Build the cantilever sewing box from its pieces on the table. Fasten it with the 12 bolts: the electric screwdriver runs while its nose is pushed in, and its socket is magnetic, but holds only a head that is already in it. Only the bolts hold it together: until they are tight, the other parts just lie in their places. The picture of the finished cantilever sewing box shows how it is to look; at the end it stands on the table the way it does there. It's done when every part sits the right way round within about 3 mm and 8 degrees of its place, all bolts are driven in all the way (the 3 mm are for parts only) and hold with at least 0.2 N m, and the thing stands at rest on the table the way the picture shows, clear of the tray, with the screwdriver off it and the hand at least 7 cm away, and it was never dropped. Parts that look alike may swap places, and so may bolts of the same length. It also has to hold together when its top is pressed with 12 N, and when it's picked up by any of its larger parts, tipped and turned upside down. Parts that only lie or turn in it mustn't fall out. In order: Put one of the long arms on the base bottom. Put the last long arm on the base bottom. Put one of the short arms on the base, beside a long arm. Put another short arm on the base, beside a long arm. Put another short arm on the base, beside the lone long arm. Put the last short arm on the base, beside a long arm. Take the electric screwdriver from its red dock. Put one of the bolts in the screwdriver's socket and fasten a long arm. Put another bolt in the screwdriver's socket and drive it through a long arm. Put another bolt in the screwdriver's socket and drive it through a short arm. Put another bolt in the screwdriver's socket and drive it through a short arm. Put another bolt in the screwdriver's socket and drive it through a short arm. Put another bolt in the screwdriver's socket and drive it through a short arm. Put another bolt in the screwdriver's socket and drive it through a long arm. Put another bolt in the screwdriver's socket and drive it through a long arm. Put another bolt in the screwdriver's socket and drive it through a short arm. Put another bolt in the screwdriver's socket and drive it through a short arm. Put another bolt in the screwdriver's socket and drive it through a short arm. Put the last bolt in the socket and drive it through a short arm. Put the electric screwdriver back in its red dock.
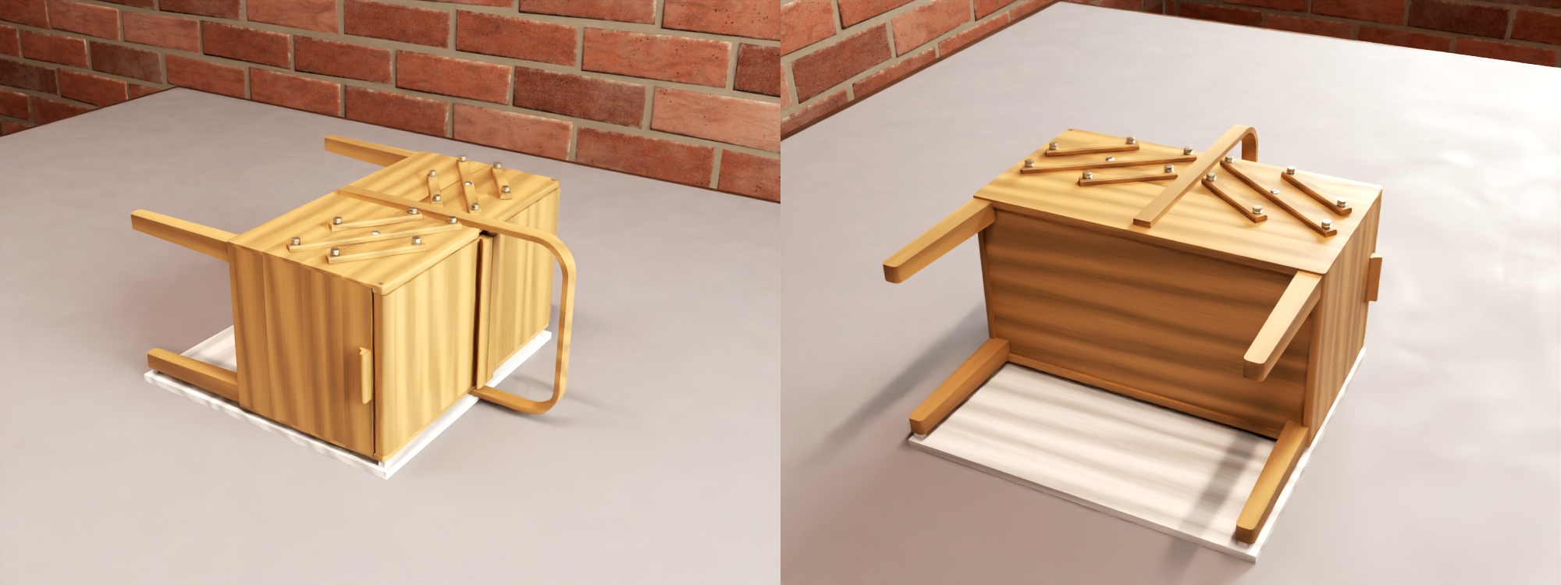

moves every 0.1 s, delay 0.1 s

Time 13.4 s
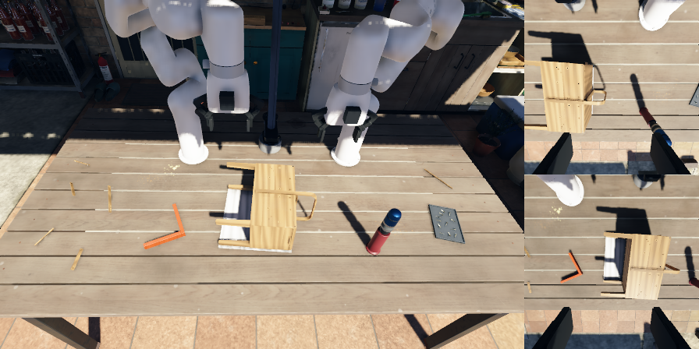C547 R483622402500600500600500502089e416579482 L557631405500600500600500502089e623581488

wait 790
R500500500500500500460 L500500500500500500460
R496499500500503500460 L505498499500497500460
R489498501500508500460 L512496498500492500460
R477505501500516500460 L525501497500483500460
R467517502500523500460 L536511496500475500460
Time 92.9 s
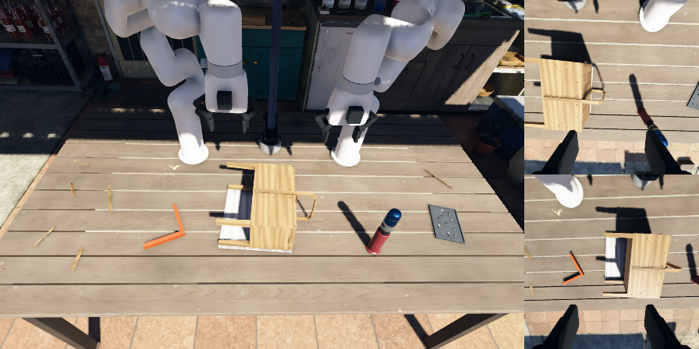C547 R480622403500600500600500494069e414580485 L560630405500600500600500509070e624582489

R459527503500528500466 L546520495500469500465
R457528504500529500500 L547521495500467500500
R455530504500531500500 L549523495500466500500
R456530503500531500500 L549523495500466500500
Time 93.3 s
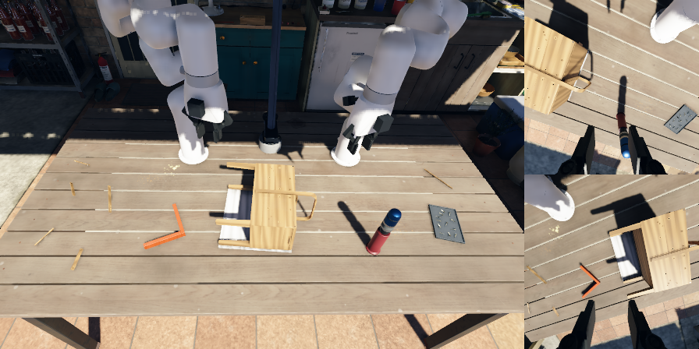C547 R463632404500600500590500456032e407584495 L578638402500600500586500551033e627584497

R457531504500531500500 L548523498500466500500
R457531504500531500500 L549523501500465500500
R457531504499531500500 L548522503499464500500
R459529504499529501500 L546521504500464499500
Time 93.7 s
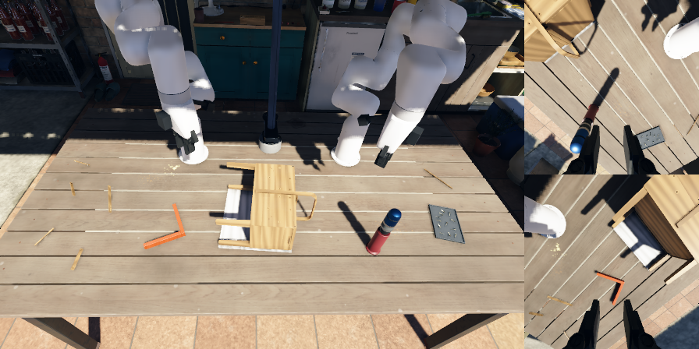C547 R445645406500600500562500422030e405589506 L598648401499600500551500586030e625586505

R458529504500530500500 L546522506500464499500
R457529504500530500500 L546522508500464500500
R456530503500531500500 L547523511499464500500e491503513
R457530503500530501500 L547525514500464499500
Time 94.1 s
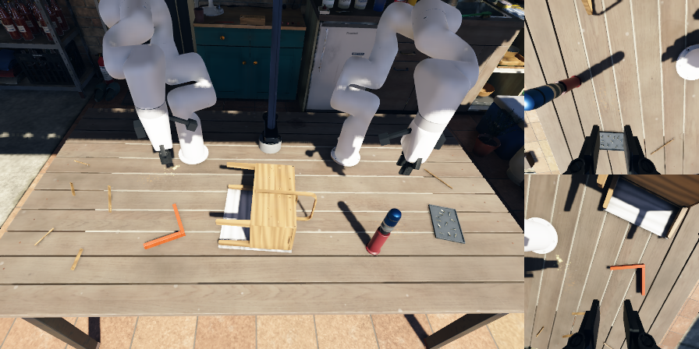C547 R428657408500600500524500403030e409591514 L617657403499600500502500600030e621586510

R457531503500530501500 L546526516500463499500
R457531504499530501500 L543526516500464499500
R457531504499531500500 L543525518500464500500
R457530504499531500500 L543525520500463500500
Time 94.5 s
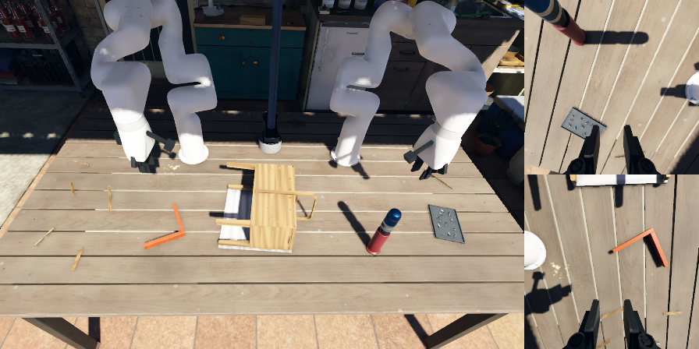C547 R410670410500600500480500402030e417589515 L636667409499600501452499588030e615585512

R458529503500530501500 L542523522499464499500
R456530502500531501500e511486478 L541524525500464499500
R455530501500531501500 L541522526500464499500
R455530501499531501500 L539523526500464499500
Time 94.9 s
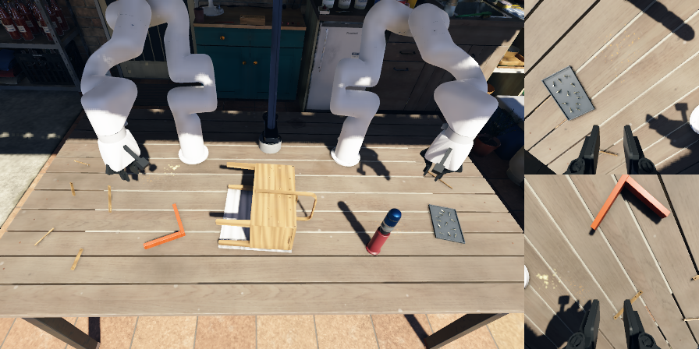C547 R393682412501600500440501420030e421584506 L653677418499600500415499552030e609583509

R456531501499530501500 L539523529500464499500
R457532502500530501500 L537523532500465500500
R464530502500526501500 L535522533499466499500
R472529501499520501500 L534522533500466499500
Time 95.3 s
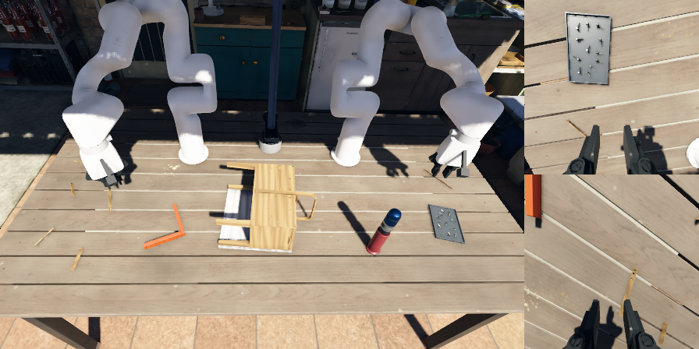C547 R376695414501600501412501452030e423578487 L669686430499600500400499504030e607580502

R482526500499512501500 L533523534500467499500
R492523500 L534523535500467499500
R498514499 L529524531500471500500
R500507500 L522525524500477500500
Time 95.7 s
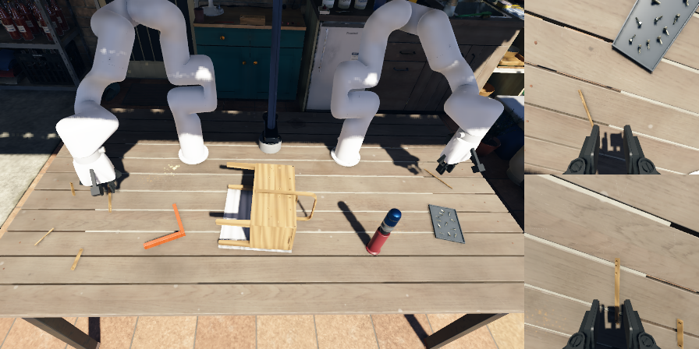C547 R370705415501600500406501466030e424578473 L683696444499600500409499458030e609578490

L514524514500487499500
L506522505500495499500
L502514499
L500507499
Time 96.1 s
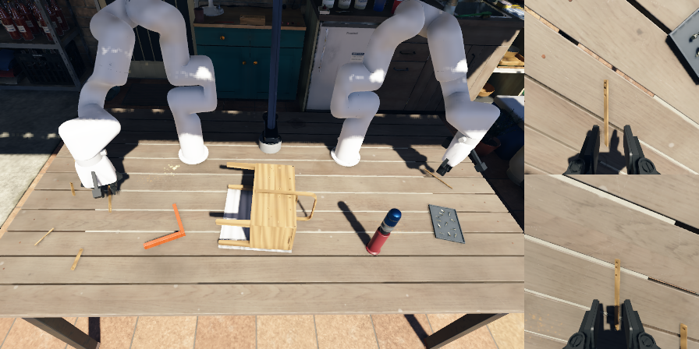C547 R370706414500600500406500465030e424578473 L688705449499600500418499443030e612578474

hold
hold
hold
hold
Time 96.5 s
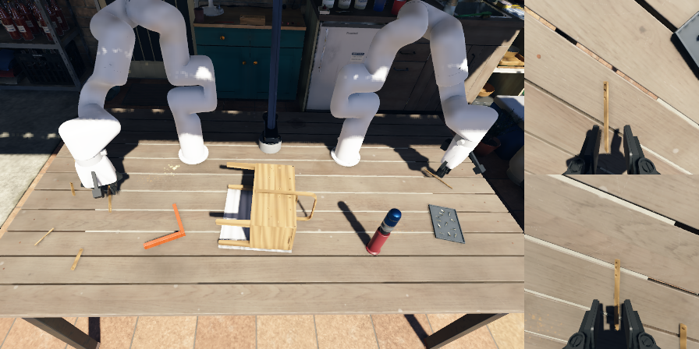C547 R370706414500600500406500465030e424578473 L688706448500600500418500443030e612578473

hold
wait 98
R498506501
R496514502
R497518503
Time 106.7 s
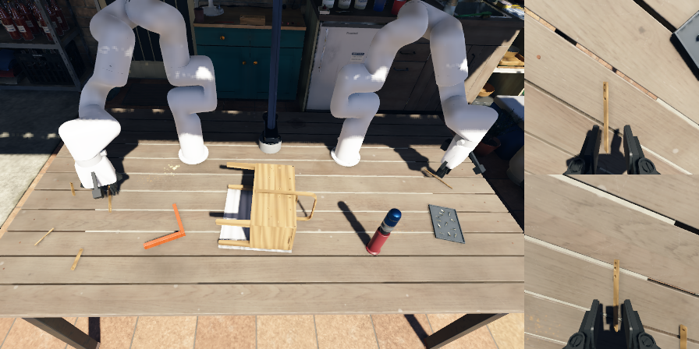C547 R369708415500600500406500465030e425578468 L688706448500600500418500443030e612578473

R497516503
R498514502
R499510502
R503505501
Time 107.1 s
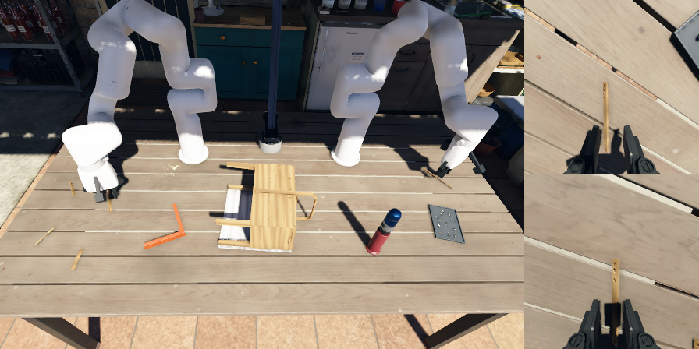C547 R368714415500600500406500465030e427580458 L688706448500600500417500444030e612578473

R506502503
R508500502
R507498503
R507498503
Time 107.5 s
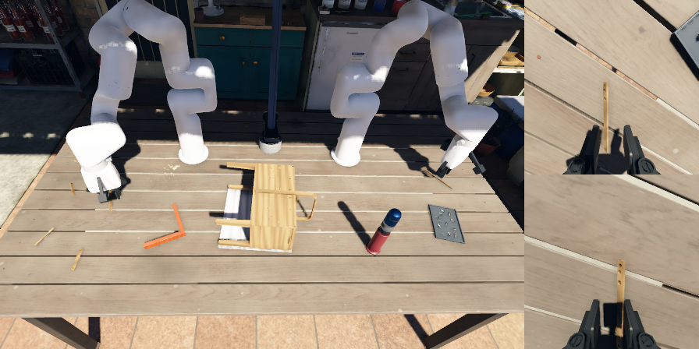C547 R371714416500600500406500465030e427579461 L688706448500600500417500443030e612578473

R506498502
R505498502
R504498502
R504498502
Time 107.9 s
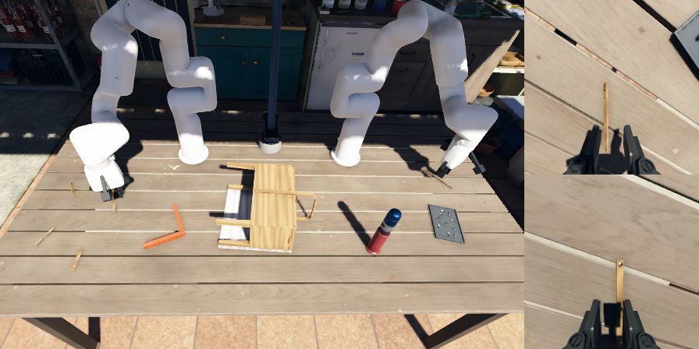C547 R373713417500600500406500465030e426578466 L688706448500600500417500443030e612578473

R505498501
R504498501
R503499501
R502499502
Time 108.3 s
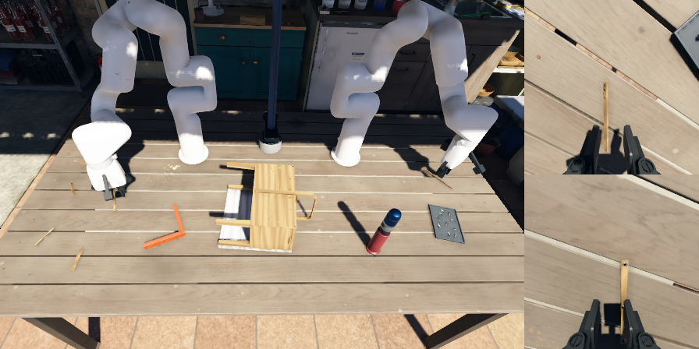C547 R375713418500600500406500465030e425578469 L688706448500600500417500443030e612578473

R502497502
R498497500
R494498498
R491499496
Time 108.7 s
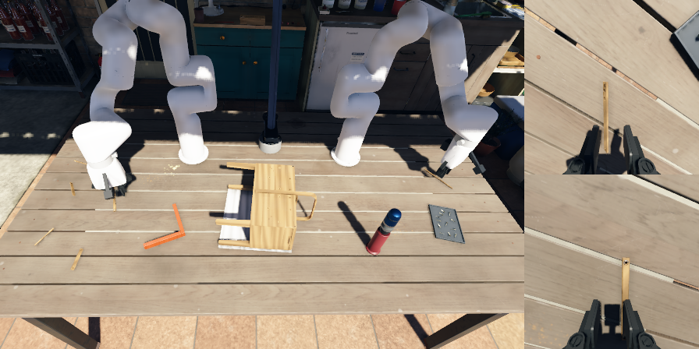C547 R374712418500600500406500465030e425578470 L688706448500600500417500443030e612578473

R490498496
R492499496
R491499496
hold
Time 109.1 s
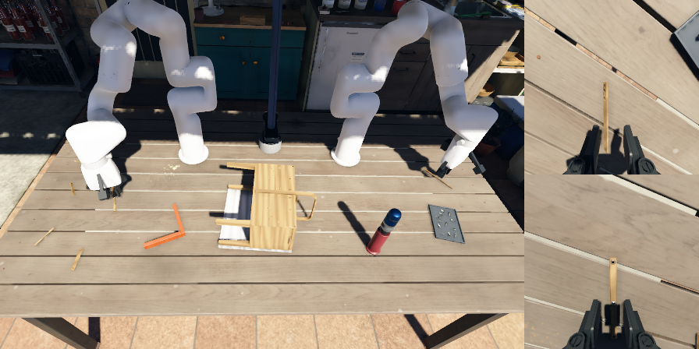C547 R371711416500600500406500465030e426578465 L688706448500600500417500444030e612578473

R497499499
hold
hold
hold
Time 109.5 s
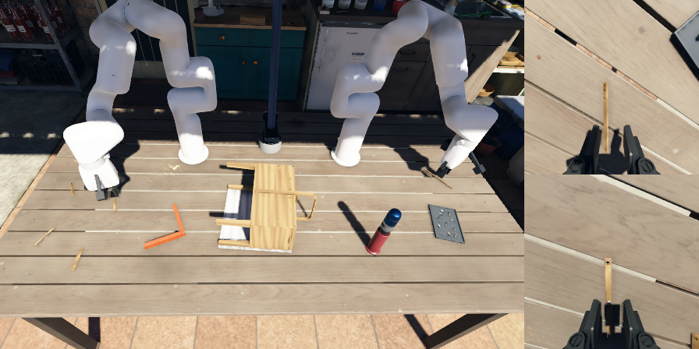C547 R370711416500600500406500465030e426578465 L688706448500600500417500443030e612578473

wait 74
R501502501
R501504501
R502505501500499500500
R501504500
R501504501e504501492
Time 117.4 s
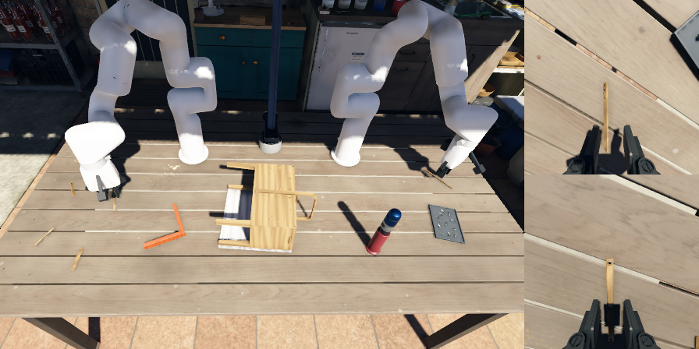C547 R370713416500600500407500464030e426579463 L688706448500600500417500444030e612578473

R501505501
R501505500
R500505501
R500505500500499501500
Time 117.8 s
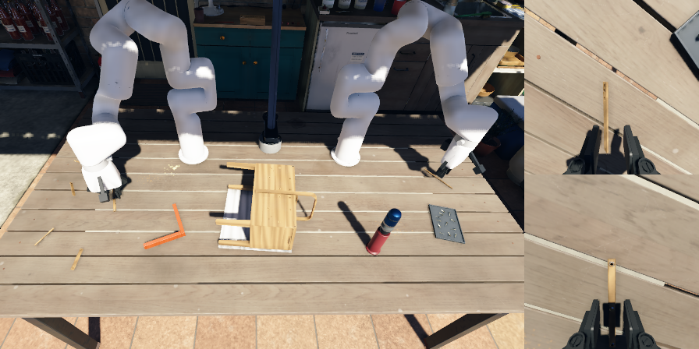C547 R371715417500600500407500464030e428580459 L688706448500600500417500444030e612578473

R500505500
R500500500500500500500
hold
hold
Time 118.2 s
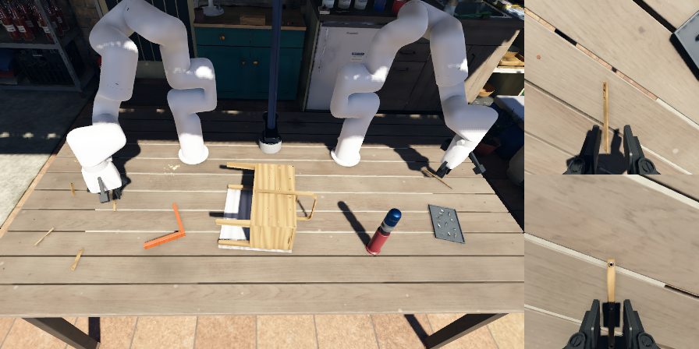C547 R370715417500600500407500464030e428580459 L688706448500600500417500443030e612578473

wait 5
R500500500500500500470
hold
hold
hold
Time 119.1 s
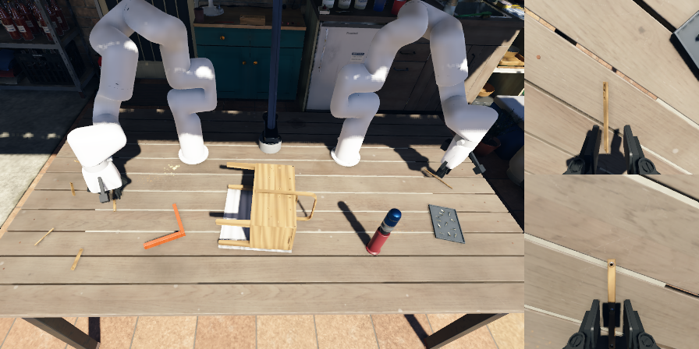C547 R370715417500600500407500464024e428580459 L688706448500600500417500443030e612578473

hold
hold
hold
hold
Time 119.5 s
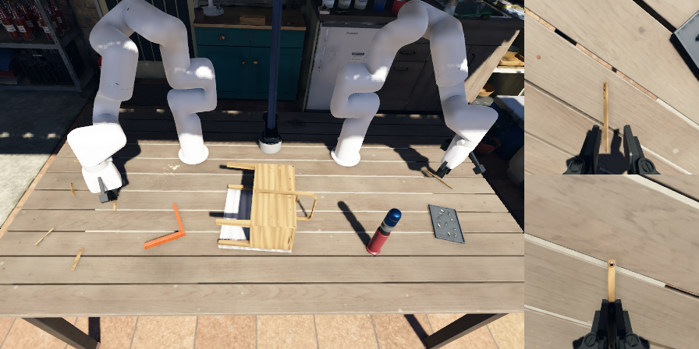C547 R371715417500600500407500464008e428580459 L688706448500600500417500444030e612578473

hold
hold
R500498500
R500493500
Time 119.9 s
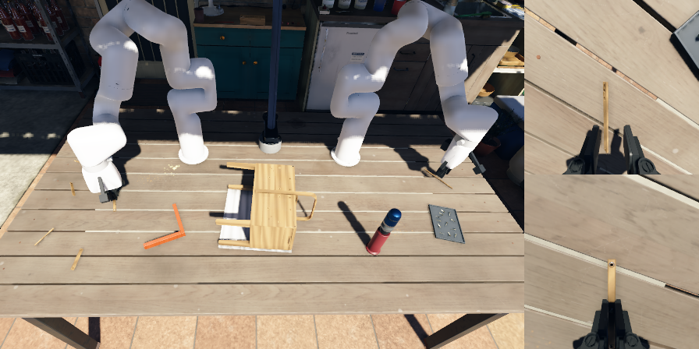C547 R371715417500600500407500464008e428580459 L688706448500600500417500444030e612578473

R500488499
R501484500
R501485500
R500492501
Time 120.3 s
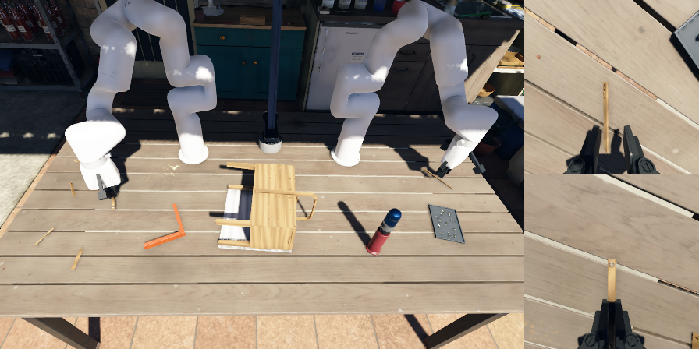C547 R371709417500600500407499464008e424578471 L688706448500600500418500443030e612578473

R501498500
hold
hold
R500500500
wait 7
R501498500
R506491499
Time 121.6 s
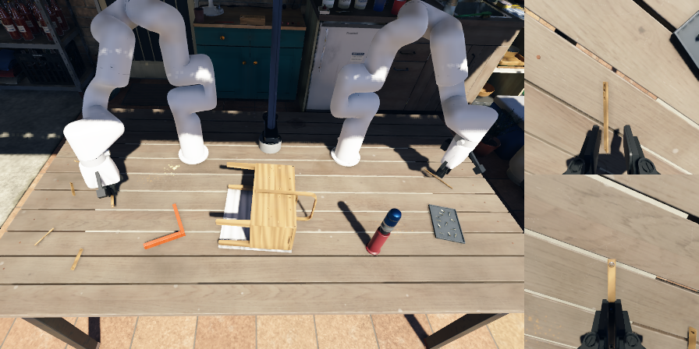C547 R371709417500600500407500464008e423578473 L688706448500600500417500443030e612578473

R513484497500502500500
R525480494500506500500
R538479491500508500500
R544480490501509500500
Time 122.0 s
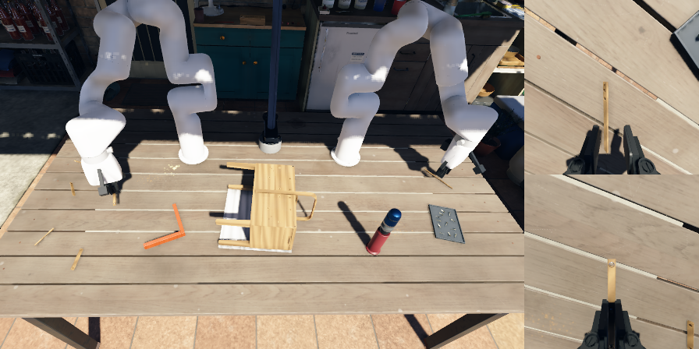C547 R378702415500600499405499469008e422579489 L688705448500600500418500443030e612578473

R547480489501510500500
R551481488500510499500
R552481488500510499500
R551481488500510499500e497504513
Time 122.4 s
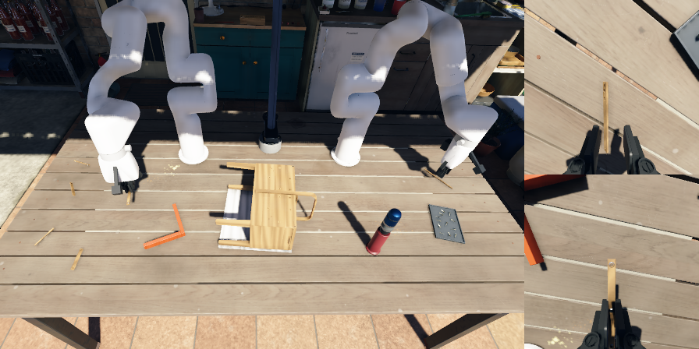C547 R397694410499600499402499482008e423581499 L688705448500600500417500444030e612578473

R552480487500510499500
R551480490501509499500
R551480491501509499500
R552479490500510499500
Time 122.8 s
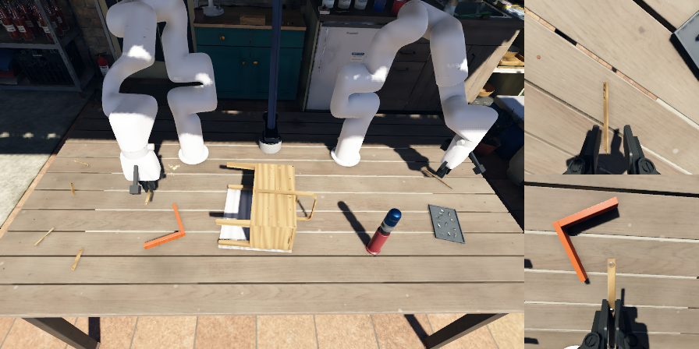C547 R418686405499600500400499496008e422582502 L688706448500600500417500444030e612578473

R551481490500510499500
R552480489500509499500
R551482490501509499500
R552481490500510499500
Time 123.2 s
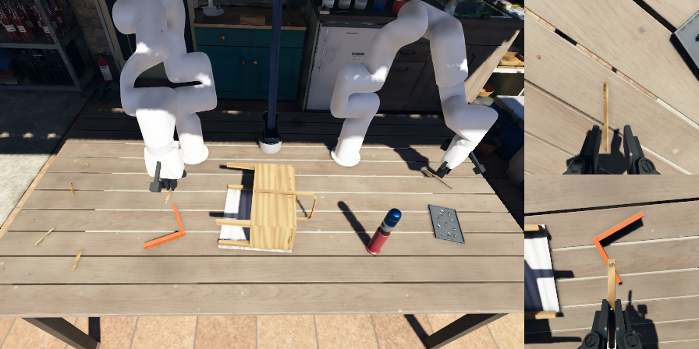C547 R438678400499600499401499510008e423581499 L688705448500600500417500443030e612578473

R551483491500510499500
R550486491500510499500
R550491490501510499500
R552494488500511500500
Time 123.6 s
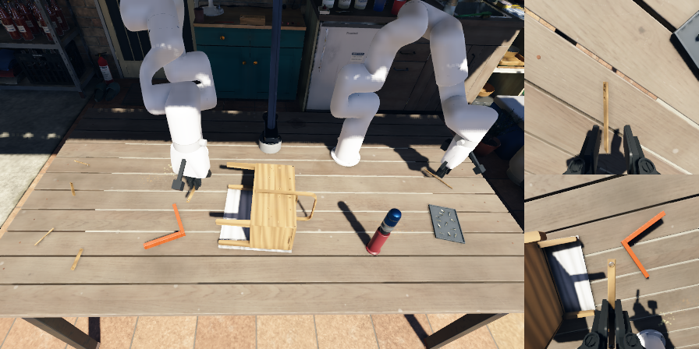C547 R459672396499600500403499525008e427578491 L688706448500600500417500443030e612578473

R552496488500511500500
R553497489500510500500
R554498489500510499500
R555499490500510499500
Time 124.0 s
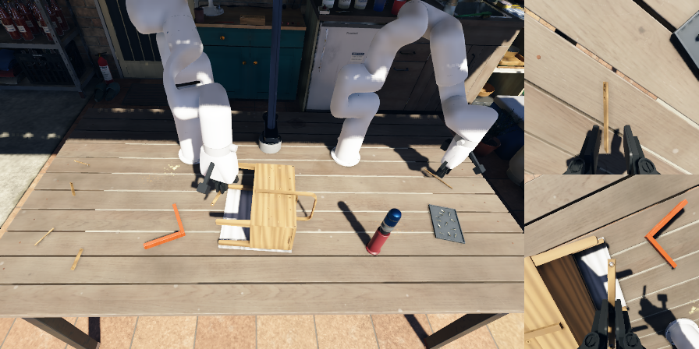C547 R480670391499600500408499539008e434577479 L688706448500600500417500444030e612578473

R555499489499511500500
R553499488499511500500
R551501488500510500500
R547502488500509499500
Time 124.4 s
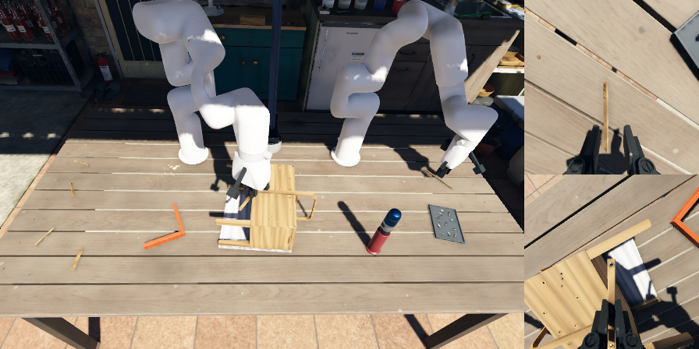C547 R503670386499600500415499553008e443578466 L688706448500600500417500444030e612578473

R543504490500508499500
R531508493499506500500
R518511495499504500500
R509513498
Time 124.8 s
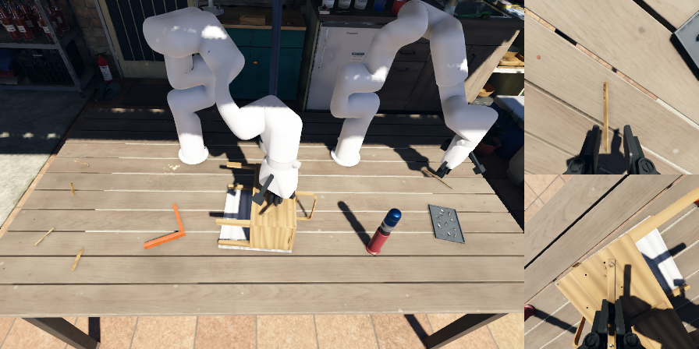C547 R518672381499600500421499561008e450582457 L688706448500600500417500444030e612578473

R503511499
R499507500
R499503500
hold
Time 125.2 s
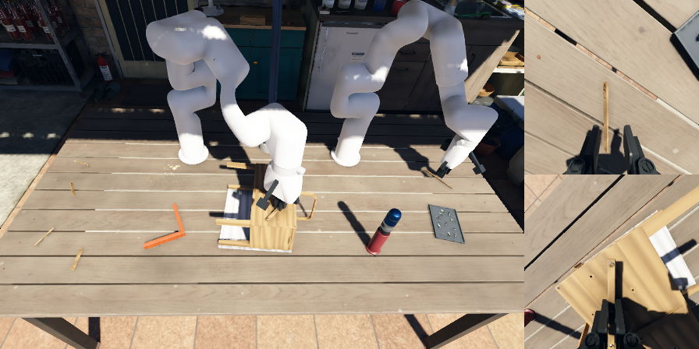C547 R519676381500600500421500562008e451582456 L688706448500600500418500443030e612578473

hold
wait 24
R500502500
R500505501500501500500
R500508501
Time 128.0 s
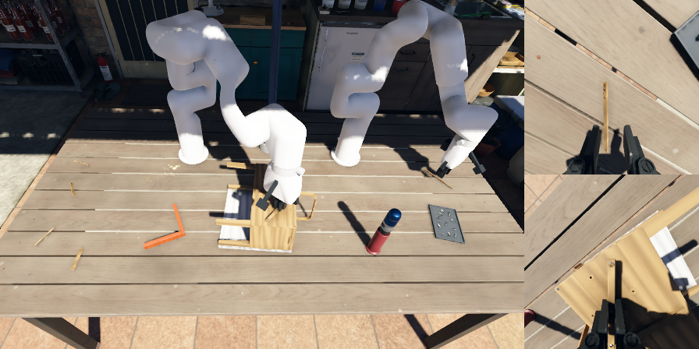C547 R519677381500600500422500562008e451582456 L688706448500600500417500444030e612578473

hold
hold
R500500500
hold
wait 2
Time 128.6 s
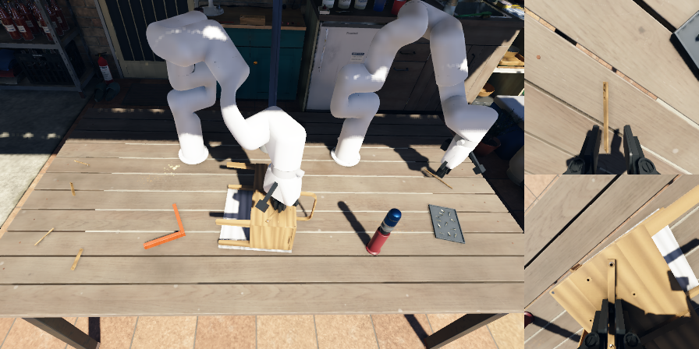C547 R519678381500600500422500563008e451582456 L688706448500600500417500444030e612578473

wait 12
R500500500500500500514
R500500500500500500505
hold
hold
hold
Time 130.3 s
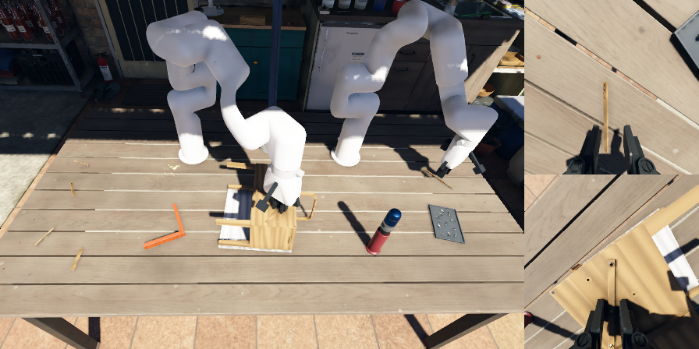C547 R519678381500600500422500563017e451582456 L688706448500600500417500444030e612578473

hold
hold
R500498500
R500495500
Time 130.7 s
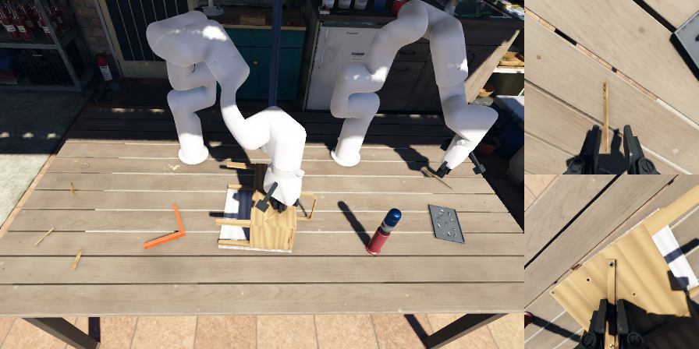C547 R519678381500600500422500563013e451582456 L688706448500600500417500444030e612578473

R500492499
R500490499
R499493500
R500496500
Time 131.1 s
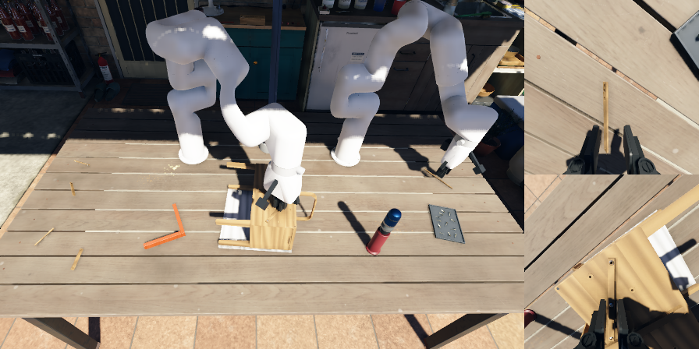C547 R519674381500600499422500563013e450582457 L688706448500600500417500444030e612578473

hold
hold
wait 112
R500500500500500500517
R499493500 L502506502
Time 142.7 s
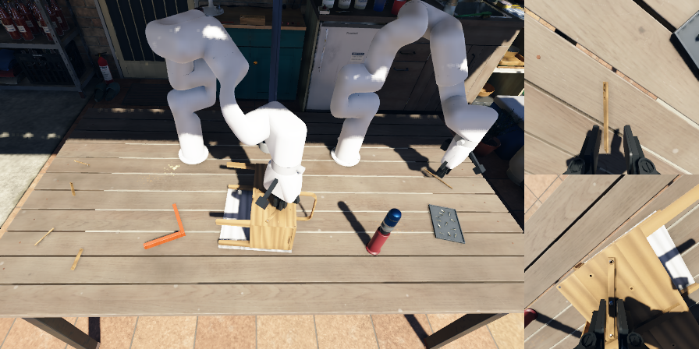C547 R519674381500600500422500563013e450582456 L688706448500600500417500444030e612578473

R498484500 L506514505
R485482497500498500500 L507518506500501500500
R467490495500495500500 L507517505
R451498492501494500500 L504515503
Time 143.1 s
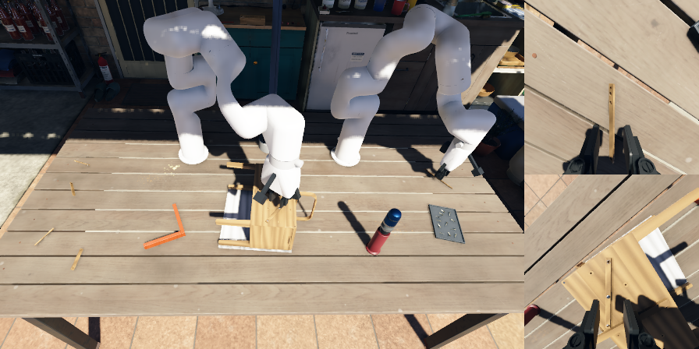C547 R513669380499600499420500560030e447580460 L691712450499600500417499444030e615581461

R449500491500494500500 L502511501
R447502490500494500500 L503506502
R447503489500494500500 L504502504
R447503489500493500500 L506500505
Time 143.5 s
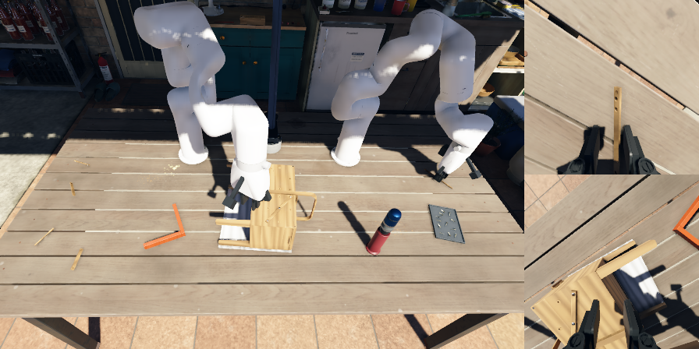C547 R491670377500600499415500553030e441578466 L692715451500600500417500444030e617583458

R449503489500493500500 L506499505
R447504489500493500500 L506498504
R448504490500494500500 L505497504
R448504490500494501500 L504497503
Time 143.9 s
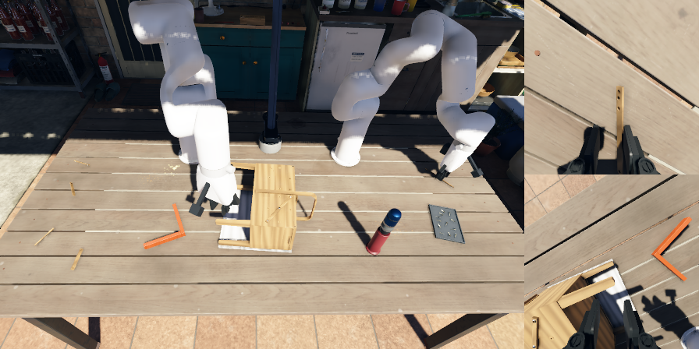C547 R470671373500600499410501544030e437577470 L695714453500600500417500444030e618583457

R448506490500493501500 L504497503
R449507490500493500500 L504497503
R448510491500494500500 L504498503
R447512490500494500500 L503499502
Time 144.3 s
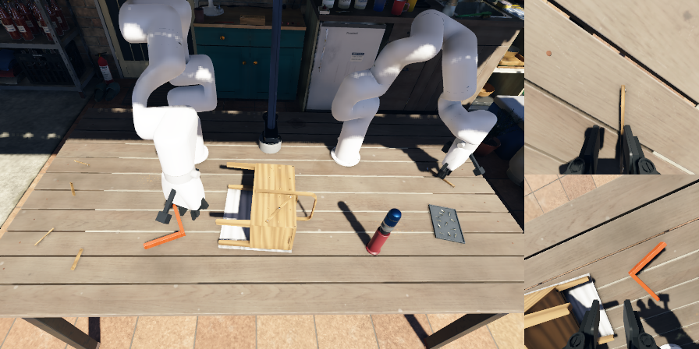C547 R449674370500600499406500535030e435577470 L696713454500600500417500444030e618583458

R447515490500494500500 L503499502
R447515490500494500500 L503499501
R451514492500494501500 L503497501
R449514491500493501500 L499497499
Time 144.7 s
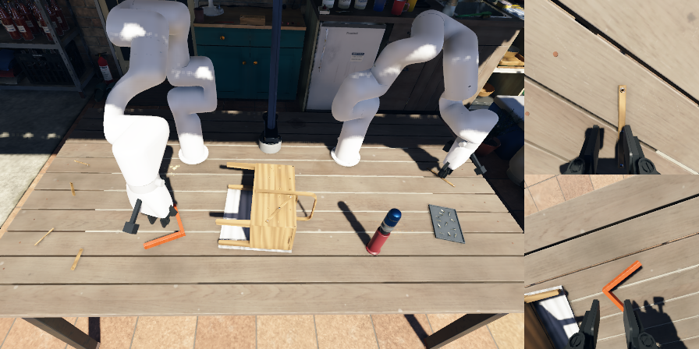C547 R427680366500600500404500527030e433578465 L697712455500600500417500444030e619583458

R449515490500493500500 L495498497
R451515490500494500500 L492500494
R451516490499494500500 L491500493
R451515491499494500500 L491499494
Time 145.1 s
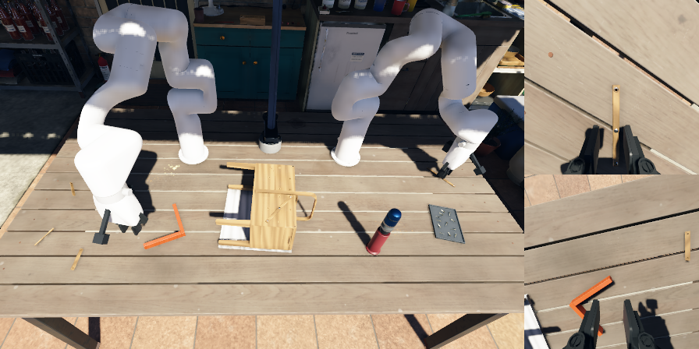C547 R407686363500600500402500518030e431580456 L695712453500600500417500444030e617582459

R450514490500494500500 L491499495
R449515490500494500500 L495499497
R450515490500494501500
R451516490499493501500 L499500500
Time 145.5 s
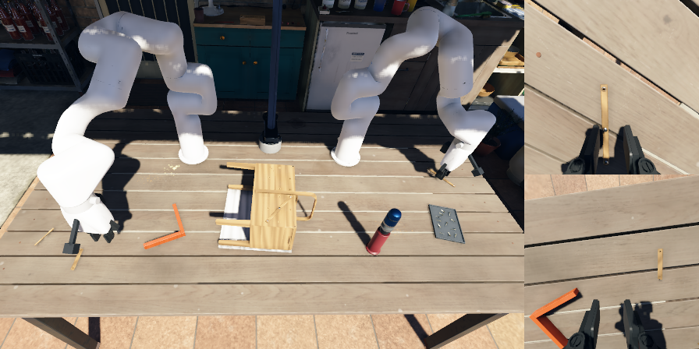C547 R386692360500600500400500509030e427585446 L692712452500600500417500444030e616581461

R450517489499493500500
R454520491500495500500
R463522492500496500500
R480522494499497500500
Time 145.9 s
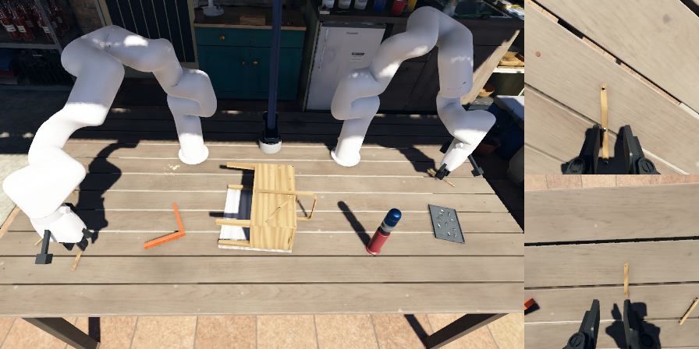C547 R368700356500600500400500501030e420592435 L692712451500600500417500444030e616581461

R490521498
R500514498
hold
hold
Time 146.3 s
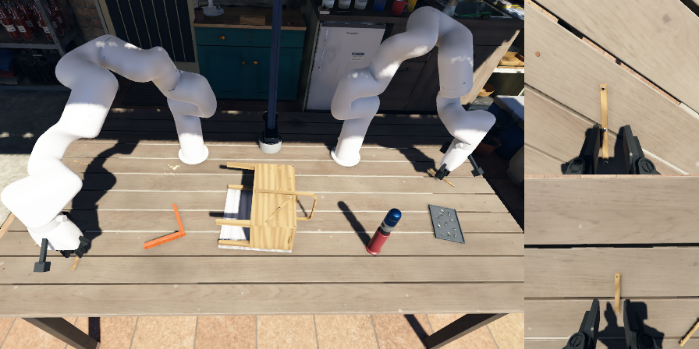C547 R365706356500600500400500500030e418595432 L692712451500600500417500444030e615581461

hold
R500500500
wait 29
L502502501
L503503502
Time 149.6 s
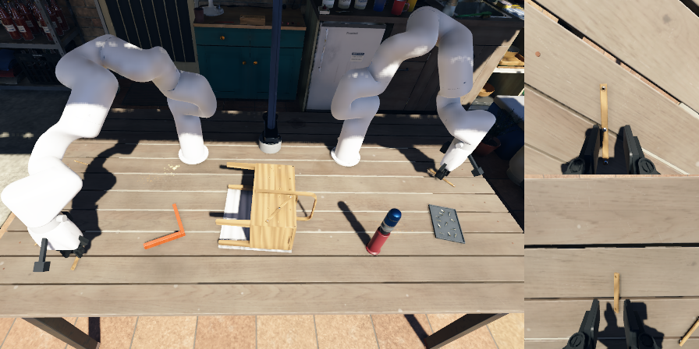C547 R365706356500600500400500500030e418595432 L692712451500600500417500444030e616582461

L503503503
L503503503
L503504503500499500500
L503504502
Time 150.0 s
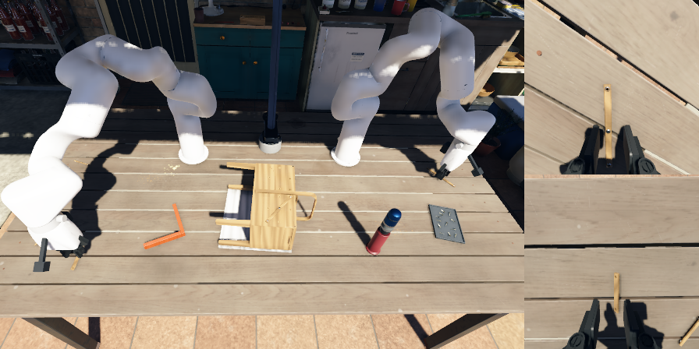C547 R365706356500600500400500500030e418595432 L694713453500600500417500444030e617583459

L502504501
L500505500
L499505500
L499504499
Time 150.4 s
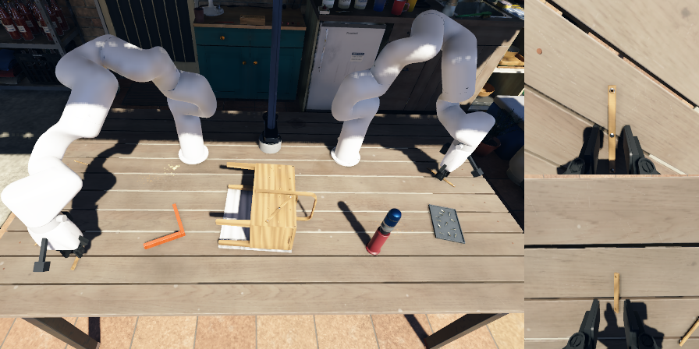C547 R365706356500600500400500500030e418595432 L694715453500600500418500443030e618583457

hold
L500500500
hold
hold
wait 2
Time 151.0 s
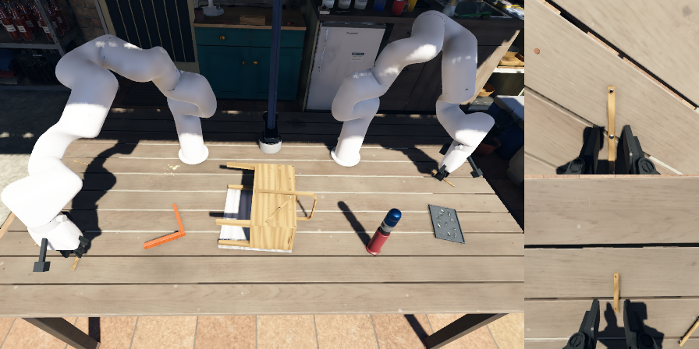C547 R365706356500600500400500500030e418595432 L694715453500600500418500443030e619583457

hold
hold
hold
L500500500500500500470
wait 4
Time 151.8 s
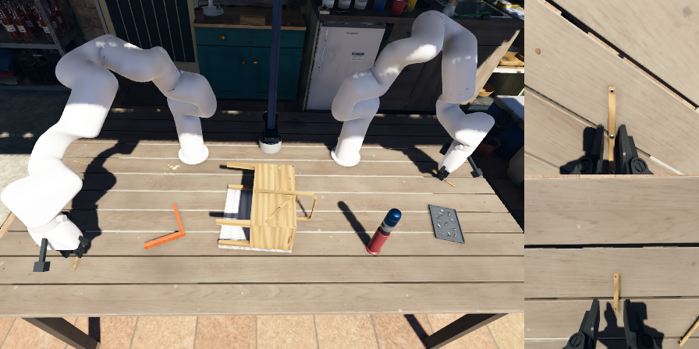C547 R365706356500600500400500500030e418595432 L694715453500600500418500443010e619583457

hold
hold
hold
L500497500
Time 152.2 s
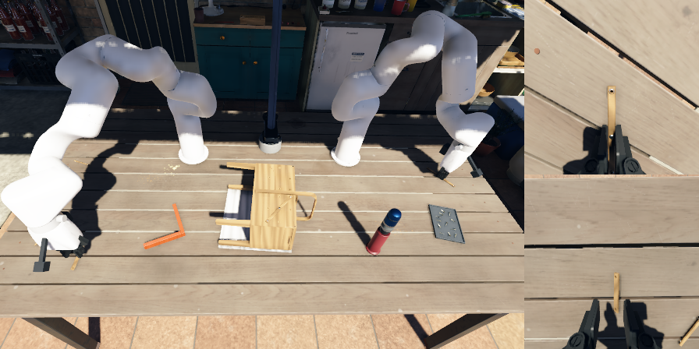C547 R365706356500600500400500500030e418595432 L694715453500600500418500443008e619583457

L500493500
L501487500
L501484500
L501485500
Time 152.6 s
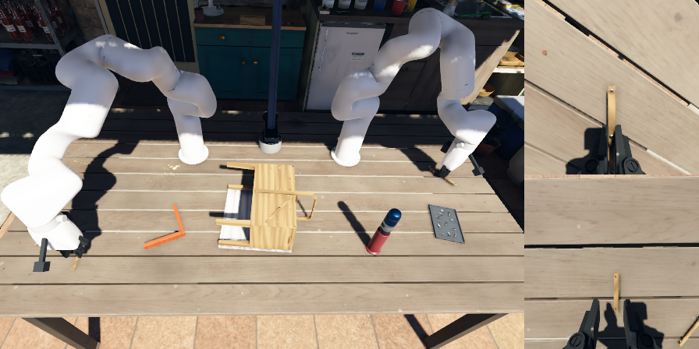C547 R365706356500600500400500500030e418595432 L694711453500600500418500443008e616581461

hold
hold
hold
hold
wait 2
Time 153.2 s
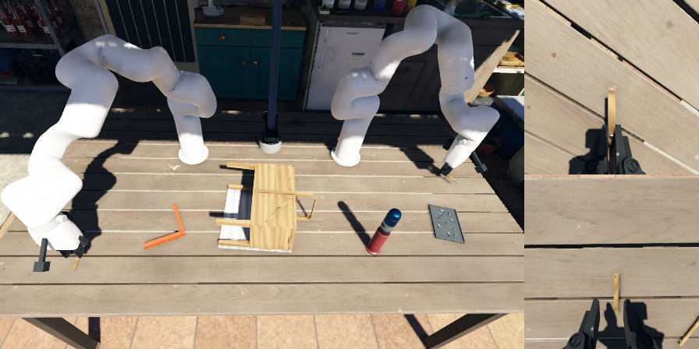C547 R365706356500600500400500500030e418595432 L694709453500600500418500443008e615581463

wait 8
L497495499500502500500
L492487497500504500500
L481483495500510500500
L465486491500518501500
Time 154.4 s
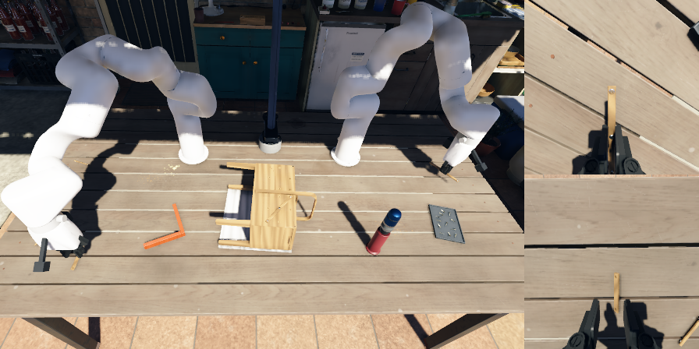C547 R365706356500600499400500500030e418595432 L691704452500600500414500449008e612578474

L454489489500523500500
L450487487500526500500
L448486488500528500500
L447488488500528501500
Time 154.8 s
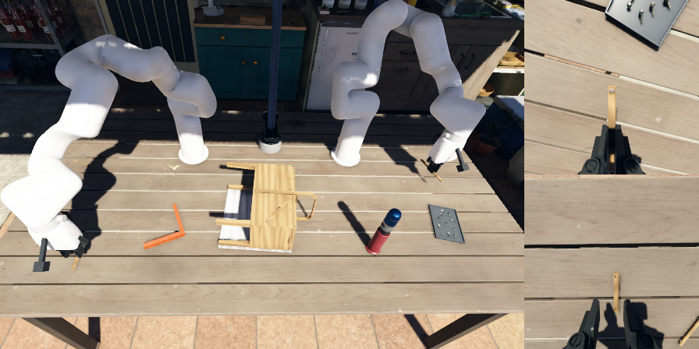C547 R365706356500600499400500500030e418595432 L671699447500600499402500482008e604581505

L447489488501527501500
L448489487501528500500
L450488487500527501500
L449488487500527501500
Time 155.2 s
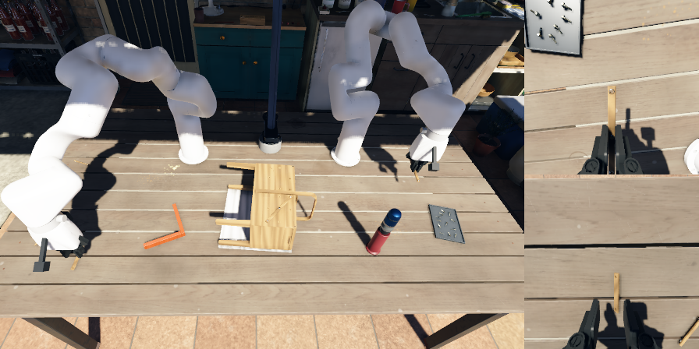C547 R365706356500600499400500500030e418595432 L650695443501600499402501521008e595591524

L448486486501528501500
L447486486501528501500
L448486486501528502500
L450488486501527502500
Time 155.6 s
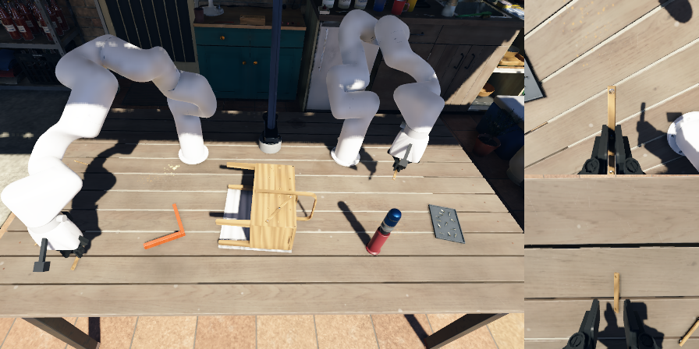C547 R365706356500600500400500500030e418595432 L629689438501600500417501556008e598603538

L449488486501528502500
L449489487501528502500
L448489487500527502500
L448488488500527502500
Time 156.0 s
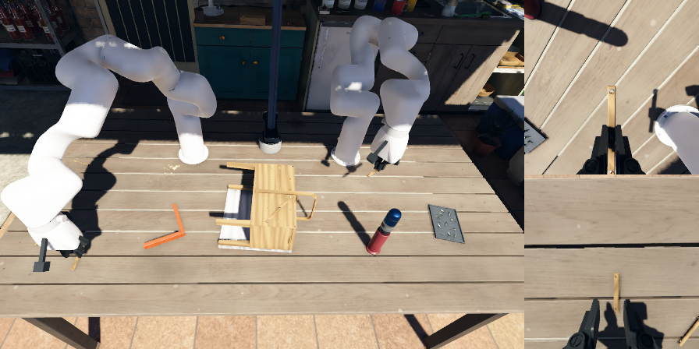C547 R365706356500600500400500500030e418595432 L608684433501600500444501583008e613606539

L446488487500528502500
L446488486501529502500
L446488486501528501500
L446487485500528501500
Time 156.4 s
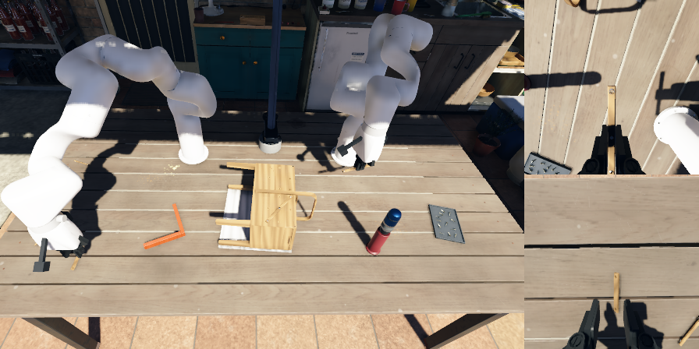C547 R365706356500600500400500500030e418595432 L587680428501600500480500598008e626598526

L447487485500528502500
L447486486501529502500
L446486487501528501500
L446487486500528501500
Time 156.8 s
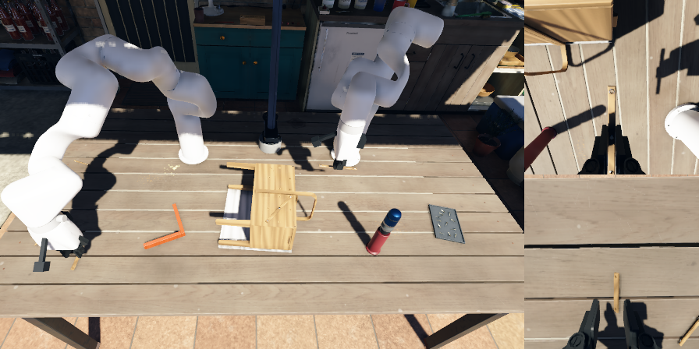C547 R365706356500600499400500500030e418595432 L566674423500600500518500598008e627587508

L445489485500528501500
L447492485500528501500
L445496485501528501500
L445499486500529501500
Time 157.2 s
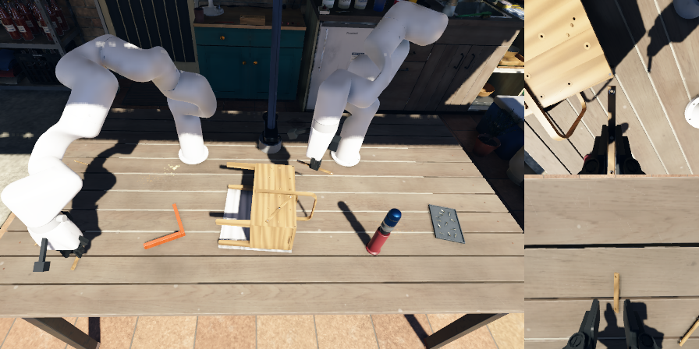C547 R365706356500600499400500500030e418595432 L544671418500600500555500584008e616579491

L447501486500527501500
L451502487500525501500
L461505489500520500500
L472509493500515501500
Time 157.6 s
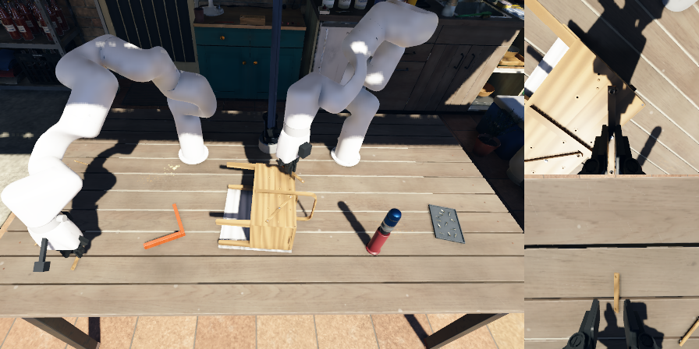C547 R365706356500600499400500500030e418595432 L525671413500600500580500560008e601577479

L484512497500508501500
L494512499500503501500
L499509501
hold
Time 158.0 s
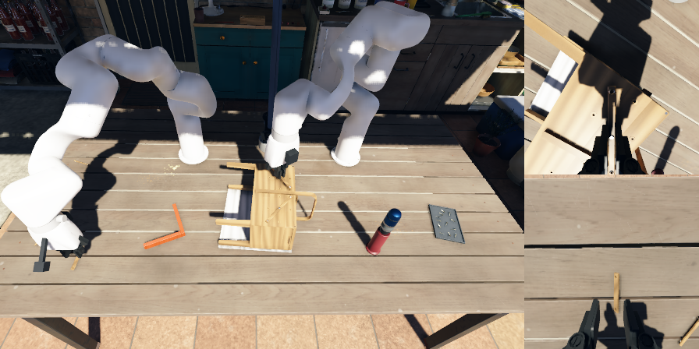C547 R365706356500600500400500500030e418595432 L521676413500600500585500553008e597577477

L500501500
hold
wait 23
L501502500
L501504501
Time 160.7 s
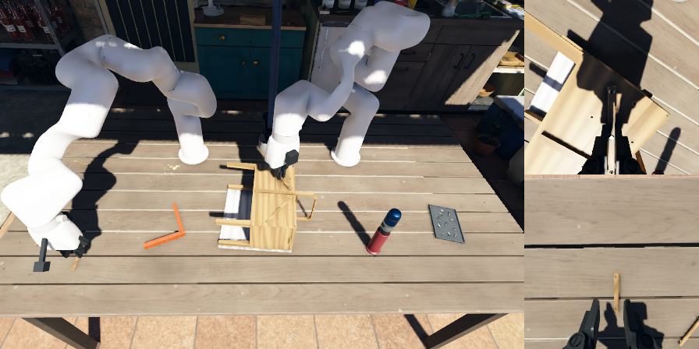C547 R365706356500600500400500500030e418595432 L521676413500600500585500553008e597577477

L501505501
hold
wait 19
L500501500
L500502500
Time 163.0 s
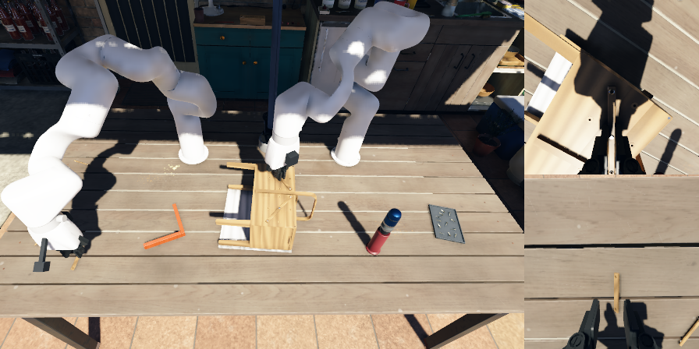C547 R365706356500600500400500500030e418595432 L521678413500600500585500553008e597577477

hold
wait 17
L500500500500500500514
L500500500500500500505
hold
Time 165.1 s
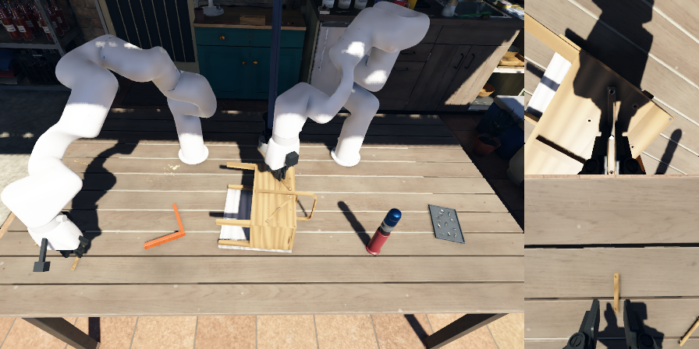C547 R365706356500600500400500500030e418595432 L521678413500600500585500553009e597577477

hold
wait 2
L500499500
L500497500
L500493500
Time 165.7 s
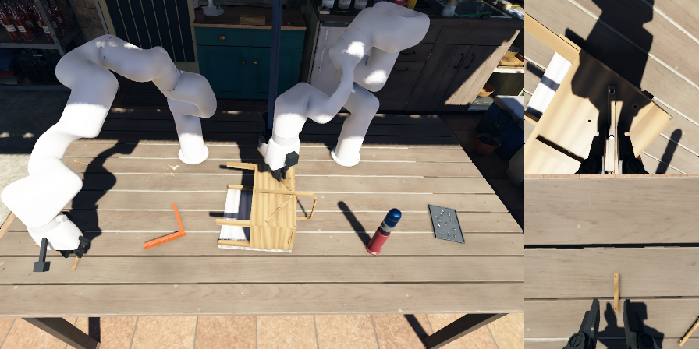C547 R365706356500600500400500500030e418595432 L521678413500600500585500553014e597577477

L500491499
L500492499
L500496500
hold
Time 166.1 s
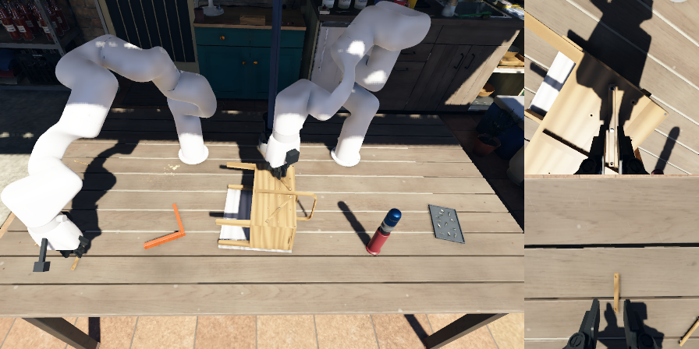C547 R365706356500600500400500500030e418595432 L521675413500600500585500553014e598577477

hold
hold
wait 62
R500501500 L500498500500499500540
R500508499 L500490500500499500540
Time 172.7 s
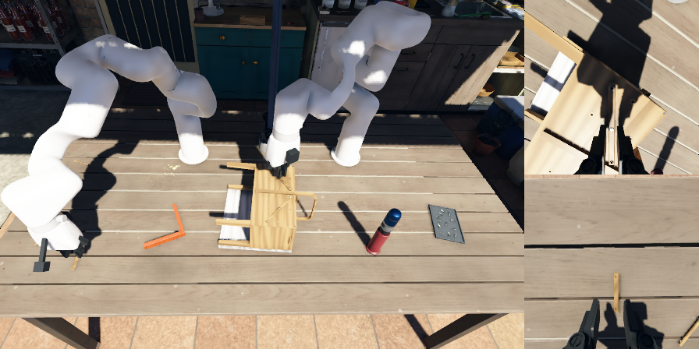C547 R365706356500600499400500500030e418595432 L521675413500600500584500554014e598577477

R499516499 L503481499499496501540
R500519499 L514478495498483505540
R499515499 L528482492498468508540
R500510498 L536486490500459511540
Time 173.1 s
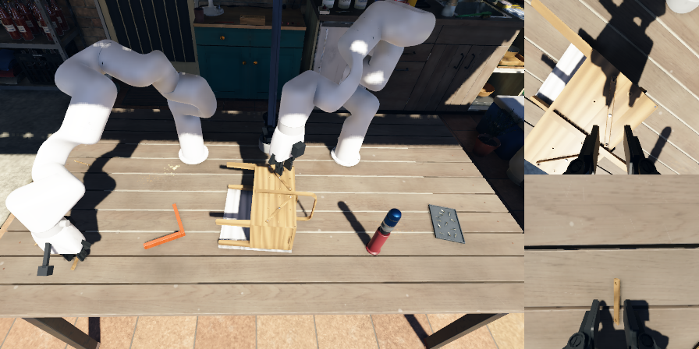C547 R365712355500600500400500500030e417597430 L527667411494600497569506572040e606577482

R500509500 L536488491501457513500
R504505500 L538487489502455514500
R507501500 L537488490504456514500
R508499501500499500500 L537488490506457514500
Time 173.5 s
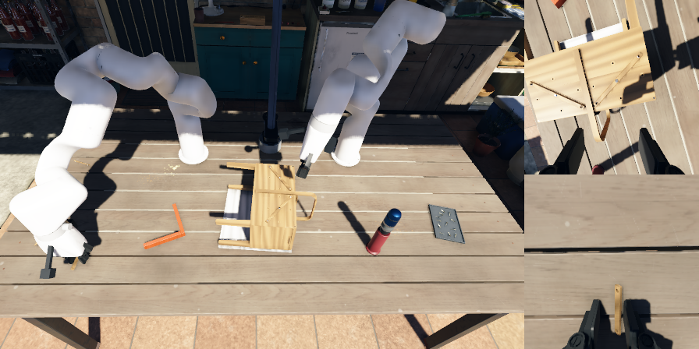C547 R366715355500600500400500500030e417598429 L541662406478597492512511599071e618580495

R507498501 L538488490507458515500
R506498501 L538486490508458516500
R506498500 L537486490510459517500
R505498500 L536487491513461517500
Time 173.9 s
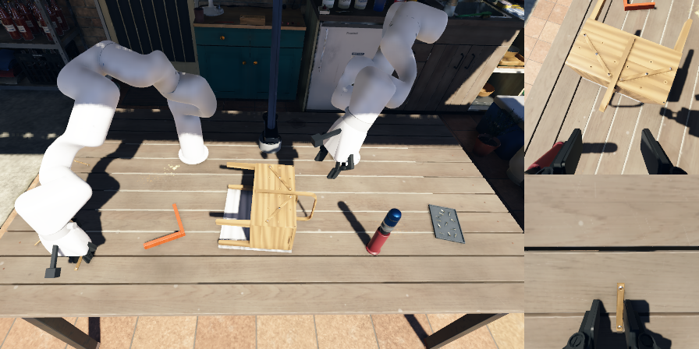C547 R369714355500600500400500499030e418597430 L557656402463592486453494588071e622585507

R505497499 L537486491514461518500
R504498500 L537487490515462519500
R505499500 L537487489517462519500
R504499500 L536487489519464520500
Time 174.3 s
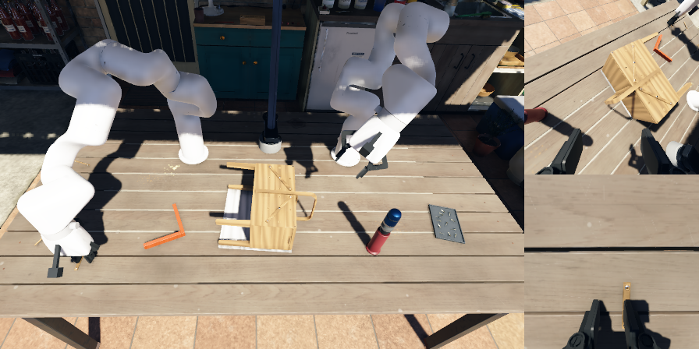C547 R371713355500600500400500499030e419596430 L572651398448584481421462547071e620588514

R504499500 L539486488520464521500
R502498501 L538487489521466521500
R500498501 L537488490522467521500
R497498501 L538487490524468522500
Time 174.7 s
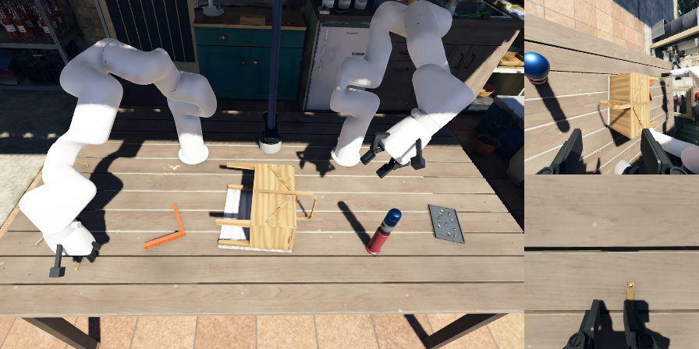C547 R372712355500600500400500499030e420596431 L587645393436573476427432490071e616586513

R493498500 L539488490526469523500
R490499500 L540487489527471524500
R490500500 L537489489527473524500
R491500500 L536494489528475524500
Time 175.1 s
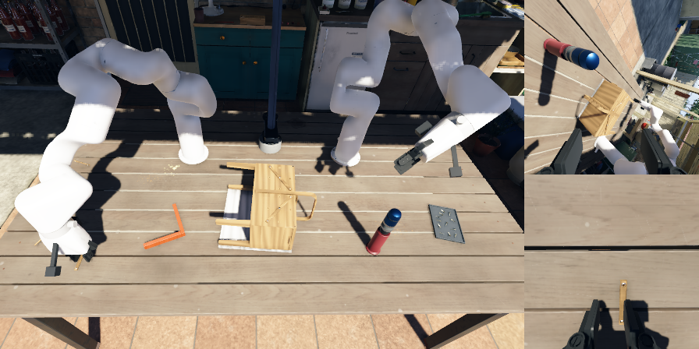C547 R369712355500600500400500499030e419596431 L603640388425560472466429438071e613582503

R491498499 L537497490529475525500
R494499499 L538499490530477525500
R497500500 L538499490531479526500
L537500489533481527500
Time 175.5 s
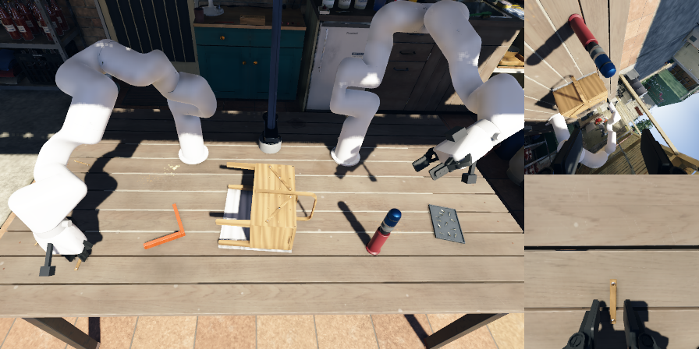C547 R366712355500600500400500499030e418597430 L618639383417546468513460409071e610578484

L533503490531483525500
L518516491522489518500
L503533492513494511500
L488545493505498505500
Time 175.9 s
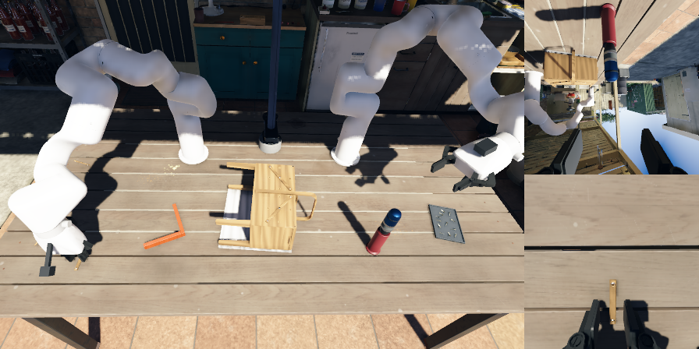C547 R366712355500600500400500499030e418597430 L627645379413535467535498406071e608580461

L483551493e495510470
L482551493
L484549494
L488541496
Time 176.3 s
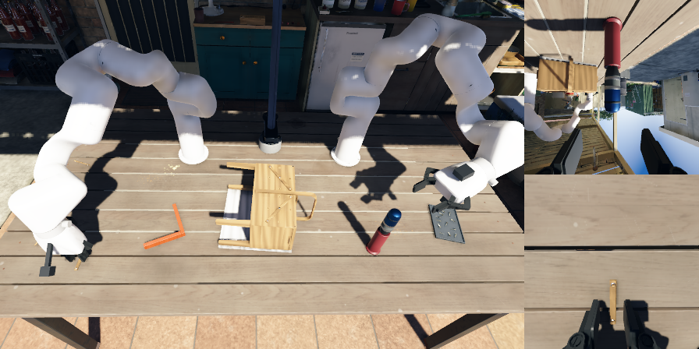C547 R366712355500600500400500499030e418597430 L621665377412534466536500407071e606584449

L489535497
L493523496
L494519497
L496509498500500500500
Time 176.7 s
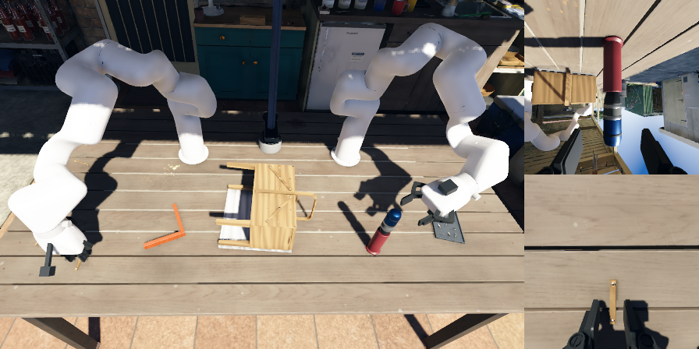C547 R366712355500600500400500499030e418597430 L617677375412534467535500406071e605588442

hold
hold
hold
hold
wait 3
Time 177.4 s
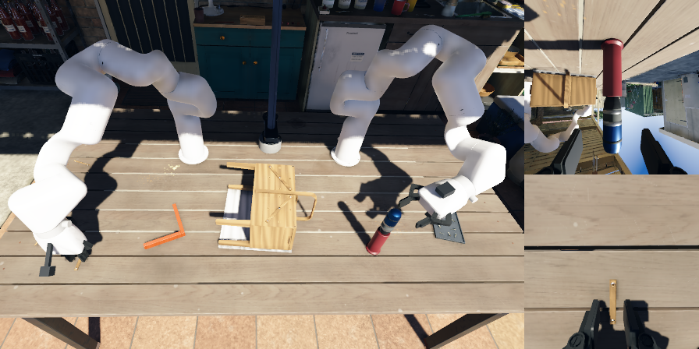C547 R366712355500600500400500499030e418597430 L617678375412534467535500406071e605588442

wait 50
R500502500
R500503500
R499505500
R499505500
R499506500
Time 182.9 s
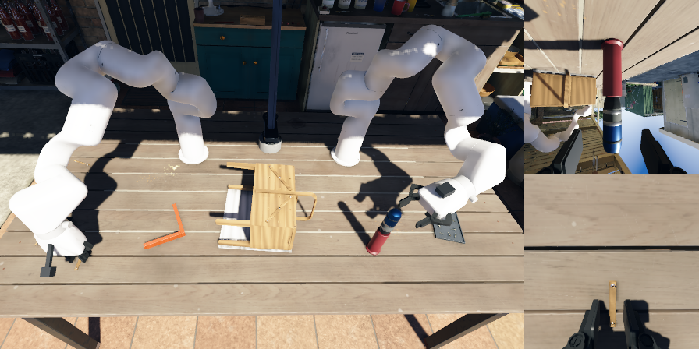C547 R366713355500600500400500499030e417598429 L617678375412534467535500406071e605588442

R501506500
R500506500
R500505500
R500500500
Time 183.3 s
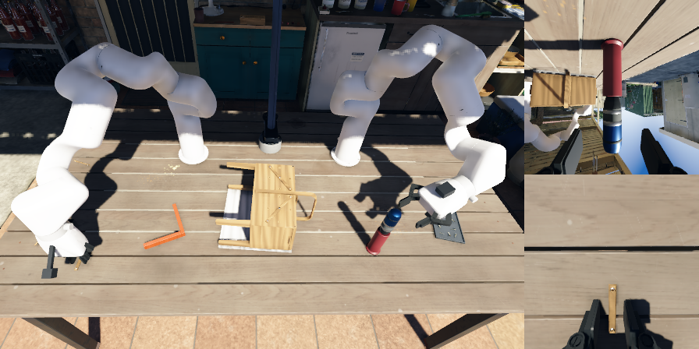C547 R366715355500600500400500499031e417598429 L617678375412534467535500406071e605588442

hold
hold
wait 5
R500500500500500500470
hold
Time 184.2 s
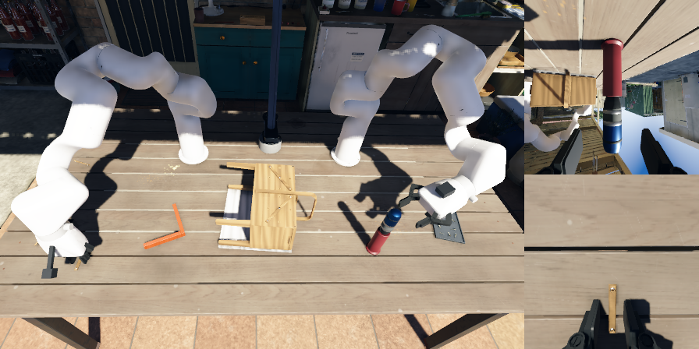C547 R366715355500600500400500499030e417598429 L617678375412534467535500406071e605588442

hold
hold
hold
hold
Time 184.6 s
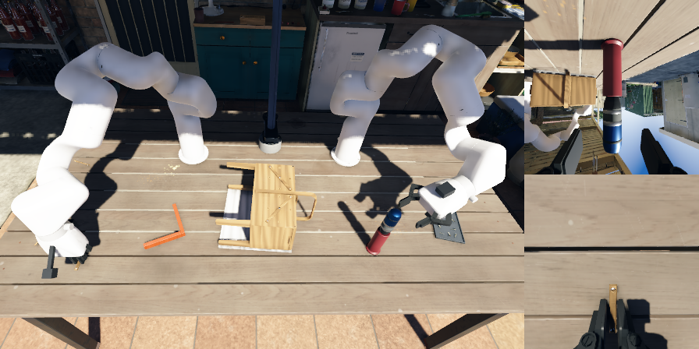C547 R366715355500600500400500499009e417598429 L617678375412534467535500406071e605588442

hold
hold
R500499500
R501495500
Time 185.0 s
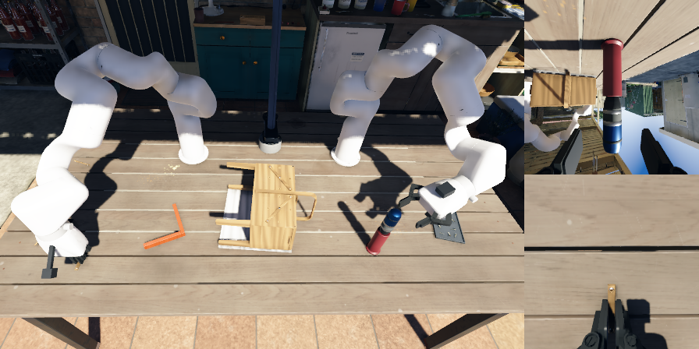C547 R366715355500600500400500499008e417598429 L617678375412534467535500406071e605588442

R501489500
R500484500
R499484500
R499490500
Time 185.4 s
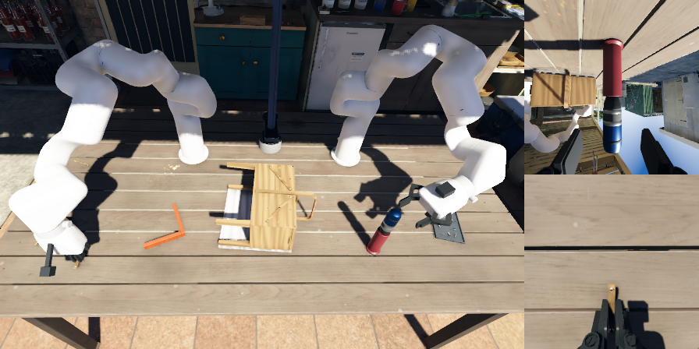C547 R366710355500600499400500499008e418596431 L617678375412534467535500406071e605588442

R500495499
hold
hold
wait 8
R501499500
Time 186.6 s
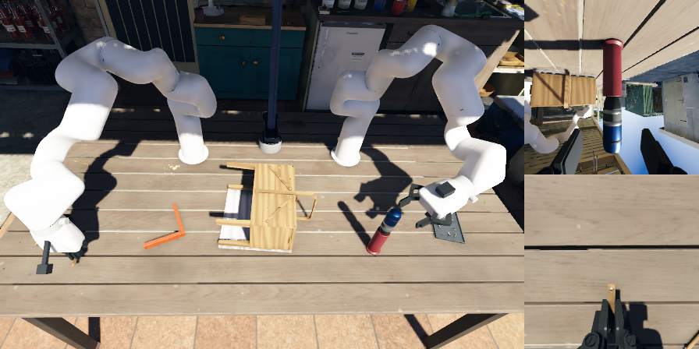C547 R366708355500600500400500499008e418596431 L617678375412534467535500406071e605588442

R504492502
R511485504500499500500
R523481508500498500500
R536483513501496500500
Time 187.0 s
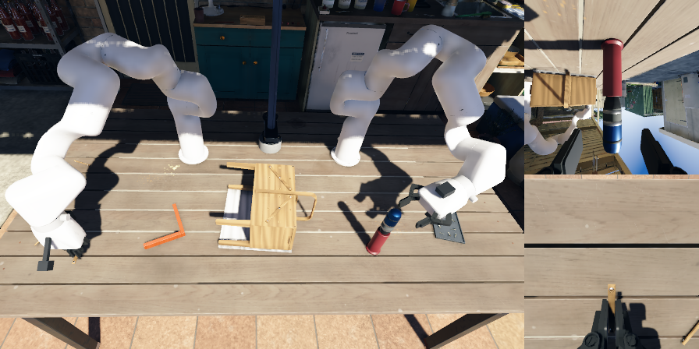C547 R370703357500600499400500498008e420592435 L617678375412534467535500407071e605588442

R544484516500495500500
R545483517500495500500
R546483519501495500500
R547483518501495500500
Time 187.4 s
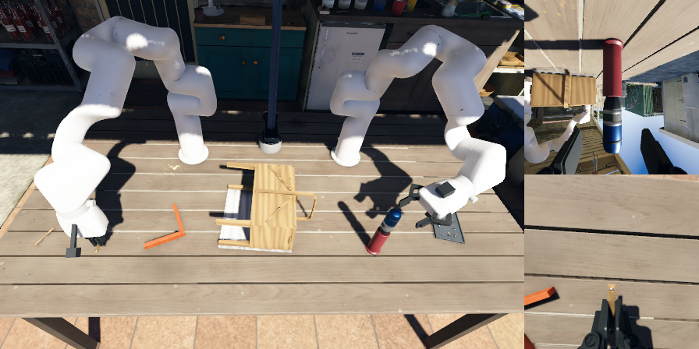C547 R389697363499600499400499491008e427584447 L617678375412534467535500406071e605588442

R548483520501495500500
R548484519500495500500
R547484517500495500500
R548484517501495499500
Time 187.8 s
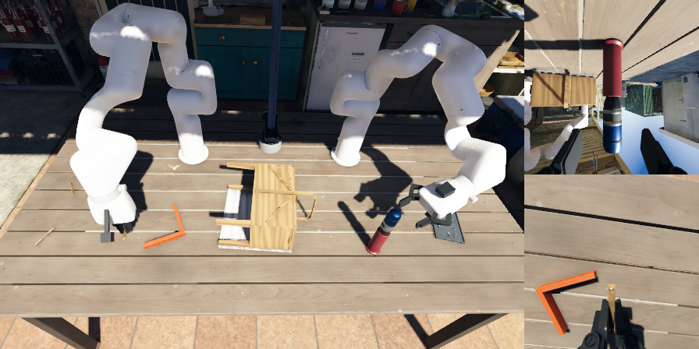C547 R409690370499600499401499483008e431579461 L617678375412534467535500406071e605588442

R546483517501495499500
R546482517500495499500
R545483517500495500500
R546483518501495500500
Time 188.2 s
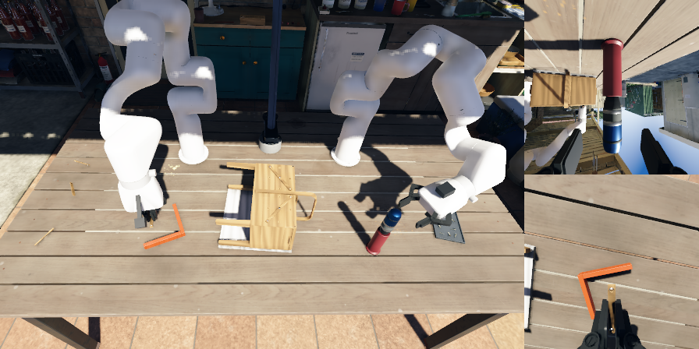C547 R428683377500600499403499477008e433577473 L617678375412534467535500406071e605588442

R546483518501495500500
R547482517500495500500
R547484517500495500500
R546486517501495500500
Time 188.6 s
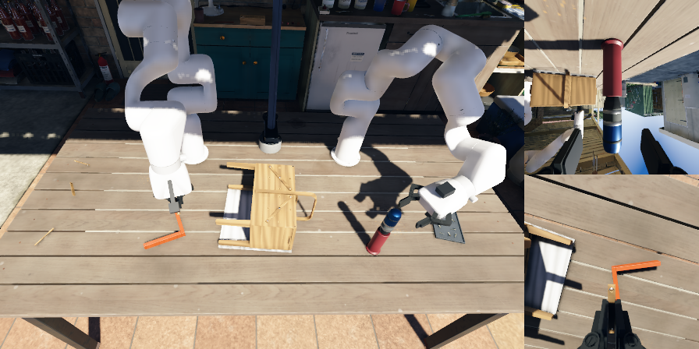C547 R447676383499600499405499470008e433577482 L617678375412534467535500406071e605588442

R548487518501495499500
R550487519500495499500
R549491519500495500500
R550494519500494500500
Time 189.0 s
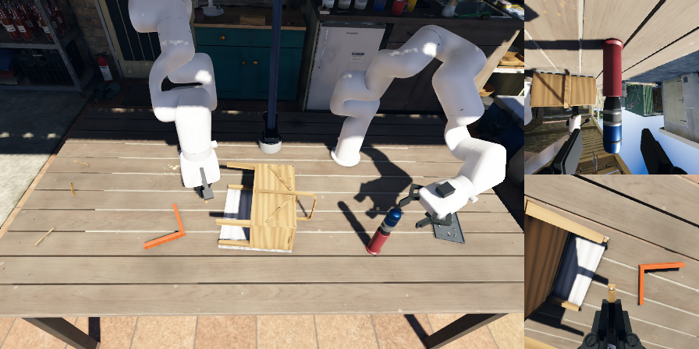C547 R467671390500600499407499463008e433577487 L617678375412534467535500406071e605588442

R549498519501494500500
R547500519501495499500
R548499518500495499500
R549499518500495500500
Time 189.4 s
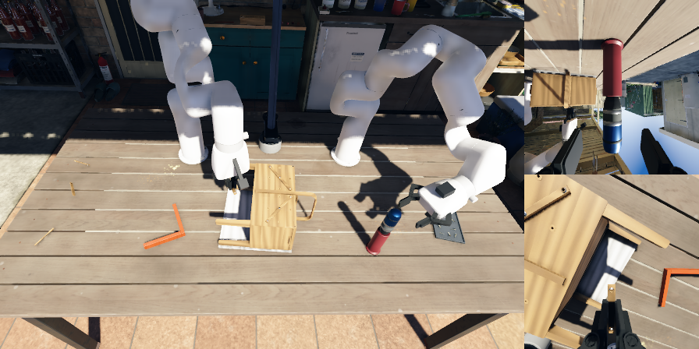C547 R487670398500600500410500456008e435577485 L617678375412534467535500406071e605588442

R549499518500495500500
R548500518500495500500
R545501517500495499500
R539504515500495499500
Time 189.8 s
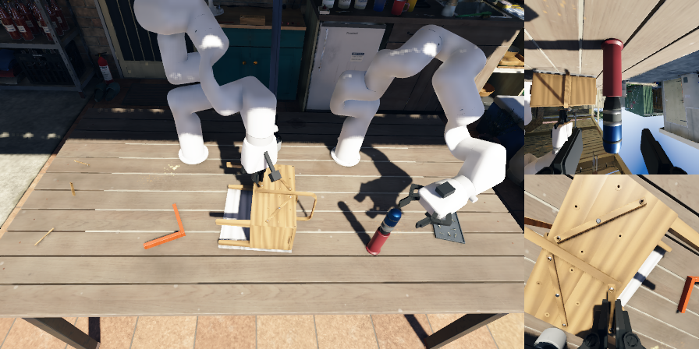C547 R507670405499600500414499450008e438577480 L617678375412534467535500406071e605588442

R528507510500497499500
R520511507500498500500
R510511503500499500500
R505510502
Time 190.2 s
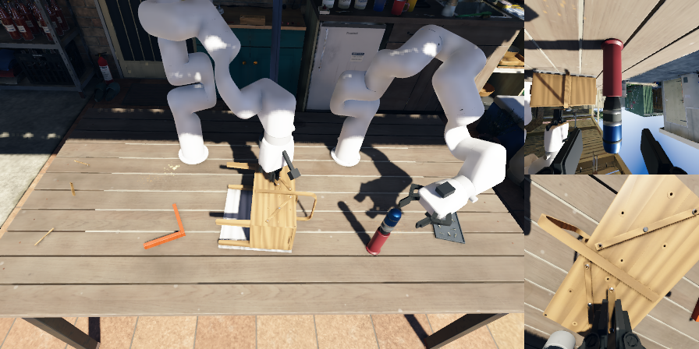C547 R516674408500600500415500447008e441577475 L617678375412534467535500406071e605588442

R501506500
hold
hold
R499500499
hold
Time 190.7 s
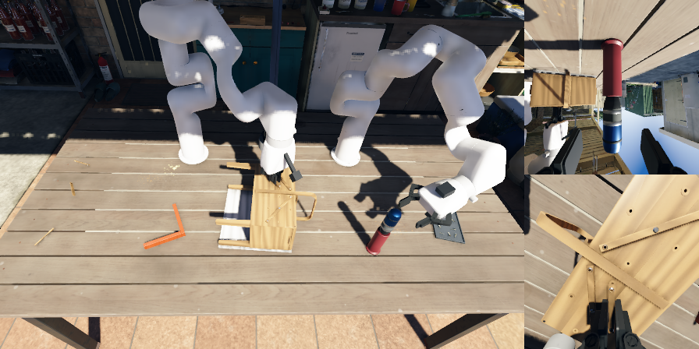C547 R516676408500600500416500446008e442577474 L617678375412534467535500407071e605588442

hold
hold
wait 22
R500502500
R501505499499500499500
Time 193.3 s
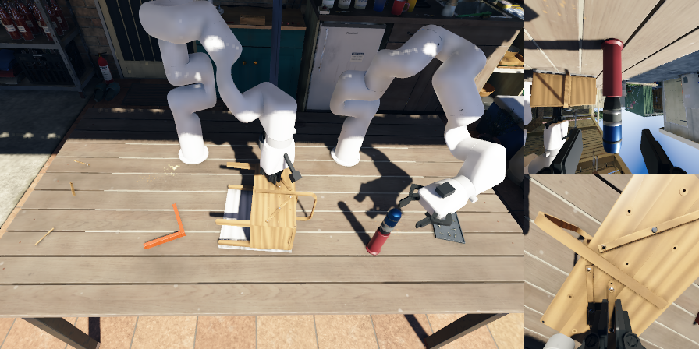C547 R516676407500600500416500447008e442577474 L617678375412534467535500406071e605588442

R501508499
hold
hold
hold
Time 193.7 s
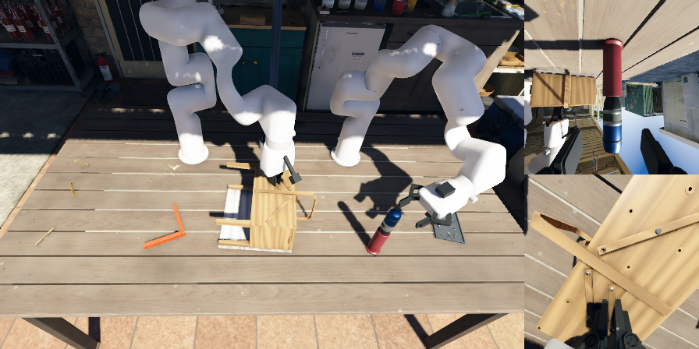C547 R516678407501600499416500446008e442577473 L617678375412534467535500406071e605588442

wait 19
R500500500500500500515
R500500500500500500505
hold
hold
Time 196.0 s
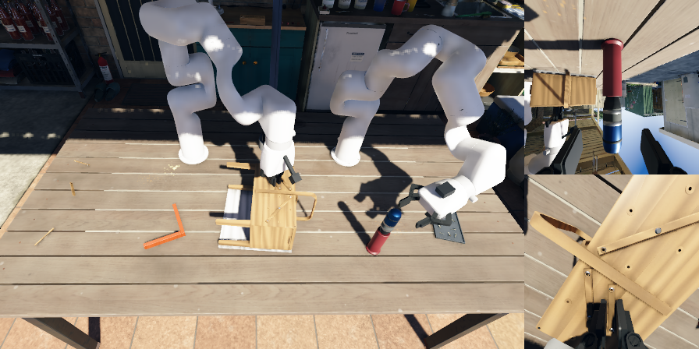C547 R516678407501600499416500447018e442577474 L617678375412534467535500406071e605588442

hold
R500499500
R500496500
R500492500
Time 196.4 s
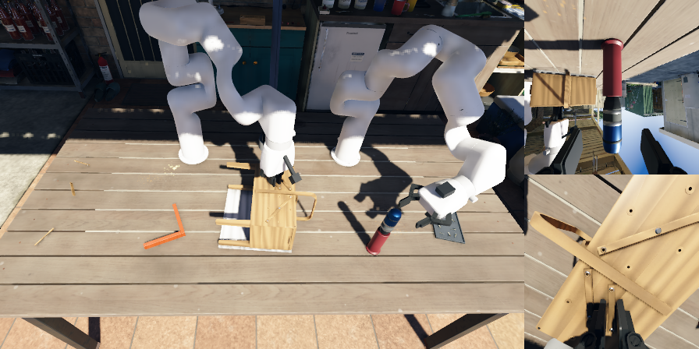C547 R516678407501600499416500446013e442577474 L617678375412534467535500406071e605588442

R500490499
R499493499
hold
hold
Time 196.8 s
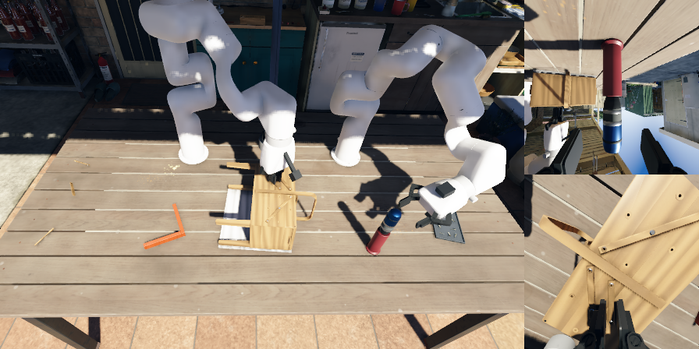C547 R516675407501600499415500447013e441577475 L617678375412534467535500406071e605588442

hold
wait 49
R500500500500500500517
R500493500
R499484500
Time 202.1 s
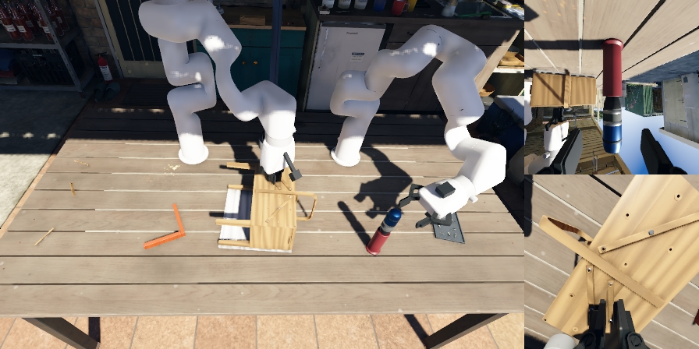C547 R516674407501600499416500447021e441577475 L617678375412534467535500406071e605588442

R487483497
R468491494
R453500492
R449500492
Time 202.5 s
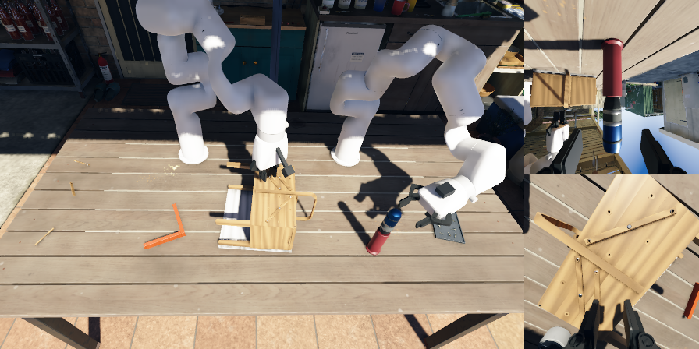C547 R505670405501600499416500446030e437577482 L617678375412534467535500406071e605588442

R447502491
R448503491
R447503491
R446502492
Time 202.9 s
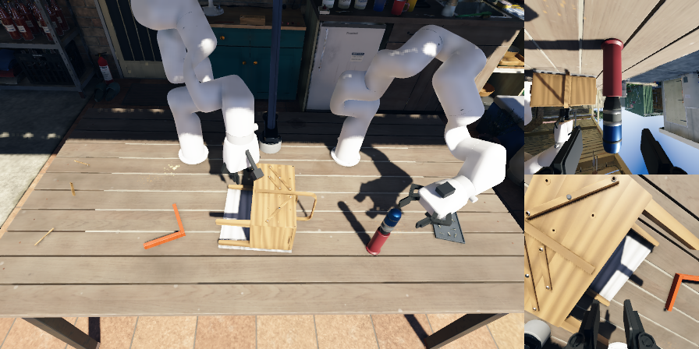C547 R484670402501600499416500446030e432578491 L617678375412534467535500406071e605588442

R447502493
R449502495
R448503497500501501500
R446504497
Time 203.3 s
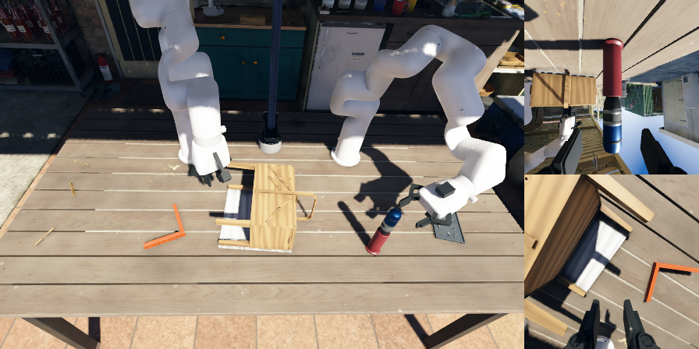C547 R462671401501600499415500447030e429580499 L617678375412534467535500406071e605588442

R448507498
R445510498
R447511499
R446510500
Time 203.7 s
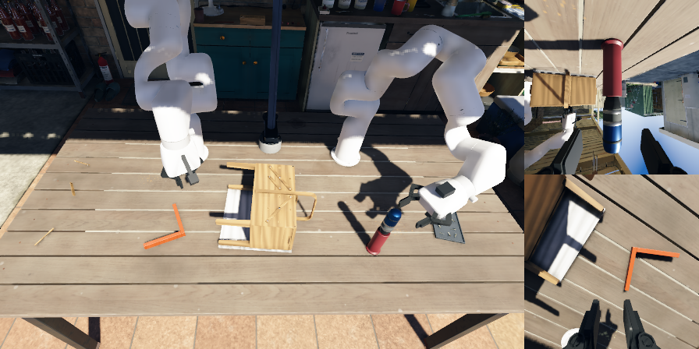C547 R440675401501600499415500447030e429581502 L617678375412534467535500406071e605588442

R449511502
R448512503
R448513503
R449512504
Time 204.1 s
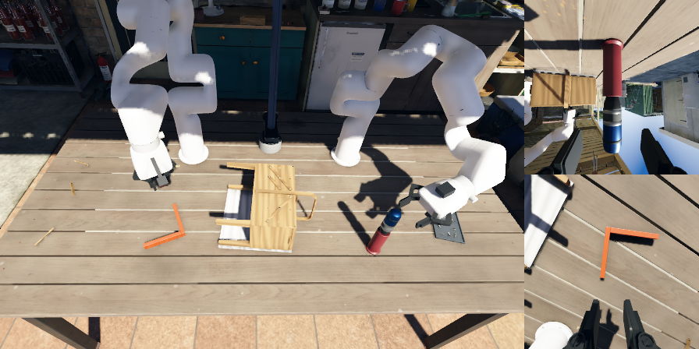C547 R419680402501600499415500447030e429581502 L617678375412534467535500407071e605588442

R449511505500501501500
R450510506
R450510507
R451509508
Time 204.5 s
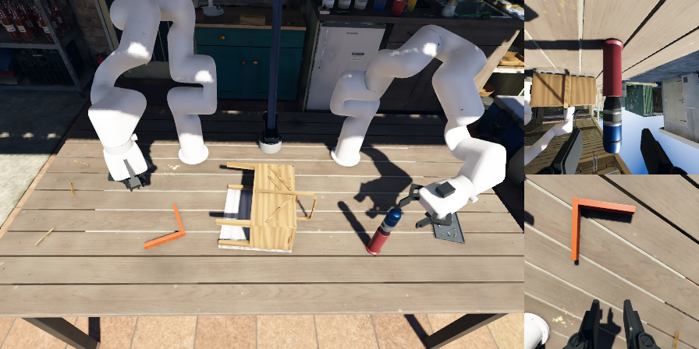C547 R399684405501600499415500448030e429580497 L617678375412534467535500407071e605588442

R449510509
R450510510
R449512511
R450510510
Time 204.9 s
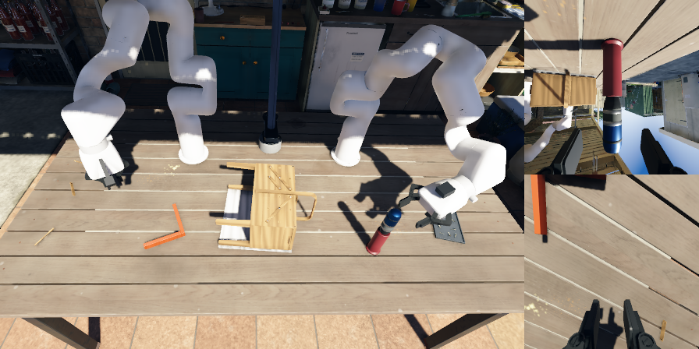C547 R378688410500600499415500448030e428578490 L617678375412534467535500407071e605588442

R449511512
R447511513
R448512514
R449511515
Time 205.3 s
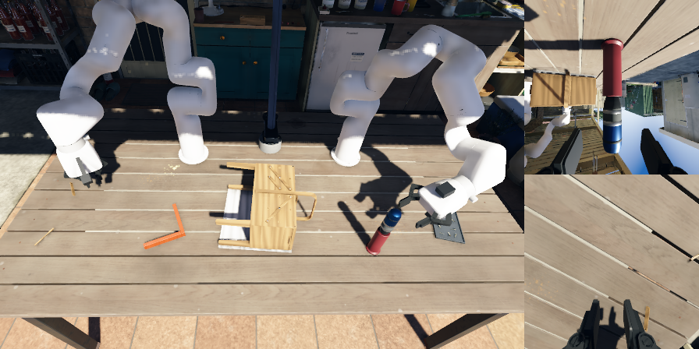C547 R357693416501600500415500448030e425577476 L617678375412534467535500406071e605588442

R451510515500501501500
R452511515
R457514514
R466517511
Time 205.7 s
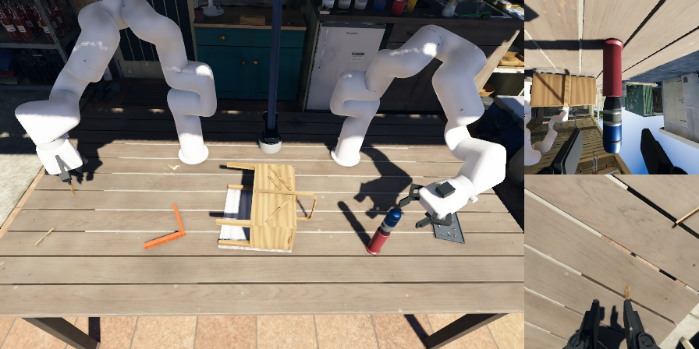C547 R338698422500600500414500449030e420581458 L617678375412534467535500406071e605588442

R479520507
R491520503
R499515500
hold
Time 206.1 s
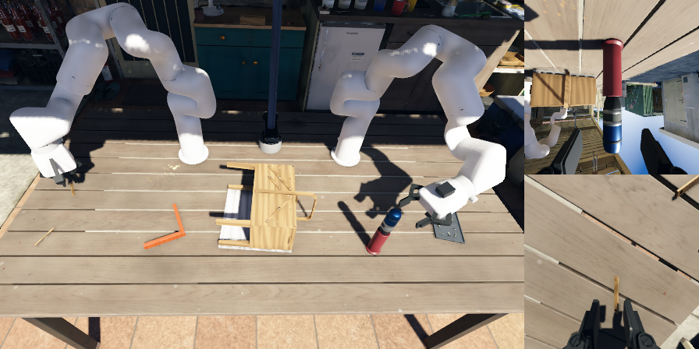C547 R332705424500600500414500448030e415585450 L617678375412534467535500406071e605588442

hold
hold
hold
hold
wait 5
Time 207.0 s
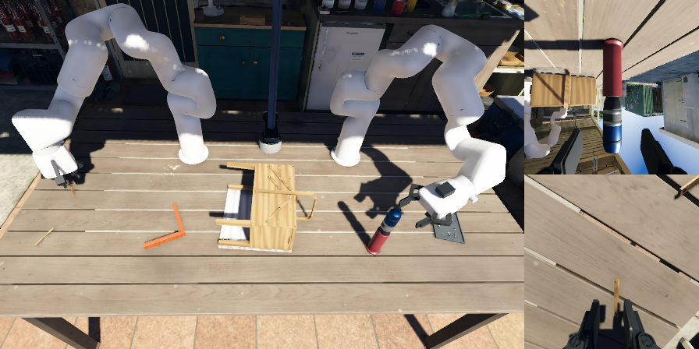C547 R332705424500600500414500449030e415585450 L617678375412534467535500406071e605588442

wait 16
R499506501
R497514503
R497519505
R497517504500499500500
R498514503
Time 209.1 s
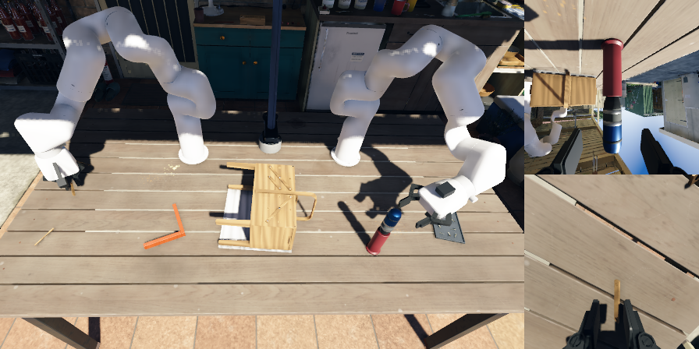C547 R331711426500600500414500448030e412588447 L617678375412534467535500406071e605588442

R500511501
R501505502
R504502503
R507499505
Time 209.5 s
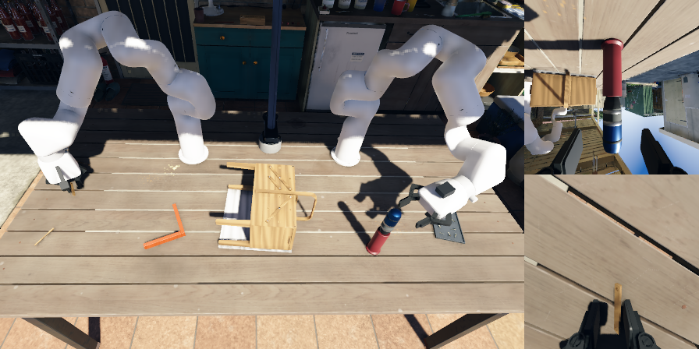C547 R331715427500600500415500448030e411588446 L617678375412534467535500406071e605588442

R507498504
R506498504
R505498502
R504498503
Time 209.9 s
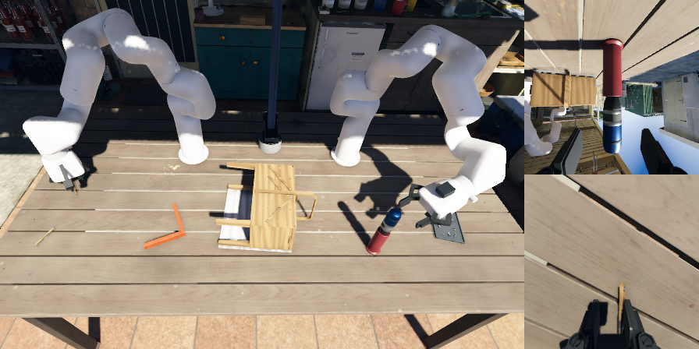C547 R334714428500600500415500448030e413587448 L617678375412534467535500407071e605588442

R503498502
R503498503
R505499502
R504499503
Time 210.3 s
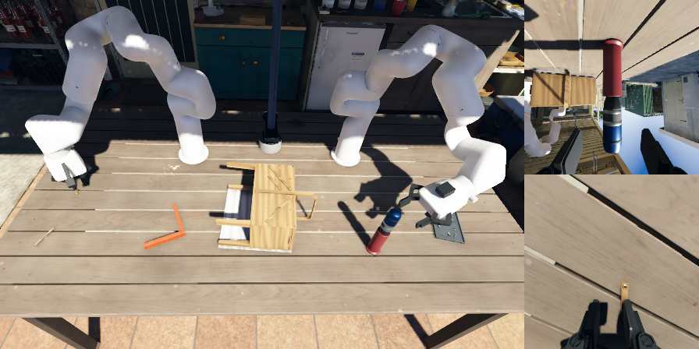C547 R335713429500600500415500448030e414586449 L617678375412534467535500406071e605588442

R504500502
R502499502
R502498501
R499497499
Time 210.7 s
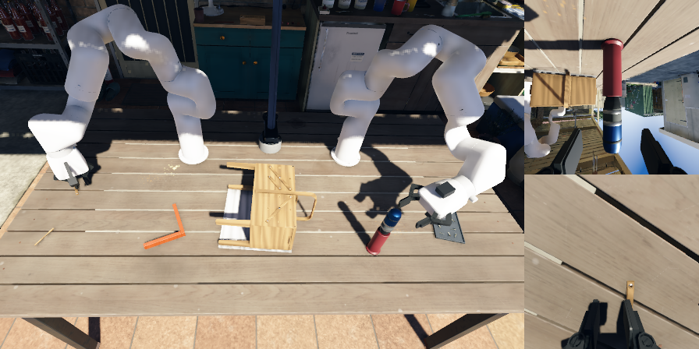C547 R337713430500600500415500448030e414585450 L617678375412534467535500406071e605588442

R495497496
R492498494
R491499495
R492500495
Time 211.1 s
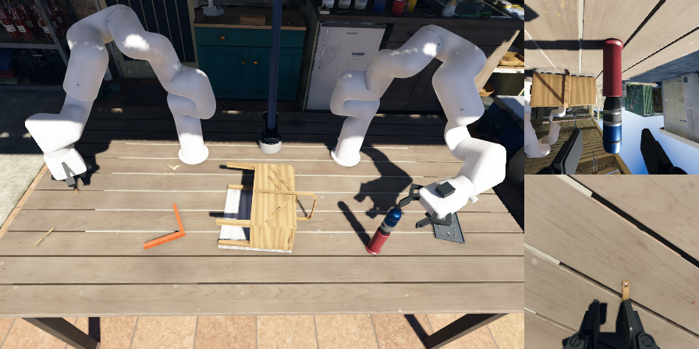C547 R335712428500600500415500448030e414586449 L617678375412534467535500406071e605588442

R492499494e498505491
R494499495
hold
hold
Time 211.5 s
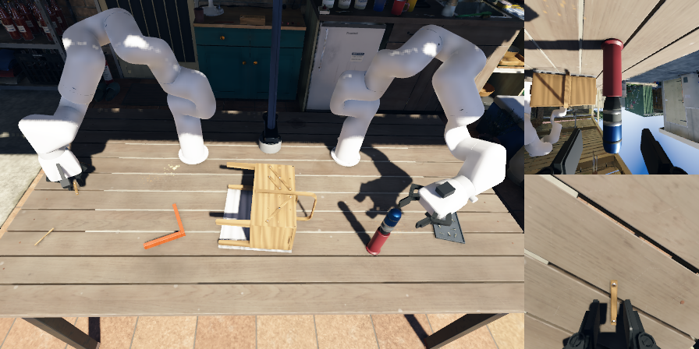C547 R332712427500600500415500448030e413587447 L617678375412534467535500406071e605588442

hold
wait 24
R500501500
R499502500
R499504501
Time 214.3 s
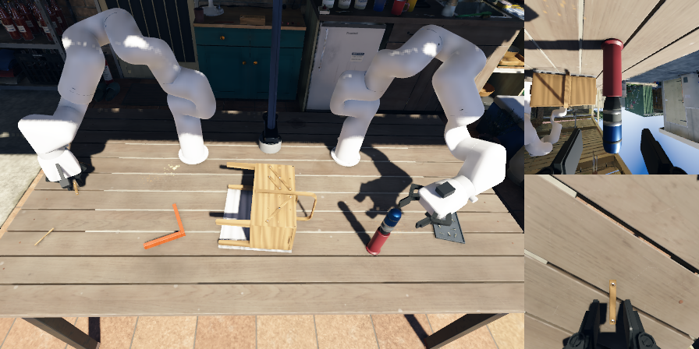C547 R332712427500600500415500448030e413587446 L617678375412534467535500406071e605588442

R499504500
R500505500
R500504500
R500504501
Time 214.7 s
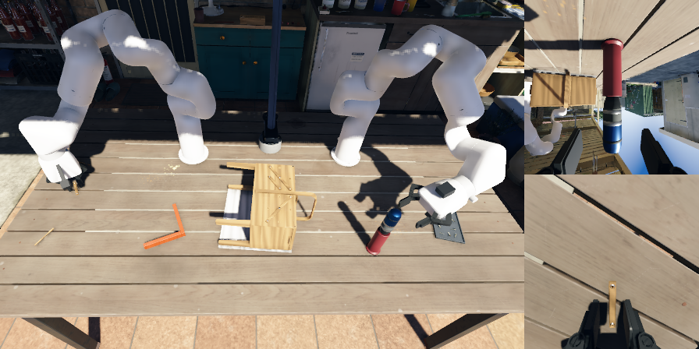C547 R332714427500600500415500448030e412588445 L617678375412534467535500406071e605588442

R500504500
R501505500
R500505500
R500500500
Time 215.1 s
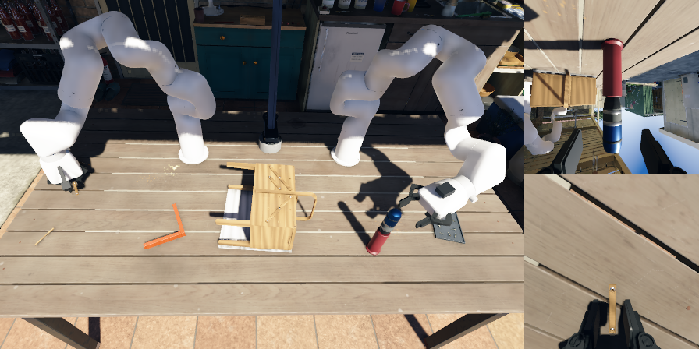C547 R332715427500600500415500448030e411589445 L617678375412534467535500406071e605588442

hold
hold
hold
hold
hold
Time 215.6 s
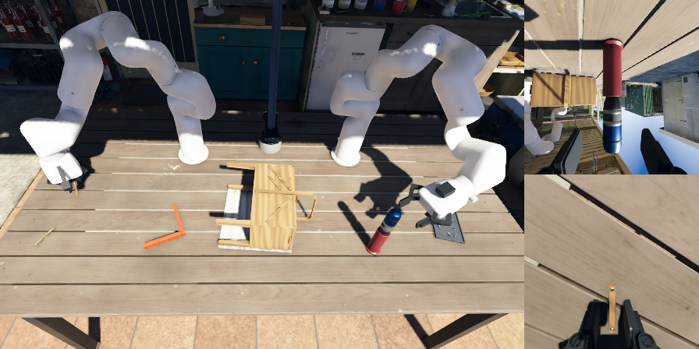C547 R332715427500600500415500448030e411589445 L617678375412534467535500406071e605588442

hold
hold
R500500500500500500470
hold
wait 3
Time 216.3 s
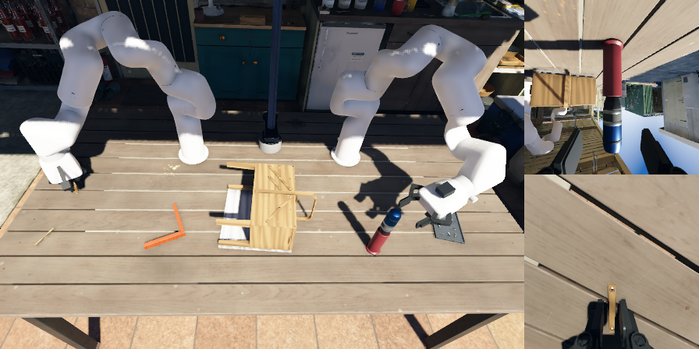C547 R332715427500600500415500448010e411589445 L617678375412534467535500406071e605588442

hold
hold
hold
hold
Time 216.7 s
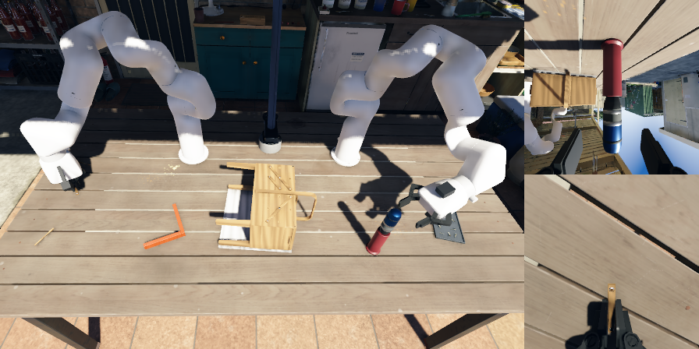C547 R332715427500600500415500448008e411589445 L617678375412534467535500406071e605588442

R500496501
R500491501
R499485501
R500484500
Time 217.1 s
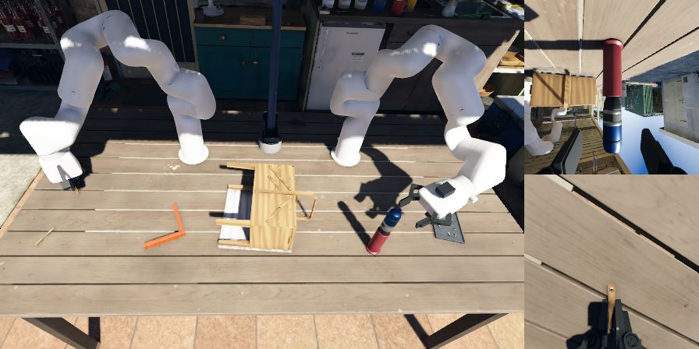C547 R332713427500600500415500448008e413587447 L617678375412534467535500406071e605588442

R500488500
R500495500
hold
hold
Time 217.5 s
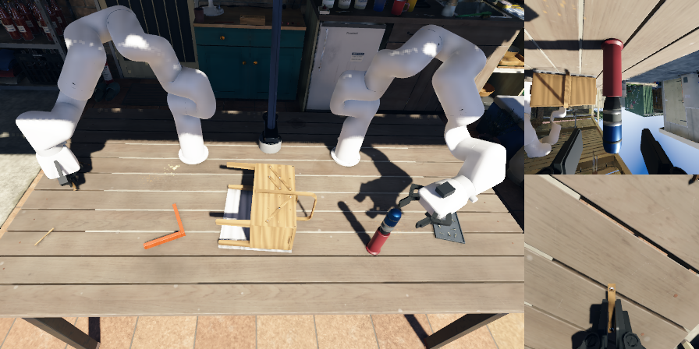C547 R332709427500600500415500448008e414586449 L617678375412534467535500407071e605588442

hold
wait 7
R501499500
R505493500
R511486500
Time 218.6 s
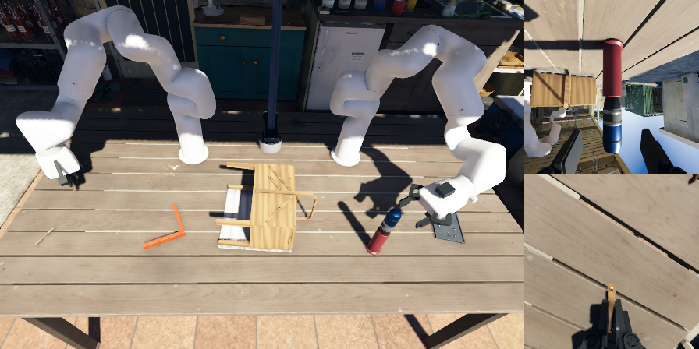C547 R332708427500600500415500448008e414585449 L617678375412534467535500406071e605588442

R523483500
R537486501
R547488500
R551488498
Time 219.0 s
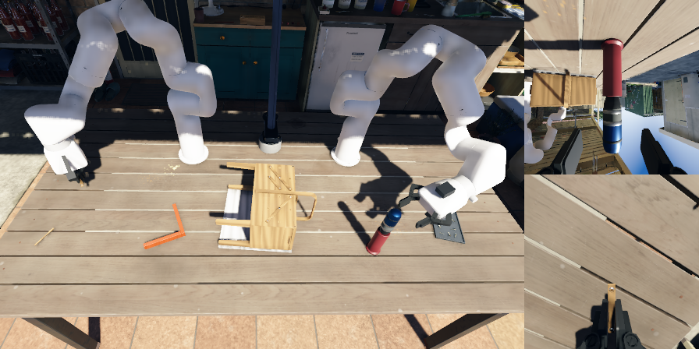C547 R346702427499600500415499448008e422579465 L617678375412534467535500407071e605588442

R553488497
R553487497
R550486498
R550486500
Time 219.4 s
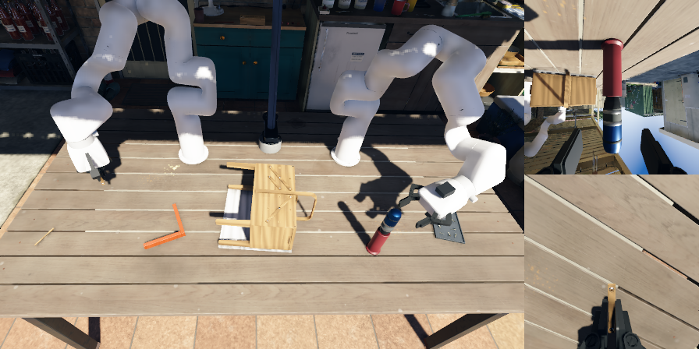C547 R367696425499600499415499448008e427578491 L617678375412534467535500407071e605588442

R550486501
R552486501
R551486501501499499500
R553486501
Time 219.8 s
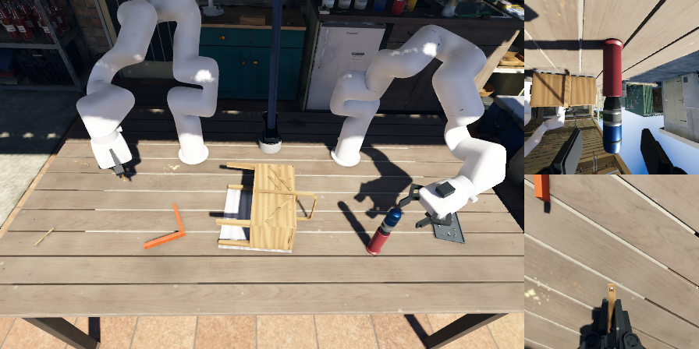C547 R388691425499600499415499448008e434584510 L617678375412534467535500407071e605588442

R551485499
R550485497
R551484497
R552486499
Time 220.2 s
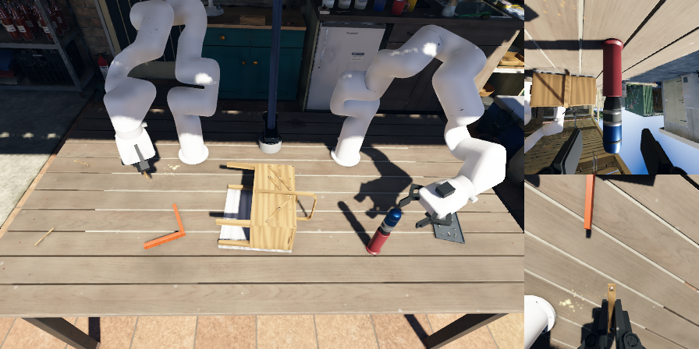C547 R408685424499600500415499447008e435592523 L617678375412534467535500406071e605588442

R552486499
R553486500
R554486499
R553486497
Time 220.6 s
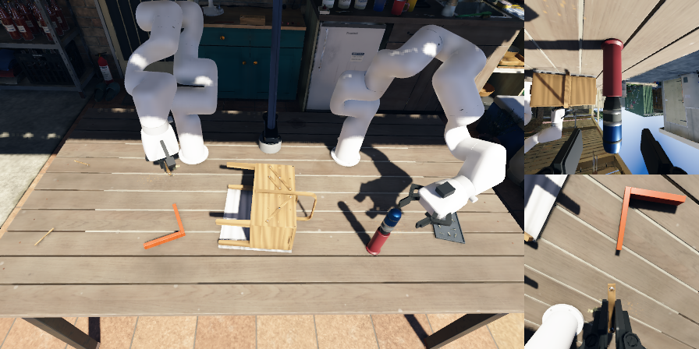C547 R429679423498600499415498448008e431596528 L617678375412534467535500406071e605588442

R553486496
R553486497
R553487498
R553488499
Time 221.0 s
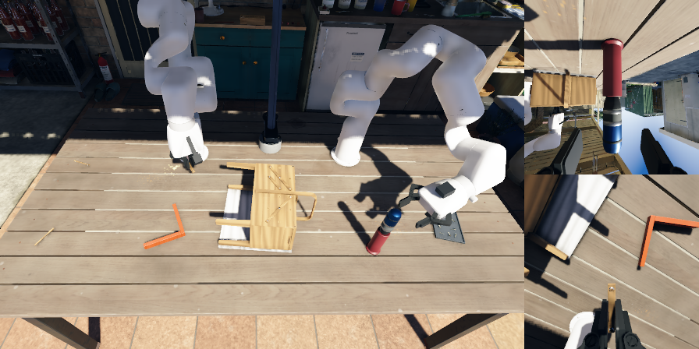C547 R450674422499600499415499448008e426593524 L617678375412534467535500406071e605588442

R555491499
R555494499
R556497500
R555498500500499499500
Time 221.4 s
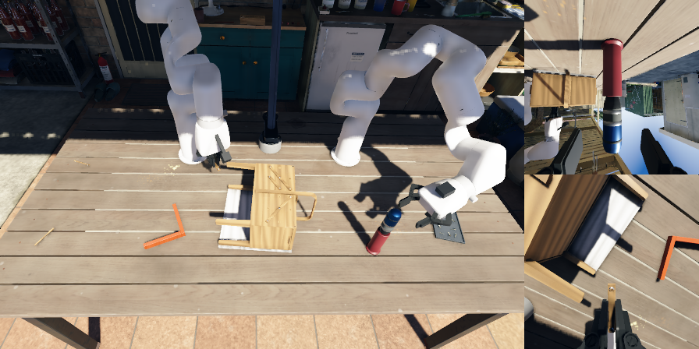C547 R471671421499600500415499448008e426587515 L617678375412534467535500407071e605588442

R557499500
R555500499
R554500498
R556500498
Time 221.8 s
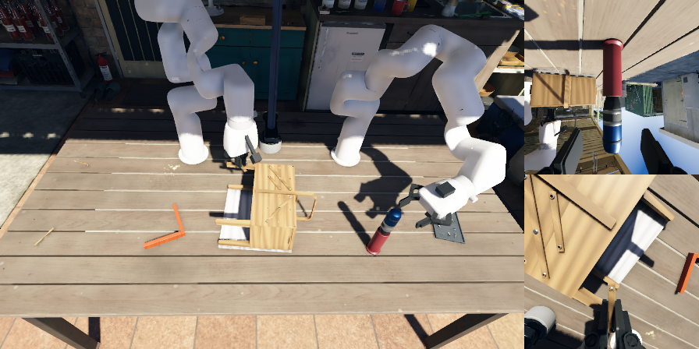C547 R493671420499600500415499447008e431581501 L617678375412534467536500407071e605588442

R555499498
R554500499
R550501499
R544504500
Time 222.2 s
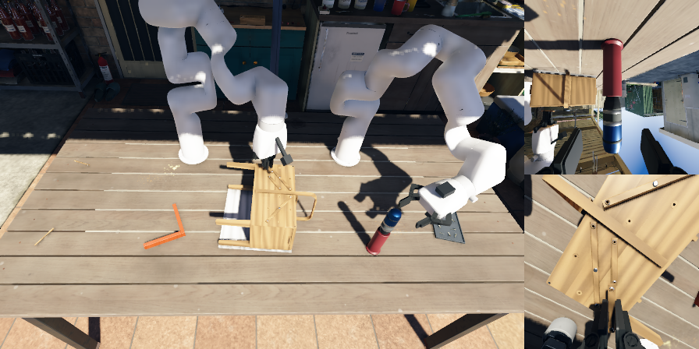C547 R515671419499600500415499447008e439577486 L617678375412534467536500407071e605588442

R532505499
R522507500
R512509500500499499500
R504510500
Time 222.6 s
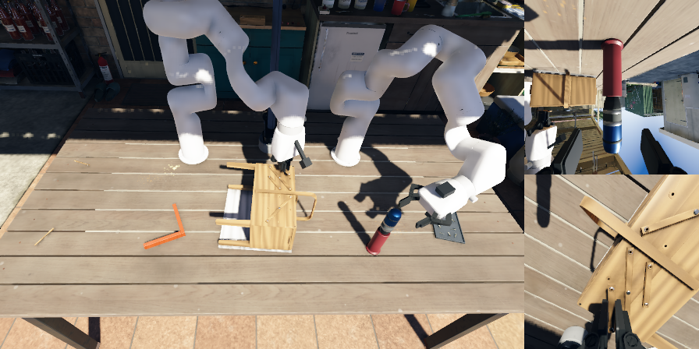C547 R525674419500600500416500446008e443577476 L617678375412534467535500407071e605588442

R500507499
R499503500
hold
hold
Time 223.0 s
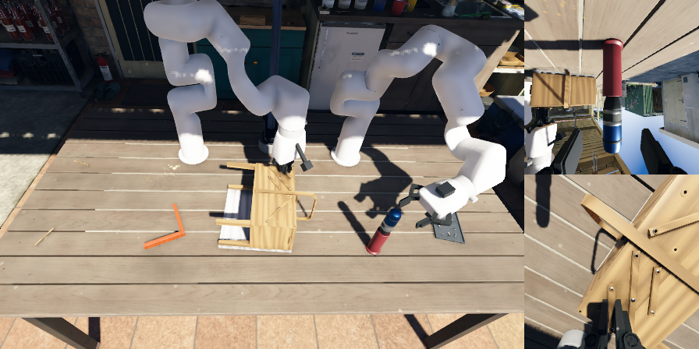C547 R525676419500600500416500446008e443577476 L617678375412534467535500407071e605588442

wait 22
R500501500
R500505500
R500508500
hold
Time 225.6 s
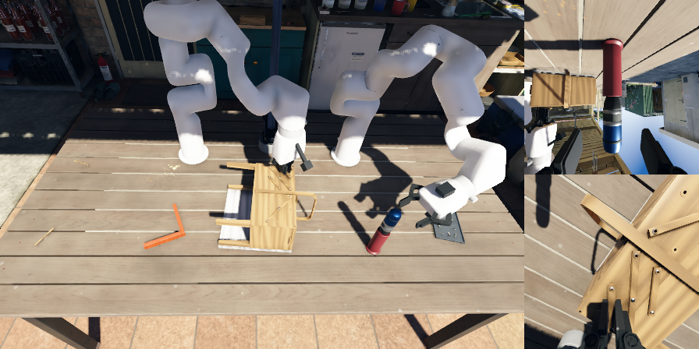C547 R525677419500600500416500446008e444577475 L617678375412534467535500406071e605588442

R500502500
hold
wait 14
R500500500500500500515
R500500500500500500505
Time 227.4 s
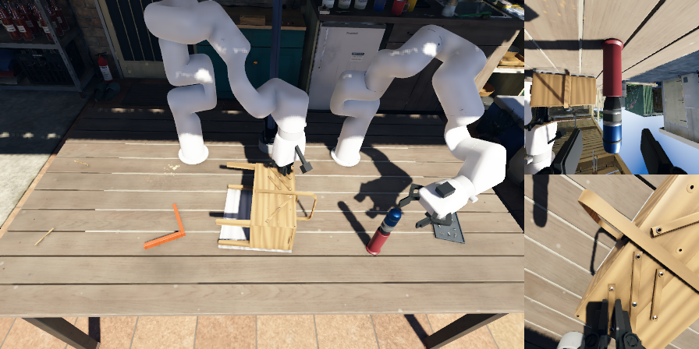C547 R525678419500600500416500446008e444577475 L617678375412534467535500406071e605588442

hold
hold
hold
R500497500
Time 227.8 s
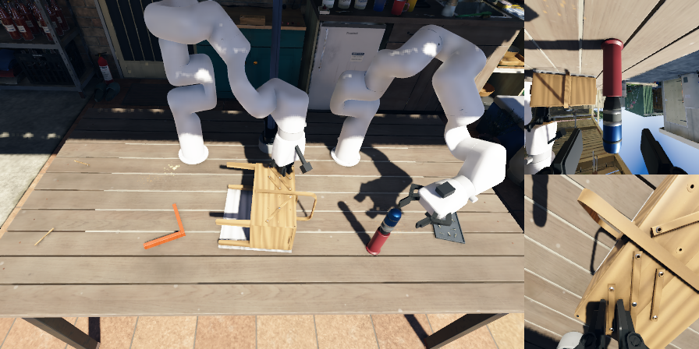C547 R525678419500600500416500446013e444577475 L617678375412534467535500406071e605588442

R500494500
R500491500
R500491501
hold
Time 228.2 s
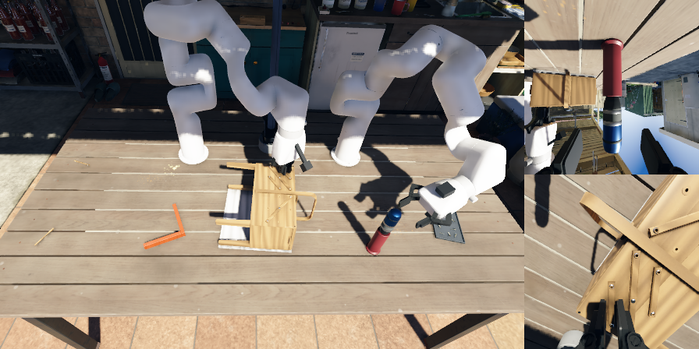C547 R525676419500600500416500446013e443577476 L617678375412534467535500406071e605588442

R500497500
hold
hold
hold
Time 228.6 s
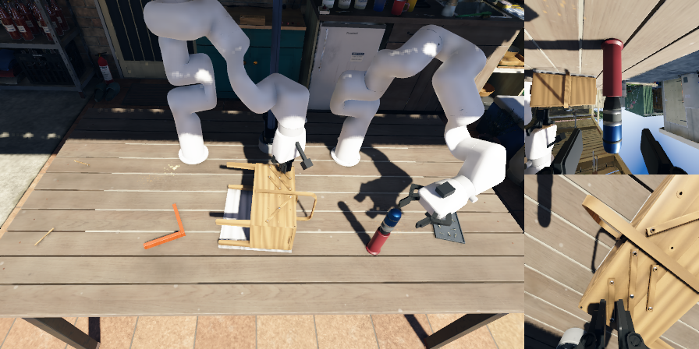C547 R525674419500600500416500446013e443577477 L617678375412534467535500406071e605588442

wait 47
R500495500500500500517
R499486500
R490482496499502500500
R472488492500505500500
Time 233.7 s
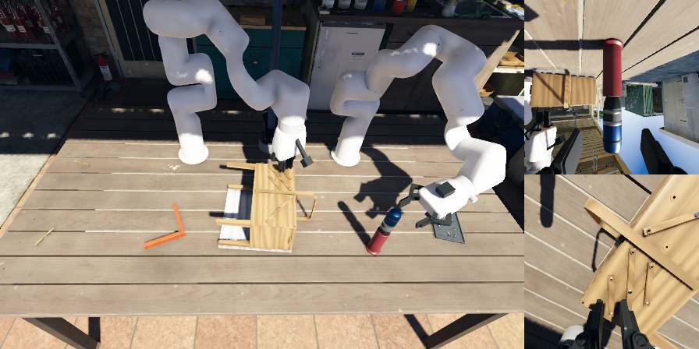C547 R524670419500600499415500447030e442577480 L617678375412534467535500406071e605588442

R456497488500507500500
R451501487500507500500
R450502486500507500500
R450502486501508500500
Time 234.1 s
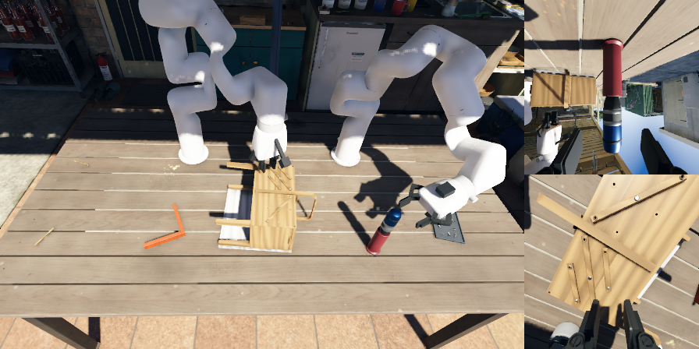C547 R505670414500600499411500455030e437578491 L617678375412534467535500406071e605588442

R448501486500508501500
R448502487500508501500
R450503487500507500500
R449503487500507500500
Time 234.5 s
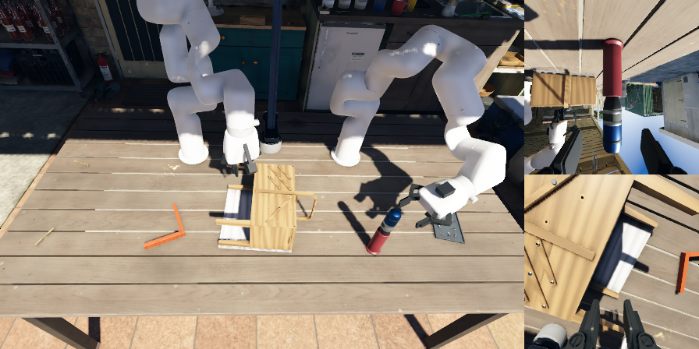C547 R484670409500600499406500465030e434580499 L617678375412534467535500406071e605588442

R449502486500508501500
R449503486500508501500
R450505486500507501500
R448505486500508500500
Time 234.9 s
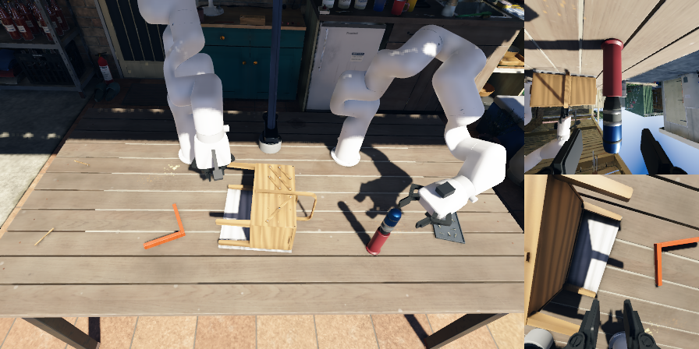C547 R463672404500600500403500476030e433581503 L617678375412534467535500406071e605588442

R450506487500507500500
R448508486500508501500
R450510488500507501500
R448510488500508501500
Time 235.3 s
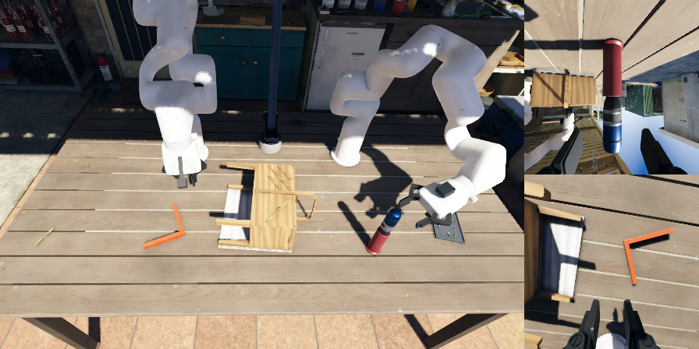C547 R442675399500600500401500486030e435580500 L617678375412534467535500407071e605588442

R449511489500507500500
R450511488500507500500
R448511486499508501500
R451510486499507501500
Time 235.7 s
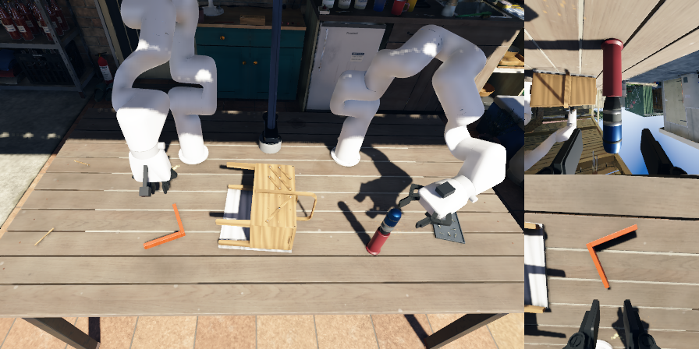C547 R420679395500600500400500497030e435578492 L617678375412534467535500407071e605588442

R451510486500507501500
R450511486500507501500
R450513486500507501500
R450512486499508500500
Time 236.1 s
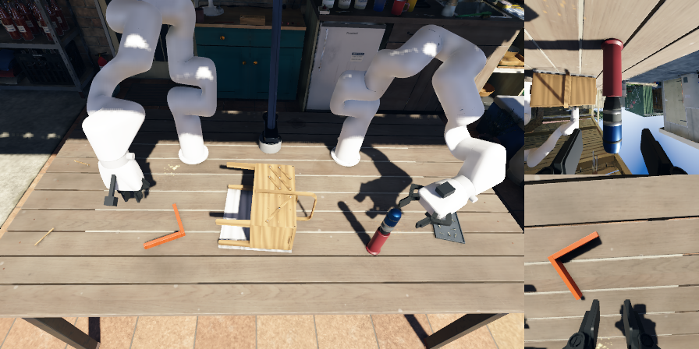C547 R400684390500600500400500507030e432577480 L617678375412534467535500406071e605588442

R452512487499508500500
R450510487499508501500
R449510486500507501500
R448510486500507500500
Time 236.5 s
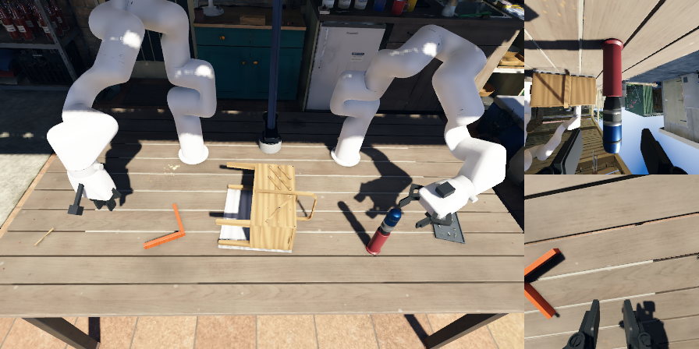C547 R379688385500600500402500518030e427578466 L617678375412534467535500406071e605588442

R449510486500507500500
R450510488500507500500
R450509487499507501500
R450510488499508501500
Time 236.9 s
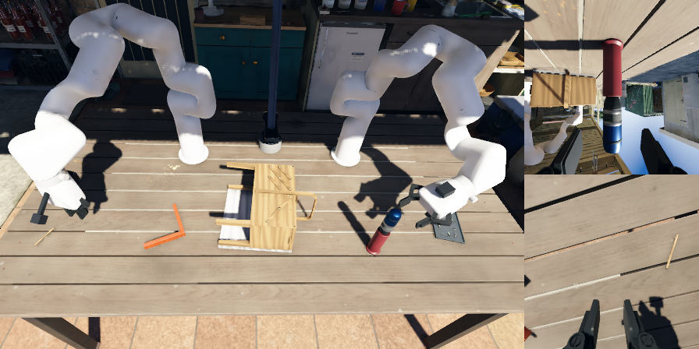C547 R358692380500600500404500527030e420583452 L617678375412534467535500406071e605588442

R451511487499508501500
R451512487500507500500
R454515488500507500500
R462518489500506500500
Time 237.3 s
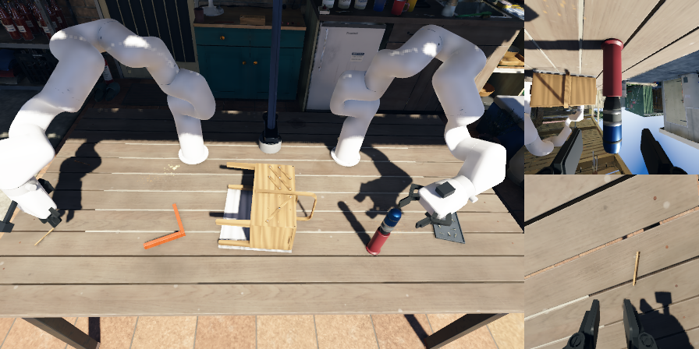C547 R338697376500600500407500538030e410592440 L617678375412534467535500406071e605588442

R476521493
R489521497499501501500
R497515499
R501508500
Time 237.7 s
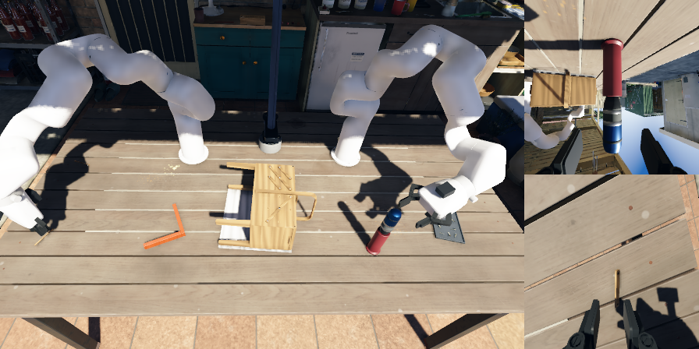C547 R332705374500600500409500541030e405598435 L617678375412534467535500406071e605588442

hold
R500500501
hold
hold
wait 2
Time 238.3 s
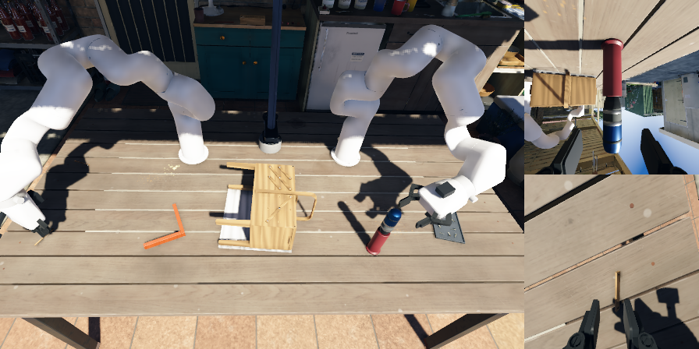C547 R332706374499600500409499541030e406598435 L617678375412534467535500406071e605588442

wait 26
R498504500
R493511501
R490517502
R490517502
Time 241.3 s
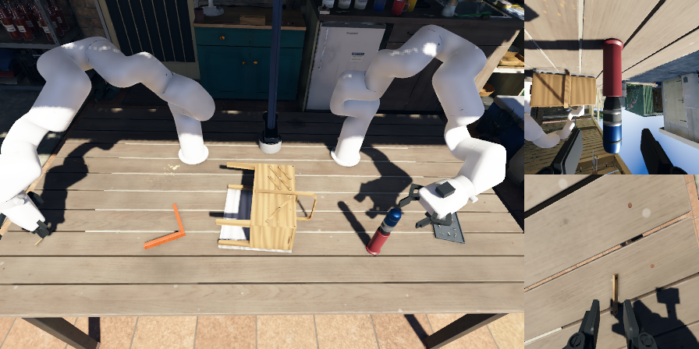C547 R329710375499600500409499541030e404600433 L617678375412534467535500406071e605588442

R494513500
R498511500
R497509502
R494504503
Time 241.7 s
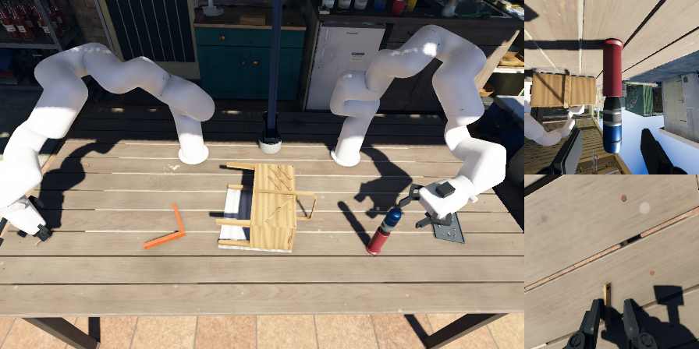C547 R328715375500600500409500541030e401603432 L617678375412534467535500406071e605588442

R492498502
R493498503
R495499503
R495498503
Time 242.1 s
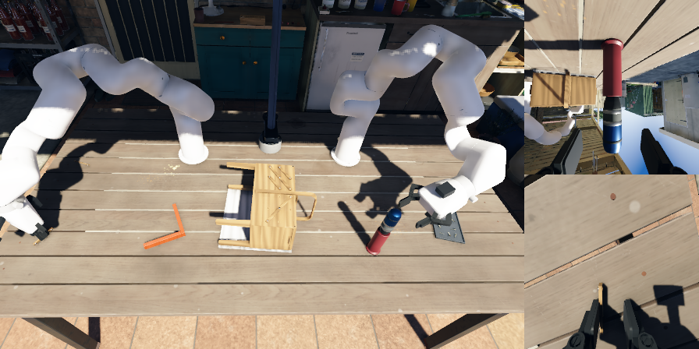C547 R325714376499600500409499541030e400603432 L617678375412534467535500406071e605588442

R495498502
R495497502
R496498502
R496498502
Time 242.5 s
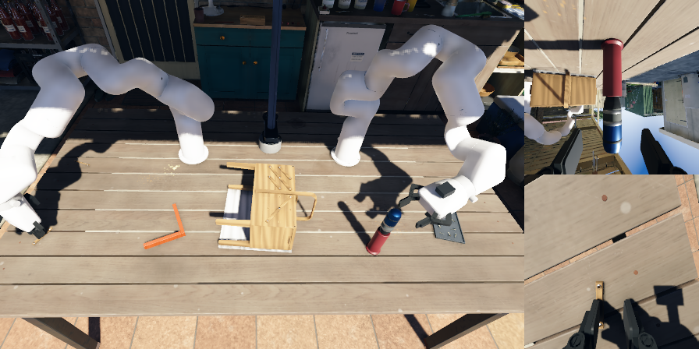C547 R323713377499600500409499541030e400604433 L617678375412534467535500406071e605588442

R496499501
R496499501
R497499501
R498497500
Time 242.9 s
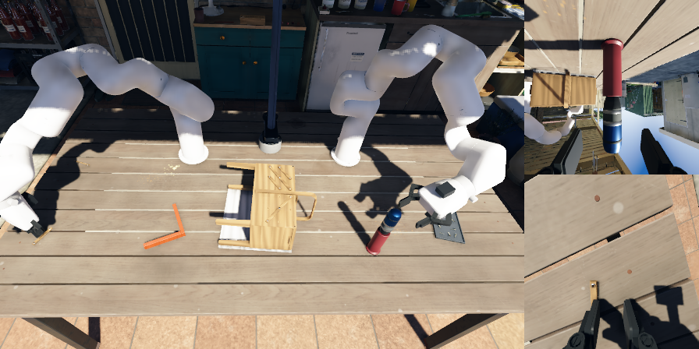C547 R321713378499600500409499541030e399604433 L617678375412534467535500406071e605588442

R501498499
R504498498
R508499497
R510499496
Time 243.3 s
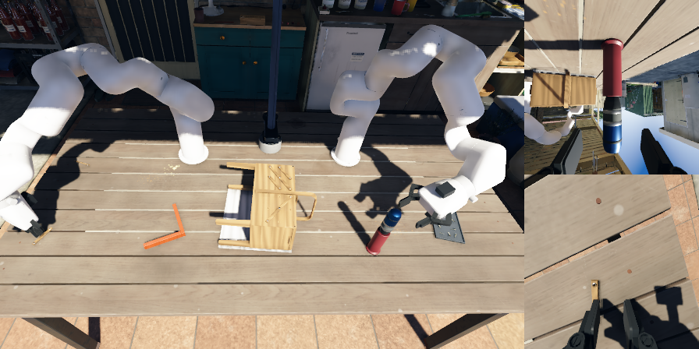C547 R323712377499600500409499541030e400603433 L617678375412534467535500406071e605588442

R510499496
R509499496
R507499497
hold
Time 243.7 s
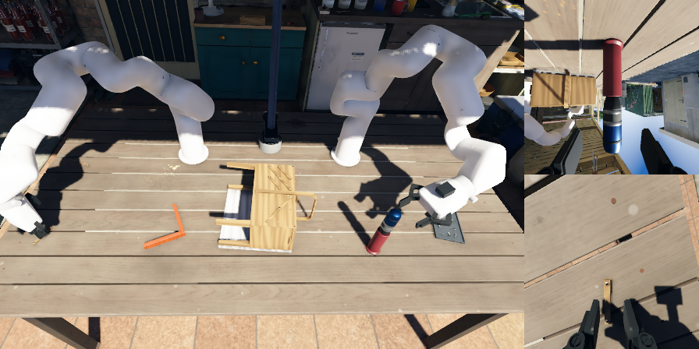C547 R326712376499600500409499541030e402602433 L617678375412534467535500406071e605588442

hold
R500500501500500499500
R500500500
hold
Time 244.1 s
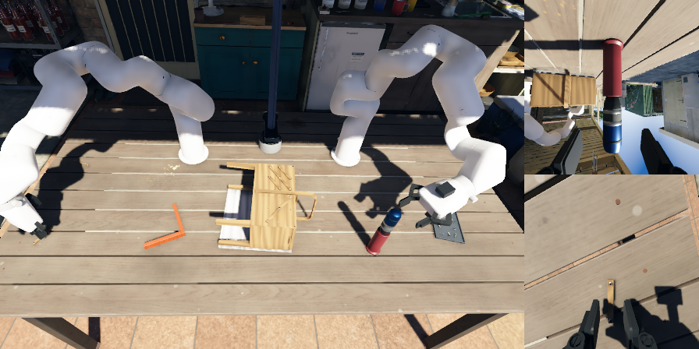C547 R326711376500600500409500541030e401602433 L617678375412534467535500407071e605588442

hold
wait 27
R500501500
R500502500
R501504500
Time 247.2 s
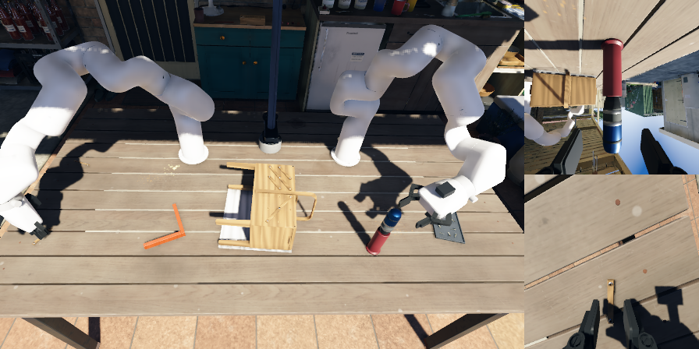C547 R326712375500600500409500540030e401602433 L617678375412534467535500406071e605588442

R501505500
R501505500
R500505500
R500505500
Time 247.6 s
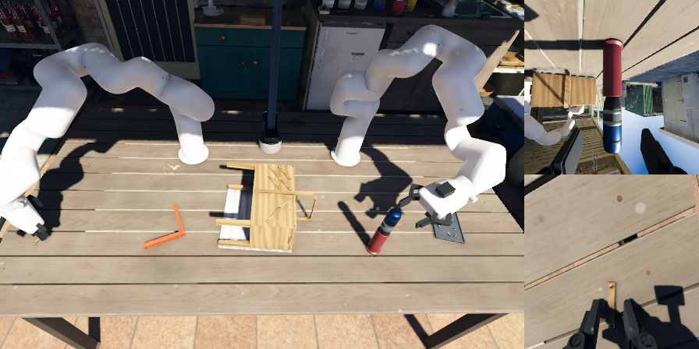C547 R327714375500600500409500540030e401603432 L617678375412534467535500406071e605588442

R500505500
R500504500
R500504500
R500500500
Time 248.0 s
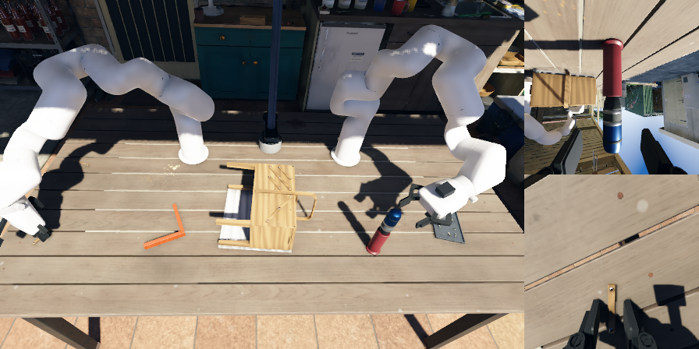C547 R327715375500600500409500541030e401603432 L617678375412534467535500406071e605588442

hold
hold
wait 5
R500500500500500500470
hold
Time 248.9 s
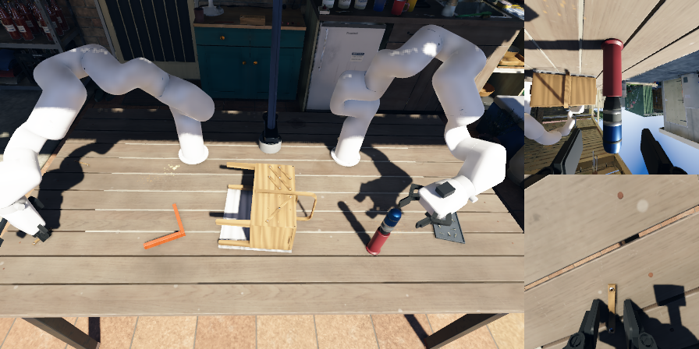C547 R327715375500600500409500541030e401603432 L617678375412534467535500406071e605588442

hold
hold
hold
hold
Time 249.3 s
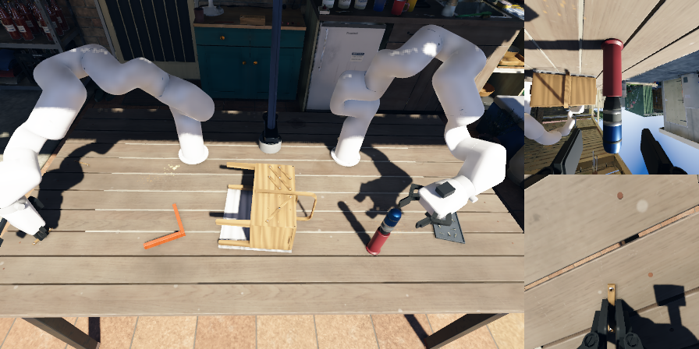C547 R327715375500600500409500540008e401603432 L617678375412534467535500406071e605588442

hold
hold
R500499500
R500495500
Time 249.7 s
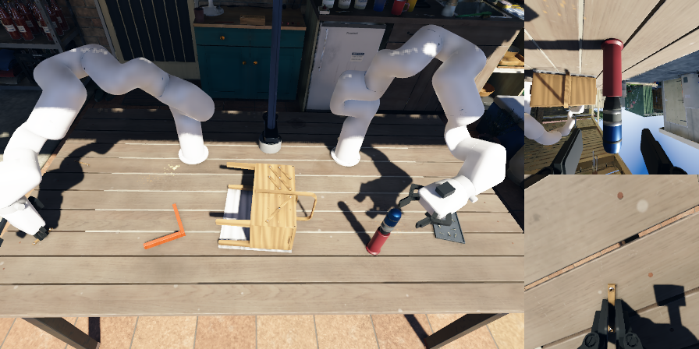C547 R327715375500600500409500540008e401603432 L617678375412534467535500406071e605588442

R500490500
R500485500
R500484501
R500489501
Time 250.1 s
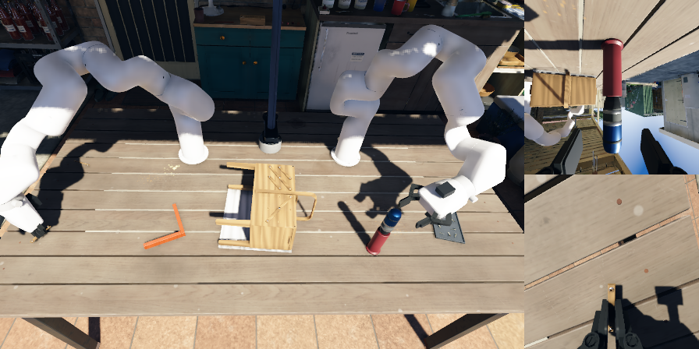C547 R327710375500600500409500540008e402601433 L617678375412534467535500406071e605588442

hold
hold
hold
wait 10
R502497500
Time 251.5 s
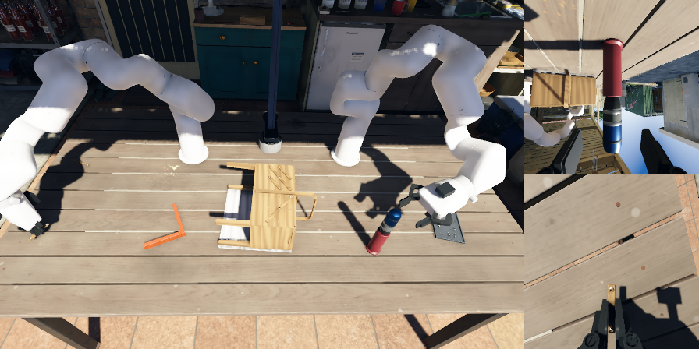C547 R327709376500600500409500540008e402601434 L617678375412534467535500406071e605588442

R507490500500501500500
R517483501
R532481502500501500500
R544484503501502500500
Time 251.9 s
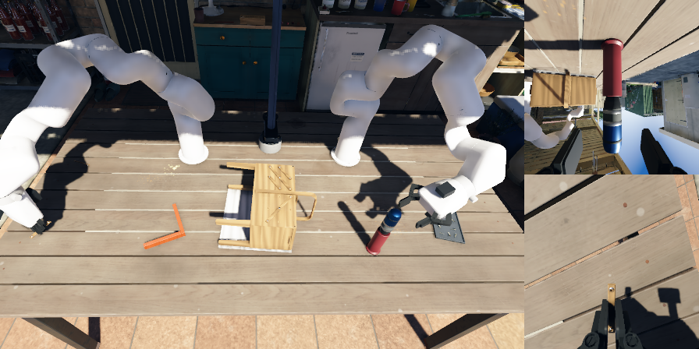C547 R334703376500600499409500542008e407595437 L617678375412534467535500407071e605588442

R550486502
R549487503501502500500
R551488505500502500500
R552488505500502500500
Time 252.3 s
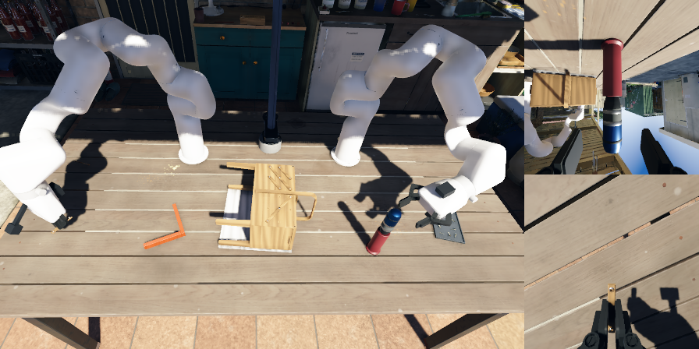C547 R354698377499600500410500544008e418587445 L617678375412534467535500406071e605588442

R554486505500502500500
R552485505501502500500
R553485505
R554486506501502499500
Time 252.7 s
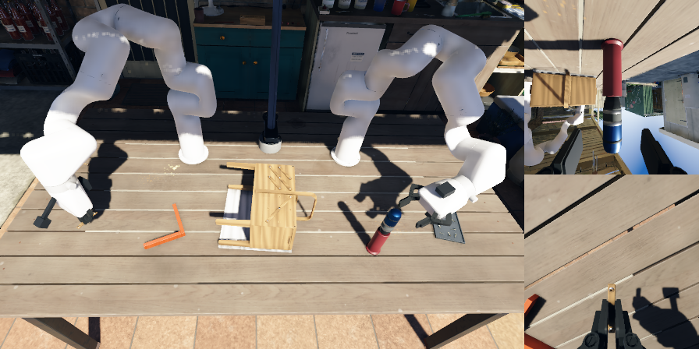C547 R376692378499600500412499547008e426580457 L617678375412534467535500407071e605588442

R552487506
R550487506500502500500
R552487505500502500500
R552487505
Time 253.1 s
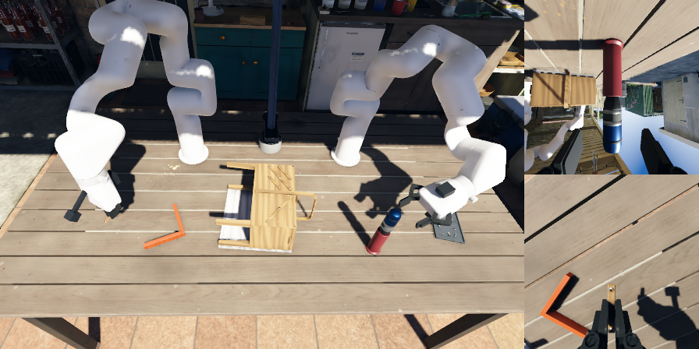C547 R397686380499600499413499549008e430577469 L617678375412534467535500406071e605588442

R553486505501502499500
R554485504500502500500
R554485504500502500500
R555485503500502500500
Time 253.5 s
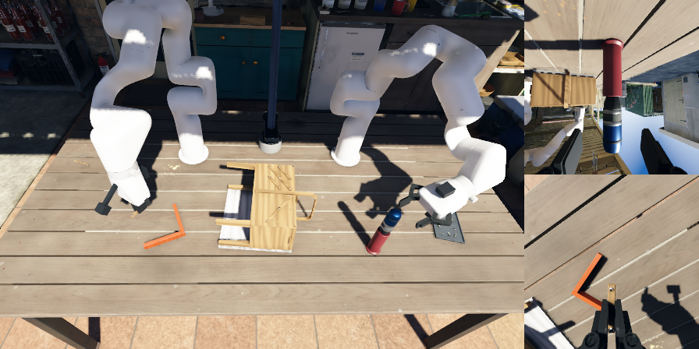C547 R419681381499600499415499552008e432577478 L617678375412534467535500406071e605588442

R554487504501502499500
R554487505501502499500
R551487506500502499500
R553486505500502500500
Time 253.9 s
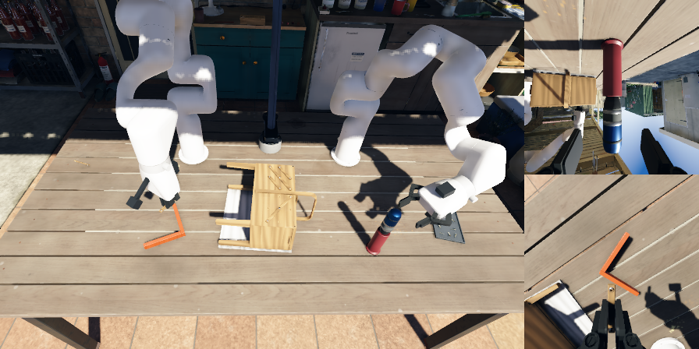C547 R441675383499600500416500555008e434577482 L617678375412534467535500406071e605588442

R553488504500502500500
R552491503501502500500
R554493504500502499500
R553496505500502500500
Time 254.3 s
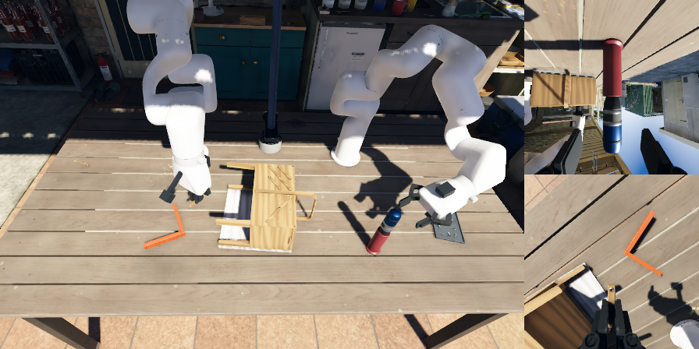C547 R463671384499600500418499557008e435577481 L617678375412534467535500406071e605588442

R554498506500502499500
R554498506500502500500
R553498506
R554498506500501500500
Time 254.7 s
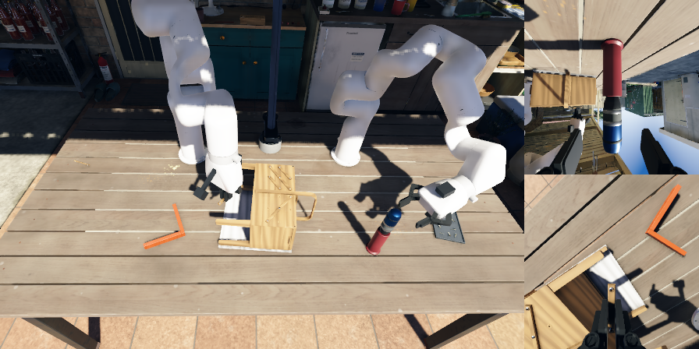C547 R485670386499600500419499559008e438577476 L617678375412534467535500406071e605588442

R553500504500502499500
R552501504500502499500
R551501504500502500500
R542503504
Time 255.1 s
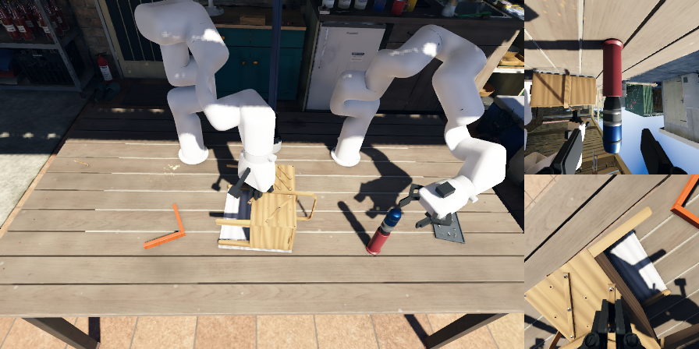C547 R506670387499600500421499562008e443578467 L617678375412534467535500407071e605588442

R530507503500501500500
R518512501499501499500
R508513500
R502510500
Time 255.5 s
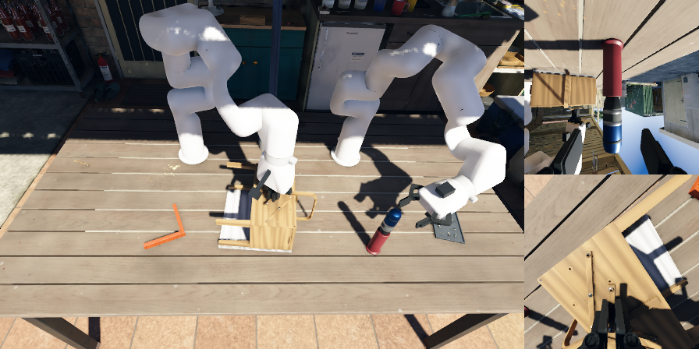C547 R515674387500600500422500563008e446580461 L617678375412534467535500406071e605588442

R500505500500500500500
hold
hold
hold
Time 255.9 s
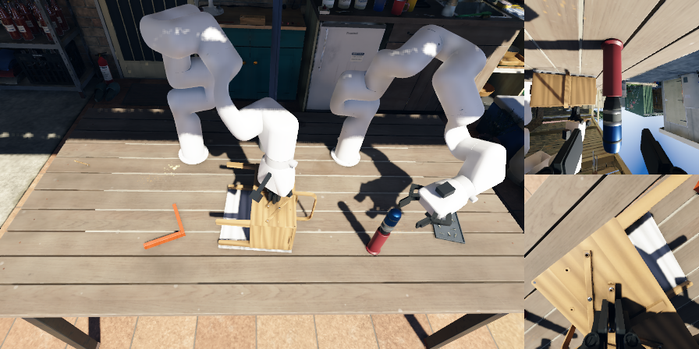C547 R515675387500600500422500563008e446580461 L617678375412534467535500406071e605588442

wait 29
R500503500
R500507499
R500509500
R500505500500500499500
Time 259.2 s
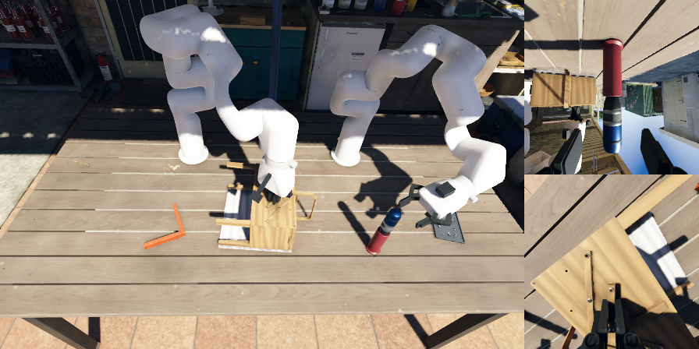C547 R515677387499600500422500563008e446580460 L617678375412534467535500406071e605588442

R501501500
hold
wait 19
R500500500500500500514
R500500500500500500505
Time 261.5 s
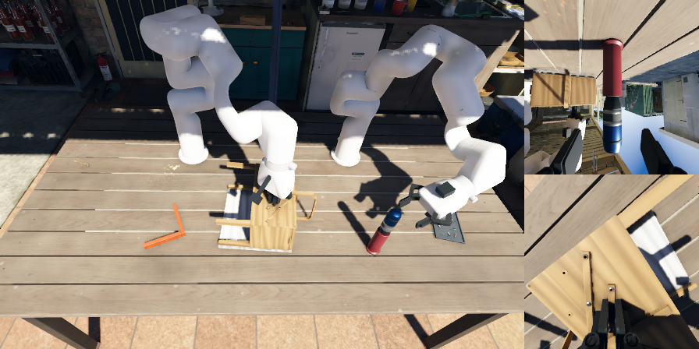C547 R515678387500600500422500563008e446580460 L617678375412534467535500406071e605588442

hold
hold
R500499500
R500496500
R500493500
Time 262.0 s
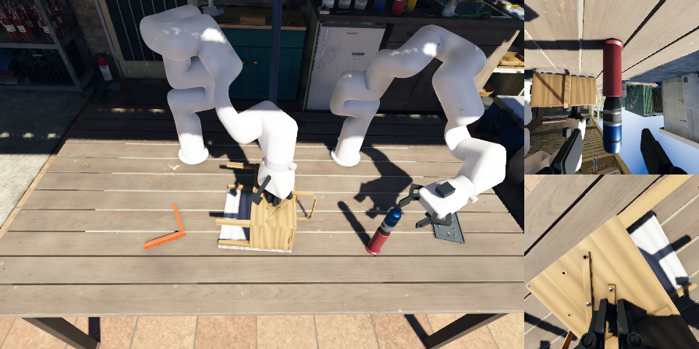C547 R515678387500600500422500563013e446580460 L617678375412534467535500406071e605588442

R500491499
R500492499
hold
hold
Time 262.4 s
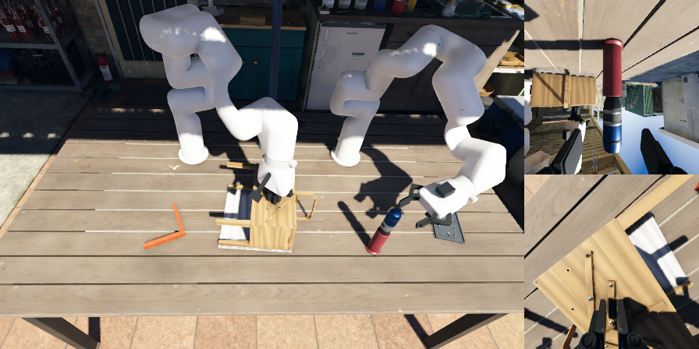C547 R515675387500600499422501563013e446580461 L617678375412534467535500406071e605588442

hold
hold
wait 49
R500499500500500500517
R499493500
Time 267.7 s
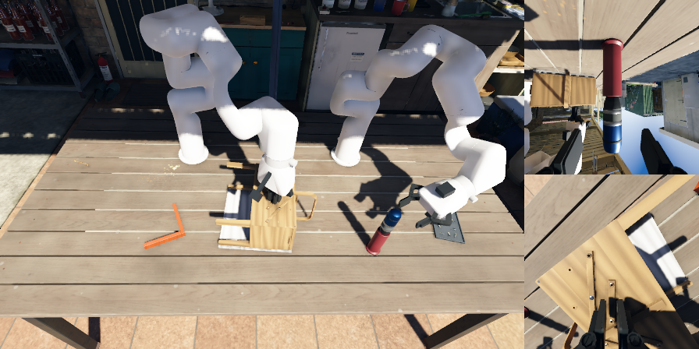C547 R515675387500600500422500563013e446580461 L617678375412534467535500406071e605588442

R498483500
R485482502500503500500
R466490504500506500500
R450500506501508500500
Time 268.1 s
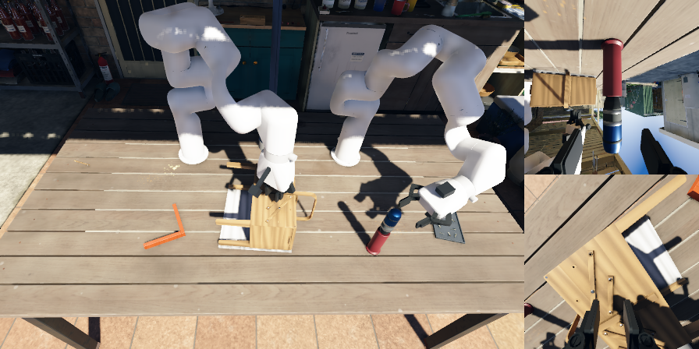C547 R512669388500600499424501564030e443578467 L617678375412534467535500406071e605588442

R445502507500509500500
R444502507500509500500
R446503506501509500500
R446502504501510500500
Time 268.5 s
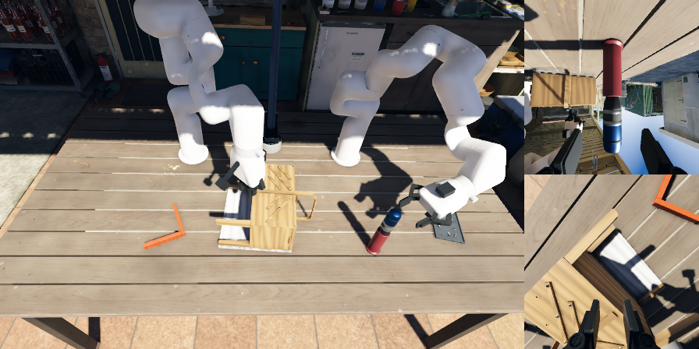C547 R489670391500600499432501573030e437577481 L617678375412534467535500406071e605588442

R447503505500510501500
R447503505500509501500
R446504507500508500500
R443505508500509500500
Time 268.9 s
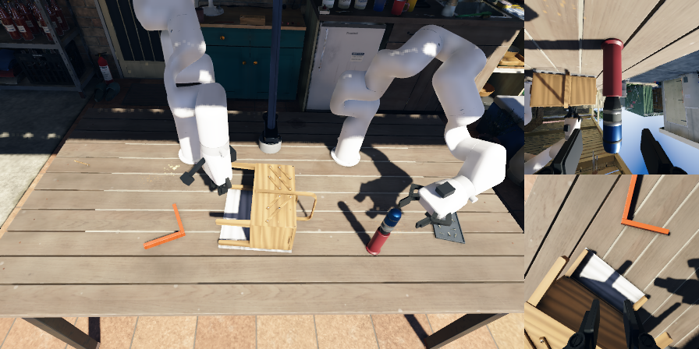C547 R468671394500600500442500582030e434578492 L617678375412534467535500406071e605588442

R447507510500509501500
R447509511501510501500
R448511512501510500500
R450509513500509500500
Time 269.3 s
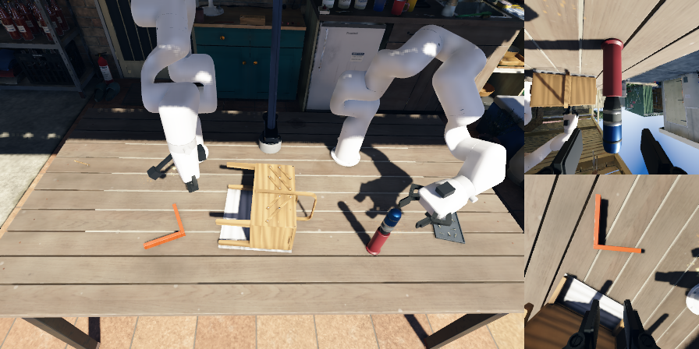C547 R445674399500600500454500589030e434580500 L617678375412534467535500406071e605588442

R449507515500509501500
R448507517500509501500e501506516
R449510517500509501500
R450510516500509501500
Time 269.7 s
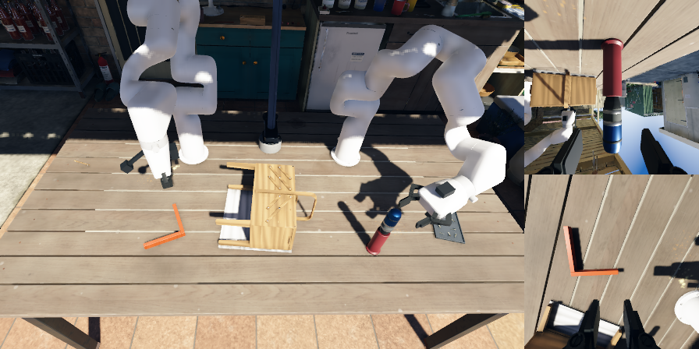C547 R425678405500600500466500594030e435582506 L617678375412534467535500406071e605588442

R450510517500509501500
R450508517500509500500
R450509520500509500500
R449509520500510501500
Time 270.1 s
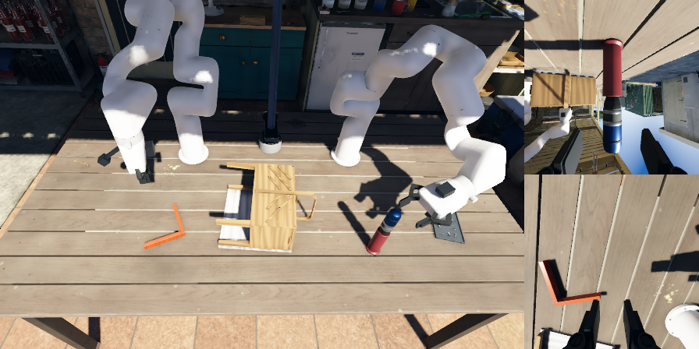C547 R404682413501600500478500598030e437583507 L617678375412534467535500407071e605588442

R450510521500510501500
R451510522500509501500
R451510523500509501500
R453510525501509501500
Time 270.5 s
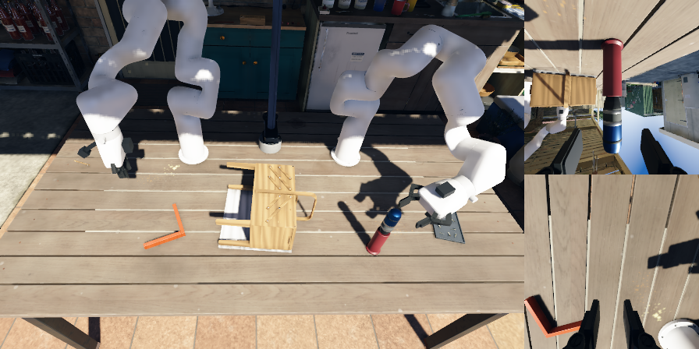C547 R384686423501600500491500600030e438581502 L617678375412534467535500407071e605588442

R452510526500509501500
R453510526500509501500
R454510525500509501500
R455510525500509501500
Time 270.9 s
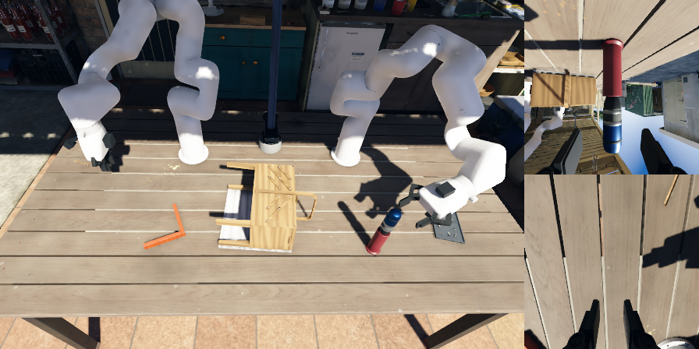C547 R366690434500600500504500600030e434579494 L617678375412534467535500407071e605588442

R454510526500509501500
R455510527500509501500
R455509528500509501500
R455510529500509501500
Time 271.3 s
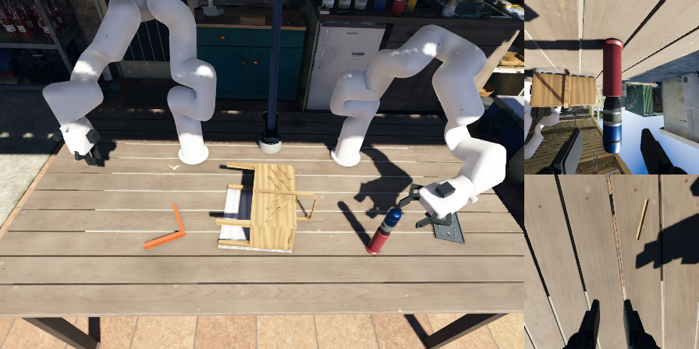C547 R347694445500600500517500599030e426577482 L617678375412534467535500406071e605588442

R457510528500509500500
R461514526500508500500
R467516521500507501500
R480520513
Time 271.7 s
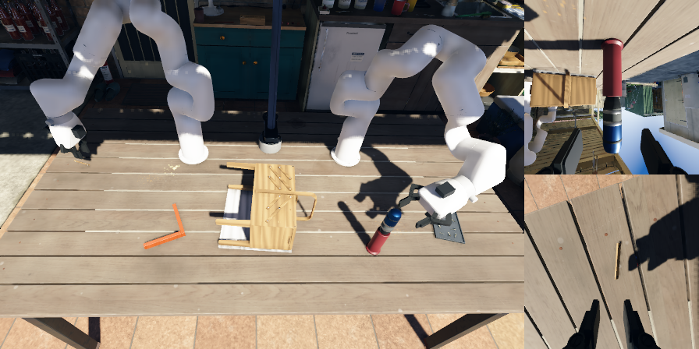C547 R330699457501600500529500596030e415580466 L617678375412534467535500406071e605588442

R491519505
R499515500
hold
hold
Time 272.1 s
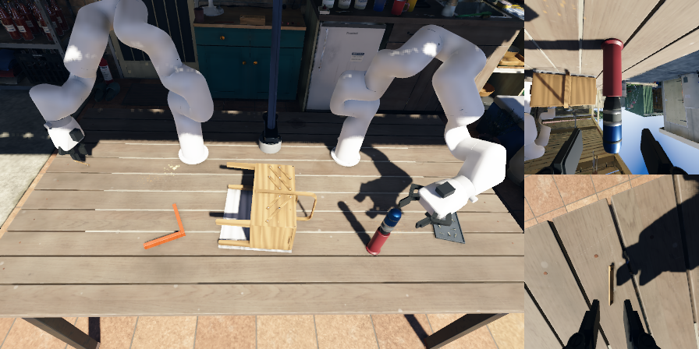C547 R327706459500600500531500595030e411583461 L617678375412534467535500406071e605588442

hold
hold
hold
hold
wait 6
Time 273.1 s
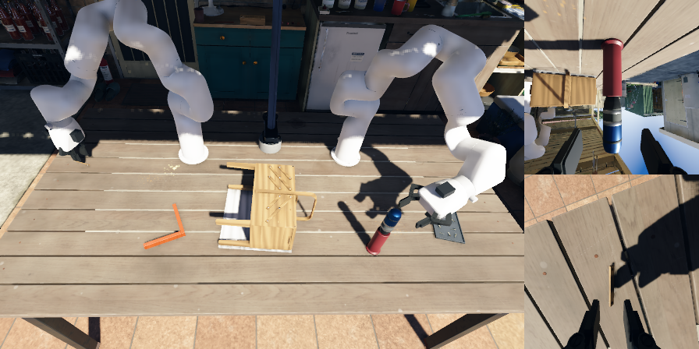C547 R327706459500600500531500595030e411582462 L617678375412534467535500406071e605588442

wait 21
R499503501500501500500
R496510504
R494517506
R493518506
R495515503
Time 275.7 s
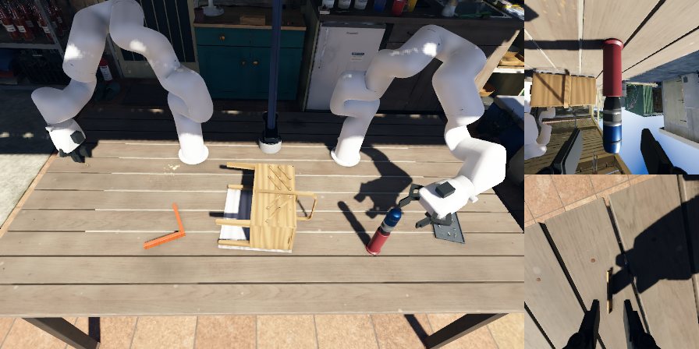C547 R325710461500600500532500595030e406585458 L617678375412534467535500406071e605588442

R497511502
R500508502
R501503505
R502501507
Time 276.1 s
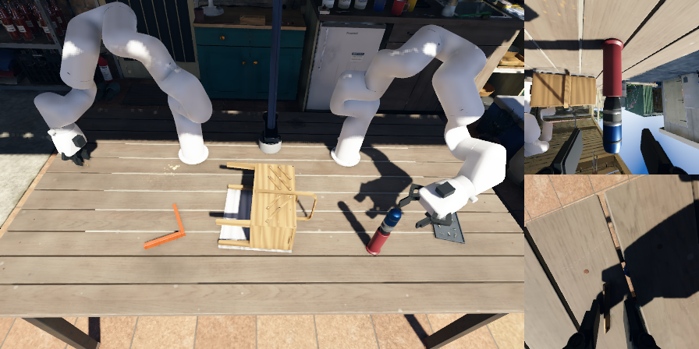C547 R324714462500600500531500595030e404587456 L617678375412534467535500406071e605588442

R502499508
R502499507
R502498506
R502498505
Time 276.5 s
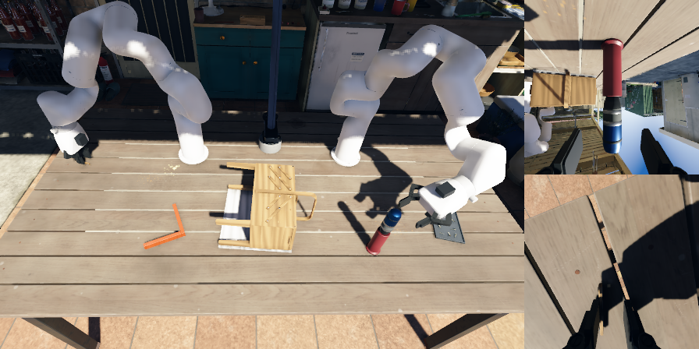C547 R325714465500600500531500595030e405586458 L617678375412534467535500407071e605588442

R501497505
R502498504
R501498505
R501499505
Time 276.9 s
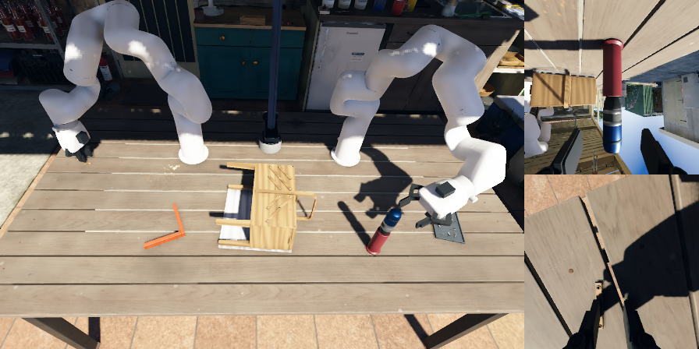C547 R326713467500600500532500595030e405585459 L617678375412534467535500406071e605588442

R502499504
R502498503
R501497502
R500498500
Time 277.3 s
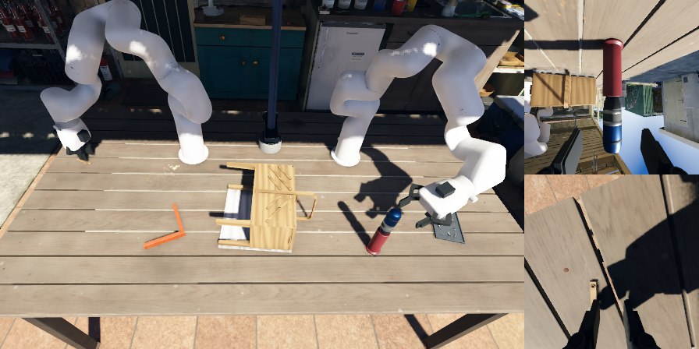C547 R327713468500600500531500595030e406585460 L617678375412534467535500406071e605588442

R498498495
R497498492
R497499490
R498499490
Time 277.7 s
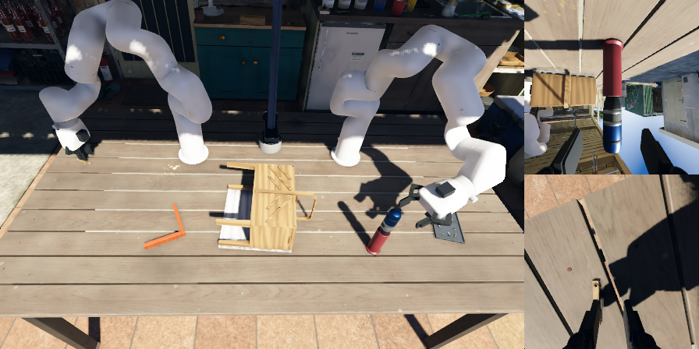C547 R326712466500600500532500595030e406585459 L617678375412534467535500406071e605588442

R497499490
R497499492
R499500496
hold
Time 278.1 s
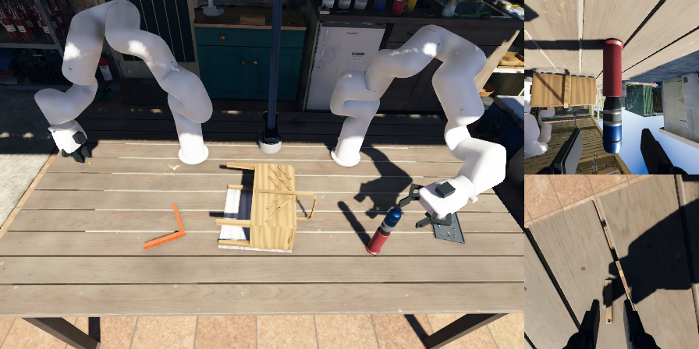C547 R325712463500600500531500595030e406585458 L617678375412534467535500406071e605588442

hold
hold
R500500500
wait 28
R500501500
R499502500
R499504500
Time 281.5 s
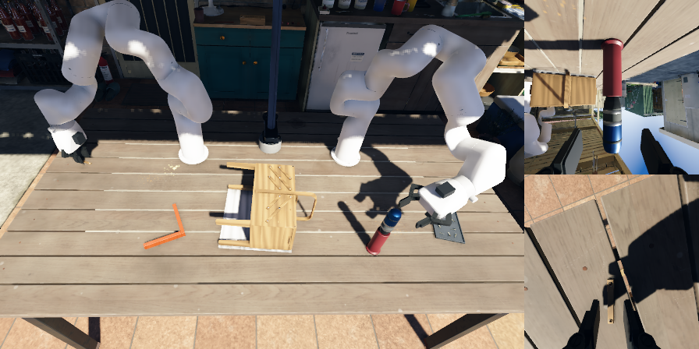C547 R325712463500600500531500595030e406586458 L617678375412534467535500406071e605588442

R499504500
R500505500
R500505499
R500505499
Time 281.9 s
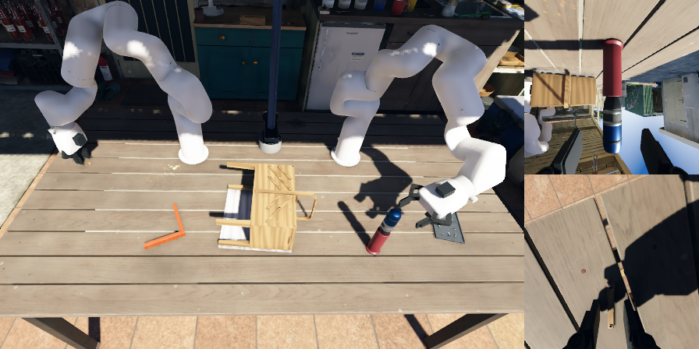C547 R325714463500600500531500595030e404586457 L617678375412534467535500406071e605588442

R500504500
R500504500
R500504500
R500500500
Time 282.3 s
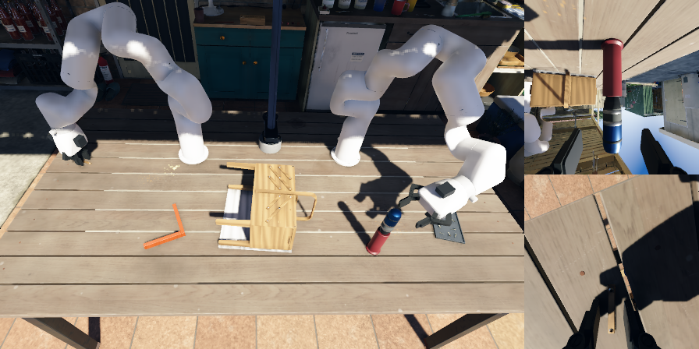C547 R324715463500600500532500595031e404587456 L617678375412534467535500406071e605588442

hold
hold
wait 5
R500500500500500500470
hold
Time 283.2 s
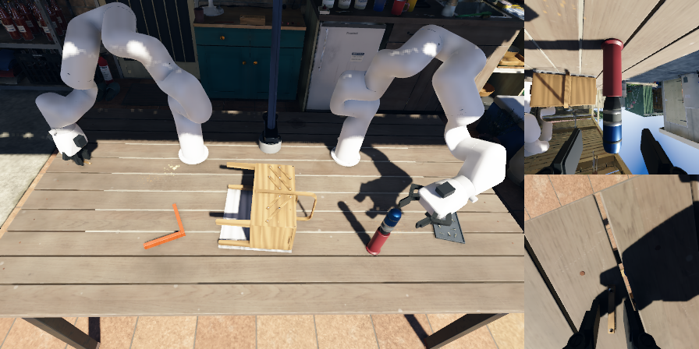C547 R324715463500600500532500595030e404587456 L617678375412534467535500406071e605588442

hold
hold
hold
hold
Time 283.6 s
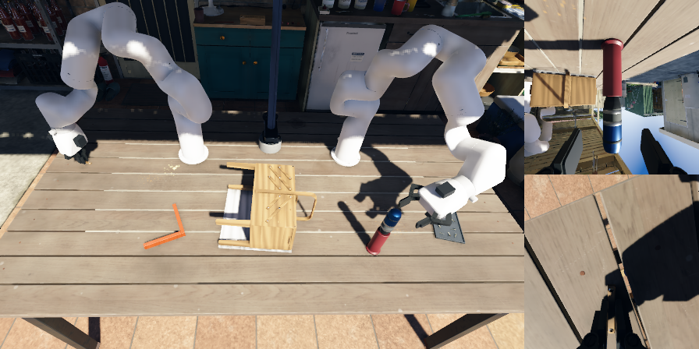C547 R324715463500600500531500595009e404587456 L617678375412534467535500406071e605588442

hold
hold
R500499500
R500495500
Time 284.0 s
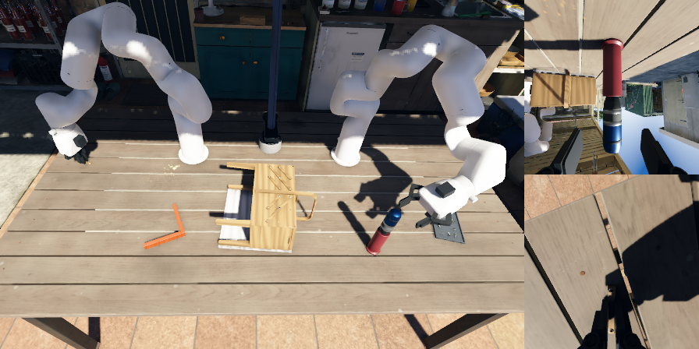C547 R324715463500600500532500595008e404587456 L617678375412534467535500406071e605588442

R500490500
R500486500
R501485500
R500489500
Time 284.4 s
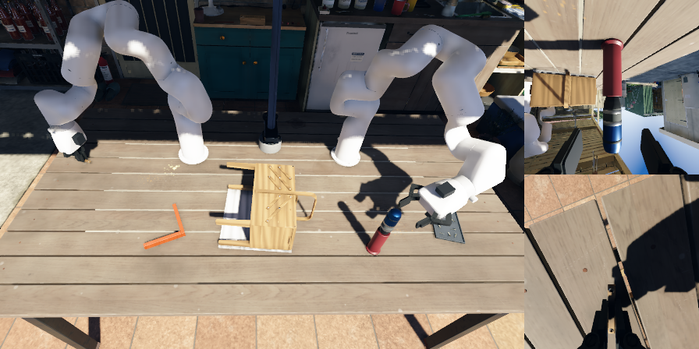C547 R325711463499600500531500595008e407585459 L617678375412534467535500407071e605588442

hold
R500500500
hold
hold
hold
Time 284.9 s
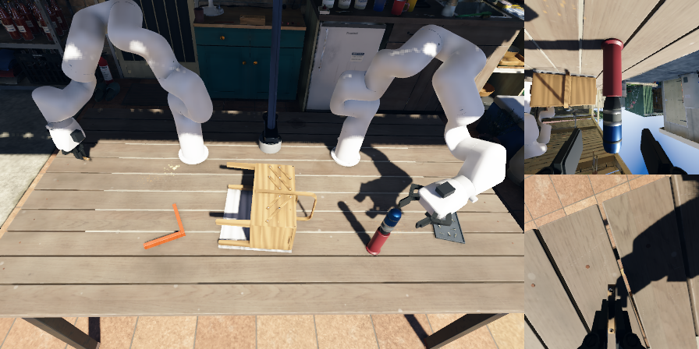C547 R325709463500600500532500595008e408584459 L617678375412534467535500406071e605588442

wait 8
R500499500
R504493498
R510486496500499500500
R523483490500496500500
R536486485501494500500
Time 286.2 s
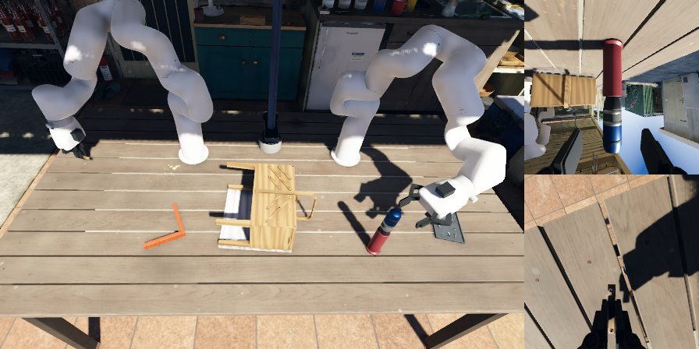C547 R327705462499600500531500595008e413581464 L617678375412534467535500407071e605588442

R545487482501492500500
R547489483500492499500
R549488481500491499500
R550489479500491499500
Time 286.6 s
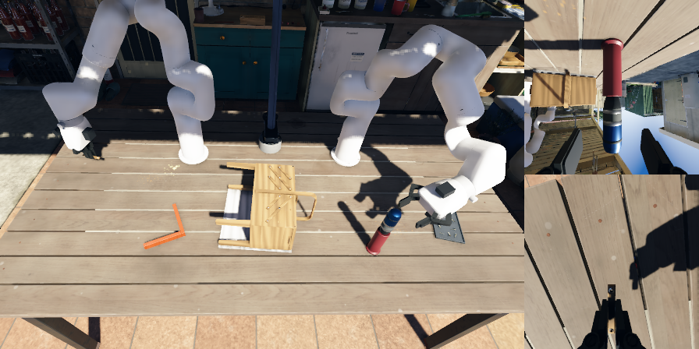C547 R345700454499600500520500598008e427577485 L617678375412534467535500407071e605588442

R548488481500492500500
R547489482500492499500
R547489481500492499500
R549488480500491499500
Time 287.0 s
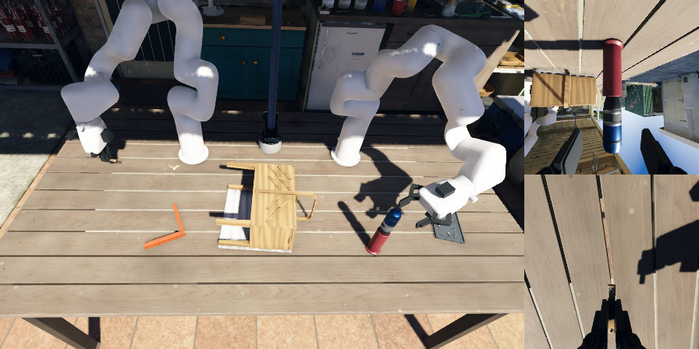C547 R364695445499600500508500600008e439581501 L617678375412534467535500407071e605588442

R548488480500492499500
R548487479501491499500
R548488480501492499500
R548489480500492499500
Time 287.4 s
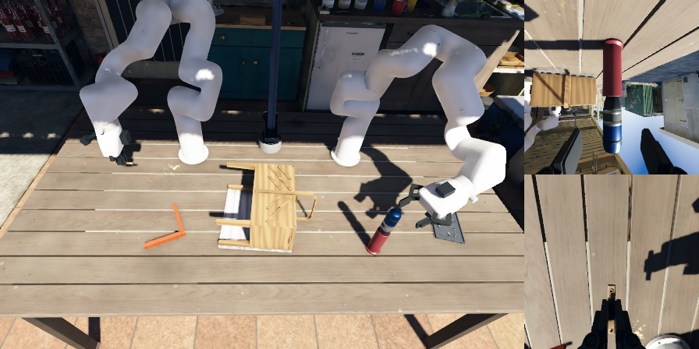C547 R384690437498600501496499600008e446587513 L617678375412534467535500407071e605588442

R548490481500492498500
R547489480500491498500
R549488479500491498500
R549487479500491498500
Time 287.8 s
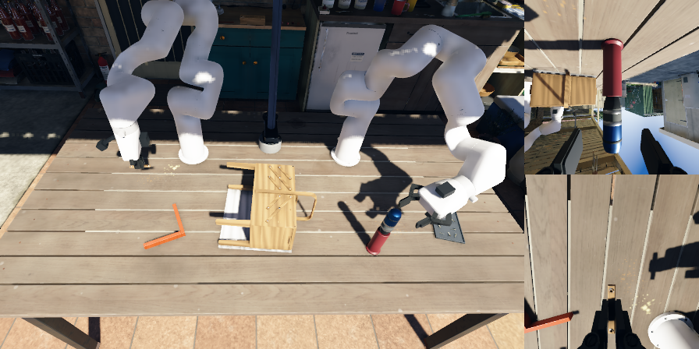C547 R403686429498600501484499599008e445591521 L617678375412534467535500406071e605588442

R549486479500491498500
R548487479500492498500
R549488478499492499500
R549489479500491499500
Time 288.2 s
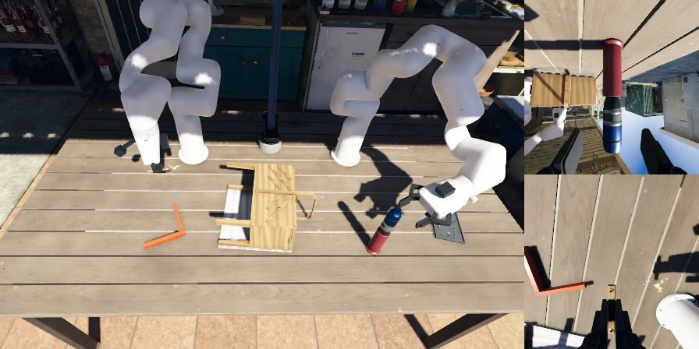C547 R422681420498600500473499596008e438590521 L617678375412534467535500406071e605588442

R550489478500491498500
R550489477500491498500
R551489477500491498500
R552488478500491499500
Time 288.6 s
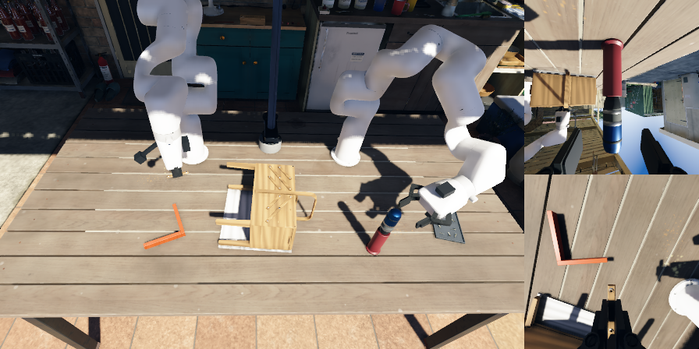C547 R441677411499600500461499592008e434585511 L617678375412534467535500406071e605588442

R550489479500492499500
R550490480500492499500
R551492479500491499500
R550493480500491499500
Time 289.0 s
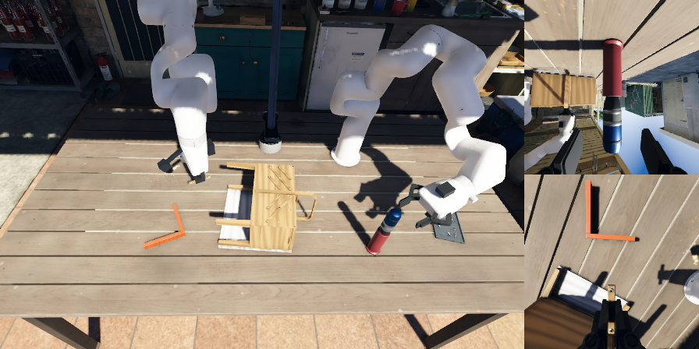C547 R461672402499600500451499587008e434580498 L617678375412534467535500407071e605588442

R550495480500491499500
R549497480499492499500
R548498481499492500500
R549499481500491500500
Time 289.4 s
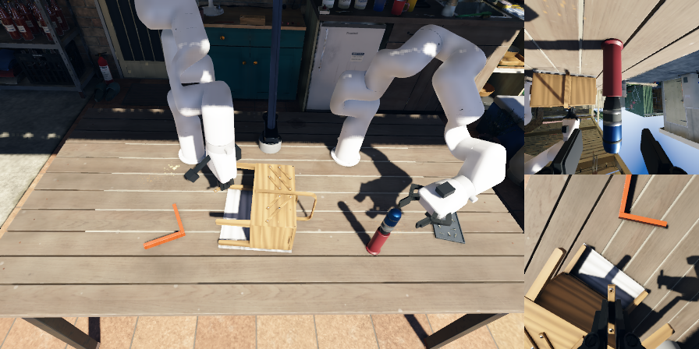C547 R481670393499600500441500581008e438577483 L617678375412534467535500407071e605588442

R549499480500491500500
R548500481500492499500
R551500480499492499500
R550501480499492500500
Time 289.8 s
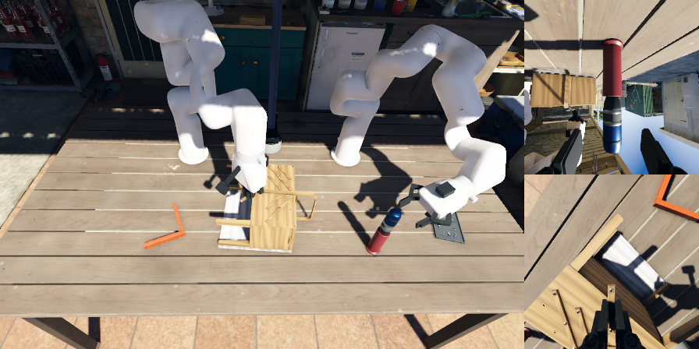C547 R501670385500600500431500573008e443578465 L617678375412534467536500407071e605588442

R546503481500492500500
R541503481500493500500
R530507486500495500500
R522511491499496499500
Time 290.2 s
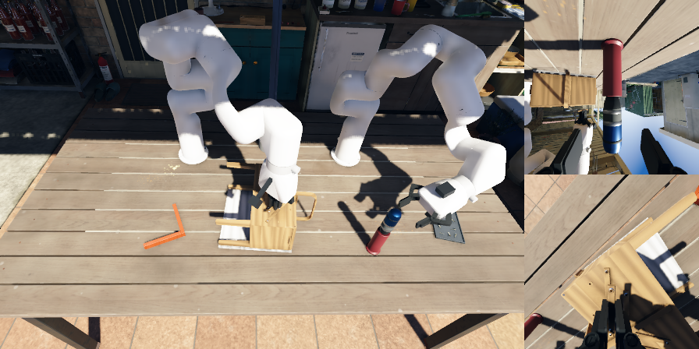C547 R519671376499600501424499565008e449584450 L617678375412534467536500407071e605588442

R510512495499498499500
R503511498
R499506499
hold
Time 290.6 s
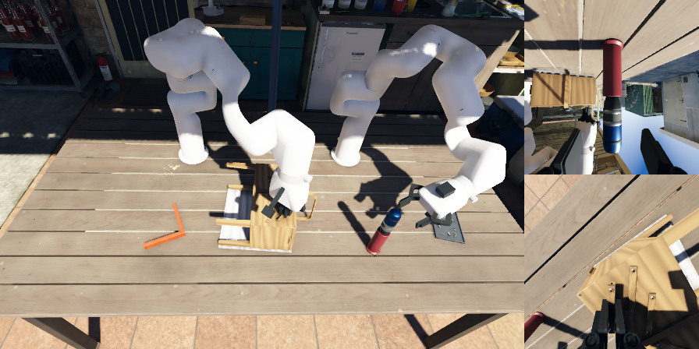C547 R523675374500600500422500563008e450586447 L617678375412534467535500407071e605588442

R499501500
hold
hold
hold
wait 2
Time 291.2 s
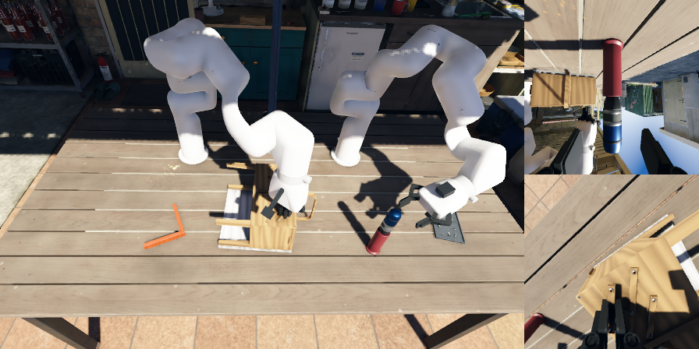C547 R523676374500600500422500563008e450586447 L617678375412534467535500406071e605588442

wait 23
R500501500
R500504500
R500507501500499500500
R500507501
hold
hold
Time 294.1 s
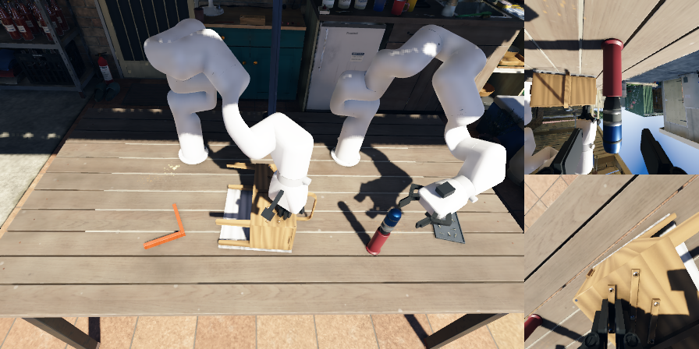C547 R523678375500600500422500562008e451586447 L617678375412534467535500406071e605588442

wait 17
R500500500500500500514
R500500500500500500505
hold
hold
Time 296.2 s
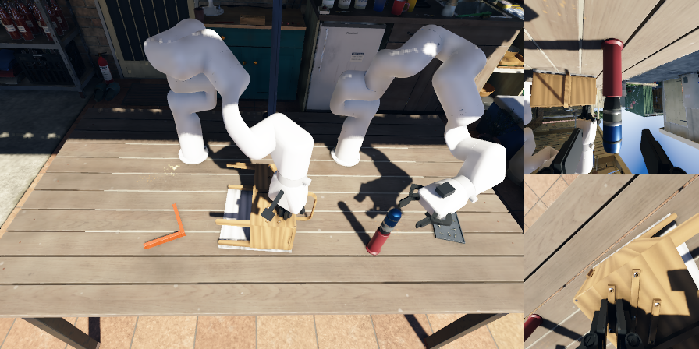C547 R523678375500600500422500562018e451586447 L617678375412534467535500406071e605588442

hold
R500497499
R500494499
R500490499
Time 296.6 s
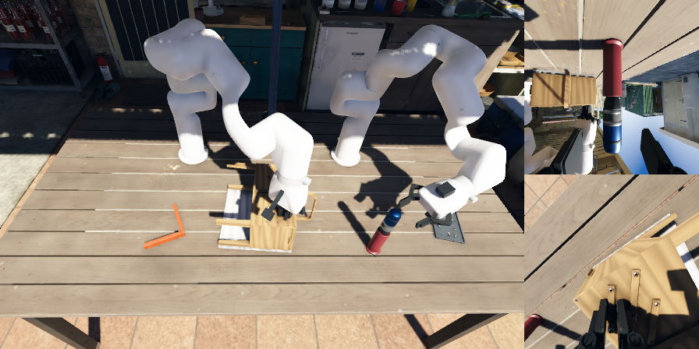C547 R523677375500600500422500562013e450586447 L617678375412534467535500406071e605588442

R500491500
R500494500
hold
hold
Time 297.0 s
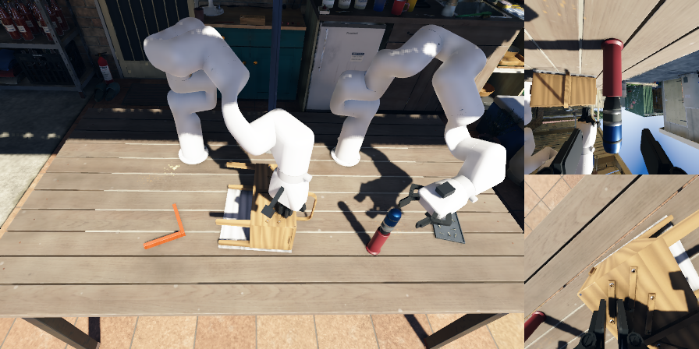C547 R523674374500600500422500562013e450585448 L617678375412534467535500406071e605588442

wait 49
R500498500500500500540
R501490500500500500540
R501479501500501500540
R502467505500506500540
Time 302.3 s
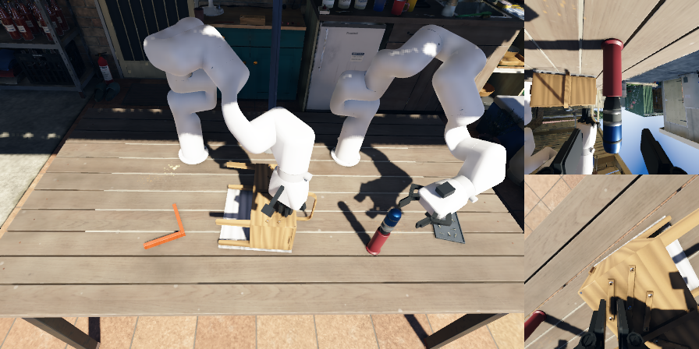C547 R523671375500600500422500563020e450585449 L617678375412534467535500406071e605588442

R502460509500511500540
R503455511500515500537
R502452511500516500500
R502453512501517500500
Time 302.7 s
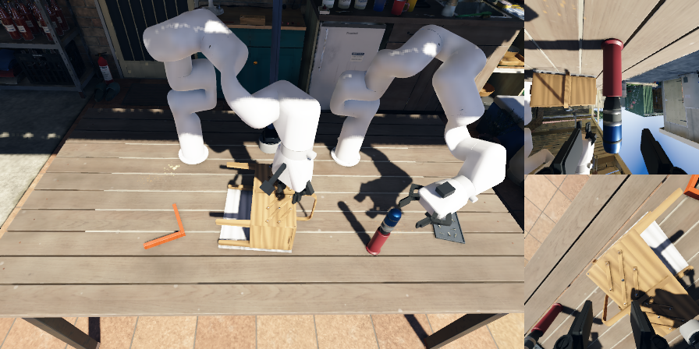C547 R524653379500600499435501576056e449582454 L617678375412534467535500406071e605588442

R503450512500517500500
R502451512500517501500
R501451513500517501500
R502454513501516500500
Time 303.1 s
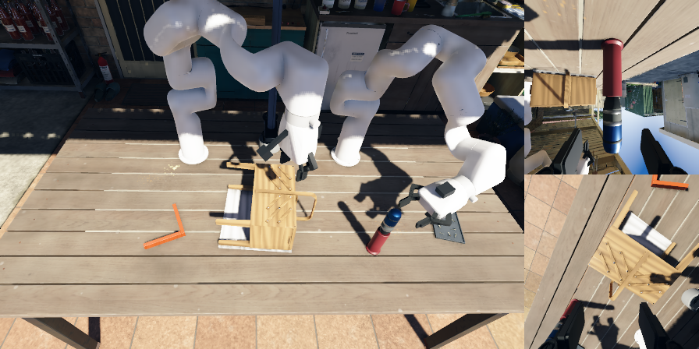C547 R525633384500600499455501589066e448581458 L617678375412534467535500406071e605588442

R502456513501515500500
R502462510501513500500
R502471508501510501500
R501480504501508501500
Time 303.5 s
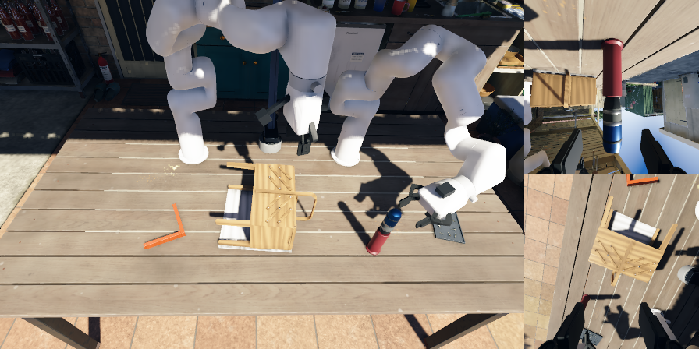C547 R526618388500600499473501596066e450582457 L617678375412534467535500406071e605588442

R501483503500506500500
R501491502
hold
hold
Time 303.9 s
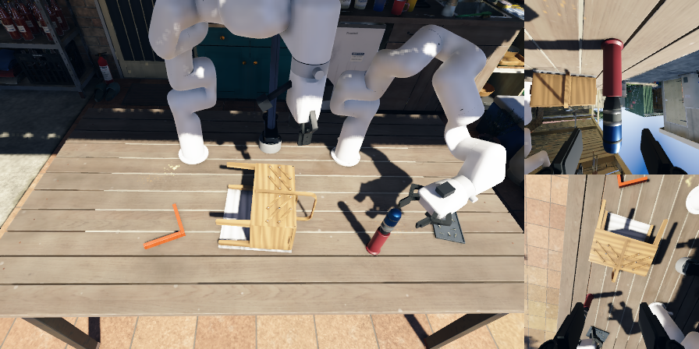C547 R526613389500600499478501598066e451582456 L617678375412534467535500406071e605588442

hold
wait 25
L497501499500500500496
L490503496
L483505492500500500485
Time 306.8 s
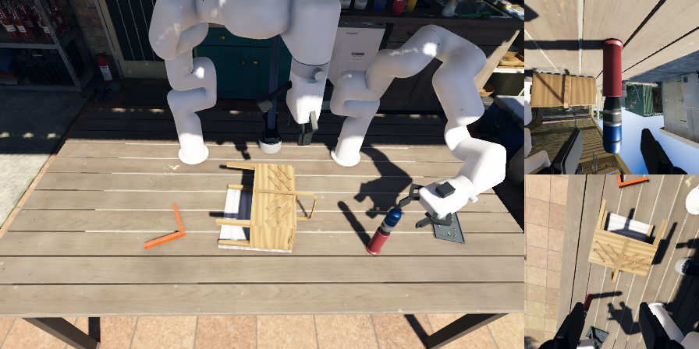C547 R526613389500600499478501597066e451582456 L616678375412534466536500407069e605588442

L479507491
L478508491
L477509492
L479507492
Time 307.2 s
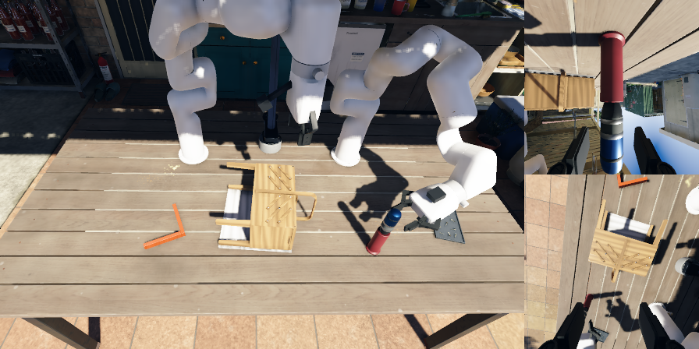C547 R526613389500600499478501597066e451582456 L607681372412534467535500406056e602588442

L482507493
L486505494
L489505496
L493503497
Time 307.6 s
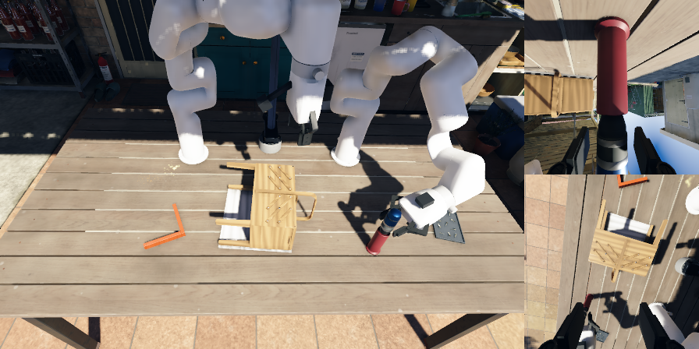C547 R526613389500600499478501597066e451582456 L600683369412534467535500407056e600588442

L496501498
hold
hold
L500500500500500500460
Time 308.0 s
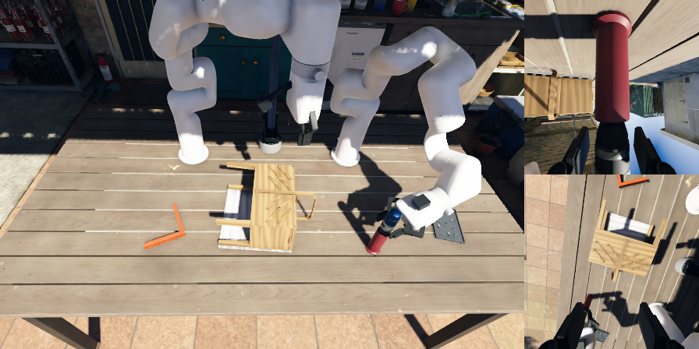C547 R526613389500600499478501597066e451582456 L599684369412534467536500407056e600588442

L500500500500500500460
L501500500500500500460
L501500500500500500460
L500500500500500500460
L500501500500500500490
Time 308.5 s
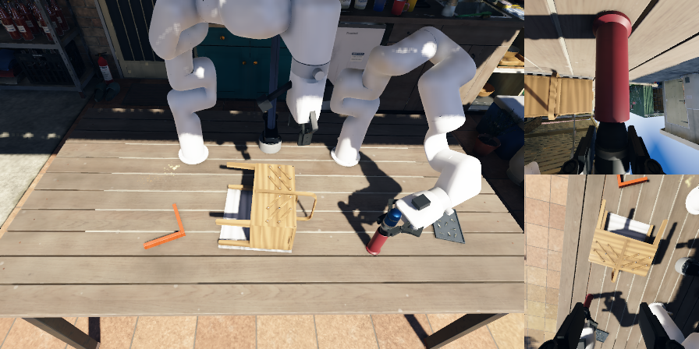C547 R526613389500600499478501597066e451582456 L599684368412534466536500407037e600588442

L500501500500500500490
L500501500500500500490
hold
hold
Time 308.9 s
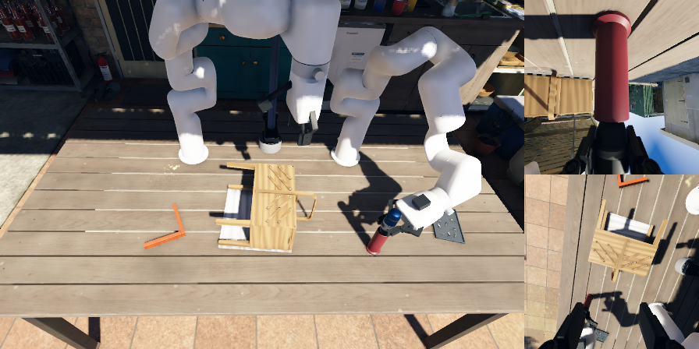C547 R526613389500600499478501597066e451582456 L599684368412534466536500407037e600588442

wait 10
L500499500
L499493500
L499485500
L499472500
L501462500
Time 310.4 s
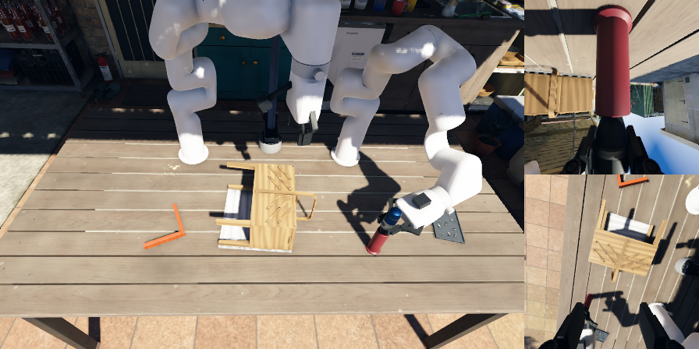C547 R526613389500600499478501597066e451582456 L599680369412534466536500407037e600585447

L502454500
L501452500
L501452499
L499450498
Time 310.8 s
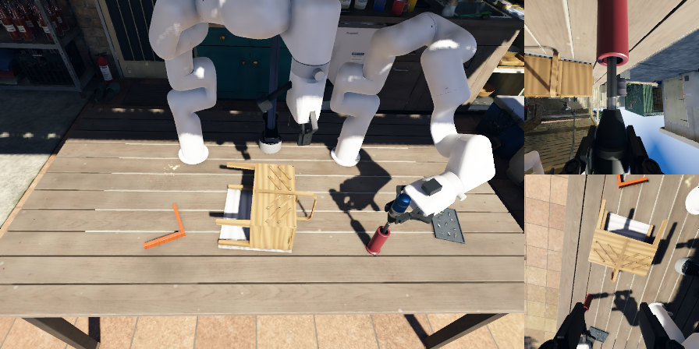C547 R526613389500600499478501597066e451582456 L599663369412534466536500407037e604579462

L497450499
L491454502500501500500
L478463506
L466473509500502500500e514501542
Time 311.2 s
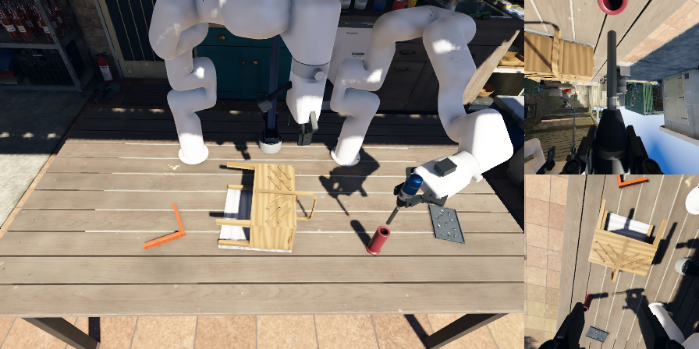C547 R526613389500600499478501597066e451582456 L597643369412534467535500406037e608577478

L456487512500503500500
L454495511
L454499511500502500500
L453499511500502500500
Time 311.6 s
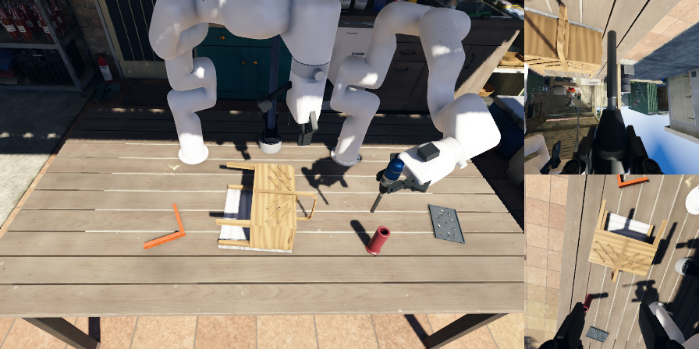C547 R526613389500600499478501597066e451582456 L579639374411534470532500405037e613579490

L454498510500502500500
L453499509500502500500
L453500509499503500500
L453501509
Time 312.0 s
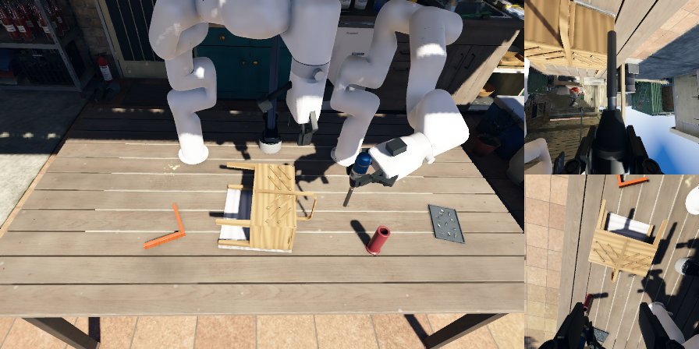C547 R526613389500600499478501597066e451582456 L560638378410534473529500404037e614579494

L452501510500502500500
L454501511500502500500
L454500512500503500500
L457500511
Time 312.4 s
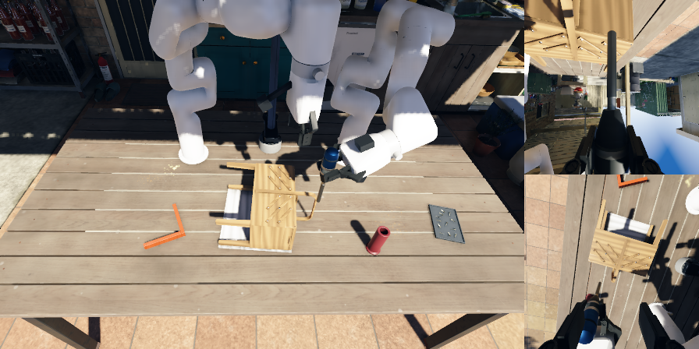C547 R526613389500600499478501597066e451582456 L541639383409534476526500403037e613579494

L464499509500501500500
L472499508500501500500
L480499505
L485499504
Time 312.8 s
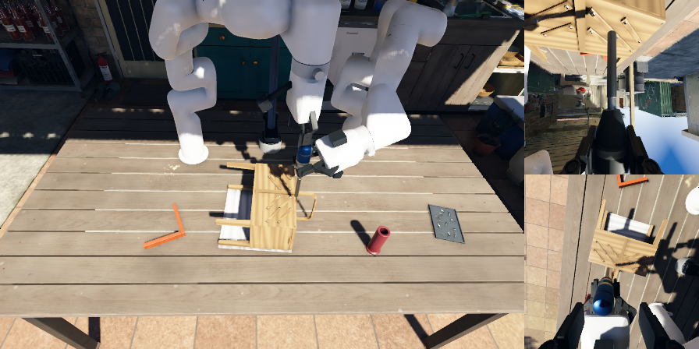C547 R526613389500600499478501597066e451582456 L527639387409534478523500403037e612579493

L494499501500500501500
hold
hold
hold
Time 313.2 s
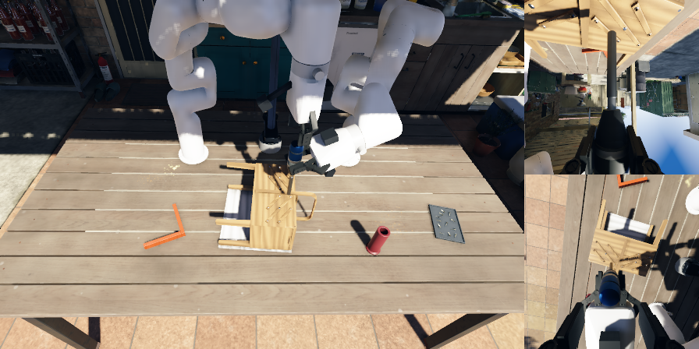C547 R526613389500600499478501597066e451582456 L525639388408534478523500403037e612579492

L500500500
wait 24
R500502499500500500490
R500508498
R500516496
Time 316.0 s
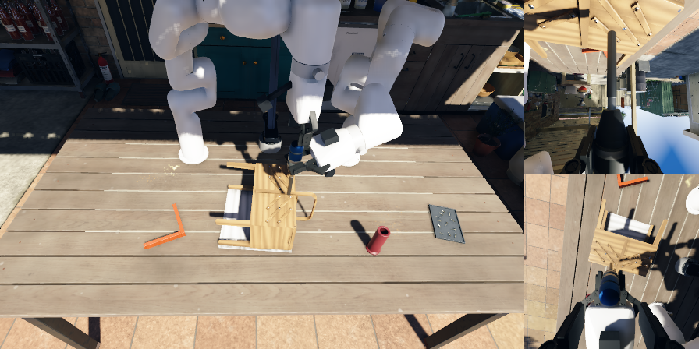C547 R526614389500600499478501597066e451582456 L525639388408534478523500403037e612579492

R500522497
R499524498
R500522499500500500500
R500518499
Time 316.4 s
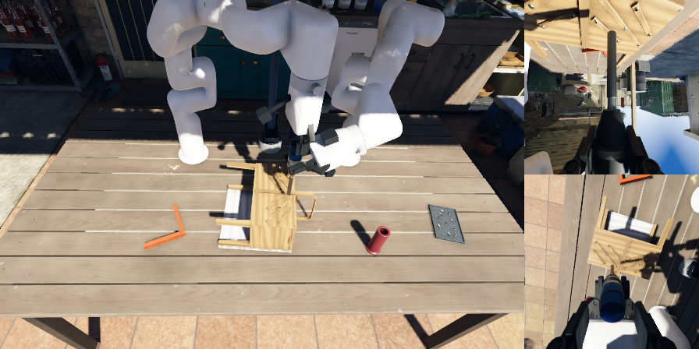C547 R526623388500600500478500597056e449581458 L525639388408534478523500403037e612579492

R500514501
R499510501
R499505500
hold
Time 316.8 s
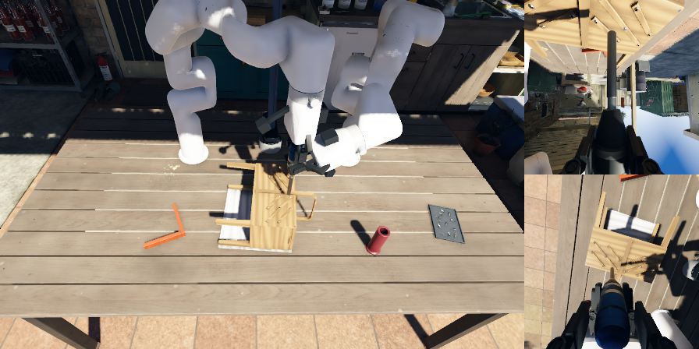C547 R526628388500600500478500597056e449581459 L525639388408534478523500403037e612579492

hold
R500499500500500500460
R500500500500500500460
R500500500500500500460
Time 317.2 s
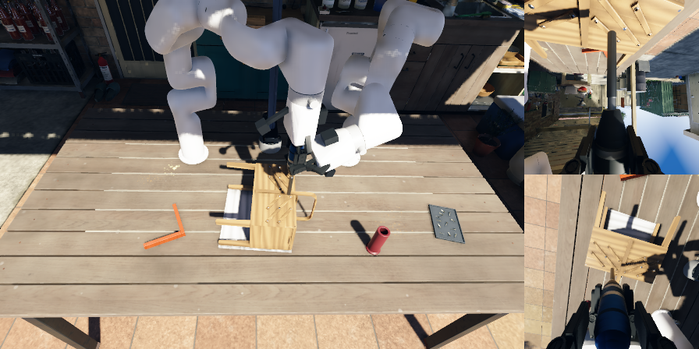C547 R526628388500600500478500597049e449581459 L525639388408534478523500403037e612579492

R500500500500500500460
R500500500500500500460
hold
hold
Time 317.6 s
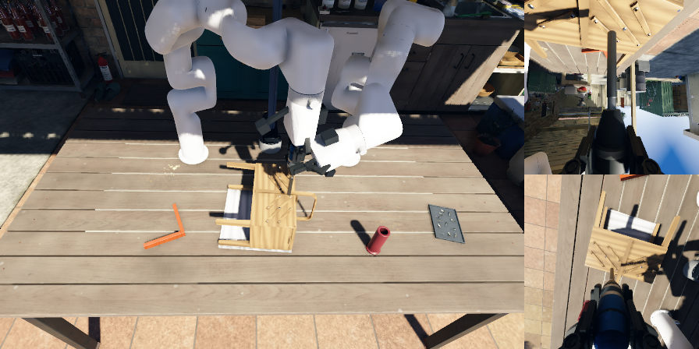C547 R526628388500600500478500597037e449581459 L525639387408534478523500403037e612579492

R500500500
hold
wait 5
L500500500500500500526
hold
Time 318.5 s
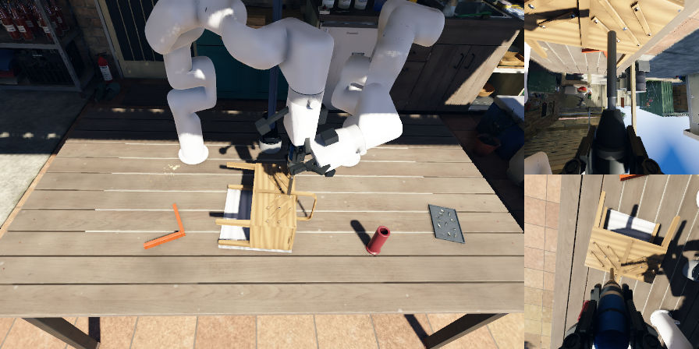C547 R526628388500600500478500597037e449581459 L525639388408534478523500403037e612579492

hold
hold
hold
hold
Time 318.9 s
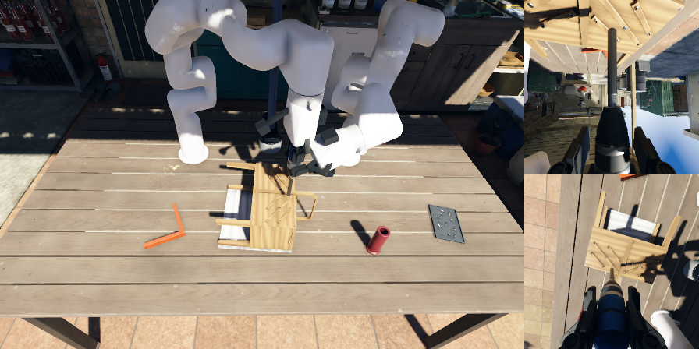C547 R526629388500600500478500597037e449581459 L525639388408534478523500403064e612579492

hold
hold
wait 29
L503498501
L510495504
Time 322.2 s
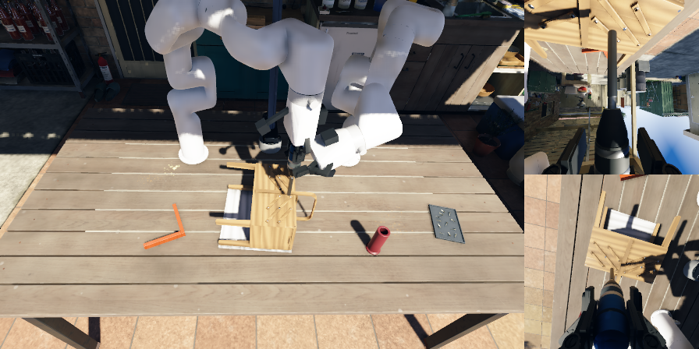C547 R526628388500600500478500597037e449581459 L525639388408534478523500403063e612579492

L521490506e514506516
L534485509
L544486510498501498460
L547497508495504493460
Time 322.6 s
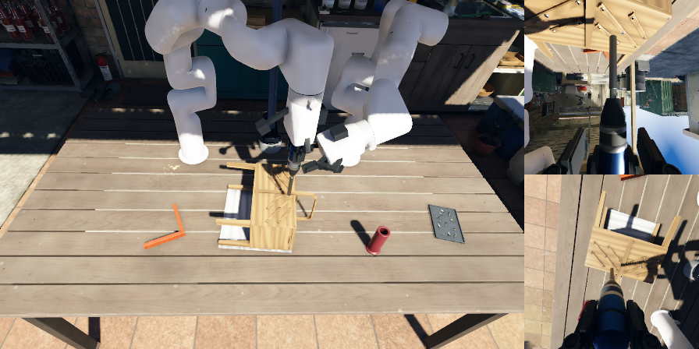C547 R526628388500600500478500597037e449581459 L535634390408534478523500403063e618582502

L547510505492507488460
L548520502489510485460
L547524499488511483460
L549528497488513482467
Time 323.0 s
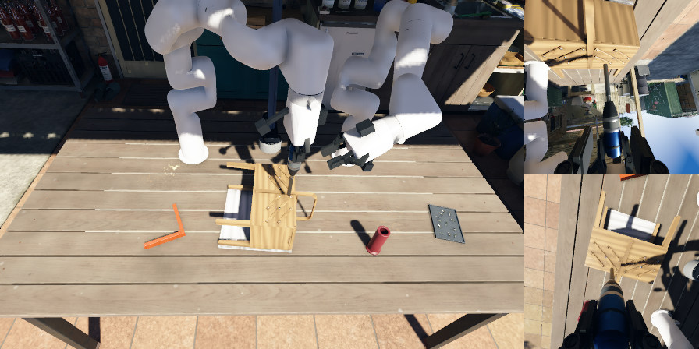C547 R526628388500600500478500597037e449581459 L554639392413545481513484402038e617583505

L550527497488514481500
L551527497488515482500
L549526498489516482500
L549527499490517483500
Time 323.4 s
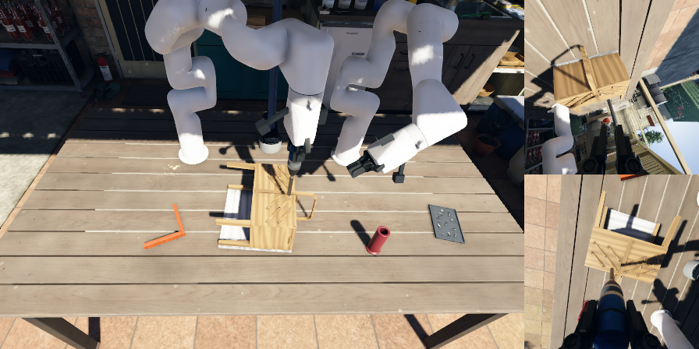C547 R526628388500600500478500597037e449581459 L574650390423562487488466407010e615581499

L550527500490518483500e497495481
L549528500491518484500
L547527499492519484500
L548527498494519484500
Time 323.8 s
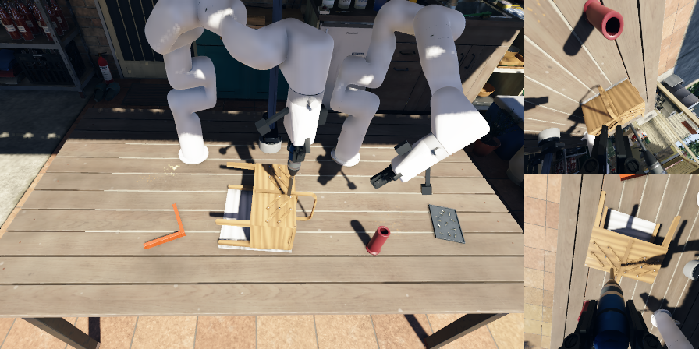C547 R526628388500600500478500597037e449581459 L594661390436577494458459419009e613579491

L549527498494520485500
L548527499495521486500
L547526499496521487500
L546525498496521487500
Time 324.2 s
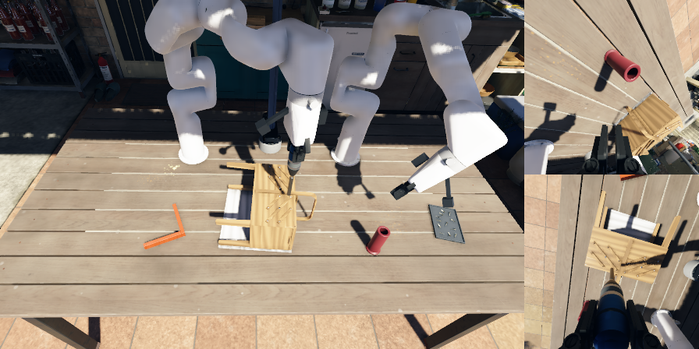C547 R526628388500600500478500597037e449581459 L613671389452588503430464439009e608577478

L549527498497521487500
L549526499498522487500
L548526501500522488500
L549525501500522489500
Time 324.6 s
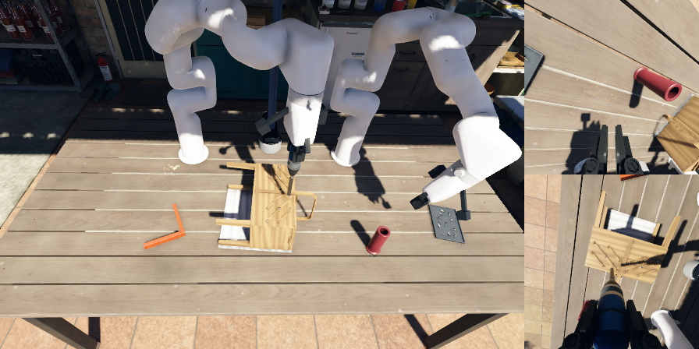C547 R526628388500600500478500597037e449581459 L633682388470595511409476465009e603579463

L549526501501523489500
L549526500502523490500
L546525499504523491500e494517461
L548526499504522491500
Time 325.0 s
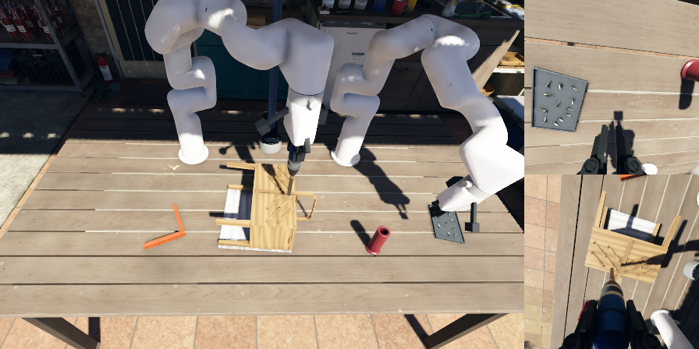C547 R526628388500600500478500597037e449581459 L653693388489597520401489496009e601585448

L544528498504520492500
L534528498504515494500
L521526497503510496500
L511522499501505497500
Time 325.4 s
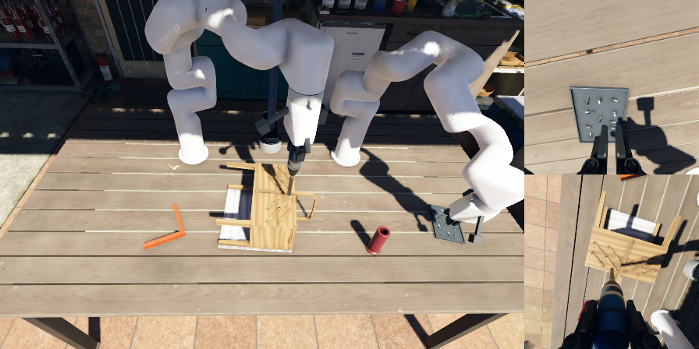C547 R526628388500600499478500597037e449581459 L669704386504596527402498521009e601593435

L504515500
L499508500
hold
hold
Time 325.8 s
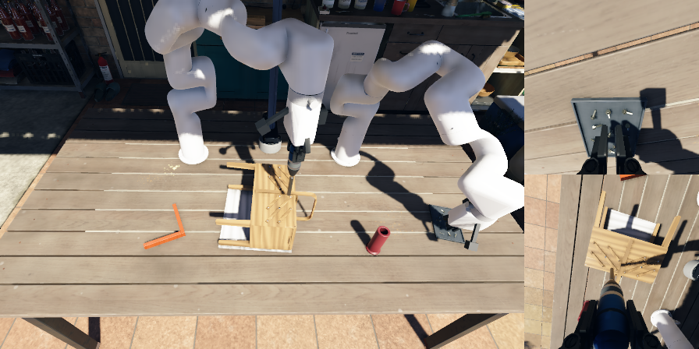C547 R526628388500600500478500597037e449581459 L671709387506596527403500523009e602594433

hold
L500500500
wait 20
L500501500500499500500
L500502500500495500500
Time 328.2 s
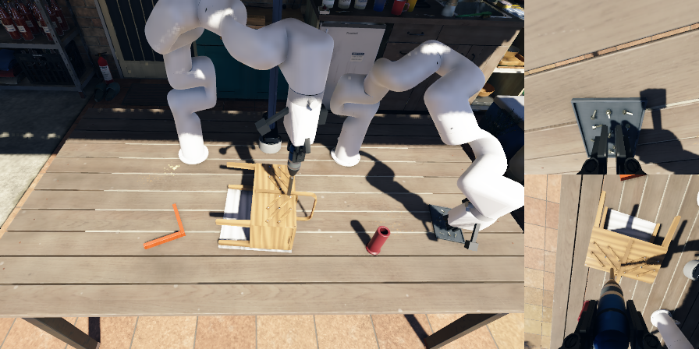C547 R526628388500600500478500597037e449581459 L671709386506596527403500523009e602594433

L501503500500492500500
L502503500500492500500
L502502500500494500500
hold
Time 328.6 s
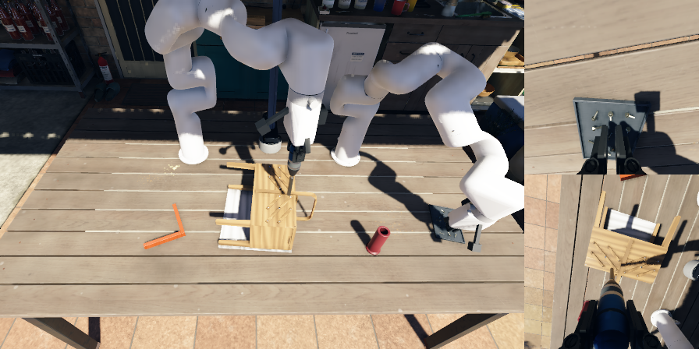C547 R526628388500600500478500597037e449581459 L672710386504596527401500513009e602596431

hold
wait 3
L500501501
L500502501
L500504500
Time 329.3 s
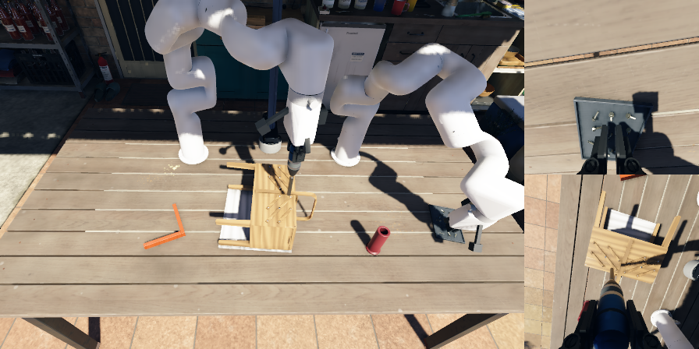C547 R526628388500600500478500597037e449581459 L672711387503596527401500512009e603596431

L500505500
L500505500
L500505500
L500506500
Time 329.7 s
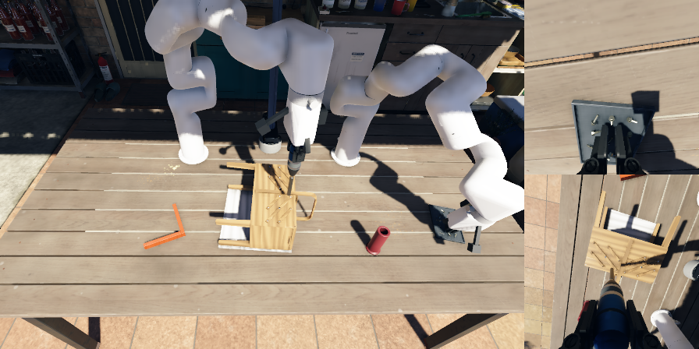C547 R526628388500600500478500597037e449581459 L672713387503596527401500512009e603597430

L500506500
L501505500
R500500500 L500500500
hold
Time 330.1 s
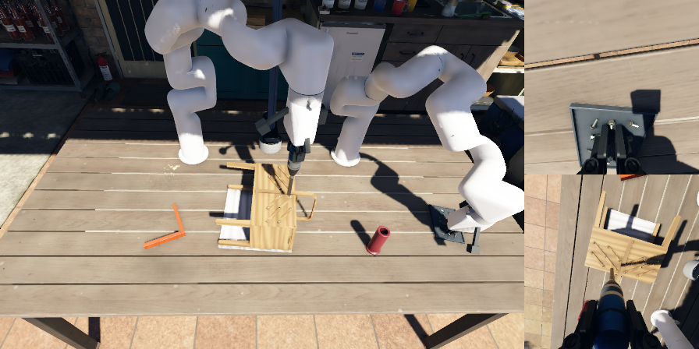C547 R526629388500600500478500597037e449581459 L672713387503596527401500512009e603597430

hold
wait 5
L500500500500500500495
L500500500500500500495
L500500500500500500495
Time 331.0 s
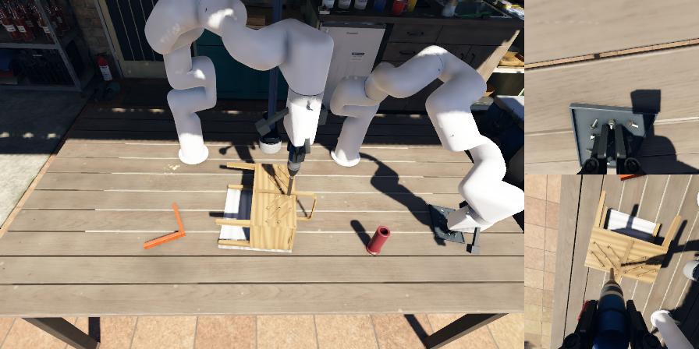C547 R526629388500600500478500597037e449581459 L672713387503596527401500512008e603597430

L500500500500500500495
hold
hold
L500499500
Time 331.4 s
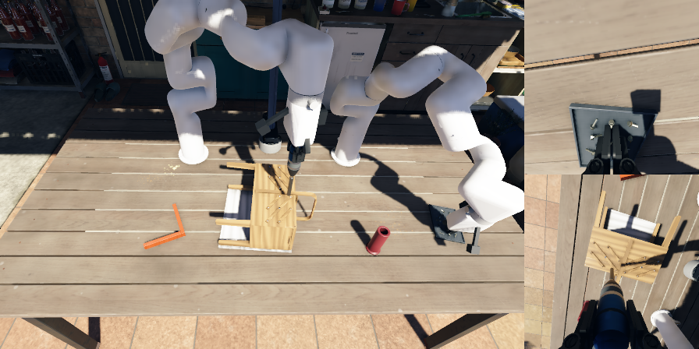C547 R526629388500600500478500597037e449581459 L672713387503596527401500512002e603597430

L500495500
L500490500
L501486500
L500487500
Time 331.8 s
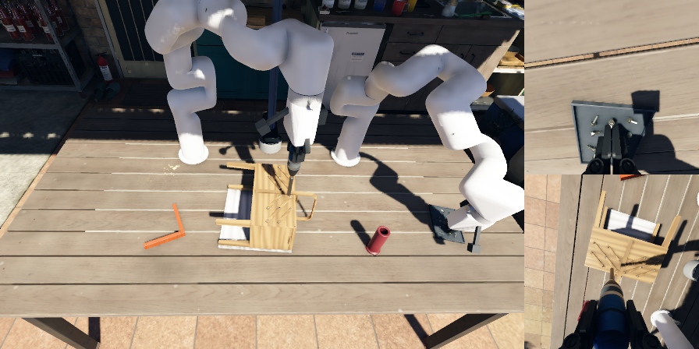C547 R526629388500600500478500597037e449581459 L672711387503596527401500512002e603596432

L500492500
L500497500
hold
hold
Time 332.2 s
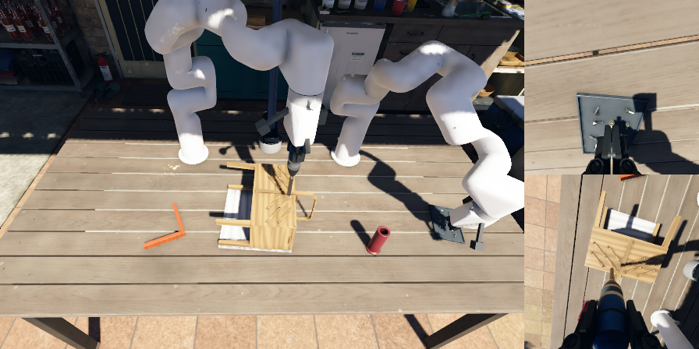C547 R526629388500600500478500597037e449581459 L672708387503596527401500512002e603595433

hold
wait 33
R500499499501497499500 L499496500
R499499498502489496500 L496488500499501501500
R499499496503481491500 L486481501498503503500
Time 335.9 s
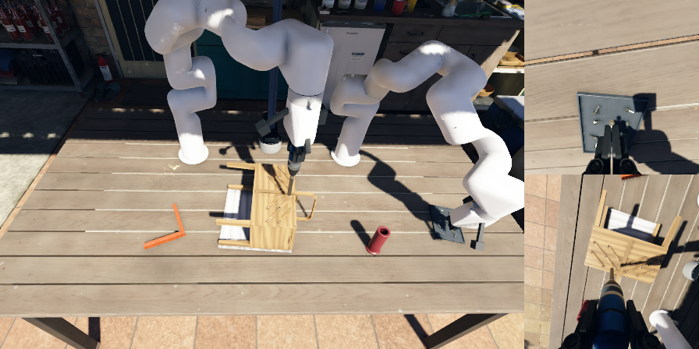C547 R526629388502600501471500596037e448581459 L671706387503596527401500513002e602594434

R498499495503473487500 L471481504496506506500
R498499495503468485500 L457483505495510508500
R498499494502466484500 L453484505494512508500
R498498494500465482500 L450484505493512509500
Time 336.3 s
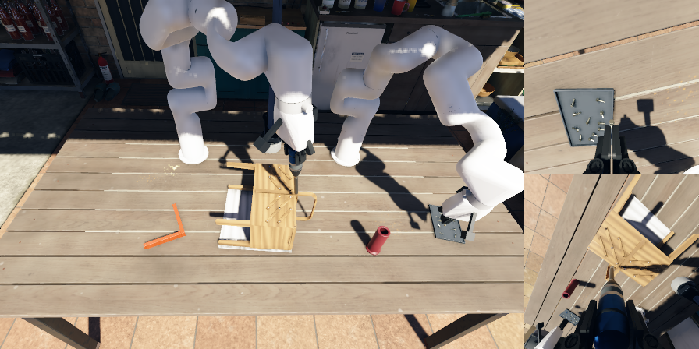C547 R525629386519598509435506576037e445580461 L657699389497598520404492525002e601584448

R498499494498467481500 L450486505493512509500
R498499494497467480500 L449485505492512509500
R498498494496468480500 L449485504492512508500
R497500494495470480500 L449485505492512508500
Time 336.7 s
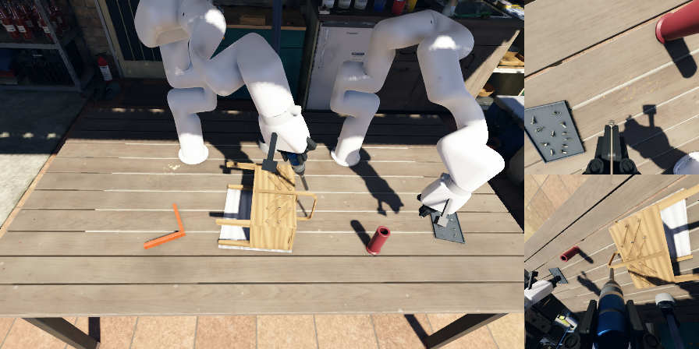C547 R524628383538591518412529538037e443579461 L636693391488599511411484542002e604578468

R498501495494475482500 L449485504491512508500
R498504496494480485500 L450485505491512508500
R499507498496487489500 L450486505491512507500
R499509498498493493500 L448487505491512507500e515505538
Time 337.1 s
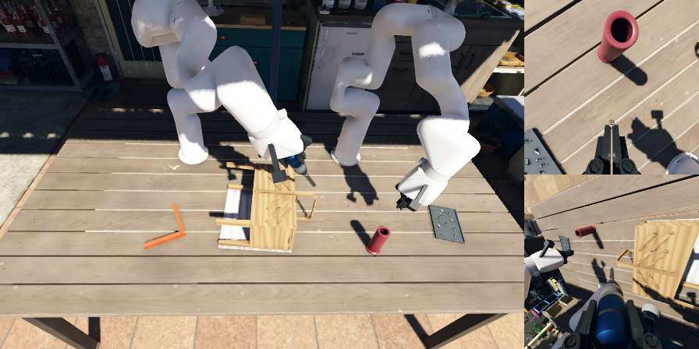C547 R523630382550583525414550508037e442579460 L615687394478598502422482559002e609578485

R500505499499497497500 L450487504490511507500
L450488504490511506500
L449488505490512506500
L448488505489512506500
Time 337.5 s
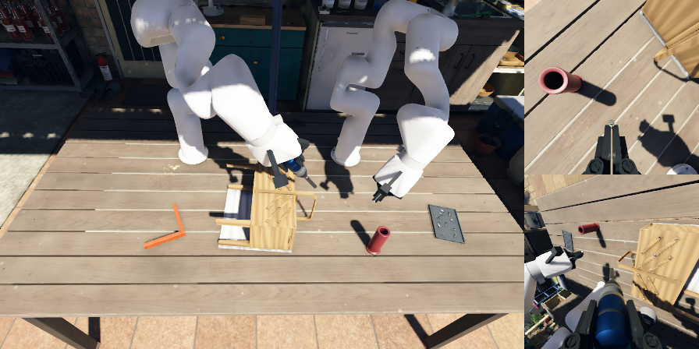C547 R523632381552582525415552505037e441579460 L594682396470595493434485574002e615580497

L451487505489511506500
L449486505489511505500
L450486504489511504500
L452486503489510504500
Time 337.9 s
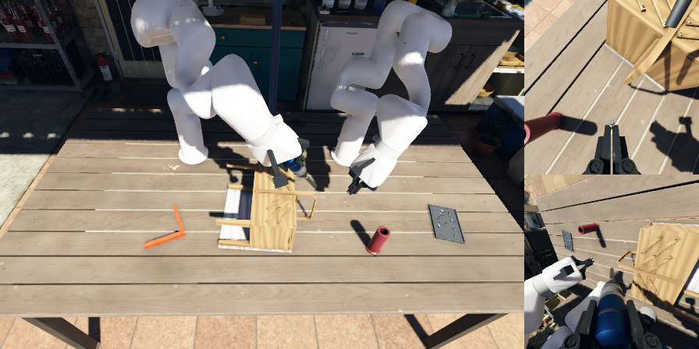C547 R524632381552582525415552506037e441579460 L573676399461591484448493585002e621584504

L455487501490509504500
L461489497493506503500
L469493493
L477496491499501501500
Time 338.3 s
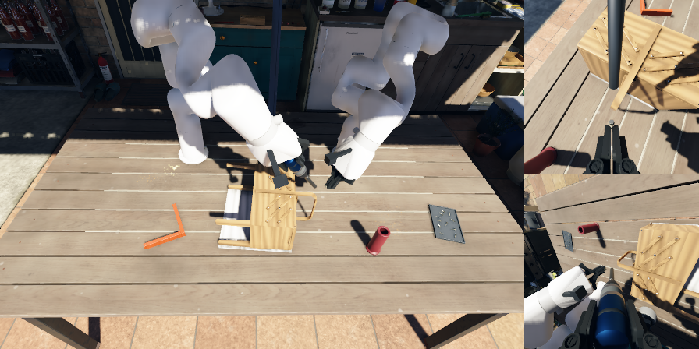C547 R524632381551582525415552506037e441579460 L557672398457588479456500590002e623584501

L484497492
L490498494
hold
L499499500
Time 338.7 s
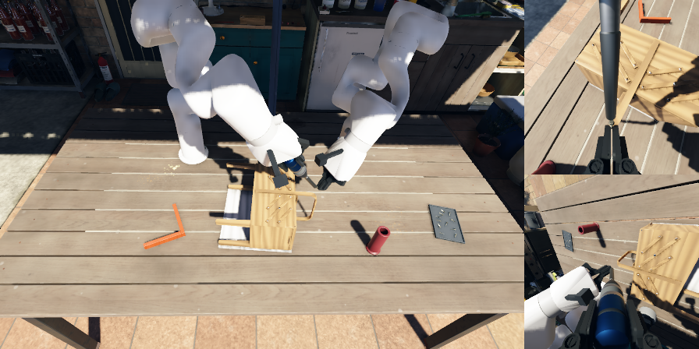C547 R524632381552582525415552506037e441579460 L552671396456587479456500590002e621582497

hold
hold
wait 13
L500500499
L498498498
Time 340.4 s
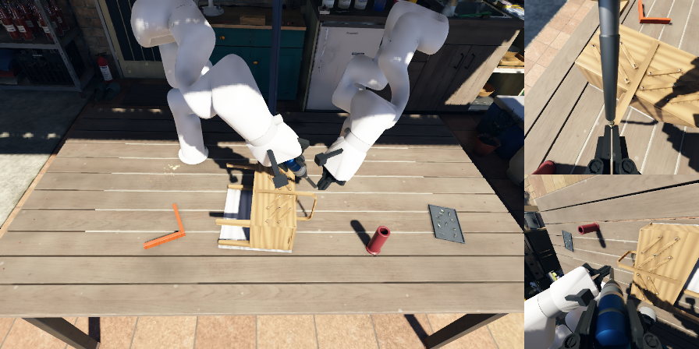C547 R524632381552582525415552506037e441579460 L552670396456587479456500590002e621582497

L497497498
hold
L500500499
hold
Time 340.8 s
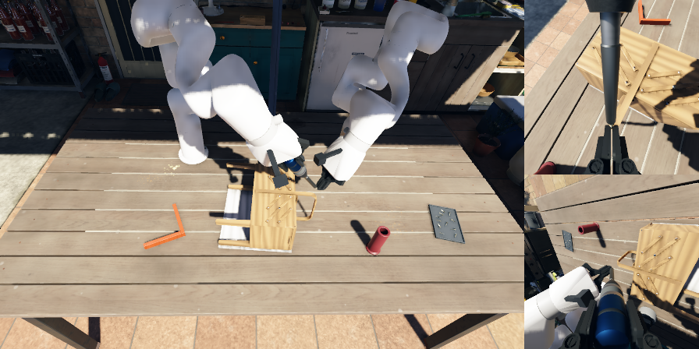C547 R524632381552582525415552506037e441579460 L552670395456587479456500590002e621582497

hold
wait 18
L499499500
L498497500
L497496499
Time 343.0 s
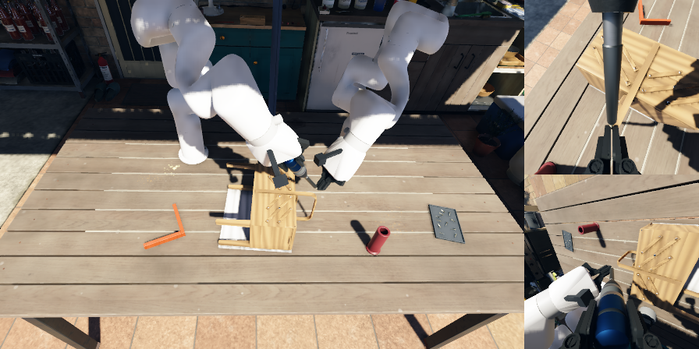C547 R524632381552582525415552506037e441579460 L551669395456587479456500590002e621582497

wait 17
L499498500
hold
hold
hold
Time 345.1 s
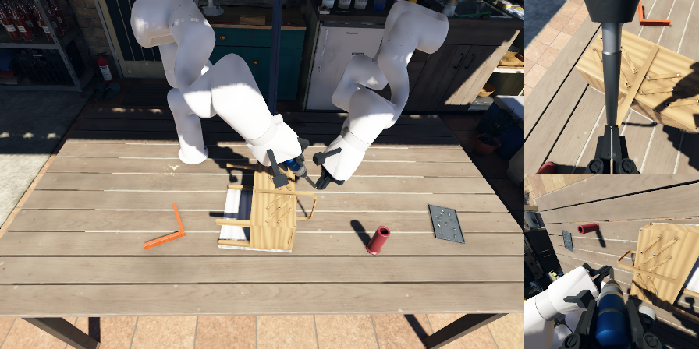C547 R523632381551582525415552505037e441580460 L551669395456587479456499590002e620582496

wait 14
R501500500498497499500
R501500500496494497500
R500500500495492497500
R500501500495491497500
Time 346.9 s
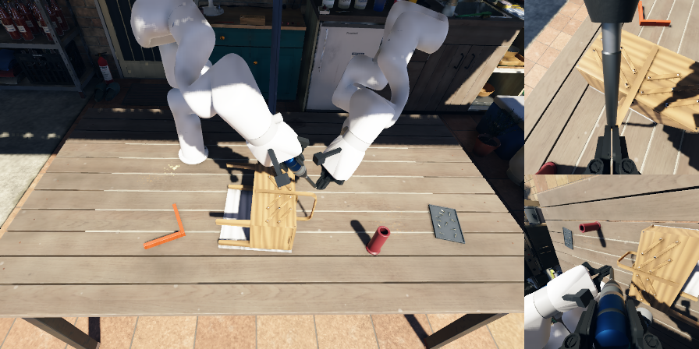C547 R523632381551582525416554497037e441580459 L551669395456587479456500590002e620582496

R501500500496494498500
hold
hold
R500500500
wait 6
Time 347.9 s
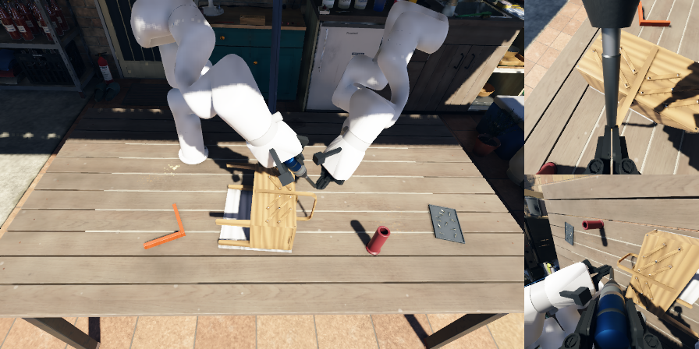C547 R523632381551582525417555491037e441580459 L551669395456587479456500590002e620582496

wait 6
L500500500500500500514
L500500500500500500505
hold
L500501500
hold
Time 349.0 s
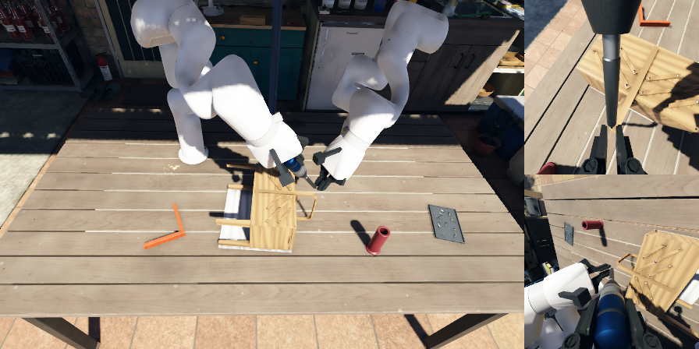C547 R524632381551582525417555491037e441580460 L551668395456587479456500590011e620582496

hold
R499498500500499499500
hold
hold
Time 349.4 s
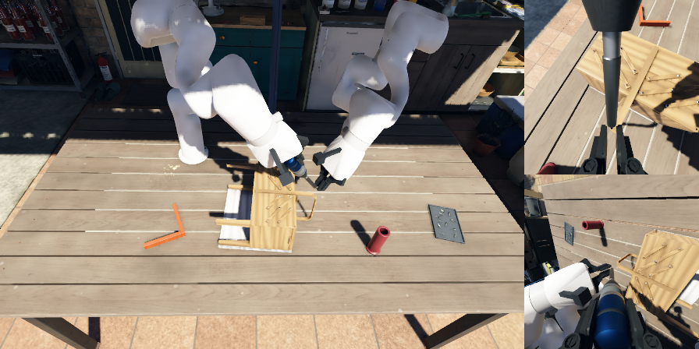C547 R523632381551582526417555490037e441580460 L551669395456587479456500590011e620582496

hold
hold
hold
hold
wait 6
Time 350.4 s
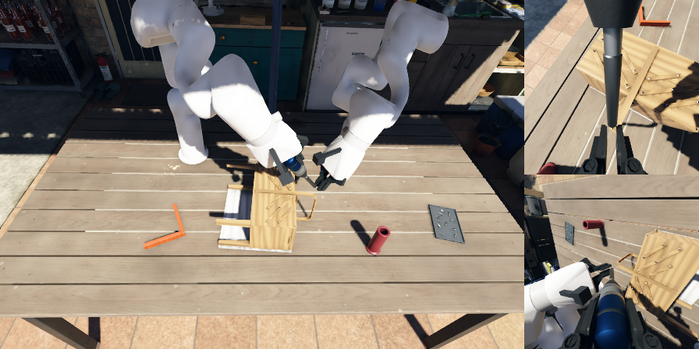C547 R523632381551582525417555490037e441580459 L551669395456587479456500590011e620582496

hold
hold
hold
hold
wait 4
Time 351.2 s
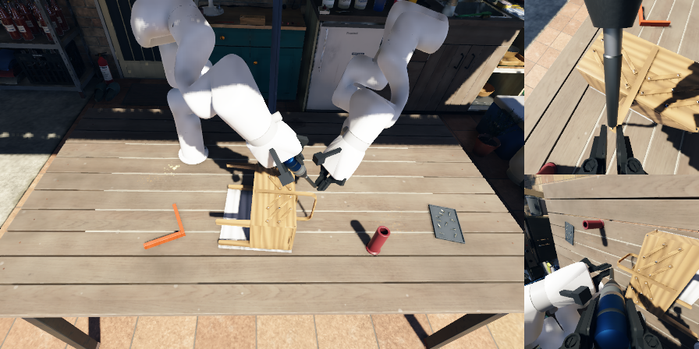C547 R523632381551582525417555490037e441580460 L551669395456587479456500590011e620582496

hold
hold
hold
hold
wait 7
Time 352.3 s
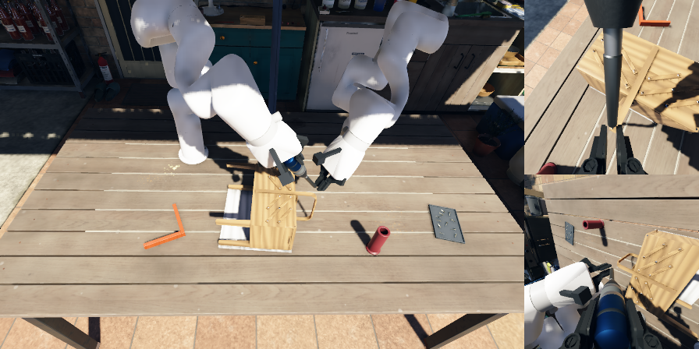C547 R523632381551582525417555490037e441580459 L551669395456587479456500590011e620582496

hold
L502497501
L506489503
L515484504502495501503
L528491503507484503500
L541503503513472504497
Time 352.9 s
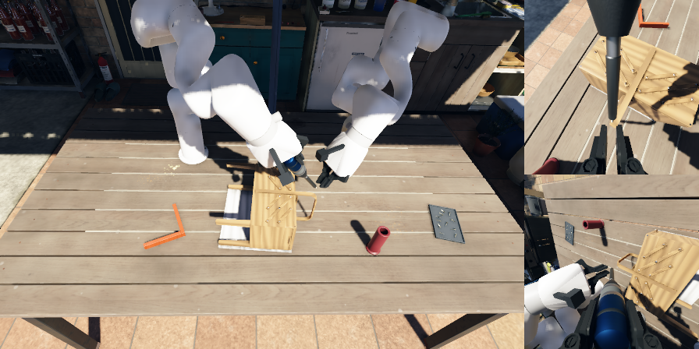C547 R523632381551582526417555490037e441580459 L555664396456587478452498588015e622584503

L548513502518464506500
L549515501518461506500
L550518500518459506500
R501497501499500501500 L552518499518459506500
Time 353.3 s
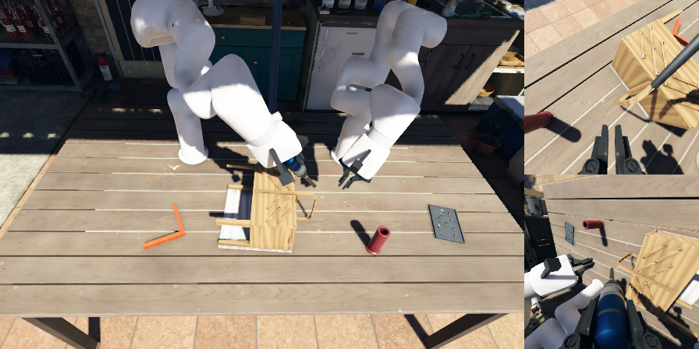C547 R523632381551582526417555490037e441580459 L574669396460589478417475550008e616584509

R501492504498500504500 L553518499517458507500
R503487509496500507500 L553516499516459506500
R504489516493500512500 L554517499516458506500
R505494521491500517500 L553517497515458506500
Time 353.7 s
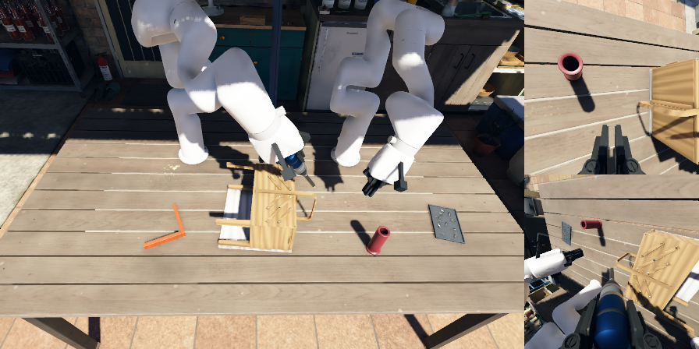C547 R524629384545586522413549488037e442579462 L595676395465591478408462489008e609582506

R506496524490500519500 L552518498515457506500
R505496523490500519500 L551518499514457506500
R505499523491500518500 L552517499514457506500
R505499521492500516500 L552518499513457506500
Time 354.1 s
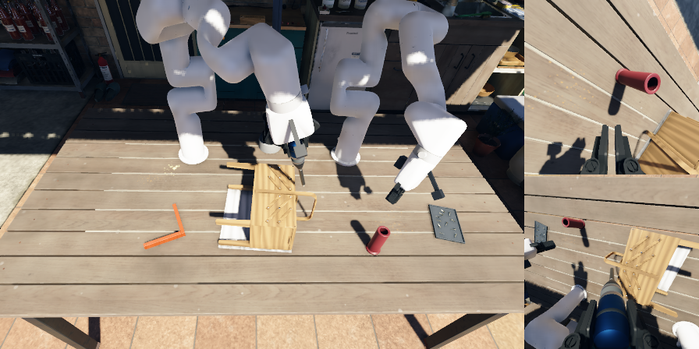C547 R526628393521597510404522484037e444578466 L617684394470593478437463432008e604578494

R504499517493500513500 L551516498512458506500
R503500512494500510500 L551518500512457506500
R502502509496500507500 L551517500511457506500
R501503505498500505500 L550517501510457506500
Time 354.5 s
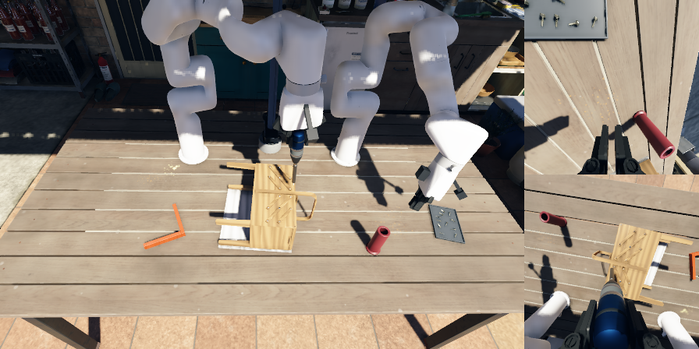C547 R528628399504600501402504482037e446579467 L638691393475594478492475404008e605577480

L553518499510456506500
L550518498510457506500
L551518497509457506500
L547518497507461505500
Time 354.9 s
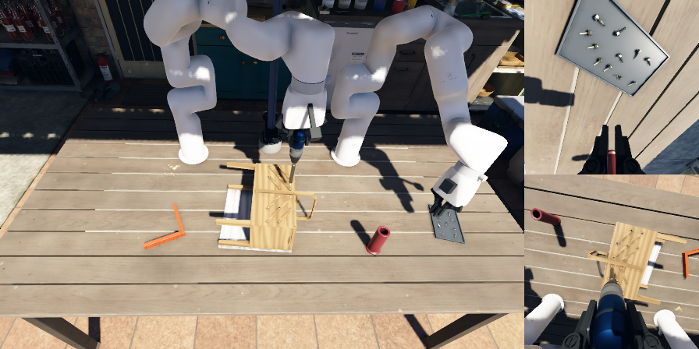C547 R528629400500600500402500482037e446579466 L659698392480595478552491415008e610580463

L534521499505471504500
L520523500503482502500
L509521500501492501500
L503516499
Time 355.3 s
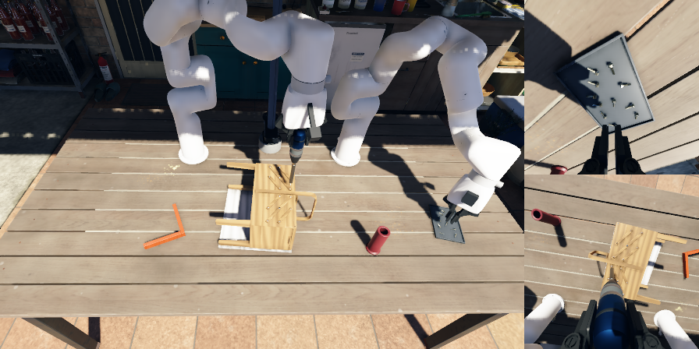C547 R528629400500600500402500482037e446579466 L671707392483596478580500440008e614584451

hold
hold
L500499500500500499500
hold
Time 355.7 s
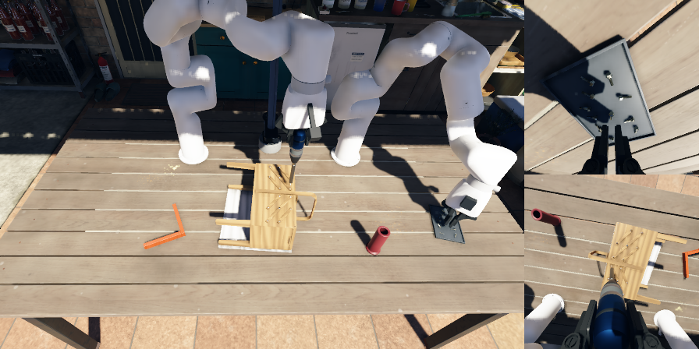C547 R528629400500600500402500482037e446579466 L672710391483596477580500440008e614585450

hold
hold
hold
hold
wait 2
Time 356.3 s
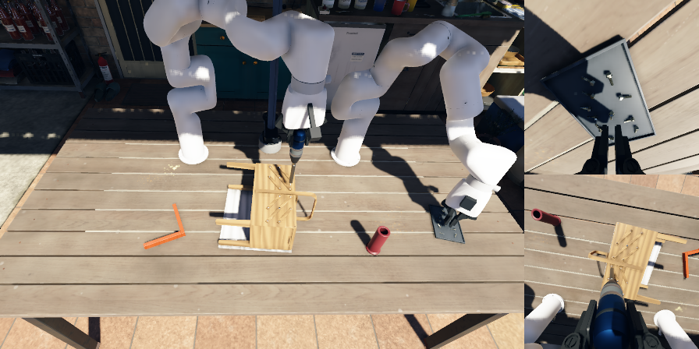C547 R528629400500600500402500482037e446579466 L672710391484596478580499440008e614585450

hold
hold
hold
hold
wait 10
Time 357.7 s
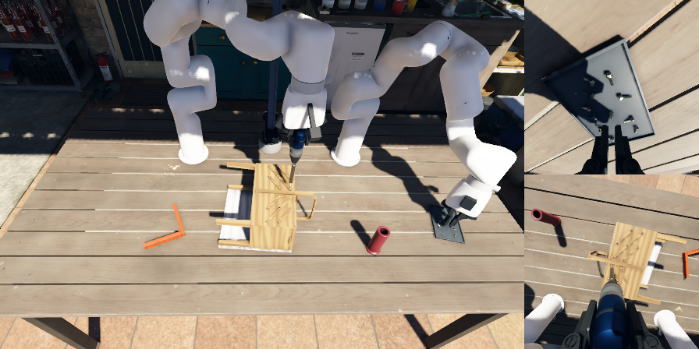C547 R528629400500600500402500482037e446579466 L672710391484596478580499440008e614585450

hold
hold
hold
hold
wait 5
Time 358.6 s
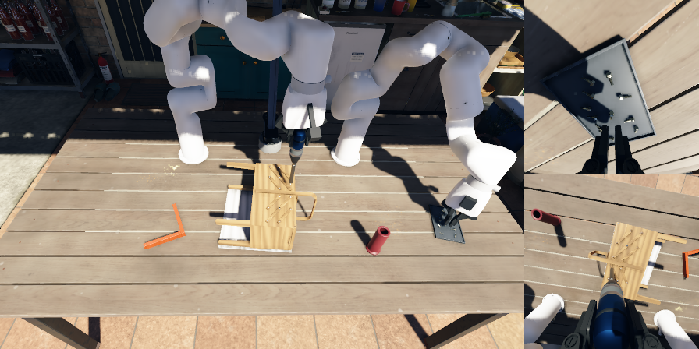C547 R528629400500600500402500482037e446579466 L672710391484596478580499440008e614585450

hold
hold
hold
hold
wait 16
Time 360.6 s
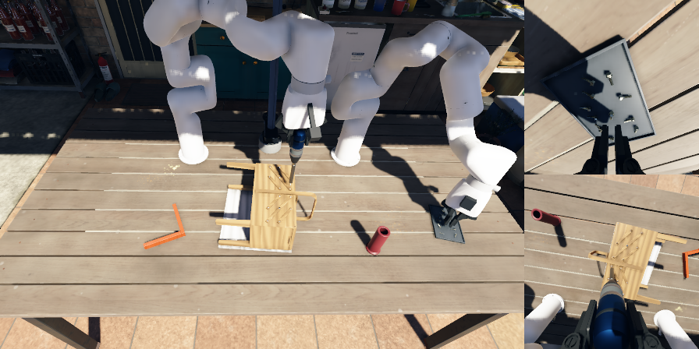C547 R528629400500600500402500482037e446579466 L672710391484596478580499440008e614585450

hold
hold
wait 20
R500502501
R501508501
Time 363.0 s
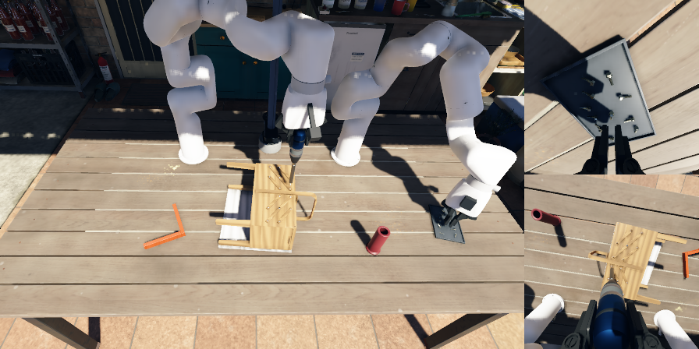C547 R528629400500600500402500482037e446579466 L672710391484596478580499440008e614585450

R501514501
R501512500
hold
hold
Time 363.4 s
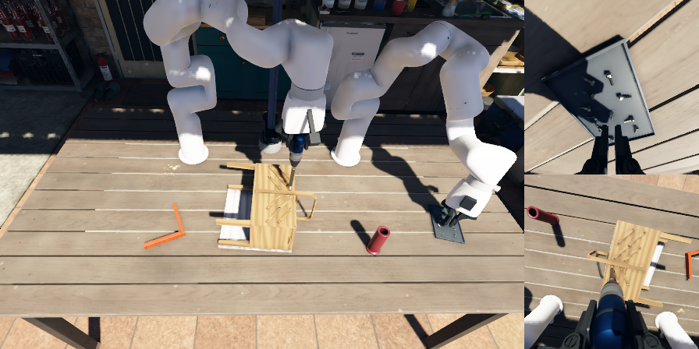C547 R529633400500600500402500482037e446579466 L672710391484596478580499440008e614585450

hold
R500499500
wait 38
R500500500
R500503500
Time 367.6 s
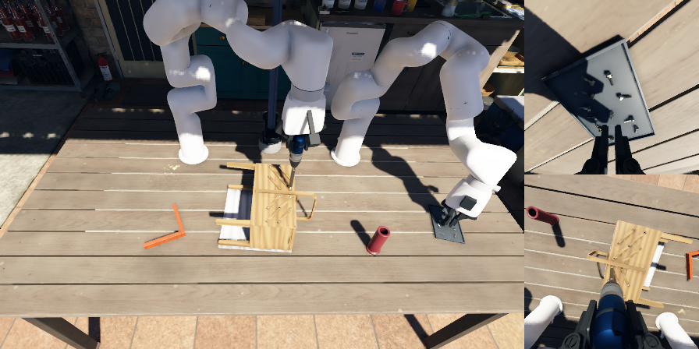C547 R529633400500600500402500482037e446579467 L672710391484596478580499440008e614585450

R500505500
hold
hold
hold
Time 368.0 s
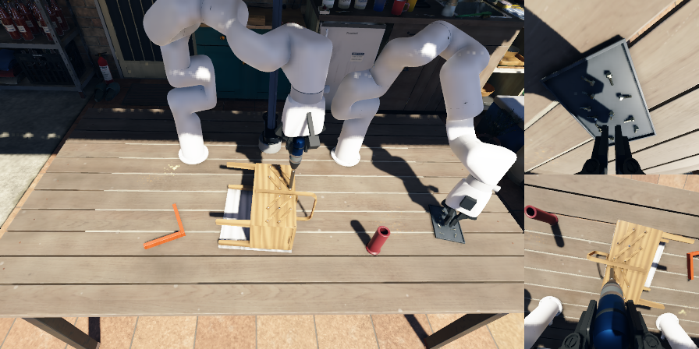C547 R529635400500600500402500482037e446579467 L672710391484596478580499440008e614585450

hold
hold
hold
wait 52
L500505500500501500500
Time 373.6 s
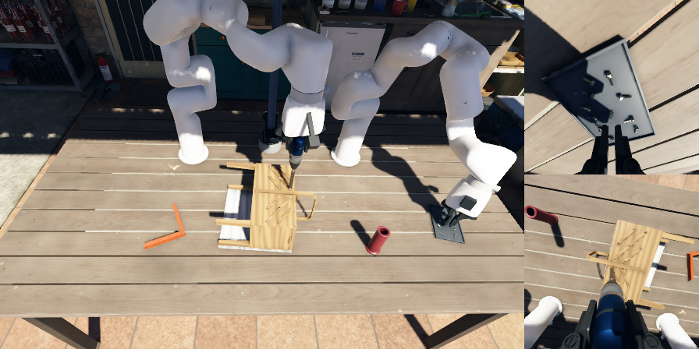C547 R529635400500600500402500482037e446579467 L672710391484596478580499440008e614585450

L499510499500502500500
L499513500500502500500
L499507499
L500503500
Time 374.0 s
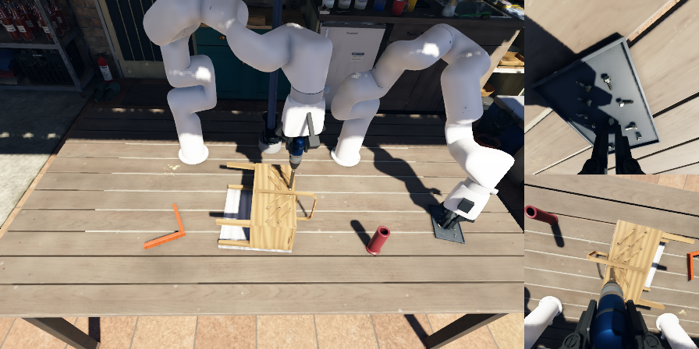C547 R529635400500600500402500482037e446579467 L672713391483596478579499438008e615587448

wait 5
R500500500
R500504500
R500508500
R500509500
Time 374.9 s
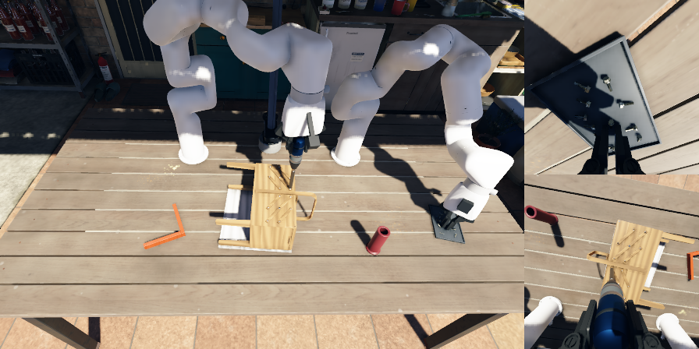C547 R529636400500600500402500482037e446579467 L672713391483596478579499438008e615587447

hold
hold
hold
hold
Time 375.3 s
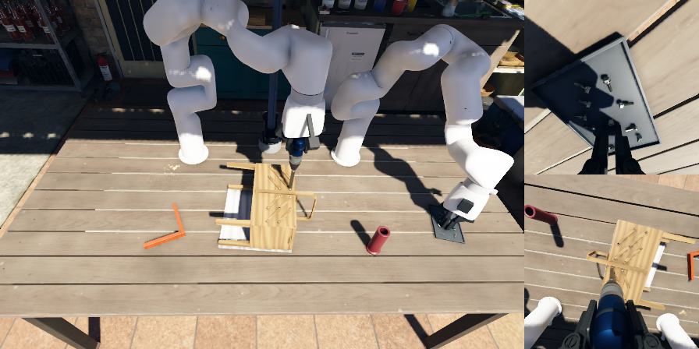C547 R529636400500600500402500482037e446579466 L672713391483596478579499438008e615587447

hold
L500501500500500500492
hold
hold
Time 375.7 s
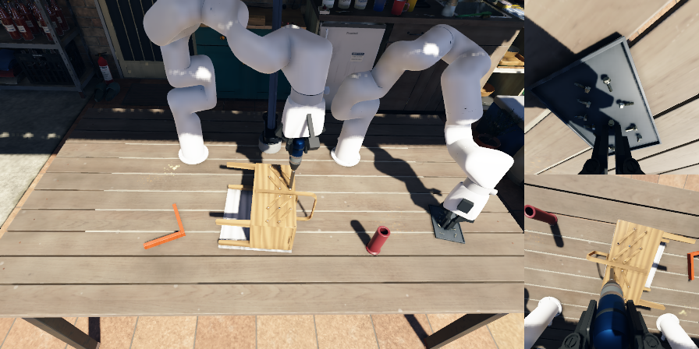C547 R529636400500600500402500482037e446579466 L672713391483596478579499438003e615587448

hold
hold
hold
L500498500
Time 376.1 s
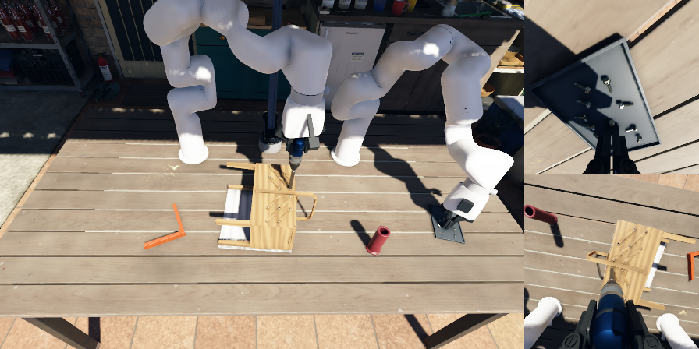C547 R529636400500600500402500482037e446579467 L672713391483596478579499438002e615587447

L500494500
L500488499
L500485498
L500488499
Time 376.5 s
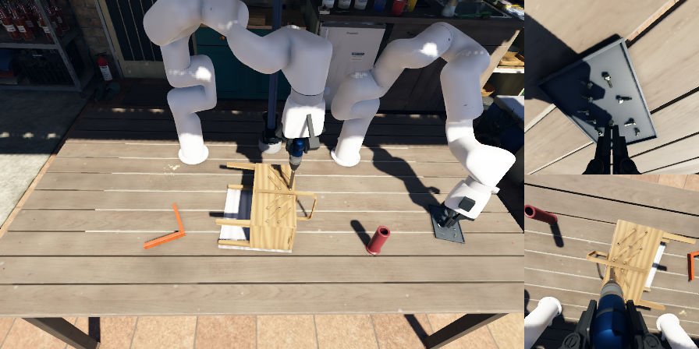C547 R529636400500600500402500482037e446579467 L672710391484596478579499438002e614585450

L500493500
hold
hold
hold
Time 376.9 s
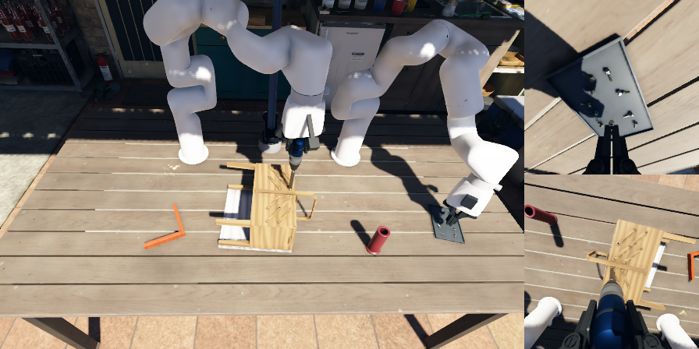C547 R529636400500600500402500482037e446579467 L672708391483596478579499438002e614585451

hold
hold
hold
hold
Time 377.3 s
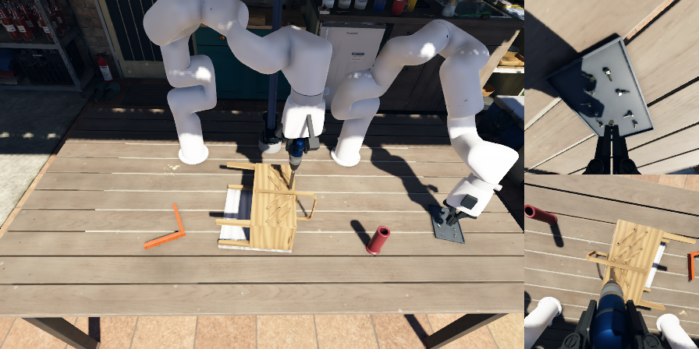C547 R529636400500600500402500482037e446579467 L672708391483596478579499438002e614585451

hold
hold
hold
hold
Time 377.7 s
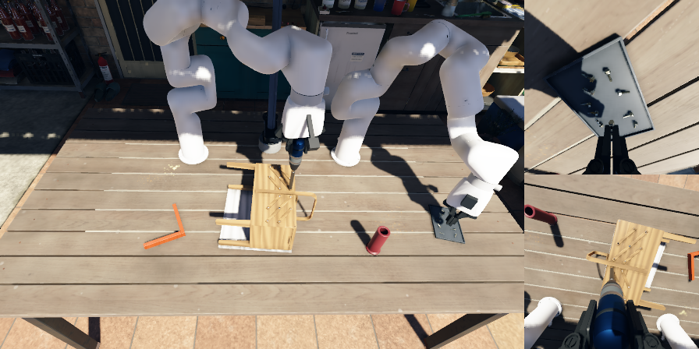C547 R529636400500600500402500482037e446579467 L672708391483596478579499438002e614585451

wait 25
R500505500
R500506500
R500507500
hold
hold
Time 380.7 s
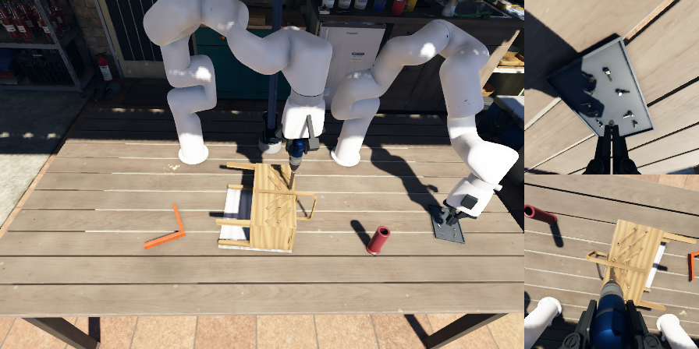C547 R529637400500600500402500482037e446579467 L672708391483596478579499438002e614585451

hold
hold
hold
hold
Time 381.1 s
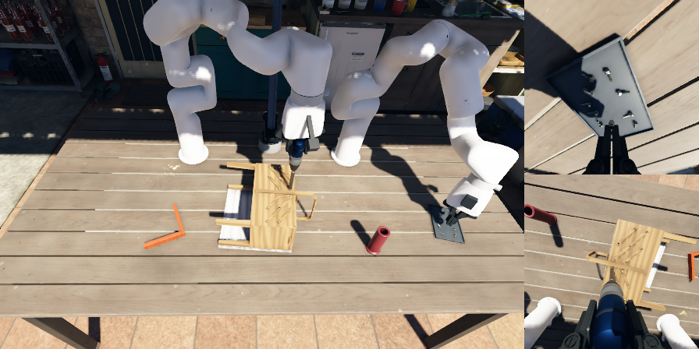C547 R529637400500600500402500482037e446579467 L672708391483596478579499438002e614585451

hold
hold
hold
hold
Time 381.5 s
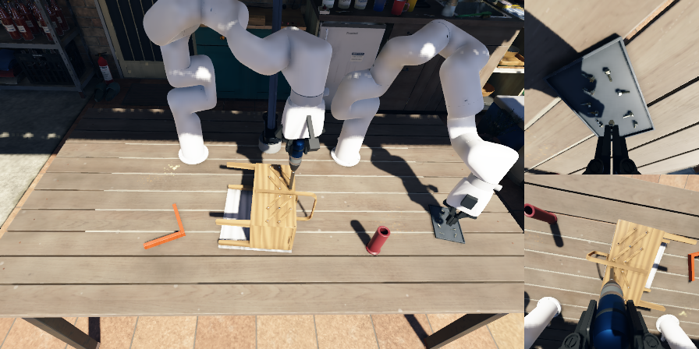C547 R529637400500600500402500482037e446579467 L672708391483596478579499438002e614585451

hold
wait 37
R499501500
R499496500
R499493500
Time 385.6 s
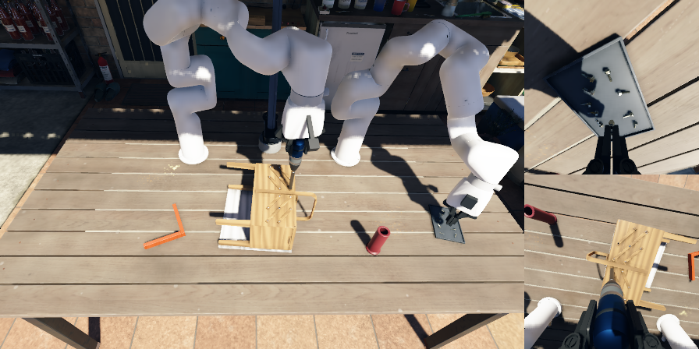C547 R529636400500600500402500482037e446579467 L672708391483596478579499438002e614585451

R500493500
hold
hold
hold
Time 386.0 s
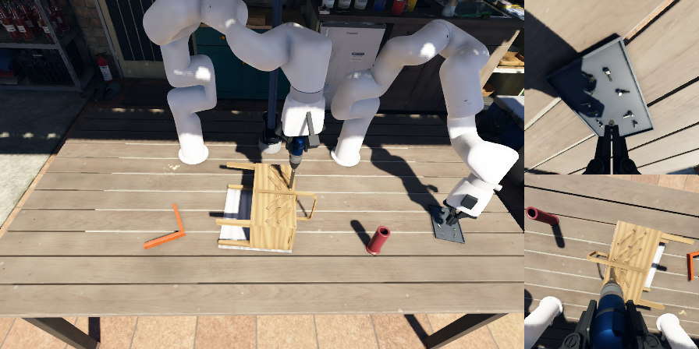C547 R529635400500600500402500482037e446579467 L672708391483596478579499438002e614585451

hold
hold
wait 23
R500492500
R500480500
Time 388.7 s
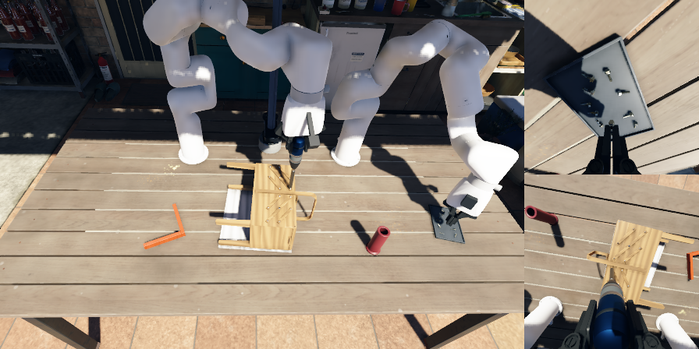C547 R529634400500600500402500482037e446579467 L672708391483596478579499438002e614585451

R501473500
R500481501
hold
R500498500
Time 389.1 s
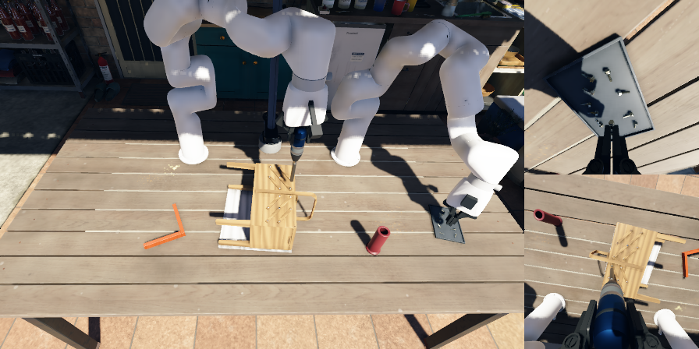C547 R529627401500600500402500482037e446579466 L672708391483596478579499438002e614585451

hold
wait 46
R499499497501501497500 L499496500500501500500
R497499489505504491500 L496488500500504500500
R494500478510507484500 L488480500498511498500
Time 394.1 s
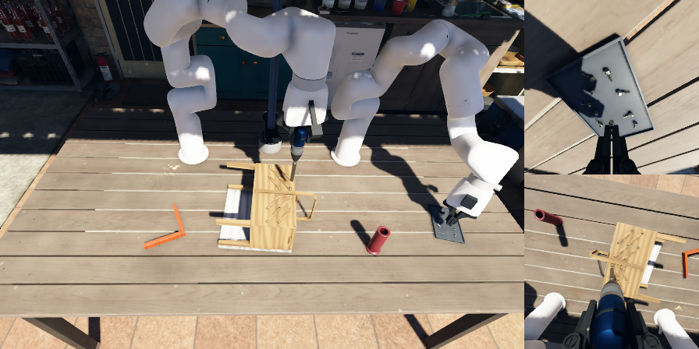C547 R529627400503600501402503483037e445579466 L671707391483596478578499437002e613584453

R491501468515510476500 L472479500495525496500
R490502465517511473500 L459483501493537495500
R489502465517511475500 L451484503492543494500
R492504472514508480500 L452484504491544494500
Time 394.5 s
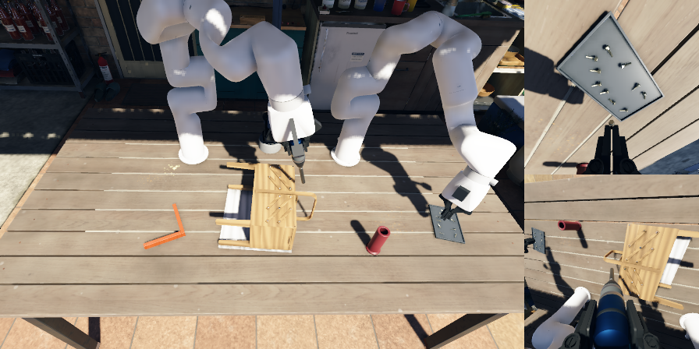C547 R525628388536592517407536500037e442579463 L659699392480595478548490413002e609579466

R495509482510505487500 L450485502490544494500
R497509489505503493500 L449485501489545494500
R499506497502501497500 L449486502489544494500
R500501499 L449485503488545493500
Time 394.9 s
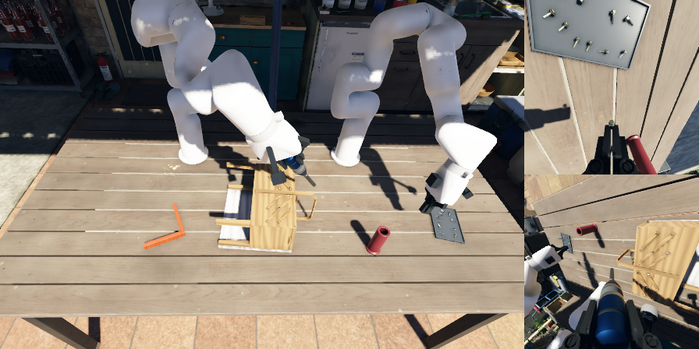C547 R523631382551582525414550511037e441579460 L639693393475594478487474404002e604577481

L450486503487545493500
L453486502487543494500
L450484502487544494500
L450482502486544494500
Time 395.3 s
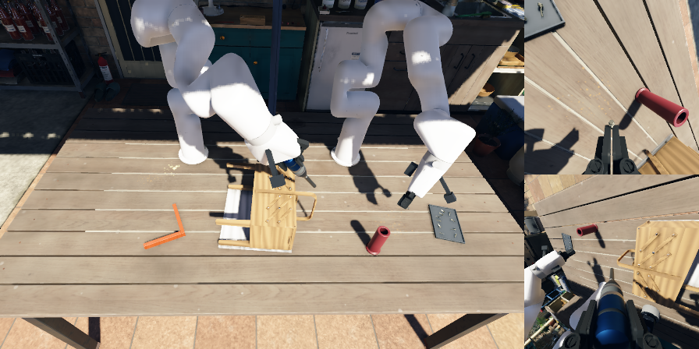C547 R523631381552582525414551511037e441579460 L618687395470593478432463437002e604578495

L450483502485543494500
L451484503485543494500
L449484503484543494500
L450485503483542494500
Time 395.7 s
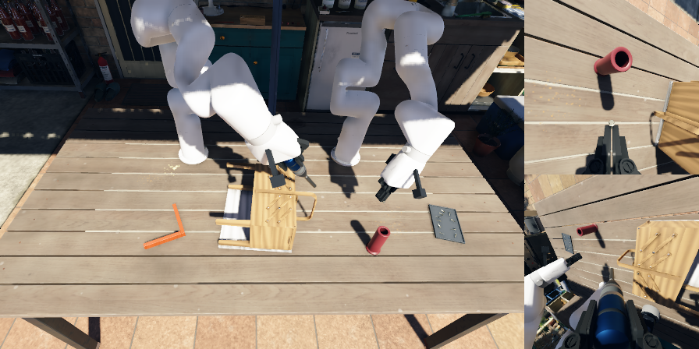C547 R523631381552582525414551511037e441579460 L598680396465591479407464497002e607582506

L449485503482543494500
L452483502482541494500
L451483502482542494500
L451487503483539494500
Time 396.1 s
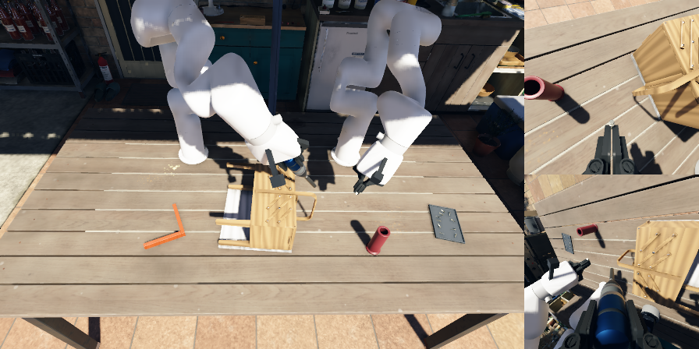C547 R523631381552582525414551511037e441579460 L577674398460589478421479558002e615585510

L452494501483536494500
L457500498486528496500
L467502493493515498500
L475499489
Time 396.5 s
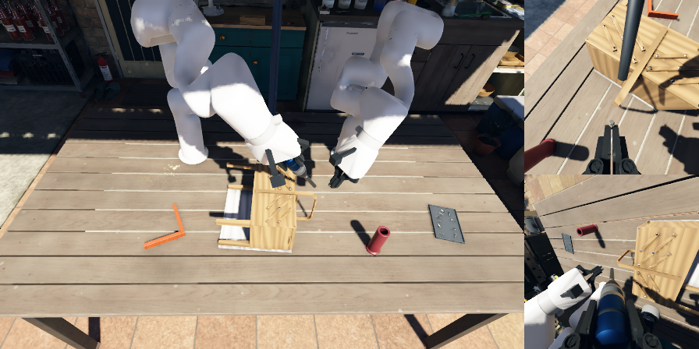C547 R523631381551582525414550511037e441579460 L559672399457588479455500589002e619583503

L482498489
L489499493
L495499496
hold
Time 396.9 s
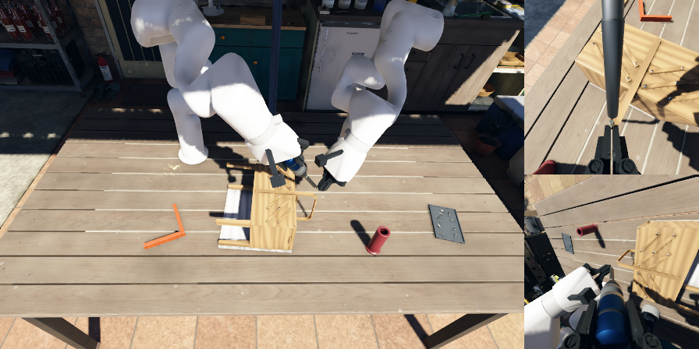C547 R523631381552582525414550511037e441579460 L552671395456588479456500590002e617581498

hold
L500500500
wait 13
L498497500
L496494500
L496493500
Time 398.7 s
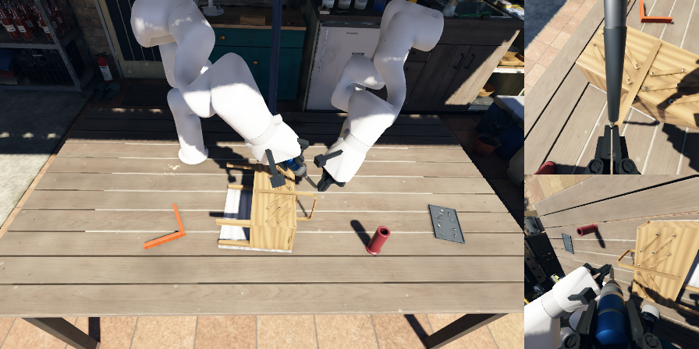C547 R523631381552582525414551511037e441579460 L552670395456587479456500590002e617581498

L499496500
hold
hold
hold
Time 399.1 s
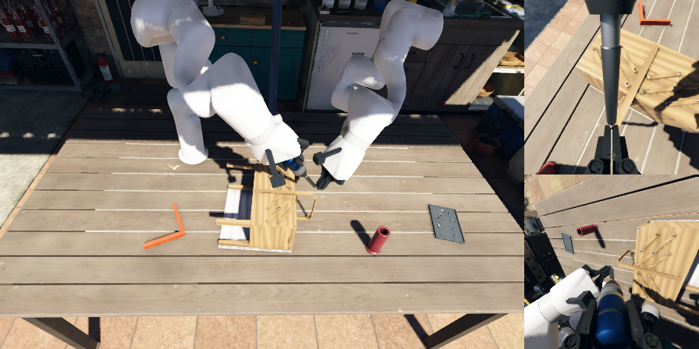C547 R523631381552582525414551511037e441579460 L551669395456587479456500590002e617581498

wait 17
L499499500
L498498500
L497496499
hold
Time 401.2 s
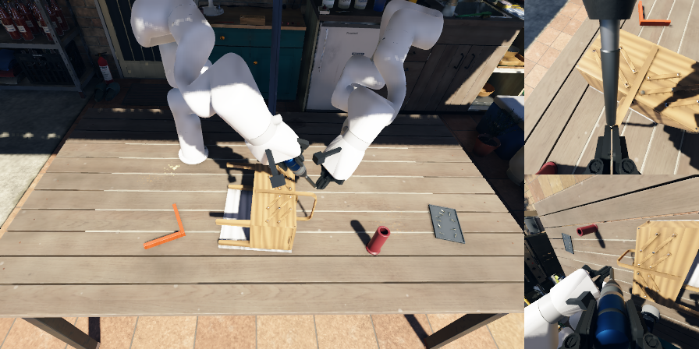C547 R523631381552582525414550511037e441579460 L550669395457588479456500590002e616581498

hold
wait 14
L500499500
L502501500
L502503501
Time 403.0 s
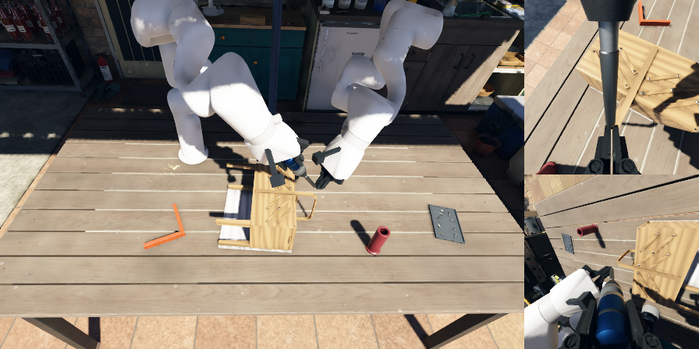C547 R523631381552582525414551511037e441579460 L550668395457588479456500590002e616581498

L502503501
hold
hold
hold
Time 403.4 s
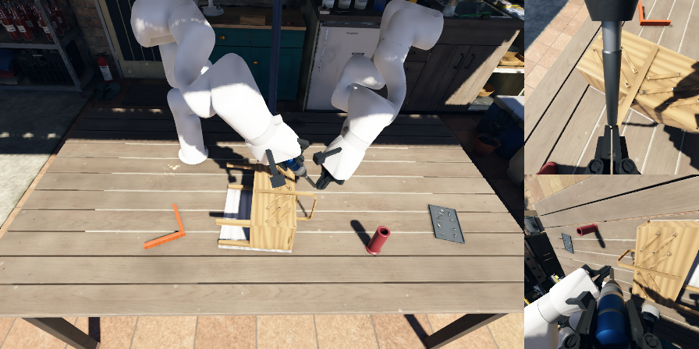C547 R523631381551582525414550511037e441579460 L551669395456587478456500590002e617581498

hold
hold
R500499500
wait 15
L499498500
L498496499
L498496499
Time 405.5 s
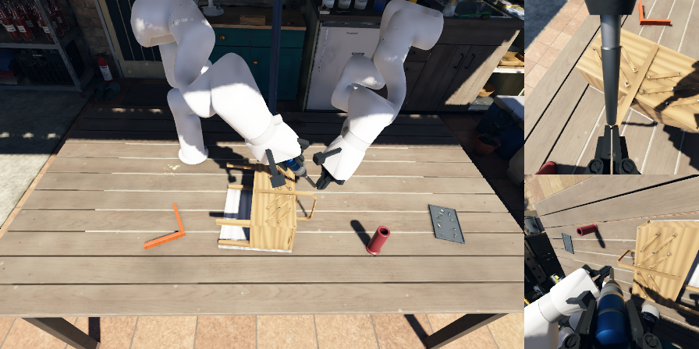C547 R523631381552582525414551511037e441579460 L551669395456587479456500590002e617581498

hold
hold
hold
hold
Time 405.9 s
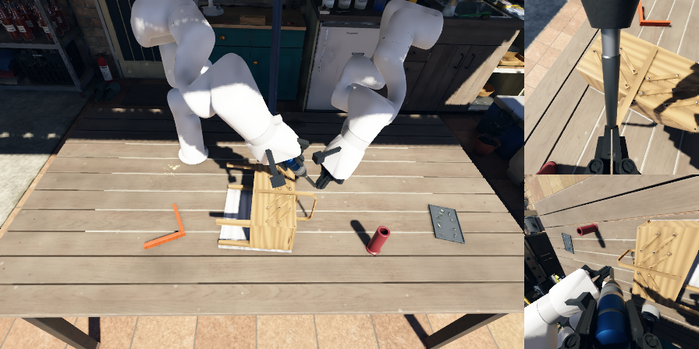C547 R523631381552582525414551511037e441579460 L550668395456587479456500590002e617581498

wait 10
L499501500500500500514
R500499500500501500500 L499501500500500500505
R500499500 L500500500
hold
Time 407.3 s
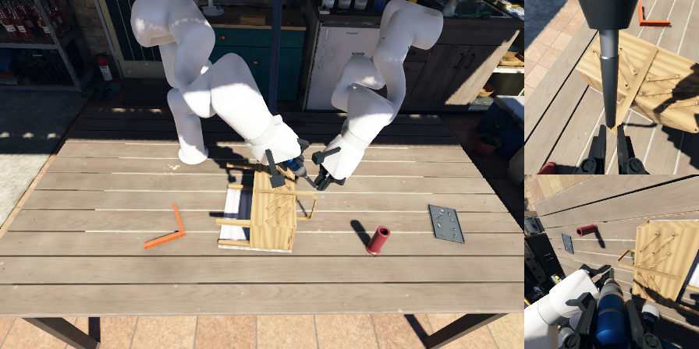C547 R523631381552582525414550512037e441579460 L550668395456587479456500590021e616581498

hold
hold
hold
hold
hold
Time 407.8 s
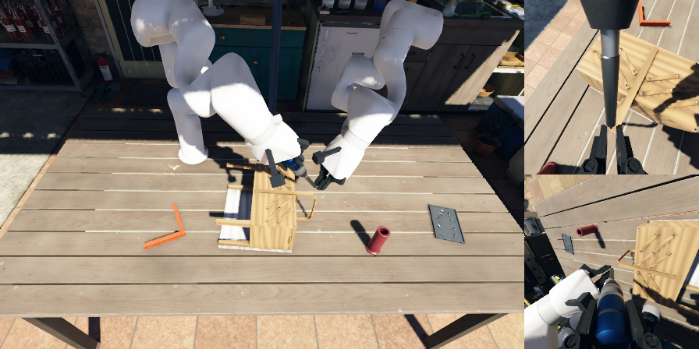C547 R523631381552582525414550512037e441579460 L550668395456587479456500590011e616581498

hold
hold
hold
hold
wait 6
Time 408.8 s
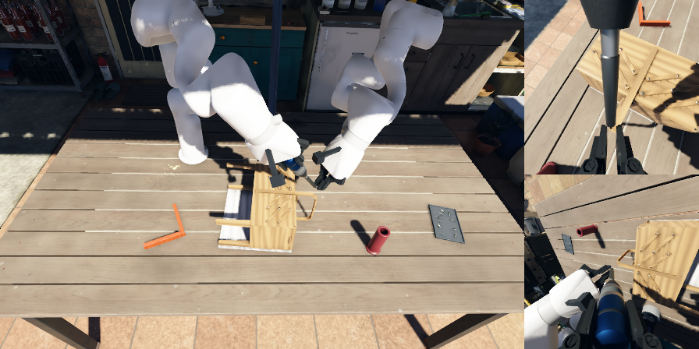C547 R523631381552582525414550512037e441579460 L550668395456587479456500590011e616581498

hold
hold
hold
hold
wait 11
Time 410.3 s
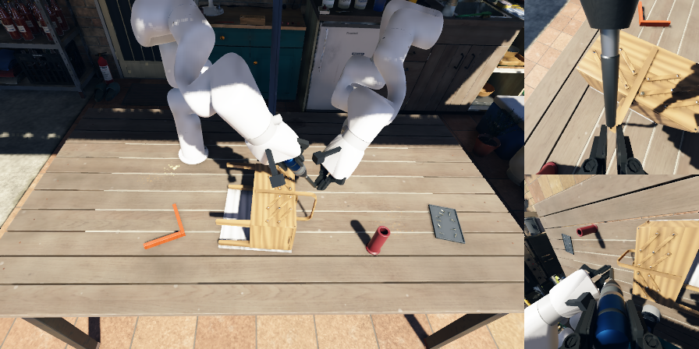C547 R523631381552582525414550512037e441579460 L550668395456587479456500590011e616581498

hold
hold
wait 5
L501498501
L505490502
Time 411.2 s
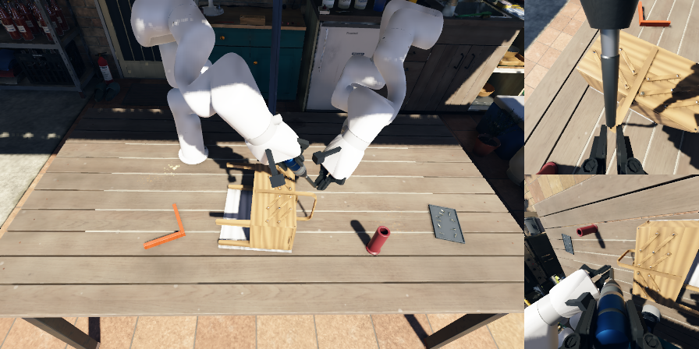C547 R523631381552582525414550512037e441579460 L550668395456587479456500590011e617581499

L512485503501498501503
L524489502505492502500
L535501501510485502500
L545510499513479503500
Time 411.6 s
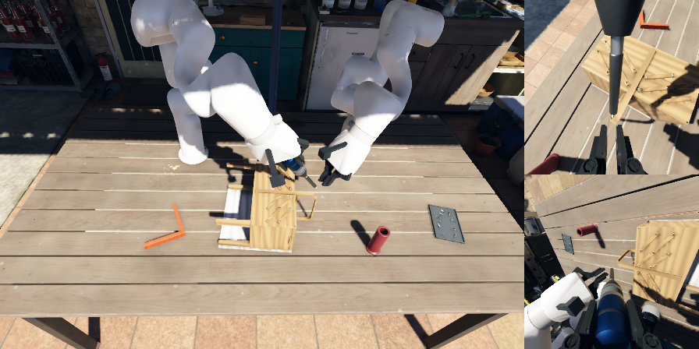C547 R523631381552582525414550512037e441579460 L557664396456588479450496586014e618583504

L549515499515476503495
L549516500516475503500
R499497502 L549515499515475503500
R498492509499500503500 L549515498515475502500
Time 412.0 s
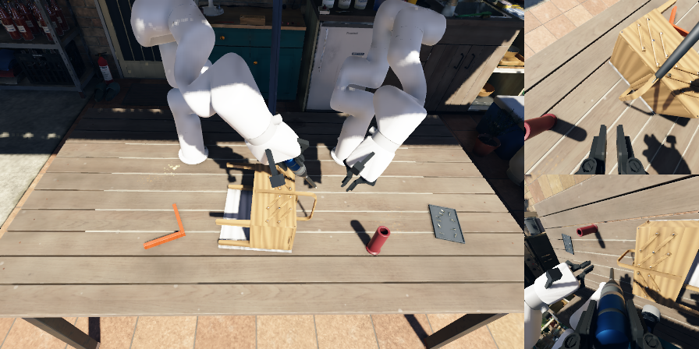C547 R523631381552582525414550512037e441579460 L577670395459590484425477562009e613582505

R495488518497500506500 L548516498515475502500
R494490530494499510500 L548516499515475502500
R491495537493500513500 L550516499514474501500
R490497540493500514500 L548517499514475500500
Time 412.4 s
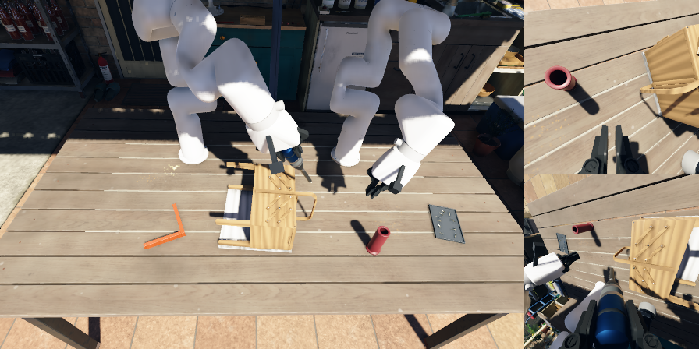C547 R521628390543588520410542509037e440577471 L597676394461591488410465525009e609579497

R488497539493500514500e490498534 L549517498514474500500
R489498540493499514500 L549517498513474500500
R490498541493500514500 L549517498513474500500
R490498542493500515500 L550518498513474500500
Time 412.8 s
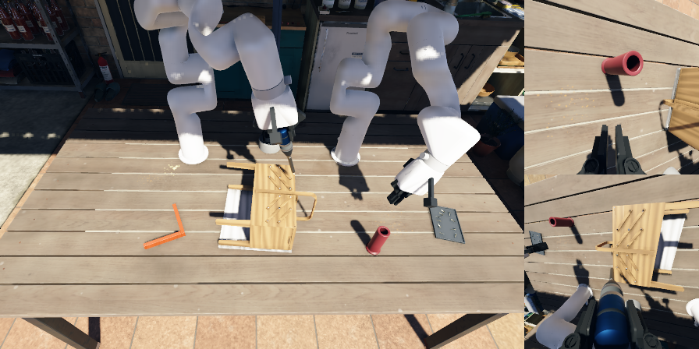C547 R517627407524596511403523506037e437577485 L617683393464593493408464484009e606577484

R491498539493500514500 L550517497513474499500
R491499533494500512500 L551517498513473499500
R493499524496500509500 L549517498513474498500
R496503518497500507500 L551517498513473498500
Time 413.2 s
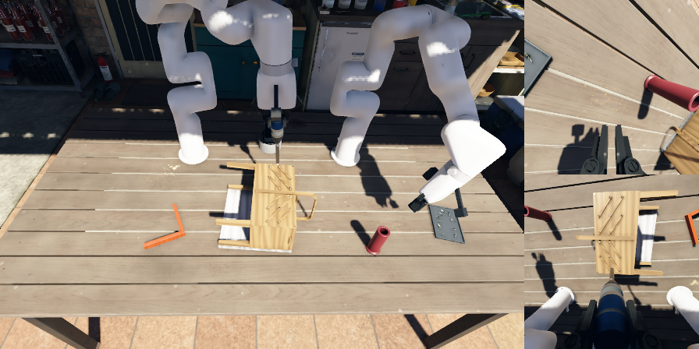C547 R514627421506600502400506505037e434579494 L637690391467594497421471446009e606579467

R498504511 L549516497512473498500
R499502505 L548515498511473498500
R499499501500500500500 L548516498511474497500
R500499500 L546517498511475497500
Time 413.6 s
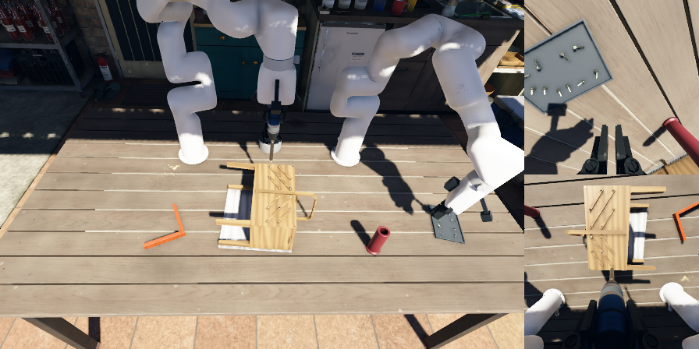C547 R513628425501600500400501505037e434579496 L657697390470595502448485416009e609585449

L542519499510476497500
L530520501507483497500
L518520501504490498500
L508519500502495499500
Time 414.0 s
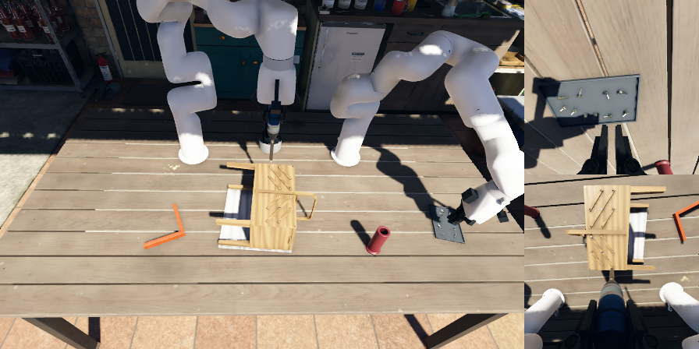C547 R513628425501600500400501505037e434579496 L672705389473596506474499404009e614592438

L501515499
R500499500500500501500 L499509500
hold
hold
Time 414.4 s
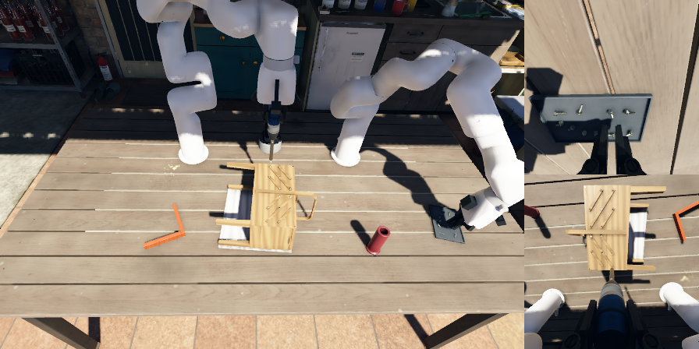C547 R513628425500600500400500505037e434579495 L674710389473596506477500403009e615594436

hold
hold
hold
hold
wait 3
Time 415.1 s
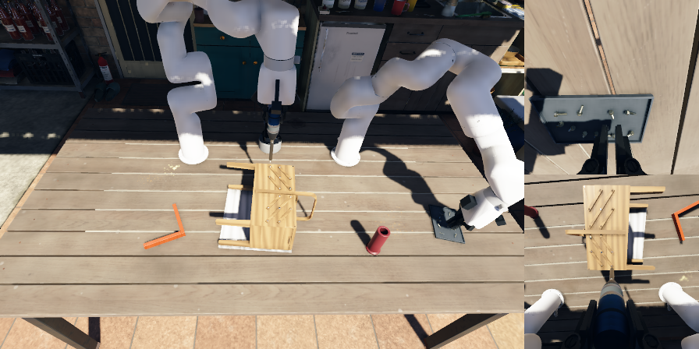C547 R513628425500600500400500505037e434579495 L674710389473596506476500403009e615594436

hold
hold
hold
hold
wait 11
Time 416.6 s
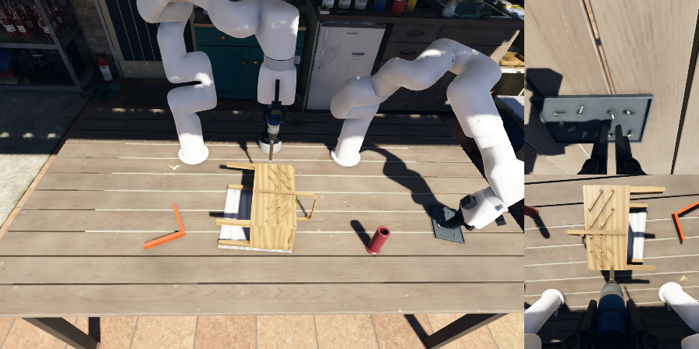C547 R513628425500600500400500505037e434579495 L674710389473596506476500403009e615594436

hold
hold
hold
hold
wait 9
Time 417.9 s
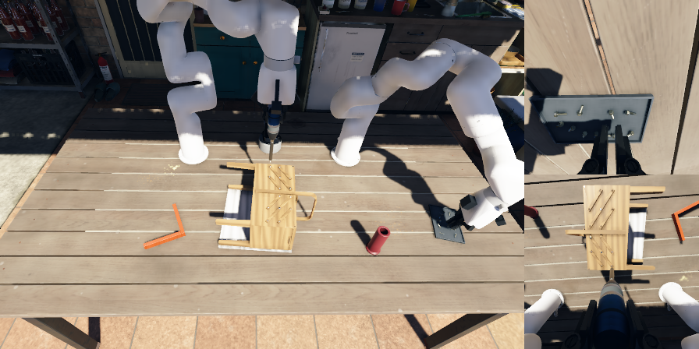C547 R513628425500600500400500505037e434579495 L674710389473596506476500403009e615594436

hold
hold
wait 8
R500504500
R501511499
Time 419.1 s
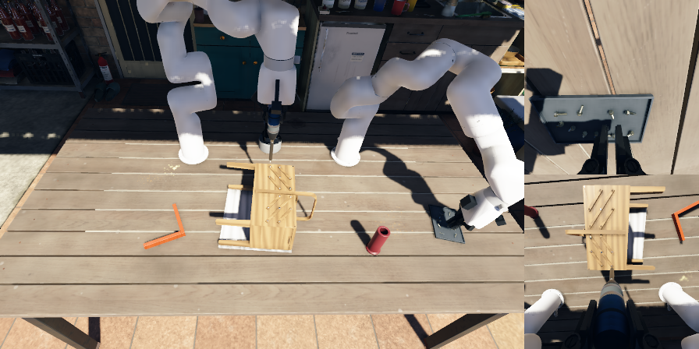C547 R513629425500600500400500505037e434579496 L674710389473596506476500403009e615594436

R501516500e496499498
R500510500
hold
R500499500
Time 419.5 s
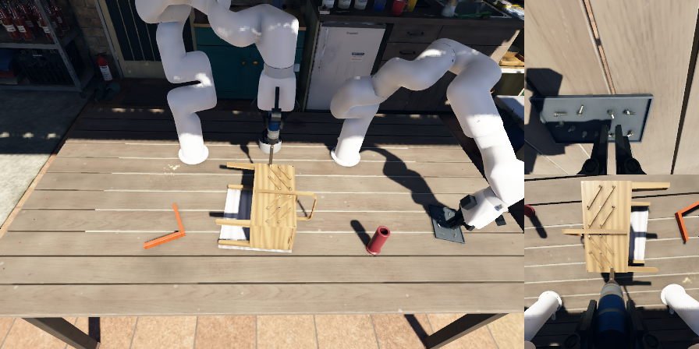C547 R513633425500600500400500505037e433579495 L674710389473596506476500403009e615594436

hold
hold
hold
hold
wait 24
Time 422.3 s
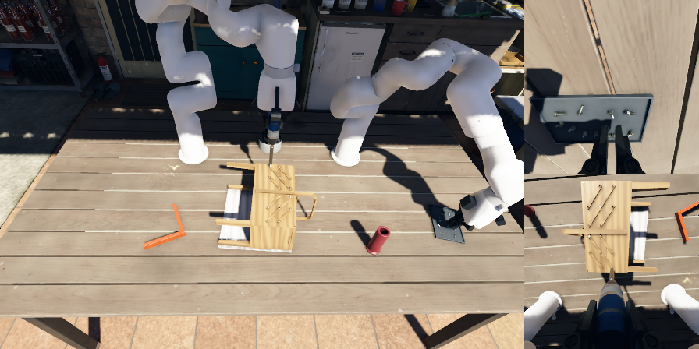C547 R513634425500600500400500505037e433579495 L674710389473596506476500403009e615594436

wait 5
R500502500
R500505500
hold
R500501500
hold
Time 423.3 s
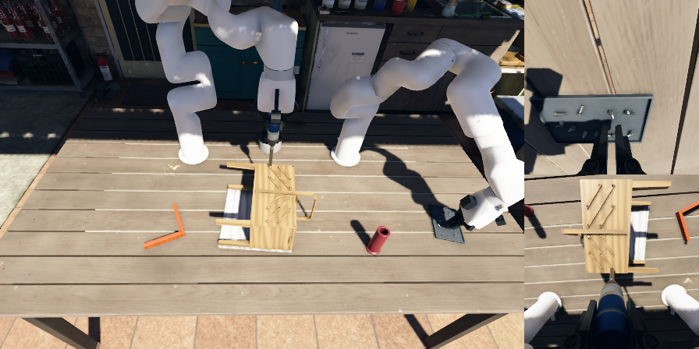C547 R513635425500600500400500505037e433579495 L674710389473596506476500403009e615594436

hold
hold
hold
R500500500
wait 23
L500501499
L501502499
L501504499500499500500
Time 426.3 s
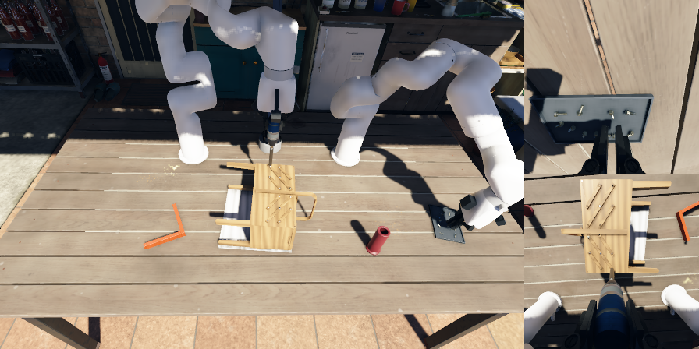C547 R513635425500600500400500505037e433579495 L674710389473596506476500403009e615594435

L502504500
L501504499500499500500
L501504499e499503496
L500504500
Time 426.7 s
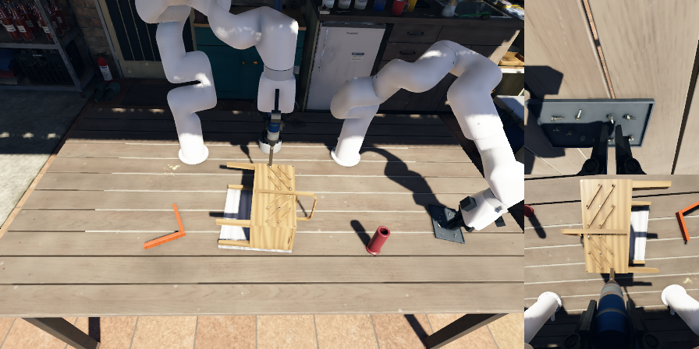C547 R513635425500600500400500505037e433579495 L674712389473596506478500402009e615596434

L500505500
L501505500
L500505500
R500499500 L500500500
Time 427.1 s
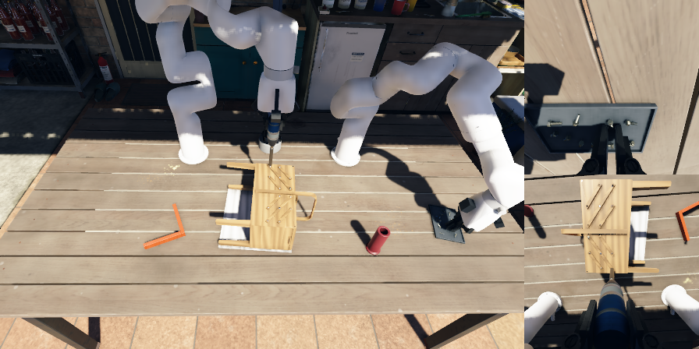C547 R513635425500600500400500505037e433579495 L674713389473596506478500402009e615596433

hold
hold
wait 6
R500503500
R500508500
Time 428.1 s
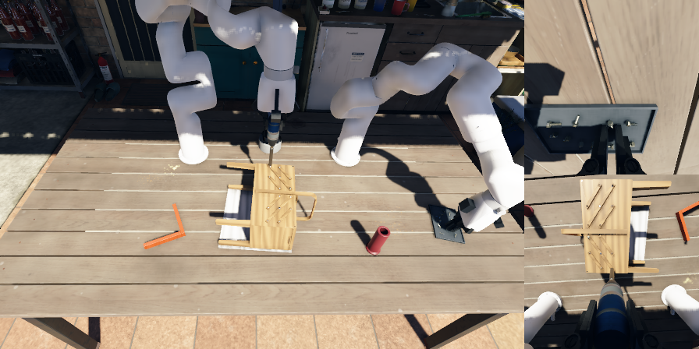C547 R513635425500600500400500505037e433579495 L674713389473596506478500402009e615596433

R500511500
R500510500
hold
hold
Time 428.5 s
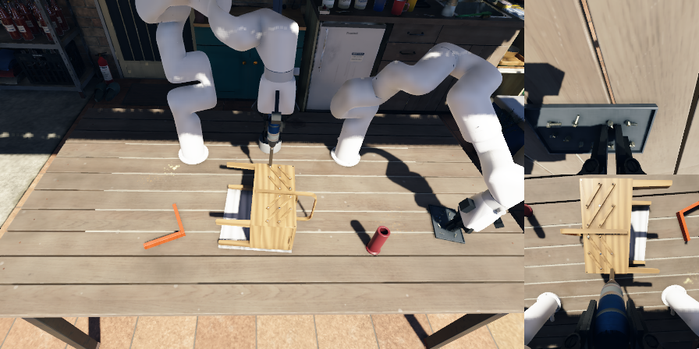C547 R513636425500600500400500505037e433579495 L674713389473596506478500402009e615596433

hold
hold
L500500500500500500495
hold
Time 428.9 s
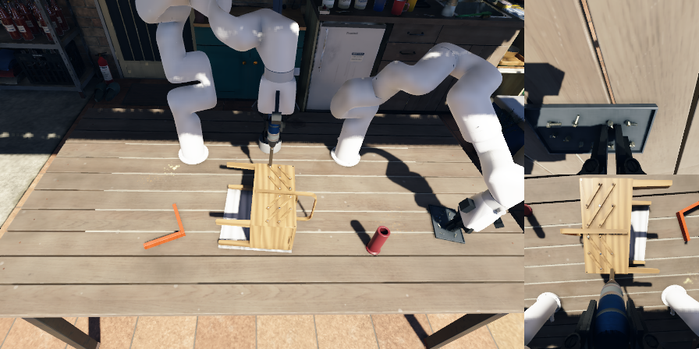C547 R513636425500600500400500505037e433579495 L674713389473596506478500402009e615596433

hold
L500500500500500500495
hold
hold
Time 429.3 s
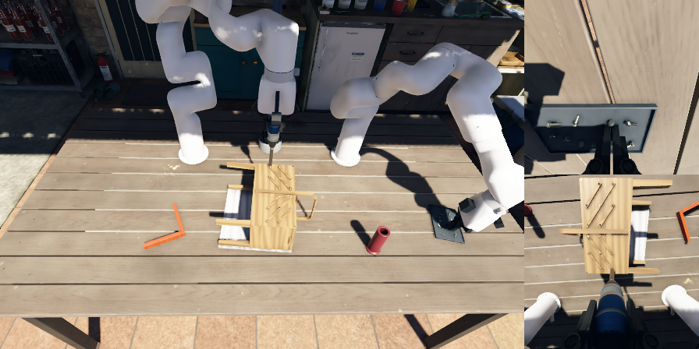C547 R513636425500600500400500505037e433579495 L674713389473596506478500402002e615596433

L500499500
L500495500
L500491499
L500487499
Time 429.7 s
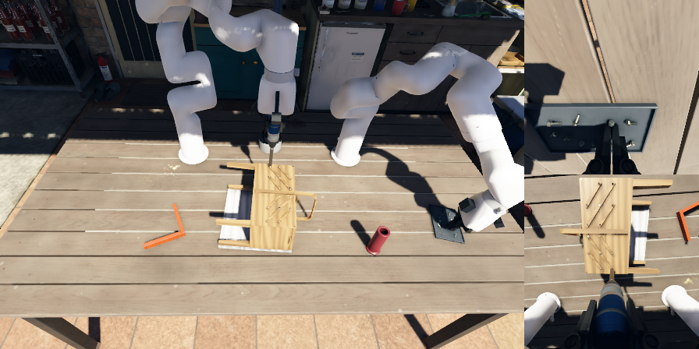C547 R513636425500600500400500505037e433579495 L674712389473596506478500402002e615595434

L500487500
hold
L500497501
hold
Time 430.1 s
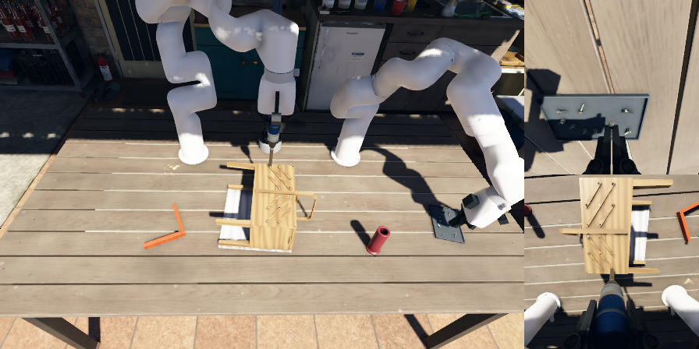C547 R513637425500600500400500505037e433579495 L674708389473596506478500402002e614594436

hold
hold
hold
hold
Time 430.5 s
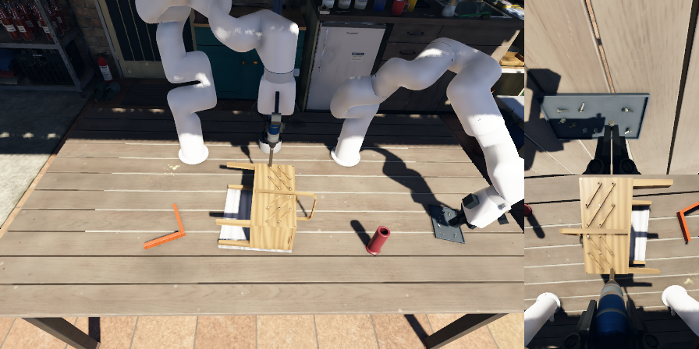C547 R513637425500600500400500505037e433579495 L674708389473596506478500402002e614594436

hold
hold
hold
hold
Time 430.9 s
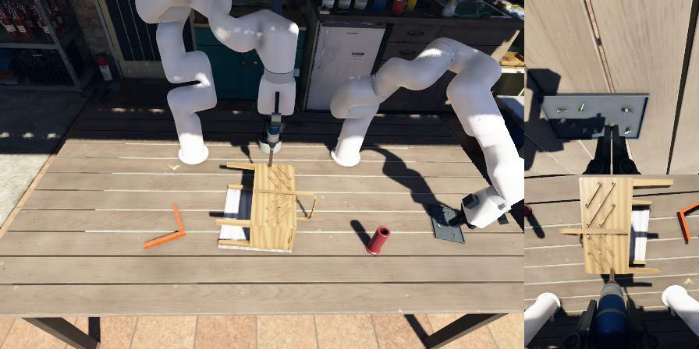C547 R513637425500600500400500505037e433579495 L674708389473596506478500402002e614594436

hold
hold
hold
hold
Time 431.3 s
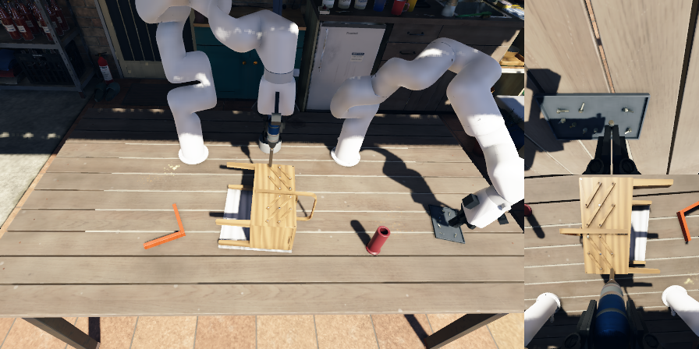C547 R513637425500600500400500505037e433579495 L674708389473596506478500402002e614594436

hold
hold
hold
hold
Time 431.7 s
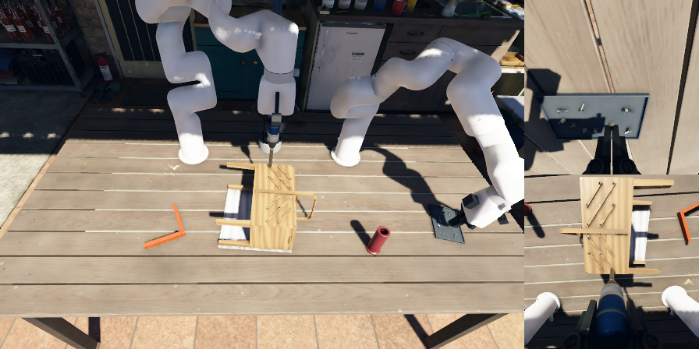C547 R513637425500600500400500504037e433579495 L674708389473596506478500402002e614594436

hold
hold
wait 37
R499504500
R499499500
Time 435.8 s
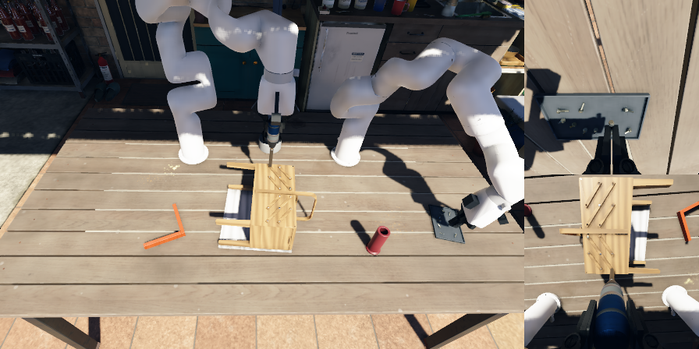C547 R513637425500600500400500505037e433579495 L674708389473596506478500402002e614594436

R499494500
R500493500
R500493500
hold
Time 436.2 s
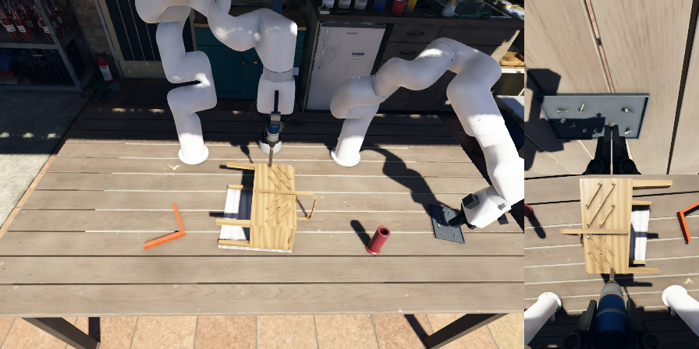C547 R513635425501600500400501505037e433579495 L674708389473596506478500402002e614594436

hold
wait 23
R500498501
R500491501e497499496
R501479500e494498490
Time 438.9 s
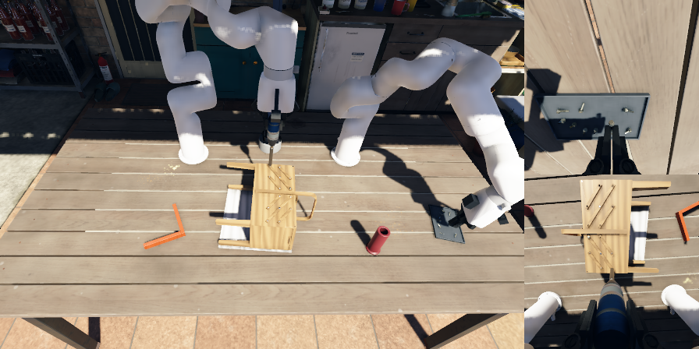C547 R513635425500600500400500505037e433579495 L674708389473596506478500402002e614594436

R501474499e494498487
R500482500
R499493500
hold
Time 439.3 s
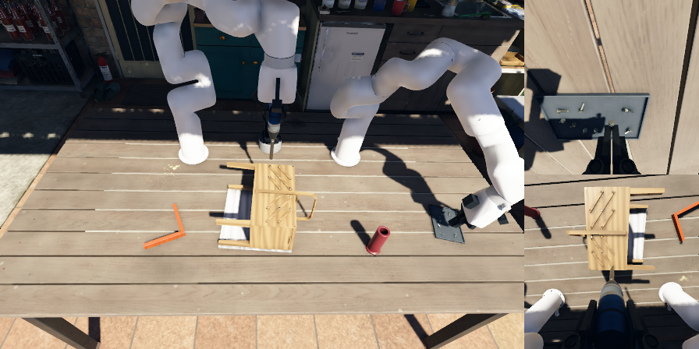C547 R513627425500600500400500505037e431578491 L674708389473596506478500402002e614594436

hold
hold
hold
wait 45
R502499494501497498500 L498495500499501500500
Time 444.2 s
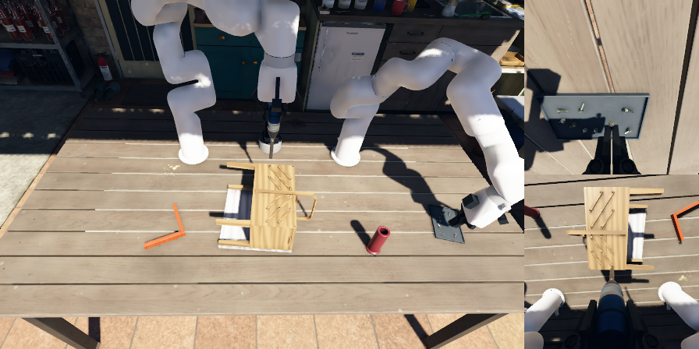C547 R513627425500600500400500505037e431578491 L674708389473596506478500402002e614594436

R504499486502492495500 L495486500498503500500
R506499475504486491500 L484479500496510501500
R508500467504480487500 L468478501492519502500
R509501461504478485500 L454480502489527503500
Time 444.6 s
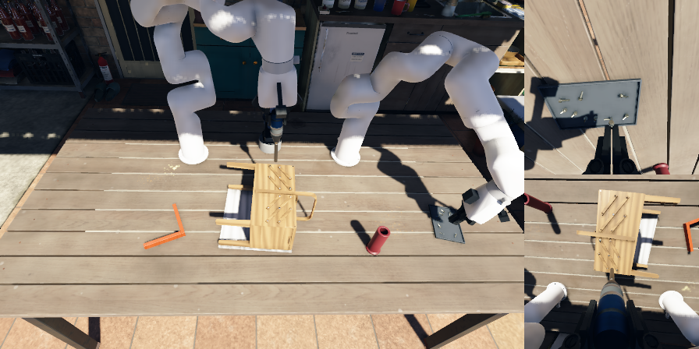C547 R515627416511599505402512486037e433577487 L667701389472596503464493407002e611588443

R510501460504477483500 L450481503488529502500
R511500459502476482500 L449483504488530502500
R510500458501477481500 L447485505487531502500
R511500460500478481500 L447485505486531502500
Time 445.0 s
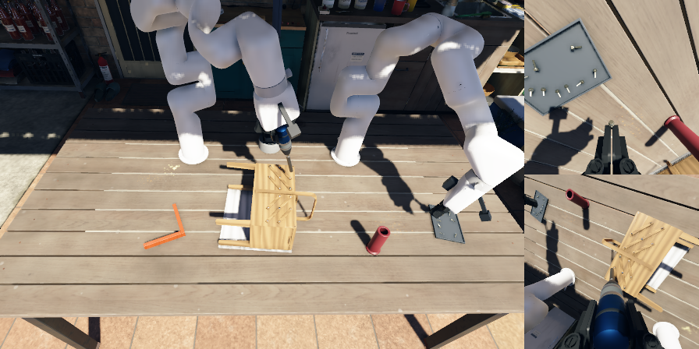C547 R519627400531594515417535456037e437577476 L647694391470595498430477433002e607580462

R510501461499478481500 L447485505486530502500
R509501464498481482500 L448485504486530501500
R507502468497485484500 L448485504486530500500
R506505479498489489500 L451485503486529500500
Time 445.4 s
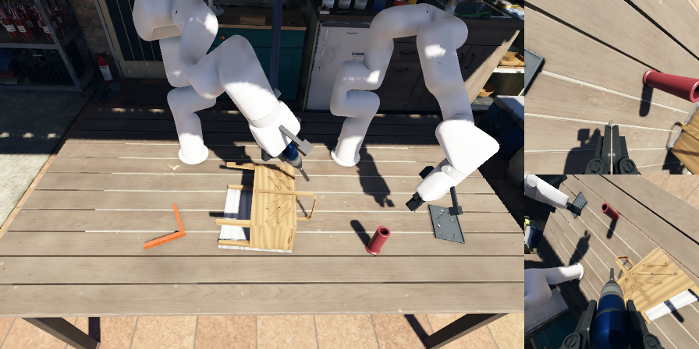C547 R522628385548585523442550436037e442579464 L626688394467594493410466473002e606577481

R504509487498493493500 L448484503485530500500
R501509494500497496500 L449485503485529499500
L448484503485529499500
L449484503485529498500
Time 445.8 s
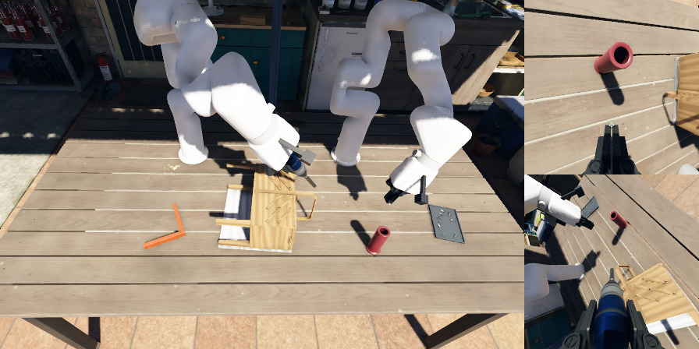C547 R523631381552582526450553431037e443580460 L604682395464592488408467520002e607579497

R500499500 L449485504485529498500e514510529
L450486503484529498500
L448486502484529498500
L449485503484528497500
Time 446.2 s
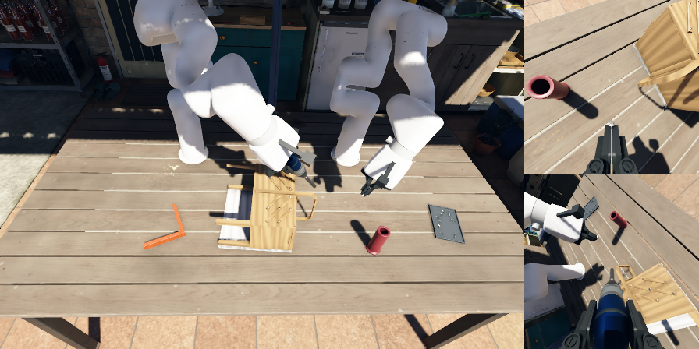C547 R523632381552582526450553431037e443580460 L583676397461590483425479562002e613583506

L448485504483528496500
L450488502484526496500
L452496500486523496500
L460498496490516498500
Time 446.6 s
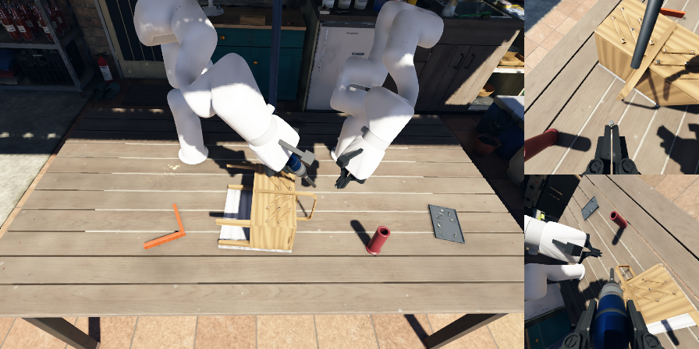C547 R523631381552582526450553431037e443580460 L563671399459589478452499588002e618584507

L468498492495508499500
L478496489
L484497491
L491498495
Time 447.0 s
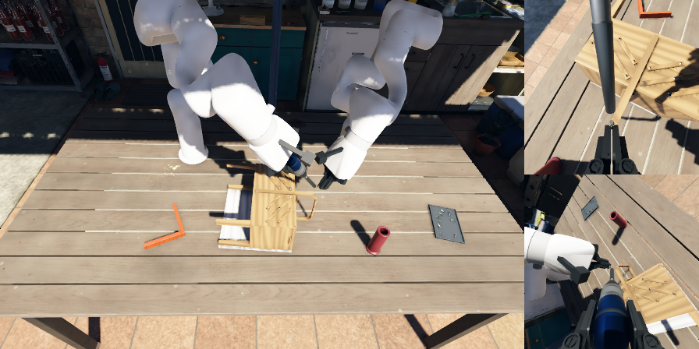C547 R523631381552582526450553431037e443580460 L552670396458588478459503591002e617581499

R500499500 L496498497
hold
hold
hold
hold
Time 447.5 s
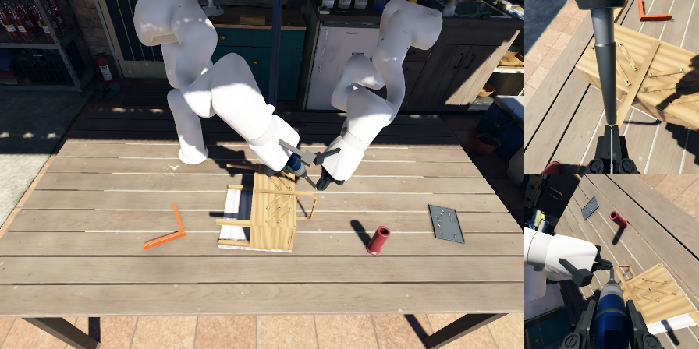C547 R523631381552582526450553432037e443580460 L551670395458588477458503591002e616581498

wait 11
L499497500
L497494500
L496494499
hold
hold
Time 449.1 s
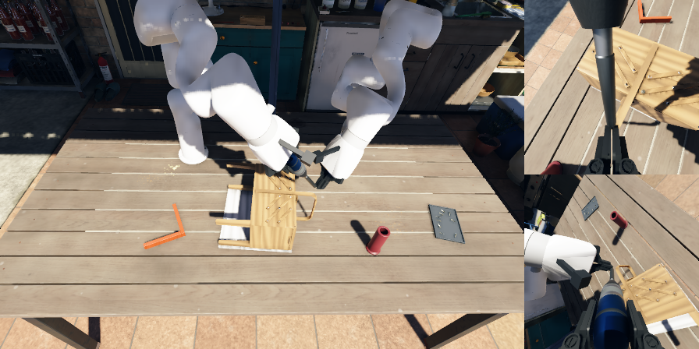C547 R523631381552582526450553432037e443580460 L550668395458588477458503591002e616581499

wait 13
L500501500500500500514
L500501500500500500505
hold
L500500500
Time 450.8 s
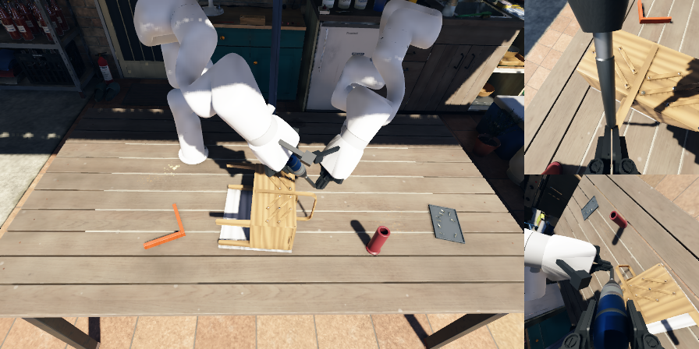C547 R523632381551582526450553431037e443580460 L550668395458588477458503591011e616581499

hold
hold
hold
hold
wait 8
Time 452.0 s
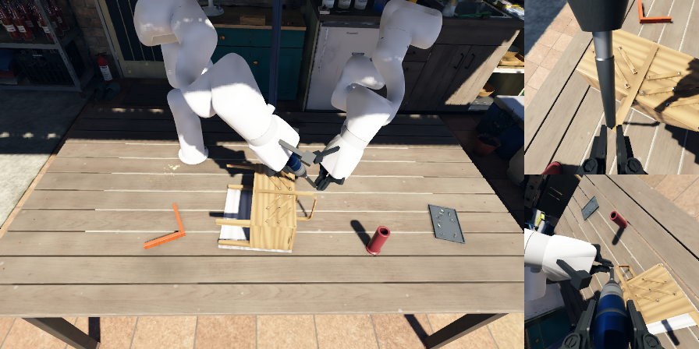C547 R523631381552582526450553431037e443580460 L550668395458588477458503591011e616581499

hold
hold
hold
hold
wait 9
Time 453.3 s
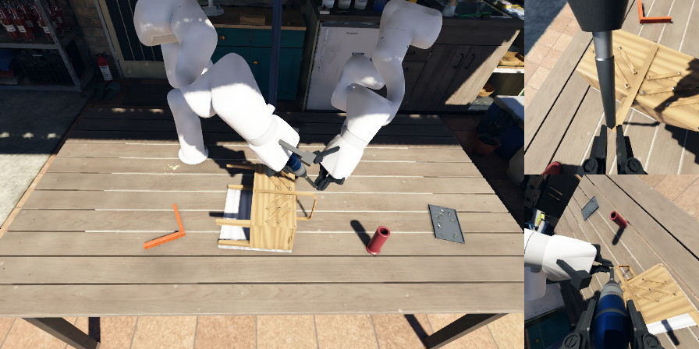C547 R523631381552582526450553431037e443580460 L550668395458588477458503591011e616581499

hold
hold
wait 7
L500498501
L504491503
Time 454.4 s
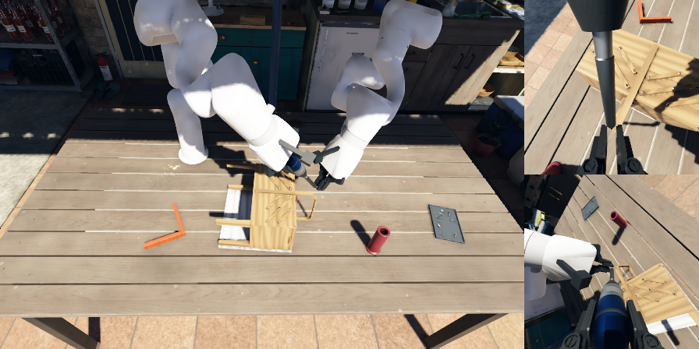C547 R523631381552582526450553431037e443580460 L550668395458588477458503591011e616581499

L510485504501498500503
L523488505505488502503
L533498505509477504503
L543507504513467506496
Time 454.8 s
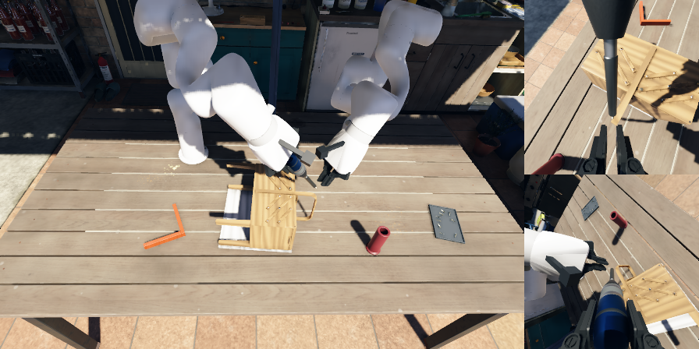C547 R523631381552582526450553432037e443580460 L557664397459588477449499586014e617584507

L546512503515462507500
L547514503515460507500
R500498501 L549515503515458507500
R500494507498500502500 L546515503514460507500
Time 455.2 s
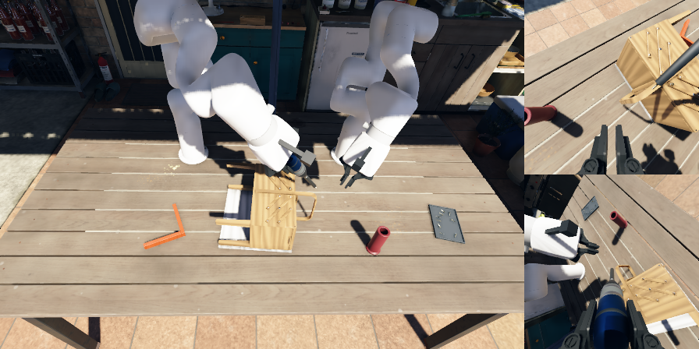C547 R523631381552582526450553432037e443580460 L575669397464589474414478546010e611586514

R499490515497500505500 L547515503513459508500
R499489528494499509500 L547515504513458508500
R498493537493500513500 L548515504512458508500
R498495542493500515500 L548515504512458509500
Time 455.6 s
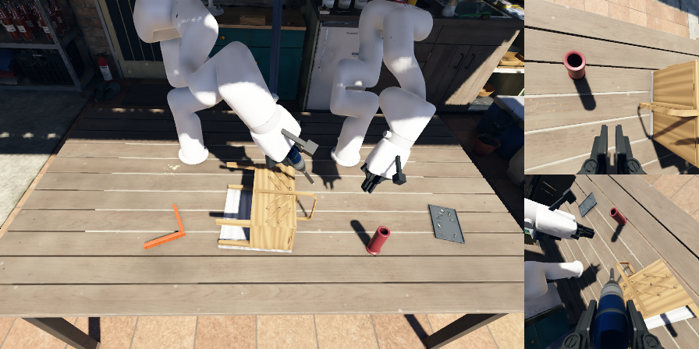C547 R523629389544587521446544429037e440578469 L594675398469591472408464486010e603585514

R497496541493500515500 L547515505511458509500
R496498541493500515500 L549515504510457509500
R498497541492499514500 L548515504509458509500
R499497540492499514500 L548516504509458509500
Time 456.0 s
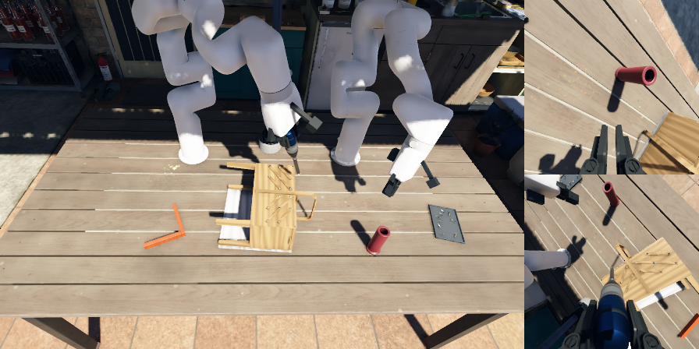C547 R522627406524596512438525426037e436577479 L614681399475592469439460432010e597582507

R498498538493500514500 L548516503508458509500
R498499532494500512500 L548516503507459510500
R498500526495500509500 L548515503506458510500
R498502519497500507500 L549514503506457510500
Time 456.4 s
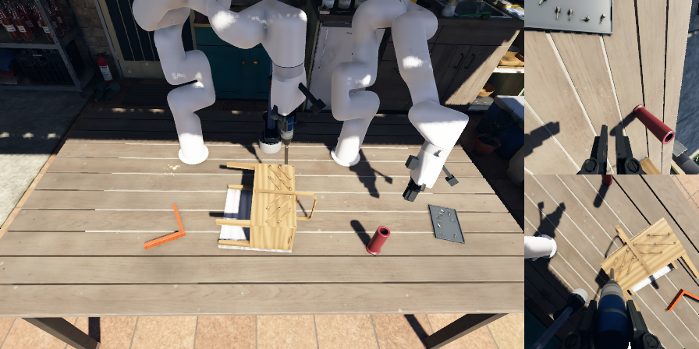C547 R522627420506600502435506424037e435577484 L634687400480592466494465407010e597578495

R499503513498500504500 L548514503506457511500
R499503505500500502500 L548514503505458511500
R500500502 L547514503504459511500
L545515502503459511500
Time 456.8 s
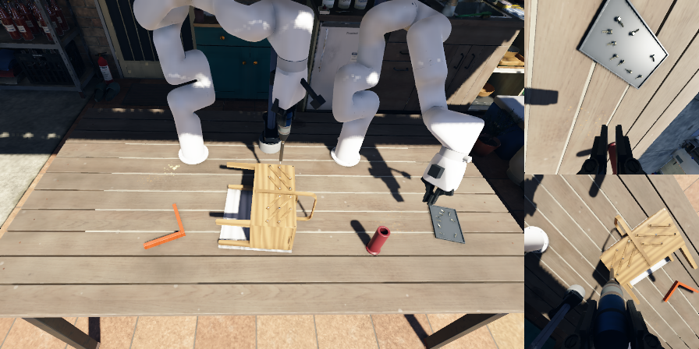C547 R522628425501600500435501424037e434577484 L654693401486592464554476419010e603577481

L547516502503457512500
L546516503502458512500
L544515504501461511500
L535518503501470509500
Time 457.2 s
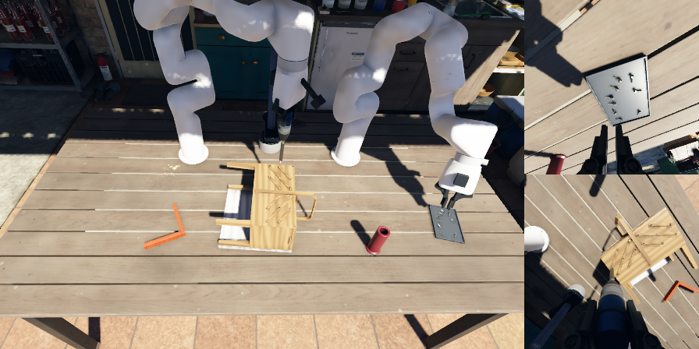C547 R522628425501600501435501424037e434577484 L673700402493592462593492464010e612579468

L521521501501481505500
L511521501500490502500
L503516499
L500510499
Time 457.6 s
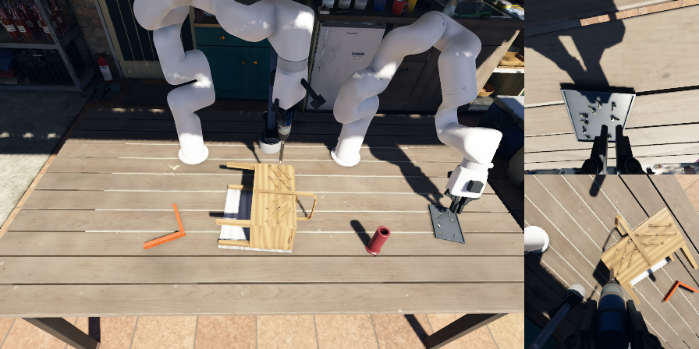C547 R522628425501600501435501424037e434577484 L681708402495592461599500488010e617582460

hold
hold
hold
hold
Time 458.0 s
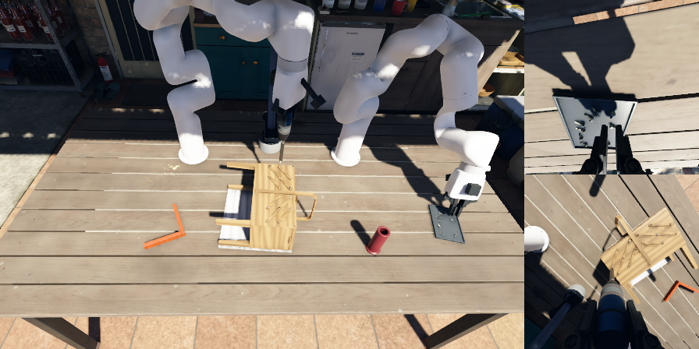C547 R522628425501600501435501424037e434577484 L681709402496592461599499487010e617583459

hold
hold
hold
hold
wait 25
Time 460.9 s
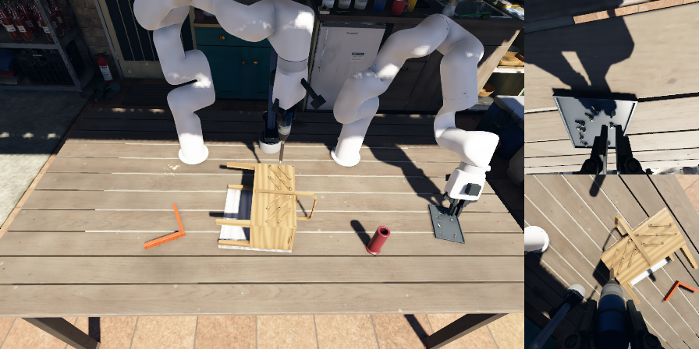C547 R522628425501600501435501424037e434577484 L681709402496592461599499487010e617583459

hold
hold
hold
hold
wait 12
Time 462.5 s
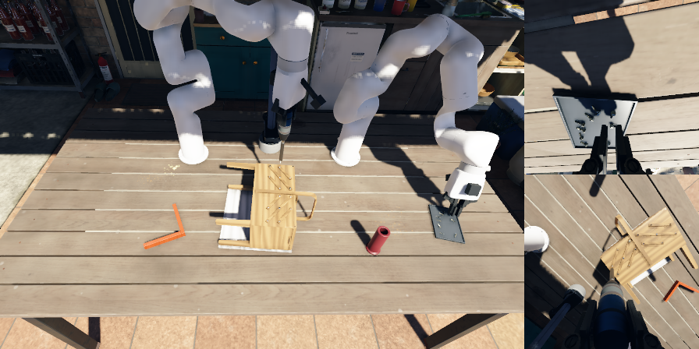C547 R522628425501600501435501424037e434577484 L681709402496592461599499487010e617583459

hold
hold
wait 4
R500500500
R500506500
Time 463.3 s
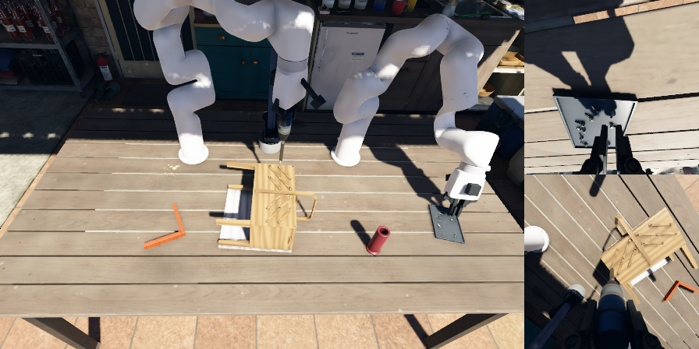C547 R522628425501600501435501424037e434577484 L681709402496592461599499487010e617583459

R500513499
R500515499
R499509500
hold
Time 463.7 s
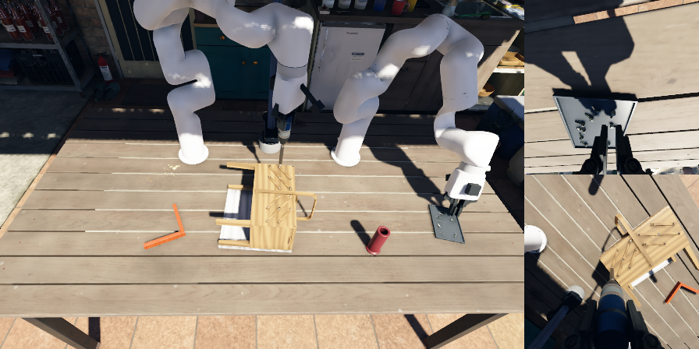C547 R522633424501600501435501424037e434577485 L681709402496592461599499487010e617583459

R500498500
hold
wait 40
R500501500
R500504500
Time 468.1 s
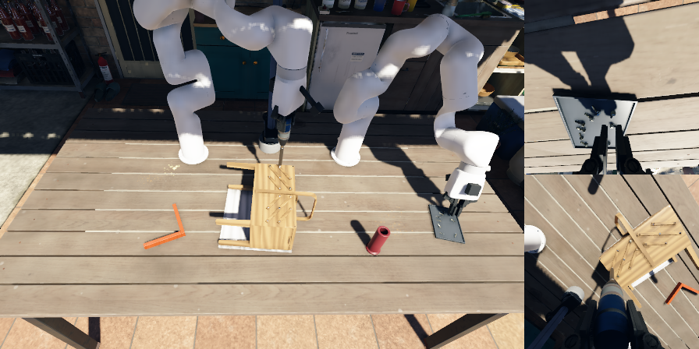C547 R522633424501600501435501424037e434577485 L681709402496592461599499487010e617583459

R500505501
hold
hold
R500500500
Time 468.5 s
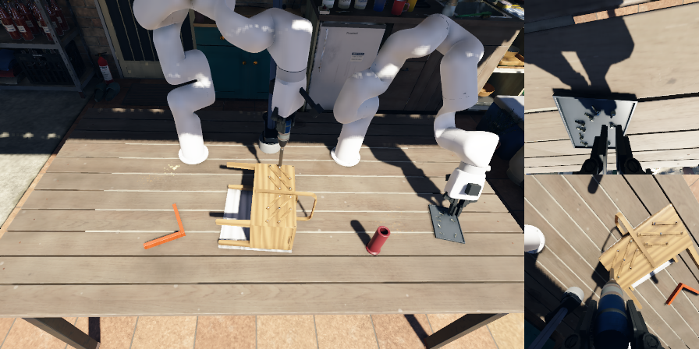C547 R522635425501600501435501424037e434577485 L681709402496592461599499487010e617583459

hold
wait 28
R500502500
R500505500
R500506500
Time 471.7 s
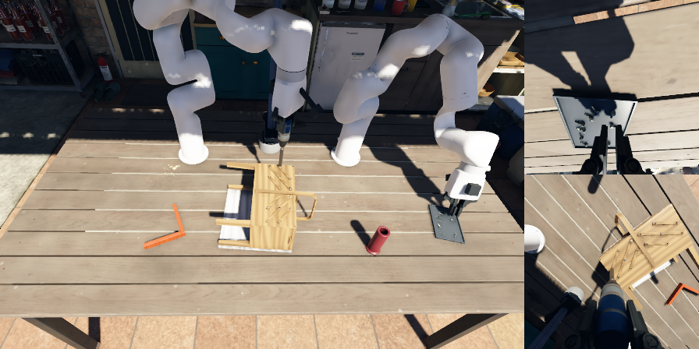C547 R522635425501600501435501424037e434577485 L681709402496592461599499487010e617583459

hold
R500504500
hold
hold
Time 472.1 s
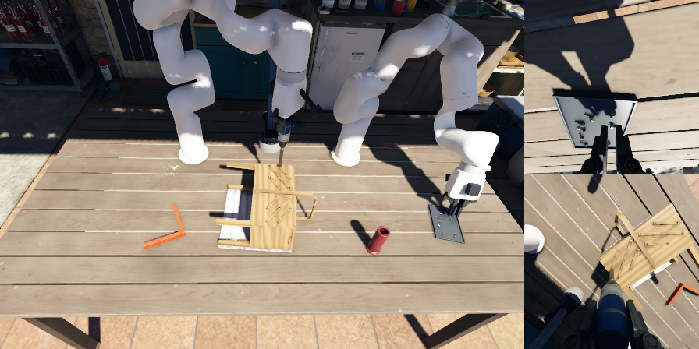C547 R522636424501600501435501424037e434577485 L681709402496592461599499487010e617583459

hold
hold
hold
hold
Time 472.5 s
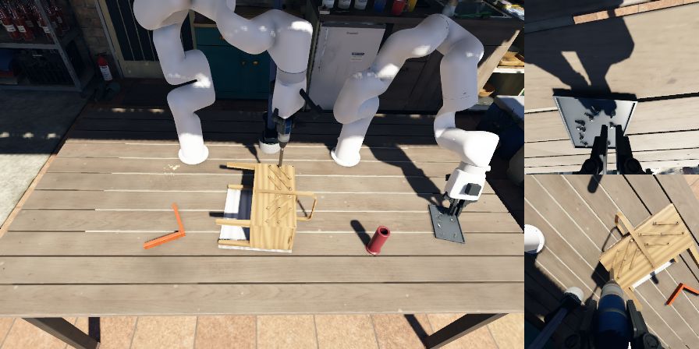C547 R522636424501600501435501424037e434577485 L681709402496592461599499487010e617583459

hold
hold
hold
hold
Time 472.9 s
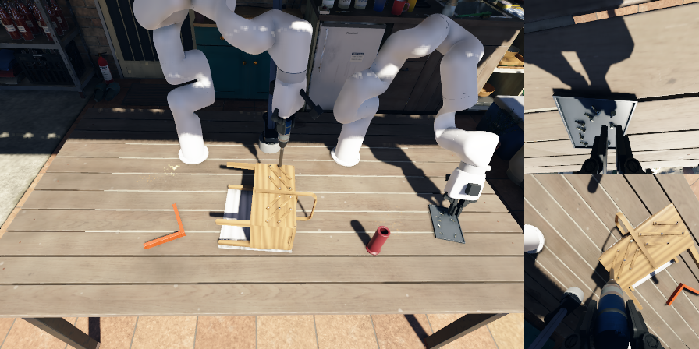C547 R522636424501600501435501424037e434577485 L681709402496592461599499487010e617583459

hold
hold
hold
hold
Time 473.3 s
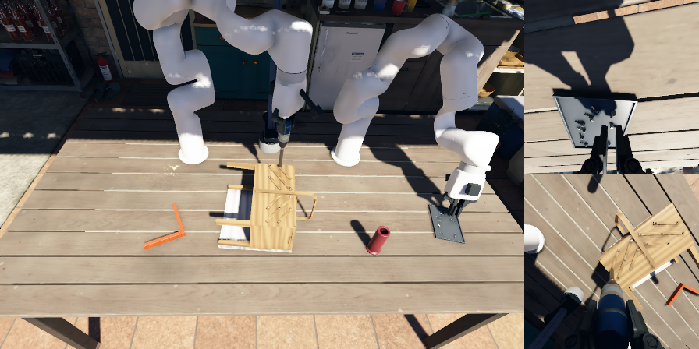C547 R522636424501600501435501424037e434577485 L681709402496592461599499487010e617583459

hold
hold
hold
hold
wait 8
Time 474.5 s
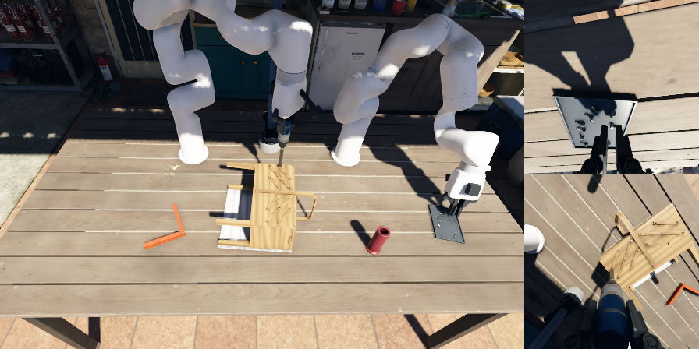C547 R522636424501600501435501424037e434577485 L681709402496592461599499487010e617583459

hold
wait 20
R500501500
R500497500
R500494500
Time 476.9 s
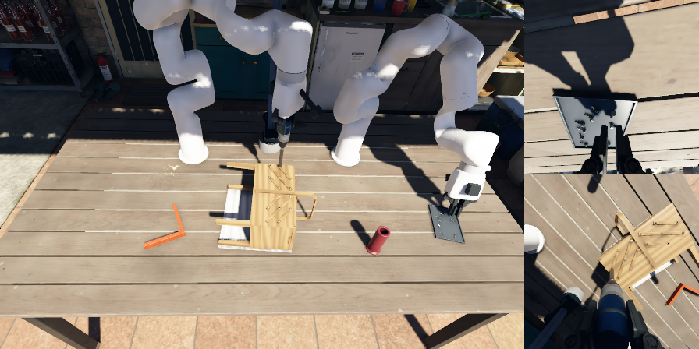C547 R522636424501600501435501424037e434577485 L681709402496592461599499487010e617583459

R500494500
R500494500
hold
hold
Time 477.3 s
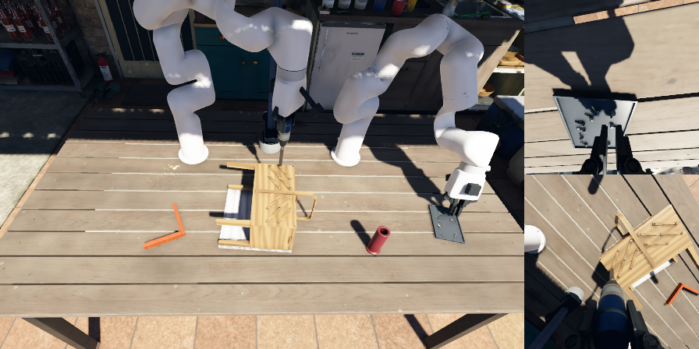C547 R522634425501600501435501424037e434577485 L681709402496592461599499487010e617583459

hold
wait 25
R500494500
R500483500
R500475500e499499493
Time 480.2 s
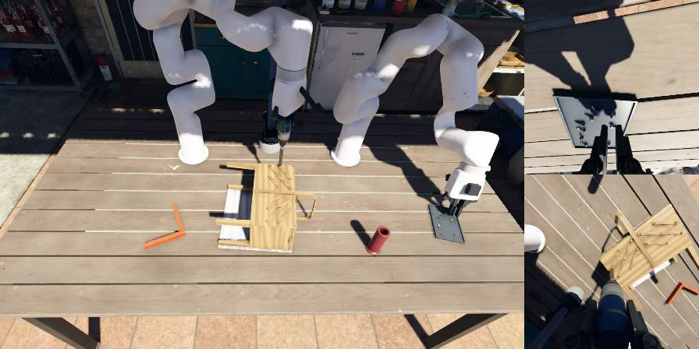C547 R522633425501600501435501424037e434577485 L681709402496592461599499487010e617583459

R500480499
R500492499
hold
hold
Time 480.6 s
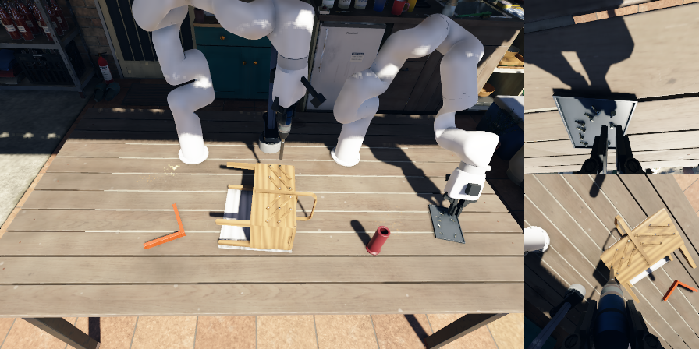C547 R522627424501600501435501424037e434577483 L681709402496592461599499487010e617583459

hold
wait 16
L500501499500502500500
L499503499500503500500
L500504499500504500500
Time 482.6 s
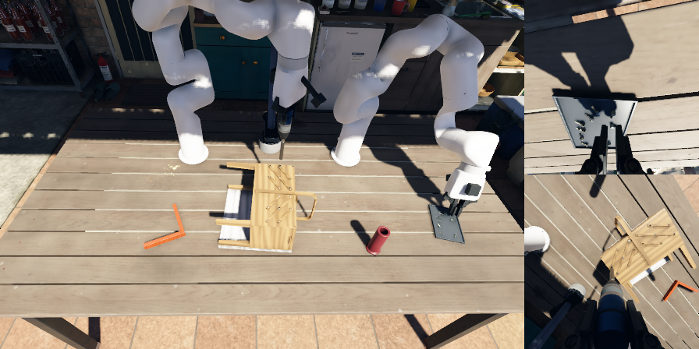C547 R522627424501600501435501424037e434577483 L681710402495592461599499485010e618583458

L500504499500503500500
L500504499500502500500
L499505500
L500505500
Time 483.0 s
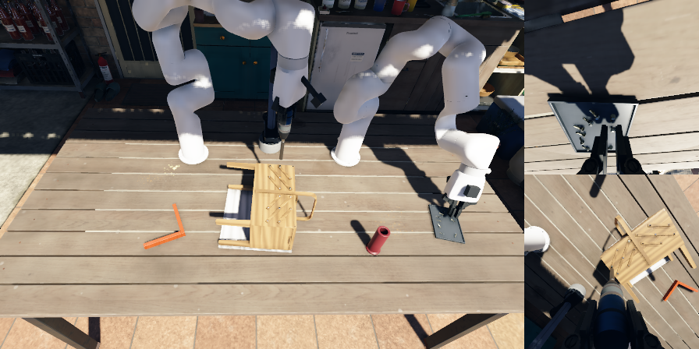C547 R522627424501600501435501424037e434577483 L681712402494592461598499482010e619584457

L500504500
L499505500
L501505501
hold
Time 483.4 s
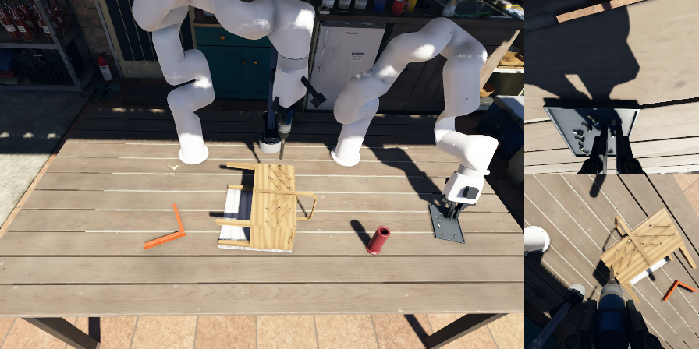C547 R522627424501600501435501424037e434577483 L681713402494592461598499482010e620584456

L500500500500500500497
L500500500500500500508
hold
hold
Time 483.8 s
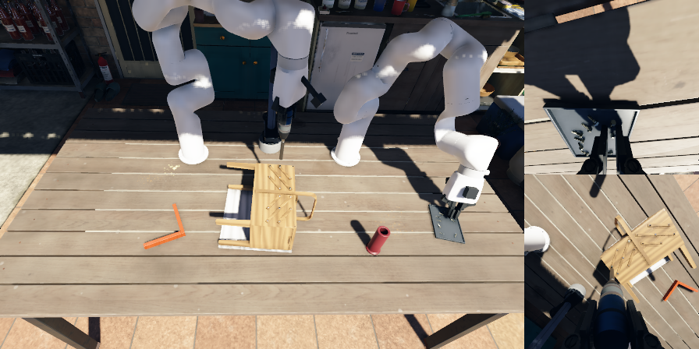C547 R522627424501600501435501424037e434577483 L681713402493592461598499482008e620584456

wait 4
L500500500500500500492
hold
hold
hold
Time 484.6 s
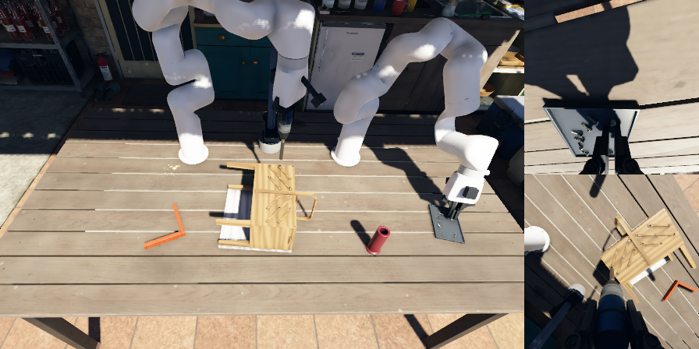C547 R522627424501600501435501424037e434577483 L681713402493592461598499482003e620584456

hold
hold
hold
hold
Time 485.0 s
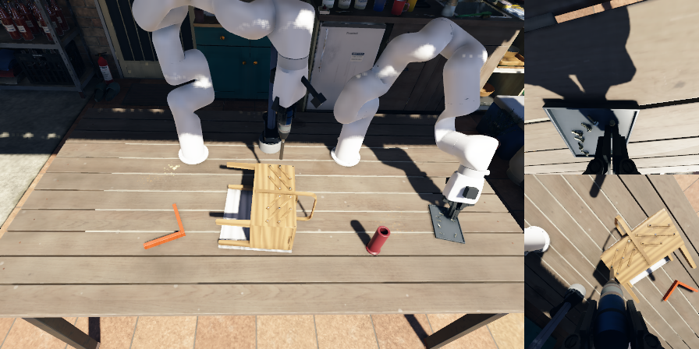C547 R522627424501600501435501424037e434577483 L681713402493592461598499482002e620584456

L500498500
L499494500
L499488500
L500486500
L501488499
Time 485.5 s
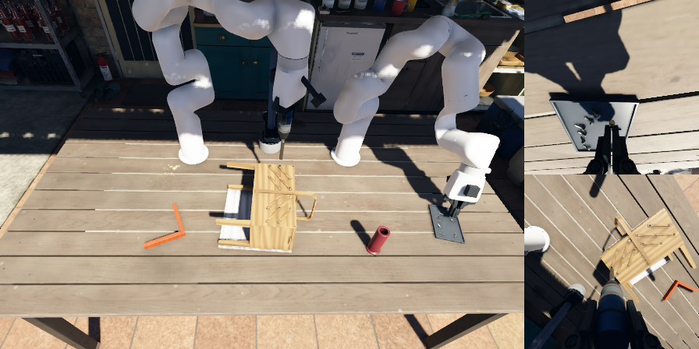C547 R522627424501600501435501424037e434577483 L681709402494592461598499482002e618583459

L500494499
hold
hold
hold
hold
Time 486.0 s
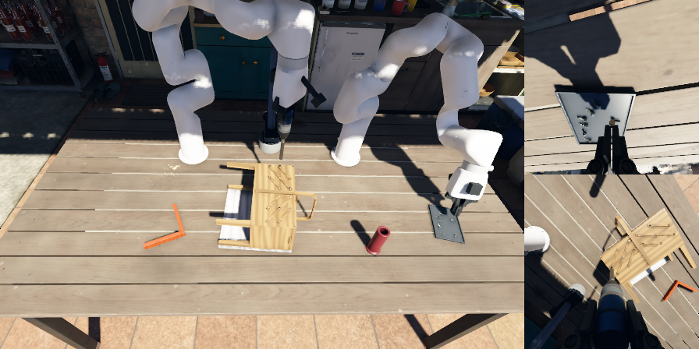C547 R522627424501600501435501424037e434577483 L681708401493592461598499482002e617582460

hold
hold
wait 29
R500499499 L500499500
R500499491502505497500 L498493500500502499500
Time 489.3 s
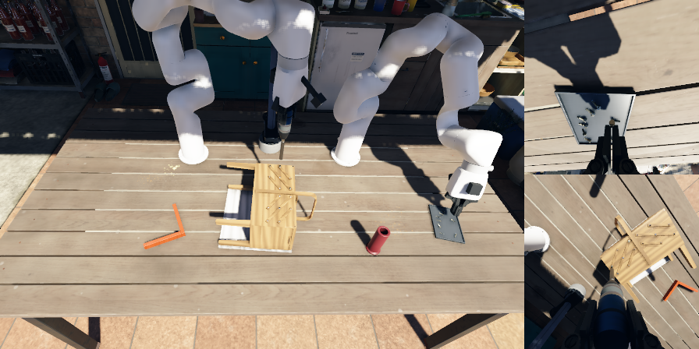C547 R522627424501600501435501424037e434577483 L681708401493592461598499482002e617582460

R501499481504512493500 L495484501500505498500
R501500467508520490500 L483480499500516495500
R502500459511525487500 L469482498500528491500
R501500452513528486500 L457487497500538489500
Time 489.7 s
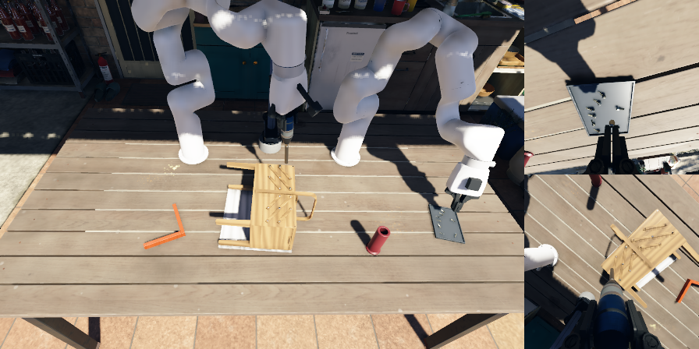C547 R522627413515599508420517443037e435577480 L674701401492592462592492461002e612579467

R502499452514528486500 L457488497499540488500
R503501451517528487500 L454487497498542488500
R502502452518527488500 L453487498498542488500
R501503455518525489500 L453485499497543488500
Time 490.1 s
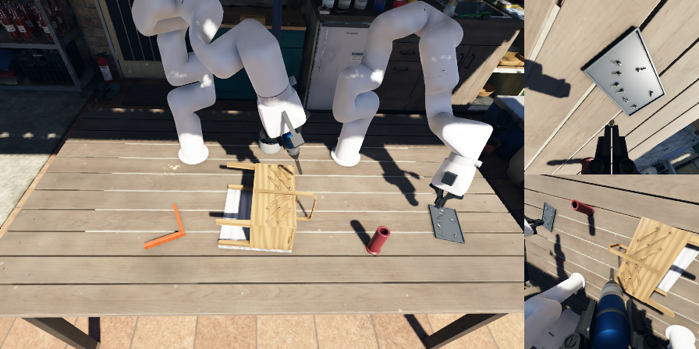C547 R523628394538591519410541483037e440577470 L656696401488593466553477418002e604577480

R501503462516520491500 L453487499497543489500
R501506474512514494500 L454487499497542490500
R501509484508509496500 L454487498496543490500
R501507492 L454486498495543490500
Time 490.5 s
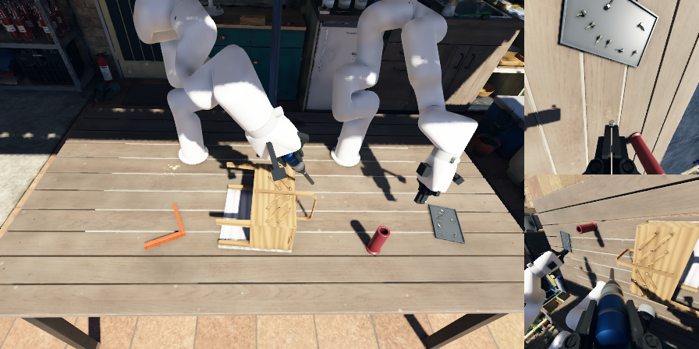C547 R523630382551582525414550510037e443579462 L636690401483594470492469405002e598578493

R500503497 L454488499495543491500
L453486498494543492500
R500499500 L454485498494542492500
L456485497494541493500
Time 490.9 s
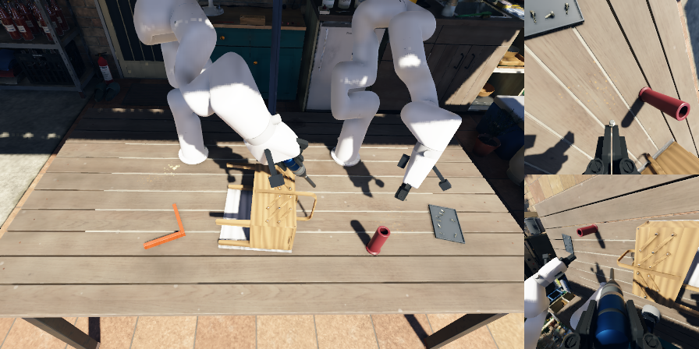C547 R523631381552582525415551512037e443579461 L618685401479594474437466430002e597581505

L454486497493543493500
L455486497492543494500
L455486498492542494500
L456486498491542494500
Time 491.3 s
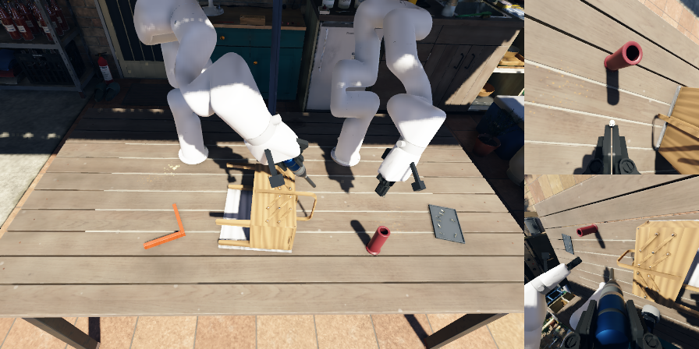C547 R523631381552582525414551511037e443579461 L599679400474594478406470483002e601583511

L454485498491543494500
L455486499491542495500
L454487499490542496500
L455488499489541497500
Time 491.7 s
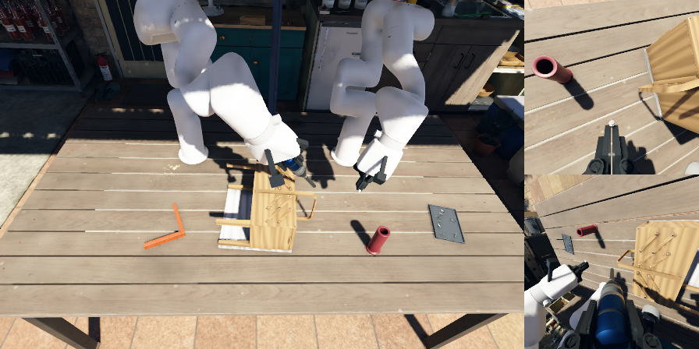C547 R523631381552582525414551511037e443579461 L580673400470594483413480544002e608584511

L454489498489542497500
L455493496490537497500
L459498495492530498500
L465499492494519499500
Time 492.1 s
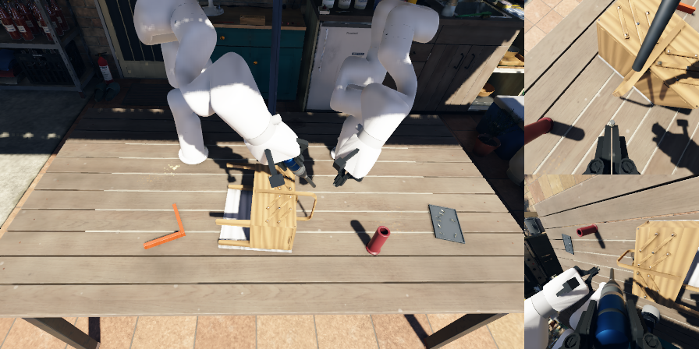C547 R523631381552582525414551511037e443579461 L562670400466593487447492584002e613582504

L473498490
L480497491
L486498493
L492499495
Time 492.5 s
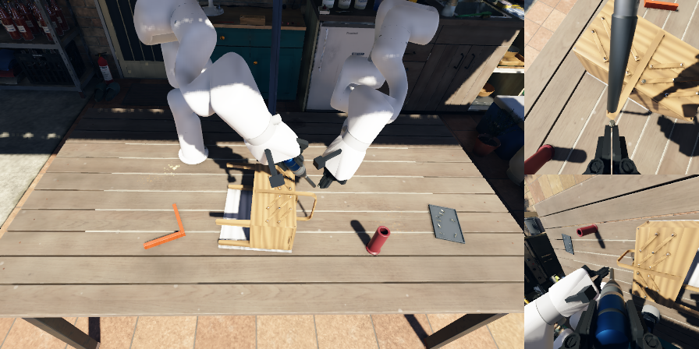C547 R523631381552582525414551511037e443579461 L553669396465593487452494588002e611580498

L497500498
L500499500
hold
hold
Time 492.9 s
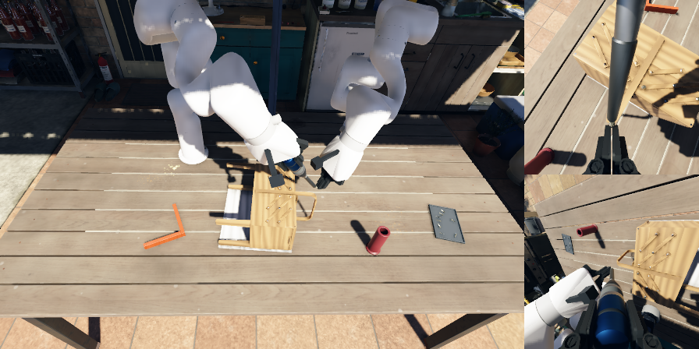C547 R523631381552582525414551511037e443579461 L552669396465593487452494588002e611579497

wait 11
L499499499
L497499498
L496499498
hold
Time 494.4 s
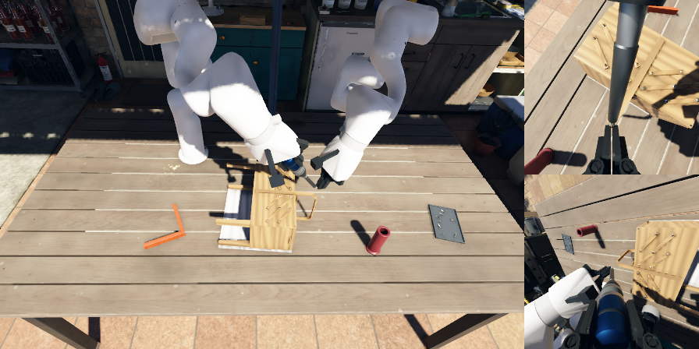C547 R523631381552582525414551511037e443579461 L551669396465593487452494588002e610579496

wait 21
L499499499
L498497498
L497496498
L498497499
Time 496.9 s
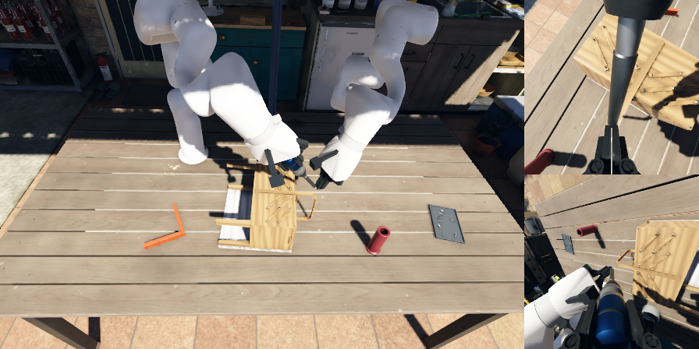C547 R523631381552582525414551511037e443579461 L550668395465593487452494588002e610579496

hold
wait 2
R500499500501500499500
hold
hold
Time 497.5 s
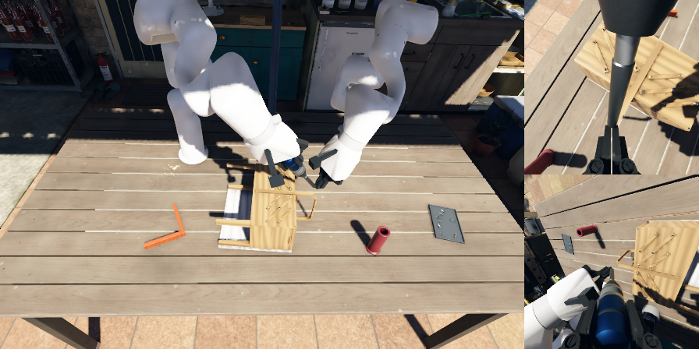C547 R523631381552582525414551512037e443579461 L550668395465593487452494588002e610579496

hold
hold
L500500500
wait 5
L500501500500500500514
L500501500500500500505
hold
hold
hold
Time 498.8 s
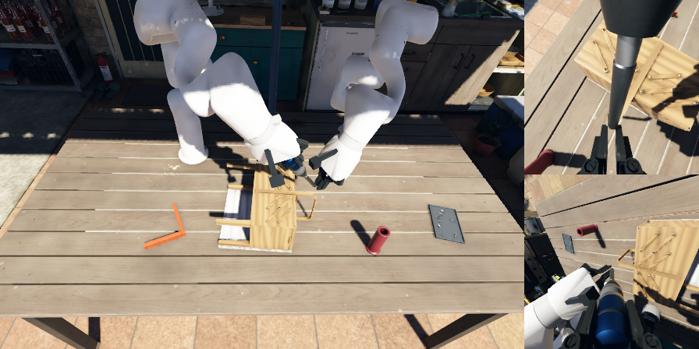C547 R523631381552582525415551512037e443579461 L550668395465593487452494588012e610579496

hold
hold
hold
hold
hold
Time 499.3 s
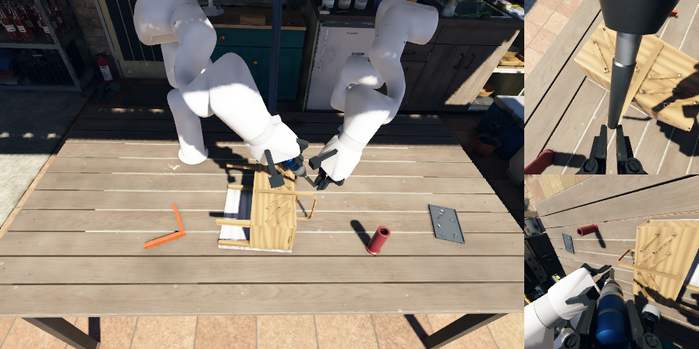C547 R523631381552582525415551512037e443579461 L550668395465593487452494588011e610579496

hold
hold
hold
hold
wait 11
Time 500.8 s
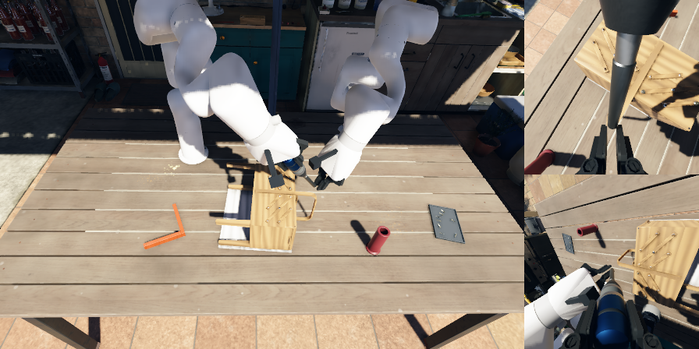C547 R523631381552582525415551512037e443579461 L550668395465593487452494588011e610579496

hold
hold
hold
hold
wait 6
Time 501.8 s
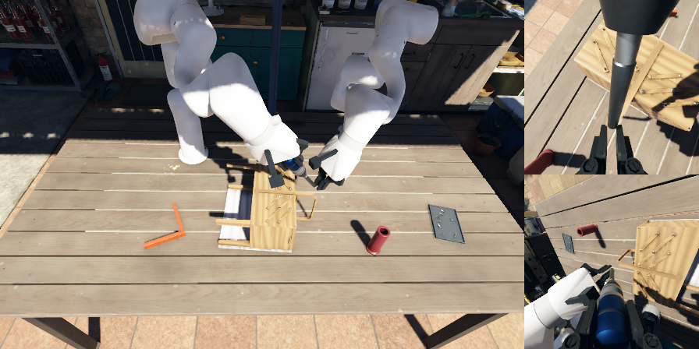C547 R523631381552582525415551512037e443579461 L550668395465593487452494588011e610579496

hold
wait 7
L500499500
L503491501
L508483502500499500503
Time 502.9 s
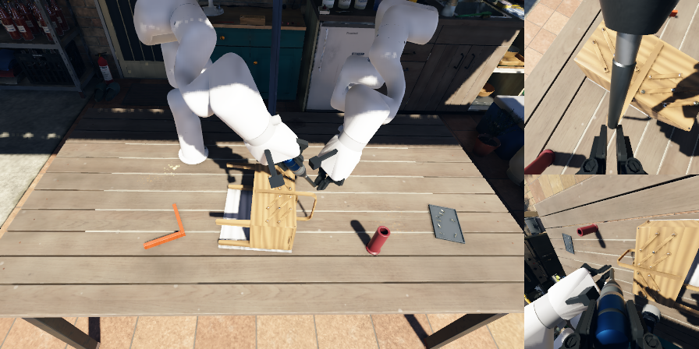C547 R523631381552582525415551512037e443579461 L550668395465593487452494588011e610579497

L521485500503490501503
L533498499507478502503
L543508497510468504494
L547513496511463505500
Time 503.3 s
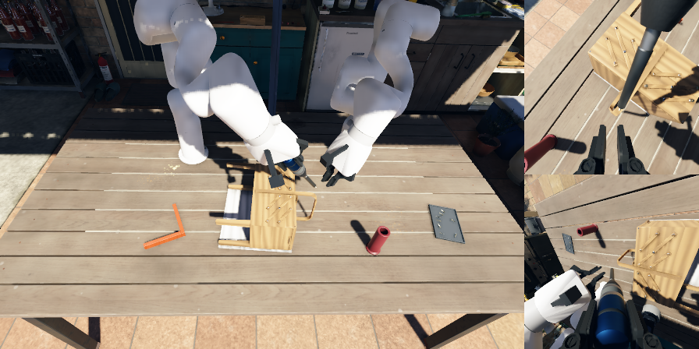C547 R523631381552582525415551512037e443579461 L560664395466593485436488576013e611581502

L549515495512460505500
R500499501500500500500 L548516496512460505500
R501494506498500503500 L550516495511459506500
R503489513497500506500 L549516496511460506500
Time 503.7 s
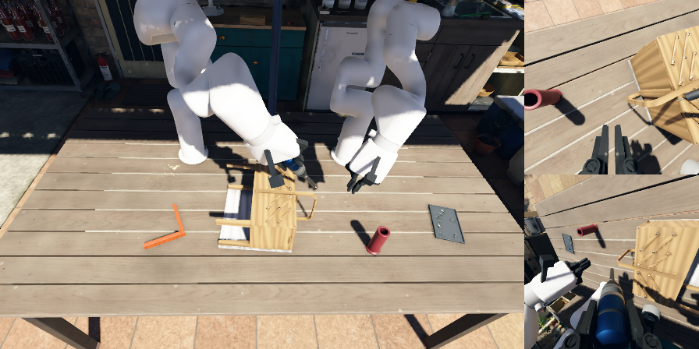C547 R523631381552582525414550512037e443579462 L580670392468593482407473527008e606581504

R506488524494500510500 L549515495510460506500
R506494532492500515500 L549515494510460506500
R507496536491500517500 L548516494510460507500
R508497537490500519500 L550517494510459508500
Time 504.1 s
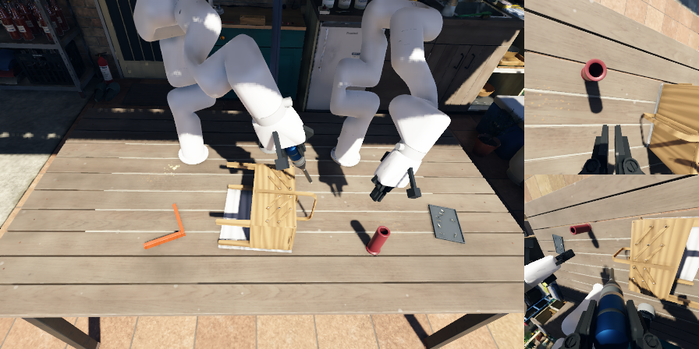C547 R525628391537591517407536508037e441578469 L600677390470593479412465468008e602579498

R507498536491500518500 L548517495509460508500
R507499535491499517500 L549517496509460508500
R506499530492500515500 L549517496509460508500
R505499525494500512500 L550517496508460508500
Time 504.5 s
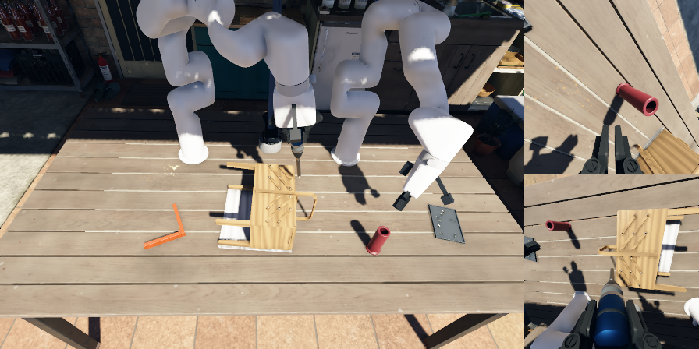C547 R528628406513599505401512505037e441577473 L620684387472593475450464421008e602577486

R503501516496500509500 L549517496508460509500
R502503510498500506500 L551517496508459510500
R501503506499500503500 L550517496508460510500
L549518496507461510500
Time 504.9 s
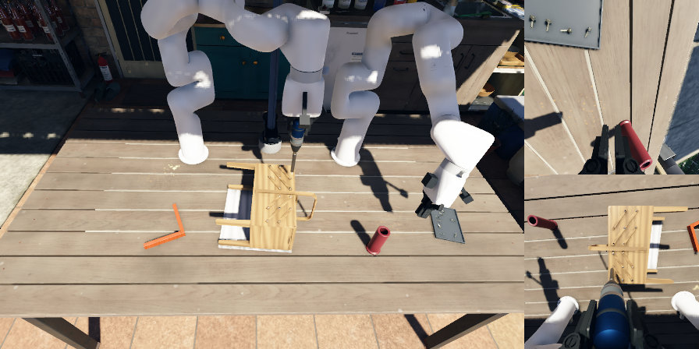C547 R530629412501600500400501505037e443577473 L641690385475593472506472404008e606578472

L550518496507460510500
L552518494507459511500
L548516494506461511500
L546517495506463511500
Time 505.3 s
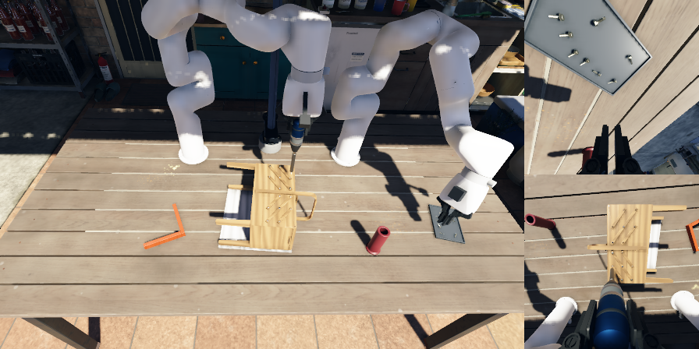C547 R530629412501600500400501505037e442577473 L661698382478592468560487421008e612582457

L534519496504471508500
L524522497503480505500
L510521498501491502500
L505516498
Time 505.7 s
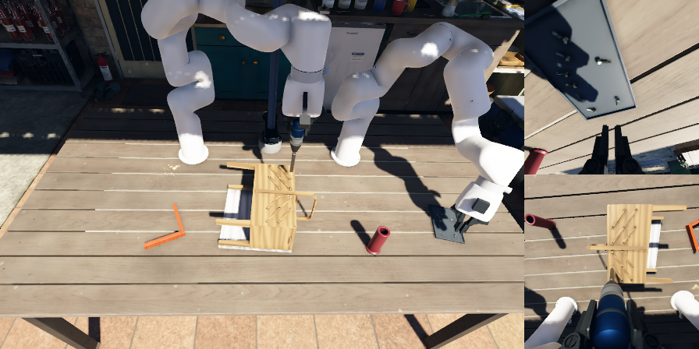C547 R530629412501600500400501505037e443577473 L674706381480592466586500448008e617587447

L500510500500500500500
hold
hold
hold
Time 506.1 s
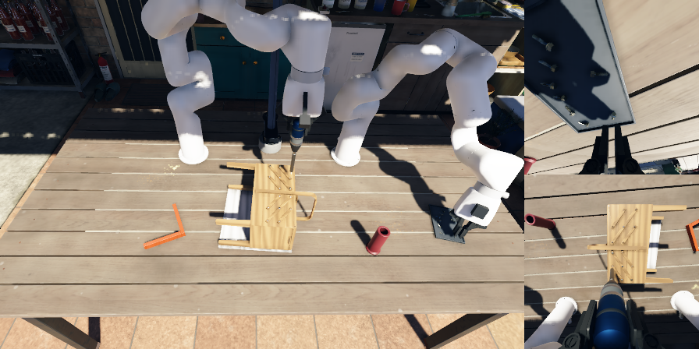C547 R530629412501600500400501505037e443577473 L675710380480592466586500449008e618588446

hold
hold
hold
hold
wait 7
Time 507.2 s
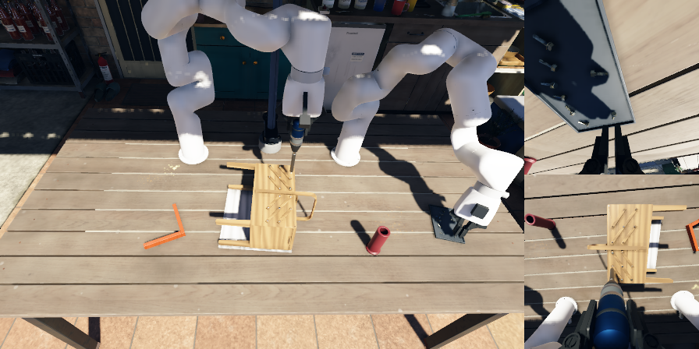C547 R530629412501600500400501505037e443577473 L675709380480592466586500449008e618588446

hold
hold
hold
hold
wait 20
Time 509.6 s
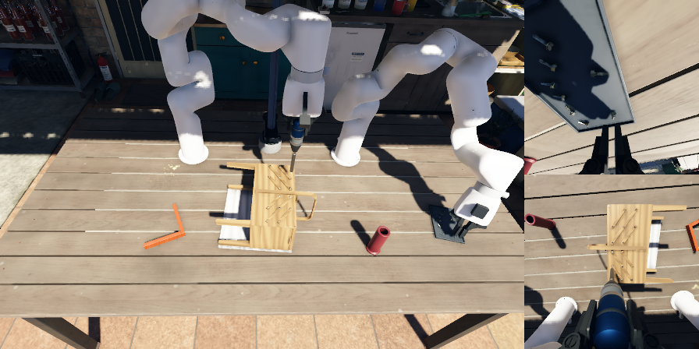C547 R530629412501600500400501505037e443577473 L675710380480592466586500449008e618588446

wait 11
R500500500
R500506500
R499512500
R498514500
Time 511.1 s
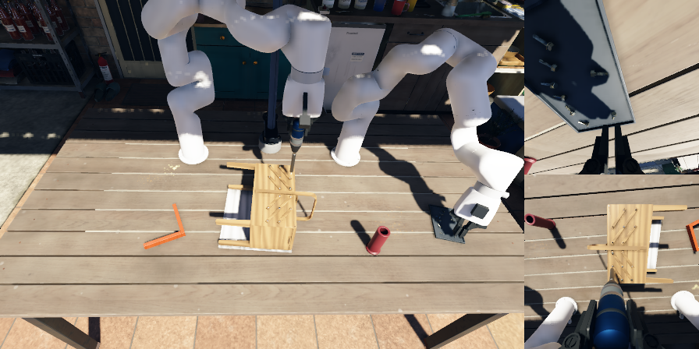C547 R530630412501600500400501505037e442577473 L675710380480592466586500449008e618588446

R498507499
R499501499
R500499500
hold
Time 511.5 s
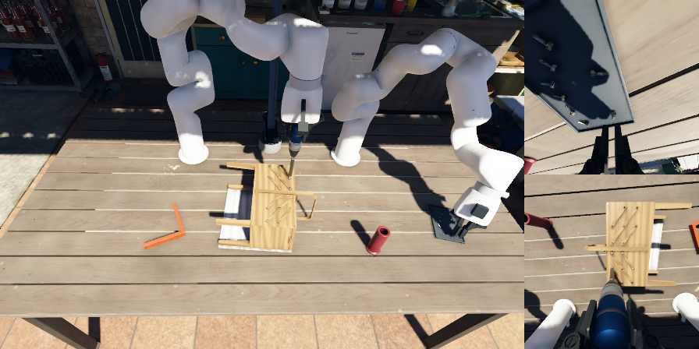C547 R529634412501600500400501505037e442577474 L675710380480592466586500449008e618588446

hold
hold
hold
hold
hold
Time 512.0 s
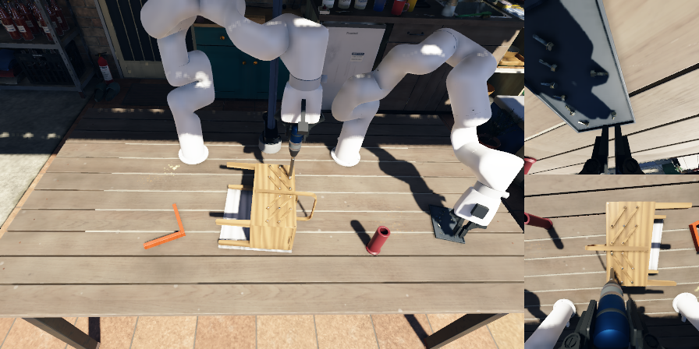C547 R529634412501600500400501505037e442577474 L675710380480592466586500449008e618588446

hold
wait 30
R500500500
R500502500
R500504500
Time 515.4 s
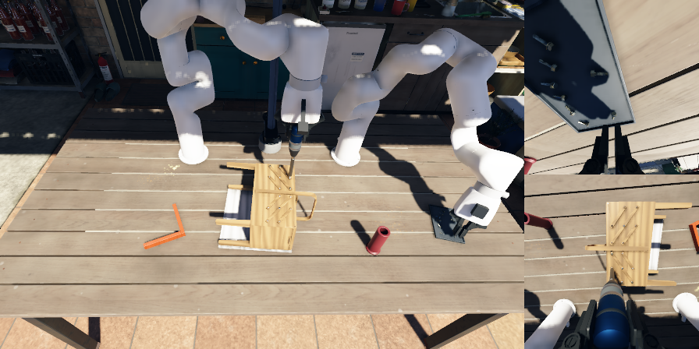C547 R529634412501600500400501505037e442577474 L675710380480592466586500449008e618588446

R500503500
hold
hold
R500500500
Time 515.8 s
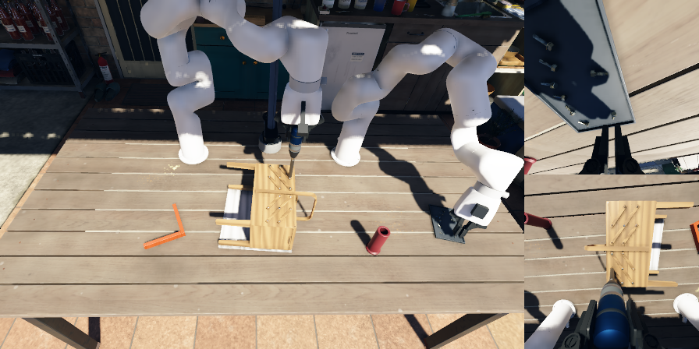C547 R529635412501600500400501505037e442577474 L675709380480592466586500449008e618588446

hold
hold
hold
hold
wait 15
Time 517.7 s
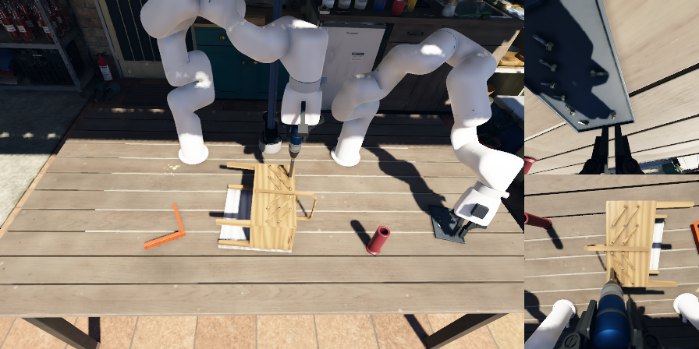C547 R529635412501600500400501505037e442577474 L675710380480592466586500449008e618588446

hold
hold
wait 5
L500502499500502500500
L500504498500505500500
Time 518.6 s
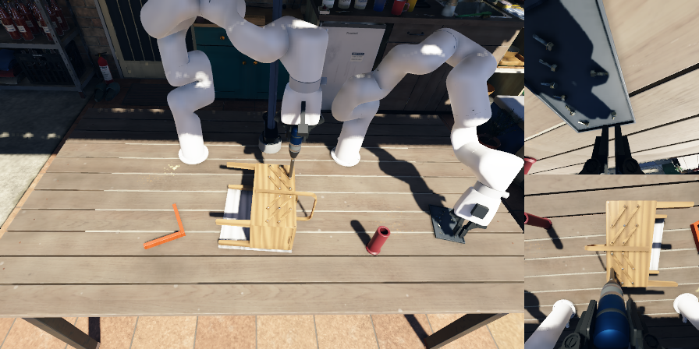C547 R529635412501600500400501505037e442577474 L675710380480592466586500448008e618589445

L500506498500507500500
L500504499500505500500
L501502500
hold
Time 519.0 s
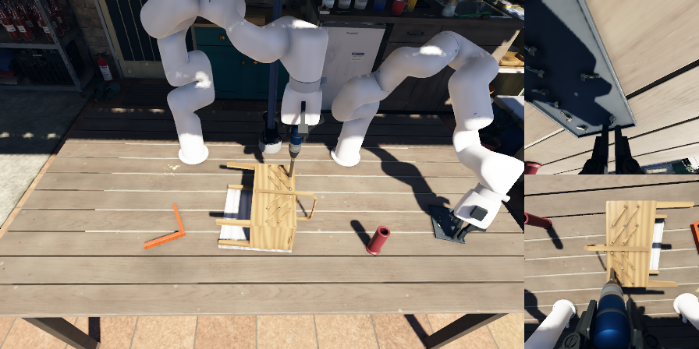C547 R529635412501600500400501505037e442577474 L675712380478592468582500443008e619590444

hold
hold
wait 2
L499503500
L499506500
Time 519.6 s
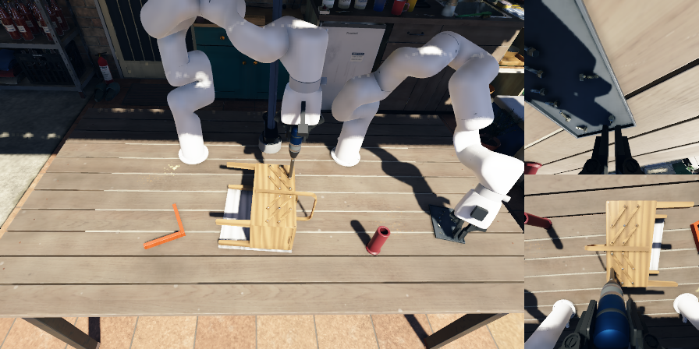C547 R529635412501600500400501505037e442577474 L675712380478592468582499443008e619590444

L499507500
L501503500
hold
hold
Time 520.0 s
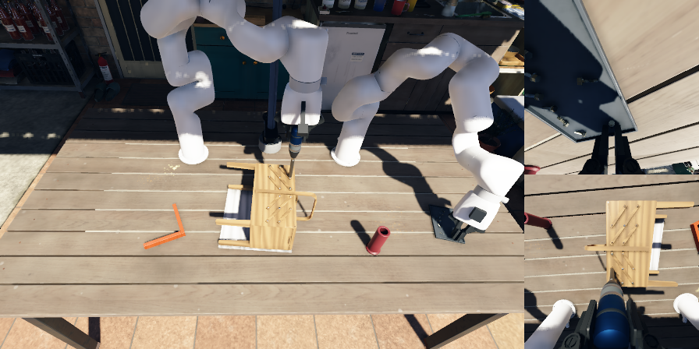C547 R529635412501600500400501505037e442577474 L675713380478592468582500443008e620591443

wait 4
R500503500
R500508500
R500511500
R500509500
hold
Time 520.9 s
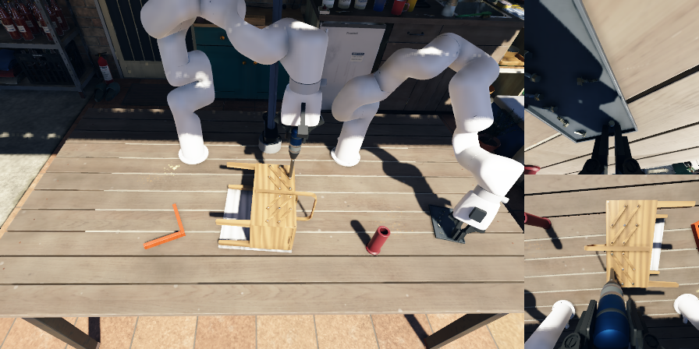C547 R529636412501600500400501505037e442577474 L675713380478592468582500443008e620591443

hold
hold
hold
L500501500500500500495
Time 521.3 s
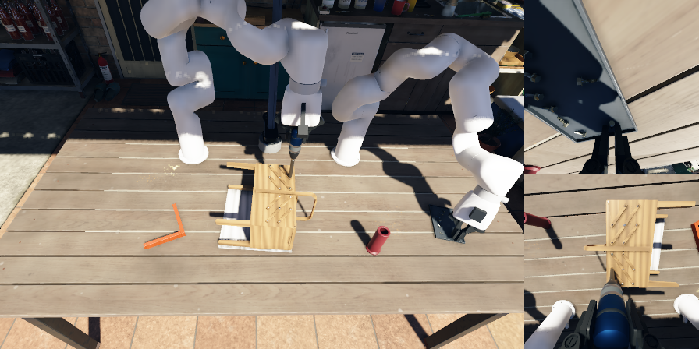C547 R529636412501600500400501505037e442577474 L675713380478592468582500443008e620591443

hold
hold
hold
L500498500
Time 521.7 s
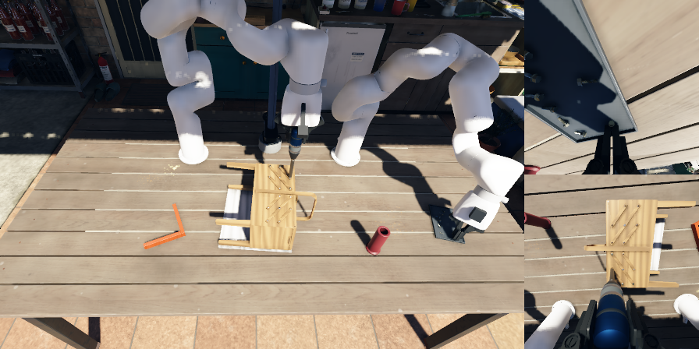C547 R529636412501600500400501505037e442577474 L675713380478592468582500443003e620591443

hold
L500501499
hold
L500500499
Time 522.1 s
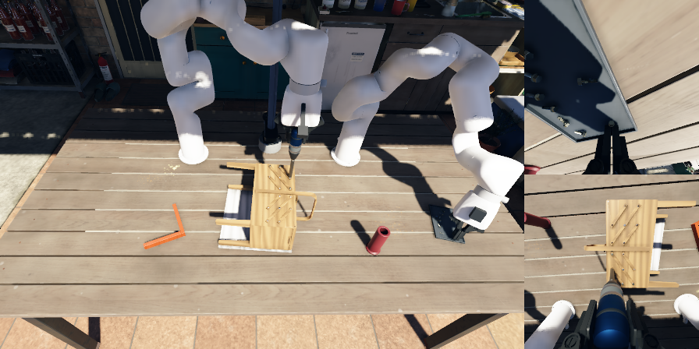C547 R529636412501600500400501505037e442577474 L675713380478592468582500443002e620591443

L500495500
L500490500
L500486500
L499487500
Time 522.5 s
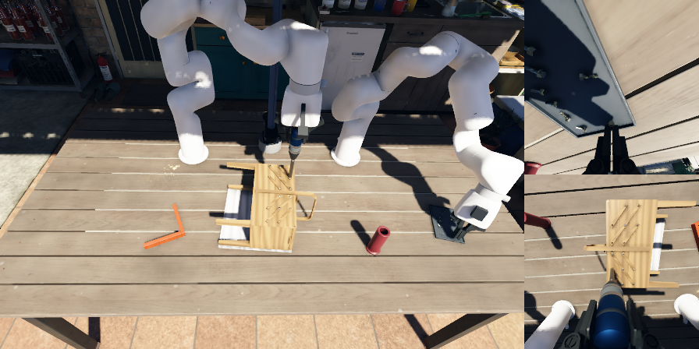C547 R529637412501600500400501505037e442577474 L675710380478592468582499443002e619589445

L500492500
hold
hold
hold
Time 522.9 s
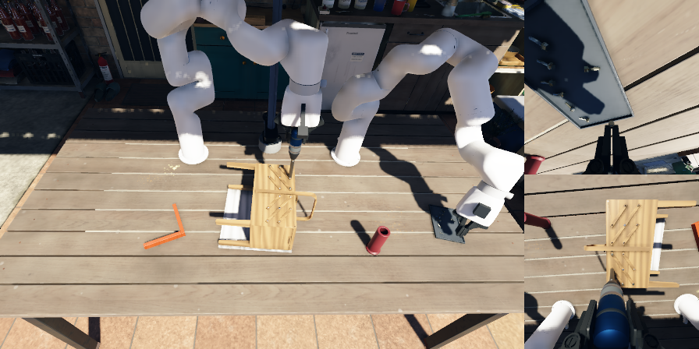C547 R529637412501600500400501505037e442577474 L675708380478592468582500443002e618589446

hold
hold
hold
hold
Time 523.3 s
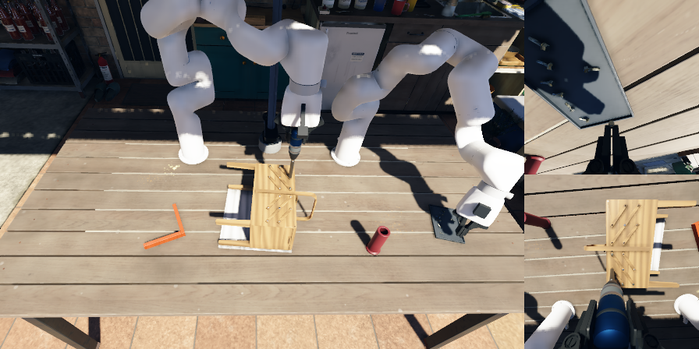C547 R529637412501600500400501505037e442577474 L675708380478592468582500443002e618589446

hold
hold
hold
hold
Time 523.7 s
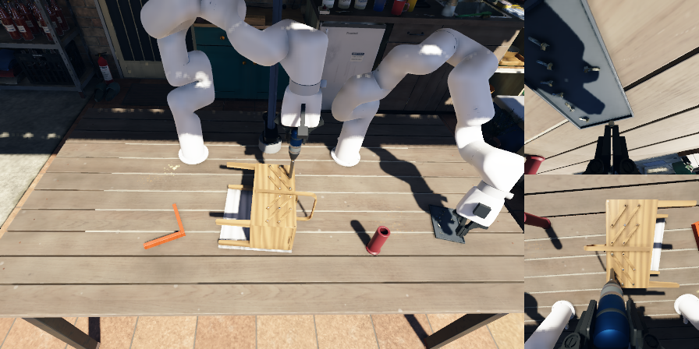C547 R529637412501600500400501505037e442577474 L675708380478592468582500443002e618589446

hold
hold
hold
hold
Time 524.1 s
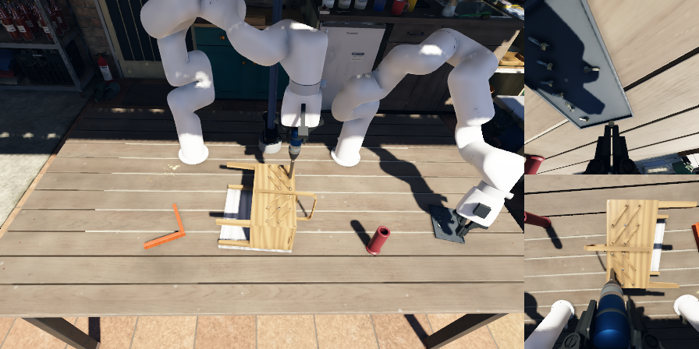C547 R529637412501600500400501505037e442577474 L675708380478592468582500443002e618589446

hold
hold
hold
hold
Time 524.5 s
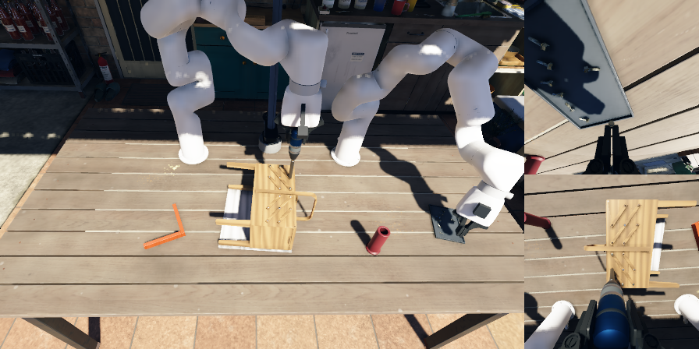C547 R529637412501600500400501505037e442577474 L675708380478592468582500443002e618589446

hold
hold
hold
hold
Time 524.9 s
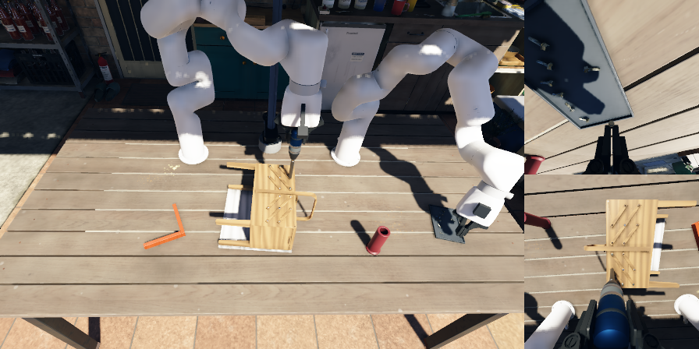C547 R529637412501600500400501505037e442577474 L675708380478592468582500443002e618589446

hold
hold
hold
hold
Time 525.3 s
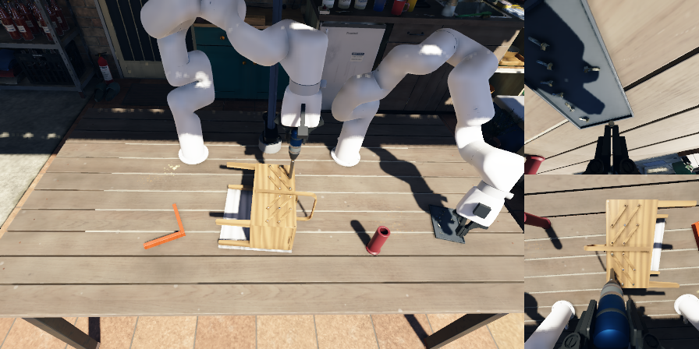C547 R529637412501600500400501505037e442577474 L675708380478592468582500443002e618589446

hold
hold
hold
hold
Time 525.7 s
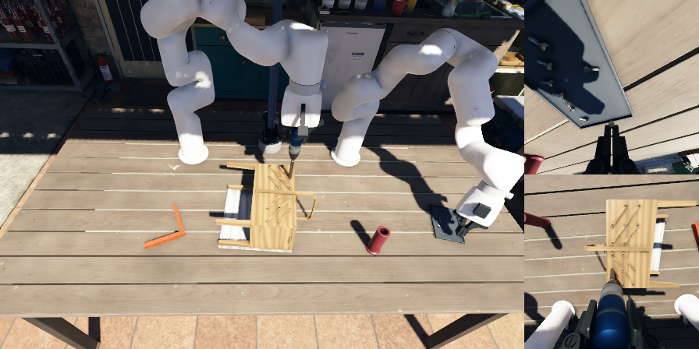C547 R529637412501600500400501505037e442577474 L675708380478592468582500443002e618589446

hold
hold
hold
hold
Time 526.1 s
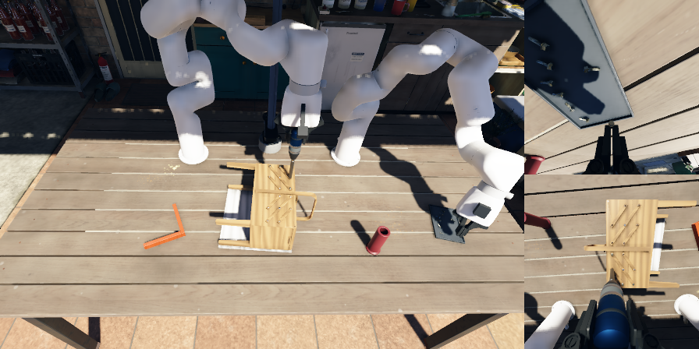C547 R529637412501600500400501505037e442577474 L675708380478592468582500443002e618589446

hold
hold
hold
hold
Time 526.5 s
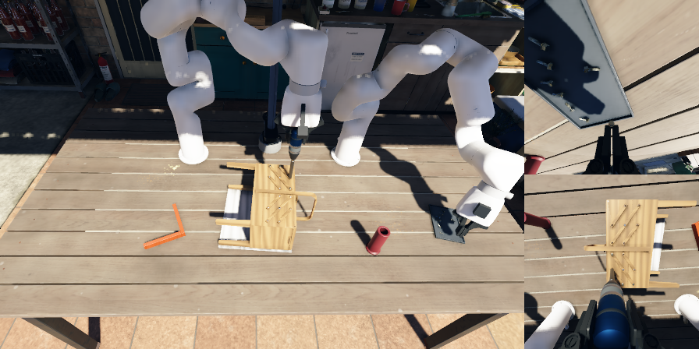C547 R529637412501600500400501505037e442577474 L675708380478592468582500443002e618589446

hold
hold
hold
hold
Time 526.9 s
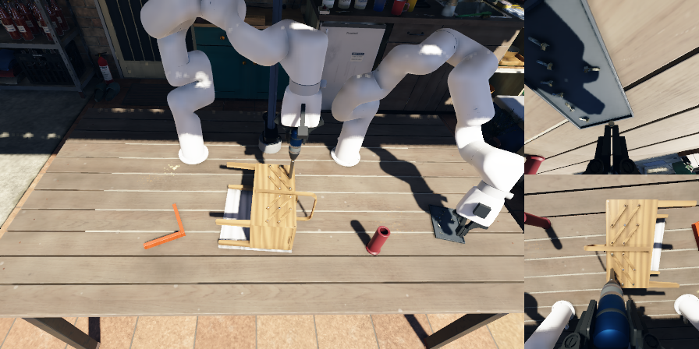C547 R529637412501600500400501505037e442577474 L675708380478592468582500443002e618589446

hold
hold
hold
hold
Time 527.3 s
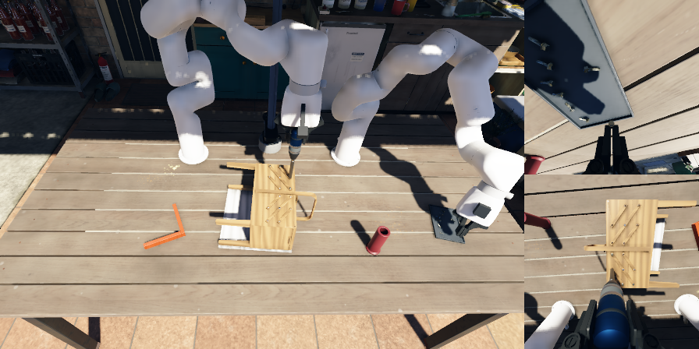C547 R529637412501600500400501505037e442577474 L675708380478592468582500443002e618589446

hold
hold
hold
hold
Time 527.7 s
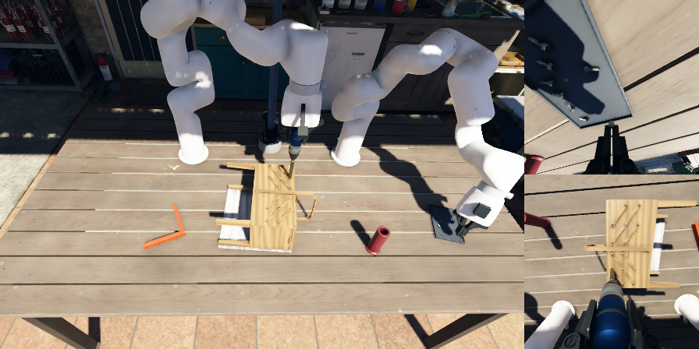C547 R529637412501600500400501505037e442577474 L675708380478592468582500443002e618589446

hold
hold
hold
R500502500
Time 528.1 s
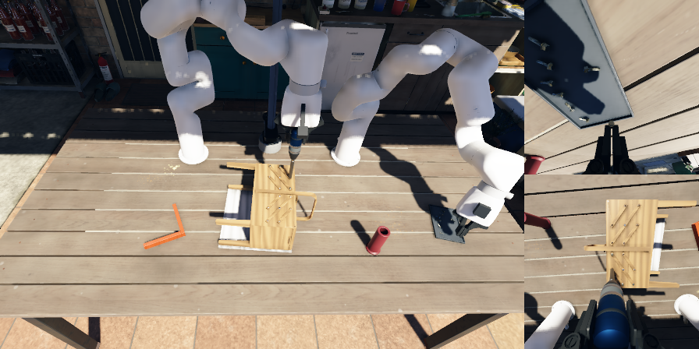C547 R529637412501600500400501505037e442577474 L675708380478592468582500443002e618589446

R500498500
R500493500
R500494500
R500493500
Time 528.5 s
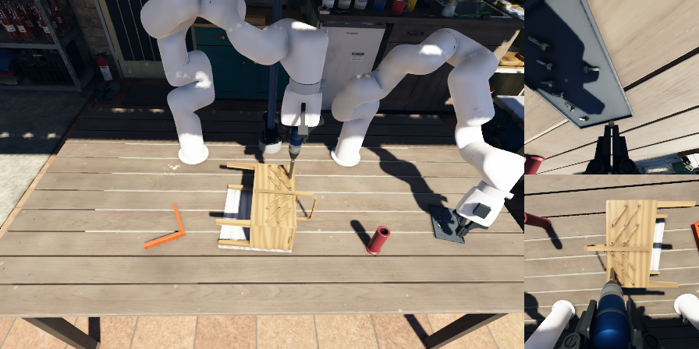C547 R529636412501600500400501505037e442577474 L675708380478592468582500443002e618589446

R500495500
hold
hold
hold
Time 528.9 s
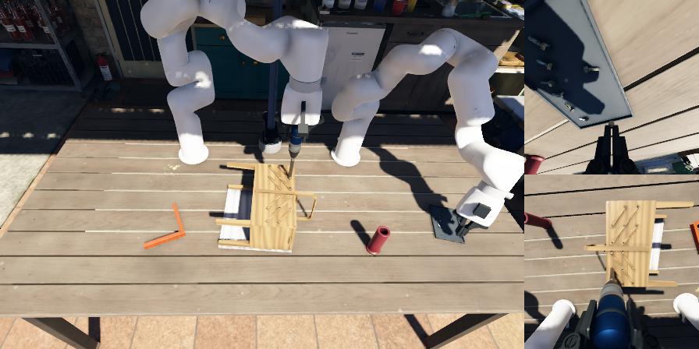C547 R529635412501600500400501505037e442577474 L675708380478592468582500443002e618589446

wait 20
R500497500
R500490500
R501478500
R500474500
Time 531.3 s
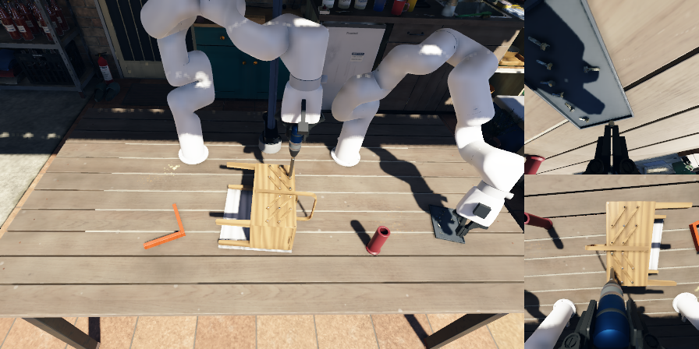C547 R529631412501600500400501505037e442577474 L675708380478592468582500443002e618589446

R500481500
hold
hold
hold
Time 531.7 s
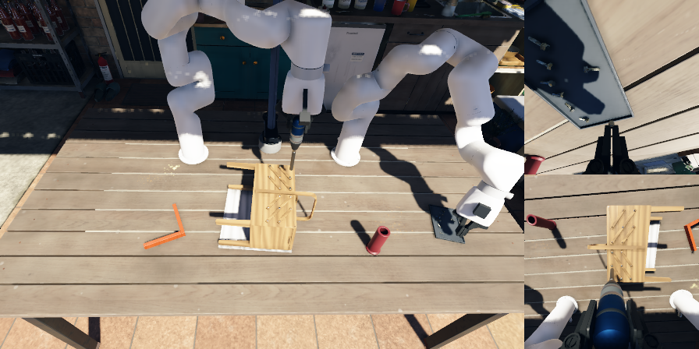C547 R529627412501600500400501505037e443577473 L675708380478592468582500443002e618589446

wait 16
R498499503500497500500
R495500507500491500500
R491500512500485500500
R489501516500481500500
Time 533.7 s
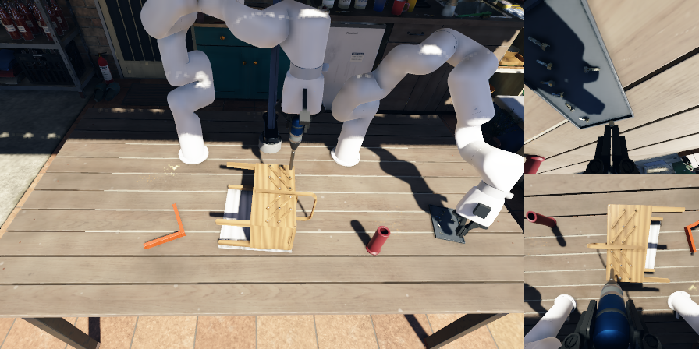C547 R528627414501600500400501497037e441577475 L675708380478592468582500443002e618589446

R488501518500480500500
R489501518500480500500
R490502516500482500500
R491503514500485500500
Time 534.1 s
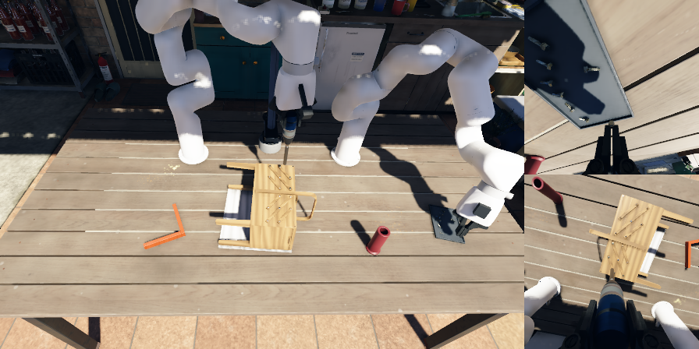C547 R524628421501600500405501469037e435577481 L675708380478592468582500443002e618589446

R494507510500490500500
R498509505
R500508501
hold
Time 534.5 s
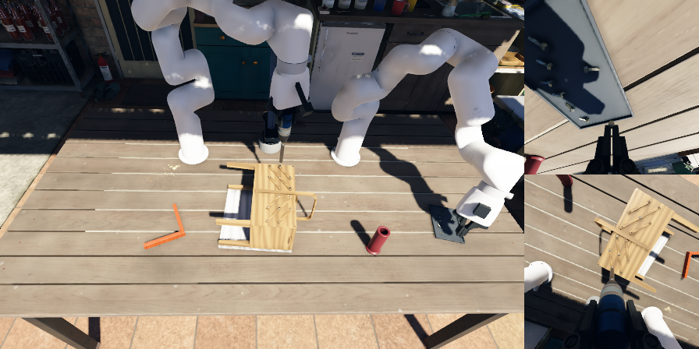C547 R522631425501600500409501458037e433577484 L675708380478592468582500443002e618589446

R500499500500499500500
hold
hold
hold
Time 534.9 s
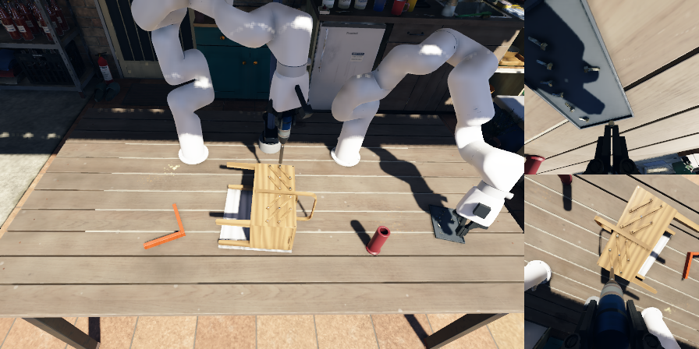C547 R522632425501600500410501457037e433577484 L675708380478592468582500443002e618589446

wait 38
R500503500
R500509500
R500512500
R500507500
hold
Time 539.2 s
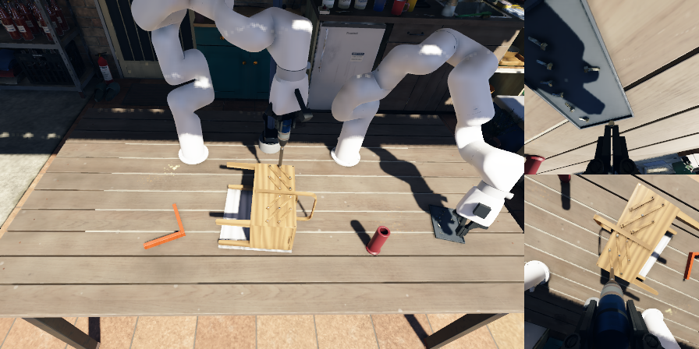C547 R522635425501600500410501457037e433577484 L675708380478592468582500443002e618589446

hold
hold
hold
hold
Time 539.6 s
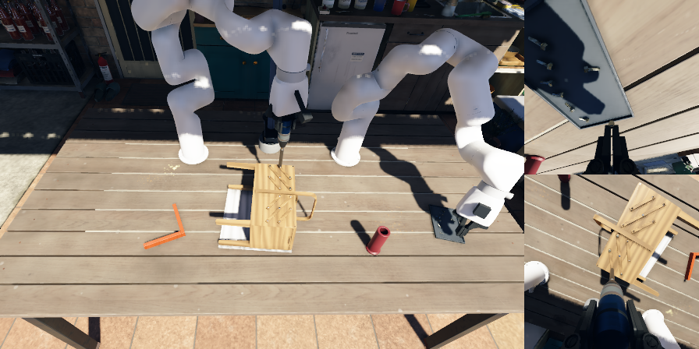C547 R522636425501600500410501457037e433577484 L675708380478592468582500443002e618589446

hold
hold
hold
hold
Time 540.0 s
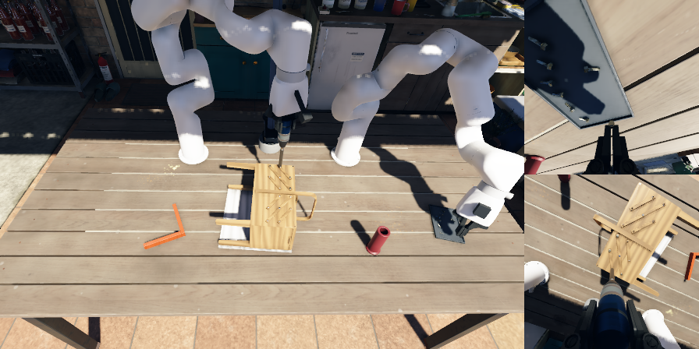C547 R522636425501600500410501457037e433577484 L675708380478592468582500443002e618589446

hold
hold
hold
hold
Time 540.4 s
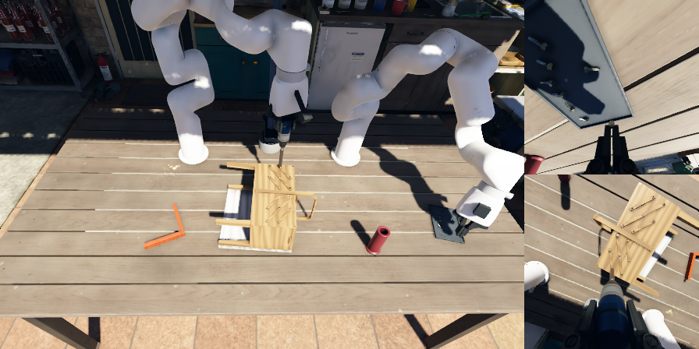C547 R522636425501600500410501457037e433577484 L675708380478592468582500443002e618589446

R500500500
R500503500
R500507500
R500509500
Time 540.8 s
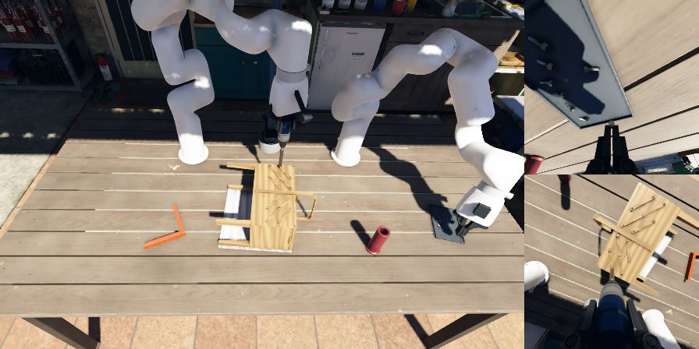C547 R522636425501600500410501457037e433577484 L675708380478592468582500443002e618589446

hold
hold
hold
hold
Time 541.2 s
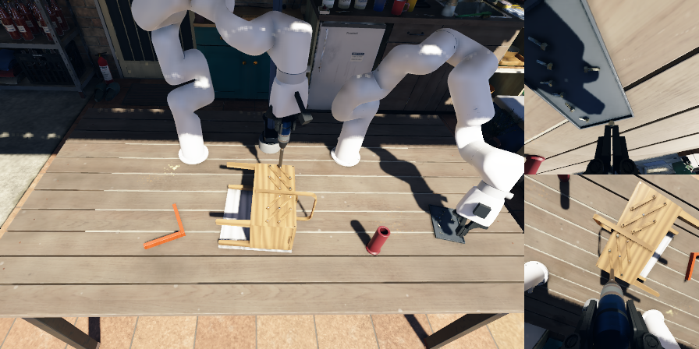C547 R522636425501600500410501457037e433577484 L675708380478592468582500443002e618589446

hold
hold
hold
hold
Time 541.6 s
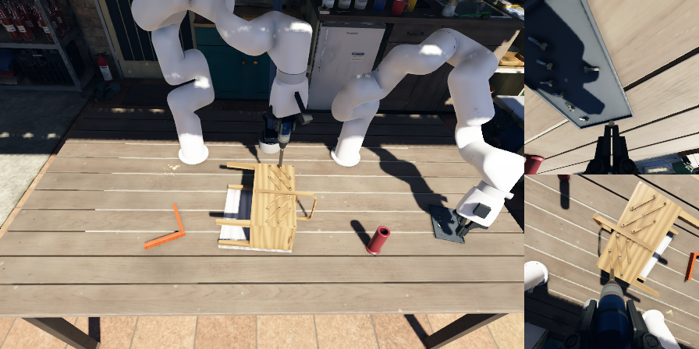C547 R522637425501600500410501457037e433577484 L675708380478592468582500443002e618589446

hold
hold
hold
hold
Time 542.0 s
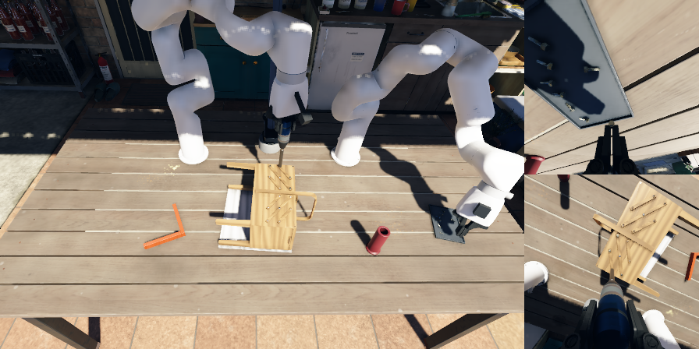C547 R522637425501600500410501457037e433577484 L675708380478592468582500443002e618589446

hold
hold
hold
hold
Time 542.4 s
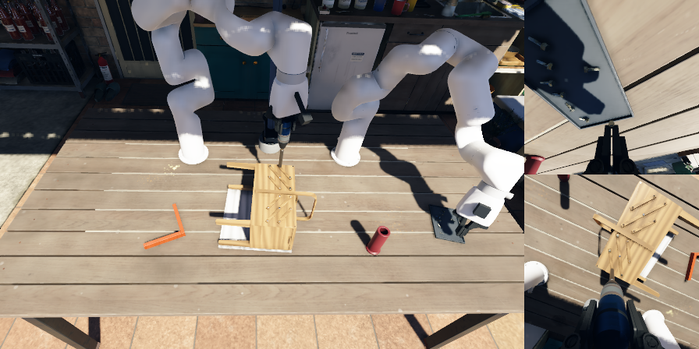C547 R522637425501600500410501457037e433577484 L675708380478592468582500443002e618589446

hold
hold
hold
hold
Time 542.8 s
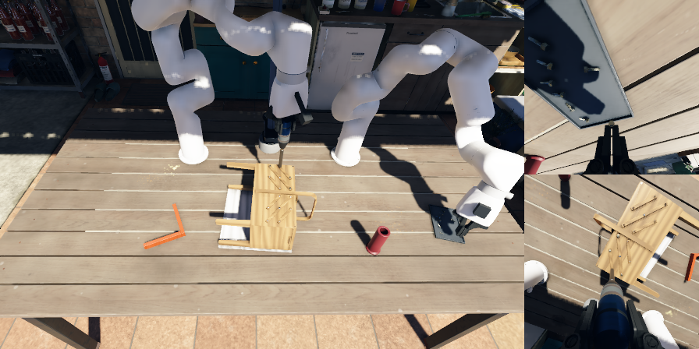C547 R522637425501600500410501457037e433577484 L675708380478592468582500443002e618589446

hold
hold
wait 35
R500500500
R500495500
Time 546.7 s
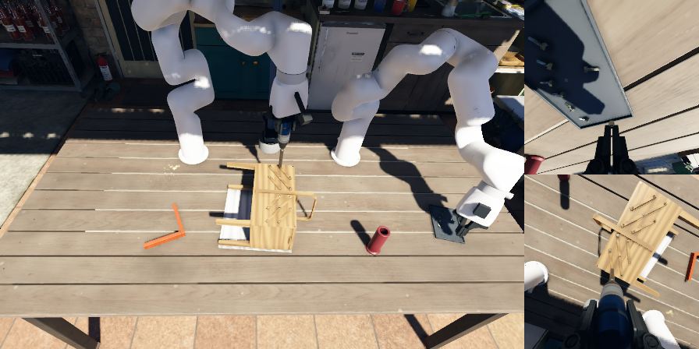C547 R522637425501600500410501457037e433577484 L675708380478592468582500443002e618589446

R500493500
hold
hold
hold
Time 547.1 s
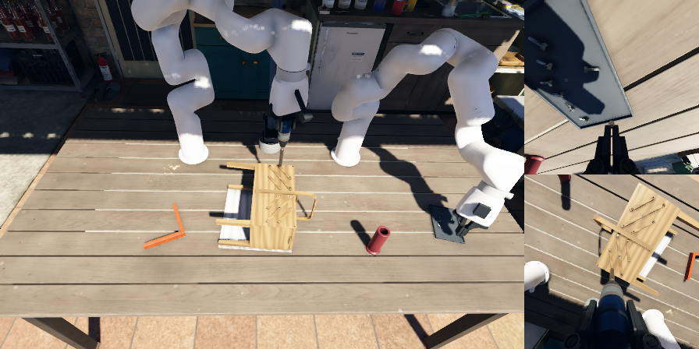C547 R522635425501600500410501457037e433577484 L675708380478592468582500443002e618589446

R500499500
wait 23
R500497500
R500488500
R500476500
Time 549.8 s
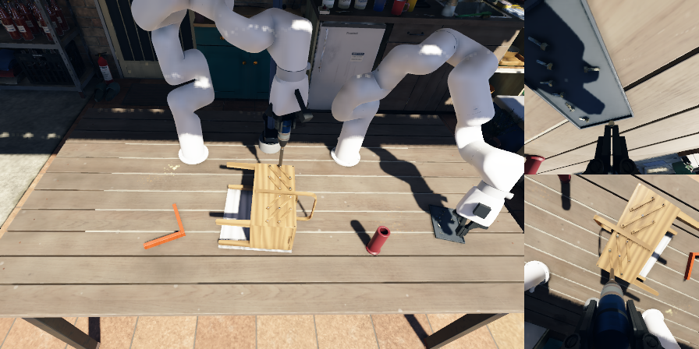C547 R522634425501600500410501457037e433577484 L675708380478592468582500443002e618589446

R500474500
R500485500
hold
hold
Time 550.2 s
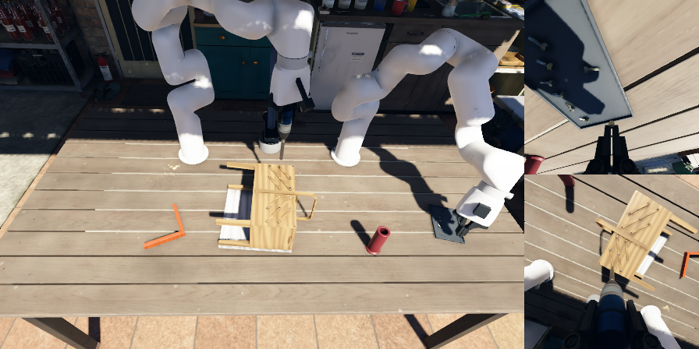C547 R522627425501600500410501457037e434577483 L675708380478592468582500443002e618589446

R500498500
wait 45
R500499497500501499500 L499498500
R501499488502503496500 L497490500499502499500
R501500476505505492500 L491482501498507498500
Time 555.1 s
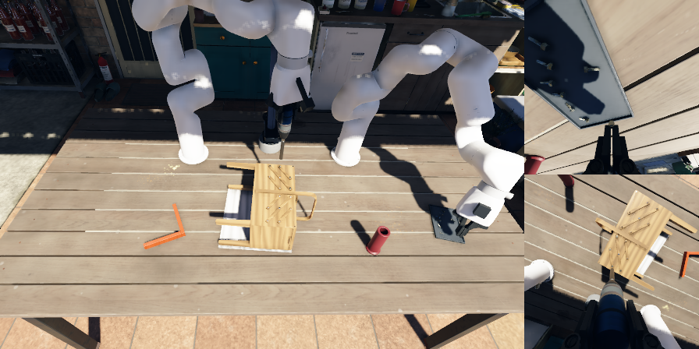C547 R522627424502600500409502458037e434577483 L675707380478592468582500443002e618588447

R502501463508508488500 L478479503496519494500
R503502456509509485500 L463483505495531491500
R502501452510510484500 L454484505493538489500
R501501451511511483500 L453484507492541488500
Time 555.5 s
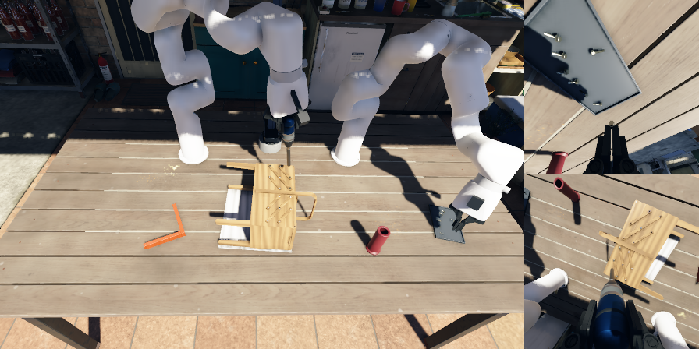C547 R522628409519598509407521469037e436577477 L664700381477592469560488421002e612582457

R501500451512511484500 L453486507491541488500
R501501452512510485500 L452486506491541488500
R501503457512509486500 L450487506491542489500
R502504466510507488500 L452487507491541489500
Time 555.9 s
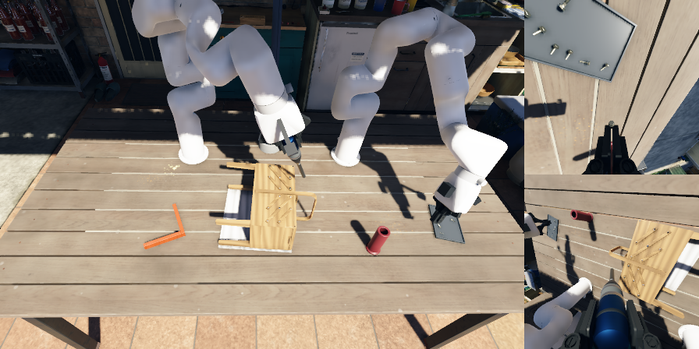C547 R522628390542588520411545488037e441578466 L644693385475592471503471404002e606578472

R502506478506504492500 L453488507491541490500
R502508487504502496500 L452486506490541490500
R501506495502501498500 L451486507490542490500
L453486507490541490500
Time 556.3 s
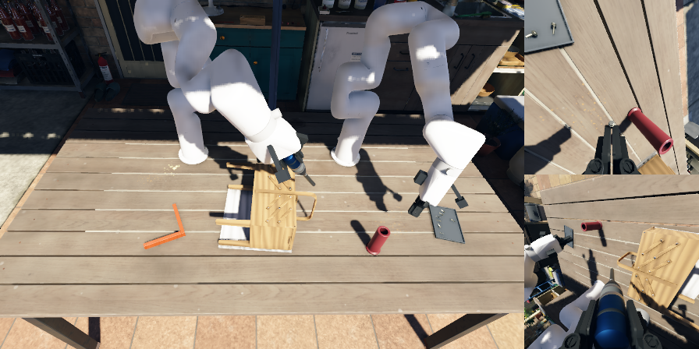C547 R523631381552582525416554497037e443579461 L625688388472592473446462425002e602577486

L452485508490542490500
L454485508490541490500
L452486508489542491500
L451487508489542492500
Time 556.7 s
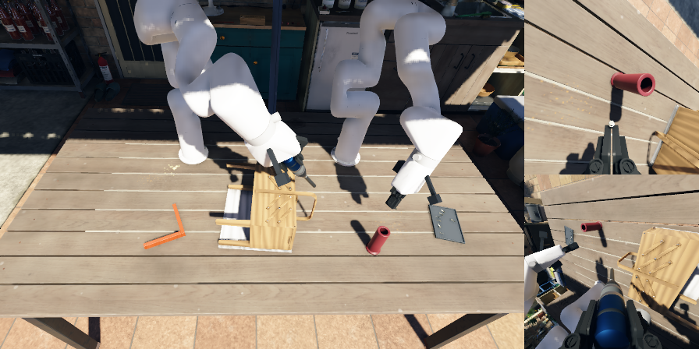C547 R523632381552582525416554497037e443579461 L606682392471593476410465475002e601579499

L452487508489540492500
L452485507488541492500
L454486507489540492500
L453487507489541492500
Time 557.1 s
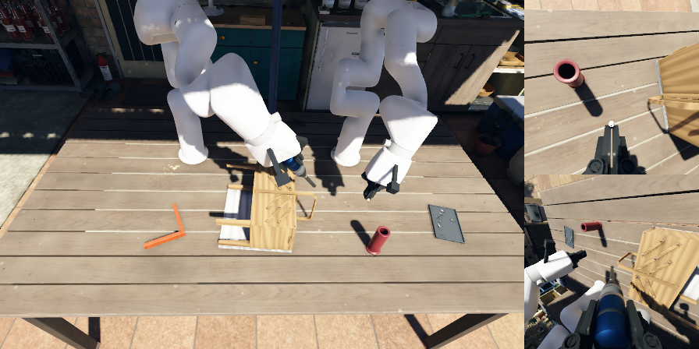C547 R523632381552582525416554497037e443579461 L586677395469593478409478535002e605582507

R500499499 L451487507488541493500
L450488506488540494500
L454492503489534494500
R500499500 L459496500492527495500
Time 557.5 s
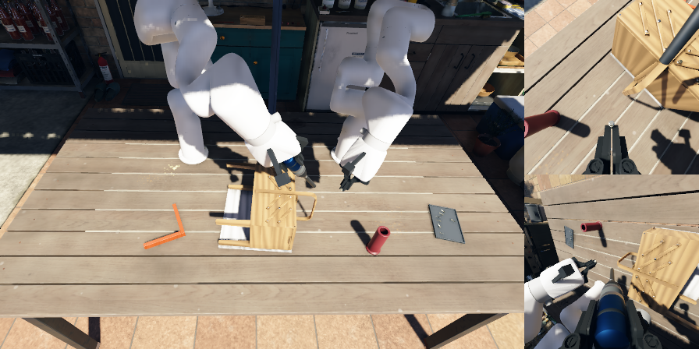C547 R523632381552582525416554497037e443579461 L566672398467592481442496581002e611582507

L469498495496515498500
L476497492
L484497492
L489497494
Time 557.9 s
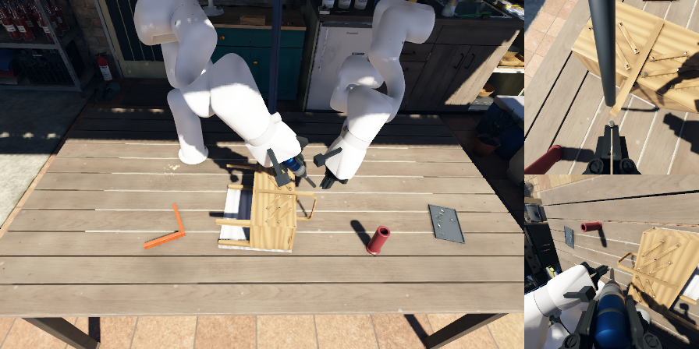C547 R523632381552582525416554497037e443579461 L554671397467593482458502591002e610580500

L494499496
hold
L500499500
hold
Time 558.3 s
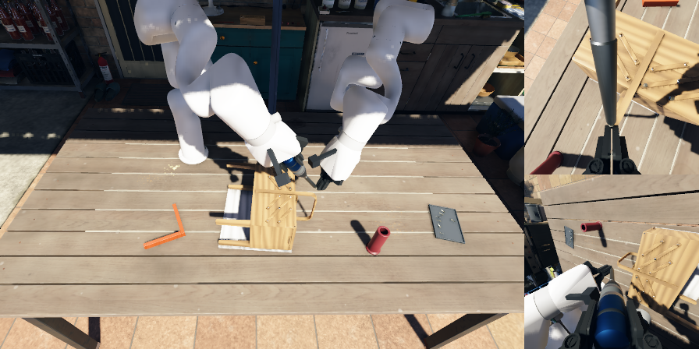C547 R523632381552582525416554497037e443579461 L551670395466592482458502591002e609580499

hold
hold
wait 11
L497497498
L495494497
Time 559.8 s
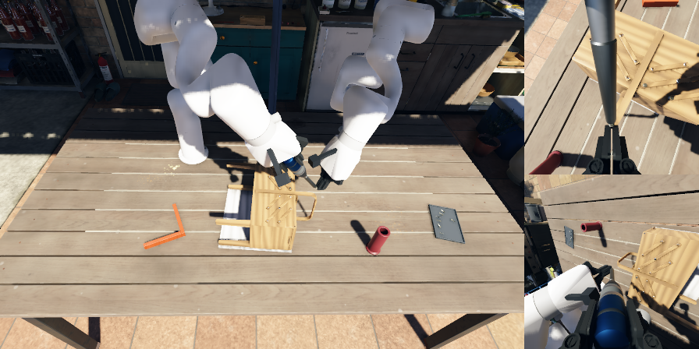C547 R523632381552582525416554497037e443579461 L552670396466592482458502591002e609580499

L495494498
hold
hold
hold
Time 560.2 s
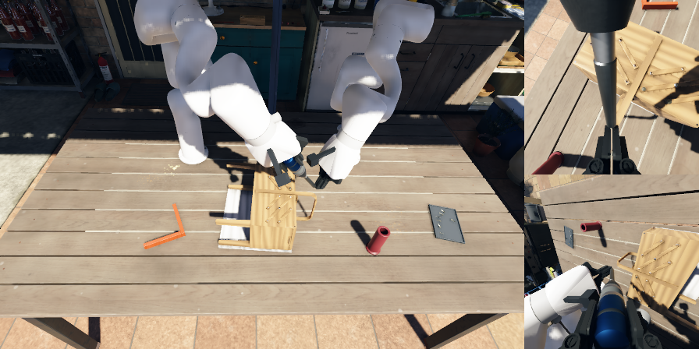C547 R523632381552582525416554497037e443579461 L550668395466593482458502591002e609580498

hold
hold
L500500500
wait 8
L500501500500500500514
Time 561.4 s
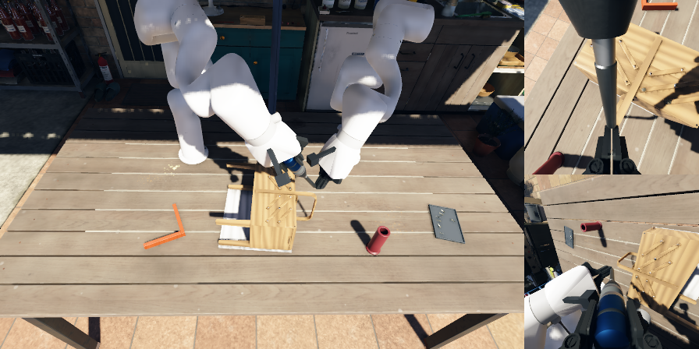C547 R523632381552582525416554497037e443579461 L550668395466592482458502591002e609580499

L500501500500500500505
hold
hold
hold
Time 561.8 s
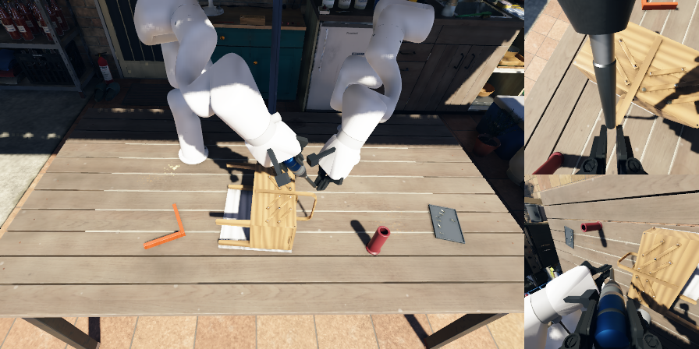C547 R523632381552582525416554497037e443579461 L550668395466592482458502591011e609579498

hold
hold
hold
hold
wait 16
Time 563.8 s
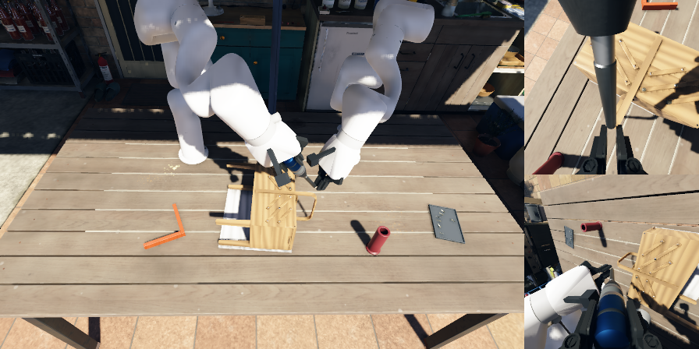C547 R523632381552582525416554497037e443579461 L550668395466592482458502591011e609579498

hold
hold
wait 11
L500498500
L503491501
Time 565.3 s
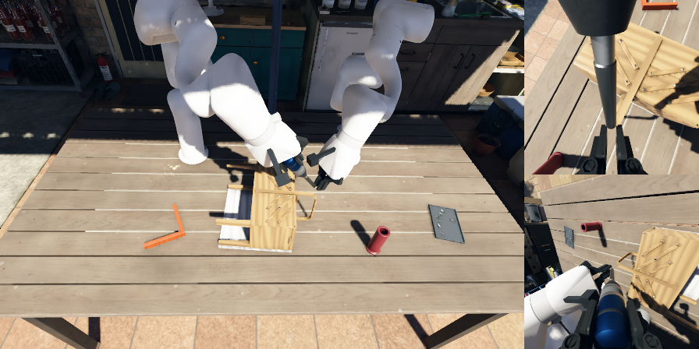C547 R523632381552582525416554497037e443579461 L550668395466592482458502591011e609580498

L509483503500499500503
L521487504504493501500
L533499505509486503500
L543510505512480504497
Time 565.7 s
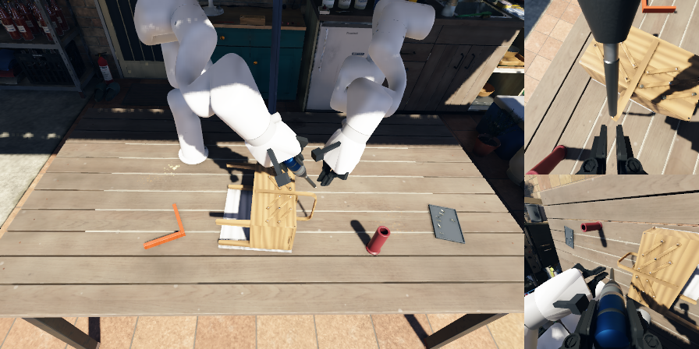C547 R523632381552582525416554497037e443579461 L556664396467593483452499588015e610581504

L548515505513477504500
L551518505514476503500
R500498501 L551519505515476503500
R498493506498500502500 L550519504514476502500
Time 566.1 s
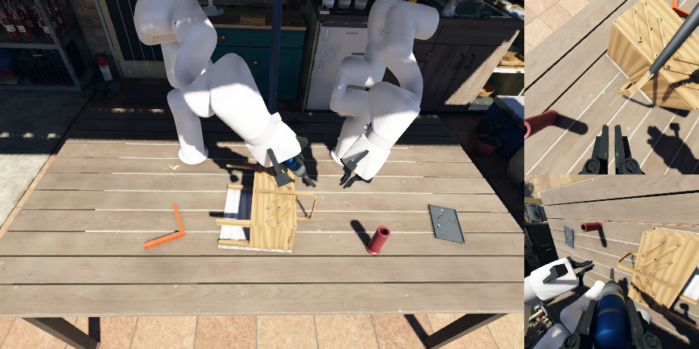C547 R523632381552582525416554497037e443579461 L575670397466593489428481567007e608581504

R496487513496500506500 L552520504515475502500
R493486524494500511500 L550518504514476501500
R490493532492500516500 L551516503514476500500
R488497537491500518500 L551516502514476500500
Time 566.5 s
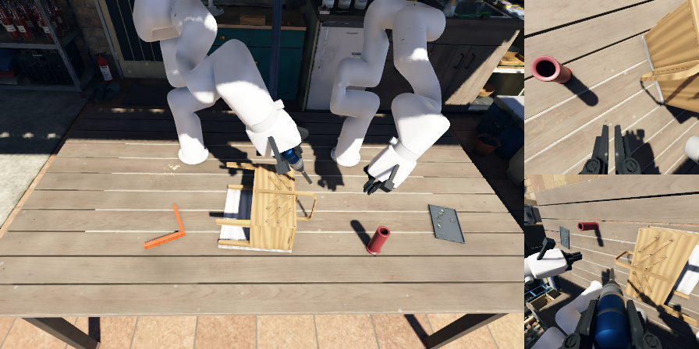C547 R521628388542588520410544495037e440578469 L596677399466594497411469533007e604579497

R487497537491500518500 L550518503514476500500
R486498537491500518500 L549518504514476499500
R487499537491500517500 L548517505514476498500
R489499532492500515500 L549518506514476498500
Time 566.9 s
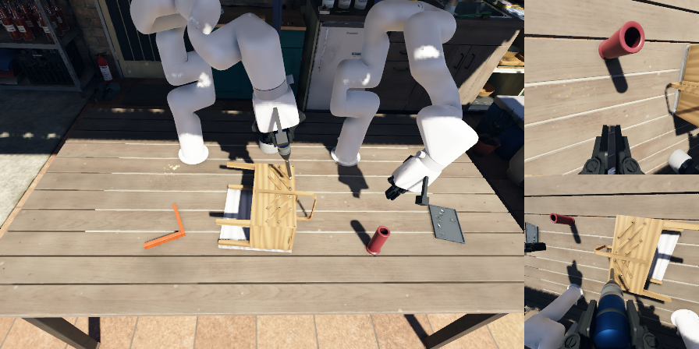C547 R516627403518598507402519491037e435577480 L617684399466594504406467494007e604577484

R490500524494500513500 L549518505514476498500
R493503516496500509500 L549517504514476498500
R496504512498500506500 L550517503514476497500
R499503506 L548516503514477496500
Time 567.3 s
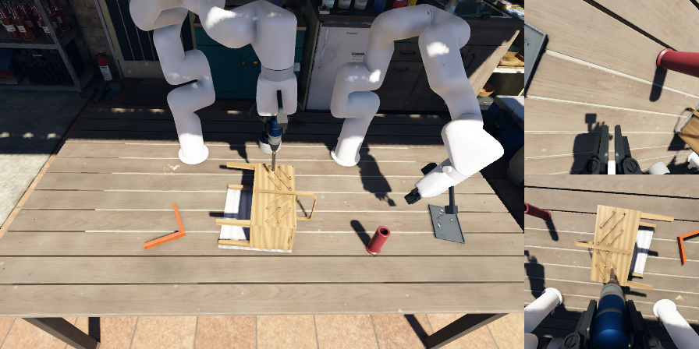C547 R513628412503600499401503490037e433577484 L637692401466593511414474456007e607579467

L548516503514477496500
L550518504514476495500
L547520505513478495500
L537522504510483496500
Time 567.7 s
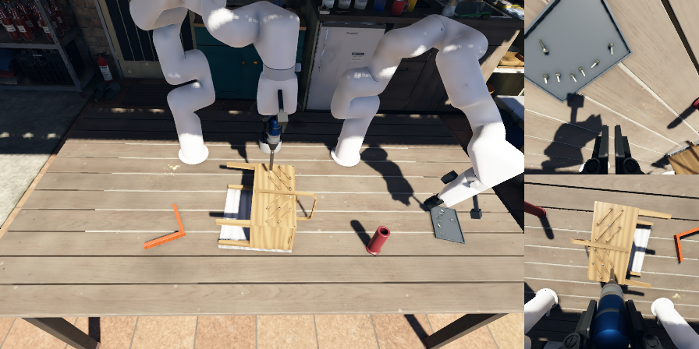C547 R513629413501600499400501490037e433577484 L657699402467593519433491426007e613585450

L526523503506488497500
L513521501503494498500
L503517500
L499510500
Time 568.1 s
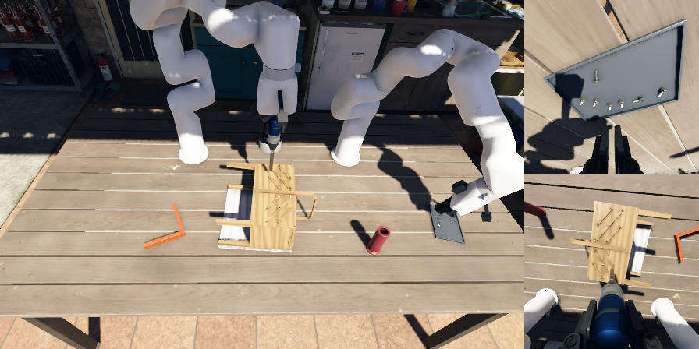C547 R513629413501600499400501490037e433577484 L667707403467592522444500417007e616590442

hold
L500500500
hold
hold
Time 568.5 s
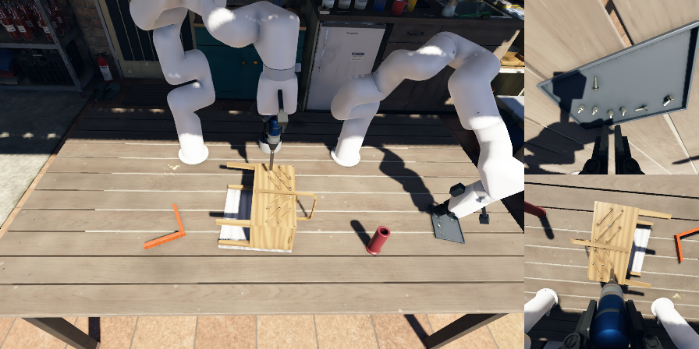C547 R513629413501600500400501490037e433577484 L667709403468592522444500417007e617590442

hold
hold
hold
hold
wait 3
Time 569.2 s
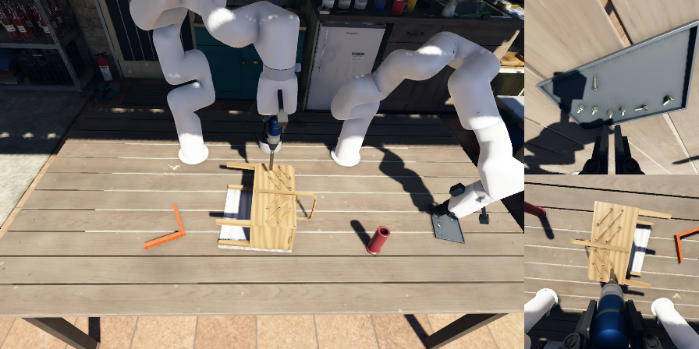C547 R513629413501600500400501490037e433577484 L666709403468592522444500417007e617590442

hold
hold
hold
hold
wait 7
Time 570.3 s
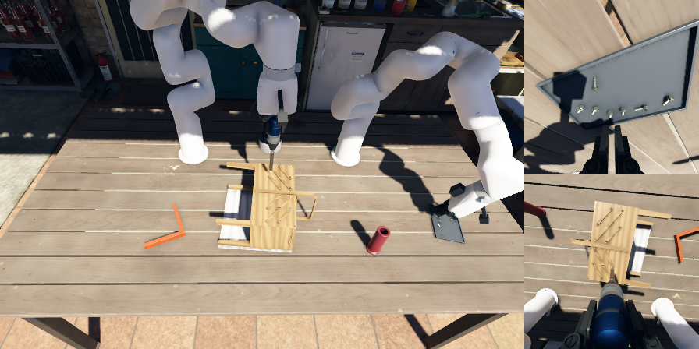C547 R513629413501600500400501490037e433577484 L666709403468592522444500417007e617590442

hold
hold
hold
hold
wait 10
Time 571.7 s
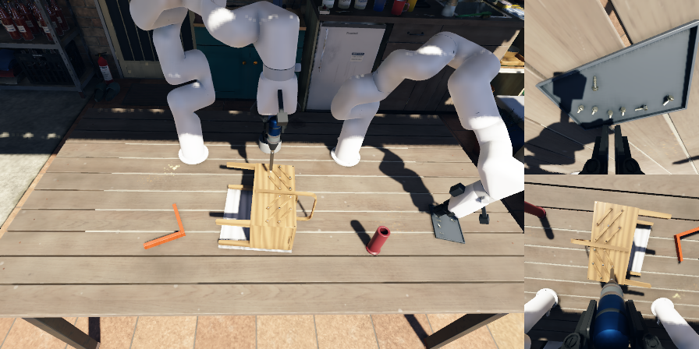C547 R513629413501600500400501490037e433577484 L666709403468592522444500417007e617590442

hold
hold
hold
hold
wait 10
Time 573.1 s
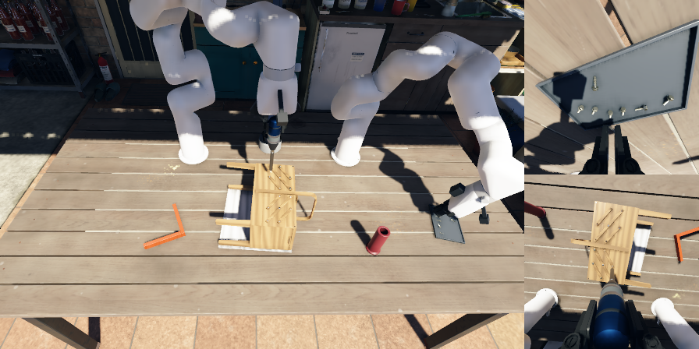C547 R513629413501600500400501490037e433577484 L666709403468592522444500417007e617590442

hold
R500500500
R499506499
R499513499
R498514499
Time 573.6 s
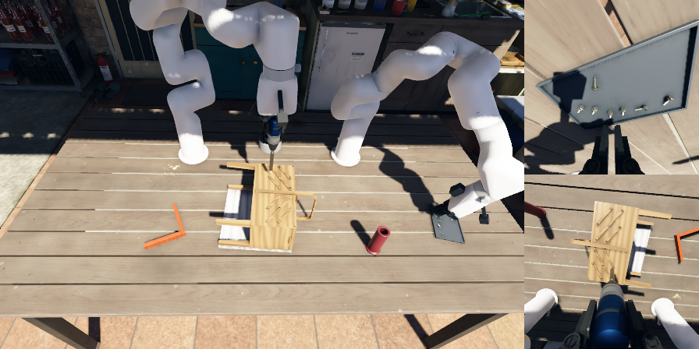C547 R513630413501600499400501490037e433577484 L667709403468592522444500417007e617590442

R499507500
hold
hold
hold
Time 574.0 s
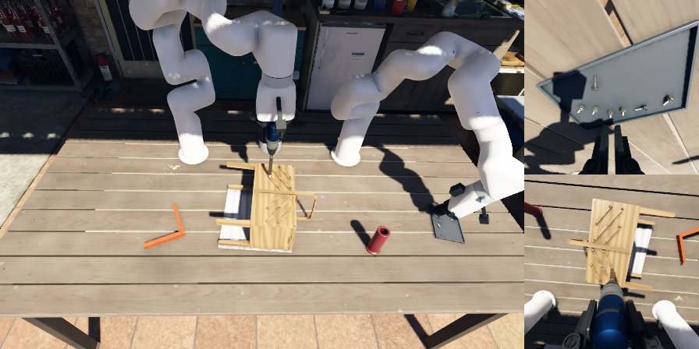C547 R512633413501600500400501490037e432577484 L667709403468592522444500417007e617590442

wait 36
R500502500
R500505500
R500505500
hold
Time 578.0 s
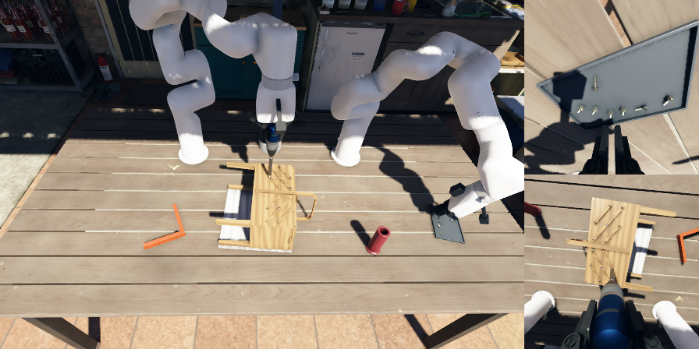C547 R512635413501600500400501490037e432577484 L667709403468592522444500417007e617590442

hold
hold
hold
hold
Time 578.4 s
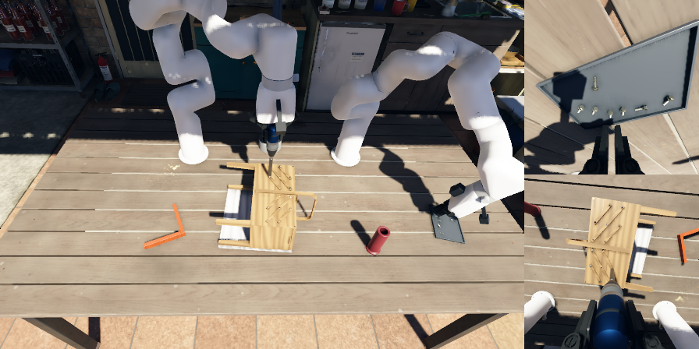C547 R512635413501600500400501490037e432577484 L667709403468592522444500417007e617590442

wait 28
L500502501500501500500
L500506502500502500500
L500508502500503501500
hold
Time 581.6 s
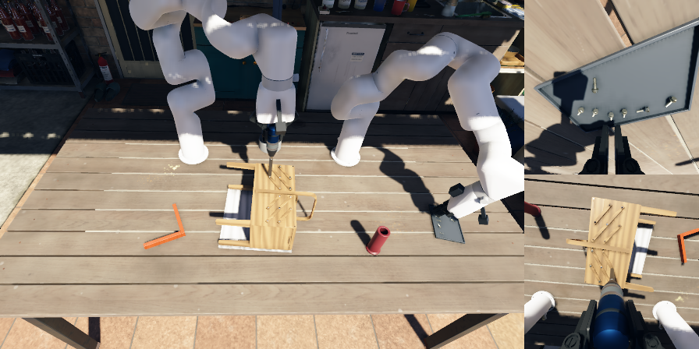C547 R512635413501600500400501490037e432577484 L666711403468592523442500418007e617591441

hold
hold
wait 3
L500501500
L500504500
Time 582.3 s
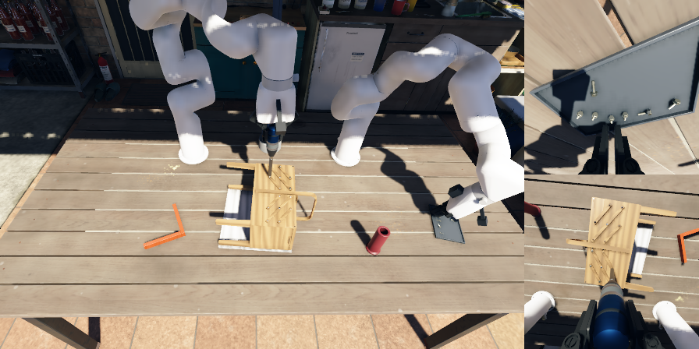C547 R512635413501600500400501490037e432577484 L667711403468592522442499419007e617591441

L500506501
L500505501
hold
hold
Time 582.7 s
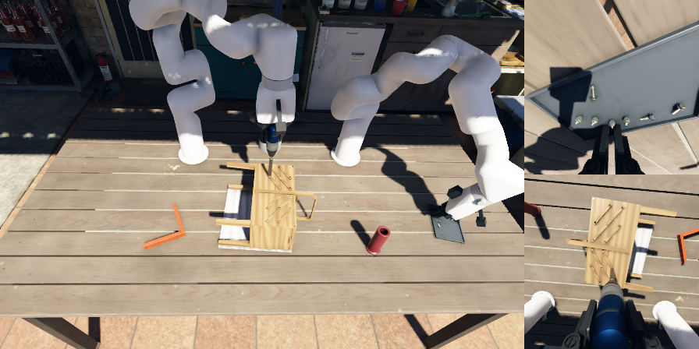C547 R512635413501600500400501490037e432577484 L667713403468592522442499419007e618592440

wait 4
R500501500
R500505500
R500510500
R500511500
hold
hold
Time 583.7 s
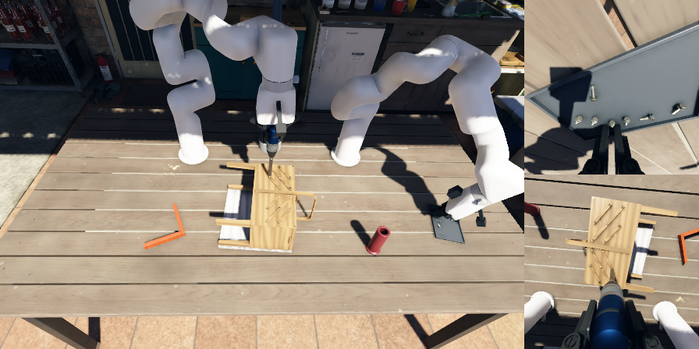C547 R512636413501600500400501490037e433577484 L667713403468592522442499419007e617592440

hold
hold
L500501500500500500495
hold
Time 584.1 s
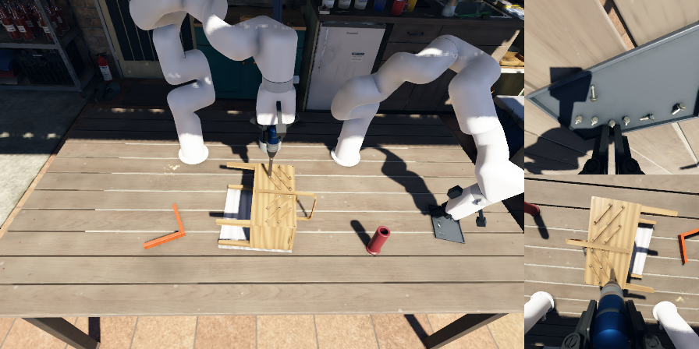C547 R512636413501600500400501490037e433577484 L667713403468592522442499419007e617592440

hold
hold
L500498499
hold
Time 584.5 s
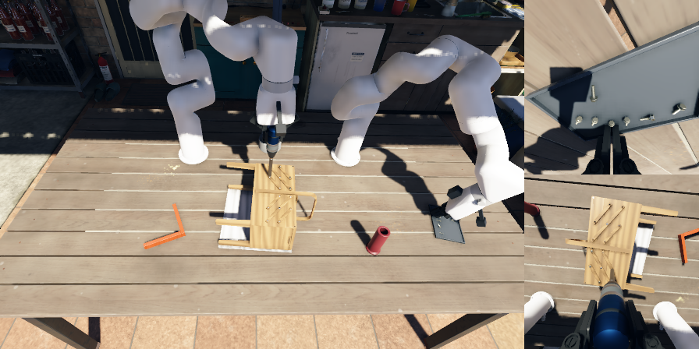C547 R512636413501600500400501490037e433577484 L667713403468592523442500419003e617592440

L500501500
L500499500
L500494500
L501487499
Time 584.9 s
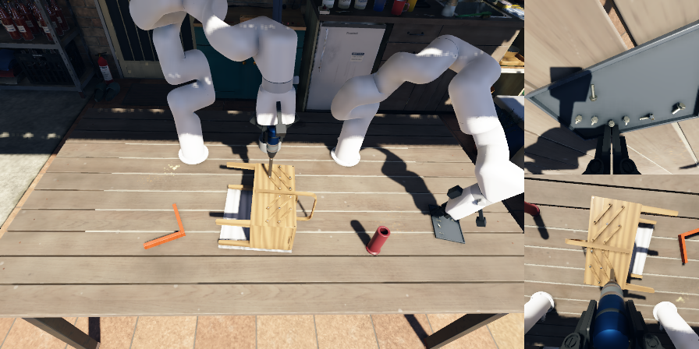C547 R512636413501600500400501490037e433577484 L667712403468592522442499419002e617592440

L501485499
L500489499
L499495500
hold
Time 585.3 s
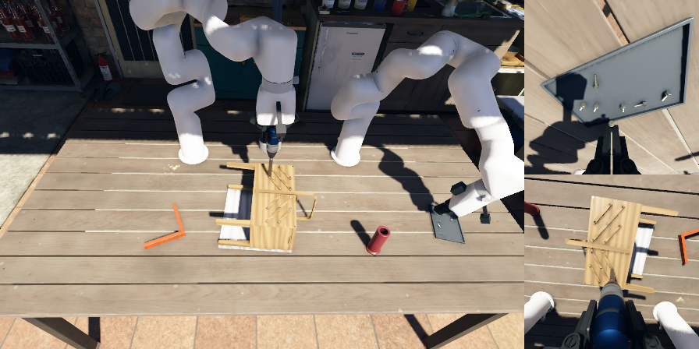C547 R512637413501600500400501490037e433577484 L667708403468592523442499419002e616590442

hold
hold
hold
hold
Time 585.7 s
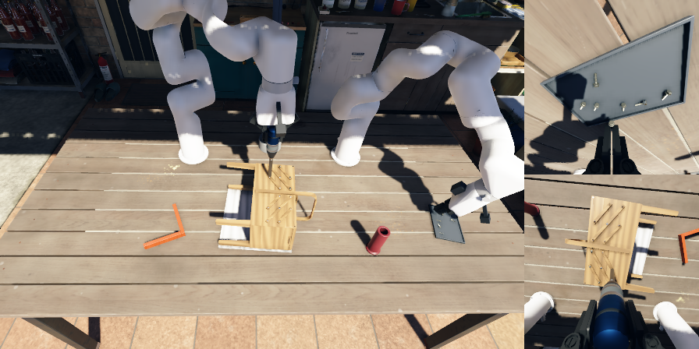C547 R512637413501600500400501490037e433577484 L667708403468592522442499419002e616590442

hold
hold
hold
hold
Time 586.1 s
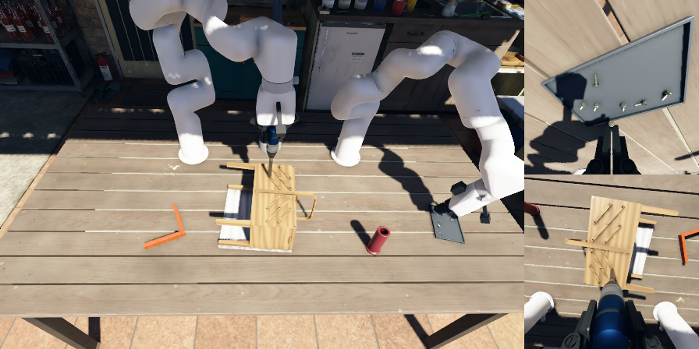C547 R512637413501600500400501490037e433577484 L667708403468592522442499419002e616590442

hold
hold
hold
hold
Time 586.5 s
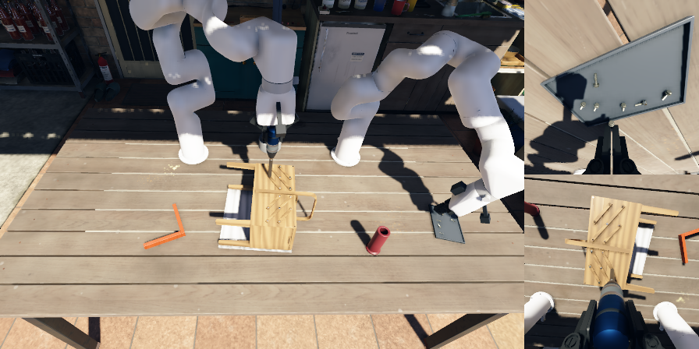C547 R512637413501600500400501490037e433577484 L667708403468592522442499419002e616590442

hold
hold
hold
hold
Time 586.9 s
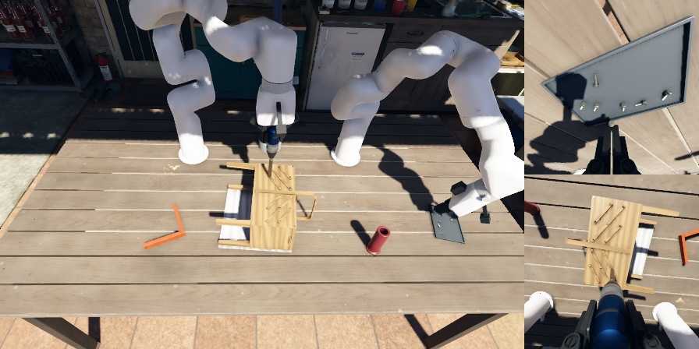C547 R512637413501600500401501490037e432577484 L667708403468592522442499419002e616590442

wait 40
R500502500
R500497500
R500493500
R499494500
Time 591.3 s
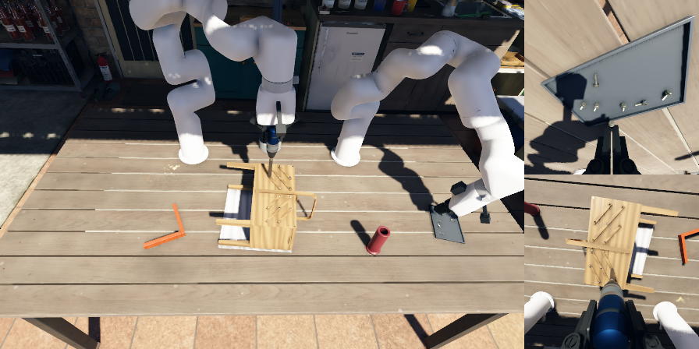C547 R512636413501600500400501490037e432577484 L667708403468592522442499419002e616590442

R500494500
hold
hold
hold
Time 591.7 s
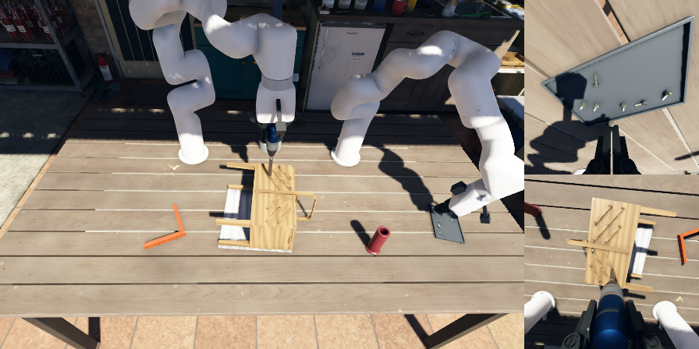C547 R512635413501600500400501490037e432577484 L667708403468592522442499419002e616590442

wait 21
R500498500
R500491500
R500479500
R500473500
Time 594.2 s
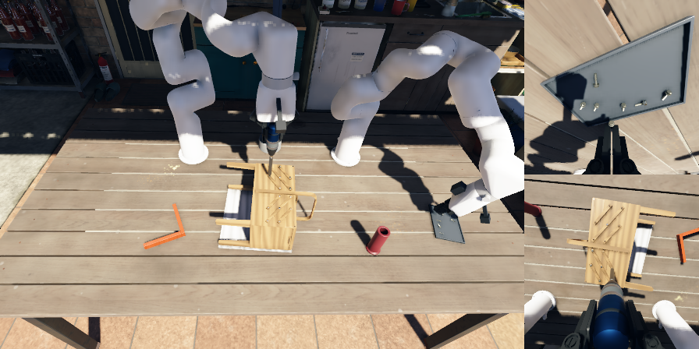C547 R512631413501600499400501490037e433577484 L667708403468592522442499419002e616590442

R500481500
hold
hold
hold
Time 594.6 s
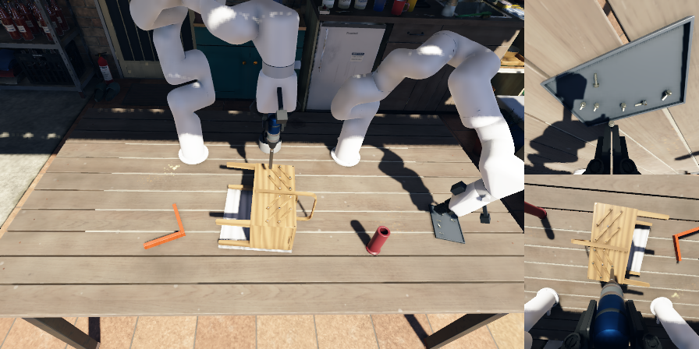C547 R512627413501600500400501490037e433577484 L667708403468592522442499419002e616590442

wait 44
R501499497501498499500 L500497500
R503499490502493495500 L498489499499502500500
R506499482504486490500 L490482499497506501500
R510499474505480486500 L475480499493513503500
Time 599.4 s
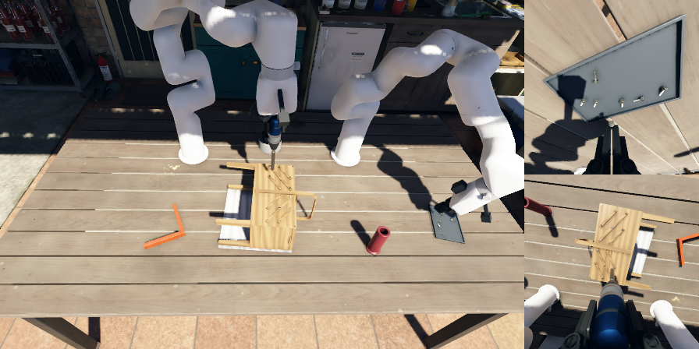C547 R514627410508600503402508480037e434577482 L665704403468592522439498421002e615588445

R512500468505476482500 L460483499489519504500
R512501465504475480500 L454484498487523504500
R511501463502475478500 L452484498486524504500
R514501463500475478500 L452485497486524504500
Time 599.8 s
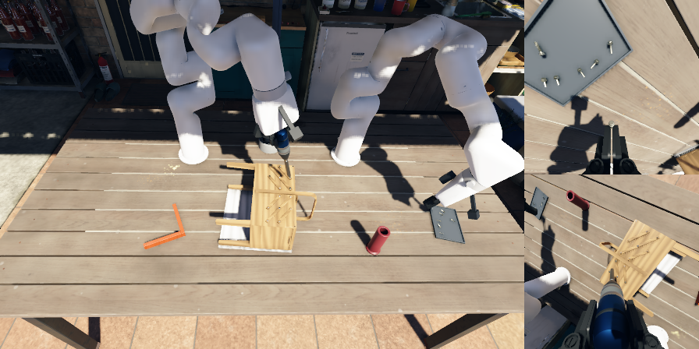C547 R518628396530594515420534450037e438577473 L648697403468594515419482444002e609580461

R513501464499477478500 L450484496486525504500
R512503470499481480500 L450484497486525504500
R509505477499486484500 L450484497486525503500
R506507486499491490500 L451486497486524502500
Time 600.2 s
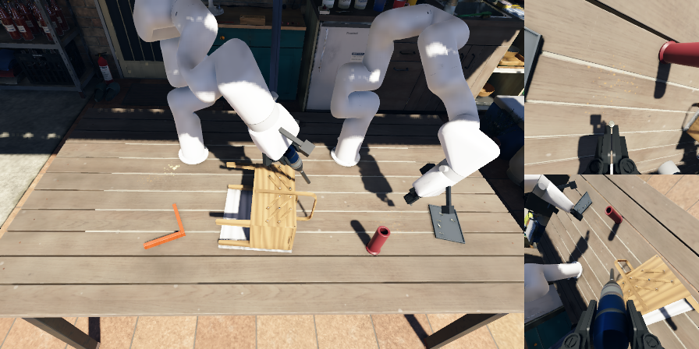C547 R522629383549584524449550430037e443579463 L628690402468594508407470481002e604577478

R503508492499495494500 L450486496486525502500
L452485497486524501500
L452484496486524501500
L451484496486524501500
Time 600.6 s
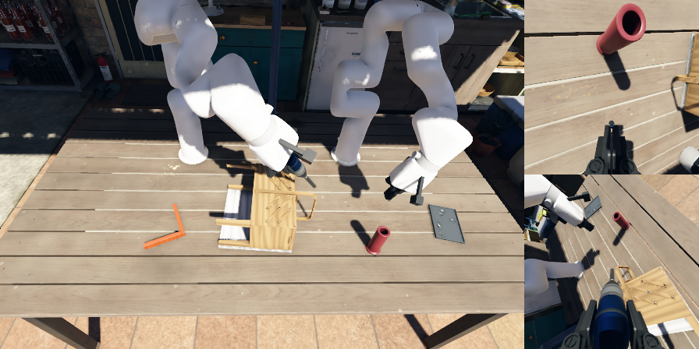C547 R523632381552581525455552428037e444579461 L607684401468595500407468520002e603578493

R500499500 L450484496486525500500
L452485497486525499500
L453484497485525499500
L452483498485525498500
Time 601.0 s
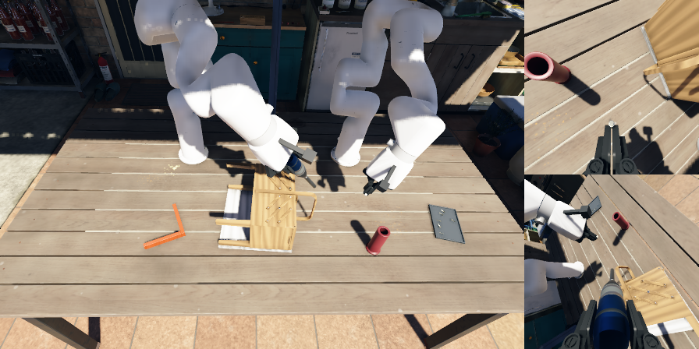C547 R523632381552582525454552428037e444579461 L587678400467594493421477557002e605580503

L452483498486524498500
L453484498486524497500
L453486497486524497500
L455491495488520497500
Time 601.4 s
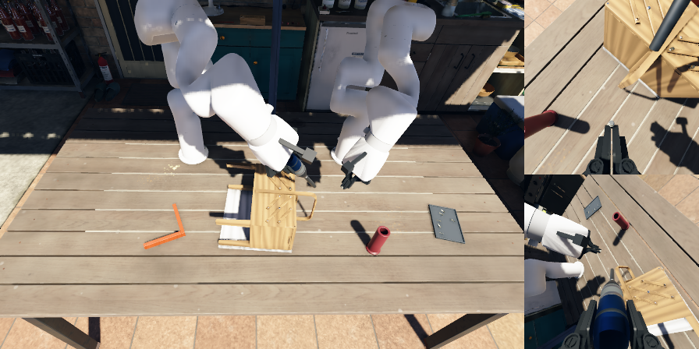C547 R523632381552582525454552428037e444579461 L568671400468593485446494584002e609582507

L461496493492514498500
L470497491496507499500
L478497490
L484497491
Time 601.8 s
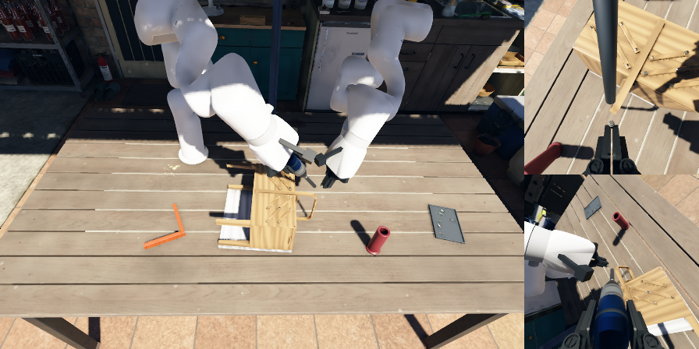C547 R523632381552582525454552428037e444579461 L554670397468593483457502590002e608580501

L488499494
hold
L499499499
hold
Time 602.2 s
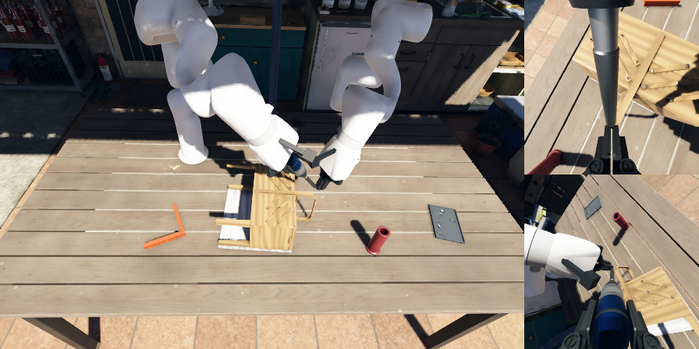C547 R523631381552582525454552428037e444579461 L551669395467593483457502590002e607579499

hold
hold
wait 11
L499499500
L497496499
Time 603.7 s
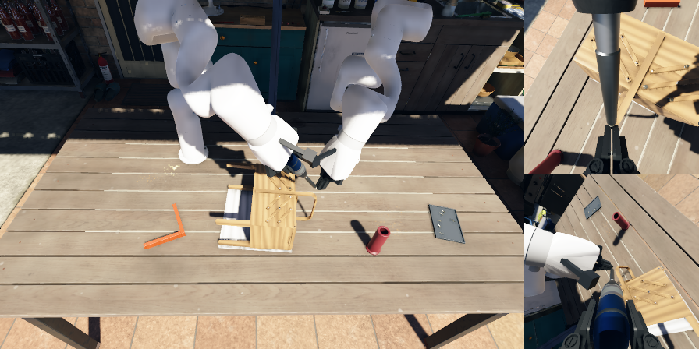C547 R523632381552582525454552428037e444579461 L551669395467593483457502590002e607579499

L496495498
L497497499
hold
hold
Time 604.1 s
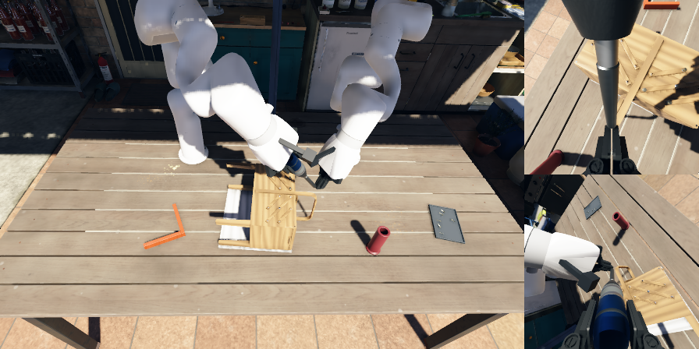C547 R523631381552582526454552428037e444579461 L550668395467593483457502590002e607579499

L500499500
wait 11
L500500500500500500514
L500500500500500500505
hold
hold
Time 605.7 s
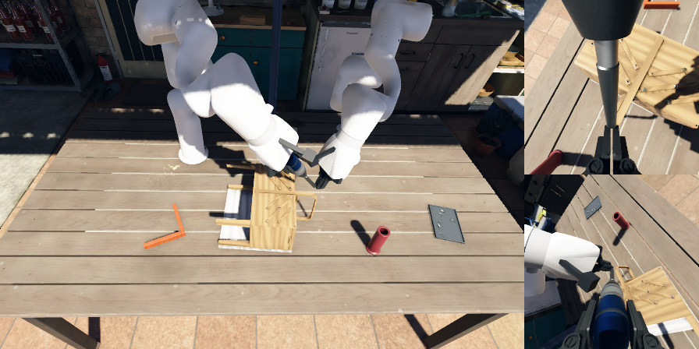C547 R523632381552582526454552428037e444579461 L550668395467593482457502590013e607579499

L500501500
hold
hold
hold
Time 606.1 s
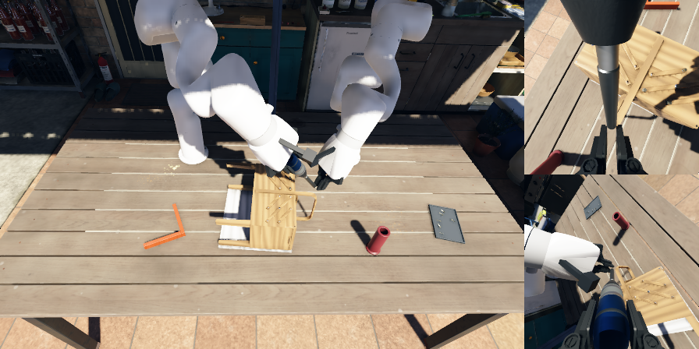C547 R523632381552582525454552428037e444579461 L550668395467593483457502590011e607579499

hold
hold
hold
hold
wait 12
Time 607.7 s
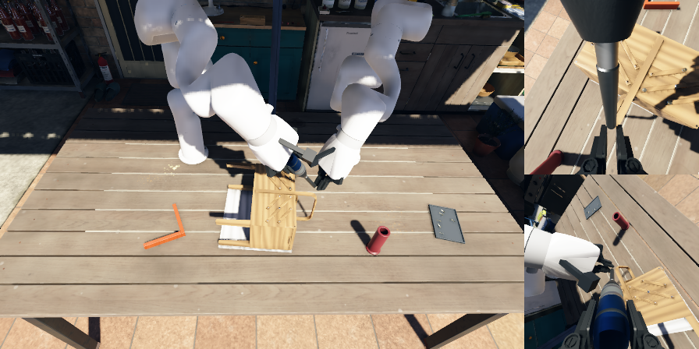C547 R523632381552582525454552428037e444579461 L550668395467593483457502590011e607579499

hold
hold
hold
hold
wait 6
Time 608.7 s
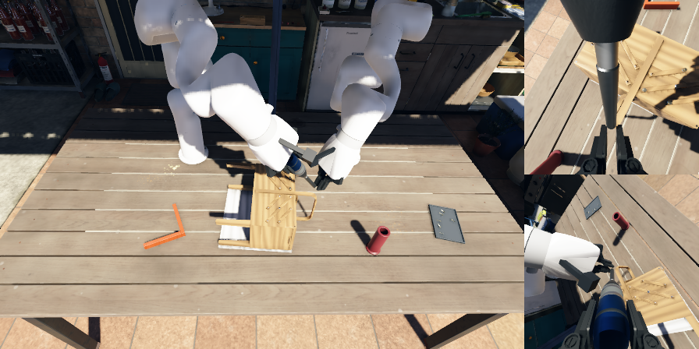C547 R523632381552582525454552428037e444579461 L550668395467593483457502590011e607579499

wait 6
L500499500
L503491502
L508483504500500500503
L520486503503494502503
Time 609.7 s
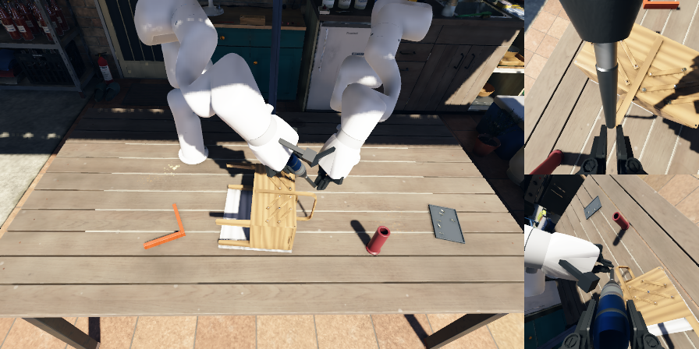C547 R523632381552582525454552428037e444579461 L551666395467593482457502590011e608580501

L533499504508486503497
L544509503512479504500
L548513503513477504500
L549518504514476503500
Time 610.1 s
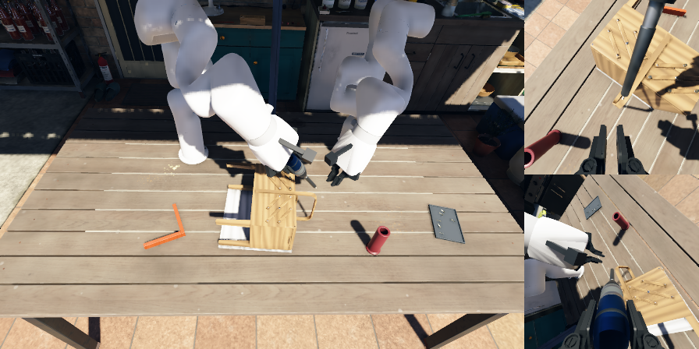C547 R523632381552582525454552428037e444579461 L565665396467593486439490578007e608581505

R500498500 L549518503514475503500
R500494503499500502500 L551519503514474503500
R499489507497500506500 L549518503514476502500
R499488515494500511500 L551518503514475501500
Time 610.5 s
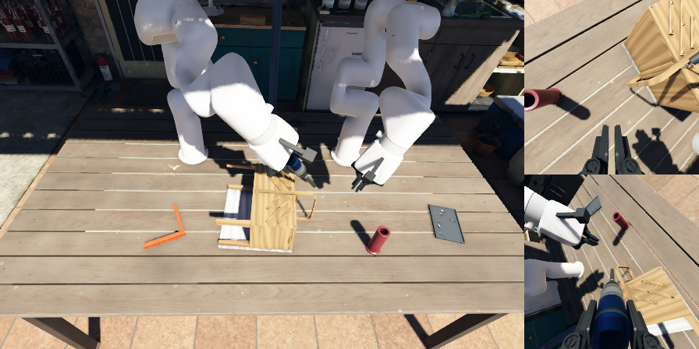C547 R523631382550583525453550427037e443579462 L585673397466594493417474549007e604580501

R498493520492500516500 L549517503514475501500
R497497524491499518500 L550518503514474501500
R496498524490500518500 L549518503514475500500
R495498522490500518500 L549518503514476499500
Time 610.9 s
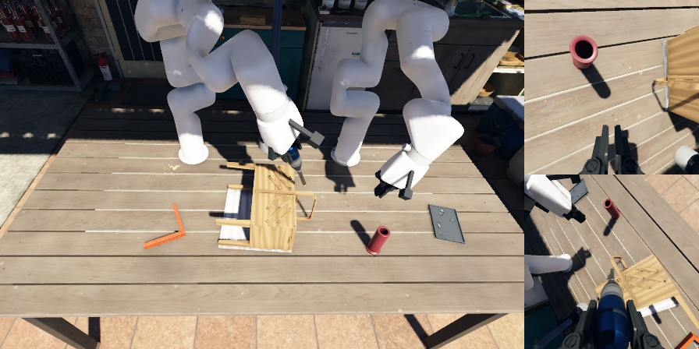C547 R522628390530594515444530423037e442578468 L606680398466594500407466511007e603577490

R496499522491500518500 L549516501514476499500
R497499518493500515500 L548517501514475499500
R498499515494500511500 L547518501514475499500
R498500511496500508500 L549519502514475498500
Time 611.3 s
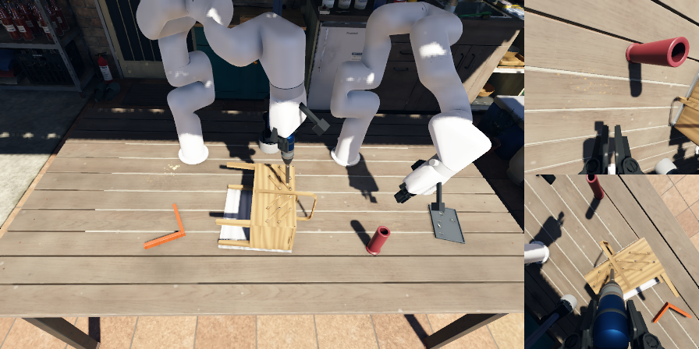C547 R521628398508600504440508421037e442578471 L626687398466594507409469471007e605577475

R499503507497500506500 L549517501514476497500
L552518502514475497500
L549518502514476497500
L551519503514475496500
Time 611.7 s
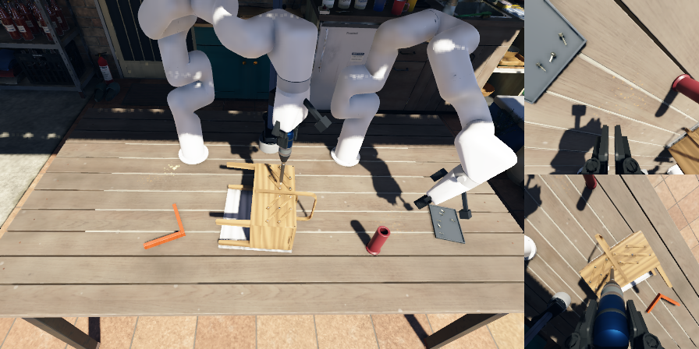C547 R521629401501600500439501420037e442578471 L646695398466593513425481436007e610581457

L546519502513477496500
R500499500 L538522503510482496500
L525523503507488497500
L513521501
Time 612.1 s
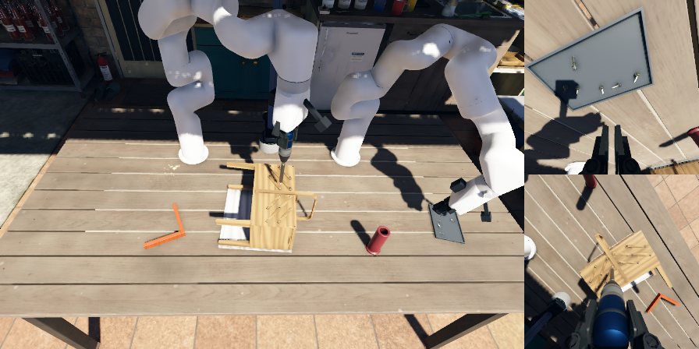C547 R521629401501600500439501420037e442578471 L663703399466592519446497416007e616589444

L505517500501498499500
L500511500
hold
hold
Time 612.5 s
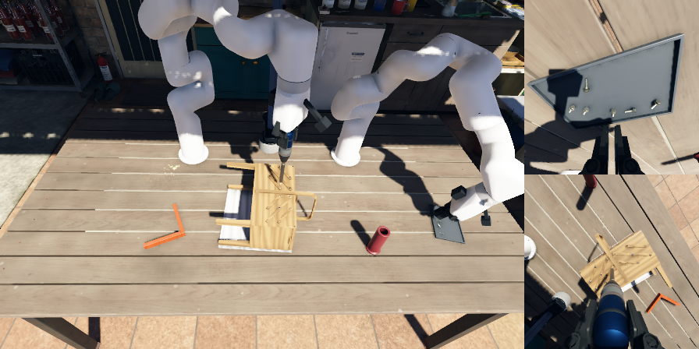C547 R521629401501600500439501420037e442578471 L666709399466592520449500414007e617591441

hold
hold
hold
hold
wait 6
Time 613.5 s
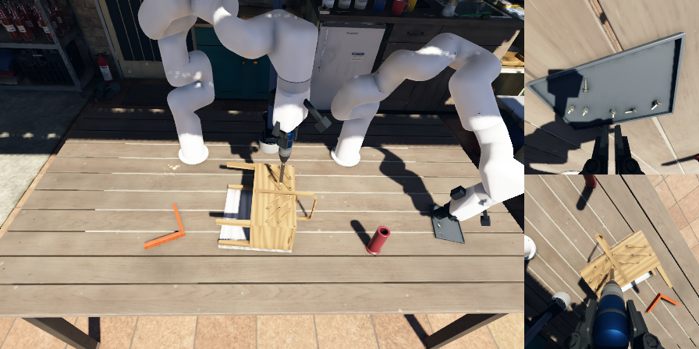C547 R521629401501600500439501420037e442578471 L666709399467592519449500414007e617591441

hold
hold
hold
hold
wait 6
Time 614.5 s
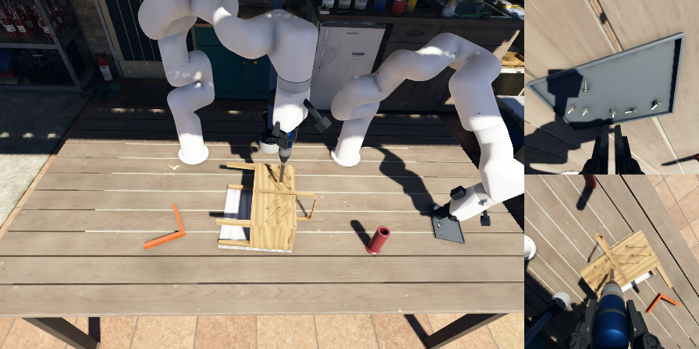C547 R521629401501600500439501420037e442578471 L666709399467592519449500414007e617591441

hold
hold
hold
hold
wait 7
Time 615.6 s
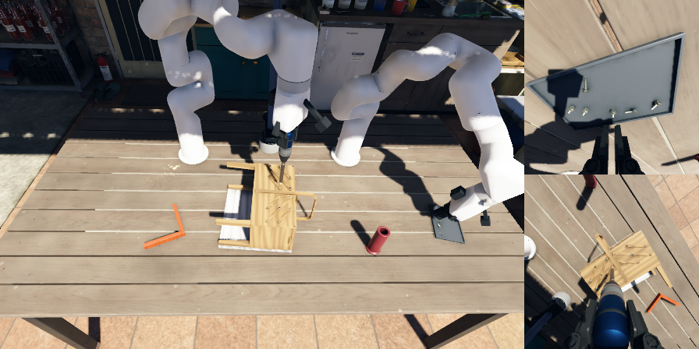C547 R521629401501600500439501420037e442578471 L666709399467592519449500414007e617591441

hold
hold
hold
hold
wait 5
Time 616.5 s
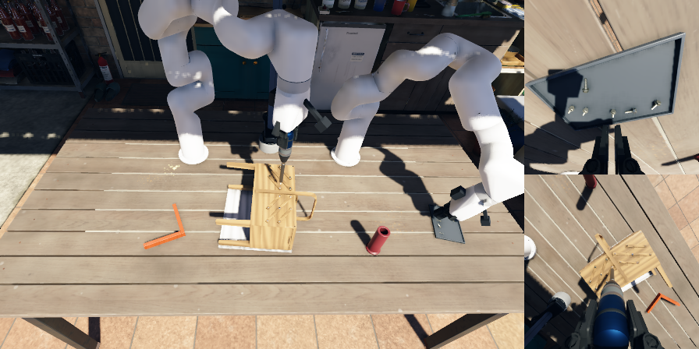C547 R521629401501600500439501420037e442578471 L666709399467592519449500414007e617591441

hold
hold
hold
hold
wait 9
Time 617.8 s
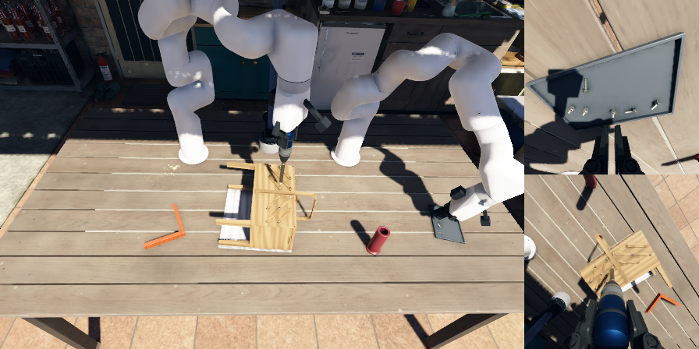C547 R521629401501600500439501420037e442578471 L666709399467592519449500414007e617591441

R500504500
R499511500
R499516501
R499510501
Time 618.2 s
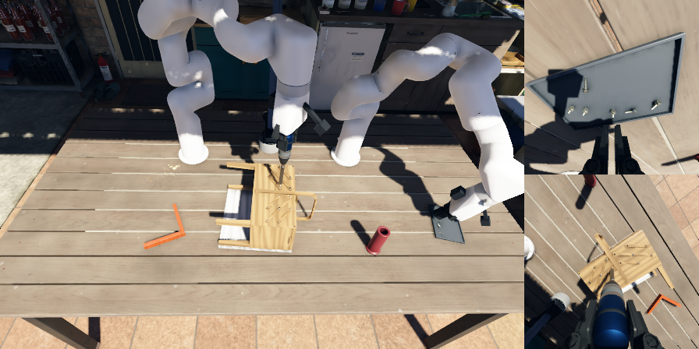C547 R520633401501600501439501420037e442577472 L666709399467592519449500414007e617591441

hold
R500499500
hold
hold
hold
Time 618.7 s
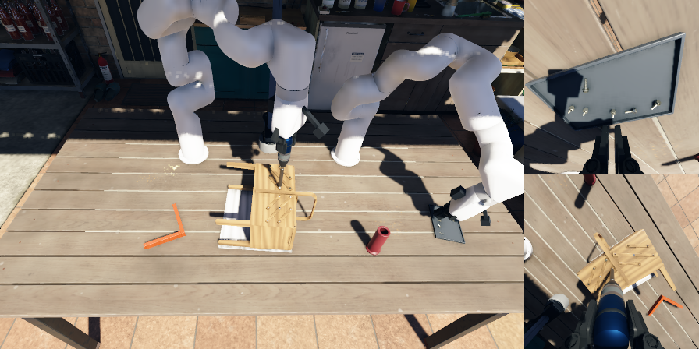C547 R521634401501600500439501420037e441577472 L666709399467592519449500414007e617591441

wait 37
R500501500
R500504500
R500504500
R500502500
hold
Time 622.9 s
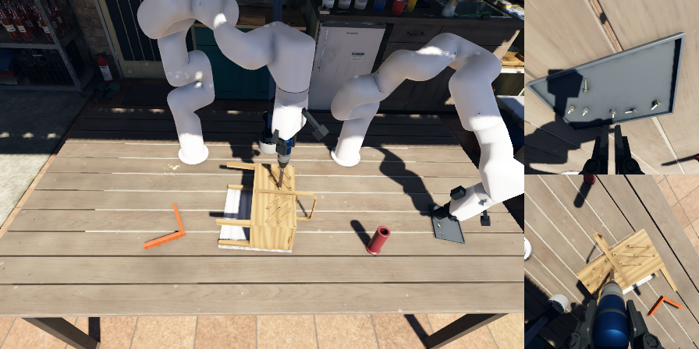C547 R521635401501600500439501420037e441577472 L666709399467592519449500414007e617591441

hold
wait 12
R500499500
R499497500
R499496500
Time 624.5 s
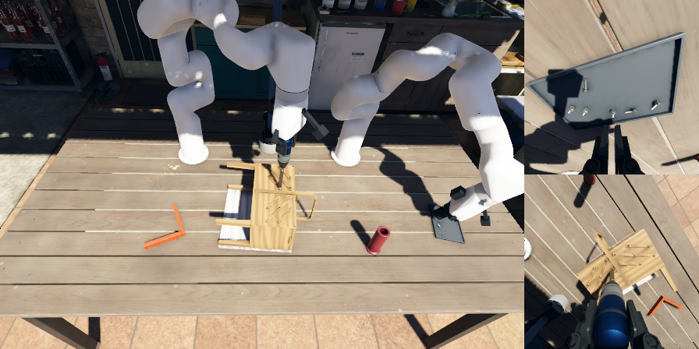C547 R520635401501600500439501420037e441577472 L666709399467592519449500414007e617591441

hold
hold
R500498500
hold
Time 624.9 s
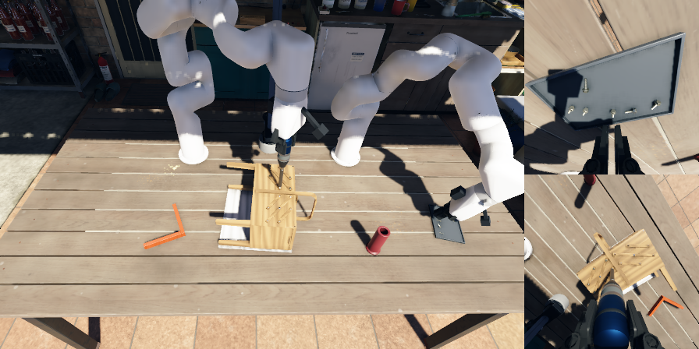C547 R520634401502600500439501420037e441577472 L666709399467592519449500414007e617591441

hold
R500500500
R500502500
R500503500
hold
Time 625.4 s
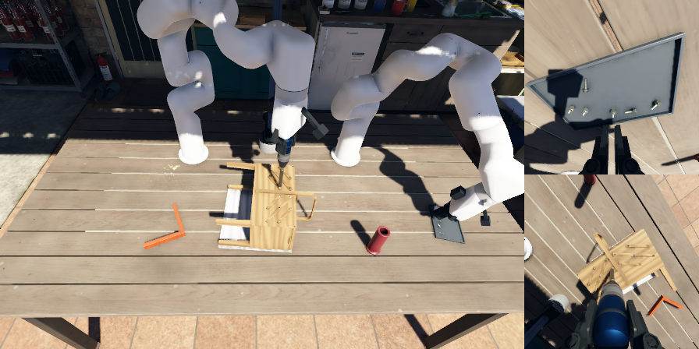C547 R520635401502600500439501420037e441577472 L666709399467592519449500414007e617591441

hold
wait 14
R500498500
R499496500
R499495500
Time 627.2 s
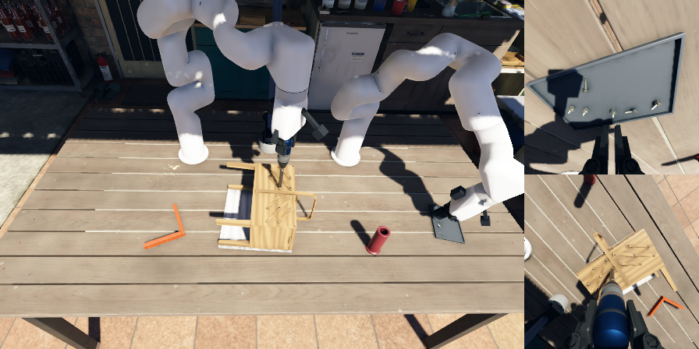C547 R520635401502600500439501420037e441577472 L666709399467592519449500414007e617591441

hold
hold
hold
R500499500500500501500
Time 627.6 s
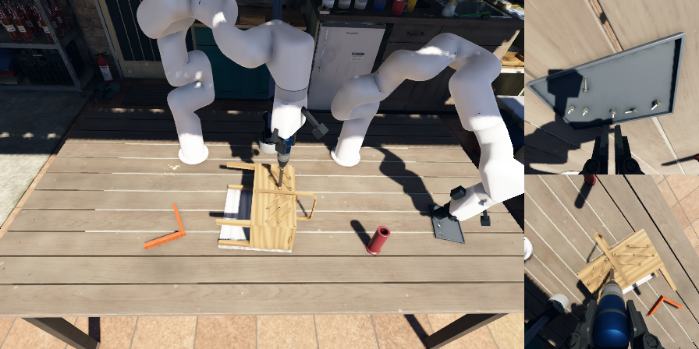C547 R520634401502600500439501420037e441577472 L666709399467592519449500414007e617591441

hold
R500501500
R500503500
R500503500
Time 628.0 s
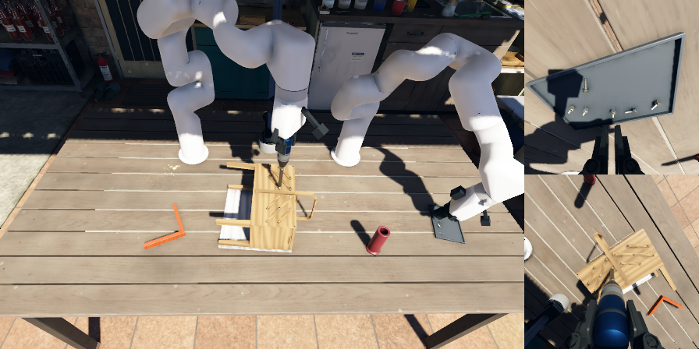C547 R520634401501600500439501420037e441577472 L666709399467592519449500414007e617591441

hold
hold
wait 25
L500501499
L500504499500502500500
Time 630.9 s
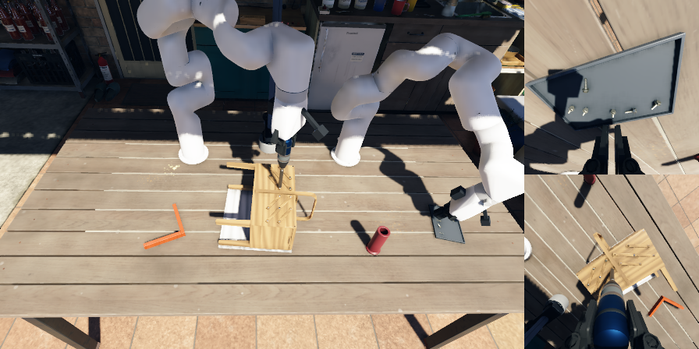C547 R520635401502600500439501420037e441577472 L666709399467592519449500414007e617591441

L500507499500503500500
L500506499
L500502499500501500500
L500500500
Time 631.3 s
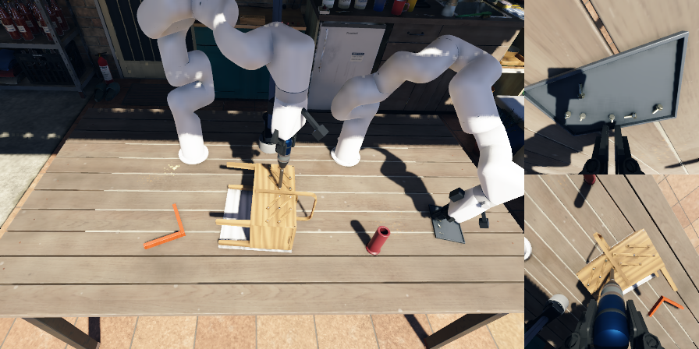C547 R520635401502600500439501420037e441577472 L665711399467592520447500415007e618592440

hold
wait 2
L500501500
L500504500
L500507500
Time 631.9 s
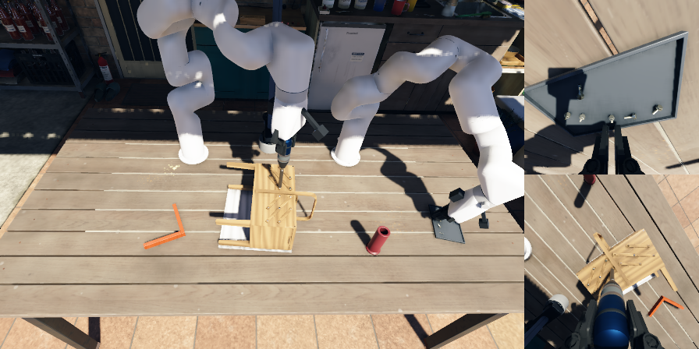C547 R520635401502600500439501420037e441577472 L665711399467592521447500415007e618592440

hold
hold
L500501500
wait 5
R500504500
R500509500
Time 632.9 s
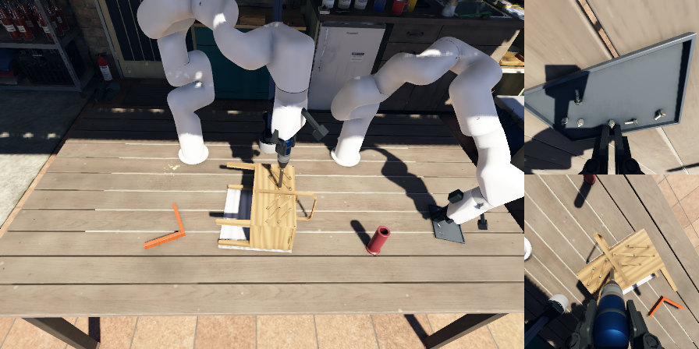C547 R520635401502600500439501420037e441577472 L665713399467592521447500415007e618593439

R501511500
R500509500
hold
hold
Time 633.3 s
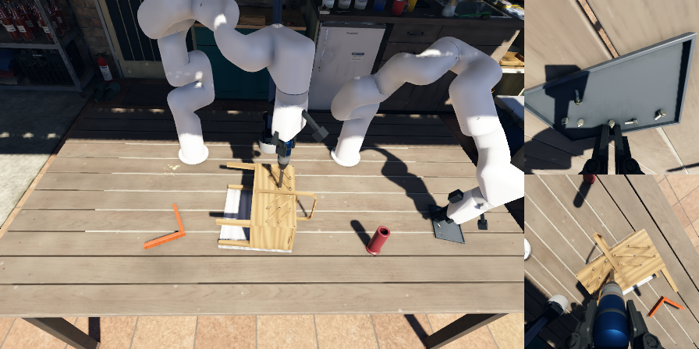C547 R521636401501600501439501420037e441577472 L665713399467592521447500415007e618593439

hold
hold
L500501500500500500495
hold
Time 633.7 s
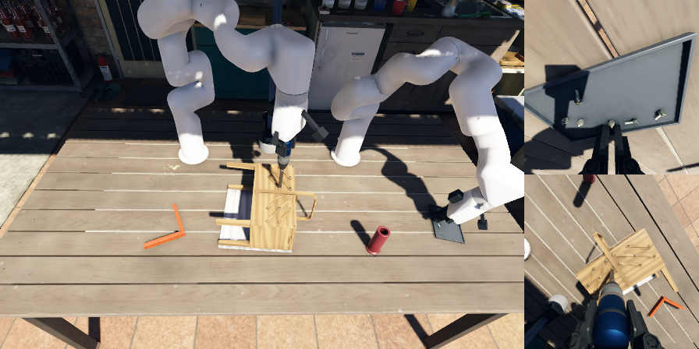C547 R521636401501600501439501420037e441577472 L665713399467592521447500415007e618593439

hold
L500498500
hold
L500501500
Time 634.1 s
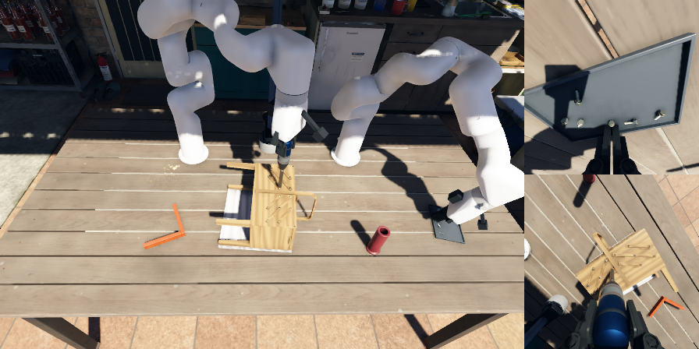C547 R521636401501600501439501420037e441577472 L665713399467592521447500415002e618592439

L500501500
L499496500
L500491500
L500487499
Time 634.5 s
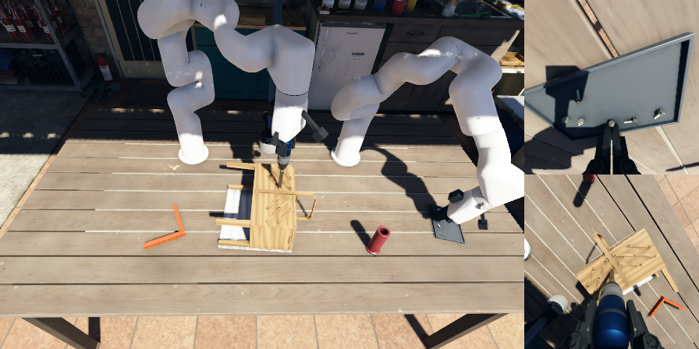C547 R521636401501600501439501420037e441577472 L665712399467592520447500415002e618592440

L501487499
hold
L500498500
hold
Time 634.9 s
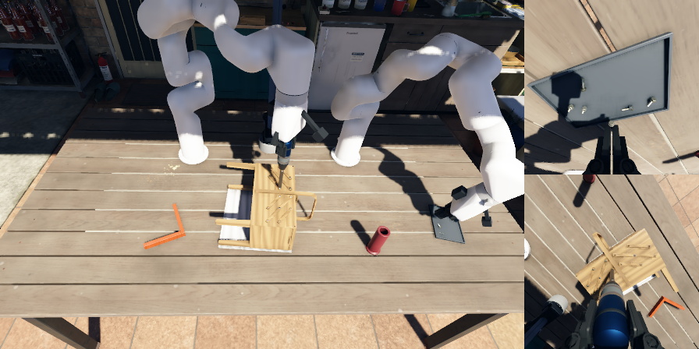C547 R521636401501600501439501420037e441577472 L665708399467592520447500415002e617591441

hold
hold
hold
hold
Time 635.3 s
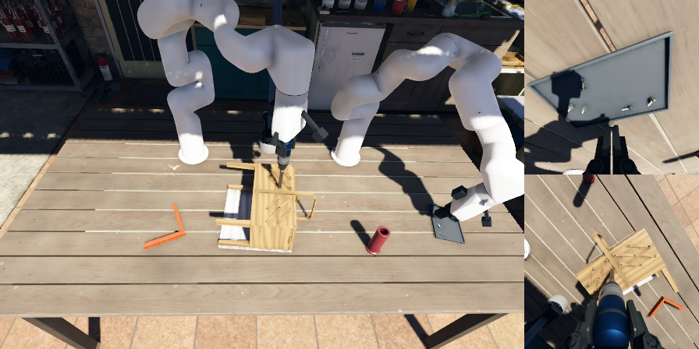C547 R521637401501600501439501420037e441577472 L665708399467592521447500415002e617591441

hold
hold
hold
hold
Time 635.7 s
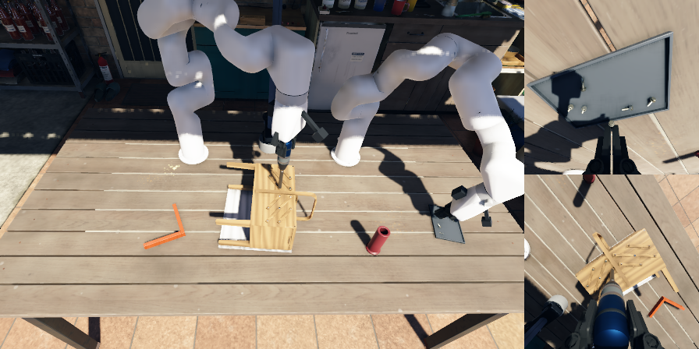C547 R521637401501600501439501420037e441577472 L665708399467592521447500415002e617591441

hold
hold
hold
hold
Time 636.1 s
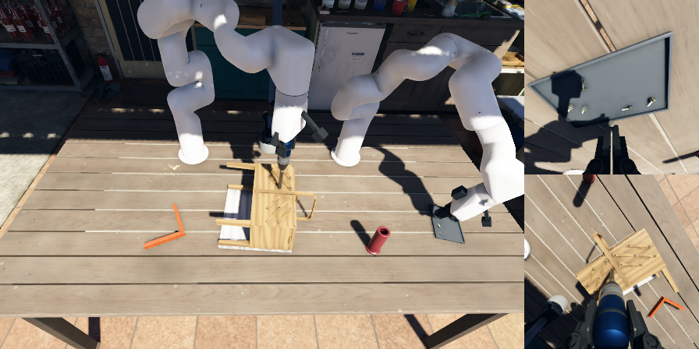C547 R521637401501600500439501420037e441577472 L665708399467592521447500415002e617591441

hold
hold
hold
hold
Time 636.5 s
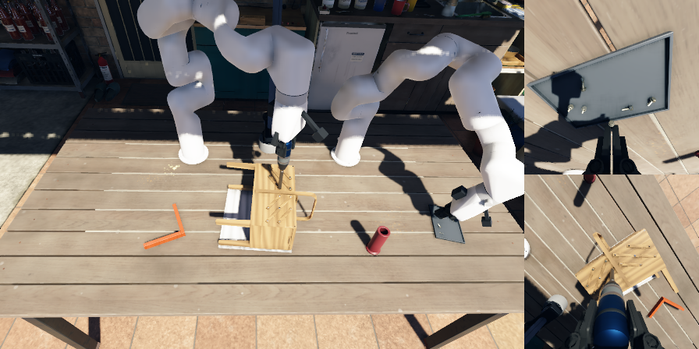C547 R521637401501600500440501420037e441577472 L665708399467592521447500415002e617591441

hold
hold
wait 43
R500502500
R500498500
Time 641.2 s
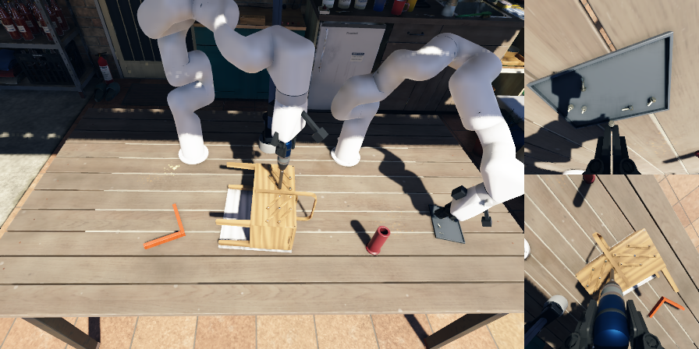C547 R521637401501600500439501420037e441577472 L665708399467592521447500415002e617591441

R500493501
R500493501
hold
hold
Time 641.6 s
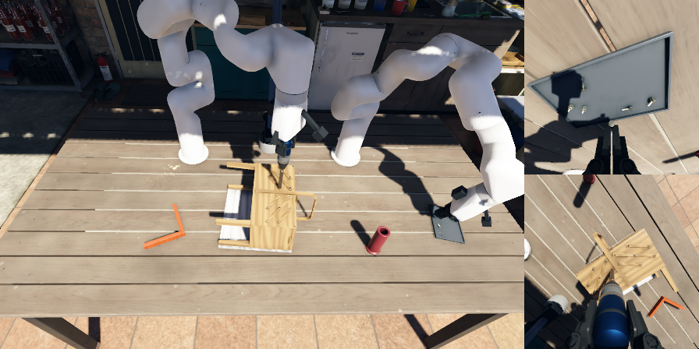C547 R520635401501600500439501421037e441577472 L665708399467592521447500415002e617591441

hold
hold
hold
hold
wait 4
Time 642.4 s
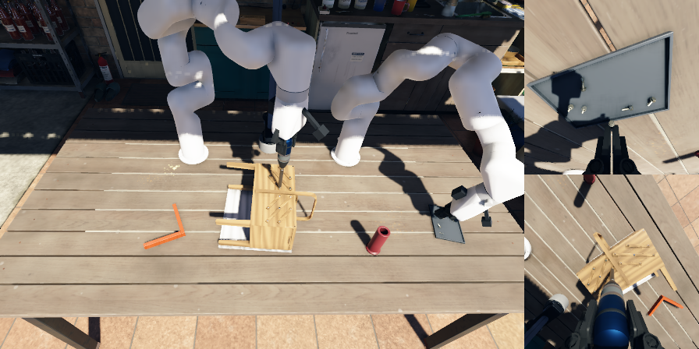C547 R521635401501600500439501420037e441577472 L665708399467592521447500415002e617591441

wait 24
R500495500
R500484500
R500474499
R500476499
R500488500
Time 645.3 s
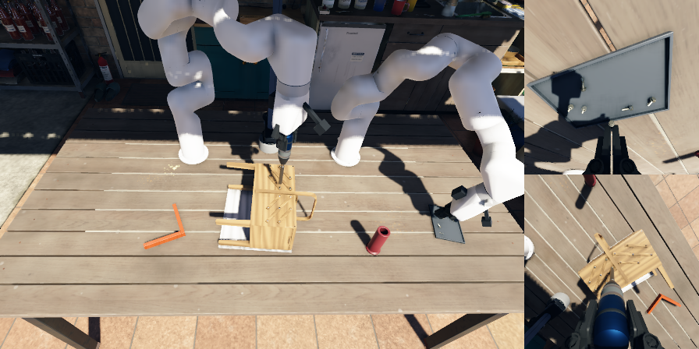C547 R521628401501600500439501420037e442578471 L665708399467592521447500415002e617591441

R500498501500500500500
hold
R500498500
hold
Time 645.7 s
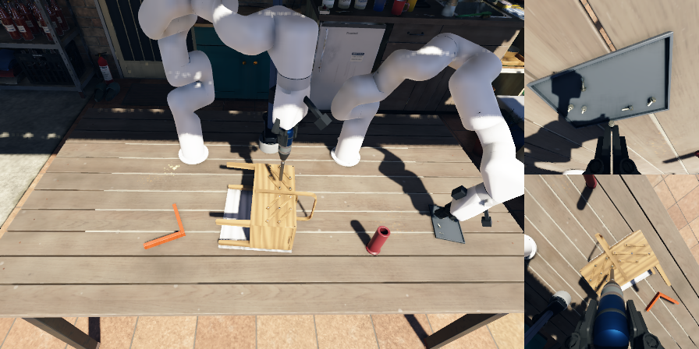C547 R520627401501600500439501420037e442578471 L665708399467592521447500415002e617591441

hold
hold
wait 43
R500499498501501498500 L499497501
R501500492503504494500 L496489501499502501500
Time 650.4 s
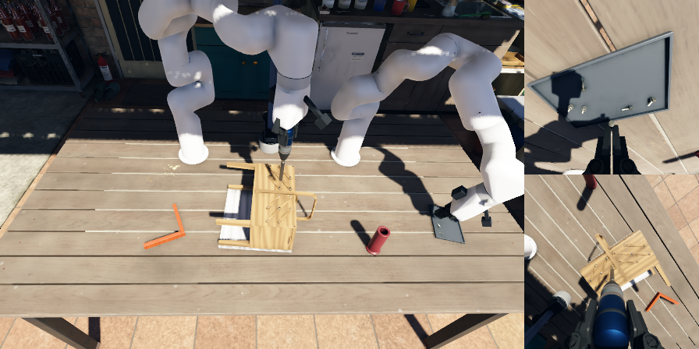C547 R521627401502600501439502421037e442578471 L665708399467592521447500415002e617591442

R502501484507507489500 L489481501496506501500
R503502477511511483500 L473478500491514503500
R504502472514514480500 L457480500488522504500
R504500469515515479500 L449482499486526505500
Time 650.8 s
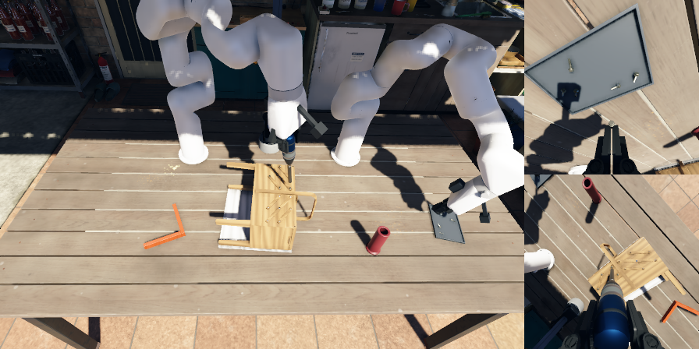C547 R522627393523597511432525431037e442578469 L655700399467593517433489427002e612584452

R504501471516513480500 L448482499485527504500
R503501475514511482500 L448483499485527504500
R502503481512509486500 L446482498484528503500
R502507488508506491500 L447482499484528503500
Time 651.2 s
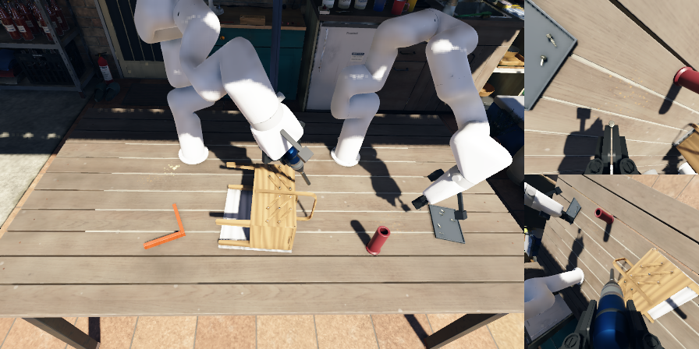C547 R523628383548585523432553450037e443579462 L634693399467594510412473462002e606578469

R501509494504503495500 L448482498484528503500
R500506497 L449482498484528502500
L449483499484528501500
L448482500484527501500
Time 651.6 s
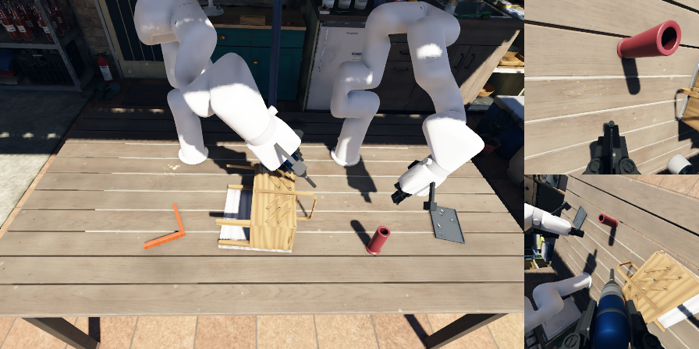C547 R523631381553581525433557453037e443579461 L613685399467594501406467506002e602577487

L447482500485527500500
L448482499485527499500
L447482500484528499500
L449483501484527499500
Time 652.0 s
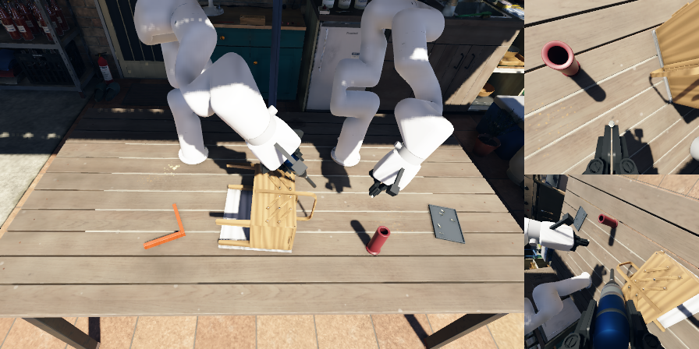C547 R523631381552582524433557453037e443579461 L591678400466594494417473548002e603580501

L448482500484527498500
L447483501485528497500
L448484500485527497500
L451490497486524497500
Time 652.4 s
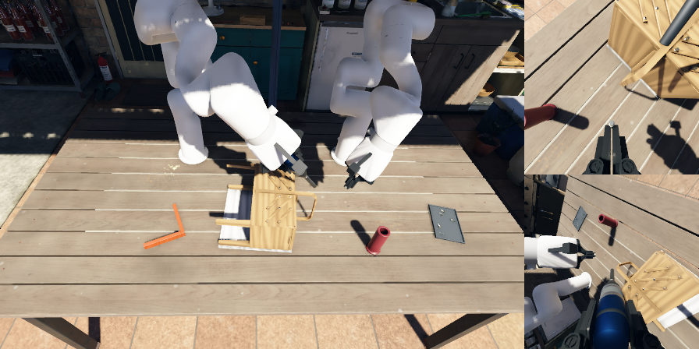C547 R523631381552582524433557453037e443579461 L570671400466593487441490580002e607582508

L453494493488520497500
L465497490494510498500
L473497488
L482498489
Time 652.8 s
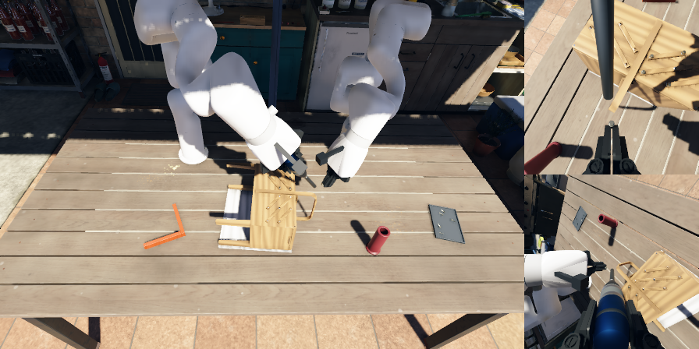C547 R523631381552582524433557453037e443579461 L555669397466593483457501590002e607581503

L487499493
L494499496
L499499499
hold
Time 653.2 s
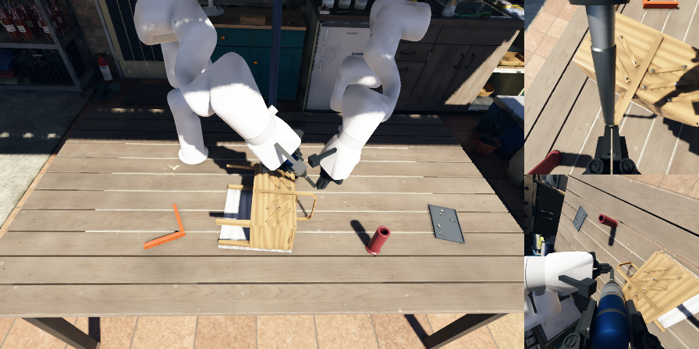C547 R523631381552582524433557453037e443579461 L551669395466593483457501590002e606580500

hold
hold
L500500500
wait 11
L499500499
L499500497
hold
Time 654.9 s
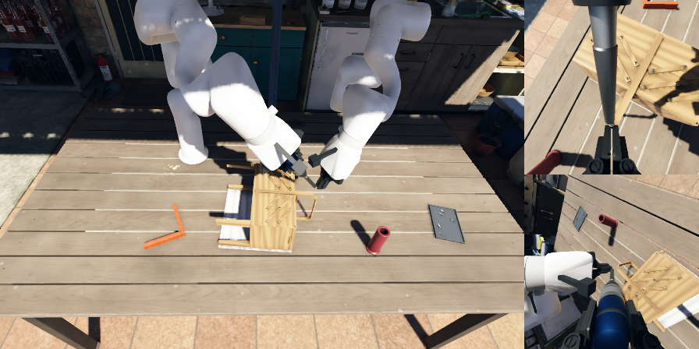C547 R523631381552582524433557453037e443579461 L551669395466593483457501590002e606579499

hold
L500499500
hold
hold
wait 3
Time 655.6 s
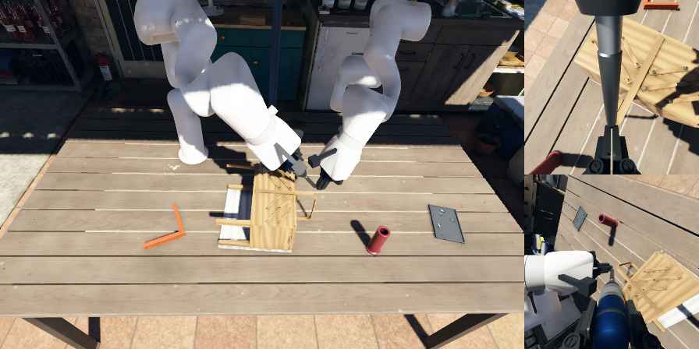C547 R523631381552582524433557453037e443579461 L551669395466593483457501590002e606579499

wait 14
L499499500
L498497499
L497496499
hold
hold
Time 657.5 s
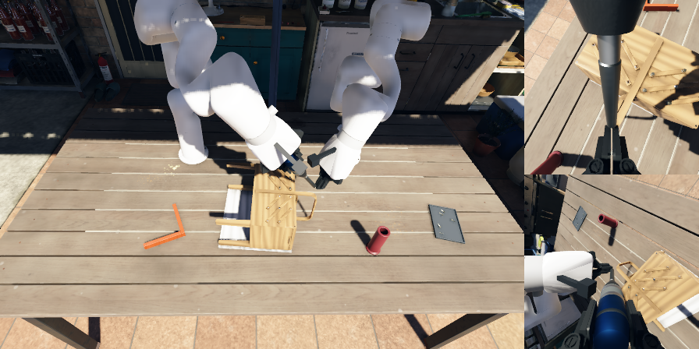C547 R523631381552582525433557453037e443579461 L550668395466593483457501590002e606579499

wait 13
L500501500500500500514
L500501500500500500505
hold
L500500500
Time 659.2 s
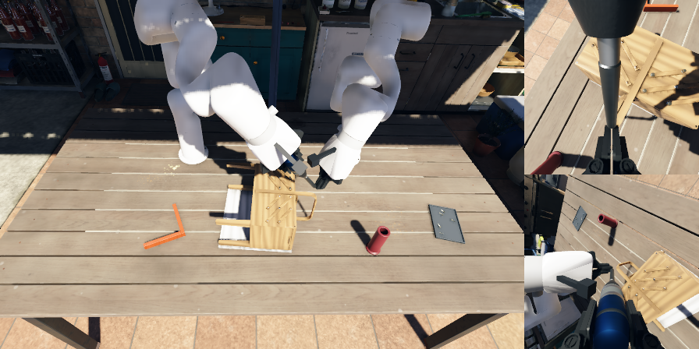C547 R523631381552582524433557453037e443579461 L550668395466593483457501590011e606579499

hold
hold
hold
hold
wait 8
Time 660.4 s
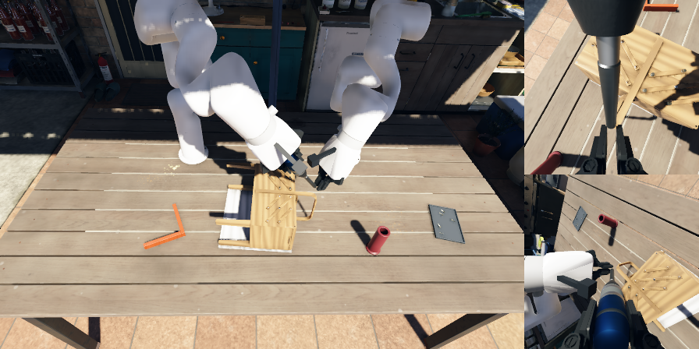C547 R523631381552582524433557453037e443579461 L550668395466593483457501590011e606579499

hold
hold
hold
hold
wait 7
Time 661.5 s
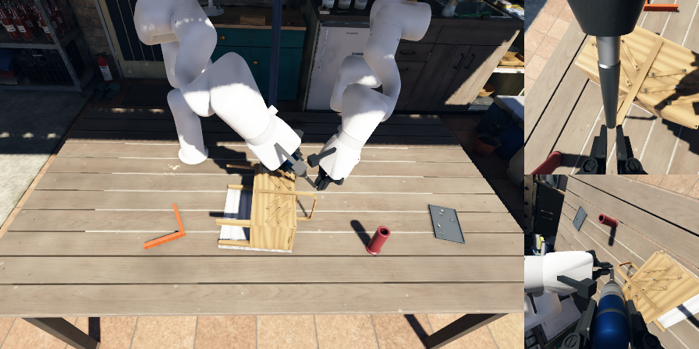C547 R523631381552582524433557453037e443579461 L550668395466593483457501590011e606579499

hold
hold
hold
hold
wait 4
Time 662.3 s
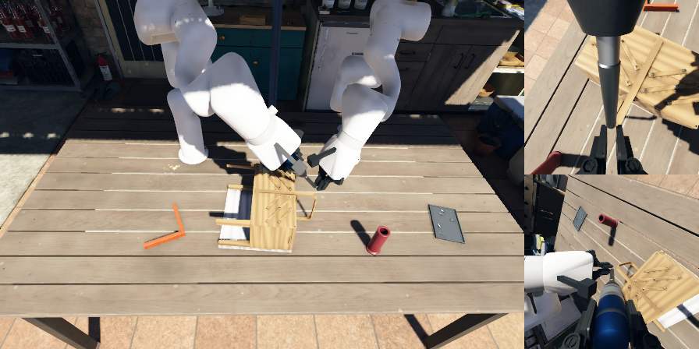C547 R523631381552582524433557453037e443579461 L550668395466593483457501590011e606579499

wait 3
L501498500
L503490501
L509483502500499500503
L523488503503496500503
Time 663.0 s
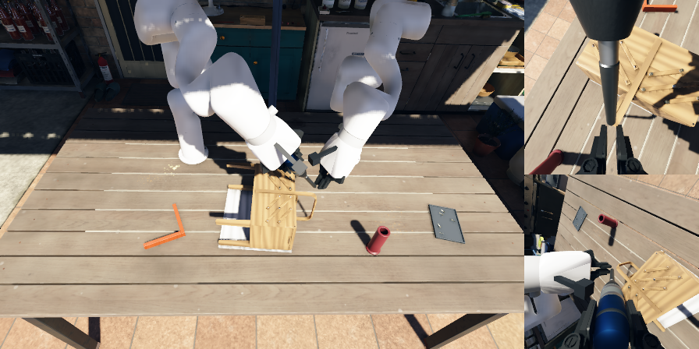C547 R523631381552582524433557453037e443579461 L552664395466592482456501590011e607580502

L537501503508492499503
L546511502511489498503
L547516502512489497494
L550518502512487497500
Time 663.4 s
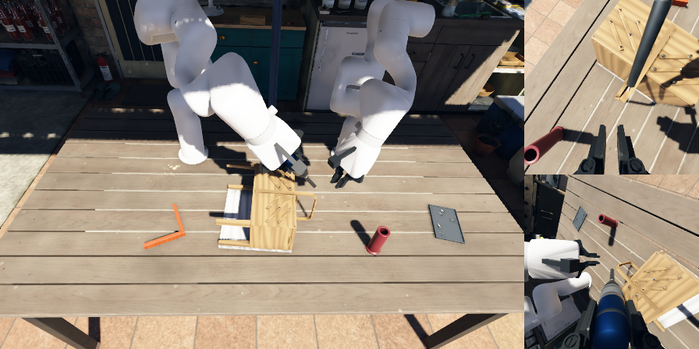C547 R523631381552582524433557453037e443579461 L569667395470595490445491583014e606580502

R500498501 L549518501512487497500
R501493503499500503500 L549516500511487496504
R502489505497500507500 L551518500511487496500
R505489509493499512500 L551517500511487495500
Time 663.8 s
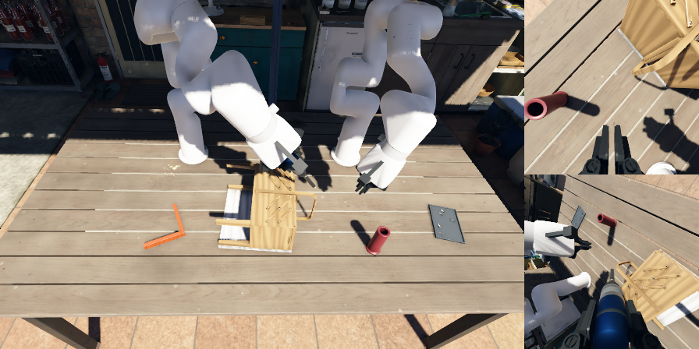C547 R523629382549584523430553452037e443579462 L589674395476597500430482569007e603578496

R506494512491500516500 L552519501511487495500
R507498514491500518500 L549518500510487494500
R507498514491500518500 L549519501510487494500
R506499513491500518500 L549518502510487494500
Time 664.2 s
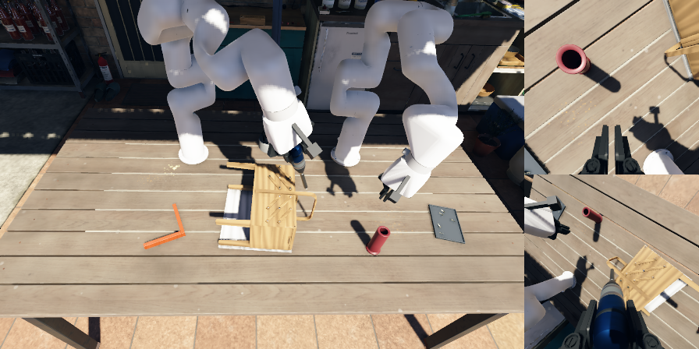C547 R526628387526596512420529448037e445579463 L609682395482598511417479552007e602577484

R506498513491500517500 L550518502510487494500
R505498511492500515500 L551517500510487493500
R504499508494500511500 L550517499510487492500
R503501505496500507500 L549517499509487492500
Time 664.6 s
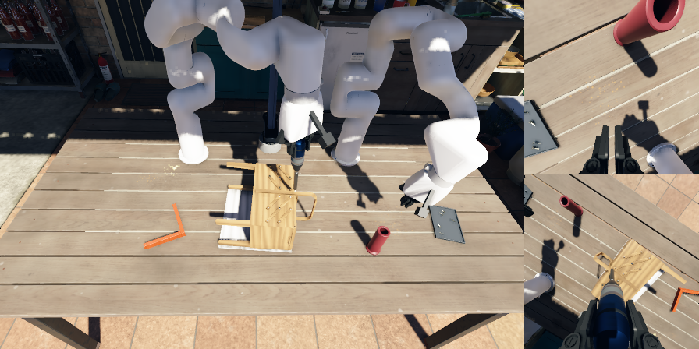C547 R528627391506600502416506446037e449580463 L630689395488597521407481532007e604578469

R501504503498500505500 L549519500509487492500
L550518500508487492500
R501500501 L550516499508487491500
L548517500508488491500
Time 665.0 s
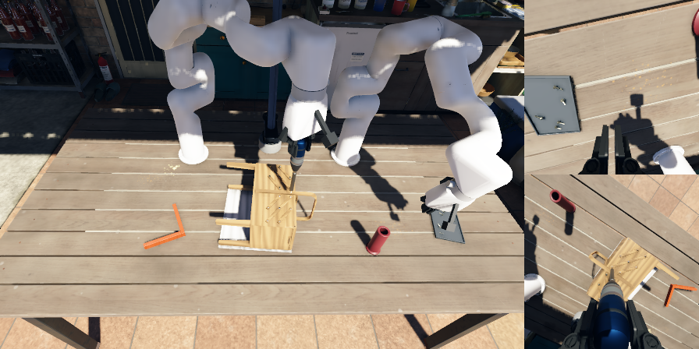C547 R528628392502600500416501446037e450580463 L651696394494595531401490512007e608582454

L544520500507489491500
L535522500505492493500
L522522499503495495500
L510521501502497497500
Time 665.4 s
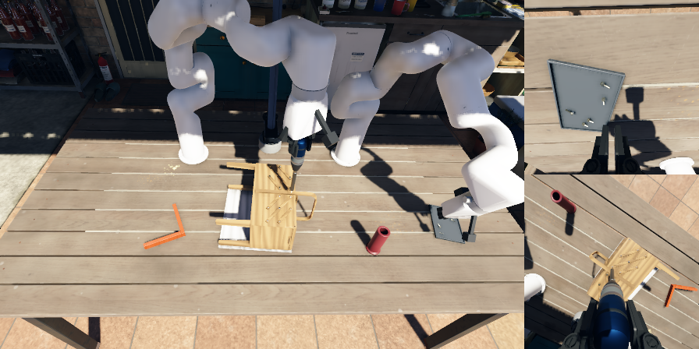C547 R529628392502600500416501446037e450580463 L665705394498592538400499499007e612589442

L503517502
L500509501
hold
L500500499
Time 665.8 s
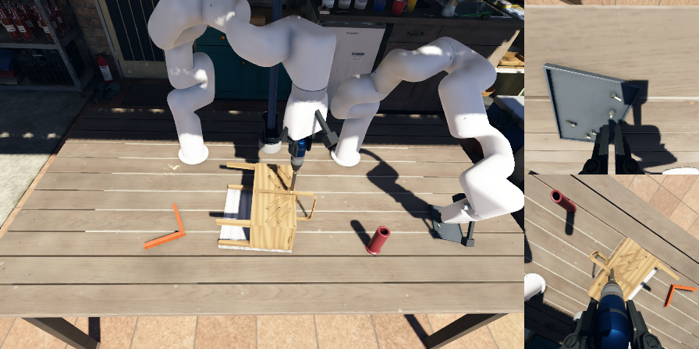C547 R529628392502600500416501446037e450580463 L666709394499592539400500498007e612591439

hold
hold
hold
hold
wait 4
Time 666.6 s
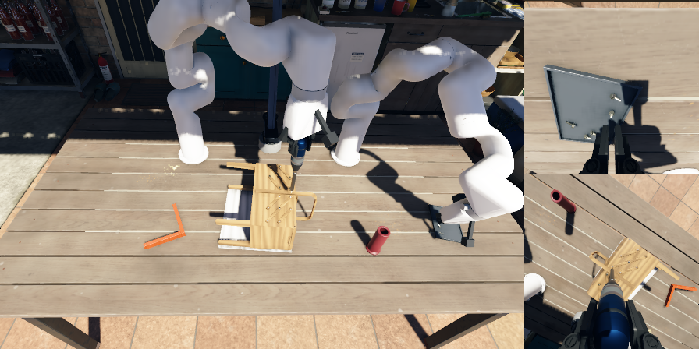C547 R529628392502600500416501446037e450580463 L666709394499592539400500498007e612591439

hold
hold
hold
hold
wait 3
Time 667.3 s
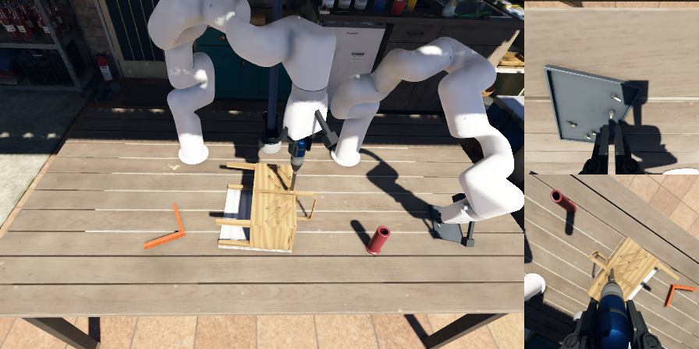C547 R529628392502600500416501446037e450580463 L666709394499592539400500498007e612591439

hold
hold
hold
hold
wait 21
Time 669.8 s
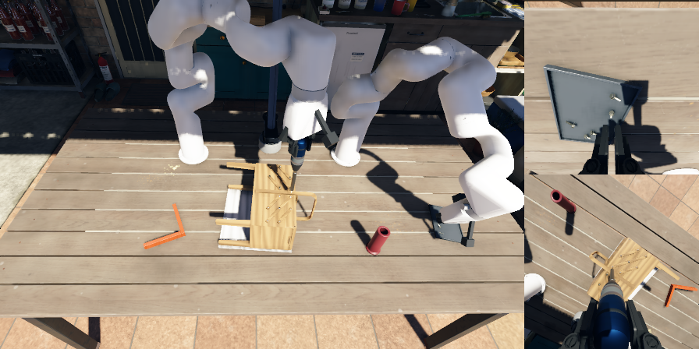C547 R529628392502600500416501446037e450580463 L666709394499592539400500498007e612591439

hold
hold
hold
hold
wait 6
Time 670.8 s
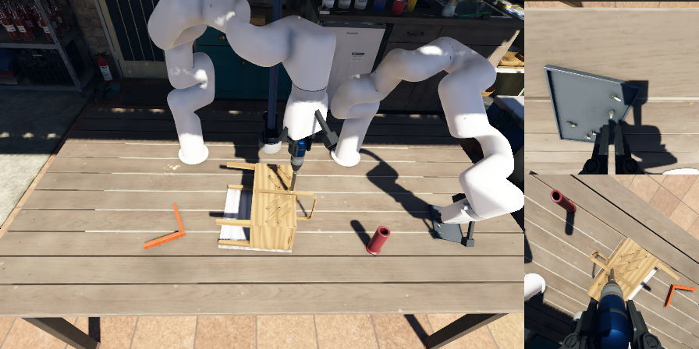C547 R529628392502600500416501446037e450580463 L666709394499592539400500498007e612591439

hold
R500502500
R500510500
R499516500
R499513500
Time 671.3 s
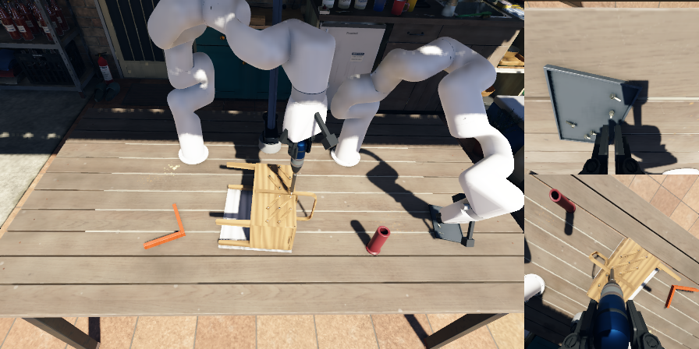C547 R528632392501600500416501446037e450580463 L666709394499592539400500498007e612591439

hold
hold
hold
hold
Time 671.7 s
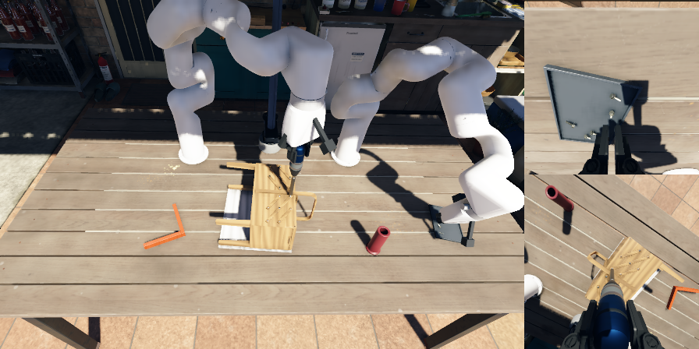C547 R528634392502600500416501446037e449580463 L666709394499592539400500498007e612591439

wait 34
R500500500
R500503500
R500505500
hold
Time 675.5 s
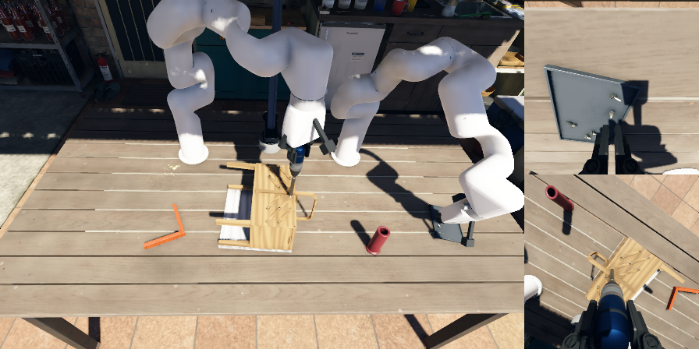C547 R528635392502600500416501446037e449580464 L666709394499592539400500498007e612591439

hold
hold
R500500500
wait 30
L500500500500501500500
L500504501500502500500
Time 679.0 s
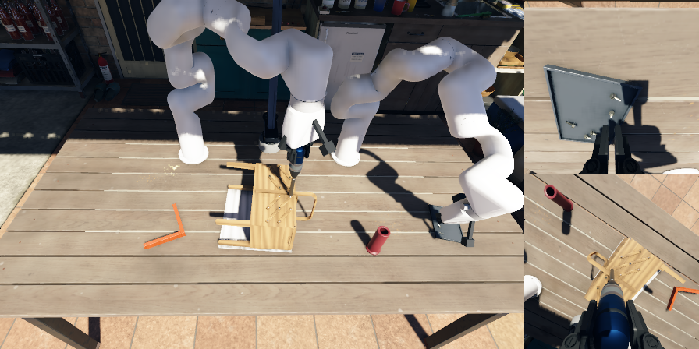C547 R528635392502600500416501446037e449580464 L666709394500592539400500499007e612591439

L500507502500504500500
L500508502
L500503501500502500500
hold
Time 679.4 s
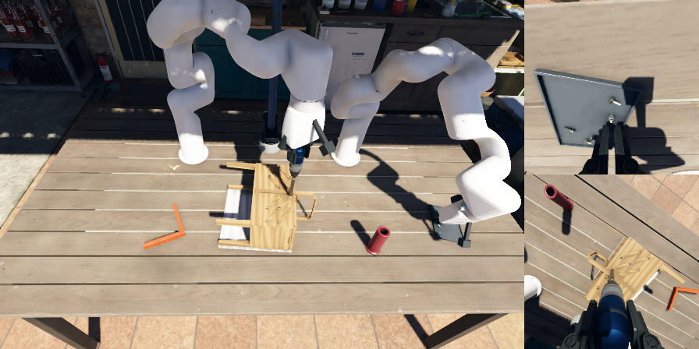C547 R528635392501600500416501446037e449580464 L666711395501592539400500503007e612592438

hold
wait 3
L501502500
L501505500
L500507500
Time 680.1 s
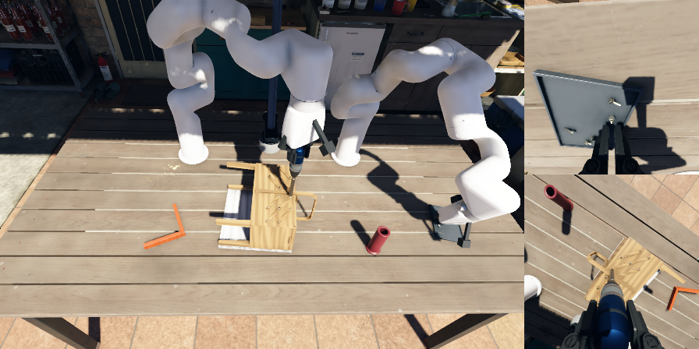C547 R528635392502600500416501446037e449580464 L666712395501592539400500503007e613592438

hold
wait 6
R500502500
R500506500
R500510500
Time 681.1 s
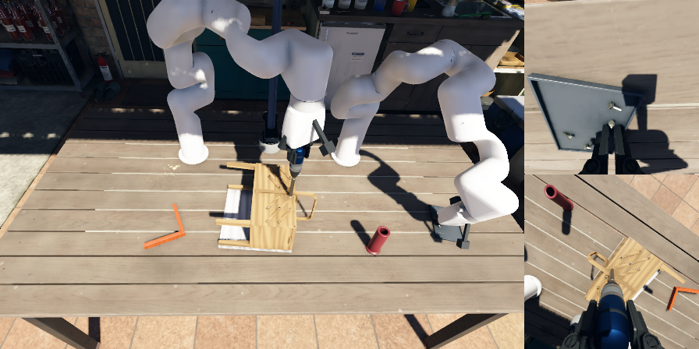C547 R528635392502600500416501446037e449580464 L666713395501592539400500503007e613592438

R500510500
R500508500
hold
hold
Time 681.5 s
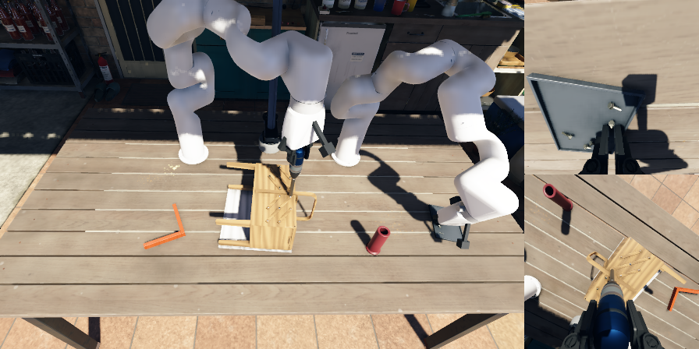C547 R528636392501600500416501446037e449580464 L666713395501592539400500503007e613592438

hold
L500501500500500500495
hold
hold
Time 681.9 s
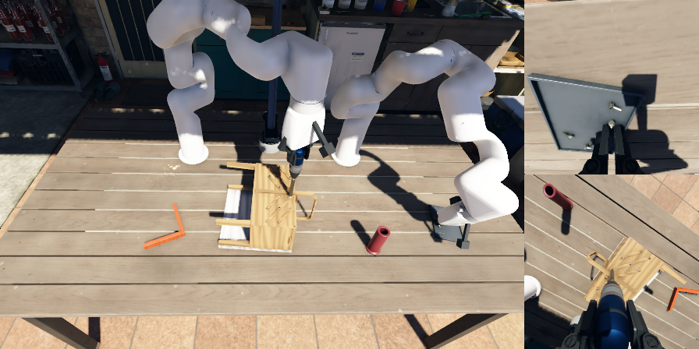C547 R528636392501600500416501446037e449580464 L666713395501592539400500503003e613592438

L500498500
hold
L500501500
hold
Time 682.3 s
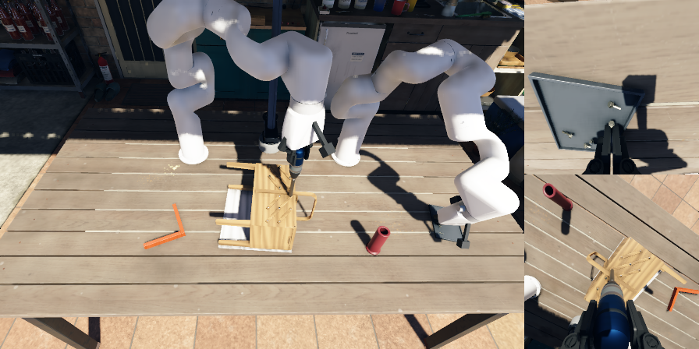C547 R528636392501600500416501446037e449580464 L666713395501592539400500503002e613592438

L500499501
L500493500
L501488500
L501484499
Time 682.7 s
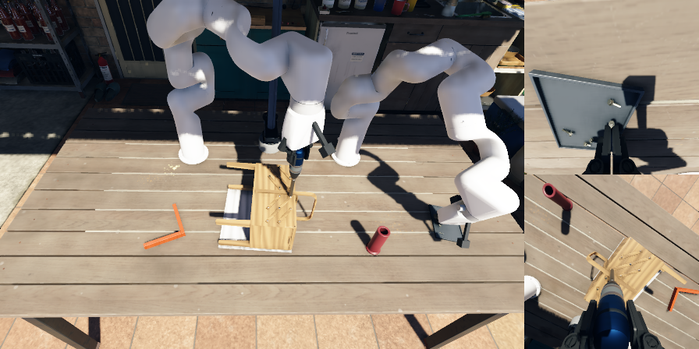C547 R528636392501600500416501446037e449580464 L666711395501592539400500503002e612591439

L500488500
hold
hold
L500500500
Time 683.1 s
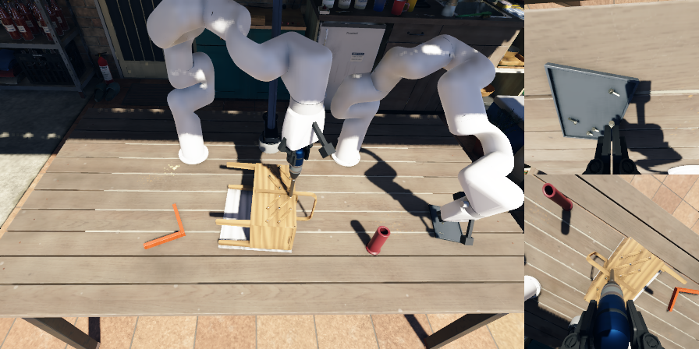C547 R528637392501600500416501446037e449580464 L666708395501592539400500503002e612590441

hold
hold
hold
hold
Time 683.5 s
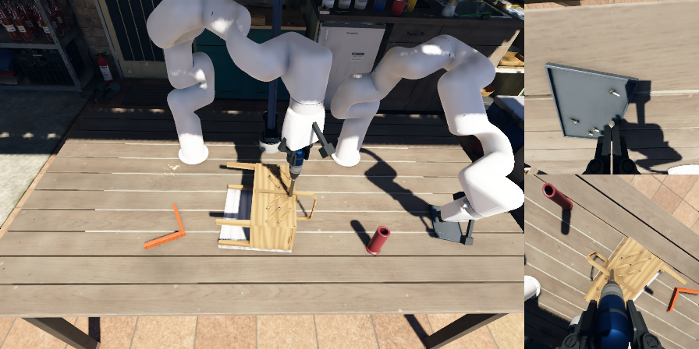C547 R528637392501600500416501446037e449580464 L666708395501592539400500503002e612590441

hold
hold
hold
hold
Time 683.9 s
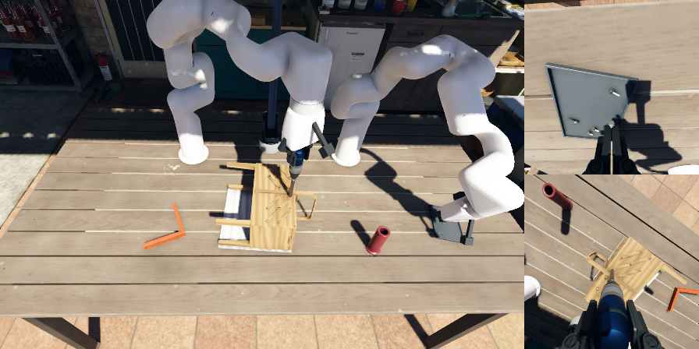C547 R528637392501600500416501446037e449580464 L666708395501592539400500503002e612590441

hold
hold
hold
hold
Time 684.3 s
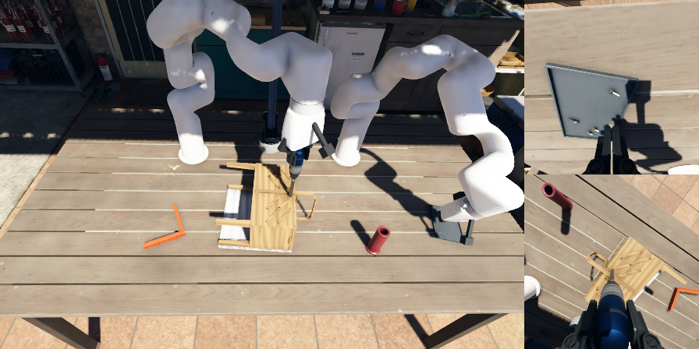C547 R528637392501600500416501446037e449580464 L666708395501592539400500503002e612590441

hold
hold
hold
hold
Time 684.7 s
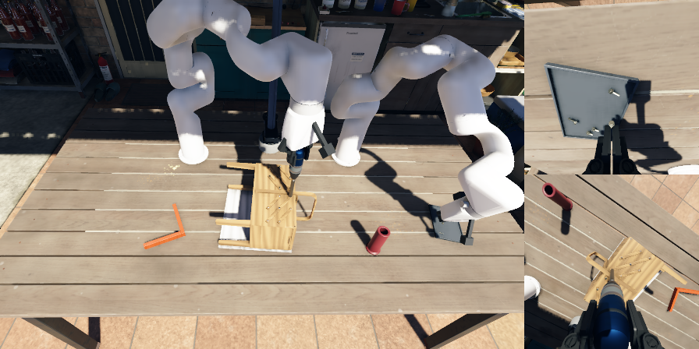C547 R528637392501600500416501446037e449580464 L666708395501592539400500503002e612590441

hold
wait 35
R500501500
R500496500
R500493500
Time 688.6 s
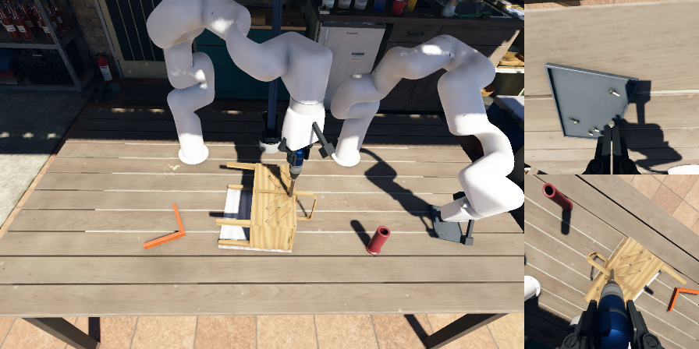C547 R528636392501600500416501446037e449580464 L666708395501592539400500503002e612590441

R500493500
hold
hold
hold
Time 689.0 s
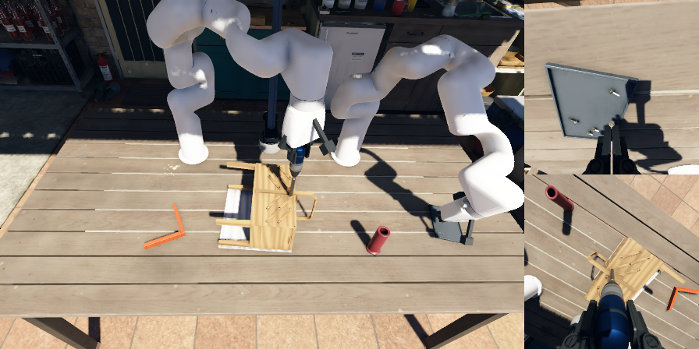C547 R528635392502600500416501446037e449580464 L666708395501592539400500503002e612590441

hold
hold
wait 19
R500498500
R500490500
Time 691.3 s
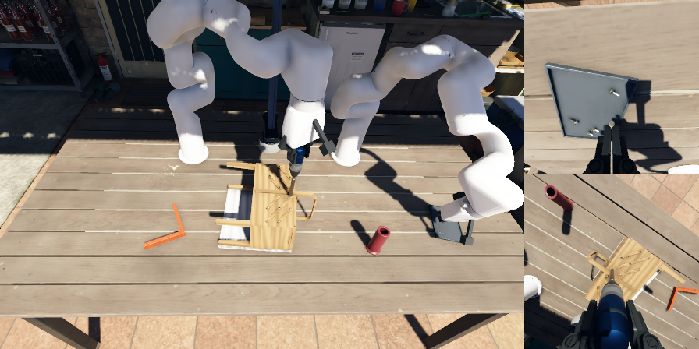C547 R528635392502600500416501446037e449580464 L666708395501592539400500503002e612590441

R500478500
R500473500
R500482500
hold
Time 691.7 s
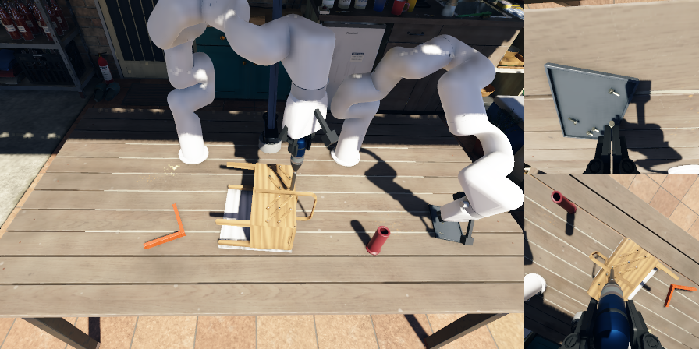C547 R528627392502600500416501446037e450580463 L666708395501592539400500503002e612590441

hold
hold
hold
hold
hold
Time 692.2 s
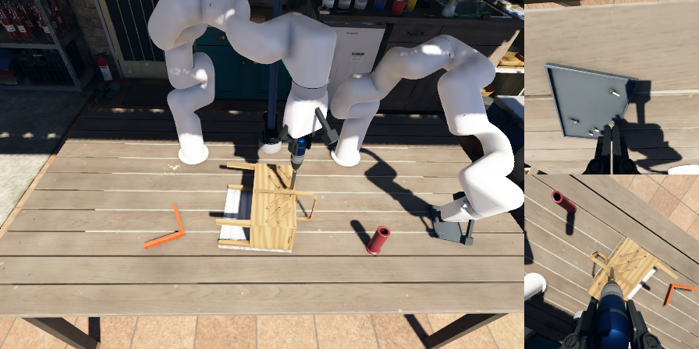C547 R528627392502600500416501446037e450580463 L666708395501592539400500503002e612590441

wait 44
L500499500
R498499496503503494500 L497492500499501501500
R496499491507507488500 L492484500499502502500
R492500483512512480500 L479478499496505504500
R493501481517514475500 L463478501495509507500
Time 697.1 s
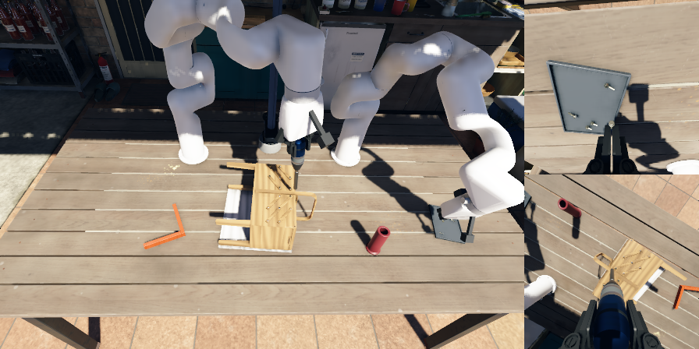C547 R527627389517598508413519454037e447579463 L662702395499593537400497506002e610587445

R491501480518514475500 L453480500492512509500
R491502481517512478500 L448482501492513510500
R494506486513509484500 L447483501491514510500
R495511490509506490500 L447484501491514509500
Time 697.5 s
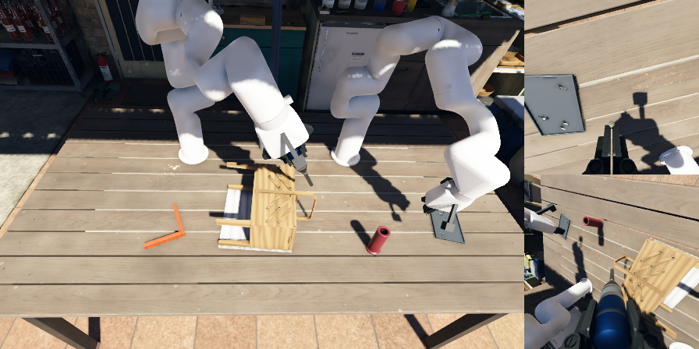C547 R524629382548585522418552476037e444579461 L642694396493596527404486526002e606580461

R498509497504503495500 L450485502490513509500
L447485501490514509500
R499499499500500499500 L448483501490514508500
L446483501490514508500
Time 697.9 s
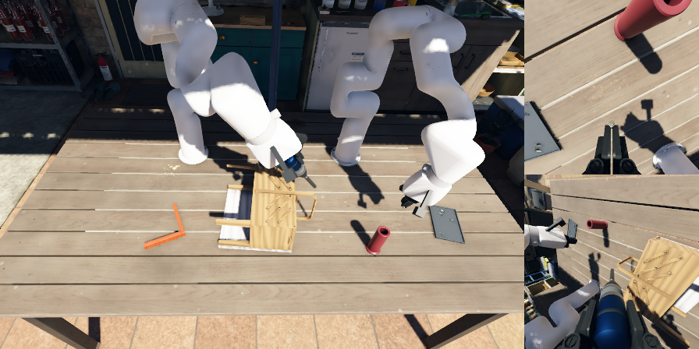C547 R523631381552582524420557480037e443579461 L621688397486598516414480546002e602577477

L449482501489514507500
L449483502489514507500
L449483501488514507500
L448484501488514506500
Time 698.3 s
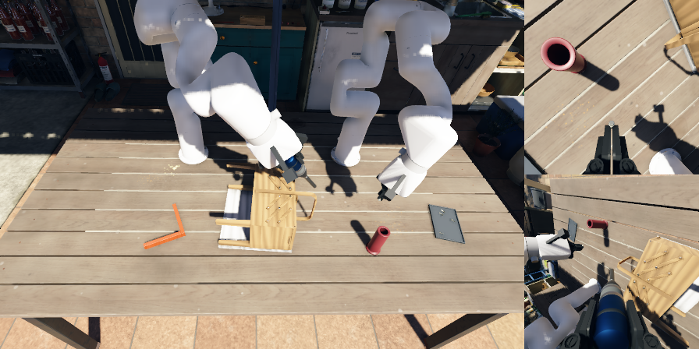C547 R523631381552582524420557480037e443579461 L600681398479598504427481565002e602578492

L447484501488514505500
L449483500488513505500
L448483499488514505500
L447484499487514504500
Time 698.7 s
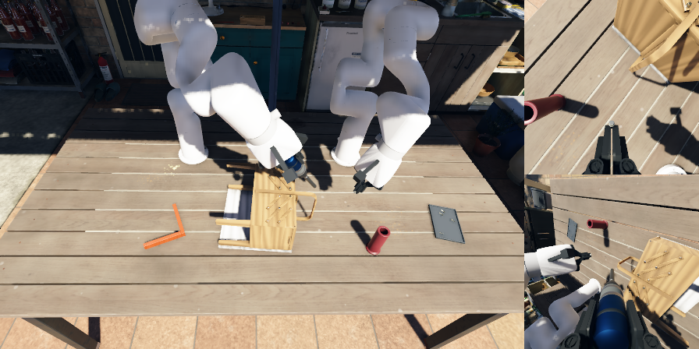C547 R523631381552582524420557480037e443579461 L578674399472596493442489581002e604580503

L448489499488513504500
L452494498489511503500
L459497494493507502500
L469496490
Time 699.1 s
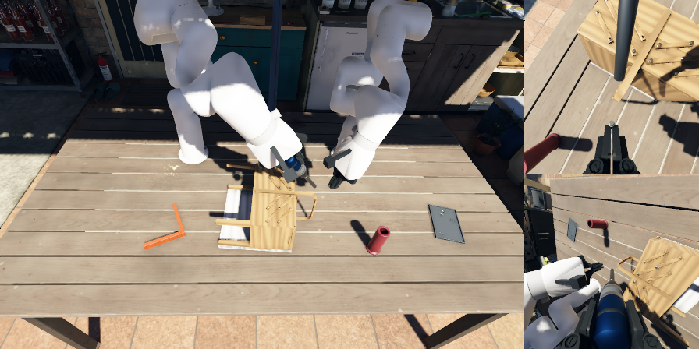C547 R523631381552582524420557480037e443579461 L558671398466593484456500590002e607581504

L478497489
L485498492
L492498495
L497499498
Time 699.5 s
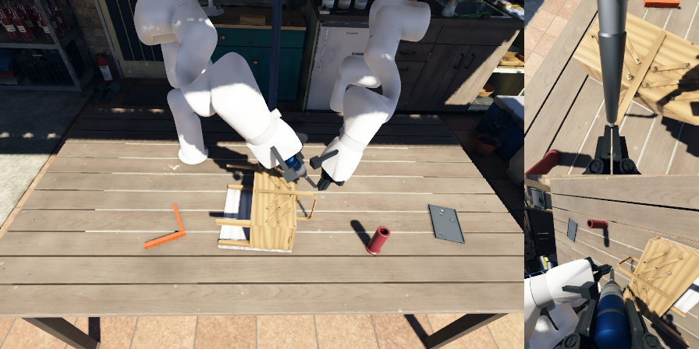C547 R523631381552582524420557480037e443579461 L551670395466593484456500590002e605579499

L500499499
hold
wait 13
L498497500
L496493500
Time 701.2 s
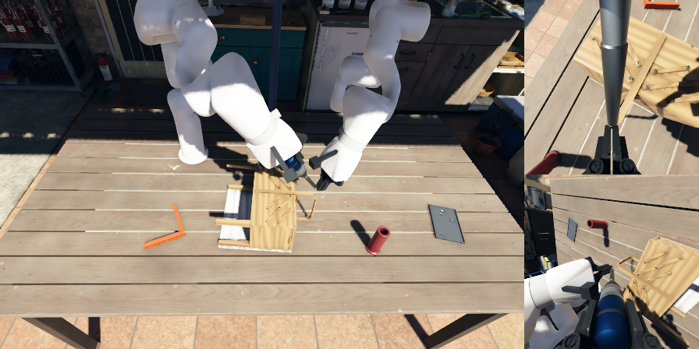C547 R523631381552582524420557480037e443579461 L551670395466592483456500590002e605579499

L496491499
hold
hold
hold
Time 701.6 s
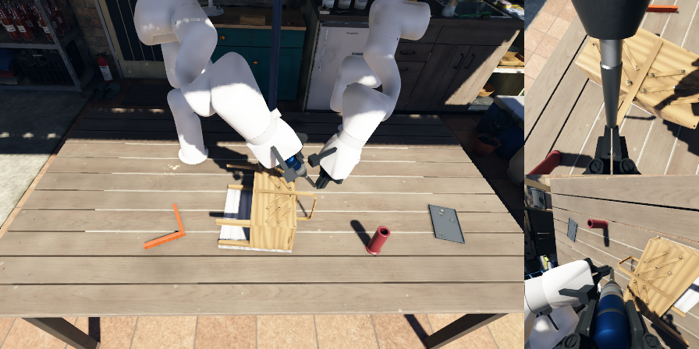C547 R523631381552582524420557480037e443579461 L550667395466593483456500590002e605579499

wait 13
L500500500500500500514
L500500500500500500505
hold
R500498500500500499500
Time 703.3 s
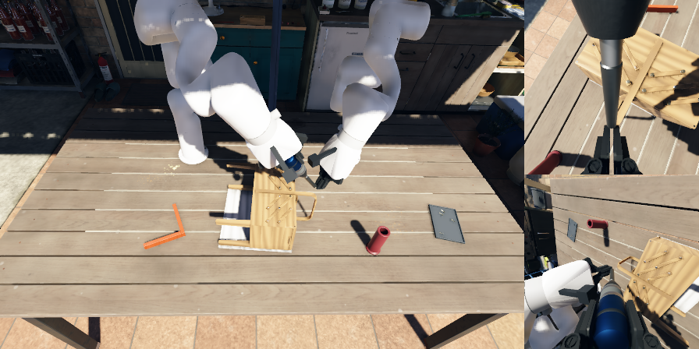C547 R523631381552582524420557480037e443579461 L550667395466593483456500590013e605579499

R500498500
hold
hold
hold
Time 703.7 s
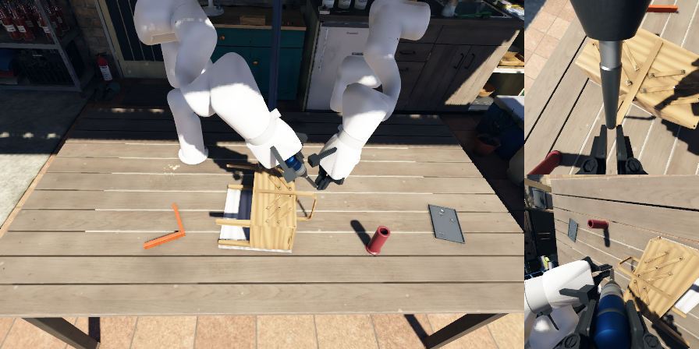C547 R523631381553582524420557480037e443579461 L550668395466593483456500590011e605579499

hold
hold
hold
hold
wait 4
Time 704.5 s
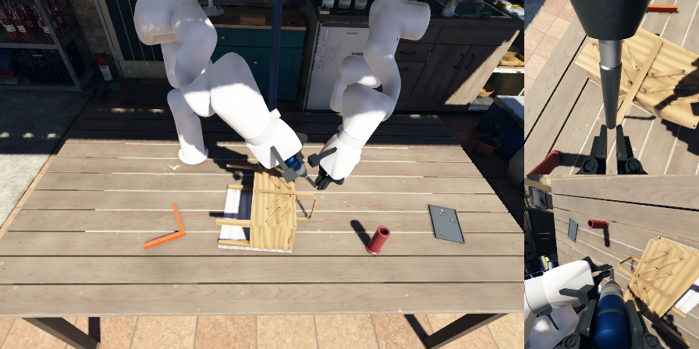C547 R523631381552582524420557480037e443579461 L550668395466593483456500590011e605579499

hold
hold
hold
hold
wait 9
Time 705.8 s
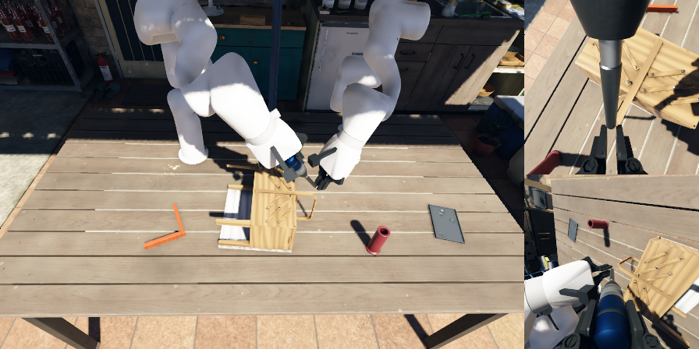C547 R523631381552582524420557480037e443579461 L550668395466593483456500590011e605579499

hold
hold
hold
hold
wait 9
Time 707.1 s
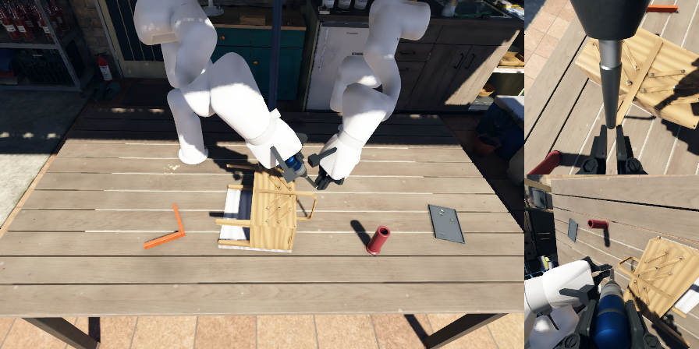C547 R523631381552582524420557480037e443579461 L550668395466593483456500590011e605579499

hold
L502495501
L505486503500500500503
L515485502502496501503
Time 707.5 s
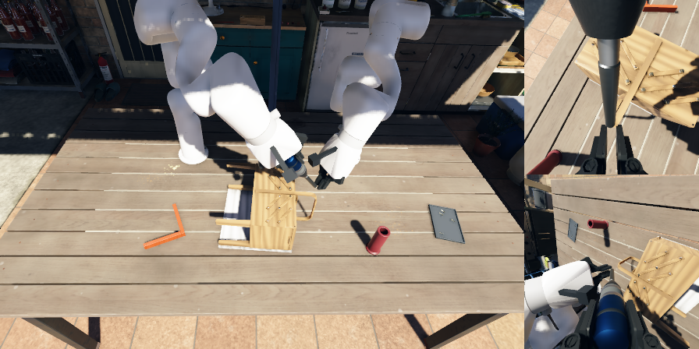C547 R523631381552582524420557480037e443579461 L551665395466592483456500590011e606580501

L528494501506489502503
L540507499511482503494
L546513497513479503500
L548517497514477503500
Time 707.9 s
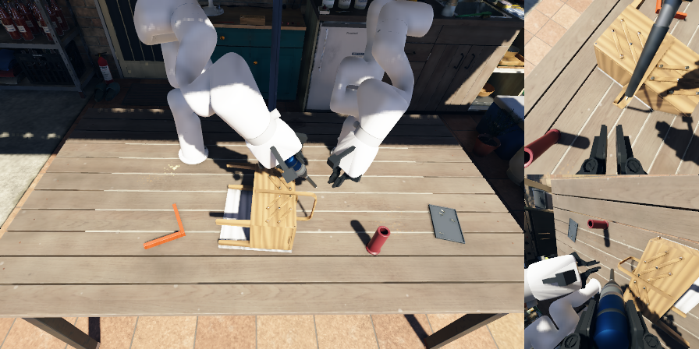C547 R523631381553582524420557480037e443579461 L566666395466593488438487577007e605580503

L549517496514476503500
R498496499499500502500 L549517496514476502500
R496491497498500505500 L549517496514476502500
R493488493495500509500 L548518497514476501500
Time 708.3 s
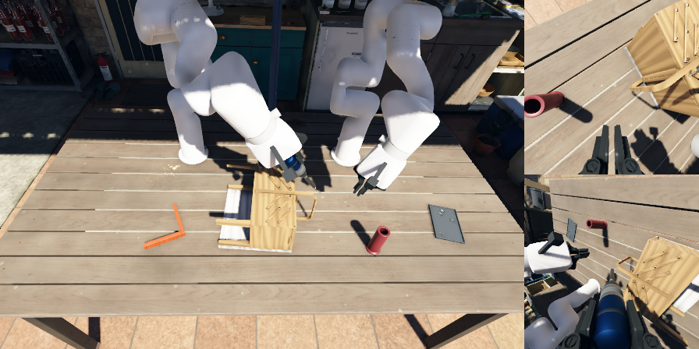C547 R523630380550584523419554479037e443579461 L585673393466594495417472548007e603578496

R488492489493500514500 L549517497514475500500
R485496486491500517500 L549518498514476500500
R484497485491500518500 L550518498514476500500
R485498486491500518500 L548518497514476499500
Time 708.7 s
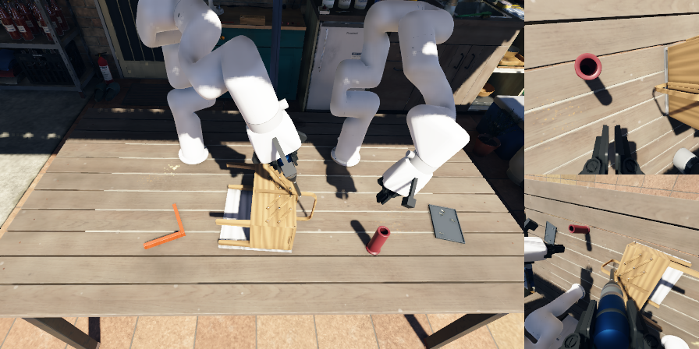C547 R517628376530594513409533474037e446580459 L605680391466594501407466511007e602577484

R484499486491500518500 L548518496514476498500
R487499488491500516500 L548518495514476498500
R490499490493500513500 L548518496514476498500
R493500493495500509500 L548518496513476498500
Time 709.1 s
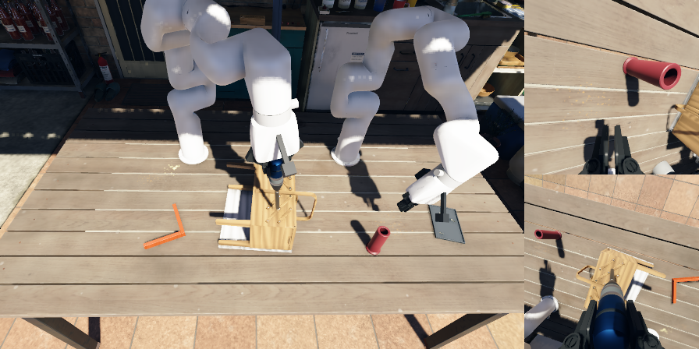C547 R511627371508600502404508472037e449581457 L625688389466594509409470472007e605578468

R495503495497500506500 L550518496513476497500
R498503497498500504500 L550520497514476496500
L550520497514476496500
L548520498513477496500
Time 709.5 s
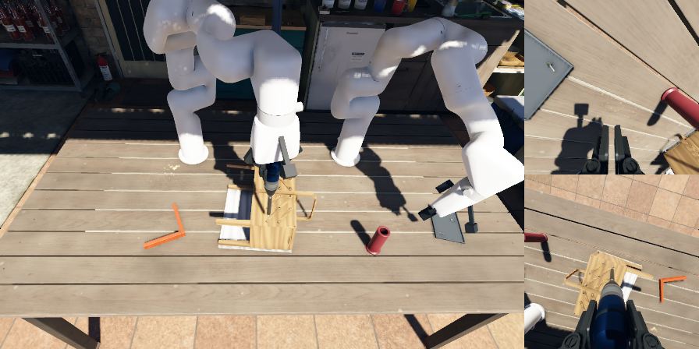C547 R510629369501600499404501472037e450582456 L646696387467593516423483438007e610584451

L546520497513478496500
L537521497511482496500
L527522498508487497500
L515519498504493498500
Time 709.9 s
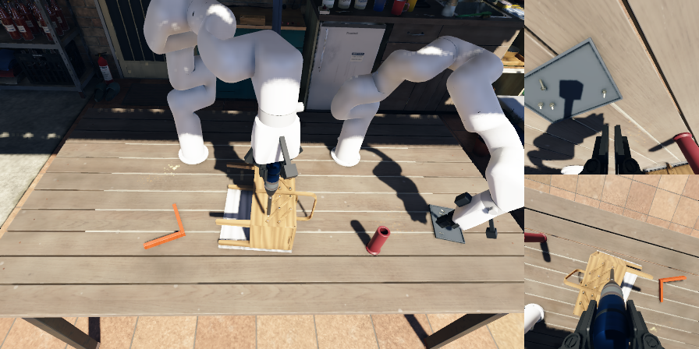C547 R510628369501600499404501472037e450582456 L661704386467592521442498419007e617593438

L506518499
L500511499499499499500
hold
hold
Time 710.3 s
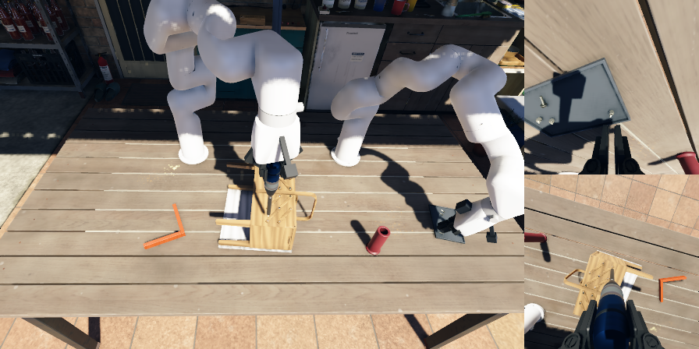C547 R510628369501600499404501472037e450582456 L663709385467592521445500417007e618596435

L500499499
hold
hold
hold
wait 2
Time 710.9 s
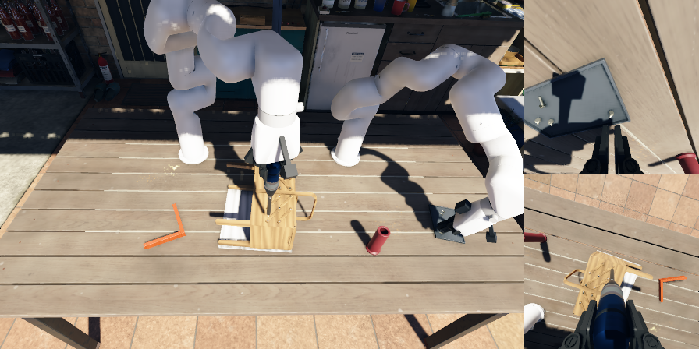C547 R510628369501600499404501472037e450582456 L663709385467592521445499417007e618595435

hold
hold
hold
hold
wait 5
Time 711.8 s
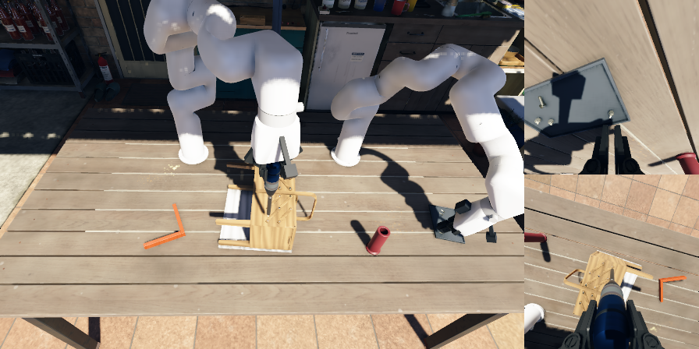C547 R510628369501600499404501472037e450582456 L663709385467592521445499417007e618595435

hold
hold
hold
hold
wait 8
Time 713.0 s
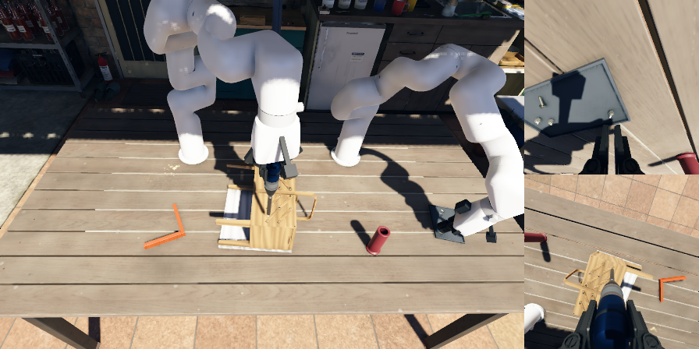C547 R510628369501600499404501472037e450582456 L663709385467592521445499417007e618595435

hold
hold
hold
hold
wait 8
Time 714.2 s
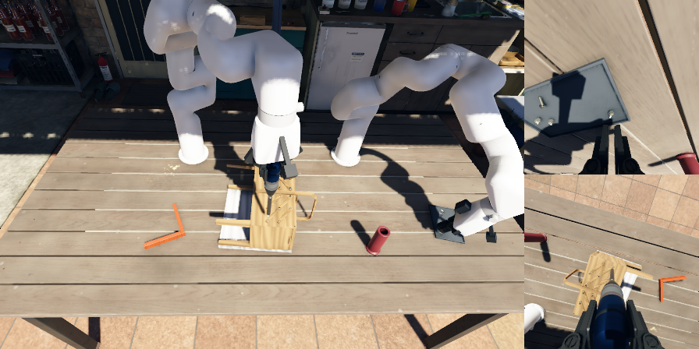C547 R510628369501600499404501472037e450582456 L663709385467592521445499417007e618595435

hold
hold
hold
hold
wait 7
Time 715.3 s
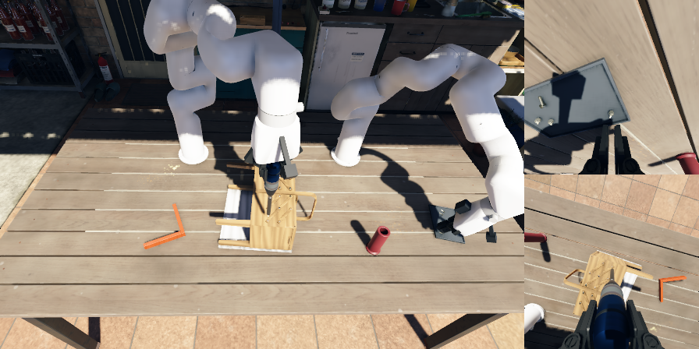C547 R510628369501600499404501472037e450582456 L663709385467592521445499417007e618595435

R500501500
R500507500
R500514500
R499514500
R499507500
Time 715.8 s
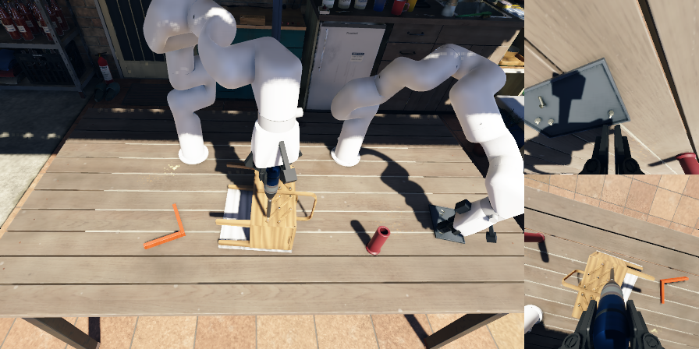C547 R510633369501600499404501472037e450582456 L663709385467592521445499417007e618595435

hold
hold
hold
hold
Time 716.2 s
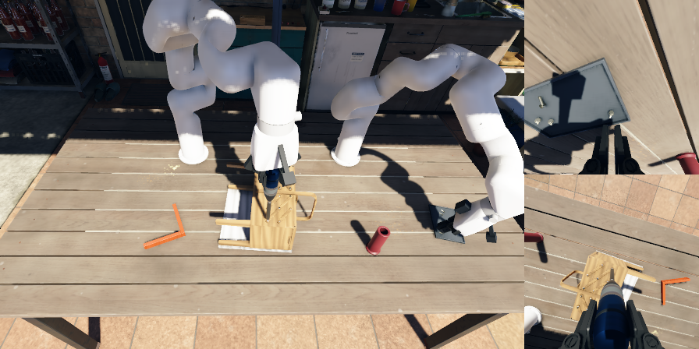C547 R510634369501600499404501472037e449582457 L663709385467592521445499417007e618595435

hold
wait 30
R500502500
R500504500
R500505500
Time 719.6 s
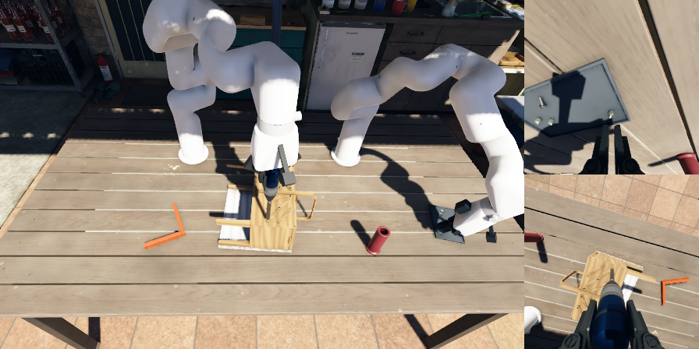C547 R510635369501600499404501472037e449582457 L663709385467592521445499417007e618595435

hold
hold
hold
hold
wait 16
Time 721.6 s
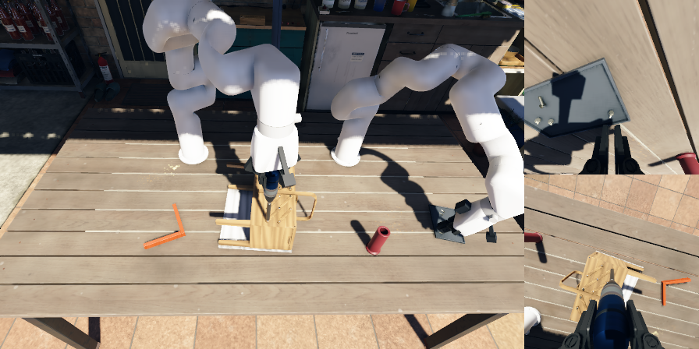C547 R510635369501600499404501472037e449581457 L663709385467592521445499417007e618595435

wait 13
L500503500
L500506501500498500500
L499508502
L500504502
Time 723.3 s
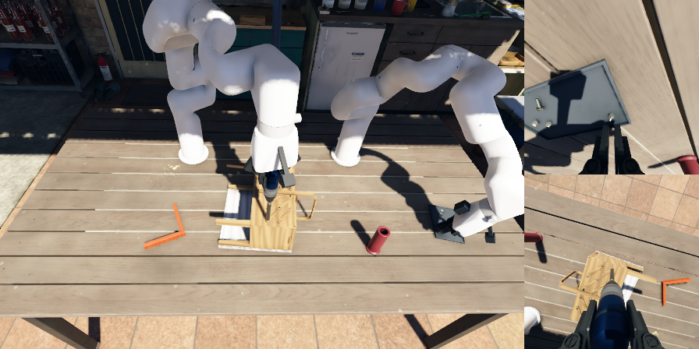C547 R510635369501600499404501472037e449581457 L663711386467592520446499416007e618596435

hold
hold
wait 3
L500501500
L500505500
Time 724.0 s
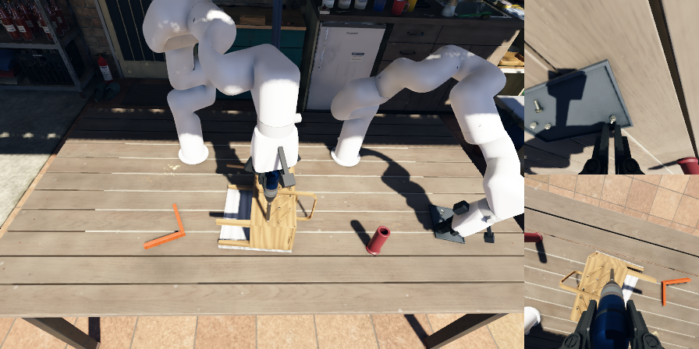C547 R510635369501600499404501472037e449581457 L663711386467592520446499416007e618596435

L500507500
L499505500
hold
hold
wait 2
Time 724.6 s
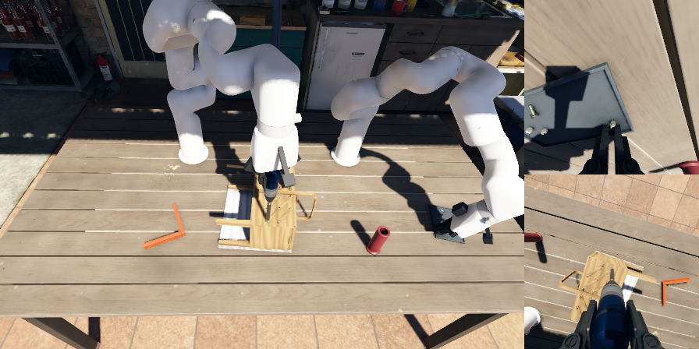C547 R510635369501600499404501472037e449581457 L663713386467592520446499416007e618597434

hold
hold
R500501500
R500505500
R500510500
R500511500
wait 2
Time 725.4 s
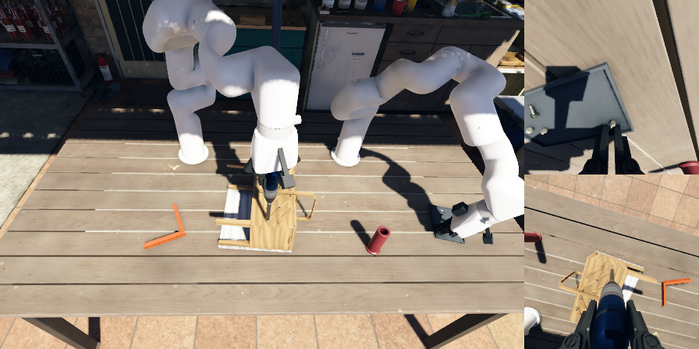C547 R510636369501600499404501472037e449581457 L663713386467592520446499416007e618597434

hold
hold
hold
L500501500500500500495
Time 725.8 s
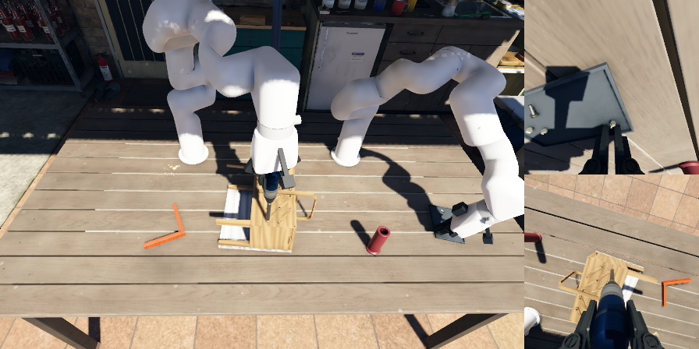C547 R510636369501600499404501472037e449581457 L663713386467592520446499416007e618597434

hold
hold
hold
L500498500
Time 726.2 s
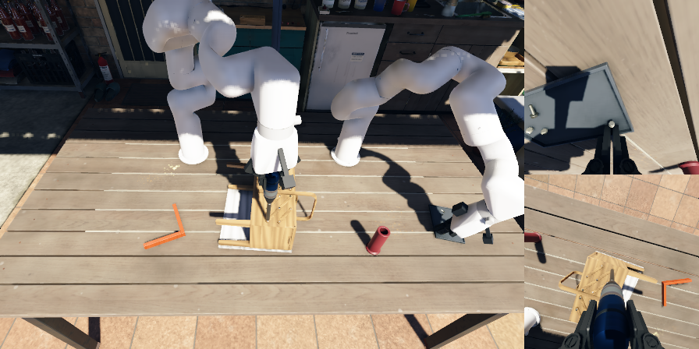C547 R510636369501600499404501472037e449581457 L663713386467592520446499416003e618597434

L500494500
L500489500
L501485500
L500487500
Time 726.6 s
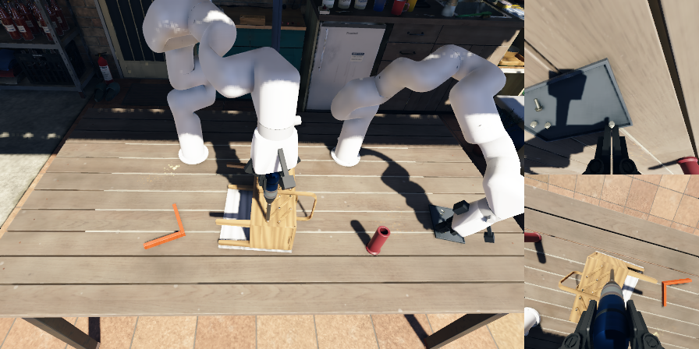C547 R510636369501600499404501472037e449581457 L663709386467592520446499416002e618595436

L501493500
L499499500501500501500
L500500500
L500500500
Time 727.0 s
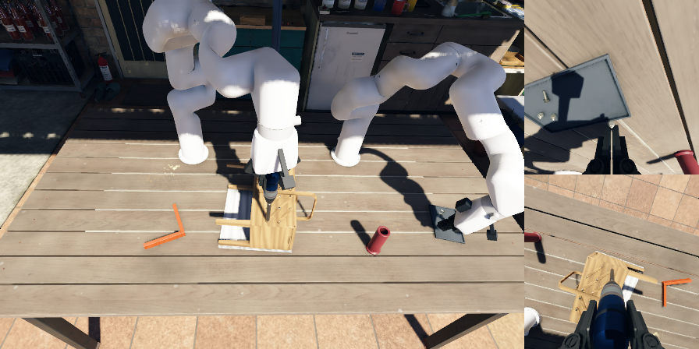C547 R510637369501600499404501472037e449581457 L663708386467592521446499416002e618595436

hold
hold
hold
hold
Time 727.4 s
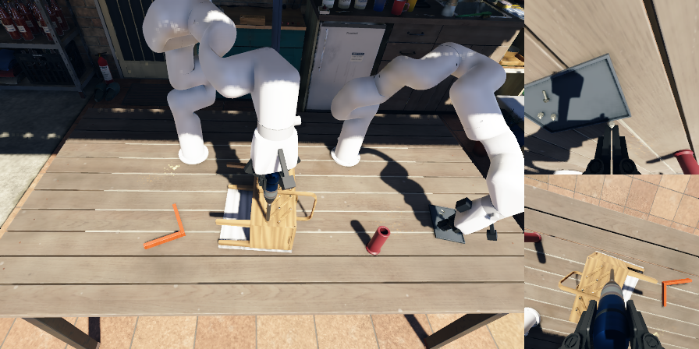C547 R510637369501600499404501472037e449581457 L663708386467592521446499416002e618595436

hold
hold
hold
hold
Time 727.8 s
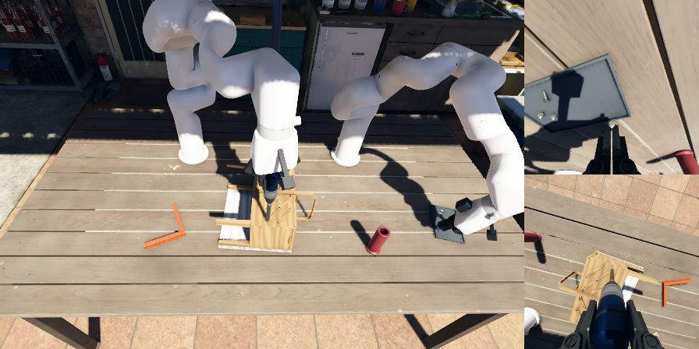C547 R510637369501600499404501472037e449581457 L663708386467592521446499416002e618595436

hold
hold
hold
hold
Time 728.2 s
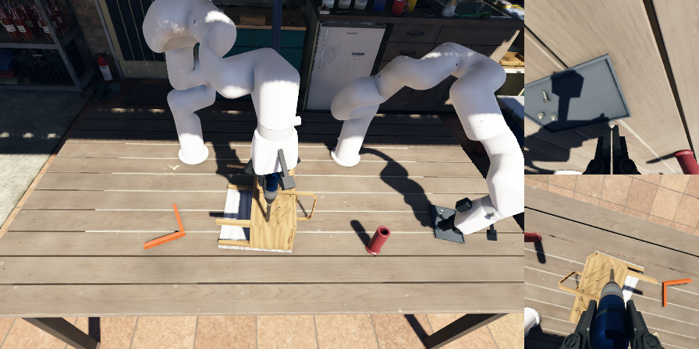C547 R510637369501600499404501472037e449581457 L663708386467592521446499416002e618595436

hold
hold
hold
hold
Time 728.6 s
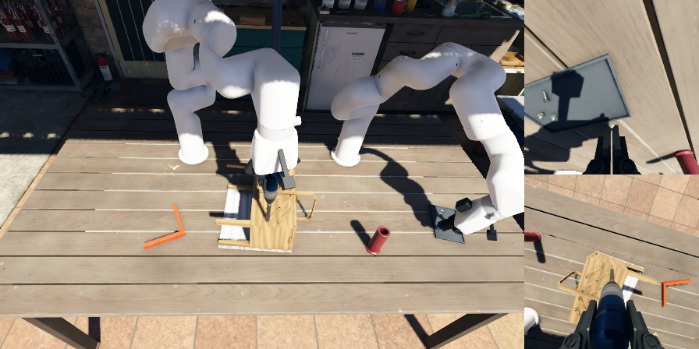C547 R510637369501600499404501471037e449581457 L663708386467592521446499416002e618595436

hold
hold
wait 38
R500503500
R500498500
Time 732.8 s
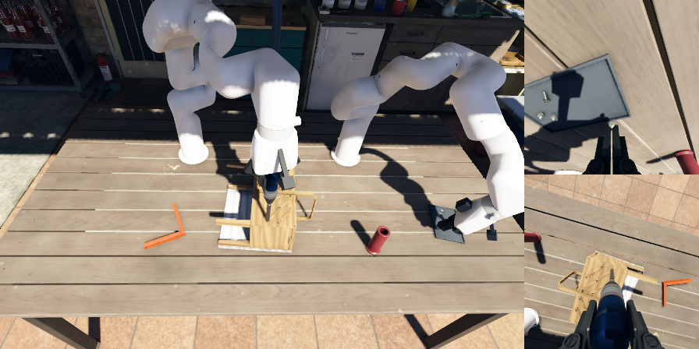C547 R510637369501600499404501472037e449581457 L663708386467592521446499416002e618595436

R500493500
R500493500
hold
hold
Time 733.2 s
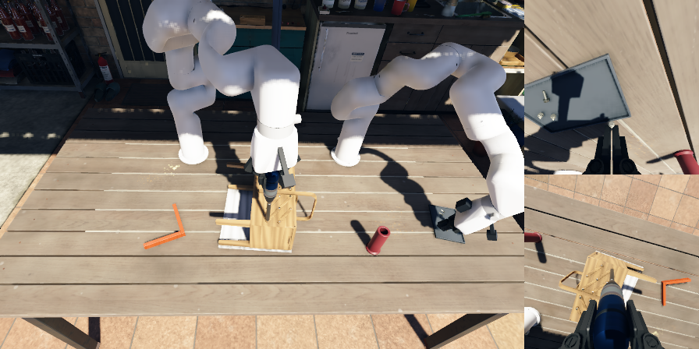C547 R510635369501600499404501472037e449582457 L663708386467592521446499416002e618595436

hold
hold
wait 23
R500498500
R500491500
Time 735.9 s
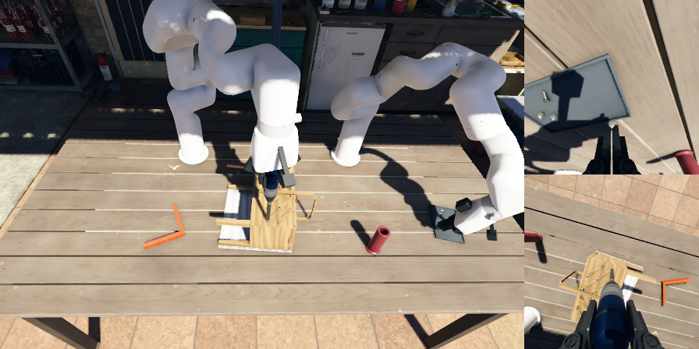C547 R510635369501600499404501472037e449582457 L663708386467592521446499416002e618595436

R501479500
R500474500
R500481500
R499493500
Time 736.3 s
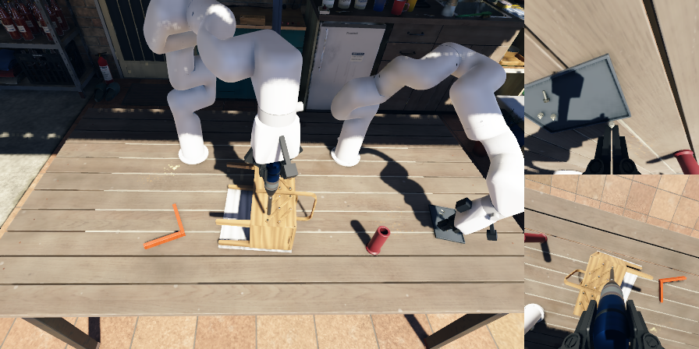C547 R510627369502600499404501472037e450582456 L663708386467592521446500416002e618595436

hold
hold
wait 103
L501500499
L505499498502500502500
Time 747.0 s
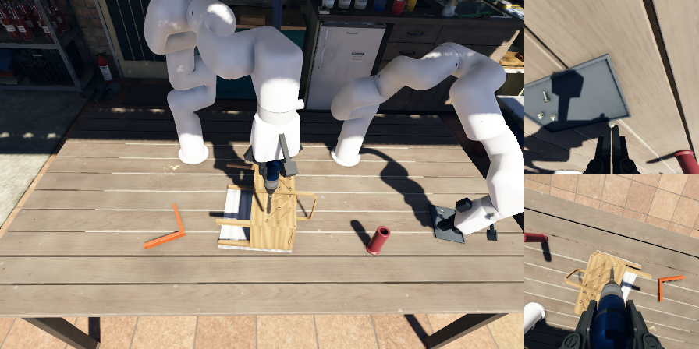C547 R510627369501600499404501472037e450582455 L663708386467592521446499416002e618595436

L508500496503500505500
L509504495504500507500
L507508495504500506500
L504510497
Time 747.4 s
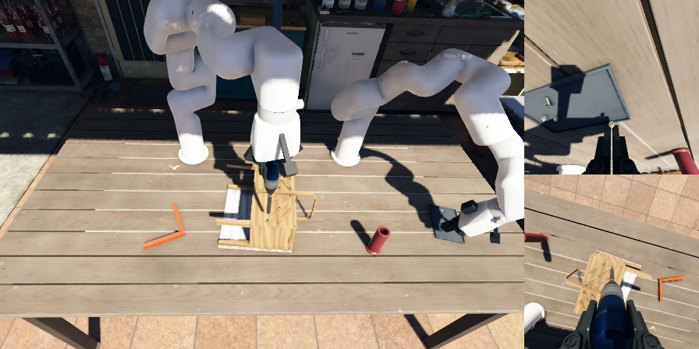C547 R510627369501600499404501472037e450582456 L666709384461589525446500416002e623601431

L502508499
L500505500
hold
hold
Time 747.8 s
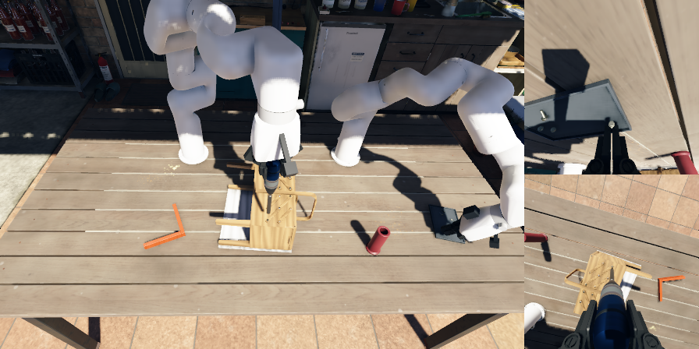C547 R510627369501600499404501472037e450582455 L666711384459588526446500416002e623603430

hold
hold
L501501500
L501502500
L501504500
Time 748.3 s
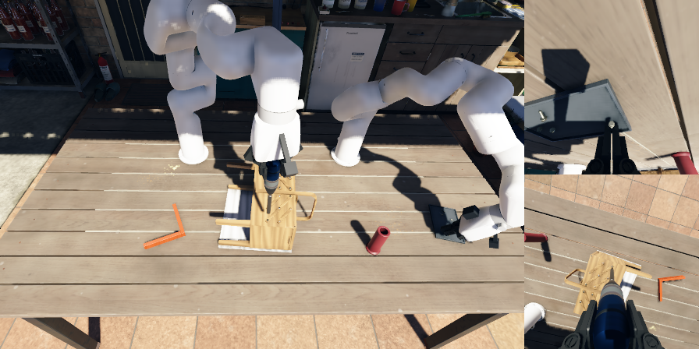C547 R510627369501600499404501472037e450582455 L666712384460588526446500416002e624603430

L500504500
L500505500
L500504500
L500504500
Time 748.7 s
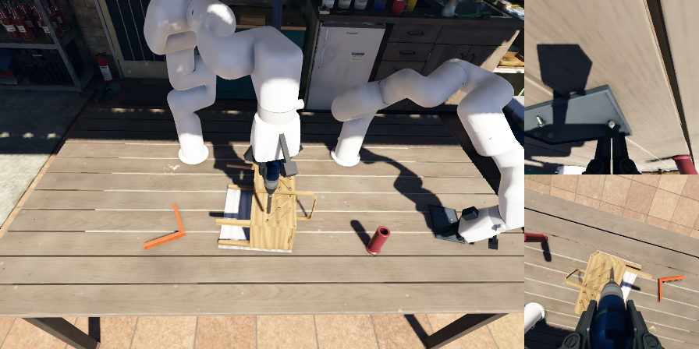C547 R510627369501600499404501472037e450582455 L666713383459588526446500416002e624604429

L500500500
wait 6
L500500500500500501514
L499500500500500501503
L500498500
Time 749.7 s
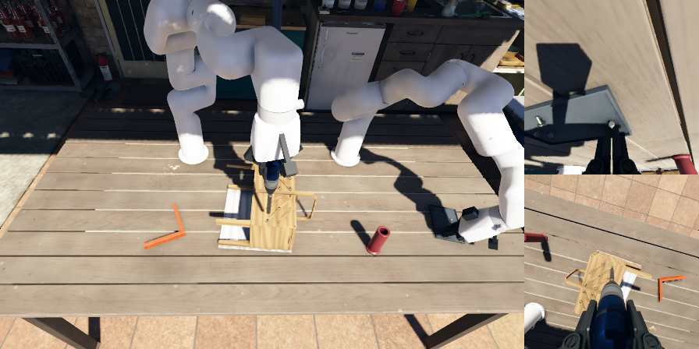C547 R510627369501600499404501472037e450582455 L666713383459587526446500416006e624604429

L500495500
L500491500
L500489500
L500491500
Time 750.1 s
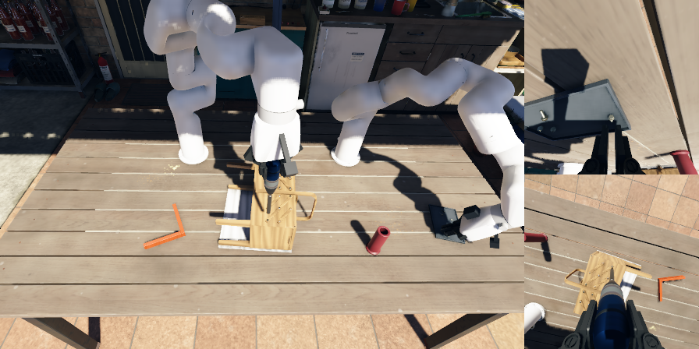C547 R510627369501600499404501472037e450582455 L666710383459587526446500416008e624603430

L500495499
hold
hold
hold
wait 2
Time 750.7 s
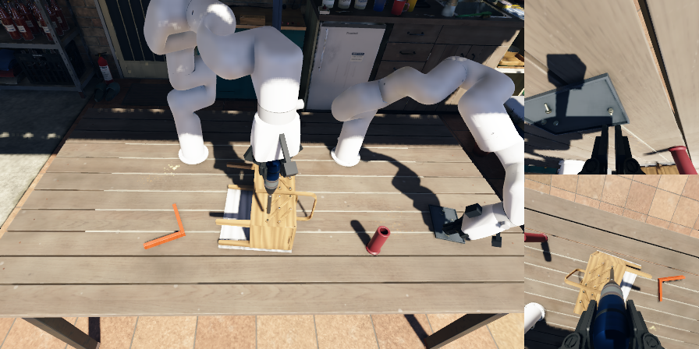C547 R510627369501600499404501472037e450582455 L666709383459587526446500416008e624602430

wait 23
L500501501498504498500
L500502502496509495500
L500503502495511494500
L500503502496511494500
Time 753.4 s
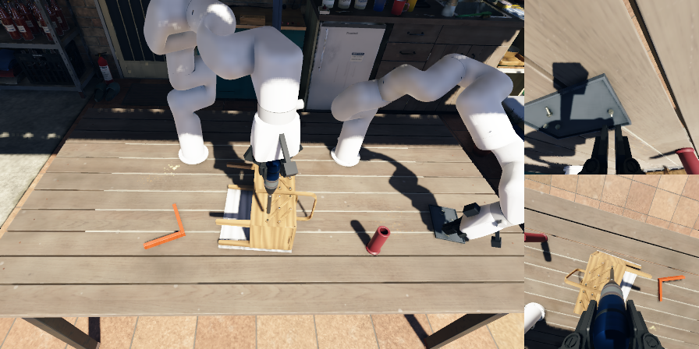C547 R510627369501600499404501472037e450582455 L666709384466590526438499421008e621600432

L501503502498507496500
hold
L500500500500501499500
hold
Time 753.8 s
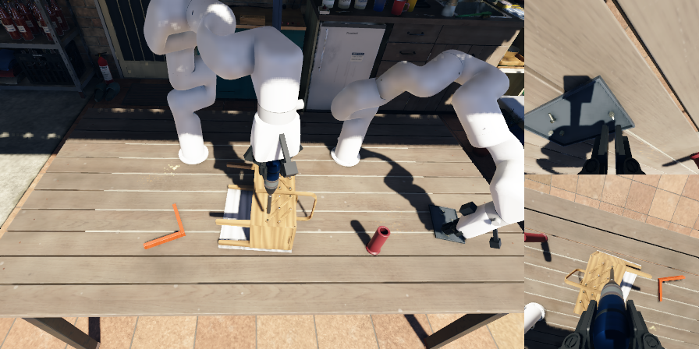C547 R510627369501600499404501472037e450582455 L667710384471592526433500426008e620598433

hold
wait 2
L501502500
L501504500
L500505500
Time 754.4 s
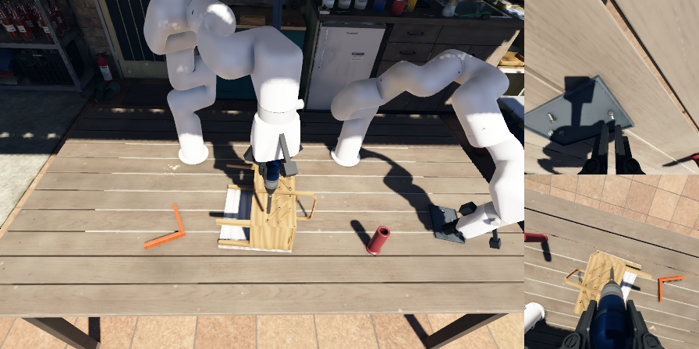C547 R510627369501600499404501472037e450582456 L667710384471592526433500426008e620599433

hold
hold
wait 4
L500501500
L500504500
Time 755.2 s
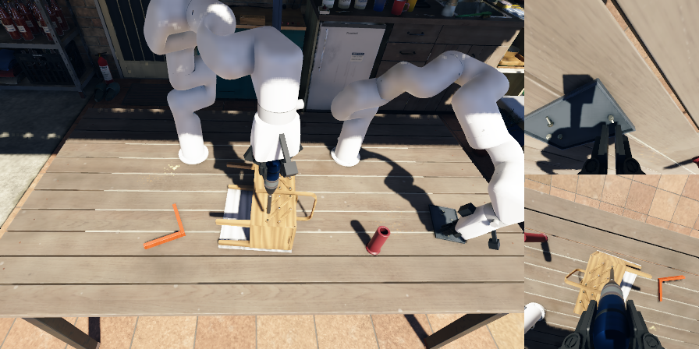C547 R510627369501600499404501472037e450582455 L667711384471592526433500426008e620599432

L500507500
hold
hold
L500501500
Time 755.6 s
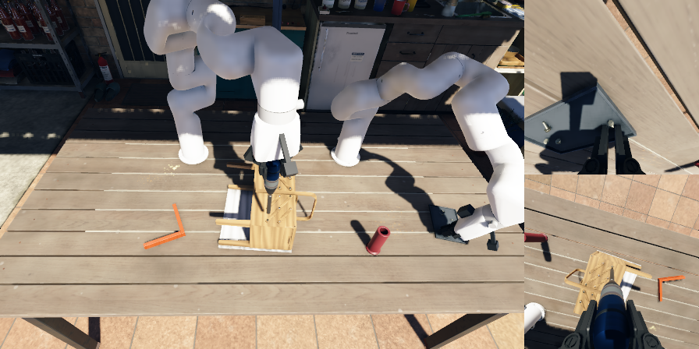C547 R510627369501600499404501472037e450582455 L667713384471592526433500426008e620599432

hold
hold
hold
hold
L500501500500500500495
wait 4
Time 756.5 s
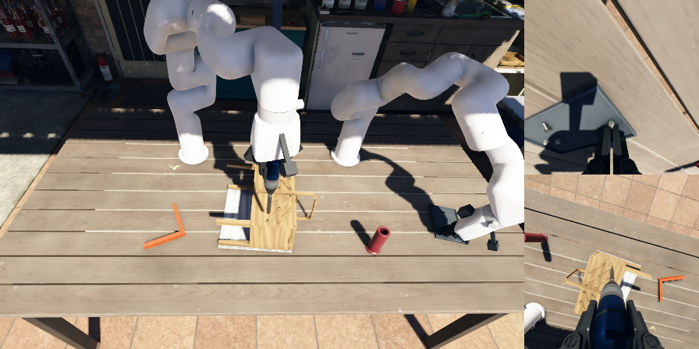C547 R510627369501600499404501472037e450582455 L667713384471592526433500426003e620599432

hold
L500500501
L500497501
L500492500
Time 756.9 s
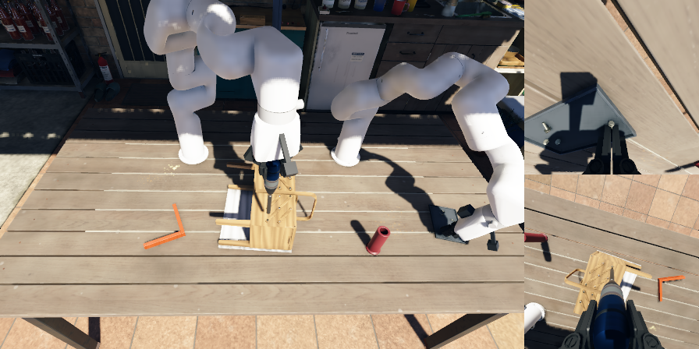C547 R510627369501600499404501472037e450582455 L667713384471592526433500426002e620599432

L500487499
L500485498
L500490500
hold
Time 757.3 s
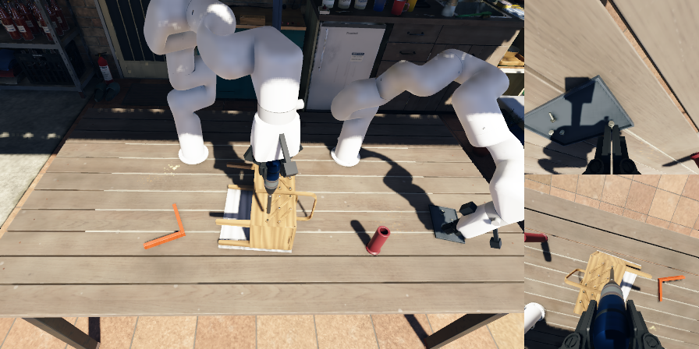C547 R510627369501600499404501472037e450582455 L666708384471592526433500426002e619597434

hold
hold
hold
hold
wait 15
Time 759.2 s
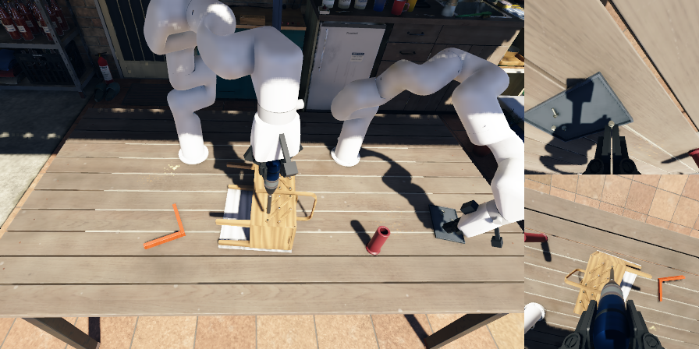C547 R510627369501600499404501472037e450582455 L667708384471592526433500426002e619597434

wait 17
R503499503502500496500 L499495500
R509500509506501490500 L497487500499502501500
R516500515510502482500 L487480500496507502500
R523501521514502474500 L472480503492514504500
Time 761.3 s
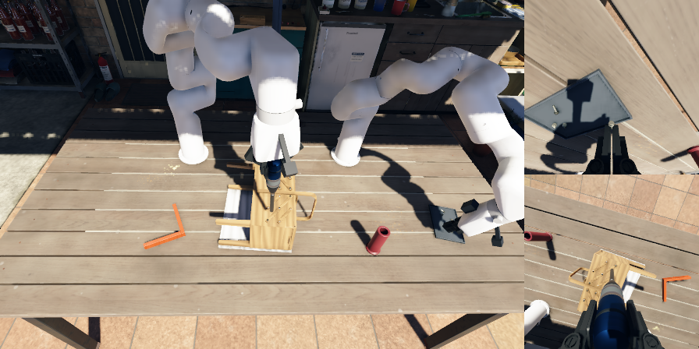C547 R512627371510599504404511473037e448581457 L666704384471592525432498427002e618595436

R523500521515502472500 L459482504488519505500
R520502520514503474500 L454483506487522505500
R515504515510502481500 L453484507487523505500
R509508510507502487500 L449485506486524505500
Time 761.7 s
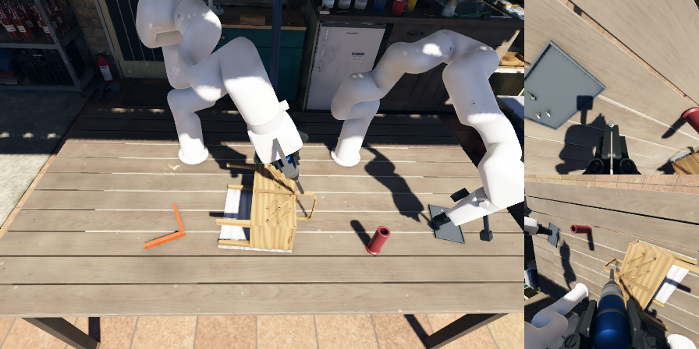C547 R521628379545587521414548482037e443579461 L650697386470594519415483450002e611584450

R504509505504501493500 L450484506486523504500
L451484506486523504500
L450483505486524503500
L453484506486523503500
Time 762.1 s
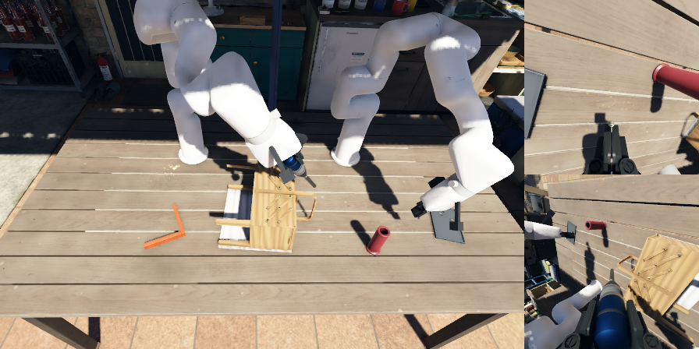C547 R523631381552582524419556485037e443579461 L629691389469595510405471486002e605578467

L452484505486524502500
L452485506486524502500
L452485505487524501500
L451485506486524501500
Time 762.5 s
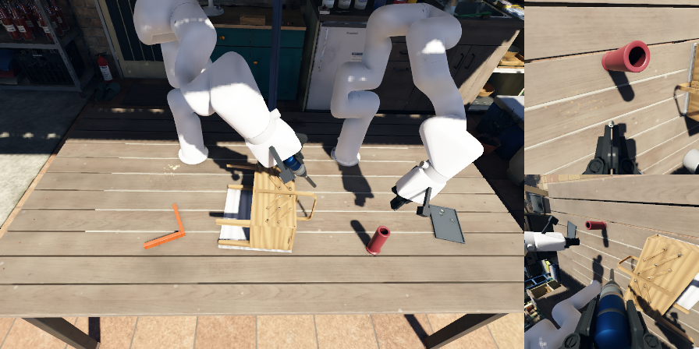C547 R523631381552582524419556485037e443579461 L610684392469595502408469524002e601577484

L450484506486524500500
L452484507486523499500
L452483506485523499500
L451484506486523499500
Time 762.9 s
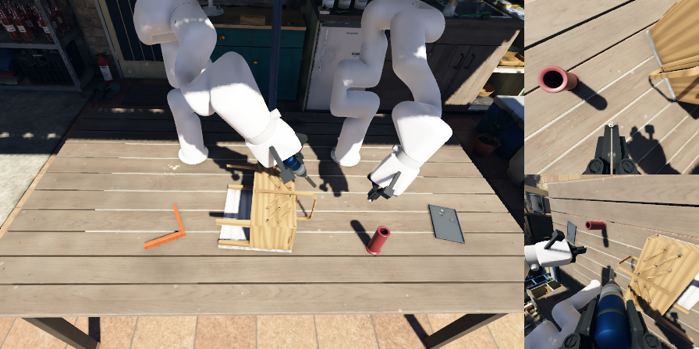C547 R523631381552582524419556485037e443579461 L589678395469595493422478558002e601579499

L450485505486524498500
L449485505486524497500
L451489504487522497500
L454493500488518498500
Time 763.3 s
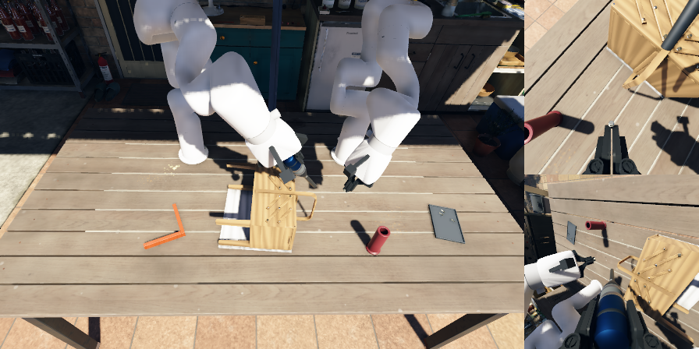C547 R523631381552582524419556485037e443579461 L569672398468594485446495584002e604582507

L461497496492513498500
L471498493
L480498492
L485498493
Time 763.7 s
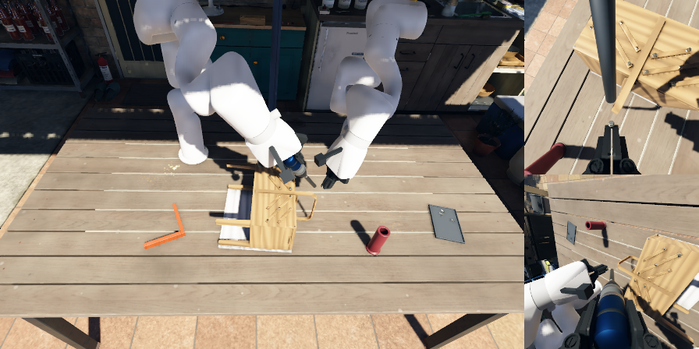C547 R523631381552582524419556485037e443579461 L554670396468593481459504591002e604580502

L491499495
L495498497
hold
hold
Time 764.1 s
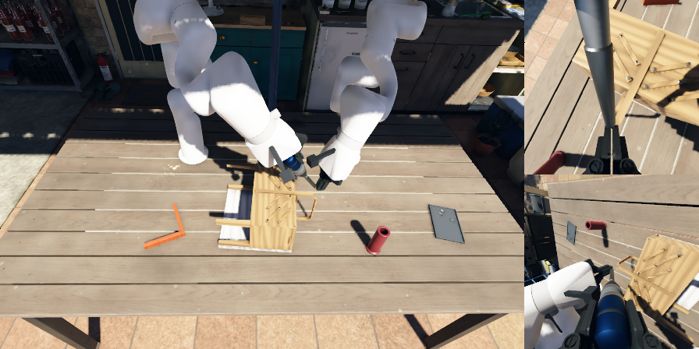C547 R523631381552582524419556485037e443579461 L551670395468593481459504591002e604579500

hold
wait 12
L500498500
L499496500
L499495499
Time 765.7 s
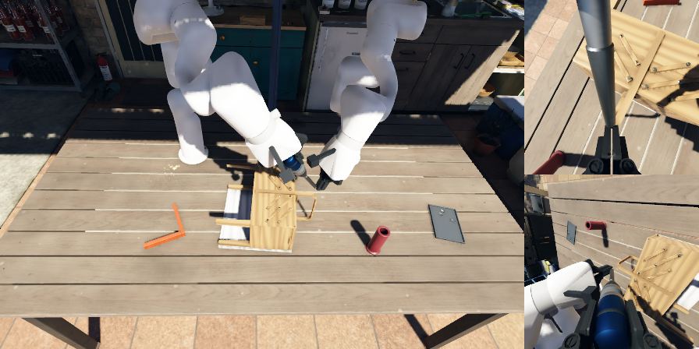C547 R523631381552582524419556485037e443579461 L551669395468593481459504591002e604580501

L500497500
hold
hold
hold
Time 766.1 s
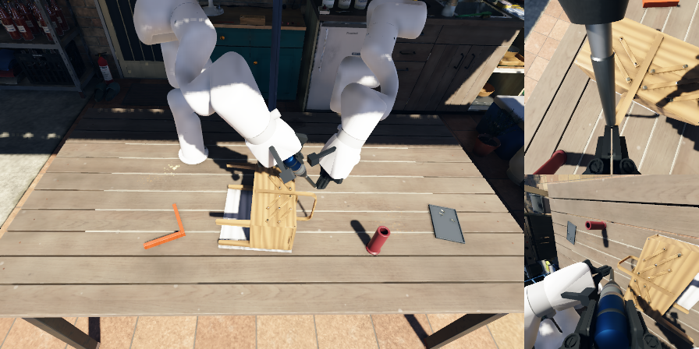C547 R523631381552582524419556485037e443579461 L551668395468593481459504591002e604580501

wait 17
L499499500
L498498499
L497496499
L498497499
hold
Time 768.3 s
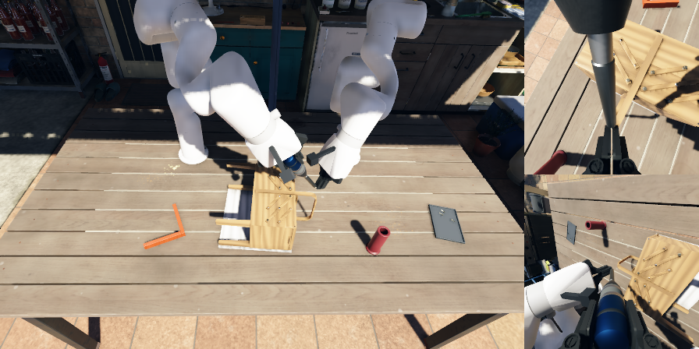C547 R523631381552582524419556485037e443579461 L550667395468593481458504591002e604580501

hold
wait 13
L500500500500500500514
L500500500500500500505
hold
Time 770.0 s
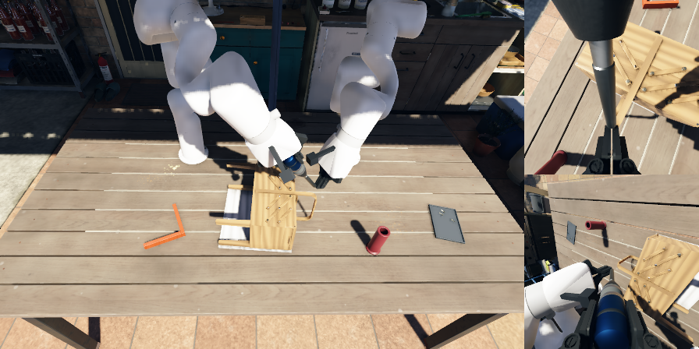C547 R523631381552582524419556485037e443579461 L550667394468593481459504591008e604580501

hold
hold
hold
hold
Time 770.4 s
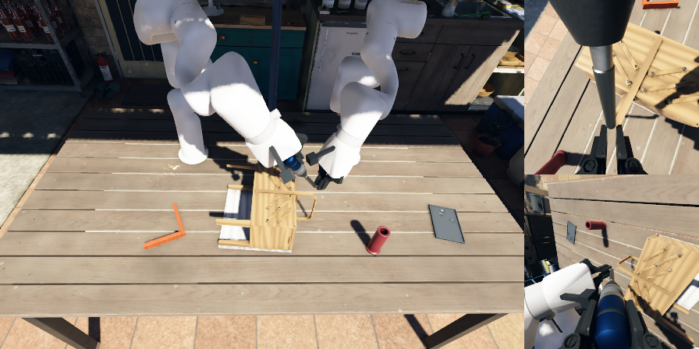C547 R523631381552582524419556485037e443579461 L550667395468593481459504591011e604580501

hold
hold
hold
hold
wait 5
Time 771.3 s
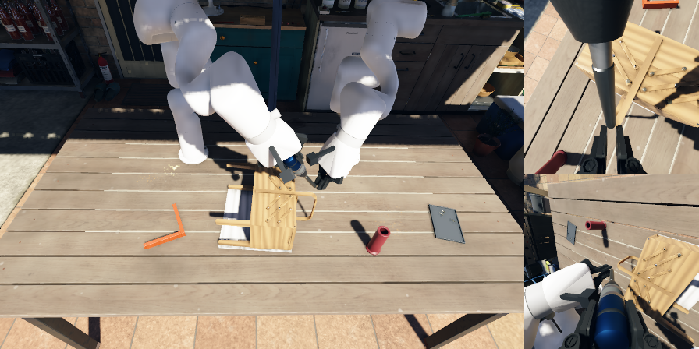C547 R523631381552582524419556485037e443579461 L550667395468593481459504591011e604580501

hold
hold
hold
hold
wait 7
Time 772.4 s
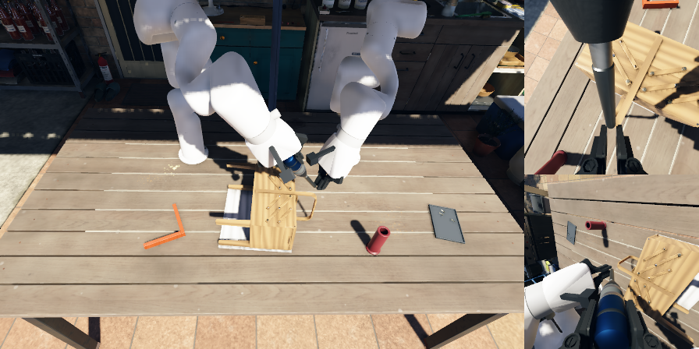C547 R523631381552582524419556485037e443579461 L550667395468593481459504591011e604580501

hold
hold
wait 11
L501497500
L504489502
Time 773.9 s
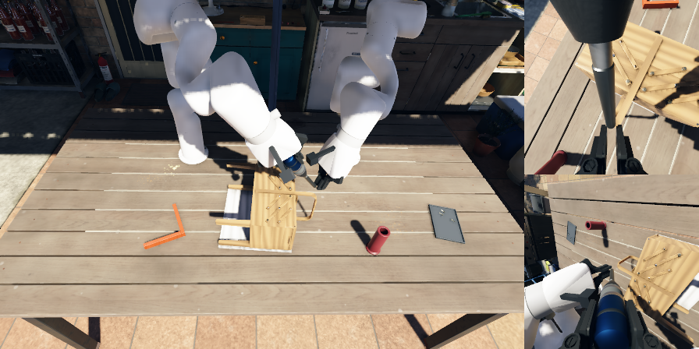C547 R523631381552582524419556485037e443579461 L550667395468593481459504591011e604580501

L511484504500499500503
L523489506504495500500
L535501508508491500500
L544511507510488500497
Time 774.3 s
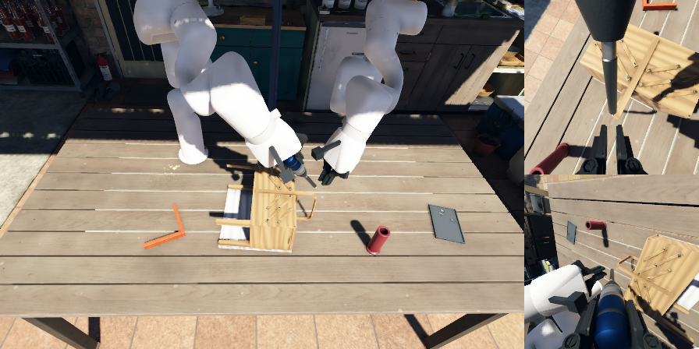C547 R523631381552582524419556485037e443579461 L557663396469593483455501589015e605581506

L548516507511487500500
L550518508512486499500
R500498499500500501500 L551516507512486499500
R499493497499499504500 L550516507511486498500
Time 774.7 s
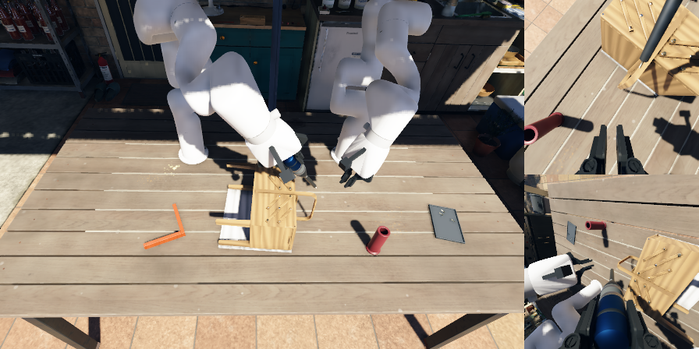C547 R523631381552582524419556485037e443579461 L576669399471595492439489578007e603581506

R498489494496499507500 L550517507511485497500
R497490490493500512500 L549517507511485497500
R496495487491500516500 L549516506511486497500
R496499486491500519500 L550516507511486496500
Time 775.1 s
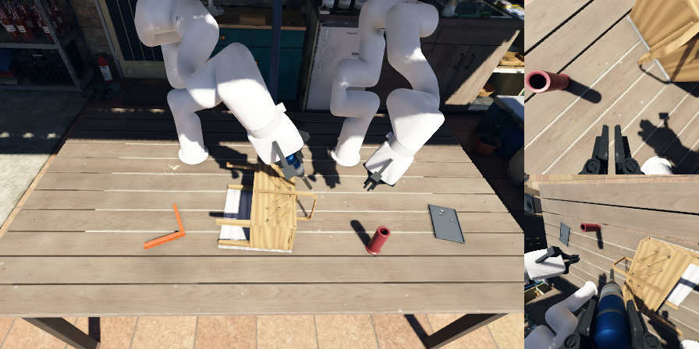C547 R522628378541589518412544481037e445580459 L597676401475597501424480561007e600579499

R495499485491500519500 L550516507511485496500
R496498485491500518500 L549516508511485496500
R496499486491500516500 L549516507511485495500
R497499489492500514500 L549516506510486494500
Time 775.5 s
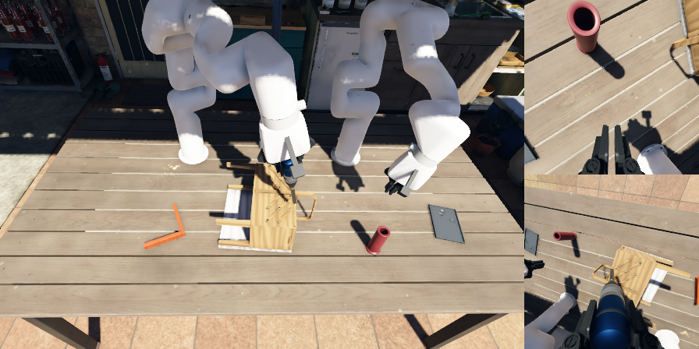C547 R520628372516598507404517478037e451583454 L617682404479597511412476541007e601577488

R497499491494500511500 L549516506510486494500
R499502494496500508500 L551516507510486494500
R499504496498500504500 L550516508510486494500
L550517507509486493500
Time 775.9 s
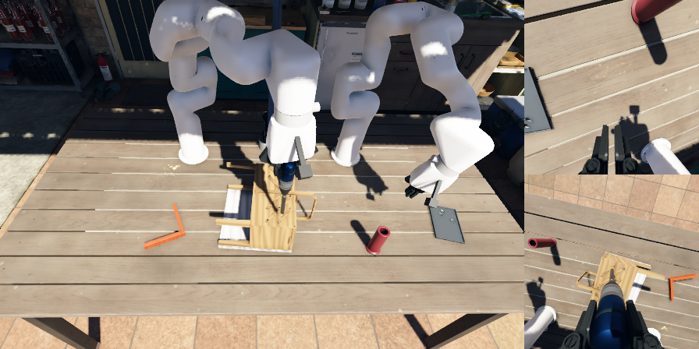C547 R519628369502600500403502477037e454585452 L637689406483596521404479519007e605577474

L551518508509486493500
L550518508509486492500
R500499500500500501500 L549517508509486492500
R500499500 L547517507508487492500
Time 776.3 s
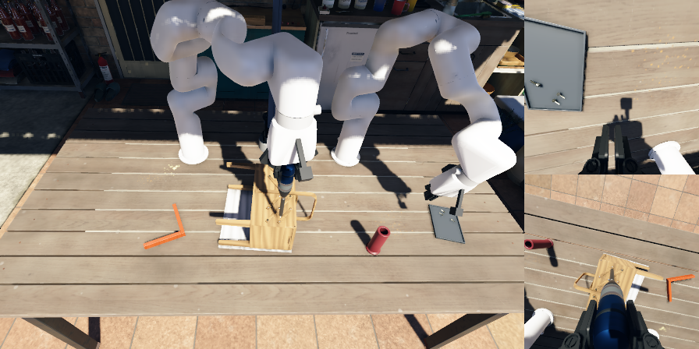C547 R519629369501600499403501477037e455585451 L658696409488595530401488497007e611581459

L543518507507488493500
L533521506505491494500
L520521503504494496500
L509520501
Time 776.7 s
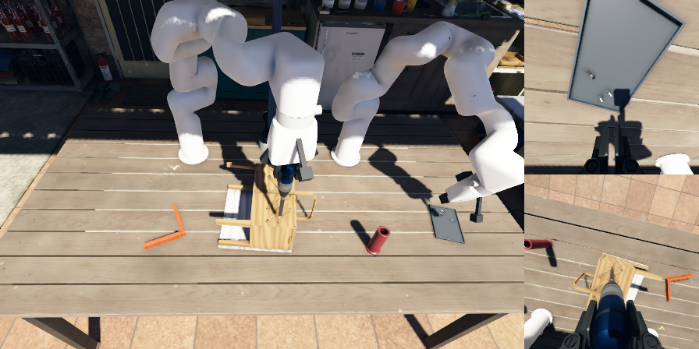C547 R519629369501600499403500477037e455585451 L674704411491592537402498481007e617587448

L504516500
L499509499
hold
hold
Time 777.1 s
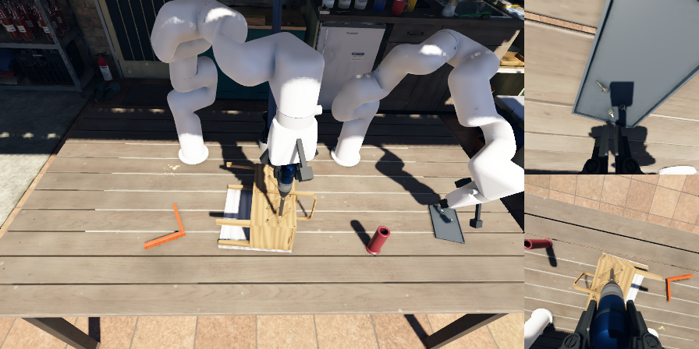C547 R519629369501600499403500477037e455585451 L676709411491592538402499479007e618589445

hold
hold
hold
hold
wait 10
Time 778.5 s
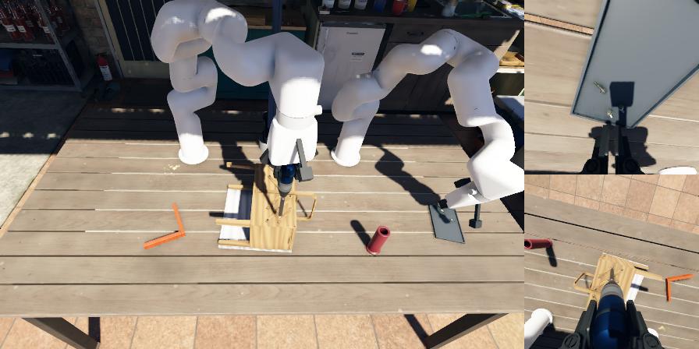C547 R519629369501600499403500477037e455585451 L676709411491592538402499479007e618589445

hold
hold
hold
hold
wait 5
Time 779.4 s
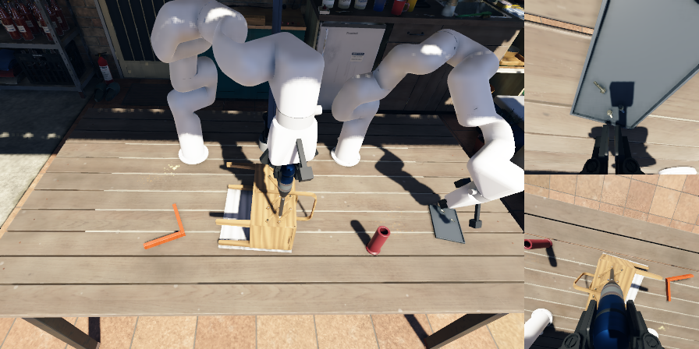C547 R519629369501600499403500477037e455585451 L676709411491592538402499479007e618589445

hold
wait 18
R500500500
R500506500
R500513500
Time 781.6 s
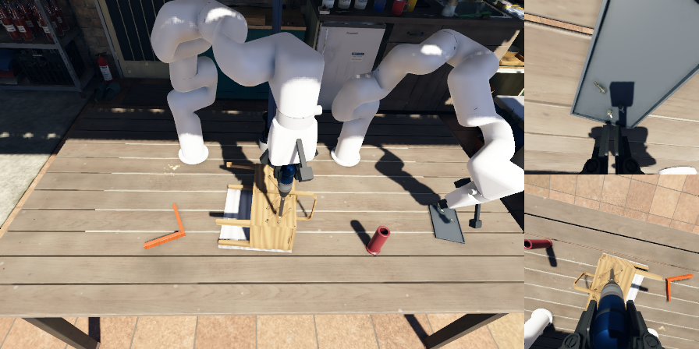C547 R519630368501600499403500477037e455585451 L676709411491592538402499479007e618589445

R500514499
R500507499
hold
hold
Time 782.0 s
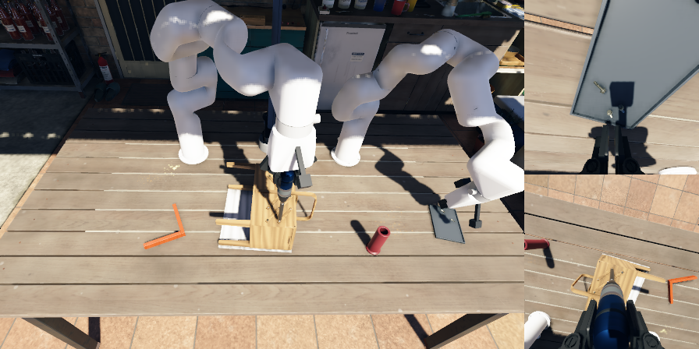C547 R519634368501600499403500477037e454585452 L676709411491592538402499479007e618589445

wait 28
R500500500
R500503500
R500505500
hold
hold
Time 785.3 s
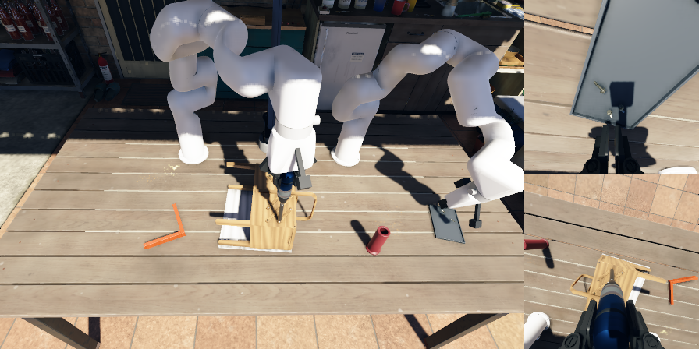C547 R519635368501600499403500477037e454584452 L676709411491592538402499479007e618589445

hold
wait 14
R499498501
R499496501
hold
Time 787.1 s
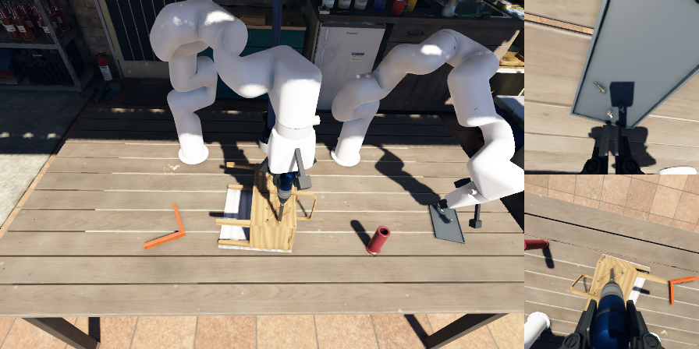C547 R519635369500600500403500477037e454584452 L676709411491592538402499479007e618589445

hold
hold
hold
hold
hold
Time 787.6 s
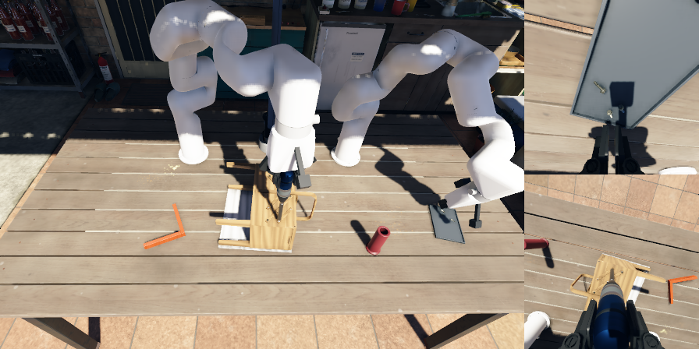C547 R519634368500600500403500477037e454584452 L676709411491592538402499479007e618589445

R500500500
R500502500
R500503500
hold
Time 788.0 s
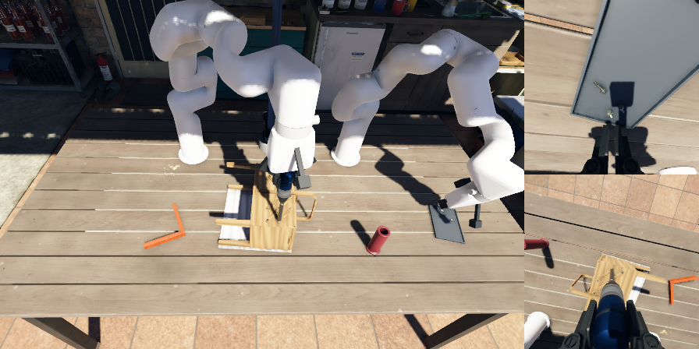C547 R519635368501600499403501477037e454584452 L676709411491592538402499479007e618589445

hold
hold
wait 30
L500502500500499499500
L500508500500497499500
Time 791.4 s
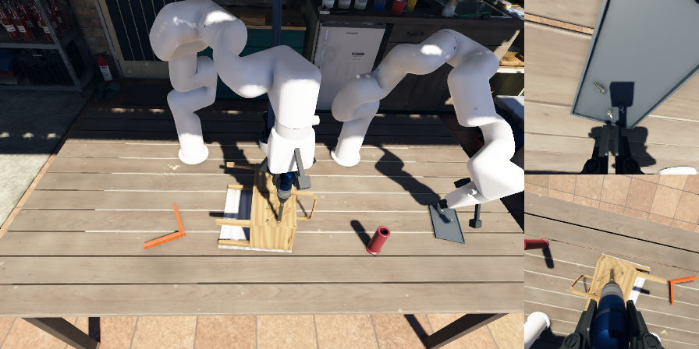C547 R519635368501600499403501477037e454584452 L676709411491592538402499479007e618589445

L499513500500495500500
L499511500
L500504499500498500500
hold
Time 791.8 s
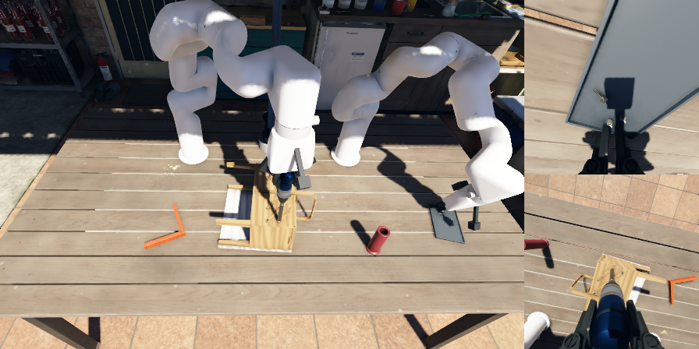C547 R519635368501600499403501477037e454584452 L675713411490592538403500474007e619590443

L500501500
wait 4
R500503500
R500508500
R500511500
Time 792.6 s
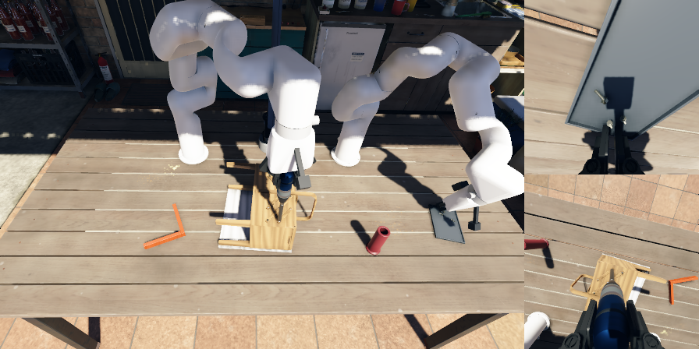C547 R519636368501600499403501477037e454584452 L675713411490592538404500474007e619590443

R500509500
hold
hold
hold
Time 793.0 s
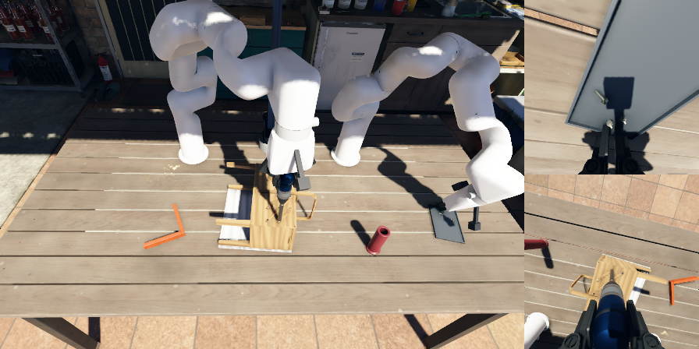C547 R519636368501600499403501477037e454584452 L675713411490592538404500474007e619590443

hold
L500501500500500500495
hold
hold
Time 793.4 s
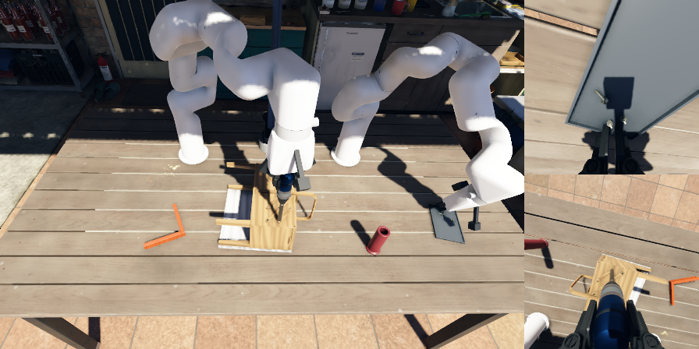C547 R519636368501600499403501477037e454584452 L675713411489592538404500473007e619590443

hold
hold
hold
hold
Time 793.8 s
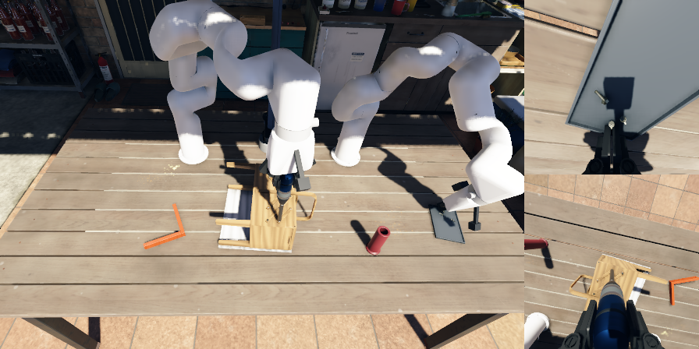C547 R519636368501600499403501477037e454584452 L676713411490592538404500474003e619590443

L500498500
hold
hold
L500501501
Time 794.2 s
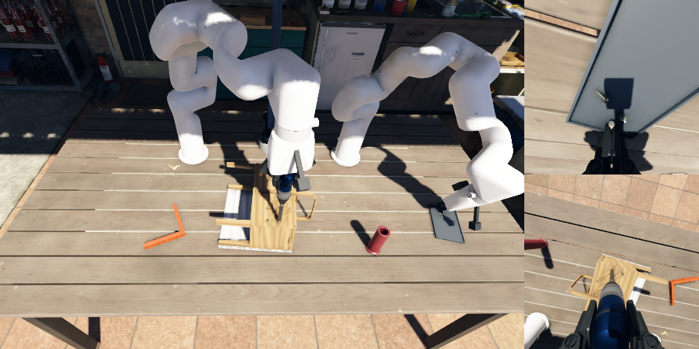C547 R519636368501600499403501477037e454584452 L676713411490592538404500474002e619590443

L500498501
L499493500
L500486499
L500486499
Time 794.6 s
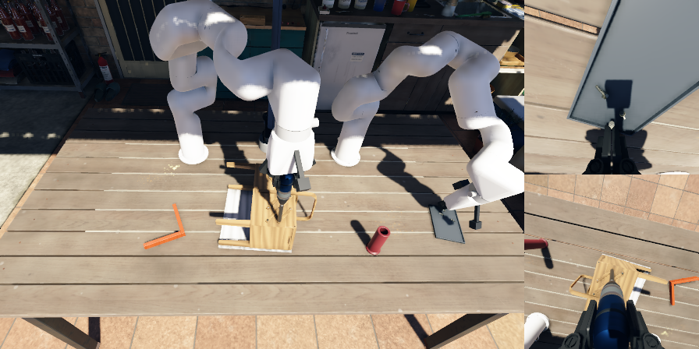C547 R519636368501600499403501477037e454584452 L675710411490592538404500474002e618589445

L501491500
hold
hold
L500500500
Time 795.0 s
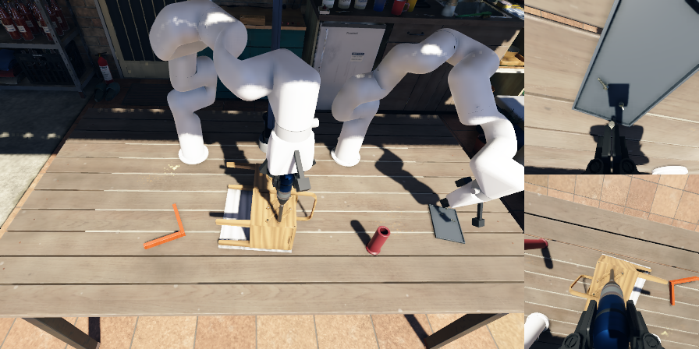C547 R519637368501600499403501477037e454584452 L675708411489592538404500474002e618588446

hold
hold
hold
hold
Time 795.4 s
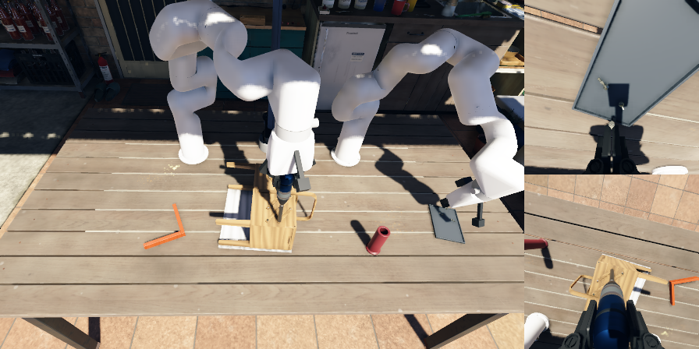C547 R519637368501600499403501477037e454584452 L675708411490592538404500474002e618588446

hold
hold
hold
hold
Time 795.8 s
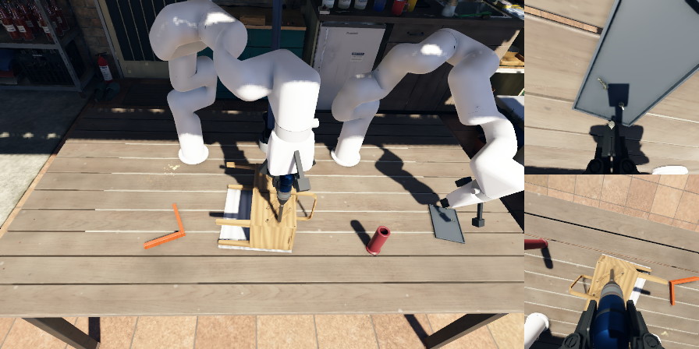C547 R519637368501600499403500477037e454584452 L675708411490592538404500474002e618588446

hold
hold
hold
hold
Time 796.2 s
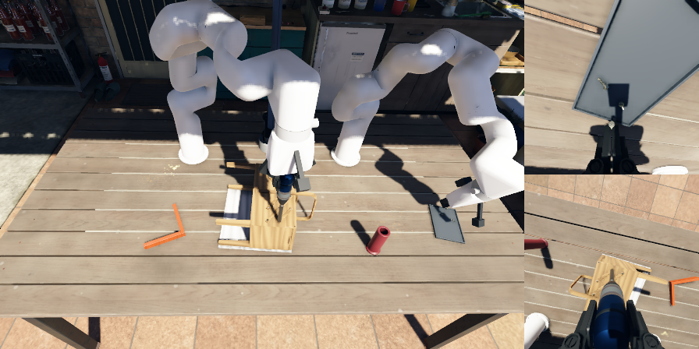C547 R519637368501600499403501477037e454584453 L675708411490592538404500474002e618588446

hold
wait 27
R500501500
R500496500
R500493500
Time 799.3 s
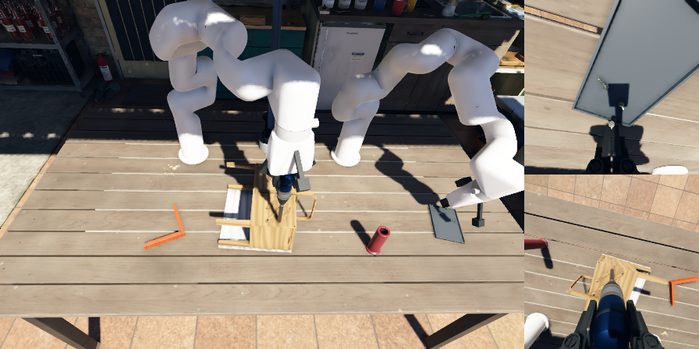C547 R519636368501600499403501477037e454584452 L675708411490592538404500474002e618588446

R500493500
hold
hold
hold
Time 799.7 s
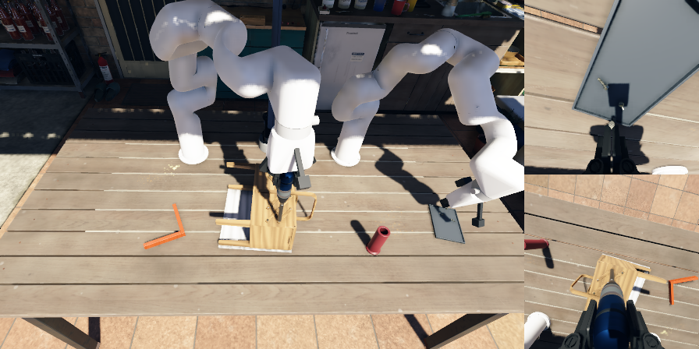C547 R519634368501600499403501477037e454584452 L675708411490592538404500474002e618588446

hold
hold
hold
hold
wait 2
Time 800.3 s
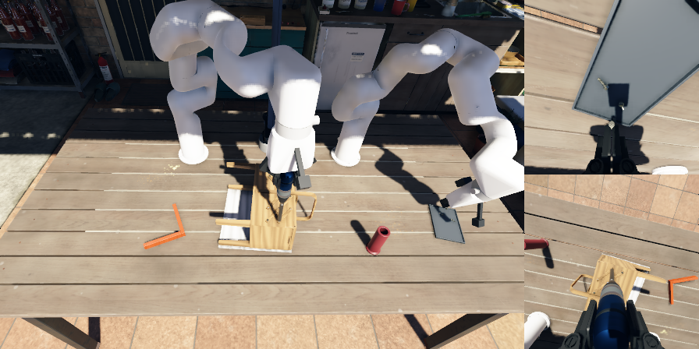C547 R519635368501600499403500477037e454584452 L675708411490592538404500474002e618588446

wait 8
R501493500
R501481500
R500473500
R499478500
hold
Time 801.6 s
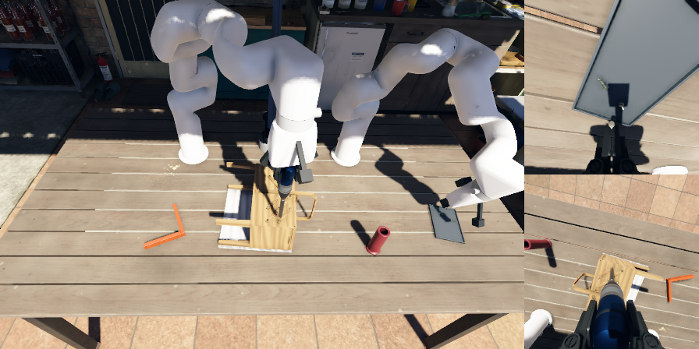C547 R519627368501600499403501477037e455585451 L675708411490592538404500474002e618588446

hold
hold
hold
hold
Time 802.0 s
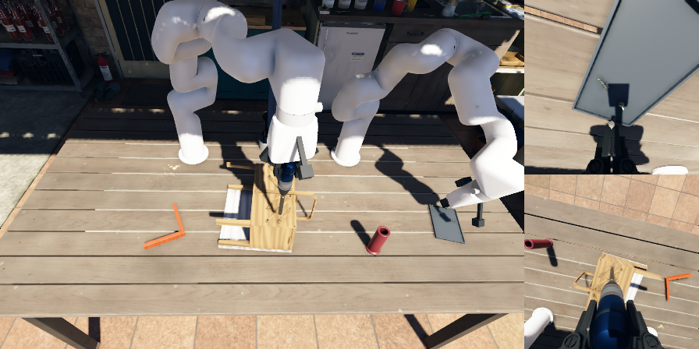C547 R519627368501600500403500477037e455585451 L675708411490592538404500474002e618588446

hold
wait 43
R501499502501500498500 L499497500
R503499507504498491500 L495489500499501501500
R504499513508496484500 L488482498497504502500
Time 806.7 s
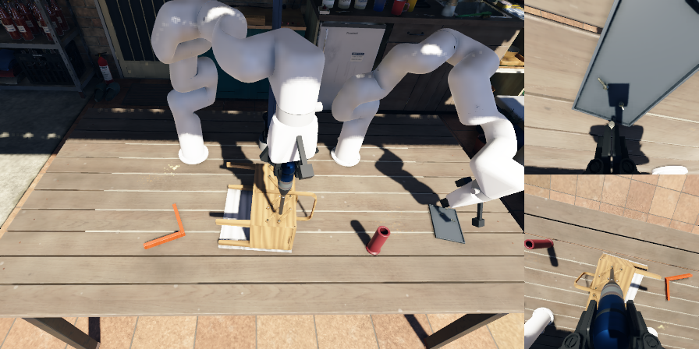C547 R519627369503600500403503477037e454585451 L675707411489592538404500474002e617588447

R505500519511495475500 L474479496495508505500
R506501523513495471500 L459481495493512507500
R505502521512495471500 L451482494491515508500
R505503517509496477500 L450483493490515508500
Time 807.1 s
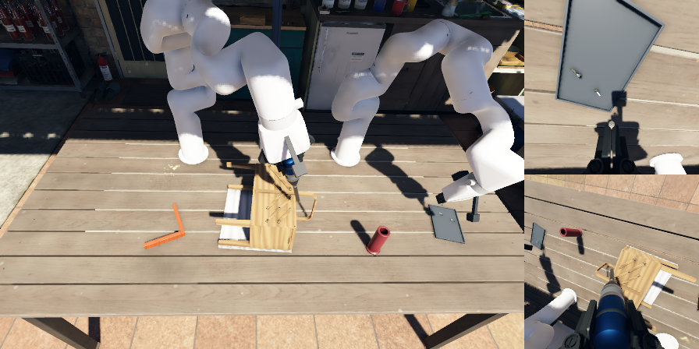C547 R522628377535592516412539473037e445580459 L663699410487594532401491487002e611581459

R503507512506498485500 L448485494490516508500
R501508507504499491500 L447485494490516508500
R500506503 L448485493490516508500
R499502500 L447484492490516507500
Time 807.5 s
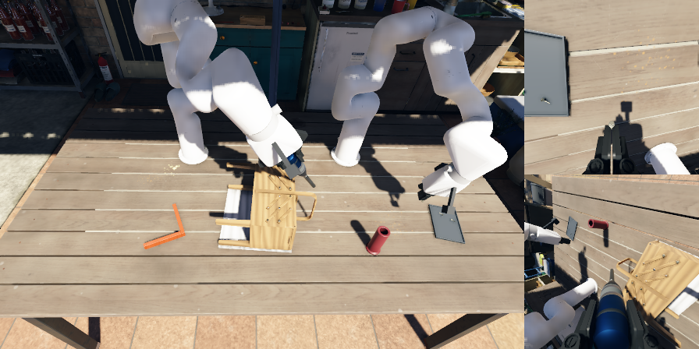C547 R523631381552582524422557474037e443579461 L641693408483596522403480512002e604577474

L448485493490515506500
L448485494489516506500
L449486495489516506500
R500499500500500499500 L448485494489516506500
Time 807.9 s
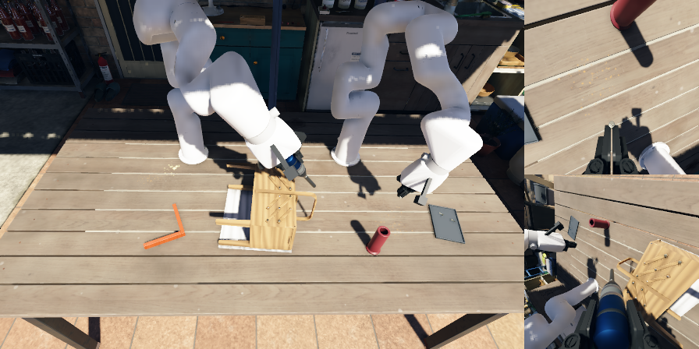C547 R523631381552582524422557474037e443579461 L620687405479597512410476536002e600577488

L446485493489516505500
L447484492488516505500
L448483492488516504500
L448482492488516504500
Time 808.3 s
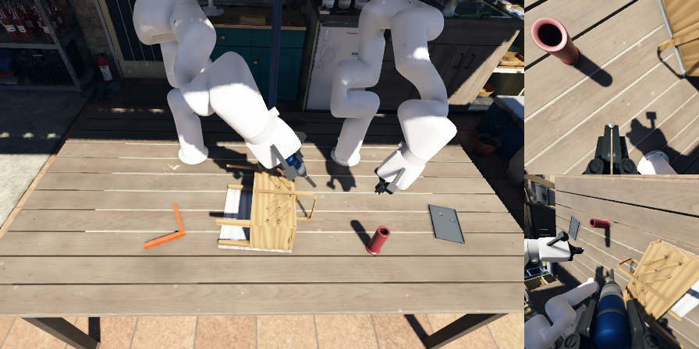C547 R523631381553582524422557474037e443579461 L598680403474596502423478560002e600579500

L450483494488516503500
L448484494487516503500
L449484494487515502500
L448487494488516502500
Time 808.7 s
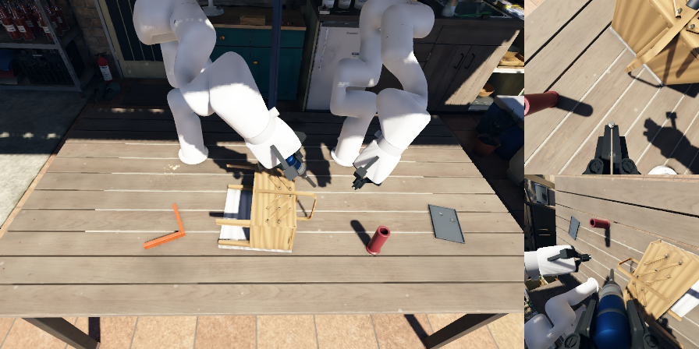C547 R523631381553582524422557474037e443579461 L577674401470595492439487578002e603582507

L451490492488514501500
L457496491491511501500
L465497489494506501500
L474497488
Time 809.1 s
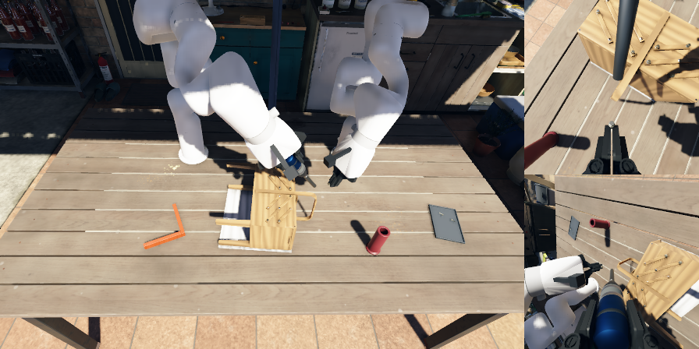C547 R523631381552582524422557474037e443579461 L558670399466593485455498589002e605581504

L482497489
L487498492
hold
L498499499
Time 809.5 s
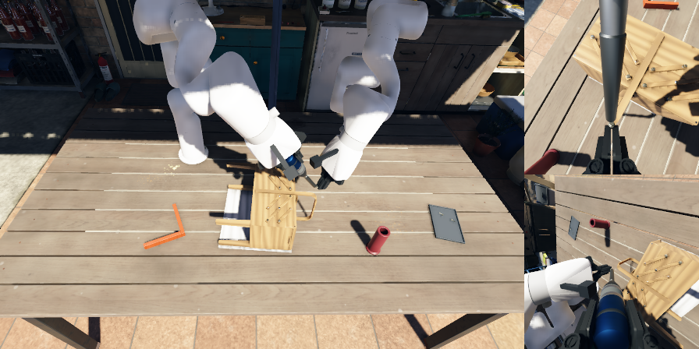C547 R523631381553582524422557474037e443579461 L551669395466593484455499589002e604579499

hold
hold
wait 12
L500499499
L498496498
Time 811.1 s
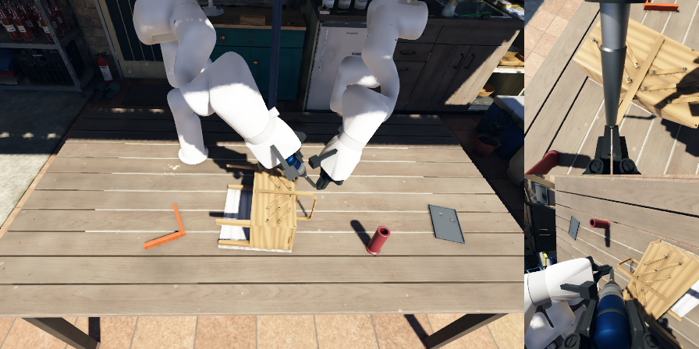C547 R523631381553582524422557474037e443579461 L551669395466593484455499589002e604579500

L497493498
L497494499
hold
hold
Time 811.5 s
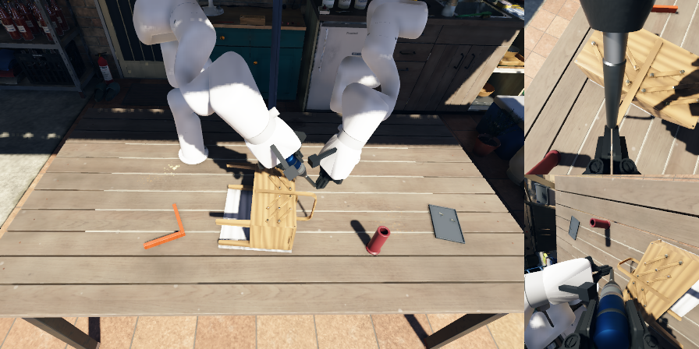C547 R523631381553582524423558474037e443579461 L550667395466593484455499589002e603579500

hold
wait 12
R500500500499499500500
R501500500496494498500
R501500500493489496500
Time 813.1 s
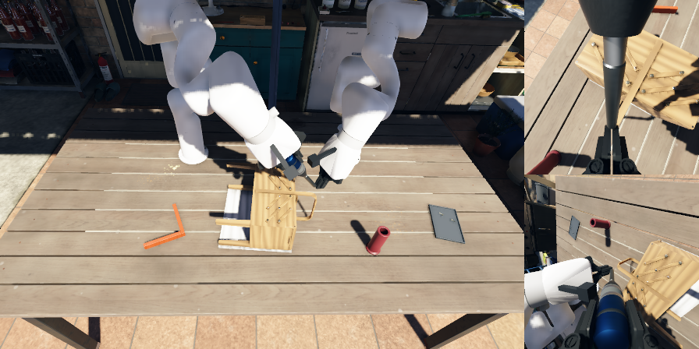C547 R523631381553582524424558470037e443579461 L550667395466593484455499589002e603579500

R501500500494491497500
hold
hold
R500500500500500500500
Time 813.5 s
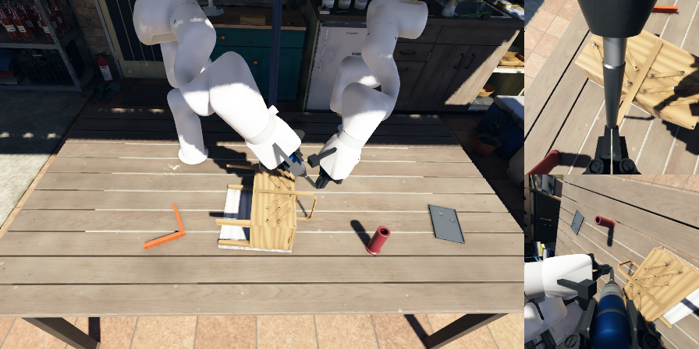C547 R523631381553582524428558461037e443579461 L550667395466593484455499589002e603579500

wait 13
R501500500502503501500
R501500500505509503500
R501500500508514504500
R500501500509516505500
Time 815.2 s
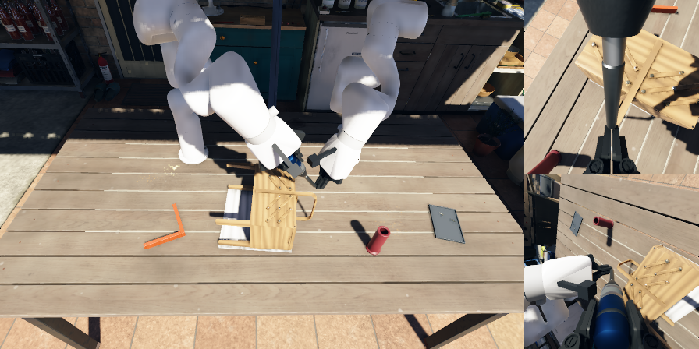C547 R523631381552582524424557470037e443579461 L550667395466593484455499589002e603579500

R500501500508513504500
R500501500504507502500
hold
R501500500
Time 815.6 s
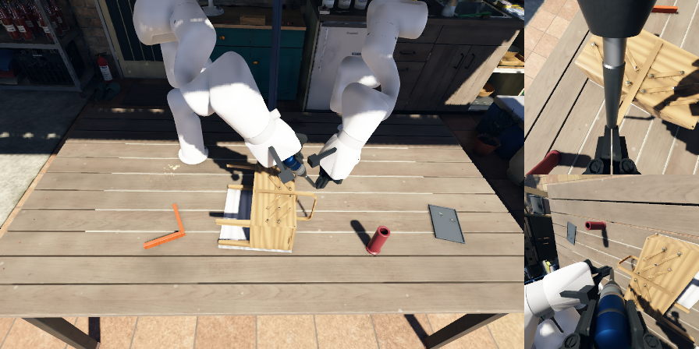C547 R523631381552582524418556487037e443579461 L550667395466593484455499589002e603579500

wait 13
L500499500
hold
L500500500
hold
hold
L500499500
hold
hold
R500500500497496498500
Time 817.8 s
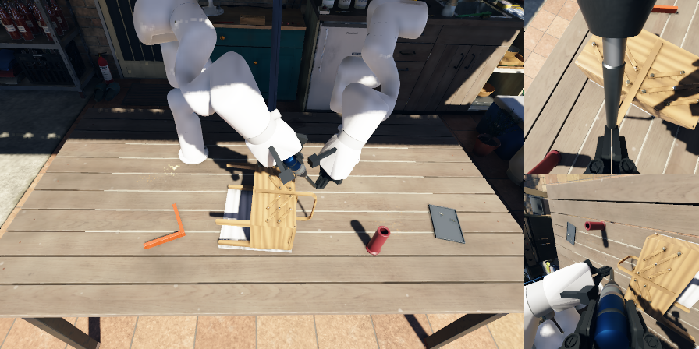C547 R523631381552582524418556487037e443579461 L550667395466593484455499589002e603579500

R500500500493489496500
R500500501490485495500
R501500501490483495500
R501500501490483494500
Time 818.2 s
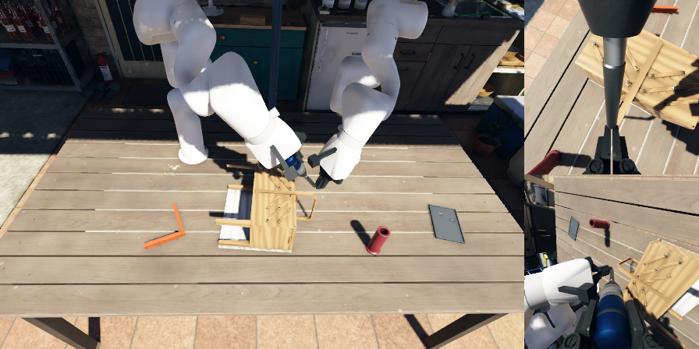C547 R523631381553582524425558469037e443579461 L550667395466593484455499589002e603579500

R501500500490484494500
R500500500493488496500
hold
hold
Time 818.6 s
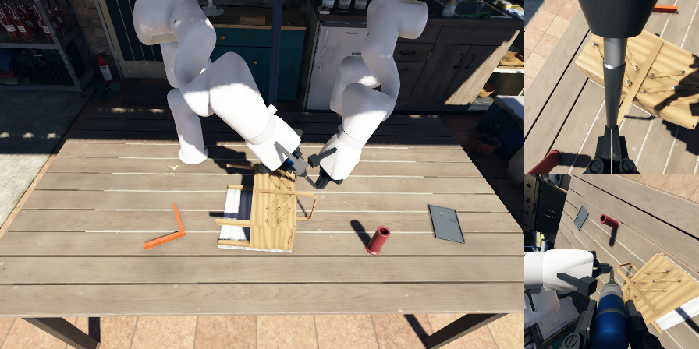C547 R523631381553582524436557448037e443579461 L550667395466593484455499589002e603579500

R500500501500500500500
hold
hold
R501500500
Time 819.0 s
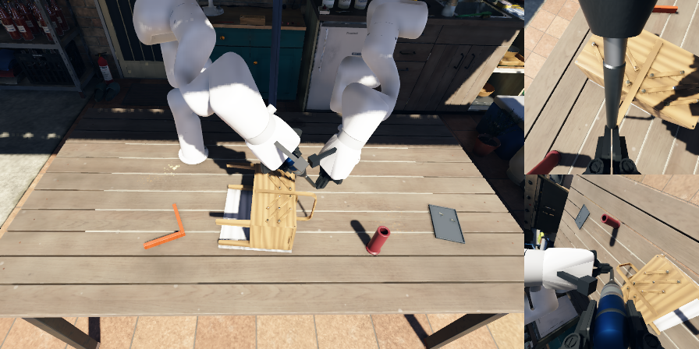C547 R523631381553582524436557448037e442579461 L550667395466593484455499589002e603579500

hold
hold
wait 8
R500500500501501500500
R500500500504506502500
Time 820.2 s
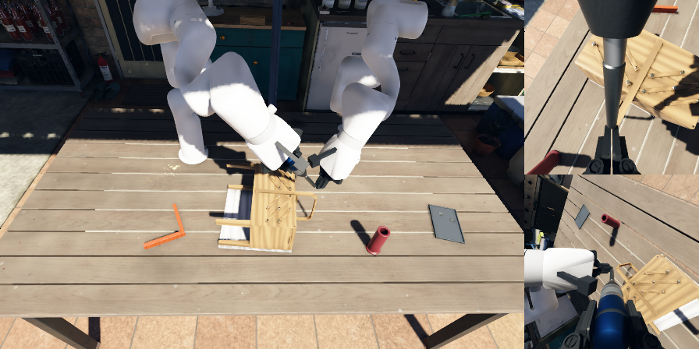C547 R523631381553582524436557448037e443579461 L550667395466593484455499589002e603579500

R500500500507511503500
R500500500508513504500
R500501500508513504500
R501500500509514505500
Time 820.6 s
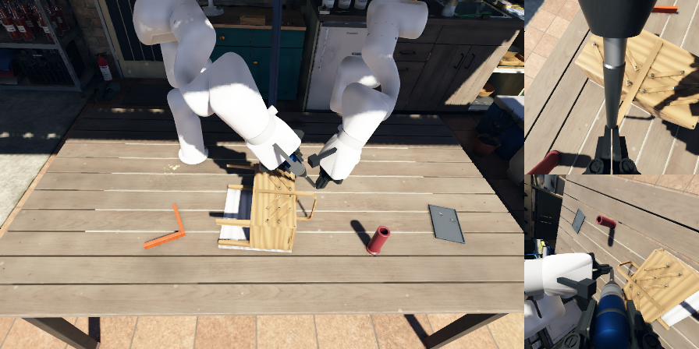C547 R523631381553582524427558463037e443579461 L550667395466593484455499589002e603579500

R500501500509514504500
R500500501508514504500
R500500501508514504500
R501500500508513505500
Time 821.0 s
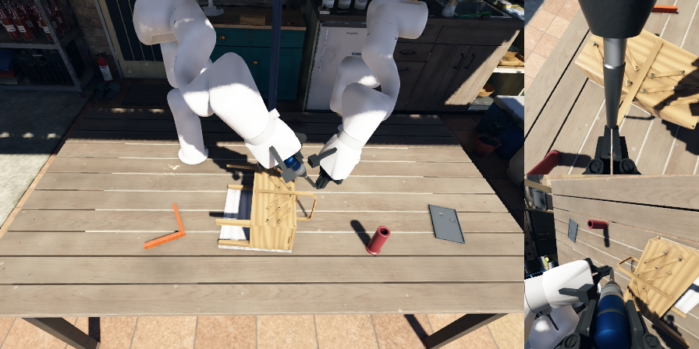C547 R523631381553582523419556486037e442579462 L550667395466593484455499589002e603579500

R501500500508512504500
R500500500505508502500
hold
hold
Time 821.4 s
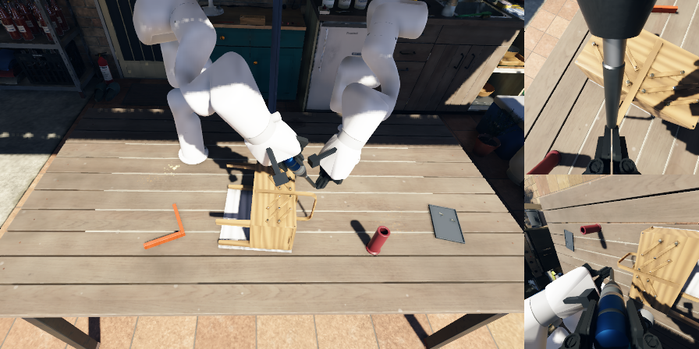C547 R523631381552582523415553502037e442579462 L550667395466593484455499589002e603579500

hold
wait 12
R501500500498496499500
R501500500495491497500
R501500501492487495500
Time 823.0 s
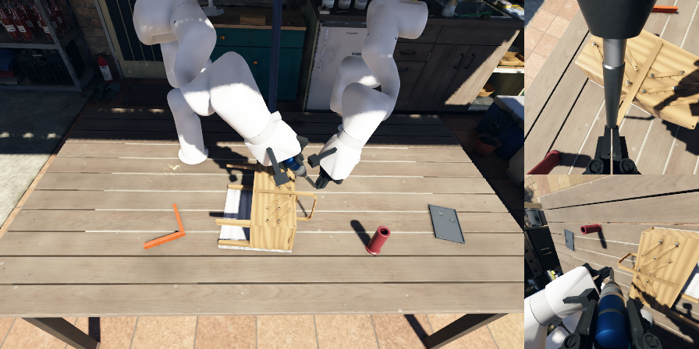C547 R523631381552582524416554496037e443579461 L550667395466593484455499589002e603579500

R500500501491486495500
R501499501491485495500
R500499501491485495500
R500500501492486495500
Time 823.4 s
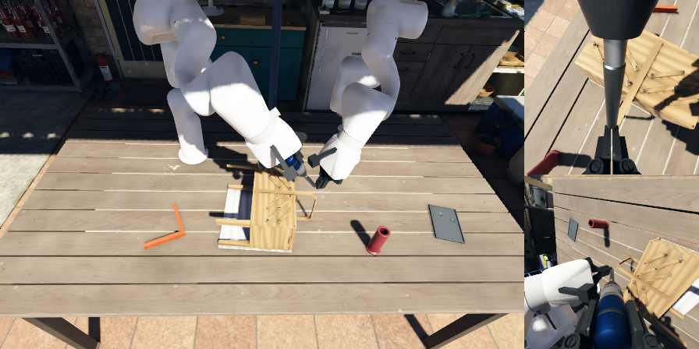C547 R523631381552582524423557471037e443579461 L550667395466593484455499589002e603579500

R500500501492486495500
R501500500491485495500
R501500500491486496500
R501500500492486496500
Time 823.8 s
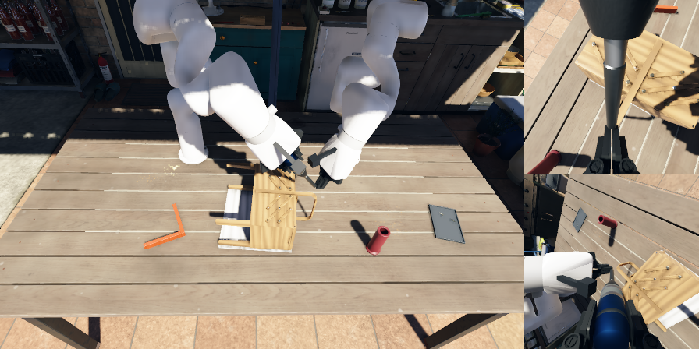C547 R523631381553582524435557449037e442579461 L550667395466593484455499589002e603579500

R500500500492486495500
R500500500494489496500
R500500500
hold
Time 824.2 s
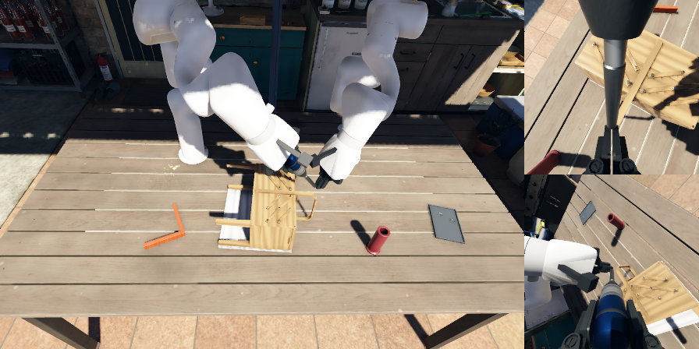C547 R523631381553581524446554436037e443579461 L550667395466593484455499589002e603579500

R500500500500500500500
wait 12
L500500500500500500514
L500500500500500500505
hold
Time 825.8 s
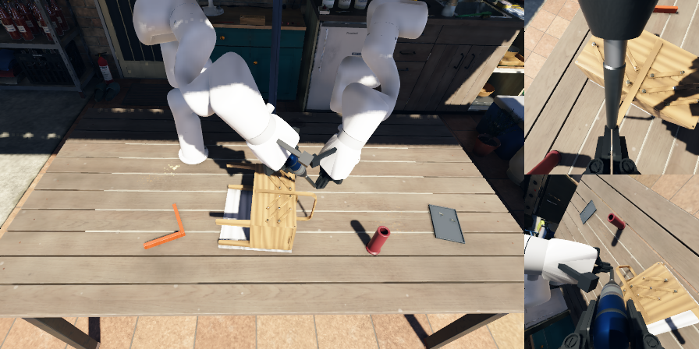C547 R523631381553582524446554436037e443579461 L550667394466593484455499589008e603579500

hold
hold
hold
hold
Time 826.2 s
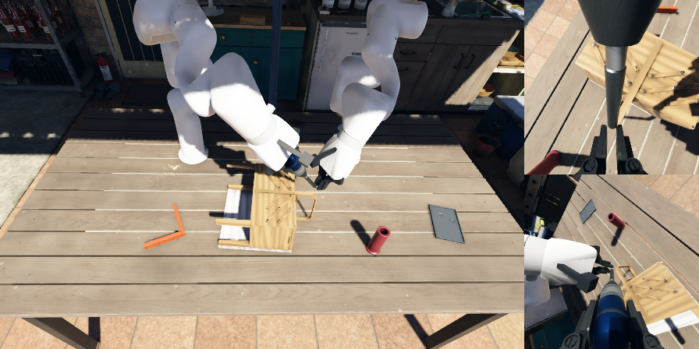C547 R523631381552582524446554435037e443579461 L550667395466593484455499589011e603579500

hold
hold
hold
hold
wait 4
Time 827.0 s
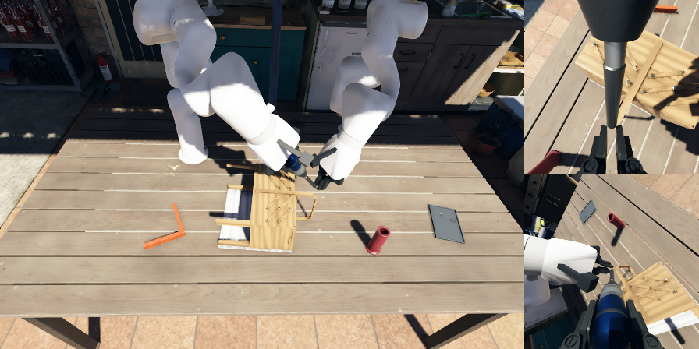C547 R523631381553582524446554435037e443579461 L550667395466593484455499589011e603579500

hold
hold
hold
hold
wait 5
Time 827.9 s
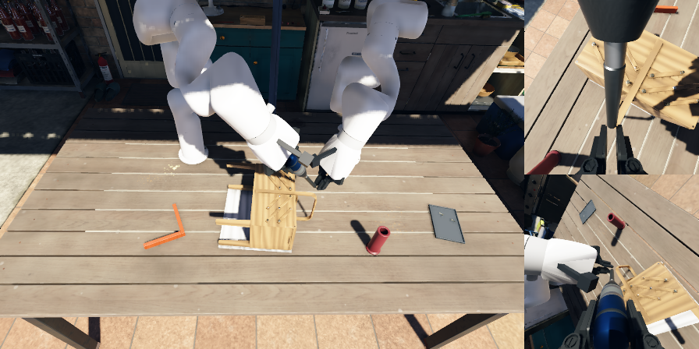C547 R523631381553582524446554435037e443579461 L550667395466593484455499589011e603579500

hold
hold
hold
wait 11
L500499500
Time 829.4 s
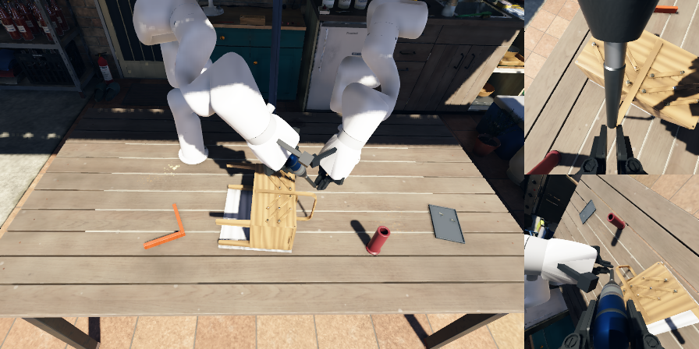C547 R523631381553582524446554435037e443579461 L550667395466593484455499589011e603579500

L503491501
L508483503500499500503
L521486504503495501503
L535500507508489501503
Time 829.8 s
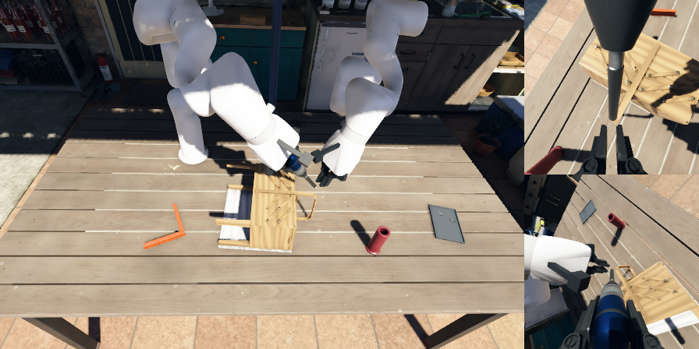C547 R523631381553582524446554435037e443579461 L554663396466593484453498588015e604581504

L547511507511484501495
L550515507512482500500
L551519507512481499500
L554519507512480499500
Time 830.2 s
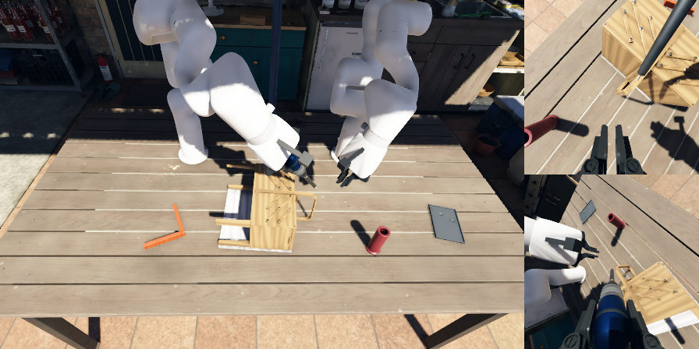C547 R523631381553582524446554435037e443579461 L574668398469595491433485573010e603581505

R501495500499500503500 L552519508511481499500
R502490500497500506500 L553518508511480499500
R505489500494500511500 L552519506511480498500
R505494499492500515500 L552519504511481498500
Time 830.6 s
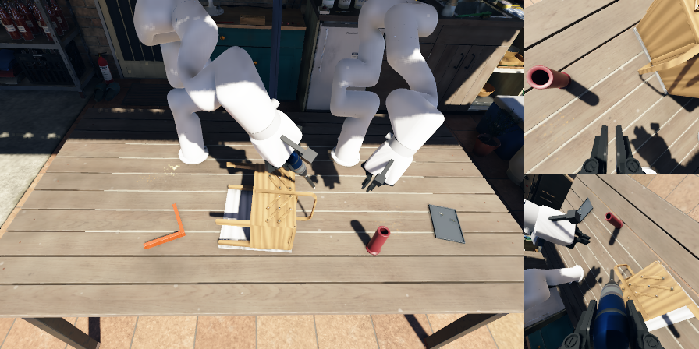C547 R524628381545587521441546434037e444579461 L595676400472596497416476549010e600580501

R507497499491500518500 L553518504511481497500
R507497499490500519500 L551516505511481497500
R506497499490500519500 L552517506511480496500
R506499500491500517500 L552518507510480496500
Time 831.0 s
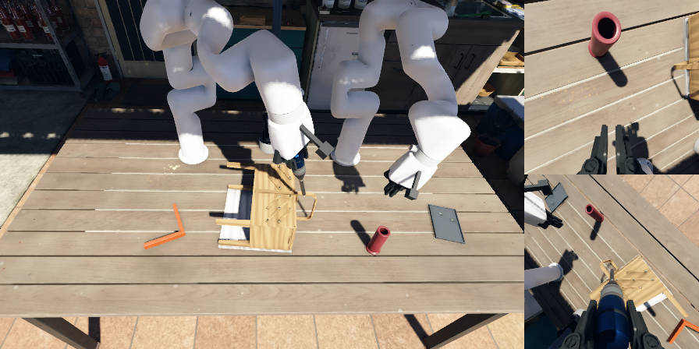C547 R526628380521597509432521429037e449581458 L617683402475597505405474519010e600577490

R505499499493500514500 L550518507510480495500
R504499499494500512500 L552518507510480495500
R502501500495500509500 L551518506510480495500
R502503501497500505500 L551517506509481495500
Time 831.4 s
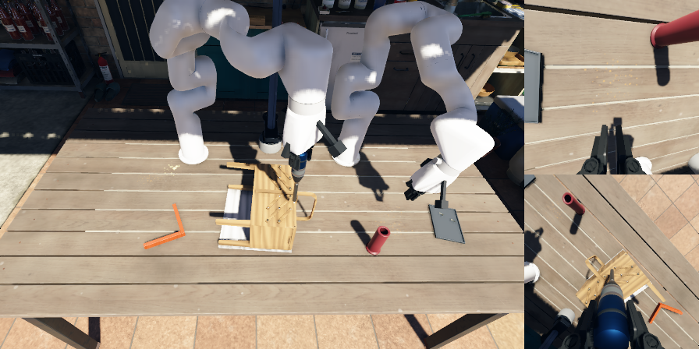C547 R528628380504600500430503429037e453583455 L638690404479597512403480489010e604577477

R501503500 L551518507509481494500
R500502499500500501500 L552518508509480494500
L551519507509481494500
R500498500 L549520507508482493500
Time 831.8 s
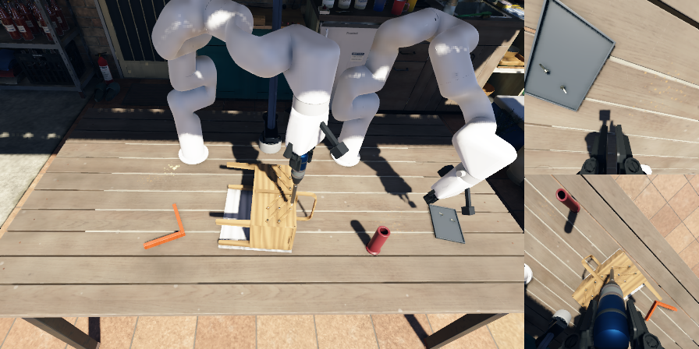C547 R528629380501600499430500429037e454583455 L659698406482597519409490460010e611580462

L540522505507485494500
L528521503504489496500
L514521500502495498500
L507518501
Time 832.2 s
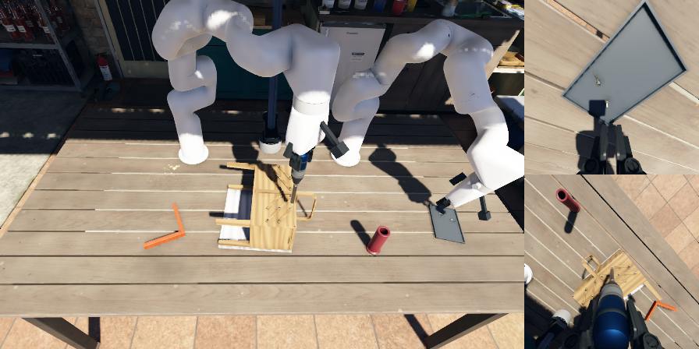C547 R528629380501600499430501428037e454583455 L672707408484596523416499445010e617585451

L499512499500500499500
hold
L499501500
hold
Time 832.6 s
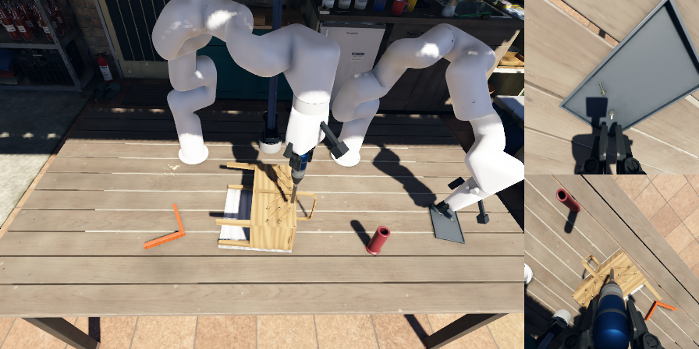C547 R528628380501600499430501429037e454583455 L672710408485596523417500445010e617586450

hold
hold
hold
hold
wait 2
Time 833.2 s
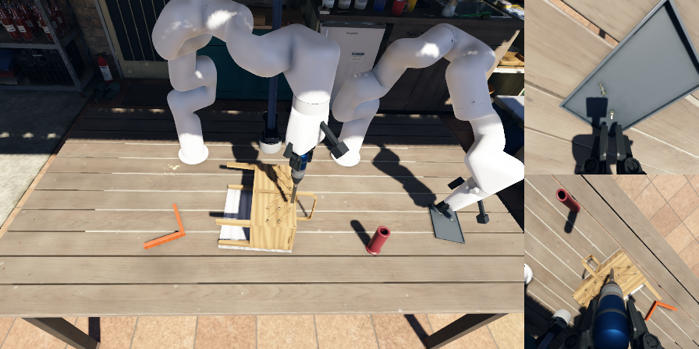C547 R528629380501600499430501429037e454583455 L672710408485596523416500445010e617586450

hold
hold
hold
hold
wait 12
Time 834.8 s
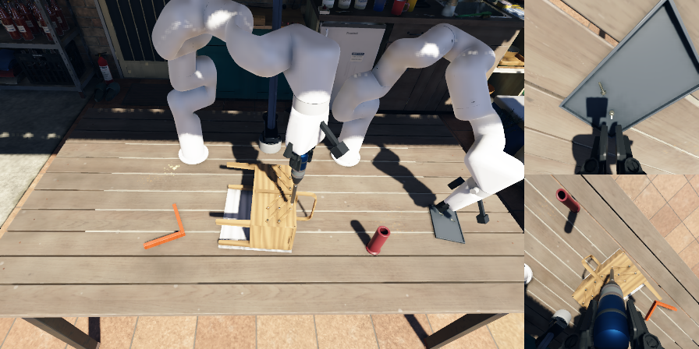C547 R528629380501600499430501429037e454583455 L672710408485596523416500445010e617586450

hold
hold
hold
hold
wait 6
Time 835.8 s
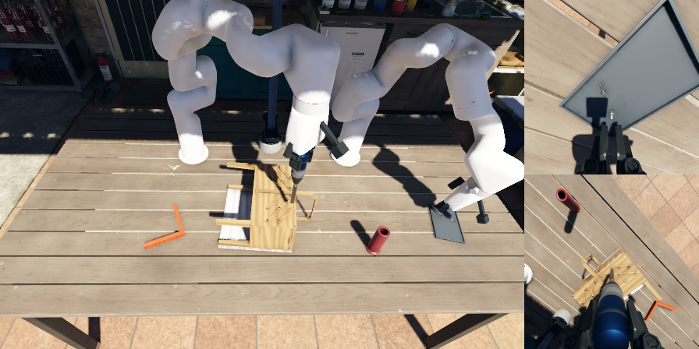C547 R528629380501600499430501429037e454583455 L672710408485596523416500445010e617586450

hold
hold
hold
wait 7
R500503500
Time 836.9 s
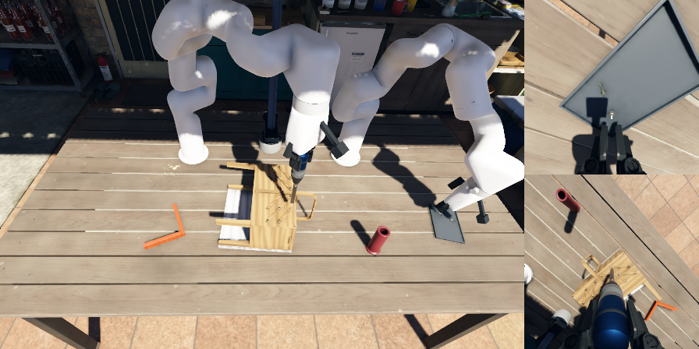C547 R528629380501600499430501429037e454583455 L672710408485596523416500445010e617586450

R499511500
R499516500
R499511500
hold
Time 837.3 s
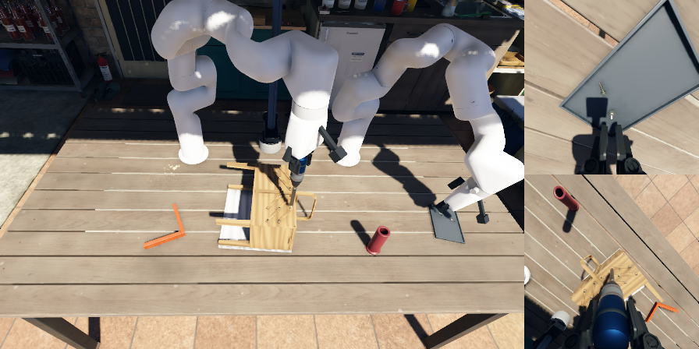C547 R528633380501600500430501429037e453583456 L672710408485596523416500445010e617586450

hold
hold
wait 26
R500500500
R500502500
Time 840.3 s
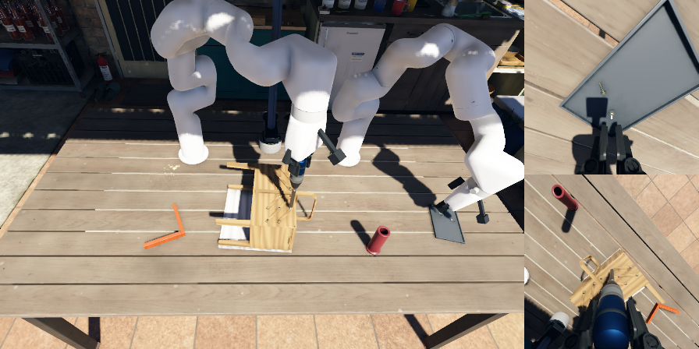C547 R528633380501600499430501428037e453583456 L672710408485596523416500445010e617586450

R500504500
R500504500
hold
hold
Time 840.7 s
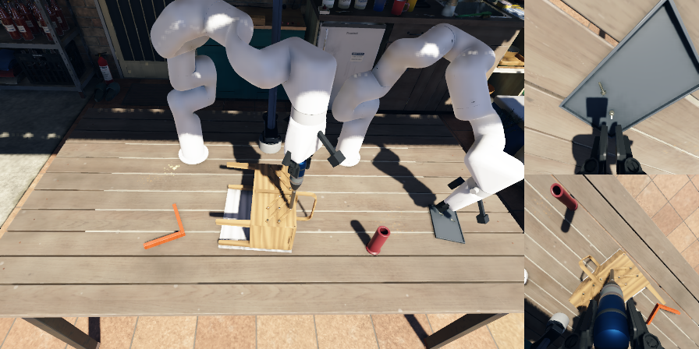C547 R528635380501600499430501428037e453583456 L672710408485596523416500445010e617586450

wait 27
L500502500
L500504500
L500506500
L500505500
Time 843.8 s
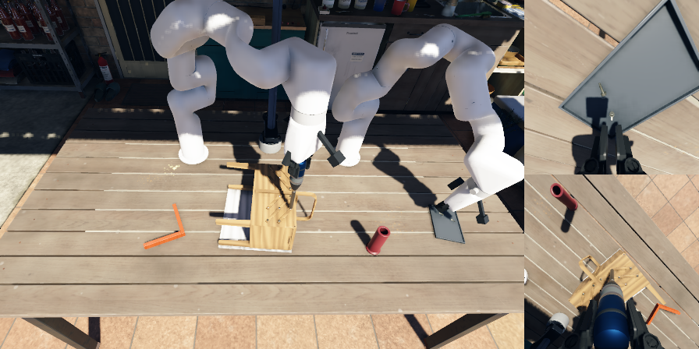C547 R528635380501600499430501428037e453583456 L672711408485596523416500445010e618587449

L500505500
L500504500
L500505501
L500505500
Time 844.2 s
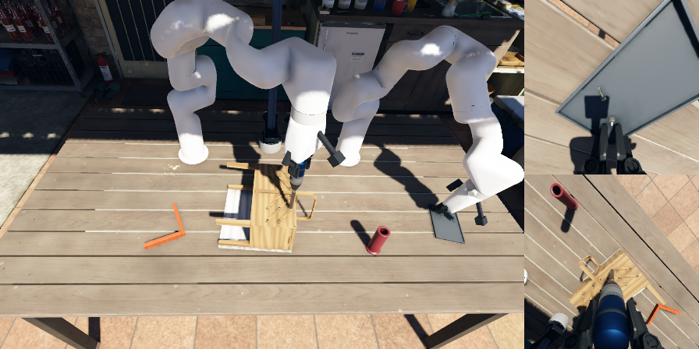C547 R528635380501600499430501428037e453583456 L672713408485596523416500445010e618587448

L500505500
L500504500
R500499500 L500500500
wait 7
R500502500
R500507500
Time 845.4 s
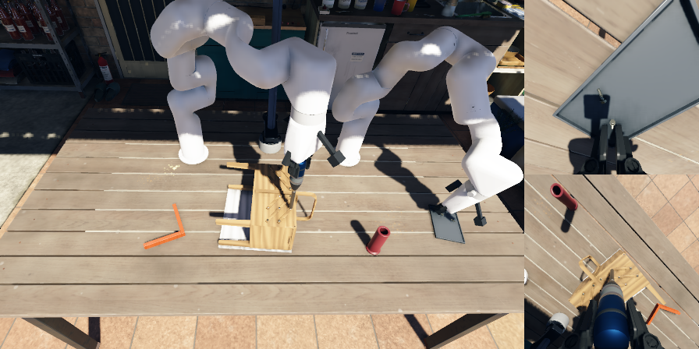C547 R528635380501600499430501428037e453583456 L672713408485596523416500445010e618587448

R500511500
hold
R500508500
hold
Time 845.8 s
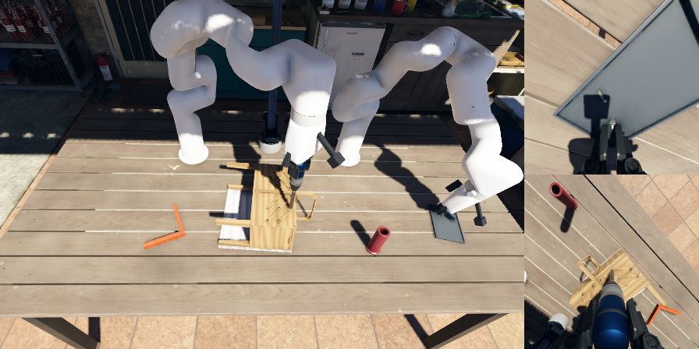C547 R528636380501600499430500428037e453583456 L672713408485596523416500445010e618587448

hold
hold
L500500500500500500495
L500500500500500500495
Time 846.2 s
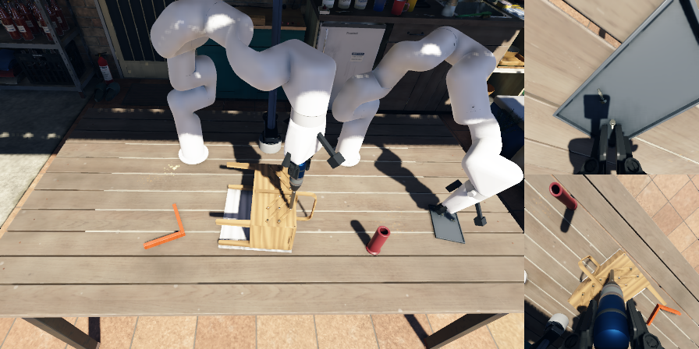C547 R528636380501600499430501428037e453583456 L672713408485596523416500445010e618587448

L500500500500500500495
hold
L500500500500500500494
hold
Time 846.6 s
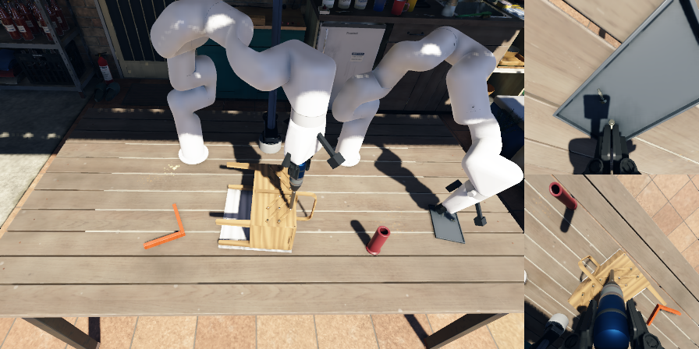C547 R528636380501600499430500428037e453583456 L672713408485596523416500445003e618587448

hold
hold
L500499500
L500495500
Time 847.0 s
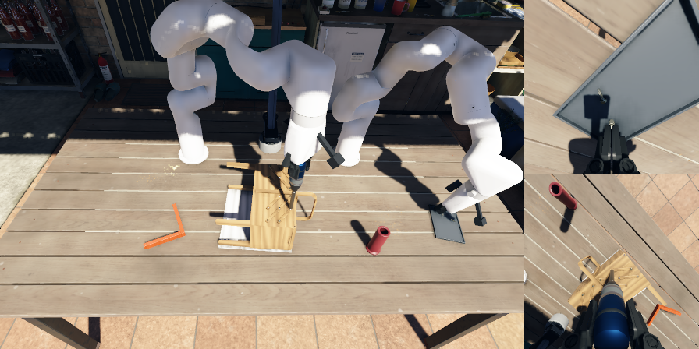C547 R528636380501600499430500428037e453583456 L672713408485596523416500445002e618587448

L500491500
L500487499
L500487499
L500491499
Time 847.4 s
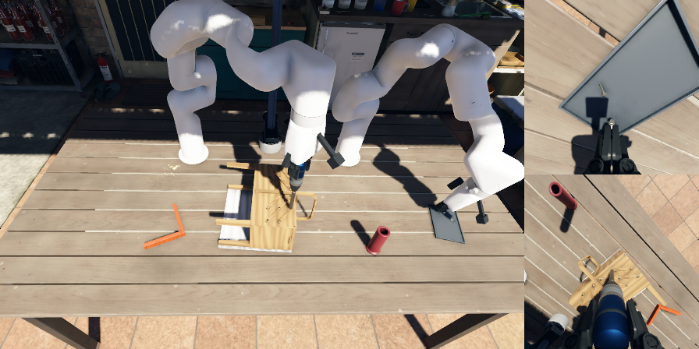C547 R528636380501600499430500428037e453583456 L672709407485596522416500445002e617586450

hold
hold
hold
hold
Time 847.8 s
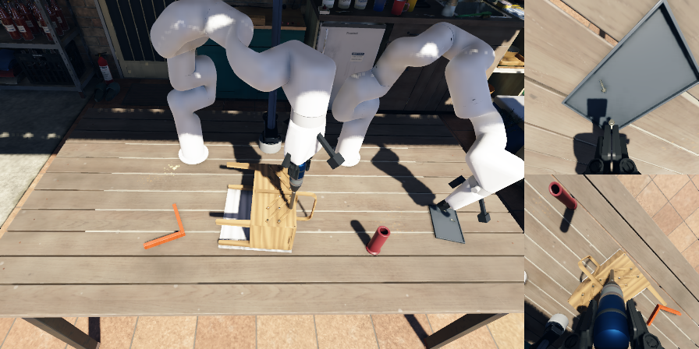C547 R528637380501600499430500428037e453583456 L672708408485596523416500445002e617586451

hold
hold
hold
hold
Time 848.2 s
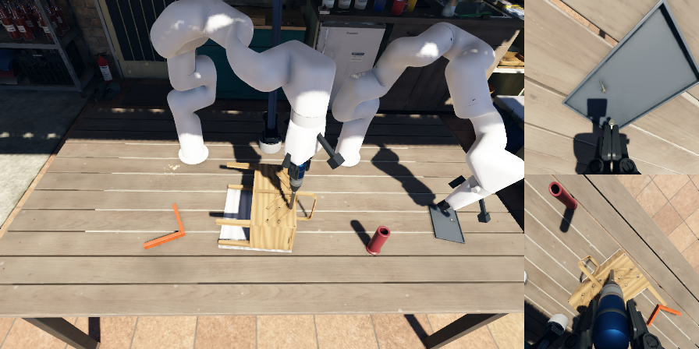C547 R528637380501600499430500428037e453583456 L672708408485596523416500445002e617586451

hold
hold
hold
hold
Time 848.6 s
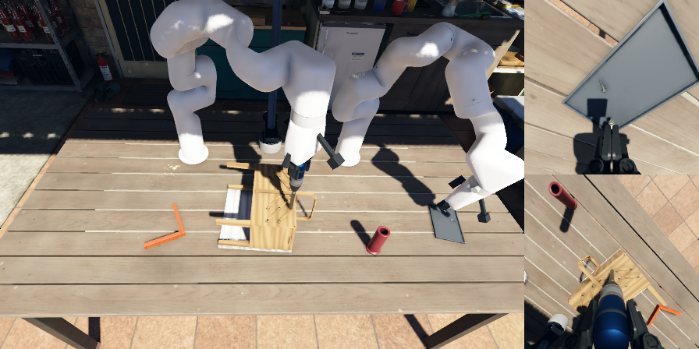C547 R528637380501600499430500428037e453583456 L672708408485596523416500445002e617586451

hold
hold
hold
hold
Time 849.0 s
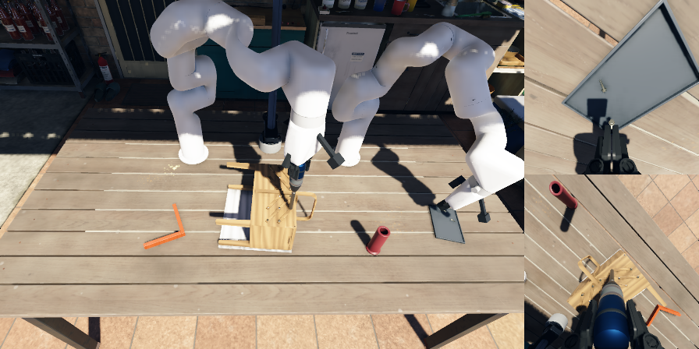C547 R528637380501600499430501428037e453583456 L672708408485596523416500445002e617586451

hold
hold
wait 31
R500501500
R500496500
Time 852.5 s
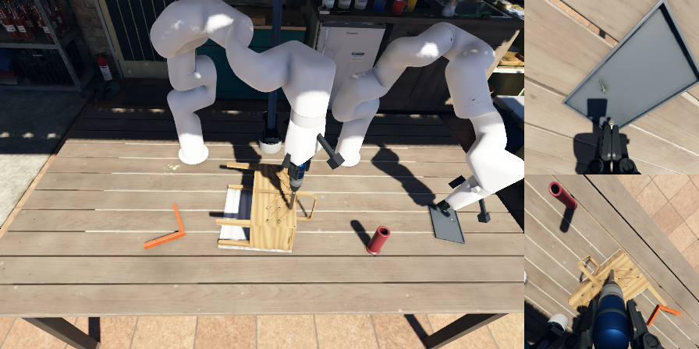C547 R528636380501600499430501428037e453583456 L672708408485596523416500445002e617586451

R500493500
hold
R500494500
R500496500
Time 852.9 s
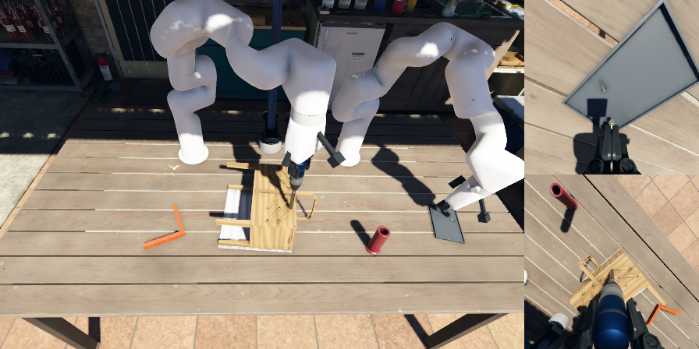C547 R528635380502600499430501429037e453583456 L672708408485596523416500445002e617586451

hold
hold
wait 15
R500494500
R500482500
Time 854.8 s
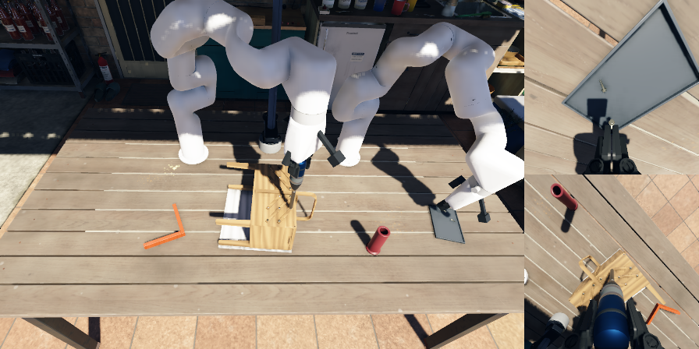C547 R528635380501600499430501428037e453583456 L672708408485596523416500445002e617586451

R500473500
R500477500
hold
hold
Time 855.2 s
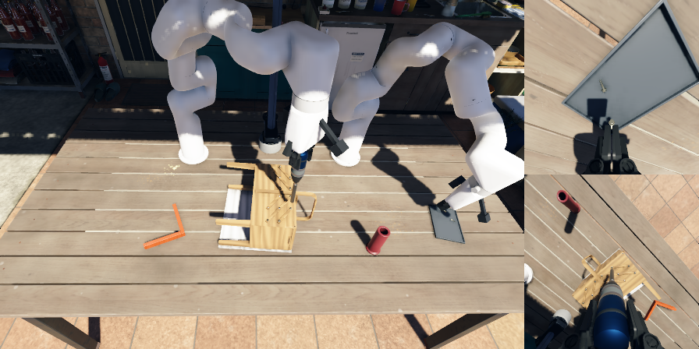C547 R528627380502600499430501428037e454584455 L672708408485596523416500445002e617586451

R500498500
hold
hold
hold
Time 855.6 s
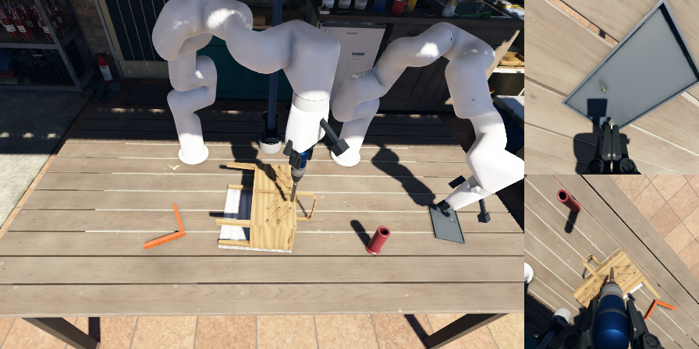C547 R528627380501600499430501429037e454583455 L672708408485596523416500445002e617586451

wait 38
R500499500501502497500 L499495500
R498500500504506493500 L496486500499502501500
R495500500508510487500 L486480498497506502500
R493501501512514482500 L470479497494512505500
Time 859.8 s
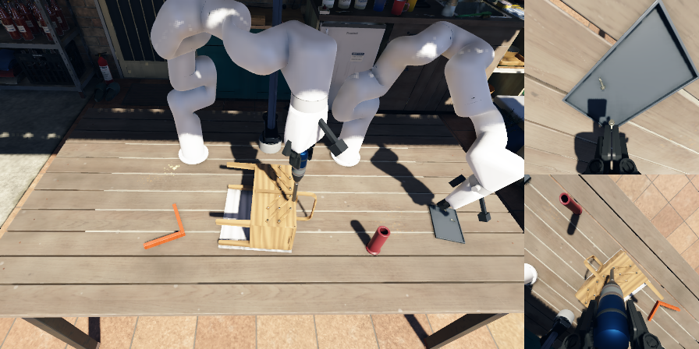C547 R527627380508600502427507432037e451582456 L671704408485596522415499447002e615583454

R492500501514516480500 L455482495492517507500
R492500501516516479500 L451482496490520508500
R493501501516514481500 L450485496490520508500
R493502501515512484500 L449485496489520507500
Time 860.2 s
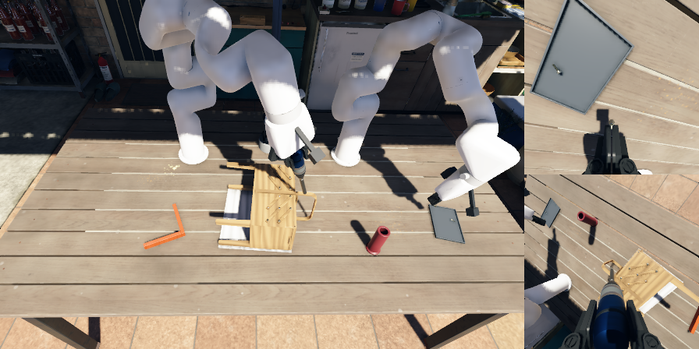C547 R525628381537592516421540453037e444580460 L653697407480597515406485470002e608578468

R495505501512509489500 L448485494489520507500
R497509500508506493500 L448485494489520507500
R499509500 L449485494489521506500
R499505499501501498500 L451485494488520505500
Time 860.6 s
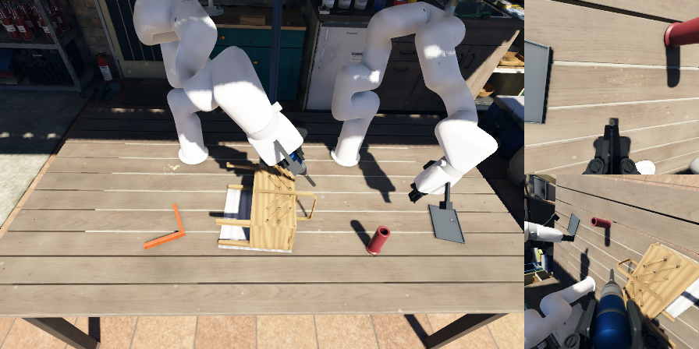C547 R523631381552582524424557469037e443579461 L632691405474596507403474500002e602577482

L450484493487520505500
L450484493488520505500
R500499500 L450484493488520504500
L450484493487520504500
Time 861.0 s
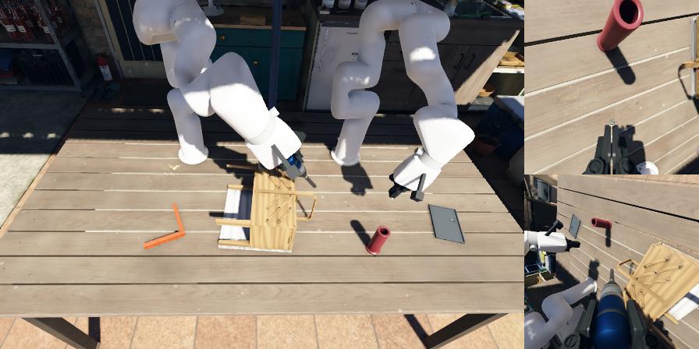C547 R523631381553582523424557469037e442579461 L611685403469595499410471533002e599578494

L449484494486520504500
L449484494486520503500
L450484496486519502500
L450484497486519502500
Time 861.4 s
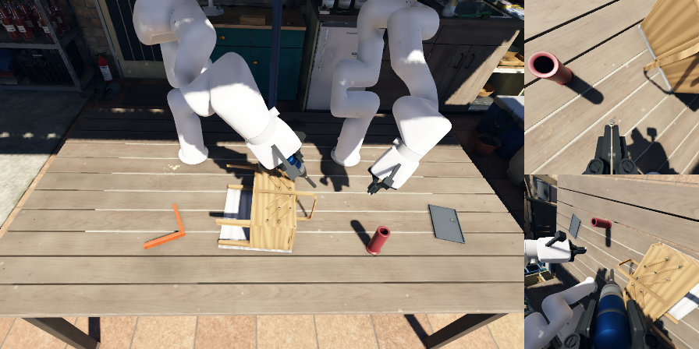C547 R523631381552582524424557469037e442579461 L591678401464593491425476561002e601581505

L450484498485519502500
L449484497485519501500
L449488495485518501500
L453494492487515500500
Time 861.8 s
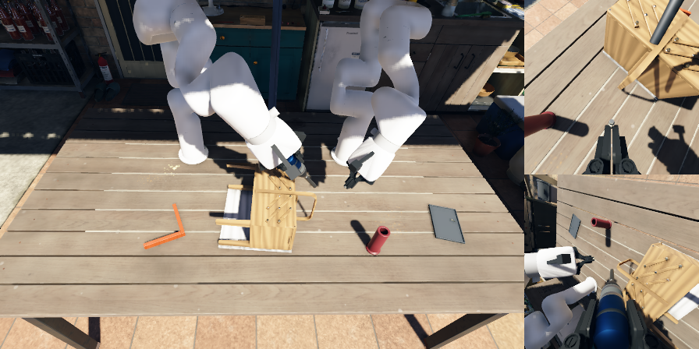C547 R523631381552582523424557469037e442579461 L570672400458589483445490583002e606583510

L460498491491510500500
L469497490
L479496490499501501500
L485497492
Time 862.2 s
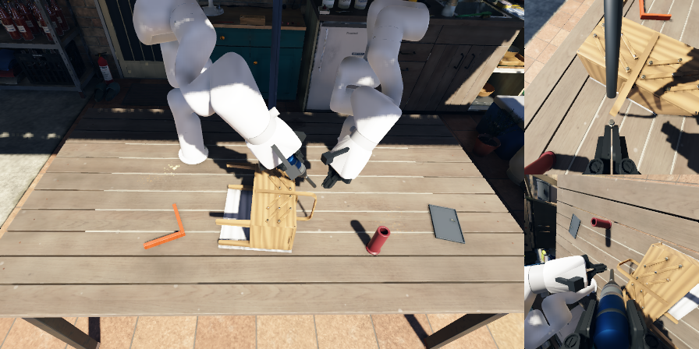C547 R523631381552582523424557469037e442579461 L555670397456587479455499589002e607581504

L490499494
L495499497
L499499499
hold
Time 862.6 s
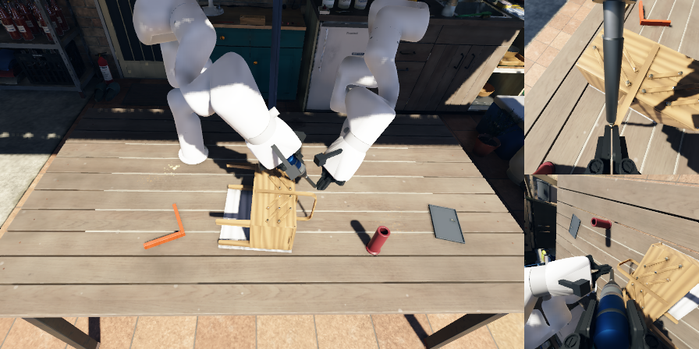C547 R523631381552582523424557469037e442579461 L551670395456587479455499590002e606580502

hold
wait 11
L500500499
L499500499
hold
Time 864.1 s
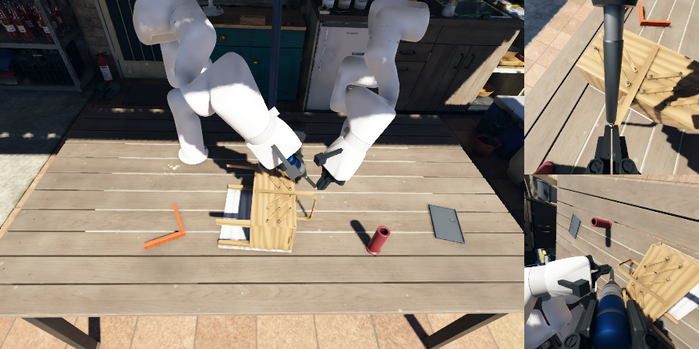C547 R523631381552582523424557469037e442579461 L551670395456587479455499589002e606580502

hold
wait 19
L499498499
L498496499
L498496499
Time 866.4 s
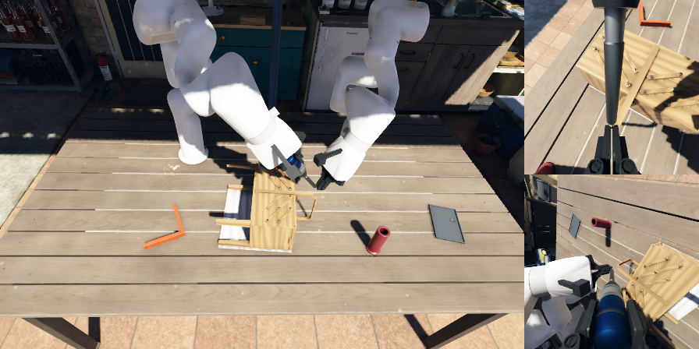C547 R523631381552582523424557469037e442579461 L551669395455587479455499589002e606580502

hold
hold
L500500500
hold
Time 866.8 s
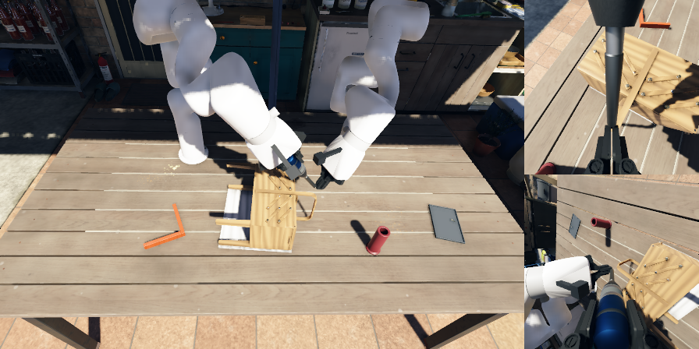C547 R523631381552582523424557469037e442579461 L550668395455587479455499589002e606580502

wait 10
L500501500500500500514
L500501500500500500505
hold
hold
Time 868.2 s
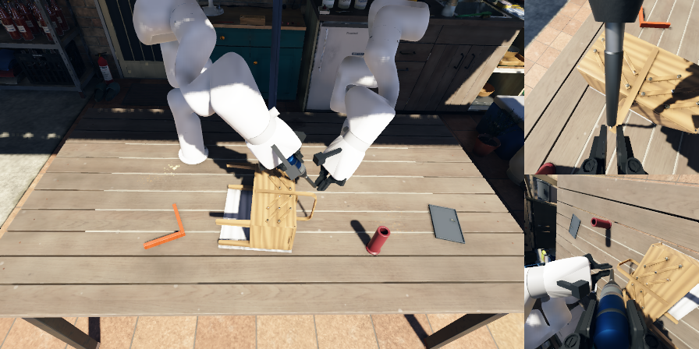C547 R523631381552582523424557469037e442579461 L550669395455587479455499589021e606580502

hold
hold
hold
hold
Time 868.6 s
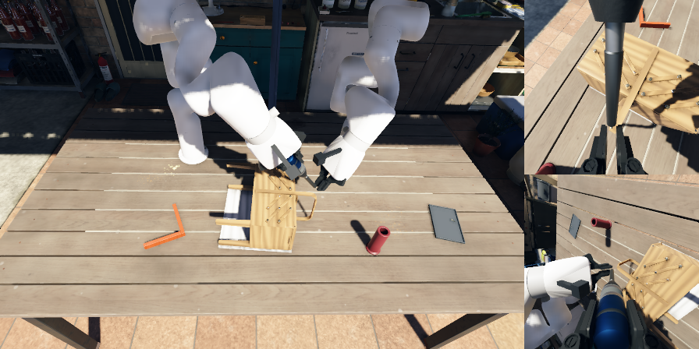C547 R523631381552582523424557469037e442579461 L550668395455587479455499589011e606580502

hold
hold
hold
hold
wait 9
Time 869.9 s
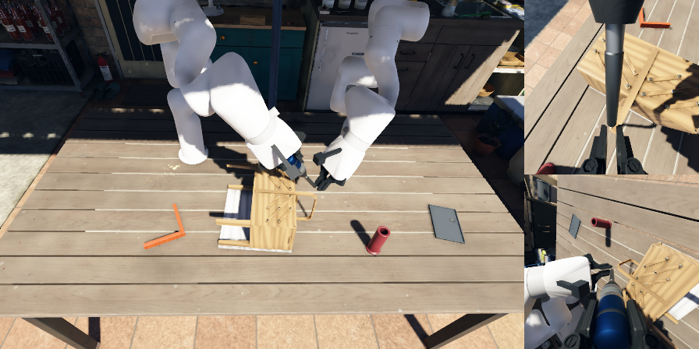C547 R523631381552582523424557469037e442579461 L550668395455587479455499589011e606580502

hold
hold
hold
hold
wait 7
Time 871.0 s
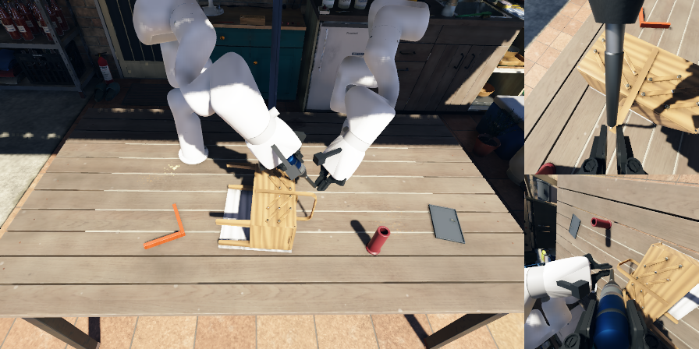C547 R523631381552582523424557469037e442579461 L550668395455587479455499589011e606580502

hold
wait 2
L501497501
L505490503
L513485504500501499503
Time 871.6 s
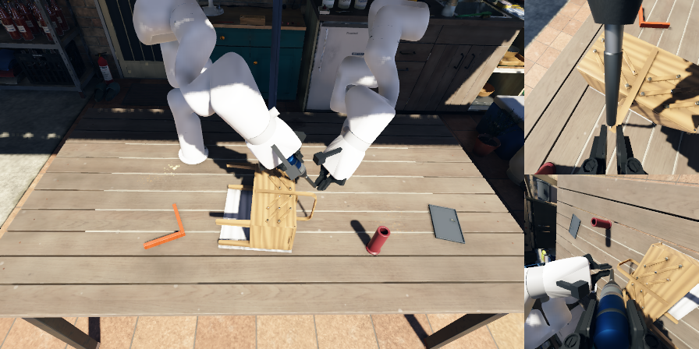C547 R523631381552582524424557469037e442579461 L551667395455587479455499589011e606581503

L527491504499503496500
L539501503499505492500
L548511502499506490495
L550515502499507488500
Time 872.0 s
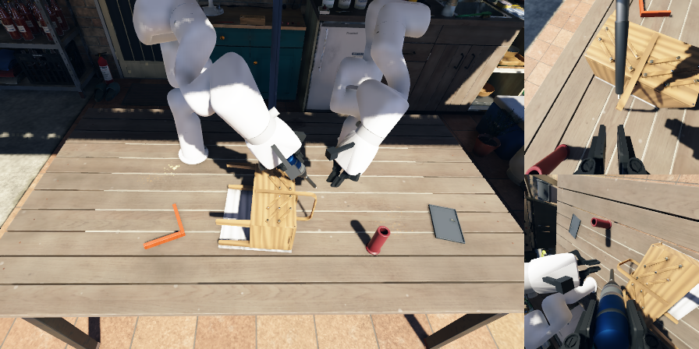C547 R523631381552582523424557469037e442579461 L565666396462590480461504592014e606583509

L552517502499507488500
R499497500500500501500 L552514502499507488500
R497492500499500503500 L553515502500507488500
R494488500496500507500 L553515501500508488500
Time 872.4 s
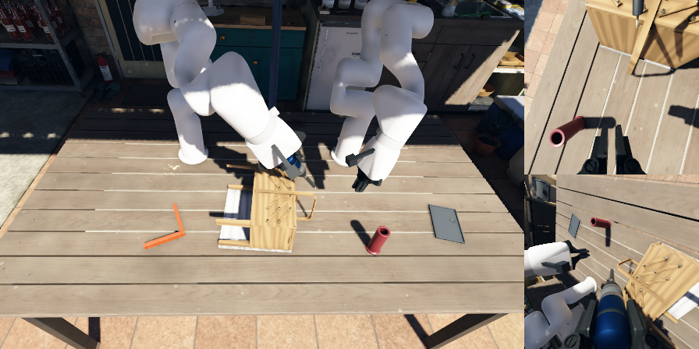C547 R523630381551583523423556469037e443579461 L587672396475595481472512595009e604582509

R490490500493500512500 L553516501500508488500
R487494500492500516500 L553516502500507488500
R486497499491500519500 L553517502500507488500
R486497499490500519500 L552516501500508488500
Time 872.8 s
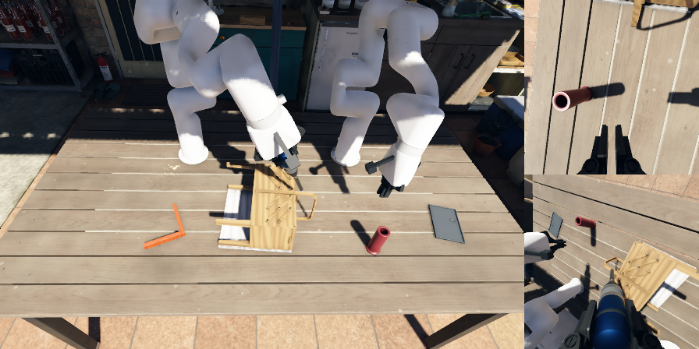C547 R518628381532594514413535465037e443579463 L609679397489598483485516598009e602581505

R487497501491500518500 L552517501501508488500
R487498500492500516500 L552517501501507488500
R489498499493500514500 L552516501501507488500
R492500500494500511500 L552514501502508488500
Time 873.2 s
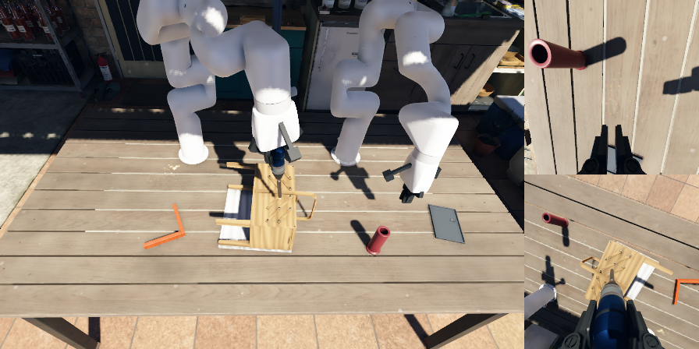C547 R513627381509600503408510462037e444579464 L630686397502599484498516599009e602578496

R494501500496500507500 L552514500502508488500
R496503500498500505500 L553515500502508488500
L554515500502508488500
L554516501503507488500
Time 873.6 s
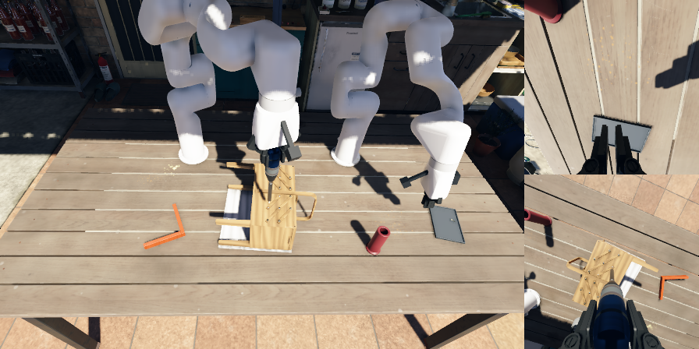C547 R511628381501600499407501462037e445579464 L651692397516598486511512599009e604577484

L554515501503507488500
L553516501503508488500
L553517500503508489500
L546519500503507490500
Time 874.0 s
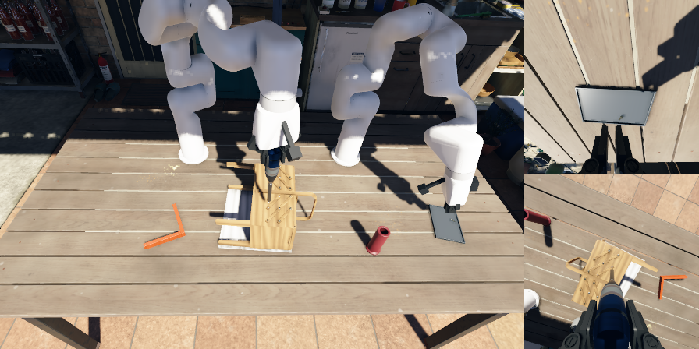C547 R511628381501600499407501462037e445579464 L673699397530595488524505597009e608578469

L537520500502505492500
L524521500501503494500
L512520499
L504516498500501499500
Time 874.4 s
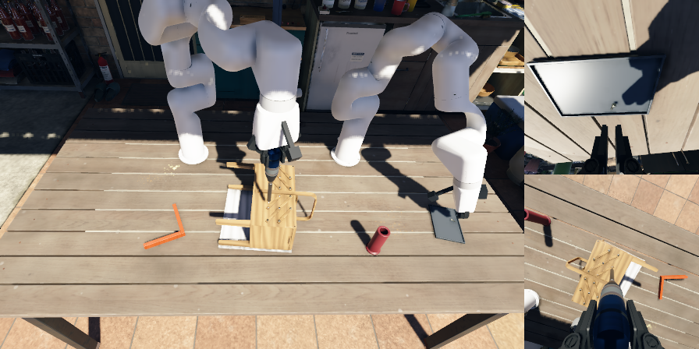C547 R511628381501600499407501462037e445579464 L684707397537592489528500596009e613582456

L501509498
hold
hold
hold
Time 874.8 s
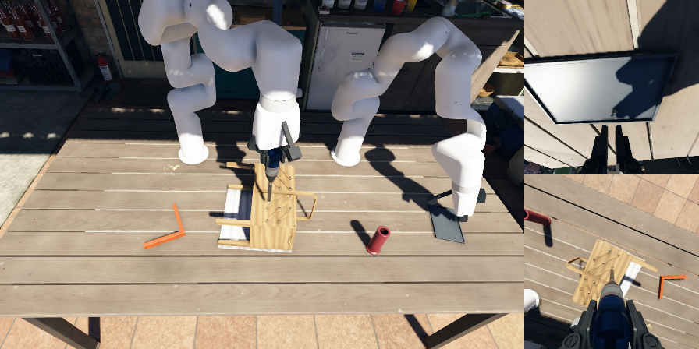C547 R511628381501600499407501462037e445579464 L684709396537592489529500596009e614584454

hold
hold
hold
hold
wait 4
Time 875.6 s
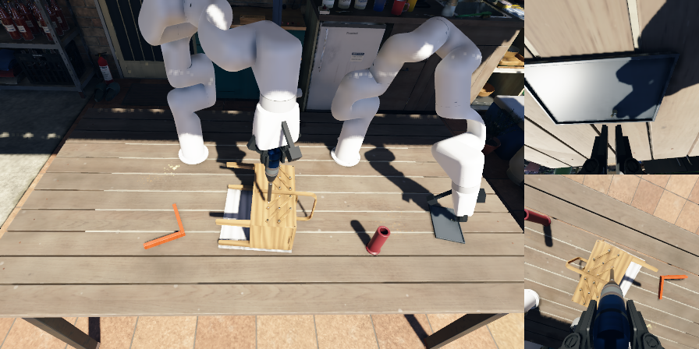C547 R511628381501600499407501462037e445579464 L684709396537592489529500596009e614584454

hold
hold
hold
hold
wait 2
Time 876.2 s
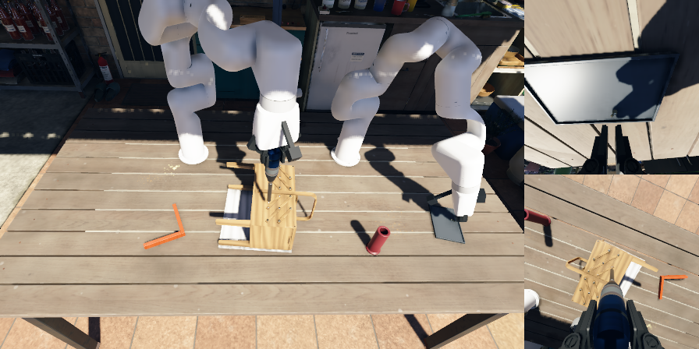C547 R511628381501600499407501462037e445579464 L684709396537592489529500596009e614584454

hold
hold
hold
hold
hold
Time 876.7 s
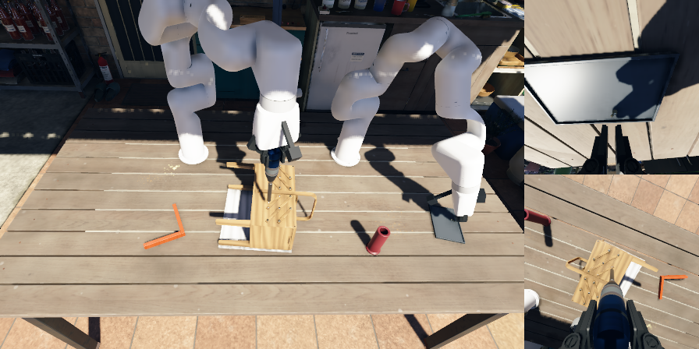C547 R511628381501600499407501462037e445579464 L684709396537592489529500596009e614584454

hold
hold
hold
hold
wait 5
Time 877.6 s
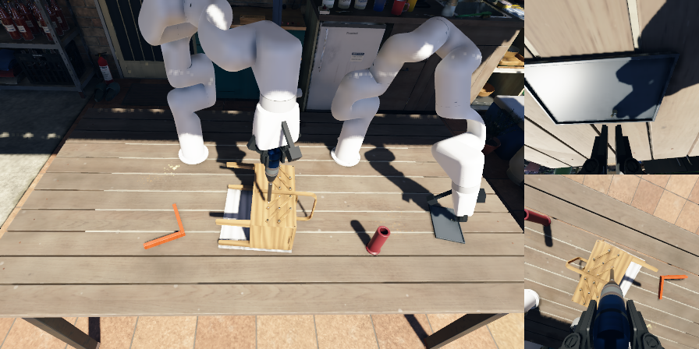C547 R511628381501600499407501462037e445579464 L684709396537592489529500596009e614584454

hold
hold
hold
hold
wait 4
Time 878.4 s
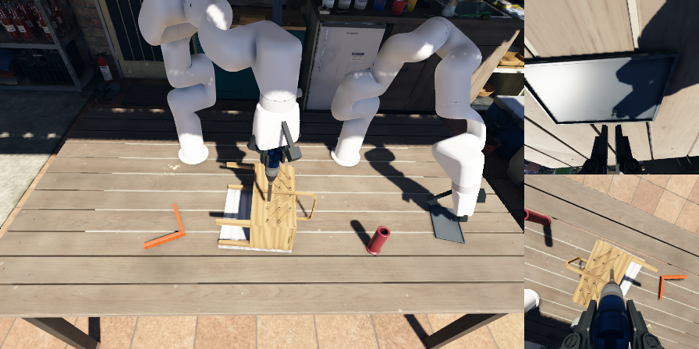C547 R511628381501600499407501462037e445579464 L684709396537592489529500596009e614584454

hold
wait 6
R500503500
R500510500
R500516500
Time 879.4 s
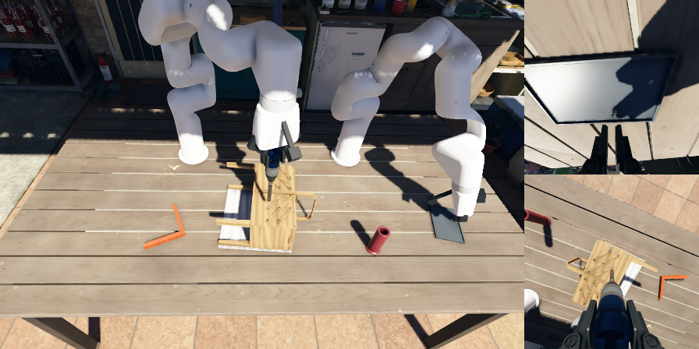C547 R511629381501600499407501462037e445579464 L684709396537592489529500596009e614584454

R500513500
hold
hold
hold
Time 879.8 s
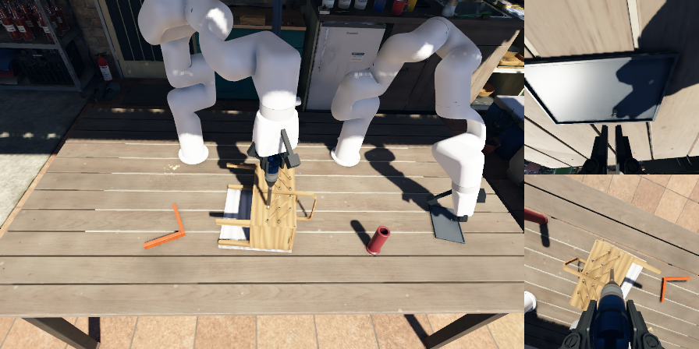C547 R511633381501600499407501462037e444579464 L684709396537592489529500596009e614584454

hold
hold
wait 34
R500500500
R500503500
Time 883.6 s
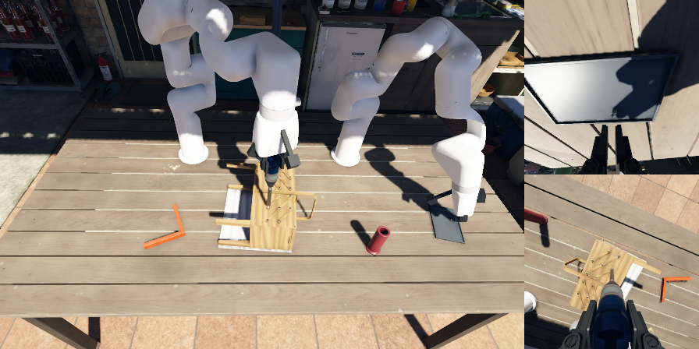C547 R511634381501600499407501462037e444579464 L684709396537592489529500596009e614584454

R500505500
hold
hold
R500500500
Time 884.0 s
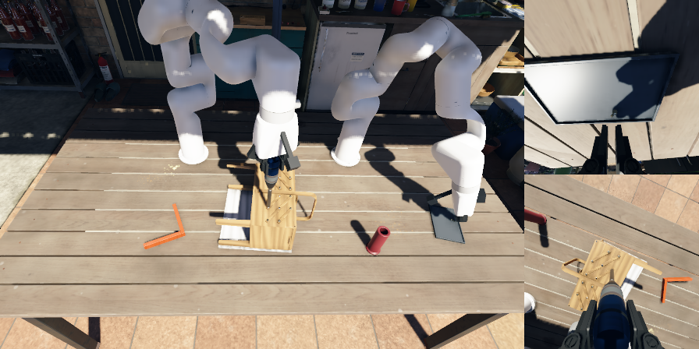C547 R511635381501600499407501462037e444579464 L684709396537592489529500596009e614584454

hold
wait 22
L500500500500500500503
L499502501
L498503502
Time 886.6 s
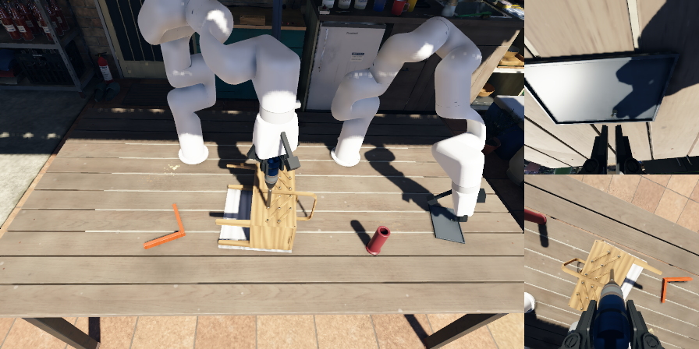C547 R511635381501600499407501462037e444579464 L684709396537592488529500596013e614584454

hold
L499501501
hold
hold
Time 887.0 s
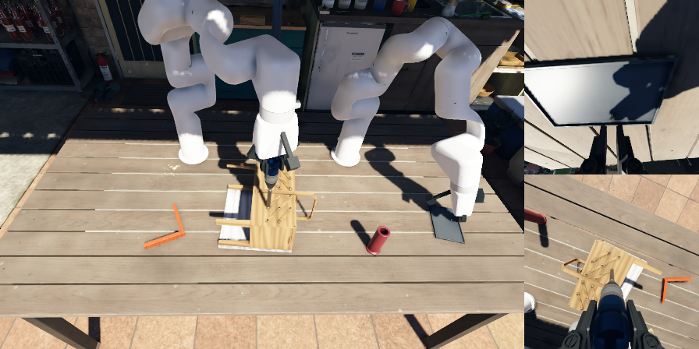C547 R511635381501600499407501462037e444579464 L684710397537592489529500596012e614584453

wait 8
L500504500
L501508500
L500511500
hold
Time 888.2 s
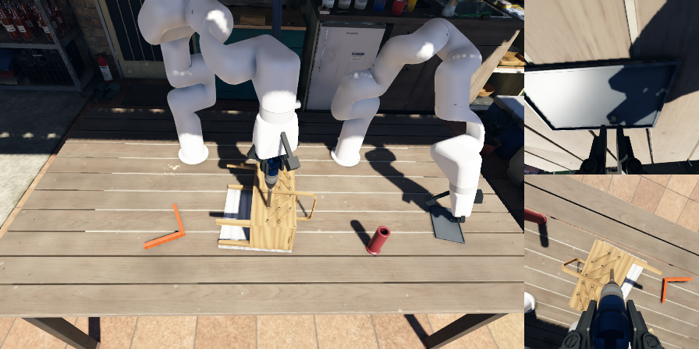C547 R511635381501600499407501462037e444579464 L684712397537592489529500596012e615585451

L500502500
R500500500
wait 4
L500501500500500500488
hold
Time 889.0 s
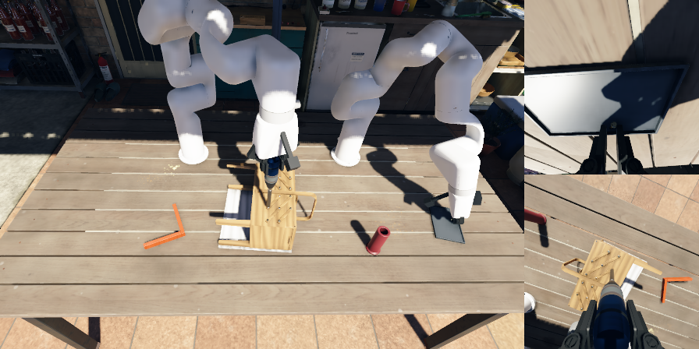C547 R511635381501600499407501462037e444579464 L684713397537592489529500596012e615585450

hold
hold
L500500500
hold
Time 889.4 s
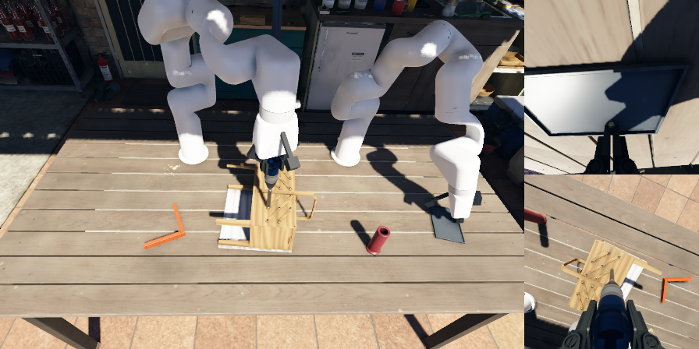C547 R511635381501600499407501462037e444579464 L684713397537592489529500596002e615585450

hold
hold
L500500500500500500514
L500500500500500500503
hold
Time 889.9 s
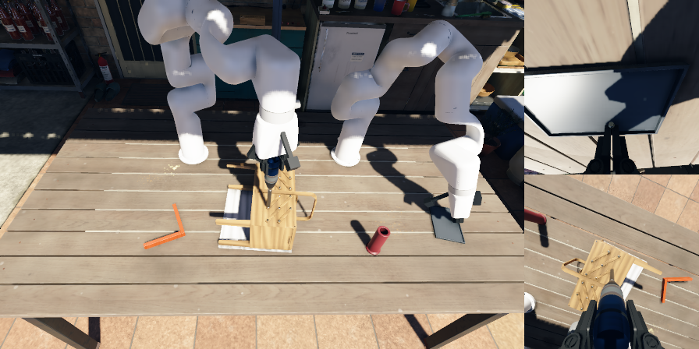C547 R511635381501600499407501462037e444579464 L684713397537592489529500596007e615585450

L501499501
L501497500
L500496499
L500496499
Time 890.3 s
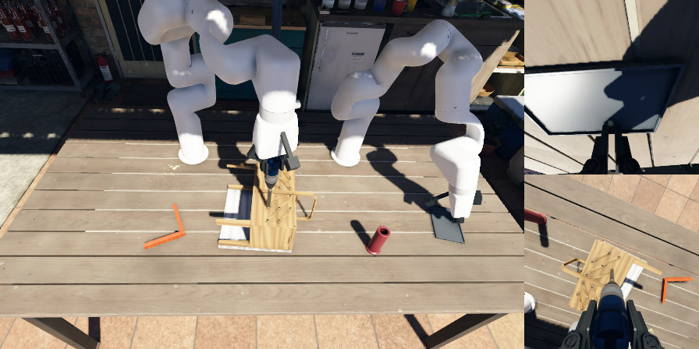C547 R511635381501600499407501462037e444579464 L684712397537592489529500596008e615585451

hold
hold
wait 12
L500502500500499500500
L501505500500497500500
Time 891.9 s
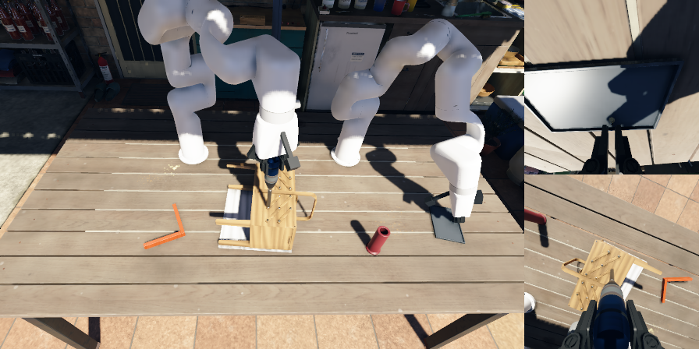C547 R511635381501600499407501462037e444579464 L684712397537592489529500596008e615585452

L501505500
hold
L501501500
hold
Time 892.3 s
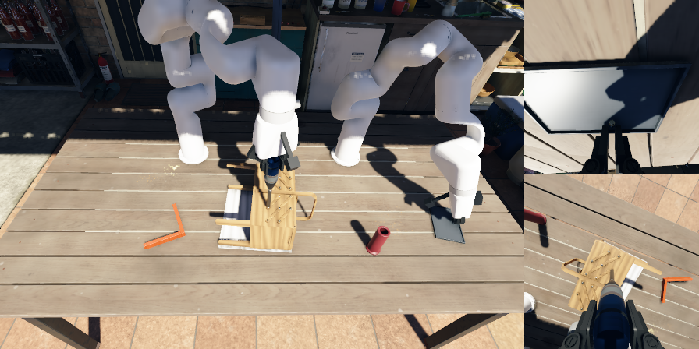C547 R511635381501600499407501462037e444579464 L684713397538592490526500596008e615585450

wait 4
R500503500
R500507500
R500511500
R500510500
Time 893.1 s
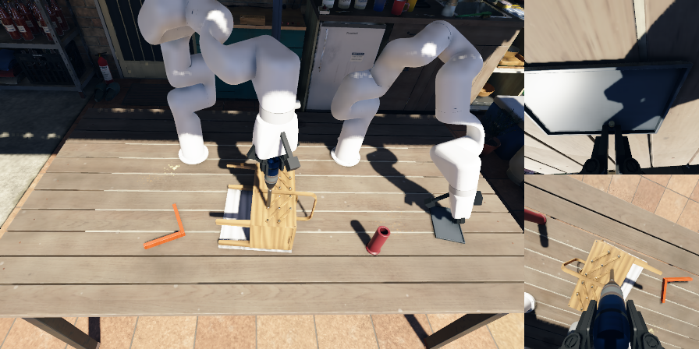C547 R511636381501600499407501462037e444579465 L684713397538592490526500596008e615585450

R500508500
hold
hold
hold
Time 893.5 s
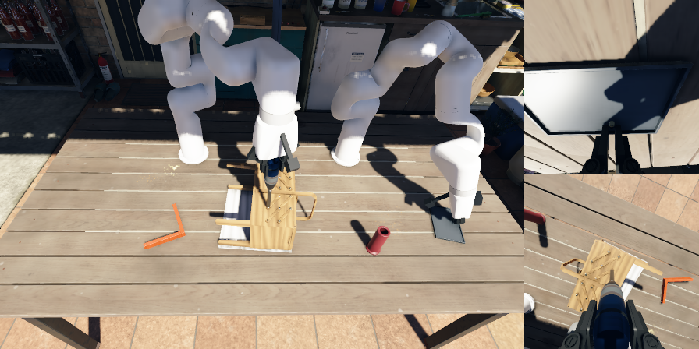C547 R511636381501600499407501462037e444579464 L684713397538592490526500596008e615585450

L500500500500499500495
hold
L500501500500500500492
hold
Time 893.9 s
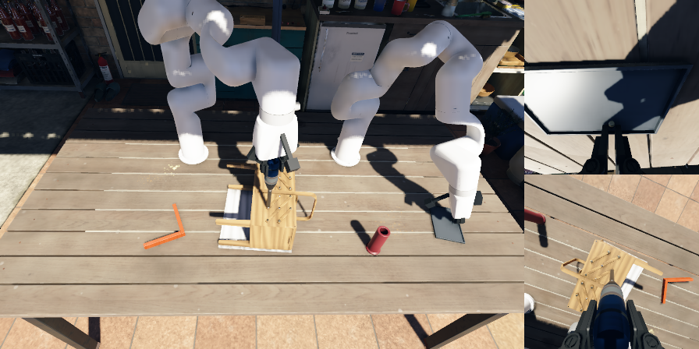C547 R511636381501600499407501462037e444579464 L684713397538592490525500597003e615585450

hold
hold
L500500500
L500496500
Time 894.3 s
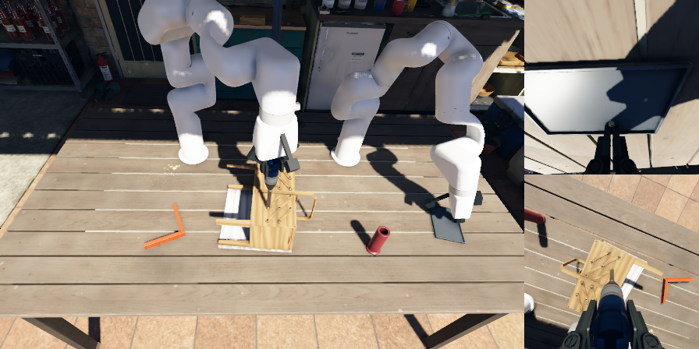C547 R511636381501600499407501462037e444579464 L684713397538592490526500597002e615585450

L500491500
L501486499
L500486500
L499490500
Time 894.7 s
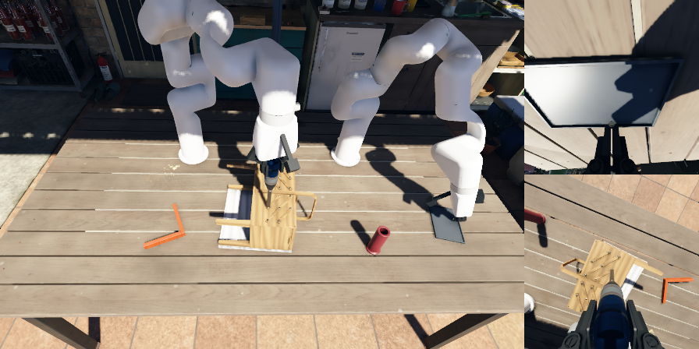C547 R511637381501600499407501462037e444579464 L684709397538592490526500597002e614583454

hold
L500500500
hold
hold
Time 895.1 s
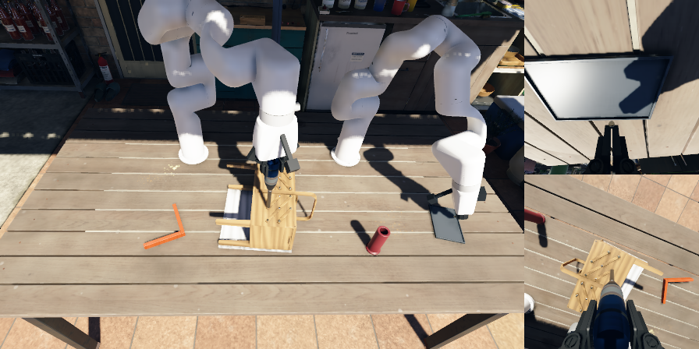C547 R511637381501600499407501462037e444579464 L684708397538592490526500597002e613583455

hold
hold
hold
hold
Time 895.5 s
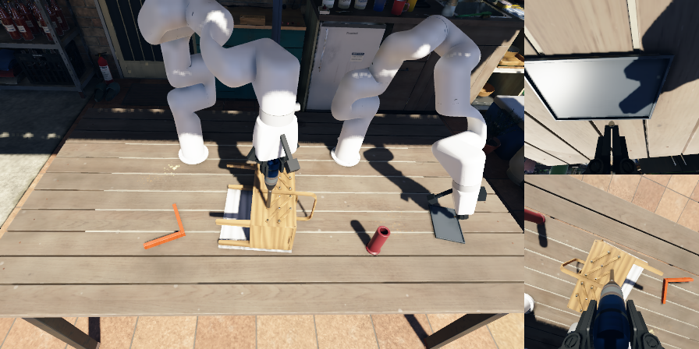C547 R511637381501600499407501462037e444579464 L684708397538592490526500597002e613583455

hold
hold
hold
hold
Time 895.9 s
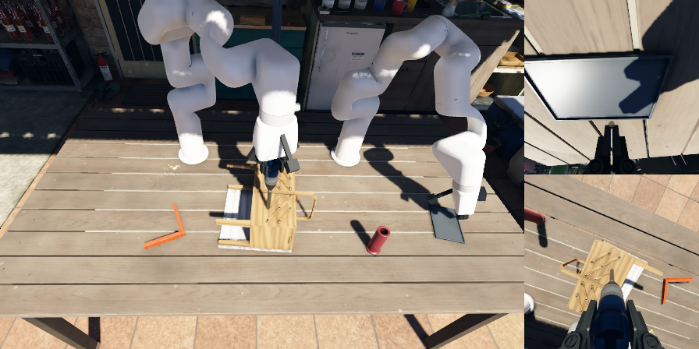C547 R511637381501600499407501462037e444579464 L684708397538592490526500597002e613583455

hold
hold
hold
hold
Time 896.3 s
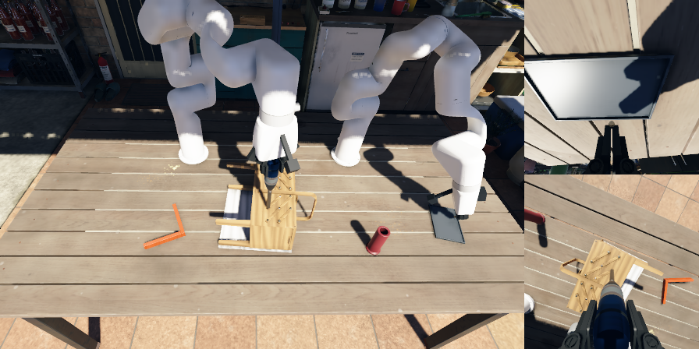C547 R511637381501600499408501461037e444579465 L684708397538592490526500597002e613583455

hold
hold
hold
hold
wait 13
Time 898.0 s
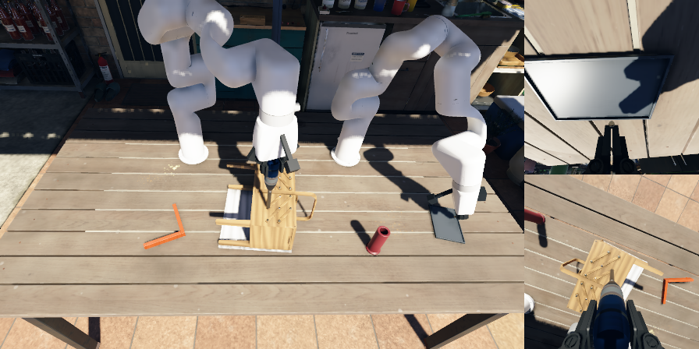C547 R511637381501600499407501462037e444579465 L684708397538592490526500597002e613583455

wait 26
R500504500
R500499500
R500494500
R500493500
hold
R500494500
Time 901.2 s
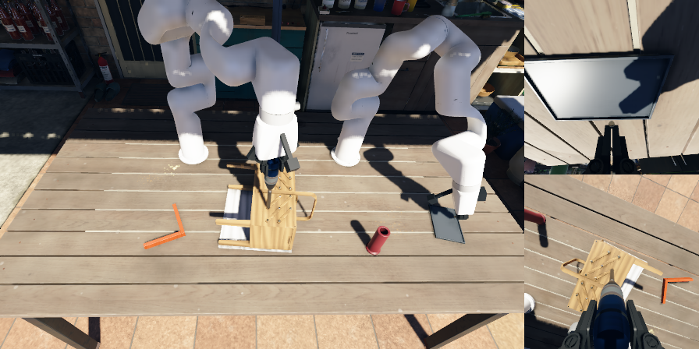C547 R511636381501600499407501462037e444579465 L684708397538592490526500597002e613583455

hold
hold
hold
hold
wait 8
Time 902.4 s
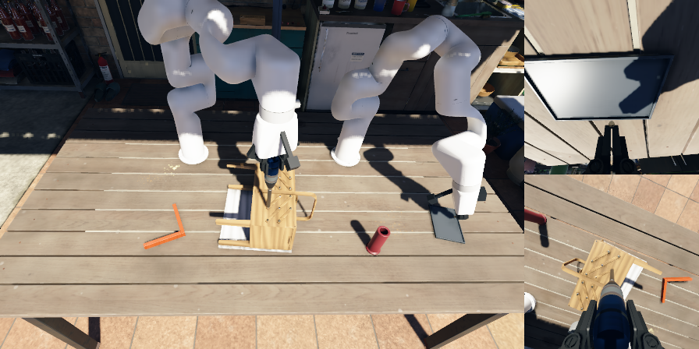C547 R511635381501600499407501462037e444579464 L684708397538592490526500597002e613583455

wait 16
R500496500
R500488500
R500477500
R500475500
R500484500
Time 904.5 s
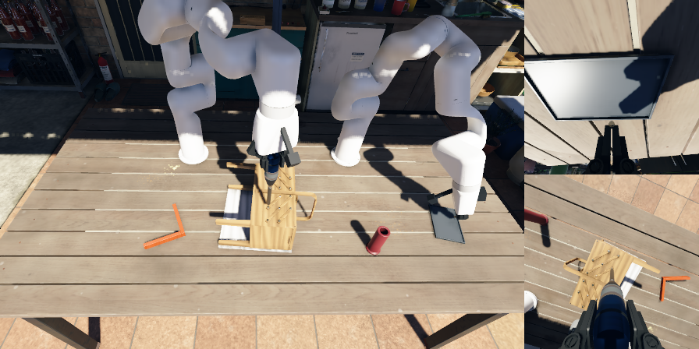C547 R511629381501600499407501462037e445579464 L684708397538592490526500597002e613583455

hold
hold
hold
hold
hold
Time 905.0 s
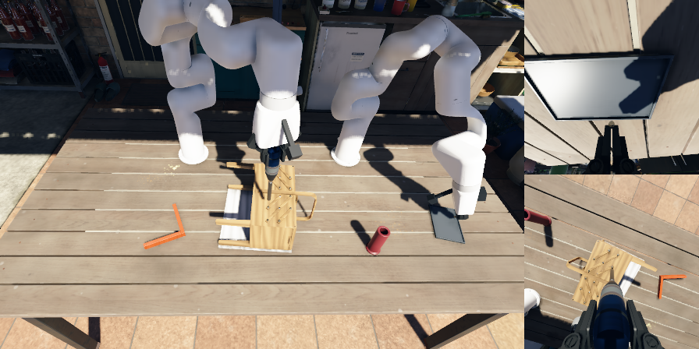C547 R511627381501600499407501462037e445579463 L684708397538592490526500597002e613583455

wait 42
R501499500500500499500 L500499500
R506500500503498493500 L497492500
R512500501507495485500 L492484500499499501500
R517501501511492477500 L478480499498496504500
R521501502512490471500 L463483500498494507500
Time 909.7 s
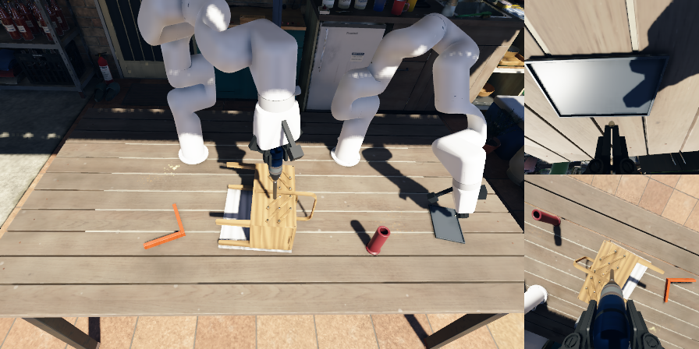C547 R514627381514599506410515458037e444579463 L682703397537592489525502597002e611580462

R521502500511491471500 L452484499497494509500
R517503500509493474500 L449485500497493510500
R512507500506496482500 L448486500497492510500
R506510499504498489500 L447487499497492510500
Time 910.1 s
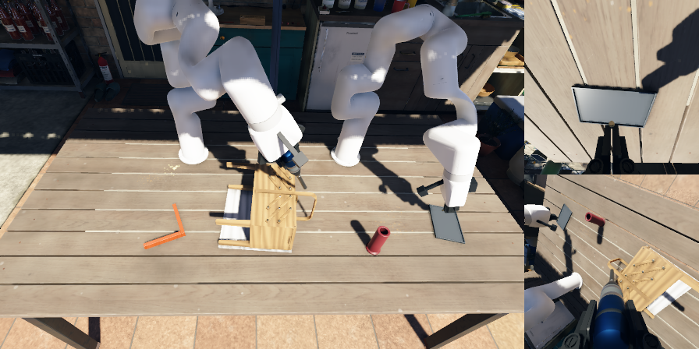C547 R522629381547585522428552453037e442579462 L663697397526596488515508599002e605577477

R504507500502499495500 L448487500498492510500
L447486500498493510500
L447486499498493510500
L447485498498492511500
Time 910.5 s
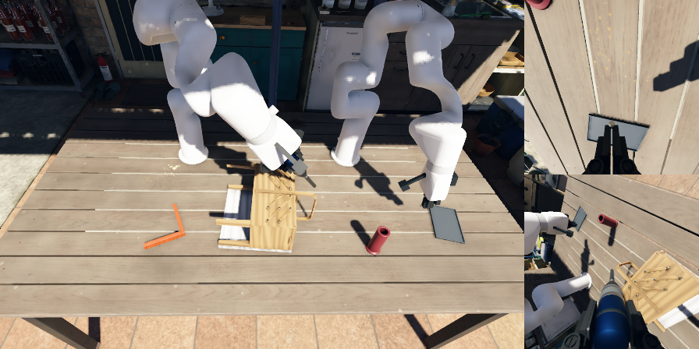C547 R523631381552582524432557453037e442579461 L642692398515598487503513599002e602577490

R500499500500500499500 L447486499499492511500
L447485500499492510500
R499499500 L449487500499493510500
L450486499499492510500
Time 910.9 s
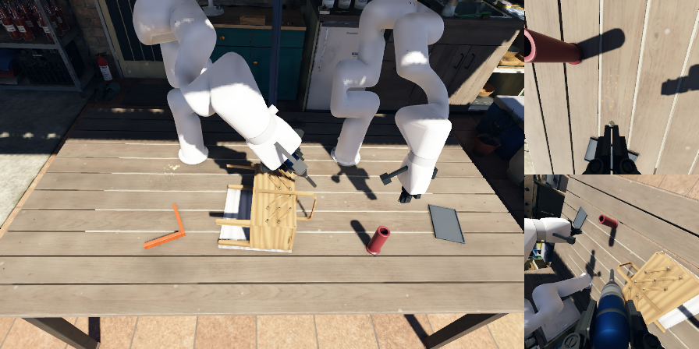C547 R523631381553582524433557453037e442579461 L620686398502599486489514598002e602580501

L450485499500492511500
L448483499500492511500
L448484499500492511500
L448484498500493511500
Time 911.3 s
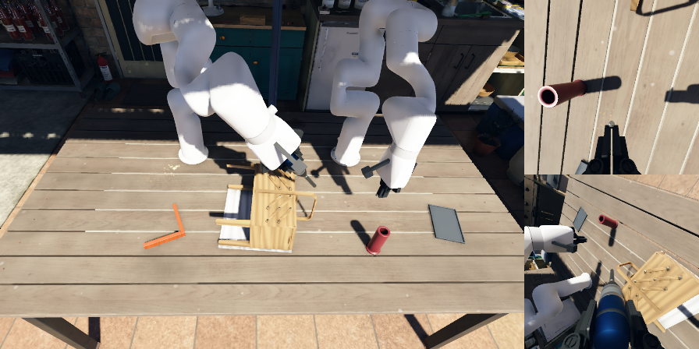C547 R523631381553582524433557453037e442579461 L599680399490598486476512596002e603582507

L448485498500493511500
L447484498500492511500e502502503
L449486499501492510500
L449487498501493510500
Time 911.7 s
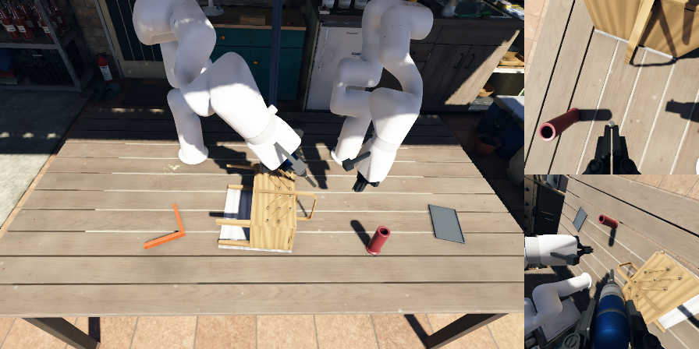C547 R523631381553582524433557453037e442579461 L578674399477596484465507593002e605582509

L452491497501494509500
L455494496500495508500
L464496493500497505500
L475496490
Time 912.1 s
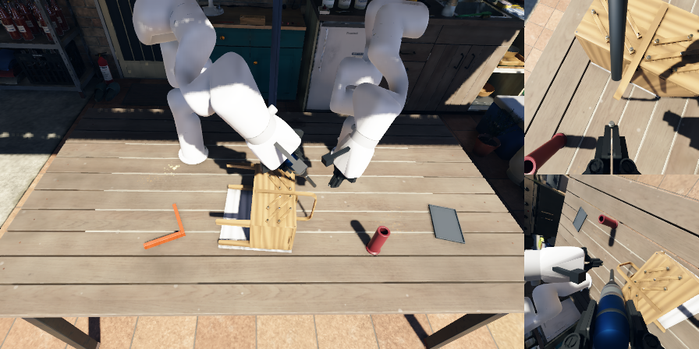C547 R523631381553582524433557453037e442579461 L559670399468593484457501590002e605581504

L482496490
L486498492
hold
L498499498
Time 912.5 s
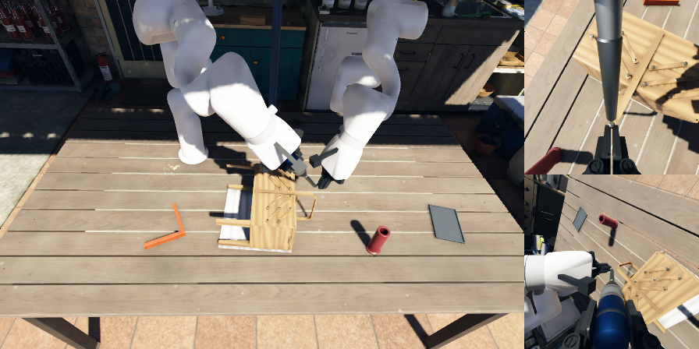C547 R523631381553582524433557453037e442579461 L551669395467593484457501590002e604579500

hold
L500499500
hold
hold
hold
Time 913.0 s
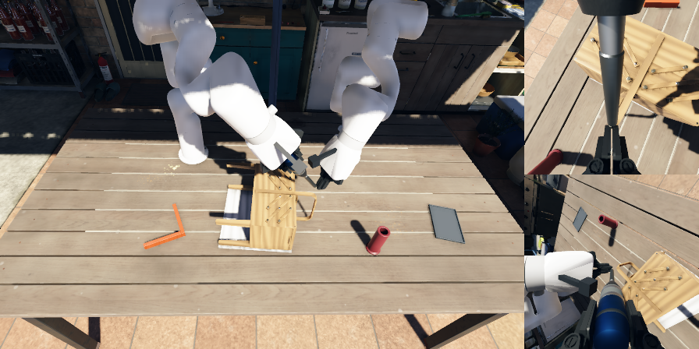C547 R523631381553582524433557453037e442579461 L551669395467593484457501590002e604579500

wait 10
L498497500
L496494499
L496494499
hold
hold
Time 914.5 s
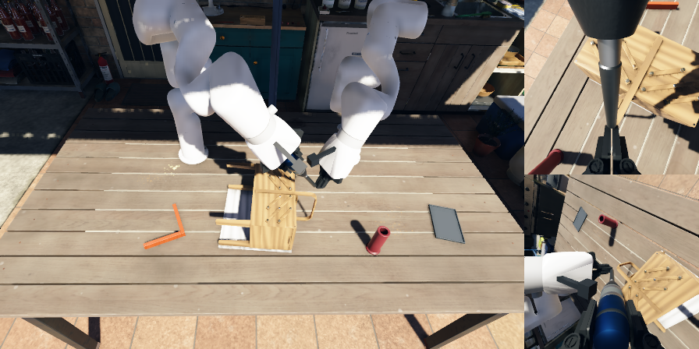C547 R523631381553582524433557453037e442579461 L550667395467593484457501590002e604579500

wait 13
L500500500500500500514
L500500500500500500505
hold
hold
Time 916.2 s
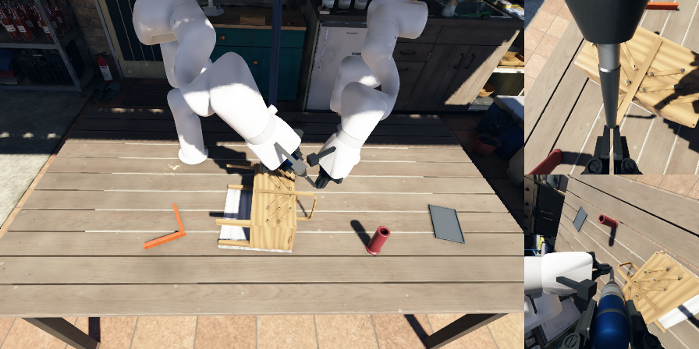C547 R523631381553582524433557453037e442579461 L550667395467593484457501590012e604579500

hold
hold
hold
hold
hold
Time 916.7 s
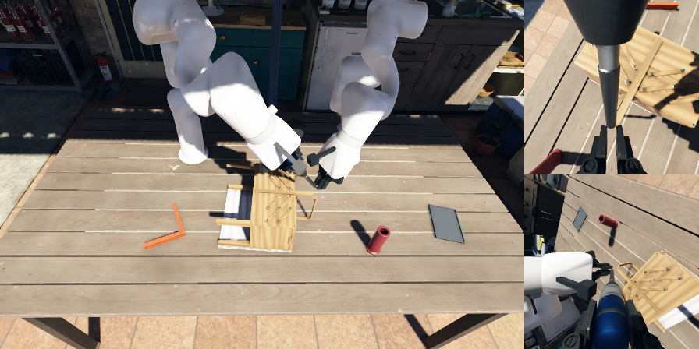C547 R523631381553582524433557453037e442579461 L550667395467593484457501590011e604579500

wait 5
L500499500
L504491501
L511482503501497500540
L526477505504490499540
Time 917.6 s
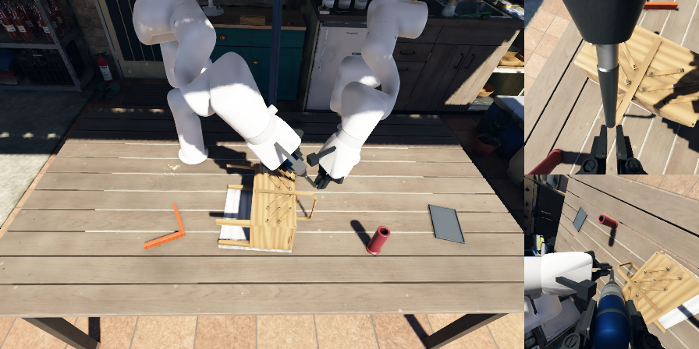C547 R523631381553582524433557453037e442579461 L551665395467593483456501590011e604580503

L539481508509482498540
L549483506511476497540
L552486505512474496540
L554487505512472495540
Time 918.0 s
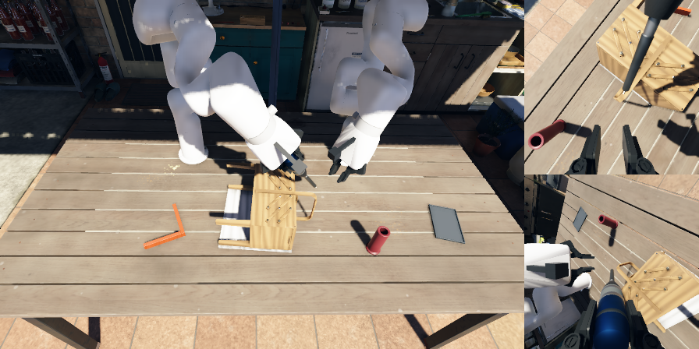C547 R523631381553582524433557453037e442579461 L567657397474596486435493575037e602583510

R500498500500500500500 L555488506512471494540
R500494503499500503500 L554488507511471493539
R499490505497500507500 L553489507509472493500
R498490510493500512500 L551489506508472493500
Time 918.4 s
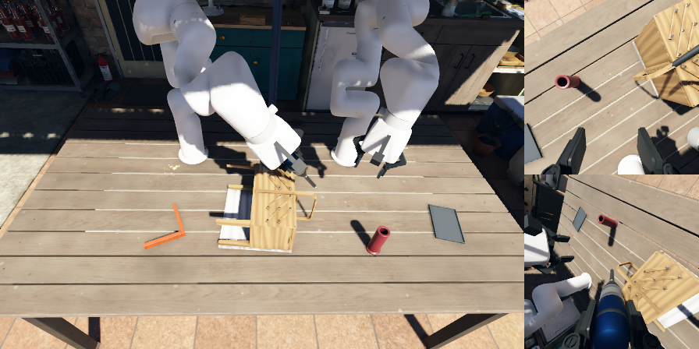C547 R523630382550583523431555453037e442579462 L589652399486599493410490542072e597583510

R496493511491500516500 L548489506507473493500
R496496513491500517500 L539491505506478494500
R496497513491500518500 L531493503504483495500
R496498513491500518500 L522495502503488496500
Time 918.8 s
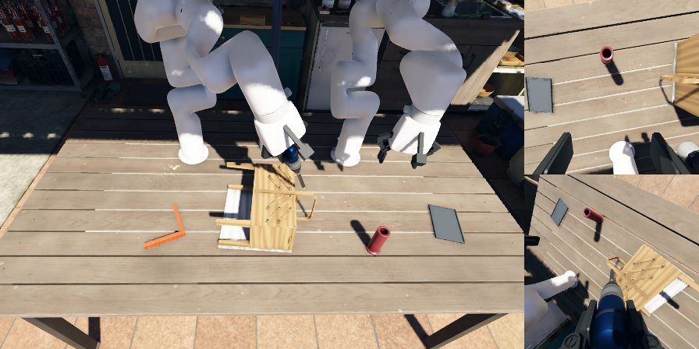C547 R522628386530594513421533448037e443578466 L607648401496600498400496508089e594582508

R497498513491500517500 L515496502502492497500
R497499510492500515500 L509498501
R498499508494500512500
R498502505496500508500
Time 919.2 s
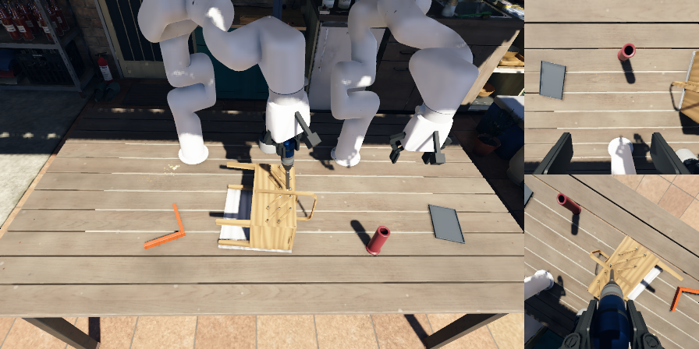C547 R521627391508600502416508446037e444578467 L613647401499600499400499499089e593582506

R498505504498500505500
hold
R500500500499500501500 L500501500500499500500
hold
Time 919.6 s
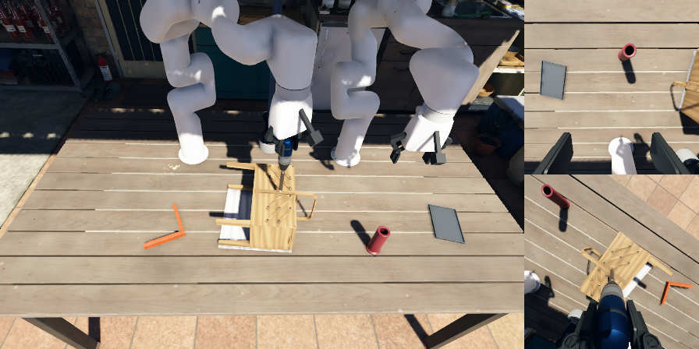C547 R520629392502600499416501446037e444578468 L613647401499600500400499499089e593582506

hold
R499499500
hold
hold
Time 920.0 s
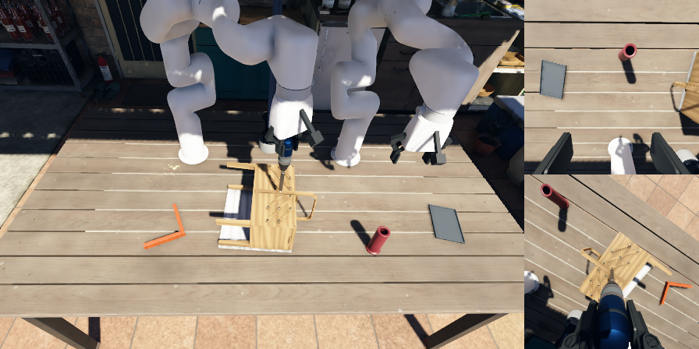C547 R520629392502600499416501446037e444578468 L613647401499600500400499498089e593582506

hold
hold
hold
hold
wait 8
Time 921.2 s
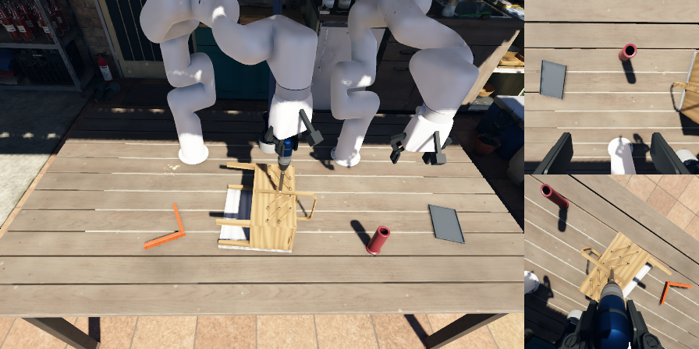C547 R520629392502600499416501446037e444578468 L613647401499600499400499498089e593582506

hold
hold
hold
hold
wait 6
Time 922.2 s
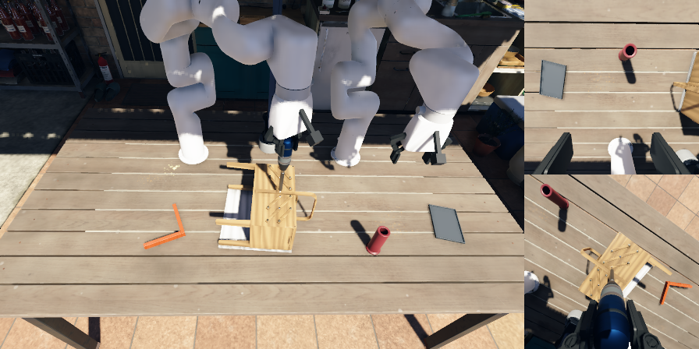C547 R520629392502600499416501446037e444578468 L613647401499600500400499498089e593582506

hold
hold
hold
hold
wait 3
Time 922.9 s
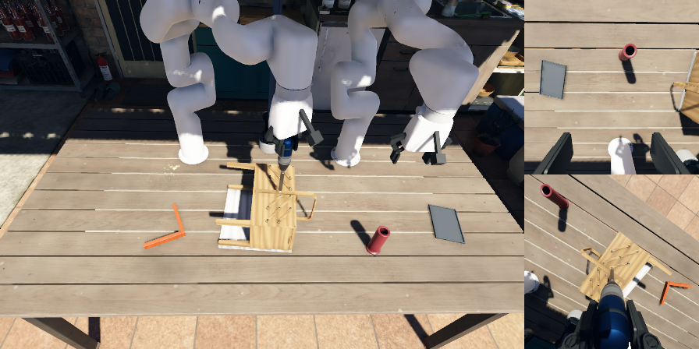C547 R520629392502600499416501446037e444578468 L613647401499600500400499498089e593582506

hold
hold
hold
hold
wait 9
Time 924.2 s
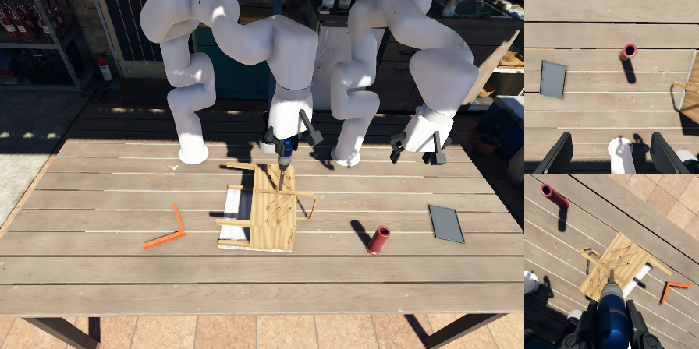C547 R520629392502600499416501446037e444578468 L613647401499600500400499498089e593582506

hold
hold
hold
hold
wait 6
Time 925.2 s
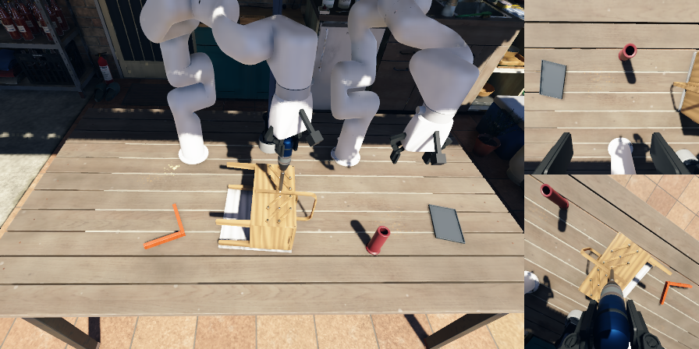C547 R520629392502600499416501446037e444578468 L613647401499600500400499498089e593582506

hold
hold
hold
hold
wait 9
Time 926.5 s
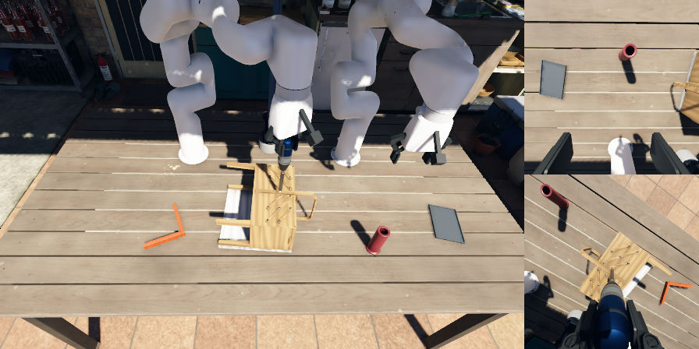C547 R520629392502600499416501446037e444578468 L613647401499600500400499498089e593582506

hold
hold
hold
hold
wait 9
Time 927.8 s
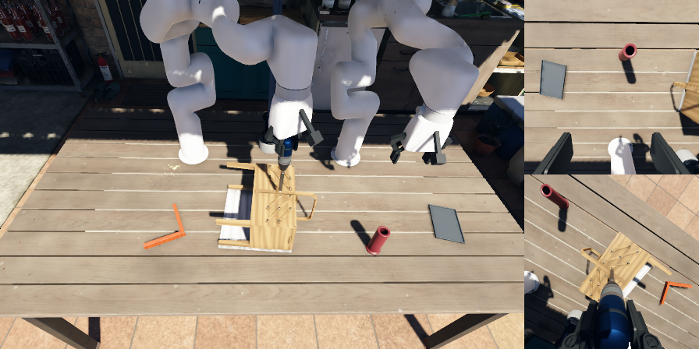C547 R520629392502600499416501446037e444578468 L613647401499600500400499498089e593582506

hold
hold
hold
hold
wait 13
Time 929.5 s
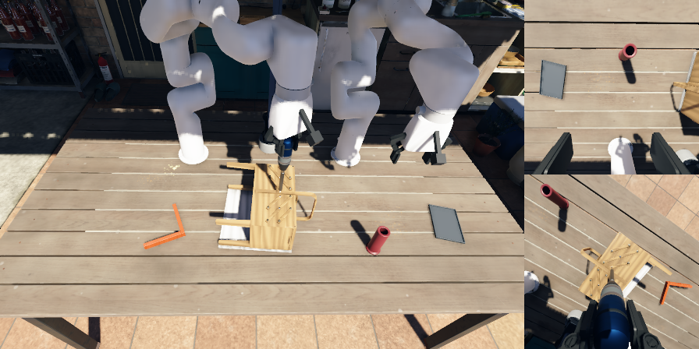C547 R520629392502600499416501446037e444578468 L613647401499600500400499498089e593582506

hold
hold
hold
hold
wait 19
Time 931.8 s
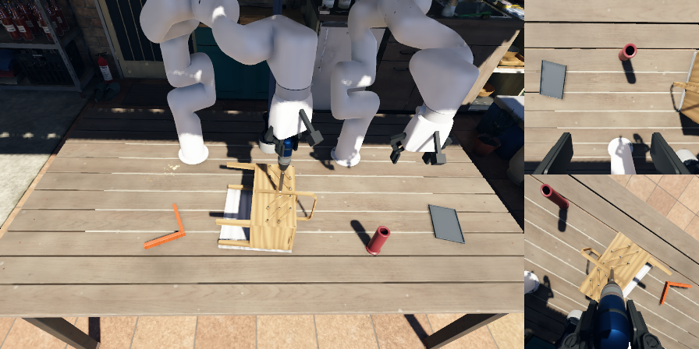C547 R520629392502600499416501446037e444578468 L613647401499600499400499498089e593582506

hold
hold
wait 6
R500496500
R501488501
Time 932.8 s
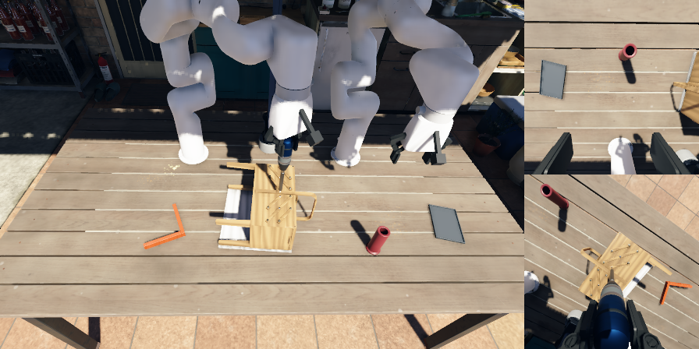C547 R520628392502600499416501446037e444578468 L613647401499600500400499498089e593582506

R496480501
R480483501
R461491500 L497500500500501500500
R449498500 L488502499500502500500
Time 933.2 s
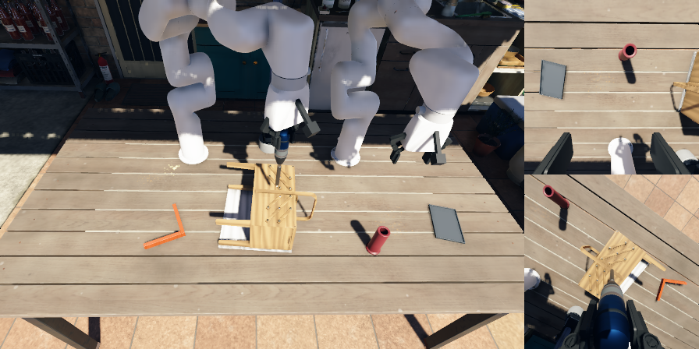C547 R512623393502600498416500446037e441577471 L612647401499600500400499498089e593582506

R446500502501500501500e475497526 L477504498500504499500
R445500502 L464508496500507499500
R444501502 L455510495500508500500
R446500501 L450512495500509500500
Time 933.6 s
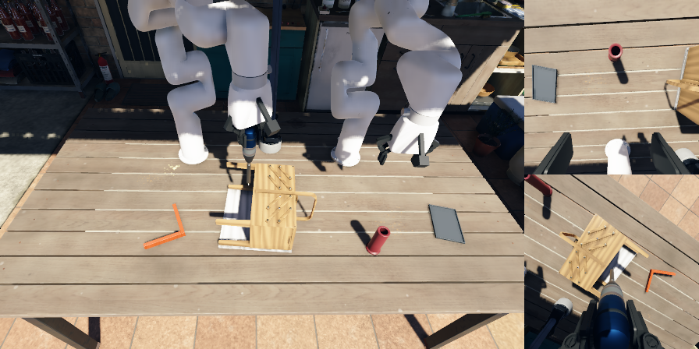C547 R490623394501600499416500446037e432577482 L599650400500600500400500506089e594582507

R446499501 L447512496500510500500
R448498500 L447511496500510500500
R447497501 L446511496500509501500
R445498501 L446511494500509501500
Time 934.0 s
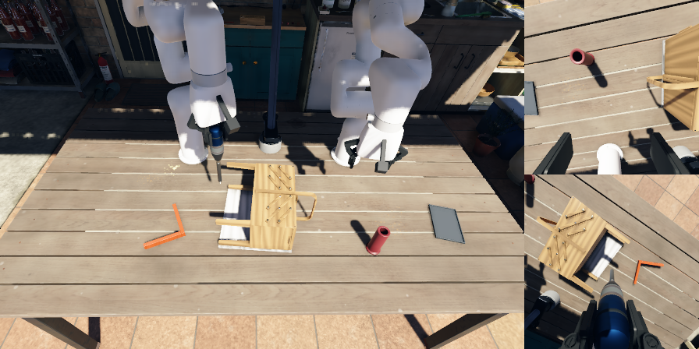C547 R468623395501600499416500446037e426578491 L577655399500600500402500520089e595581504

R446499503 L448511494499509500500
R447500503 L450512494499509500500
R446500502500500501500 L449512493500510501500
R446501502e490505511 L449512494500510501500
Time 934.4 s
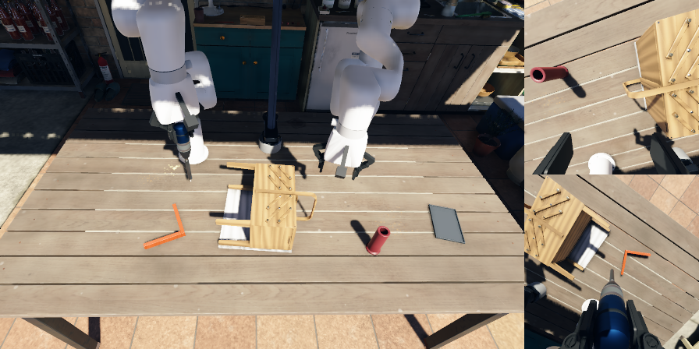C547 R446623397501600499416500446037e422581498 L556659397500600500405500533089e595578495

R449501502 L447512495500509500500
R456499502 L445511496499509500500
R467499501 L447512495500509501500
R475499500 L445512494500510501500
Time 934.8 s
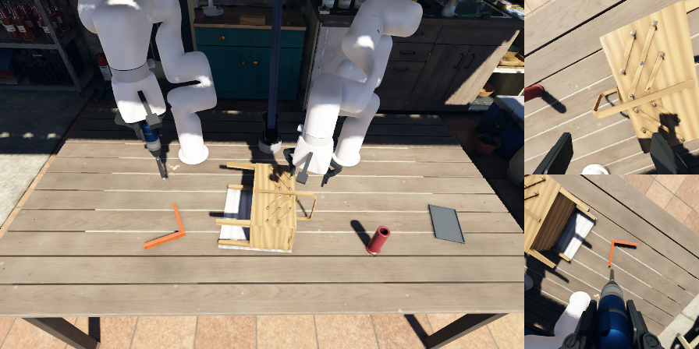C547 R428624398500600499416500446037e420582502 L534664396500600500411500545089e593577481

R482499499 L449513494500509500500
R491499500 L453514495499509500500
R497499500 L461514496499507501500
L473517497500505501500
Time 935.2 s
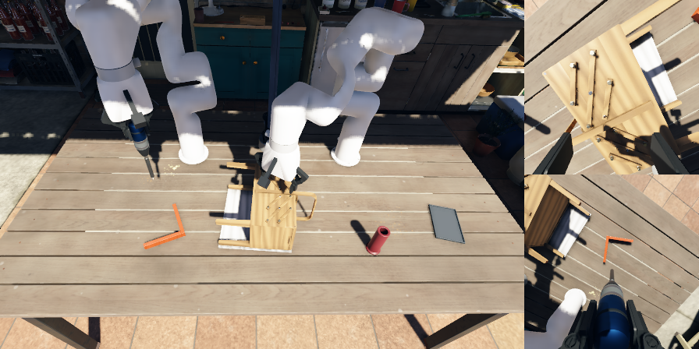C547 R423624398500600499416500446037e420582502 L515670394500600500417500555089e589579465

L482517499
L492516499499501500500
L498512499
L501507499
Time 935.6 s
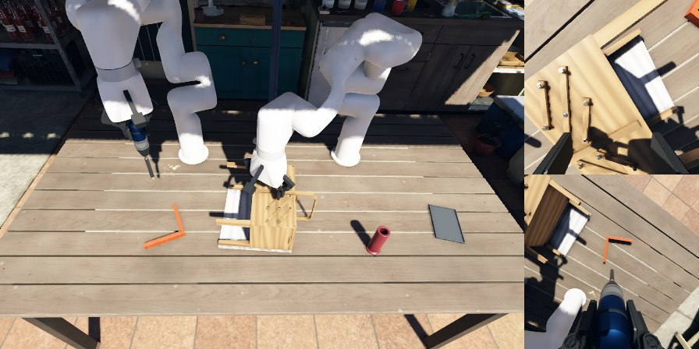C547 R423624398500600499416500446037e420582502 L510676394500600500418500558089e587581460

hold
L500500500
hold
hold
hold
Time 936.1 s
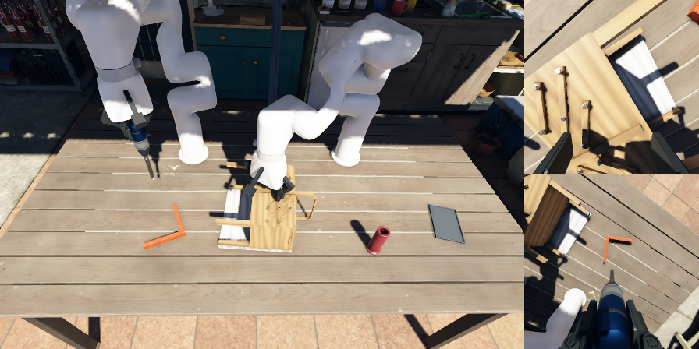C547 R423624398500600499416500446037e420582502 L510677394500600500418500558089e587581460

hold
hold
hold
hold
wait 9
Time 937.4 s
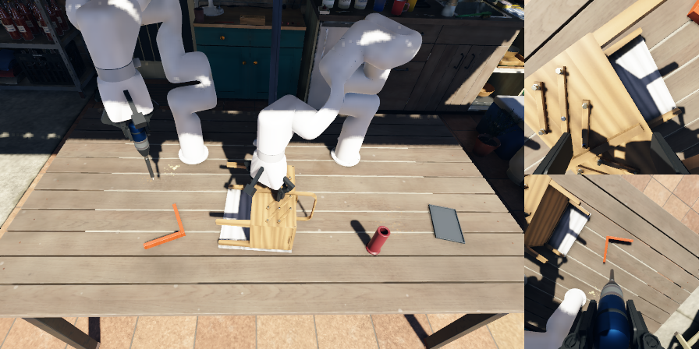C547 R423624398500600499416500446037e420582502 L510677394500600500418500558089e587581460

hold
hold
hold
hold
hold
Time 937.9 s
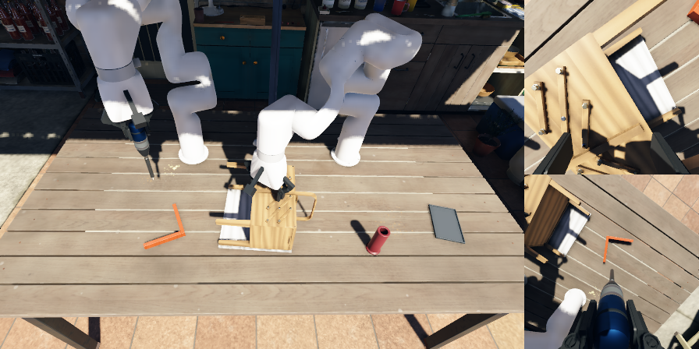C547 R423624398500600499416500446037e420582502 L510677394500600500418500558089e587581460

hold
hold
hold
hold
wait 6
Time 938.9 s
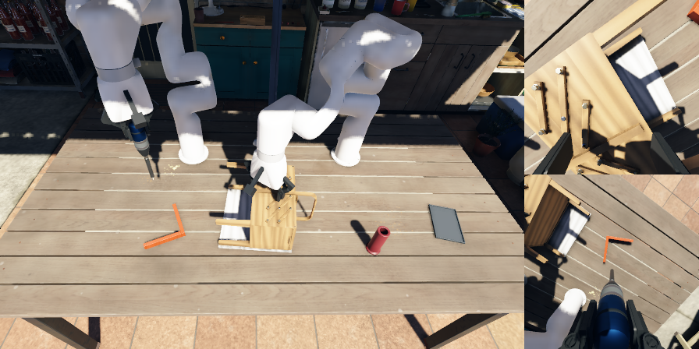C547 R423624398500600499416500446037e420582502 L510677394500600500418500558089e587581460

hold
hold
hold
hold
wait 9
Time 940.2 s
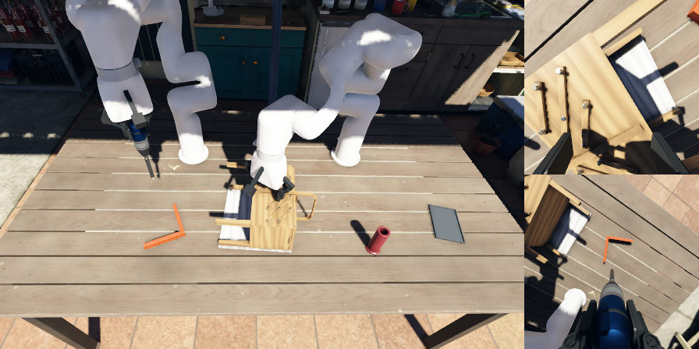C547 R423624398500600499416500446037e420582502 L510677394500600500418500558089e587581460

hold
hold
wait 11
L500501500
L500507500
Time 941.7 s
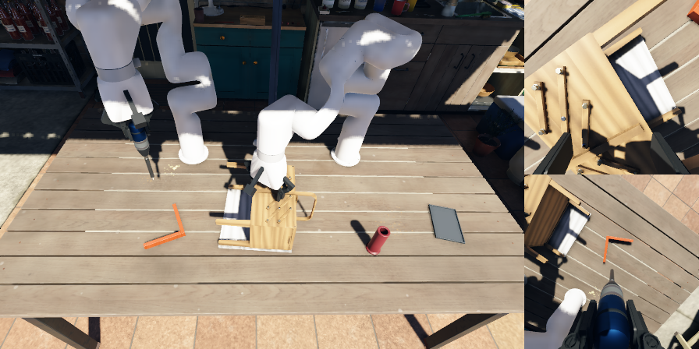C547 R423624398500600499416500446037e420582502 L510677394500600500418500558089e587581460

L500513501
L500512501
hold
L499500500
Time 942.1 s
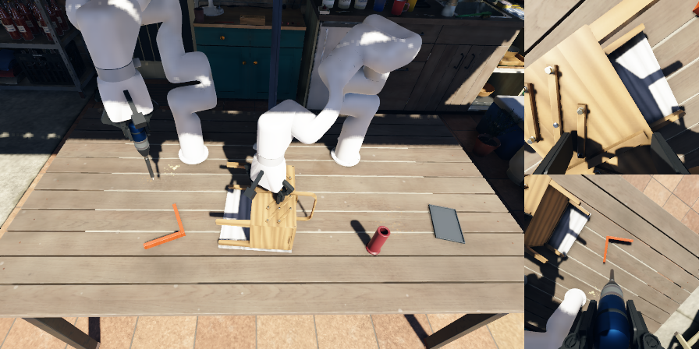C547 R423624398500600499416500446037e420582502 L510680394500600500418500558089e586582458

hold
hold
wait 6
L500500500500500500491
hold
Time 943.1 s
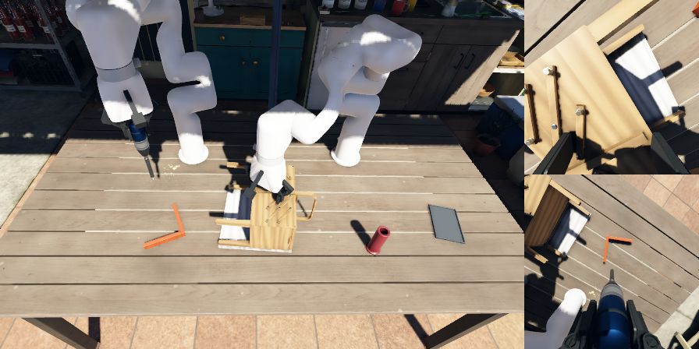C547 R423624398500600499416500446037e420582502 L510681394500600500418500558089e586582458

hold
hold
hold
hold
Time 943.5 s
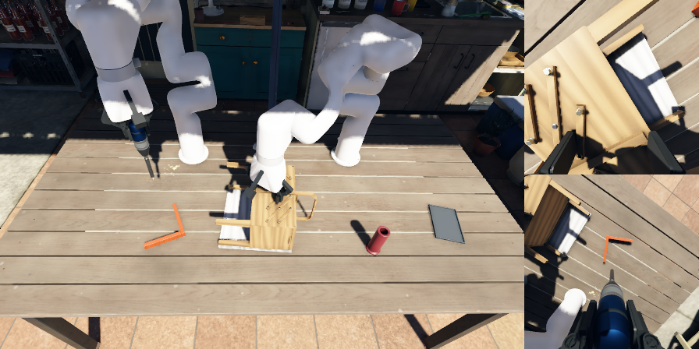C547 R423624398500600499416500446037e420582502 L510680394500600500418500558083e586581458

hold
hold
hold
hold
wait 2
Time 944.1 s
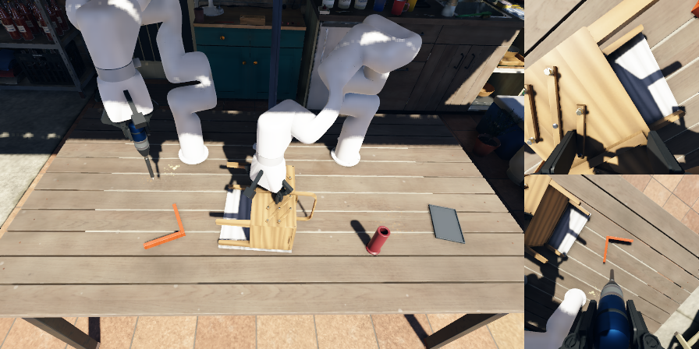C547 R423624398500600499416500446037e420582502 L510680394500600500418500558082e586581458

hold
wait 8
L501502500
hold
hold
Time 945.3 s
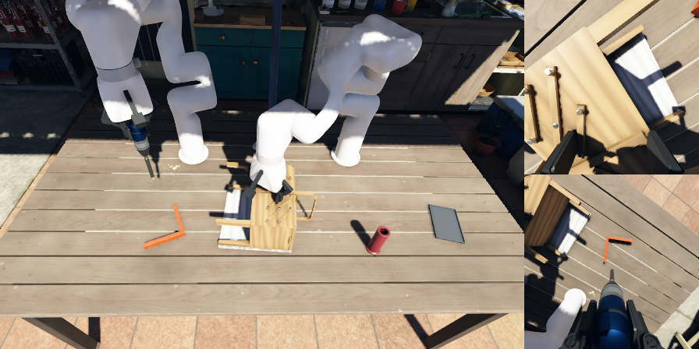C547 R423624398500600499416500446037e420582502 L510680394500600500418500558082e586581458

hold
hold
hold
hold
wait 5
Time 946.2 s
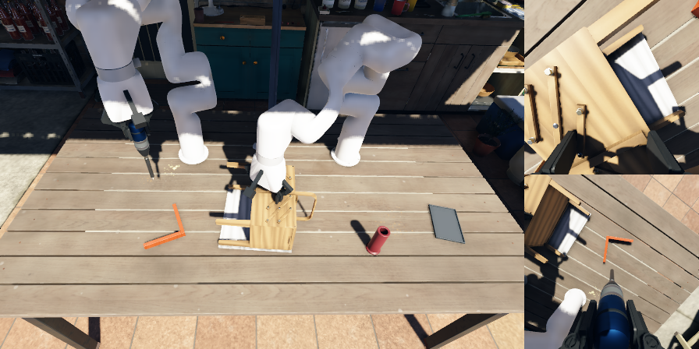C547 R423624398500600499416500446037e420582502 L510680394500600500418500558082e586581458

hold
hold
hold
hold
hold
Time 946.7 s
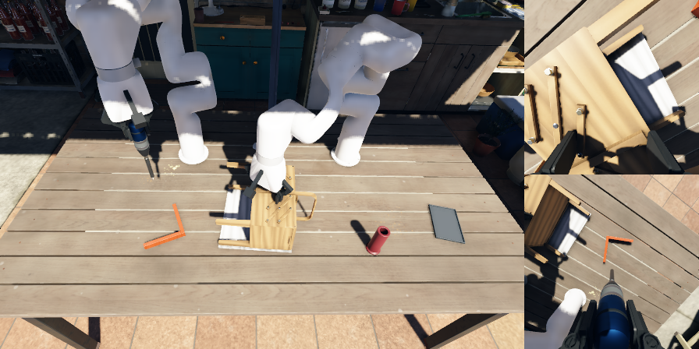C547 R423624398500600499416500446037e420582502 L510680394500600500418500558082e586581458

hold
hold
hold
hold
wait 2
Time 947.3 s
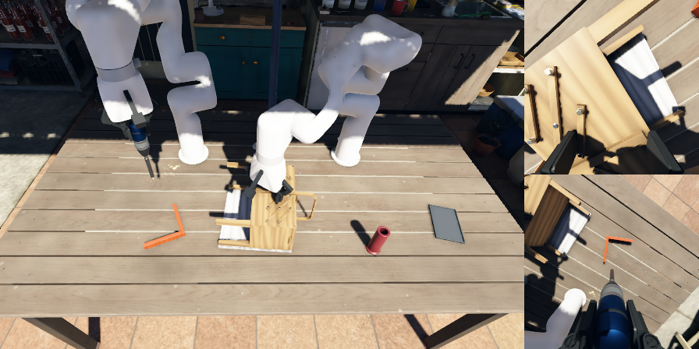C547 R423624398500600499416500446037e420582502 L510680394500600500418500558082e586581458

hold
hold
hold
hold
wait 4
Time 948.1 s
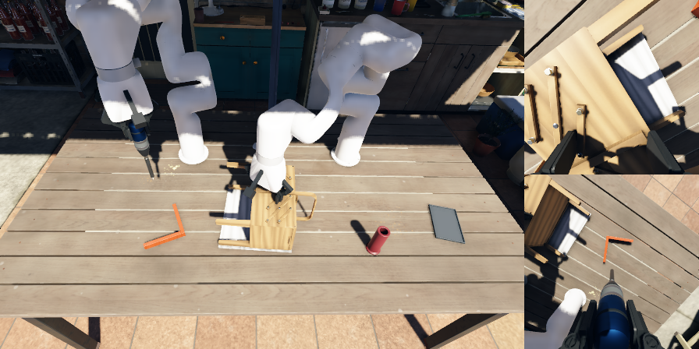C547 R423624398500600499416500446037e420582502 L510680394500600500418500558082e586581458

hold
hold
hold
hold
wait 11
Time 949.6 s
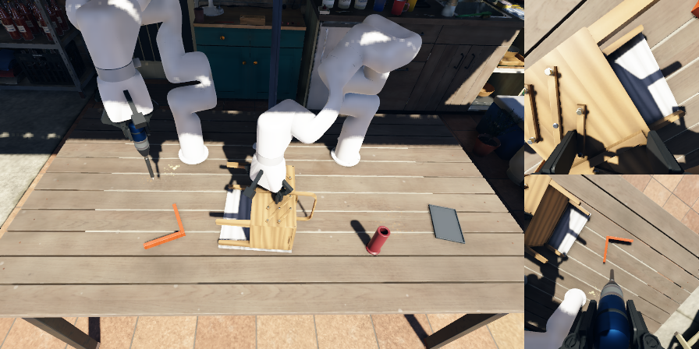C547 R423624398500600499416500446037e420582502 L510680394500600500418500558082e586581458

hold
hold
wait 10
L501502500500500500505
hold
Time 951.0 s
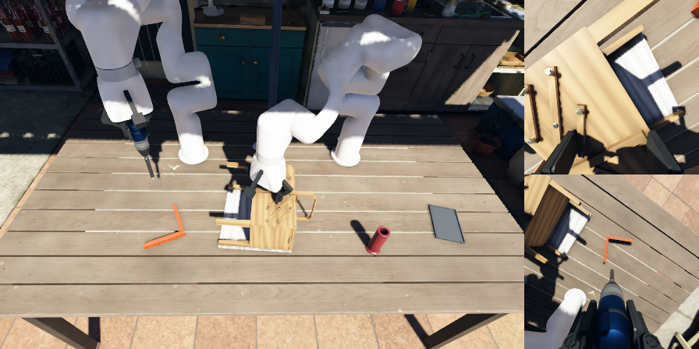C547 R423624398500600499416500446037e420582502 L510680394500600500419500558082e586581458

hold
hold
hold
hold
hold
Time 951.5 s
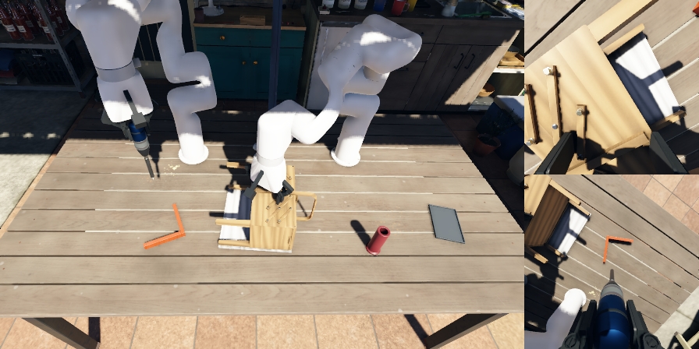C547 R423624398500600499416500446037e420582502 L510681394500600500418500558087e587581458

hold
hold
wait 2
L500501500
L500502500
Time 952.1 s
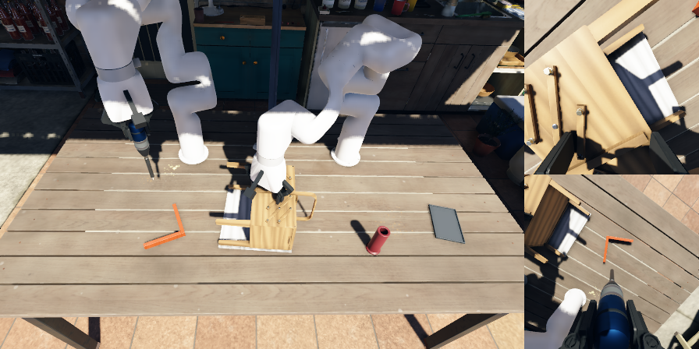C547 R423624398500600499416500446037e420582502 L510681394500600500418500558087e587581458

L500503500
hold
hold
L500501500
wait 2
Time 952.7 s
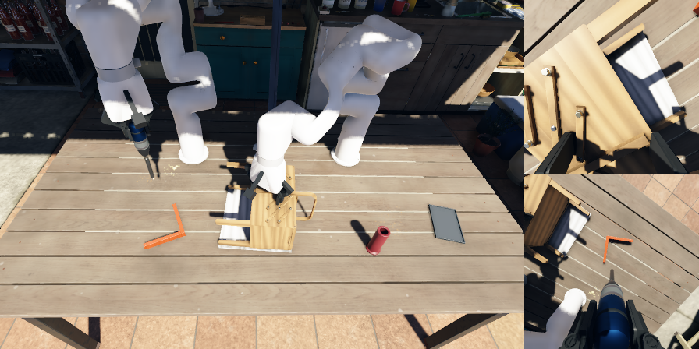C547 R423624398500600499416500446037e420582502 L510681394500600500419500558087e586582458

hold
hold
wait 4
L500501500500499500492
hold
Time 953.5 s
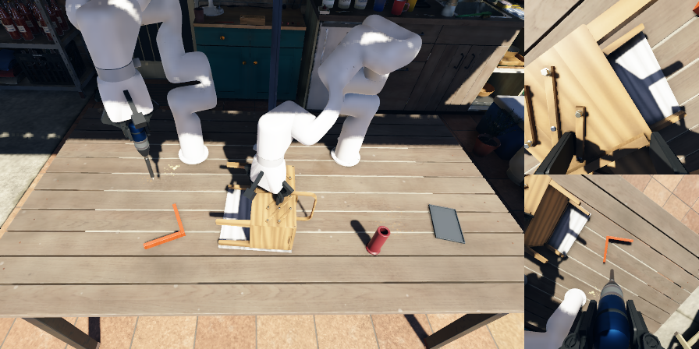C547 R423624398500600499416500446037e420582502 L510681394500600500418500558087e586582458

hold
hold
hold
L501502500500500499500
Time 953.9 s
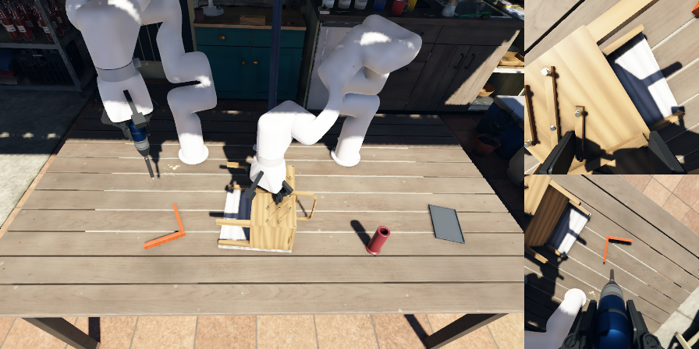C547 R423624398500600499416500446037e420582502 L510681394499600500418499558084e586582458

hold
L501502500500500499505
hold
L500500500500500500500
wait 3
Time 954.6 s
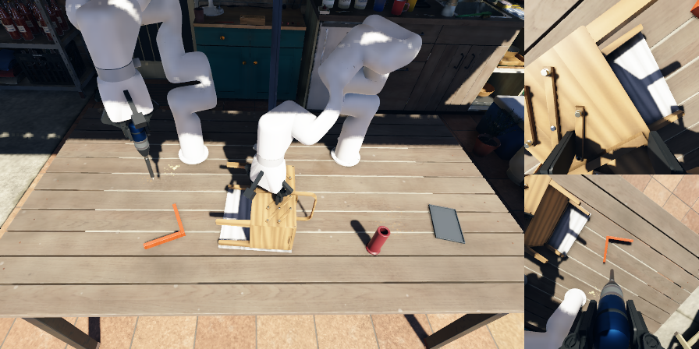C547 R423624398500600499416500446037e420582502 L510681394499600501419499558084e587582458

hold
hold
hold
hold
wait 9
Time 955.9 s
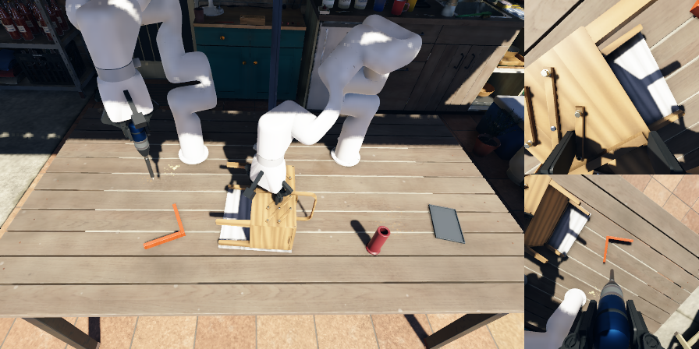C547 R423624398500600499416500446037e420582502 L510681394499600501419499559084e587582458

hold
hold
hold
hold
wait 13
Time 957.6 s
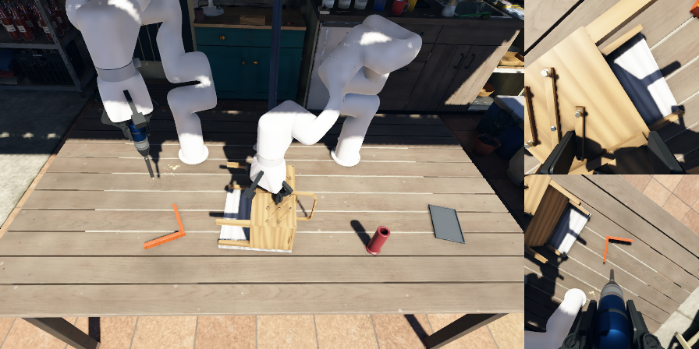C547 R423624398500600499416500446037e420582502 L510681394499600501419499559084e587582458

hold
hold
hold
hold
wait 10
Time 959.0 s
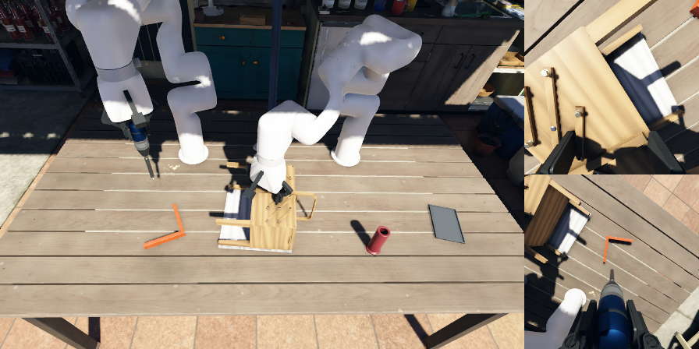C547 R423624398500600499416500446037e420582502 L510681394499600501419499559084e587582458

hold
hold
hold
hold
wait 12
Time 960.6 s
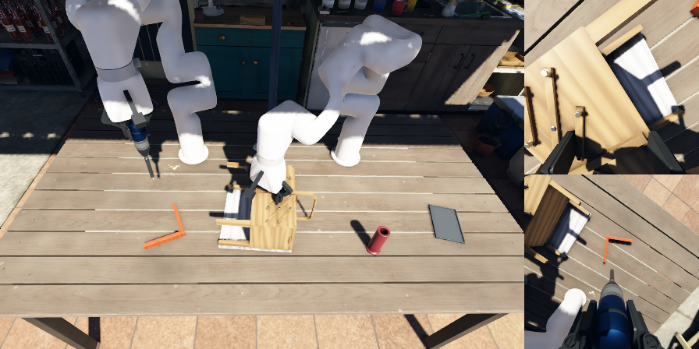C547 R423624398500600499416500446037e420582502 L510681394499600501419499559083e587582458

hold
hold
hold
hold
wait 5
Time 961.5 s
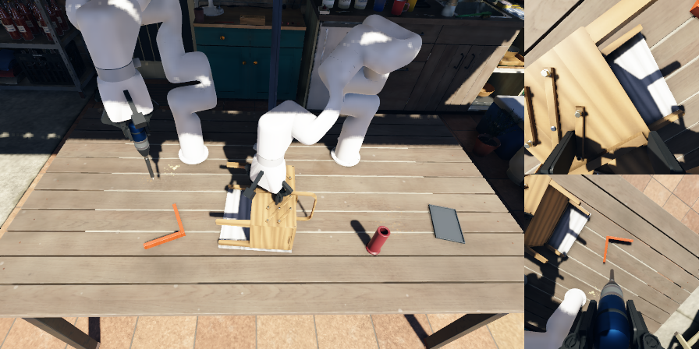C547 R423624398500600499416500446037e420582502 L510681394499600501419499559083e587582458

hold
hold
hold
hold
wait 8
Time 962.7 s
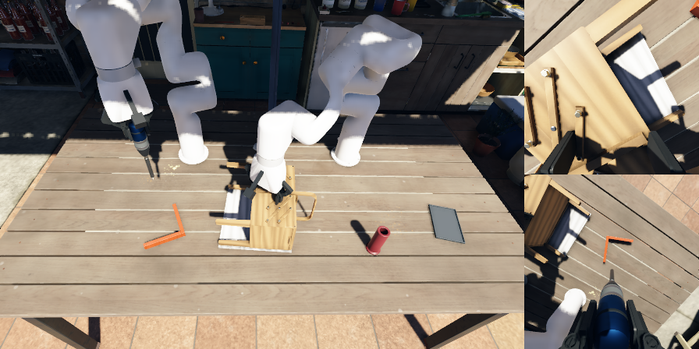C547 R423624398500600499416500446037e420582502 L510681394499600501419499559083e587582458

hold
hold
hold
hold
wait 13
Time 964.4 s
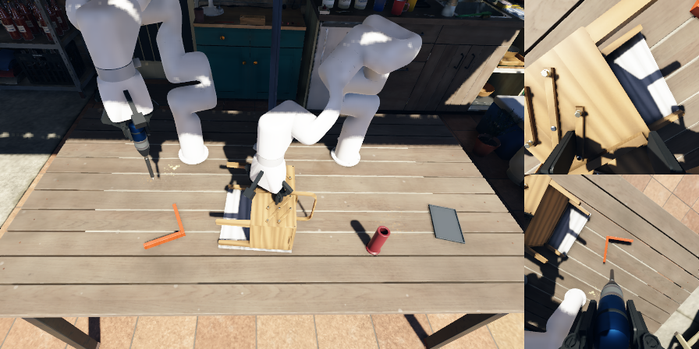C547 R423624398500600499416500446037e420582502 L510681394499600501419499559083e587582458

hold
hold
hold
hold
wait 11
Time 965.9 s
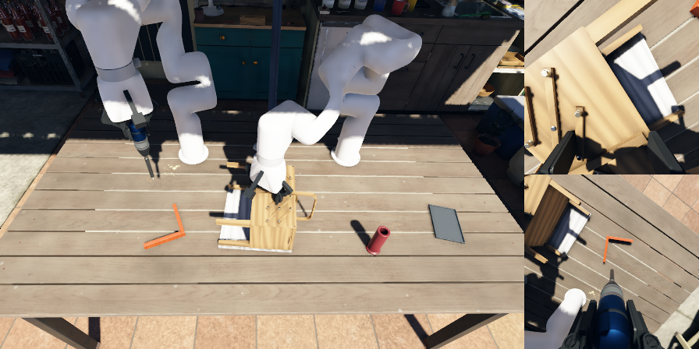C547 R423624398500600499416500446037e420582502 L510681394499600501419499559083e587582458

hold
hold
hold
hold
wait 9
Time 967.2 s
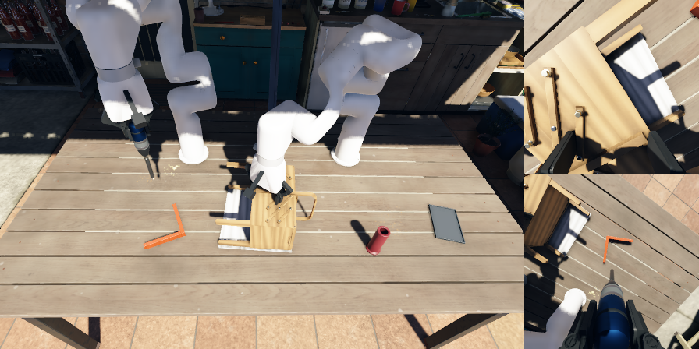C547 R423624398500600499416500446037e420582502 L510681394499600501419499559083e587582458

hold
hold
hold
hold
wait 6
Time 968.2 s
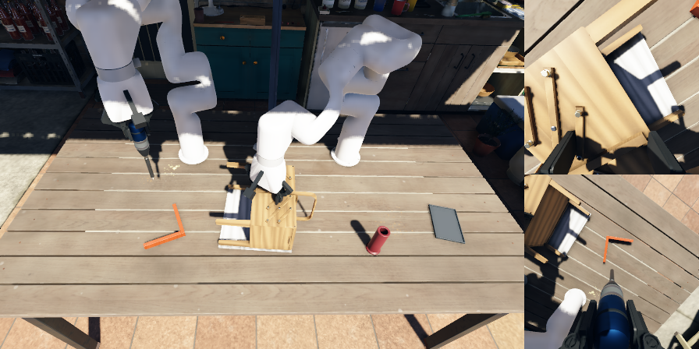C547 R423624398500600499416500446037e420582502 L510681394499600501419499559083e587582458

hold
hold
hold
hold
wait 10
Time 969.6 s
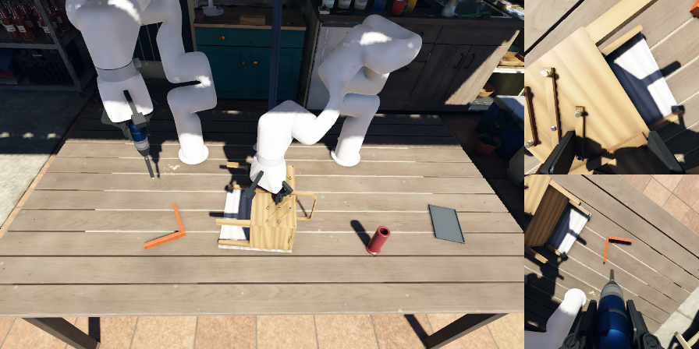C547 R423624398500600499416500446037e420582502 L510681394499600500419499559083e587582458

hold
hold
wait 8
L500501500500499499504
hold
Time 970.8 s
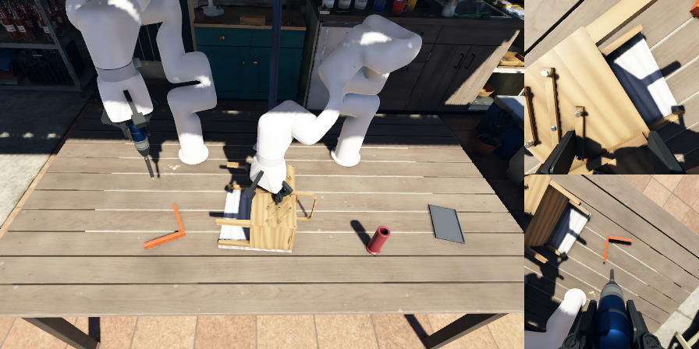C547 R423624398500600499416500446037e420582502 L510681394499600501419499559083e586582458

hold
hold
hold
hold
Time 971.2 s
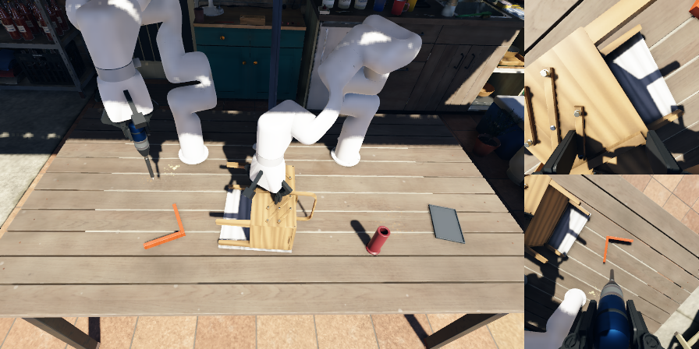C547 R423624398500600499416500446037e420582502 L509680394499600501419499558081e586582458

hold
hold
hold
hold
hold
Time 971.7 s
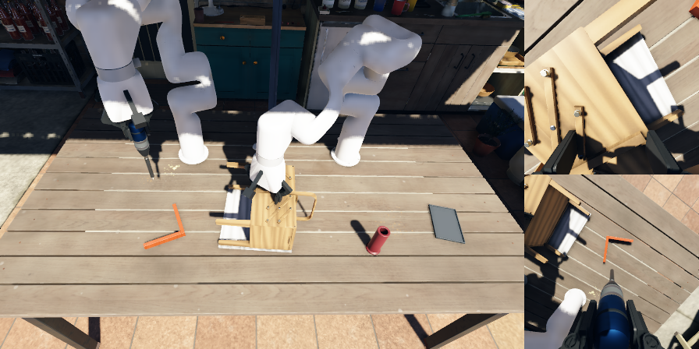C547 R423624398500600499416500446037e420582502 L509680394499600501419499558081e586582458

hold
hold
hold
hold
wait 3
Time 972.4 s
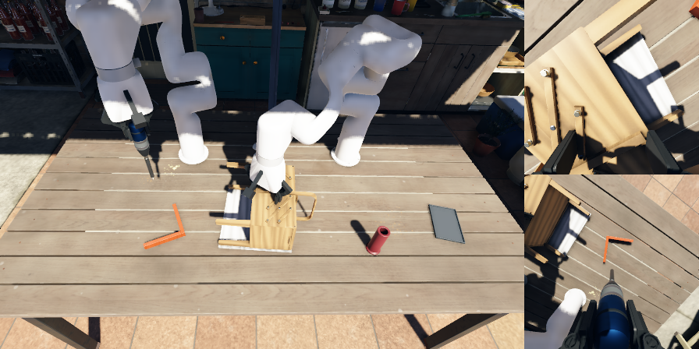C547 R423624398500600499416500446037e420582502 L509680394499600501419499558081e586582458

hold
hold
hold
hold
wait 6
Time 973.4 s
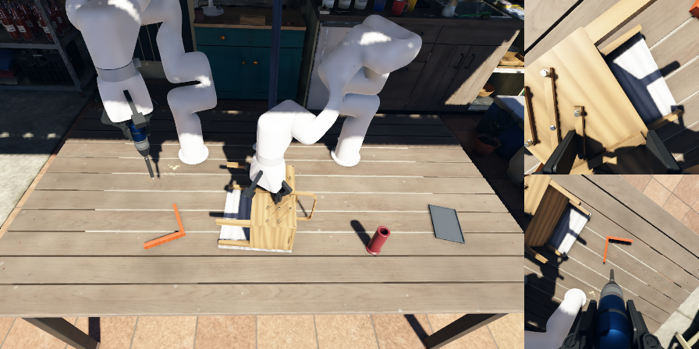C547 R423624398500600499416500446037e420582502 L509680394499600501419499558081e586582458

hold
hold
hold
hold
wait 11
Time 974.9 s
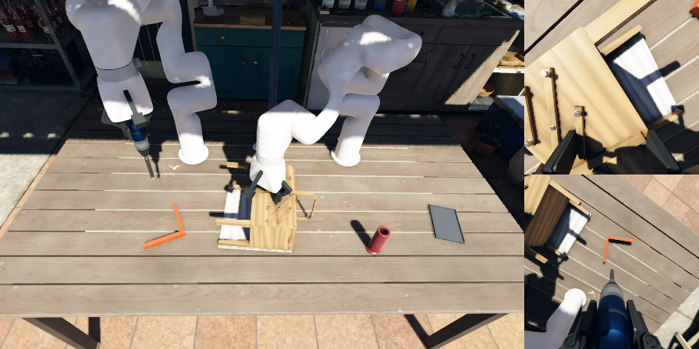C547 R423624398500600499416500446037e420582502 L509680394499600501419499558081e586582458

hold
hold
hold
hold
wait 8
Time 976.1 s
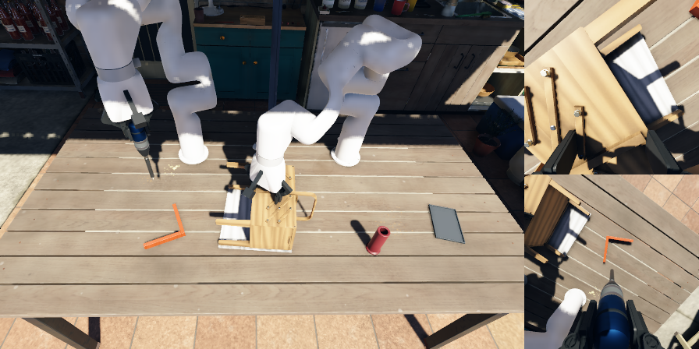C547 R423624398500600499416500446037e420582502 L509680394499600501419499558081e586582458

hold
hold
hold
hold
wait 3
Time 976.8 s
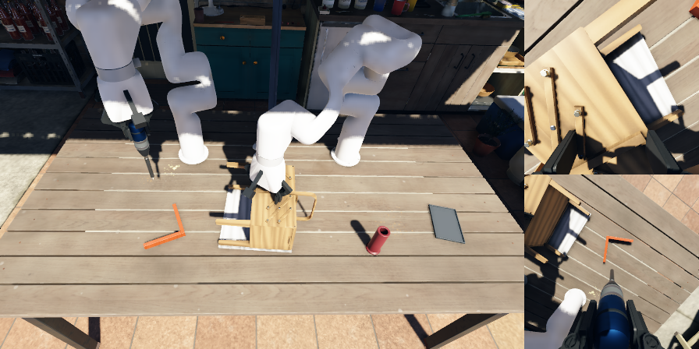C547 R423624398500600499416500446037e420582502 L509680394499600501419499558081e586582458

hold
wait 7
L501502500499499500514
L501502500499499500508
hold
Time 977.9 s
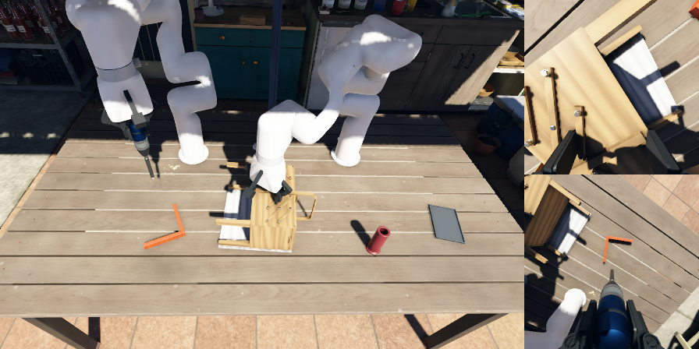C547 R423624398500600499416500446037e420582502 L510681394499600500419499558085e587582458

hold
L500499499
hold
hold
hold
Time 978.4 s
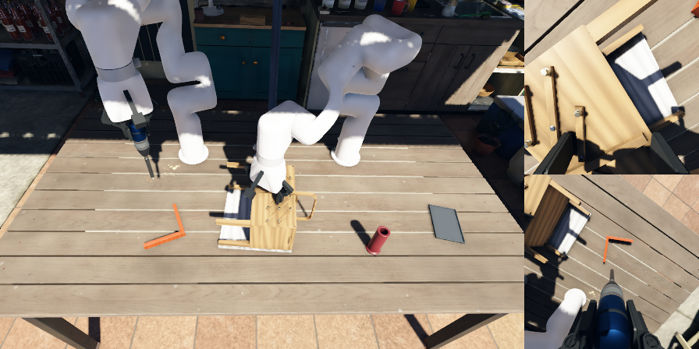C547 R423624398500600499416500446037e420582502 L510681394499600500418499558089e586582458

hold
hold
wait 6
L500497500
L500491500
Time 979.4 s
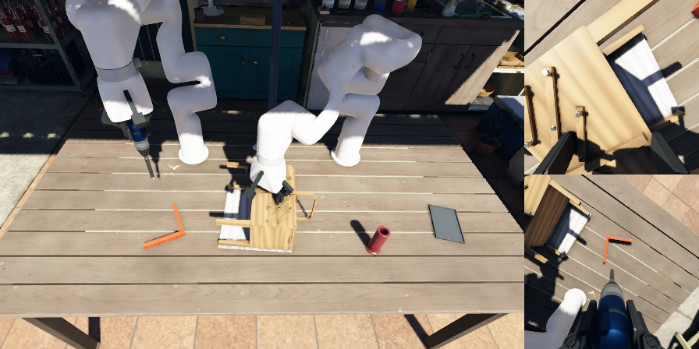C547 R423624398500600499416500446037e420582502 L510681394499600500418499558089e587581458

L500486499500500500460
L502485498500501500460
L506488496501501500460
L510493493500501500461
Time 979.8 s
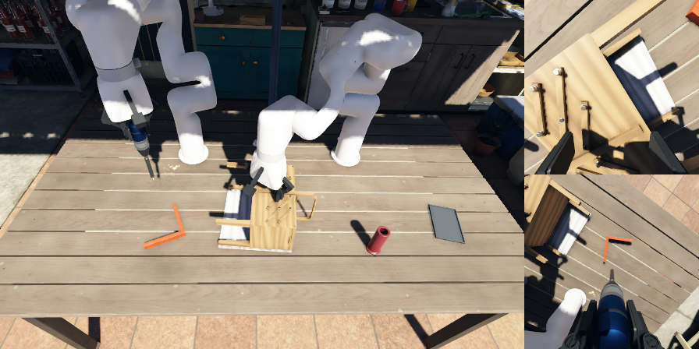C547 R423624398500600499416500446037e420582502 L510676394499600500419499558078e587581460

L513498490500502499500
L514500490
L514500489500502500500
L513500490500502500500
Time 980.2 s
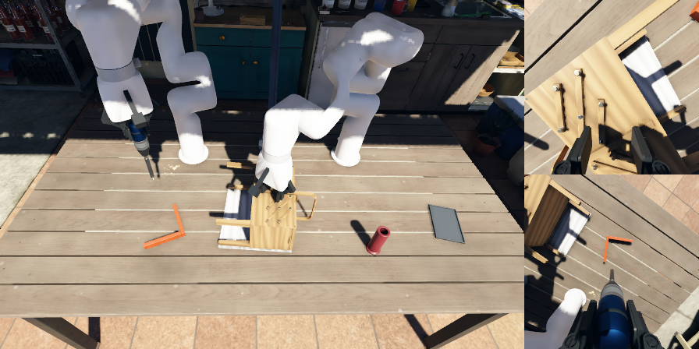C547 R423624398500600499416500446037e420582502 L515675390500600500420500560043e588580461

L510502493
L508503494
L505503496500501500500
hold
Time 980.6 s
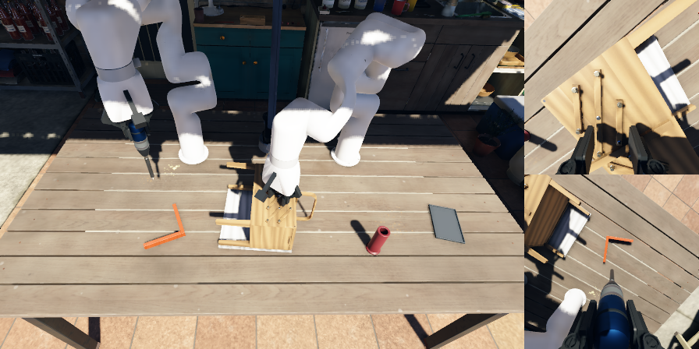C547 R423624398500600499416500446037e420582502 L519675387500600500421500562043e589581460

hold
hold
hold
hold
hold
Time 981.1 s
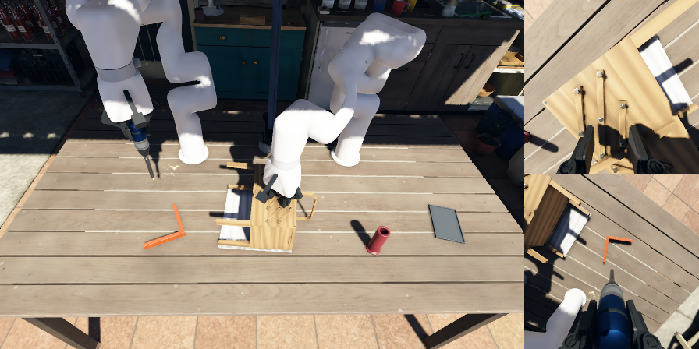C547 R423624398500600499416500446037e420582502 L519676386500600500422500562043e589581460

hold
hold
hold
hold
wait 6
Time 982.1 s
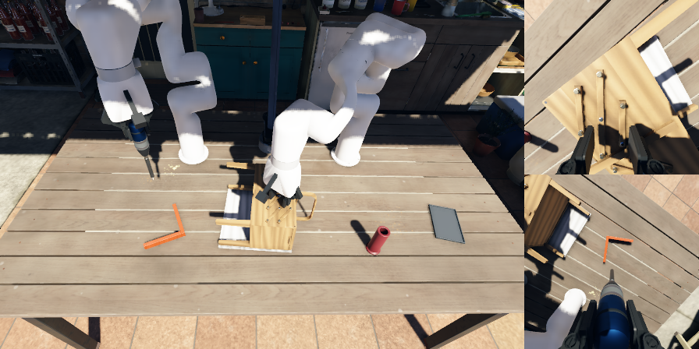C547 R423624398500600499416500446037e420582502 L519675386500600500422500562043e589581460

hold
hold
hold
hold
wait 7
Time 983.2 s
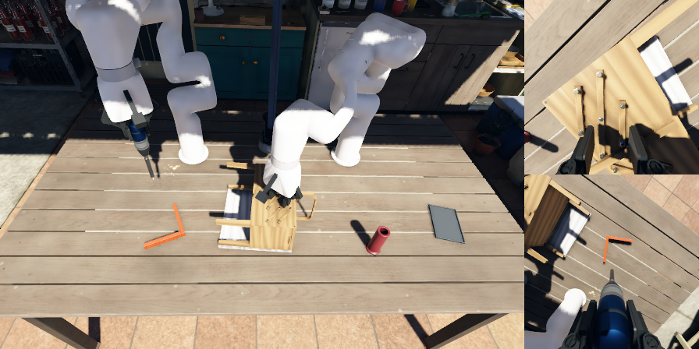C547 R423624398500600499416500446037e420582502 L519675386500600500422500562043e589581460

hold
hold
hold
hold
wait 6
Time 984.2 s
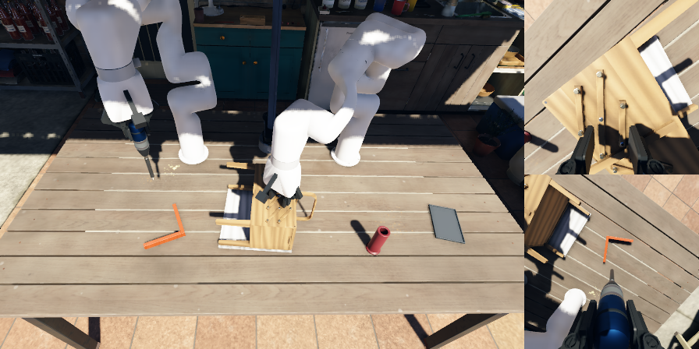C547 R423624398500600499416500446037e420582502 L519675386500600500422500562043e589581460

hold
hold
hold
hold
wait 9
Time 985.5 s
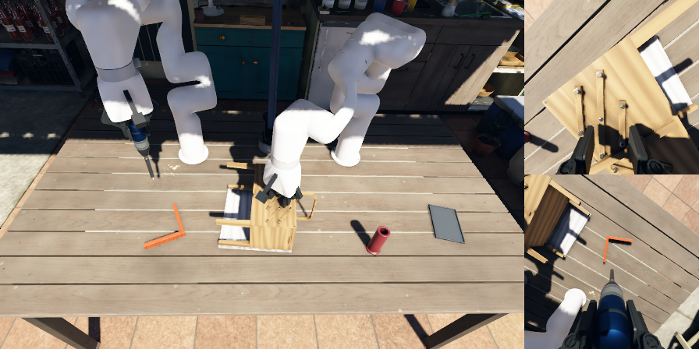C547 R423624398500600499416500446037e420582502 L519675386500600500422500562043e589581460

hold
hold
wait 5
L501501500
L500505500
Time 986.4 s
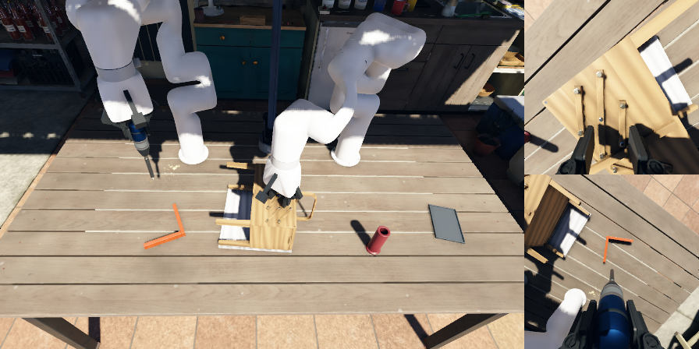C547 R423624398500600499416500446037e420582502 L519676386500600500422500562043e589581460

L500510501
L500510501
hold
hold
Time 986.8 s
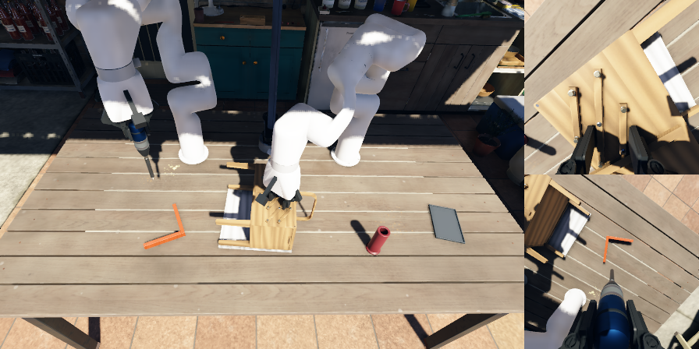C547 R423624398500600499416500446037e420582502 L519678387500600500422500562043e589581459

hold
hold
hold
hold
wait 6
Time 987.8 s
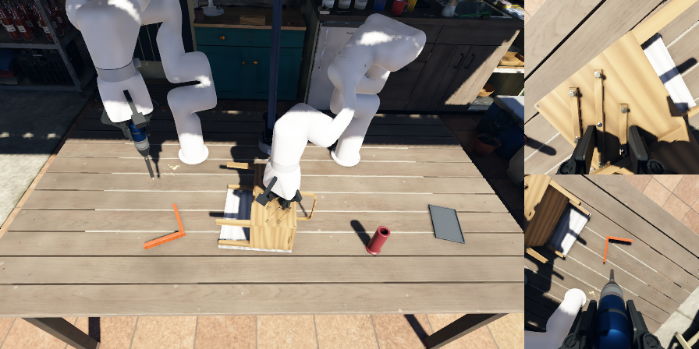C547 R423624398500600499416500446037e420582502 L519678387500600500422500562043e589581459

L500500500500500500491
hold
hold
L500501500
hold
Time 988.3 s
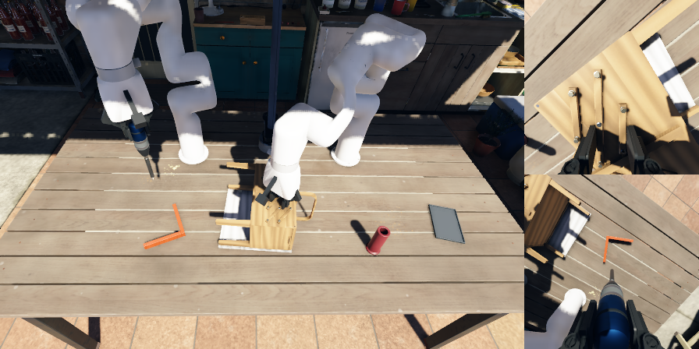C547 R423624398500600499416500446037e420582502 L519678387500600500422500562038e589581459

hold
hold
L500501500500500500507
hold
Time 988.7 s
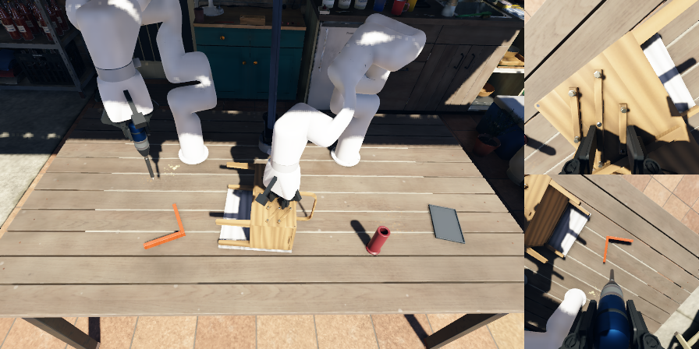C547 R423624398500600499416500446037e420582502 L519678387500600500422500562038e589581459

hold
hold
hold
hold
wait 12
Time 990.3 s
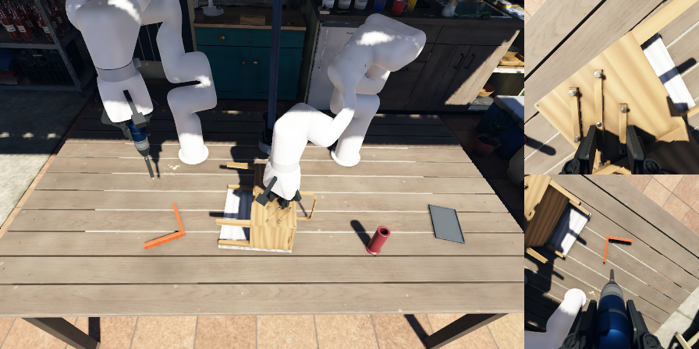C547 R423624398500600499416500446037e420582502 L519678387500600500422500562038e589581459

hold
hold
hold
hold
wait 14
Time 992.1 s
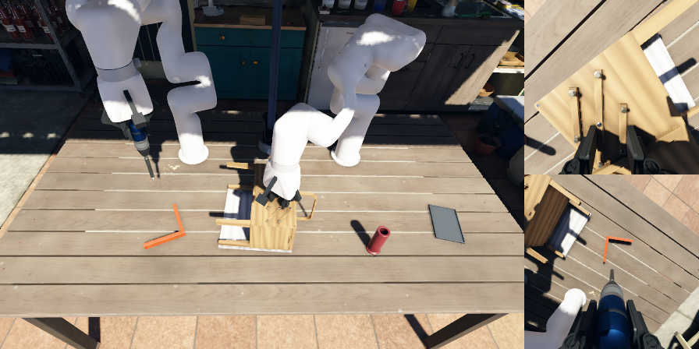C547 R423624398500600499416500446037e420582502 L519678387500600500422500562038e589581459

hold
hold
hold
hold
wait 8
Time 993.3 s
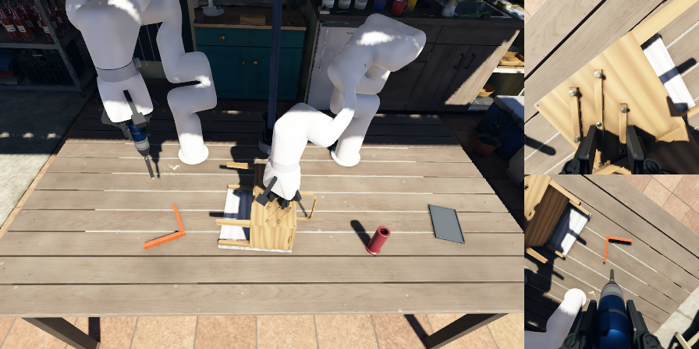C547 R423624398500600499416500446037e420582502 L519678387500600500422500562038e589581459

hold
hold
hold
hold
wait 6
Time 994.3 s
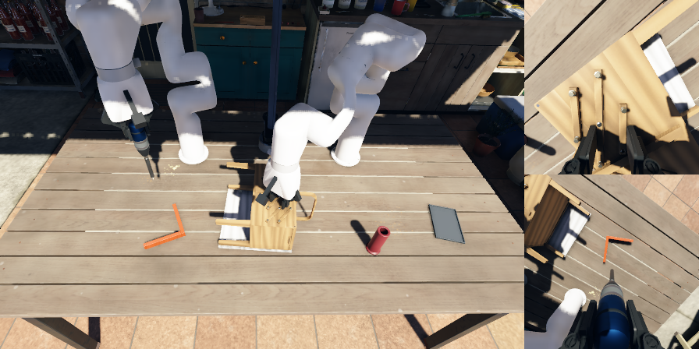C547 R423624398500600499416500446037e420582502 L519678387500600500422500562038e589581459

hold
hold
hold
hold
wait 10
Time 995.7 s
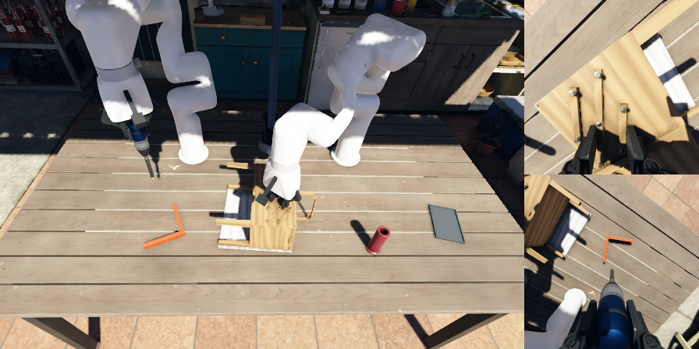C547 R423624398500600499416500446037e420582502 L519678387500600500422500562038e589581459

hold
hold
hold
hold
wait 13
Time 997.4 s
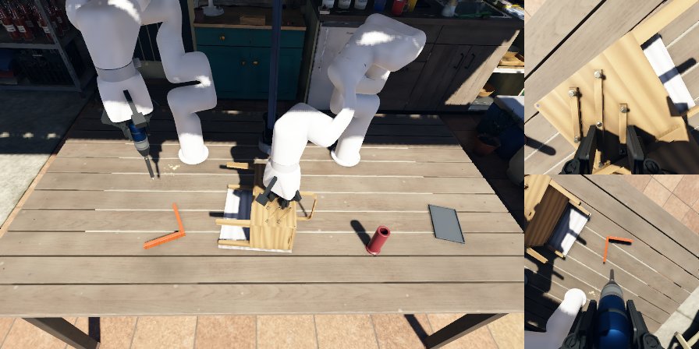C547 R423624398500600499416500446037e420582502 L519678387500600500422499562038e589581459

hold
hold
hold
hold
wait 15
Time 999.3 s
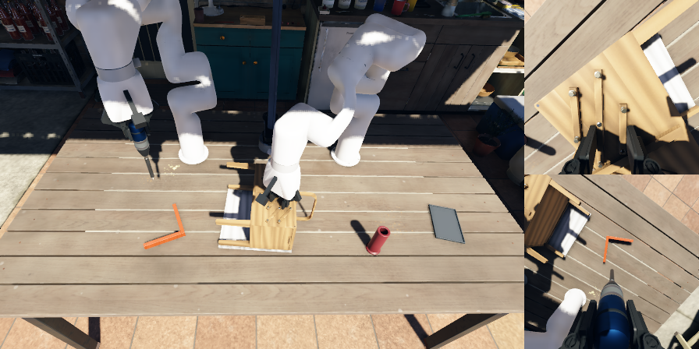C547 R423624398500600499416500446037e420582502 L519678387500600500422499562038e589581459

hold
hold
hold
hold
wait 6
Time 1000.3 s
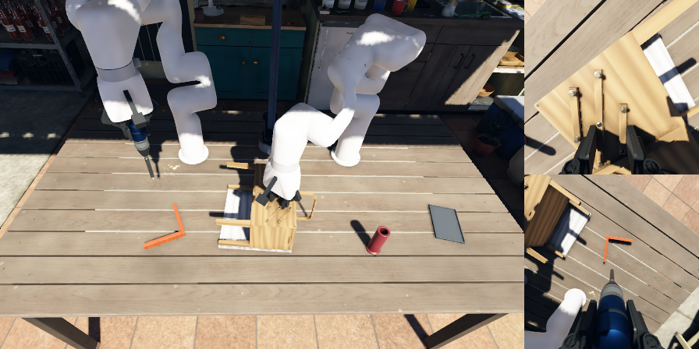C547 R423624398500600499416500446037e420582502 L519678387500600500422499562038e589581459

hold
hold
hold
hold
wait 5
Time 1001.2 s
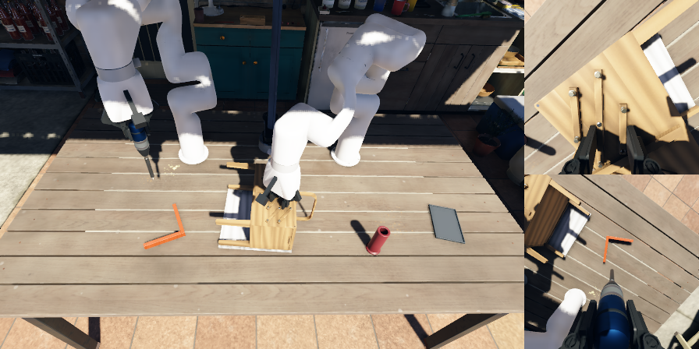C547 R423624398500600499416500446037e420582502 L519678387500600500422499562038e589581459

hold
hold
hold
hold
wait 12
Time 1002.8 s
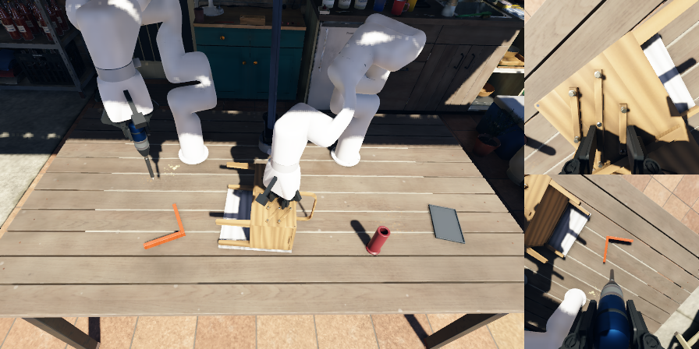C547 R423624398500600499416500446037e420582502 L519678387500600500422499562038e589581459

hold
hold
hold
hold
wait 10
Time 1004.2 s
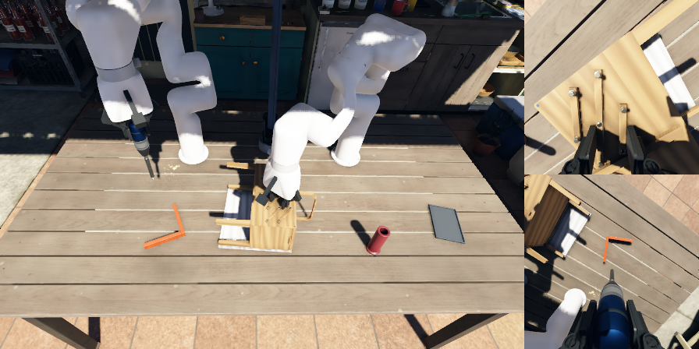C547 R423624398500600499416500446037e420582502 L519678387500600500422499562038e589581459

hold
hold
hold
hold
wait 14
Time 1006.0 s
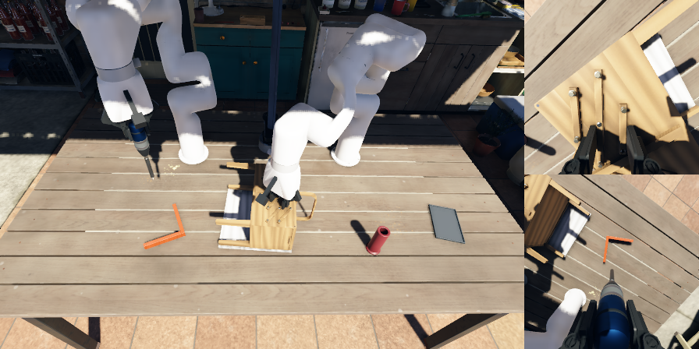C547 R423624398500600499416500446037e420582502 L519678387500600500422499562038e589581459

hold
hold
hold
hold
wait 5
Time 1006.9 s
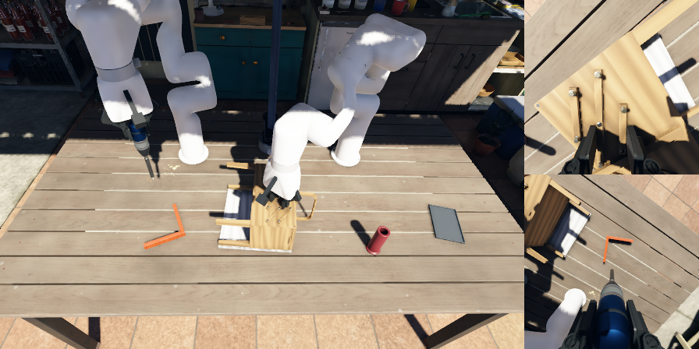C547 R423624398500600499416500446037e420582502 L519678387500600500422499562038e589581459

hold
hold
hold
hold
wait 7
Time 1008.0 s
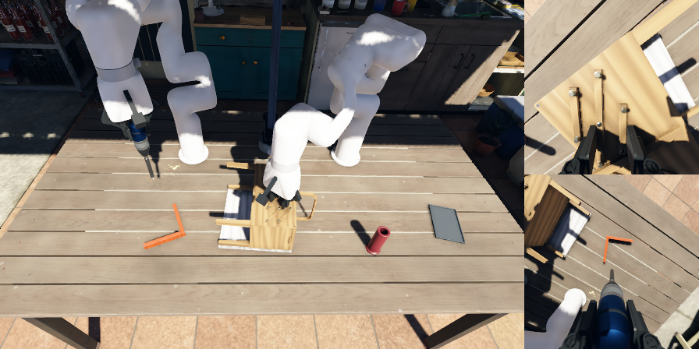C547 R423624398500600499416500446037e420582502 L519678387500600500422499562038e589581459

hold
hold
hold
hold
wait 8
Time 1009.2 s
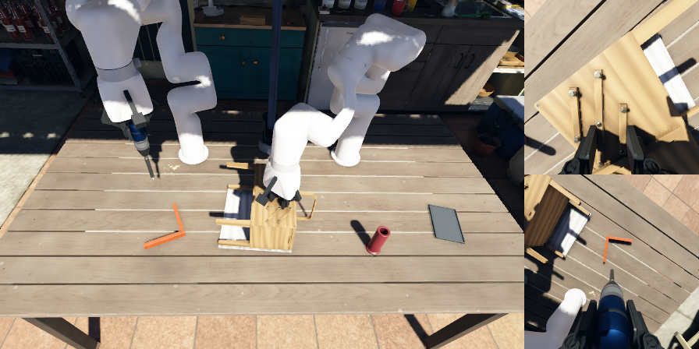C547 R423624398500600499416500446037e420582502 L519678387500600500422499562038e589581459

hold
hold
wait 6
L500501500500501500515
L500501500500501500504
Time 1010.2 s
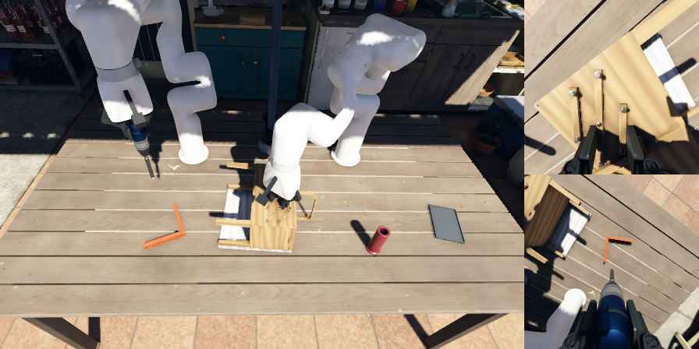C547 R423624398500600499416500446037e420582502 L519678387499600500422499562038e589581459

hold
L500501500500500500494
hold
hold
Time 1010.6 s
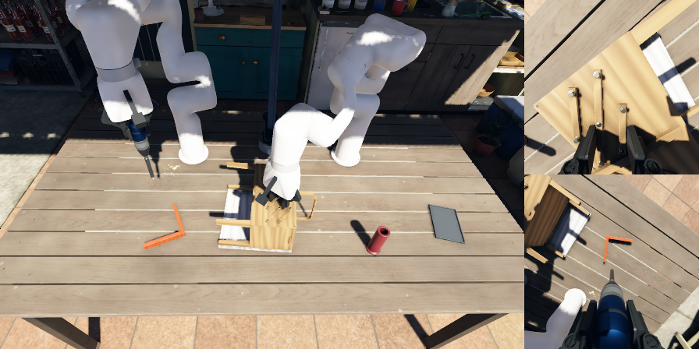C547 R423624398500600499416500446037e420582502 L519678387499600500422499562038e589581459

hold
hold
L500501500500500500506
hold
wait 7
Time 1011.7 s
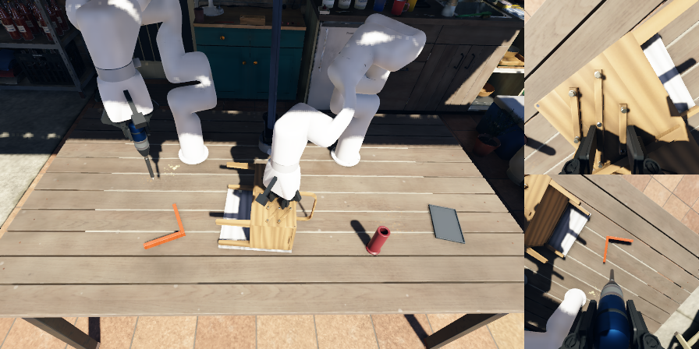C547 R423624398500600499416500446037e420582502 L519678387499600500422499562037e589581459

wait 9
L500501500500501500505
hold
hold
hold
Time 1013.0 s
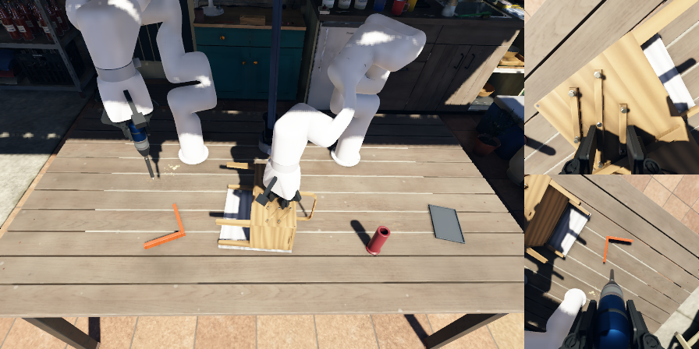C547 R423624398500600499416500446037e420582502 L519678387499600500422499562037e589581459

hold
hold
hold
hold
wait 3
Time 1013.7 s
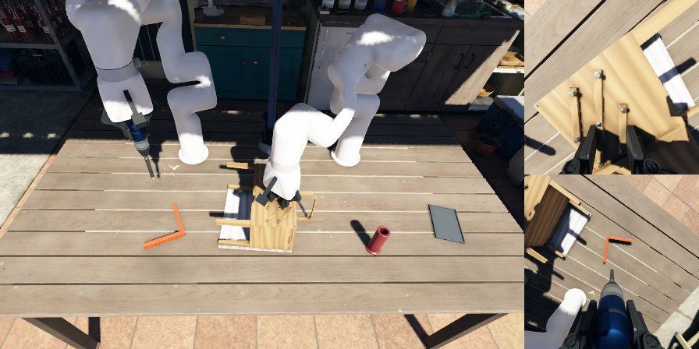C547 R423624398500600499416500446037e420582502 L519678387499600500422499562037e589581459

hold
hold
hold
hold
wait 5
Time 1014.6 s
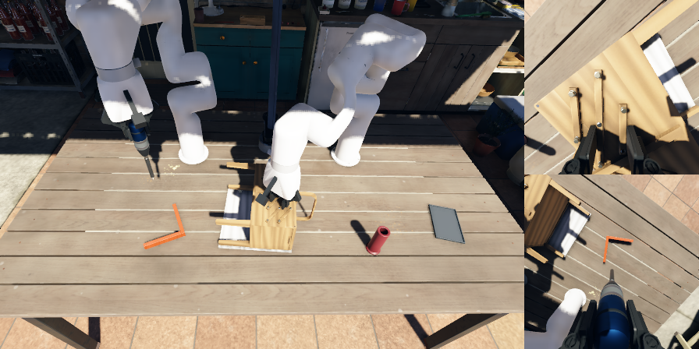C547 R423624398500600499416500446037e420582502 L519678387499600500422499562037e589581459

hold
hold
hold
hold
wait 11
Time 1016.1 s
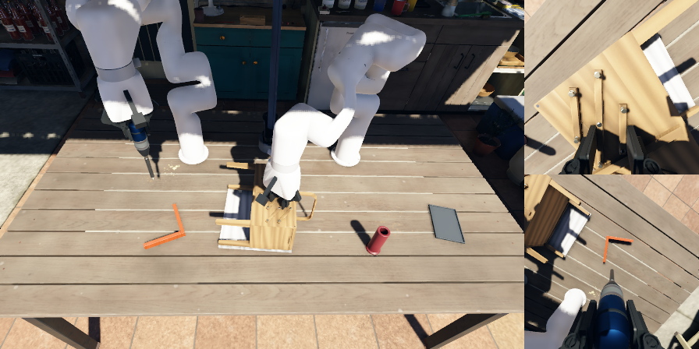C547 R423624398500600499416500446037e420582502 L519678387499600500422499562037e589581459

hold
hold
hold
hold
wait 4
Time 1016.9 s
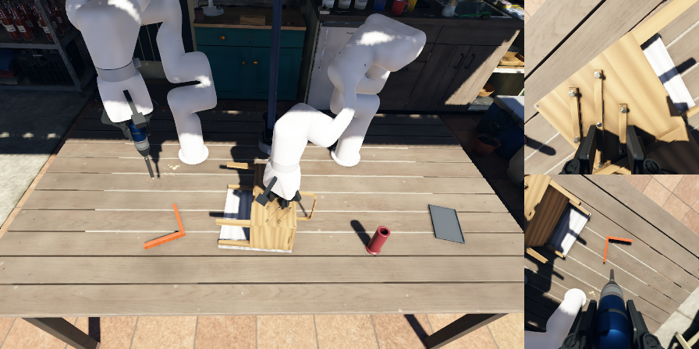C547 R423624398500600499416500446037e420582502 L519678387499600500422499562037e589581459

hold
hold
hold
hold
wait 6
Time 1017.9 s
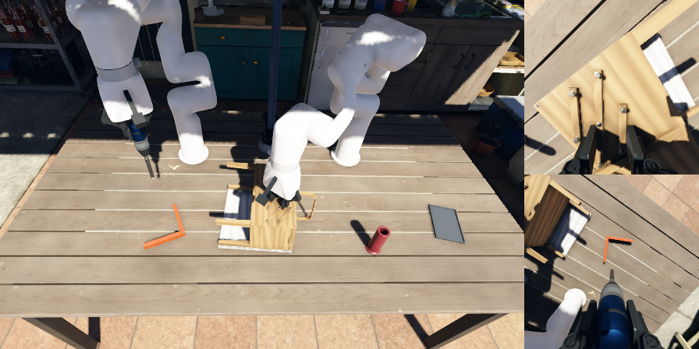C547 R423624398500600499416500446037e420582502 L519678387499600500422499562037e589581459

hold
hold
hold
hold
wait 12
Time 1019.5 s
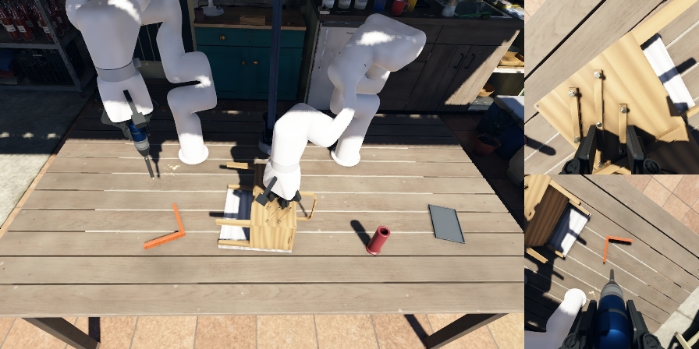C547 R423624398500600499416500446037e420582502 L519678387499600500422499562037e589581459

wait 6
L500501500500500500515
L500501500500500500504
L500501500500500500494
L500501500500500500492
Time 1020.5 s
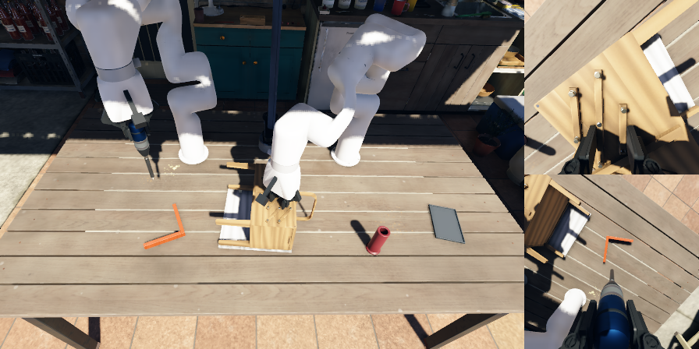C547 R423624398500600499416500446037e420582502 L519679387499600501422499562045e589581459

L500500500
L500500500
hold
hold
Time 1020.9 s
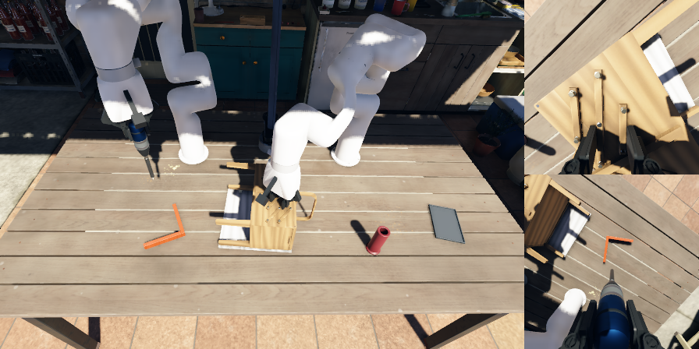C547 R423624398500600499416500446037e420582502 L519678387499600500422499562037e589581459

hold
L500501500500500500505
L500498500500500500504
hold
hold
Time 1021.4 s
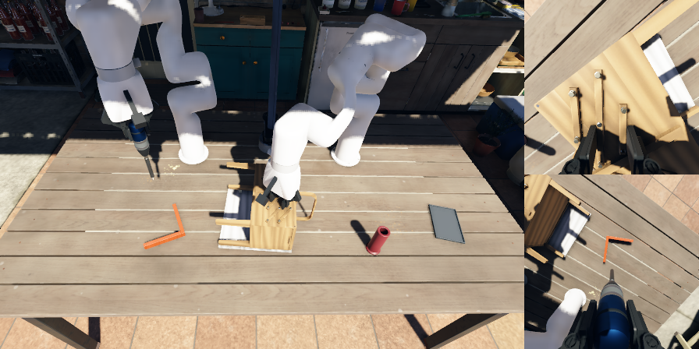C547 R423624398500600499416500446037e420582502 L519678387499600500422499562037e589581459

hold
hold
L500501500
hold
hold
L500498500
hold
hold
L500501500
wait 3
L500498500
hold
hold
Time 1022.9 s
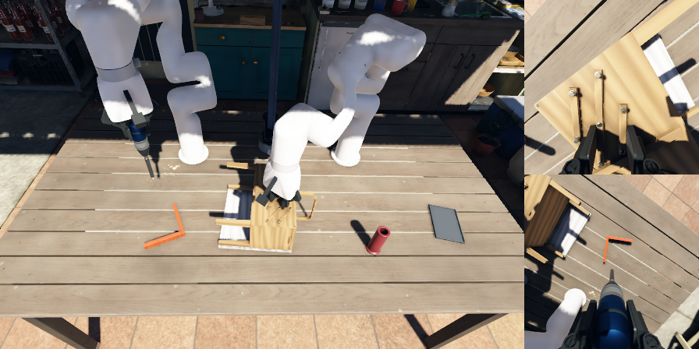C547 R423624398500600499416500446037e420582502 L519678387499600500421499562037e589581459

L500501500
hold
hold
hold
hold
L500498500
hold
hold
L500501500
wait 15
L500501500500501500515
L500501500500501500504
hold
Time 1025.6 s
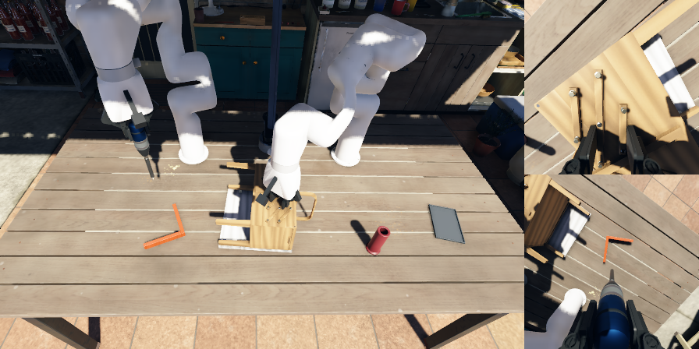C547 R423624398500600499416500446037e420582502 L519678387500600500421499562037e589581459

hold
hold
L500500500500500500490
hold
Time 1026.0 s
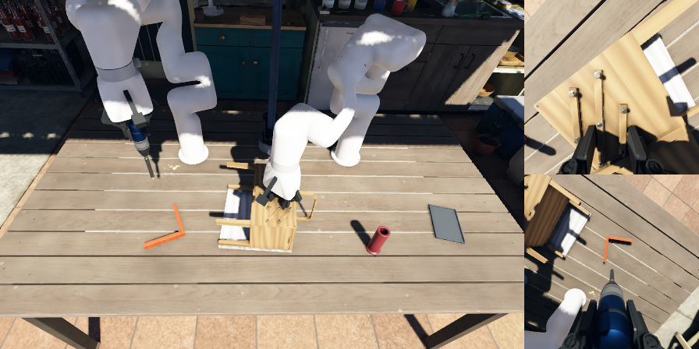C547 R423624398500600499416500446037e420582502 L519678387499600500422499562041e589581459

hold
hold
hold
L500501501500500500505
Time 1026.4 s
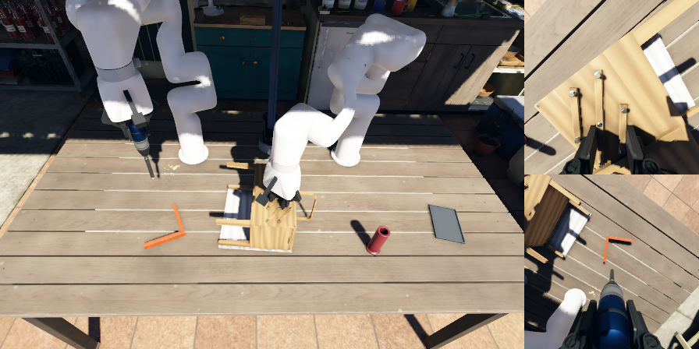C547 R423624398500600499416500446037e420582502 L519678387500600500422499562036e589581459

hold
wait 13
L500498500
hold
L500501500
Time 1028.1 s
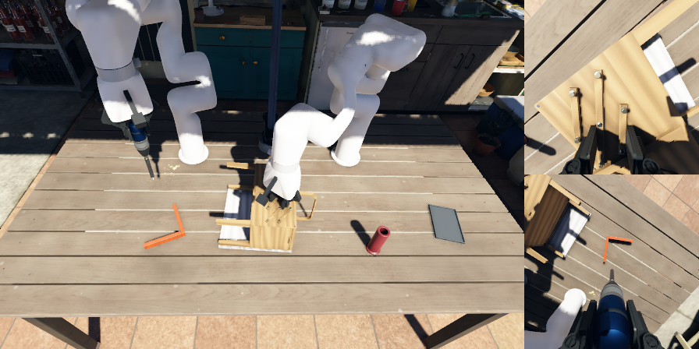C547 R423624398500600499416500446037e420582502 L519678387500600500422499562036e589581459

hold
L500500500
hold
hold
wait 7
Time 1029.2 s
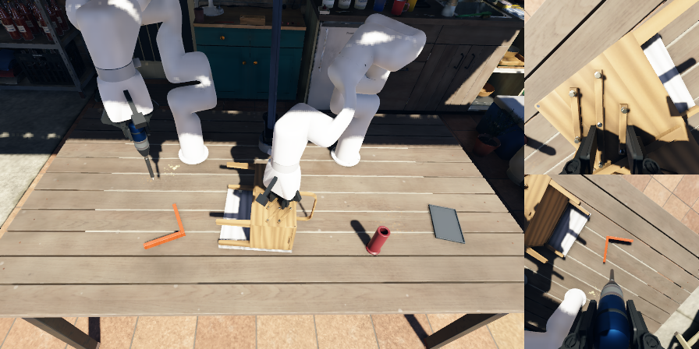C547 R423624398500600499416500446037e420582502 L519678387500600500422499562036e589581459

hold
hold
hold
hold
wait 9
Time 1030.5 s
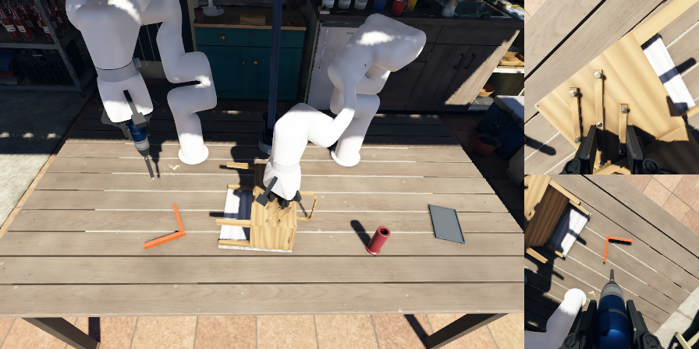C547 R423624398500600499416500446037e420582502 L519678387500600500422499562036e589581459

hold
hold
hold
hold
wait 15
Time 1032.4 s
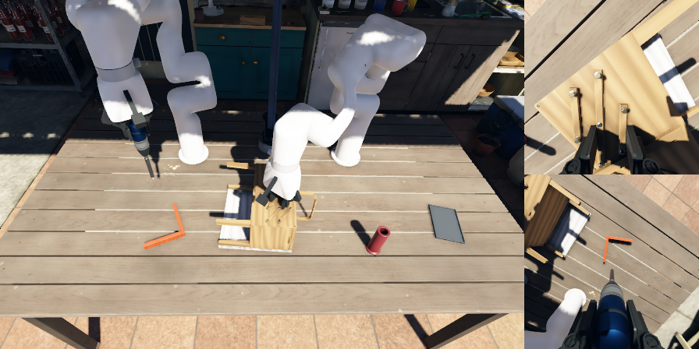C547 R423624398500600499416500446037e420582502 L519678387500600500422499562036e589581459

hold
hold
hold
hold
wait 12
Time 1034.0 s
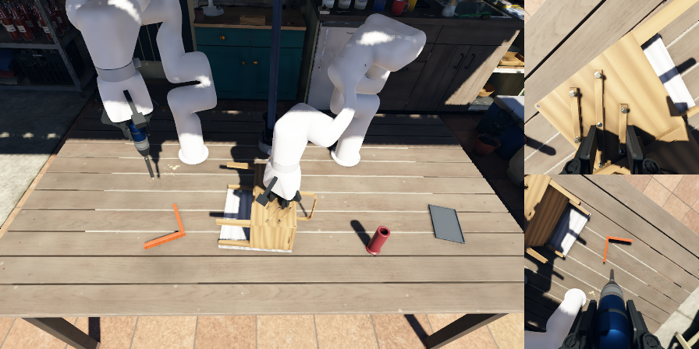C547 R423624398500600499416500446037e420582502 L519678387500600501422499562036e589581459

hold
hold
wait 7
L500497500
L500500500500500500514
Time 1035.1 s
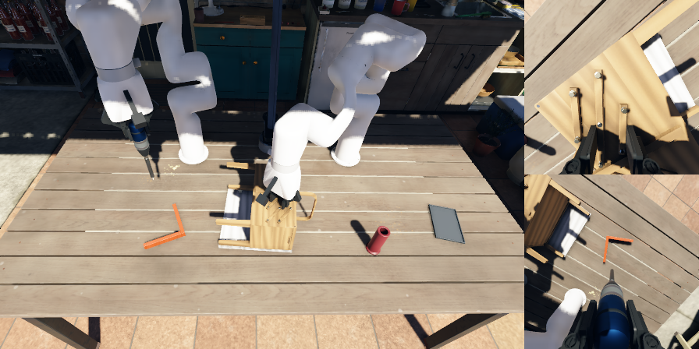C547 R423624398500600499416500446037e420582502 L519678387500600501422499562036e589581459

L500500500500500500506
hold
hold
hold
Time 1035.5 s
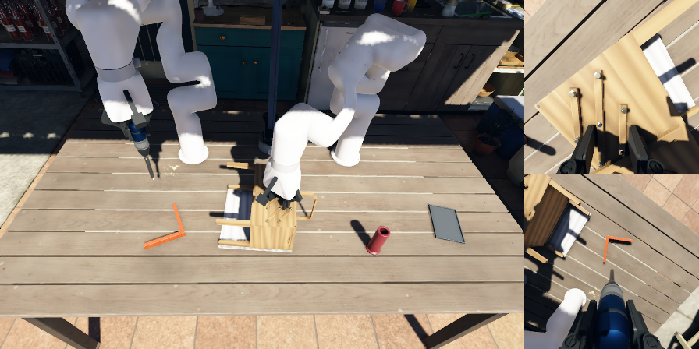C547 R423624398500600499416500446037e420582502 L519678387499600500422499562043e589581459

hold
hold
hold
hold
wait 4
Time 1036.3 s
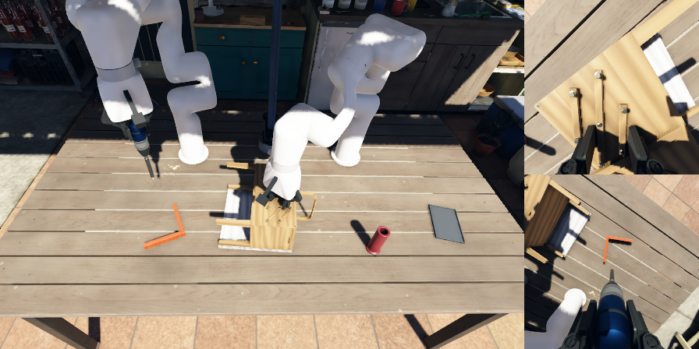C547 R423624398500600499416500446037e420582502 L519678387500600501422499562042e589581459

hold
hold
hold
hold
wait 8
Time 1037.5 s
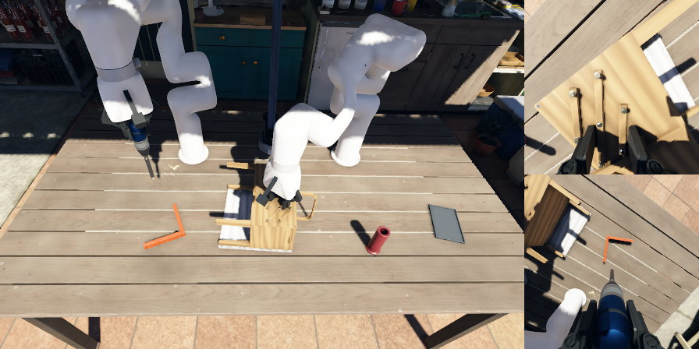C547 R423624398500600499416500446037e420582502 L519678387500600501422499562042e589581459

hold
hold
hold
hold
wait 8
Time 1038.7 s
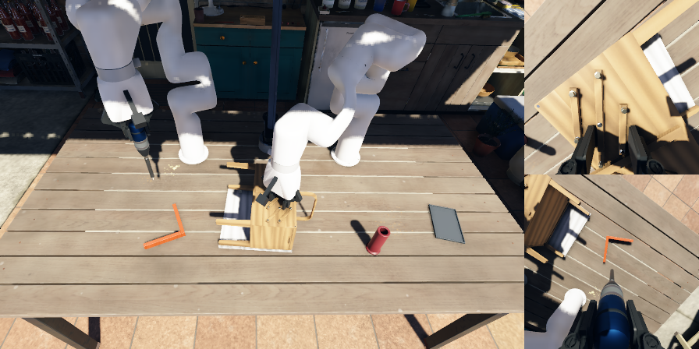C547 R423624398500600499416500446037e420582502 L519678387500600501422499562042e589581459

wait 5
L500498500
L500492500
L502485500500500500540
L506479501500499500540
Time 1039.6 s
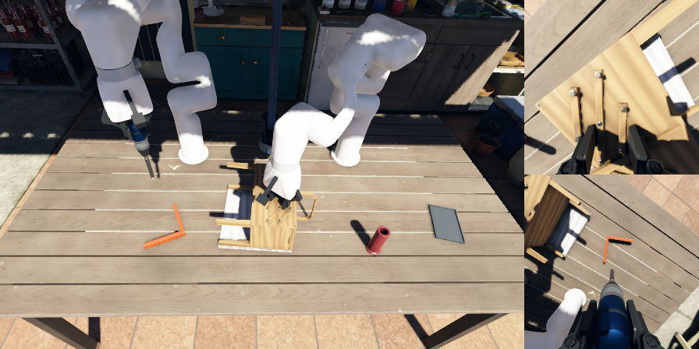C547 R423624398500600499416500446037e420582502 L519676387500600500422499562042e589580460

L516477503500496500540
L531478505500493500540
R504499500 L544483508500491500536
R513499500 L550486509500490500500
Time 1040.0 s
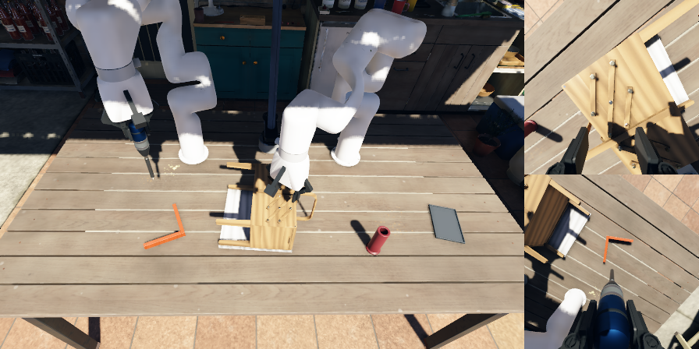C547 R423624398500600500416500446037e420582502 L528668388499600500418500557067e592578472

R525500500 L550487510501489500500
R534501500 L549487509501489500500
R540501499 L550488508501489500500
R542500498 L550486508500489500500
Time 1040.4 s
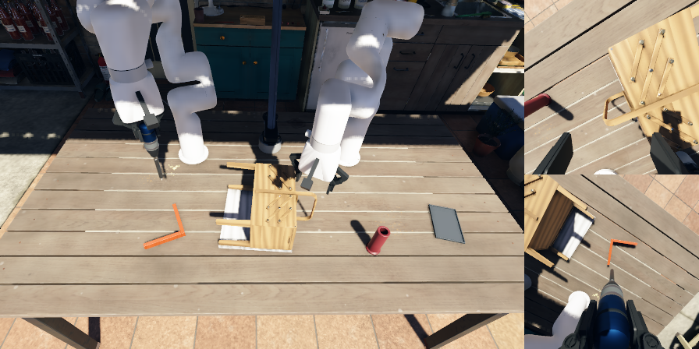C547 R434624398500600500416500446037e421582501 L549662391499600500410499544089e594577487

R543500498 L551487508500489499500
R544500499 L551487510500489499500
R543500499 L552488511501489499500
R542500499 L553489510501489500500
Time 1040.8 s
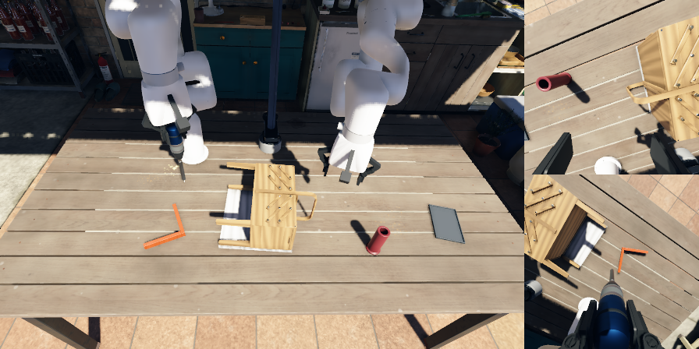C547 R451625397500600500416500446037e423580496 L570657394499600500404500529089e594579499

R542501499 L551488508500490500500
R543501500 L551487509500489500500
R541500499 L548486509500490499500
R541499498499500499500 L550487509501489499500
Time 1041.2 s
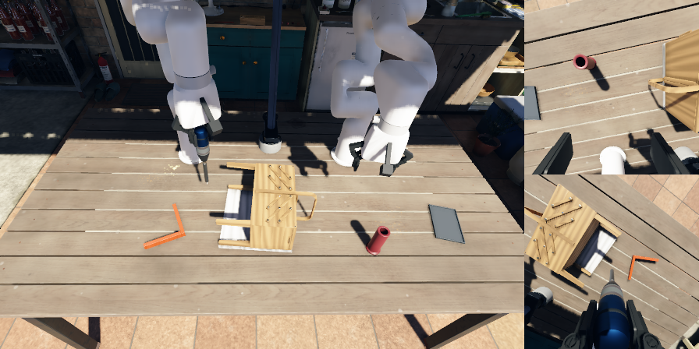C547 R468626396500600500416500446037e426578491 L590652398499600499401499515089e594581505

R540501498 L544490508501491499500
R540501499 L536491507500492500500
R543502500 L530492506500494500500
R541501500 L523494504500495499500
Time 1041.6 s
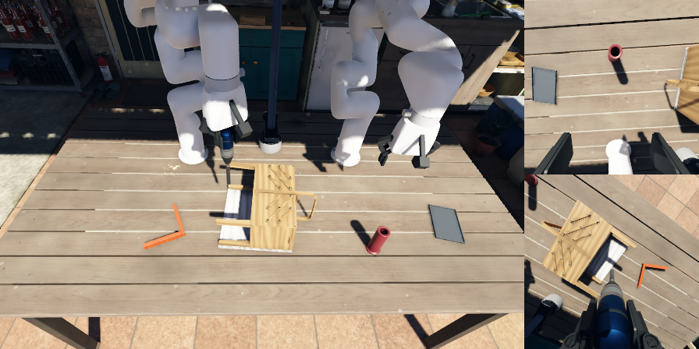C547 R485626395500600499416500446037e431577484 L607648401499600499400499502089e593582507

R540501499500500499500 L516496502501497499500
R540500499 L507498501
R542500498
R540500499 L499501500500500500500
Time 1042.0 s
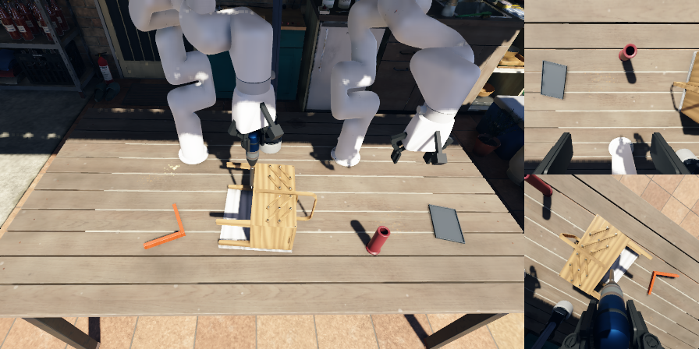C547 R502627394501600499416500446037e437577476 L613646401499600500400499498089e593581506

R539500499
R533502500 L500500500
R525502500
R517503500
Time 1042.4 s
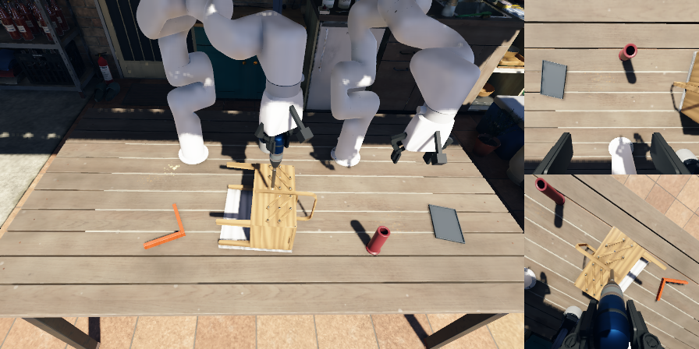C547 R517628393501600499416500446037e443578469 L613646401499600500400499498089e593581506

R510503500
R504501499
R501500499
hold
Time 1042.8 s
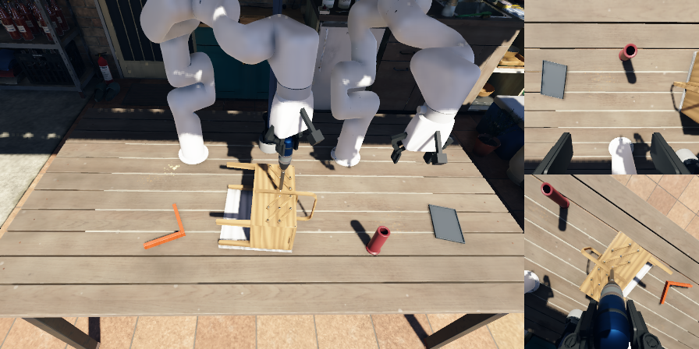C547 R521629393501600499416500446037e444578468 L613646401499600500400499498089e593581506

hold
hold
hold
hold
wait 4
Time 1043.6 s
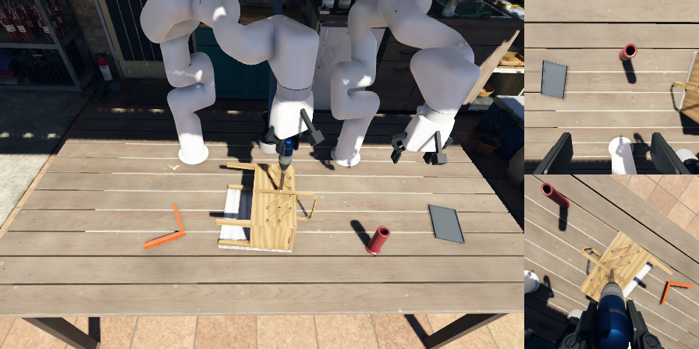C547 R520629393501600499416501446037e444578468 L613646401499600500400499498089e593581506

hold
hold
hold
hold
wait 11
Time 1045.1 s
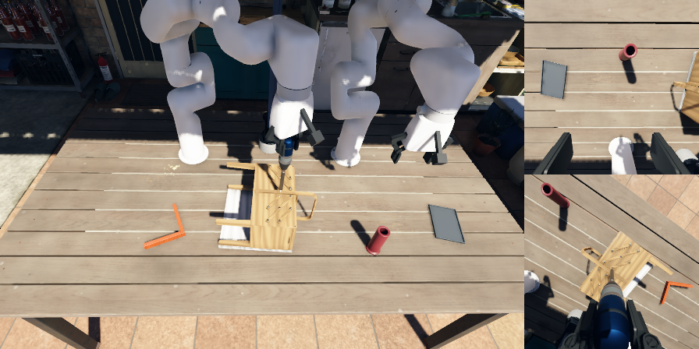C547 R520629393501600499416501446037e444578468 L613646401499600500400499498089e593581506

hold
hold
hold
hold
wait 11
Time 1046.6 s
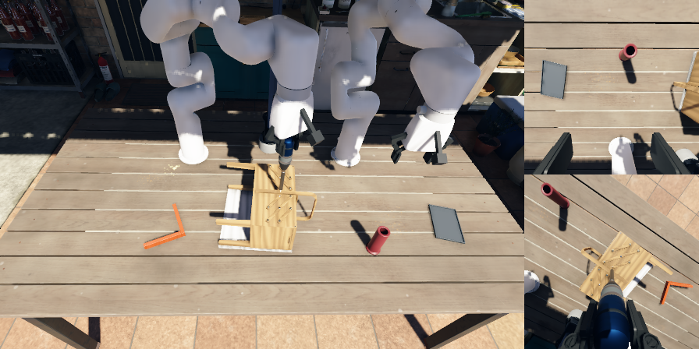C547 R520629393501600499416501446037e444578468 L613646401499600500400499498089e593581506

hold
hold
hold
hold
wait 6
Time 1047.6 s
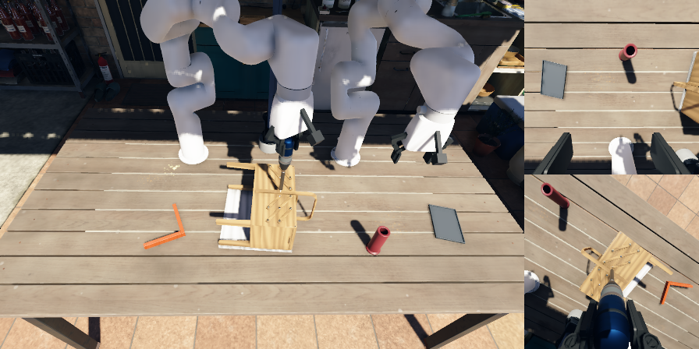C547 R520629393501600499416501446037e444578468 L613646401499600500400499498089e593581506

hold
hold
hold
hold
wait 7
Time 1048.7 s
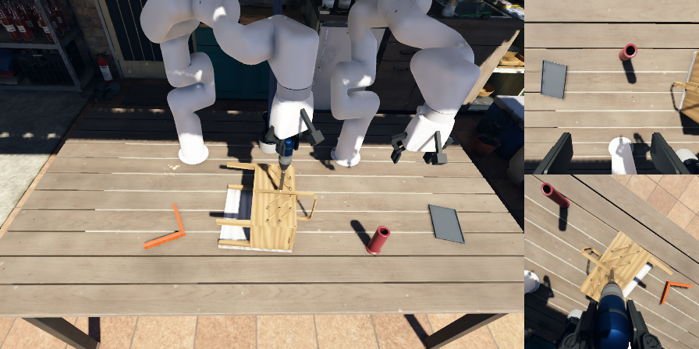C547 R520629393501600499416501446037e444578468 L613646401499600500400499498089e593581506

hold
hold
hold
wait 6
R500504500
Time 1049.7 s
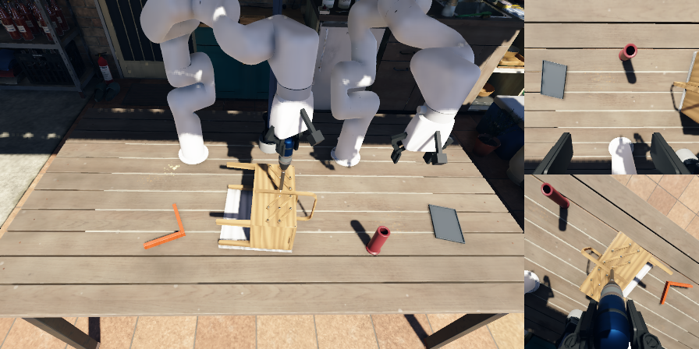C547 R520629393501600499416501446037e444578468 L613646401499600500400499498089e593581506

R499511499
R499515498
R499509499
hold
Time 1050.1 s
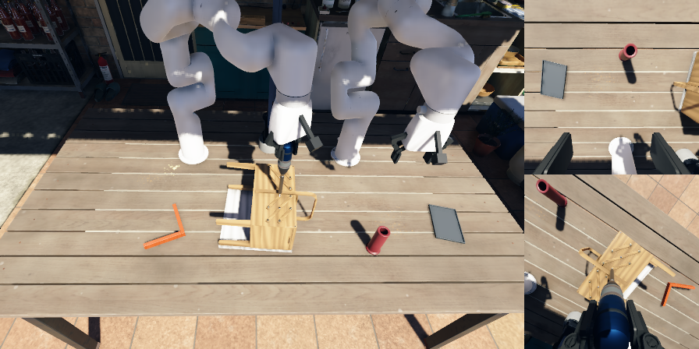C547 R520634392501600499416501446037e444578468 L613646401499600500400499498089e593581506

hold
R500499500
hold
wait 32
R500502500
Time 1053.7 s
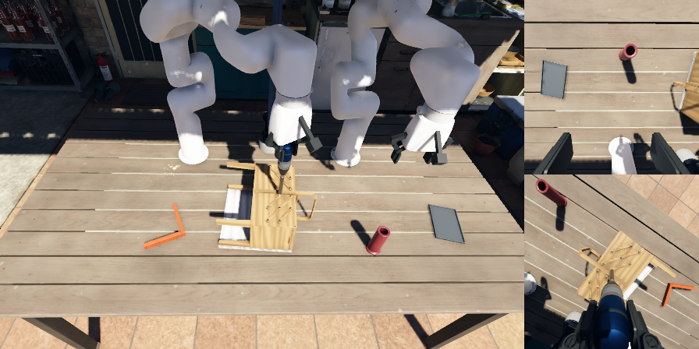C547 R520634393501600499416501446037e444578468 L613646401499600500400499498089e593581506

R500505500
R500505500
hold
hold
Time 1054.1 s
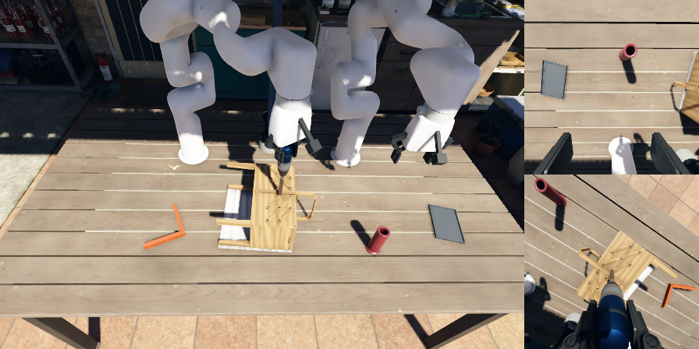C547 R520635392501600499416501446037e444578468 L613646401499600500400499498089e593581506

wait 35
R500504500
R500509500
R500511500
R500509500
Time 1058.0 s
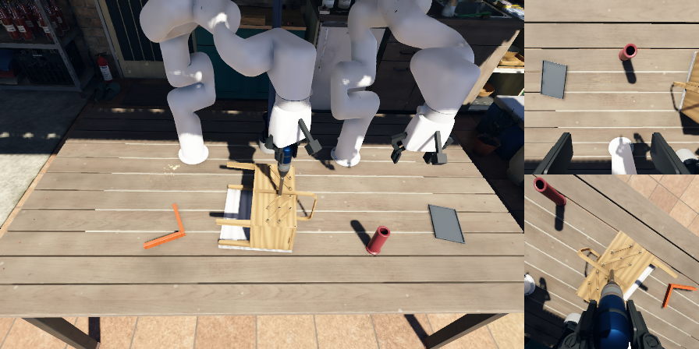C547 R520636392501600499416500446037e444578468 L613646401499600500400499498089e593581506

hold
hold
hold
hold
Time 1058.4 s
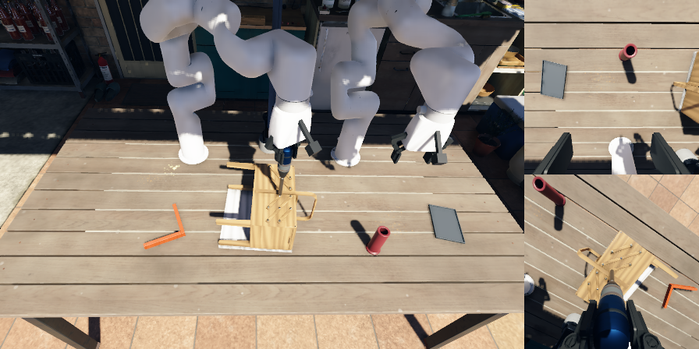C547 R520636392501600499416500446037e444578468 L613646401499600500400499498089e593581506

hold
hold
hold
hold
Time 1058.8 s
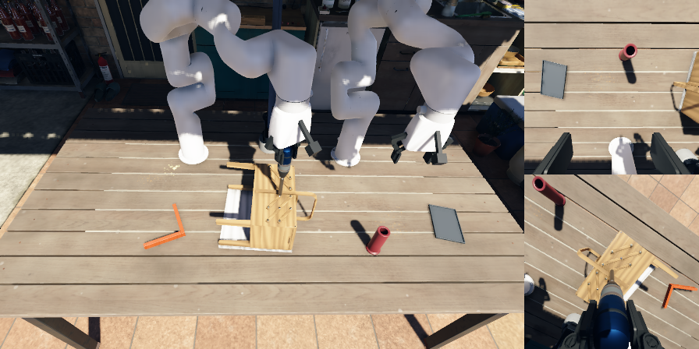C547 R520636392501600499416500446037e444578468 L613646401499600500400499498089e593581506

hold
hold
hold
hold
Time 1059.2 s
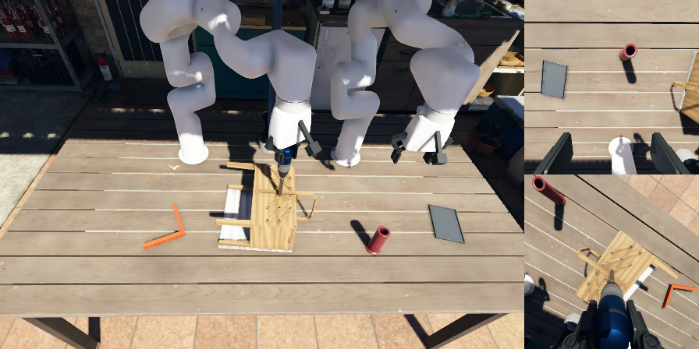C547 R520636392501600499416500446037e444578468 L613646401499600500400499498089e593581506

hold
hold
hold
hold
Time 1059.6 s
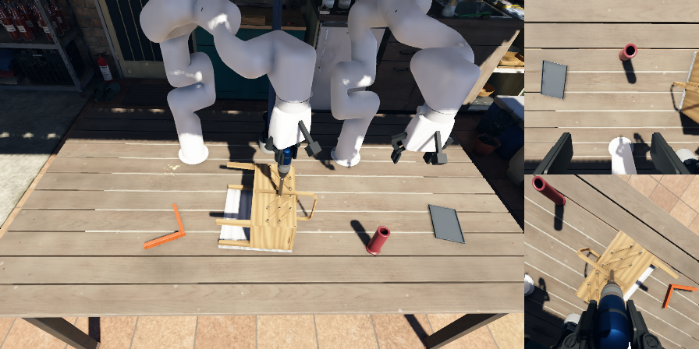C547 R520637392501600499416500446037e444578468 L613646401499600500400499498089e593581506

hold
hold
hold
hold
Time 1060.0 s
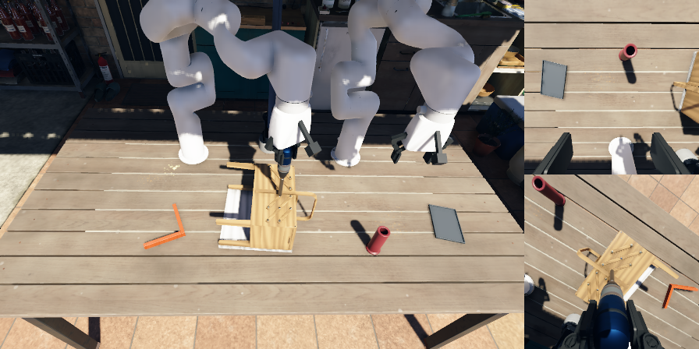C547 R520637392501600499416500446037e444578468 L613646401499600500400499498089e593581506

hold
hold
hold
hold
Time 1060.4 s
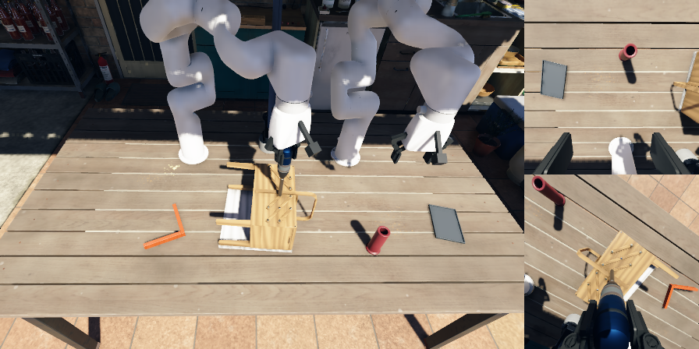C547 R520637392501600499416500446037e444578468 L613646401499600500400499498089e593581506

hold
hold
hold
hold
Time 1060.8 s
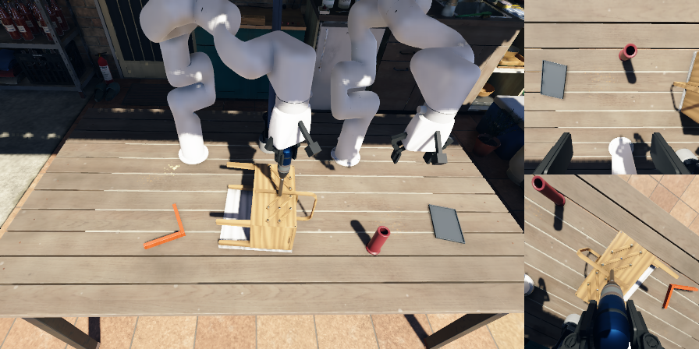C547 R520637392501600499416500446037e444578468 L613646401499600500400499498089e593581506

hold
hold
hold
hold
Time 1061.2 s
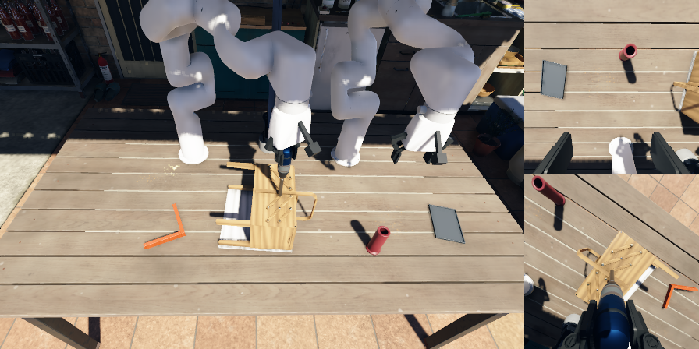C547 R520637392501600499416500445037e444578468 L613646401499600500400499498089e593581506

hold
hold
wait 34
R500502500
R500497500
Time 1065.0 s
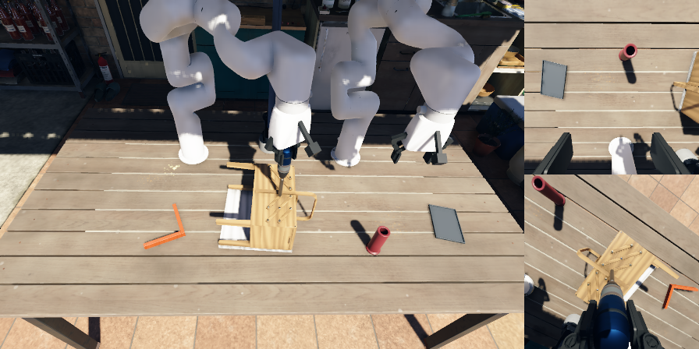C547 R520637392501600499416500446037e444578468 L613646401499600500400499498089e593581506

R500493500
R500494500
hold
hold
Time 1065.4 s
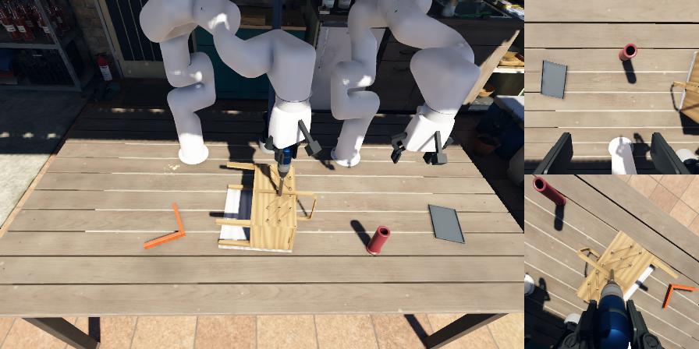C547 R520635392501600499416501446037e444578468 L613646401499600500400499498089e593581506

hold
R500499500
hold
hold
hold
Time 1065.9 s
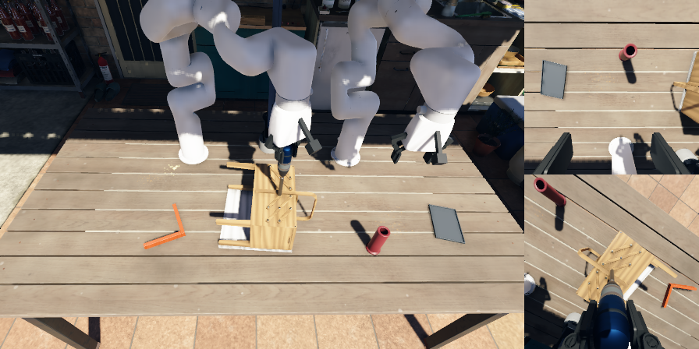C547 R520635392501600499416501446037e444578468 L613646401499600500400499498089e593581506

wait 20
R500497500
R500489500
R500477500
R500474500
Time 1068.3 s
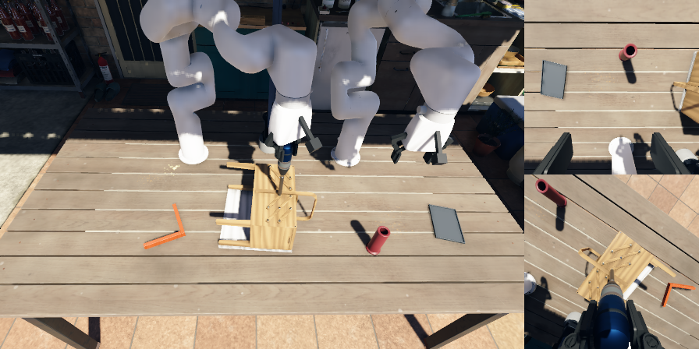C547 R520631393501600499416501446037e444578468 L613646401499600500400499498089e593581506

R500483500
R500495500
hold
hold
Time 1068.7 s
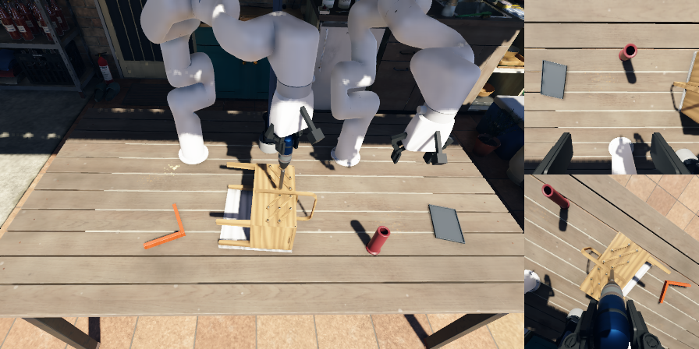C547 R520627392501600499416501446037e445578467 L613646401499600500400499498089e593581506

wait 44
R498500497
R493501491500502500500
R487503483500504500500
R483504478500505500500
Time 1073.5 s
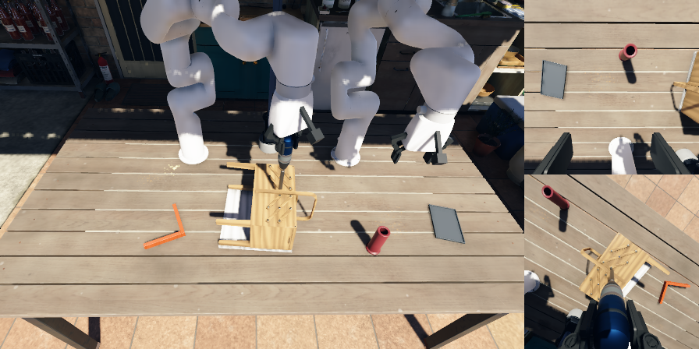C547 R518627390501600499415500447037e445578466 L613646401499600500400499498089e593581506

R483505478500504500500
R485506481500504500500
R490508487
R496509495
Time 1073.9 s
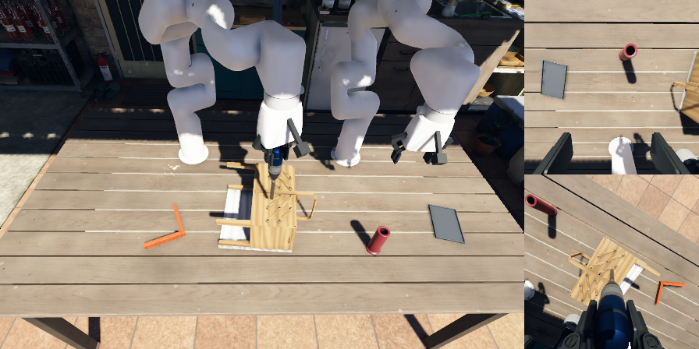C547 R512630382501600499412501452037e444579465 L613646401499600500400499498089e593581506

R499507499
R499504500
hold
hold
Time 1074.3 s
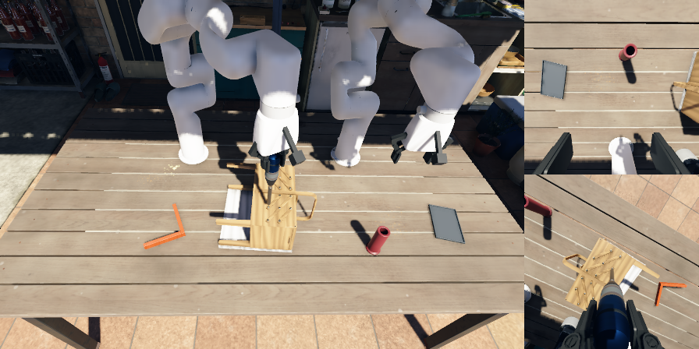C547 R511633381501600499412501452037e444579465 L613646401499600500400499498089e593581506

R500498500
hold
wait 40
R500503499
R500509499
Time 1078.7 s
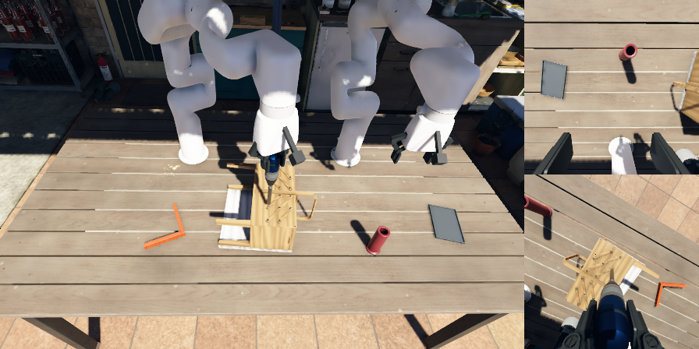C547 R511633381501600499412501452037e444579465 L613646401499600500400499498089e593581506

R500512499
hold
hold
hold
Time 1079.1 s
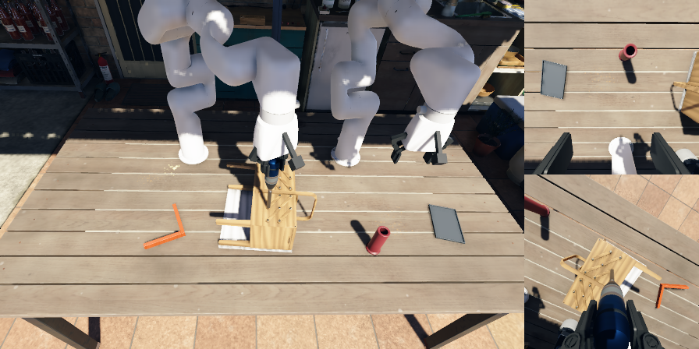C547 R511636381501600499412500452037e444579465 L613646401499600500400499498089e593581506

hold
R500499500
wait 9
R500501500
R500504500
R500507500
hold
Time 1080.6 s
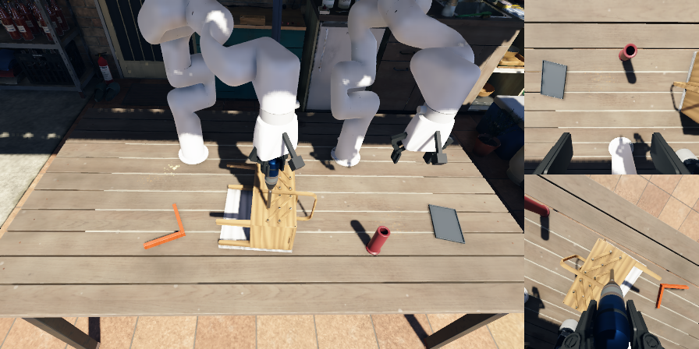C547 R511637381501600499412500452037e444579465 L613646401499600500400499498089e593581506

hold
hold
hold
hold
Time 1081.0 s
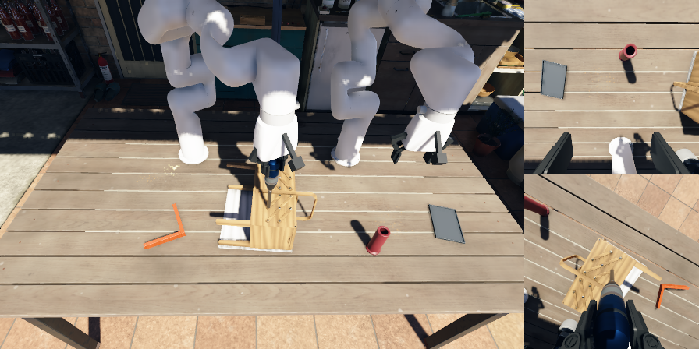C547 R511637381501600499412500452037e444579465 L613646401499600500400499498089e593581506

hold
hold
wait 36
R500502500
R500497500
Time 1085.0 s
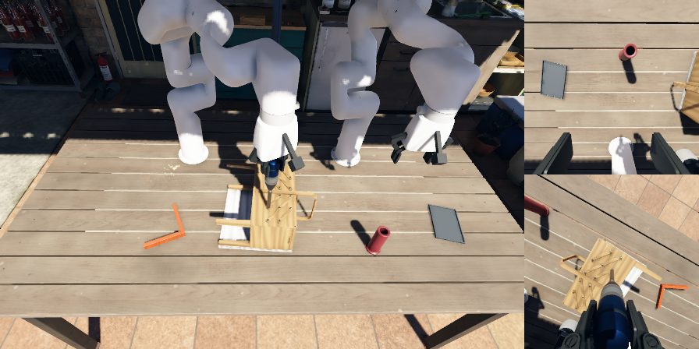C547 R511636381501600499412500452037e444579465 L613646401499600500400499498089e593581506

R500493500
hold
R500494500
hold
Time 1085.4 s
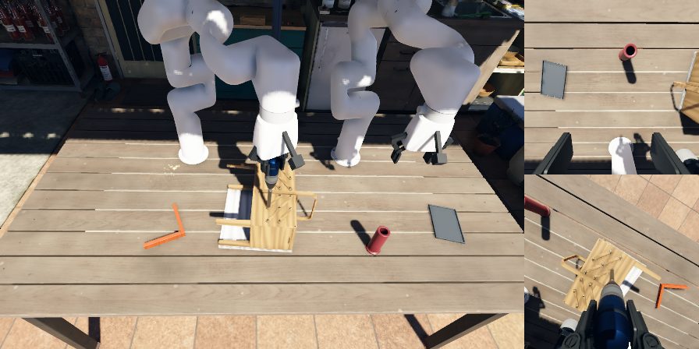C547 R511635381501600499412501452037e444579465 L613646401499600500400499498089e593581506

R500499500
hold
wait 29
R500496500
R500486500
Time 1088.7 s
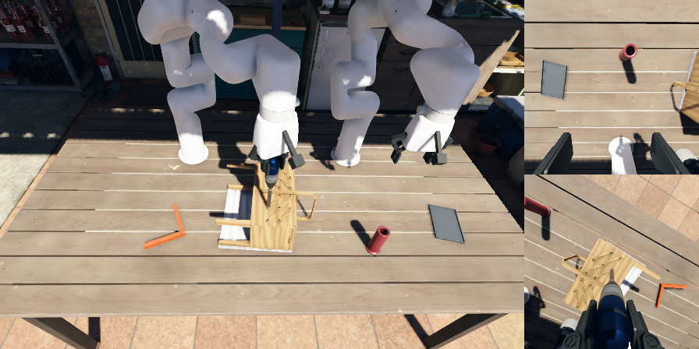C547 R511635381501600499412501452037e444579465 L613646401499600500400499498089e593581506

R500476500
R500475500
R500486500
hold
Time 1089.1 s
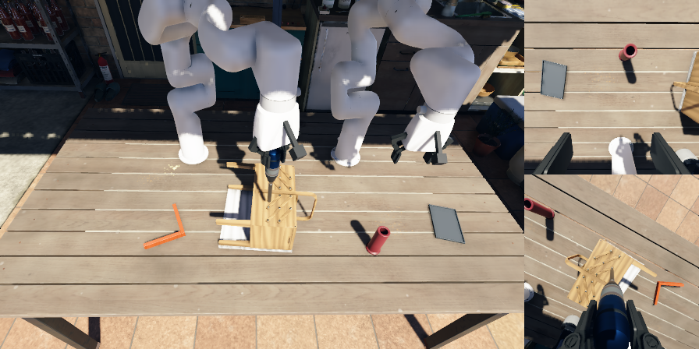C547 R511627381501600499412501452037e445579464 L613646401499600500400499498089e593581506

hold
hold
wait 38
R500499500500501500500
R502499501500507500500
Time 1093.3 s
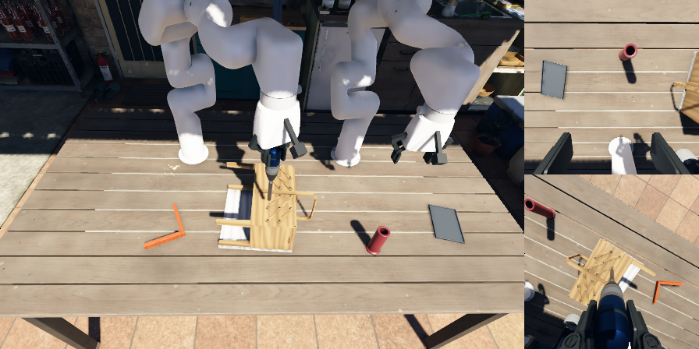C547 R511627381501600499412501453037e445579464 L613646401499600500400499498089e593581506

R504499502500514500500 L499499500500499500481
R507499504500523500500 L495493500499496503500
R508499504500529500500 L489485499499491506500
R509499505500534500500 L478480497498480513500
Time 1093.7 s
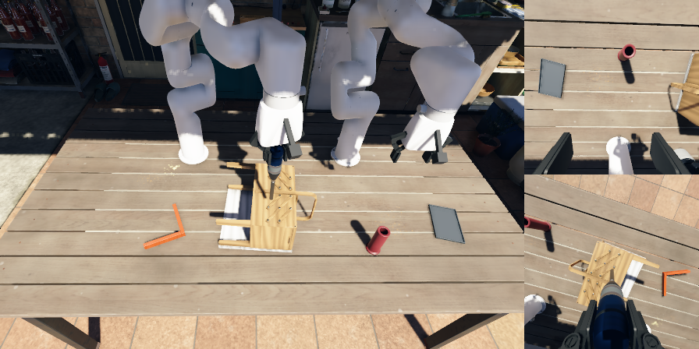C547 R514627382501600498402501481037e445579464 L611643401496600499400495492083e593582507

R509500505500535500500 L466482495499472520500
R510500506500535500500 L460482494501467525500
R510500506500536501500 L458480494504465527500
R509499505500536501500 L458479494507465528500
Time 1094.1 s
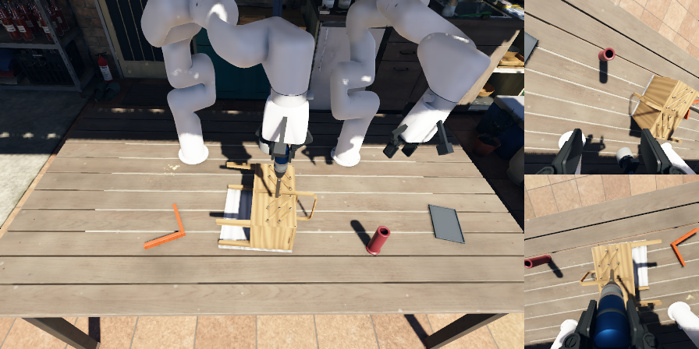C547 R518627384500600498405500530037e447579463 L596636399467594492419468451070e592582507

R509500506500536500500 L458478494509466530500e494502502
R510500506500536500500 L457482494512468531500
R510500505500535500500 L458489495515471531500
R509500504500534500500 L458495495518473532500
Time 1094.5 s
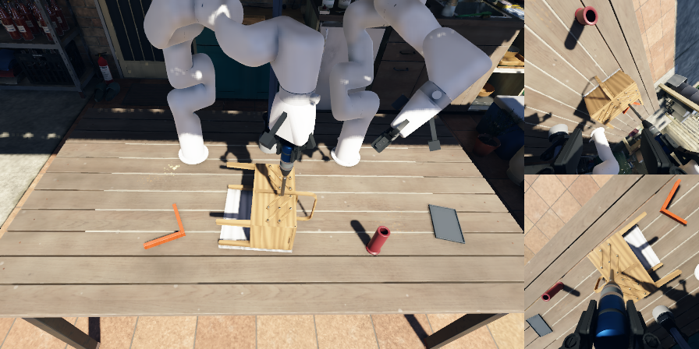C547 R522627386499600498432500573037e448580462 L579629398437576486466456417070e589583509

R509499505500533500500 L459497495520474532500
R507499504500528500500 L460499495522477532500
R506498503500522500500 L460499495522481532500
R504498502500517500500 L460502494520485528500
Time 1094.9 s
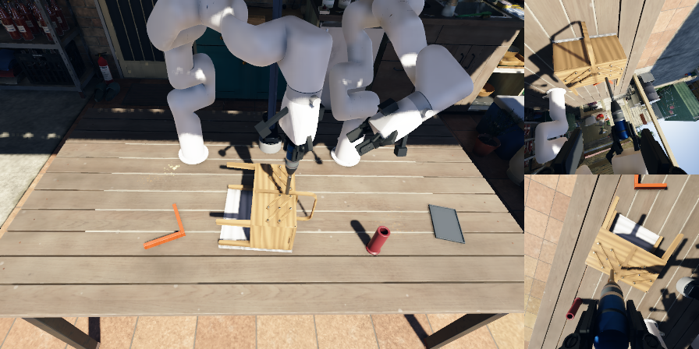C547 R525627388498600499466501594037e450580461 L562627396415549481511480403070e589583510

R504499502500512500500 L460505494516489523500
R502499501499506500500 L464508494510494513500
L470511494
R500499500500501500500 L476509495
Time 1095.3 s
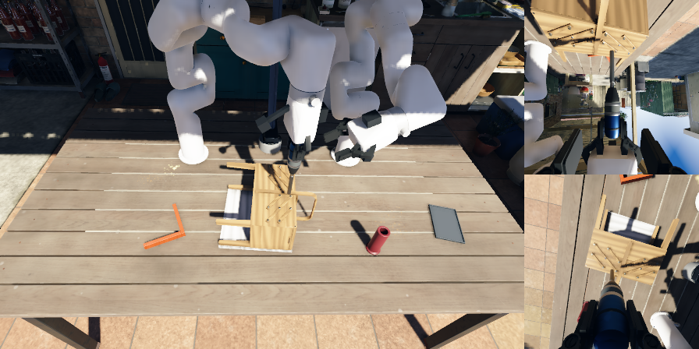C547 R526627388498600498477501597037e450581461 L547630393408535479522500402070e591583509

L483508496500499501500
L490504498
hold
hold
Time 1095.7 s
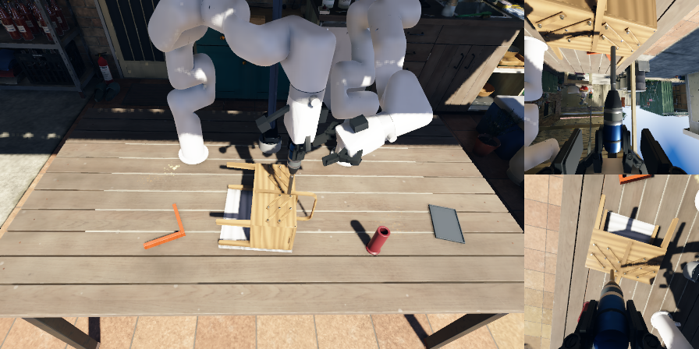C547 R526627388498600499478501598037e450581461 L543632393408534479523500403070e591582508

L500500500
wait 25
L498501499500500500496
L491503496
L484506494500500500486
L479508494
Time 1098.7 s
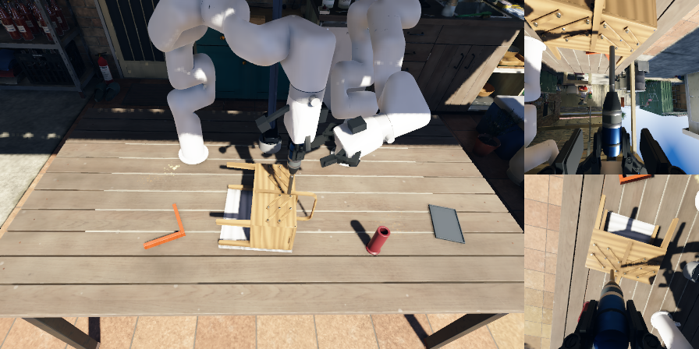C547 R526627388498600499478501597037e450581461 L539633391408534479523500403060e591582506

L478509493
L477508493499500500500
L478508494
L480507495
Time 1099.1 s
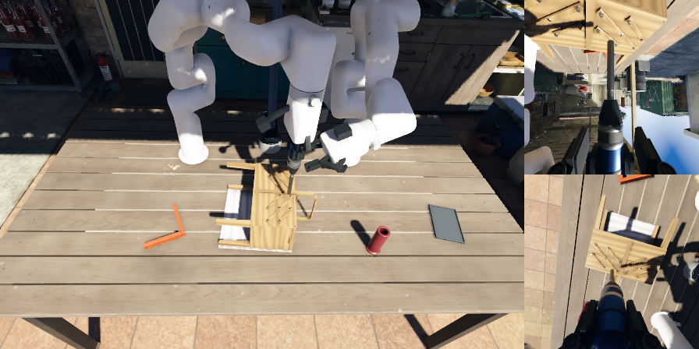C547 R526627388498600499478501597037e450581461 L530636389408534479522499403056e592580502

L484505496
L488504496
L491503498
L495502499
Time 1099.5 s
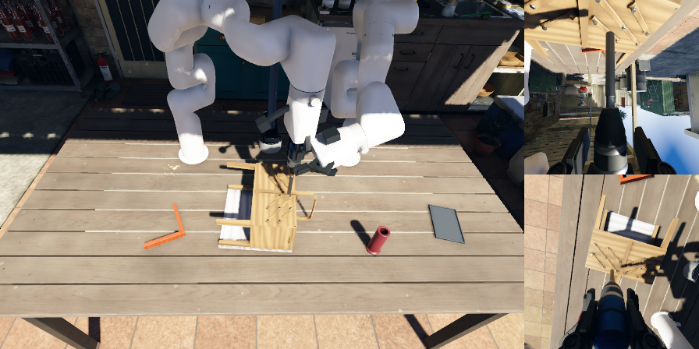C547 R526627388498600499478501597037e450581461 L525638387408534479523500403056e592579498

L498500500
hold
L501500500500500500460
L500500500500500500460
L500500500500500500460
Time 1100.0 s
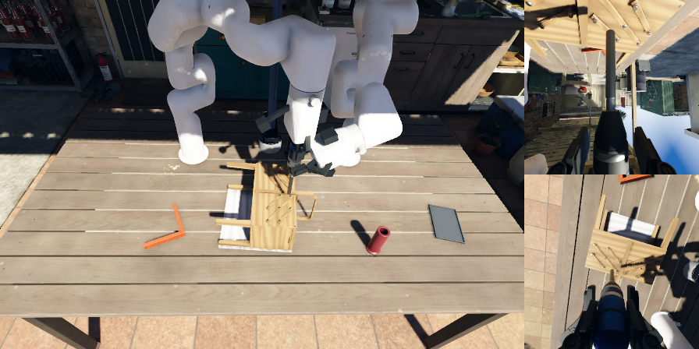C547 R526627388498600499478501597037e450581461 L524638388408534479523499403053e592579498

L500500500500500500460
L500500500500500500461
R500499501
hold
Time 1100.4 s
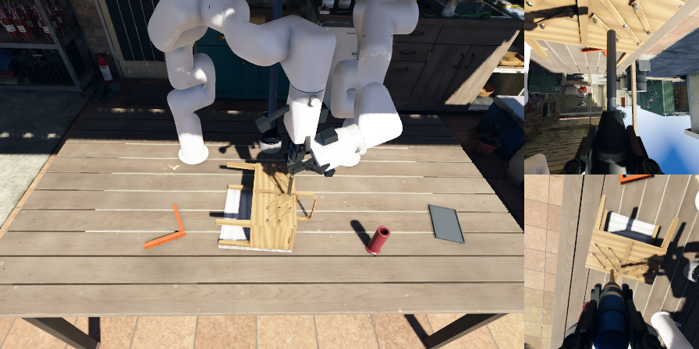C547 R526627388498600499478501597037e450581461 L524638388408534479523499403037e592579498

hold
L501500499
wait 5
R500500501500500500525
hold
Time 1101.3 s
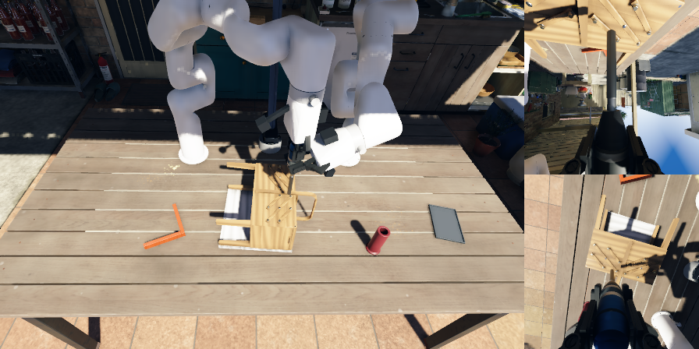C547 R526627388498600498478501598037e450581461 L524639388408534479522499403037e592579498

hold
hold
L500498500500500500500
R499501499
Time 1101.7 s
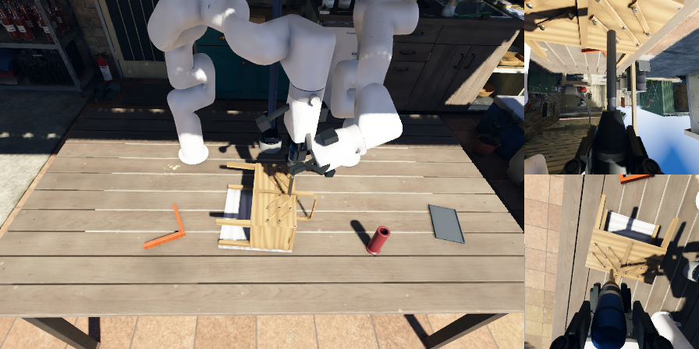C547 R526627389498600498478501597061e450581461 L525639387408534479523500403037e592579498

hold
hold
hold
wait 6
R500499500
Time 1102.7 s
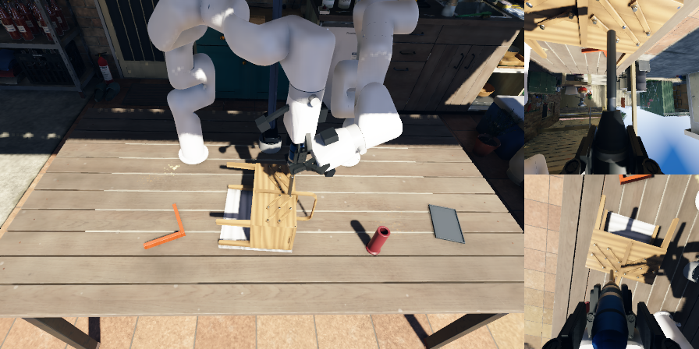C547 R526627388498600498478501598062e450581461 L525639387408534478523499403037e592579498

R500490501
R500479501
R499463501
R495456501500500500527
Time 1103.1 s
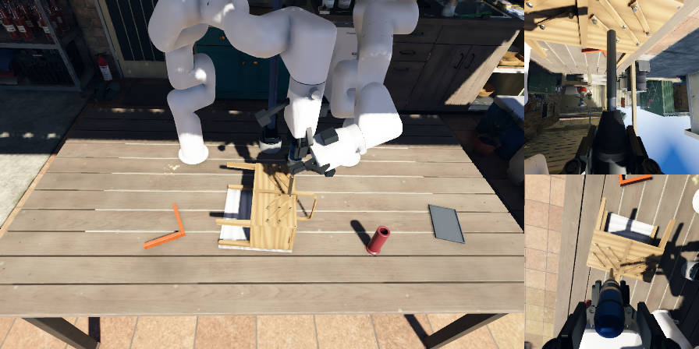C547 R525619389498600498478501598062e451581460 L525639387408534478523500403037e592579498

R478468502
R460488502
R448504501
R448509503 L501500499
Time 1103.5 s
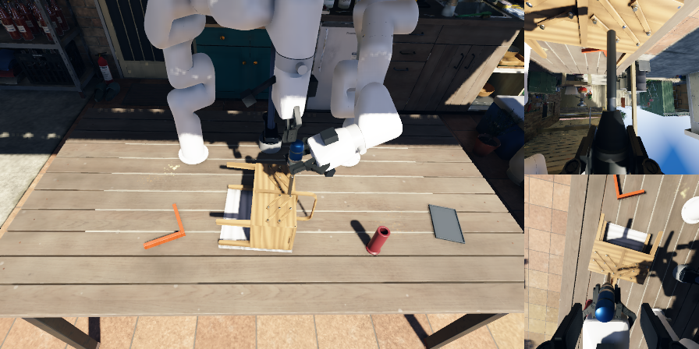C547 R512612390498600498478502597079e445579465 L525639387408534478523499403037e592579498

R445512503 L510499497500499500500e496501501
R445512503e470496528 L523499495
R446512504 L535498492500498500500
R445511503 L541500491500498500500
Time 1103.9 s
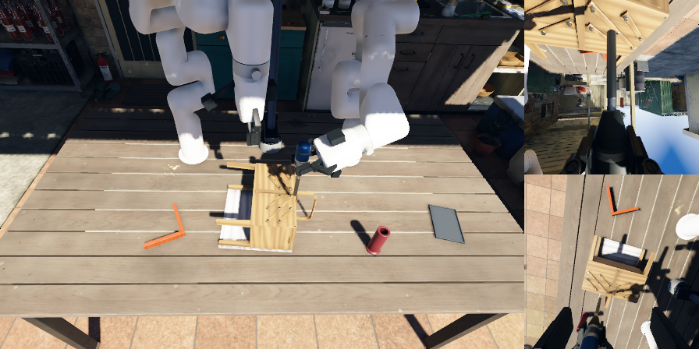C547 R490617392498600498478501597089e433577478 L532639386409534477524499403037e591579498

R445512503 L545499489500498500500
R446512503 L545500489501498500500
R446511504 L546499488500498500500
R447509505 L545499489500498500500
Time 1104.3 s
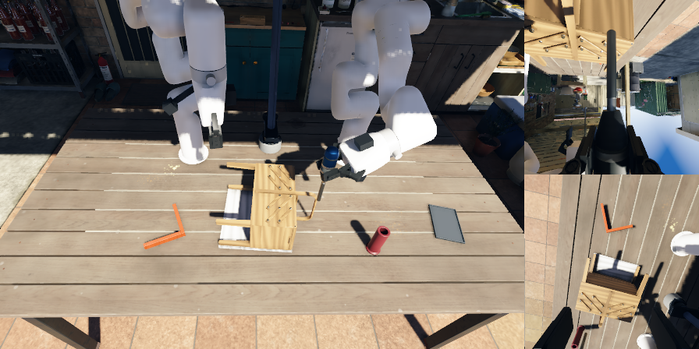C547 R468622394499600498478501598089e425578489 L550639381410534474528499404037e593578495

R448509505 L545498489500498500500
R446510504e484507518 L545498489500498500500
R448511503 L545499490500498500500
R445512502 L547498490500498500500
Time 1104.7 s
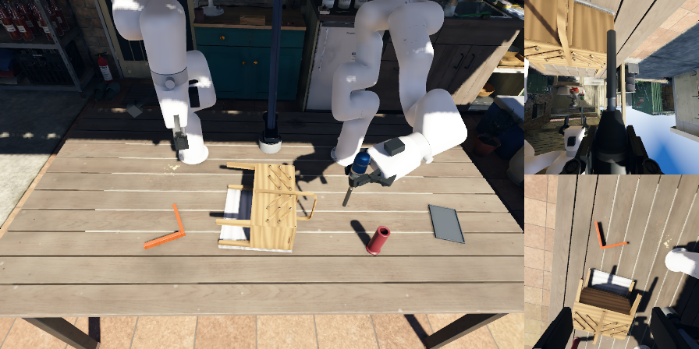C547 R446626396499600498478501598089e418581498 L569638376411534471531499405037e595577488

R452510502 L546497490500498500500
R457509503 L546499490501498500500
R468506502 L545503490500498500500
R476505502 L542508491500498500500
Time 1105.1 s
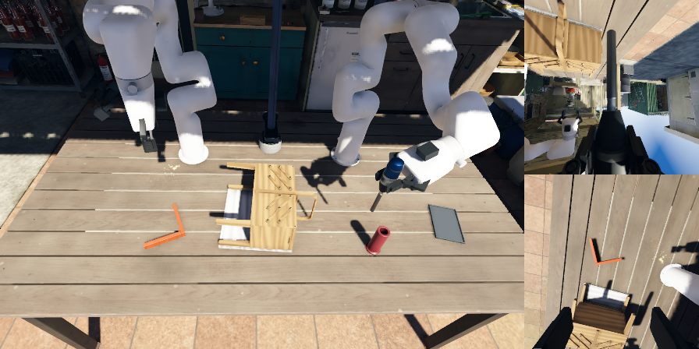C547 R428630397499600498478501598089e417583502 L588638371412535468533499406037e600577480

R484504501e495502502 L536520493500498500500
R488503501 L525532495
R494502501 L512543498500499501500
L506547499
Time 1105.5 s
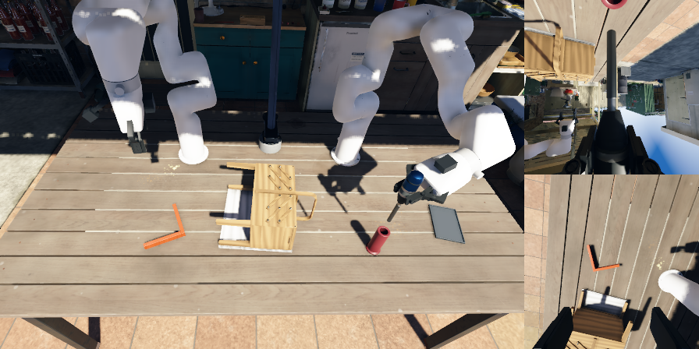C547 R423631398498600498478501598089e415584504 L599650369412534467535500406037e606578470

R500500500 L500547500
L499544499
L499539499
L498537499
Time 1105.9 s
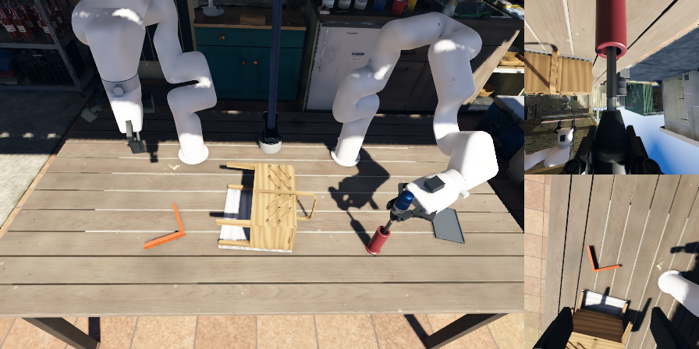C547 R423631398498600498478501598089e415584504 L599669369412534466536500407037e611581460

L499528499
L500521499
L501514500
L501510500
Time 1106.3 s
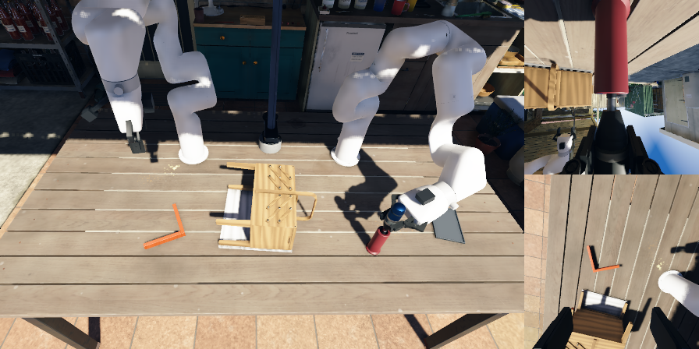C547 R423631398498600498478501598089e415584504 L599678368412534466536500407037e613583454

L501506501
hold
hold
hold
hold
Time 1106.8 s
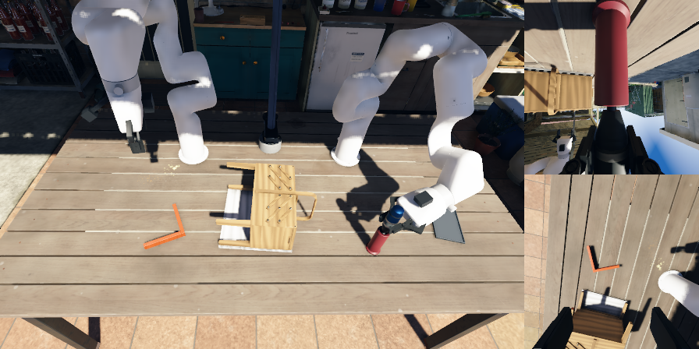C547 R423631398498600498478501598089e415584504 L599680368412534466536500407037e614584453

hold
L500501499
L500502499
L499504499
L499503500
L500504500
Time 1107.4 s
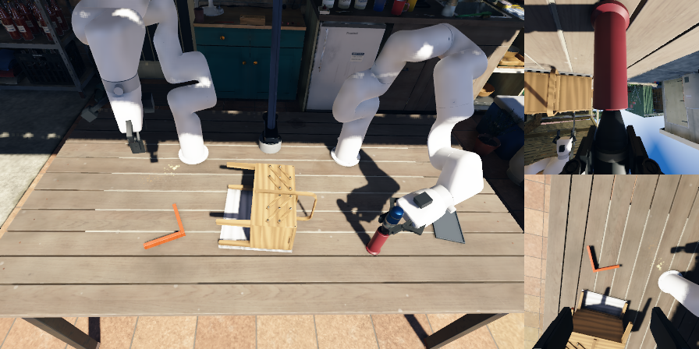C547 R423631398498600498478501598089e415584504 L599682368412534466536500407037e614584452

L501503500
L501503500
L500503500
L500503500
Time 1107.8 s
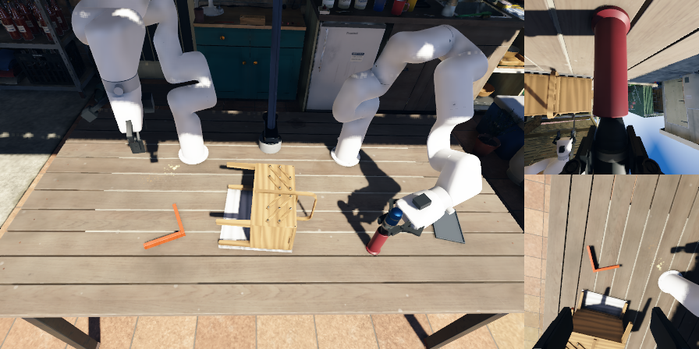C547 R423631398498600498478501598089e415584504 L599683368412534466536500407037e614585451

L500503500
L500503500
L500499500
hold
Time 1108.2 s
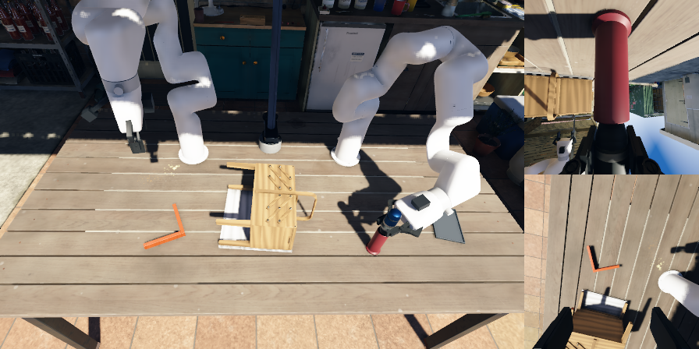C547 R423631398498600498478501598089e415584504 L599684368412534466536500407037e615585451

hold
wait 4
L501500500500500500526
hold
hold
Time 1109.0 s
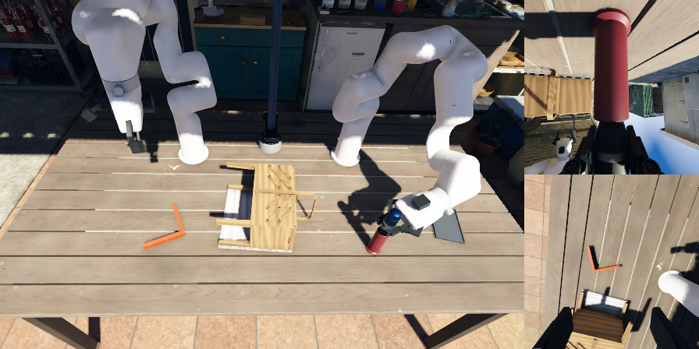C547 R423631398498600498478501598089e415584504 L599684368412534466536500407039e615585451

hold
hold
hold
hold
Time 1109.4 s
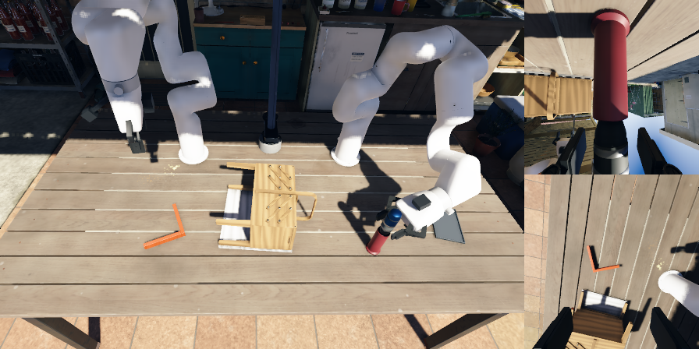C547 R423631398498600498478501598089e415584504 L599684368412534466536500407063e615585451

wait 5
L501499500
L507497503
L516494507
L527490511
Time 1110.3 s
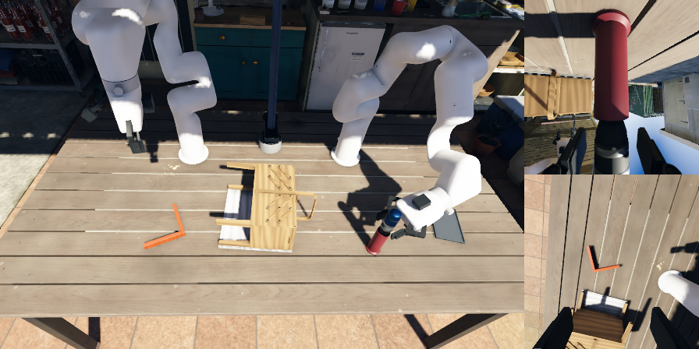C547 R423631398498600498478501598089e415584504 L601683369412534466536500407063e615585452

L530487513500501500527
L533483514
L530480513
L519478508
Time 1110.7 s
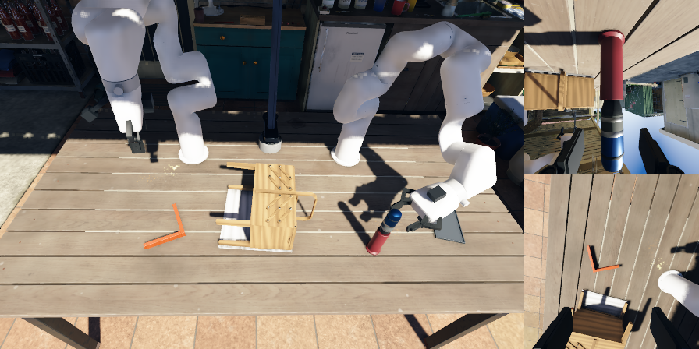C547 R423631398498600498478501598089e415584504 L613677374412534466536499407076e617584455

L506477503
L500479501
L501485500
L500493500
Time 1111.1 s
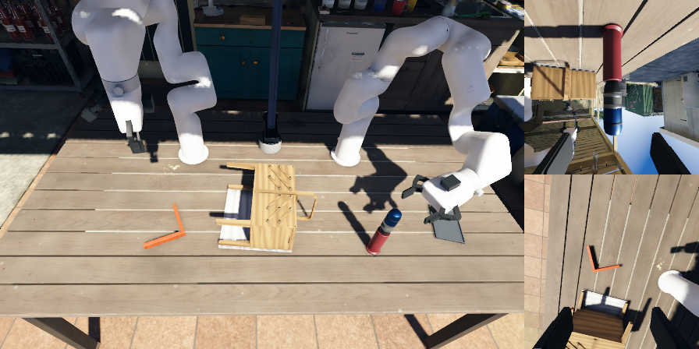C547 R423631398498600498478501598089e415584503 L617668375412534466536499407089e615582459

hold
L499499500500500500500
hold
hold
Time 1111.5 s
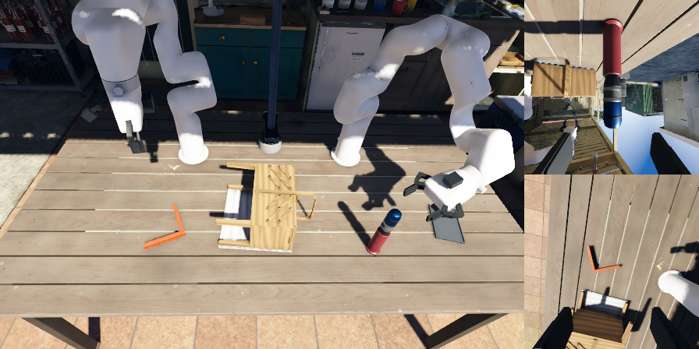C547 R423631398498600498478501598089e415584504 L616667375412534466536500407089e615582460

hold
hold
hold
hold
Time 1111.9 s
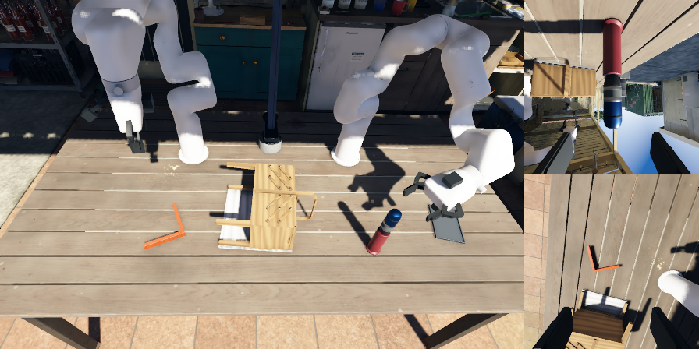C547 R423631398498600498478501598089e415584504 L616667375412534467535500407089e615582460

hold
hold
hold
hold
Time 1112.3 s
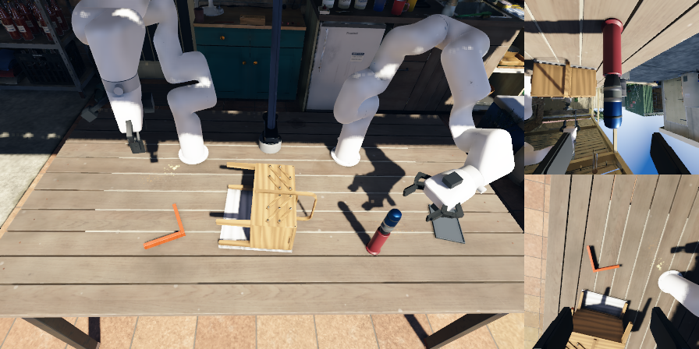C547 R423631398498600498478501598089e415584504 L616667375412534467536500407089e615582460

done
